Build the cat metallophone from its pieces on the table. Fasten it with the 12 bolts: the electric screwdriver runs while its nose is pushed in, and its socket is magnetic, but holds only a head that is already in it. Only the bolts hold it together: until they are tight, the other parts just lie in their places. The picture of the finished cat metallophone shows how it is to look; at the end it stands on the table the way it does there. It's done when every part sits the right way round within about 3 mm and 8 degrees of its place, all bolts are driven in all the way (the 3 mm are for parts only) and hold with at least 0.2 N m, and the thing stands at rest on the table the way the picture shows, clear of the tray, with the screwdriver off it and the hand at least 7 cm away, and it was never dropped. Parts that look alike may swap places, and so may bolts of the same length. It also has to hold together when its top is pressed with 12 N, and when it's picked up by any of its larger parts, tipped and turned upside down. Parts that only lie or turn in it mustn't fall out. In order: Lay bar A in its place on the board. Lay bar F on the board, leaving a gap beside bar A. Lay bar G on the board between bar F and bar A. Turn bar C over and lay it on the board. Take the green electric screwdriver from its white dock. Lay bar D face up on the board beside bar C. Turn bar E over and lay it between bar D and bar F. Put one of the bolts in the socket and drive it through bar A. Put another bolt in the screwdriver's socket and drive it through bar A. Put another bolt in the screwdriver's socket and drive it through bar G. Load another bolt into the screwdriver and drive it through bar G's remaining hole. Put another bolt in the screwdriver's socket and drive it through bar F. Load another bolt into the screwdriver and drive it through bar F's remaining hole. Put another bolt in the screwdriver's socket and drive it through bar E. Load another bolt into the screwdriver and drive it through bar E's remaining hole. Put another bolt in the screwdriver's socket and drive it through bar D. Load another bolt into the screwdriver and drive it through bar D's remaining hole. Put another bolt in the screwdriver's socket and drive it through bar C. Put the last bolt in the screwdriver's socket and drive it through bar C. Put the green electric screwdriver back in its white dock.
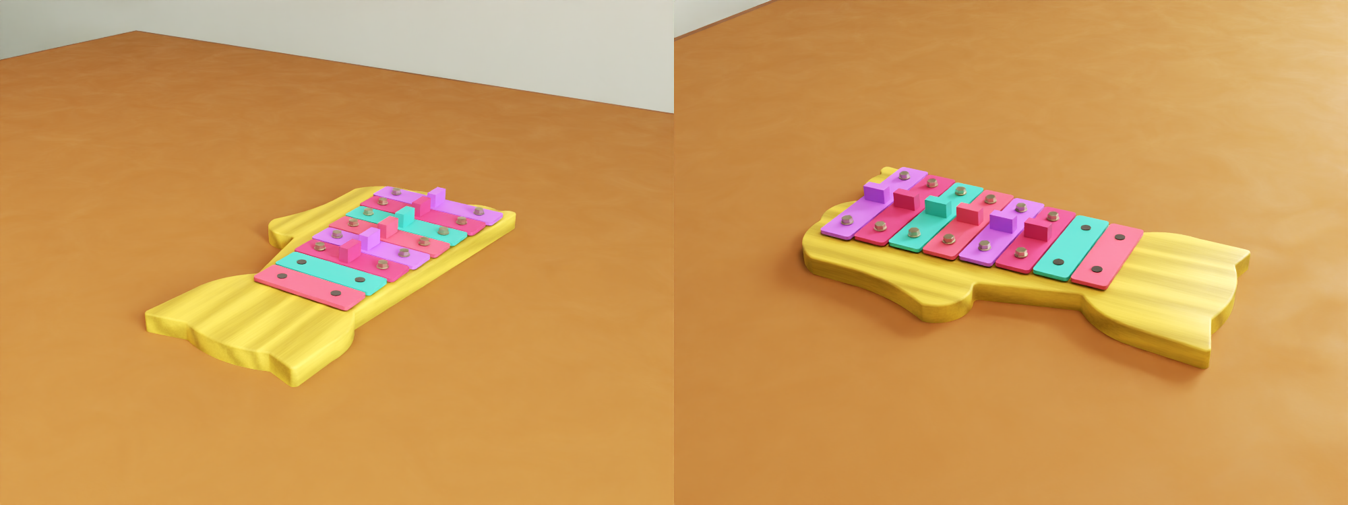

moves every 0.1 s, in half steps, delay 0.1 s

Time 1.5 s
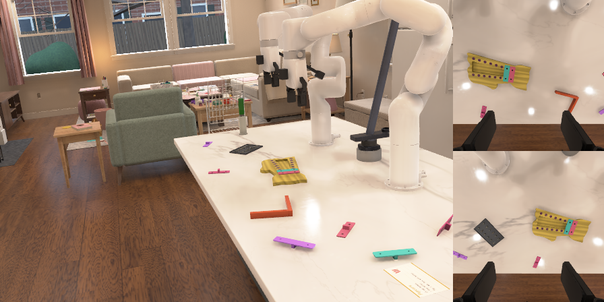C515 R540565738500600500524500403089e604513824 L555573659501600500524500403089e655508621

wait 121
R500500500500500500460 L500500498500498500460
R493506497500506500460 L503504487500492500460
R485512495500514500460 L506512472500484500460
R475522489500522500460 L508520451500470500460
R464530483500530500460 L511528434500456500460
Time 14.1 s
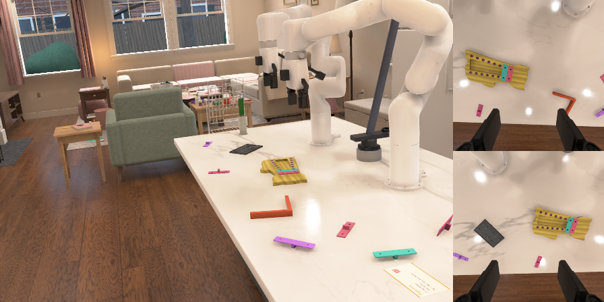C515 R539567738500600500519500402077e604512822 L555574656501600500531500405074e656508620

R453540479500540500460 L512532418500446500461
R442546477498548500467 L516538409500442500500
R438552476500552500500 L519540402500438500500
R436554477500554502500 L521540404500438500500
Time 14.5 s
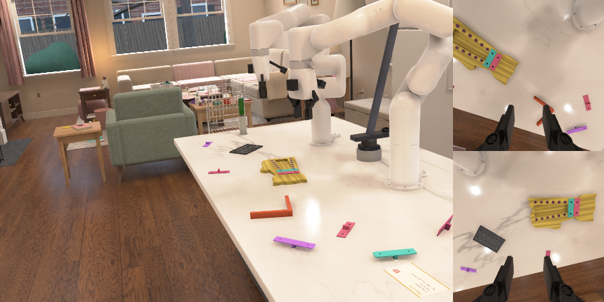C515 R527576733501600500485500401036e600507808 L559582636501600500569500427033e665511620

R438554476498554502500 L521538404500440500500
R438554476498554502500 L519536402498440500500
R440550476498552502500 L519536404498440500500
R439552474498552500500 L519536402498440500500
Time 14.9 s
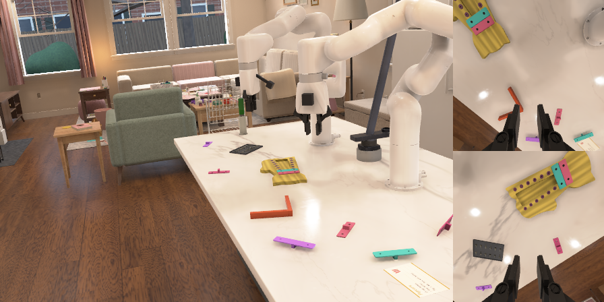C515 R515587728501600501451501413026e596506796 L562589618501600501592500461026e668511623

R441550473498550500500 L518540408500442500500
R442554475500550502500 L516546409500442500500
R440556476498550502500 L515550407498442500500
R442556477498548502500 L514548411498442500500
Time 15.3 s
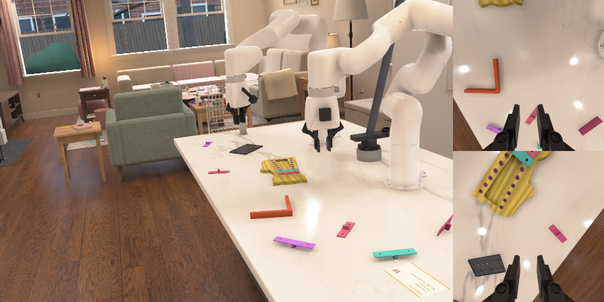C515 R501598723501600501421501438026e588508779 L566598597501600501600499506026e664510627

R443556479498550502500 L516548411498442500500
R446556476498548500500 L518548408498444500500
R444558477500548500500e461542432 L518550408498444500500
R444562477500546502500 L518552410498442500500
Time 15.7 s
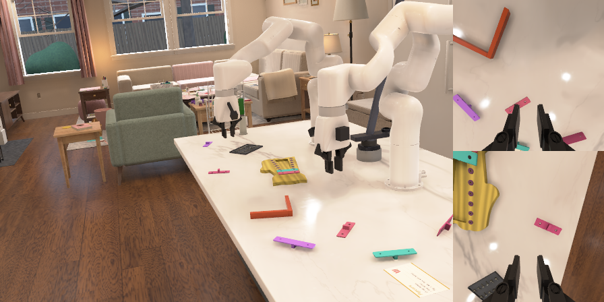C515 R489611718501600500404501471026e579514765 L570609577501600501588499548026e653507627

R452562477500540502500 L517556413498444500500
R462554483498532502500 L512556422498452502500
R477548488498520500500 L510558439498462502500
R491546494498512500500 L508556458498474500500
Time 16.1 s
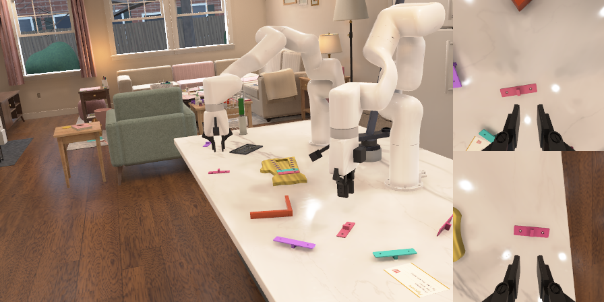C515 R478624714500600500400500502026e570524753 L574621558500600501561499580026e636506623

R495532497 L502544479498488500500
R500522500 L498530492
R500510500 L498516500
hold
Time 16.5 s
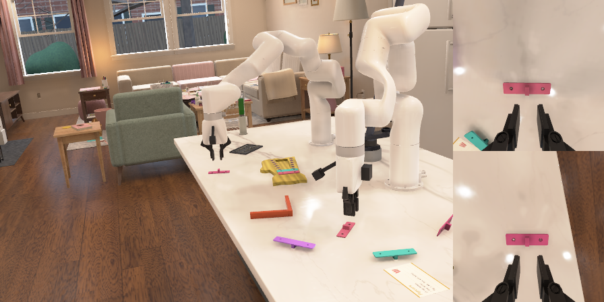C515 R477632713500600500400500507026e567528751 L575631552500600501550499587026e625508619

hold
hold
hold
hold
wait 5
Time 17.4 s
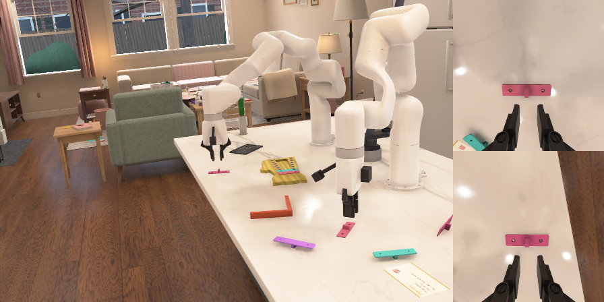C515 R477632713500600499400500507026e568528751 L575632552500600500550500586026e625508620

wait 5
R500502500500500500493 L498500500500500500493
R501506496 L496506501
R502512491 L492512502
R503522485 L489522504
R503532483500502500500 L485532505
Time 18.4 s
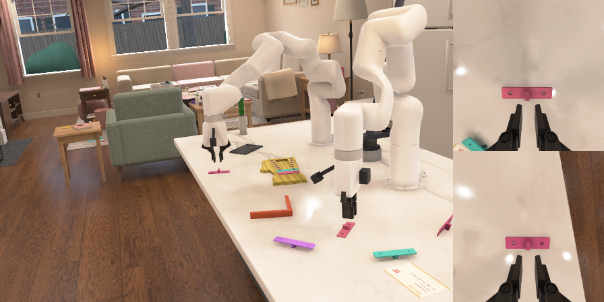C515 R477633712500600499400500507019e567528750 L573633553500600500550500586019e623509619

R503538487 L491538504500502500500
R501534494 L496532501
R498526498e497514486 L498524500
R500520500 L498518500
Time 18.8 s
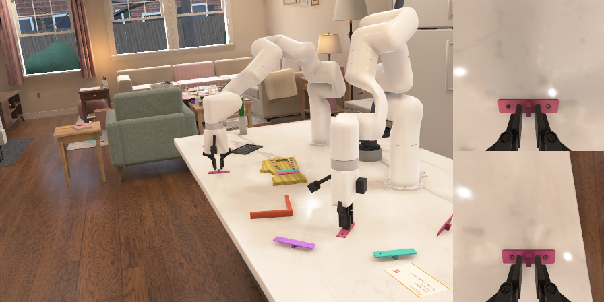C515 R477642710500600500400501508019e565533746 L571641554500600501551500586019e615512617

L500510500
R500502500
L500500500
R502500500500500500487 L500500500500500500487
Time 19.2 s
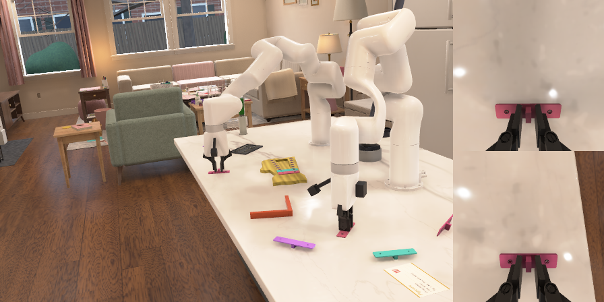C515 R477643710500600499400500508019e565533746 L571643553500600500551500586019e614512617

R500500500
L500500500
hold
hold
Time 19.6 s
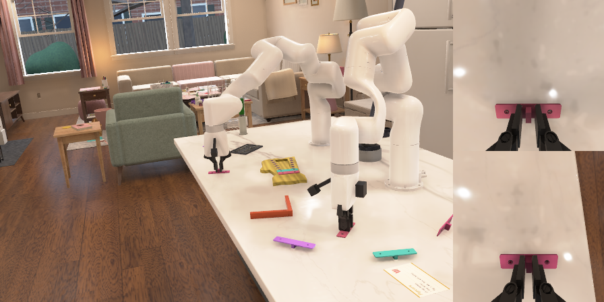C515 R477643710500600499400500508008e565533746 L571643553500600500551500586019e614512617

hold
hold
hold
hold
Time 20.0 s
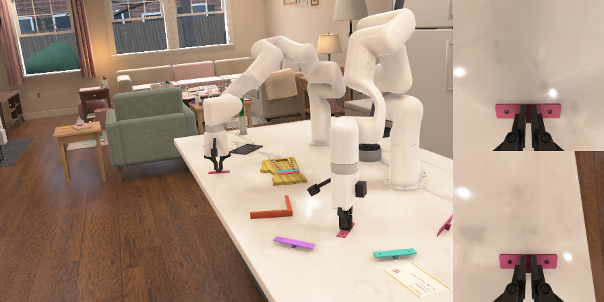C515 R477643710500600499400500508007e565533746 L571643553500600500551500586008e614512617

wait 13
R500492500
R500478502
R510458498
R531444492
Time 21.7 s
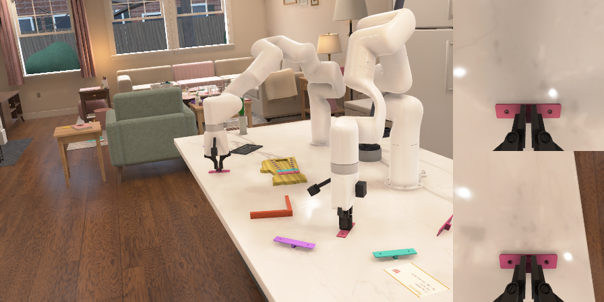C515 R478641710500600499400500508007e566532747 L571643553500600500551500586007e614512617

R558446484502498500500
R582458483502496500500
R600472479500494500500
R604482478500494500500
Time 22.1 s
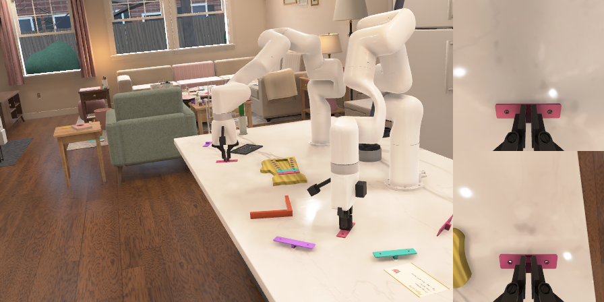C515 R489630707500600500400500507007e575523751 L571643553500600500551500586007e614512617

R602484479502496500500
R605484476502496500500
R605488474500494500500e544474534
R605492476500494498500
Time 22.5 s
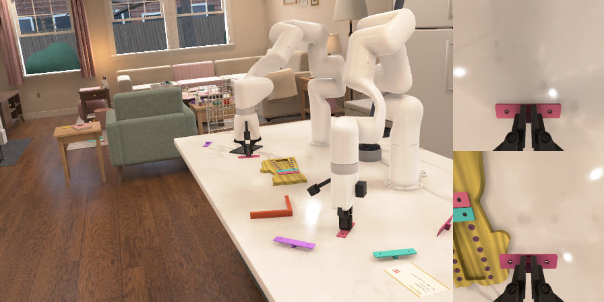C515 R512626702500600500400500503007e586514760 L571643553500600500551500586007e614512617

R605496476
R603500477500496500500
R596514480502494500500
R569528486
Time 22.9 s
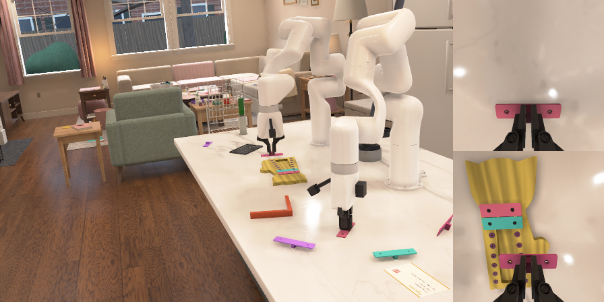C515 R536625697500600500400500499007e593510768 L571643553500600500551500586007e614512617

R540536494
R520534496
R504522499
hold
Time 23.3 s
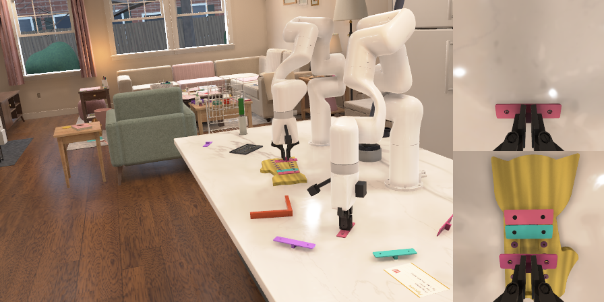C515 R546632695500600501400500497007e595511765 L571643553500600500551500586007e614512617

R500502500
hold
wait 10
R500500498
R499502496
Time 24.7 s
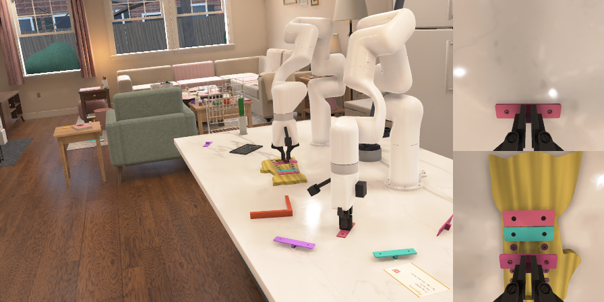C515 R546633694500600501400500498007e595511765 L571643553500600500551500586007e614512617

R500506492500498500500
R500510488
R500514488
R499516494
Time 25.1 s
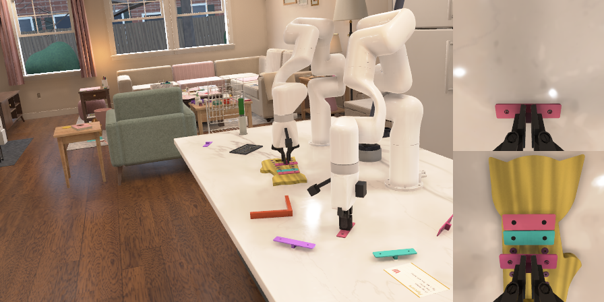C515 R546635693500600501400500497007e595512762 L571643553500600500551500586007e614512617

R499514496
R500510498
R500506498498500500500
R498506500
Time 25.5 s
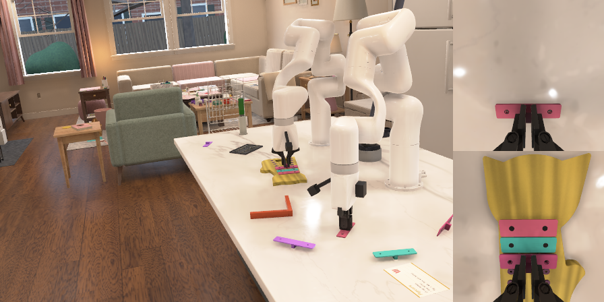C515 R546638692500600501400500497007e594513759 L571643553500600500551500586007e614512617

R500506502
R500504502
hold
hold
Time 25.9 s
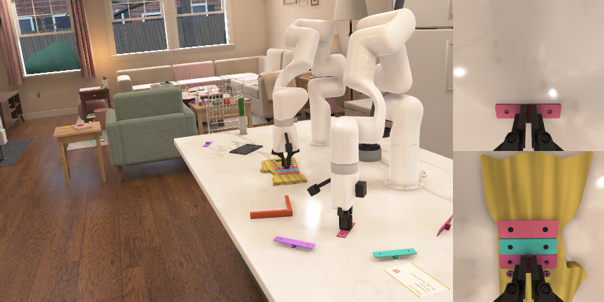C515 R546639692500600500400500497007e594514759 L571643553500600500551500586007e614512617

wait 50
R500502500500500500510 L500498500
L500490500
L500478500
L499464504
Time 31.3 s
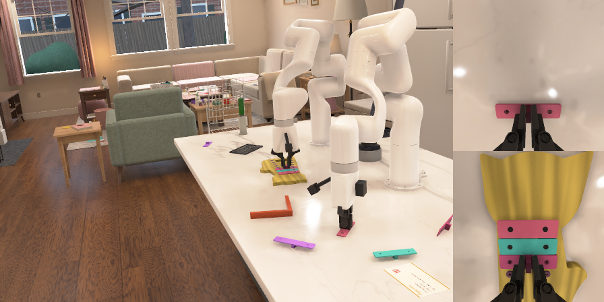C515 R546639692500600500400500497016e594514759 L571641553500600500551500586007e615512617

L497454513500502500500
L491454537500508500500
R500498500 L489462564500512500500
R500486500 L486474581502516498500
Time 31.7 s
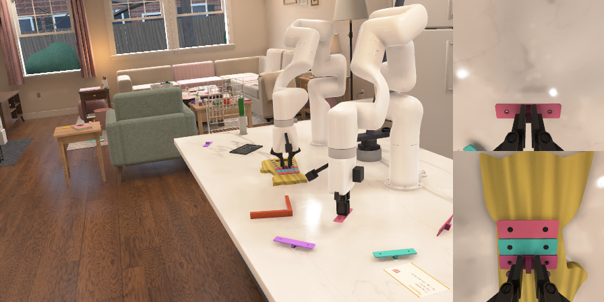C515 R546639692500600500400500497017e594514759 L570632559499600500554500584007e624508620

R500472502 L484482581502516500500
R492452512500504500500 L483488585500516500500
R485436526500510500509 L484488583500516500500
R468442552500520500500 L484488581500516500500
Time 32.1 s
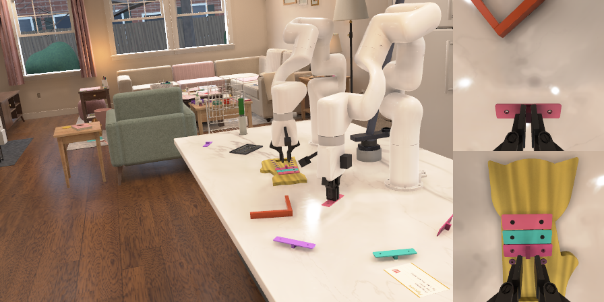C515 R545631694500600500400500499017e594511764 L567628578500600500564500577007e637506624

R457460576502528500500 L484488581502516500500
R447478591502534498500 L484488583502516500500
R445484589500536498500 L485488585502516500500
R446490593502536500500 L487488584500516500500
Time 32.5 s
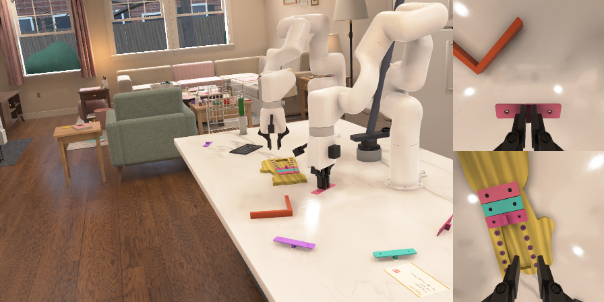C515 R535623710500600500402500521026e593507779 L564625596500600500573500568007e644506627

R444488593500536500500 L485488585500516500500
R446490593500536500500 L485488587502516500500
R446494593500536500500e497500544 L487490586502516500500
R447494589502536500500 L487490584500516500500
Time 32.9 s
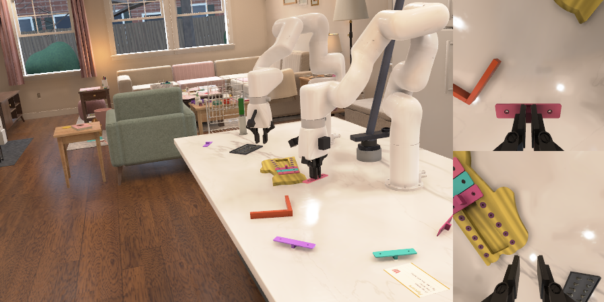C515 R523621731500600500411500546026e592506790 L561623615500600500581500559007e649506628

R445494591502536500500 L487492584500518500500
R444492585500534500500 L484494583502516500500
R437494593500536500500 L483498587502516500500
R441498590500536500500 L483500585500516500500
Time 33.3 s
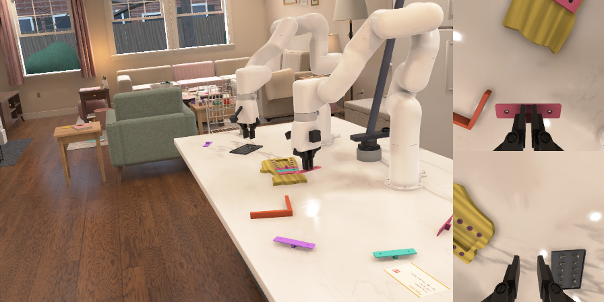C515 R510619754501600499430501571026e592506796 L557622636500600500588500547007e647506629

R443500589502536502500 L483504585500516500500
R444500593502536502500 L483506587502516500500
R448498586500534500500 L484504583502516500500
R448502593500536500500 L483502587500518502500
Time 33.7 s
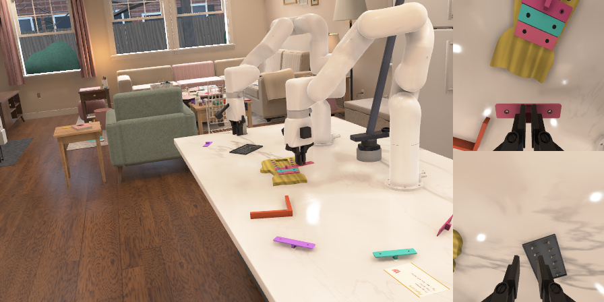C515 R499619771500600500449500586026e590507793 L554623652501600500593499537007e642506631

R446506593500536500500 L485502585500516502500
R446506593500536500500e455518430 L487504584500516500500
R445504589500536502500 L486502581500516500500
R443506591502536502500 L487502584502518500500
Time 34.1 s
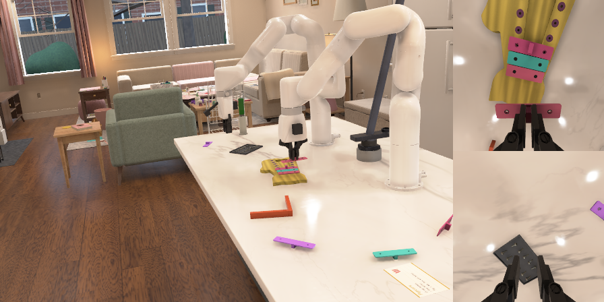C515 R488620791501600499474501597026e582509781 L551623671500600500597500525007e634506635

R446508593500536500500 L487502584502516502500
R443506591500534500500 L487506586500516500500
R442504594500536500500 L487506586500516500500
R443508587500536500500 L486510579500514502500
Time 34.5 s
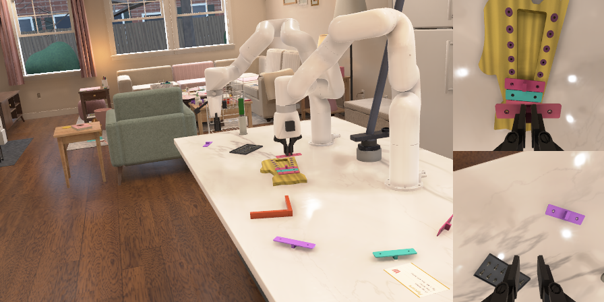C515 R475621812501600500502500600026e567516773 L548624690501600500599499513007e625508640

R447516580500532502500 L488516568500514502500
R458528564500526502500 L491526547500510500500
R469538547500520502500 L494532530500506500500
R484538524500510502500e470530502 L499530513
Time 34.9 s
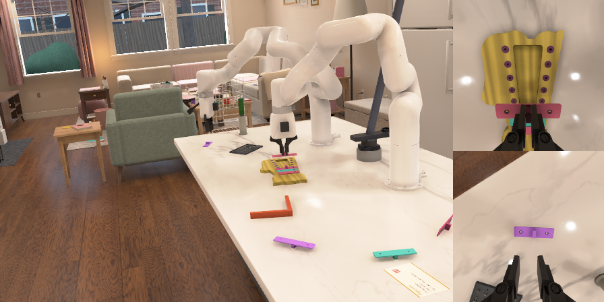C515 R465626828501600500525500597026e551527776 L546629703500600500600500504007e616511646

R496530511 L498522502
R498516502 L498510498
hold
R502500498500500500500 L500500500
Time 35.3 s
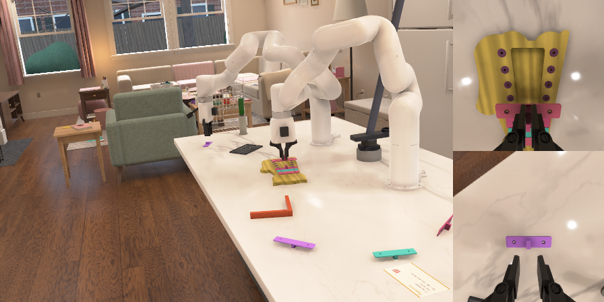C515 R464632831500600500527500596026e547531776 L546633704500600500600500503007e613513648

hold
hold
R500500500
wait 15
R498504500500500500493 L500502502
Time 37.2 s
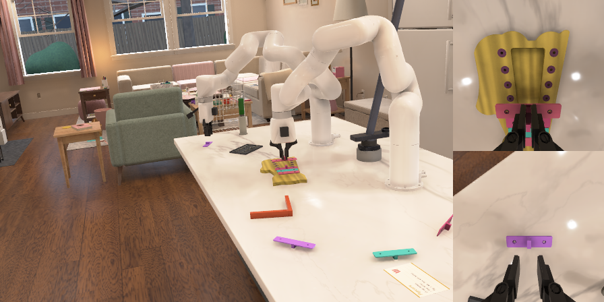C515 R464632830500600500527500596026e547531776 L546633704500600500600500503007e613513648

R495510503 L499504504
R493520504 L502512508e497504513
R490528502 L502518508
R490534502 L501520506
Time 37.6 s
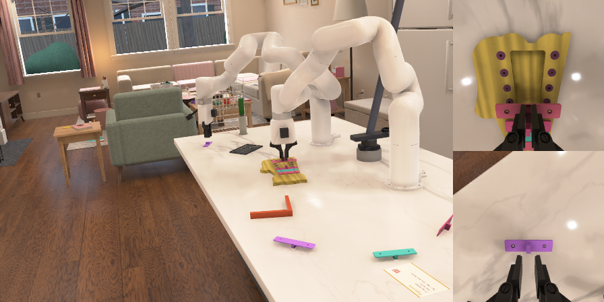C515 R463635831500600500527500596020e546533777 L546635705500600500600500503007e612514650

R491532504 L498516500
R496530501 L498510502
R498522498 L498506500
R500510502500502500487 L498504500
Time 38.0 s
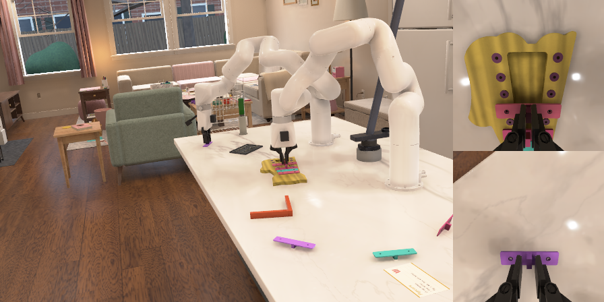C515 R461642831500600500527500596019e542536778 L546638705500600500600500503007e611515651

R500504500 L500504500
hold
hold
hold
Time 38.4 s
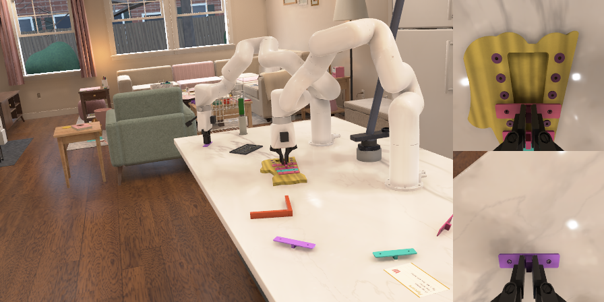C515 R461642831500600500528500596008e542537778 L546639705500600500600500503007e610515652

hold
hold
R500500500500500500497
hold
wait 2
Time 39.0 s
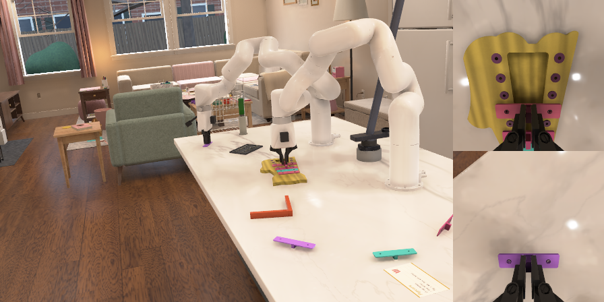C515 R461642831500600500528500596007e542537778 L546639705500600500600500503007e610515652

hold
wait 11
R500496500 L500502500500498500510
R500488500
R500476500500498502500 L500502498500500500500
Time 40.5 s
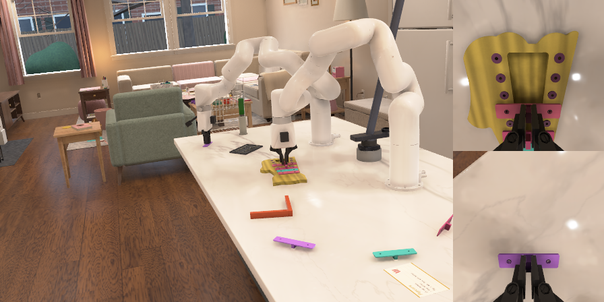C515 R461642831501600500528500596007e542537778 L546639705500600500600500504007e610515652

R503462495500496500500
R511454483500492500500
R525458462500486500500
R536466446500478500500e548458474 L500494502
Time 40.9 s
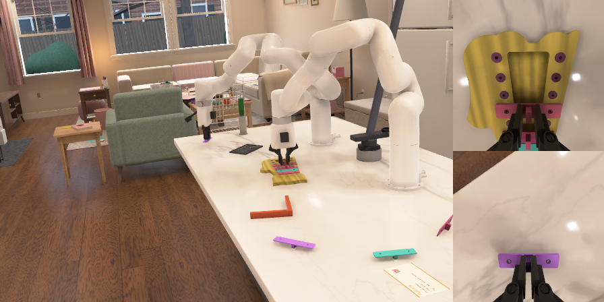C515 R462635830500600500525500597007e545533777 L546639705500600500600500504018e610515652

R543476434500472498500 L500480502
R546484435500472498500 L499462496500498500500
R545488431500472500500 L498444482500492500500
R544492428500472500500 L498438460500484500509
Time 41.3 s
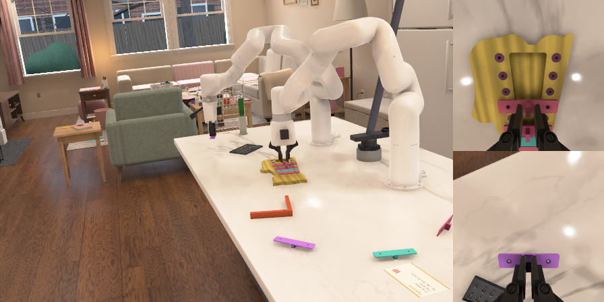C515 R471629817500600499506501600007e557523773 L546635705500600500600500504017e612514650

R545490429502472498500 L496450429500470500500
R545488433502472498500 L492470402500460498500
R547488431500470500500e557470511 L492482393500456498500
R549488433500472500500 L493488397500456500500
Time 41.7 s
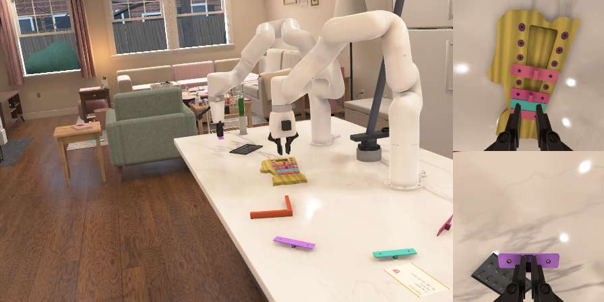C515 R481627801500600500484500599007e570515773 L545624690500600500597500525027e622509642

R547488431500472500500 L493492397500456500500
R545490433500472498500 L493494397500456500500
R547488429500470498500 L494494393500456500500
R547488429500472500500 L495492397500456498500
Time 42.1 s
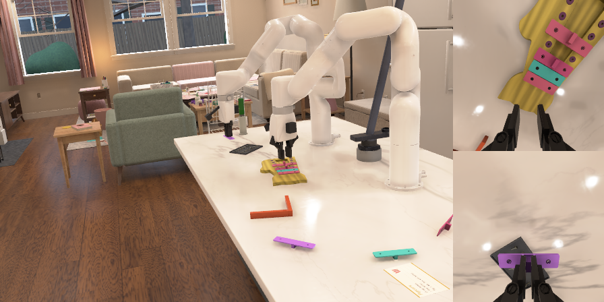C515 R491624786500600500463500593007e582509780 L543622667499600500583500556026e628507636

R547490431500472500500 L493490395500454498500
R547490431500470498500 L493490395500456500500
R547490431500470498500 L493490395500456500500
R545494431500472500500 L491492396500456500500
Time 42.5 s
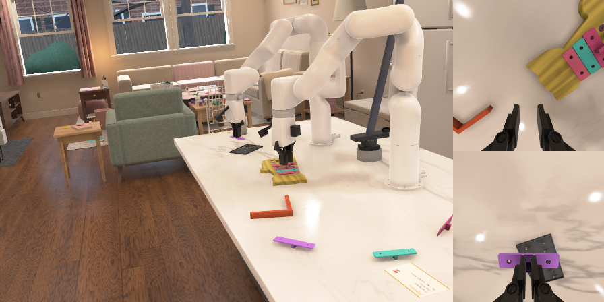C515 R501622771500600500443500582007e589507792 L542620645500600501559500581026e632506632

R543496432500472500500 L491494396500456500500
R545498429500470498500 L492496393498454500500
R545502429500472498500 L491496400498456500500
R548504427500472500500 L495498395500456498500
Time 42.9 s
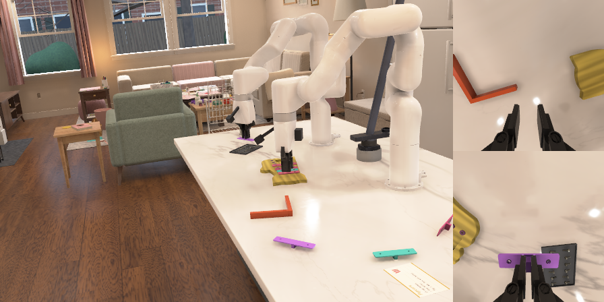C515 R511621755500600500426500568007e592506797 L540618622499600500528500596026e632506630

R546504427498470500500 L494500393500456500500
R543504434498470500500 L493502397500456500500
R547504431500470500500 L495504395500454500500
R545504431500472500500 L495504397498456500500
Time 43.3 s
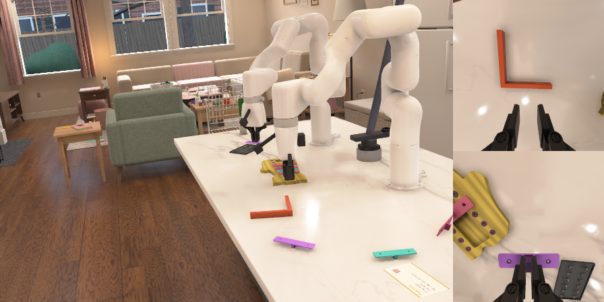C515 R522622737500600500412500547007e592506794 L538619596500600500490500600026e624508627

R545504429500472498500 L492506393498456500500
R547504431500472498500 L492506391500456500500
R547502429500472500500 L492506391500454500500
R545502429500470500500 L490508394500456500500
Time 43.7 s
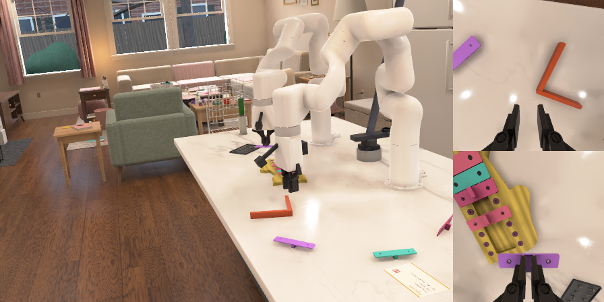C515 R531623724501600500404501530007e592506789 L536620575500600500461500592026e617510624

R545504429500470500500 L493508395498456500500e444530477
R541508432498472500500 L494508393498456500500
R538512439498476500500 L492512402500458500500
R531520453500480500500 L494522411500462500500
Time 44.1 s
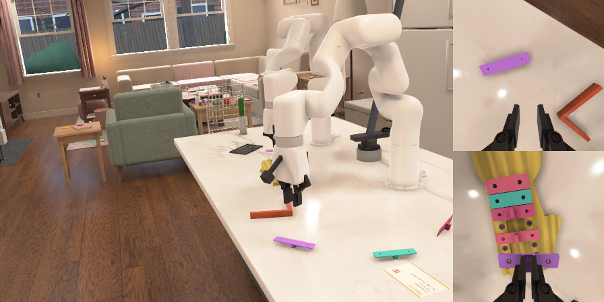C515 R540624708500600500400500507007e593507780 L534621552500600500432500574026e604517618

R524530466500486500500 L496532429498470502500
R511532483e510508461 L497538454498480502500
R505528495498498500500 L498538480
R500516500 L499526496500498500500
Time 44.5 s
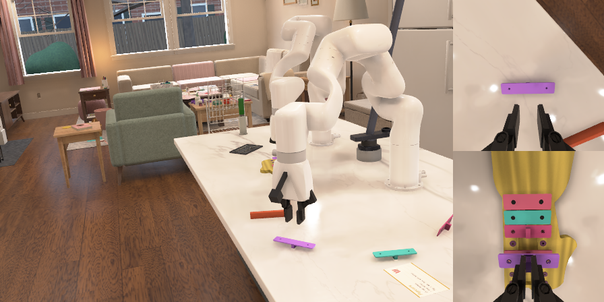C515 R545630701501600501400501497007e595509771 L533628536500600500417500556026e595525611

R498508502 L500512500
hold
hold
hold
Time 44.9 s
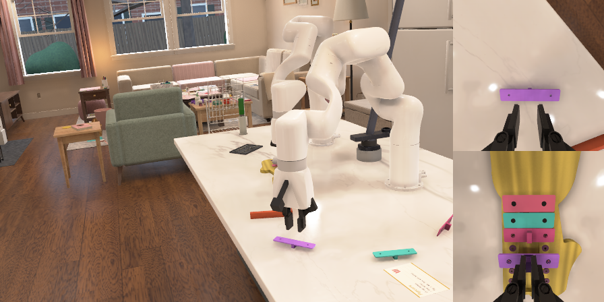C515 R546632700500600500400500497007e595509769 L533631536500600500416500555026e594526610

hold
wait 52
L500502502
R500502498 L503506505
R499506494 L506514511
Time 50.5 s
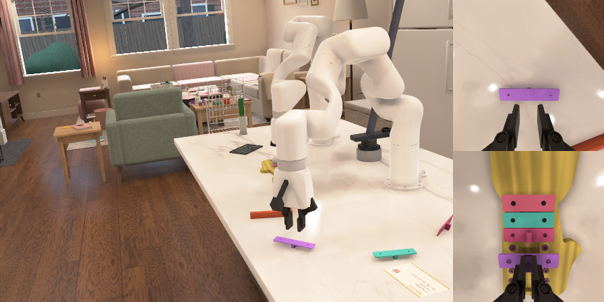C515 R546632700500600500400500497007e595509769 L533631536500600500417500555026e594526610

R498508492 L510520516
R501510494 L510528520500498500500
R501514496 L510534520
R501514496 L507534515
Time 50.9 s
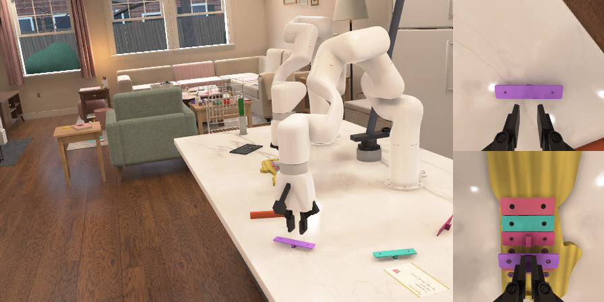C515 R546635699500600500400500497007e595510766 L535636540500600500416500554026e594526611

R500514498 L506530507
R500510500 L500520502498498500500
R500506502 L502516500
R500504500 L498508500500500500500
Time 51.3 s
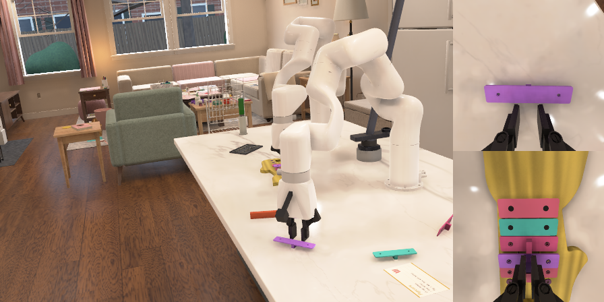C515 R546637699500600500400500497007e596511764 L536642541500600499416500554026e593527611

R500506500 L499500496
R500504500 L497492495
R500504500 L497490495
L497488495
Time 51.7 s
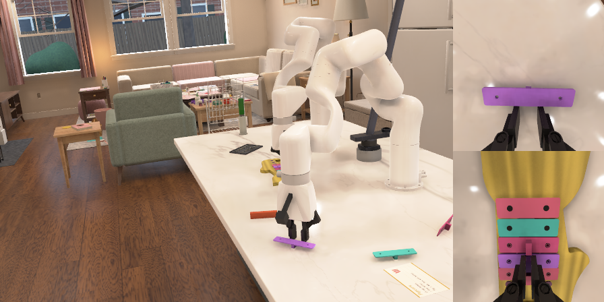C515 R545638699500600500400500497007e595512763 L536642541500600499416500554026e592527611

L497490495
L494490493
L496492493
L496492493
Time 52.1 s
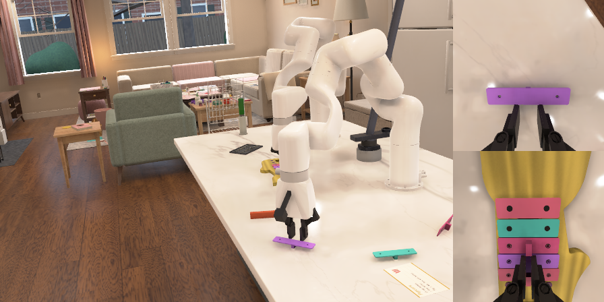C515 R545638699500600500400500497007e595512763 L535640540500600499416500554026e593527611

L496494493
L494494489
L494496489
L496500489
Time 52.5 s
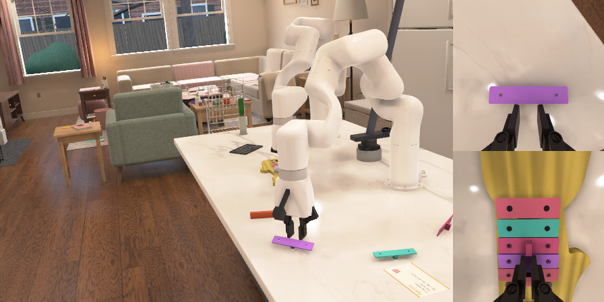C515 R545638699500600500400500497007e595512763 L534638538500600500416500554027e593528610

L496502493
L495494495
R500500500502500500500 L498490498
L499486494
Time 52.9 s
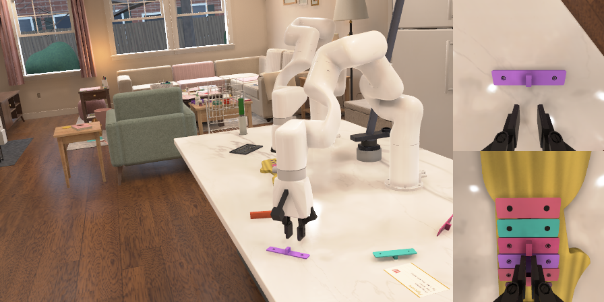C515 R545638699500600500400500497007e595512763 L533638536500600499416500554026e592529609

L494474489
L489472484
L488478480
L490490484
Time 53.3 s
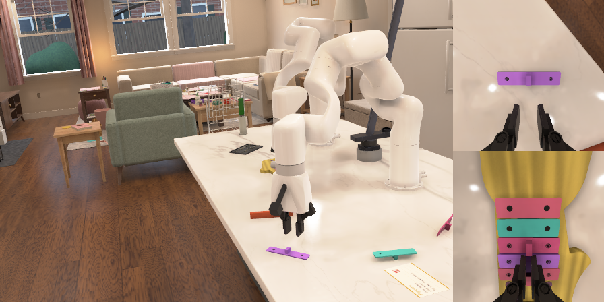C515 R546638699500600500400500497007e596512763 L531633534500600499416500554026e592528609

L493492487
L495496495
hold
hold
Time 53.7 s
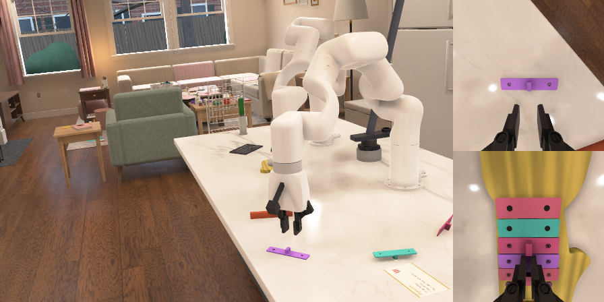C515 R546638699500600500400500497007e596512763 L530631531500600499416500554026e592530607

hold
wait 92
R500500500500500500510 L500500498500500500493
L499502496
L497506495
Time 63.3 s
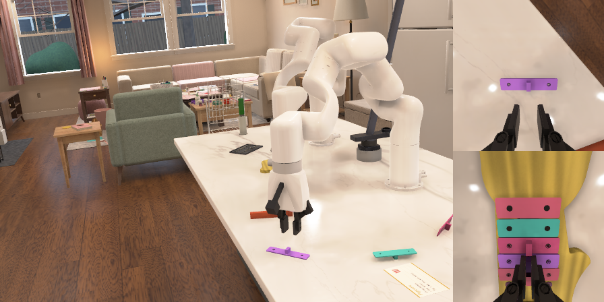C515 R545638699500600500400500497007e595512763 L530631531500600499416500554026e592530607

L494510491
L489514488
L490520484
R502500500500500500540 L489524484
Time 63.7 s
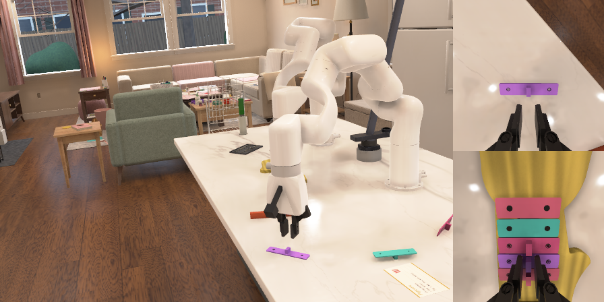C515 R545638699500600500400500497017e595512763 L528633529500600499416500554019e590532606

R502488500500500500540 L491528486
R502470500500500500535 L491528488
R497446505496500501500 L496526491
R499428515494502499500 L497518496
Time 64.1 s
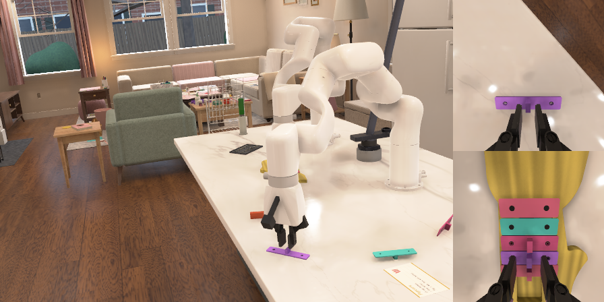C515 R546635699500600500400500497041e596511765 L526639526500600500416501554019e587537602

R495414526492506500500 L498512500
R495404536487508499500 L502510500500500500487
R489402545484510499500
R488402551482510500500
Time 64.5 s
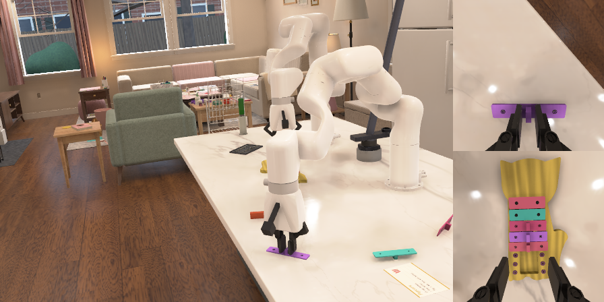C515 R545617704500600493400500500058e593506788 L526642525500600500416501554019e586539601

R493402553482510500500e505526642
R493404555482510500500
R495406554482510500500
R497404554482510502500
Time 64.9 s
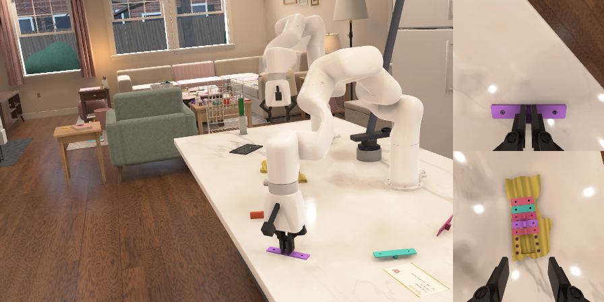C515 R543596715498597478400500508058e595511819 L526642525500600500416500554008e586539601

R496406552482510502500 L500500500500500500497
R494406552482510502500
R491410557482510502500e534558566
R491416565480510502500
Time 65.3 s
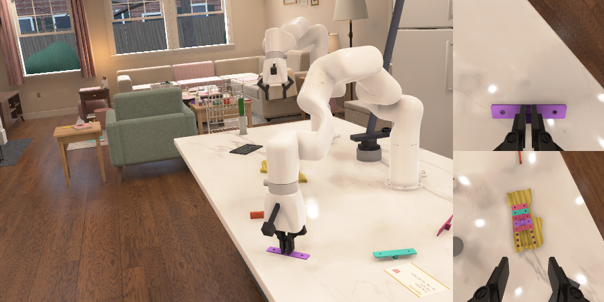C515 R542575727494593463401499515058e604523839 L526642525500600500416500554007e586539601

R487428576478510503500
R489446584478510504500
R487464595478512504500
R486484599480510504500e560590534
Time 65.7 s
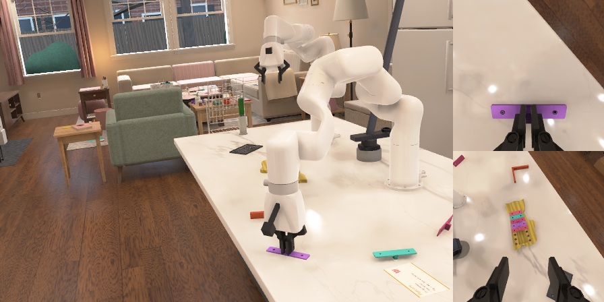C515 R540559743487585449403500524058e615539852 L526642525500600500416500554007e586539601

R485494603482510504500
R483498608482510504500
R487502605483510506500e556588503
R488500600483510506500
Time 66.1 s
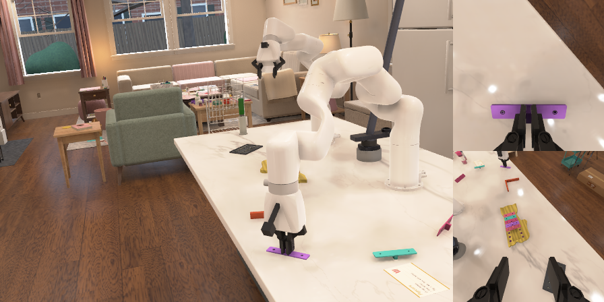C515 R537557766480576438405500531058e629560857 L526642525500600500416500554007e586539601

R487498605481510506500
R487498603483510508500e534564489
R485498607483510508500
R485500607483510508500
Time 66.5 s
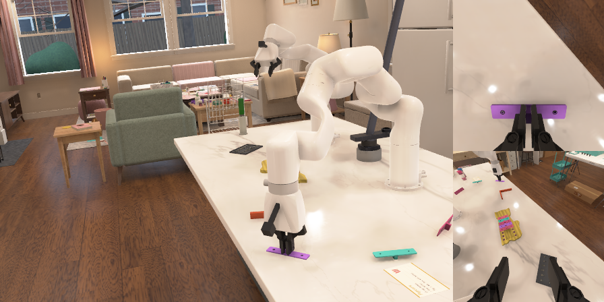C515 R534557792469563429408500539058e640580855 L526642525500600500416500554007e586539601

R483500604483510508500e523528485
R481496604483510508500e523508485
R485496605483510508500
R485498607483512508500e518498486
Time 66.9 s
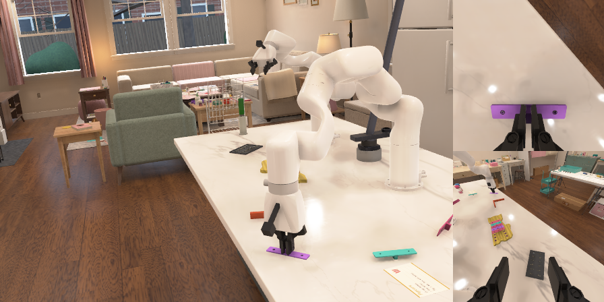C515 R531557812461552424411500545058e644584852 L526642525500600500416500554007e586539601

R487502605484510510500
R487502605482510512500e502508498
R486516601482510510500e505500495
R487526597482512512500e507502494
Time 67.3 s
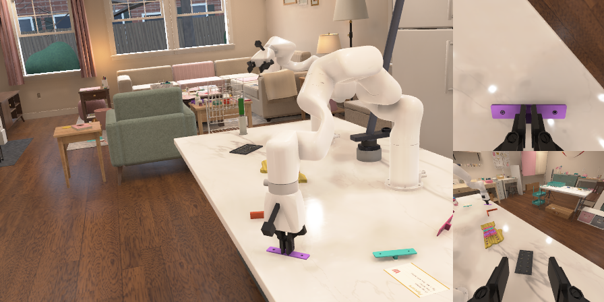C515 R528557838451536421415500553058e646585851 L526642525500600500416500554007e586539601

R486546591482512512500e509506492
R489562584482512512500e507516493
R491572573484512511500e507516493
R489582568484510511500e505512495
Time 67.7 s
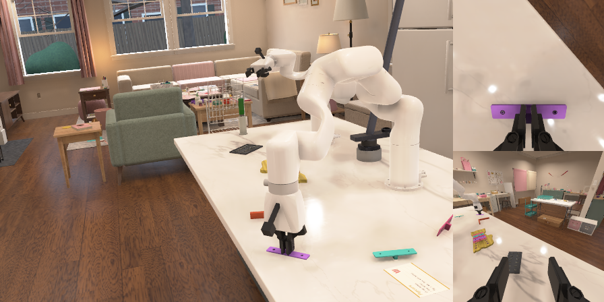C515 R526566856442522421419500559058e647587850 L526642525500600500416500554007e586539601

R491580563484510513500e500512498
R489588566484512513500e493518504
R489584566484512513500e485518507
R491582563484510513500e479512515
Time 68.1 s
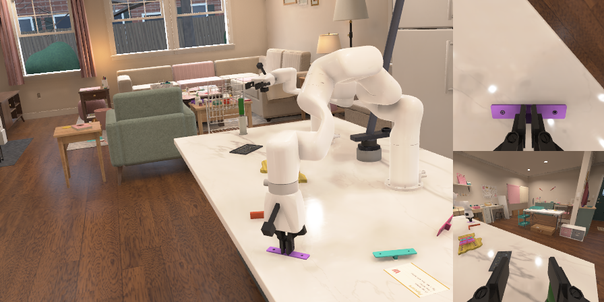C515 R524584871435507425424500566058e647590849 L526642525500600500416500554007e586539601

R492584559486510511500e475510515
R489586547488508511500e471516516
R485582528491506508500e472520514
R486570511495504505500e478508511
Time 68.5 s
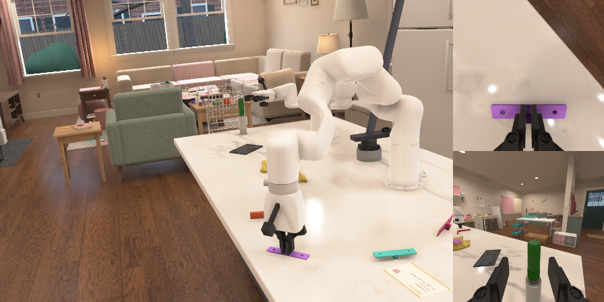C515 R522603883430492429429500571058e641593853 L526642525500600500416500554007e586539601

R488548500
R493534495
R495518495
hold
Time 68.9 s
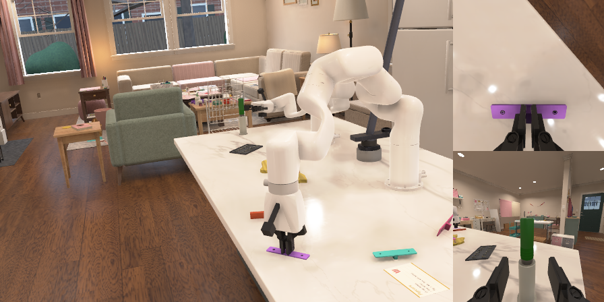C515 R519616884429489431430500572058e638596854 L526642525500600500416500554007e586539601

hold
hold
hold
hold
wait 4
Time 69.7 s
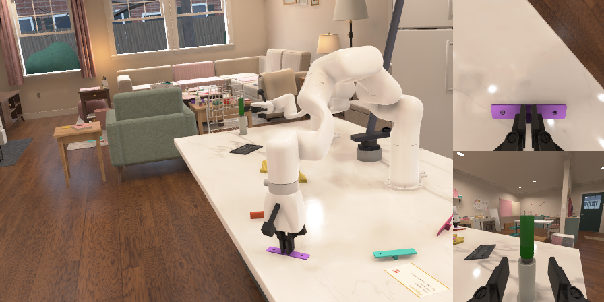C515 R519616884429489431430500572058e638596854 L526642525500600500416500554007e586539601

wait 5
R500500498500500500494 L500494500
R497500495 L500478502
R492500489 L500460512
R486500482500500500504 L503446532500498500500
R481500475 L506452560500496500500
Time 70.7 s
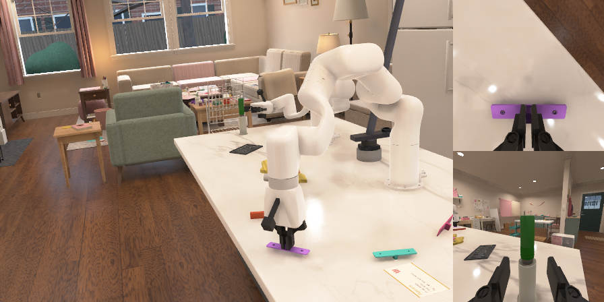C515 R518616883429489431430500572051e638596854 L526638526500600499416500554007e588536603

R475500470 L507464584500492500500e525448560
R471498467 L507476603500492500500
R471498467 L506486609500492498500
R474498471 L511488604500490498500
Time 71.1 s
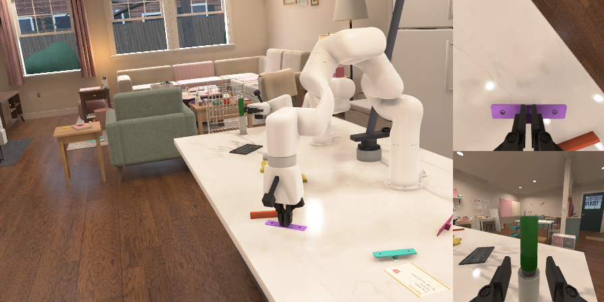C515 R513615877429489431430500572052e638597854 L528630544499600500413500550007e594525614

R477500476 L509492611502490500500
R482500483 L510492608500490500500
R487500488 L513490612500490498500
R493500493500500500460 L511490614502492498500
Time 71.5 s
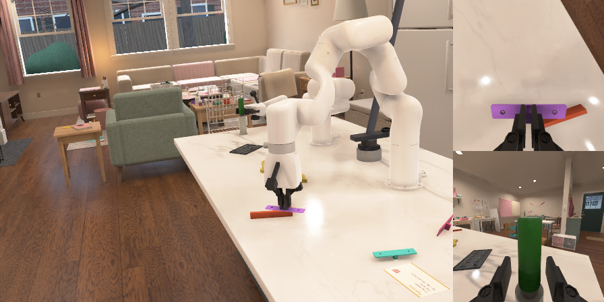C515 R508615872429489431430500572052e637597854 L530627567499600499410500543007e603516625

R498500498500500500460 L510488608502492500500
R500500500500500500460 L508486609500490500500
R500500500500500500460 L510488608500490500500
R500500500500500500462 L513490610500492498500
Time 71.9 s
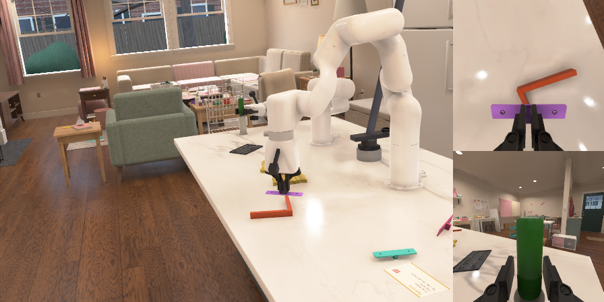C515 R507615871429489431430500572038e637597854 L533625592500600499407500536007e615510629

L508488607500492500500
L506490607502492500500
L508492607502490500500
R502500500500500498500 L508492607500490500500
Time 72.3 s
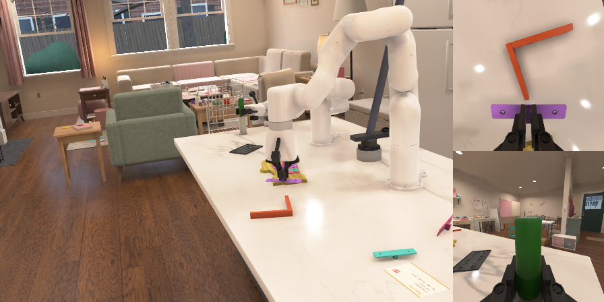C515 R507615871429489431430499572029e637597854 L535623616500600499405500530007e624508631

L508496607500492498500
L507498611502492498500
L509498613502490500500
L509498611500490500500
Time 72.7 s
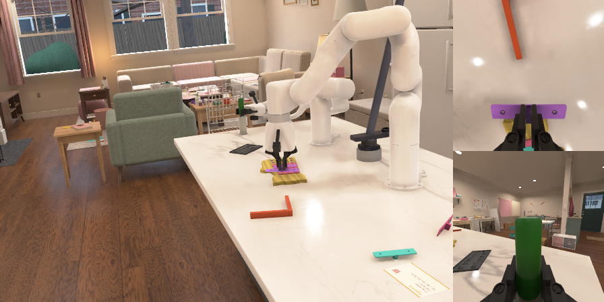C515 R507615871429489431430500572029e637597854 L537622643500600499402501522007e627507633

L511502610500492500500
L510506608500492500500
L507504603502490500500
L508502609502492500500
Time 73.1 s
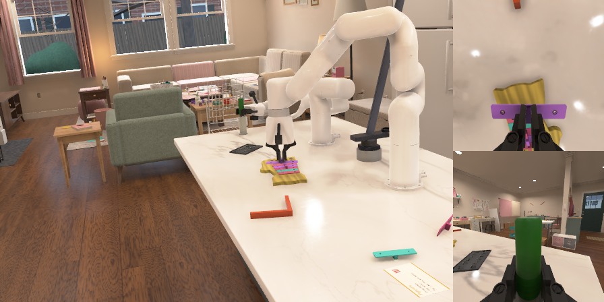C515 R507615871429489431430500572029e637597854 L539622663500600499401501516007e626507637

L510500606500492500500
L512500608500492500500
L510502608500490502500
L509504604500490500500
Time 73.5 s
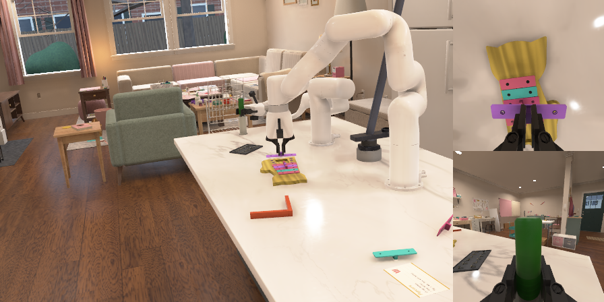C515 R507615871429489431430500572029e637597854 L541622688501600499400501509007e622509644

L509504611502492500500e480518549
L508506607500492502500
L509508604500490500500
L509514592500492500500
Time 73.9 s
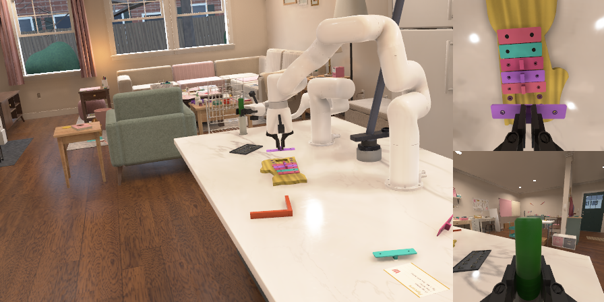C515 R507615871429489431430500572029e637597854 L543624711500600499400500501007e617513654

L505528573500494502500
L505538544
L499532516502498500500
L496522503
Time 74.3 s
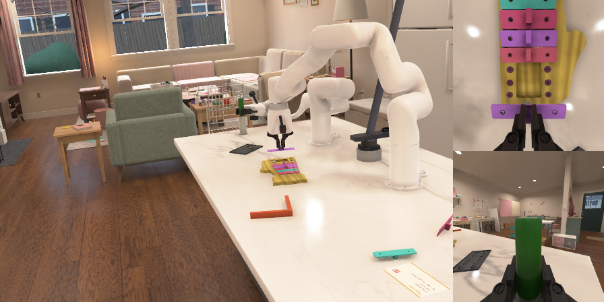C515 R507615871429489431430500572029e637597854 L545630727500600498400500497007e613519663

hold
R502500500
L500498500500500502500
L500500500
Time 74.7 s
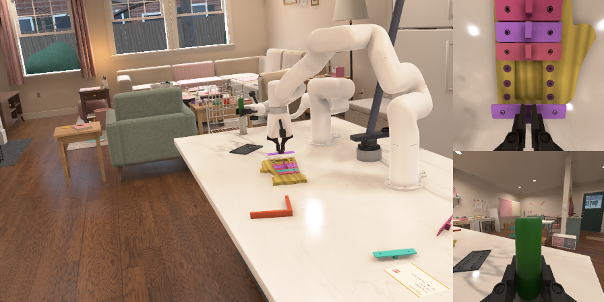C515 R507615871429489431430500572029e637597854 L545632728500600499400500496007e612520664

hold
hold
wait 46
L502502498
L501504494
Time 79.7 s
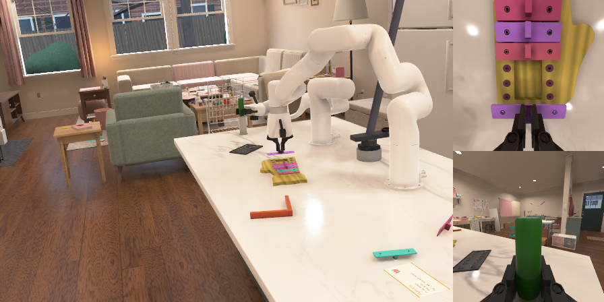C515 R507615871429489431430500572029e637597854 L545632728500600499400500496007e612520664

L500508490
L500512488
L502516489
L501518494
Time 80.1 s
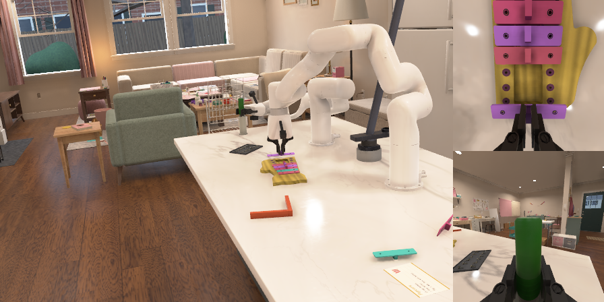C515 R507615871429489431430500572029e637597854 L545634726500600499400500496007e612520664

L500514498
L500510500
L500506502
L500506500
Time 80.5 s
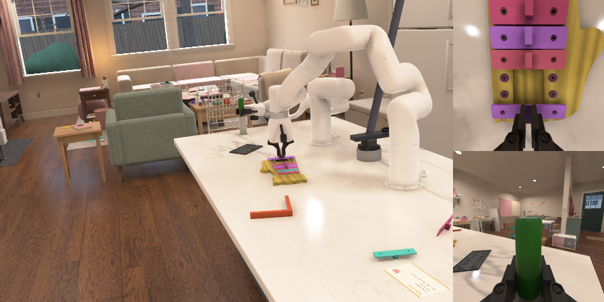C515 R507615871429489431430500572029e637597854 L545637725500600499400500496007e611520664

hold
L500504498
hold
hold
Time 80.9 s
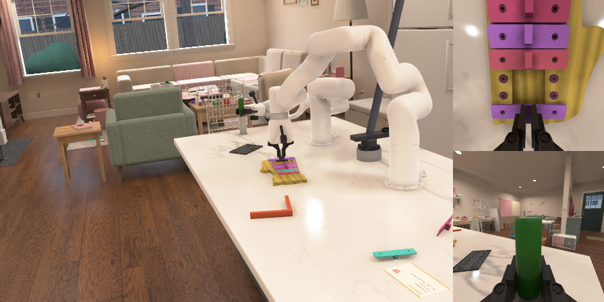C515 R507615871429489431430500572029e637597854 L545639725500600499400500496007e611521665

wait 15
L500500500500500500510
hold
hold
hold
hold
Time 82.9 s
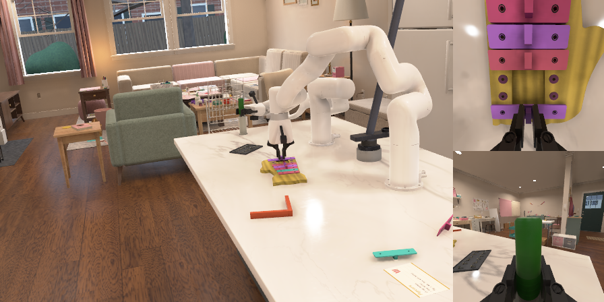C515 R507615871429489431430500572029e637597854 L545639725500600499400500496017e611521665

hold
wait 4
L500496500
L500486500
L500468498
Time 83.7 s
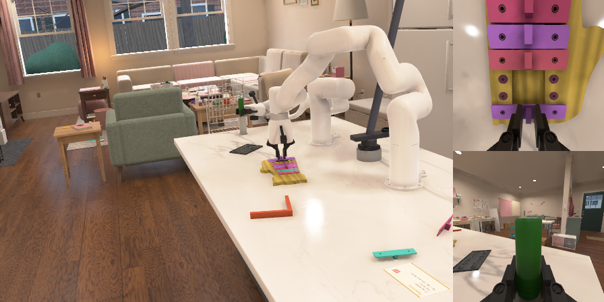C515 R507615871429489431430500572029e637597854 L545638725500600499400500496017e611521665

L499448486500502500500
L495438466500508498509
L484446434500516498500
L479462408498522500500
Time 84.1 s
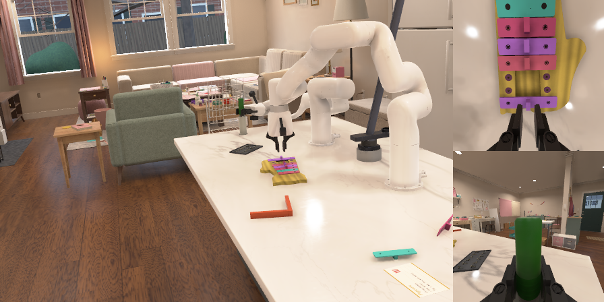C515 R507615871429489431430500572029e637597854 L545628722500600500400500499018e614516660

L477474399500524500500
L480482402500526498500
L477484397500526498500
L477484401500526500500
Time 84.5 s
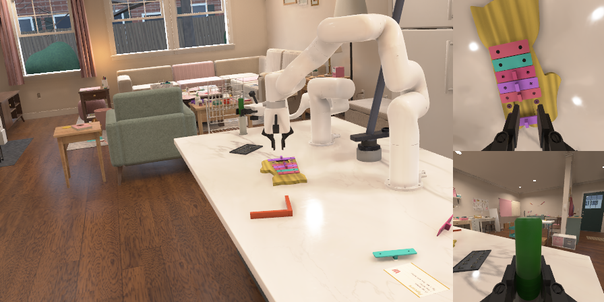C515 R507615871429489431430500572029e637597854 L540622700500600499402500517026e618511649

L482486395500526500500
L491488396500528500500
L503490397498530500500
L515492397498532500500
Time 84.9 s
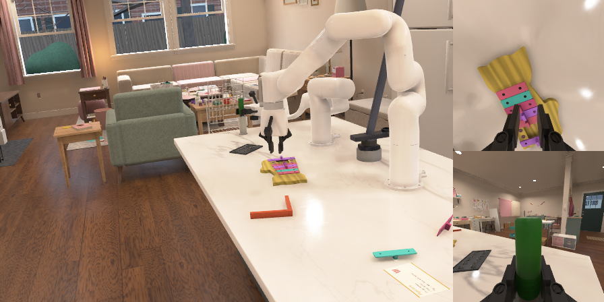C515 R507615871429489431430500572029e637597854 L536619678500600500407500537026e623509641

L530496400500532500500
L539500404500532498500
L546502405500534498500
L550502404500534500500
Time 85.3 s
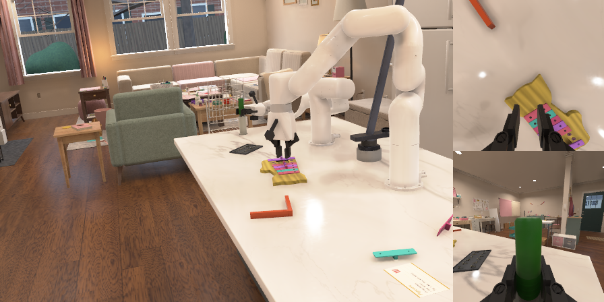C515 R507615871429489431430500572029e637597854 L542617656500600500419500559026e632506632

L551502404500534500500
L552500406498536500500e561504461
L550500404498534500500
L547500402500534498500
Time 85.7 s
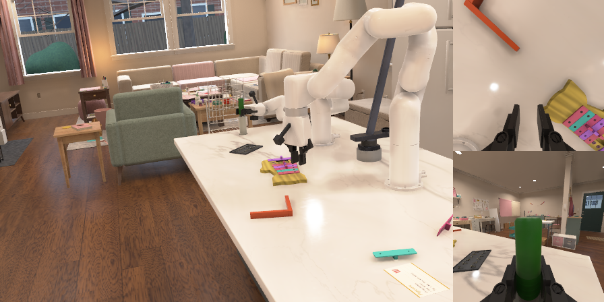C515 R507615871429489431430500572029e637597854 L553618634499600500438500579026e645506624

L547500402500534498500
L550498404500532500500
L550500404500532500500e552516483
L546500407498534498500
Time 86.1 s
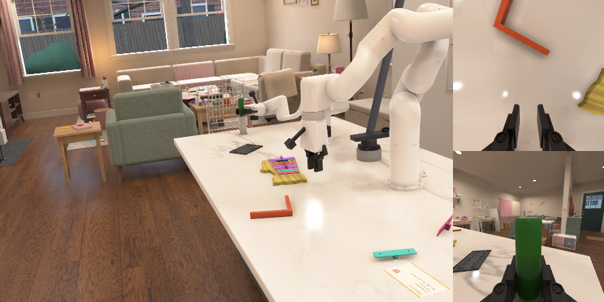C515 R507615871429489431430500572029e637597854 L565618610499600501463499593026e661510618

L546502407498534498500
L546500407498534500500
L548500404500534500500
L550498406500534498500e527512492
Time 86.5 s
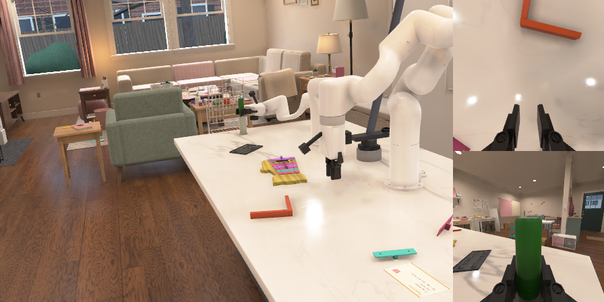C515 R507615871429489431430500572029e637597854 L574618592499600500485499599026e666512617

L552498407498534498500
L554496407498534500500
L562500414500534500500
L571502418498532500500
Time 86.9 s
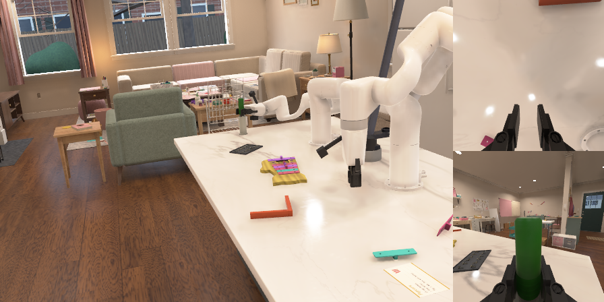C515 R507615871429489431430500572029e637597854 L585618572499600501512499599026e672514616

L580504430498530498500e538520504
L584506442498530498500
L590510451500528498500
L595512456500526500500
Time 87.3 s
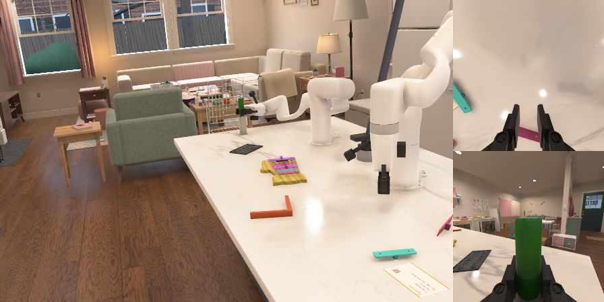C515 R507615871429489431430500572029e637597854 L602619556499600500536500593026e680519617

L597510457500526500500
L598512461500524498500
L598514459498524498500e535526521
L588518463500524500500
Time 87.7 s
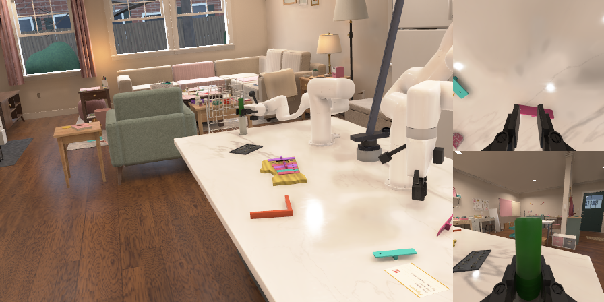C515 R507615871429489431430500572029e637597854 L623621546499600501553500585026e688524622

L574528470500518500500
L547536482500512498500
L523536491500506498500
L505526497
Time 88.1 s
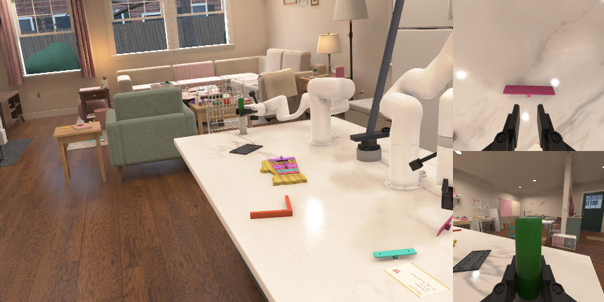C515 R507615871429489431430500572029e637597854 L639627540499600501565500576026e693528623

L498514500
hold
hold
hold
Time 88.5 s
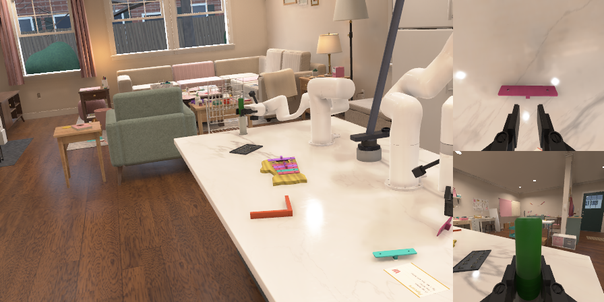C515 R507615871429489431430500572029e637597854 L640631540500600501565499576026e693528621

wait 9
L500502500500500502493
L502504498506500507500
L505510495511500512500
L507516493517502521500
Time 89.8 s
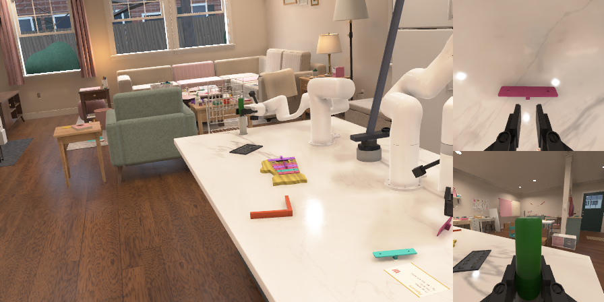C515 R507615871429489431430500572029e637597854 L640632540498600502565500576019e694529620

L507524493522502526500
L509530492524500528500
L503534495521502524500
L500530500513500514500
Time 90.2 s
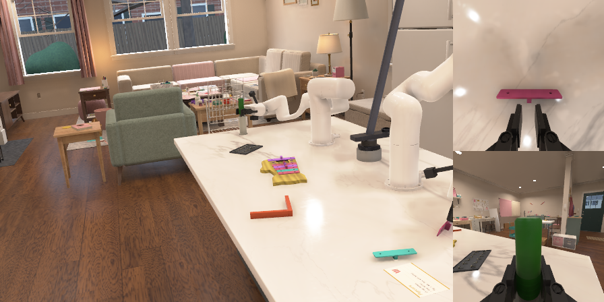C515 R507615871429489431430500572029e637597854 L641636538480596518566500575019e700539615

L495522503
L496514503
L498510500
hold
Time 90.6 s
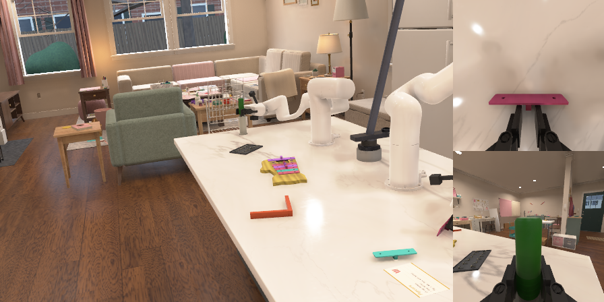C515 R507615871429489431430500572029e637597854 L641642538474594523566499575019e702543611

hold
L500500500500500500488
hold
hold
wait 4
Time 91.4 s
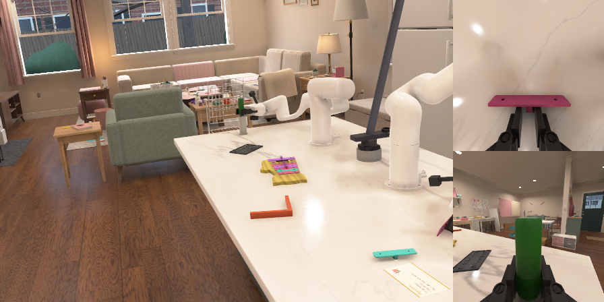C515 R507615871429489431430500572029e637597854 L641642538474594523566499575019e702544611

hold
hold
hold
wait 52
L498498502495500497500
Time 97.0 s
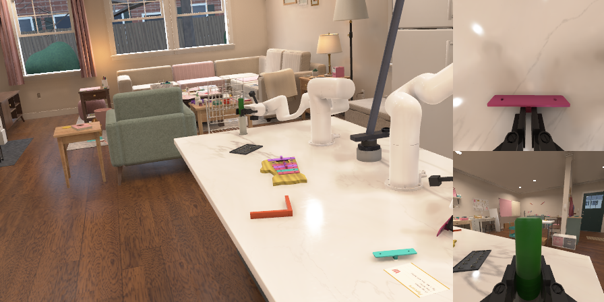C515 R507615871429489431430500572029e637597854 L641642538474594523566500575008e702544611

L497494505484500483500
L495490505475500470500
L493490506471500467500e461442518
R502500500500500500500 L493490506470500465500
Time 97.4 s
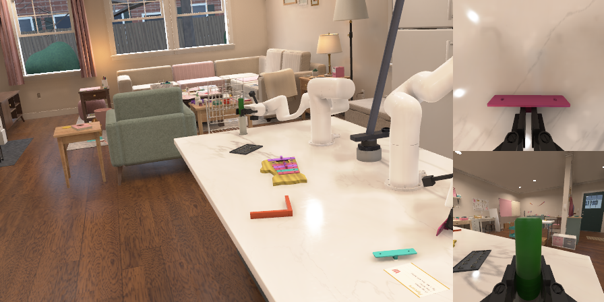C515 R507615871429489431430500572029e637597854 L640641539486598513566500575008e698537613

L489490508470502463500
L489492508468502464500
L492494510468500466500
L491494508471500467500e432454496
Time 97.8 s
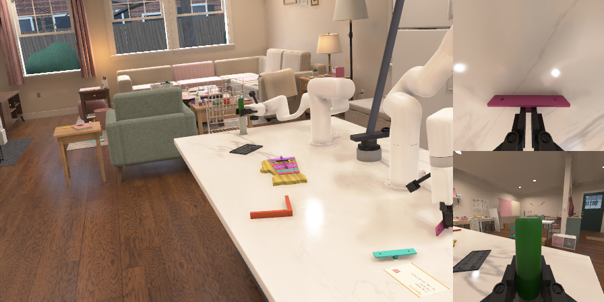C515 R507615871429489431430500572029e637597854 L639639540512599490566499575008e686523616

L491496506473500469500
L491498508476500472500
L491498508479500476500
L493500506484500481500
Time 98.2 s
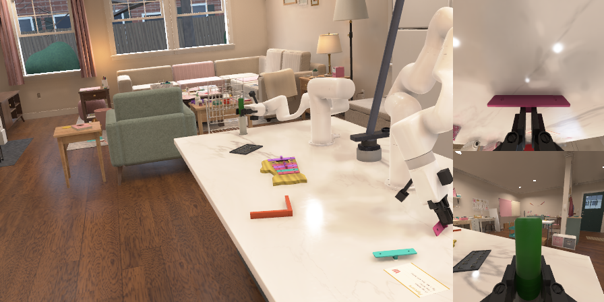C515 R507615871429489431430500572029e637597854 L637639542534589470566500575008e671514614

L493502506492500489500
L493506507
L492508510
L490510510
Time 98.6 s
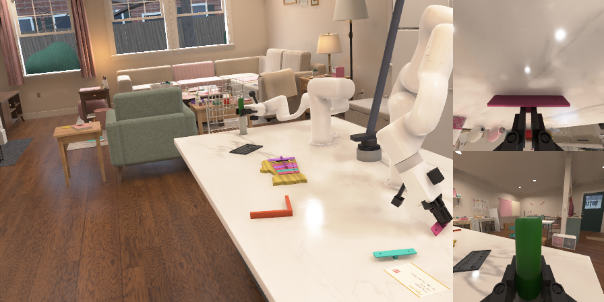C515 R507615871429489431430500572029e637597854 L635639543542583463566500575008e663512612

L493510507
L493510507
L495510505
L497510505
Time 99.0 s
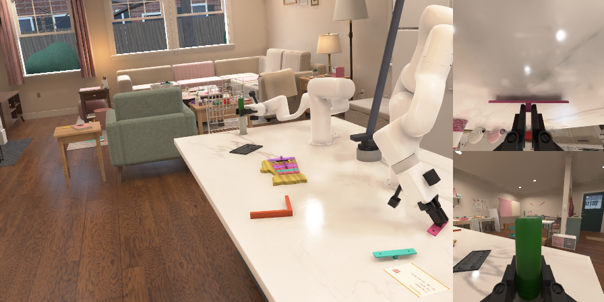C515 R507615871429489431430500572029e637597854 L633640545542583463566500575008e662512611

hold
L502506500500500502509
L502504500
hold
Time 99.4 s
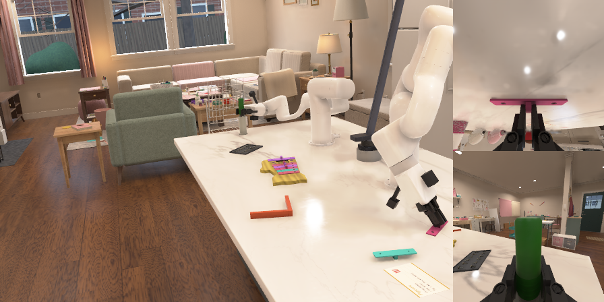C515 R507615871429489431430500572029e637597854 L633641545542583463566500575008e662512610

L502502500502500500500
hold
L500500500
hold
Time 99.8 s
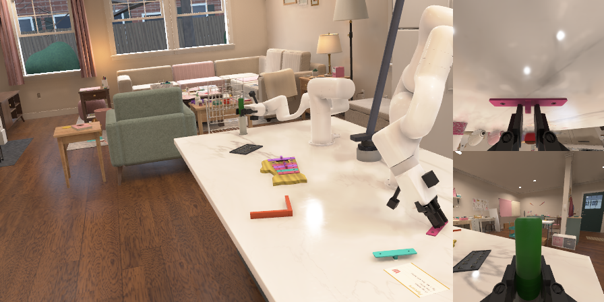C515 R507615871429489431430500572029e637597854 L633641545542583463566500575017e662512610

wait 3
L500500500500500502500
L500498500505500505500
L500496500511500512500
L498498500517500521500
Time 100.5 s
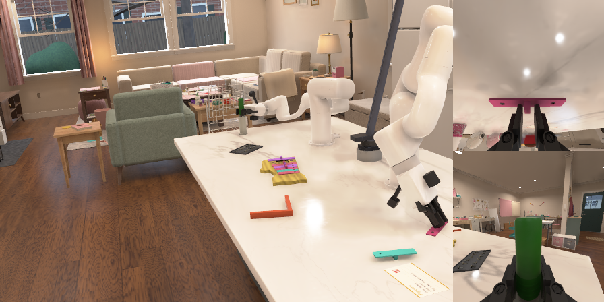C515 R507615871429489431430500572029e637597854 L633641545539585466566499575017e663512611

L500500500524500528500
L500502500527500533500
L500504500530500535500
L500506502529500533500
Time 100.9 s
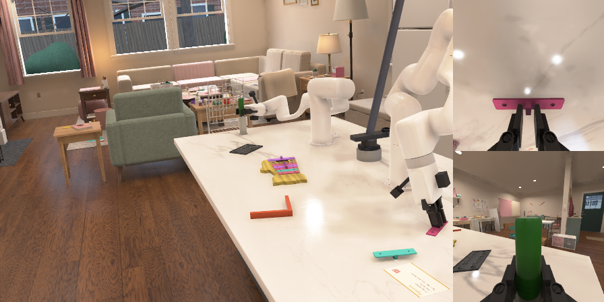C515 R507615871429489431430500572029e637597854 L633641546519597483567500575017e676517614

L498506500524500528500
L500506502519498521500
L498504502511500514500
hold
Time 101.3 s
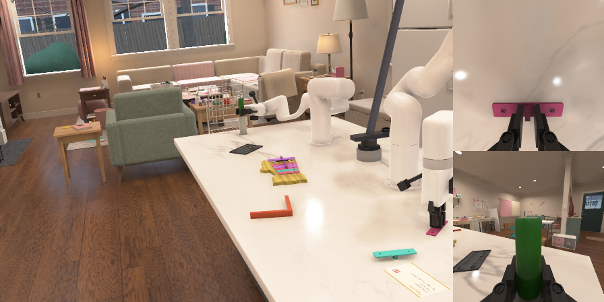C515 R507615871429489431430500572029e637597854 L633642546501600499566500575017e689526615

hold
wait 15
L500500500500500500489
L500500498
L501500496502498500500
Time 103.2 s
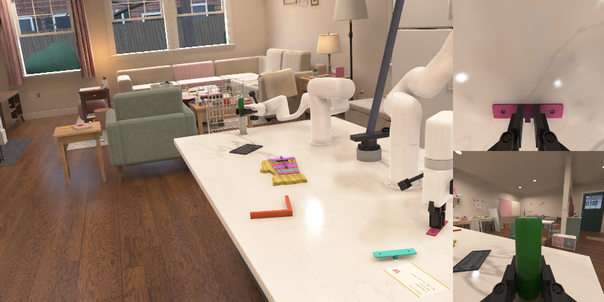C515 R507615871429489431430500572029e637597854 L632642546499600500567500575017e690527615

hold
hold
hold
hold
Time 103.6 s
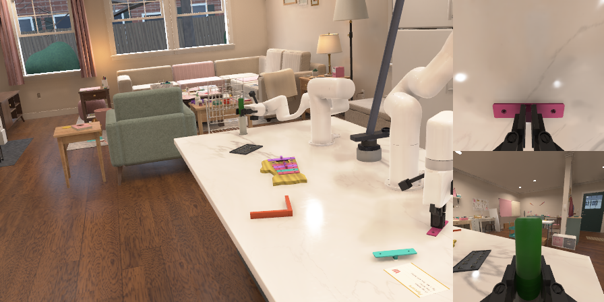C515 R507615871429489431430500572029e637597854 L633642545499600501566500575008e690527614

hold
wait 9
L500496500
L500482502
L496468503
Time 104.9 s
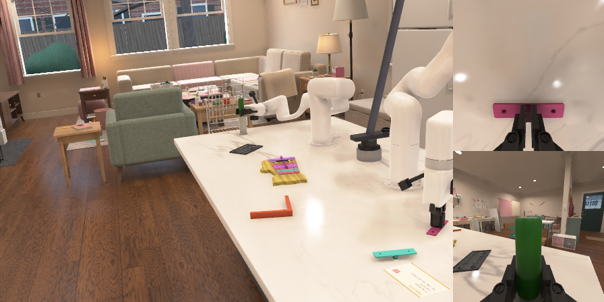C515 R507615871429489431430500572029e637597854 L633642545500600501566500575007e690527614

L482452512500502500500e506498529
L460446525500506500500
L437456540500508500500
L419468552500510500500
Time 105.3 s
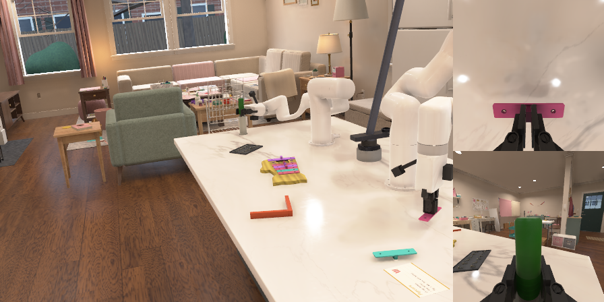C515 R507615871429489431430500572029e637597854 L627631549499600500568500573007e691526621

L415478554500510500500
L415482552502510500500
L413486555502512500500
L409486556500512500500e476490462
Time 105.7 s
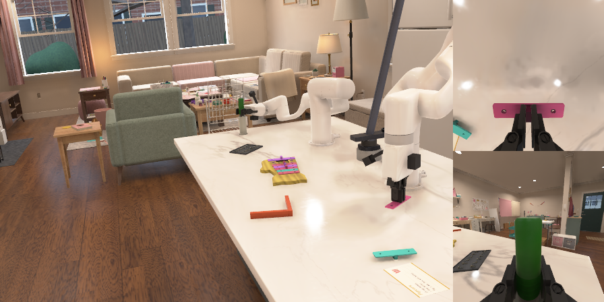C515 R507615871429489431430500572029e637597854 L608627561500600500573500568007e688524619

L413486555500510500500
L413484555500510502500
L416484558500512502500
L417484564500512500500
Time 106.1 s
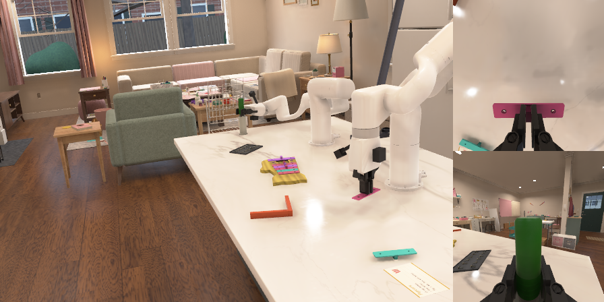C515 R507615871429489431430500572029e637597854 L589624574500600500579500562007e681521611

L431490571502512500500
L439492582502514502500e465490479
L453496589500512502500
L464500593500512502500
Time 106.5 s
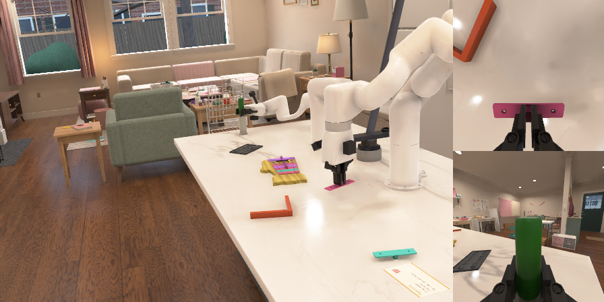C515 R507615871429489431430500572029e637597854 L574621591500600501585500553007e670517605

L474502599500512500500e477496488
L478502603500512500500
L477502605500512500500
L476504601502512502500
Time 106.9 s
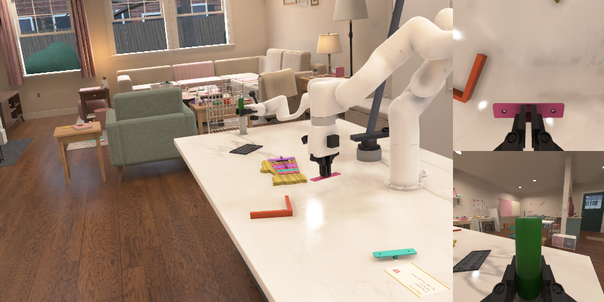C515 R507615871429489431430500572029e637597854 L569622613500600500589500546007e664515604

L476502601502514502500
L478502599502514500500
L475500597500512500500
L476502601500512502500e440484527
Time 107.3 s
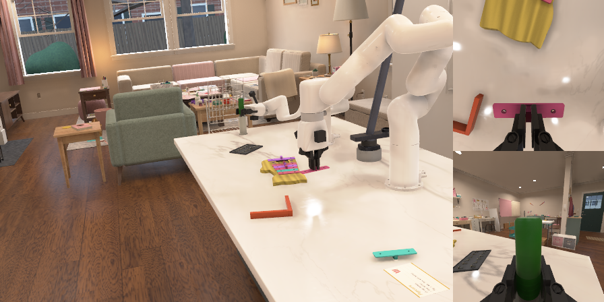C515 R507615871429489431430500572029e637597854 L563622635500600500593500536007e653511606

L476504603502512502500
L475502605502512500500
L476500603502512500500
L474500603500512502500
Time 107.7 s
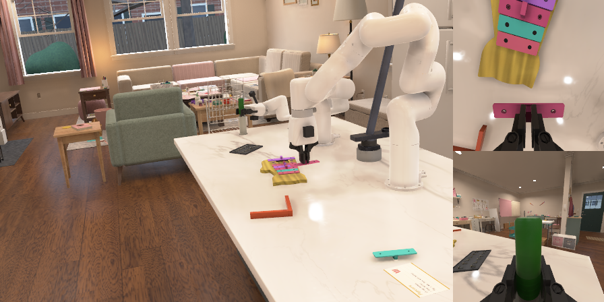C515 R507615871429489431430500572029e637597854 L559623658501600500596499528007e640507615

L474500601500512502500
L475500605502514502500
L474502599502512500500
L474504601500512500500
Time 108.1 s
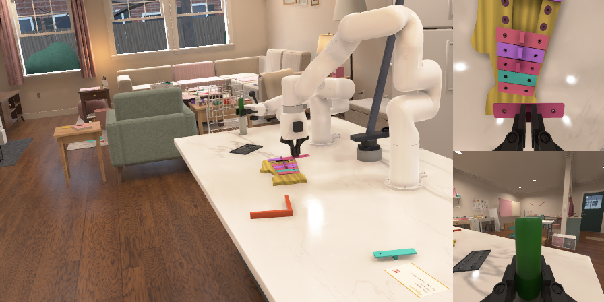C515 R507615871429489431430500572029e637597854 L553623681500600500598500519007e631506633

L476504601500512502500
L478504599502512502500
L475506597502512502500e484528579
L477512588500510500500
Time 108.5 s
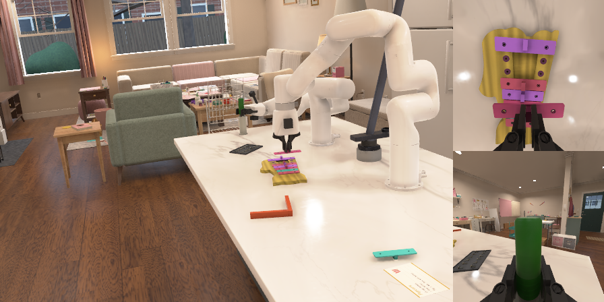C515 R507615871429489431430500572029e637597854 L548624703500600500600500509007e626510652

L483526567500508500500
L489534543500506502500
L495534517
L497524505
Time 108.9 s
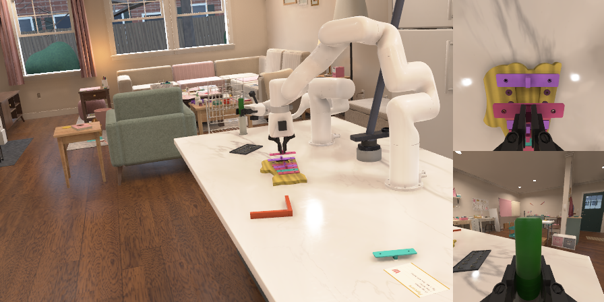C515 R507615871429489431430500572029e637597854 L546631717500600500600500503007e622517666

hold
L502504500502500500500
hold
hold
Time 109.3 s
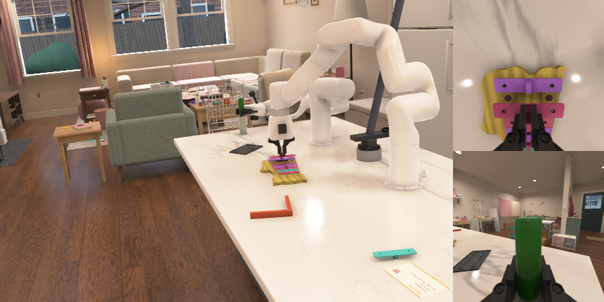C515 R507615871429489431430500572029e637597854 L545633717500600500600500503007e621518668

hold
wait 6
L501500504
L499504506
L498510509
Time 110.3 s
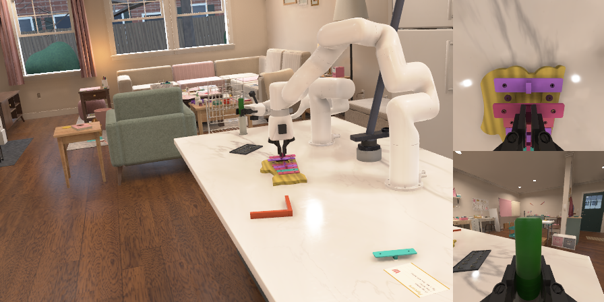C515 R507615871429489431430500572029e637597854 L545633717500600501600500504007e621518667

L497516507
L501516506
L503512504
L500510500
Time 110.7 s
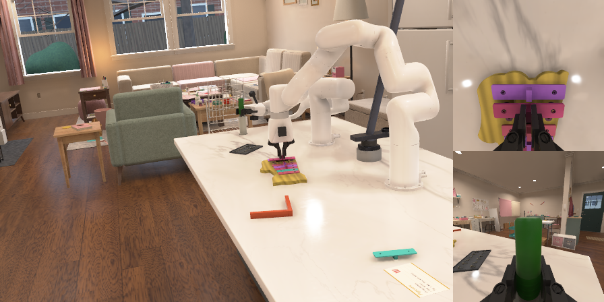C515 R507615871429489431430500572029e637597854 L545636719500600501600500504007e620520670

L500508500
L500504502
L500504502
hold
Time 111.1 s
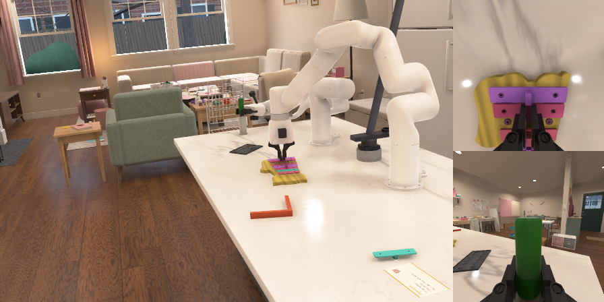C515 R507615871429489431430500572029e637597854 L545638719500600501600500504007e620520670

L500502500
hold
hold
L500500500
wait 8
L500500500500500500510
hold
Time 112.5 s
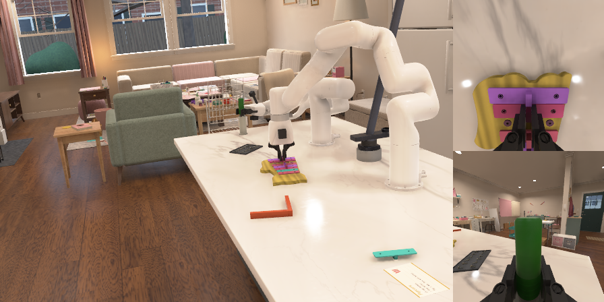C515 R507615871429489431430500572029e637597854 L545638719500600501600500504007e620521671

hold
hold
hold
hold
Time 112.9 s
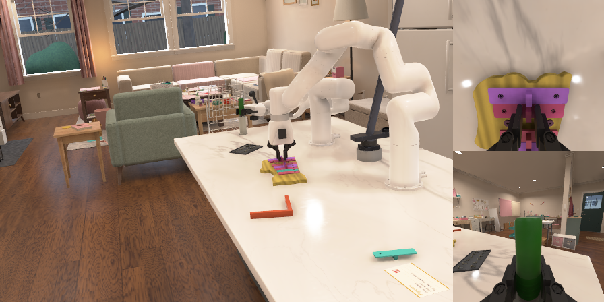C515 R507615871429489431430500572029e637597854 L545638719500600501600500504017e620521671

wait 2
L500498500
L500486500
L500470500
L502452489
L506440472500500500509
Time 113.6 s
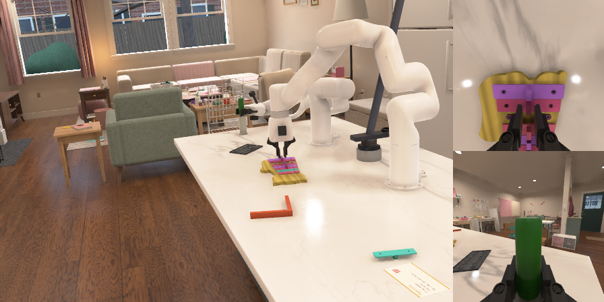C515 R507615871429489431430500572029e637597854 L545634718500600501600500504017e620519669

L510446441
L517464413
L521482394498500498500
L522490397
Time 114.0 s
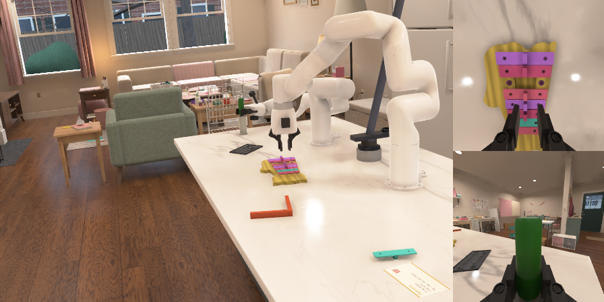C515 R507615871429489431430500572029e637597854 L548624703499600501600501504027e625511656

L523496393
L521494394
L524494399
L524494397e528496406
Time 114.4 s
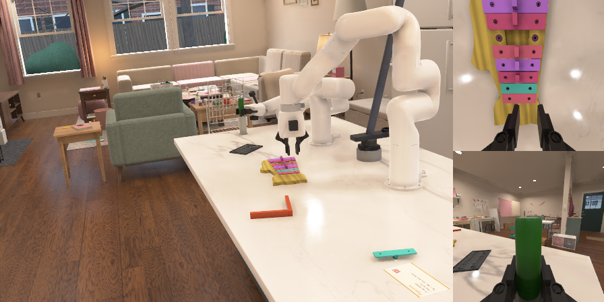C515 R507615871429489431430500572029e637597854 L553623680500600501600500503026e630507637

L522492399
L526492401
L524490397
L521492396
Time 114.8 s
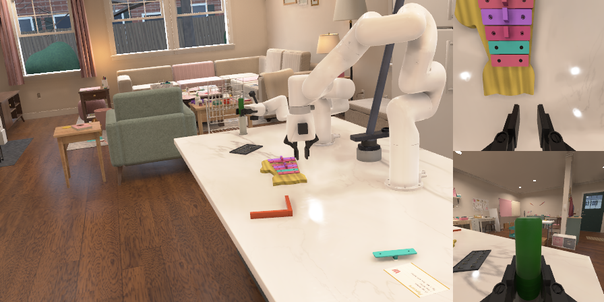C515 R507615871429489431430500572029e637597854 L558621658500600501600500503026e638507616

L522492397
L524490399
L526488399e567528460
L526490397
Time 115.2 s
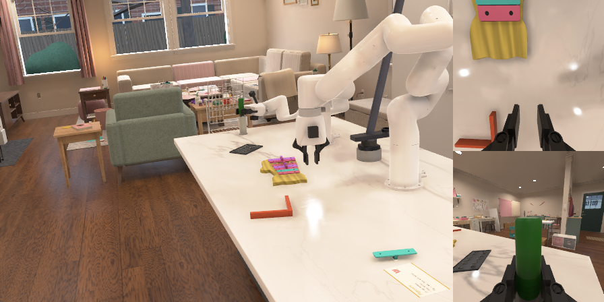C515 R507615871429489431430500572029e637597854 L563619636500600501600500503026e652512604

L522492391
L524494397
L523498395e544520497
L521500394
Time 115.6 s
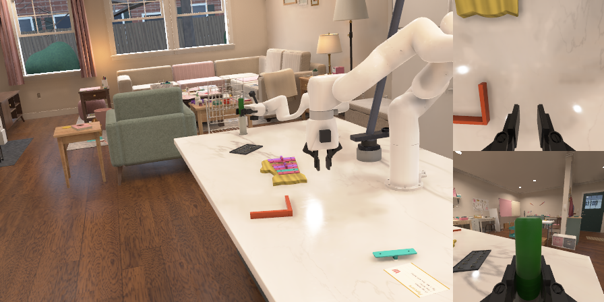C515 R507615871429489431430500572029e637597854 L569618613500600501600500503026e666518599

L521500396
L522500399
L523502393e513506501
L518502392
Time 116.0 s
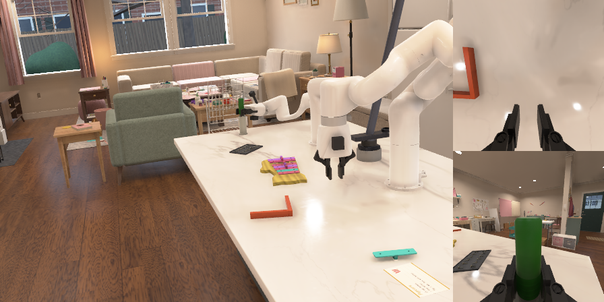C515 R507615871429489431430500572029e637597854 L573618590500600501600500503026e673521600

L519502396
L521504396
L523506395e493504485
L524506397
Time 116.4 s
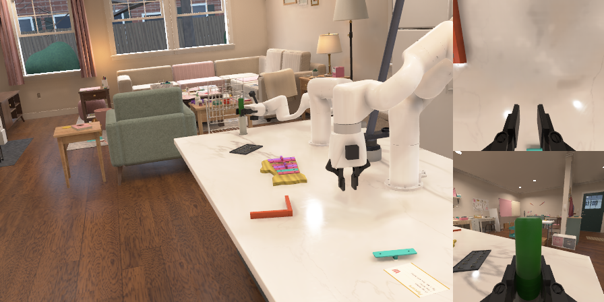C515 R507615871429489431430500572029e637597854 L578619566500600501600500503026e673521599

L522506397
L521504396
L521506396
L520506398
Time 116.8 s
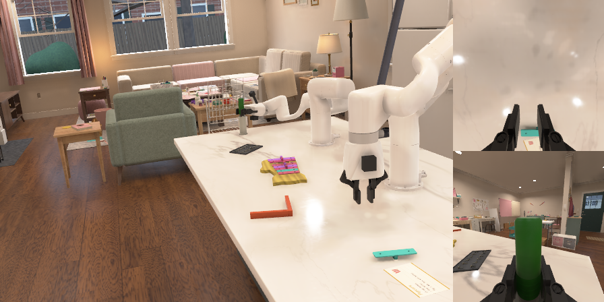C515 R507615871429489431430500572029e637597854 L583620543500600501600500503026e670523594

L522508399
L525506395
L528512398
L523516405
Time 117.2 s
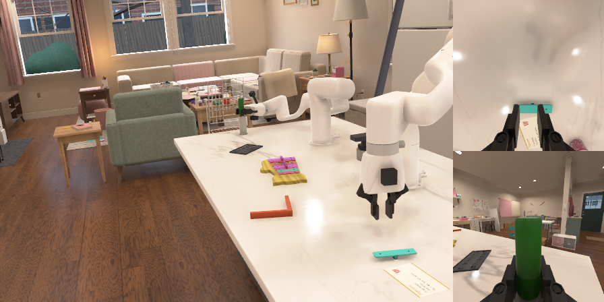C515 R507615871429489431430500572029e637597854 L588622520500600501600500504026e667529585

L517526425
L511536443
L503536473
L500530492
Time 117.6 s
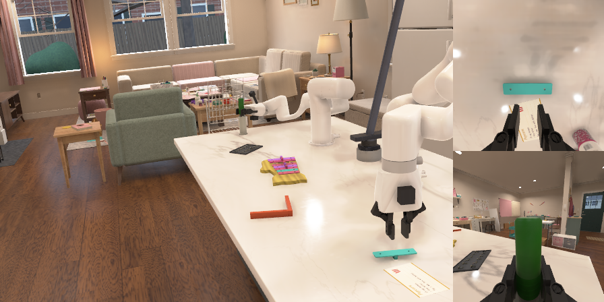C515 R507615871429489431430500572029e637597854 L591629505500600501600500503026e665537576

L496516501
hold
hold
hold
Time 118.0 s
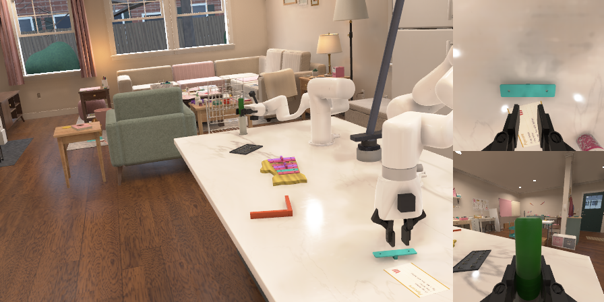C515 R507615871429489431430500572029e637597854 L591632505500600501600500503026e665539575

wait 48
L500502498
L501506496
L501512494
L502520489
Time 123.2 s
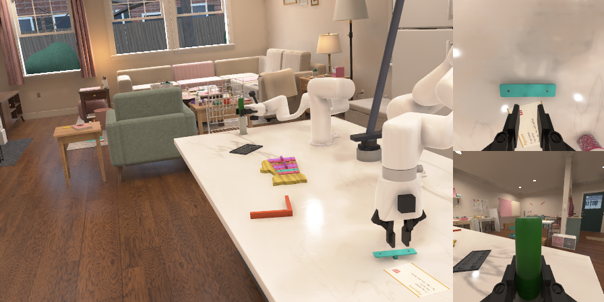C515 R507615871429489431430500572029e637597854 L591633505500600501600500503026e665539574

L499526486
L499532486
L496532491
L497530496
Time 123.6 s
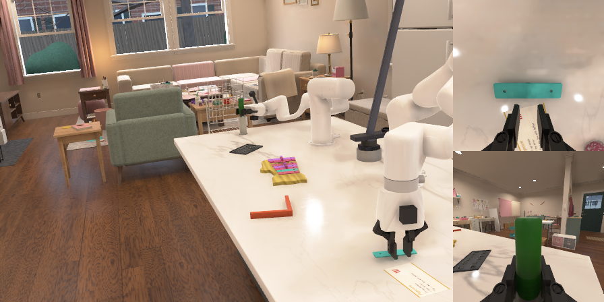C515 R507615871429489431430500572029e637597854 L591640502500600501600500503026e663543571

L500524498
L500518502
hold
L501500504
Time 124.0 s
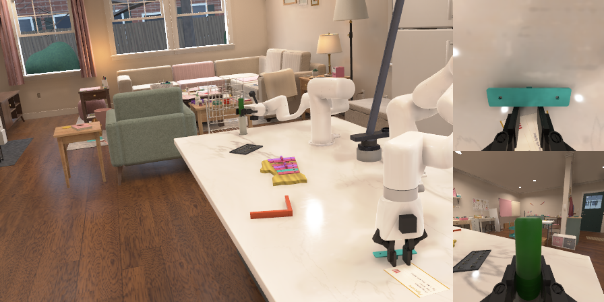C515 R507615871429489431430500572029e637597854 L591643502500600501600500503026e663545570

L501496506
L499490504
L499488504
L501488506
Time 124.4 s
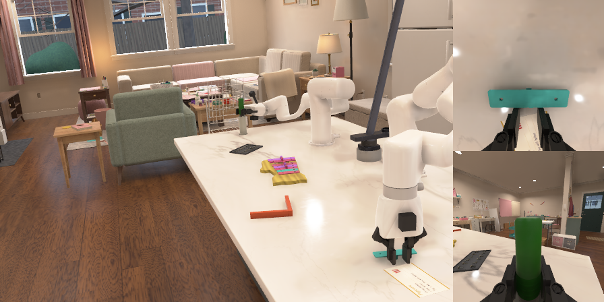C515 R507615871429489431430500572029e637597854 L591642503500600501600500503026e663544570

L502490508
L500492508
L500494508
L500494508
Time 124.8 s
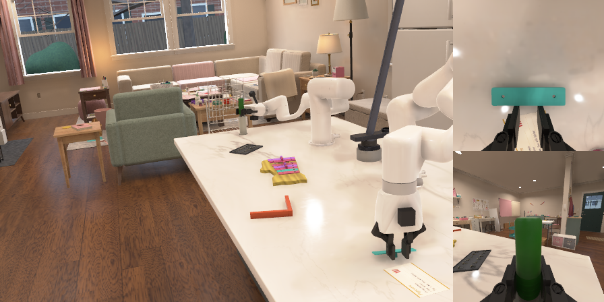C515 R507615871429489431430500572029e637597854 L591640504500600501600500503026e664543572

L500494510
L500494510
L500496510
L498498511
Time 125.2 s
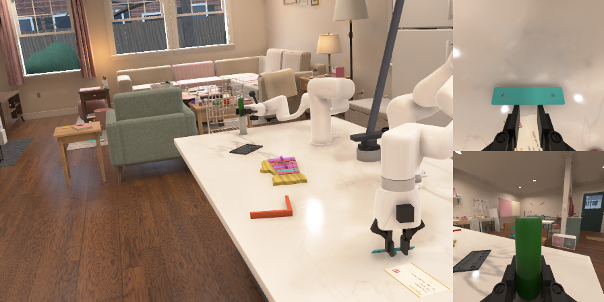C515 R507615871429489431430500572029e637597854 L591639506500600501600500503026e665541573

L500496508
L501490504
L500482502
L498476511
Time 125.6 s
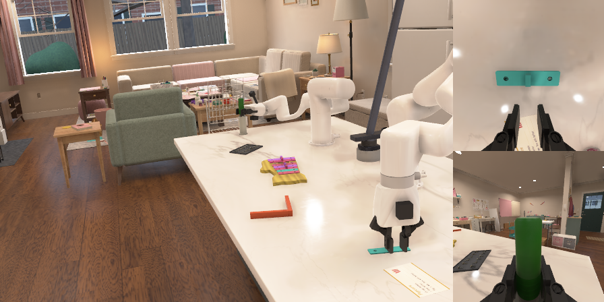C515 R507615871429489431430500572029e637597854 L591637508500600501600500504026e666540574

L497474517
L501480522
L499486523
L499492516
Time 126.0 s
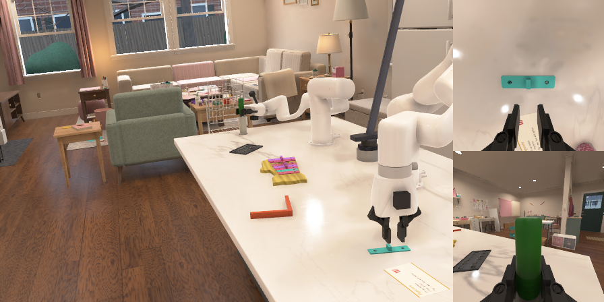C515 R507615871429489431430500572029e637597854 L591632512500600500600500503026e667537577

L500496510
L501498504
hold
hold
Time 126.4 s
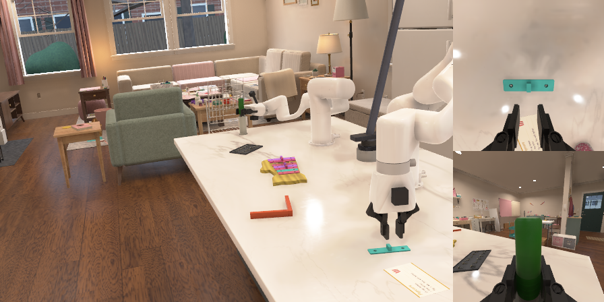C515 R507615871429489431430500572029e637597854 L590631514500600501600500503026e667535578

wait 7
L500500500500500500493
L499504504
L498510509
L499520516
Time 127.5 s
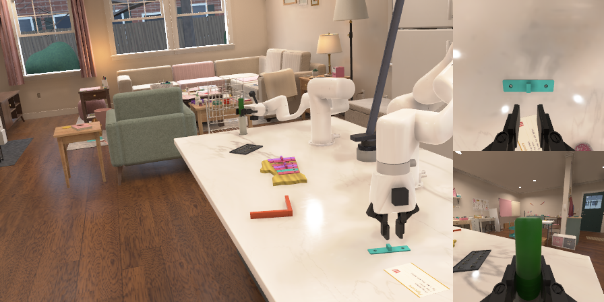C515 R507615871429489431430500572029e637597854 L590632514500600501600500503023e667535578

L499530525
L499536523
L499536515
L501530506
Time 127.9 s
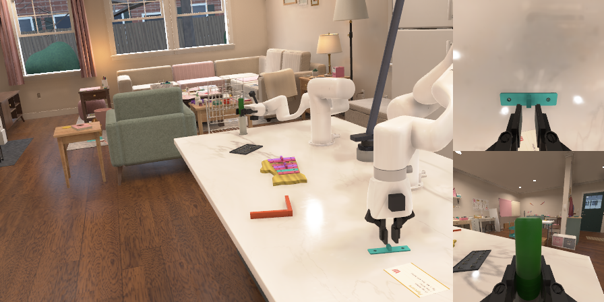C515 R507615871429489431430500572029e637597854 L590638518500600501600500503019e668536578

L499520504
L498510500
hold
hold
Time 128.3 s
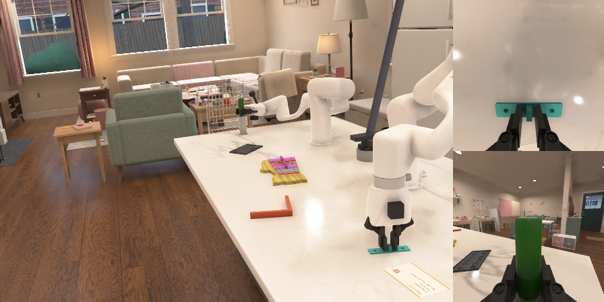C515 R507615871429489431430500572029e637597854 L590642519500600501600500503019e668538576

L500498498500500500487
hold
hold
hold
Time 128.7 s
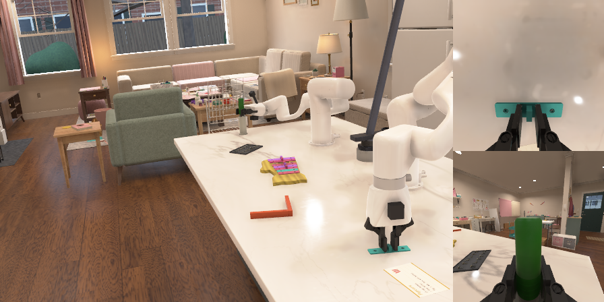C515 R507615871429489431430500572029e637597854 L590642519500600501600500503019e668538576

hold
L500500500
hold
L500500500500500500497
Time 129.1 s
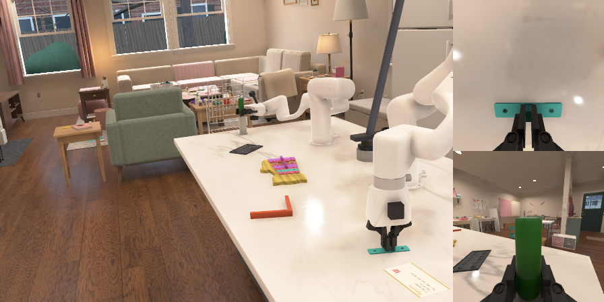C515 R507615871429489431430500572029e637597854 L590642519500600501600500503007e668538576

hold
hold
hold
hold
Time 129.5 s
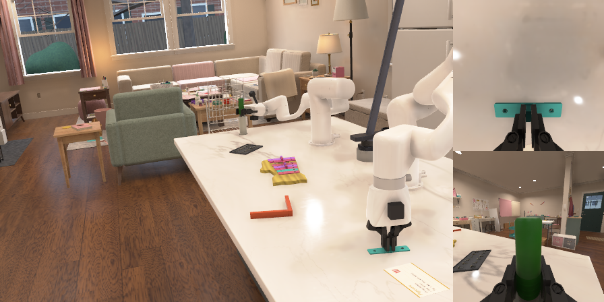C515 R507615871429489431430500572029e637597854 L590642519500600501600500503007e668538576

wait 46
L500488500
L500474502
L495456515
L490446539
L481450565
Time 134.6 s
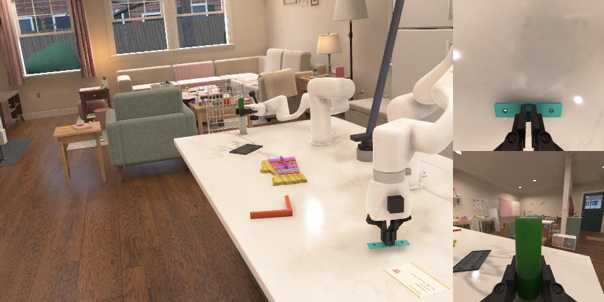C515 R507615871429489431430500572029e637597854 L590637521500600501600500504007e668535579

L476466589
L472482604
L476488599
L476492601
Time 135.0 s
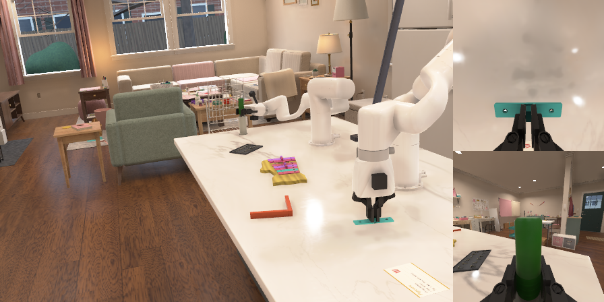C515 R507615871429489431430500572029e637597854 L585629538500600500600500503007e670527588

L476492603
L476492603
L476490601
L476488601
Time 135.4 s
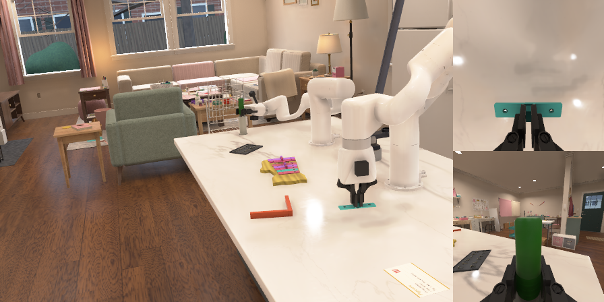C515 R507615871429489431430500572029e637597854 L580627561500600500600500504007e670522595

L478488599
L476488603
L478490601
L477490605
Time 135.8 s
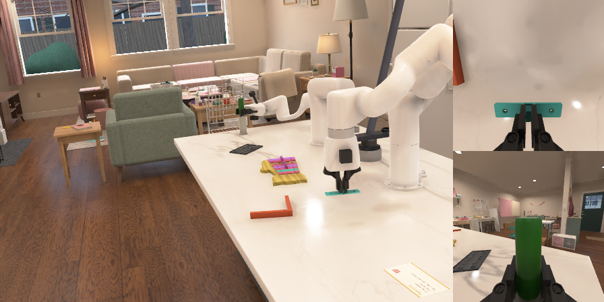C515 R507615871429489431430500572029e637597854 L575625583500600500600500504007e670520599

L476490603e486498491
L474490603
L473492606
L474494603
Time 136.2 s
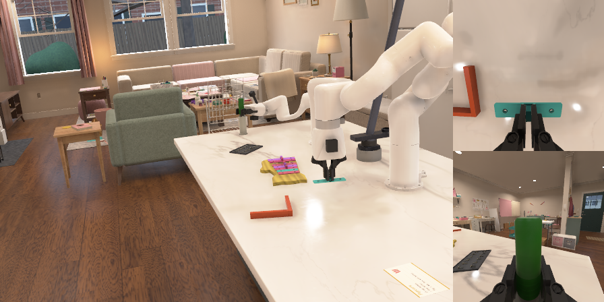C515 R507615871429489431430500572029e637597854 L569622609500600500600500504007e664518598

L476494599
L474496601
L476498601e442480514
L476500603
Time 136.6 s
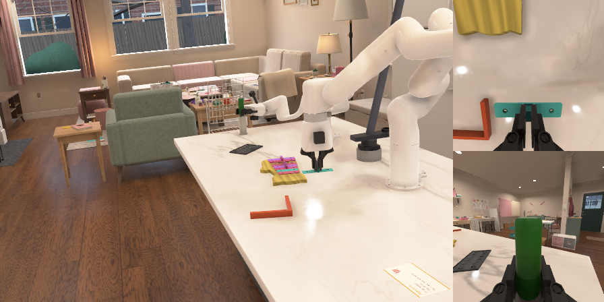C515 R507615871429489431430500572029e637597854 L565622629501600500600499504007e655514601

L474502601
L472502602
L474500599
L474502601
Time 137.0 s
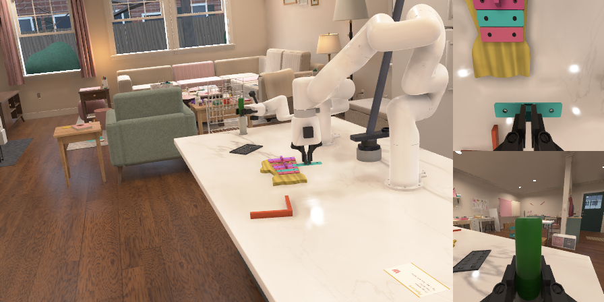C515 R507615871429489431430500572029e637597854 L560622652501600500600499504007e641509610

L473502606
L472504604
L470506602
L472506600
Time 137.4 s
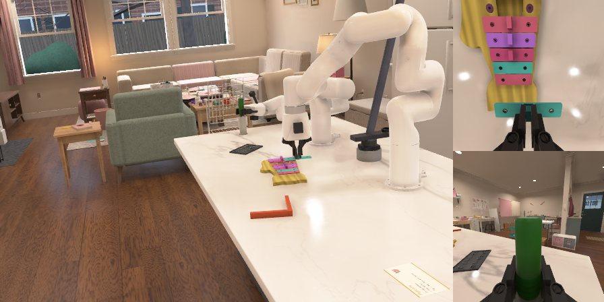C515 R507615871429489431430500572029e637597854 L554623674501600500600499504007e631506629

L472502600
L472502600e489522594
L471508598
L476522583
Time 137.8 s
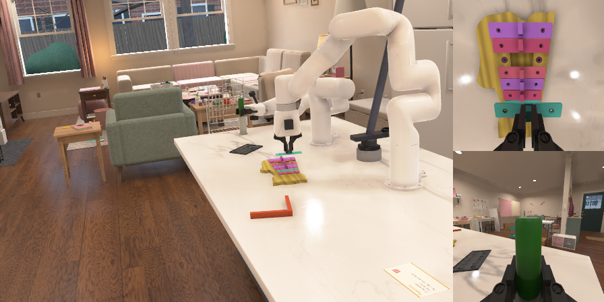C515 R507615871429489431430500572029e637597854 L549624696501600500600499504007e627510651

L485536556
L492538528
L496528509
L497516496
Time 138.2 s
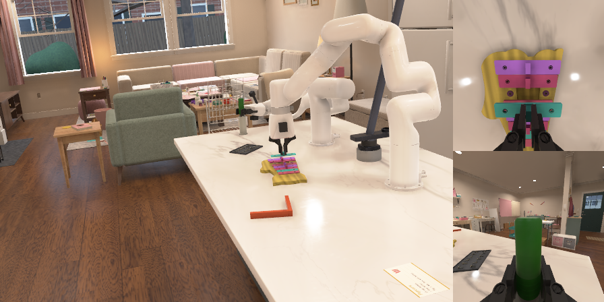C515 R507615871429489431430500572029e637597854 L546631710501600500600499503007e624516665

hold
hold
hold
hold
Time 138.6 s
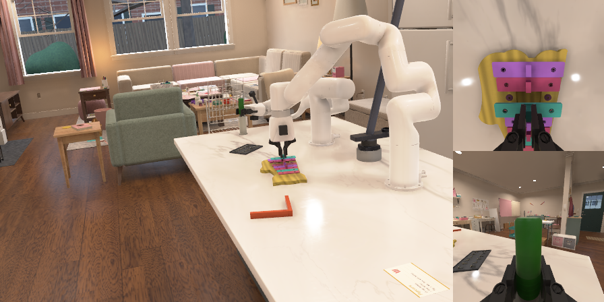C515 R507615871429489431430500572029e637597854 L545633710500600500600500504007e624517666

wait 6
L500502502
L501504504
L501508506
L500512510
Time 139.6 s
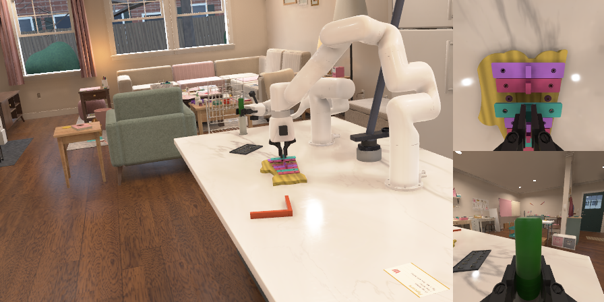C515 R507615871429489431430500572029e637597854 L545633710500600500600500504007e624517667

L502516508
L501516504
L498514500
L500510502
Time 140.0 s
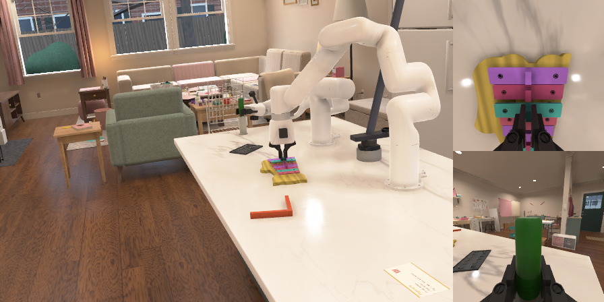C515 R507615871429489431430500572029e637597854 L546637712500600500600500504007e623518669

hold
L500504498
hold
L502504500
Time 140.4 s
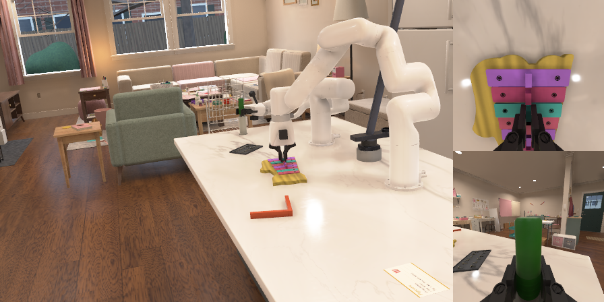C515 R507615871429489431430500572029e637597854 L545638712500600500600500504007e622519670

L500502500
hold
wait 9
R502494500 L500500500500500500510
R502480500
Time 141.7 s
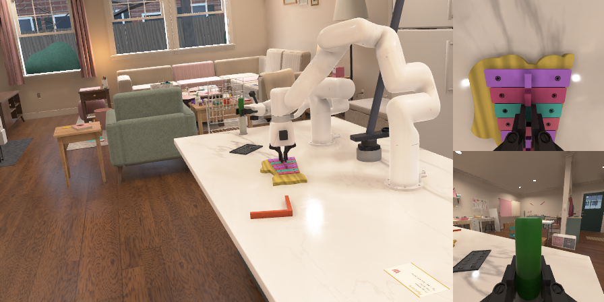C515 R507615871429489431430500572029e637597854 L546638712500600500600500504007e622519670

R502458500
R500434500
R500418500
R500404500
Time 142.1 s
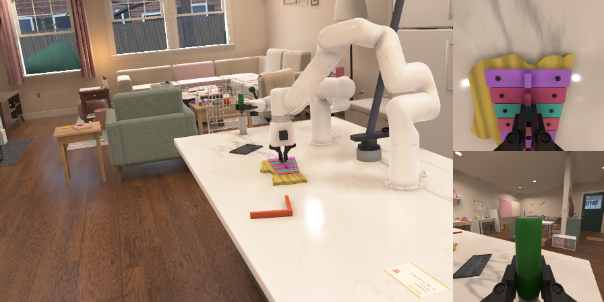C515 R507607871429489431430500572029e639594854 L546638712500600500600500504007e622519670

R497410486500498500500 L500492500
R495428456500492500500e506468501 L498478500
R495456427500486502500 L498458498500494500500
R493482409500482502500 L500438498500484500500e521480475
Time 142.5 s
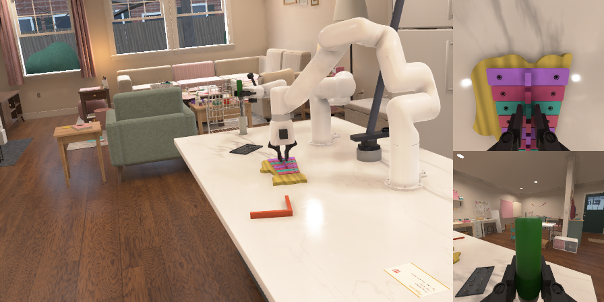C515 R506589866431490429428500570029e640587854 L545636712500600500600500504017e623518669

R490496402498478500500 L498428500500468500539
R490500392498476500500 L495428503500448500500
R493502395500478500500 L492438502500434500500
R493502395500480500500 L492448502500432498500
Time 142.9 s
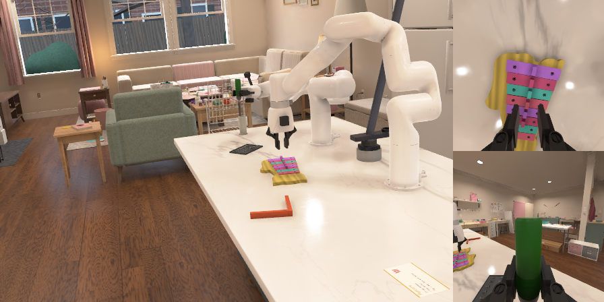C515 R504587845443489419418500558029e639586855 L545622712499600501596500528032e627514663

R493504395500480500500 L494456501498434498500
R495504395500478500500 L492458502498432500500e511498502
R495504395500478500500 L492460502500430500500
R494504391500478500500 L492460500500432498500
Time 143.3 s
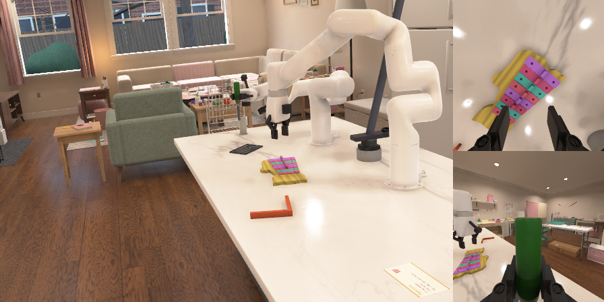C515 R502587822456489411410500544029e635587857 L543611712499600500569501572056e629513661

R494504393500480500500 L490458500500432500500
R499504396502480500500 L492460502500434500500
R506508392502480500500 L492458502500432500500e507502507
R515508393500480500500 L492458502500432498500
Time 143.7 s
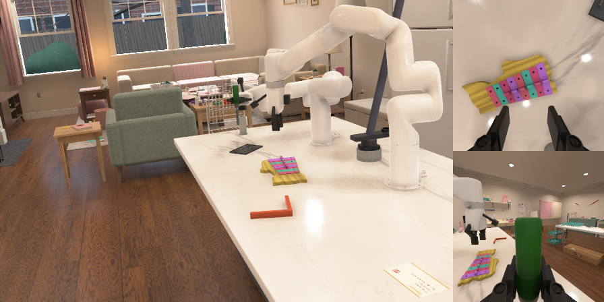C515 R501588798472489405404500528029e626587861 L541603712499600500524500597056e630512660

R522508401500480500500 L492462502500432498500
R530510400500480500500 L489462498500432500500
R535512405500482500500 L491462498500434500500
R541514404500480500500 L494460499498432498500e508506517
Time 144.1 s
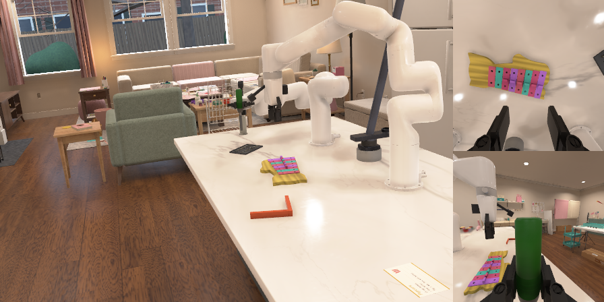C515 R506591775487489401401500513029e617588864 L539594712499600500472500596056e631512661

R543512403500480500500 L492458500500432498500
R546510405500482500500 L492460502500434500500
R546508405502482500500 L489460498500432500500
R544512405502480500500 L493462504500432498500e503512524
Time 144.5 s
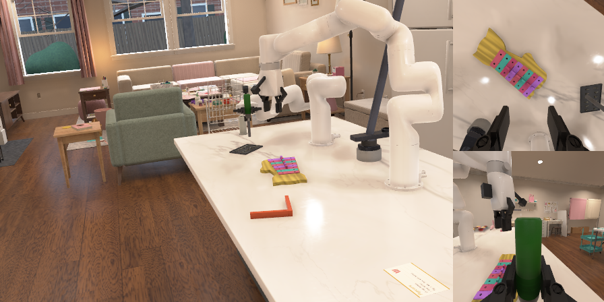C515 R515593754503489401400499497029e607590865 L538584712499600500427500569056e633513663

R543512403500480500500 L492460500500432500500
R542510408500482500500 L491460498500434500500
R544510407500482500500 L490462500500434498500
R544512405500482500500 L492464502500432498500
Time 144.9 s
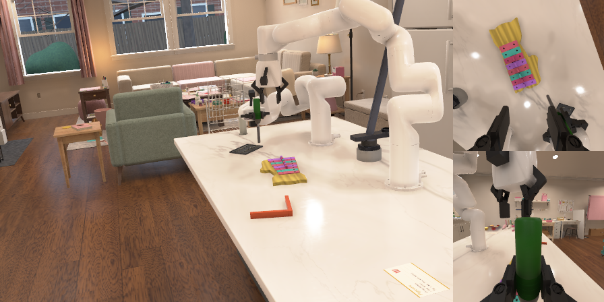C515 R524596733518489402402500482029e591591864 L536576712499600500403500524056e633515667

R539510412500482500500 L492468500498438500500e495516526
R530508426500486500500 L494474499500446500500
R521506445502490500500 L498486500500460498500
R517502462502494500500 L495498497500476500500
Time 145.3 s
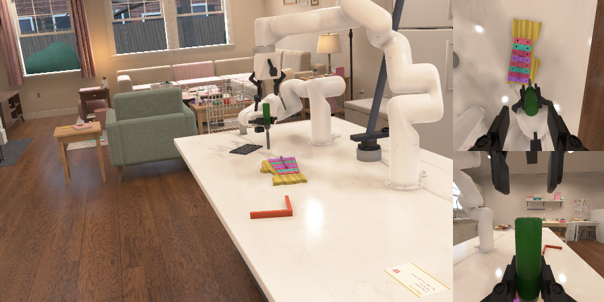C515 R533598714531489405405500469029e572595858 L534569713500600499403500477056e632518672

R508500478500496500500 L498508502500488500500
R502500491
hold
hold
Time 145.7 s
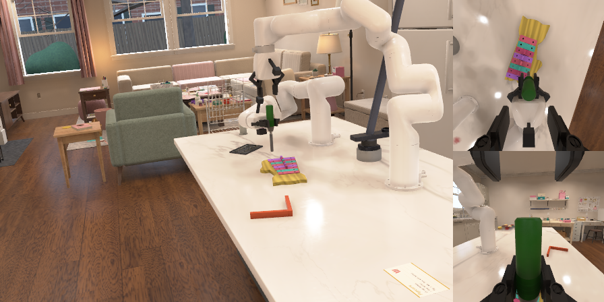C515 R535599708534489407406500466029e566596855 L534569713500600499406500465056e632519673

hold
hold
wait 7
L500502498500500500494
L501510496
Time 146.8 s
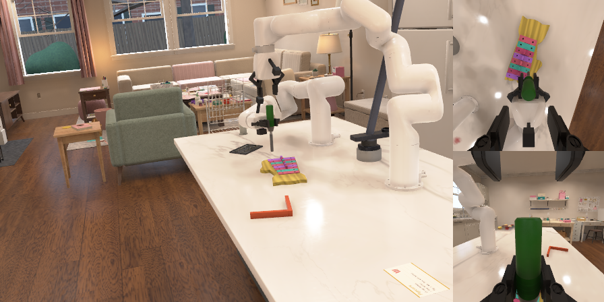C515 R535599708534489407406500466029e566596855 L534569713500600499406500466056e632519673

L502518491
L504532491
L504546489
L505558495
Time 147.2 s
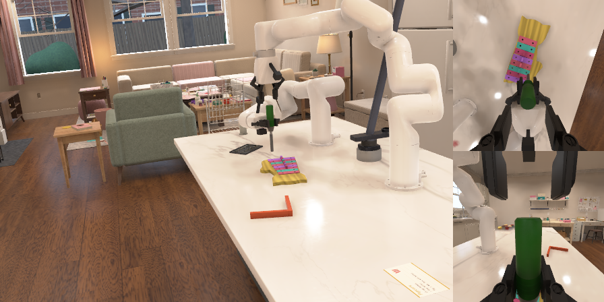C515 R535599708534489407406500466029e566596855 L534575711501600499406500466050e633519673

L501560496
L502556500
L500544500
L500530500
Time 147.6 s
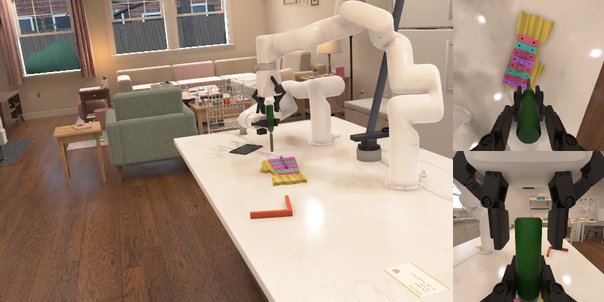C515 R535599708534489407406500466029e566596855 L535587710501600499406500466050e635519674

L500518500
L498508498
Le501504506
hold
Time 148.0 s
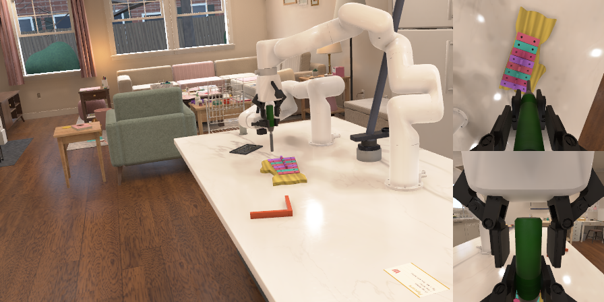C515 R535599708534489407406500466029e566596855 L535591710500600499406500466050e635520675

L500500502500500500460
L500500502500500500460
L500500500500500500460
L500498500500500500460
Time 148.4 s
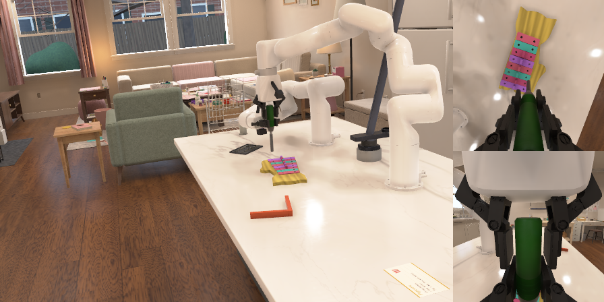C515 R535599708534489407406500466029e566596855 L535591710500600499406500466032e635521676

hold
hold
L500500500
hold
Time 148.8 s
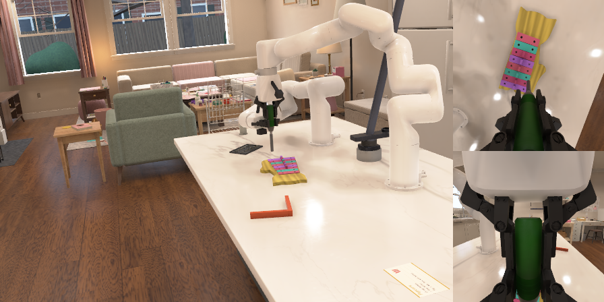C515 R535599708534489407406500466029e566596855 L535590710500600499406500466029e635521676

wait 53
R500500500500500500523
hold
hold
hold
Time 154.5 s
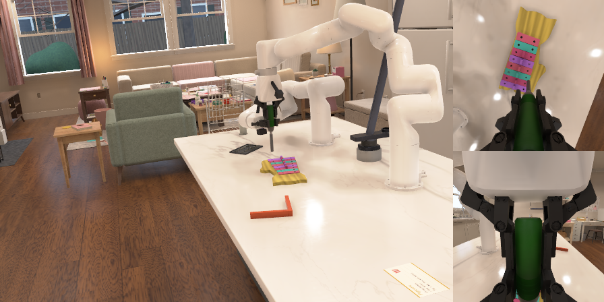C515 R535599708534489407406500466031e566596855 L535591710500600499406500466029e635521676

hold
hold
hold
hold
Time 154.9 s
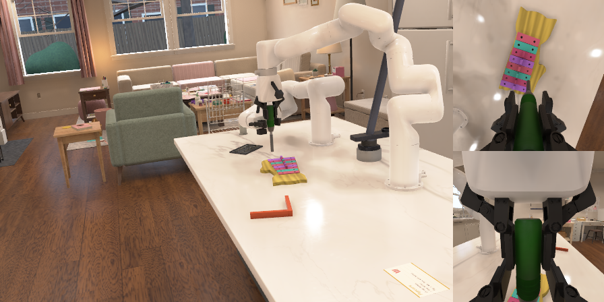C515 R535599708534489407406500466052e566596855 L535591710500600499406500466029e635521676

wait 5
R494502511
R489502527
R480506549
R475508568502498502500
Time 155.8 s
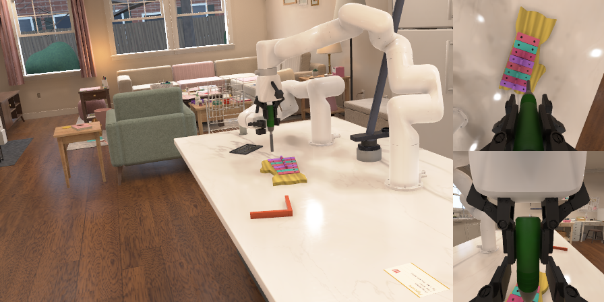C515 R534599711534489407406500466052e568595857 L535591710500600499406500466029e635521676

R467514587509498504500
R461516598518496509460
R460520600533492513460
R463522599545488519460
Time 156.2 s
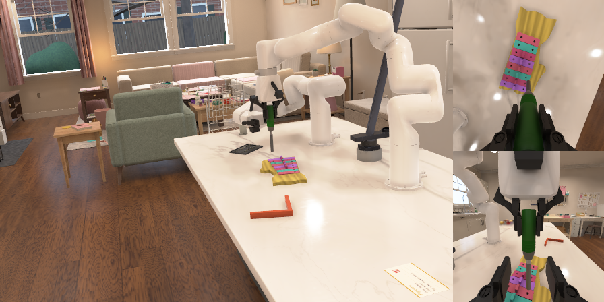C515 R527602728535497406406500465051e579588862 L535591710500600499406500466029e635521676

R468522594554484524467 L500498500
R472526590559484527500
R475524585559484531500
R471526588562484532500
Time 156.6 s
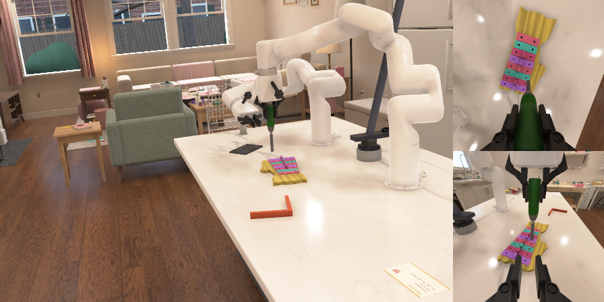C515 R521607749540537416410500457016e582565862 L535591710500600499406500466029e635521676

R472528583560482533500
R474532581558484535500
R472534583557482537500
R471536588555476538500
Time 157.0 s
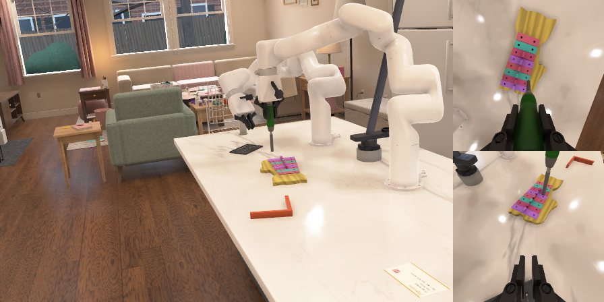C515 R515614768533578447415500447010e585545855 L535591710500600499406500466029e635521676

R473536585547466537500
R474538581538458535500e515476485
R480546561526464525500
R488552539515476515500
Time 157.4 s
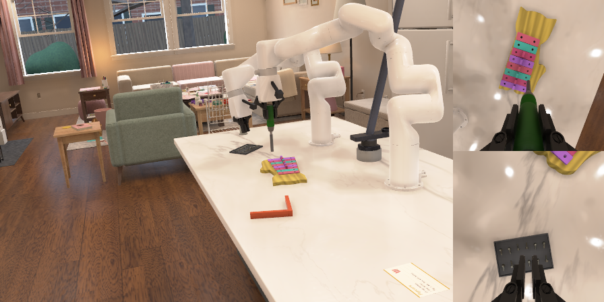C515 R509622786517597483431499428010e588535850 L535591710500600499406500466029e635521676

R493546516508486509500
R497534505
R500518500500498502500
hold
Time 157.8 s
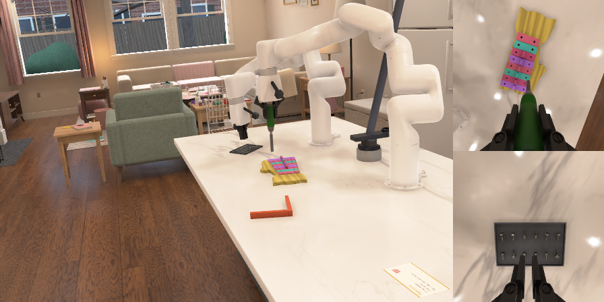C515 R507632791512599492440500420010e587536849 L535591710500600499406500466029e636521676

hold
hold
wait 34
R502500500
R504502501503500505500
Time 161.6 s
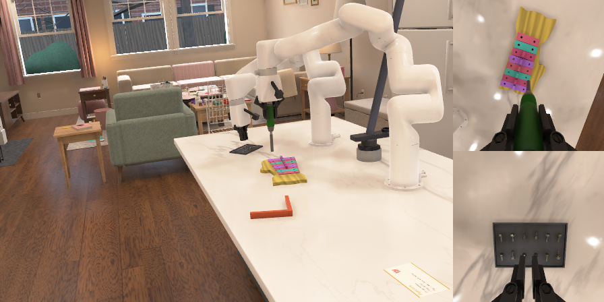C515 R508632791511599491440500420010e587536850 L535591710500600499406500466029e635521676

R509506502508500511500
R516512507513498516500
R523516512517496523500
R529520512520496528500
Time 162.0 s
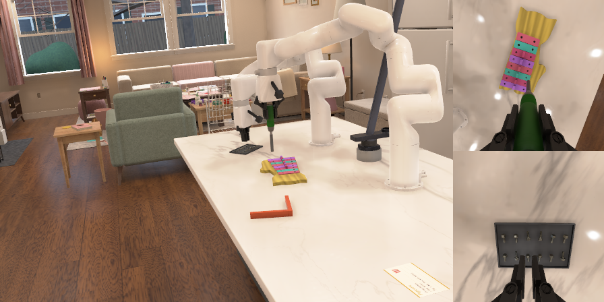C515 R510634793502600499440501420010e590533848 L535591710500600499406500466029e635521676

R531524512521496530500
R524526509515498523500e525480485
R515526505509498514500
R505520503
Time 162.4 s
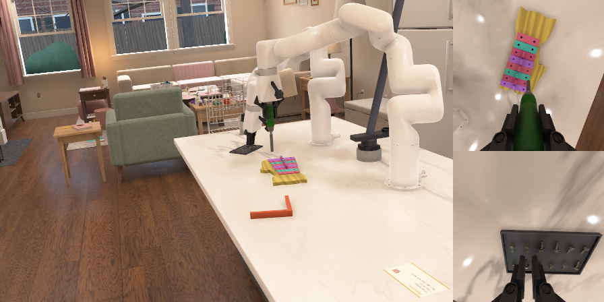C515 R515639795483598512442500418010e598527844 L535591710500600499406500466029e635521676

R502514498500500502500
R500510500
R500508500500500500490
R500506500
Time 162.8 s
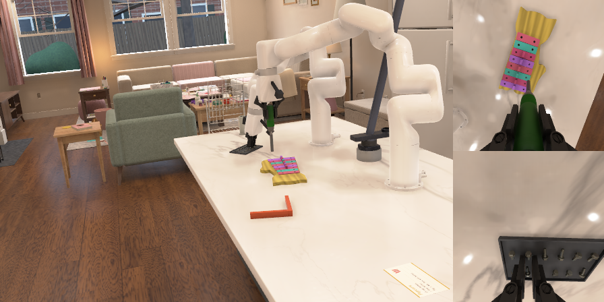C515 R516642795482597513442500418010e596527843 L535591710500600499406500466029e636521676

hold
hold
hold
hold
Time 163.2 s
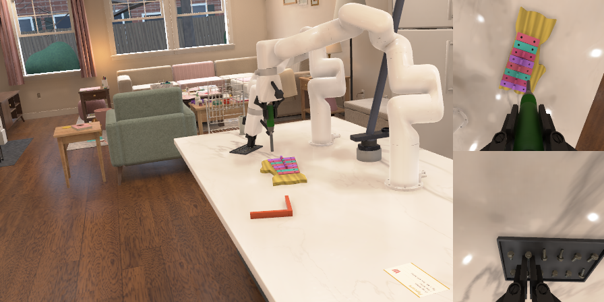C515 R516642795482597513443500418003e595527843 L535591710500600499406500466029e635521676

hold
hold
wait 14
R502500502500500498500 L500496500
R502490500497500495500 L501490496500502500500
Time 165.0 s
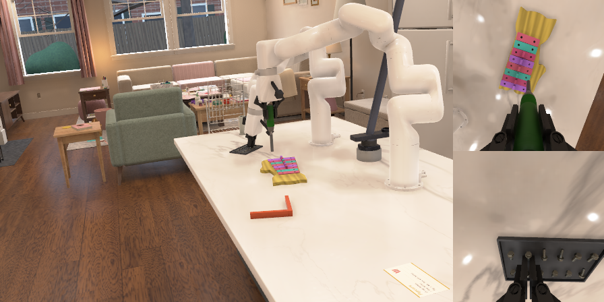C515 R516642795482597513442500418003e595527843 L535591710500600499406500466029e635521676

R501474496491500488500 L502482489500504500500
R502454489485504477500 L506480472500512500500
R505442473479510470500 L513480456500520500500
R510450441475516468500 L516482438500524500500
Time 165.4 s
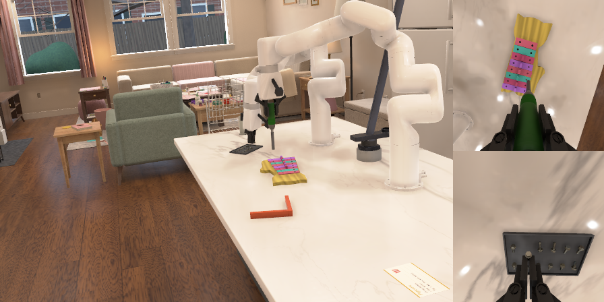C515 R516635793494600505441500420003e599528845 L536587706500600499404500472029e636519673

R517466413475522470500e451516508 L520486428500530500500
R518478400478524474500 L520490428500530498500e525478454
R519486396477522476500 L521494434500528498500
R517488396475518477500 L520500447500524498500
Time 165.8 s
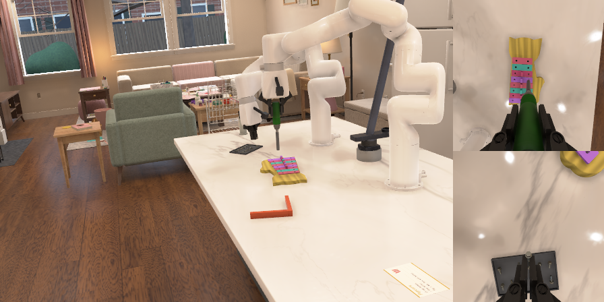C515 R520628774514598486428500430003e590531847 L540585691500600500400500494029e642512662

R516486399472514475500 L514508458500516500500
R520488400470512475500e441540510 L508514480498508500500
R523494395468510476500 L505514493
R523498395469510478500 L502508500
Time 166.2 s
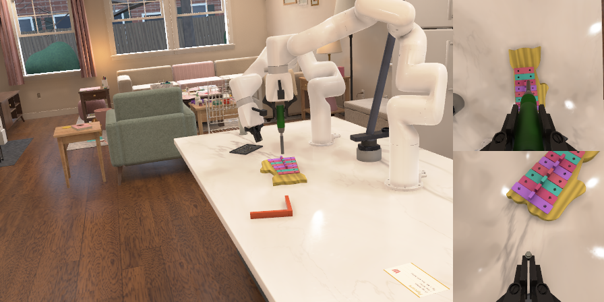C515 R524626752529589465421501438003e577537847 L543587684500600499400500504029e646511660

R521500396471510479500 L500502500500500500500
R522504397471510479500
R524506397469510480500
R520508402470510484500
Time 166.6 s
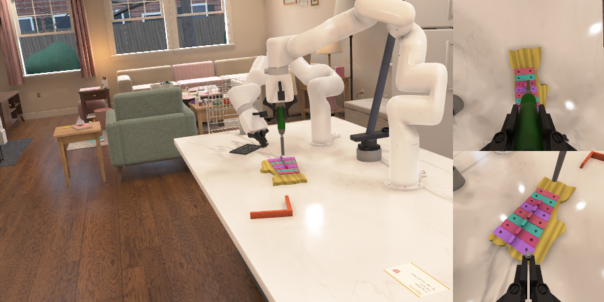C515 R529626728539573445418501443003e563547847 L543588683500600499400500504029e646512660

R520508400470508484500
R522508397470508484500
R522508401472510483500
R525512403475510487500
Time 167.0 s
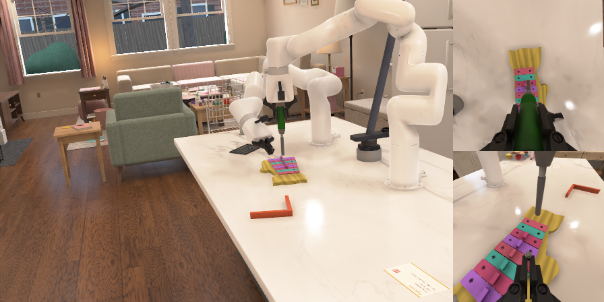C515 R533628707544554428415501448003e549562842 L543588683500600499400500504029e646512660

R526518411480508492500
R527524431489504496500
R522528450
R516526470
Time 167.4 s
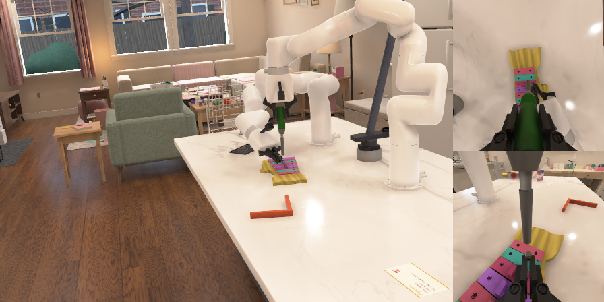C515 R539632689545542421413501451003e539575833 L543588683500600499400500504029e646512660

R507522486
R502512498
hold
R502500500
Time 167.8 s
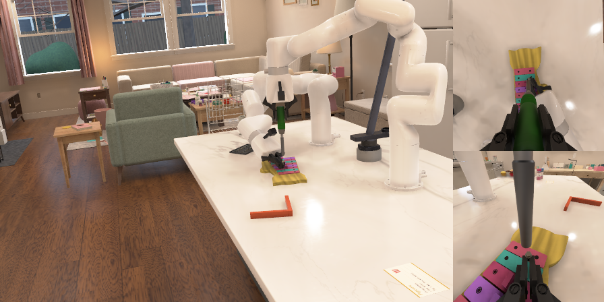C515 R540636686544542421413500451003e536577828 L543588683500600499400500504029e646512660

hold
hold
hold
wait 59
L500498500500508500500
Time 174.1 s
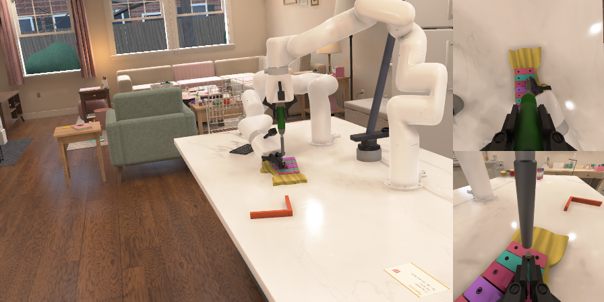C515 R540636686544543421413500451003e536577828 L543588683500600499400500504029e646512660

L498498500500516500500
L498500498500530500500
L500502500500546500500e490490473
L502504498500558500500
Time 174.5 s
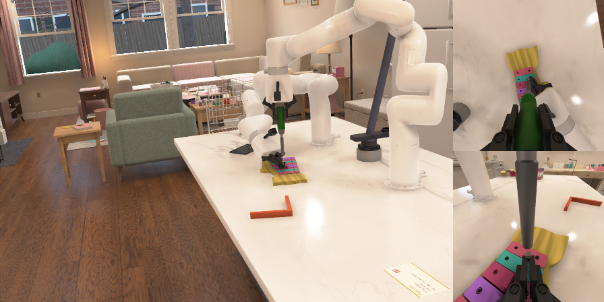C515 R540636686544543421413500451003e536577828 L542588683500600499402500522029e645511658

L500504498500564500500
L500504500500568500500e488490472
L500502500500568500500
L500502498500568500500
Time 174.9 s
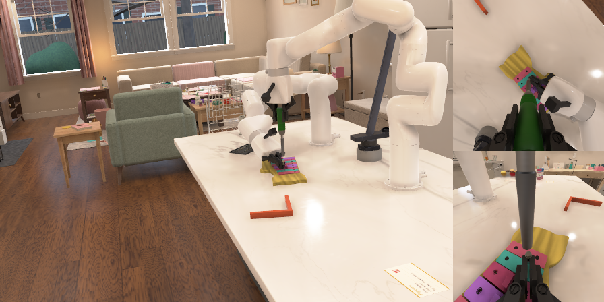C515 R540636686544543421413500451003e536577828 L543589683499600499425500566029e643509652

L500502500500568500500
L502504498500568498500
L500506498500566500500
L500506500500558500500
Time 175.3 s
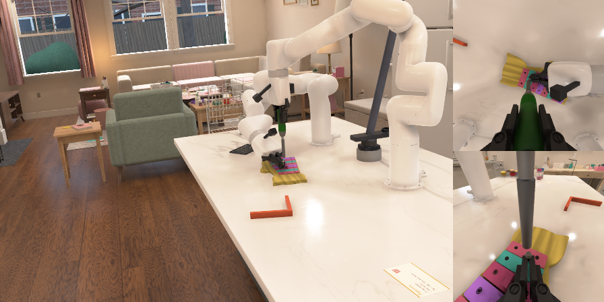C515 R540636686544543421413500451003e536577828 L543590683500600499469501595029e642508649

L500504500500550500500
L500504498500536500500
L500506500500520500500
L500506500500510500500e499502504
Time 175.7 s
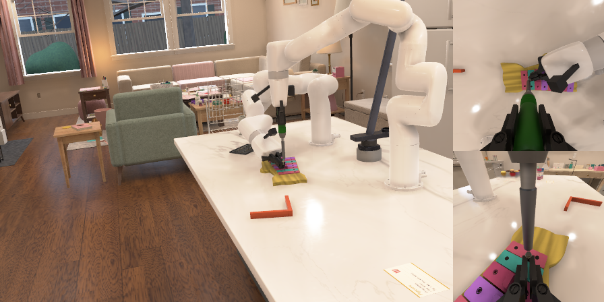C515 R540636686544543421413500451003e536577828 L543592683500600500502501600029e641507647

hold
hold
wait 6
L500498500
hold
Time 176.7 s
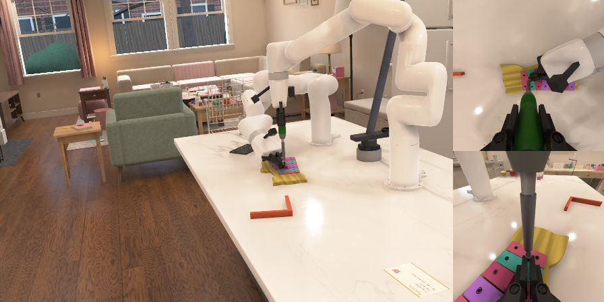C515 R540636686544543421413500451003e536577828 L543592683499600500505500600029e641507648

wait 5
L500498502
L499498504500500502500
L497500507501500504500
R498498500 L499504504
L500504502
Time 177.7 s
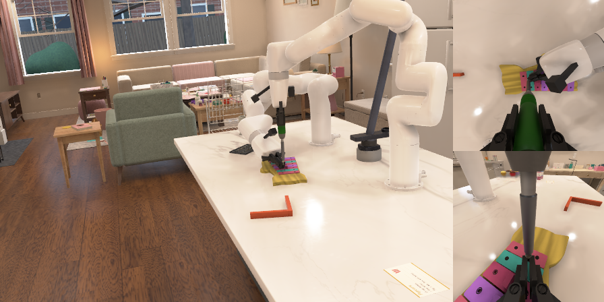C515 R540636686544543421413500451003e536577828 L542592683498600500504500600029e641508648

L500504500
L500504500
hold
hold
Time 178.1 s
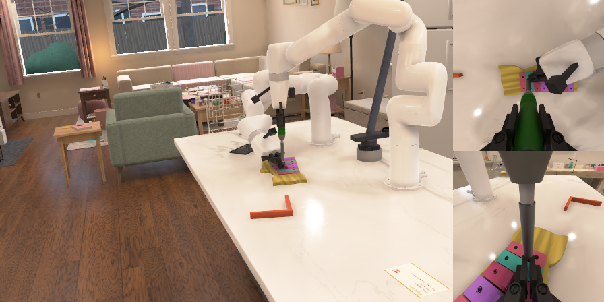C515 R540636686544543421413500451003e536577828 L542593684498600500504500600029e641508648

hold
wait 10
L498500498500490500500
L496500499500470500500
L497498496500456500500
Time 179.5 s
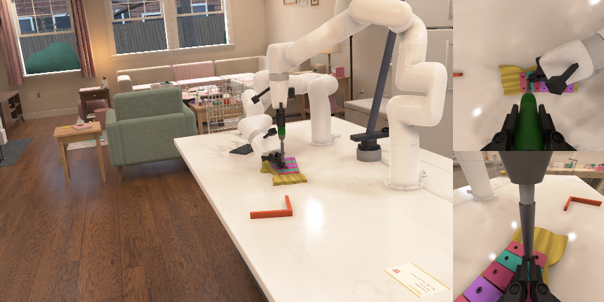C515 R540636686544543421413500451003e536577828 L542593684498600500502500600029e641508648

L501498496500452500500e509504512
L504496497498450500500
L504498501498450500500
L503498505498450500500e506506519
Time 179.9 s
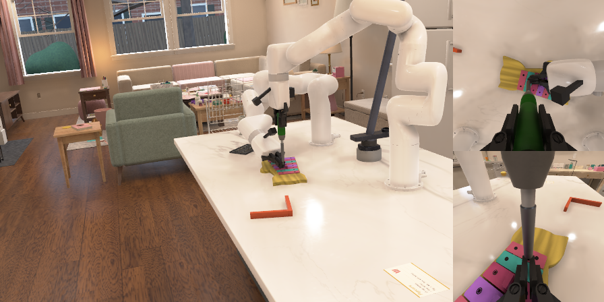C515 R540636686544542421413500451003e536577828 L542593683498600500466499594029e642508651

L499498506498450500500
L496496503500452500500
R500502500 L496496499500452500500
L495496497500450500500e501506516
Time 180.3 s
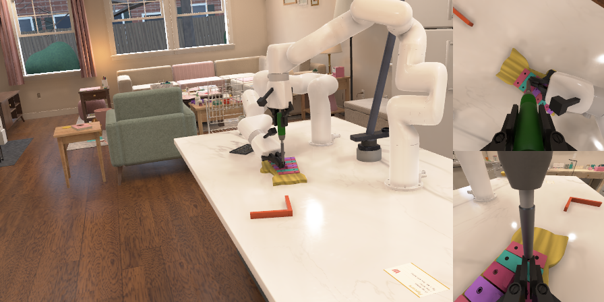C515 R540636686544542421413500451003e536577829 L542594684498600498433500574029e643510656

L499498496500450500500
L501496496500452500500
R502502500500500500500 L504496499498450500500
L502498502498450500500
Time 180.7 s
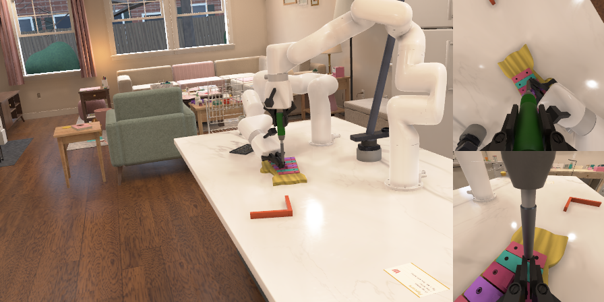C515 R540636686544542421413500451003e536577829 L542594683500600499410500544029e644511660

L501498504498450500500
L499498504500468500500e500506512
L496498503500510500500
L496496499500540500500
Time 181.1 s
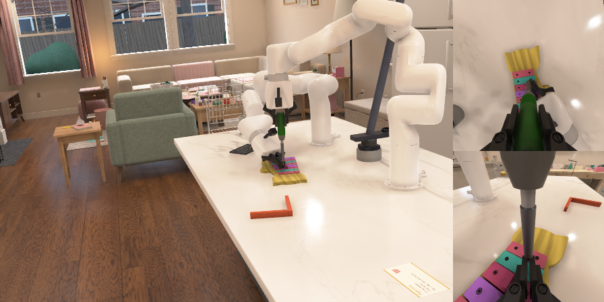C515 R540636686544542421413500451003e536577829 L542594684500600497401500513029e646514666

R500500500 L497496496500550500500
L502496498500552502500
L501496496500550502500
L502498500500548500500e494488473
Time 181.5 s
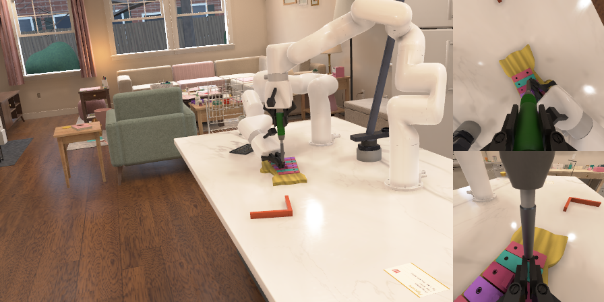C515 R540636686544542421413500451003e536577829 L542594684499600498411500546029e645512661

L500498502500550500500
L500498502500550500500
L500498502500552500500
L500498500500550500500
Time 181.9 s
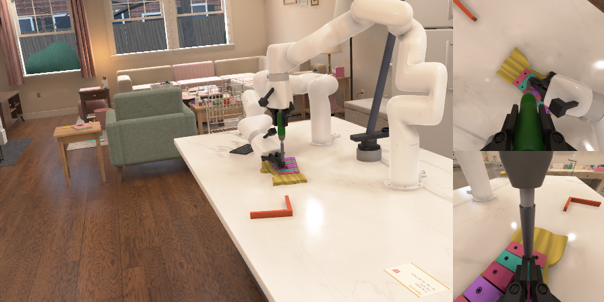C515 R540636686544542421413500451003e536577829 L542594684498600498434500575029e644510655

L500498498500548500500e491492475
L500500500500548500500
L500500498500550500500
L500500500500550500500
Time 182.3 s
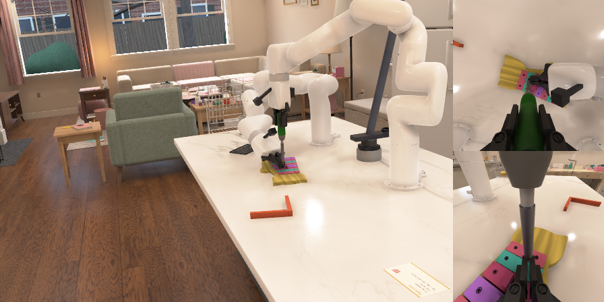C515 R540636686544542421413500451003e536577829 L542594683498600499468500595029e642508651

L500502500500548500500
L500502500500540500500
L500500500500520500500
hold
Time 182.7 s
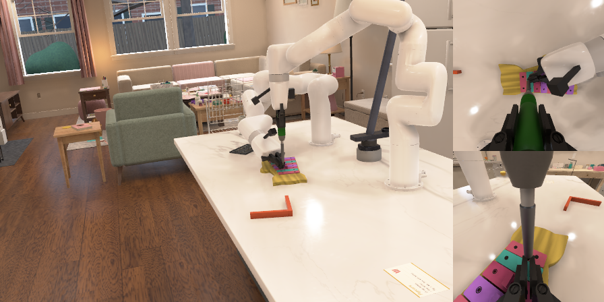C515 R540636686544543421413500451003e536577828 L542594683498600500504500600029e641508648

hold
hold
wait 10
R500500500500500500514
R500500500500500500504 L500498500
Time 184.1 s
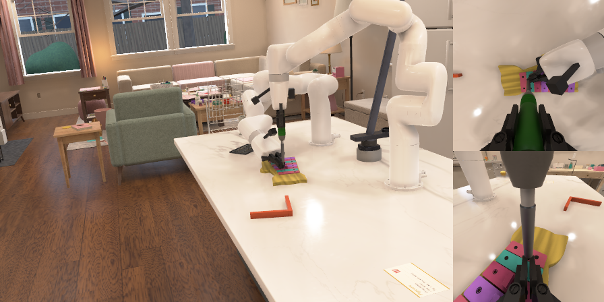C515 R540636686544543421413500451003e536577828 L542594683498600500505500600029e641508648

L500496500
hold
hold
R500500500
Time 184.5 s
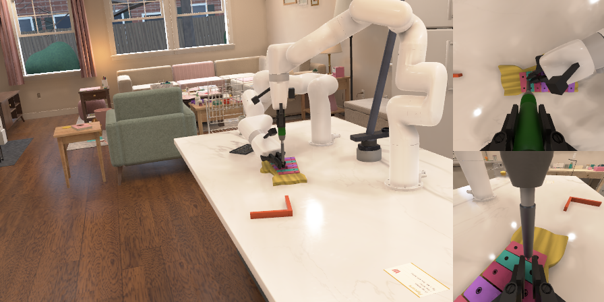C515 R540636686544543421413500451010e536577828 L542594683498600500505500600029e641508649

R498498502
R493494514
R484486530
R471476549
R466470564504498501500 L502498502
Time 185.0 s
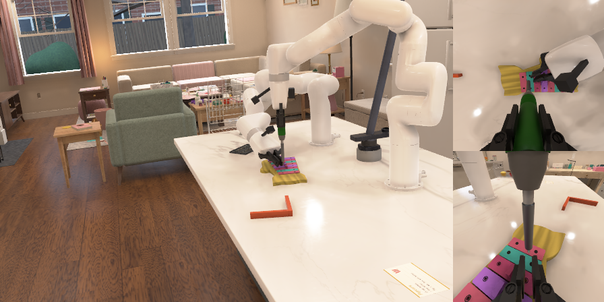C515 R538634691544543421412500452010e538576832 L542594683498600500505500600029e641508649

R458470584511496506500 L507496505
R462474592516492509500 L514496507e513502503
R461482600523492514500 L522500510
R465488599528490517500 L526504509
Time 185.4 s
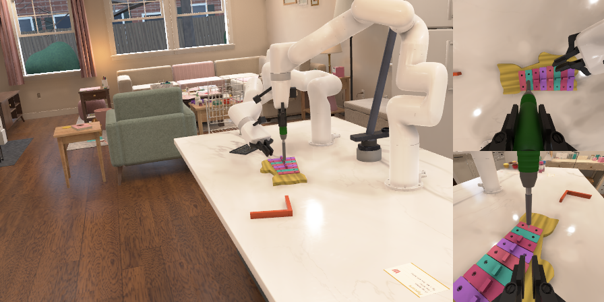C515 R529628710543552427414500449010e548568843 L545593684498600500504500600029e643508649

R464488601530486518500 L520504510
R462492604533486520500 L511502504
R463494610534486524500 L505500503e504502509
R467498607534486524500
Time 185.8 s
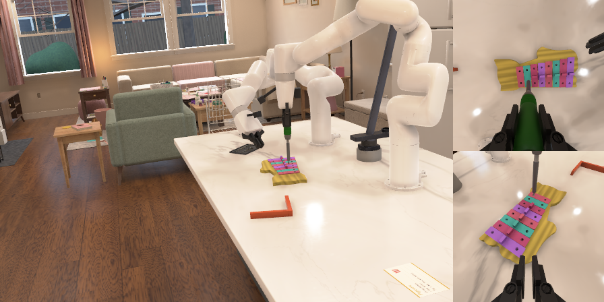C515 R522626732539573444418500442010e560552847 L548594686498600500504500600029e648509652

R463500606534486524500
R464502601532486524500
R464506601532488526500
R464508601532488526500
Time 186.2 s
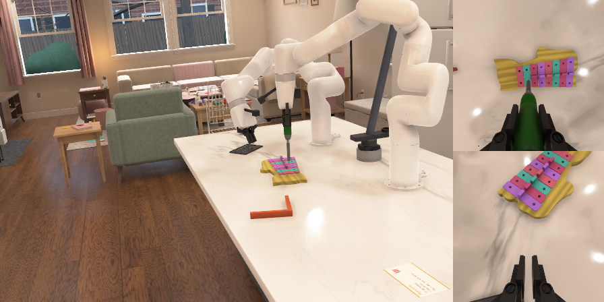C515 R513626758526592470425499434010e573537846 L548594686498600500505500600029e648509652

R466508601530488526500
R468512594526488525500e540474496
R475522575521490520500
R482532553515494515500
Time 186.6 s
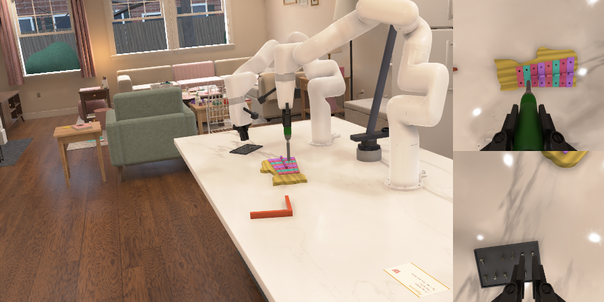C515 R508629776512599488430500428010e580532845 L548594686498600500505500600029e648509652

R489532527508496509500
R497526507
R502514498
hold
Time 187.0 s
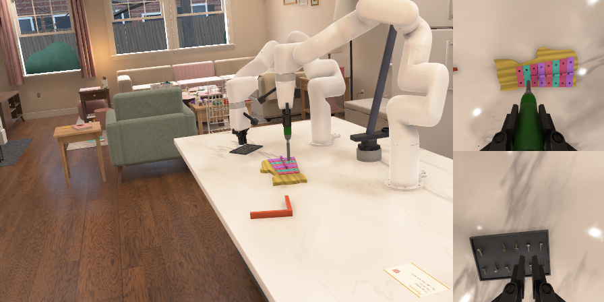C515 R506635781507600493432500427010e580531844 L548594686498600500505500600029e648509653

hold
hold
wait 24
R498502498503500504500 L500498502
R498504498508500509500 L503500505
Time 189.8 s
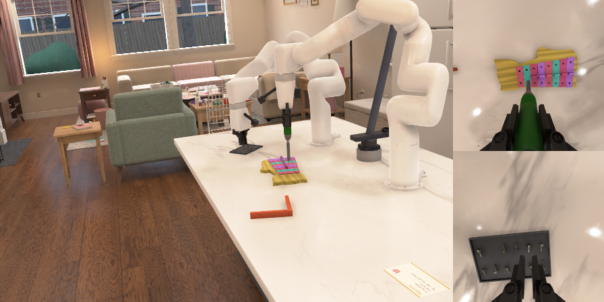C515 R506635781506600494432500427010e580531844 L548594686498600500505500600029e648509652

R500508500516500517500 L506502509
R500512502526500527500 L513502514
R502518500526498529500 L516506519
R502524498519498523500 L519510525
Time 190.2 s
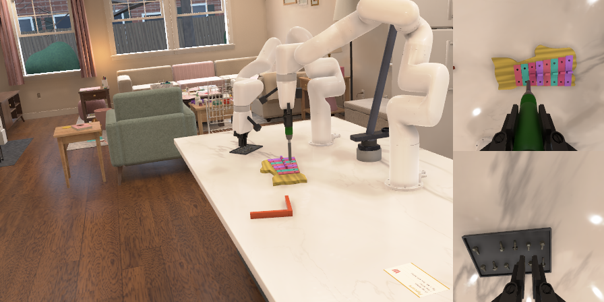C515 R505637781492599508432501426010e580525838 L550595688498600500504500600029e649509653

R500524502511500512500 L516514519
R502516500 L509516512
R502512500500500502500 L503516504
R500510500 L500512500
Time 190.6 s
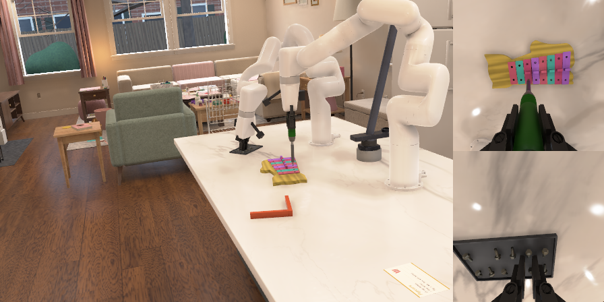C515 R506642781484598515432500426010e578521831 L553599692498600500505500600029e650510654

R500506500500500500490 L500508500
R500504502 L500506500
hold
L498500498
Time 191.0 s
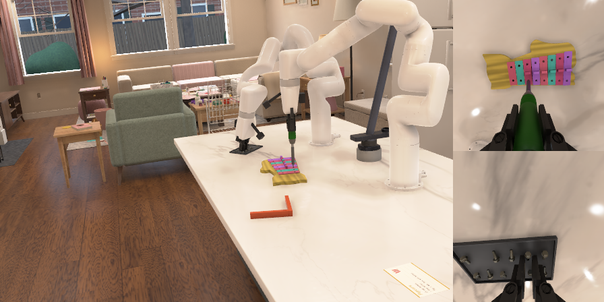C515 R506642781484597515433500426008e577521831 L553601692498600500505500600029e650510654

hold
R500498502 L500498498
L504498499
R500504500 L504500501
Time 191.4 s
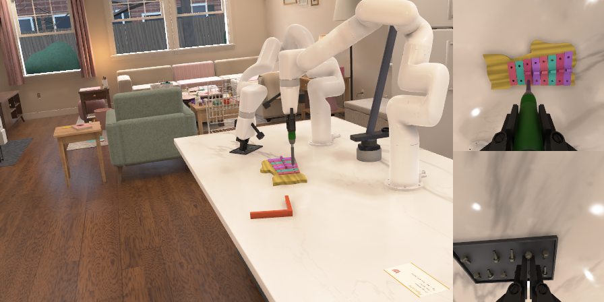C515 R506642781484597515432500426003e577521831 L553601692498600500505500600029e649510654

R500506500 L503500504
L499500506
L496500503
L496500499
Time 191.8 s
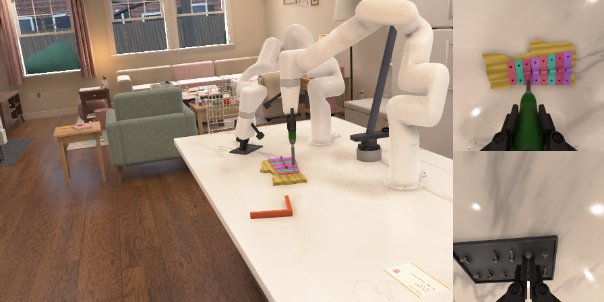C515 R506642781484597515432500426003e577522831 L553601692498600500505500600029e649510654

L497500496
L499498496e499498494
L502498498
L504498499
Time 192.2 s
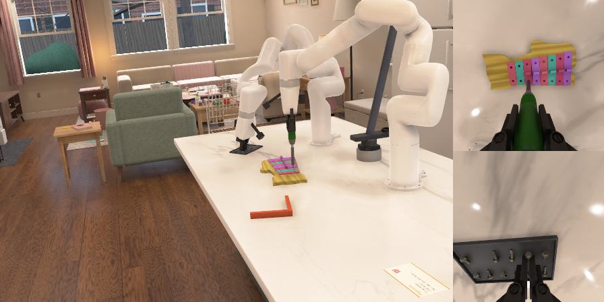C515 R506642781484597515432500426003e577522831 L553601692498600500505500600029e649510654

L505500503
L501500504
L498500502
L498500502
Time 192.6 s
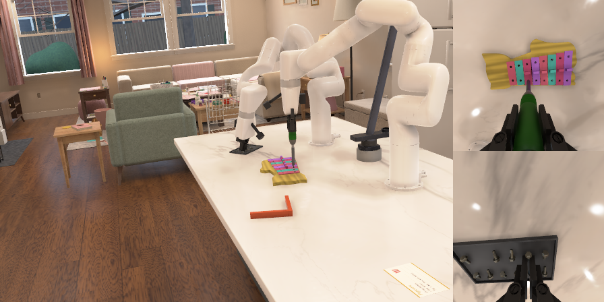C515 R506642781484597515432500426003e577522831 L553601692498600500505500600029e650510654

hold
hold
hold
hold
hold
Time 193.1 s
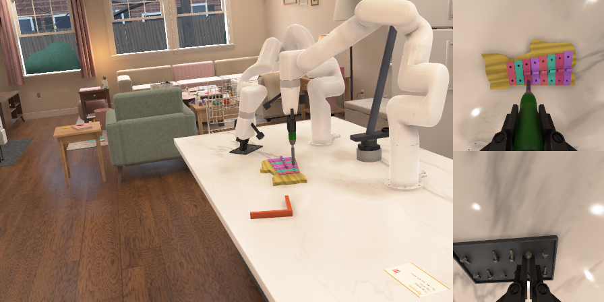C515 R506642781484597515432500426003e577522831 L553601692498600500505500600029e649510653

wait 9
R502498500498500498500 L498502498
R502488500495500495500 L495504497
R502472498490500490500 L497504496
R501460494484500483500 L504502497
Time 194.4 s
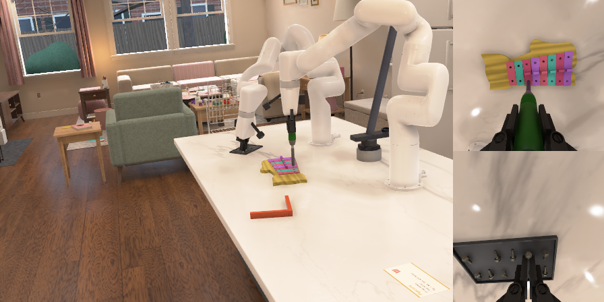C515 R506641781485598513432500426003e578522832 L553602692498600500505500600029e648509653

R507454476479504476500 L506500499
R515452454473506469500 L506500501
R523460434473506467500 L503500504
R525472425473508469500 L499500504
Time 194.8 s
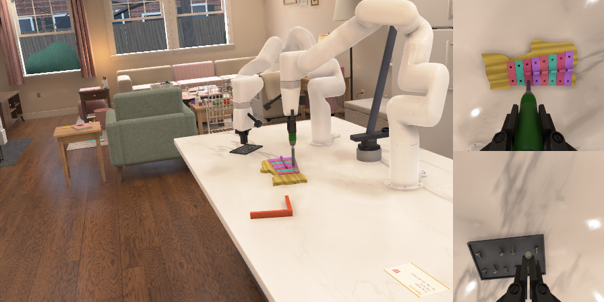C515 R508632776501600498431500428003e581526839 L554602692497600500504500600029e649510654

R530480420474508473500 L496500503
R530486420474510475500e465538518 L496500499
R528490421475510477500
R527494423475510479500 L499500496
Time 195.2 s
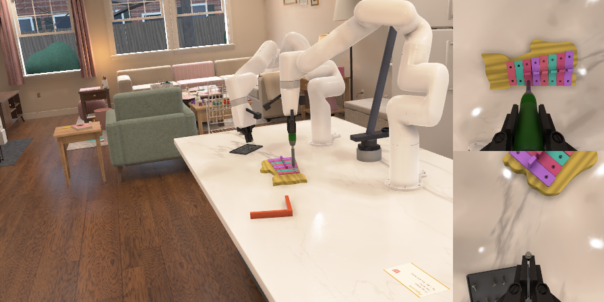C515 R514627759521595478426500432003e574533843 L553602692498600500505500600029e648509653

R525496423476510481500 L502500498
R527500423476508481500 L504500499
R525500425476508481500 L503500504
R527500421476510481500 L501500504
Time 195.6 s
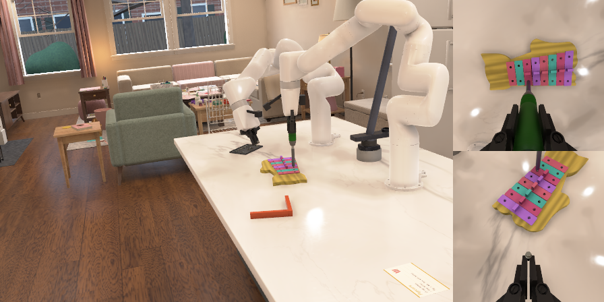C515 R519626742533585460422501437003e565541844 L553602692498600501504500600029e649510654

R526500419476510483500 L498500502
R528504419476508484500 L496502501
R529504423474508485500 L498502498
R531504422474510485500 L499502496
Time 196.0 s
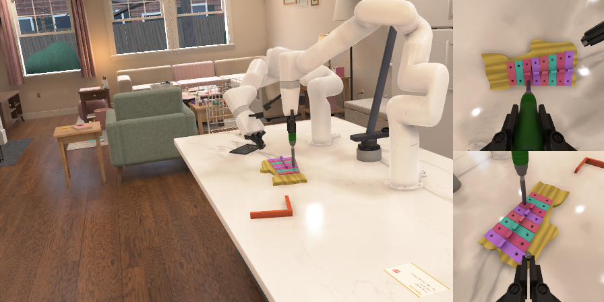C515 R525627724541571443418501442003e556551844 L553602692498600500505501600029e648509654

R529506423477510486500
R529506423477508486500 L502502500
R527508425477508488500 L502504500
R526512429480508490500 L500506500
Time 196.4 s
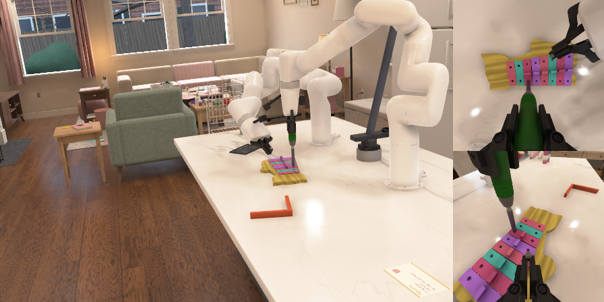C515 R531628707545555429415501447003e548564841 L553602692498600500504500600029e649510654

R527516433484506493500 L500508500
R526520439491506496500 L500510500
R520522451496504499500 L502510498
R517524462
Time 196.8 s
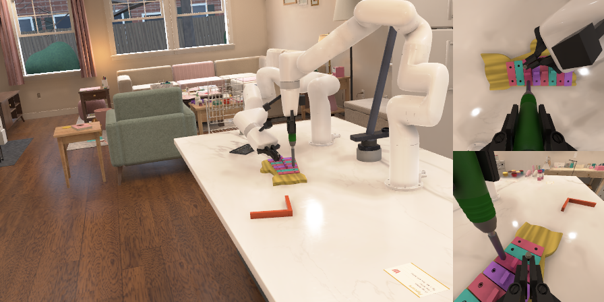C515 R537631692545543422413501451003e540574834 L553603692498600500505500600029e648509654

R510524480 L502508498
R506518491 L502510500
R502514498
R500510500
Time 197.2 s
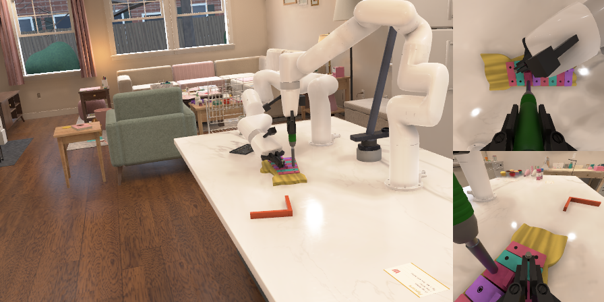C515 R540636687544543421413500452003e536577829 L553603692498600500505500600029e648509654

R500508500
R502504500 L502510500
R500504502
R500504502
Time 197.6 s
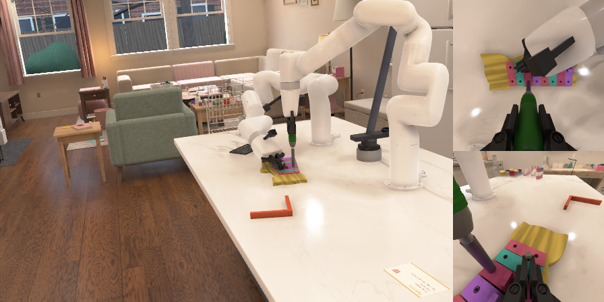C515 R540638686544543421412500452003e536578828 L553603692498600500505500600029e648509654

hold
hold
hold
hold
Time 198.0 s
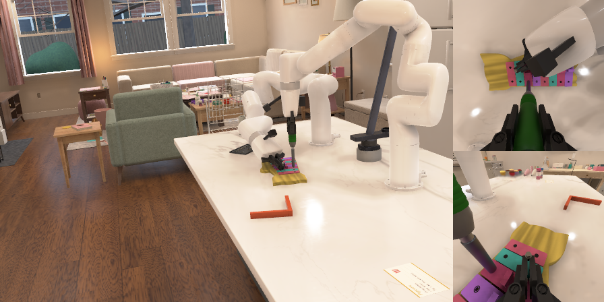C515 R540638686544542421412500452003e536578828 L553604692498600500504500600029e648509654

hold
L502508500
hold
L502510500
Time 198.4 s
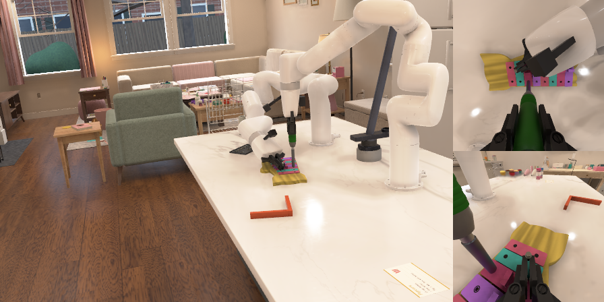C515 R540638686544542421412500452003e536578828 L553604692498600500504500600029e648509654

hold
L502508498
L502508498
hold
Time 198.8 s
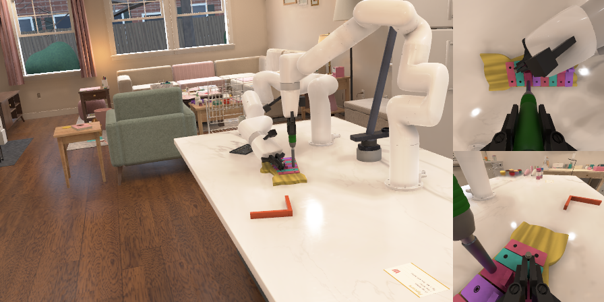C515 R540638686544542421413500452003e536578828 L553604692498600500505500600029e648509654

L502510500
hold
hold
L502508498
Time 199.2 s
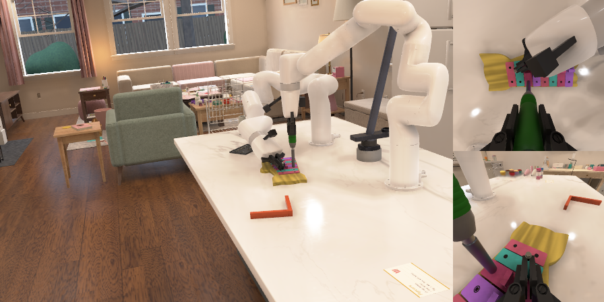C515 R540638686544542421413500452003e536578828 L553604692498600500504500600029e648509654

hold
hold
L502510500
hold
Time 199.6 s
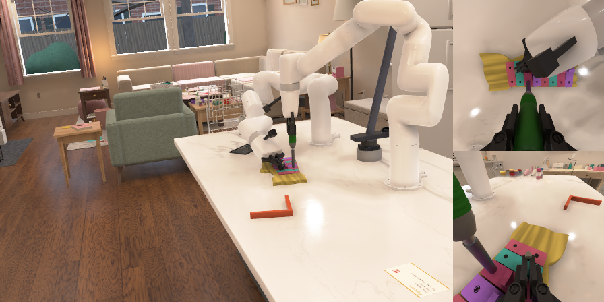C515 R540638686544542421412500452003e536578828 L553604692498600501504500600029e648509654

hold
hold
L502506498
L502502500
L502500500
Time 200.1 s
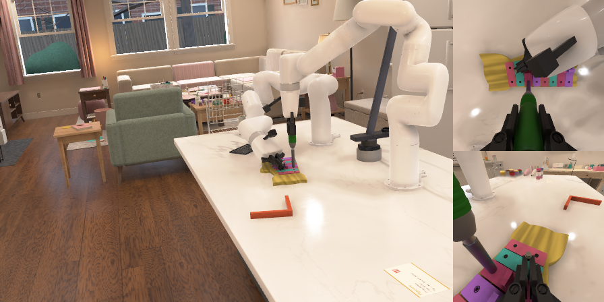C515 R540638686544542421413500452003e536578828 L553604692498600501504500600029e648509653

L500500500
L500500500
hold
hold
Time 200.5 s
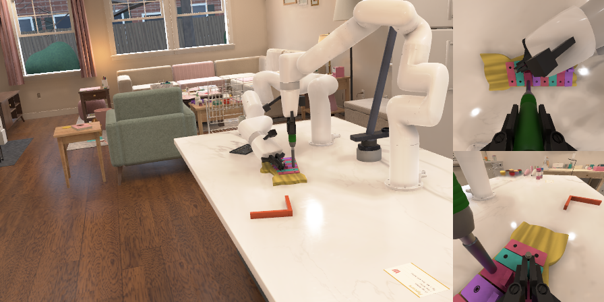C515 R540638686544542421413500452003e536578828 L553604692498600500504500600029e648509654

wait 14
L500500498
hold
L500498500
L500496500
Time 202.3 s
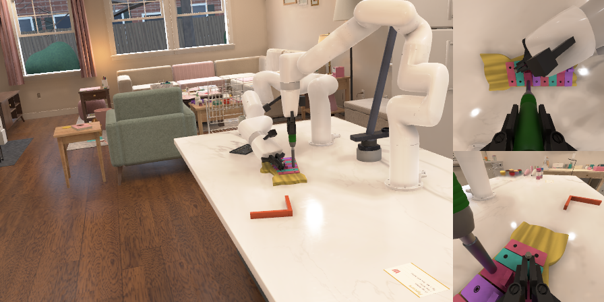C515 R540638687544542421413500452003e536578828 L553604692498600501505499600029e648510654

L500494500
L498492500
L498490500e494498493
L498484500
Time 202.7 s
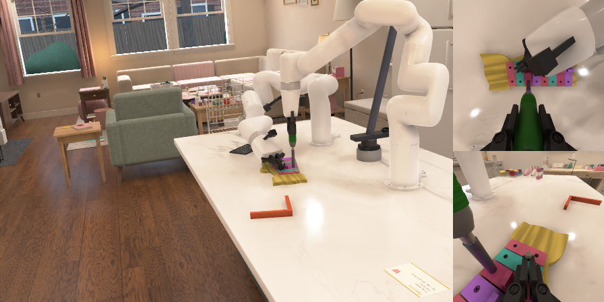C515 R540638687544542421413500452003e536578828 L553603692498600501504500600029e649510654

L500480500
R500500500 L500470500
R500496500 L491454498
R500494500 L479454488
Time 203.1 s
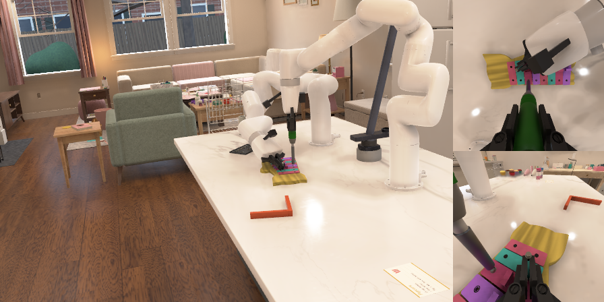C515 R540638687544542421412500452003e536578828 L553599692498600500505500600029e650510654

L466466472
R500498500 L462482463e465490481
L463492467
L473502477
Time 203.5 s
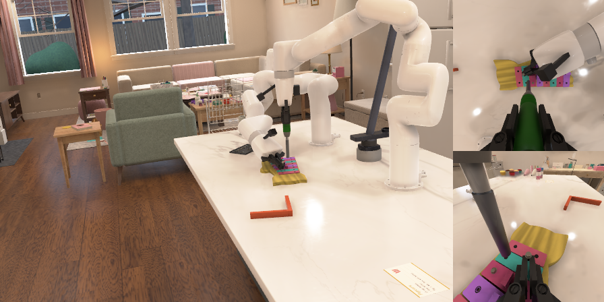C515 R540637687544543421412500452003e536577828 L547592687498600500504500600029e646509652

L481506486
L491508496
L498506498
L502506502
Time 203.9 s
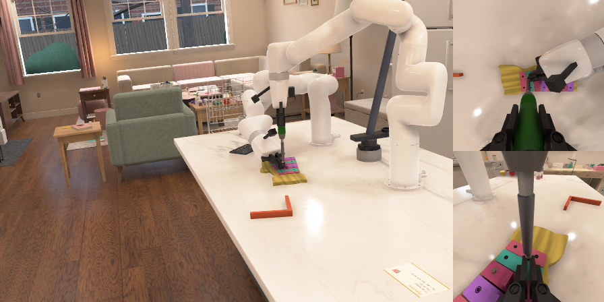C515 R540637686544543421413500452003e536577828 L542593683498600500505500600029e642508649

L502506502
L500504500
L500502498
hold
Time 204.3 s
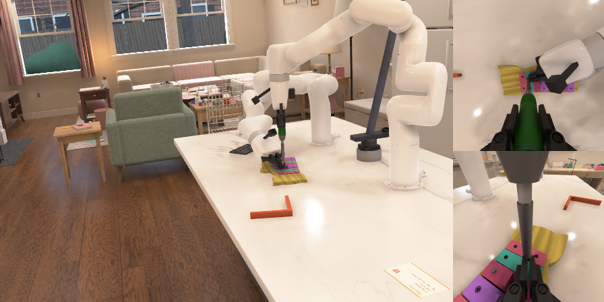C515 R540637687544543421412500452003e536577828 L542594684498600500505500600029e642508649

hold
hold
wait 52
L498500500500492500500
L496500499500472500500
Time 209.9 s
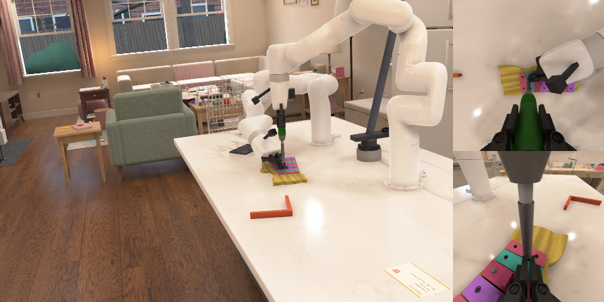C515 R540637686544543421413500452003e536577828 L542594683498600500505500600029e642508650

L496500499500456500500e497502505
L500500498500450500500
L504498497498450500500
L504498501498452500500
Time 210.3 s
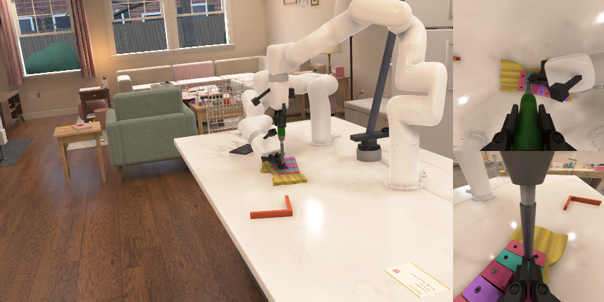C515 R540637686544543421412500452003e536577828 L542594683498600500472499596029e643509652

L505500503498450500500
L501500504500450500500e502506518
L496498503500452498500
L494498501500450498500
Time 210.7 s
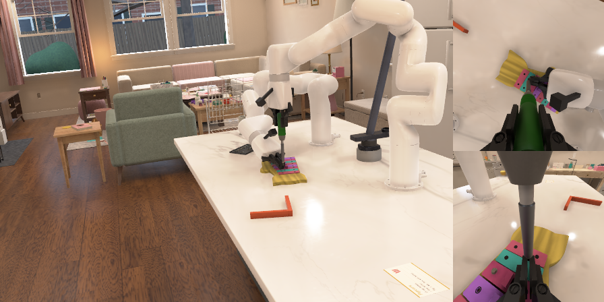C515 R540637686544543421413500451003e536577828 L542594684498600498438500578029e644510657

L498498498500450500500
L501498496500450502500
L503500495500450500500e511510522
L504500497500450500500
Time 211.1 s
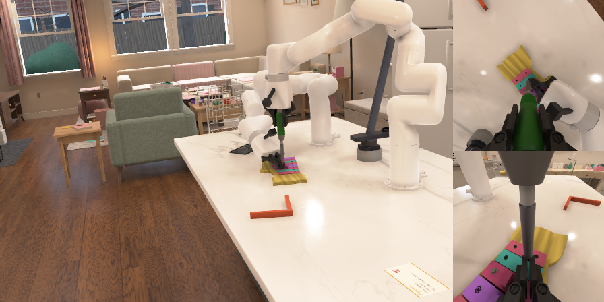C515 R540637686544543421412500452003e536577828 L542594684499600498416500554029e645512662

L504498501500452500500
L501498506498452498500
L499498504500466498500
L496498501500504500500
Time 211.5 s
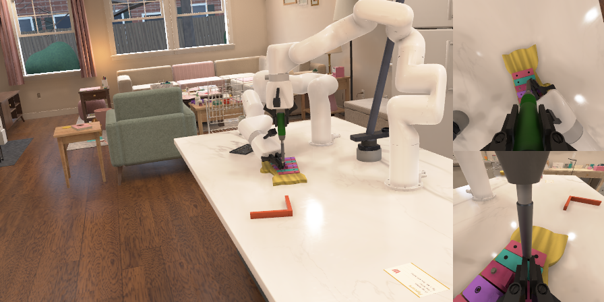C515 R540637687544543421412500452003e536577828 L543594684500600498402500518029e647515667

L496498499500538500500
L498500498500550500500
L500500498500552500500e495484468
L504500497500548500500
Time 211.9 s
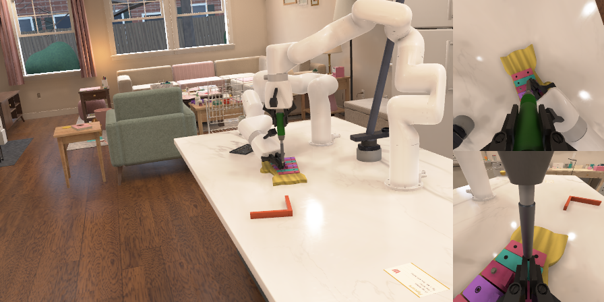C515 R540637687544543421412500452003e536577828 L542594684500600498407500536029e646514665

L502500500500550500500
L502500502500550500500
L500500502500548500500e490488471
L500500500500548498500
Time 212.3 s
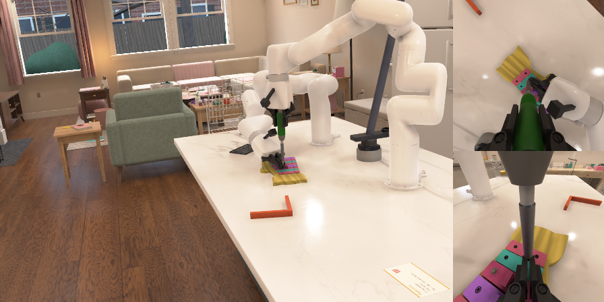C515 R540637686544543421413500451003e536577828 L542594684498600498427500569029e645511659

L500500498500550498500
L500502498500550500500
L500502500500550500500
L500502500500548498500e486492474
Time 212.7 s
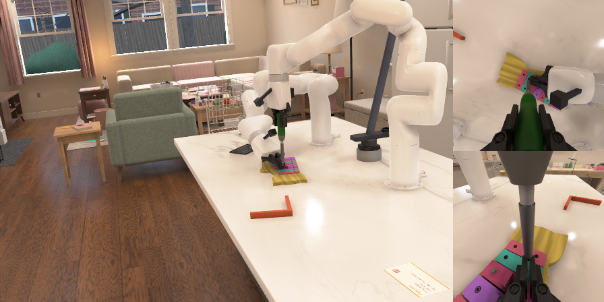C515 R540637686544543421412500452003e536577828 L542594684497600499458500591029e643509654

L500502500500548498500
L500504498500548500500
R500498500498500498500 L500504498500542500500
L500500500500522500500
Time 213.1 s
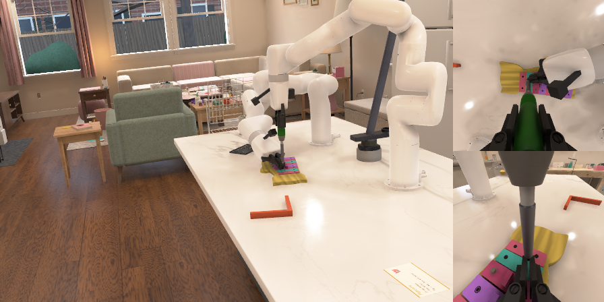C515 R540637686544543421413500452003e536577828 L542595684498600500495500600029e641508650

hold
hold
hold
hold
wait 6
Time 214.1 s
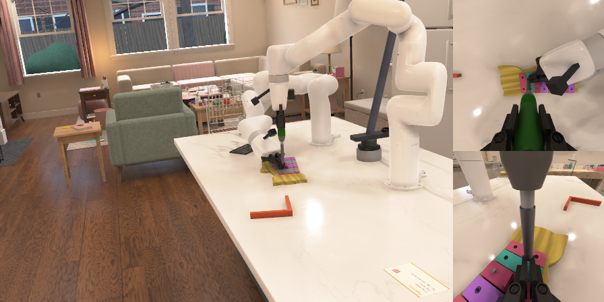C515 R540637686544542421413500452003e536578829 L542595684498600500504500600029e641508649

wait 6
R500500500500500500514
R500500500500500500504 L500498500
L500496500
hold
hold
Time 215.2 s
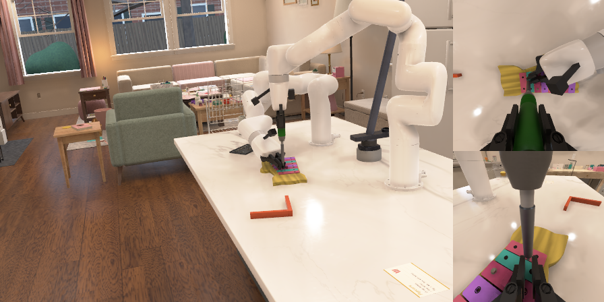C515 R540637686544542421413500451010e536578828 L542595684498600500504500600029e641508649

hold
R497496507
R491492518
R480484533502502502500
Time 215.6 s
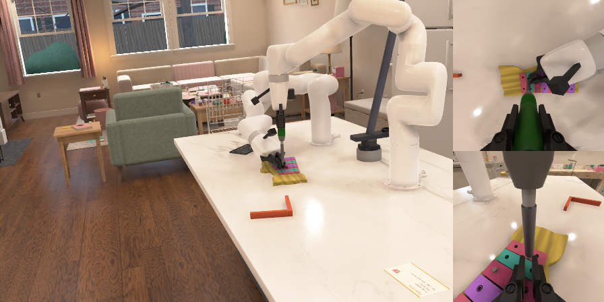C515 R539636688544542421412500452010e537577830 L542594684498600500504500600029e641508649

R470474551504504501500
R457466568509512504500 L501498504
R451470578522528510500 L498496511
R452474573535540513500 L495494517500502500500e483496485
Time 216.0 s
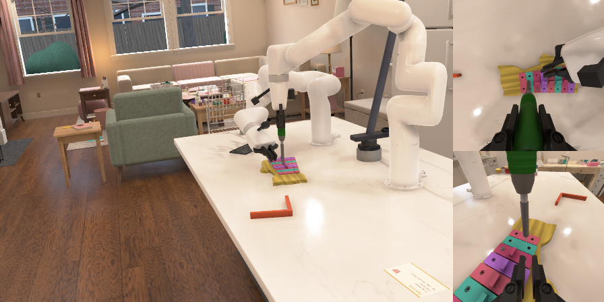C515 R530630702533551421407500462010e547564840 L542594685498600500504500600029e641508649

R456486564541546512500 L493494524
R460494555543550510500 L494498528
R465496550544552505500 L495502526
R467496548543554499500 L495502513
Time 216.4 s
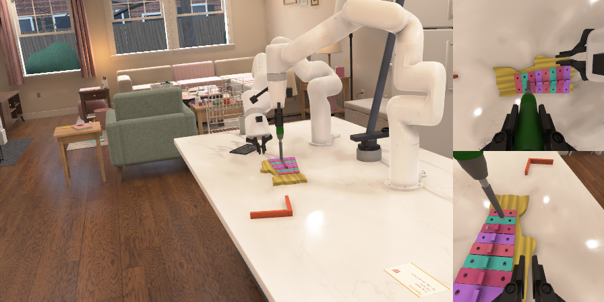C515 R522628714504574433400501494010e558536834 L541594689498600500505501600029e636507645

R469496549542556495500
R470494553536558495500
R473494557529562492500
R476494562521566492500
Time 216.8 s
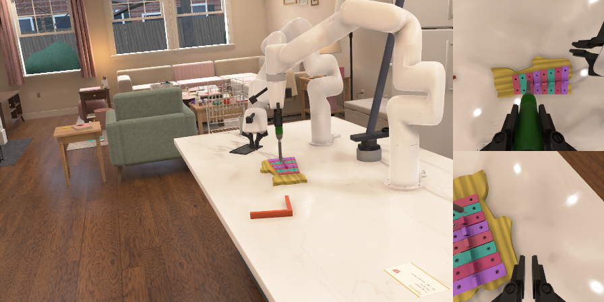C515 R515626728482591462410501543010e581510807 L541594690498600500505500600029e634507643

R483496565514566491500
R491500567510568490500
R496500568508568490500
R498500570508566490500
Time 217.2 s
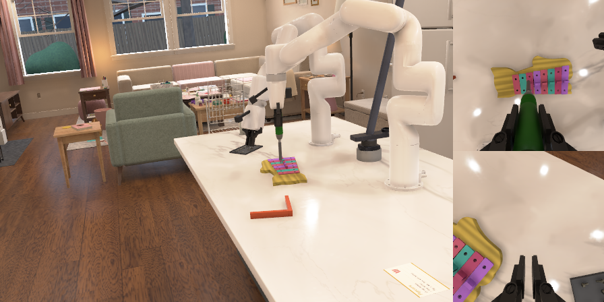C515 R513626741475595480438501579010e591507801 L541594690498600500505500600029e634507643

R498498570506568491500
R498498568504568489500e518502517
R500500569504568489500
R498500570501568487500
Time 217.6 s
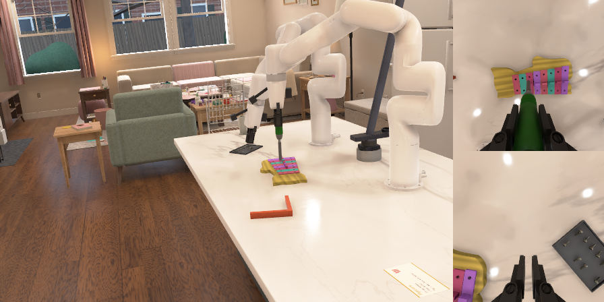C515 R513626757477597496486500599010e597507803 L541594690498600500505500600029e634507643

R502502569500568488500
R502504571498568488500
R506510568498566488500
R503514563498560490500
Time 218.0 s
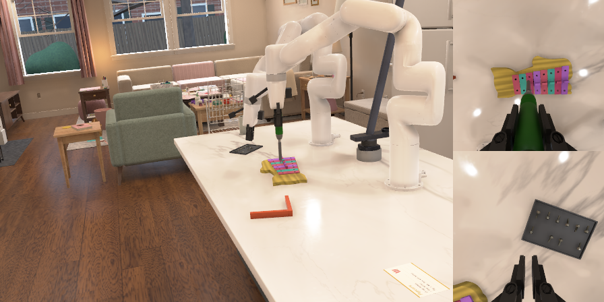C515 R515628772487599505537501593010e599507804 L541594690498600500505500600029e634507643

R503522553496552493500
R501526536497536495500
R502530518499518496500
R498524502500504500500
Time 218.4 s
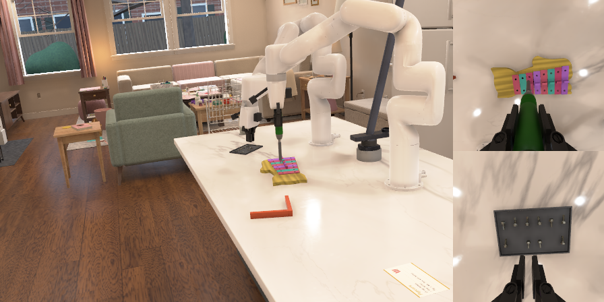C515 R515632782494600506566500575010e597506801 L541594690498600500505500600029e634507643

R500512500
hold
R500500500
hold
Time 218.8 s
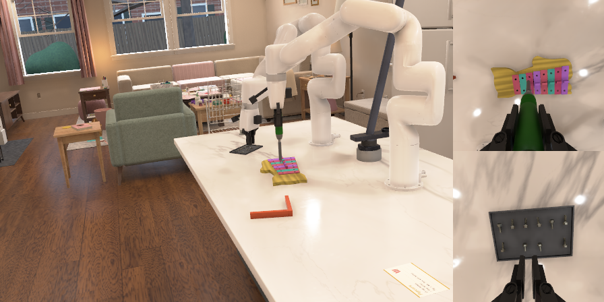C515 R515635782494600506566500575010e595506798 L541594690498600500505500600029e634507643

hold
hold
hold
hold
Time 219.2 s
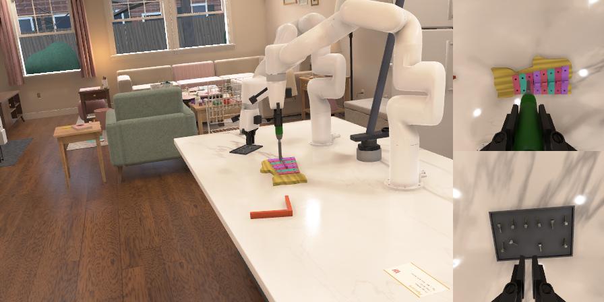C515 R515635782494600506566500575010e594506798 L541594690498600500505500600029e634507643

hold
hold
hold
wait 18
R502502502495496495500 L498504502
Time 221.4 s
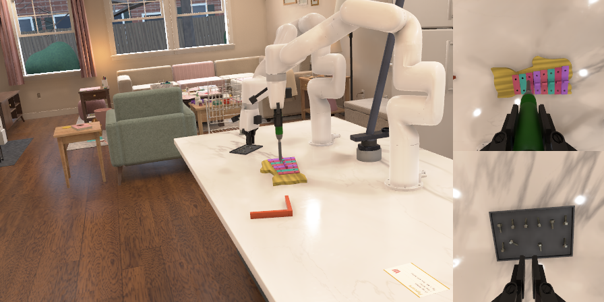C515 R515635782494600506566500575010e594506798 L541594690498600500505500600029e634507643

R507506507489492488500 L495510503
R512512518483484477500 L495516503
R517516523479478468500 L493520506e437508423
R516518517480482472500 L497520505
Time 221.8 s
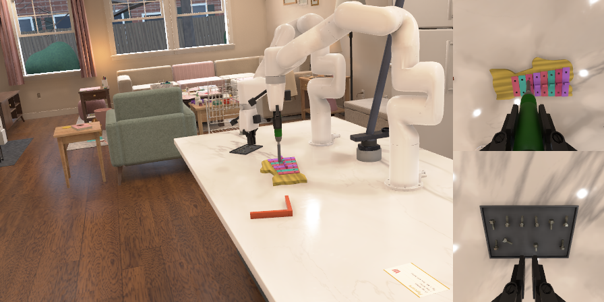C515 R517637785507600496559499581010e592506797 L540597691498600500505500600029e628507637

R510522510486486480500 L498514502
R504522507e465512442 L501508506
R500516502497498496500 L500506498
R500512502 L498502498
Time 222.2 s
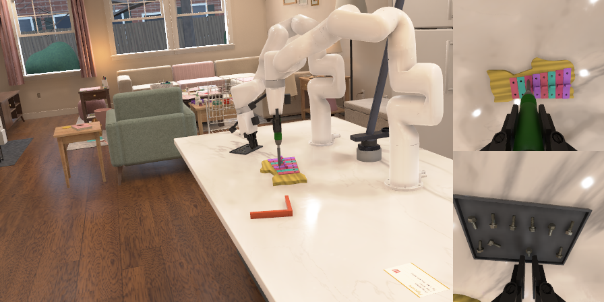C515 R519641787519597488552500586010e583508784 L539600692498600500505500600029e622508630

R498510502500500500490 L496498499
R500506500 L497498496
L504500497
L506500501
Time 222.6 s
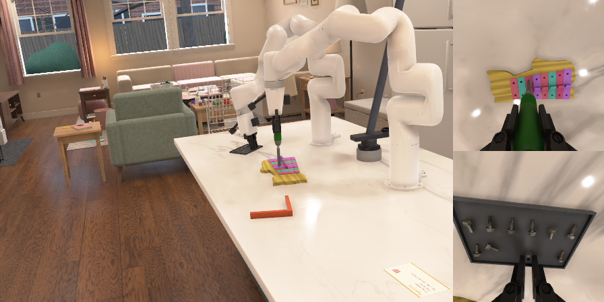C515 R519642787520597488552500586008e581509781 L539601691498600500505500600029e621508629

L507498503
L503498504
L499500504
L496500501
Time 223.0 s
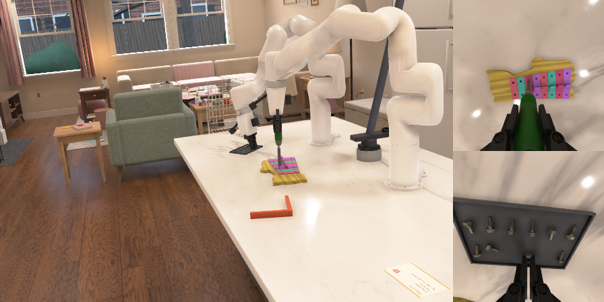C515 R519642787520597488552500586003e581509781 L540601692497600500505500600029e623508631

L496498499
L497498496
L501498496
L504500497
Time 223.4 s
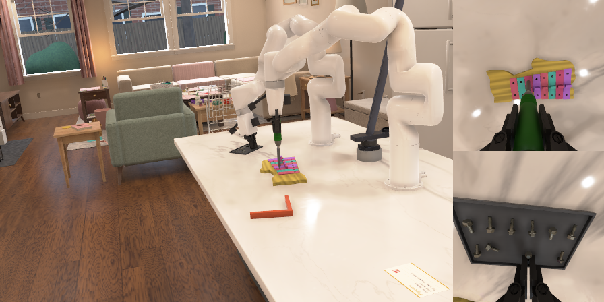C515 R519642787520597488552500586003e581509781 L539601691498600500505500600029e622508630

L504500501
L502500502
L498500502
L496500501
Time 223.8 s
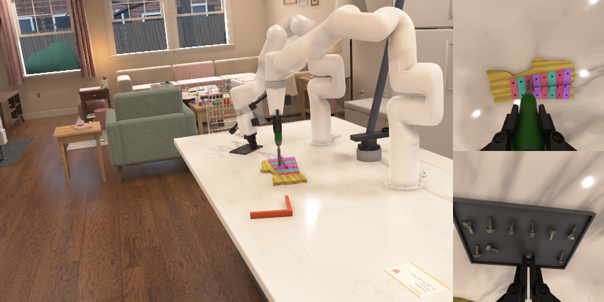C515 R519642787520597488552500586003e581509781 L539601692497600500505500600029e622508630

hold
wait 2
L500500500
hold
hold
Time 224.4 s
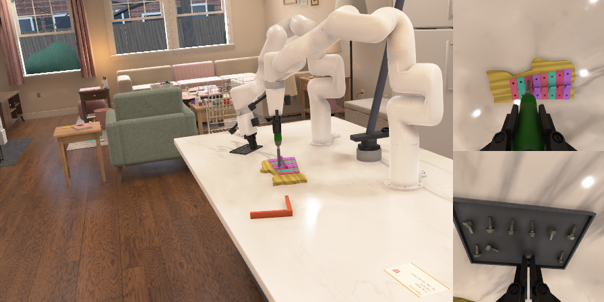C515 R519642787520597488552500586003e581509781 L539601692498600500505500600029e621508629

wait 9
R500498500502500502500
R500488500506500507500 L500502500
R497470496507496515500 L500506500
R494454491510490520500 L502508500
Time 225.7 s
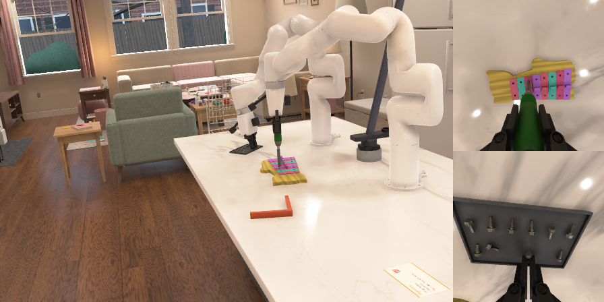C515 R519641787518598490552500586003e583508783 L539602692498600500505500600029e621508629

R489452478511478522500 L502506500
R482458463508462519500 L502508498
R478470452507448513500 L502510498
R475480448504444507500 L502510498
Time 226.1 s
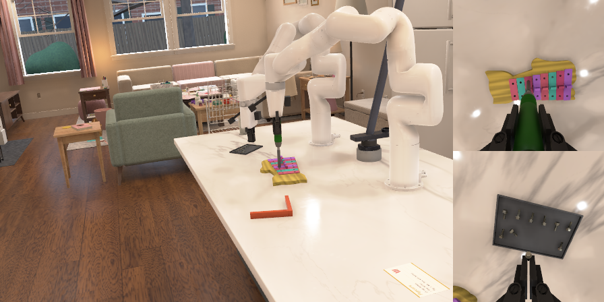C515 R516632782503600498536500593003e595507804 L539603692498600500505500600029e620509629

R473488446501442506500
R475492450499444504500 L502508498
R477496450498444502500 L502510498
R477496448498442502500
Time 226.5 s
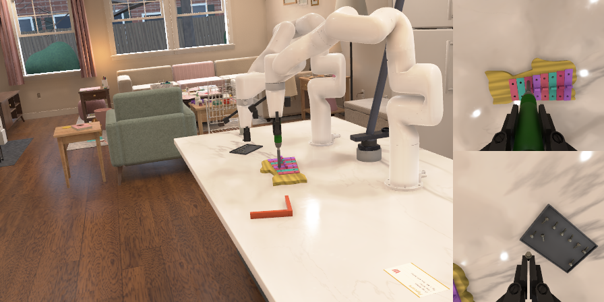C515 R511629771498600500494500600003e592507799 L539603692498600500505500600029e620509629

R476494446498442502500
R475496450498444502500 L502508500
R477496448498442502500 L504510499
R479496447498444502500
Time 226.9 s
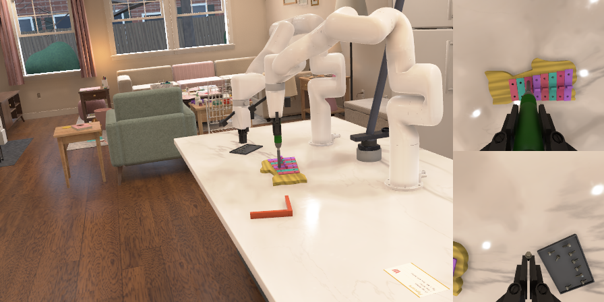C515 R505628760497600498452500588003e588507788 L539603692498600500505500600029e619509628

R479496449498444502500
R481498449498442502500
R486500450496442503500 L502510498
R489500447496442501500
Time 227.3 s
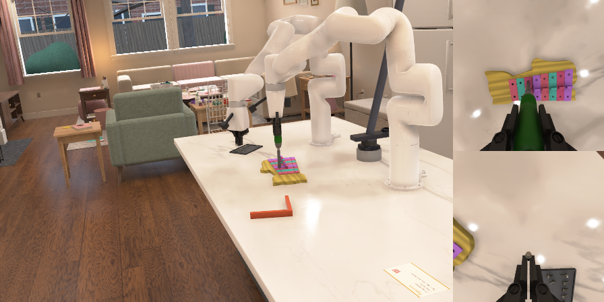C515 R500627749497600496420500559003e586508777 L539603692498600500505500600029e620509629

R494500452498444500500e494510469
R500498453498442500500 L504510497
R509500455492444502500
R517502456484448501500
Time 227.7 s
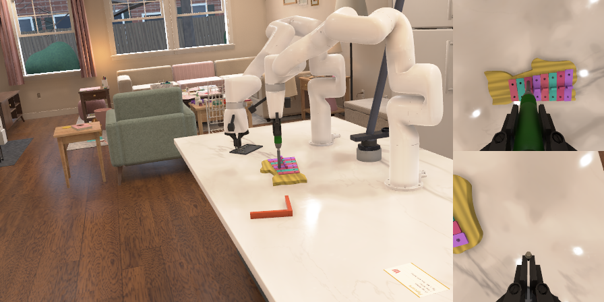C515 R499627737499600493402500518003e585510771 L539604692498600500505500600029e619509628

R527504452473454499500
R535504452460462496500 L502508498
R539506459453472491500
R541506461449480488500 L502510498
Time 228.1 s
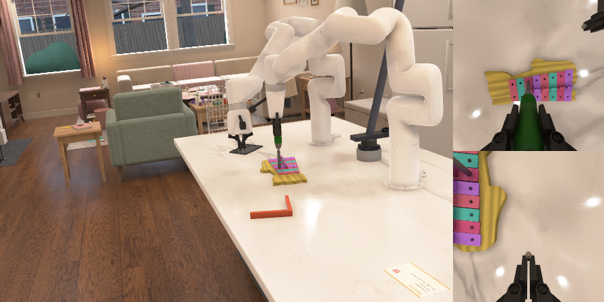C515 R505628726505596474401500483003e584510773 L539604692498600500505500600029e619509628

R543506462444484485500
R542504465443488483500
R541504463445492481500
R544506458445492479500e455526469
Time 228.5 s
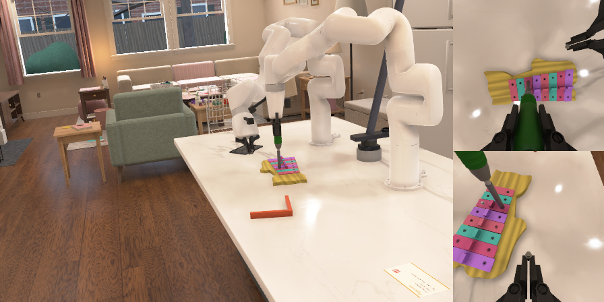C515 R514629718519578440405500470003e580511773 L539604692498600500505500600029e619509628

R542510455447492482500
R540516449456494485500 L504510497
R535522452471496488500
R527526454486498493500
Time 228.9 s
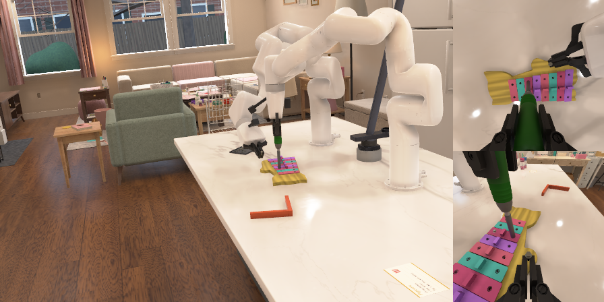C515 R523631707531548418407499464003e570517766 L539604692498600500505500600029e619509628

R515524464
R509520482
R503518495
R502514498 L504510499
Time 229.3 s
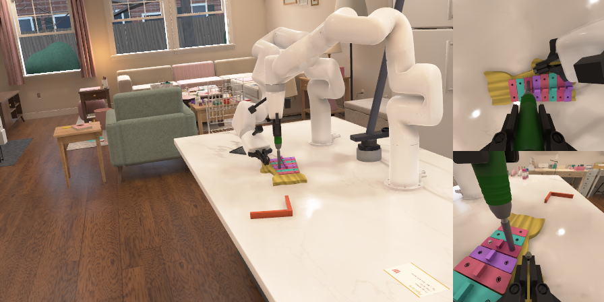C515 R527636700533542416407500463003e566522761 L539604692498600500505500600029e619509628

R500510500 L504508499
R500508502 L502504498
R498506500 L502502498
L502502498
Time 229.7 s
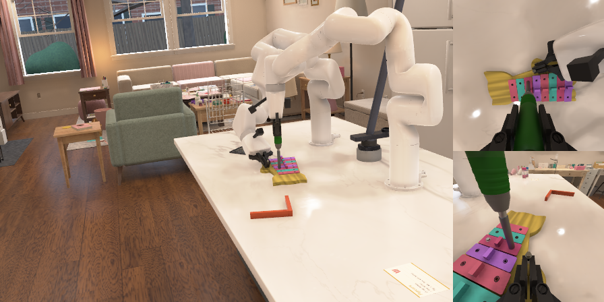C515 R527638699533542416407500464003e565523760 L539604692498600500505500600029e619509628

R500502500 L502500498
hold
hold
hold
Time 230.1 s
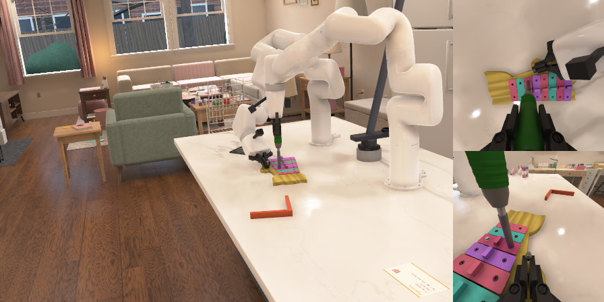C515 R527639699533542416407500464003e564524760 L539604692498600500505500600029e619509628

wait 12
R500504500
hold
hold
R500506500500500500500
hold
hold
hold
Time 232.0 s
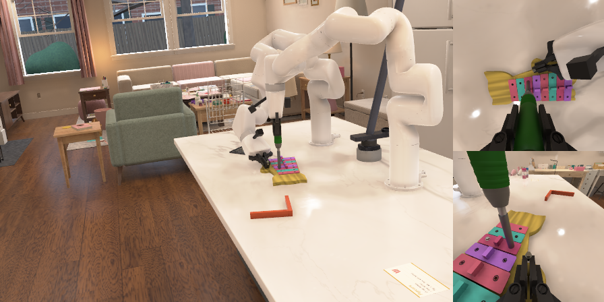C515 R527639699533542415407500464003e564524760 L539604692498600500505500600029e619509628

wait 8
L502500500
L502498500
L500496500
L500494498
hold
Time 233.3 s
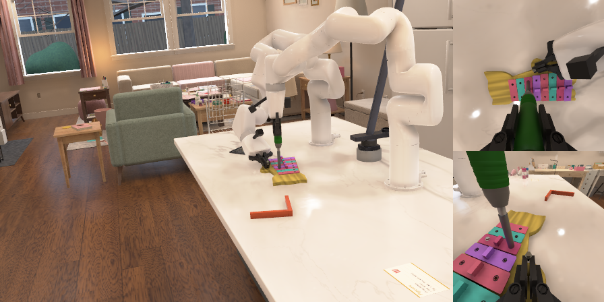C515 R527639699533542415407500464003e564524760 L539604692497600501505500600029e620509628

L500490500
L500488500
L500484500
R500504500 L500480502
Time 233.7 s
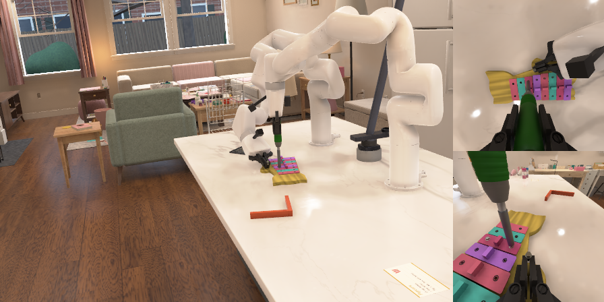C515 R527639699533542415407500464003e564524760 L539602691498600500505500600029e620509629

R500498500 L496468503
R500492500 L493460506
L476462513
L461474520
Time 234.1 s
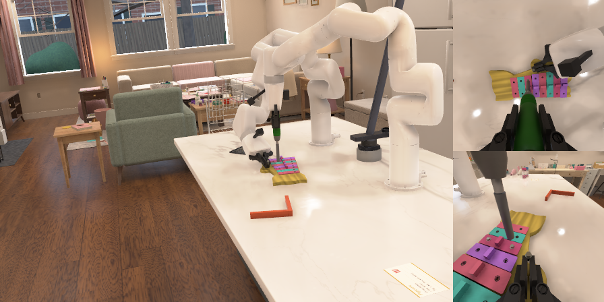C515 R527638699533542415407500464003e565523760 L538595693498600500505500600029e622508630

L458492515
L466500515
L478504513
L487508507
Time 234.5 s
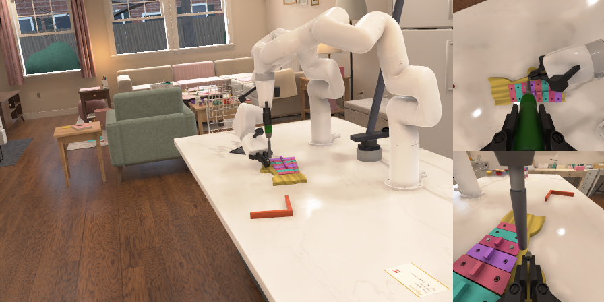C515 R527638699533542416407500464003e565523760 L530593696498600500505500600029e610513626

L495508503
L498506500
L500506500
L502506500
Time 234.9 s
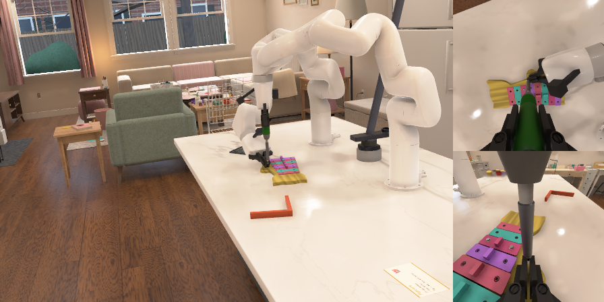C515 R527638699533542416407500464003e565523760 L528595697498600500505500600029e607514626

hold
L500504500
hold
hold
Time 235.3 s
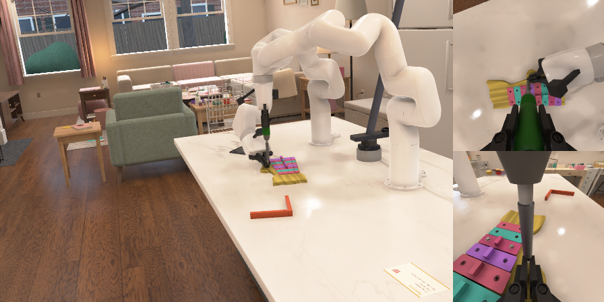C515 R527638699533543416407500464003e565523760 L528596697498600500505500600029e607514626

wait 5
R500496500
hold
hold
L502504500
L500504500502494500500
L497502496500474500500e497502496
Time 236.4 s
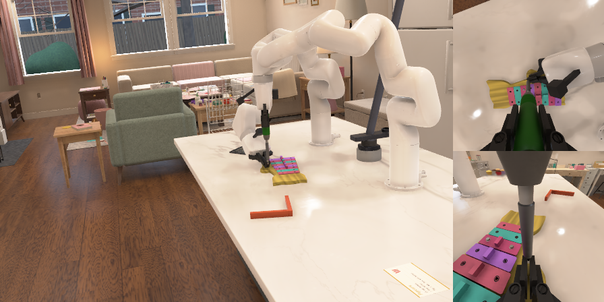C515 R527638699533542416407500464003e565523760 L528595697498600500505500600029e607514626

L495500495500456500500
L499500494500450500500
L503500495500448502500e506498501
L506502501498450502500
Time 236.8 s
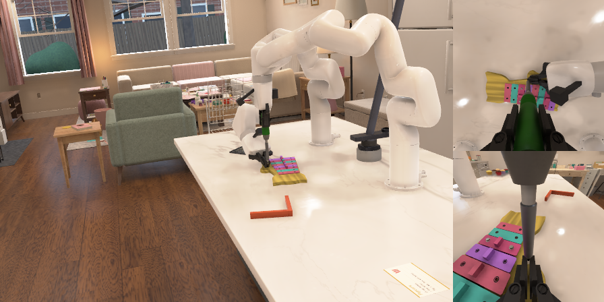C515 R527638699533542416407500464003e565523760 L528595696499600500478500597029e607514626

L505502503498450500500
L501500504500450498500e493504504
L496500503502448498500e487508495
L496500501502450500500
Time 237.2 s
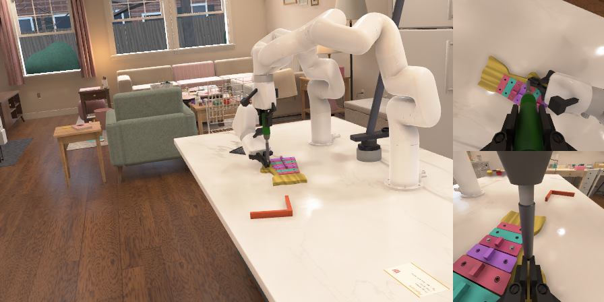C515 R527638699533542416407500463003e565523760 L528595696498600498439500579029e607514626

L498500498500450500500e493504495
L499500496500452500500
L499500494502450500500
L502500498500450500500e502500500
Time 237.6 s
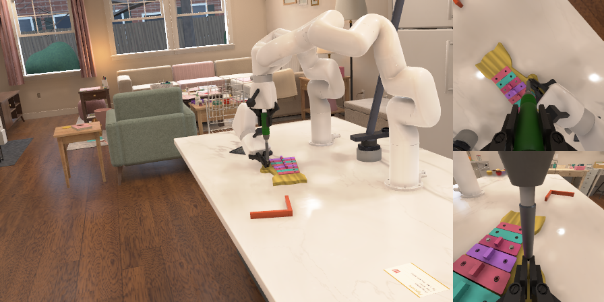C515 R527638699533542416407500463003e565523760 L528595696499600498416500554029e606514626

L503498504498450500500e495502497
L501498506498450500500
L499498504500464498500e489506494
L496498501502502500500e482512481
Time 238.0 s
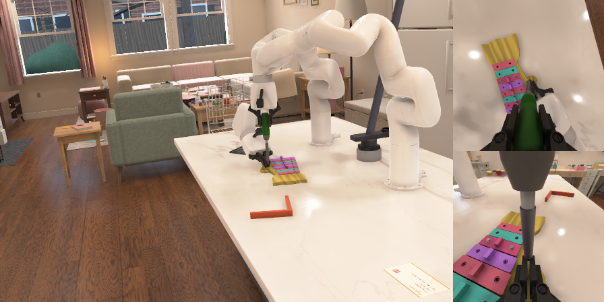C515 R527638699533542415407500463003e565523760 L528596696499600497402500518029e606514627

L496498499502536500500
L498498498502548500500
L502498498500550500500
L504498499500552500500
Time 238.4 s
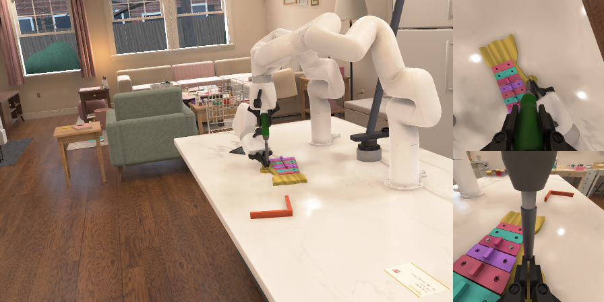C515 R526638699533542415407500464003e565523760 L528596696499600497406500534029e603516623

L504498499500550500500
L502498502500550500500
L499500504500550500500
L498500502500550498500
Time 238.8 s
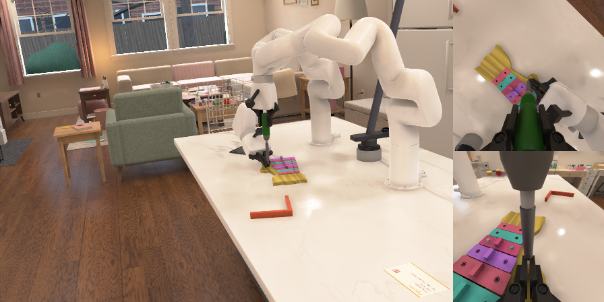C515 R527638699533542415407500464003e565523760 L529596696498600498426500568029e602518620

L498500498502548498500
L500500498502548500500
L502500500502548500500
L502500502500550500500
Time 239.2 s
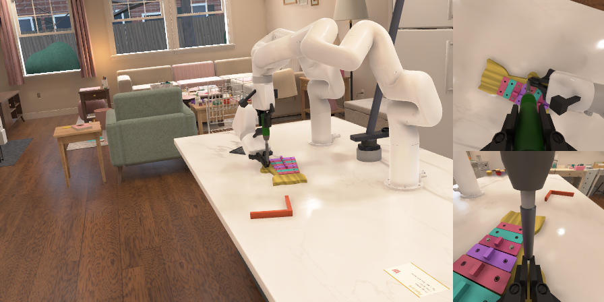C515 R527638699533542416407500464003e565523760 L528596696498600499457500590029e599521616

L500502500500550500500
L500502500502548500500
L500502500500542500500
L500502502500524500500
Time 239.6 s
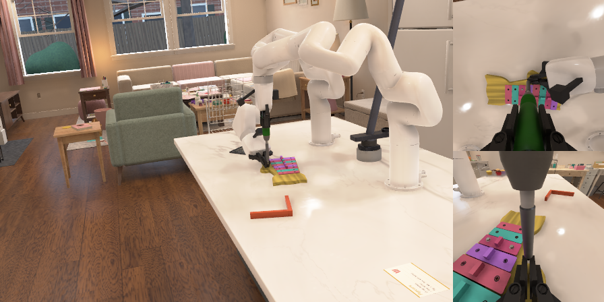C515 R527638699533542416407500464003e565523760 L528596696498600500494500600029e596523613

hold
hold
hold
hold
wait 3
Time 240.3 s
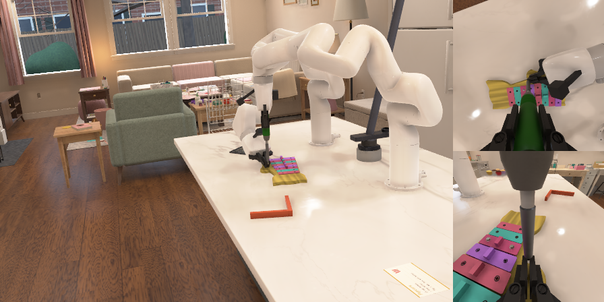C515 R527638699533542416407500464003e565523760 L528596696498600500504500600029e595524613

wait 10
R500498500500500500514 L500500500
R500498500500500500504 L500498500
L500496500
hold
hold
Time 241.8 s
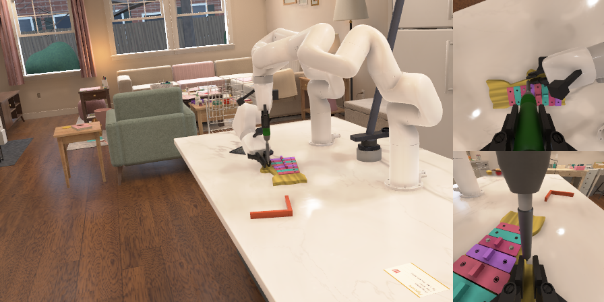C515 R527638699533542416407500464012e565523761 L528596696498600500504500600029e595524613

hold
R499500504
R495494513
R486486530
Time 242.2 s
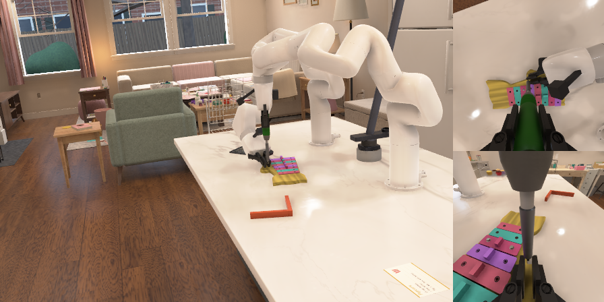C515 R527638699533542416407500463010e565523761 L528596696498600500504500600029e596524613

R478478550502500500500
R471470565509504502500
R463468579522512508500e541462541 L504496499
R459474586537518511500 L512494500
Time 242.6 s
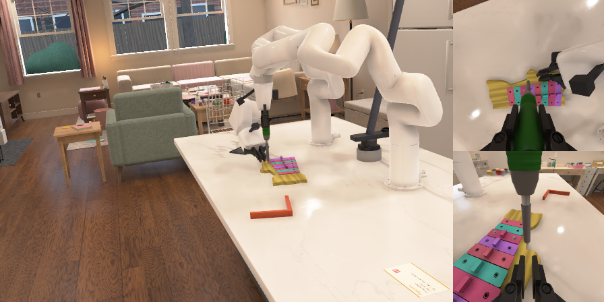C515 R522633710531545416406500465010e566519766 L528596696498600500504500600029e596524613

R456480585550524514500 L519492502
R457486578558528513500 L525492503
R461490576559532510500 L531494504
R464492573557536507500 L533496503
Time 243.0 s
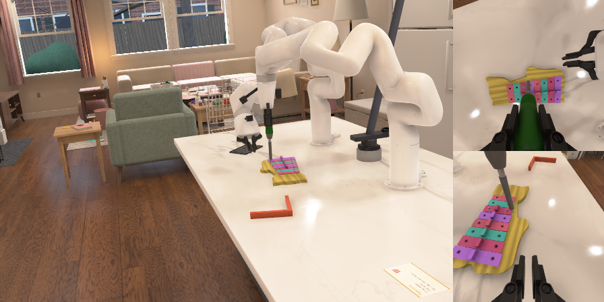C515 R513629728513573433402501482010e580510778 L532594697498600501504499600029e598522612

R470494572552544504500 L529498502
R476494572545550499500 L523500503e503500493
R484496573538556496500 L515502503
R490498571529560494500 L511502502
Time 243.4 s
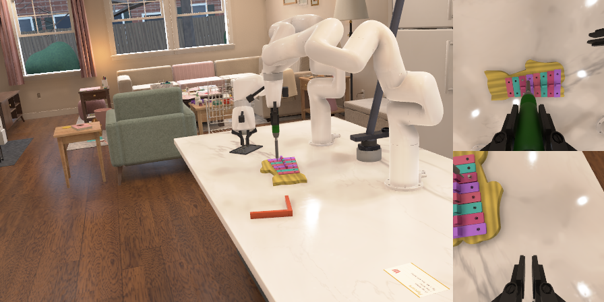C515 R507627745496593464401502516010e589507787 L539594697497600501504500600029e601521610

R499500572521564494500 L504498501500502500500
R502502569515564493500
R506502566511566492500 L500498500
R510504567509566492500
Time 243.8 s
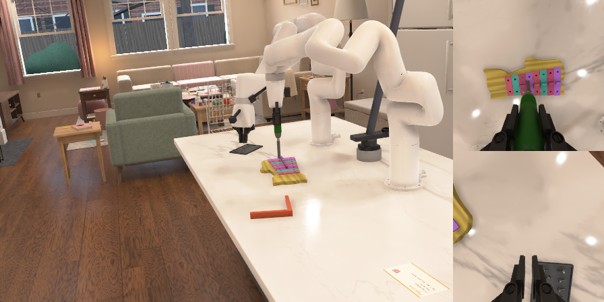C515 R506627761489598484419501559010e593506794 L540595697498600500505500600029e601521609

R510508569507566493500
R510512559505560493500
R507518552505552493500
R506526540503540493500
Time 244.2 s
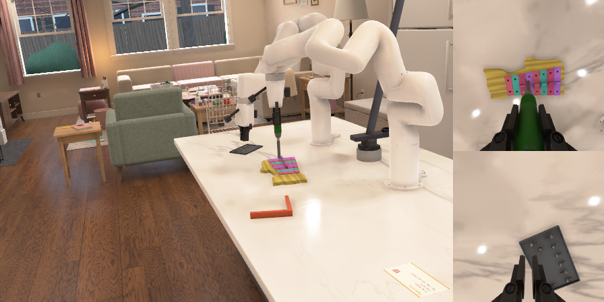C515 R508629776490599494457501590010e596506797 L540595697498600500505500600029e601521609

R502528520502520498500
R502526508
R502514500
R498504500
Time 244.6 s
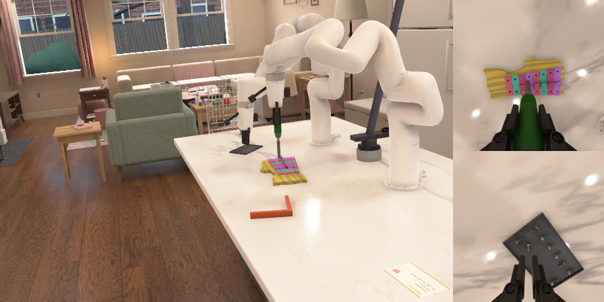C515 R509634781492600498474500597010e592506793 L540595697498600500505500600029e601521609

hold
hold
hold
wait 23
R502502500501500494500 L498500500
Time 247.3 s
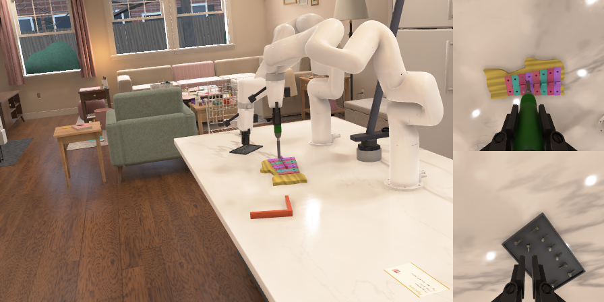C515 R509635781492600498474500597010e591506793 L540595697498600500505500600029e601521609

R502504500503502485500 L496504503
R500508500507502474500 L495508503
R502514500511504463500 L493514506
R502520498511504465500 L491516504
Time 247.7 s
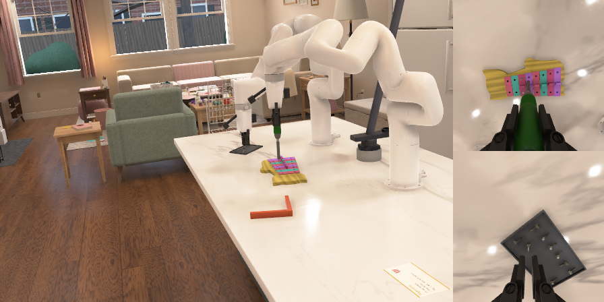C515 R509636781503600500475500597010e587507789 L539596698498600500505500600029e600521610

R499524496507502474500 L494516501
R498522498503502485500 L496512501
R498516500 L500510502
R500512500 L500506500
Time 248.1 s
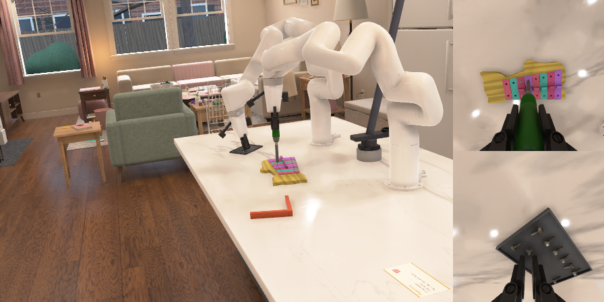C515 R509641781522597505477500597010e576511780 L538599698498600500505500600029e599522611

R500510500500500500490 L500506498
R500506500
L498502498
L500502498
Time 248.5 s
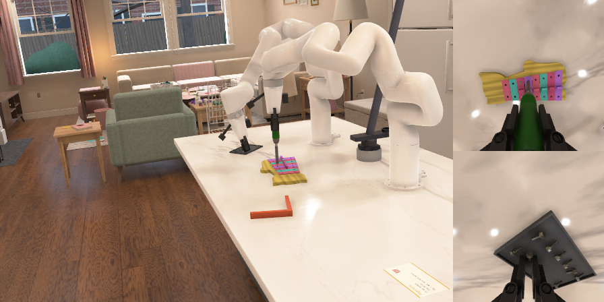C515 R509642781523597505477500597010e574512779 L538600698498600500505500600029e598522611

L503502495
L505502497
L506502501
L503502504
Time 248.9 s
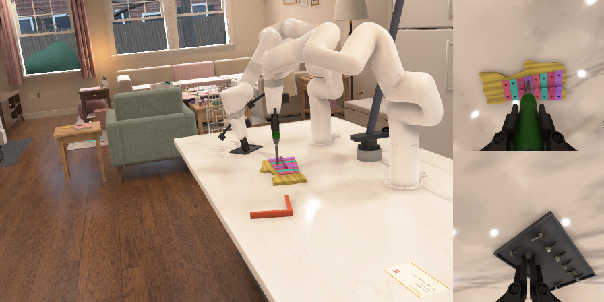C515 R509642781522597505477500597003e574512779 L538600698497600501505499600029e599522610

L501502504
L496502503
L496502499
L497502496
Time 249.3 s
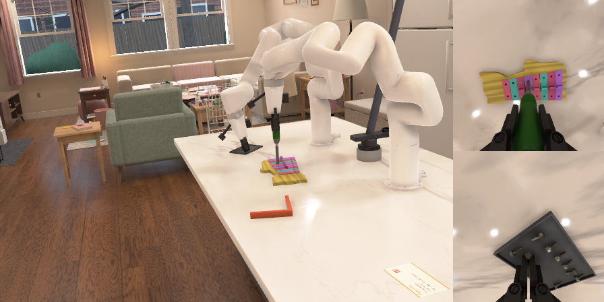C515 R509642781522597505477500597003e574512779 L538600699498600500505500600029e599522611

L499502496
L504502497
L504504499
hold
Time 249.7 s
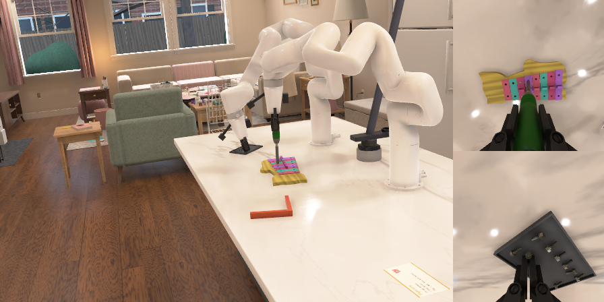C515 R509642781522597505477500597003e574512779 L538600698498600501505499600029e599522610

L498504502
L498504500
L498506500
hold
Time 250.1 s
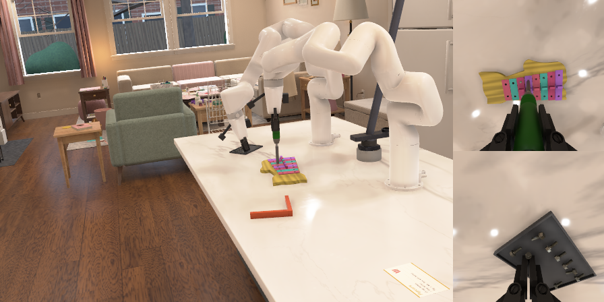C515 R509642781522597505477500597003e574512779 L538600698498600500505500600029e599522611

hold
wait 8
L500502498
L500500500
L500498500
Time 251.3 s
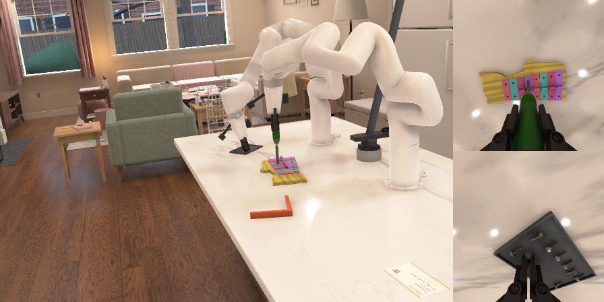C515 R509642781522597505477500597003e574512779 L538600698498600500505500600029e599522611

L500496502
hold
L500498502
L500500500
L502500498
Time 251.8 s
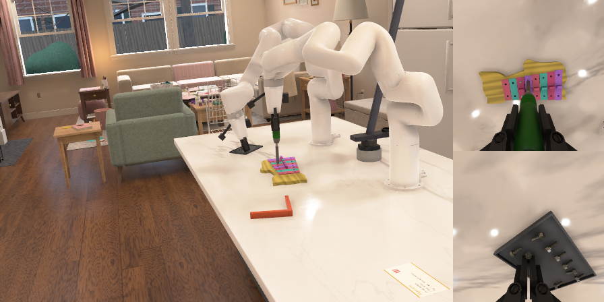C515 R509642781522597505477500597003e574512779 L538600699498600500505500600029e599522611

L504500497
L502500502
L501500504
L499500504
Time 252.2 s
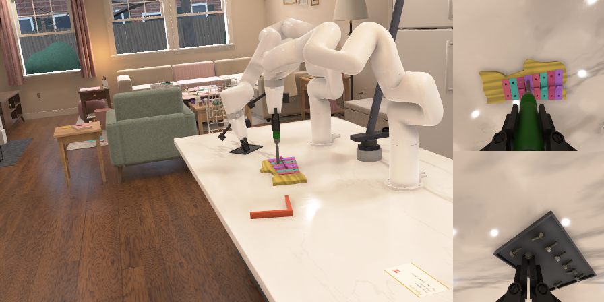C515 R509642781522597505477500597003e574512779 L539600698497600500505500600029e599522611

L496500501
L496502499
L497502496
L501502494
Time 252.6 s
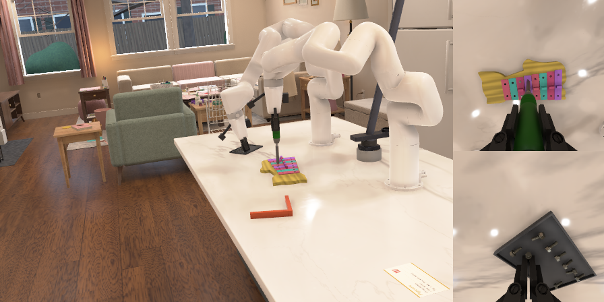C515 R509642781522597505477500597003e574512779 L538600699498600500505500600029e599522611

L505502495
L505500503
L501498506
L497498505
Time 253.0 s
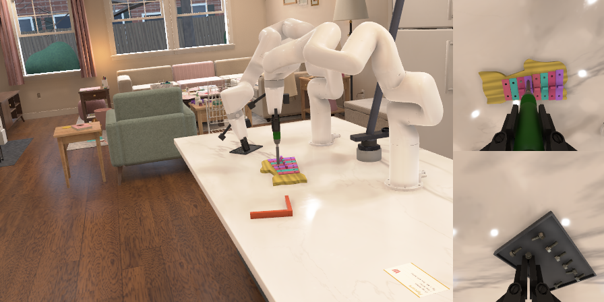C515 R509642781522597505477500597003e574512779 L539601698497600500505500600029e599522611

hold
L498498500
L500500498
L500500498
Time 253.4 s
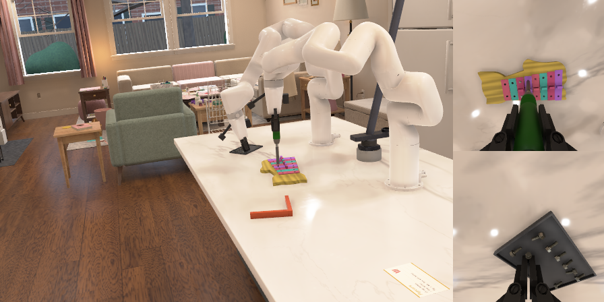C515 R509642781522597505477500597003e574512779 L538601699498600500505500600029e599522611

L500500498
hold
hold
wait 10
R500496502499500504500 L498502500
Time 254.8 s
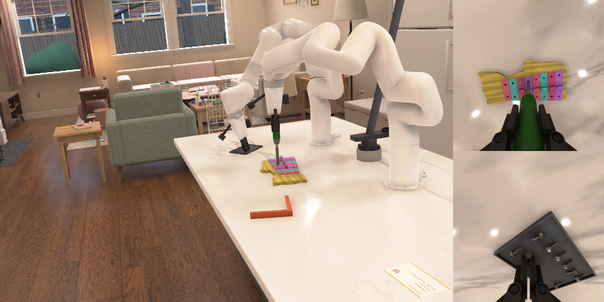C515 R509642781522597505477500597003e574512779 L538601698498600500505500600029e599522611

R500486502498500509500 L498506498
R496470499497496515500
R492454491494492522500 L501502496
R489454478493478524500 L504500499
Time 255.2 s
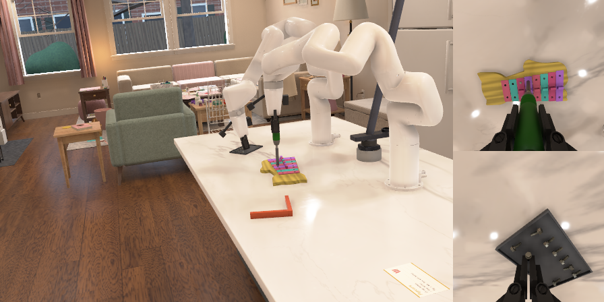C515 R509639781516599504476500597003e579510783 L538602698498600500505500600029e598522611

R484462462492462520500 L504500501498500500500
R484474450495450513500 L503500504
R479480449494448509500 L498500502
R479488449495446505500
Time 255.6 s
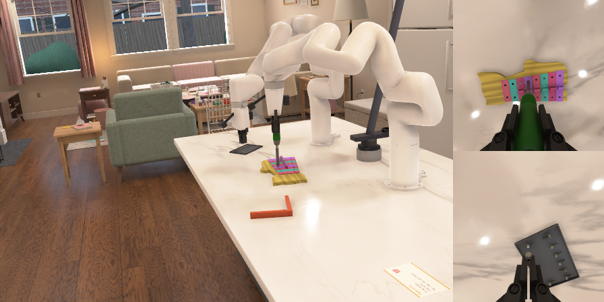C515 R506631774501600500452500588003e588507789 L539602698497600500505500600029e599522611

R477492450497444505500 L498500498
R483496448496446503500
R485496446496446503500 L500500498
R483494446496448503500 L502500498
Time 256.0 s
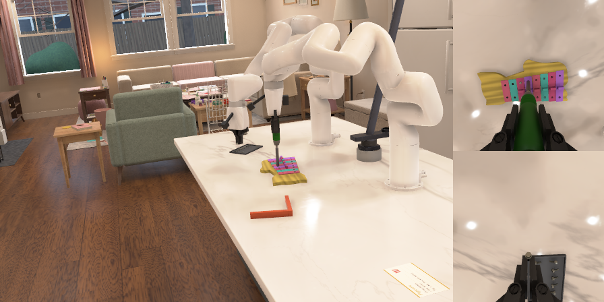C515 R501629762498600497420500560003e586508786 L538602698498600500505500600029e598522611

R485496446496446501500
R487496446492446502500 L502502500
R494498442488446502500 L500506500
R498498439480450502500 L500508500
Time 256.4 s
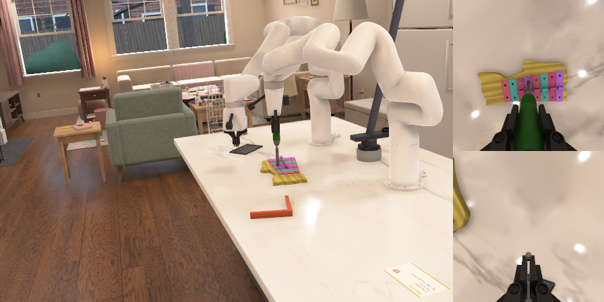C515 R498628750499600492403501522003e582509781 L538602698497600500505500600029e599522611

R505498436474452501500 L500510498e493506495
R516500438467458499500 L502510498
R528502439460466494500
R539504441453474489500
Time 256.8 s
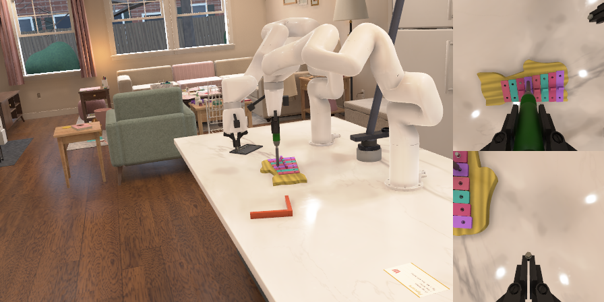C515 R499628736504597474401500486003e580510779 L538603698497600500505500600029e598523611

R549506443448482486500e484506493 L502510498
R554506446445488483500
R553504448445492483500
R555506448447492482500
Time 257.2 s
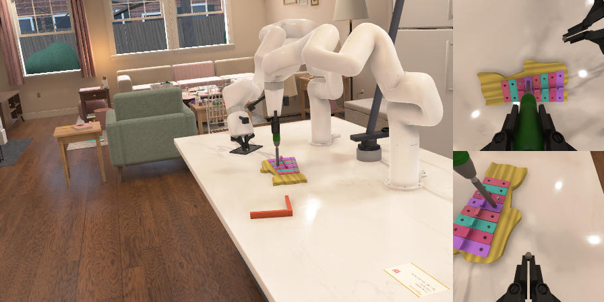C515 R509629723518580443404500470003e576511778 L538603698497600500505500600029e598523611

R561508440447492480500
R555512442454494483500
R549520441465496487500 L502510498
R538522445480496492500
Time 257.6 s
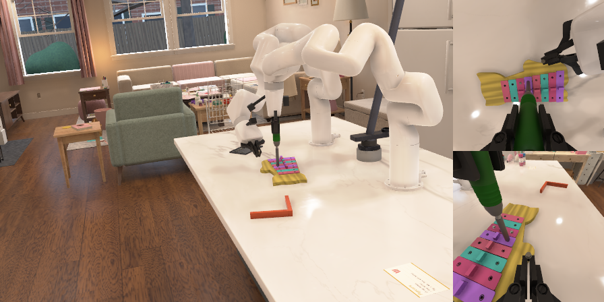C515 R521630710530551419406500465003e567516775 L538603698497600500505500600029e598523611

R528526455
R513524473
R509524484 L502510498
R503518495
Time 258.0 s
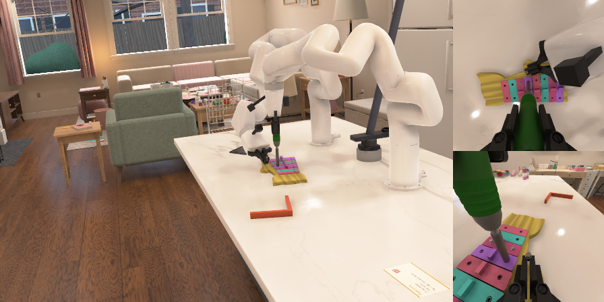C515 R526635700533542416407500463003e562520771 L538603698497600500505500600029e598523611

R500512500
R498510500
R500508500 L502510498
R500504500
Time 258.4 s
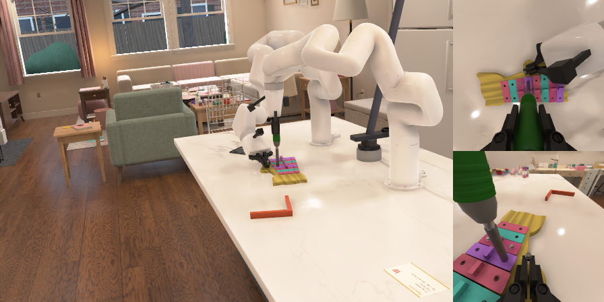C515 R527639699533542416407500463003e560522769 L538604698497600500505500600029e598523611

R500504500
hold
hold
L502510498
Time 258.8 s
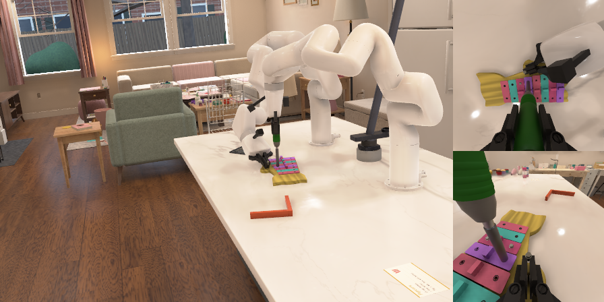C515 R527639699533542416407500463003e559522769 L538604698497600500505500600029e598523611

hold
hold
hold
L502510500
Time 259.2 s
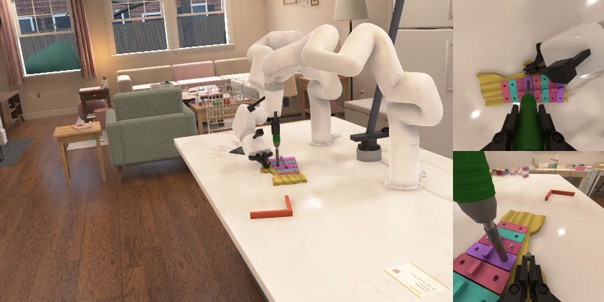C515 R527639699533542416407500463003e559522769 L538604698497600500505500600029e598523611

hold
hold
hold
hold
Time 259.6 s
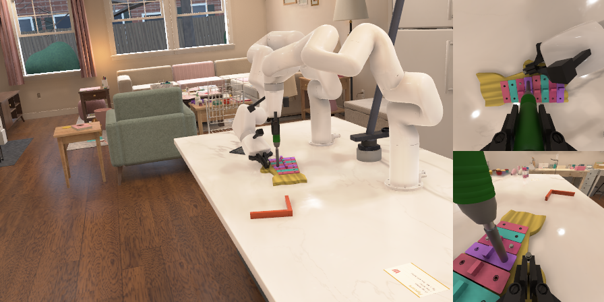C515 R527639699533542416407500463003e559522769 L538604698497600500505500600029e598523611

hold
L504506499
L502504498
L502502498
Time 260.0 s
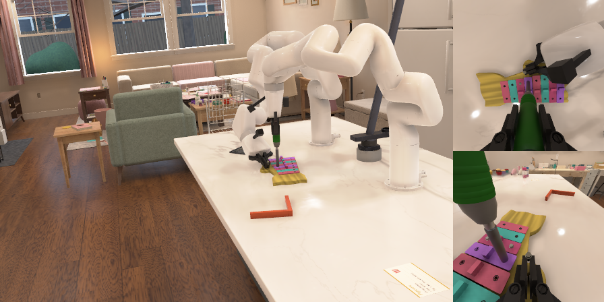C515 R527639699533542416407500463003e559522769 L538604698497600500505500600029e598523611

L502500498
L502500500
hold
hold
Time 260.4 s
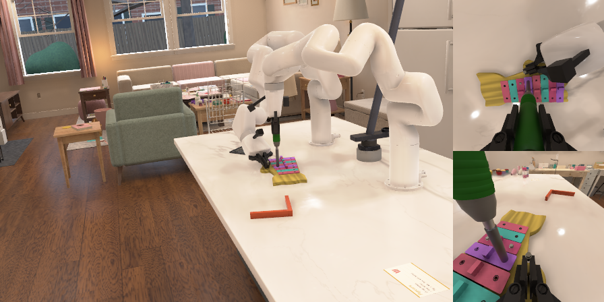C515 R527639699533542416407500463003e559522769 L538604698497600500505500600029e598523611

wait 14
L500500500
L500498500
L500496500
hold
L498494500
hold
L500492500
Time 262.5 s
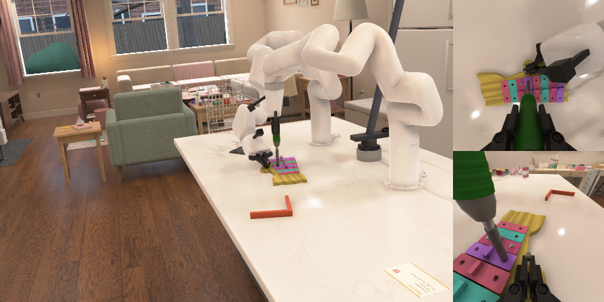C515 R527639699533542416407500463003e559522769 L538603698497600500505500600029e598523611

L500492500
L500488500
L500486498
R500500500 L500476498
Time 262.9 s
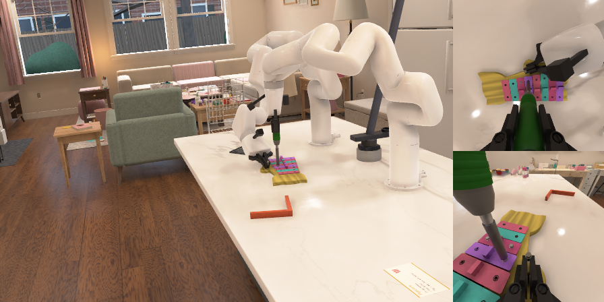C515 R527639699533542416407500463003e559522769 L538602698497600500505500600029e598522611

R500496500 L497464496
R502494500 L485460497
L470466494
L462480492
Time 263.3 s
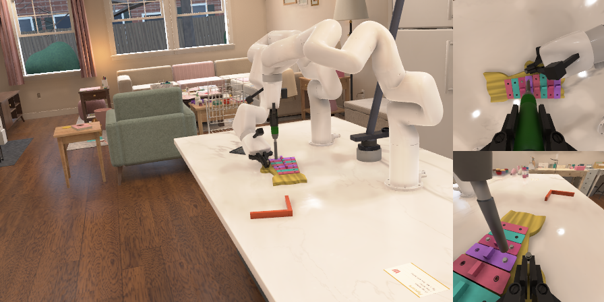C515 R527638699533542416407499463003e560522770 L535594697497600500505500600029e599521612

L464492493
L473502495
L481504498
R498498500 L494508499
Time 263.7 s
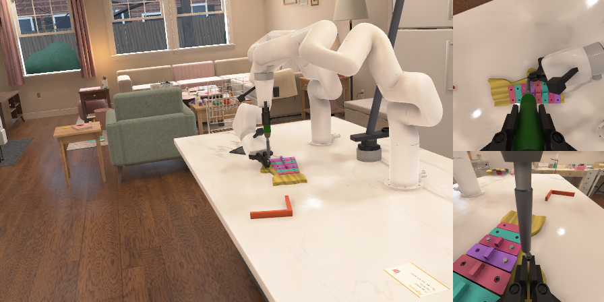C515 R527638699533542416407500463003e560522770 L529593696498600500505500600029e597523613

L498508498
L500506498
L498506500
hold
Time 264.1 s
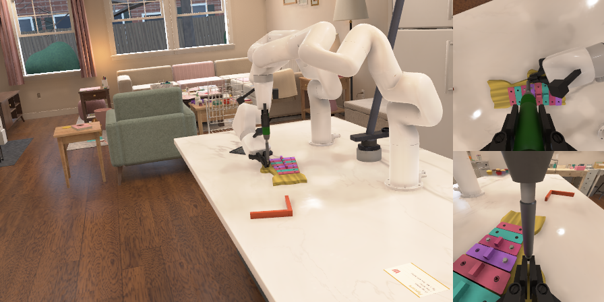C515 R527638699533542416407500463003e560522770 L528595696497600500505500600029e596523613

hold
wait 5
R500498500500500498500
hold
hold
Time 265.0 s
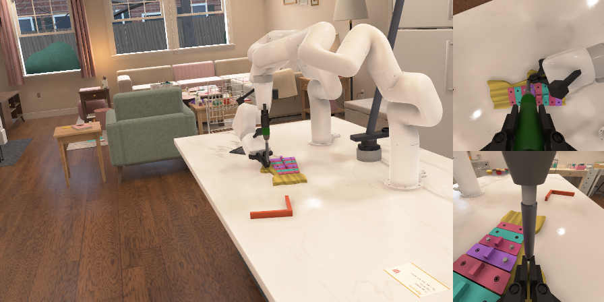C515 R527638699533542416407500463003e560522770 L528595696498600500505500600029e596523613

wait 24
R500500500
hold
hold
hold
hold
hold
hold
hold
hold
hold
hold
hold
hold
hold
hold
hold
hold
hold
hold
hold
hold
L500500500500486500500
L498500498500466500500e503496504
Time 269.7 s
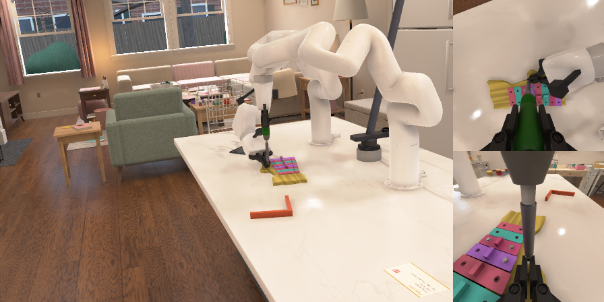C515 R527638699533542416407500463003e560522770 L528595696498600500503500600029e596523613

L498498498500454500500
L501500496500450500500
L506500499500450502500
L507500503500450502500
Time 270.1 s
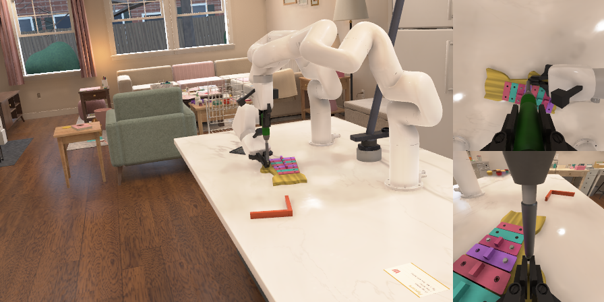C515 R527638699533542416407500463003e560522770 L528595696498600499469500595029e598522615

L501498504500448500500
L497498505500450498500
L495498503500452500500
L496498499500452502500
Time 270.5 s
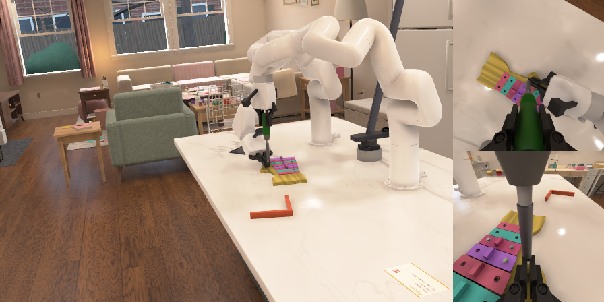C515 R527638699533542416407500463003e560522770 L528595697498600498435501576029e600519619

L497500496500452502500
L501500496500452500500
L504500497500450500500
L506500499500450500500
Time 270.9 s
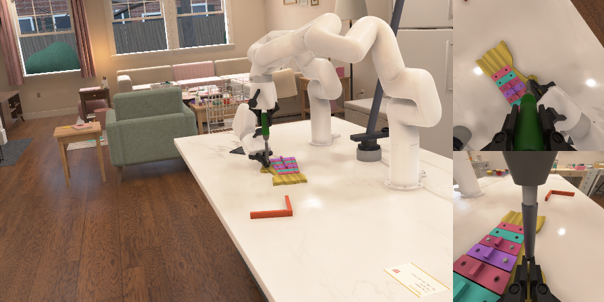C515 R527638699533542416407500463003e560522770 L528595696498600497412500547029e603517622

L503500504500450500500
L501500504500452500500
L498500502500478500500
L496500499500518500500
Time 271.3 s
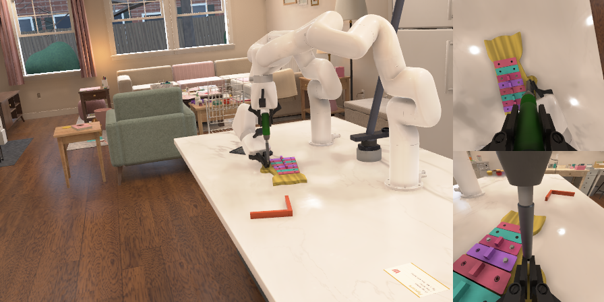C515 R527638699533542416407500463003e560522770 L529595696499600497401500513029e605515625

L496500499500544500500
L500500498500550500500
L502500498500550500500
L502500498500550500500
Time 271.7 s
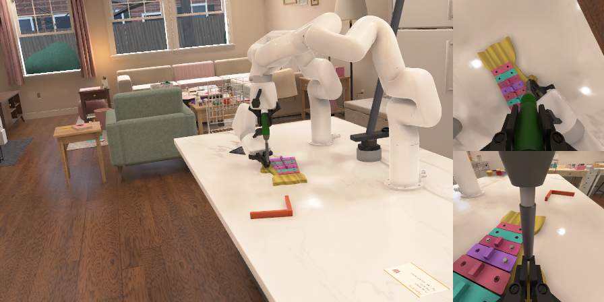C515 R527638699533542416407500463003e560522770 L528595696499600497410500543029e603516623

L502502500500550500500
L500502502500548500500
L501502504500550500500
L498500502500550500500
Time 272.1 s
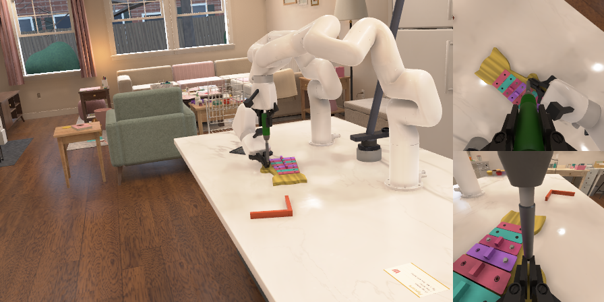C515 R527638699533542416407500463003e560522770 L529596696498600498432500574029e601518619

L498500500500550500500
L498500500500550500500
L500498502500550500500
L500500502500548500500
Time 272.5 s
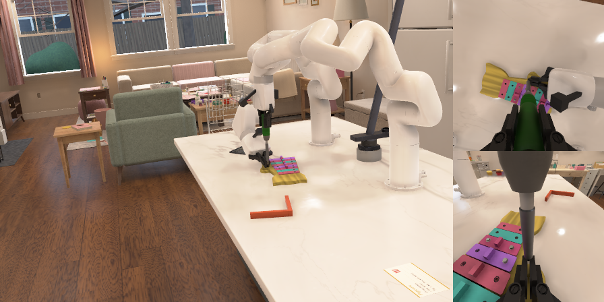C515 R527638699533542416407500463003e560522770 L528596696497600499465500594029e599521616

L500500500502548500500
L500500500502550498500
L500500500500536500500
L502500502500516500500
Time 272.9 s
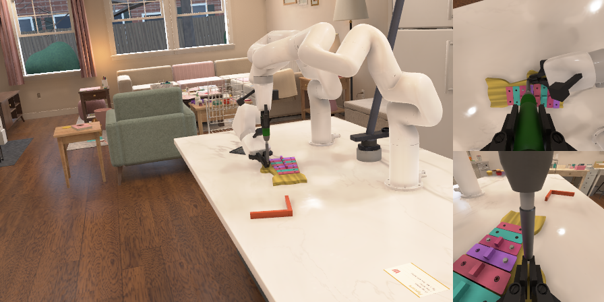C515 R527638699533542416407500463003e560522770 L528596696498600500501500600029e596523613

hold
L500500500
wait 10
R500500500500500500514
R500500500500500500504 L500498500
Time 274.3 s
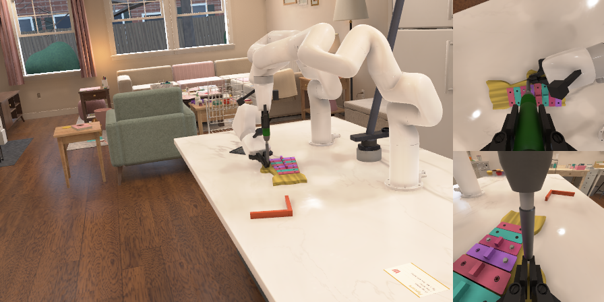C515 R527638699533542416407500463003e560522770 L529596696497600500505500600029e596524613

hold
hold
hold
hold
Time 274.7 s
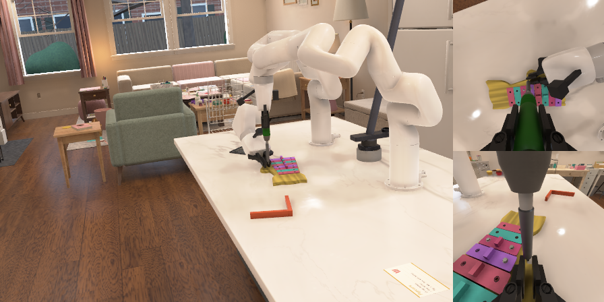C515 R527638699533542416407500463010e560522770 L529596696498600500505500600029e596524613

R500500502
R496494509
R490488522
R484482540
R479476555 L500498500
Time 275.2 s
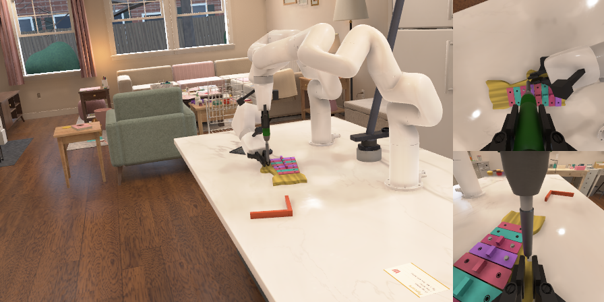C515 R526637701533542416407500463010e560521771 L528596696497600500505500600029e595524613

R470472572507496503500 L505496503
R468474584513492505500 L511494506
R466474593520488510500 L524492509
R471480596527484513500 L533492510
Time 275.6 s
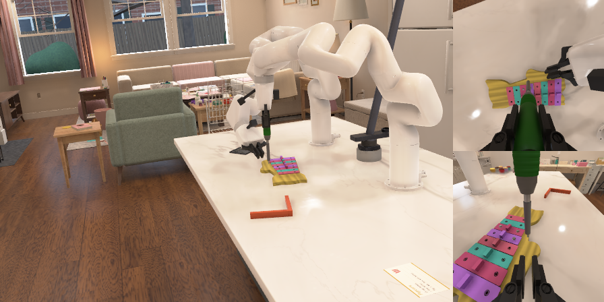C515 R519631719534549420408500461010e565516778 L530595697497600500505500600029e597523613

R467484597532480516500 L542490514
R467490599534480517500 L548490517
R467492595537478521500 L549494518
R467494597537478523500 L547498519e511494496
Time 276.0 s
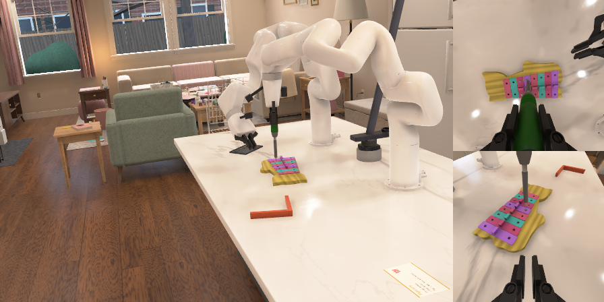C515 R514628738537567436413499450010e570513782 L538594700497600500505500600029e600521612

R467496595536478525500 L538498515
R463496599534478528500 L531498512
R465498597534478528500 L522500510
R467502597534478528500 L514500507
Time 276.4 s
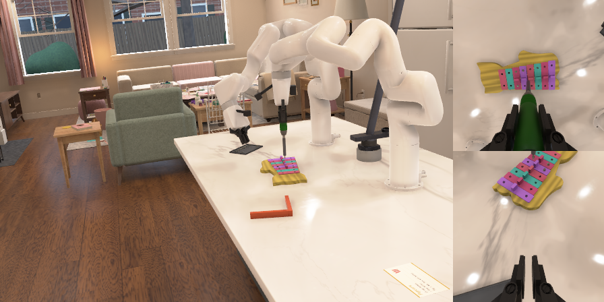C515 R507627759530587461422499437010e575511785 L547594703497600500504500600029e603519612

R468506592530478528500 L507500503
R467510588528480529500
R473520575524484526500
R480528551516488519500
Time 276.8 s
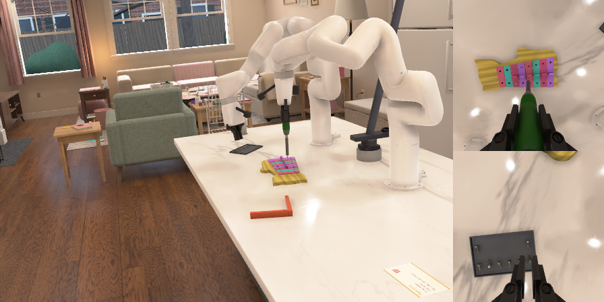C515 R500628780515598486433500426010e580509787 L549594704497600500505500600029e603519612

R488532529510492510500
R494528509
R500518500
hold
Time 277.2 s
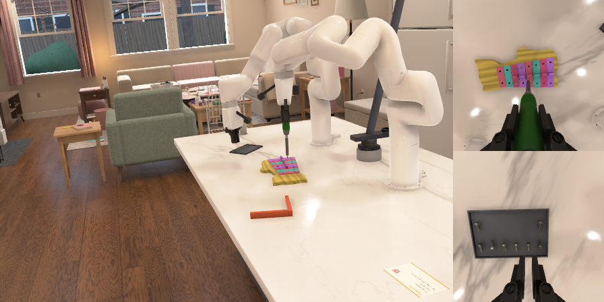C515 R497634787508600494438500422010e577510787 L549594704497600500505500600029e603519612

hold
hold
hold
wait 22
R498502498501500504500
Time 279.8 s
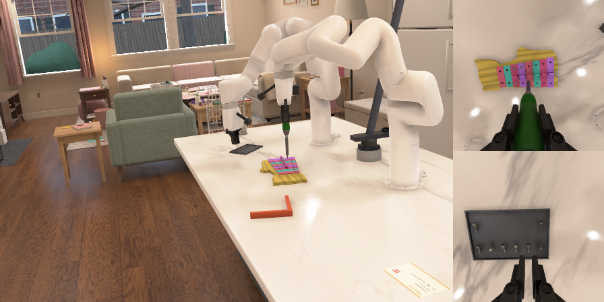C515 R497635787507600495438500422010e577510787 L549594704497600500505500600029e603519612

R498504498506500509500 L503500495
R500510500514498518500 L508502490
R500514502522496528500 L511502485
R500518502523494530500 L515506483
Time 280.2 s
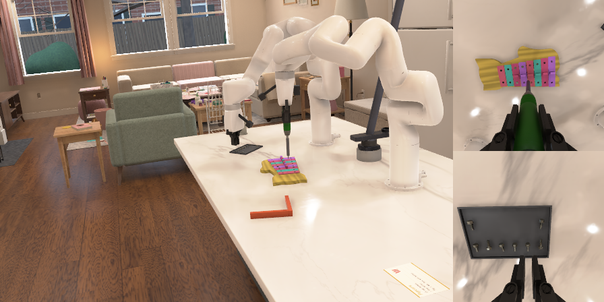C515 R497636788498600502438500421010e578509787 L550594703497600500505500600029e604519611

R502524498517494525500e501502484 L517512482
R502524500510498516500 L515516485
R502518498 L507514493
R498512500 L501514496
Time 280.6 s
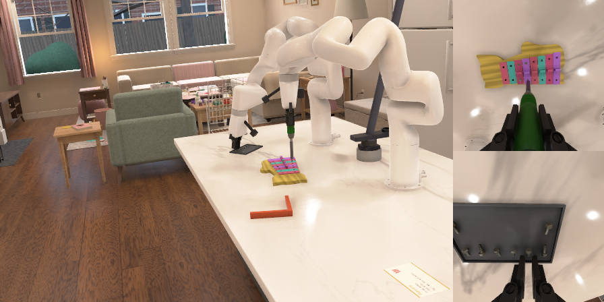C515 R497641788482598513440500420010e579509784 L553597699497600500505500600029e606519607

R500510500 L502512498
R500508502500500500490 L500508500e495504497
L500508500
L500506498
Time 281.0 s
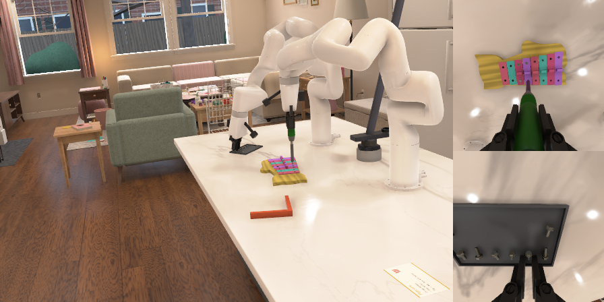C515 R497642788482598513440500420007e577510783 L553600699497600500505500600029e605519607

R500504500 L498500500
R502498500 L498500498
L502500498
R500504500 L505500497
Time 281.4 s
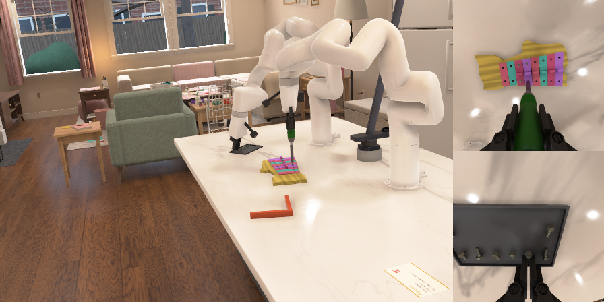C515 R497642788482598513441500420003e577510783 L553600699497600500505500600029e605520607

L506502501
R500504500 L503502504
L499502504
L496502503
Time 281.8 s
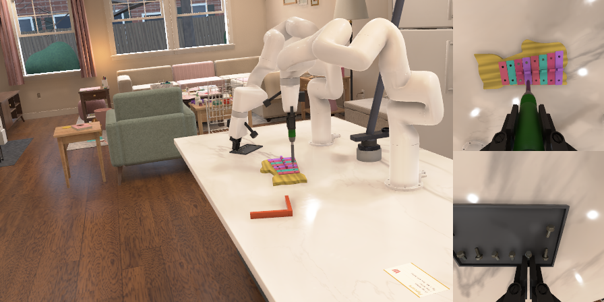C515 R497642788482598513440500420003e577510783 L554600699497600500505500600029e605520606

L496502499
L498498498
L499496496
L503498495
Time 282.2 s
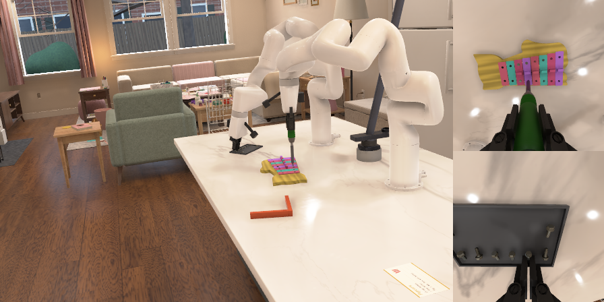C515 R497642788482598513440500420003e577510783 L553601699498600500505500600029e605520607

L506500499
L504500501
L498498502
hold
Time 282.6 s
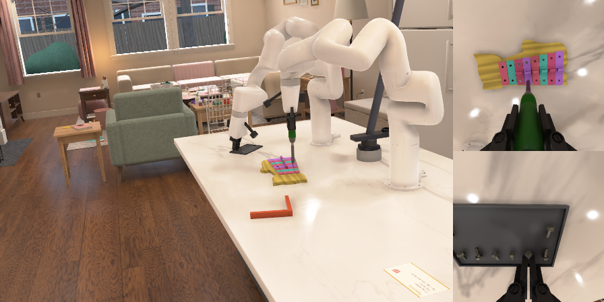C515 R497642788482598513440500420003e577510783 L554601699497600500505500600029e606520606

L498500500
hold
hold
hold
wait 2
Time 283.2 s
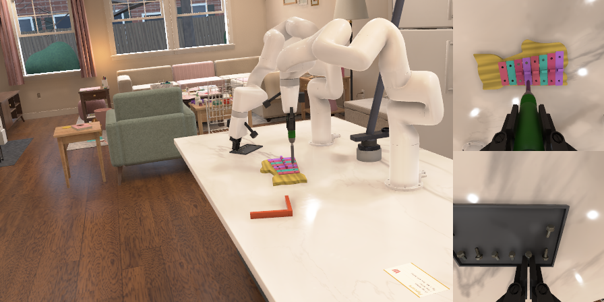C515 R497642788482598513440500420003e577510783 L554601699497600500505500600029e605519607

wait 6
R500502502 L500500500
R500492502497500495500 L498502500
R500478500494500489500 L500506500
R501460494488500482500 L502506500
R508450480483500475500 L502508500
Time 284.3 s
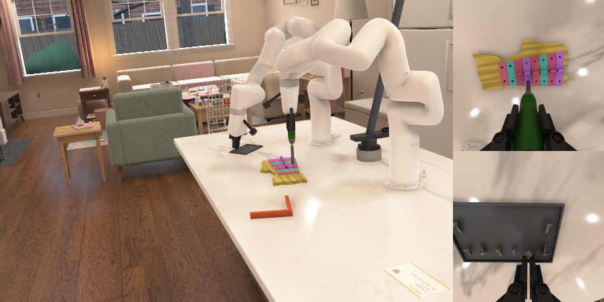C515 R497639787487599509441500420003e579509785 L554602699498600500505500600029e605519607

R515452456477502470500 L502508498
R522458430475504466500 L502510498
R528472417477504466500
R527482415477504470500 L502508498
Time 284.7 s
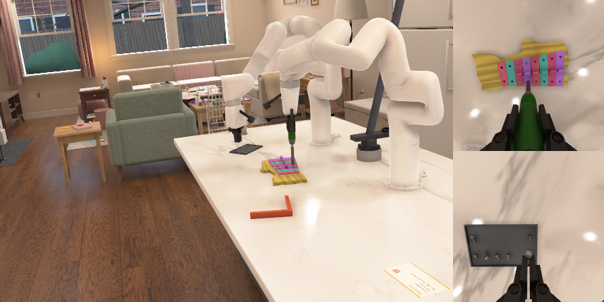C515 R501630776509599493439500421003e582508787 L554603699497600500505500600029e605519607

R531488412478504472500
R529490414480506473500 L502508498
R528494417481504475500
R529494414478504474500 L502508500
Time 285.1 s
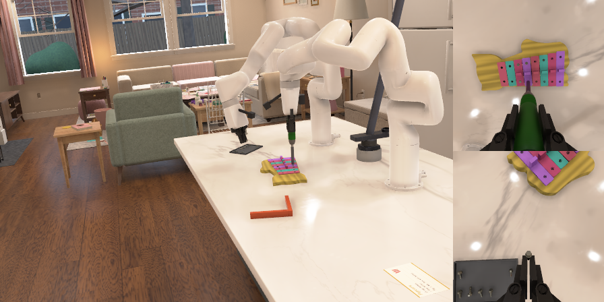C515 R507627758527594477436500423003e579509784 L554603699497600500505500600029e605519607

R529494412478504474500 Le493506495
R529496414479504476500 L502508498
R532500416481506477500 L500510498
R530502418481506477500
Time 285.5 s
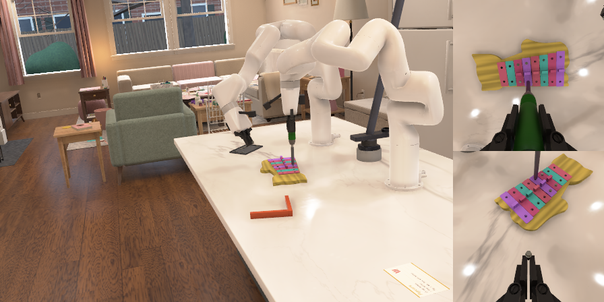C515 R513626739542583463434500425003e573512780 L554603699497600500505500600029e605520607

R532504416479504478500
R530504418479504480500 L502508498
R532506416481506477500
R534508415481504479500 L502508498
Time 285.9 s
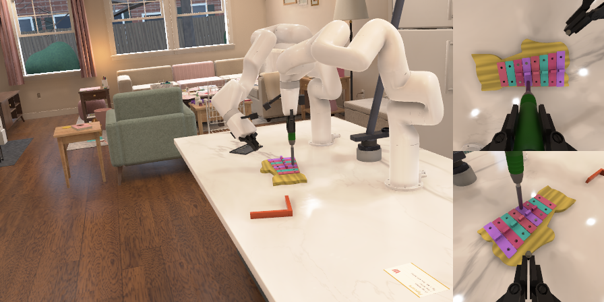C515 R520627721553569450432500427003e567516776 L554603699497600500505500600029e604520607

R534508415479504480500
R532506418480506482500e476524472
R533510422482506481500 L502508498
R537514423484504483500 L502510498
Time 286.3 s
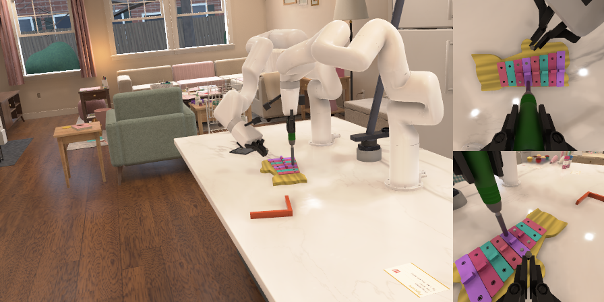C515 R526628702560552440429500429003e561521770 L554604699497600500505500600029e604520607

R537520433487504488500
R534522446493502493500
R533526461
R527526474
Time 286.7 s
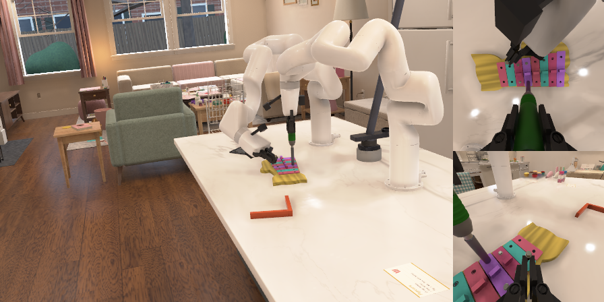C515 R534632689564542435429500430003e557526765 L554604699497600500505500600029e604520607

R518522486 L502508498
R509518494 L500510498
R500514500
R500512500
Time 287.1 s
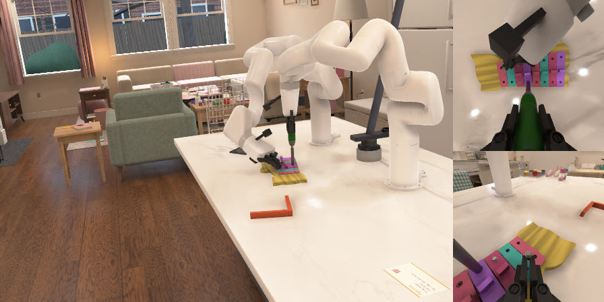C515 R537637686563542435428500430003e556528763 L554604699498600500505500600029e604520607

R500506498
R498506500
L502508498
R500508500500502500500
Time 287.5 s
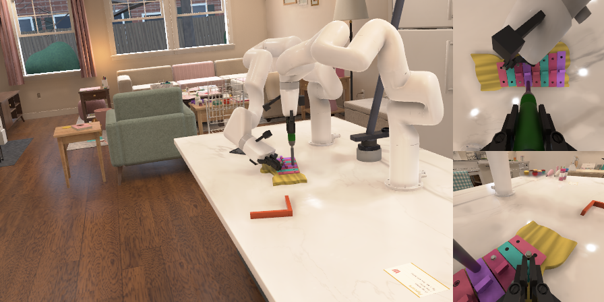C515 R537638686563542435428500430003e555529762 L554604699498600500504500600029e604520607

hold
L502508498
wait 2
L502504498
L502502498
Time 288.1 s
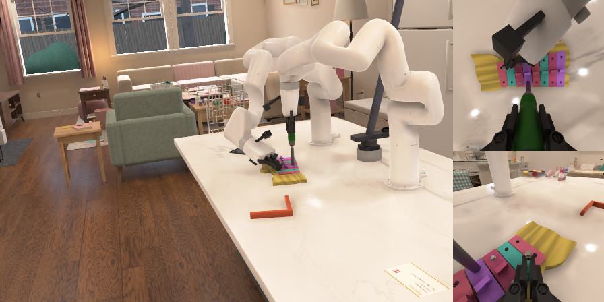C515 R537638685563542435428500431003e555529762 L554604699497600500505500600029e604520607

L502500498
L502500498
hold
hold
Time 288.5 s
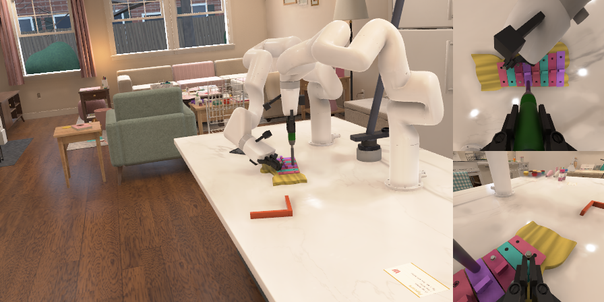C515 R537638685563542435428500431003e555529762 L554604699497600501505500600029e605520606

hold
hold
hold
L500500500
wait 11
L500498500
L498496500
hold
L500494500
L500492500
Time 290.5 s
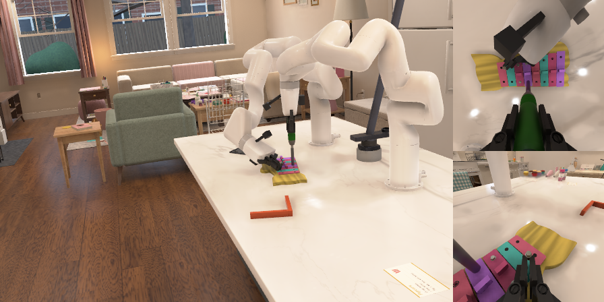C515 R537638685563542435428500431003e555529762 L554604699498600500505500600029e605520607

L500490500
L500488500
L500484500
R500504502 L498472498
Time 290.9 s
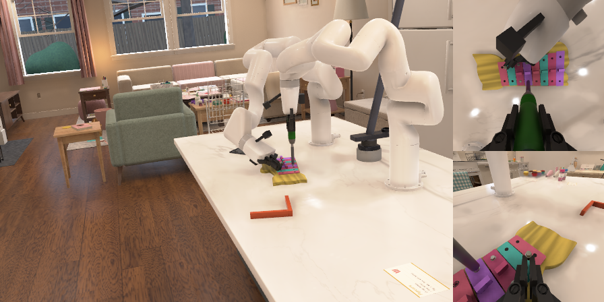C515 R537638685563542435428500431003e555529762 L554602699497600500505500600029e605520607

R500496502 L497460496
R500494502 L487456488e504502491
R500494500 L472460473
L460472457
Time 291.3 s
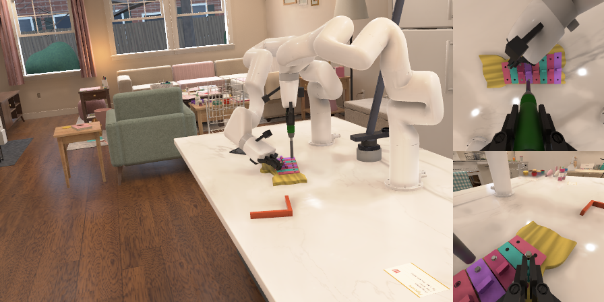C515 R537637686563542434428500431003e556528763 L553594698497600500505500600029e607519605

L458486456
L460496457e496510482
L466500462
L475504470
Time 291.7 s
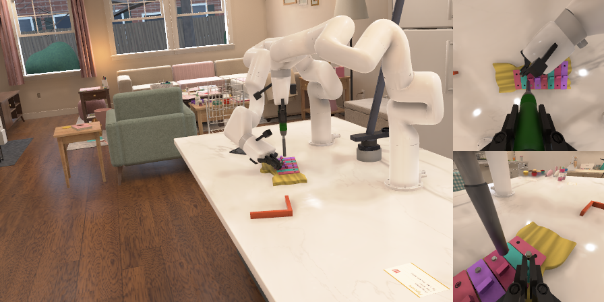C515 R537637686563542435428500431003e556528763 L544591689498600500505500600029e607521601

L487506484
L494506491
L499508496
L500508498
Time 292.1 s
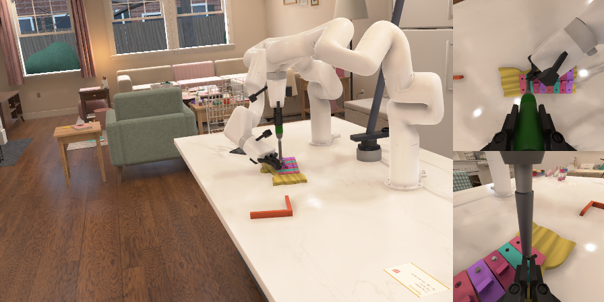C515 R537637686563542435428500431003e556528763 L540592684498600500505500600029e607522600

L500508500
R500498500
L500502500
hold
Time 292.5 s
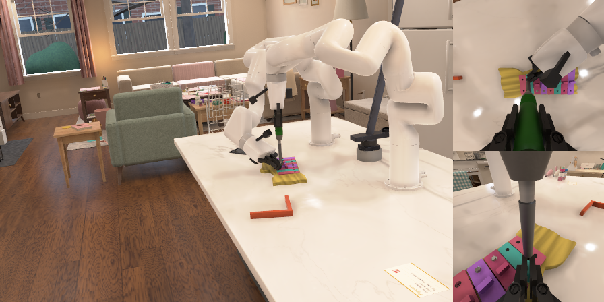C515 R537637686563542435428500431003e556528763 L540594684498600500505500600029e607522600

hold
hold
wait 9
L500500500500486500500
L498498498500464500500e510490508
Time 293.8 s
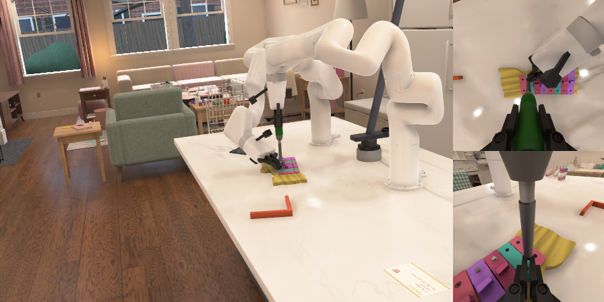C515 R537637686563543435428500431003e556528763 L540594684498600500503500600029e607522600

L499500496500452500500
R498500500 L503500495500450502500
L506500499500450502500
L505498503500450500500e514484520
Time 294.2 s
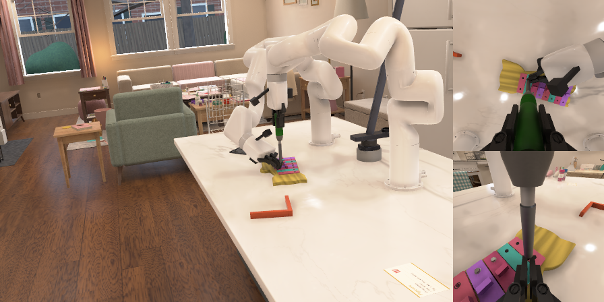C515 R537636685563542435428500431003e556528763 L540594683497600500468499595029e610519602

R498502502500500500500 L503496505500450498500
L499496506500450498500
L496496503500452498500e510486527
L496496501500450498500
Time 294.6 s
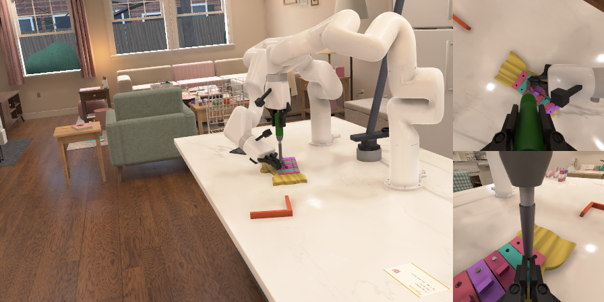C515 R537636686563542434428500431003e556528763 L540594684498600497431500572029e614514609

R500502500 L497496496502450500500
L501498494502450500500e517490515
L504498497500452500500
L504496501498452500500
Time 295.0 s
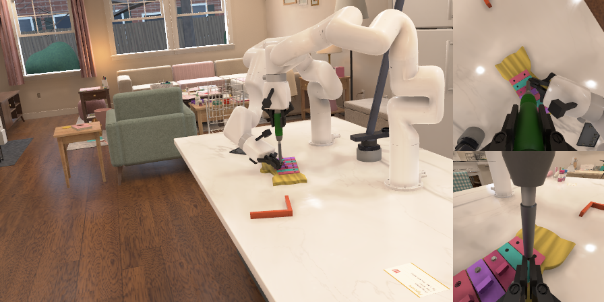C515 R537637686563542434428500431003e556528763 L540594683498600498409499541029e618512613

L503496505498450498500e514490528
L499496504500450498500
L498496502500482500500
L496496503502522500500
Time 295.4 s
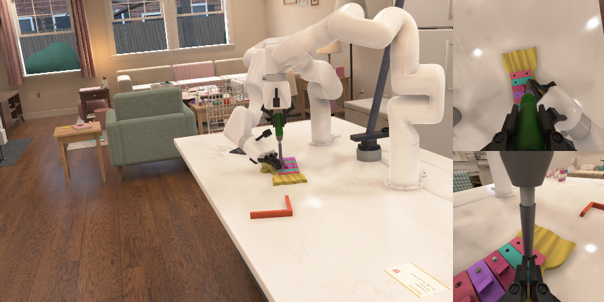C515 R537637686563542435428500431003e556528763 L540594684499600496401500512029e621510618

L496498499502544500500e483510475
L497498496502550500500
L502498498502550500500
L504498499500550500500e484514471
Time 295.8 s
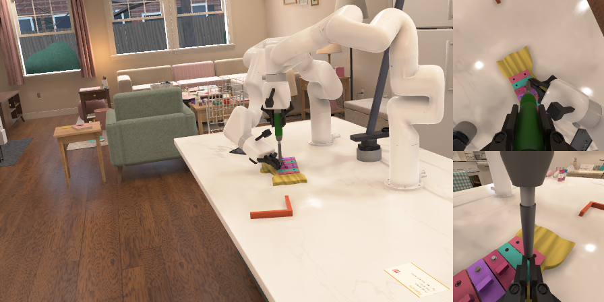C515 R537637686563542434428500431003e556528763 L540594683498600497410500544029e618511614

L502496502500550500500
L500496502500552500500
L498496502500550498500e479516478
L498496502502548498500
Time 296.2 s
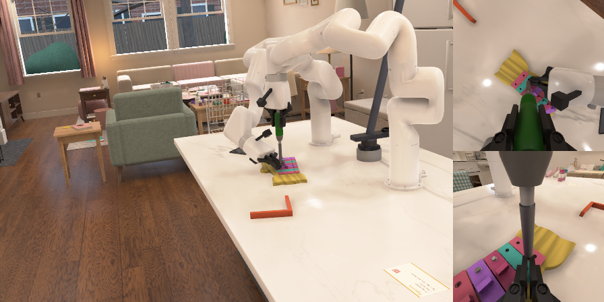C515 R537637686563542435428500431003e556528763 L540594684497600498433500575029e615514609

L498498498502548500500
L500500500502550500500
L500500500500550500500e481520477
L500500500500550500500
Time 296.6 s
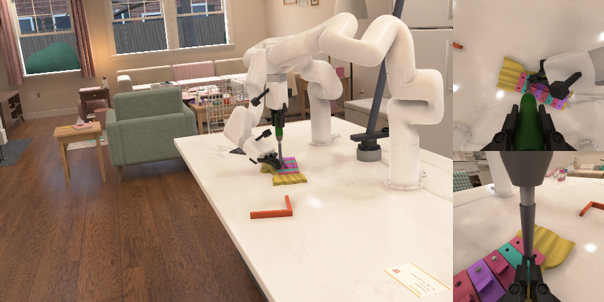C515 R537637686563542435428500431003e556528763 L540594684497600499471500596029e610519603

L500500500500548500500
L500502500500548500500
L500502500500534500500e487516484
hold
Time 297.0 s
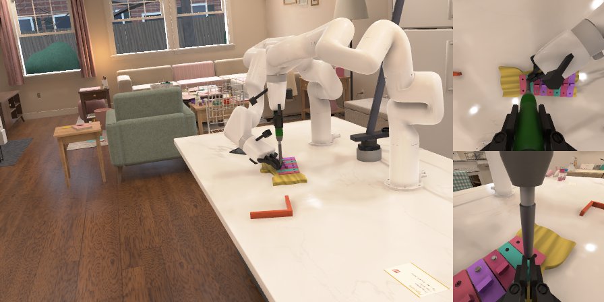C515 R537637686563542435428500431003e556528763 L540594684497600500502500600029e607521601

hold
L500500500
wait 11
R500500500500500500514 L500500500
R500500500500500500504 L500498500
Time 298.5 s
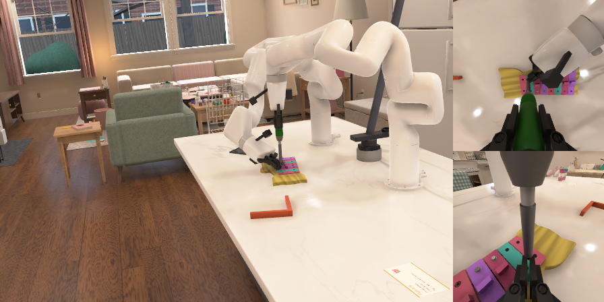C515 R537637686563542435428500431003e556528763 L540594684498600500504500600029e606522599

L500496500
hold
hold
hold
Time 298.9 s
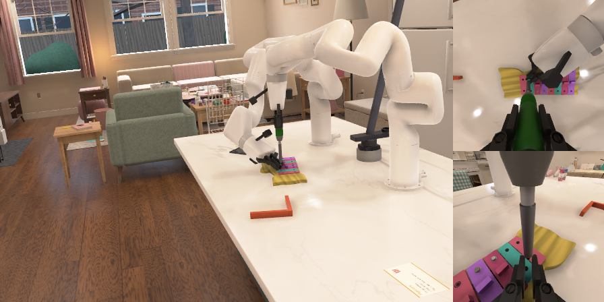C515 R537637686563542435428500431010e556528763 L540594684497600500504500600029e606522599

R498498502
R490492510
R478486523
R461480539502500502500
R454474552507502507500 L500498502
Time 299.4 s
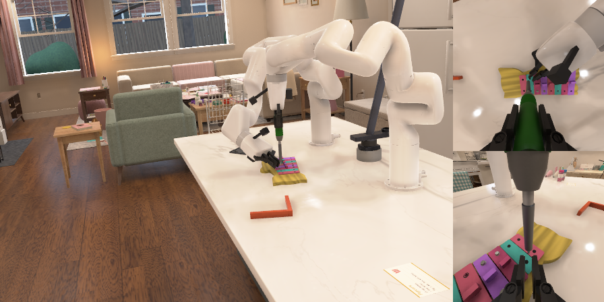C515 R534635689563542435428500431010e556528764 L540594684497600500504500600029e606522599

R453470567521504520500 L500498508
R461476576533506532500 L499498516
R470484574543508538500 L499496525
R479492576549510541500 L499496535
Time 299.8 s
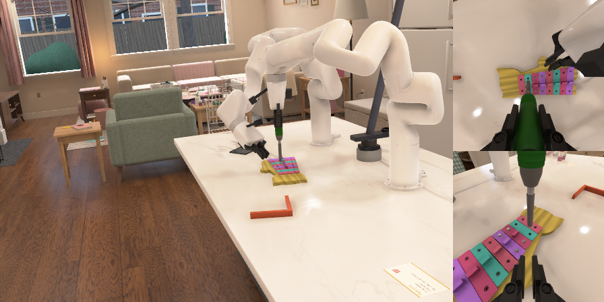C515 R523629707547568445424500435010e568516772 L540594687498600500504500600029e605522602

R488494568551512540500 L499496543
R488496568553516540500 L498498547
R488494570552524536500 L500498547e477502529
R488494572547534531500 L501500543
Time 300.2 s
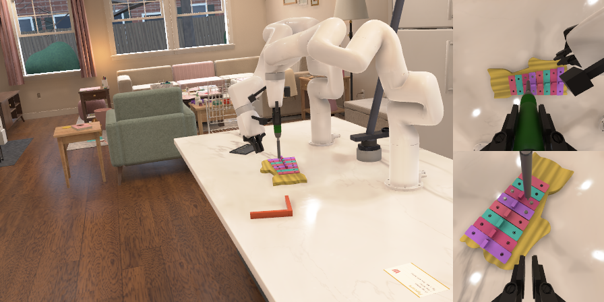C515 R521628720523592468418501443010e581510778 L540594696498600500504500600029e603521608

R489494574539544522500 L499500537
R492494571530554514500 L498500529
R495494566518560507500 L498500519
R497494562509564502500 L499500513
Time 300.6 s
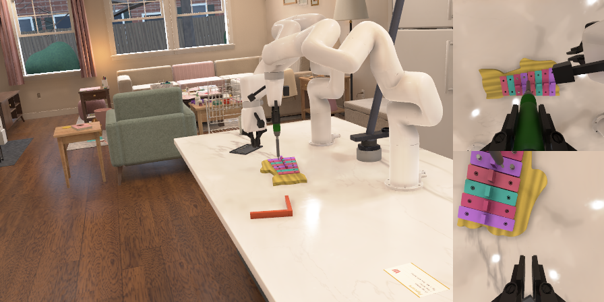C515 R519626736502599489403500476010e591507786 L539594703498600500504500600029e599521613

R495496562504566499500
R494496558502566500500
R494498558500566500500
R494498558500566500500
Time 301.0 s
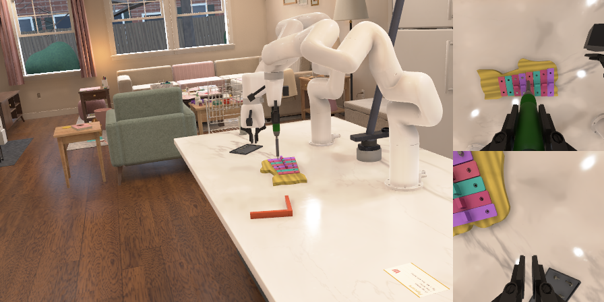C515 R518625750498600492403500526010e597506792 L539594704497600500504500600029e598521614

R492500561500566500500
R492502559500564500500
R494504560500564500500 L500498500
R494502558502564500500
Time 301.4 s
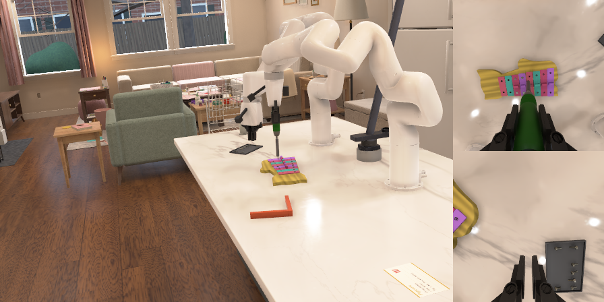C515 R516626764494600493429500570010e601506795 L539594704497600500504500600029e598521614

R493504557502564500500
R491502557500566500500
R495502556500566500500
R497504556502564500500
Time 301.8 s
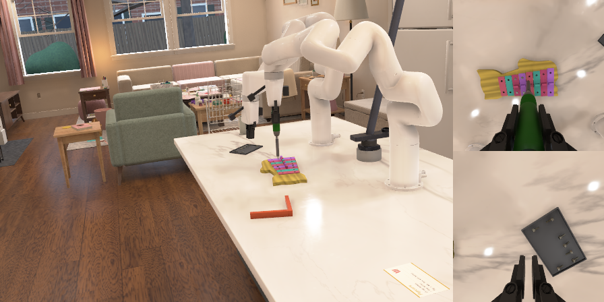C515 R515626776492600497471501596010e604506795 L539594704497600500504500600029e598521614

R496508560502566500500
R496508558500564500500
R496510558500564500500
R497512554502560500500
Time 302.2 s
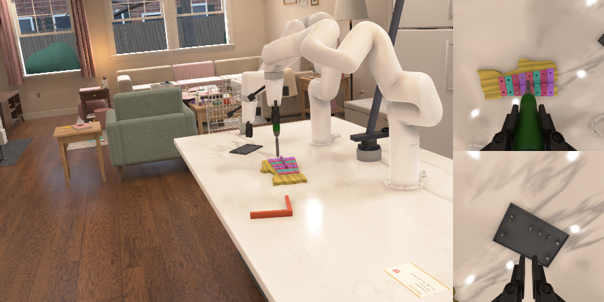C515 R515628789492600501520500598010e604506795 L539594704497600500504500600029e598521614

R497520546502550500500
R498528531500536500500
R500530518500520502500
R501522506
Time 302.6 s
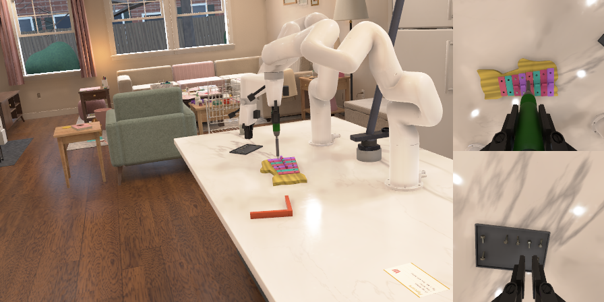C515 R514633798493600504552500585010e599506794 L539594704497600500504500600029e598521614

R502514500
hold
hold
hold
hold
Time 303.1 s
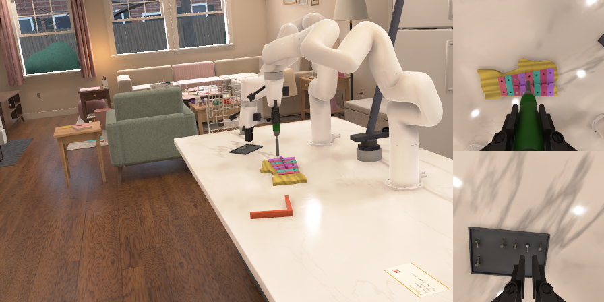C515 R514635798493600505553500585010e596506793 L539594704497600500504500600029e598521614

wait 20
R498502500497500495500 L498502500
R498506500493500485500 L496504503
R500510500486498474500 L493510504
R500514498481498467500 L491514506
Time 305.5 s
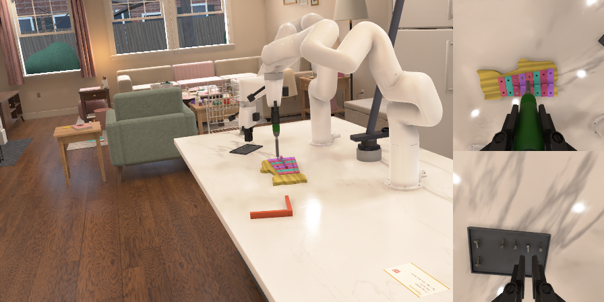C515 R514636798498600502552500585010e593506793 L539595704497600500504500600029e598522615

R499520496481500469500 L493518504
R499524496487500478500 L495516503
R500522500494500489500 L498514502
R498516500 L500510500
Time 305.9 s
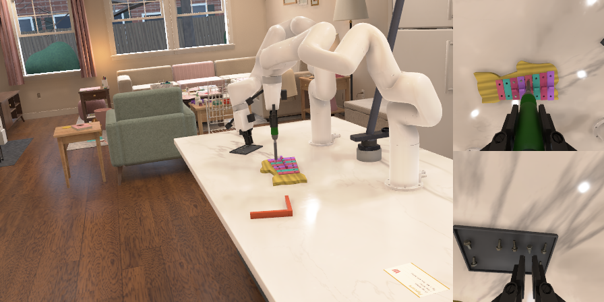C515 R514640797519597489551499586010e578509792 L537599705497600500504500600029e596523616

R498510500 L500504498
R500508500500500500490 L500504500
R500506502 L498502500
L496500501500502500500
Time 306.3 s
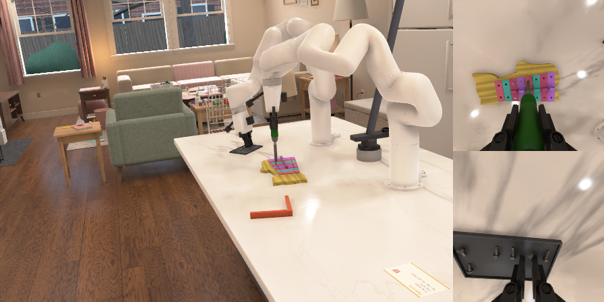C515 R514642798520597489551499586010e577510792 L537600705497600500504500600029e595523616

L498500498
R504504499500500500500 L503500495
L506500499
L505500503
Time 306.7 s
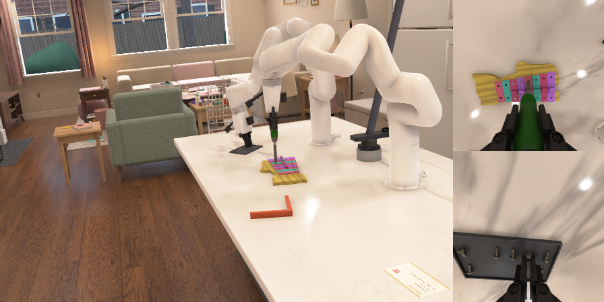C515 R514642798519597488551500586003e577510792 L537600705497600500505500600029e595523615

L503502505
L499502504
L496502501
L494502499
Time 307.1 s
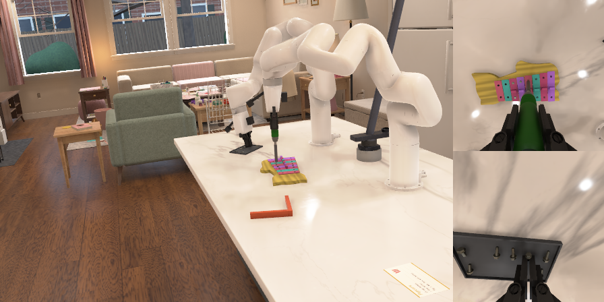C515 R514642798519597489551500586003e577510792 L538600705497600499505501600029e595523616

L495502495
L501498496
L504498497
L506498501
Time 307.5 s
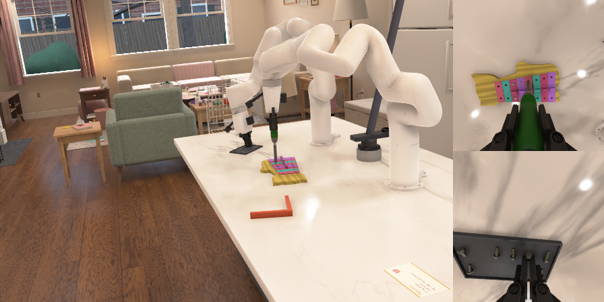C515 R514642798519597489551500586003e577510792 L537601705497600500505500600029e595523615

L502500502
L498500502
L496500501
L498500500
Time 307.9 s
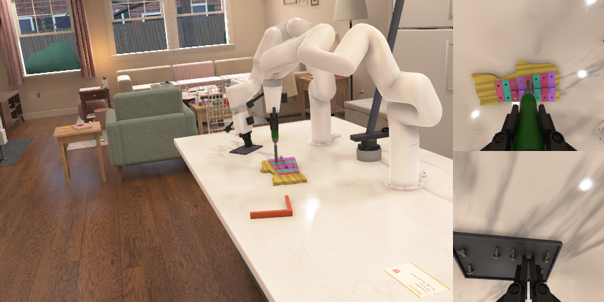C515 R514642798519597489551500586003e577510792 L537601705497600500505500600029e595523616

hold
L500500500
hold
hold
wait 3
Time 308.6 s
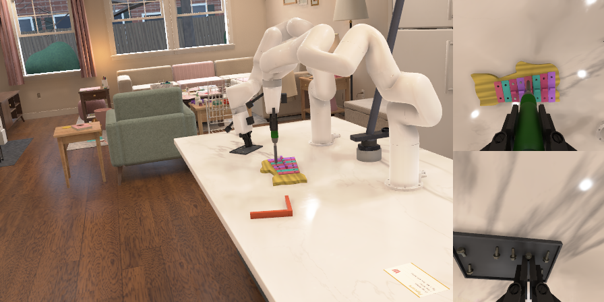C515 R514642798519597489551500586003e577510792 L537601705497600500505500600029e595523616

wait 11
R502502500
R504494499503500504500 L498502500
R504480499506500509500 L498506498
R500462498510494518500 L502504498
R498452492511486522500 L504502497
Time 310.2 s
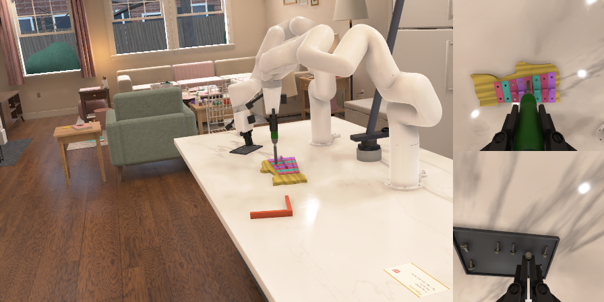C515 R514640798514599492551500586003e580509792 L537602705498600500505500600029e595524616

R500458480510472518500 L504502501
R500464469508458517500 L501502504
R502476463504450511500
R504486460501446506500 L498502502
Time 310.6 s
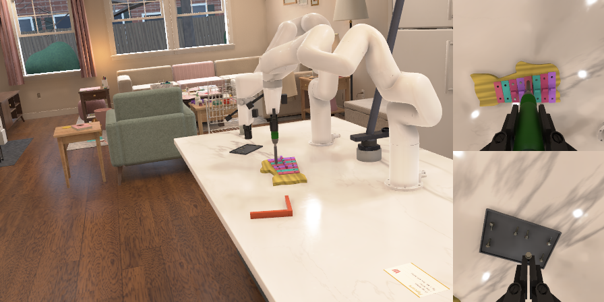C515 R514631793501600500528500596003e595506793 L538602705497600500505500600029e595523616

R504492458501446504500 L498500500
R502494463499448504500
R504494460498444502500 L500500498
R502494463498446502500
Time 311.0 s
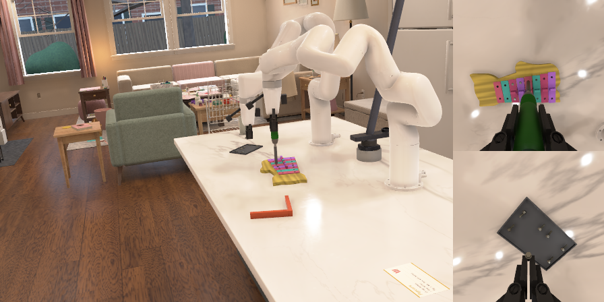C515 R514629784498600500487500599003e599506793 L537602705498600500505500600029e595524616

R502496463498446502500 L502500498
R505498464498448500500 L502500500
R504496462498446500500 L500502500
R504496460498446502500 L500506500
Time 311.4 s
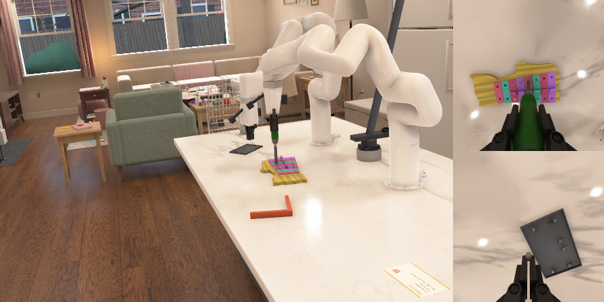C515 R515628776497600498448500585003e600506794 L538602705497600500505500600029e595523615

R504496460498446502500 L500508498
R506498460498446500500 L500512498
R504498458498446500500
R502498461498448500500
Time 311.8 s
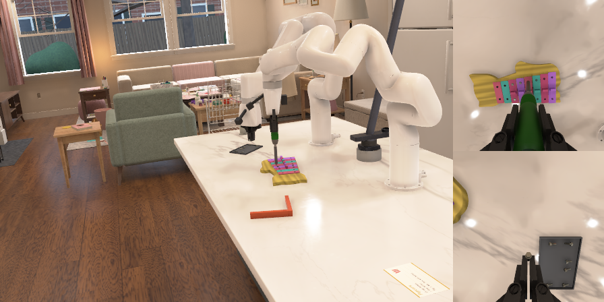C515 R516627767497600495417500556003e600506794 L537603705497600500505500600029e595524616

R502498461498448500500
R502500461496446501500 L502510498
R503500456494446501500
R505502454490448502500
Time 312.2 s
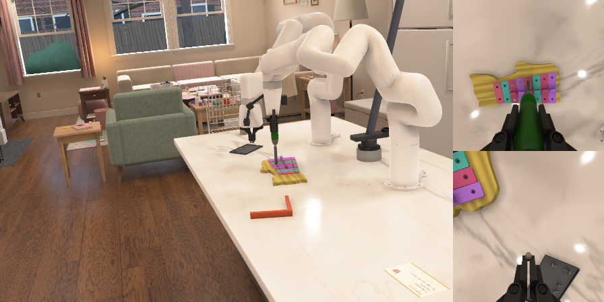C515 R516627758499600493402500518003e598506792 L537603705497600500505500600029e595524616

R508504449482452500500
R509506445469458498500
R509506443460468494500
R511506443453476491500
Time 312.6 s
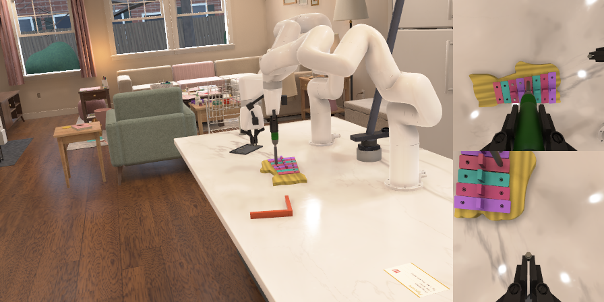C515 R518628746505597476401501484003e594506790 L537603705497600500505500600029e595524616

R510504441449482488500 L502510498
R509504443448488486500
R509504443446490485500
R511504445445492483500e436522458 L500508498
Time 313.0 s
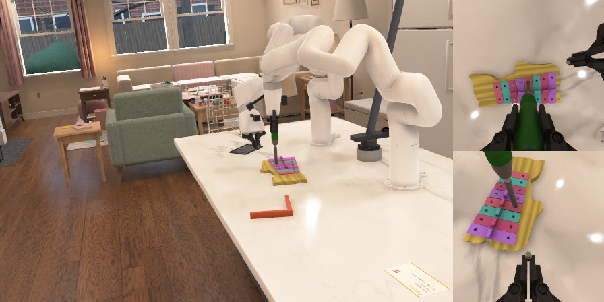C515 R520629733517581444404500471003e586507785 L538604705497600500505500600029e595524616

R512504440447492480500
R511506436449492482500
R515514436458494484500
R520522437469498488500
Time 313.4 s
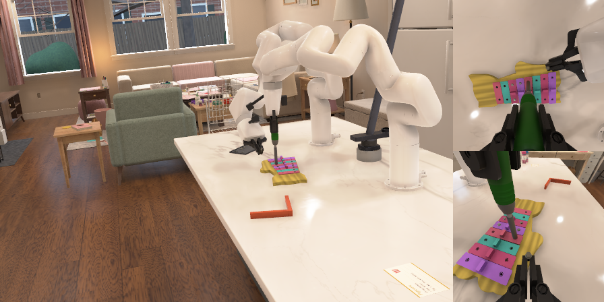C515 R522631719530552420407500464003e572513776 L537604705497600500505500600029e595524616

R518526447484500493500 L502508500
R513526465
R508522480 L502508500
R506520491
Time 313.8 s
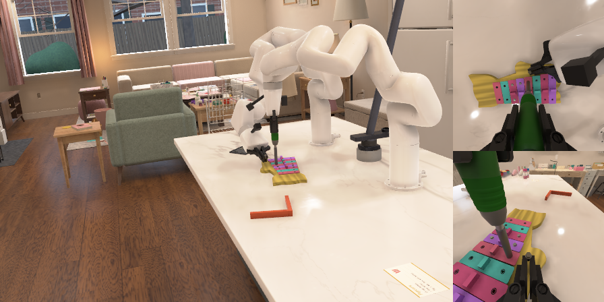C515 R526636709533542416407500463003e563520770 L537604705497600500505500600029e595524616

R502514500 L500508498
R502508500 L500510498
R500508500
R500508500
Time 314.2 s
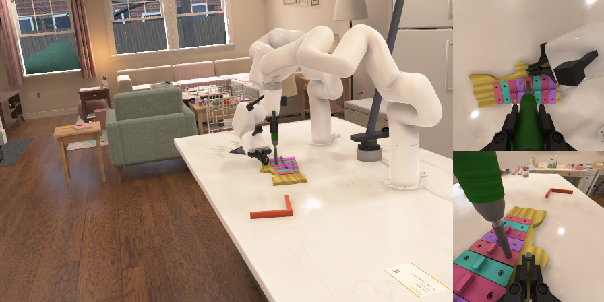C515 R526639708533542416407500464003e562521768 L537604705497600500505500600029e595524616

R500504500
R500504500500500500500
L502508500
hold
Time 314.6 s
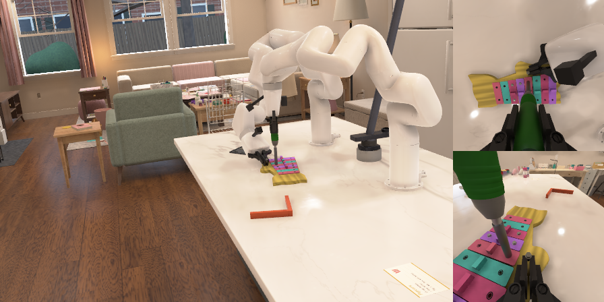C515 R526639708533542415407500464003e561522768 L537604705497600500505500600029e595524616

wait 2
L502504500
L502502498
L500500500
L500500500
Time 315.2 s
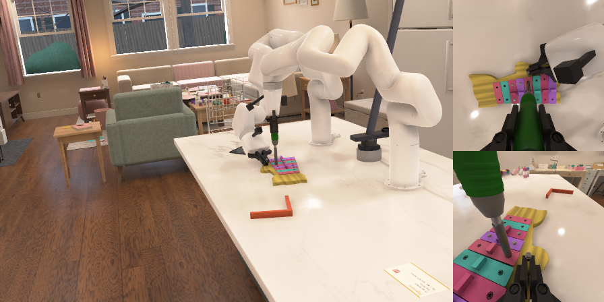C515 R526639708533542415407500464003e561522768 L537604705497600500505500600029e595524616

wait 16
L500500500
hold
L498498500
L498496500
hold
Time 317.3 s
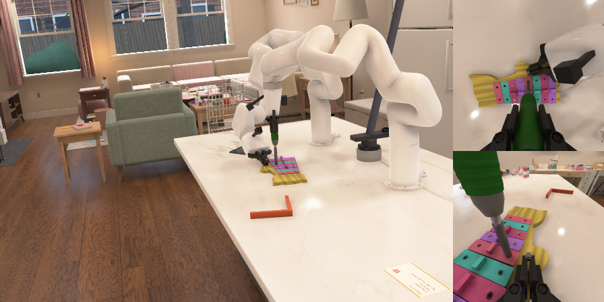C515 R526639708533542415407500464003e561522768 L537604705497600500505500600029e595524616

L500494500
L500492502
L500490502
L500484500
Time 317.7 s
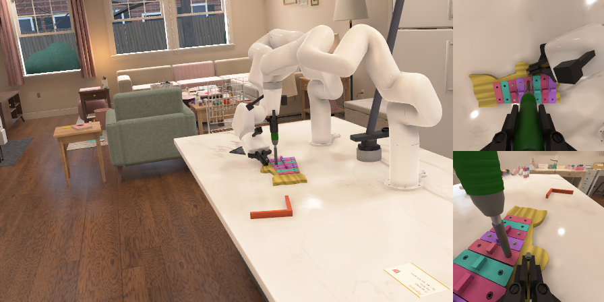C515 R526639708533542415407500464003e561522768 L537603705497600500505500600029e595524616

L500480500
R500502500 L494468499
R500496500 L486454501
R500494500 L472456502
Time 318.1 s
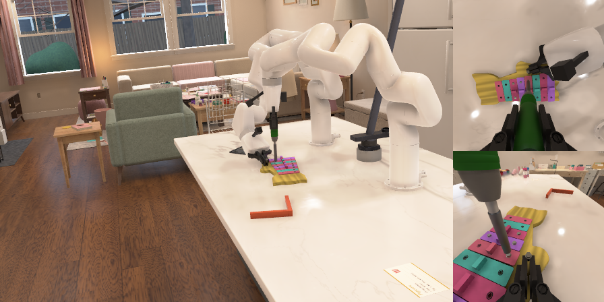C515 R526639708533542415407500464003e561522768 L536597705497600500505500600029e596522617

R500494500 L459478500
L461498500
L475506499
L490506502
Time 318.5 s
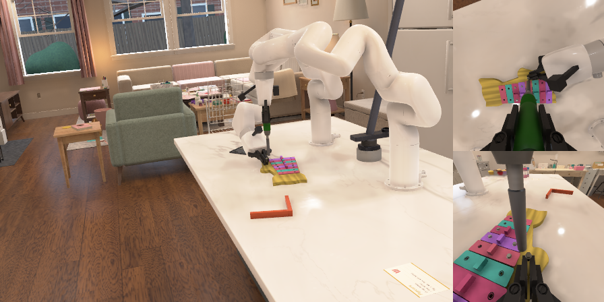C515 R526638708533542415407500464003e562521769 L529593705498600500505500600029e593524619

L494506501
L498508502
L502508502
hold
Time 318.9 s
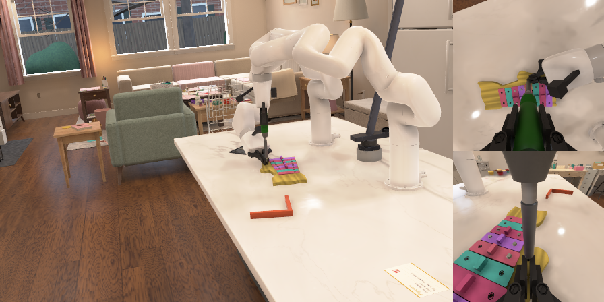C515 R526638708533542415407500464003e562521769 L528595705497600500505500600029e592525620

hold
hold
hold
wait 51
L498500500500494500500
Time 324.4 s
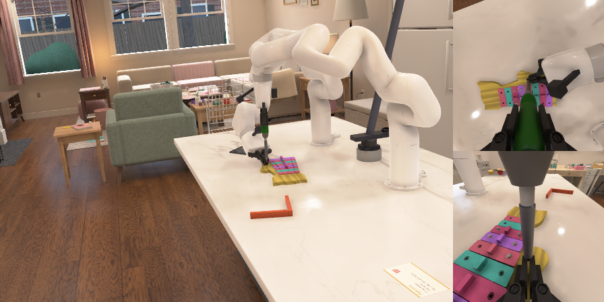C515 R526638708533542416407500464003e562521769 L528596706497600500505500600029e592525619

L496500499500474500500e498500502
L495500497500456500500
R500498500 L501500496500450500500
L505498497500452502500
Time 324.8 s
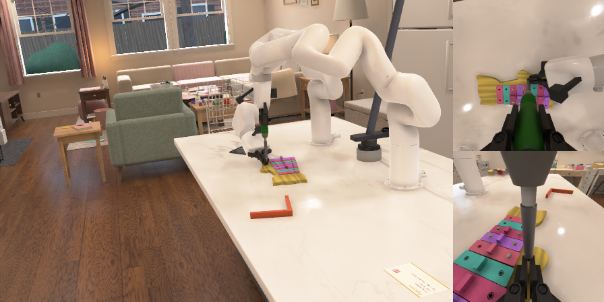C515 R526638708533542416407500464003e562521769 L528596705498600500487500599029e592525620

L506500499500450502500
L502500502498450500500
L501500504498450498500
L499500504500452498500
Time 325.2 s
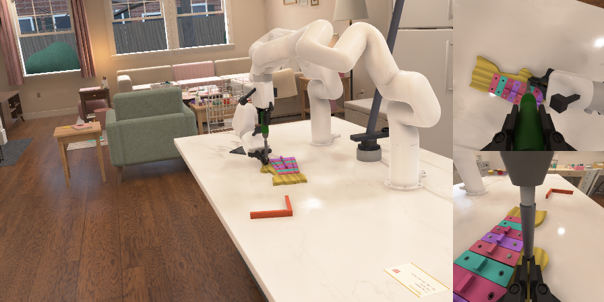C515 R526638708533542415407500464003e562521769 L528596705497600499450499587029e596521622

L496500501502452500500
L497498496500450500500
L499498496500450500500
L502498498500450500500
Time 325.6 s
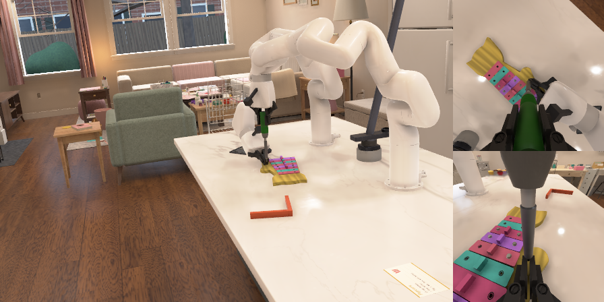C515 R526638708533542415407500464003e562521769 L528596705498600497422500562029e597520625

L504498499500452500500
L505498503498450500500e501498506
L501498504498450500500
L499498504500464498500
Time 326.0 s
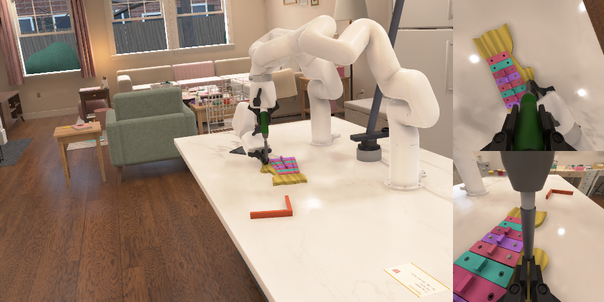C515 R526638708533542415407500464003e562521769 L528596705498600497404499528029e599519627

L496496501502502498500
L498498500502536500500
L500498498500548500500
L500498498500552500500
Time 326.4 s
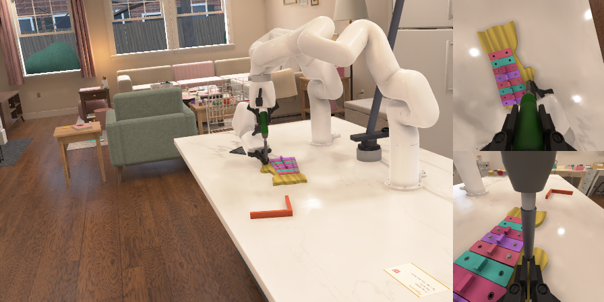C515 R526638708533542415407500464003e562521769 L528596705499600497403500525029e598519627

L502498498500550500500
L502498500500550500500
L503498504500550500500
L500498502500550498500
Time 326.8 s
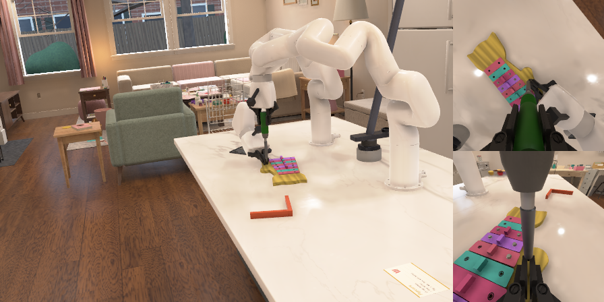C515 R526638708533542415407500464003e562521769 L528596705498600498420500560029e596521624

L498498500500550498500
L498500498502550498500
L500500498502548500500
L500500500500548500500
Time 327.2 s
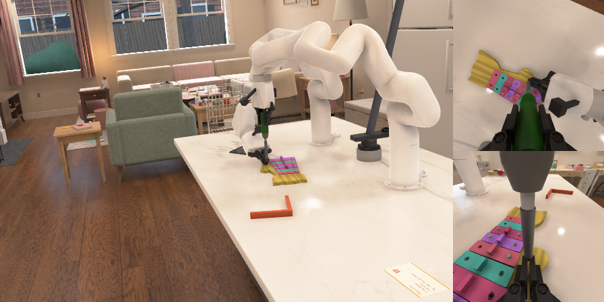C515 R526638708533542415407500464003e562521769 L528596705498600499453500588029e593524620

L500500502500550500500
L500500500500550500500
L500500500500548500500
L500502500500544500500
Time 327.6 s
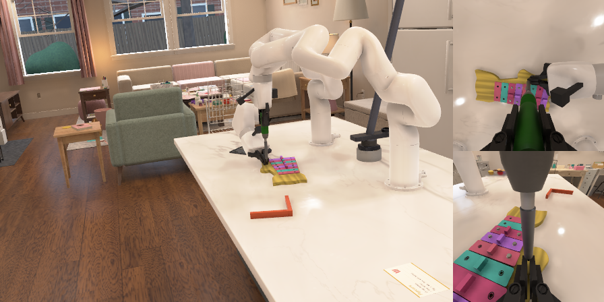C515 R526638708533542415407500464003e562521769 L528596705497600500484500599029e591526619

L500502500500524500500
hold
hold
hold
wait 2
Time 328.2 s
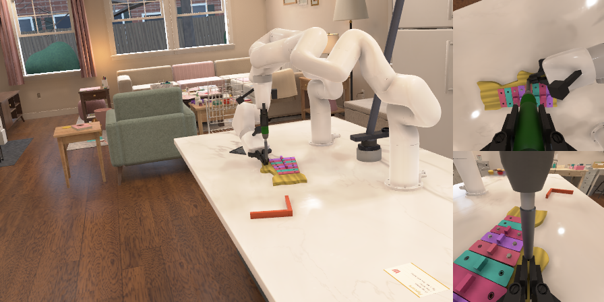C515 R526638708533542416407500464003e562521769 L528596705497600500504500600029e590527618

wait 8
R500500500500500500514 L500500500
R500500500500500500504 L500498500
L500496500
L498494502
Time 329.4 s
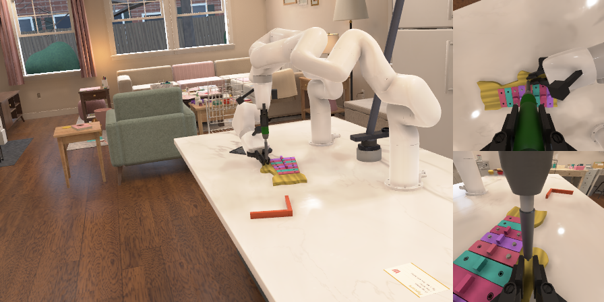C515 R526638708533542416407500464010e562521769 L528596705497600500504500600029e590527618

hold
hold
R499498504
R495492515
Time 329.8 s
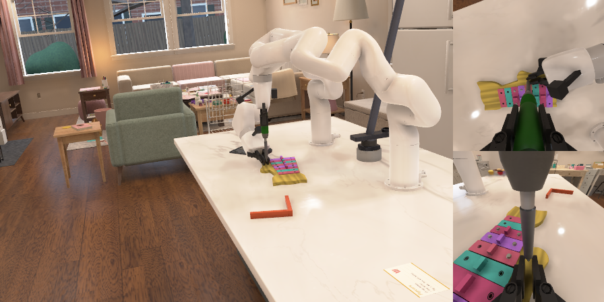C515 R526638708533542416407500464010e562521769 L528596705497600500505500600029e590527618

R488484531
R478476552
R471470569504496501500 L502496500
R470472582513492505500 L509496502e497504496
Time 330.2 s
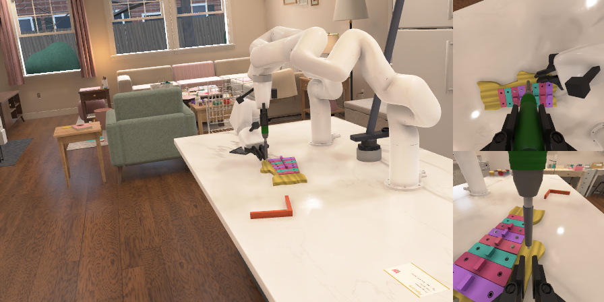C515 R523634717533543416407500464010e563519772 L528596705497600500504500600029e590527618

R468472590520490510500 L515494505
R467478599529486512500 L526494507
R468482601534482517500 L535490511
R468486601539478521500 L548492513
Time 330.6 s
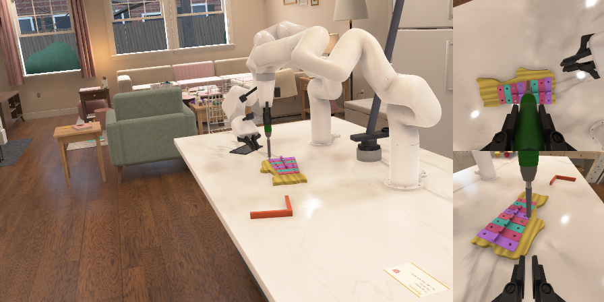C515 R517629737535559428410500456010e568515779 L532595707497600500504500600029e591527617

R470490602541478522500 L550492512
R470492602540478526500 L549496510
R467494609541478528500 L545496511
R467498607541478528500 L537500511
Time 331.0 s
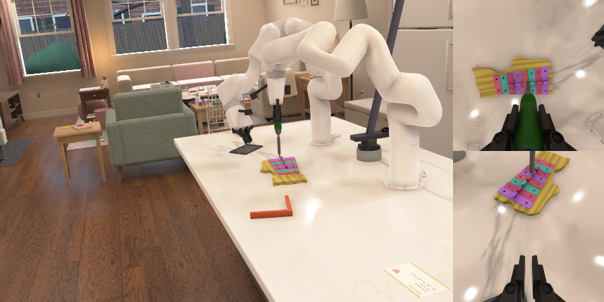C515 R510627760531583454418499443010e575511783 L543594709497600500505500600029e595523616

R467504605539478531500 L526502509500500498500
R467508605537478531500 L522500508
R470514592533480530500 L513498505
R475524568526484525500
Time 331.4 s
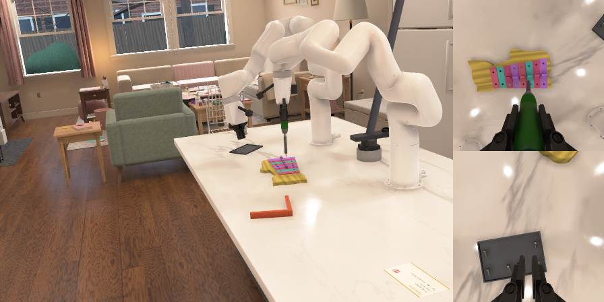C515 R503628783516597482428499430010e581508788 L549594711497600500505500600029e597522615

R483532544518490517500
R492532520510494508500
R499524506
R502514500
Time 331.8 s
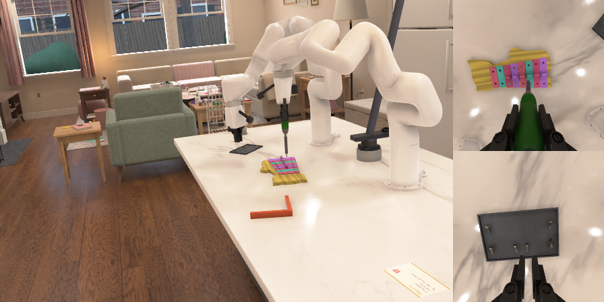C515 R501634791507600494433500426010e580509787 L549594711498600500505500600029e597522615

hold
R498500500500500502500
hold
hold
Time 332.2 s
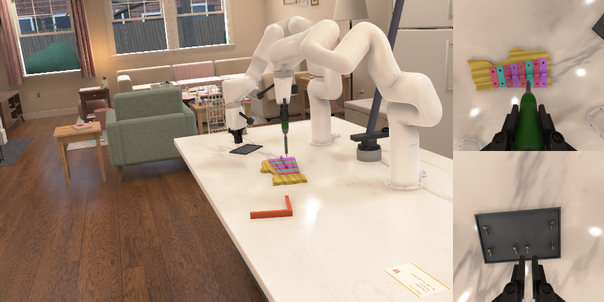C515 R501635791506600494433500426010e579509787 L549594711498600500505500600029e597522615

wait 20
R500502500502500502500 L502500498
R500504502508500509500 L503500495
R503506504516500517500 L509500492
R501510506524500526500 L514500487
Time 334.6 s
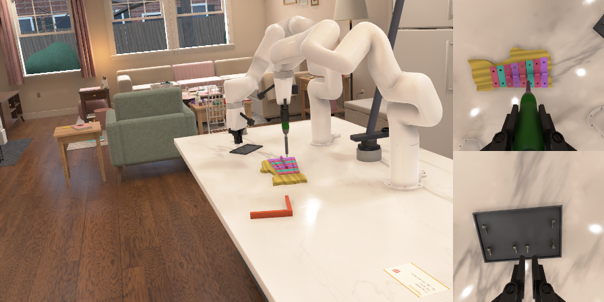C515 R501636792502600498433500426010e580509787 L549594710498600500505500600029e597522615

R500518502525498530500 L517504484
R500524498519498523500e497502484 L517510482500500500500e507504476
R501524496511500512500 L515514485
R500518498503500505500 L508518490
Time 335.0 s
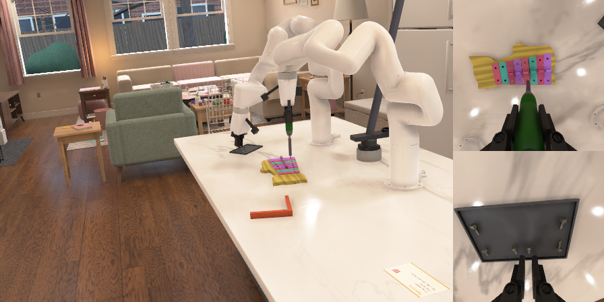C515 R501640792485598514434501425010e582508787 L553596707497600500505500600029e599522611

R500514502 L505516497
R500510500 L502512498
R500508500500500502490 L500508498
L500508500
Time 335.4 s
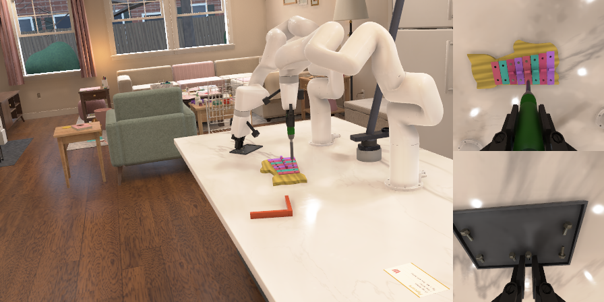C515 R501642792483598514434500425010e579509784 L554599706497600500505500600029e599522610

R502500500 L500506500
L498502500
R500504500
L500498498
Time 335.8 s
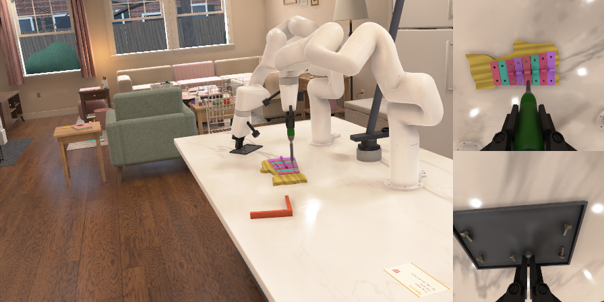C515 R501642792483597515434500425003e580509784 L554601706498600500505500600029e599522610

L504498497
L504498501
hold
L501498504
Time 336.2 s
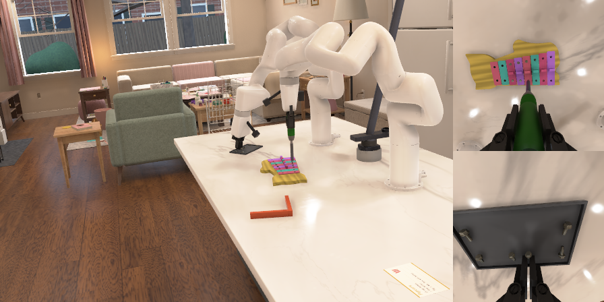C515 R501642792483597515434499425003e580509784 L554601706497600500505500600029e599522609

L496500503
L496500501
L497500496
L499500494
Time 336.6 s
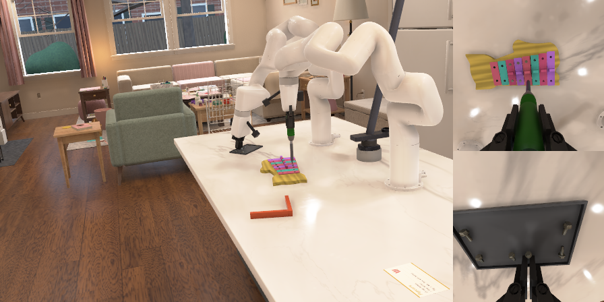C515 R501642792483597515434499425003e580509784 L554601706498600500505500600029e599522610

L501500496
L506498499
L505498503
L500500502
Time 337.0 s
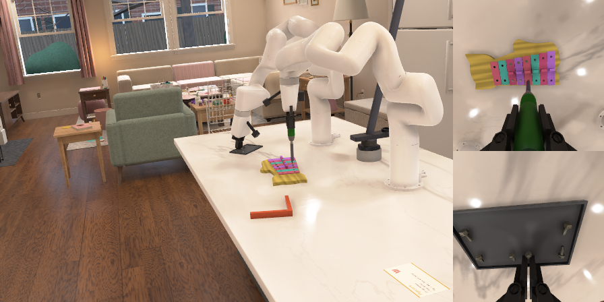C515 R501642792483597515434499425003e579509784 L554601706497600500505500600029e600522609

L496500501
L498500500
L500500500
L500500500
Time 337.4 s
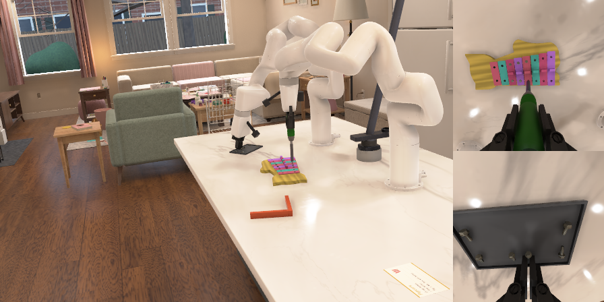C515 R501642792483597515434499425003e579509784 L554601706498600500505500600029e599522610

hold
hold
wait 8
R500502502500500498500 L500500500
R500494500497500495500 L500502500
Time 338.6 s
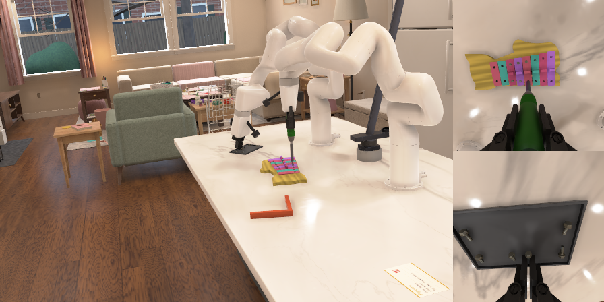C515 R501642792483597515434499425003e579509784 L554601706497600500505500600029e599522610

R502482500494500491500 L500506500
R502466498489500486500 L502508500e495504497
R509456492481504479500 L502508500
R522454479474508473500 L502508500
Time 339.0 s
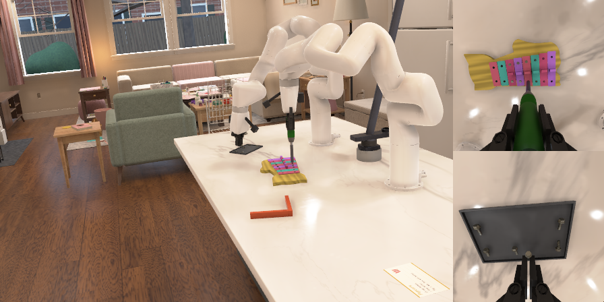C515 R501638792491599508433500425003e582508787 L554602706497600500505500600029e599523610

R538458466471510467500 L502510498
R549470453468512466500
R556478444466516466500 L502508498
R561486440465518468500
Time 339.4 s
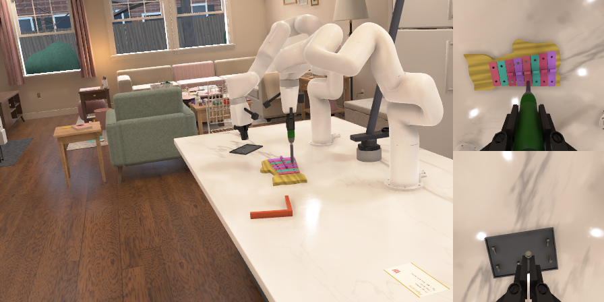C515 R510630784514598485427500432003e588507791 L554603706497600500505500600029e599523610

R560490443465516470500 L502510498
R561496440465516470500
R559498439466518472500
R555500440466518476500
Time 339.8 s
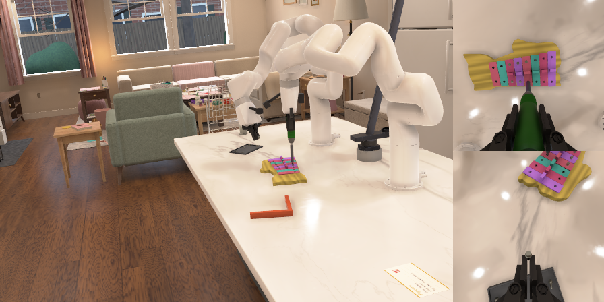C515 R523628770530586459419500441003e588507792 L554603706497600500505500600029e599523610

R555504440467516478500 L502510498
R556506437465516479500
R554508438465516481500
R554512438468516482500 L502510498
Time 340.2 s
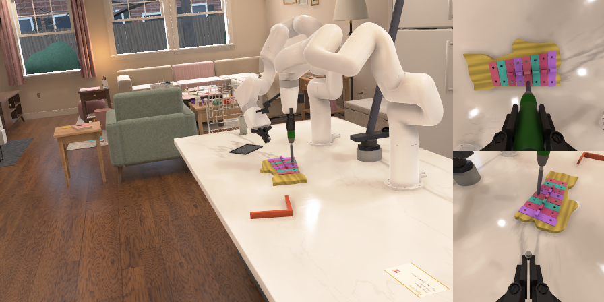C515 R534628757535568435412500452003e585507790 L554603706497600500504500600029e599523610

R551512440470514484500
R551514440473514487500
R547514441476512491500
R542520444484508491500
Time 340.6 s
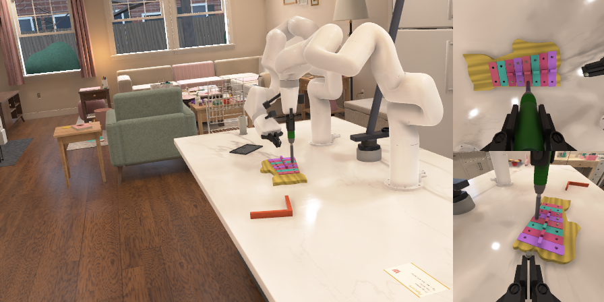C515 R545631743534548420408500461003e579509786 L554603706497600500505500600029e599523610

R530524449491504494500 L500510498
R522524461
R516522470e488510472
R509520484500502500500
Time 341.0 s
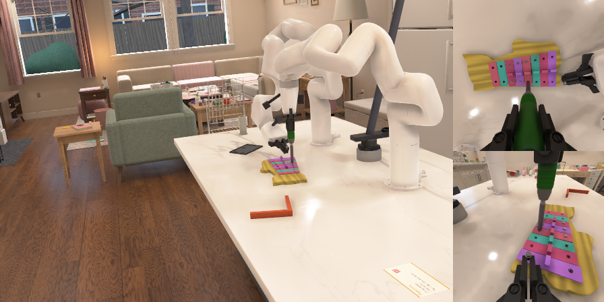C515 R551635733534542416407500463003e573512780 L554604706498600500505500600029e598523610

R503516495
R502512500
R500508500 L502508500
R502506502 L502510498
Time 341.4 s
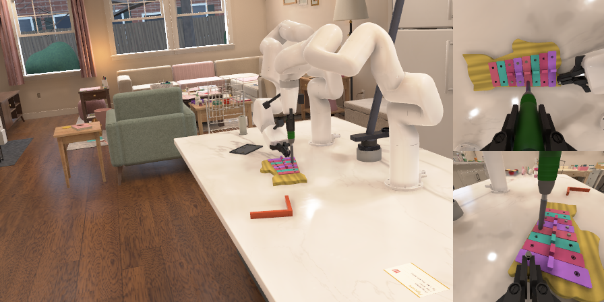C515 R551639731533542415407500464003e571514776 L554604706497600500505500600029e598523610

R500506502
hold
hold
R500506502
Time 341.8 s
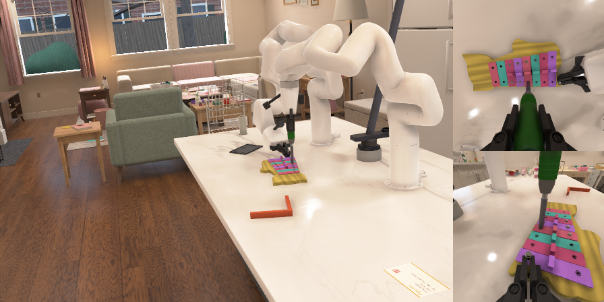C515 R551639732533541415407500464003e570514776 L554604706497600500505500600029e599523610

hold
L500508498
L500508498
hold
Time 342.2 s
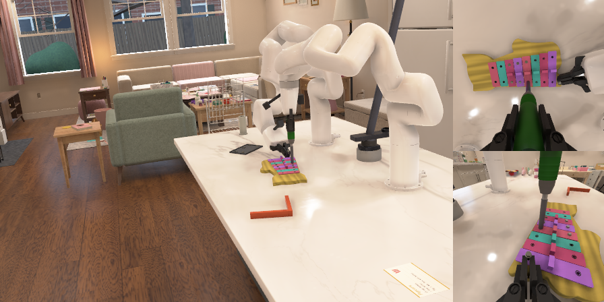C515 R551639732533541415407500464003e570514776 L554604706497600500505500600029e598523610

hold
hold
hold
L502504500
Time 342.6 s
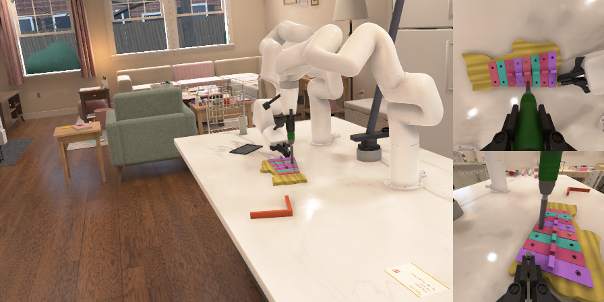C515 R551639732533541415407500464003e570514776 L554604706497600500504500600029e599523610

L502502498
L500500498
L500500500
hold
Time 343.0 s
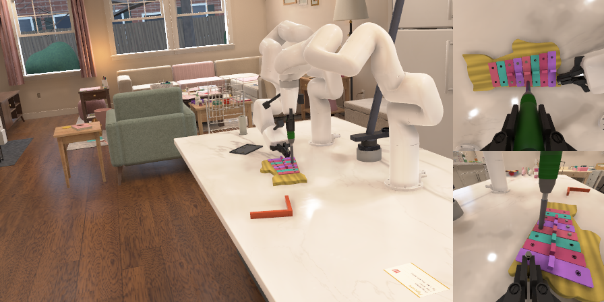C515 R551639732533541415407500464003e570514776 L554604706497600500505500600029e599523610

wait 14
L500500500
L500498500
hold
L498496500
L500494500
hold
L500492500
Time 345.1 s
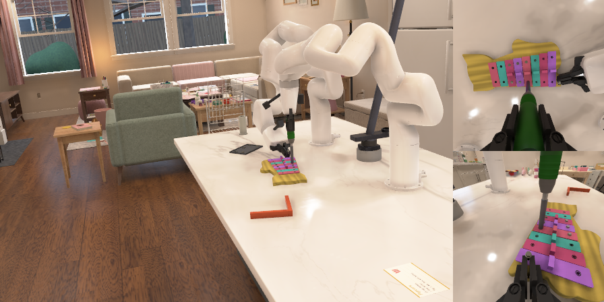C515 R551639732533541415407500464003e570514776 L554604706497600500505500600029e599523610

L500492500
L500490500
L500484500
R500502502 L498472502
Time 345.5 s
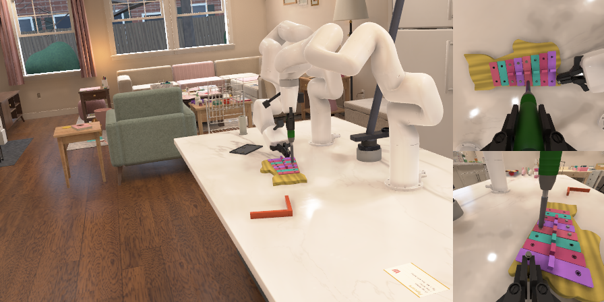C515 R551639732533541415407500464003e570514776 L554602706497600500505500600029e599522610

R500496502 L498462509500504500500e500500502
R500494502 L499458527500510500500
R500494500 L500468547500516500500
L498482562500520500500
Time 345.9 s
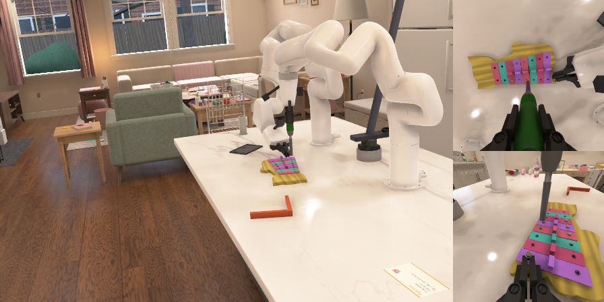C515 R551638732533542415407500464003e571514777 L553595708497600501508500600029e599522611

L496492568500522502500e470510553
L497498564500520502500
L501502555500518500500
L501502543502514500500
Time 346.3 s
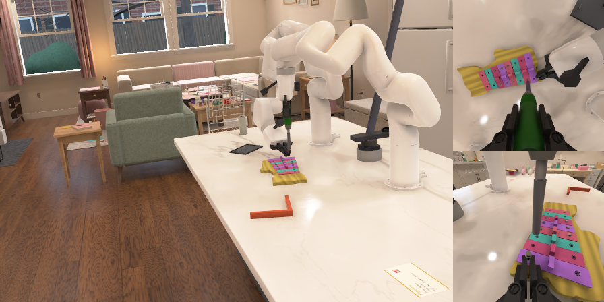C515 R552638732533542415407500464003e571513777 L553593722497600500524500597029e593523623

L499504525500508502500
L499506513500504502500
L499506504
L498508500
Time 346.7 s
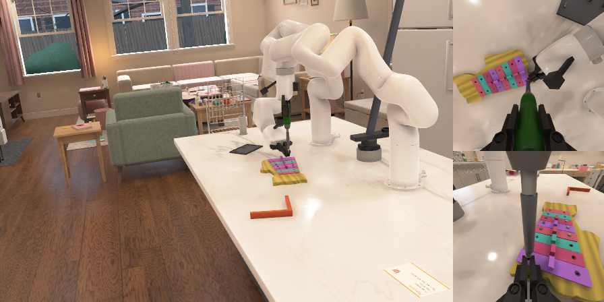C515 R552638732533542415407500464003e571513777 L553594729497600501531500595029e591525628

L500506500
L500504500
hold
hold
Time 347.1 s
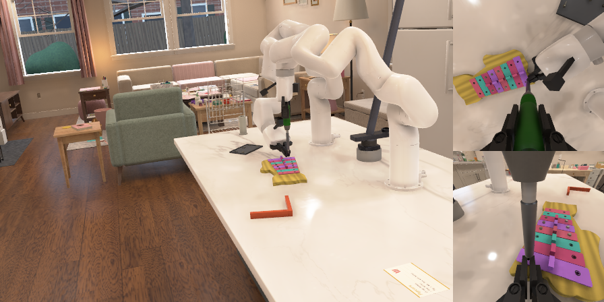C515 R552638732533542416407500464003e571513777 L553595729497600501531500595029e590525628

hold
hold
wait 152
L500500498500516500500
L498500498500536500500
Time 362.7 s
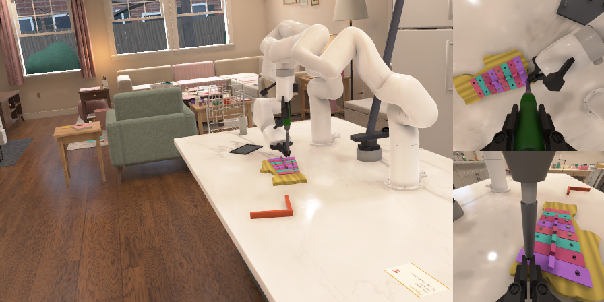C515 R552638732533542416407500464003e571513777 L553595729497600501533500595029e590526628

L500500498500546500500
L504500497500550500500
L506500501500552500500
L505500503500550500500e481520496
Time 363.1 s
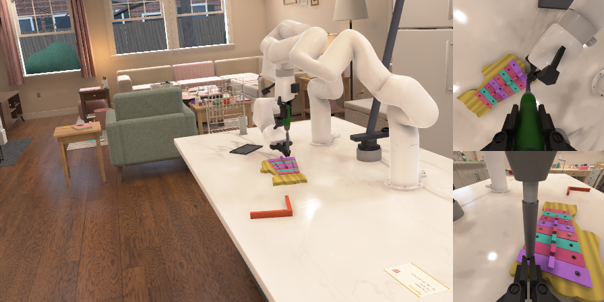C515 R552638732533542416407500464003e571513777 L553595728498600502559500581029e588528626

L503500505500550500500
L497500505500550500500
L495500503500548498500
L496500499502548500500
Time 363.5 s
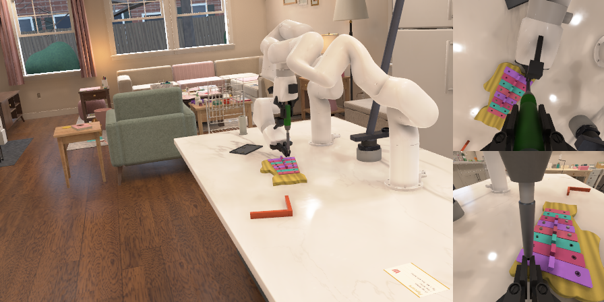C515 R552638732533542415407500464003e571513777 L554595729499600502586500552029e584532626

L499500496502550502500
L501500496500550500500
L502496498500550500500
L504498501498550500500e486518501
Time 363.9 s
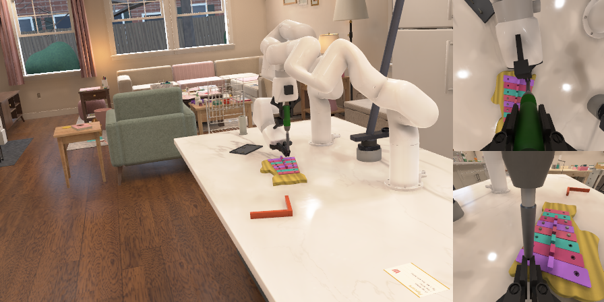C515 R552638732533542415407500464003e571513777 L553596729501600503599499511029e581536624

L503498504498550500500
L501496504498548500500e504492509
L496496503500518500500e518474507
L496496501500478500500
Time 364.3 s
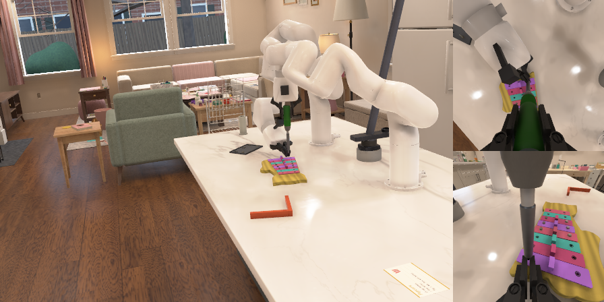C515 R552638732533542415407500464003e571513777 L554596729501600502598499479029e580537625

L498496498500454500500
L500498498500450500500
L502498498500450502500
L504498499500450502500
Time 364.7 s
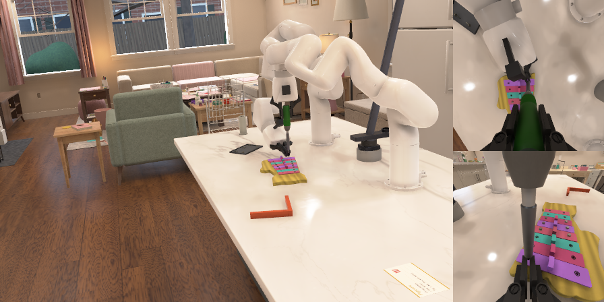C515 R552638732533542415407500464003e571513777 L553596729501600503600499505029e584533625

L502498502498450500500
L500498502498450500500
L500498502500452500500
L498498500500450500500
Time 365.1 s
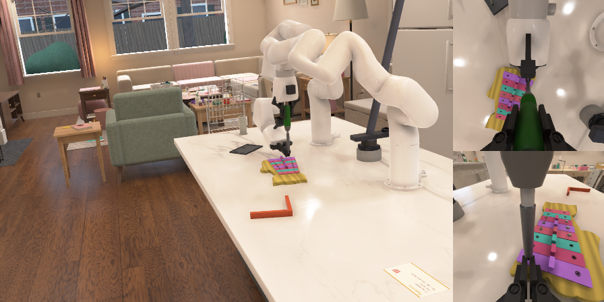C515 R552638732533542415407500464003e571513777 L554596729499600502591500541029e587528627

L498500498500450500500
L500500500500452500500
L500500498500450500500e511490504
L502500500500450500500
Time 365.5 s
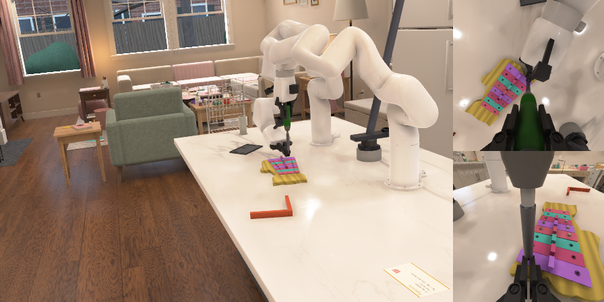C515 R552638732533542415407500464003e571513777 L553596729498600502569500573029e591525628

L500502500500452500500
L502502500500450500500
L502502500500466500500
L502502500500486500500
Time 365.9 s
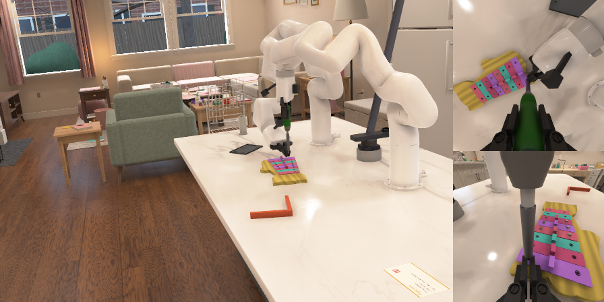C515 R552638732533542415407500464003e571513777 L553596729497600501537500593029e594522629

hold
hold
hold
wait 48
R500498500500500500514
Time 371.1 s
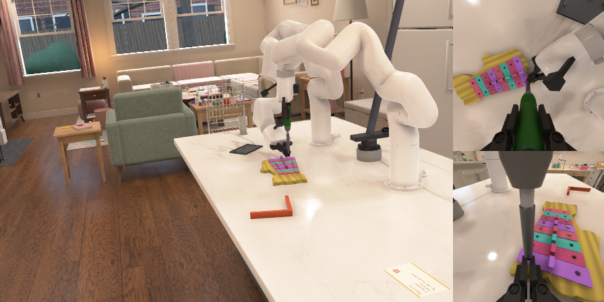C515 R552638732533542416407500464003e571513777 L554596729497600501531500595029e595522630

R500498500500500500504 L500500500
L500496500
L496492501
hold
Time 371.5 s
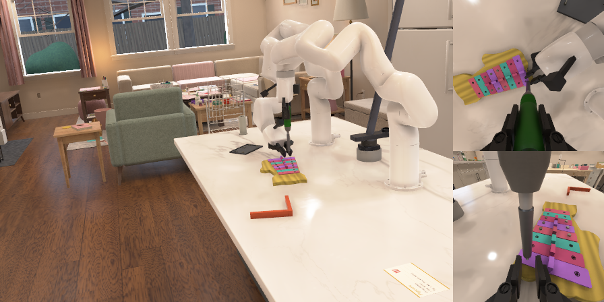C515 R552638732533542416407500463016e572513777 L554596729497600501531500595029e594522630

hold
hold
R498496509
R492490520
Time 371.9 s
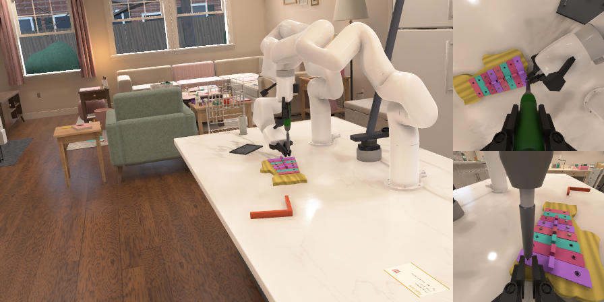C515 R552638732533542416407500463010e572513777 L553596729497600501531500595029e594522630

R481482537
R470474551
R449470551507498503500 L498496498
R426470536516494507500 L495492495
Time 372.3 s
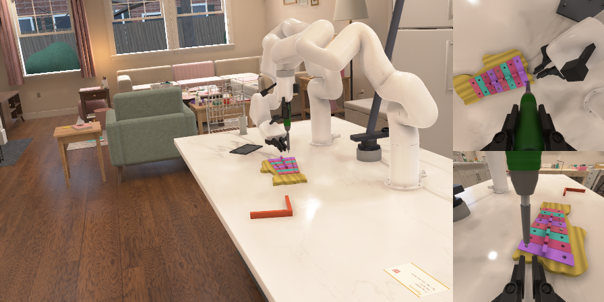C515 R547633741533543416407500464010e573512781 L553596729497600501531500595029e594522630

R406474511520490510500 L489484488
R405484483522488510500 L484480483
R403490465525488511500 L479476476
R406494460525490511500 L475472470
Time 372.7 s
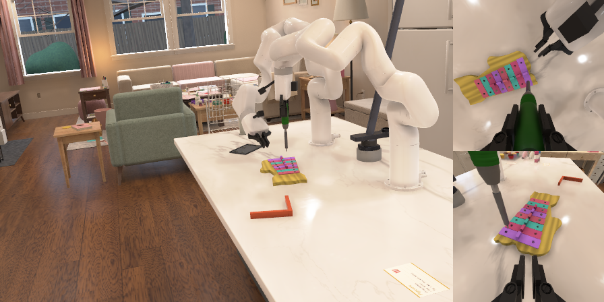C515 R527629742535558426410500457010e575511782 L551592726497600501531500595029e595521628

R406494460525490513500 L473468467
R404492459526490515500e479520457 L470470465
R401492474530488518500 L473474467
R408496501535486521500 L473480469
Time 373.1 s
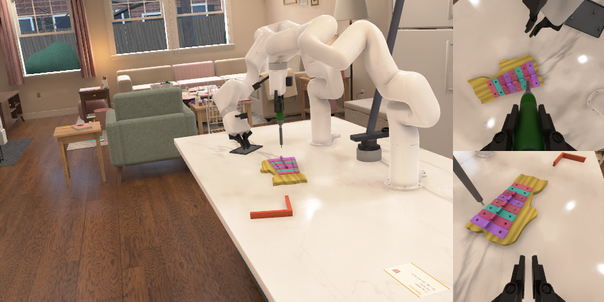C515 R506627733534574442413500450010e570515774 L545586719497600501531500595029e597520624

R431496541536486525500 L476480472
R473500579531486522500 L481482477
R501502604526488519500 L487486486
R514500607522486518500 L489492488
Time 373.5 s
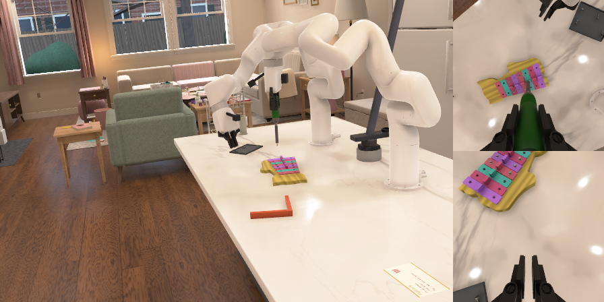C515 R495627745525590466419500441010e569516771 L540582713497600501531500595029e598520622

R520502604520484516500 L494496493
R522502604517482515500
R520500606515480513500
R520500606513478514500
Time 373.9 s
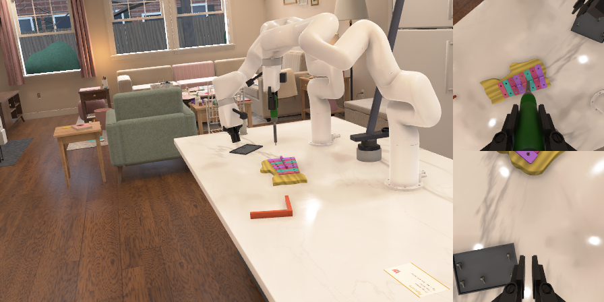C515 R498627768517597481427499431010e577511780 L539582712497600501531500595029e598520621

R521504602513478512500
R520510598513478512500
R517518584508480511500
R513528563506484507500
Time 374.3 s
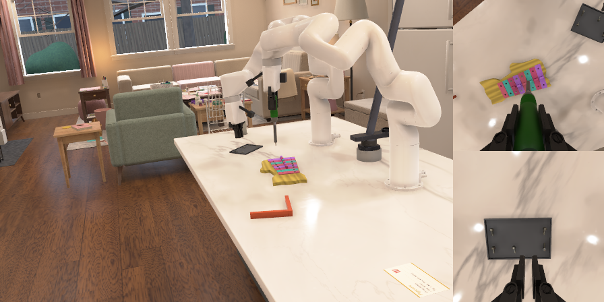C515 R502628790510599492439499420010e584508788 L539582712497600501531500595029e598520622

R510532539505490503500
R505532515502498502500
R500520500
hold
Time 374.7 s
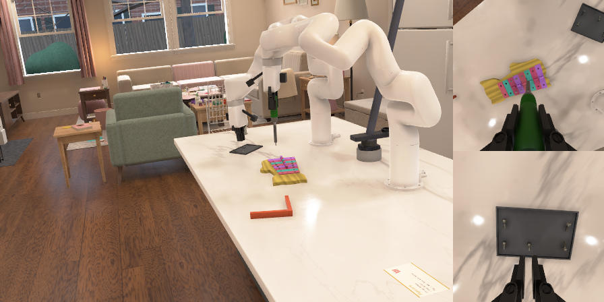C515 R504635797508600494444500417010e582508788 L539582712497600501531500595029e598520622

R498500500
hold
hold
hold
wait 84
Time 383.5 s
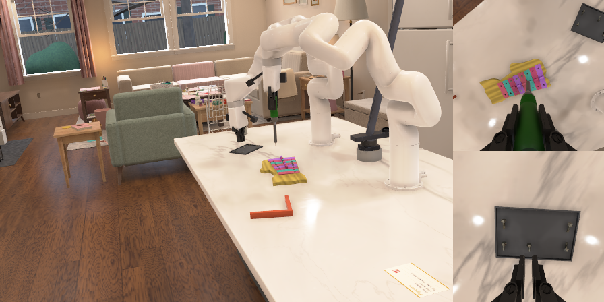C515 R504635797508600495444500417010e581509787 L539582712497600501531500595029e598520622

hold
hold
hold
hold
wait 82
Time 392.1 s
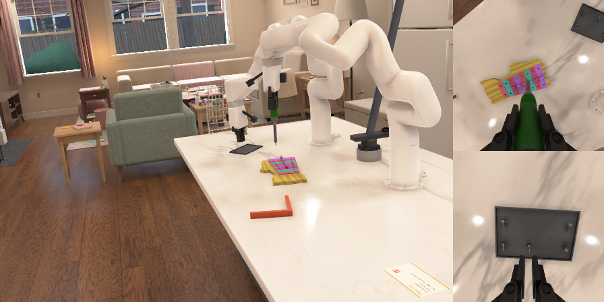C515 R504635797508600495444500417010e581509787 L539582712497600501531500595029e598520622

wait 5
L505500497
L512500491
L525498481e515494474
L537496470
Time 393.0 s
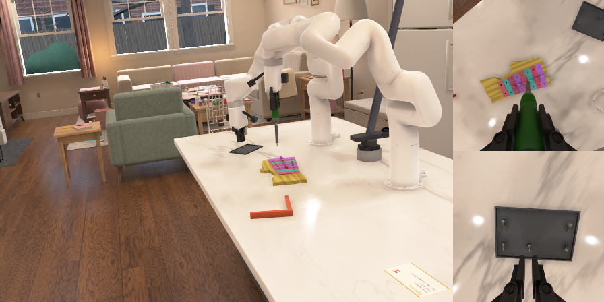C515 R504635797508600495444500417010e581509787 L541582711497600501531500595029e599520620

L545498462
L551498461
L551498461e527502452
L544498466
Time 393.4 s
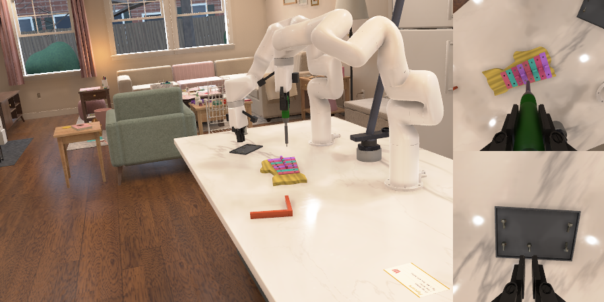C515 R504635797508600495444500417010e581509787 L551582703497600502531500595029e606518611

L533498473
L525498483
L514500491
hold
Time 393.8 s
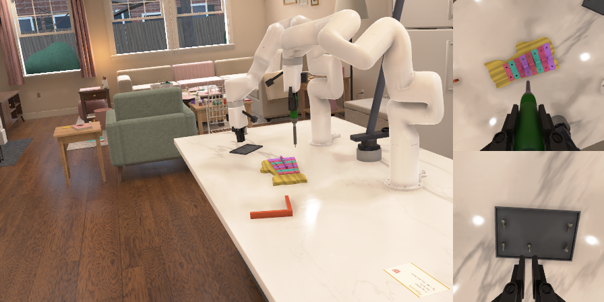C515 R504635797508600495444500417010e581509787 L557581697497600501531500595029e609519603

L500498498
hold
L500498500
hold
hold
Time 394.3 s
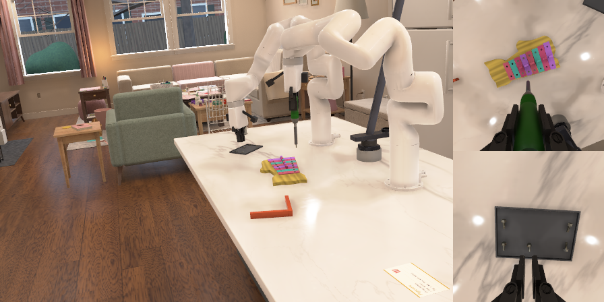C515 R504635797508600495444500417010e581508787 L558581697497600501531500595029e610519602

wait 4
Le514490507
Le544470526
Le563458540
Le567460547
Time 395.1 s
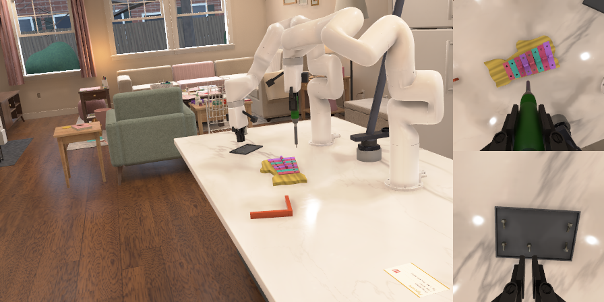C515 R504635797507600495444500417010e581509787 L558581697497600501531500595029e618514607

Le563468548
Le554476546
Le543482540
hold
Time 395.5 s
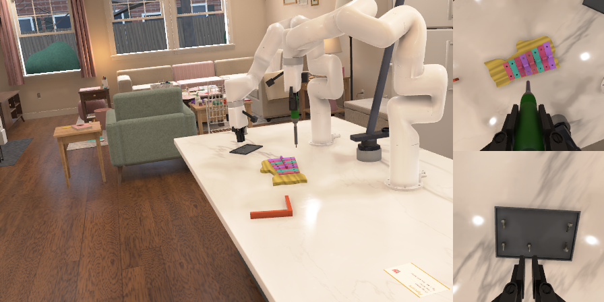C515 R504635797508600495444500417010e581509787 L558581697497600501531500595029e628509615

hold
hold
hold
hold
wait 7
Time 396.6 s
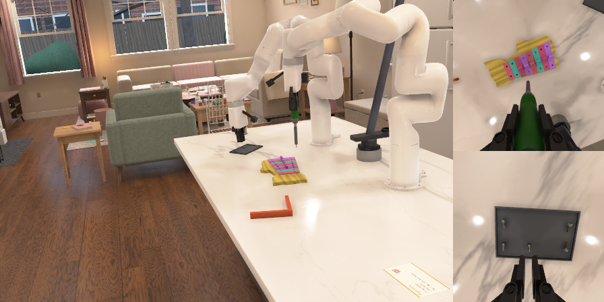C515 R504635797508600495444500417010e581508787 L558581697497600501531500595029e630508617

hold
hold
hold
hold
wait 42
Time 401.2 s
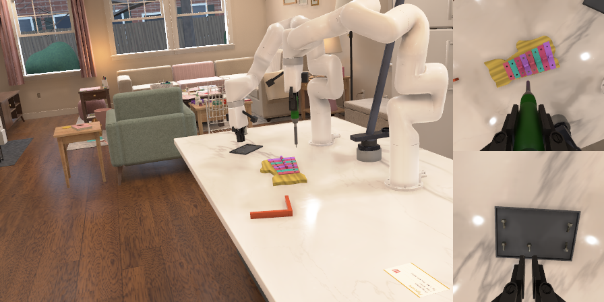C515 R504635797508600495444500417010e581509787 L558581697497600501531500595029e630508617

hold
hold
hold
hold
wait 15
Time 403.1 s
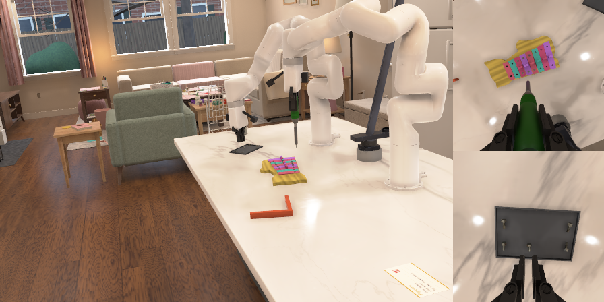C515 R504635797508600495444500417010e581509787 L558581697497600501531500595029e630508617

hold
hold
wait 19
L495502503
L488506509
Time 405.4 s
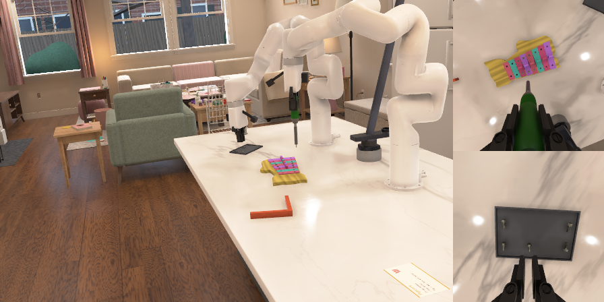C515 R504635797508600495444500417010e581509787 L558581697497600501531500595029e630508617

L481510516
L472514522
L463520528
L454526534
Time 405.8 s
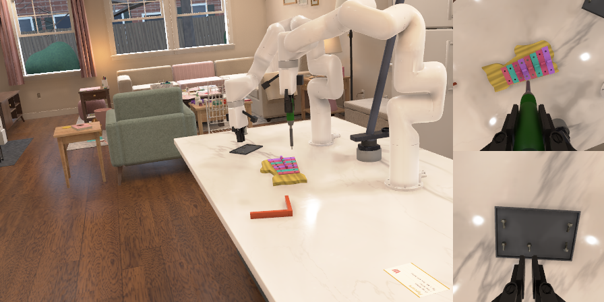C515 R504635797507600495444500417010e581508787 L552584701498600501531500595029e630507625

L454528534
L458528533
L463526526
L470524523
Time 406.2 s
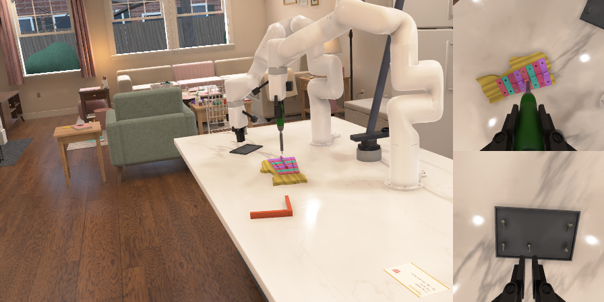C515 R504635797507600495444500417010e581508787 L542591709498600501531500595029e630509650

L477518515
L488510511
L493502506
L498500502
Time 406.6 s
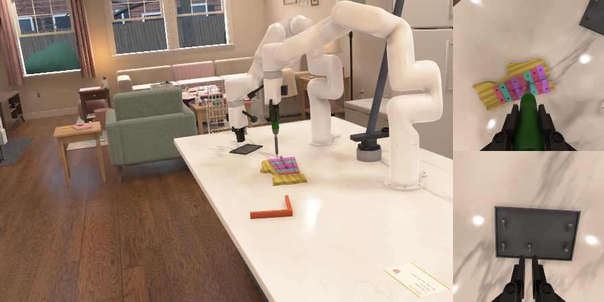C515 R504635797507600495444500417010e581508787 L539594712497600501531500595029e630511656

hold
hold
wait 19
R500500500500500502500
R500502500506498507500 L498502500
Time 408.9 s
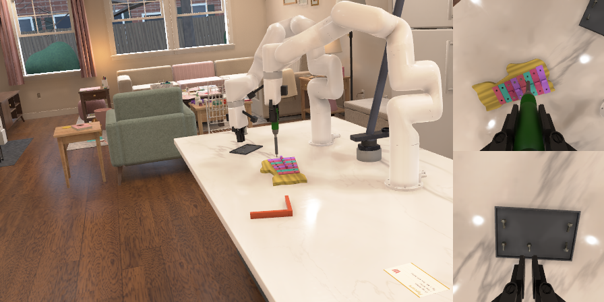C515 R504635797508600495444500417010e581509787 L539594712497600501531500595029e629511656

R500506498511498514500 L494506501
R500512500517496525500 L490510500
R498516500521494532500 L488512500
R501522496516494529500 L492516502
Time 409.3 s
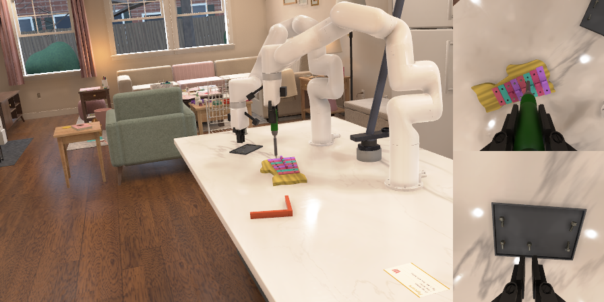C515 R504636797497600503445501416010e584508789 L538596712497600501531500595029e629512658

R500524492510496520500 L496518501
R504522497 L496514499
R502514498501500504500e485504479 L498510500
R500510502 L500504502
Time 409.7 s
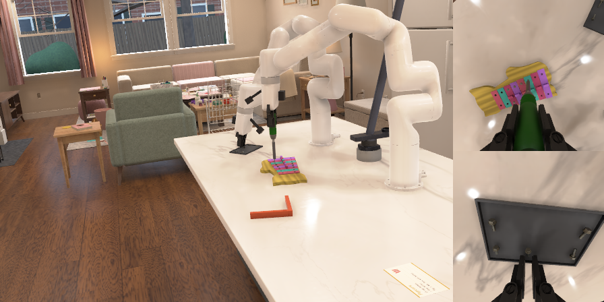C515 R504641796482598512448500415010e583508788 L536600712497600501531500595029e628513661

R500510500500500500490
L498500498
L498498498
R502498500 L500498498
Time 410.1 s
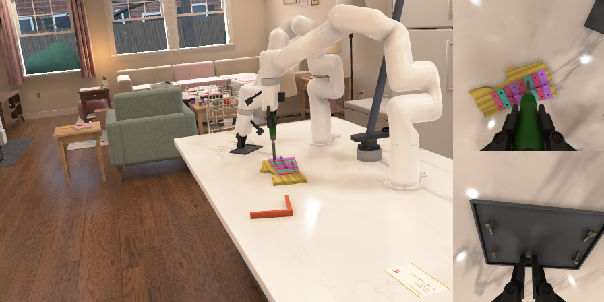C515 R504642796481598511448500415008e582508785 L536600712497600501531500595029e628513661

R502504500 L504500497
L506500499
L505500503
L501500506
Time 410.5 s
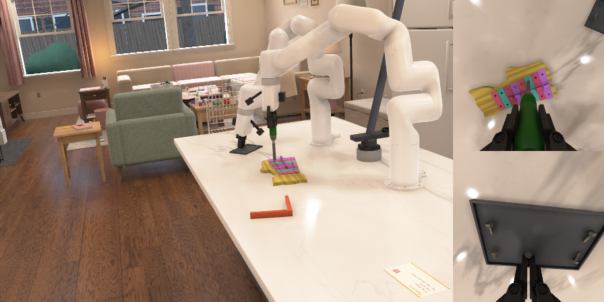C515 R504642796481598511448500415003e581509785 L537600711497600501531499595029e628513660

L497500507
L494500501
L495502497
L499502494
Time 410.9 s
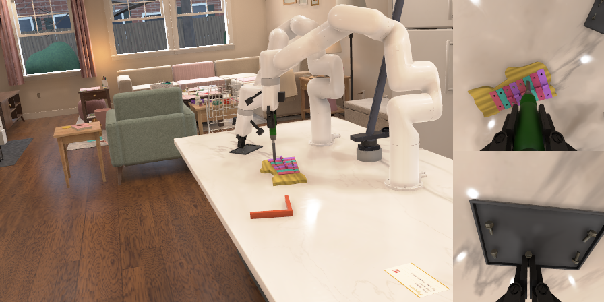C515 R504642796481598512448500415003e581509785 L536600712498600501531500595029e628513661

L503502493
L505502497
L506502501
L503502504
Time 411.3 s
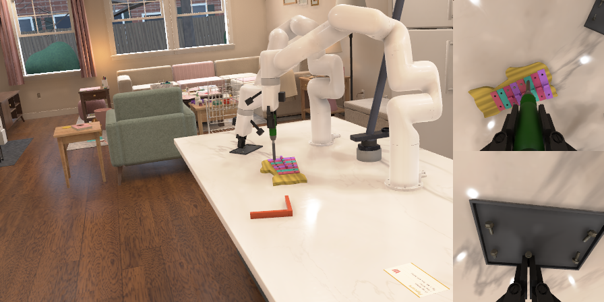C515 R504642796481598512448500415003e581509785 L536600712497600502531499595029e628513660

L498504502
hold
L500506500
hold
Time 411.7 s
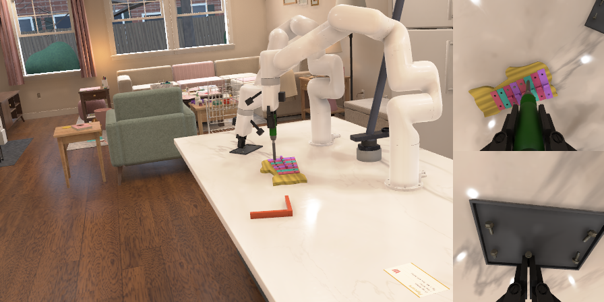C515 R504642796481598512448500415003e581509785 L536601712497600501531500595029e628513661

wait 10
L500500500
L500498500
L500498500
hold
hold
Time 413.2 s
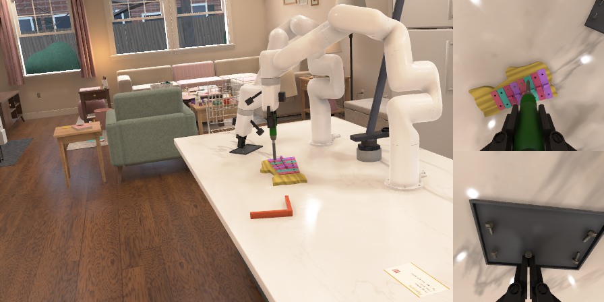C515 R504642796481598512448500415003e581509785 L537600712497600501531500595029e628513660

L500500500
L502502498
L504500497
L502498502
L499498506
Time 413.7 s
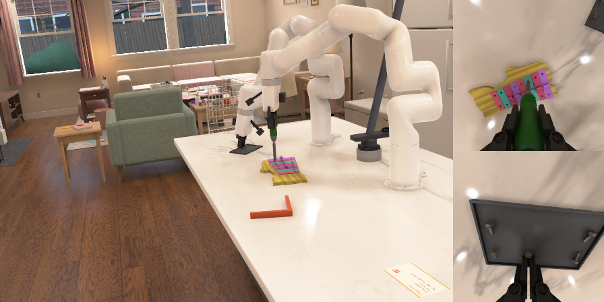C515 R504642796481598512448500415003e581509785 L537601711497600501531499595029e628512660

L495498507
L494498501
L495498497
L497498495
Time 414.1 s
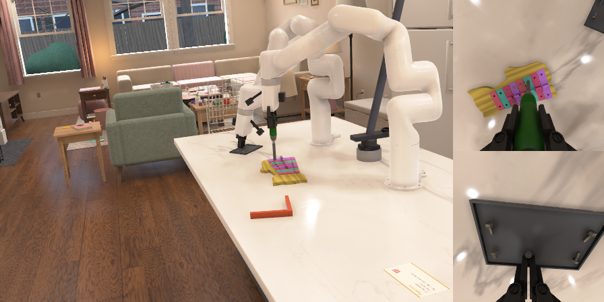C515 R504642796481598512448500415003e581509785 L536601712498600501531500595029e628513661

L503498495
L505500497
L506502501
L503500505
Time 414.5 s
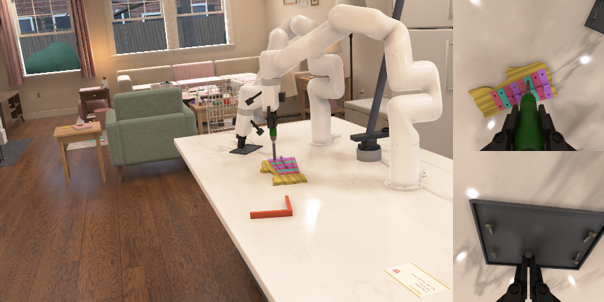C515 R504642796481598512448500415003e581509785 L537601712497600502531499595029e628512660

L499498506
L496498503
hold
L497498496
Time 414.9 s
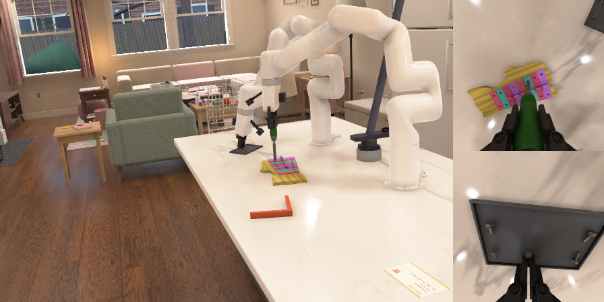C515 R504642796481598512448500415003e581509785 L537601712497600501531500595029e628513661

hold
L498500498
hold
L500500500
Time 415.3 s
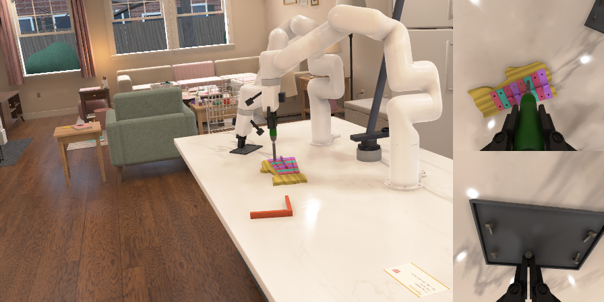C515 R504642796481598512448500415003e581509785 L536601712498600501531499595029e628513660

hold
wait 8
R500498500500500498500 L500502498
R500490500497500495500 L498506498
R500476498494500489500 L498506498
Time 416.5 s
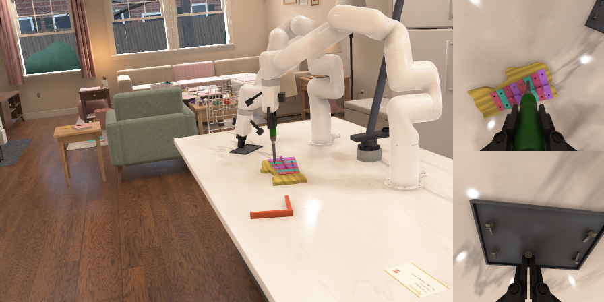C515 R504642796482598511448500415003e582508785 L536601712497600501531500595029e628513661

R502462498488500482500 L502502498
R508456488485506475500
R517456476479512468500 L504500501
R524464460476516464500 L500500502
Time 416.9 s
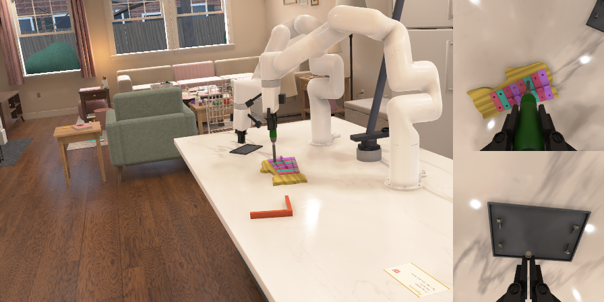C515 R505636795494600503446500416003e587507791 L536602712497600502531499595029e628513660

R531474451474522463500 L499500504
R533482444472526465500 L498500500
R535488442471528467500 L498500498
R532490438469528470500
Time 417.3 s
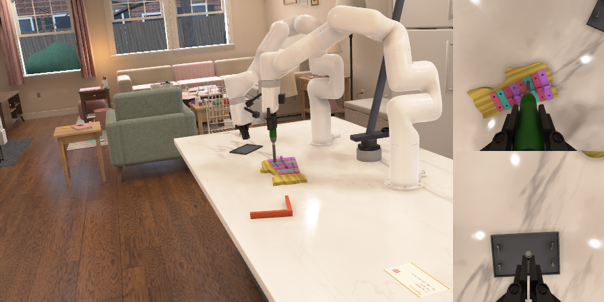C515 R511630785518597484433500425003e586507790 L536602712498600501531500595029e628513661

R533496434467528470500 L499500496
R535498432466528472500 L502500498
R534498430466528474500 L502500500
R536500429465528477500 L502502500
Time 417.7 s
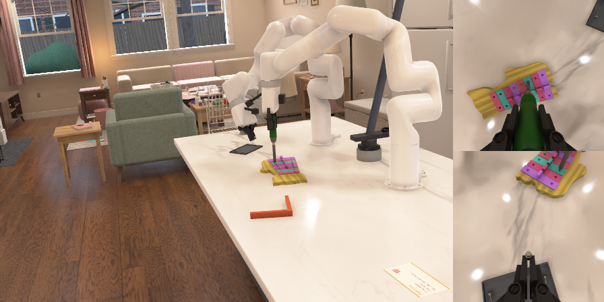C515 R518628771531585457419500441003e581509787 L536602712497600502531499595029e628513660

R534502430463528479500 L502506500
R534504426461528481500 L500508500
R532508426464528483500 L500512500
R532512428467526487500 L502512500
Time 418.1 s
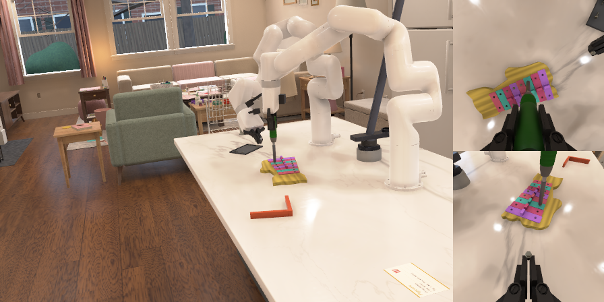C515 R525628755532565431409500458003e577510784 L536603712497600502531499595029e628513660

R528514429469524490500e474514473
R525518432476518493500
R520522441485510495500
R517524452491506498500 L502510500
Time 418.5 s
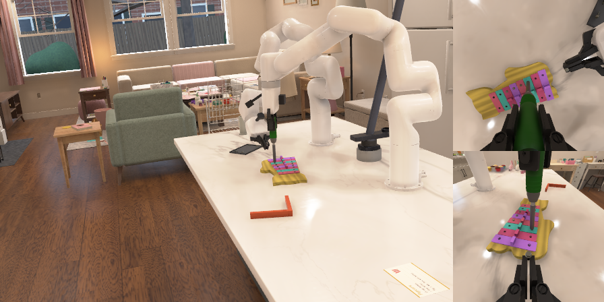C515 R530631740524545414404500473003e571513779 L536603712497600502531499595029e628513661

R515524462
R509522476 L502510500
R506516489 L502510500
R503514495
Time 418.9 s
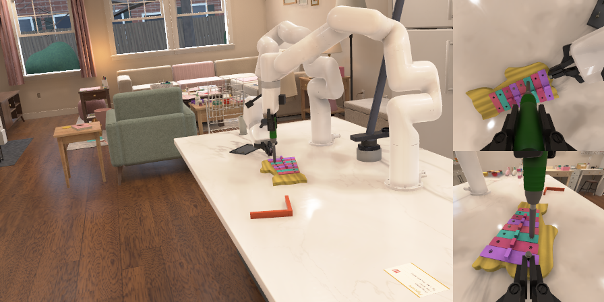C515 R533636731522542412403500476003e568516774 L536603712497600502531499595029e628513661

R500512498 L502510500
R500510500
R500506502
R500504500 L502510498
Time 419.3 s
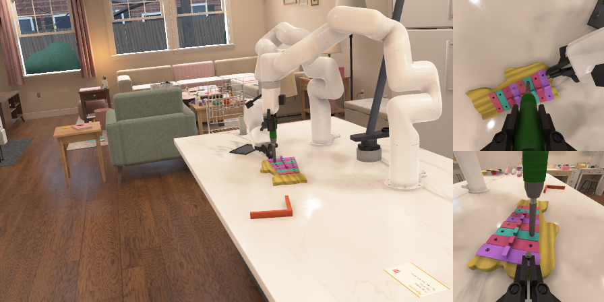C515 R533639731522542412403500476003e566517773 L536603712497600502531499595029e627513661

R500504500
hold
L502510500
hold
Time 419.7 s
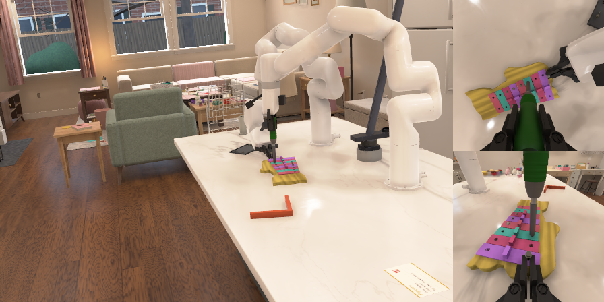C515 R533639731522541412403500476003e565518772 L536604712498600502531499595029e627513661

hold
hold
L502510500
hold
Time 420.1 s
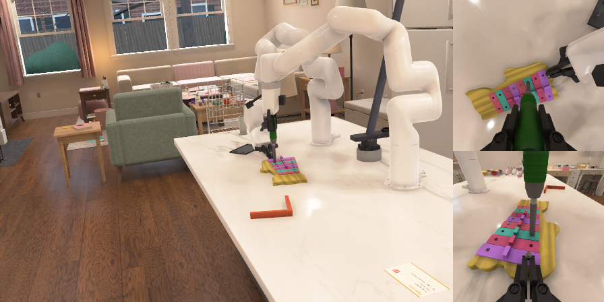C515 R533639731522541412403500476003e565518772 L536604712497600502531499595029e627513661

hold
hold
hold
hold
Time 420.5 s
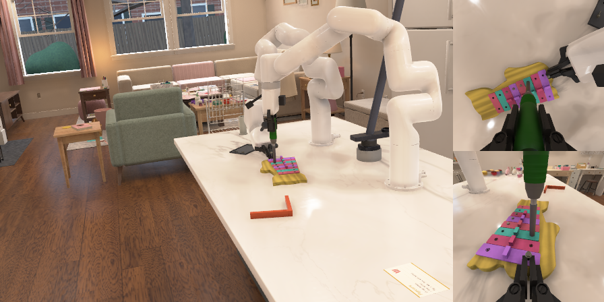C515 R533639731522541412403500476003e565518772 L536604712497600502531499595029e627513661

hold
hold
L502510500
hold
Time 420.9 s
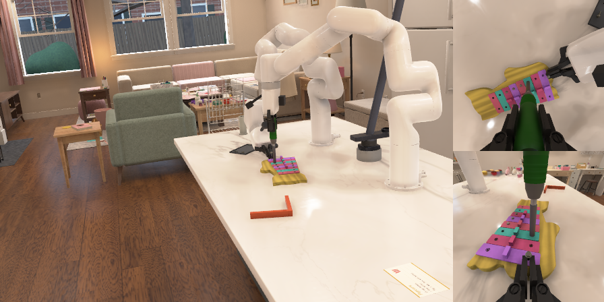C515 R533639731522541412403500476003e565518772 L536604712498600502530499595029e627513661

hold
L502508500
hold
L502506500
L502502500
L502500500
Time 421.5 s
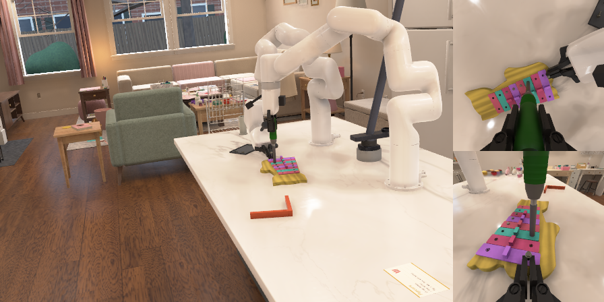C515 R533639731522541412403500476003e565518772 L536604712497600502531499595029e627513661

L500500500
L500500500
hold
hold
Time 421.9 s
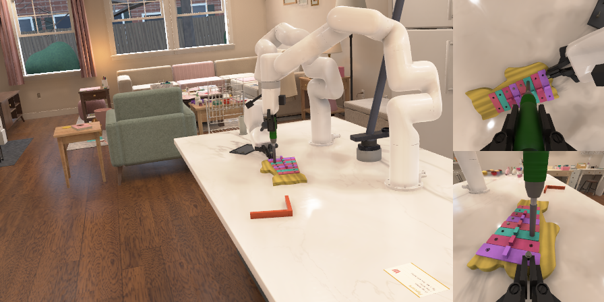C515 R533639731522541412403500476003e565518772 L536604712497600502531499595029e627513661

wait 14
L500498500
L500496502
hold
L498494502
L498492500
hold
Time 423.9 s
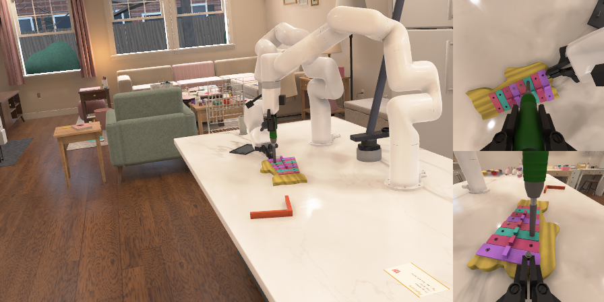C515 R533639731522541412403500476003e565518772 L536604712497600501531500595029e627513661

L500490500
L500486500
L500482500e506498499
R500502500 L499472504
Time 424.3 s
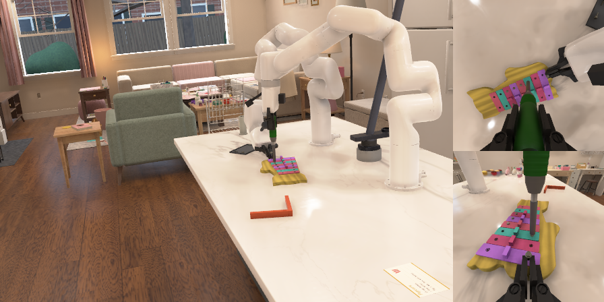C515 R533639731522541412403500476003e565518772 L536602712497600501531500595029e628513660

R502496500 L500460510
R502494500 L499458527
R500494500 L496466550
L498486560
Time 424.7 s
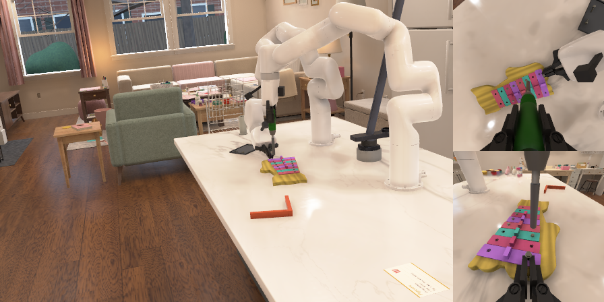C515 R534638731522542412403500476003e566517773 L536594715497600502531499595029e628513660

L494496552
L494500538
L497506525
L497508513
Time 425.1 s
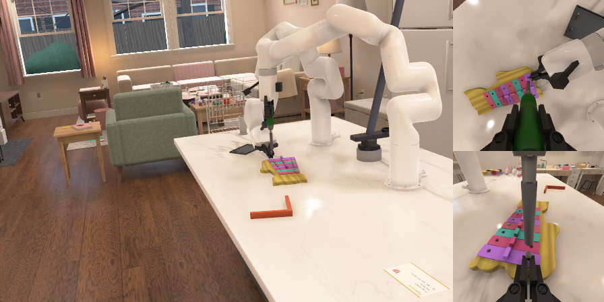C515 R534638731522542412403500476003e567517773 L535592726498600501531500595029e626517668

L499508504
L498506500
L502508498
L502506498
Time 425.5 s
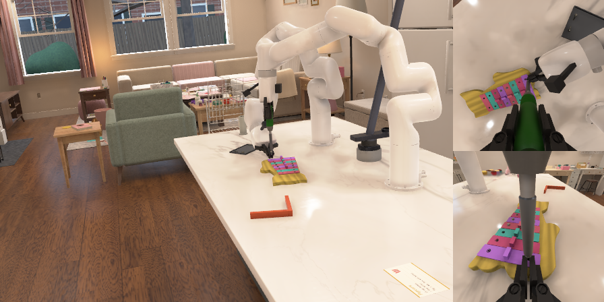C515 R534638731522542412403500476003e567517773 L535594728497600501531500595029e625518669

hold
hold
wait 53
L500500500500496500500
L498500498500476500500e506506511
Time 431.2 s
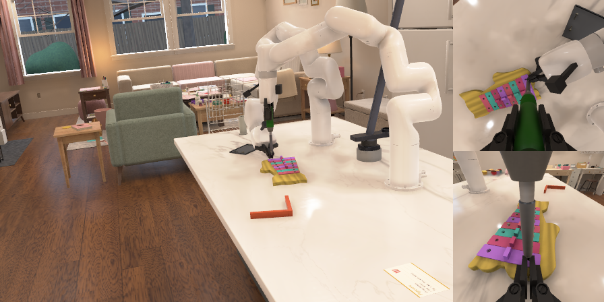C515 R534638731522542412403500476003e567517773 L535595727497600501531500595029e625518669

L496500499500458500500
L500500498500452500500
L504500497500450500500
L504500501498450500500
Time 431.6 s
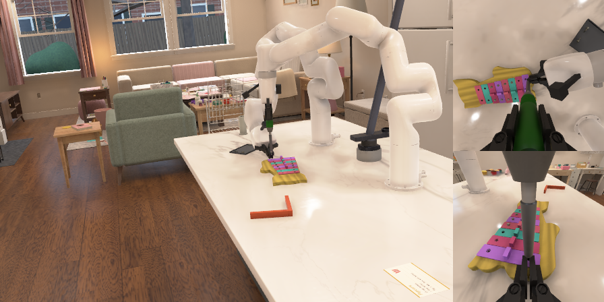C515 R534638731522542412403500476003e567517773 L535595727497600501505499600029e627519671

L503500505498452500500
L501500506500452500500
L497500505500450500500
L496500501502450500500e504512520
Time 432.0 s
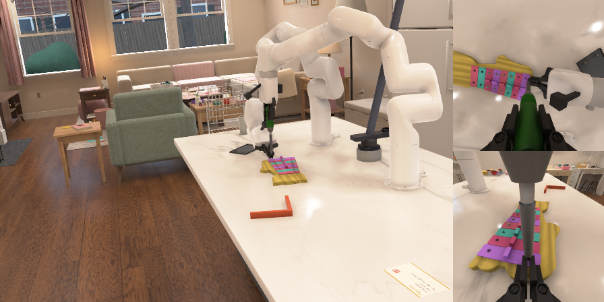C515 R534638731522542412403500476003e567517773 L535595728496600499467500594029e628520673

L498500498502450500500
L499498496502450500500
L502496498500452500500
L504496499498450500500
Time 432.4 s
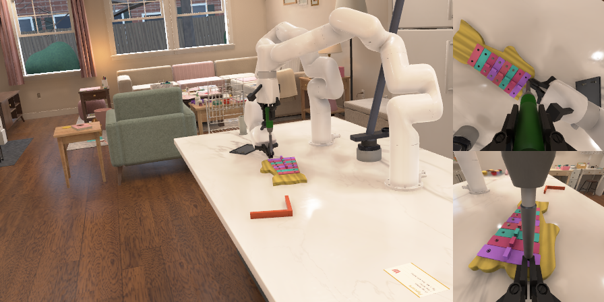C515 R534638731522542412403500476003e567517773 L535596727497600498434499575029e629522676

L503496504498452500500
L501496504500452500500
L499496504500460500500
L496496503502496500500
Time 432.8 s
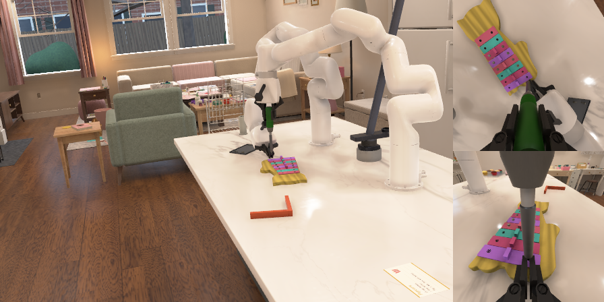C515 R534638731522542412403500476003e567517773 L535595728497600497411499545029e630523679

L496498501502532500500
L497496496502548500500e498492490
L501496496502550500500
L502496498500552500500
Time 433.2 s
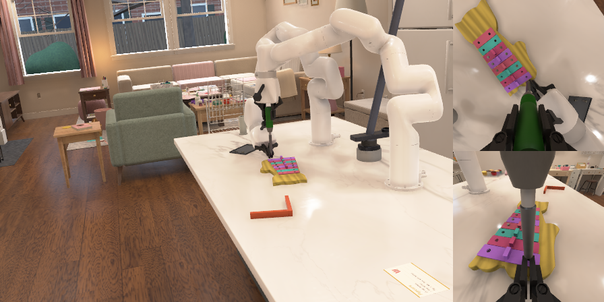C515 R533638731522542412403500476003e567517773 L535596728497600497418500557029e630523678

L502498500500552500500
L502498502500550500500
L500498502500550498500
L500498502500550498500
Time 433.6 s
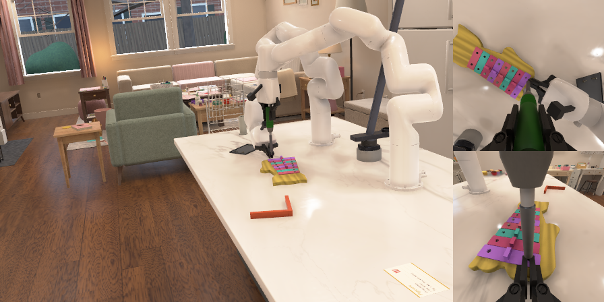C515 R534638731522542412403500476003e567517773 L535596728496600499446499584029e629521675

L500498500502550500500
L500498500502548500500
L500498500500550500500e497496495
L500500500500550500500
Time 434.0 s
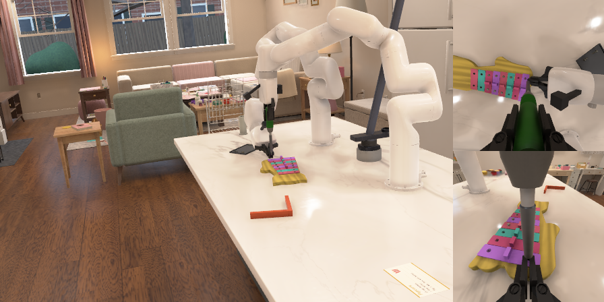C515 R534638731522542412403500476003e567517773 L535596728496600500482500598029e627519672

L500502500500548500500
L500502500502548500500
L500502500502544500500
L500502500500526500500
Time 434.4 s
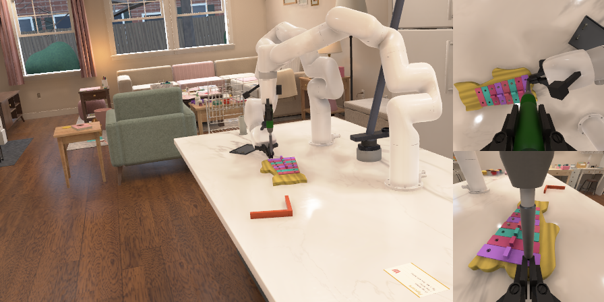C515 R534638731522542412403500476003e567517773 L535596728497600501519500598029e626518671

L500502502500508500500
hold
hold
hold
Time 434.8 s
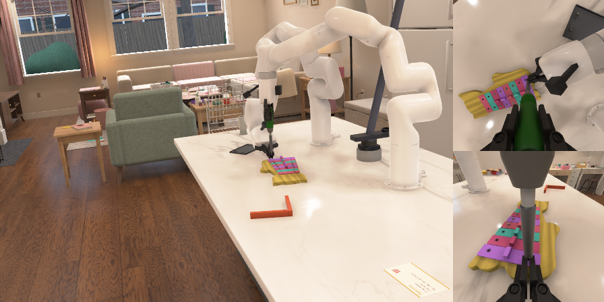C515 R534638731522542412403500476003e567517773 L535596728497600501531500595029e626518670

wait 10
R500498500500500500514 L500500500
R500498500500500500504 L500498500
L500494500
hold
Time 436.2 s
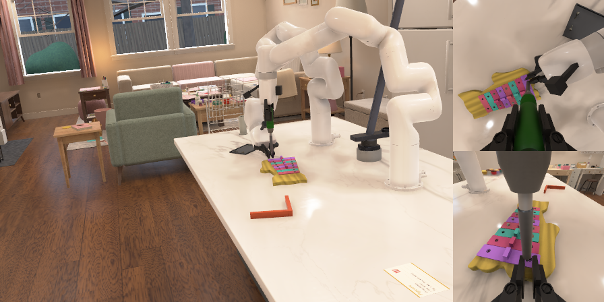C515 R534638731522542412403500476015e567516773 L535596728497600501531500595029e626518670

hold
hold
R499498504
R497494515
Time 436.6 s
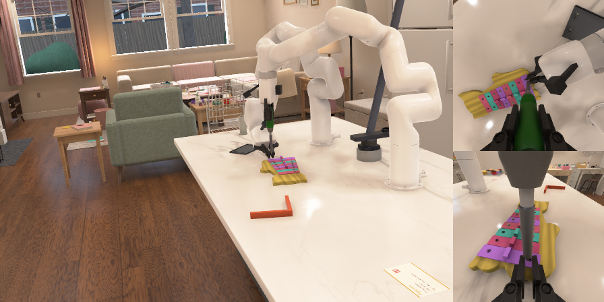C515 R534638731522542412403500476010e567516773 L535596728497600502530499595029e626518670

R492486530
R487476548
R477468566507498503500 L502498498
R467468578520492506500 L503498493
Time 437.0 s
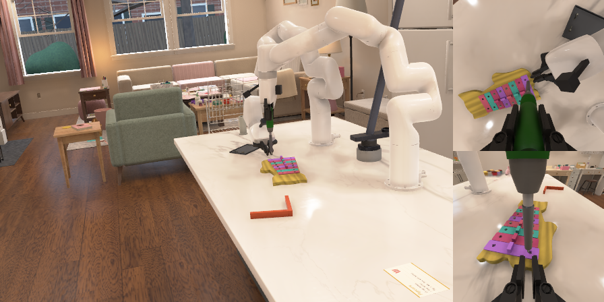C515 R532635737521542412403500476010e568515777 L535595728497600502530499595029e626518670

R459472580535486509500 L508496488
R452478573548482515500 L514496479
R450486563557478519500 L519496472
R446490554560478522500 L523496463
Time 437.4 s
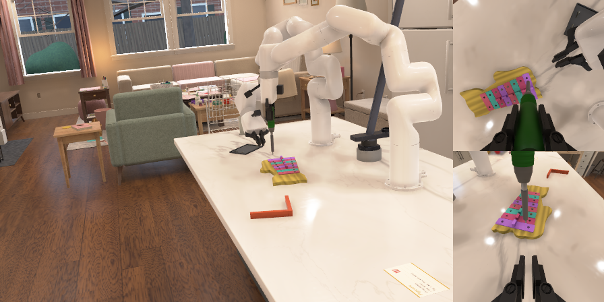C515 R524629754525563426405499468010e578510785 L537595725497600502531499595029e627516667

R443492551559478527500 L529492461
R445494548555474527500 L530494459
R443496549549470529500 L529498461
R446498546541462528500 L525498462
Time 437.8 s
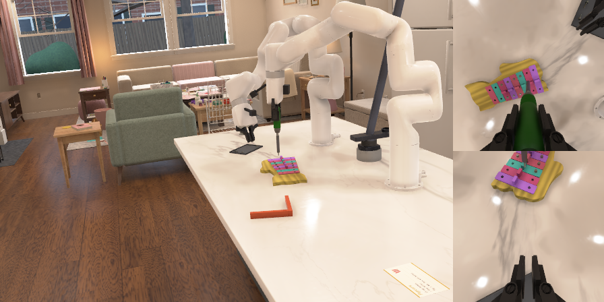C515 R513628766520591463412500452010e586507789 L543594717497600502531499595029e630511656

R452506543534458526500 L524498466
R464522534524464519500 L521500471
R478534521515476513500 L516500478
R490534510507488507500 L509500486
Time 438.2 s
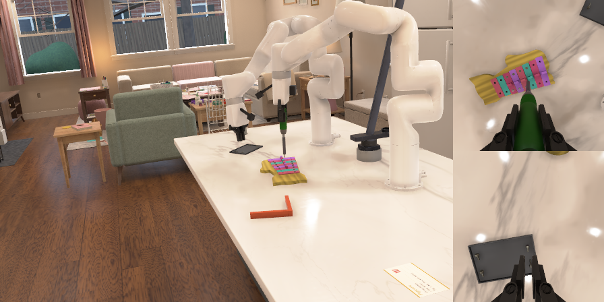C515 R503629775509599490428500430010e584508787 L548595709497600502530499595029e631507644

R496526503 L505500493
R500514500500500502500 L504500497
hold
hold
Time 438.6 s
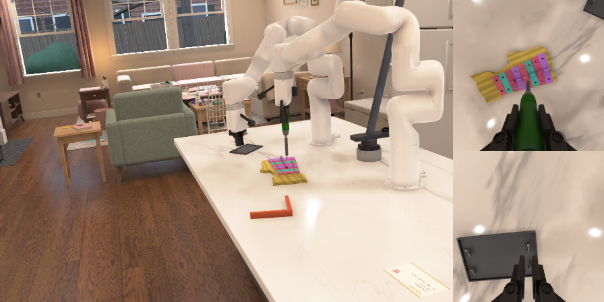C515 R502635777507600494432500427010e581509783 L549595707497600502531499595029e631507640

hold
hold
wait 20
R500504500505504505500 L503498504
R502508502513510514500 L507500507
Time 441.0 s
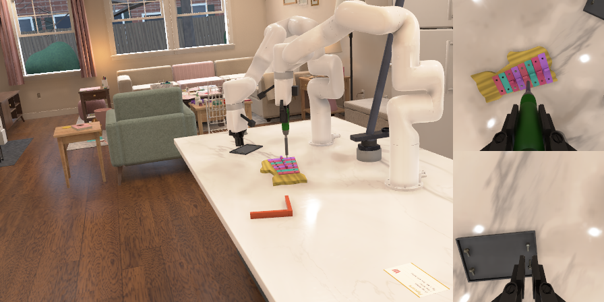C515 R502635777506600494432500427010e581509783 L549595707497600502531499595029e631507640

R504510501523516522500 L513502514
R502514502528520527500 L516504519
R504522497525518521500 L519508523
R502526500515512515500e491506467 L519512521
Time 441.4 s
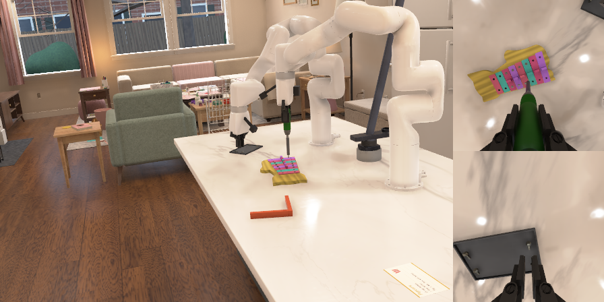C515 R502637777492599510424501435010e584508784 L551595710497600502530499595029e631507641

R500522500508504509500 L511516512
R500516502 L503516505
R500510500 L502514500
R502510500 L500508500
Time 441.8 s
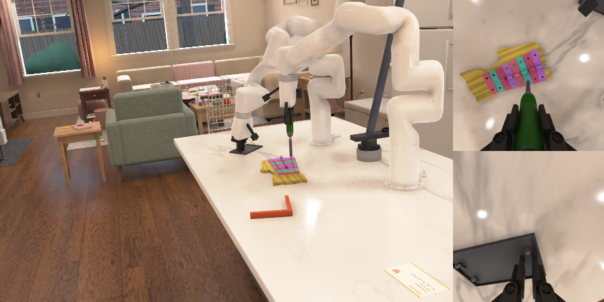C515 R502642777486597518421500439010e582509778 L554599713497600501530499595029e631507643

L498504500
R504508499502500498490 L500504500
R504508501 L500502500
L498500498
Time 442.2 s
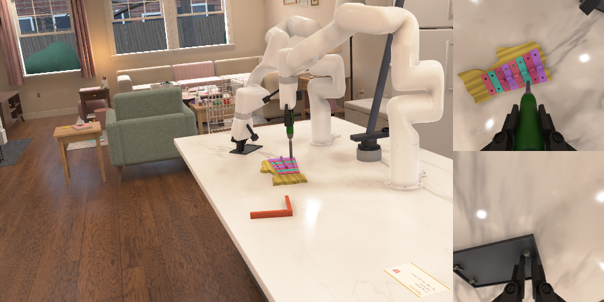C515 R502642777486597517421500439010e581510778 L554600713497600502530499595029e631507644

R504508501 L500500498
L504502497
L506502499
L507502503
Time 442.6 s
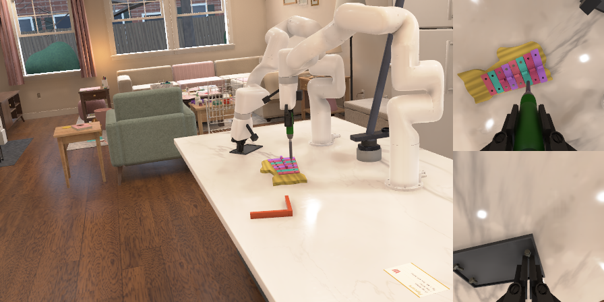C515 R502642777486597518421500439003e581510778 L554600712497600502530499595029e631507643

L503502504
L496498503
L494496501
R500500500500500500500 L502500500
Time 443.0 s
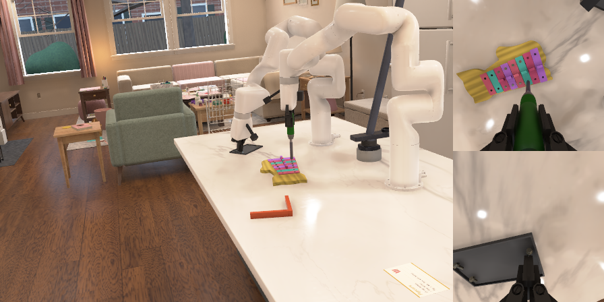C515 R501641777486597518421500439000e581510778 L554601713497600501531500595029e631507644

hold
hold
hold
hold
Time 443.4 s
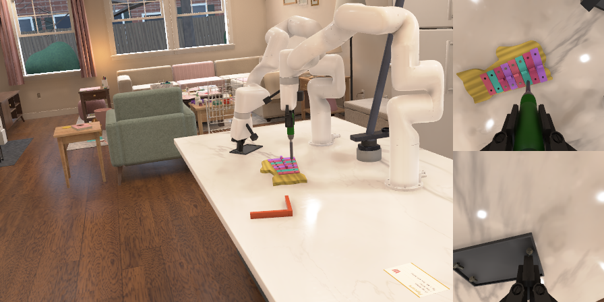C515 R501641777486597517421500439000e581510778 L555601713497600501531500595029e631507643

hold
hold
L498496502
hold
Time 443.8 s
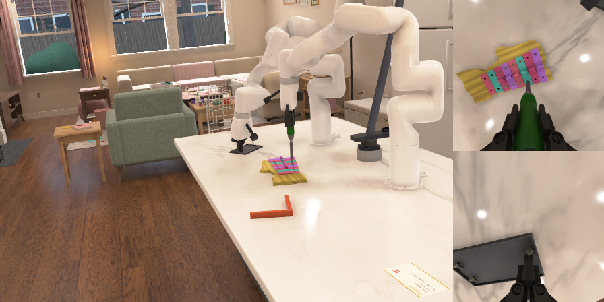C515 R501641777486597518421500439000e581510778 L555601713497600501531500595029e631507643

L496498501
L495498497
L499498494
L501498494
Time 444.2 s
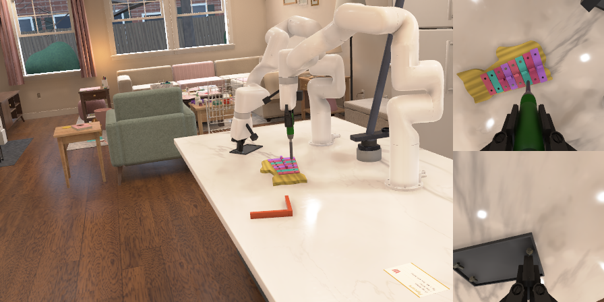C515 R501641777486597518421500439000e581510778 L554601713497600501531500595029e631507644

L504500497
L506500501
L502500502
L498500500
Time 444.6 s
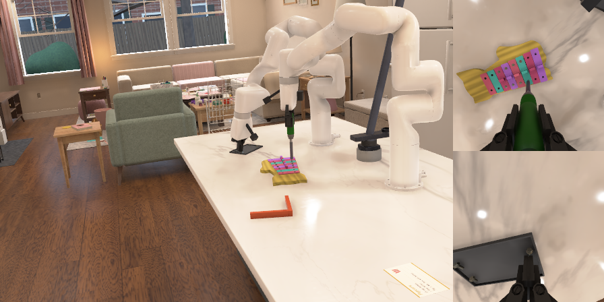C515 R501641777486597518421500439000e581510778 L555601712497600502530499595029e631507642

L496500501
L498502500
hold
hold
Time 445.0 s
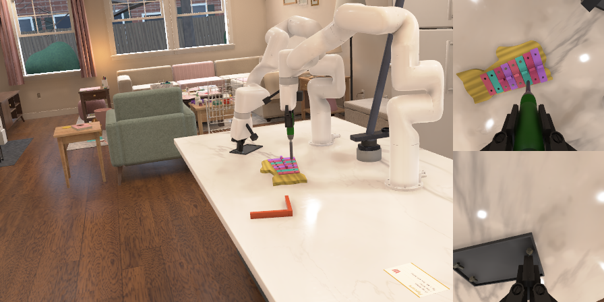C515 R501641777486597518421500439000e581510778 L554601712497600502531499595029e631507643

hold
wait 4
R500502500500500500514
R500502500500500500510
hold
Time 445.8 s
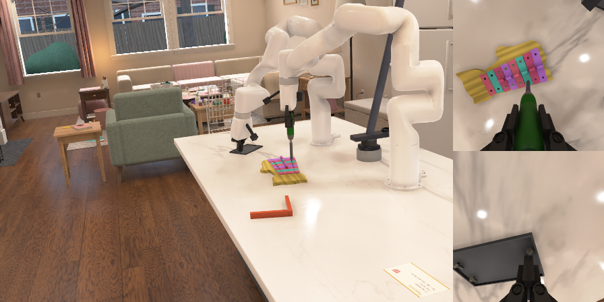C515 R501641777486597517421500439000e581510778 L554601712497600502531499595029e631507643

hold
hold
hold
hold
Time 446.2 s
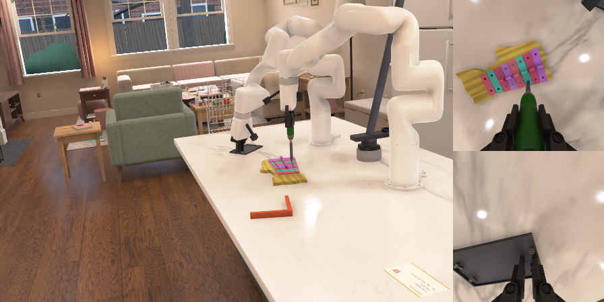C515 R501641777486597517421500439010e581510778 L554601712497600502531499595029e631507643

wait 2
R500500500
hold
R500496500
R500490500500500498500
R500482502490494492500
R500476500480486484500
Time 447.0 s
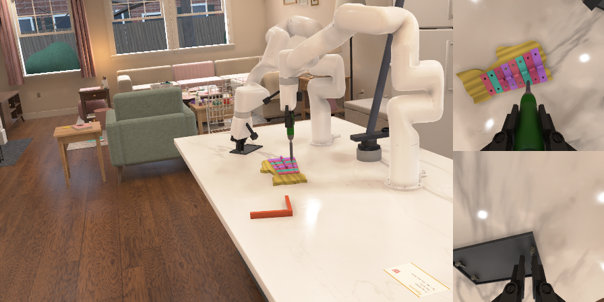C515 R502640777488598516421500438010e582509779 L554601712497600502531499595029e631507644

R502480500477482478500
R502484498477480476500
R500488502479486480500
R500490498485490487500
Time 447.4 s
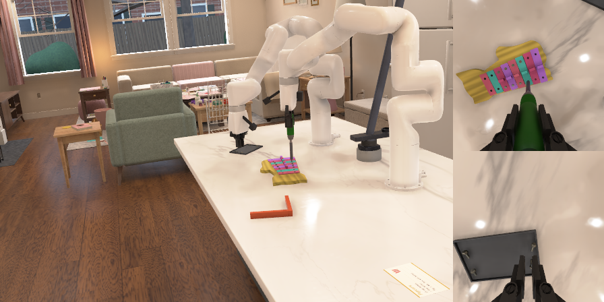C515 R502636777502600499430500429010e582508784 L554601712497600502531499595029e631507643

hold
hold
R500500502500500498500
hold
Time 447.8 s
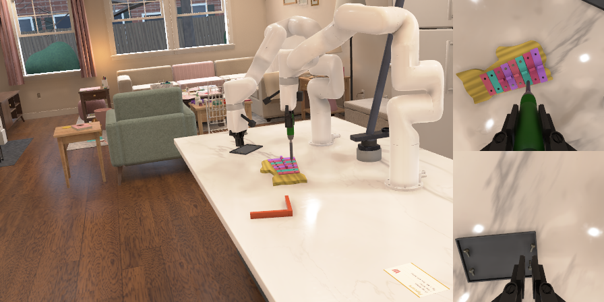C515 R502635777506600494432500426010e581509783 L554601712497600502531499595029e631507643

hold
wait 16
R508500509
R516500519
R528500535500498500500
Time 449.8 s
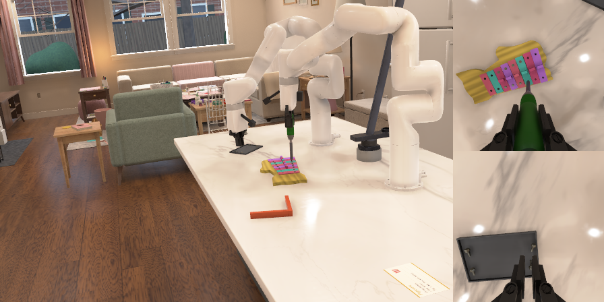C515 R503635777507600494433500426010e581509784 L554601712497600502531499595029e631507644

R536500548
R546500562500498500500
R550500563
R547502560500498500500
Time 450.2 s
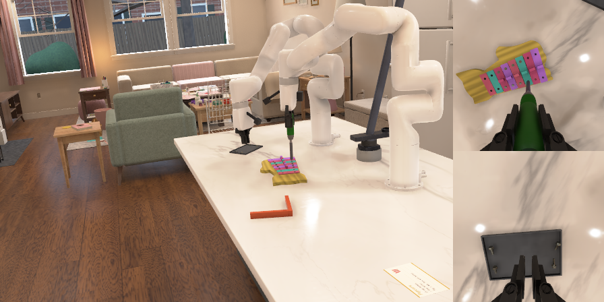C515 R510635787507600494434500425010e587507791 L554601712497600502531499595029e631507643

R539502551
R526500536
R517500523
R508500511
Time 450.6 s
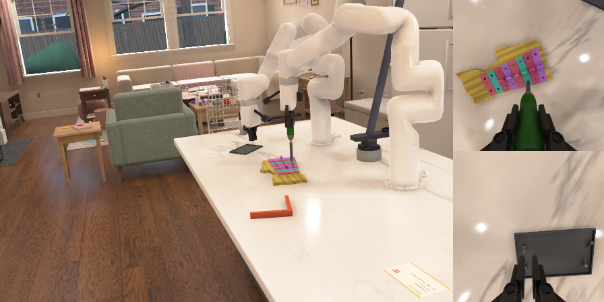C515 R519635799506600494434499425010e595506799 L554601712497600502530499595029e631507643

hold
hold
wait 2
R500500500
hold
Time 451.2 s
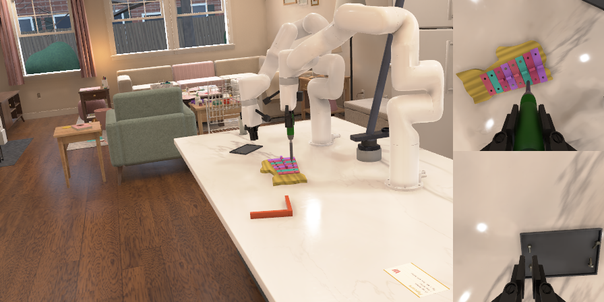C515 R520635800507600494434500424010e596506799 L554601712497600502531499595029e631507644

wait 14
R500500500500498500503
R500500500505494503500
R500502498508490511500
R503504495515484521500
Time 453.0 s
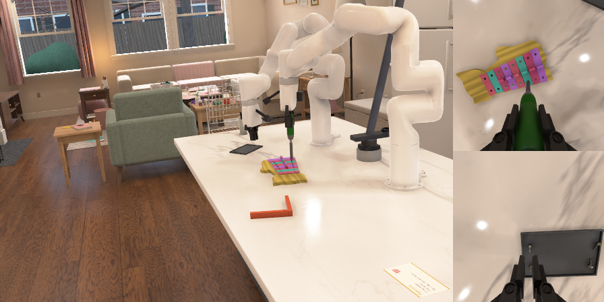C515 R520635800505600497437500422014e597506800 L554601712497600502531499595029e631507643

R503504493523474530500
R502504491521472532500
R503504493514478528500
R501502496511482524500
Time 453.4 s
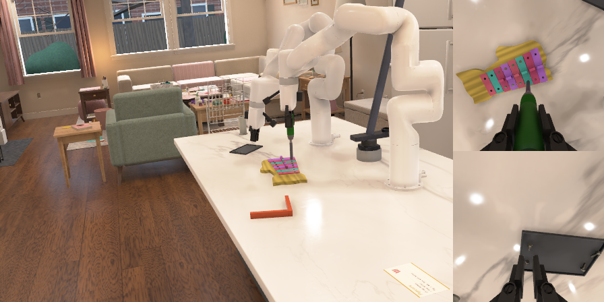C515 R521636799483598510451500413013e603506801 L554601712497600502531499595029e631507644

R501502496511482524500
R503504493511482522500
R503510493508486517500
R503516495504490511500
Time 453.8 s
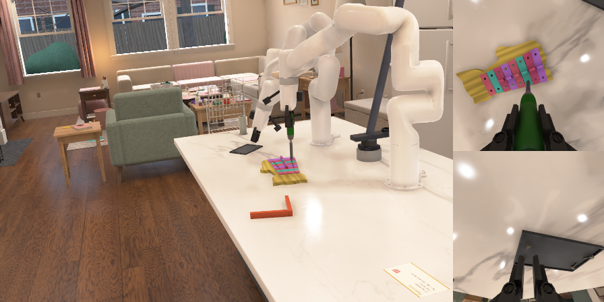C515 R521637797465592514463500407013e603506797 L554601712497600502531499595029e631507643

R504520497504490509500
R500518500
R496516503502498502500
R496512501
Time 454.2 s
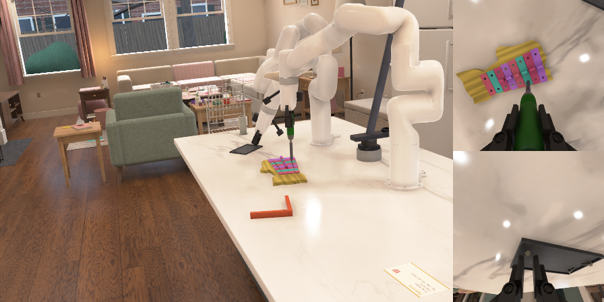C515 R521640797458590514468500405013e594506796 L554601712497600502531499595029e631507643

R498508500502500500495
hold
hold
hold
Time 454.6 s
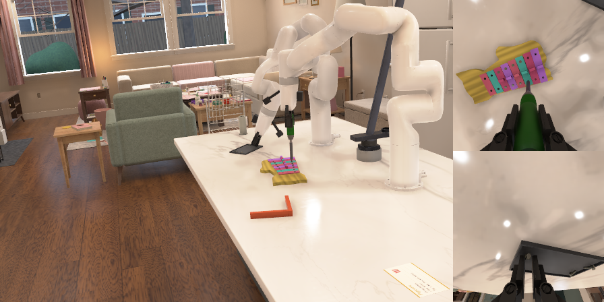C515 R521641797458590515468501405009e593506795 L554601712497600502531499595029e631507643

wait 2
R500502500
R500502498
R497502496
R497502495
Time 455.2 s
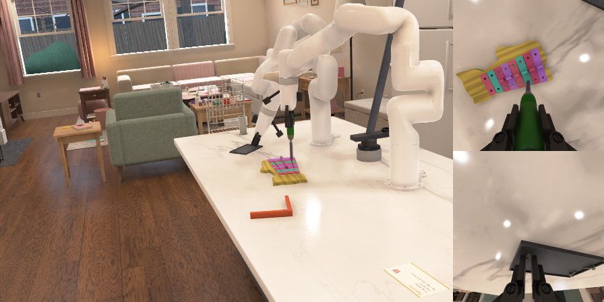C515 R521641797458590515468501405009e593506795 L554601712497600502531499595029e631507643

R497502495
R497502495
R497502495500500500504
hold
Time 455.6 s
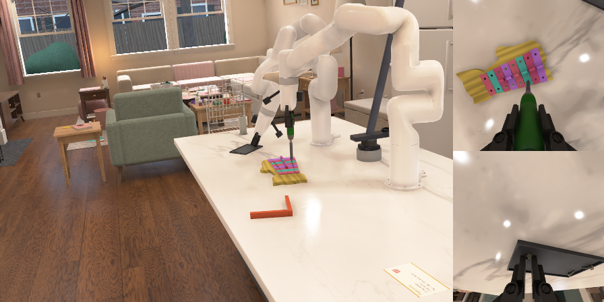C515 R520641796458590515468501405009e592506795 L554601712497600502531499595029e631507643

hold
R498498500
hold
hold
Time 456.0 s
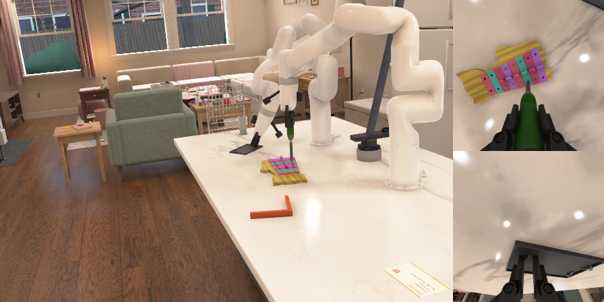C515 R520641795458590515468501405013e592506795 L554601712497600502531499595029e631507643

hold
R498502502498500492500
R496502501495500485500
R492500502492500483500
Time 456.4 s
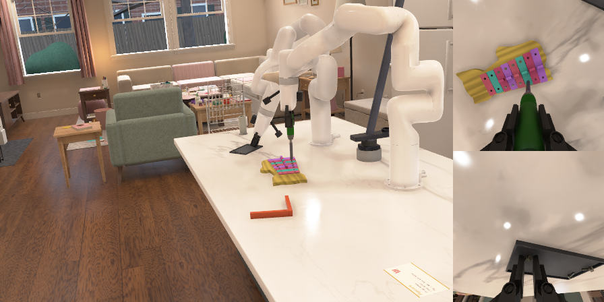C515 R520642796462592514468501405013e591506795 L554601712497600502531499595029e631507643

R490498502493500485500
R491498506495500487500
R490498510496500489500
R495500507496500489500
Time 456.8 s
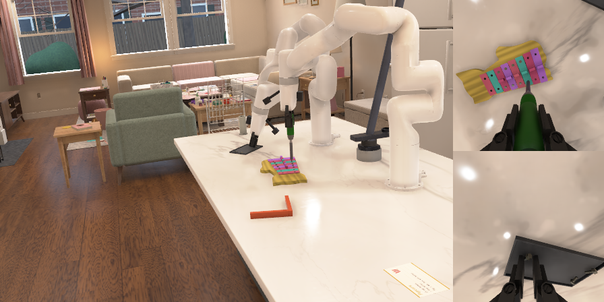C515 R518642796474596510468501405013e592506795 L554601712497600502531499595029e631507643

R499502504496500493500
R500502500
hold
R500504500500500500494
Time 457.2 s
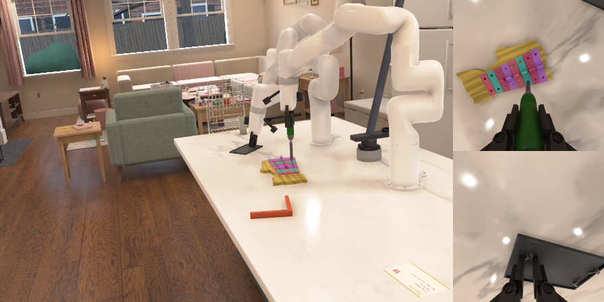C515 R518642797479597507468500405013e592506795 L554601712497600502531499595029e631507644

R500504500500500500494
R500502500500500500494
R500504500502500500489
R502498500
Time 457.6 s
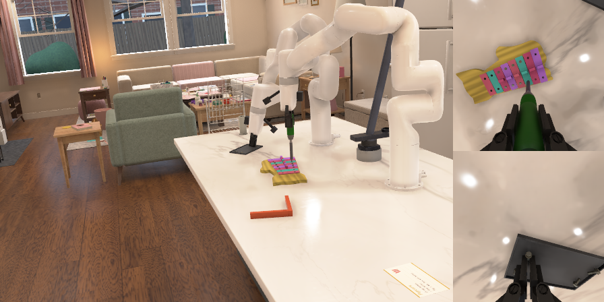C515 R518642797479597507468500405004e592506795 L554601712497600502531499595029e631507644

hold
R498502500
hold
hold
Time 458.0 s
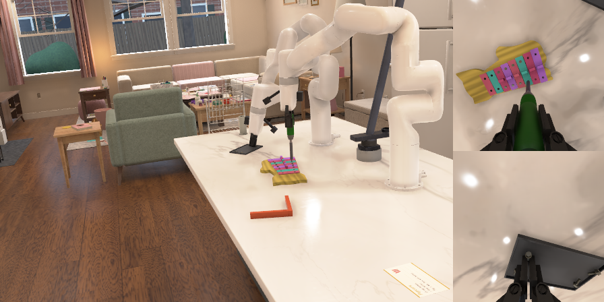C515 R518642797479597508468501405003e592506795 L554601712497600502531499595029e631507643

R500502500
hold
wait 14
R498500500500500498500
R490494502499500494500 L500502500
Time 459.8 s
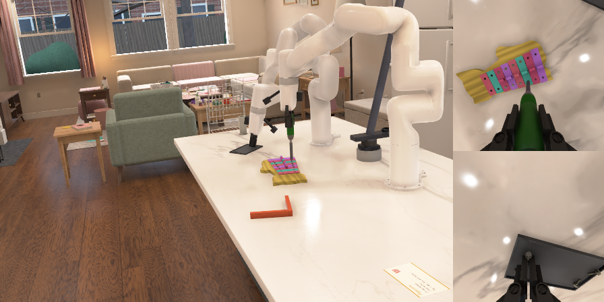C515 R518642797479597508468501405003e592506795 L554601712497600502531499595029e631507643

R482482502496502493500 L500504500
R484466499495502485500 L500508500
R493458493493502475500 L502508500
R508458478489510468500 L502508500
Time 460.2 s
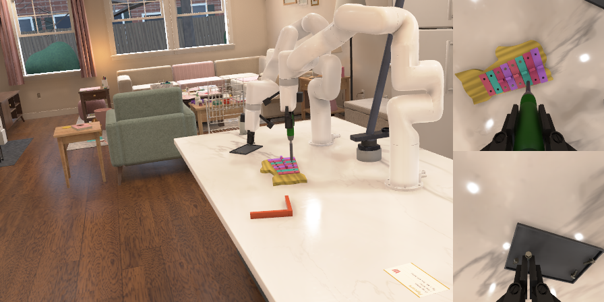C515 R515638797488599504468500405003e595506795 L554602713497600502530499595029e631507644

R521462465486516462500 L502510498
R529468455484522460500 L502510498
R532478448482526461500
R531488443480528461500
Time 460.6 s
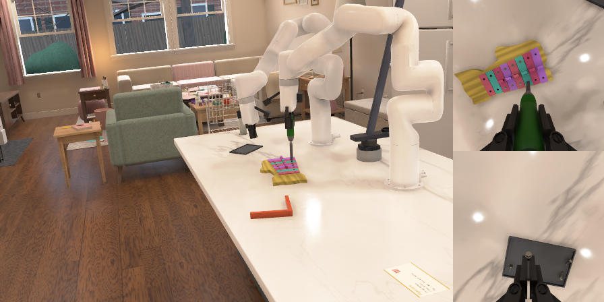C515 R520630789515599492455500411003e597506796 L554603713497600502530499595029e631507644

R525490442478530464500
R524494438476530464500 L502510498
R520496437475530466500
R521498432471532469500
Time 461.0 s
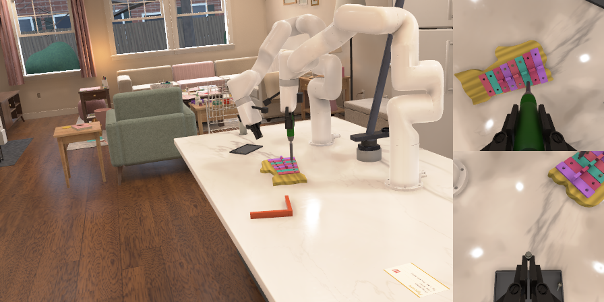C515 R525628775536589471437500423003e589507792 L554603712497600502530499595029e631507644

R519500435472532471500
R523504432470530472500 L502510498
R524506428468530474500 L502510498
R524508428466532476500
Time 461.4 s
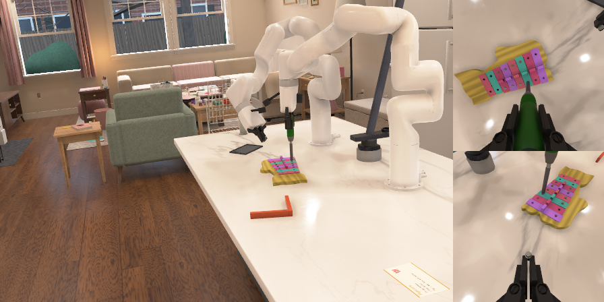C515 R529628760543571444421500439003e580509788 L554603712497600502531499595029e631507645

R524510430467532478500
R526514427468528482500 L502510498
R524516430472524485500
R526520437481518490500e474514475
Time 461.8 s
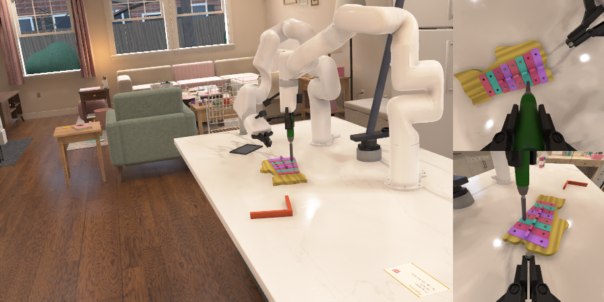C515 R534630744537549421410499457003e573511785 L554603712497600502530499595029e631507645

R524524448491510496500
R521526461496504499500
R516526470 L504510499
R509522484
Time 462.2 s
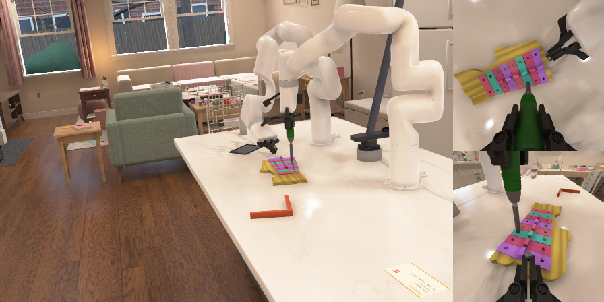C515 R538635733534542416407499463003e568514780 L554604712497600502531499595029e631508645

R504518491
R500514498
R500510498 L502510498
R498508500
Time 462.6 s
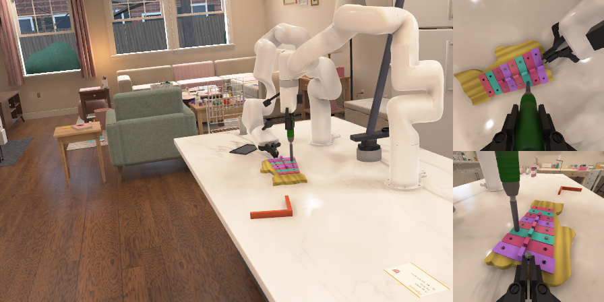C515 R539639731534542416407499463003e565516778 L554604712497600502530499595029e631507645

R498506500
hold
R500506500502502500500
hold
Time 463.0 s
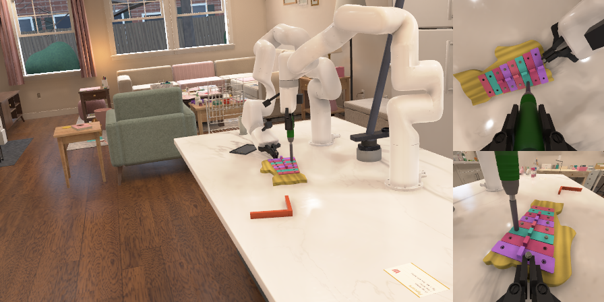C515 R539639731534542416407500463003e564517777 L554604712497600502530499595029e631508645

hold
hold
hold
L502508498
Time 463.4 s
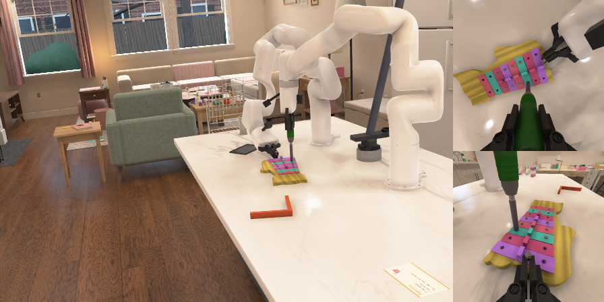C515 R539639731533542415407500463003e564517777 L554604712497600502530499595029e631508645

hold
hold
hold
L502504500
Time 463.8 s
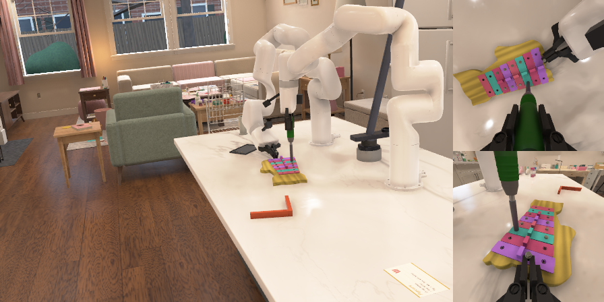C515 R539639731533542415407500463003e564517777 L554604712497600502530499595029e631508645

L502502500
L502500500
L500498500
hold
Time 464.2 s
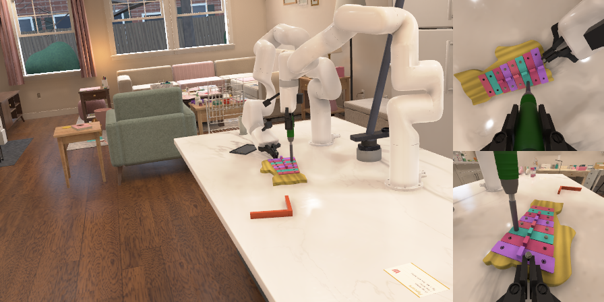C515 R539639731533542415407500463003e564517777 L554604712497600502530499595029e631508645

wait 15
L500498500
L500496500
hold
L500494502
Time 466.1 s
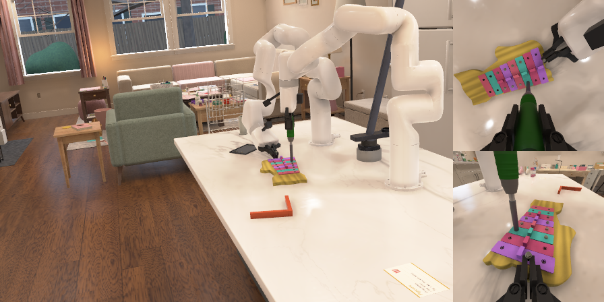C515 R539639731533542415407500463003e564517777 L554604712497600502530499595029e631507645

L500492502
hold
L500494500
L500494498
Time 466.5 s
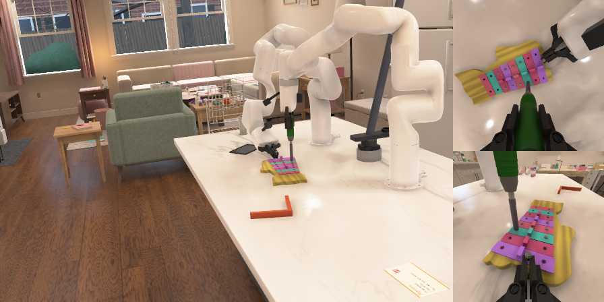C515 R539639731533542415407500463003e564517777 L554603713497600502531499595029e631507644

L498488498
R500504500 L498480500
R500500500 L497468505
R500494500 L494460509
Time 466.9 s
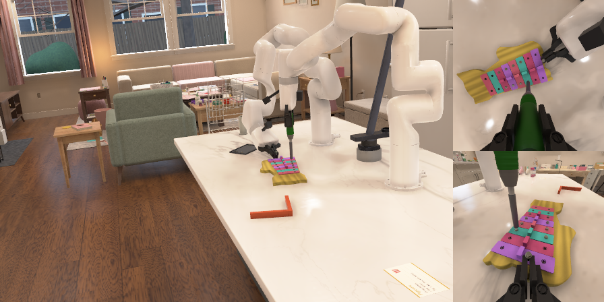C515 R539639731533542415407500463003e564517777 L554600712497600502530499595029e631507643

R500492500 L479464527
L464474542
L461486549
L459492547
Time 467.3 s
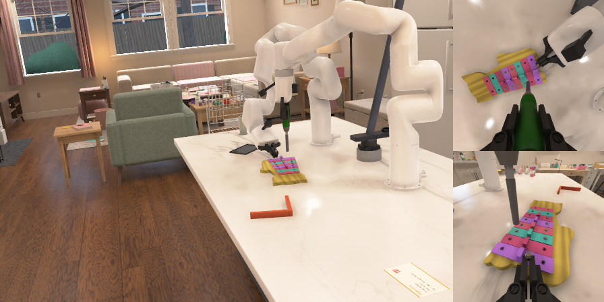C515 R538638731533542416407500464003e565516778 L550593718497600502531499595029e631509650

L465500538e491526563
L472502532
L478504521
L486506511
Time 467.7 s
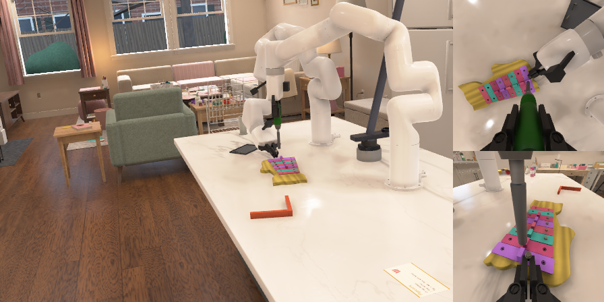C515 R539638731533542416407500463003e565516778 L542593727497600501531499595029e629514664

L495508505
L498506502
L500506500
L500506500
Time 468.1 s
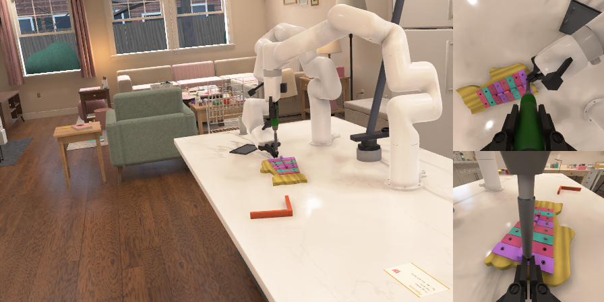C515 R539638731533542416407500463003e565516778 L540594729497600502530499595029e628516666

hold
hold
hold
hold
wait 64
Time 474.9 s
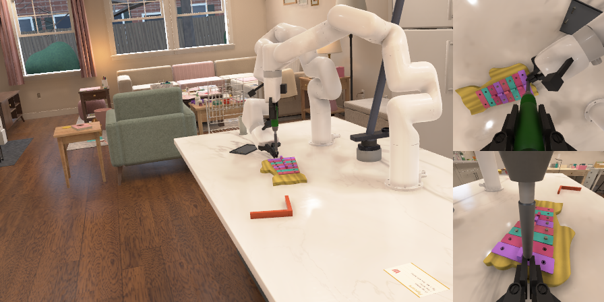C515 R539638731533542416407500463003e565516778 L540595729497600502530499595029e628516667

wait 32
L500500498500486500500
L497498496500464500500
L497498496500454500500
L501498496500450500500
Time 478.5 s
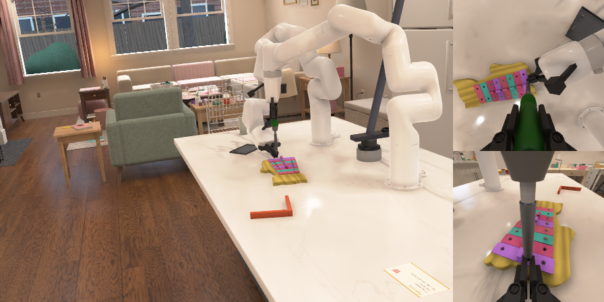C515 R539638731533542416407500463003e565516778 L540595728497600501513499599029e628516667

L504498499500450500500
L505498503498450500500
L503498505498452500500e508510519
L499498504500450500500
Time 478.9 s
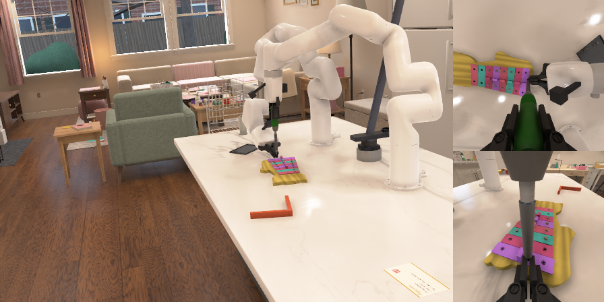C515 R539638731533542416407500463003e565516778 L541595728496600500475500597029e629516668

L494498499500450500500
L493498497500450500500
L497498496500450500500
L501500496500452500500
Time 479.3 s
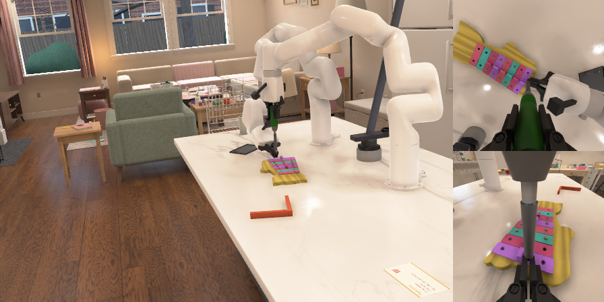C515 R539638731533542416407500463003e565516778 L540595729497600498441499580029e630518671

L504500497500450500500e511506512
L506502501500450500500
L503500504500452500500
L499500504500452500500
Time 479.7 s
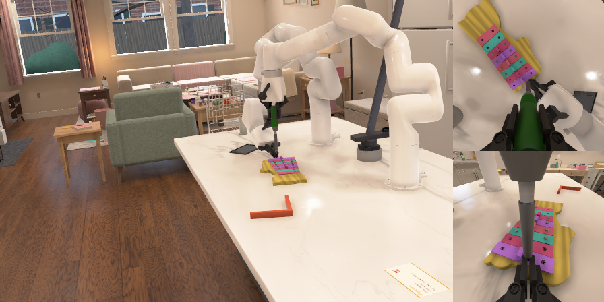C515 R539638731533542416407500463003e565516778 L541595728497600497415499552029e632519673

L498500502500480498500
L498500502500522500500
L498500498502546500500
L499500496502552500500
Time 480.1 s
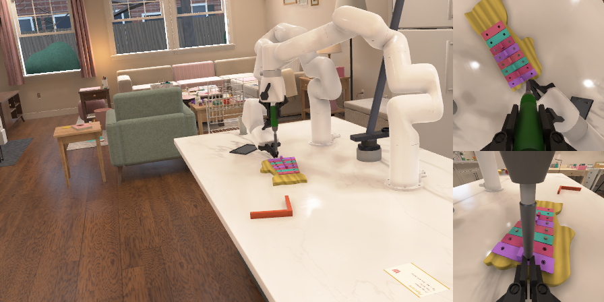C515 R538638731533542416407500463003e565516778 L540595729497600496413500550029e632520675

L502500498502550500500
L502496502500548500500e500496492
L501496504500552500500
L501496504500550500500
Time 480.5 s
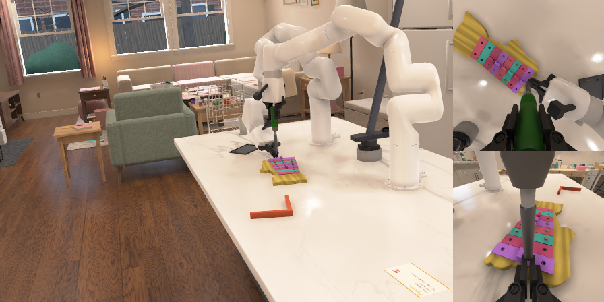C515 R539638731533542416407500463003e565516778 L540596728496600498439499579029e631518672

L500496502500550498500
L500498500502550498500
R500500500500500500500 L500498498502550498500
R500500500 L500498498502550500500
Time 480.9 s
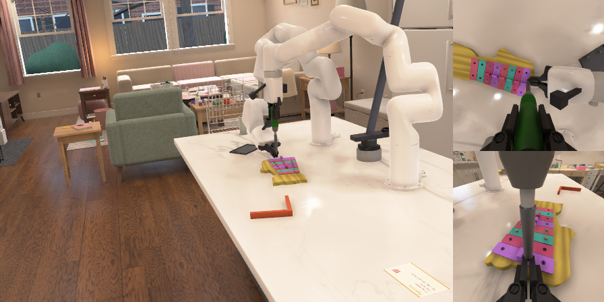C515 R539638731533542416407500463003e565516778 L540595729496600499473500596029e630517670

L500500500500548500500
L500500500500548500500
R500500500 L500500498500550498500
L500502500500550500500e497500496
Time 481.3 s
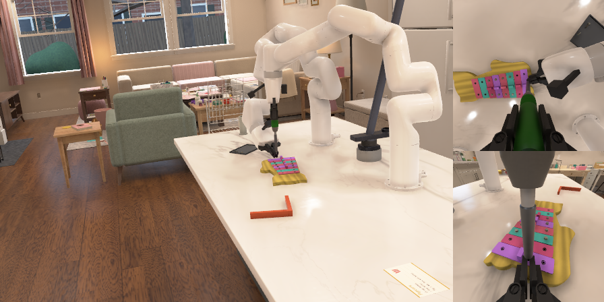C515 R539638731533542416407500463003e565516778 L540596728496600501511499599029e628516667

L500502500500534500500
hold
hold
hold
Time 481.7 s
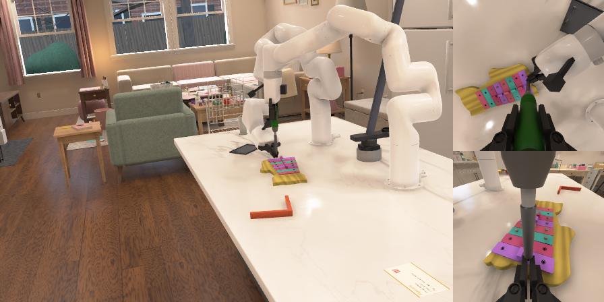C515 R539638731533542416407500463003e565516778 L540596728497600502531499595029e628516666

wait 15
R500500500500500500514
R500500500500500500504 L502498500
L502496500
hold
L498494500
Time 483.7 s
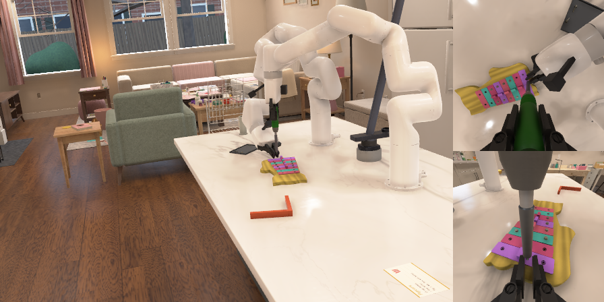C515 R539638731533542416407500463010e565516778 L541596728497600501531500595029e628516666

L498496500
R500500502
R496494511
R489486527
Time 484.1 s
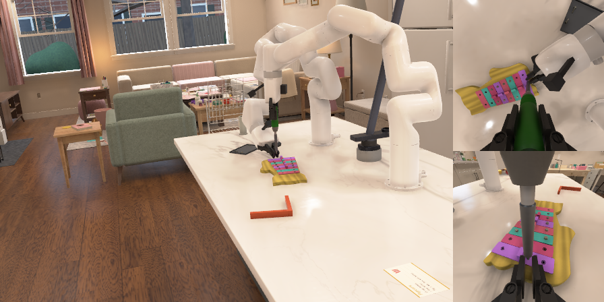C515 R539638731533542416407500463010e565516778 L540595728497600502531499595029e628516666

R477476548502500502500
R470466563509502504500 L500498500
R463458569529504510500 L499496496
R462456565550506516500 L498494490
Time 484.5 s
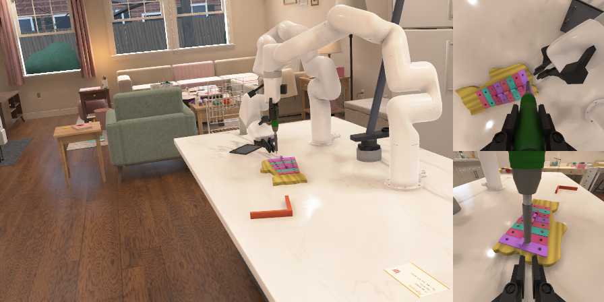C515 R534633741531545417407499464010e569513783 L540595728497600502531499595029e628516666

R462460553561510520500 L497492484
R469468539566512521500 L496492480
R471470528568514521500 L495492475
R468470525567518519500 L494496471
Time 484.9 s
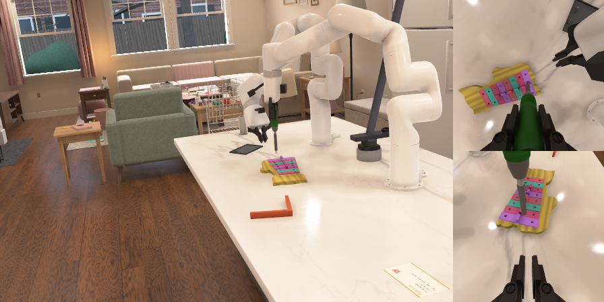C515 R527625753519578441404501471010e595506794 L540594725497600502531499595029e628515664

R470472525564528515500 L492498473
R470470525557538511500 L496502478
R472476524540552504500 L499502486
R472482522523562501500 L498498490
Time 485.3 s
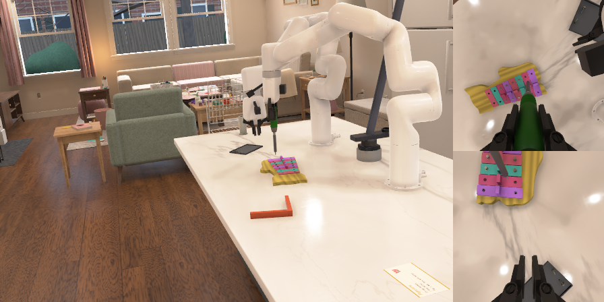C515 R521619759503598481400501492010e608506797 L538594720497600502531499595029e628513661

R475490519512568500500
R477496515504568499500
R477504519500568500500
R475506519500568500500
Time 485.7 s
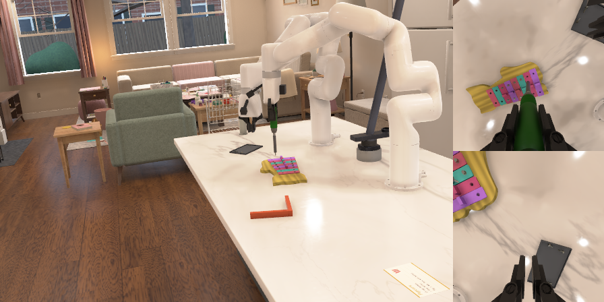C515 R516617764497600492409501541010e608506794 L538594718497600502531499595029e628513660

R479510519500570500500
R479512519500568500500
R479516519500570500500
R477516519500568502500
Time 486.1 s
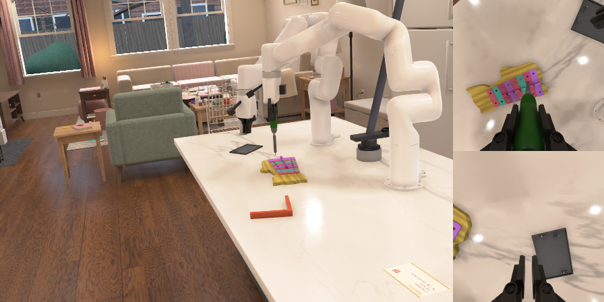C515 R511619769494600494443501582010e604506792 L538594719497600502531499595029e628513660

R479516519502568500500
R478516521500570500500
R477518519500568502500
R476518521500568502500
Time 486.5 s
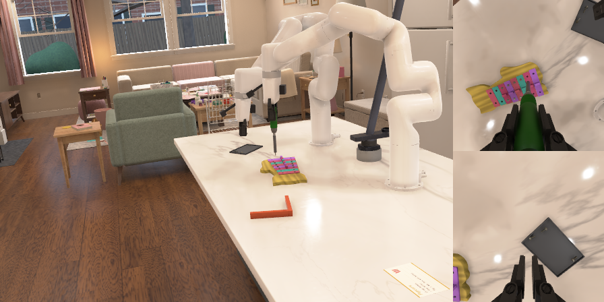C515 R506622773492600499492501600010e599506790 L538594719497600502531499595029e628513660

R479520519500568500500
R479524519500566500500
R480530514500556500500
R484536513500546500500
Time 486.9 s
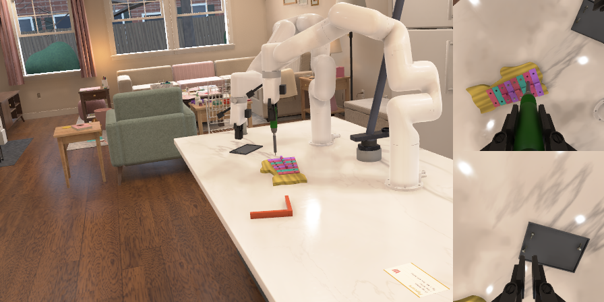C515 R502627777492600503542500591010e591506790 L538594719497600502531499595029e628513660

R491536508500524500500
R497528505500508502500
R500516502
hold
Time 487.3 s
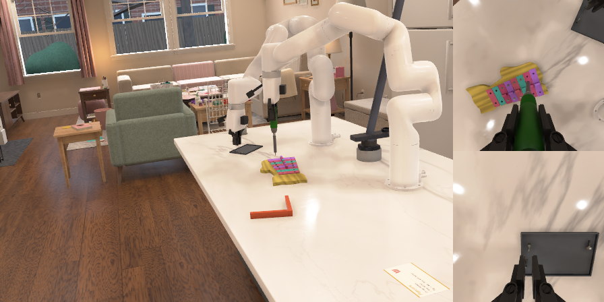C515 R499634779493600505561500579010e583508790 L538594719497600502531499595029e628513660

hold
hold
hold
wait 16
R500502500499500496500 L498500500
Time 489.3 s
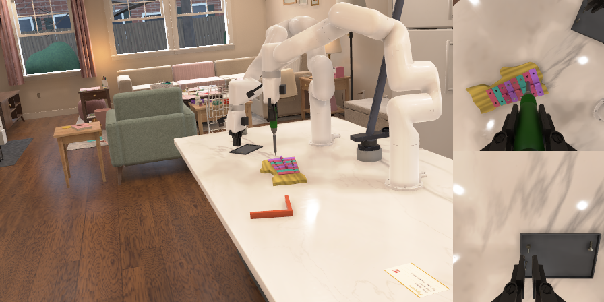C515 R499635779493600505561500580010e582508790 L538594719497600502531499595029e628513660

R502504500494502491500 L496502501
R502508500488504482500 L492506500
R502512502480504473500 L488512500
R502516500475504470500 L487516499
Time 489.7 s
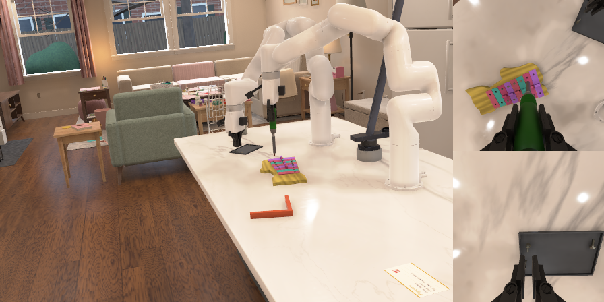C515 R500636779503600498562500579010e580509790 L537596719497600502531499595029e627513661

R502522500481504475500 L492516500
R502524498489502486500 L496514499
R502520500494500493500 L500512498
R500512500 L500508500
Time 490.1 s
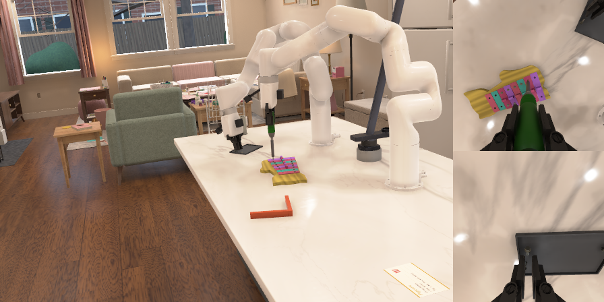C515 R500641779517597486563500577010e570512792 L535599718497600502531499595029e626515663

R498508500 L502506500
R498508500 L500504498
L498500498
R500502498500500502495
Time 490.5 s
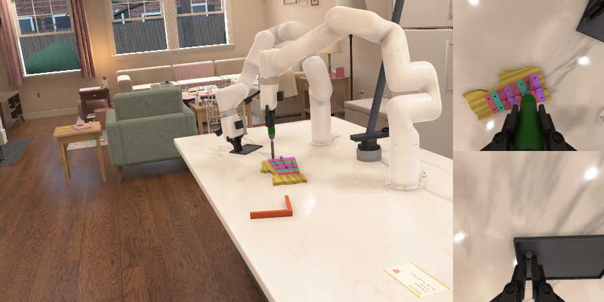C515 R500642779518597485563500577009e568513792 L535601718497600502531499595029e626515664

R500502498500500502495 L500498498
R500502498500500500495 L504500497
L504500501
R500502500 L503500504
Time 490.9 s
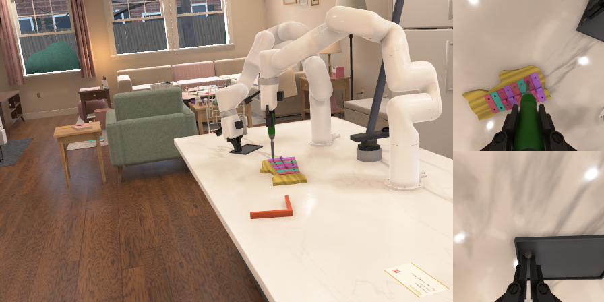C515 R500642779518597486564500577004e568513792 L536600718497600502531499595029e626514663

L501500506
L496498503
L494498501
L495500497
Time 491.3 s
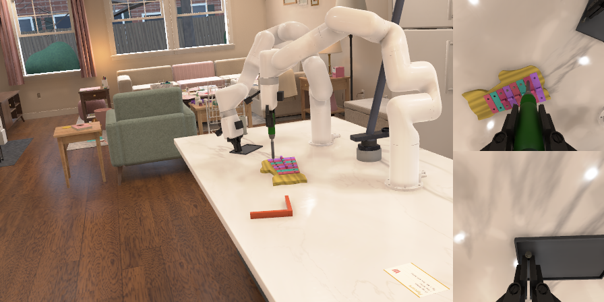C515 R500642779518597486563500577003e568513792 L535601719497600501531500595029e626515664

L499500494
L503498493500500502500
L504498499
L505498503
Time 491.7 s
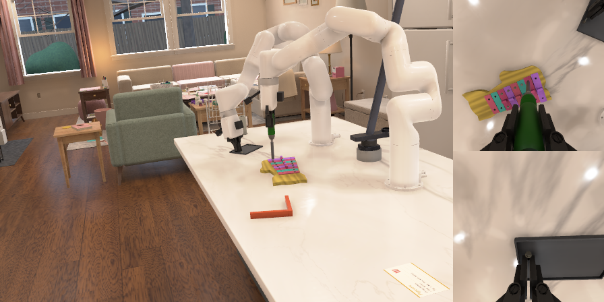C515 R500642779518597486563500577003e568513792 L535601718496600502531499595029e626514663

L501500504
L498500502
L498500500
hold
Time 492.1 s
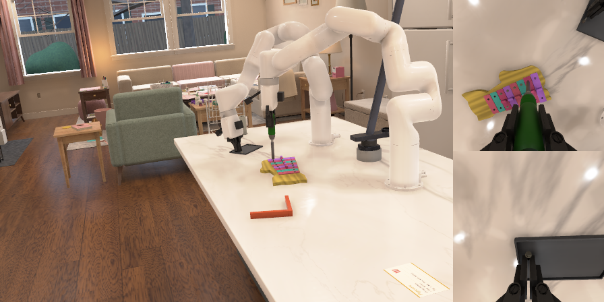C515 R500642779518597486563500577003e568513792 L536601718496600502531500595029e626515664

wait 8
L500500500
hold
hold
hold
hold
hold
hold
hold
R500496500503500504500 L498502498
R500486502506500507500 L496506499
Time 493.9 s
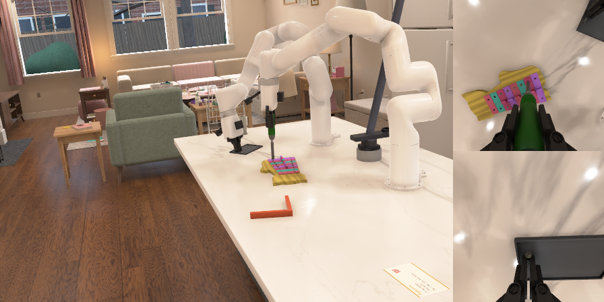C515 R500642779518597486563500577003e568513792 L536601718496600502531499595029e626515663

R500470500509498512500 L498506498
R500458500514494518500 L502500498
R500456492514480520500 L506500499
R501462487512466520500 L506500501
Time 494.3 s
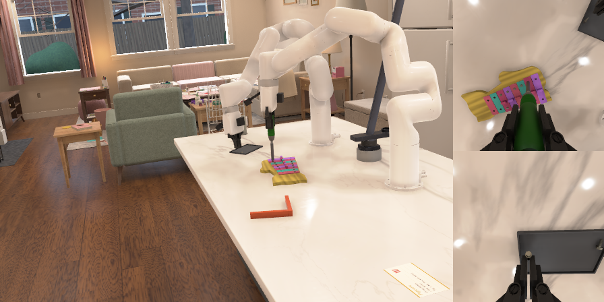C515 R500637779509599493562500579003e576510791 L535602718496600502531499595029e626515664

R505474483510456516500 L503500504
R506484480507450513500 L499500504e500506512
R508492478504448509500 L496500501
R506494478502448508500 L496498499
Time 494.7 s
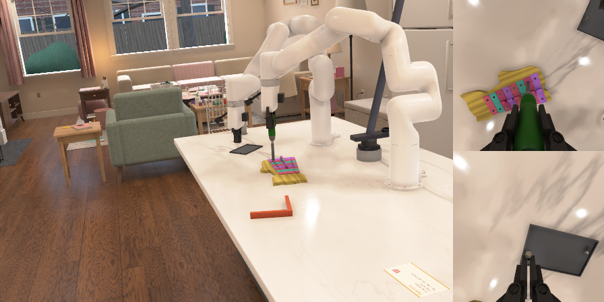C515 R501630776497600501535500594003e585507789 L536602718496600502531500595029e626515664

R504494481501448506500
R506498478501448506500 L500500498
R505496476499448506500
R506496480497448507500 L502500500
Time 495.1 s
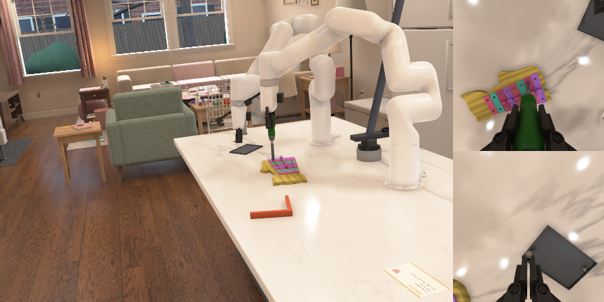C515 R502629771492600500495500600003e589507789 L535602718497600502531499595029e626515665

R506496480497446507500 L500502500
R506496480497448507500 L500504500
R508496478497450505500 L500508500
R508498478497448505500 L500510500
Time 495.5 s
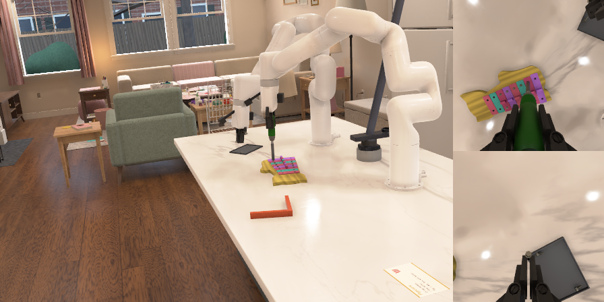C515 R503628766488599493452500588003e592506789 L536602718497600502531499595029e626515665

R510498480495448505500 L500510500
R512500481495448505500
R514500481495448505500
R516498480495448503500
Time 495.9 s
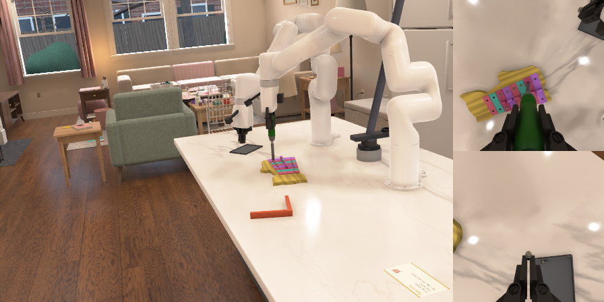C515 R505628762488598486424500565003e593506789 L535603718497600502531499595029e626515665

R520498479495448503500
R522500479493448504500 L500510500
R528502480484450503500
R532502479476454505500 L502508498
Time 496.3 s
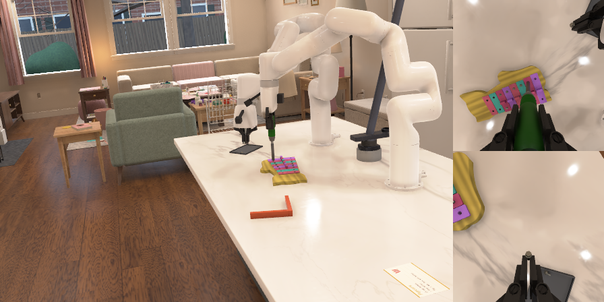C515 R509628757493597477405500531003e594506789 L535603718497600502531499595029e626515665

R538506478470458502500 L502508498
R540506477463462499500
R542504475457468499500
R542504475454472497500
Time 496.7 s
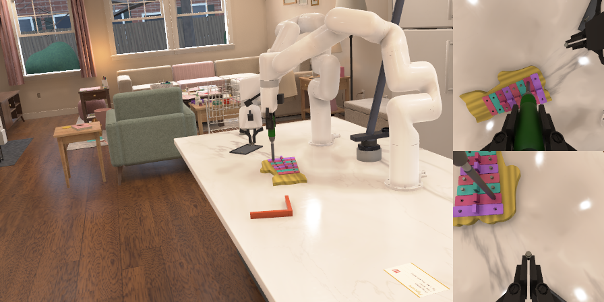C515 R517629752501590455400501499003e595506790 L535603718497600502531499595029e626515665

R542504477454474493500 L502510500
R544502475453474491500
R545504472453476489500
R547510470452476485500 L500510500
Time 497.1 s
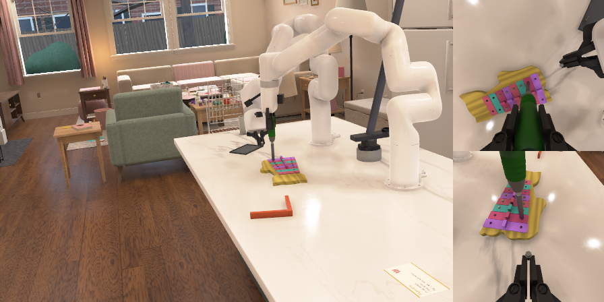C515 R526629746515569430402500479003e587507790 L536603718497600502531499595029e626515665

R546516464460480486500
R540520455471486490500
R531524455482492493500
R523528463493496495500 L502510498
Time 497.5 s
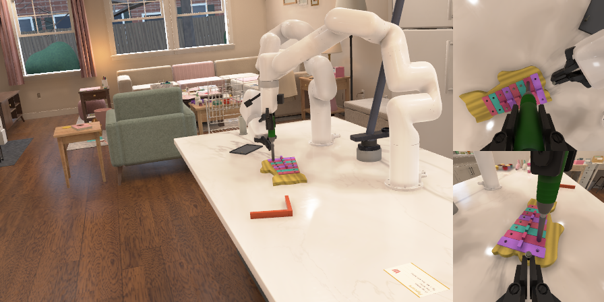C515 R536632737531545416406499465003e571512788 L535604718497600502531499595029e626515665

R513524475
R506520489
R501514496
R502510498 L502510500
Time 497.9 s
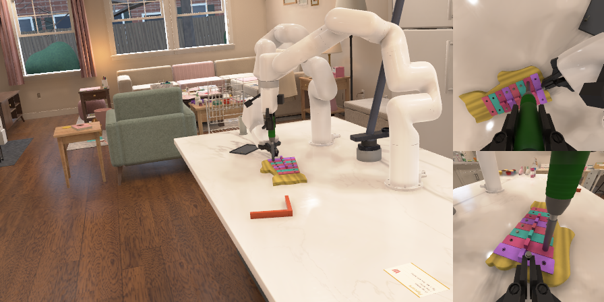C515 R539637732533542416407500463003e565515785 L536604718497600502531499595029e626515665

R500508500
R498506500
R500504500
R500506500 L502510498
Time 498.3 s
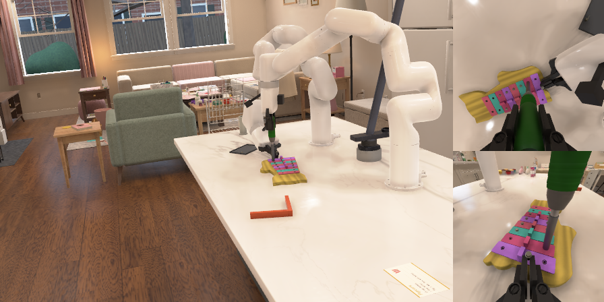C515 R539639731533542415407500463003e563516785 L536604718497600502531499595029e626515665

hold
hold
hold
hold
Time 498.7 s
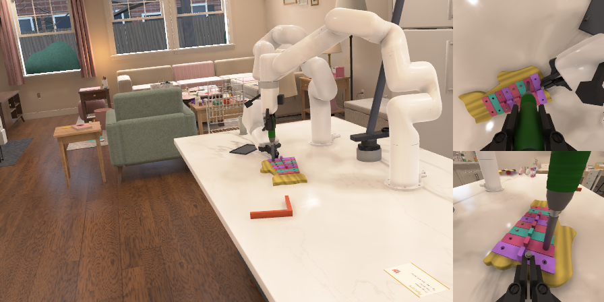C515 R539639731533541415407500463003e563516785 L536604718497600502531499595029e626515665

L502506500
L502504500
L500500500
L500500500
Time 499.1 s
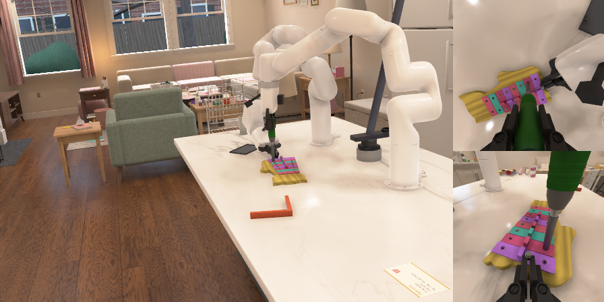C515 R539639731533541415407500463003e563516785 L536604718497600502530499595029e626515665

L500500498
hold
hold
L500500500
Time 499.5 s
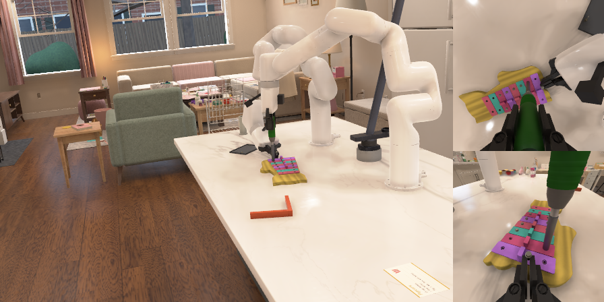C515 R539639731533541415407500463003e563516785 L536604718497600502531499595029e626515665

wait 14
L500498500
hold
L498496500
L498494500
hold
L498492500
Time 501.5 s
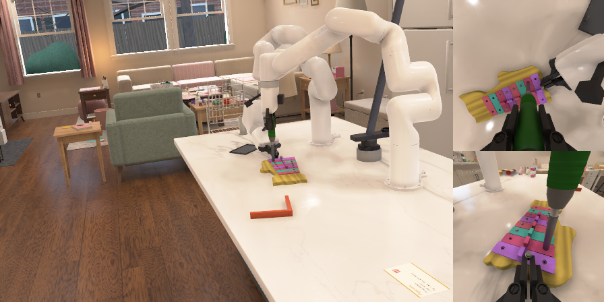C515 R539639731533541415407500463003e563516785 L536604718497600502531499595029e626515665

hold
L498490500
L500490500
L500484502
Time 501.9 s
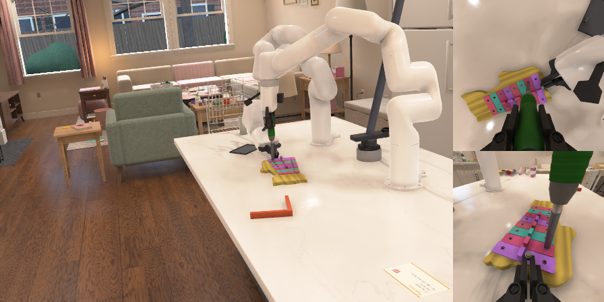C515 R539639731533541415407500463003e563516785 L535602718496600502531499595029e626515664

R500502500 L502474502
R500496500 L503460504
R498494500 L508458517
L515466532
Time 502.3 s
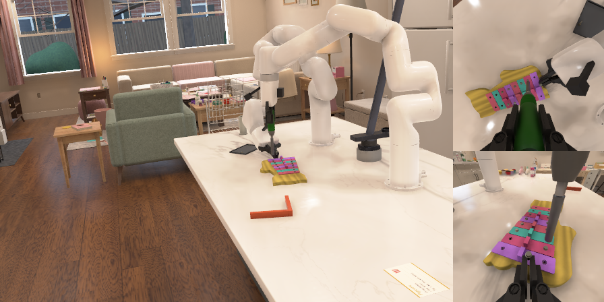C515 R539638731533542415407500463003e563516785 L536596719496600502530499595029e627514663

R500498500 L521482541498502498500
L516494538
L512502528
L508506517
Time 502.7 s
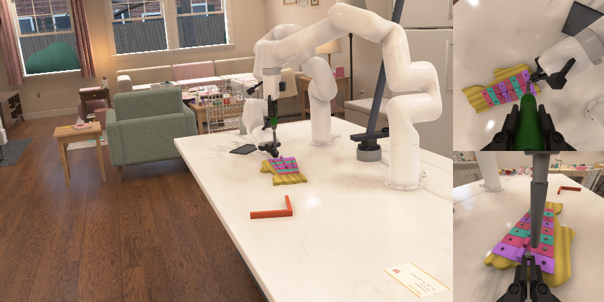C515 R539638731533542416407500463003e564516785 L539592727497600501531500595029e627515665

L503508505
L500508502
L500508500
L500506500
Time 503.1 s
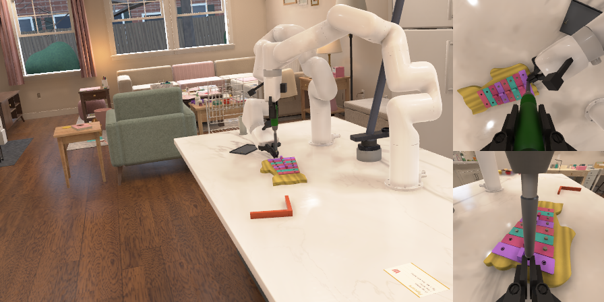C515 R539638731533542416407500463003e564516785 L540594728497600501531500595029e627515666

hold
L500500500
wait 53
L500500500500494500500
L500498498500476500500e507502507
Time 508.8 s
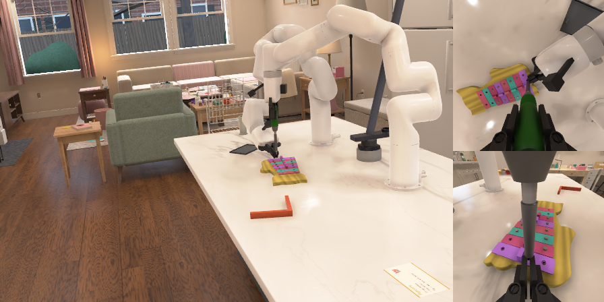C515 R539638731533542416407500463003e564516785 L540595728497600501531500595029e627516666

L499498496500460500500
L501498496500452500500
L503500495500450500500
L506498501500452500500
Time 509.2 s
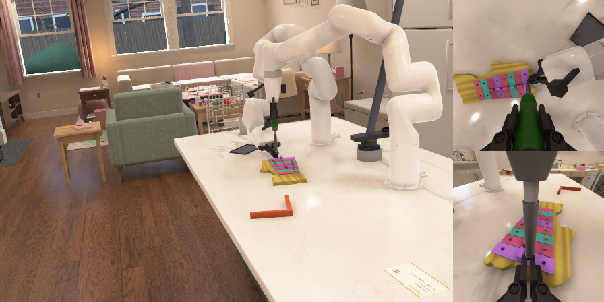C515 R539638731533542416407500463003e564516785 L540595728496600500504500600029e629516667

L505498503500450500500
L501498506500450500500
L497500505500450500500e508510519
L494500499500450500500
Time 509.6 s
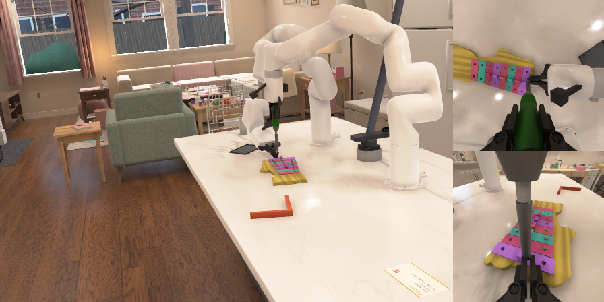C515 R539638731533542416407500463003e564516785 L541595728496600499467500594029e630517669

L496500499500450500500
L499500496500452500500
L504500497500452500500
L504500499498450500500
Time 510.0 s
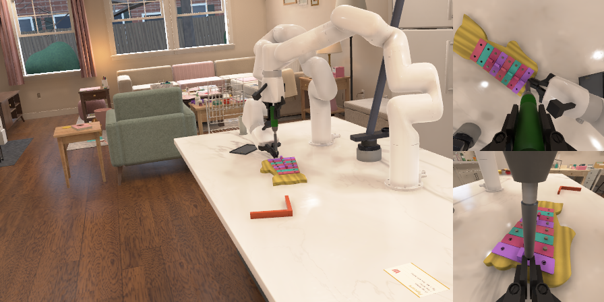C515 R539638731533542416407500463003e564516785 L540595728497600498431499572029e631518672

L502498502498450500500
L503500504500450500500e508512519
L500500502500460500500
L498500502500498500500
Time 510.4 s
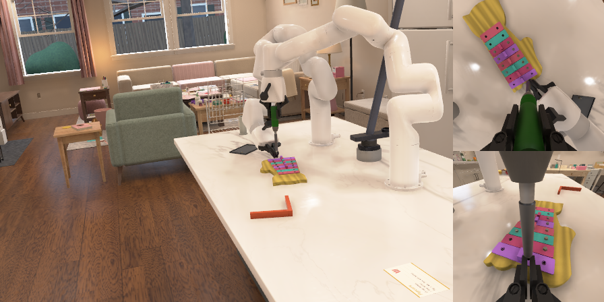C515 R539638731533542416407500463003e564516785 L541595728497600497411499545029e633520674

L496500501500534500500
L497498496502548498500
L499498496502550500500
L502500498500550500500
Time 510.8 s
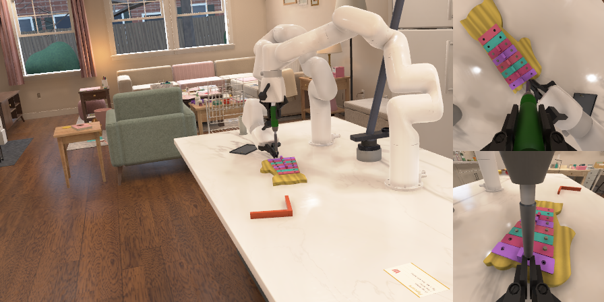C515 R539638731533542416407500463003e564516785 L540595728498600496418500558029e632520674

L502500502500550500500
L502500502500548500500
L500500502500550500500
L500500502500550500500e497498496
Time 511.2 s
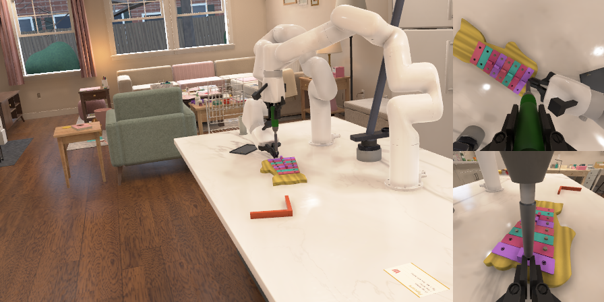C515 R539638731533542416407500463003e564516785 L541595728496600498446500584029e631517670

L498500500502550498500
L498502500502548498500
L500502500500550500500
L502502500500550500500
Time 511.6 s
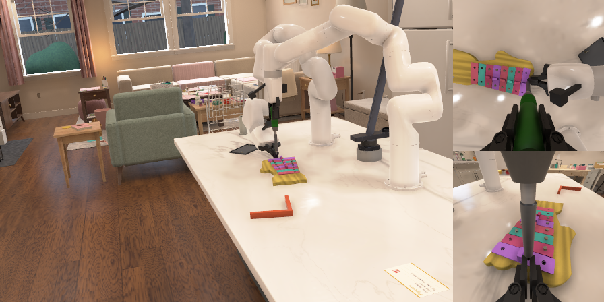C515 R539638731533542416407500463003e564516785 L540595728497600499481500598029e629517669

L500502498502550500500
L500504498502550500500
L500504500500544500500
L500502502500526500500
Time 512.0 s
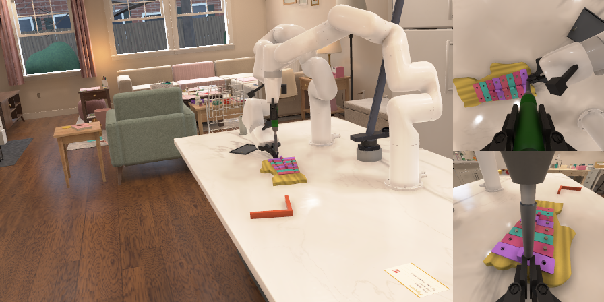C515 R539638731533542416407500463003e564516785 L540596728496600501520499598029e628516666

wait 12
R500500500500500500504
L500498500
L500496500
hold
hold
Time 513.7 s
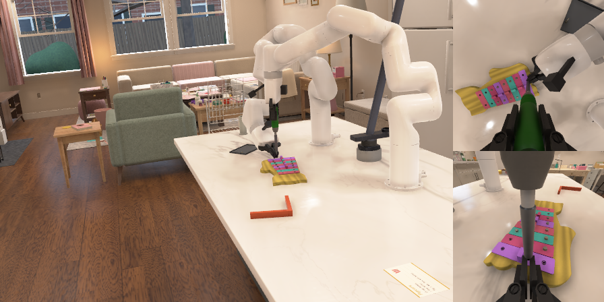C515 R539638731533542416407500463003e564516785 L540596728497600501531500595029e627515666

hold
hold
R498496509
R492490520
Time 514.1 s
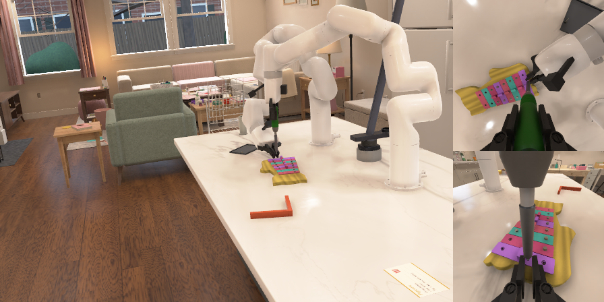C515 R539638731533542416407500463010e564516785 L540596728497600502531499595029e627515666

R480480543
R474470561502498502500 L500498500
R466466581509496504500 L502498498
R465468587518490509500 L503496493
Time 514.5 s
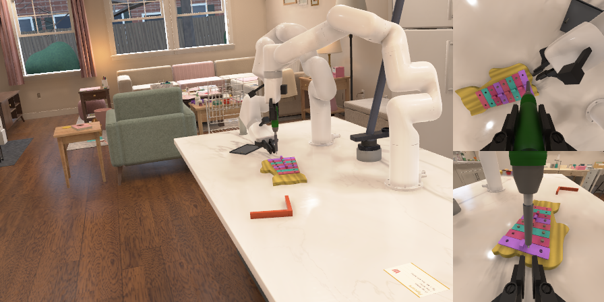C515 R535634740533543416407500464010e567514789 L540596728497600502531499595029e627515666

R460474600530484514500 L507494484
R462482602539478519500 L512492477
R461486608546476523500 L517492472
R462490610548476527500 L522490467
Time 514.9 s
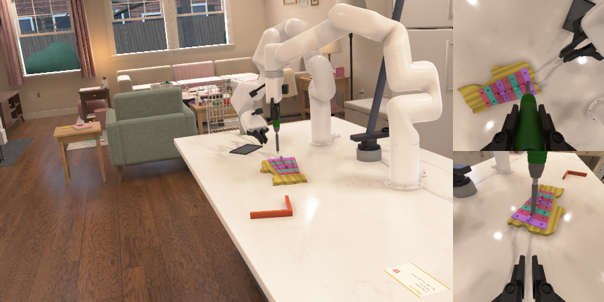C515 R528629761536562430411499454010e576510792 L542595725497600502531499595029e628513662

R462494610549474531500 L523494465
R461496608546474533500 L520498467
R461500606544474536500 L517502472
R461506606545476538500 L513500475
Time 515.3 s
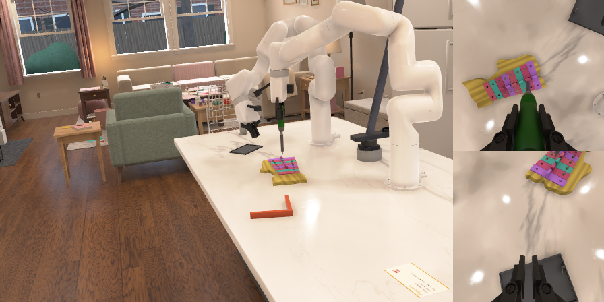C515 R520627784529588462421499438010e586507793 L546594718497600502531499595029e630509652

R466516585535480532500 L510500481
R471526565528482527500 L508500490
R480532541518488519500 L505500495
R491530514
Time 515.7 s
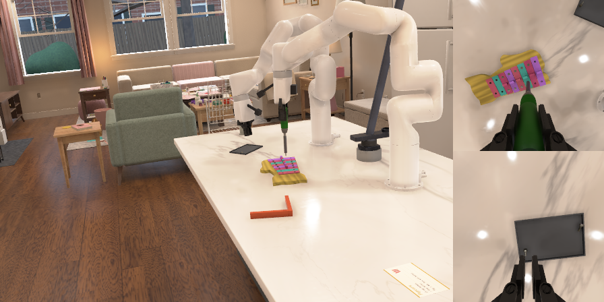C515 R513630804510599490432500427010e590507794 L549594714497600502531499595029e631508647

R498522502
hold
hold
R500500500502500500500 L500498500
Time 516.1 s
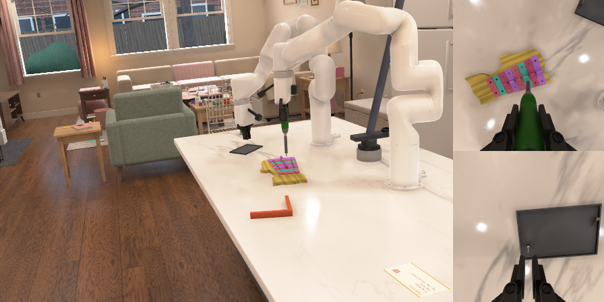C515 R511635806507600493433500426010e587507794 L549594713497600502531499595029e631508646

hold
hold
hold
hold
hold
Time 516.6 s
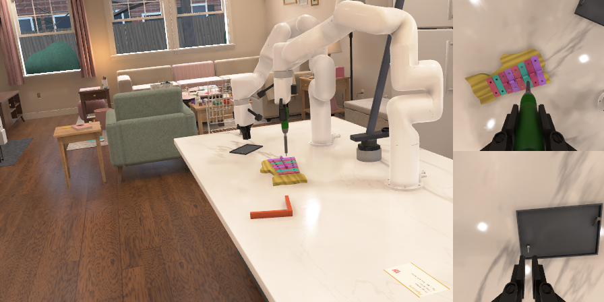C515 R511635806507600494433500425010e587507794 L549594713497600502531499595029e631508646

hold
hold
hold
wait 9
R500502500500500502500 L500498502
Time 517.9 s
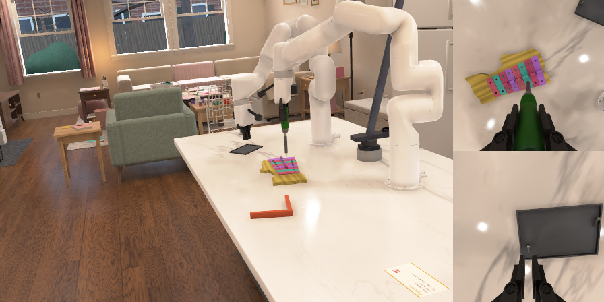C515 R511635806507600494433500425010e587507794 L549594713497600502531499595029e631508646

R500504500506500509500 L503498505
R500506500515502515500 L508500511
R498512500524502526500 L515502513
R498518502526502529500 L518506517
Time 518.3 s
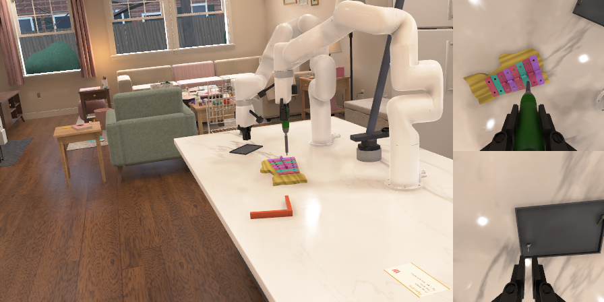C515 R511636806495600505432501426010e590506794 L551595715497600502531499595029e631508646

R500522500521502522500 L519508521
R501524494511500514500 L519514521
R503522495 L513518512
R500514498500500502500 L505516503
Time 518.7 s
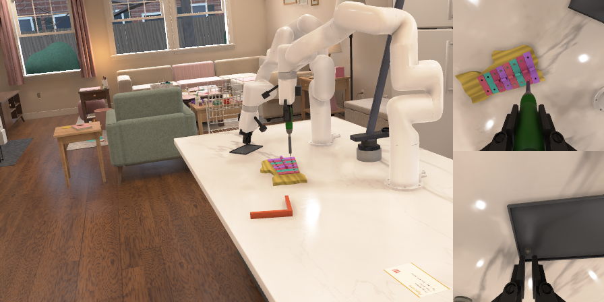C515 R511641806485598515432501427010e589507794 L554597719497600502531500595029e631508648

R498510502 L500512500
R502510502 L502508502
L502506500
R502504502500500500490 L500504498
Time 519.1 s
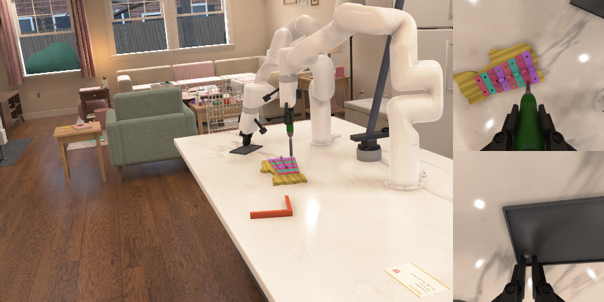C515 R511642805484597515432500427010e586507794 L555600719497600502531499595029e631508649

R502504502 L498502498
L495500497
L500500498
L504498497
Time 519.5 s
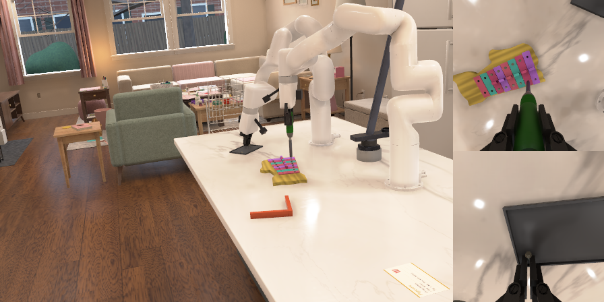C515 R511642806483597515432500427004e586507794 L554601719497600502531499595029e631508649

L506498501
L505500503498500500500
L501500506
L496500503
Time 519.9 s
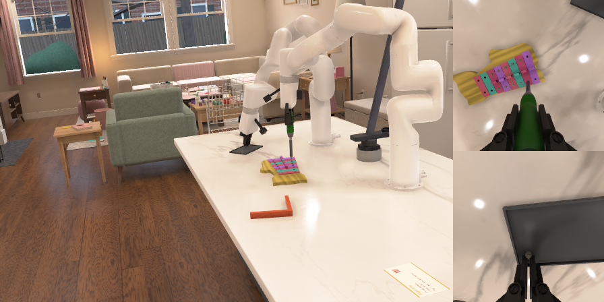C515 R511642806483597515432500427003e586507794 L555601719496600502531500595029e631508648

L496500499
L497500496
L499498494
L501498494
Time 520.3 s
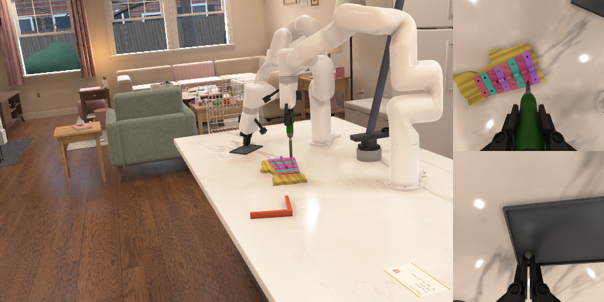C515 R511642806483597515432500427003e586507794 L555601719497600502531500595029e631508649

L504500497
L505500503
L501500504
L496500503
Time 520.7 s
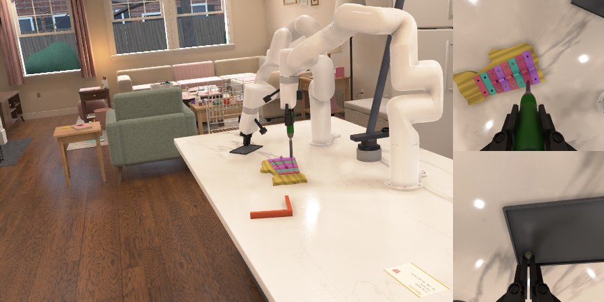C515 R511642806483597515432500427003e586507794 L555601719496600502531500595029e631508648

L496500501e504502511
hold
L500500502
hold
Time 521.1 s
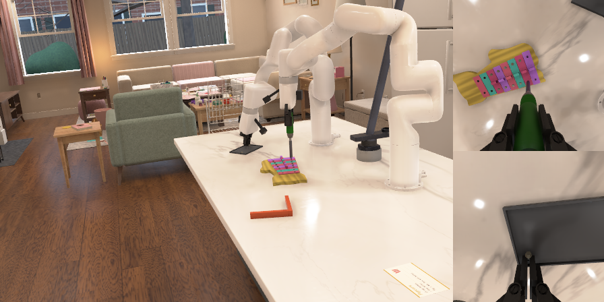C515 R511642806483597515432500427003e586507794 L555601719497600501531500595029e632509650

hold
hold
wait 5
R502500502500500498500
R500492502497500495500 L500502500
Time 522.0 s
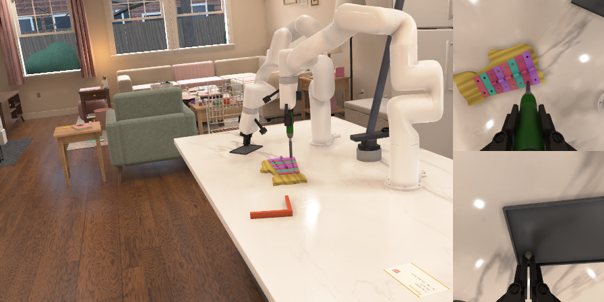C515 R511642806483597515432500427003e586507794 L555601719496600501531500595029e632509650

R500480502492500491500 L502506500
R500462498487500486500 L502510498
R505458487481502479500 L500508498
R510456467474506473500 L502510498
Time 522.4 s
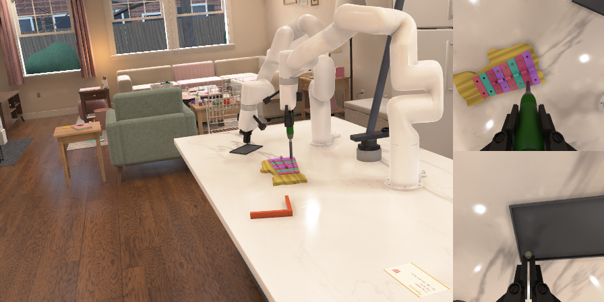C515 R511638806490599510432500427003e590506794 L555602719496600501531500595029e632509650

R520464451469510468500
R524470438466514466500 L502510500
R528480427466516466500
R532486420465516468500
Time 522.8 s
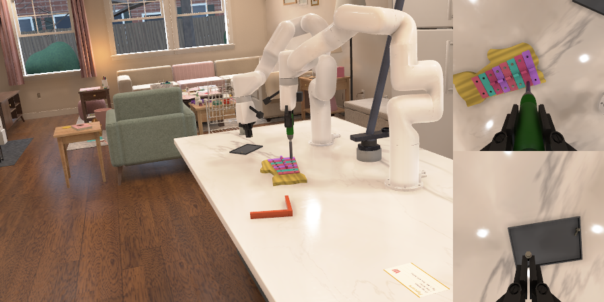C515 R515630796511599487427499432003e593506794 L555603719497600501531500595029e632509651

R532490420465516470500
R532492420466516472500
R532494420464516475500
R531498422465516477500 L502510500
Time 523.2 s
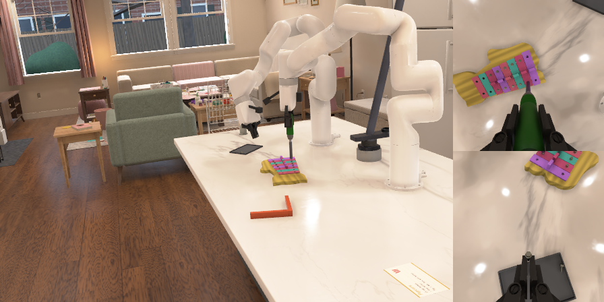C515 R522628778528588461419500441003e588507793 L555603719497600501531500595029e632509651

R531504424466516476500
R527506425467516478500
R527508425467516480500 L502508498
R530510426468514484500 L502510498
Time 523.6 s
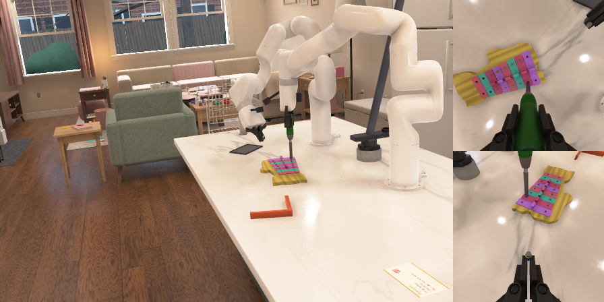C515 R527628761535570437413500451003e581508792 L555603719497600501531500595029e632509651

R532512428470514486500
R530512426472512485500
R528514429477510488500
R524518438484508493500 L502510500
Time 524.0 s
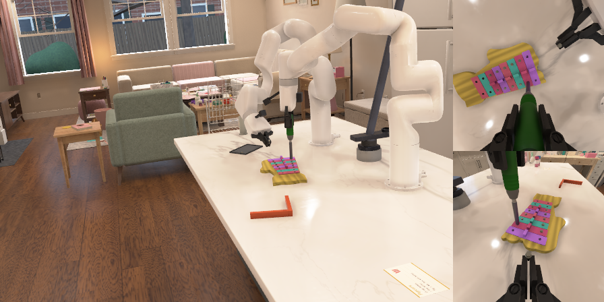C515 R534630743535548419408500460003e571512789 L555603719497600502531500595029e632509651

R523524444491504496500
R520526457
R514526470 L502510500
R507522486500502500500
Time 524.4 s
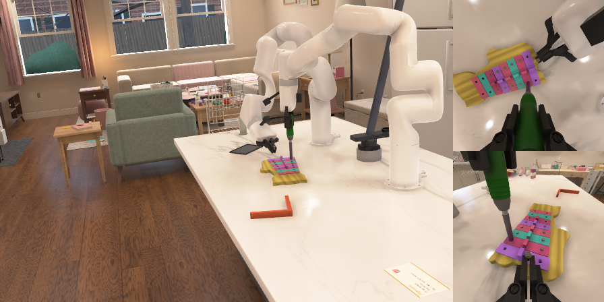C515 R538634733534542416407500463003e567514787 L555604719497600501531500595029e632509651

R505518495 L502510498
R502514500
R500510500
R500506500
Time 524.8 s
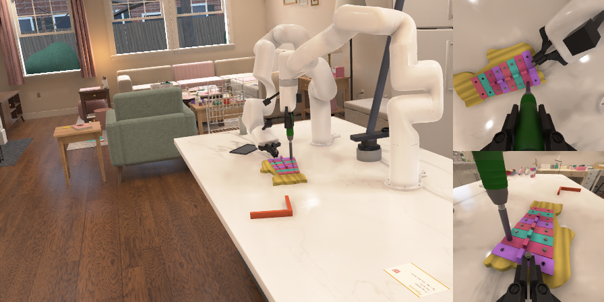C515 R539638731533542415407500463003e564516785 L555604719497600502531500595029e632509651

R502506502
hold
hold
hold
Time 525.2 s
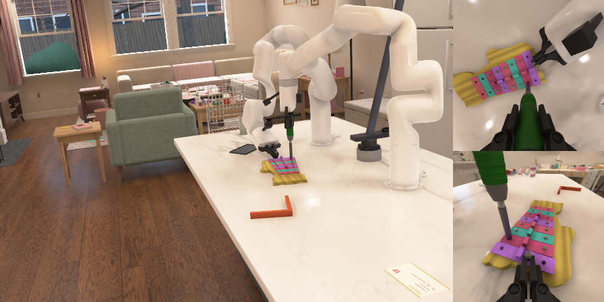C515 R539639731533542415407500463003e563516785 L555604719497600502531499595029e632509651

L504508499
L504510499
hold
hold
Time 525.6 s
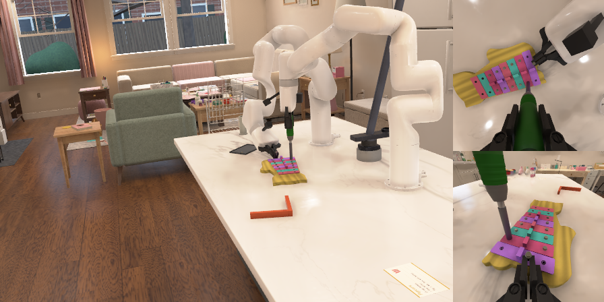C515 R539639731533542415407500463003e563516785 L555604719496600502531500595029e632509651

L502508500500500500500
hold
hold
L502504500
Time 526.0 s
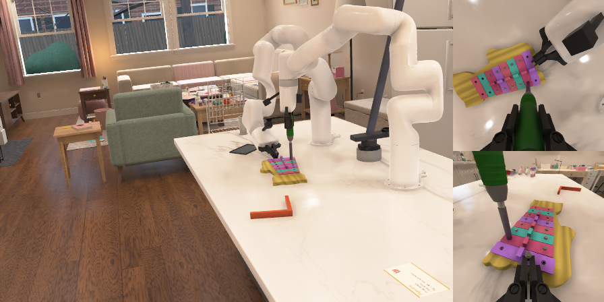C515 R539639731533542415407500463003e563516785 L555604719497600502531500595029e632509651

L502502500
L502500500
L500500500
hold
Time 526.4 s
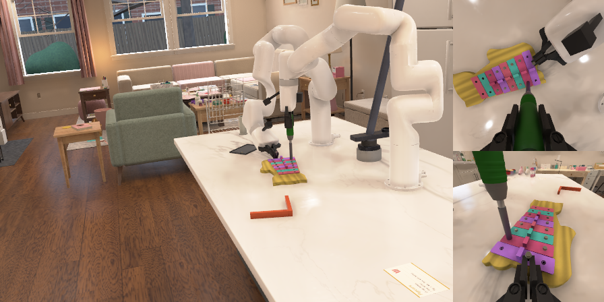C515 R539639731533542415407500463003e563516785 L555604719496600502531499595029e632509651

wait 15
L500498502
hold
L500496500
L500494500
hold
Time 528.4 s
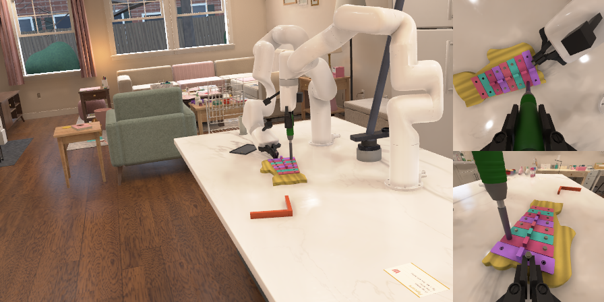C515 R539639731533542415407500463003e563516785 L555604719496600502531500595029e632509651

L500492500
L500490500
L498484500
L498480500
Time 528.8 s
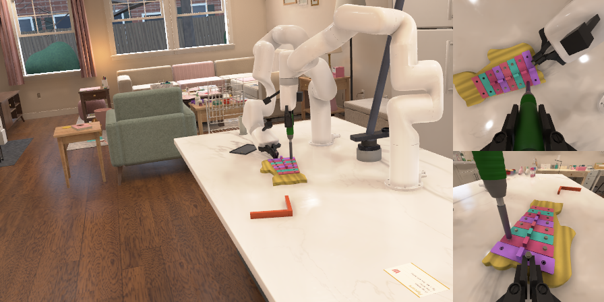C515 R539639731533542415407500463003e563516785 L555602719496600502531500595029e632509650

R500500502 L495468503
R500494502 L489454506
R500492500 L471456518
L453470528
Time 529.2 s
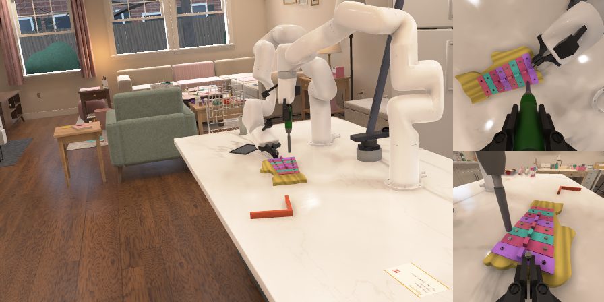C515 R539638731533542415407500464003e563516786 L553595720496600502531499595029e632508649

L451490531
L453498530500500500500
L466506521e489524547
L479508515
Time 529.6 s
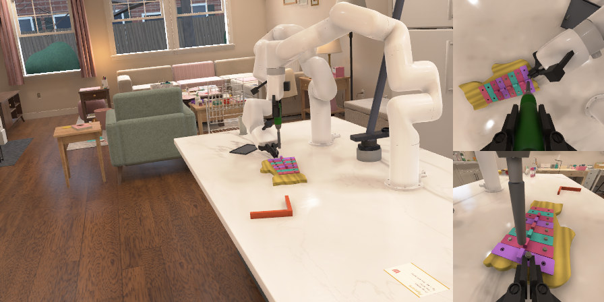C515 R539638731533542415407500463003e564516786 L542593727497600501531500595029e629513662

L489508506
R500498500 L496506501
L500506500
L500506500
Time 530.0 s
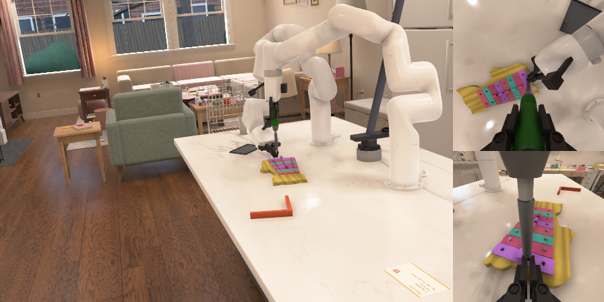C515 R539638731533542415407500463003e564516786 L541595728497600501531500595029e628515666

hold
hold
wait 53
L498502498500496500500
L497500496500476500500
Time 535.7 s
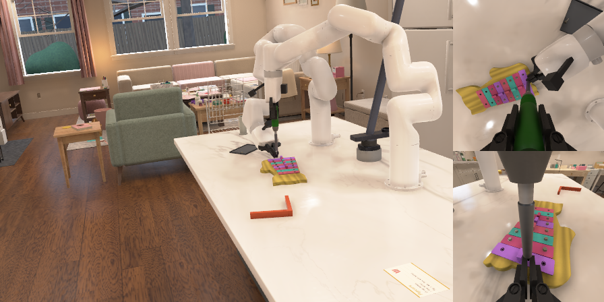C515 R539638731533542416407500463003e564516786 L541595728497600501531500595029e628515666

L495498495500458500500
L499498496500450500500
R500500502 L504498497500450500500
L506498501498450500500
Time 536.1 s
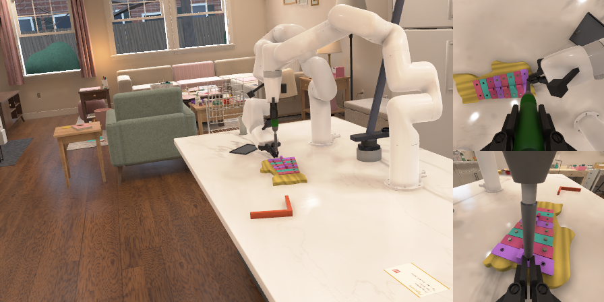C515 R539638731533542415407500463003e564516786 L540595728497600501504499600029e628516667

L505498503498452500500e510508516
L502500508500450500500
L497500505500452500500
L494500499500450500500
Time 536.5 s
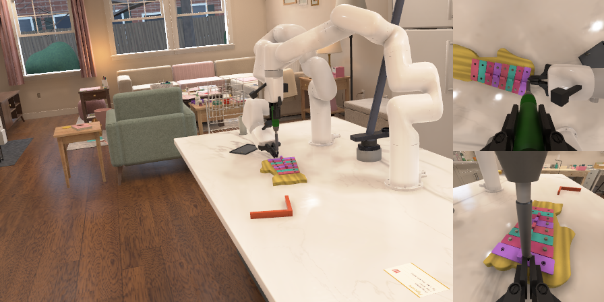C515 R539638731533542415407500463003e564516786 L541595728496600499462499593029e631517670

L495500495500450500500
L497500495500450500500
L502498498500452500500
L504498499500450500500e511508514
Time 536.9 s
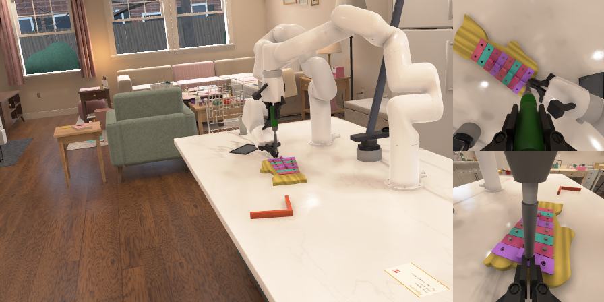C515 R539638731533542415407500463003e564516786 L540595728497600498434499575029e631518671

L504500501500450500500
L501500504498452500500
L499498504500460498500
L498498502500498500500
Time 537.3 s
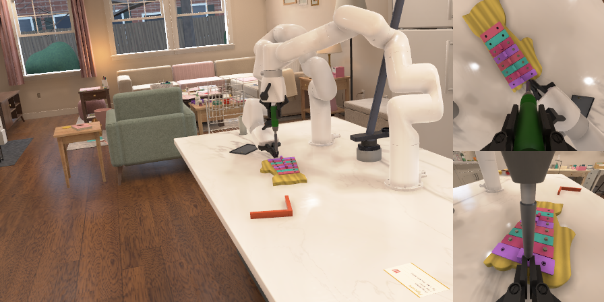C515 R539638731533542415407500463003e564516786 L541595728497600497410499545029e633520675

L498498498502534500500
L497500496500548500500
L499500496500550500500
L502500500500552500500
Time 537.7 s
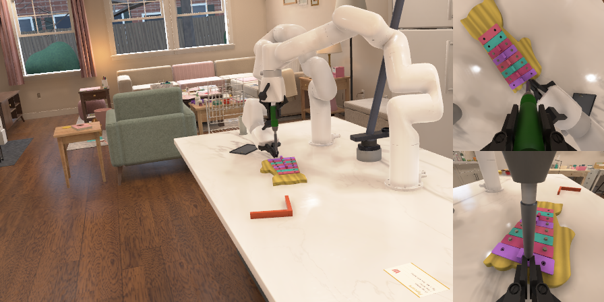C515 R539638731533542415407500463003e564516786 L540595728498600497418500557029e632519673

L502498500500550500500
L502498502500550500500
L501498504500550500500e499496494
L500500502500550500500
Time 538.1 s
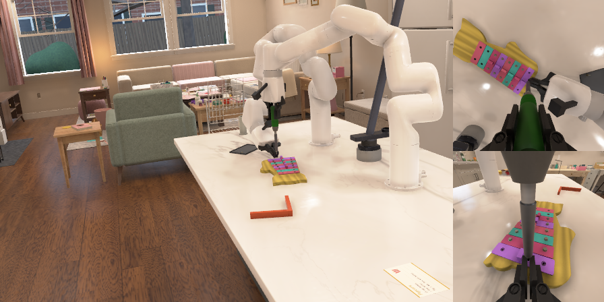C515 R539638731533542415407500463003e564516786 L541595728496600498450500587029e631517670

L500500500500548500500
L500500500502550500500
L500502500502550498500
L500502500500548498500
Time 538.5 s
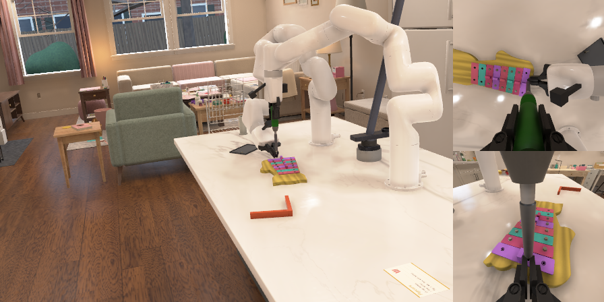C515 R539638731533542415407500463003e564516786 L540595728496600500481499598029e630516668

L500502500500550500500
L500504500500550500500
L500504500500544500500
L502504500500526500500
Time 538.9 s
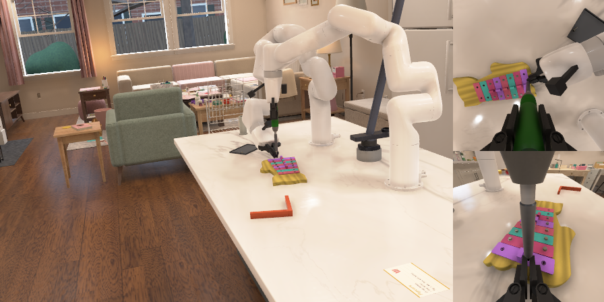C515 R539638731533542416407500463003e564516786 L540595728497600501519500598029e628516666

hold
hold
L500504500
hold
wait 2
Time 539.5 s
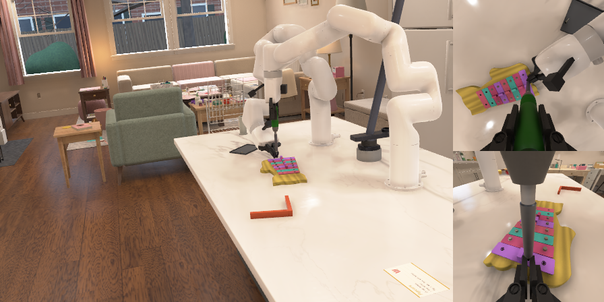C515 R539638731533542416407500463003e564516786 L540595728497600501531500595029e627515666

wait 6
L500504500500496500500
L500502500500480500500e508504509
L502502498500460500500
L502502500500450500500
L500502500500448500500
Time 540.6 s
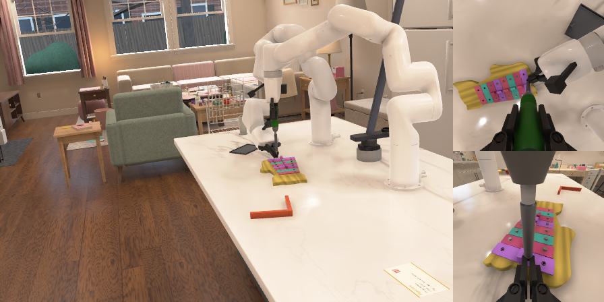C515 R539638731533542416407500463003e564516786 L540595728496600501516500599029e628516667

L500502500500448498500
L500502500500450498500
L502502500500450500500
L502502500500450500500e510508516
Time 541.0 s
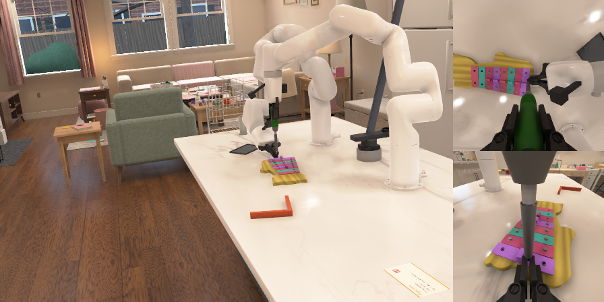C515 R539638731533542416407500463003e564516786 L540595728497600500478499598029e629516668

L500502500500448500500
L500502502500450500500
L502502502500450500500
L502502500500452500500
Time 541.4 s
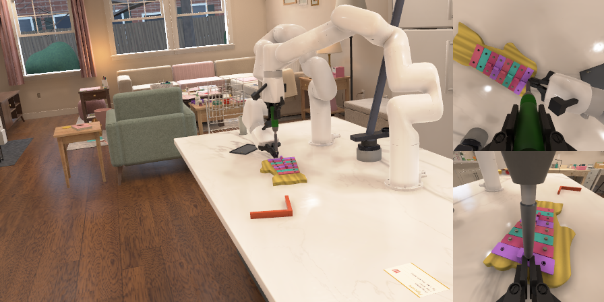C515 R539638731533542416407500463003e564516786 L540595728497600498443499582029e631518671

L500502500500450498500
L500502500500450498500
L500500502500452500500
L500496502500456500500
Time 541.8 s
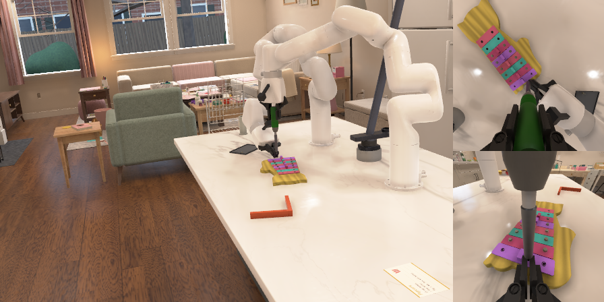C515 R539638731533542415407500463003e564516786 L540596728498600497416500554029e632519674

L500498500500488500500
L498498500502528500500e500498498
L498498498502546498500
L500498500500550500500
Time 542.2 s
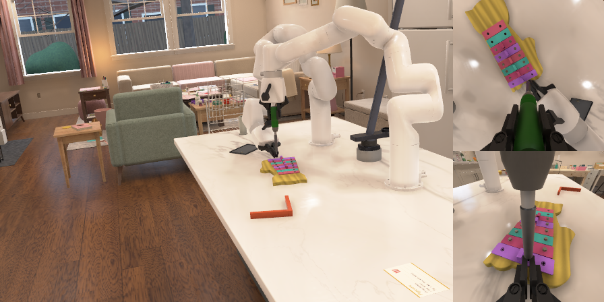C515 R539638731533542415407500464003e564516786 L540596728498600497414499551029e632520674

L502498500500552500500
L500498500500550500500
L500498500500548498500
L500498500500548498500
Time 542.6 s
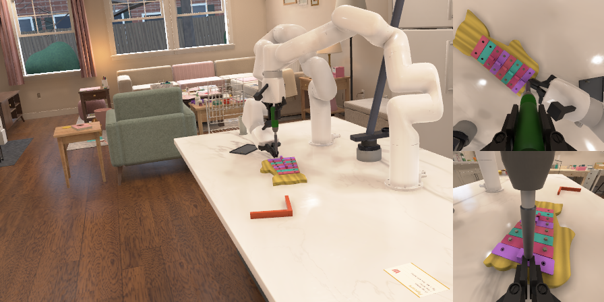C515 R539638731533542415407500463003e564516786 L540596728496600498437499577029e631518672

L500498500502550500500
L500498500502552500500
L500498500500550500500
L500498502500550500500
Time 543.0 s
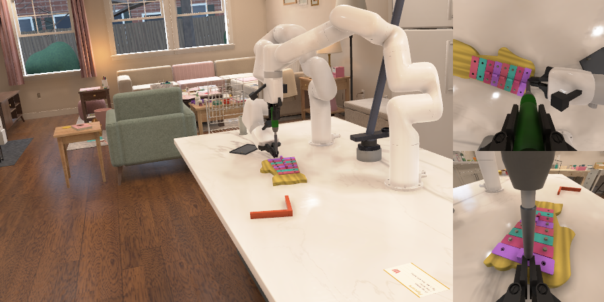C515 R539638731533542415407500463003e564516786 L540596728496600499470499595029e630517669

L500500500500550498500e497498496
L500500500502548498500
L500502500500550500500
L502502500500548500500
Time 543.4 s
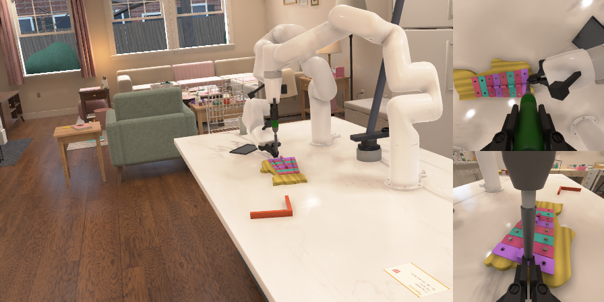C515 R539638731533542415407500463003e564516786 L540596728497600501508499600029e628516667

L502502500500530500500
hold
hold
hold
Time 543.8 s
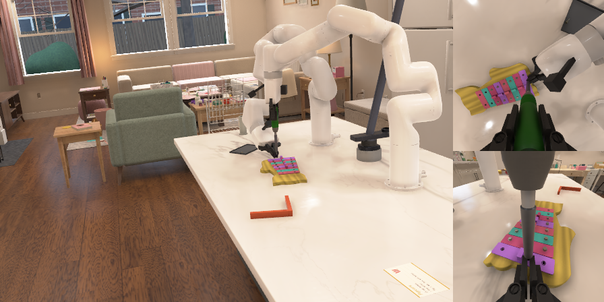C515 R539638731533542416407500463003e564516786 L540596728497600502530500595029e628515666

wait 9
R500498500500500500514
R500498500500500500504 L500498500
L500496500
hold
L498494500
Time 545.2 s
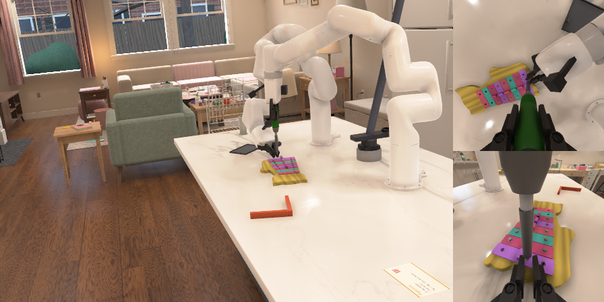C515 R539638731533542416407500463010e565515786 L541596728497600501530500595029e628515666

hold
L500496500500502500500
R496498511
R491492524
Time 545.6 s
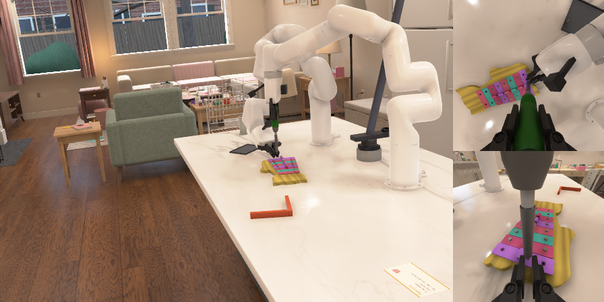C515 R539638731533542416407500463010e564515786 L541596728497600501531500595029e628515666

R481480545
R474470561502500502500
R460466574513498505500 L502496498
R449466580527496511500 L507494494
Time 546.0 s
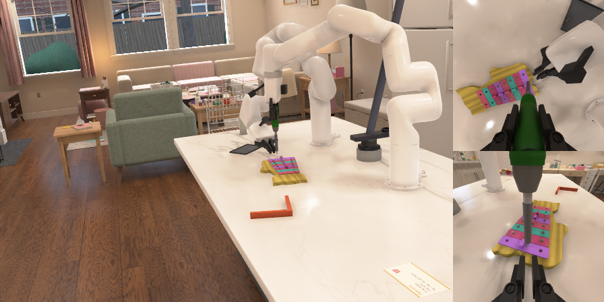C515 R535634740533543416407499464010e567514789 L541596728497600501531500595029e628515666

R439474578542494518500 L512492489
R435484571555492521500 L518494486
R427488564561492526500 L522494479
R427492560563492528500 L528494478
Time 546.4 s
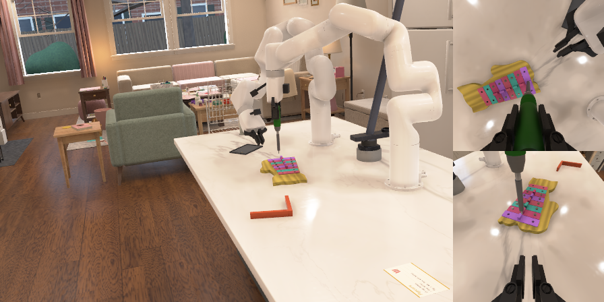C515 R523628757529569434408500460010e579509791 L543594726497600501531500595029e629513662

R430498555561492530500 L524498479
R430500555559492531500 L521500483
R443514549550494526500 L516502487
R452524536541494522500 L511500494
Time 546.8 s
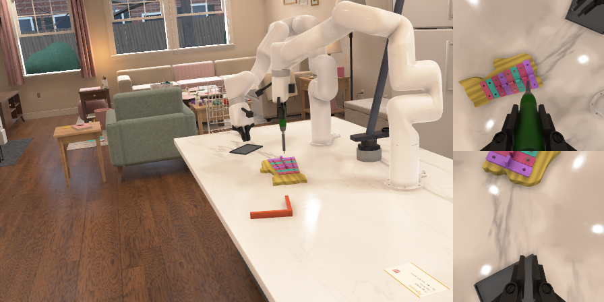C515 R508628771514595473410501455010e585507790 L548594721497600501531500595029e631510654

R473534520525496513500 L507500494
R491530506509498506500
R502522500 L500498500
hold
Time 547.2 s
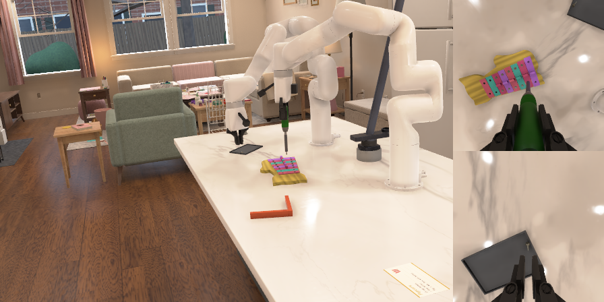C515 R501634776505600492412501453010e581508788 L550595720497600501531500595029e631509652

hold
hold
hold
hold
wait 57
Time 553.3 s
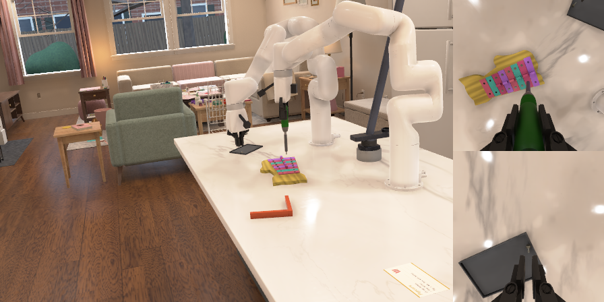C515 R502635776505600492412500453010e581508788 L550594720497600501531500595029e631509652

hold
R500500500502500502504 L502498502
R500502498509498506500 L503498505
R502506498519496510500 L506500511
R503510495530492516500 L511504516
R505514495533490520500 L516506519500500502500
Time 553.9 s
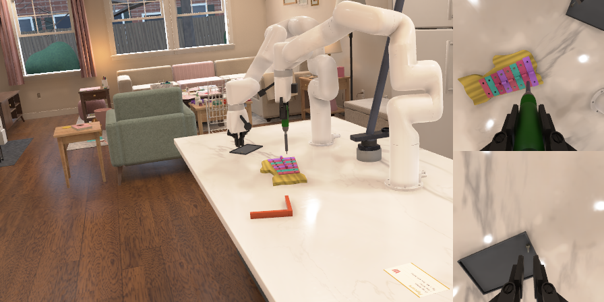C515 R502635776501600499412500452014e582508788 L551594721497600501531500595029e631509652

R503518493526492517500 L519510521
R502522498517496511500 L516514517
R502520498 L510518510
R500512500 L505516503
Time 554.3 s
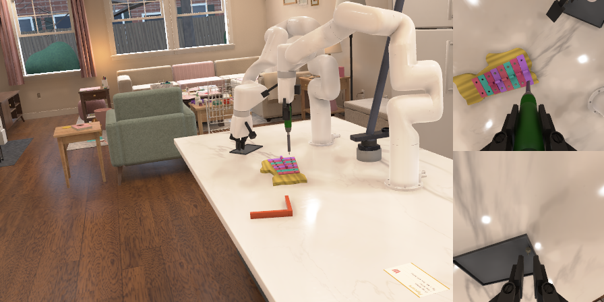C515 R502639775488598519415500447014e581509786 L554597725496600502531500595029e632510654

R500506502 L500512500
R505502503 L498508498
R505500503 L500504500
R505498503 L500502500
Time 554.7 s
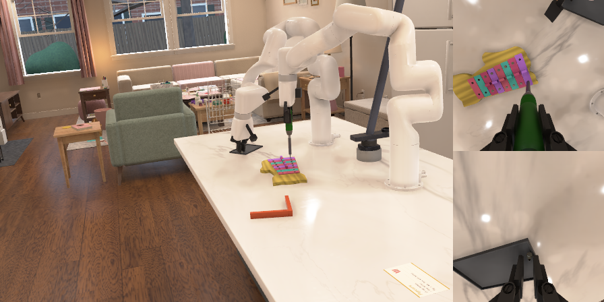C515 R503641775488597519415500447014e580509785 L555600726496600502531500595029e632510655

R507500505
R507500507 L498500498
R507502505 L499500496
R505500503 L504500497
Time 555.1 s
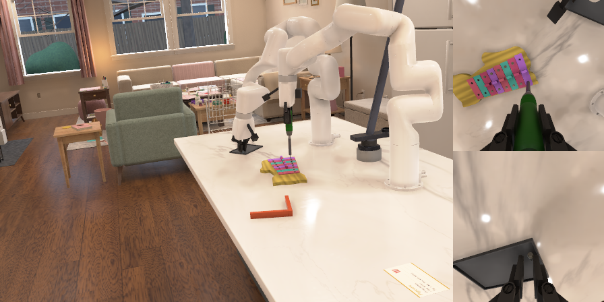C515 R504641776488597519415500447014e581509786 L555600726496600502531499595029e632510655

R505500503 L506500501
R503498504 L505500505e506502509
R502496502 L501502506
R500490500498500498496 L497500505
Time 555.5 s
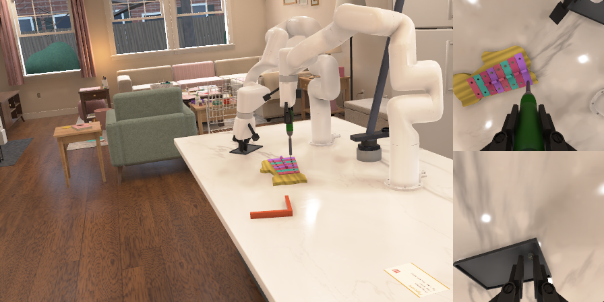C515 R505641777488597519415500447014e582508786 L555601726496600502531500595029e633510655

R498484500493500495500 L494498501
R496480503488500490500 L495496497
R495482503479500486506 L499498494
R493486504474500483500 L503500495
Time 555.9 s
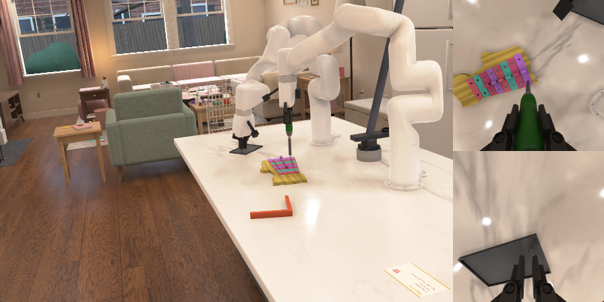C515 R505637777493599512415501447010e584508788 L555601726496600502531500595029e633510656

R496490503476500484500 L506500499
R496492501481500488500 L504500501
R496496501486500493500 L500500502
R498498500491500496500 L496500503
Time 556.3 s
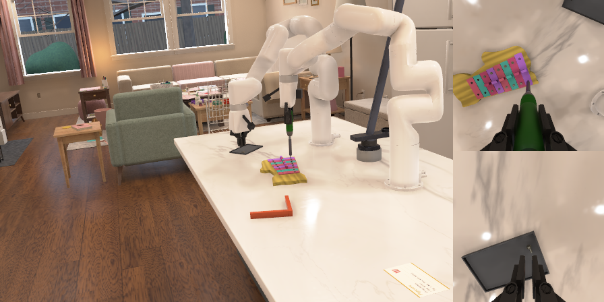C515 R504635777503600495415500447010e583508789 L555601726496600502531500595029e633510655

L496500503
hold
hold
hold
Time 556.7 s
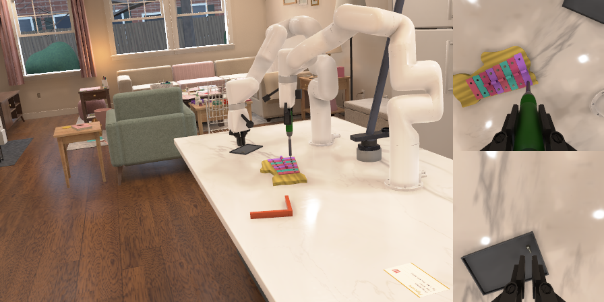C515 R504635777504600492416500447010e582508789 L555601726496600501531500595029e633510656

hold
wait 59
R500500500502498500500
R500502500505494503500
R498504500510484508500
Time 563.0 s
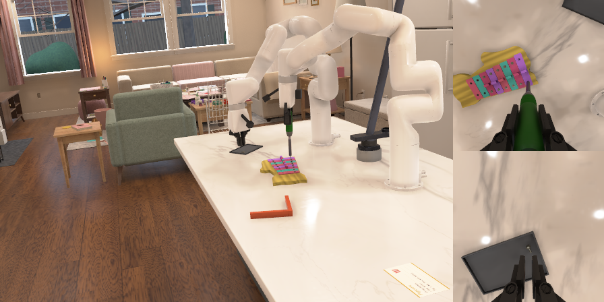C515 R504635777504600494416500446010e582508789 L555601726496600502531500595029e633510656

R500508500517476513500
R498510498522470518500
R496512499525464521500
R494514499521466522500
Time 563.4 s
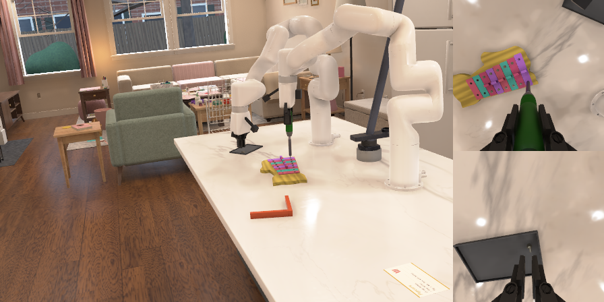C515 R503637777494600507428500430010e583508788 L555601726496600502531500595029e633510656

R497520496511476516500
R500522498504490507500
R500516500
R502512500
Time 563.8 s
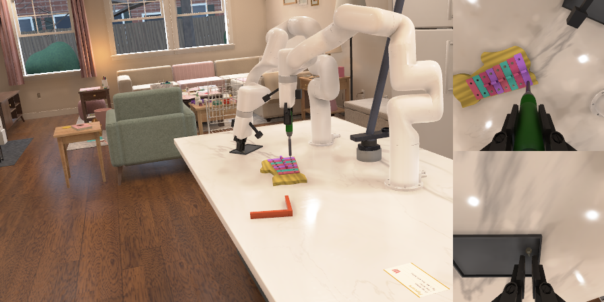C515 R502641777482598513439500421010e581508787 L555601726496600502531500595029e633510656

R500508500500500500500
R500508500500500500491
hold
hold
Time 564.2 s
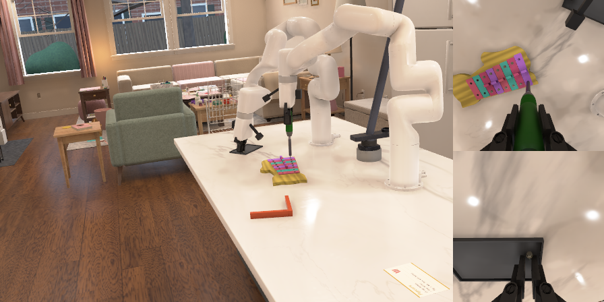C515 R503642777482597513439500421010e580509787 L555601726496600502531500595029e633510656

hold
hold
hold
hold
R500498500
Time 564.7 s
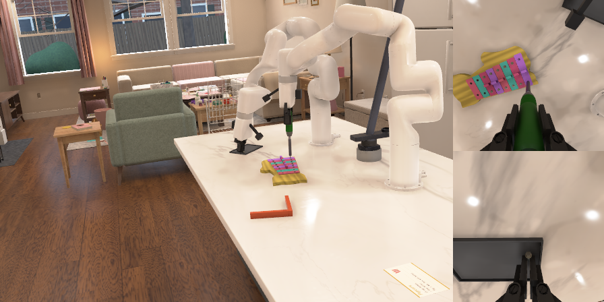C515 R502642777482598513439500421004e580509787 L555601726496600502531500595029e633510656

hold
R500504500
hold
R500500500
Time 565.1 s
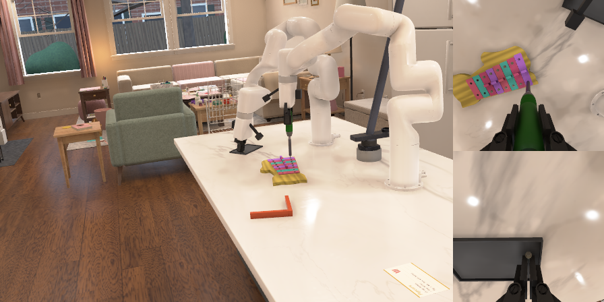C515 R503642777482598513439500421003e580509787 L555601726496600502531500595029e633510656

hold
hold
hold
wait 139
R500496500500500498500 L500500500
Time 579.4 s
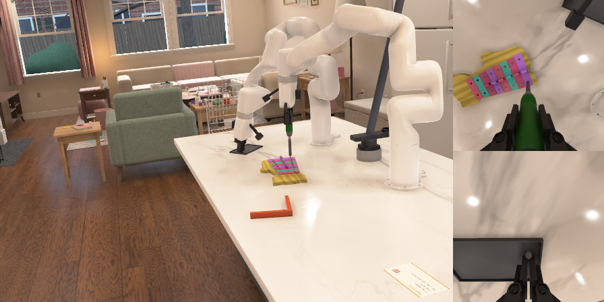C515 R503642777482597513439500421003e580509787 L555601726496600502531500595029e633510656

R500486500497500495500 L498504498
R500472500492502489500 L498506498
R502460498486502480500 L499504496
R510456490480504472500 L504500497
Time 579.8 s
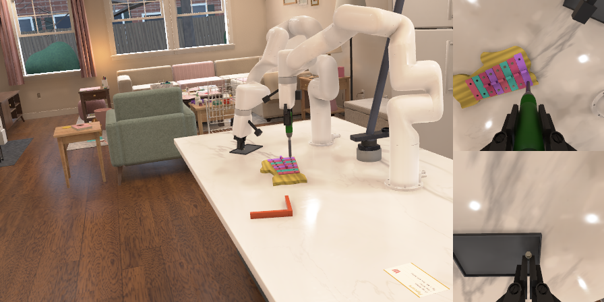C515 R503638777488599509439500421003e582508788 L554602726496600502531500595029e633510656

R524456479472510465500 L504498499
R536466466468516462500 L503500504
R541476459465520460500 L501500504
R544488456466522462500 L498500502
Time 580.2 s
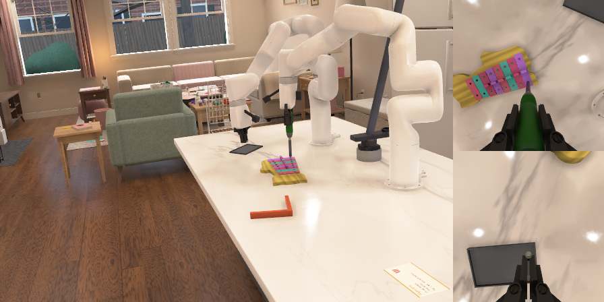C515 R509629770516597484431500428003e586507789 L555602726496600501531500595029e633510656

R549494453462524463500 L496500501
R549496451460524465500 L498500498
R551500451461524467500 L499500496
R551502449459524470500 L502500498
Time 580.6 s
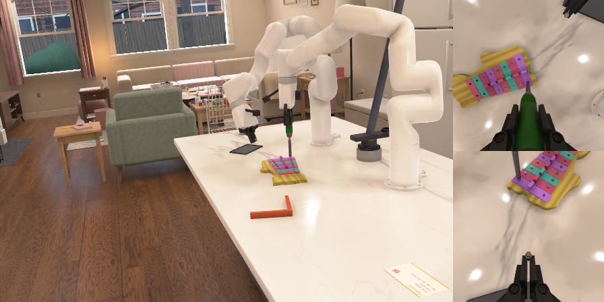C515 R519628760532585457420500440003e582508789 L555602726496600502531499595029e633511656

R554508446457524470500
R551510442455524472500 L502502500
R553514438456522476500 L502506500
R550518437463520481500 L502508500
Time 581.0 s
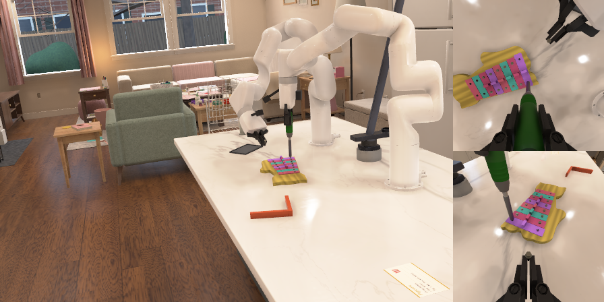C515 R529629748537559428411500454003e576510790 L555602726496600502531500595029e633510656

R542522438473516487500 L502512500
R532524446484510493500
R528526457 L502510498
R520526469 L502510498
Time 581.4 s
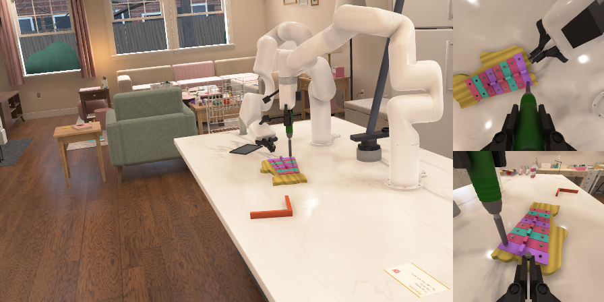C515 R537634735533542416407499463003e568513788 L555603726496600502531500595029e633510656

R509522484
R503518493 L502510500
R500512498
R502510500 L502508498
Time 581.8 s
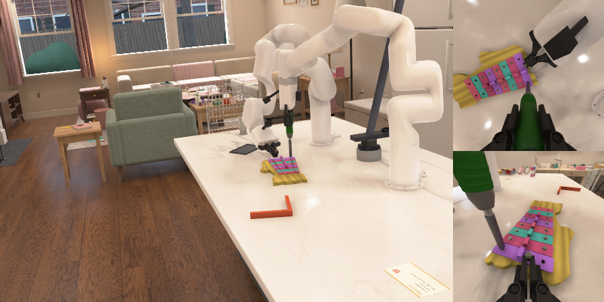C515 R538638732533542416407500464003e565515787 L555603726497600502531499595029e632510656

R500506500
R500504498 L502510498
R500504498
R502506500
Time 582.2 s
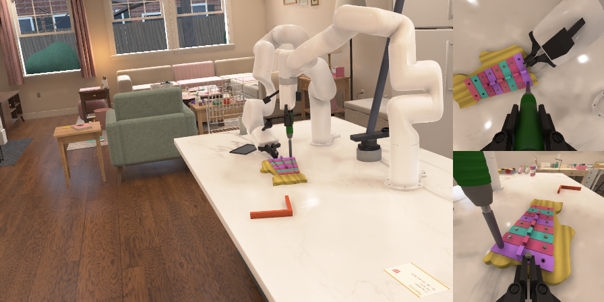C515 R538639731533542416407500463003e563516786 L555603726496600502531499595029e633510656

L500510498
hold
hold
hold
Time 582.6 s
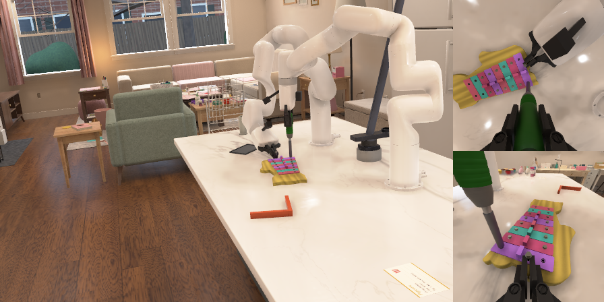C515 R538639731533542416407500463003e563516786 L555603726497600502531499595029e632511657

hold
hold
L502510498
hold
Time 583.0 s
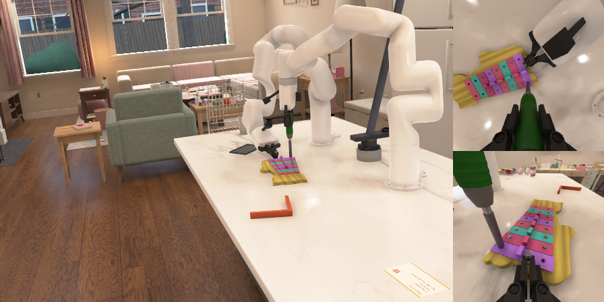C515 R538639731533542416407500463003e563516786 L555604726497600502531499595029e632511657

hold
hold
hold
hold
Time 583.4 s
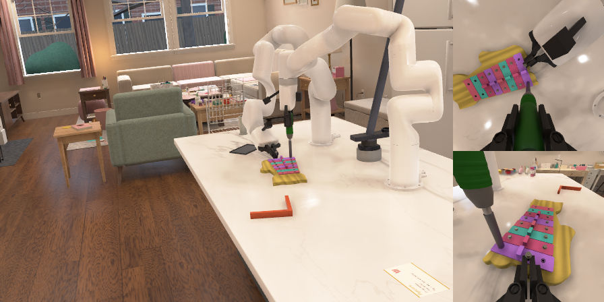C515 R538639731533542416407500463003e563516786 L555604726496600502531499595029e632511656

hold
L500510498
hold
hold
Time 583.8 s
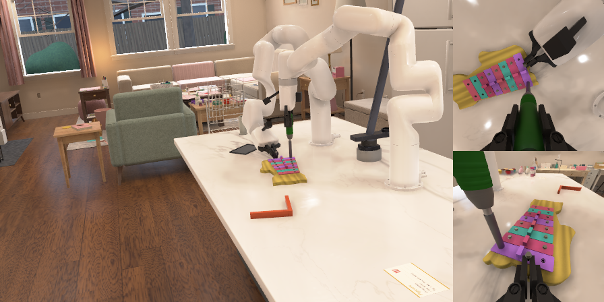C515 R538639731533542416407500463003e563516786 L555604726497600502531499595029e632511657

L502510498
hold
hold
hold
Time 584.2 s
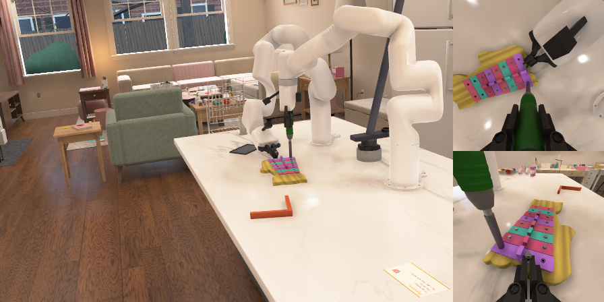C515 R538639731533542416407500463003e563516786 L555604726496600502531499595029e632511657

hold
L502506500
L500504500
L500500500
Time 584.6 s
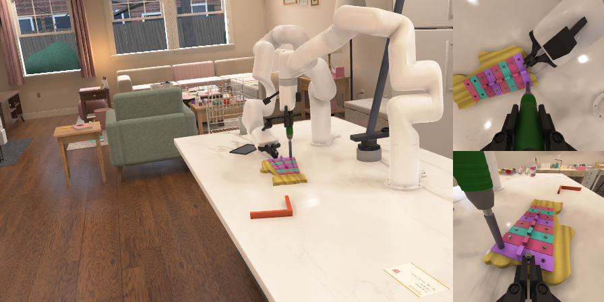C515 R538639731533542416407500463003e563516786 L555604726496600502531499595029e632511657

L500500500
L500500500
L500500500
hold
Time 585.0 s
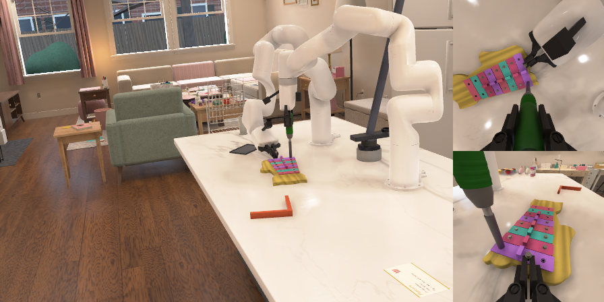C515 R538639731533542416407500463003e563516786 L555604726496600502531499595029e632511657

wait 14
L500498500
hold
L500496500
L498494502
hold
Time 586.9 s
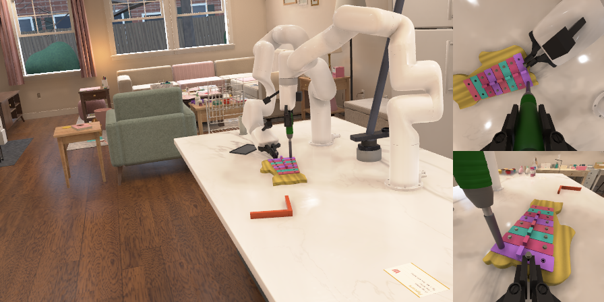C515 R538639731533542416407500463003e563516786 L555604726496600502531499595029e632510656

L500492500
L500490500
L500488500
L500484500
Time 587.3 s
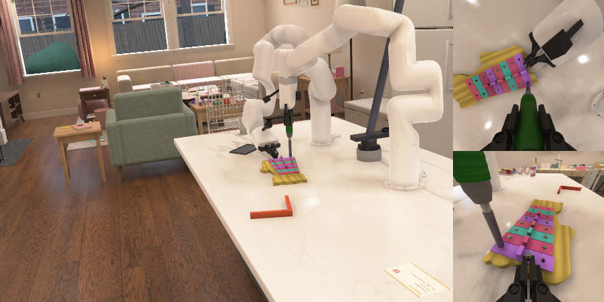C515 R538639731533542416407500463003e563516786 L555602726496600502531500595029e632510656

R502502500 L496472501
R502496500 L492458500
R502494500 L478456503
L457468507
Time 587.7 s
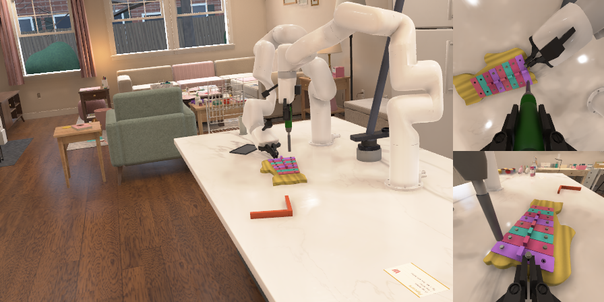C515 R539638731533542416407500464003e564516786 L554595726496600502531499595029e632510654

R502498500 L447484509
L449496509
L459502509500500500500
L472506504
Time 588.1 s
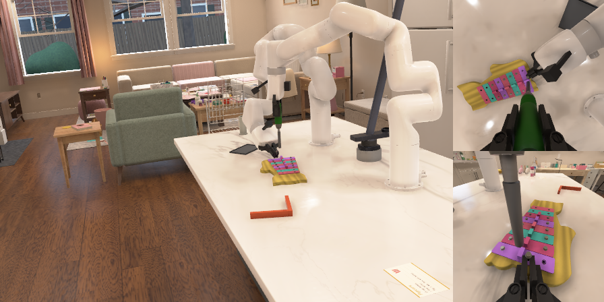C515 R539638731533543416407500463003e564515786 L543593728496600501531500595029e629513662

L486506501e499508515
L494508499
L500508500
L500506498
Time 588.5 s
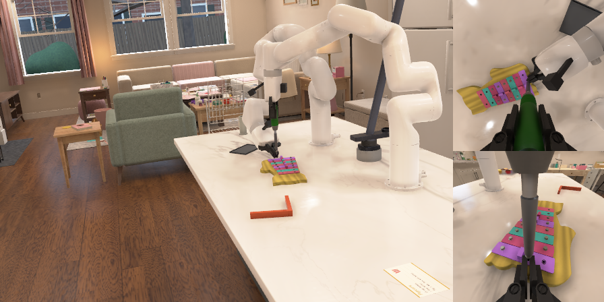C515 R539638731533542416407500463003e564515786 L540594728497600502531500595029e628516666

L500504500
hold
L500500500
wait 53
L498500500500490500500
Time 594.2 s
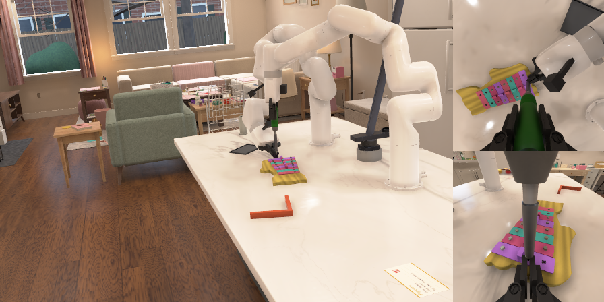C515 R539638731533543416407500463003e564515786 L540595728496600502531500595029e628516666

L498498500500470500500
L500498498500456500500
L502498498500452500500
L504500497500450500500
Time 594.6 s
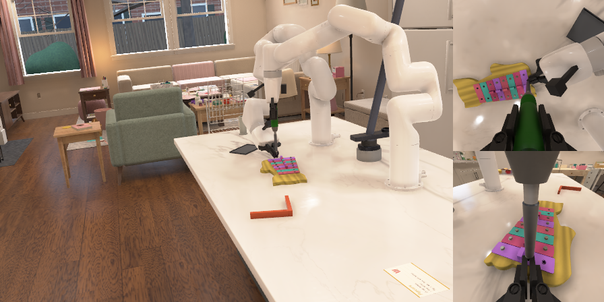C515 R539638731533542416407500463003e564515786 L540595728496600501512500599029e628516667

L507500503500450500500
L503498504500452500500e510508516
L499498506500452500500
L496498503500450500500
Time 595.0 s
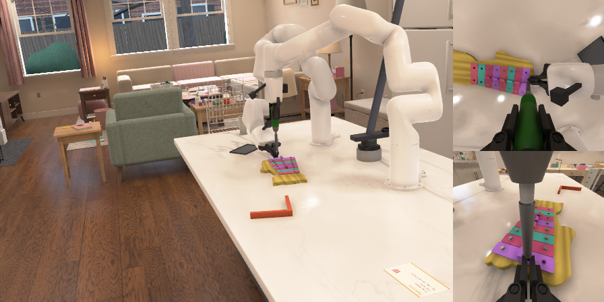C515 R539638731533543416407500463003e564515786 L541595728496600500473499596029e630517669

L493498497498450500500
L495498495500452500500
L502500498500452500500
L503500495500450500500
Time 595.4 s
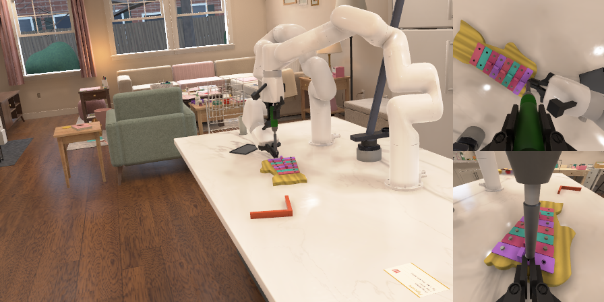C515 R539638731533542416407500463003e564515786 L540595728497600498440500580029e631518672

L506500501500450500500
L504500501500452500500
L503498504500452500500e506514519
L499498504500470500500
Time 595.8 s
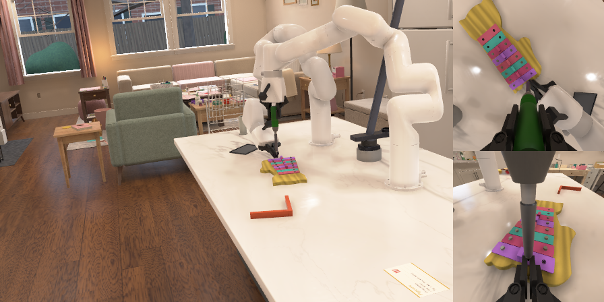C515 R539638731533542416407500463003e564515786 L541595728497600497414499551029e632519674

L496500503500510500500
L494500499500540500500
L497498496500550500500
R500498500 L502498498500550500500
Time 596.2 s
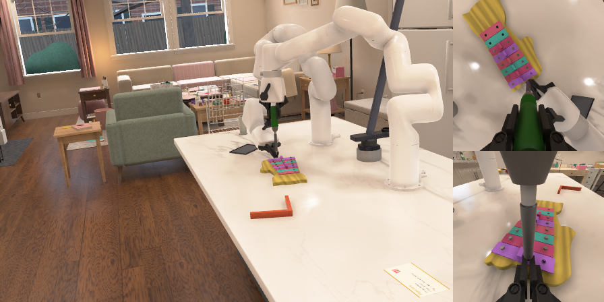C515 R539638731533543416407500463003e564515786 L540595729497600497415500552029e632520675

L504500499500550500500
L504500501500548500500
L500500502500548500500
L500500502500550500500
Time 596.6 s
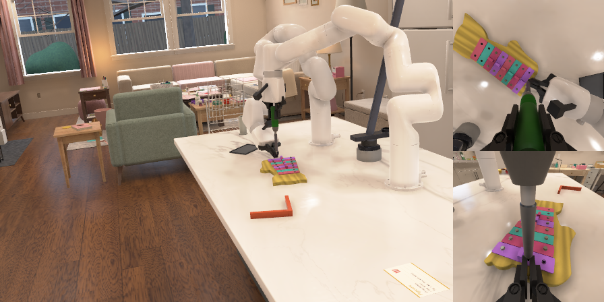C515 R539638731533543416407500463003e564515786 L541595728496600498440500580029e631518671

L500500500502550500500
L500500500502550498500e496496493
L500500500502550498500
L500502502500550500500
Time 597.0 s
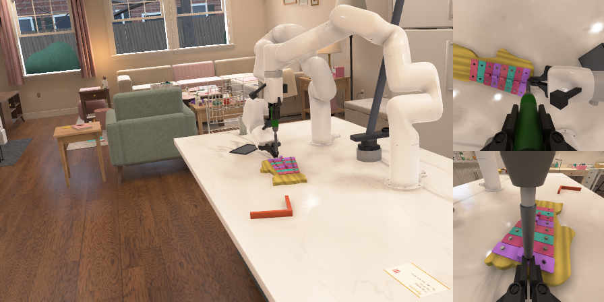C515 R539638731533543416407500464003e564515786 L540596728496600500479499598029e630517669

L500502500500550500500
L500498498500548500500
L500500500500550500500
L500500502500542498500
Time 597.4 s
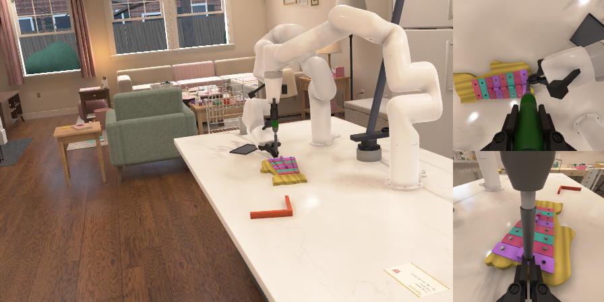C515 R539638731533543416407500463003e564515786 L540596728496600501512500599029e629516667

R500500500 L500500500500520498500
hold
hold
hold
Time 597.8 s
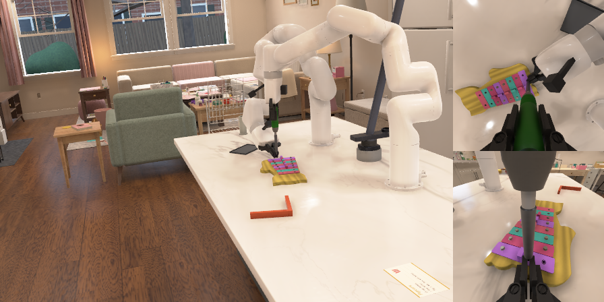C515 R539638731533543416407500463003e564515786 L540596728496600501531500595029e628516666

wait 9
R500500500500500498514
R500500500500500498503
L500498500
hold
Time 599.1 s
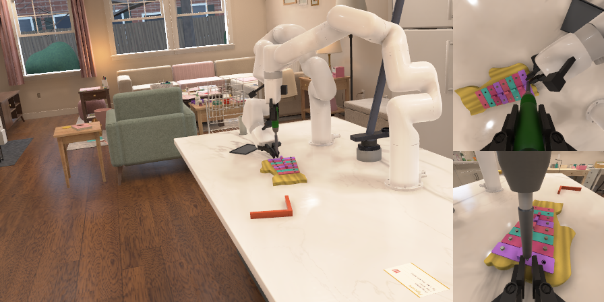C515 R539638731533542416407500463011e564516786 L541596728497600501531500595029e628516666

hold
L500496500
R500500502
R496494511
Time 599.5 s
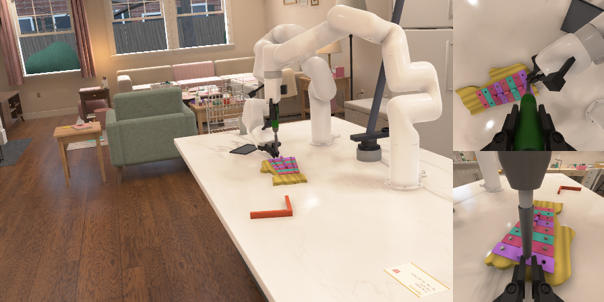C515 R539638731533542416407500463008e564516786 L541596728497600501531500595029e627516666

R491488524
R484480540
R482476549
R484478542 L498494498
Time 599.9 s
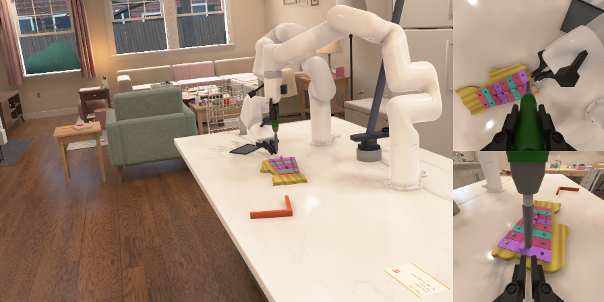C515 R536635738533542416407500464008e566515788 L541596728497600501531500595029e628516666

R490486529 L493490495
R495494515 L488488490
L485490487
R500500500 L487496486
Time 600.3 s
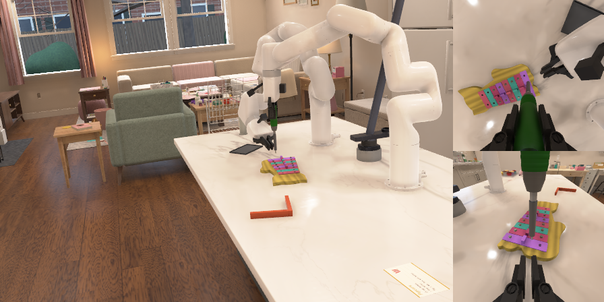C515 R535632743533542416407500463008e568514791 L539594727497600501531500595029e627516666

L492500491
L497502496
hold
hold
hold
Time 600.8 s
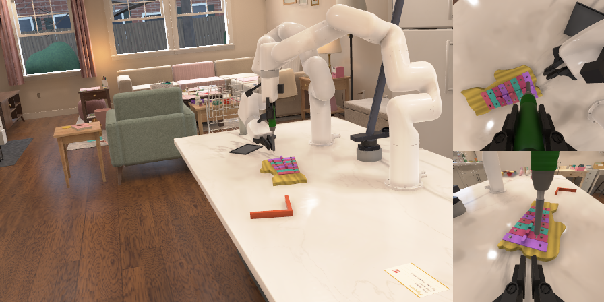C515 R535632743533542416407500463008e567514791 L537594725497600501531500595029e626516666

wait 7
L500500498502500502500
L499502494
L496506491505500503500
L494512489507500503500
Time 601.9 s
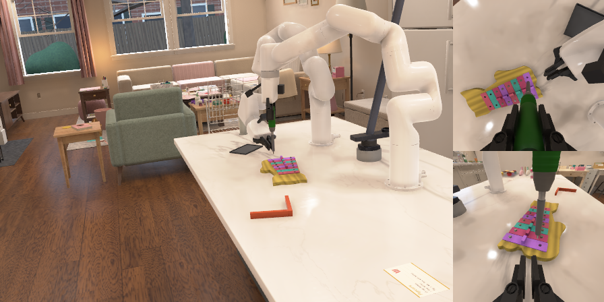C515 R535632743533542416407500463008e567514791 L537595725496600503531499595029e627515665

L493518487507500503500
L496518491
L497514496502500502500e505500503
L500512498
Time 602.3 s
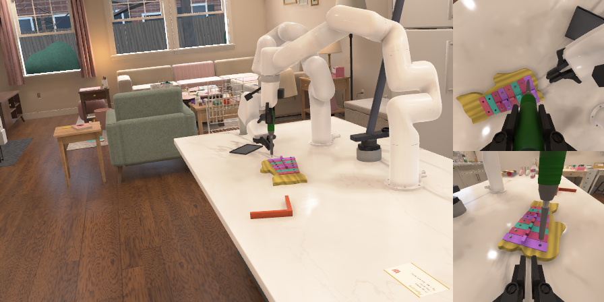C515 R535632743533542416407500463008e567514791 L536598723494600507531495595029e627514662

L500508498
L500506500
L500504500
L498500500
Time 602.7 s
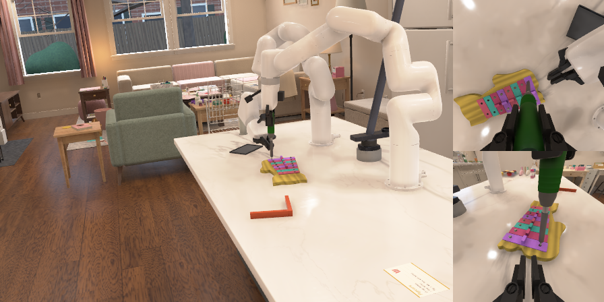C515 R535632743533542416407500463008e567514791 L536600722494600507531495595029e627514664

L498502498
L502500498
L504500499
L504500501
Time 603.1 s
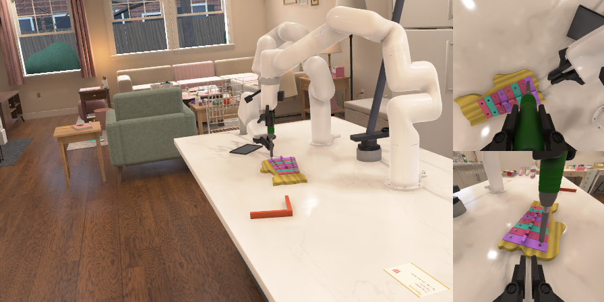C515 R535632743533542416407500463008e567514791 L536600722494600507531495595029e627514663

L503502504
L499502506
L497502505
L496500499
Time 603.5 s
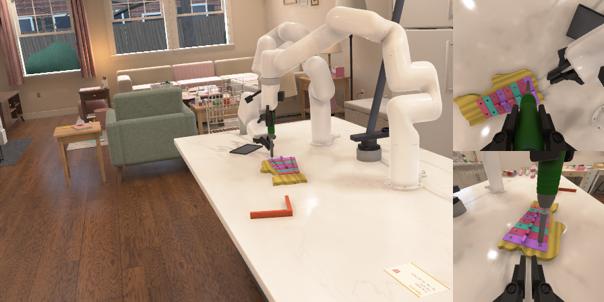C515 R535632743533542416407500463008e567514791 L536601723494600507531496595029e627514664

L495496495502500500500
L499498494
L502498498500500502500
L506498501
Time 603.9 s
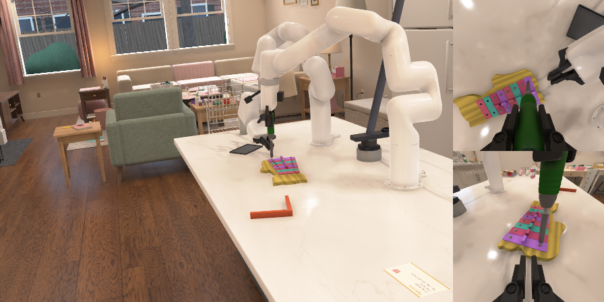C515 R535632743533542416407500463008e567514791 L535601722495600508531494595029e627514664

L502498502
L496498503
L496500503
L498500502
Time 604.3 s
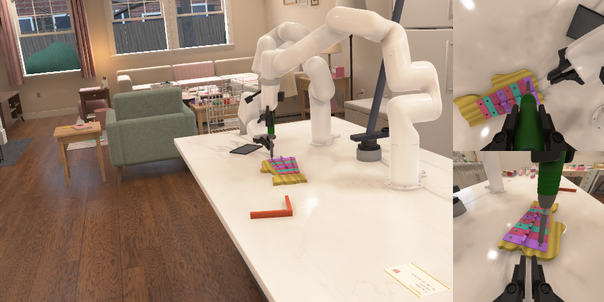C515 R535632743533542416407500463008e567514791 L536601723494600507531495595029e627514663

L498500502
hold
hold
hold
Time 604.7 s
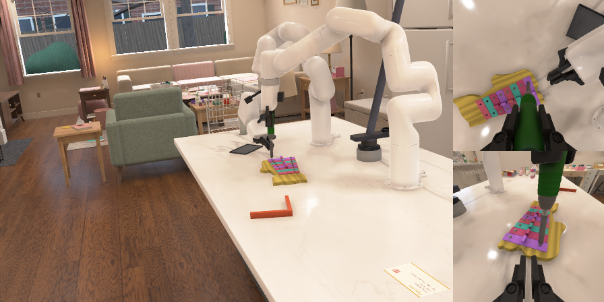C515 R535632743533542416407500463008e567514791 L535601723494600507531495595029e627515664

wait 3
R500494500 L500502502
R500486498 L498504502
R493480495500494502500 L500506502
R485478489501488504500 L500506500
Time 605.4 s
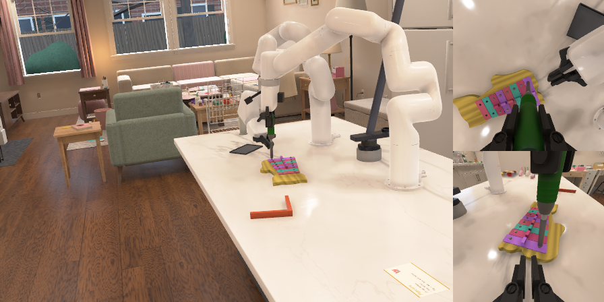C515 R534630743534542416407500463008e569513791 L535602723494600507531495595029e627515665

R478484482499480504500 L500508500
R475496477499474504500 L500510500
R472506475501470504500 L502510500
R470510472499468504500
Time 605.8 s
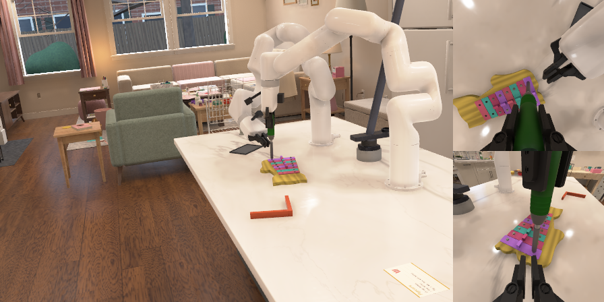C515 R529628739545544422414497448008e566514789 L535603723495600507531495595029e626515665

R476518472499472504500
R485524466499474504500 L500510500
R496530470501484504500 L500510500
R506532478500494502500
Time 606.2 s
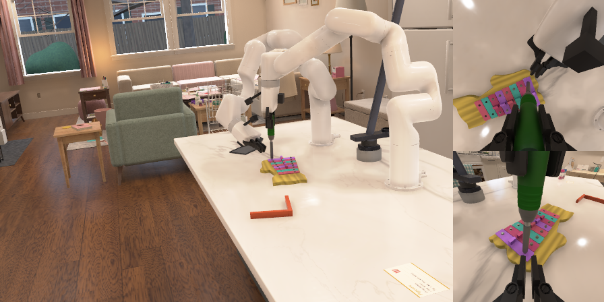C515 R525632732559545433427494432008e556521785 L535603723494600507531495595029e627515665

R509528484 L500508502
R508518490 L500510502498500500500
R505512495 L499510504
R504510497500500500500 L499512504498500500500
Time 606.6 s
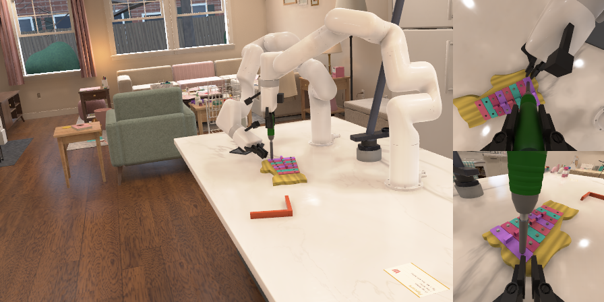C515 R526637729560545434428494431008e553524783 L535603723495600506531496595029e626515665

R500508500 L499510504496500501500
R500506500 L499512506496500499500
R500504500 L501512504496500499500
R500506500
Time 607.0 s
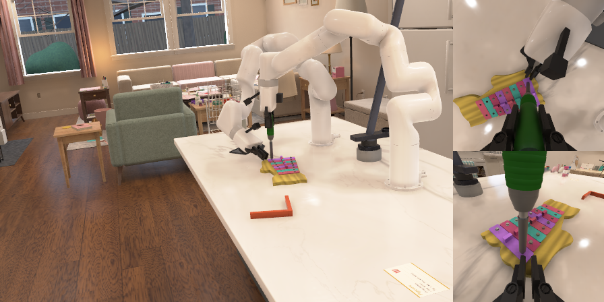C515 R527639729560545434428494431008e552525783 L535603725496600503531498595029e626517668

L502512502
hold
hold
hold
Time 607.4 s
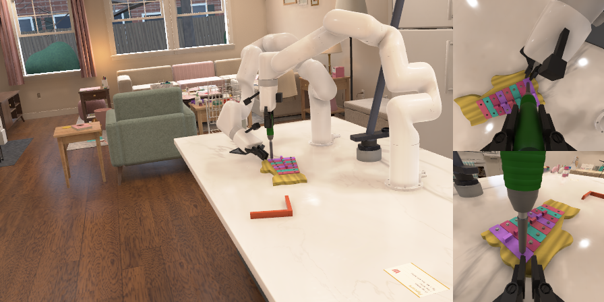C515 R527639729560545434428494431008e552525783 L534603725495600502531499595029e625518669

L502512500
L502514500498500498500
hold
hold
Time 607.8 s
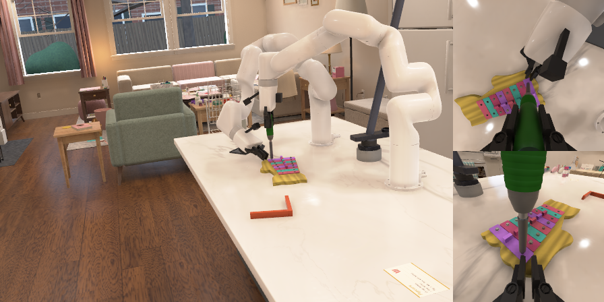C515 R527639729560545434428494431008e552525783 L534603725495600502531500595029e625518669

hold
L505514497
hold
L505516497
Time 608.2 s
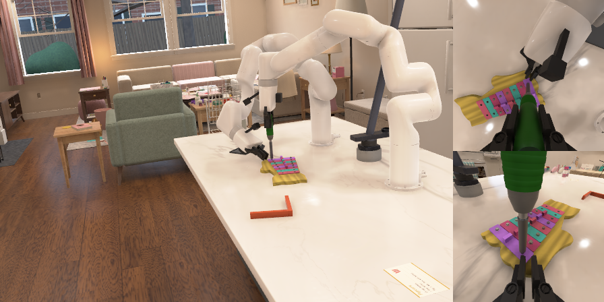C515 R527639729560545434428494431008e552525783 L534603725495600502531499595029e625518669

hold
hold
hold
hold
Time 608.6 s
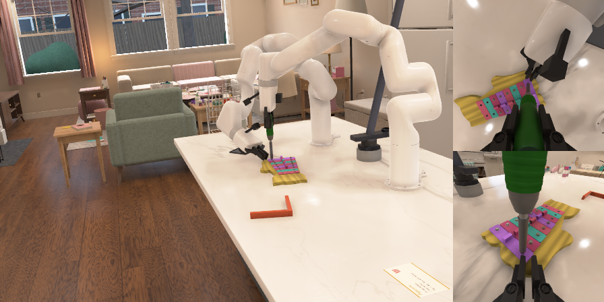C515 R527639729560545434428494431008e552525783 L534603725495600502531500595029e625518669

L506516499
hold
hold
hold
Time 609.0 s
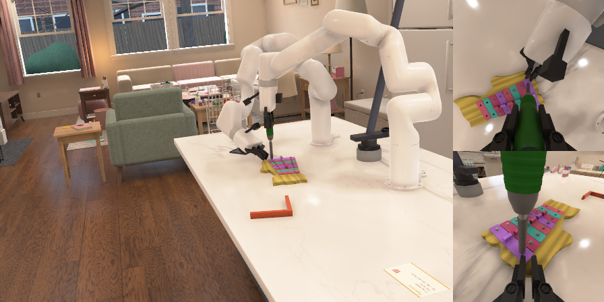C515 R527639729560545434428494431008e552525783 L534603725495600502531499595029e625518669

hold
hold
hold
hold
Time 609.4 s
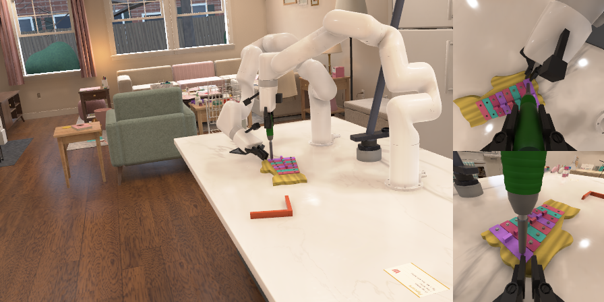C515 R527639729560545434428494431008e552525783 L534603725495600502531499595029e625518669

hold
hold
L505510497
L505508497
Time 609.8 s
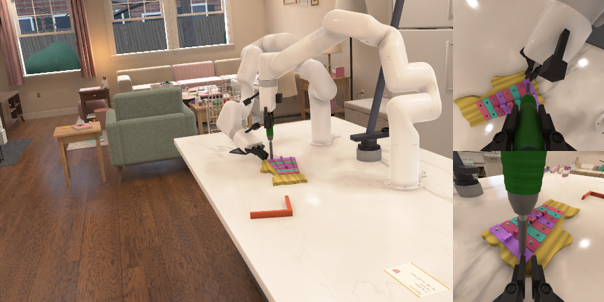C515 R527639729560545434428494431008e552525783 L534604725495600502531499595029e625518669

L506506499
L504504499
hold
hold
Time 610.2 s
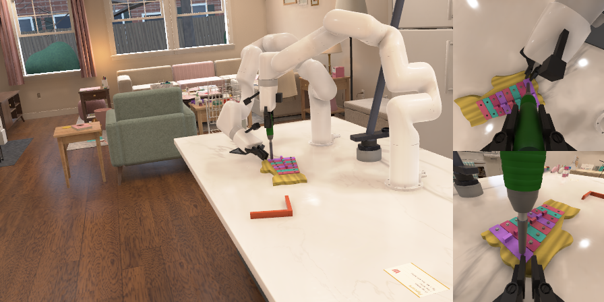C515 R527639729560545434428494431008e552525783 L534603725495600502531500595029e625518669

hold
hold
hold
hold
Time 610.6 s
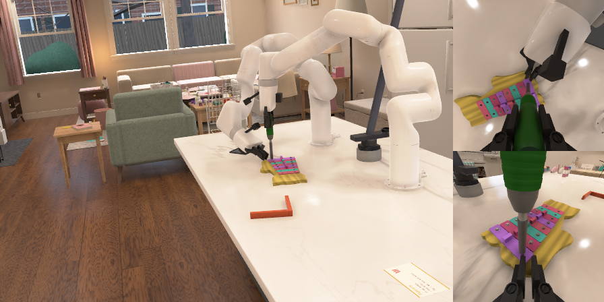C515 R527639729560545434428494431008e552525783 L534603725495600502531499595029e625518669

hold
hold
hold
hold
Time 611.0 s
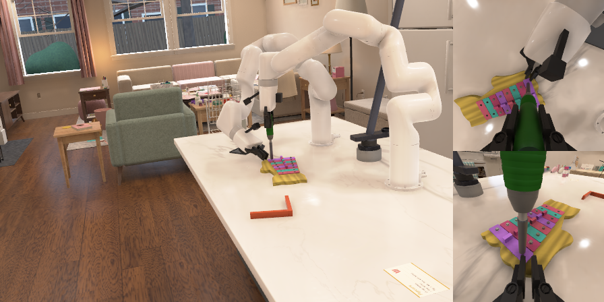C515 R527639729560545434428494431008e552525783 L534603725495600502531499595029e625518669

L504502499500500500500
L502500500500500502500
L502502498
L500506498
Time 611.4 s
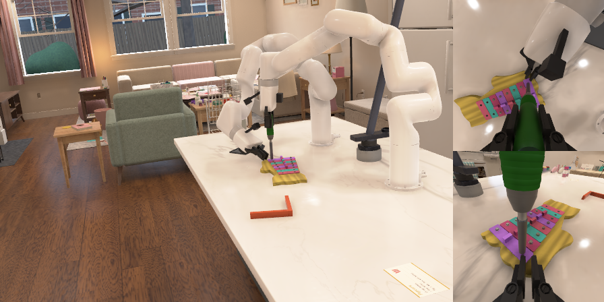C515 R527639729560545434428494431008e552525783 L535603725494600502531500595029e626517668

L502510498
L502512498
L502512498
hold
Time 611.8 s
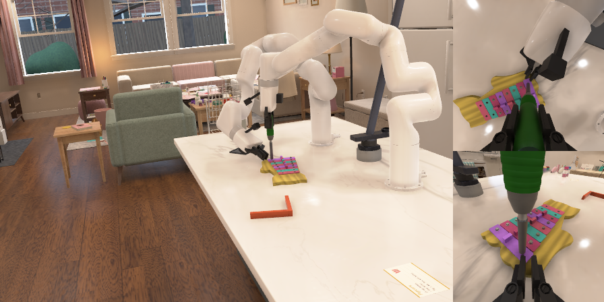C515 R527639729560545434428494431008e552525783 L534603725494600503531499595029e626517668

hold
L502510500
hold
hold
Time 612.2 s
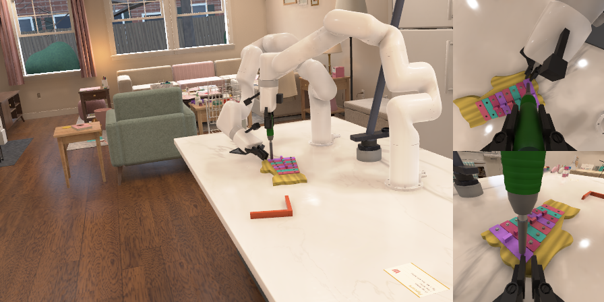C515 R527639729560545434428494431008e552525783 L534604725494600503531499595029e625517668

hold
hold
hold
hold
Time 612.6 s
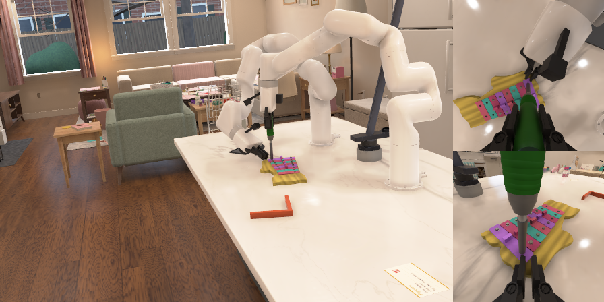C515 R527639729560545434428494431008e552525783 L534604725494600503531499595029e625517668

hold
hold
L500506500
L500504500
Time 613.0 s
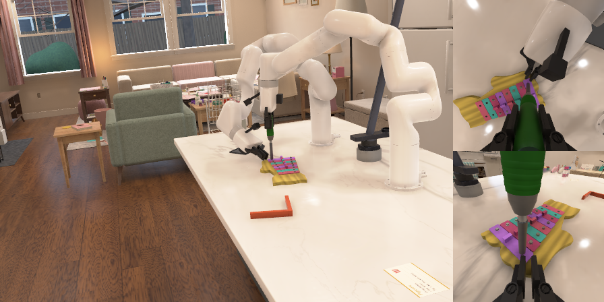C515 R527639729560545434428494431008e552525783 L534604725494600503531499595029e626517668

L500502500
L502500500
L500500500
L500500500
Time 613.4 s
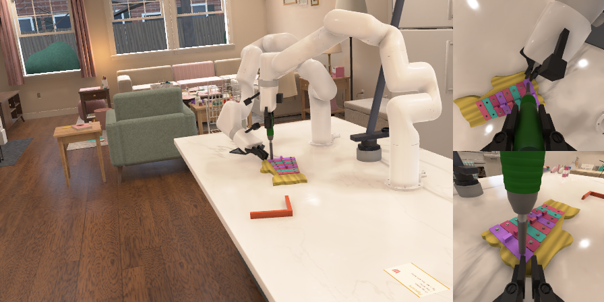C515 R527639729560545434428494431008e552525783 L535603725494600502531500595029e625517668

hold
hold
hold
hold
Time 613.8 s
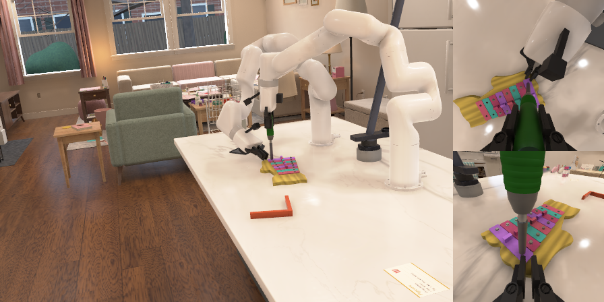C515 R527639729560545434428494431008e552525783 L534603725494600502531500595029e625517668

hold
hold
hold
hold
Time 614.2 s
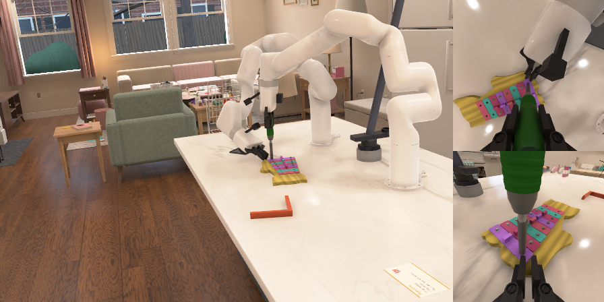C515 R527639729560545434428494431008e552525783 L534603725494600502531500595029e625517668

hold
L500498500500500502500
L500500500
L500504498
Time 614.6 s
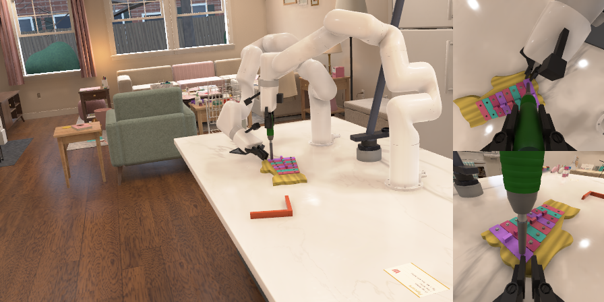C515 R527639729560545434428494431008e552525783 L535603725493600503531500595029e626517668

L500508498
L502512498
hold
L500510500
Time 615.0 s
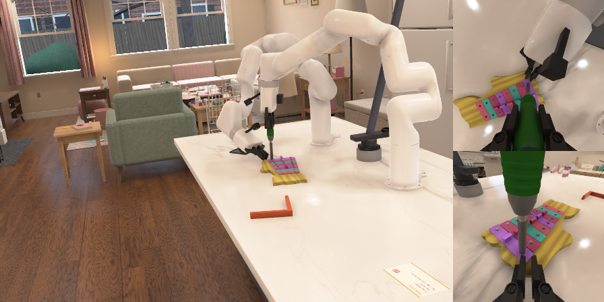C515 R527639729560545434428494431008e552525783 L535604725493600503531499595029e626517668

hold
hold
hold
L500508498
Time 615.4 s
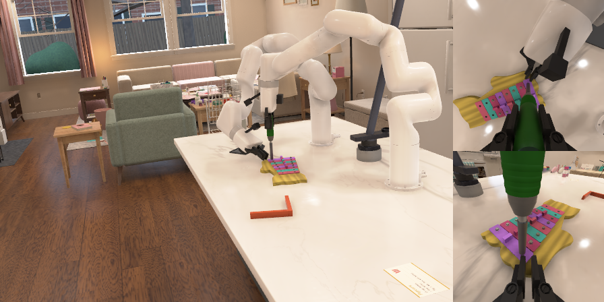C515 R527639729560545434428494431008e552525783 L535604725494600503531499595029e626517668

L500506498
L500502500
L500500500e506502507
L500500500
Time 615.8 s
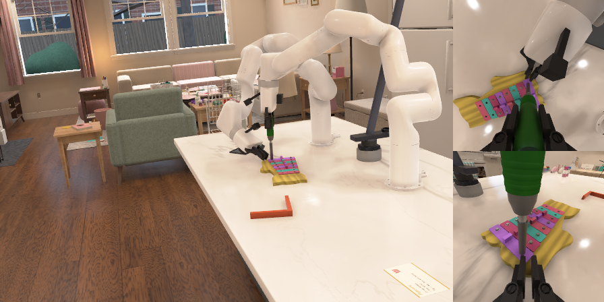C515 R527639729560545434428494431008e552525783 L535604725494600503531499595029e626517668

L498500500
L498500500
hold
hold
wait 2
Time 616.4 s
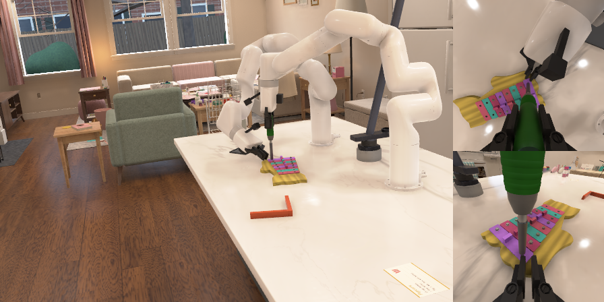C515 R527639729560545434428494431008e552525783 L535604725494600503531499595029e626517669

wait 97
L500502500
L500504498
L502508498
L502510498
L502510500
L500510500
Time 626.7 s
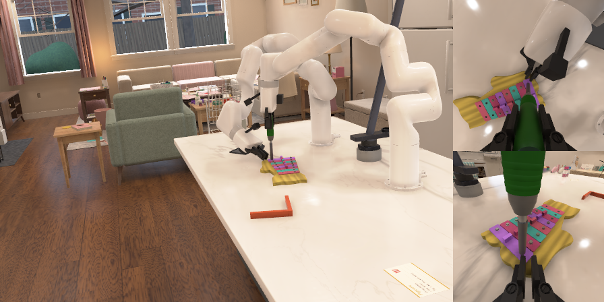C515 R527639729560545434428494431008e552525783 L535604725493600503531499595029e626517668

hold
hold
hold
hold
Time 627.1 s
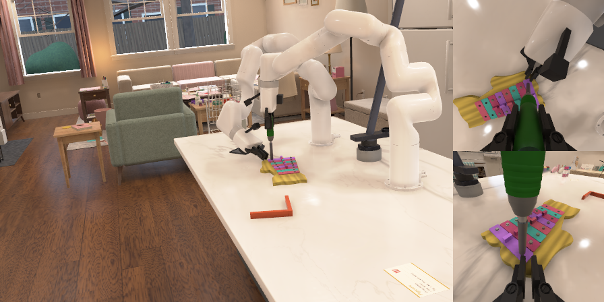C515 R527639729560545434428494431008e552525783 L535604725494600503530499595029e626517669

hold
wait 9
L500504498
L500502498
L500500500
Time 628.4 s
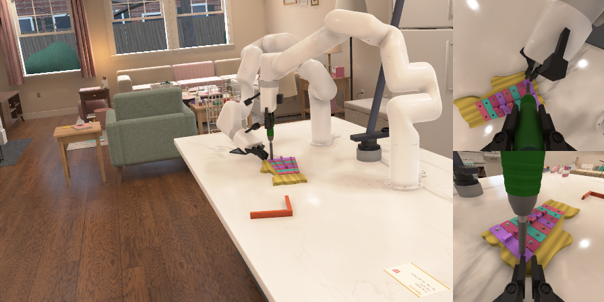C515 R527639729560545434428494431008e552525783 L535604725494600503531499595029e626517669

L498498500
hold
hold
hold
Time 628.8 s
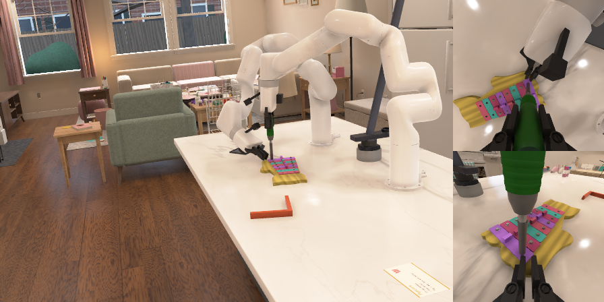C515 R527639729560545434428494431008e552525783 L534604725494600503531499595029e626517669

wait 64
L500498500
hold
L498496500
L498494500
L498492502
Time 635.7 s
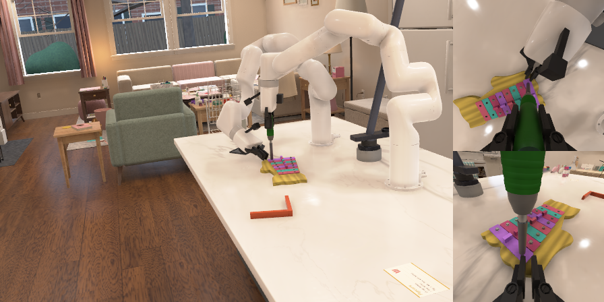C515 R527639729560545434428494431008e552525783 L535604725494600503531499595029e626517668

hold
L498492502
L500496500500500502500
L502494500
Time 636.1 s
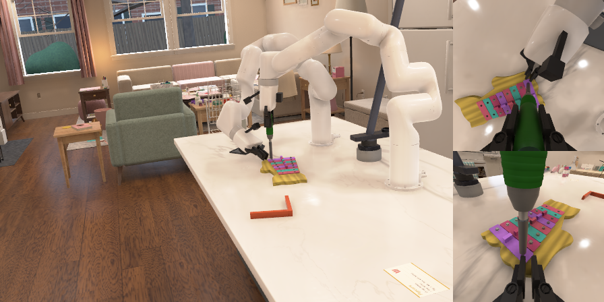C515 R527639729560545434428494431008e552525783 L534602725493600503531500595029e626517668

L502488500
L500478500
L500466500
R497500505 L500462500
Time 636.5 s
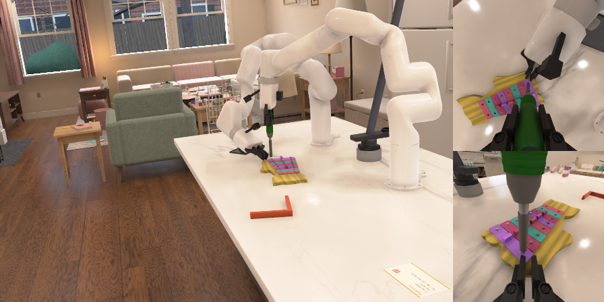C515 R527639729560545434428494431008e552525783 L534600725493600503531500595029e626517667

R492490512 L500462500
R475476528 L502472502
R456462542 L500478502
R442454557500500500540 L500488500
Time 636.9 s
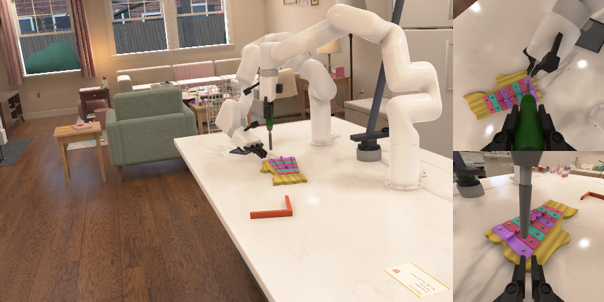C515 R524636732560545434428494431008e552524784 L534592725493600503531500595029e627515665

R437448560500500500540
R442452553500500500540
R446456546500498500538
R460464533500498498500
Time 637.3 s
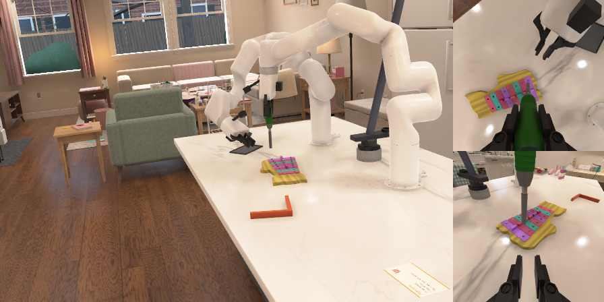C515 R511626744559546434428493431023e552524789 L534591725493600503531500595029e627515665

R472476522 L500498500
R484488513
R493494506
hold
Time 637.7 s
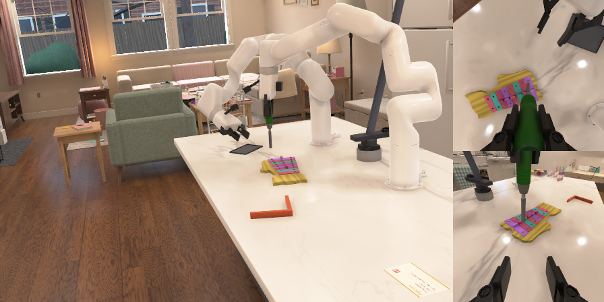C515 R505620750560545434428494431051e551525791 L534591725493600503531500595029e627515665

hold
hold
hold
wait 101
R505496495497502496500 L500498498500494500500
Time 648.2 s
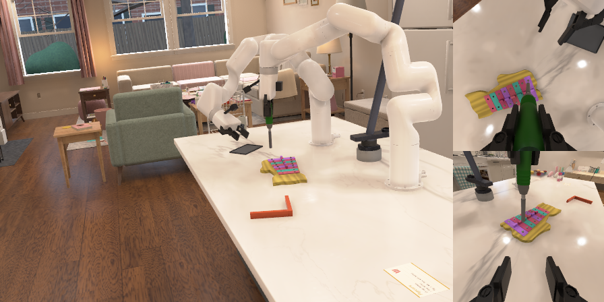C515 R505620750560545434428494431052e550525791 L534591725493600503531500595029e627515665

R512492489495506495500 L499498496500484500500
R523484481492510489500 L500500492500470500500
R529476472489514486500e513488495 L500500490500458500500
R539470461484516481500 L501498487500448500500
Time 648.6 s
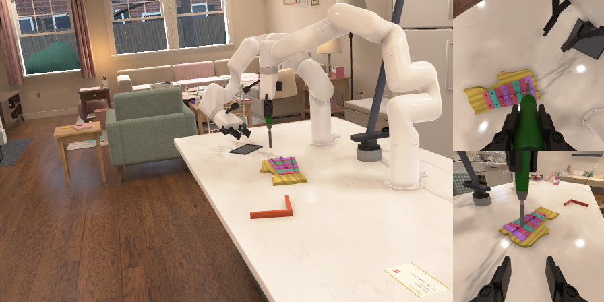C515 R507618747559540430425495434052e552524792 L534591724492600502519500598029e627515665

R546462454479520478500 L501498485500438498500e511504512
R548460453477524476500 L501500484500436498500
R549460449473524479500 L501498484500436500500
R547462451472522481500 L501498484500436500500
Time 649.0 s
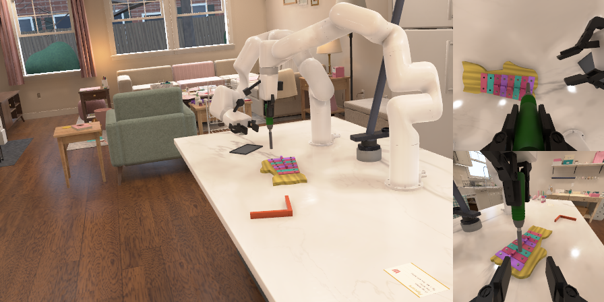C515 R516610738552520417416499446052e556520791 L534591721493600499474500597029e629516667

R542466455474522485500 L501498484498436500500
R535470464477520488500 L501498485498434500500e510508516
R529474472482514491500 L501498485500436500500
R520482479486510493500 L501500484500436500500
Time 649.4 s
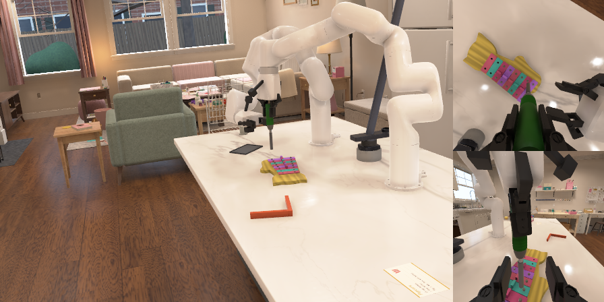C515 R526602728540498408408500460052e561517792 L535591718494600495431500572029e631516669

R513486485489508496500 L499498484500434500500
R509494492 L501500487500434500500
R504496497 L501498485500434500500e506512519
L501498484500438500500
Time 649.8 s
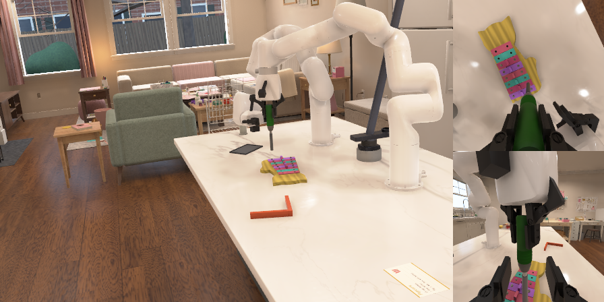C515 R529599724534490406406500466052e563516792 L535591714497600493403499524029e632519672

L501498485500438498500
L500498488500446500500
L500498488500454500500
L500498492500466500500
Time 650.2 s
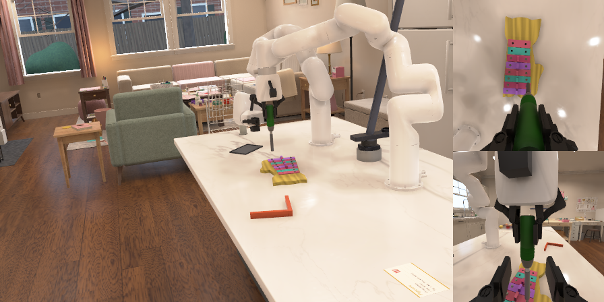C515 R529599725534490406406500466052e563516792 L535591711501600492401500484029e633520674

L501500494500478500500
L499498496500488500500
hold
hold
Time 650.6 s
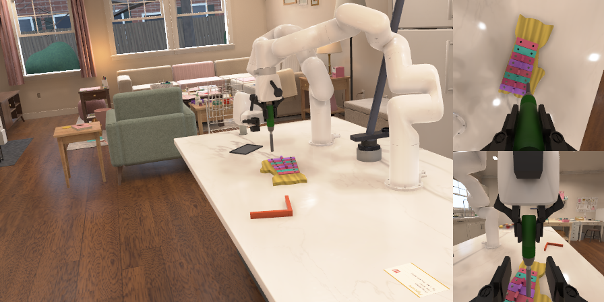C515 R529599725534490407406500466052e563516792 L535591710502600493406499466029e633520675

hold
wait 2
R502500498
R504500491
R508500480
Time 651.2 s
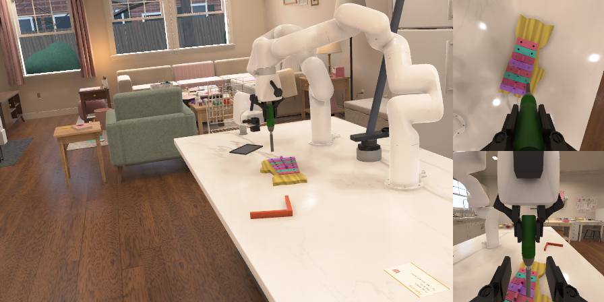C515 R529599724534490406406500466052e563516791 L535591710502600493406499466029e633521675

R510500469
R515500462
R519500455
R519500453
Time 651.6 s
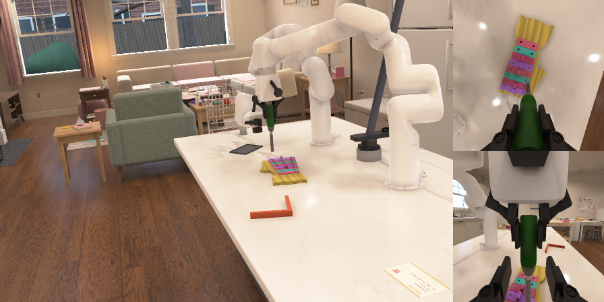C515 R532599717534490407406500466052e564515790 L535591710502600493406499466029e633521675

R512498461
R510500467
R506500478
R505500487
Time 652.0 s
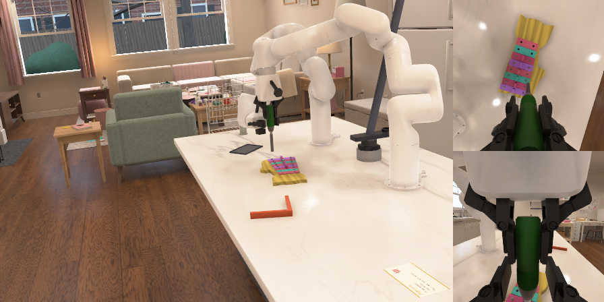C515 R534599709534490407406500466052e565515787 L535591710502600493406499466029e633521675

hold
hold
R500500500500500500460
R500500500500500500460
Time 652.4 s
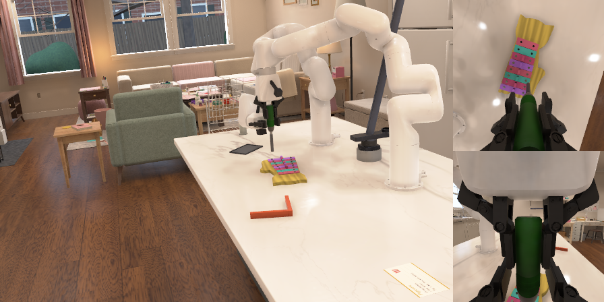C515 R535599708534490407406500466052e565515786 L535591710502600493406499466029e633521675

R500500500500500500460
R500500500500500500460
R500500500500500500466
hold
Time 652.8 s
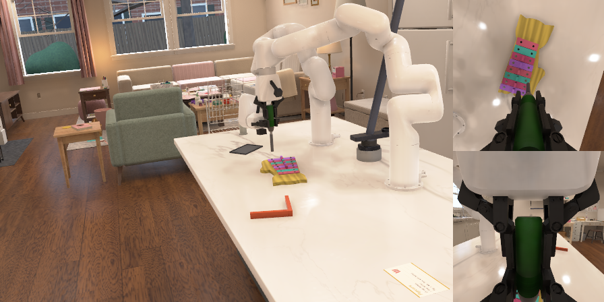C515 R535599708534490407406500466029e565515786 L535591710502600493406499466029e633521675

hold
hold
hold
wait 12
L500500500500500500523
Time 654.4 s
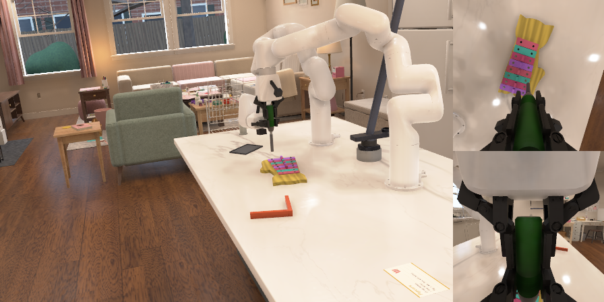C515 R535599708534490407406500466029e565515786 L535591710502600493406499466029e633521675

hold
hold
hold
hold
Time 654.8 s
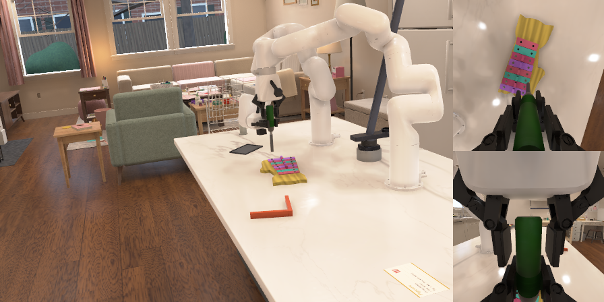C515 R535599708534490407406500466029e565515786 L535591710502600493406499466051e633521675

hold
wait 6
L500496500
L500488500
L500474500
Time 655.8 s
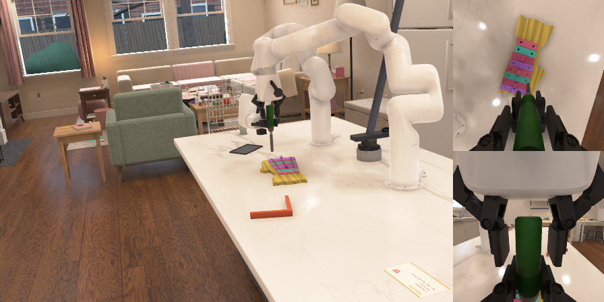C515 R535599708534490407406500466029e565515786 L535590710502600492406499466052e633520675

L500458500
L498448492500502500500
L496442472500508500500
R499500504 L496444450502514500500e502480469
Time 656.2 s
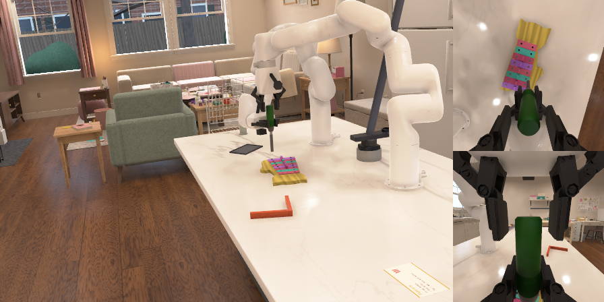C515 R535599708534490407406500466029e565515786 L535582710501600493406499467052e633519673

R493498516500504500500 L492456430502518500500
R486496531500508500500 L491478418502522500500
R476492552500510500500 L492488412502526500500
R469492568500512500500 L493496416502526500500
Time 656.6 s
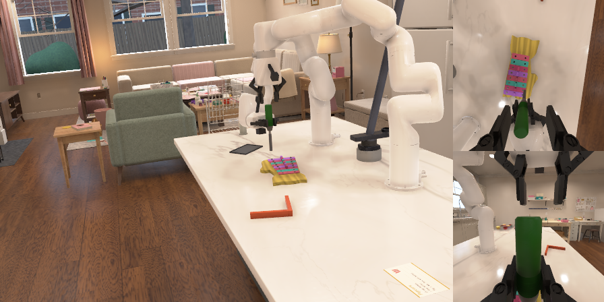C515 R533599711531490406405500469029e566514788 L533573695500600494402499480052e634513664

R460492584500518500500 L493500418502526500500
R460490592498518498500 L492500412502524500500
R457486597498520500500 L492498414502524500500
R456486595500518500500 L491496416500526500500
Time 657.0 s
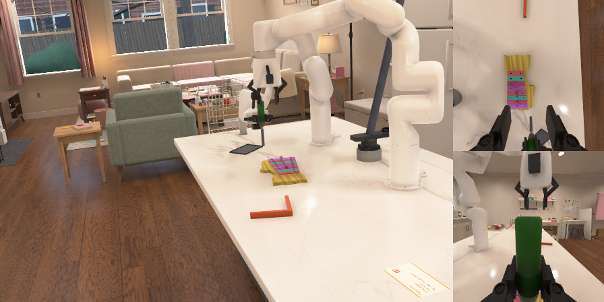C515 R526597729519489402402500481029e569513793 L531572676500600496400500499052e635509651

R454488593500518500500 L490494414500526500500
R452488594500520500500 L493496416502524500500
R456488593500520500500 L494498422502522498500
R455484597498520500500 L493496428502520498500
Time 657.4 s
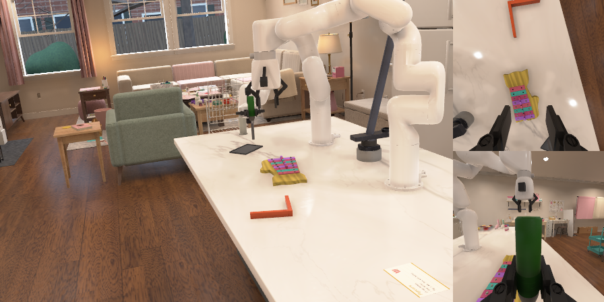C515 R516594749505490401400500495029e570513799 L529571658499600498402500519052e636508648

R458486594498518500500 L494496440502516500500e494496481
R457488599500518500500 L495496454500514500500
R461488596500518500500 L497500468500510500500
R465488595500520500500 L498498480500506500500
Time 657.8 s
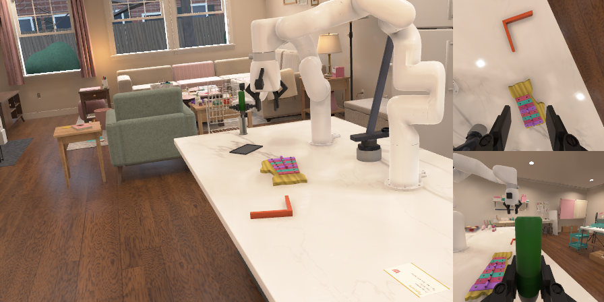C515 R507591771490490401401500510029e569514805 L528571644500600499405500532052e634507644

R472486602500522500500 L501500487
R482490602500520500500
R491494602498522500500
R495494603498522500500
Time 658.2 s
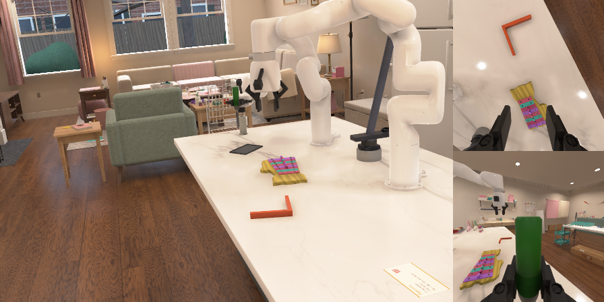C515 R501589793475490404403500525029e569516811 L528571642500600499406500535052e634507644

R503494604500520500500
R507494603500520500500
R509494604500522500500
R511494602498522500500
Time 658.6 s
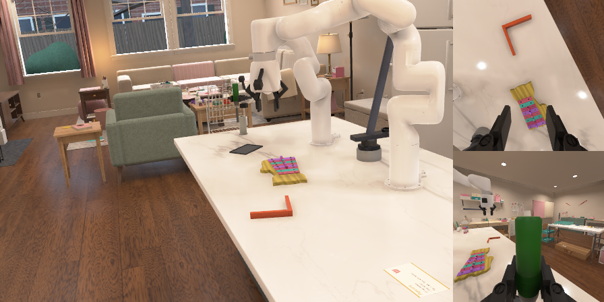C515 R501588817460490409409500541029e569518817 L528571642500600499406500534052e634507644

R512494606500522500500
R511494600500520500500
R507492603500522502500
R507494603498522500500
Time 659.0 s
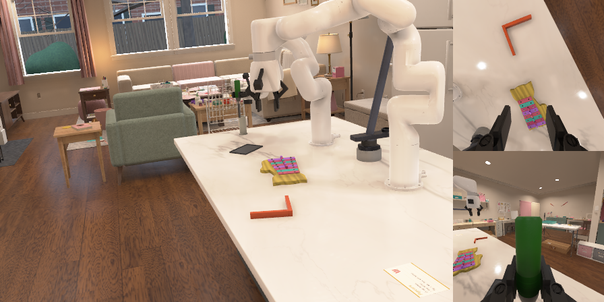C515 R504586839446490417416500555029e570521825 L528571642500600499406500534052e634507644

R505496605498522500500e495526536
R506504599500520500500
R506526587500518500500
R505550562500514502500
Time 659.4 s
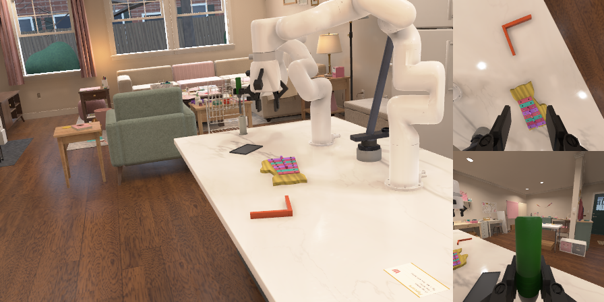C515 R506587865432490427427500568029e569528835 L528571642500600499406500534052e634507644

R500578531
R497588507
R498584498498502500500
R500566500
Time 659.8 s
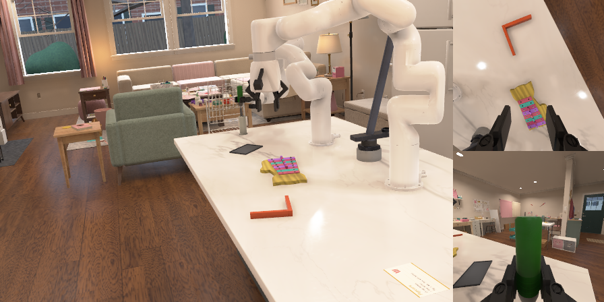C515 R506601871429489430430499571029e567537842 L528571642500600499406500534052e634507644

R500544500
R500530498
R500520500
R500516498
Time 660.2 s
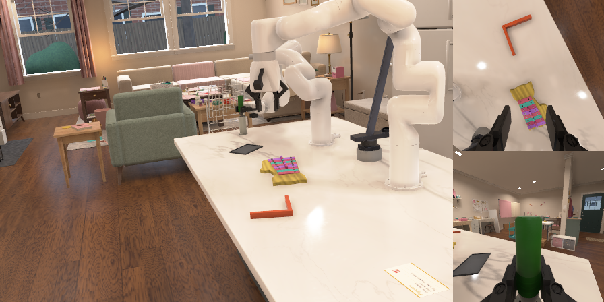C515 R506612871428489431431499572029e565544846 L528571642500600499406500534052e634507644

R500510498
R498508498
R498504498
hold
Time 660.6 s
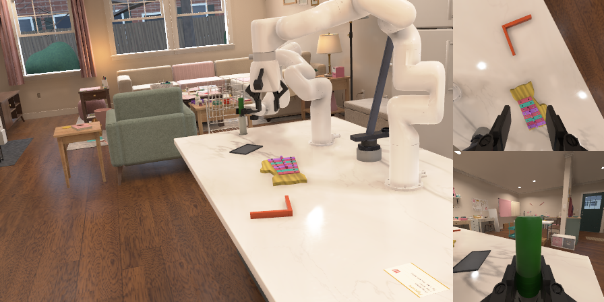C515 R507615871428489431431500572029e565545847 L528571642500600499406500534052e634507644

hold
hold
hold
R498502498500500500523
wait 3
R500500498
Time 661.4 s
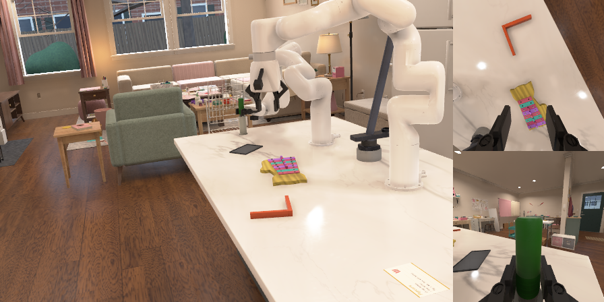C515 R506615871428489431431500572036e564545847 L528571642500600499406500534052e634507644

hold
hold
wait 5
R500500502
R505498505
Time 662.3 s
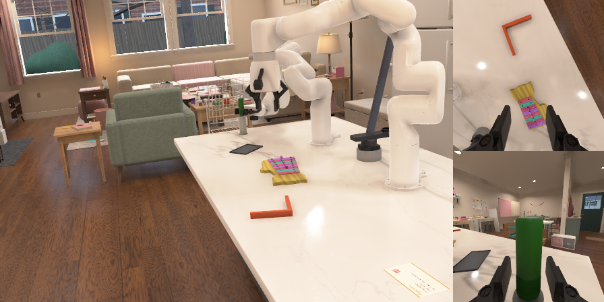C515 R506615871428489431431500572052e564545846 L528571642500600499406500534052e634507644

R510498510
R519498521
R528496529e507514513
R536494537
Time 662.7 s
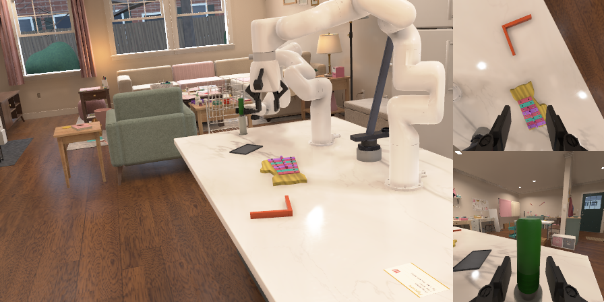C515 R509615873428489431431500572052e566546848 L528571642500600499406500534052e634507644

R536492537
R536494535
R528496529
R520496518
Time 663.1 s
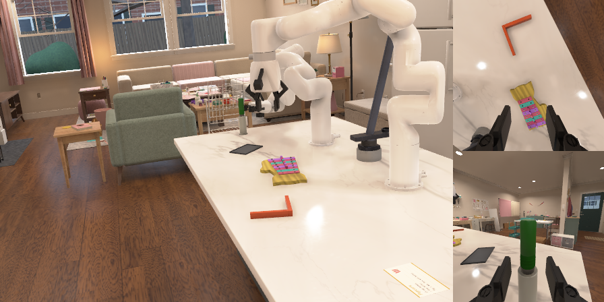C515 R517614881428489431431500572052e569549851 L528571642500600499406500534052e634507644

R513498512
hold
R502500502
hold
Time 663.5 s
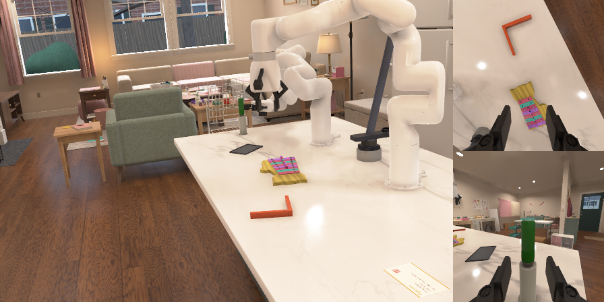C515 R520613884428489431431500572052e571550853 L528571642500600499406500534052e634507644

hold
hold
hold
hold
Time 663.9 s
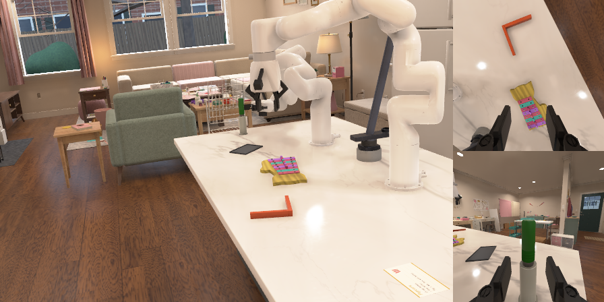C515 R520613884428489431431500572052e571551853 L528571642500600499406500534052e634507644

hold
hold
hold
hold
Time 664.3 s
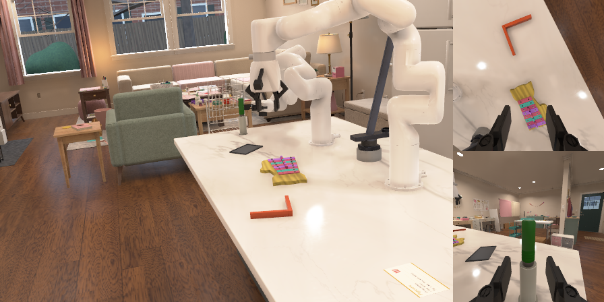C515 R520613884428489431431500572052e571551853 L528571642500600499406500534052e634507644

done
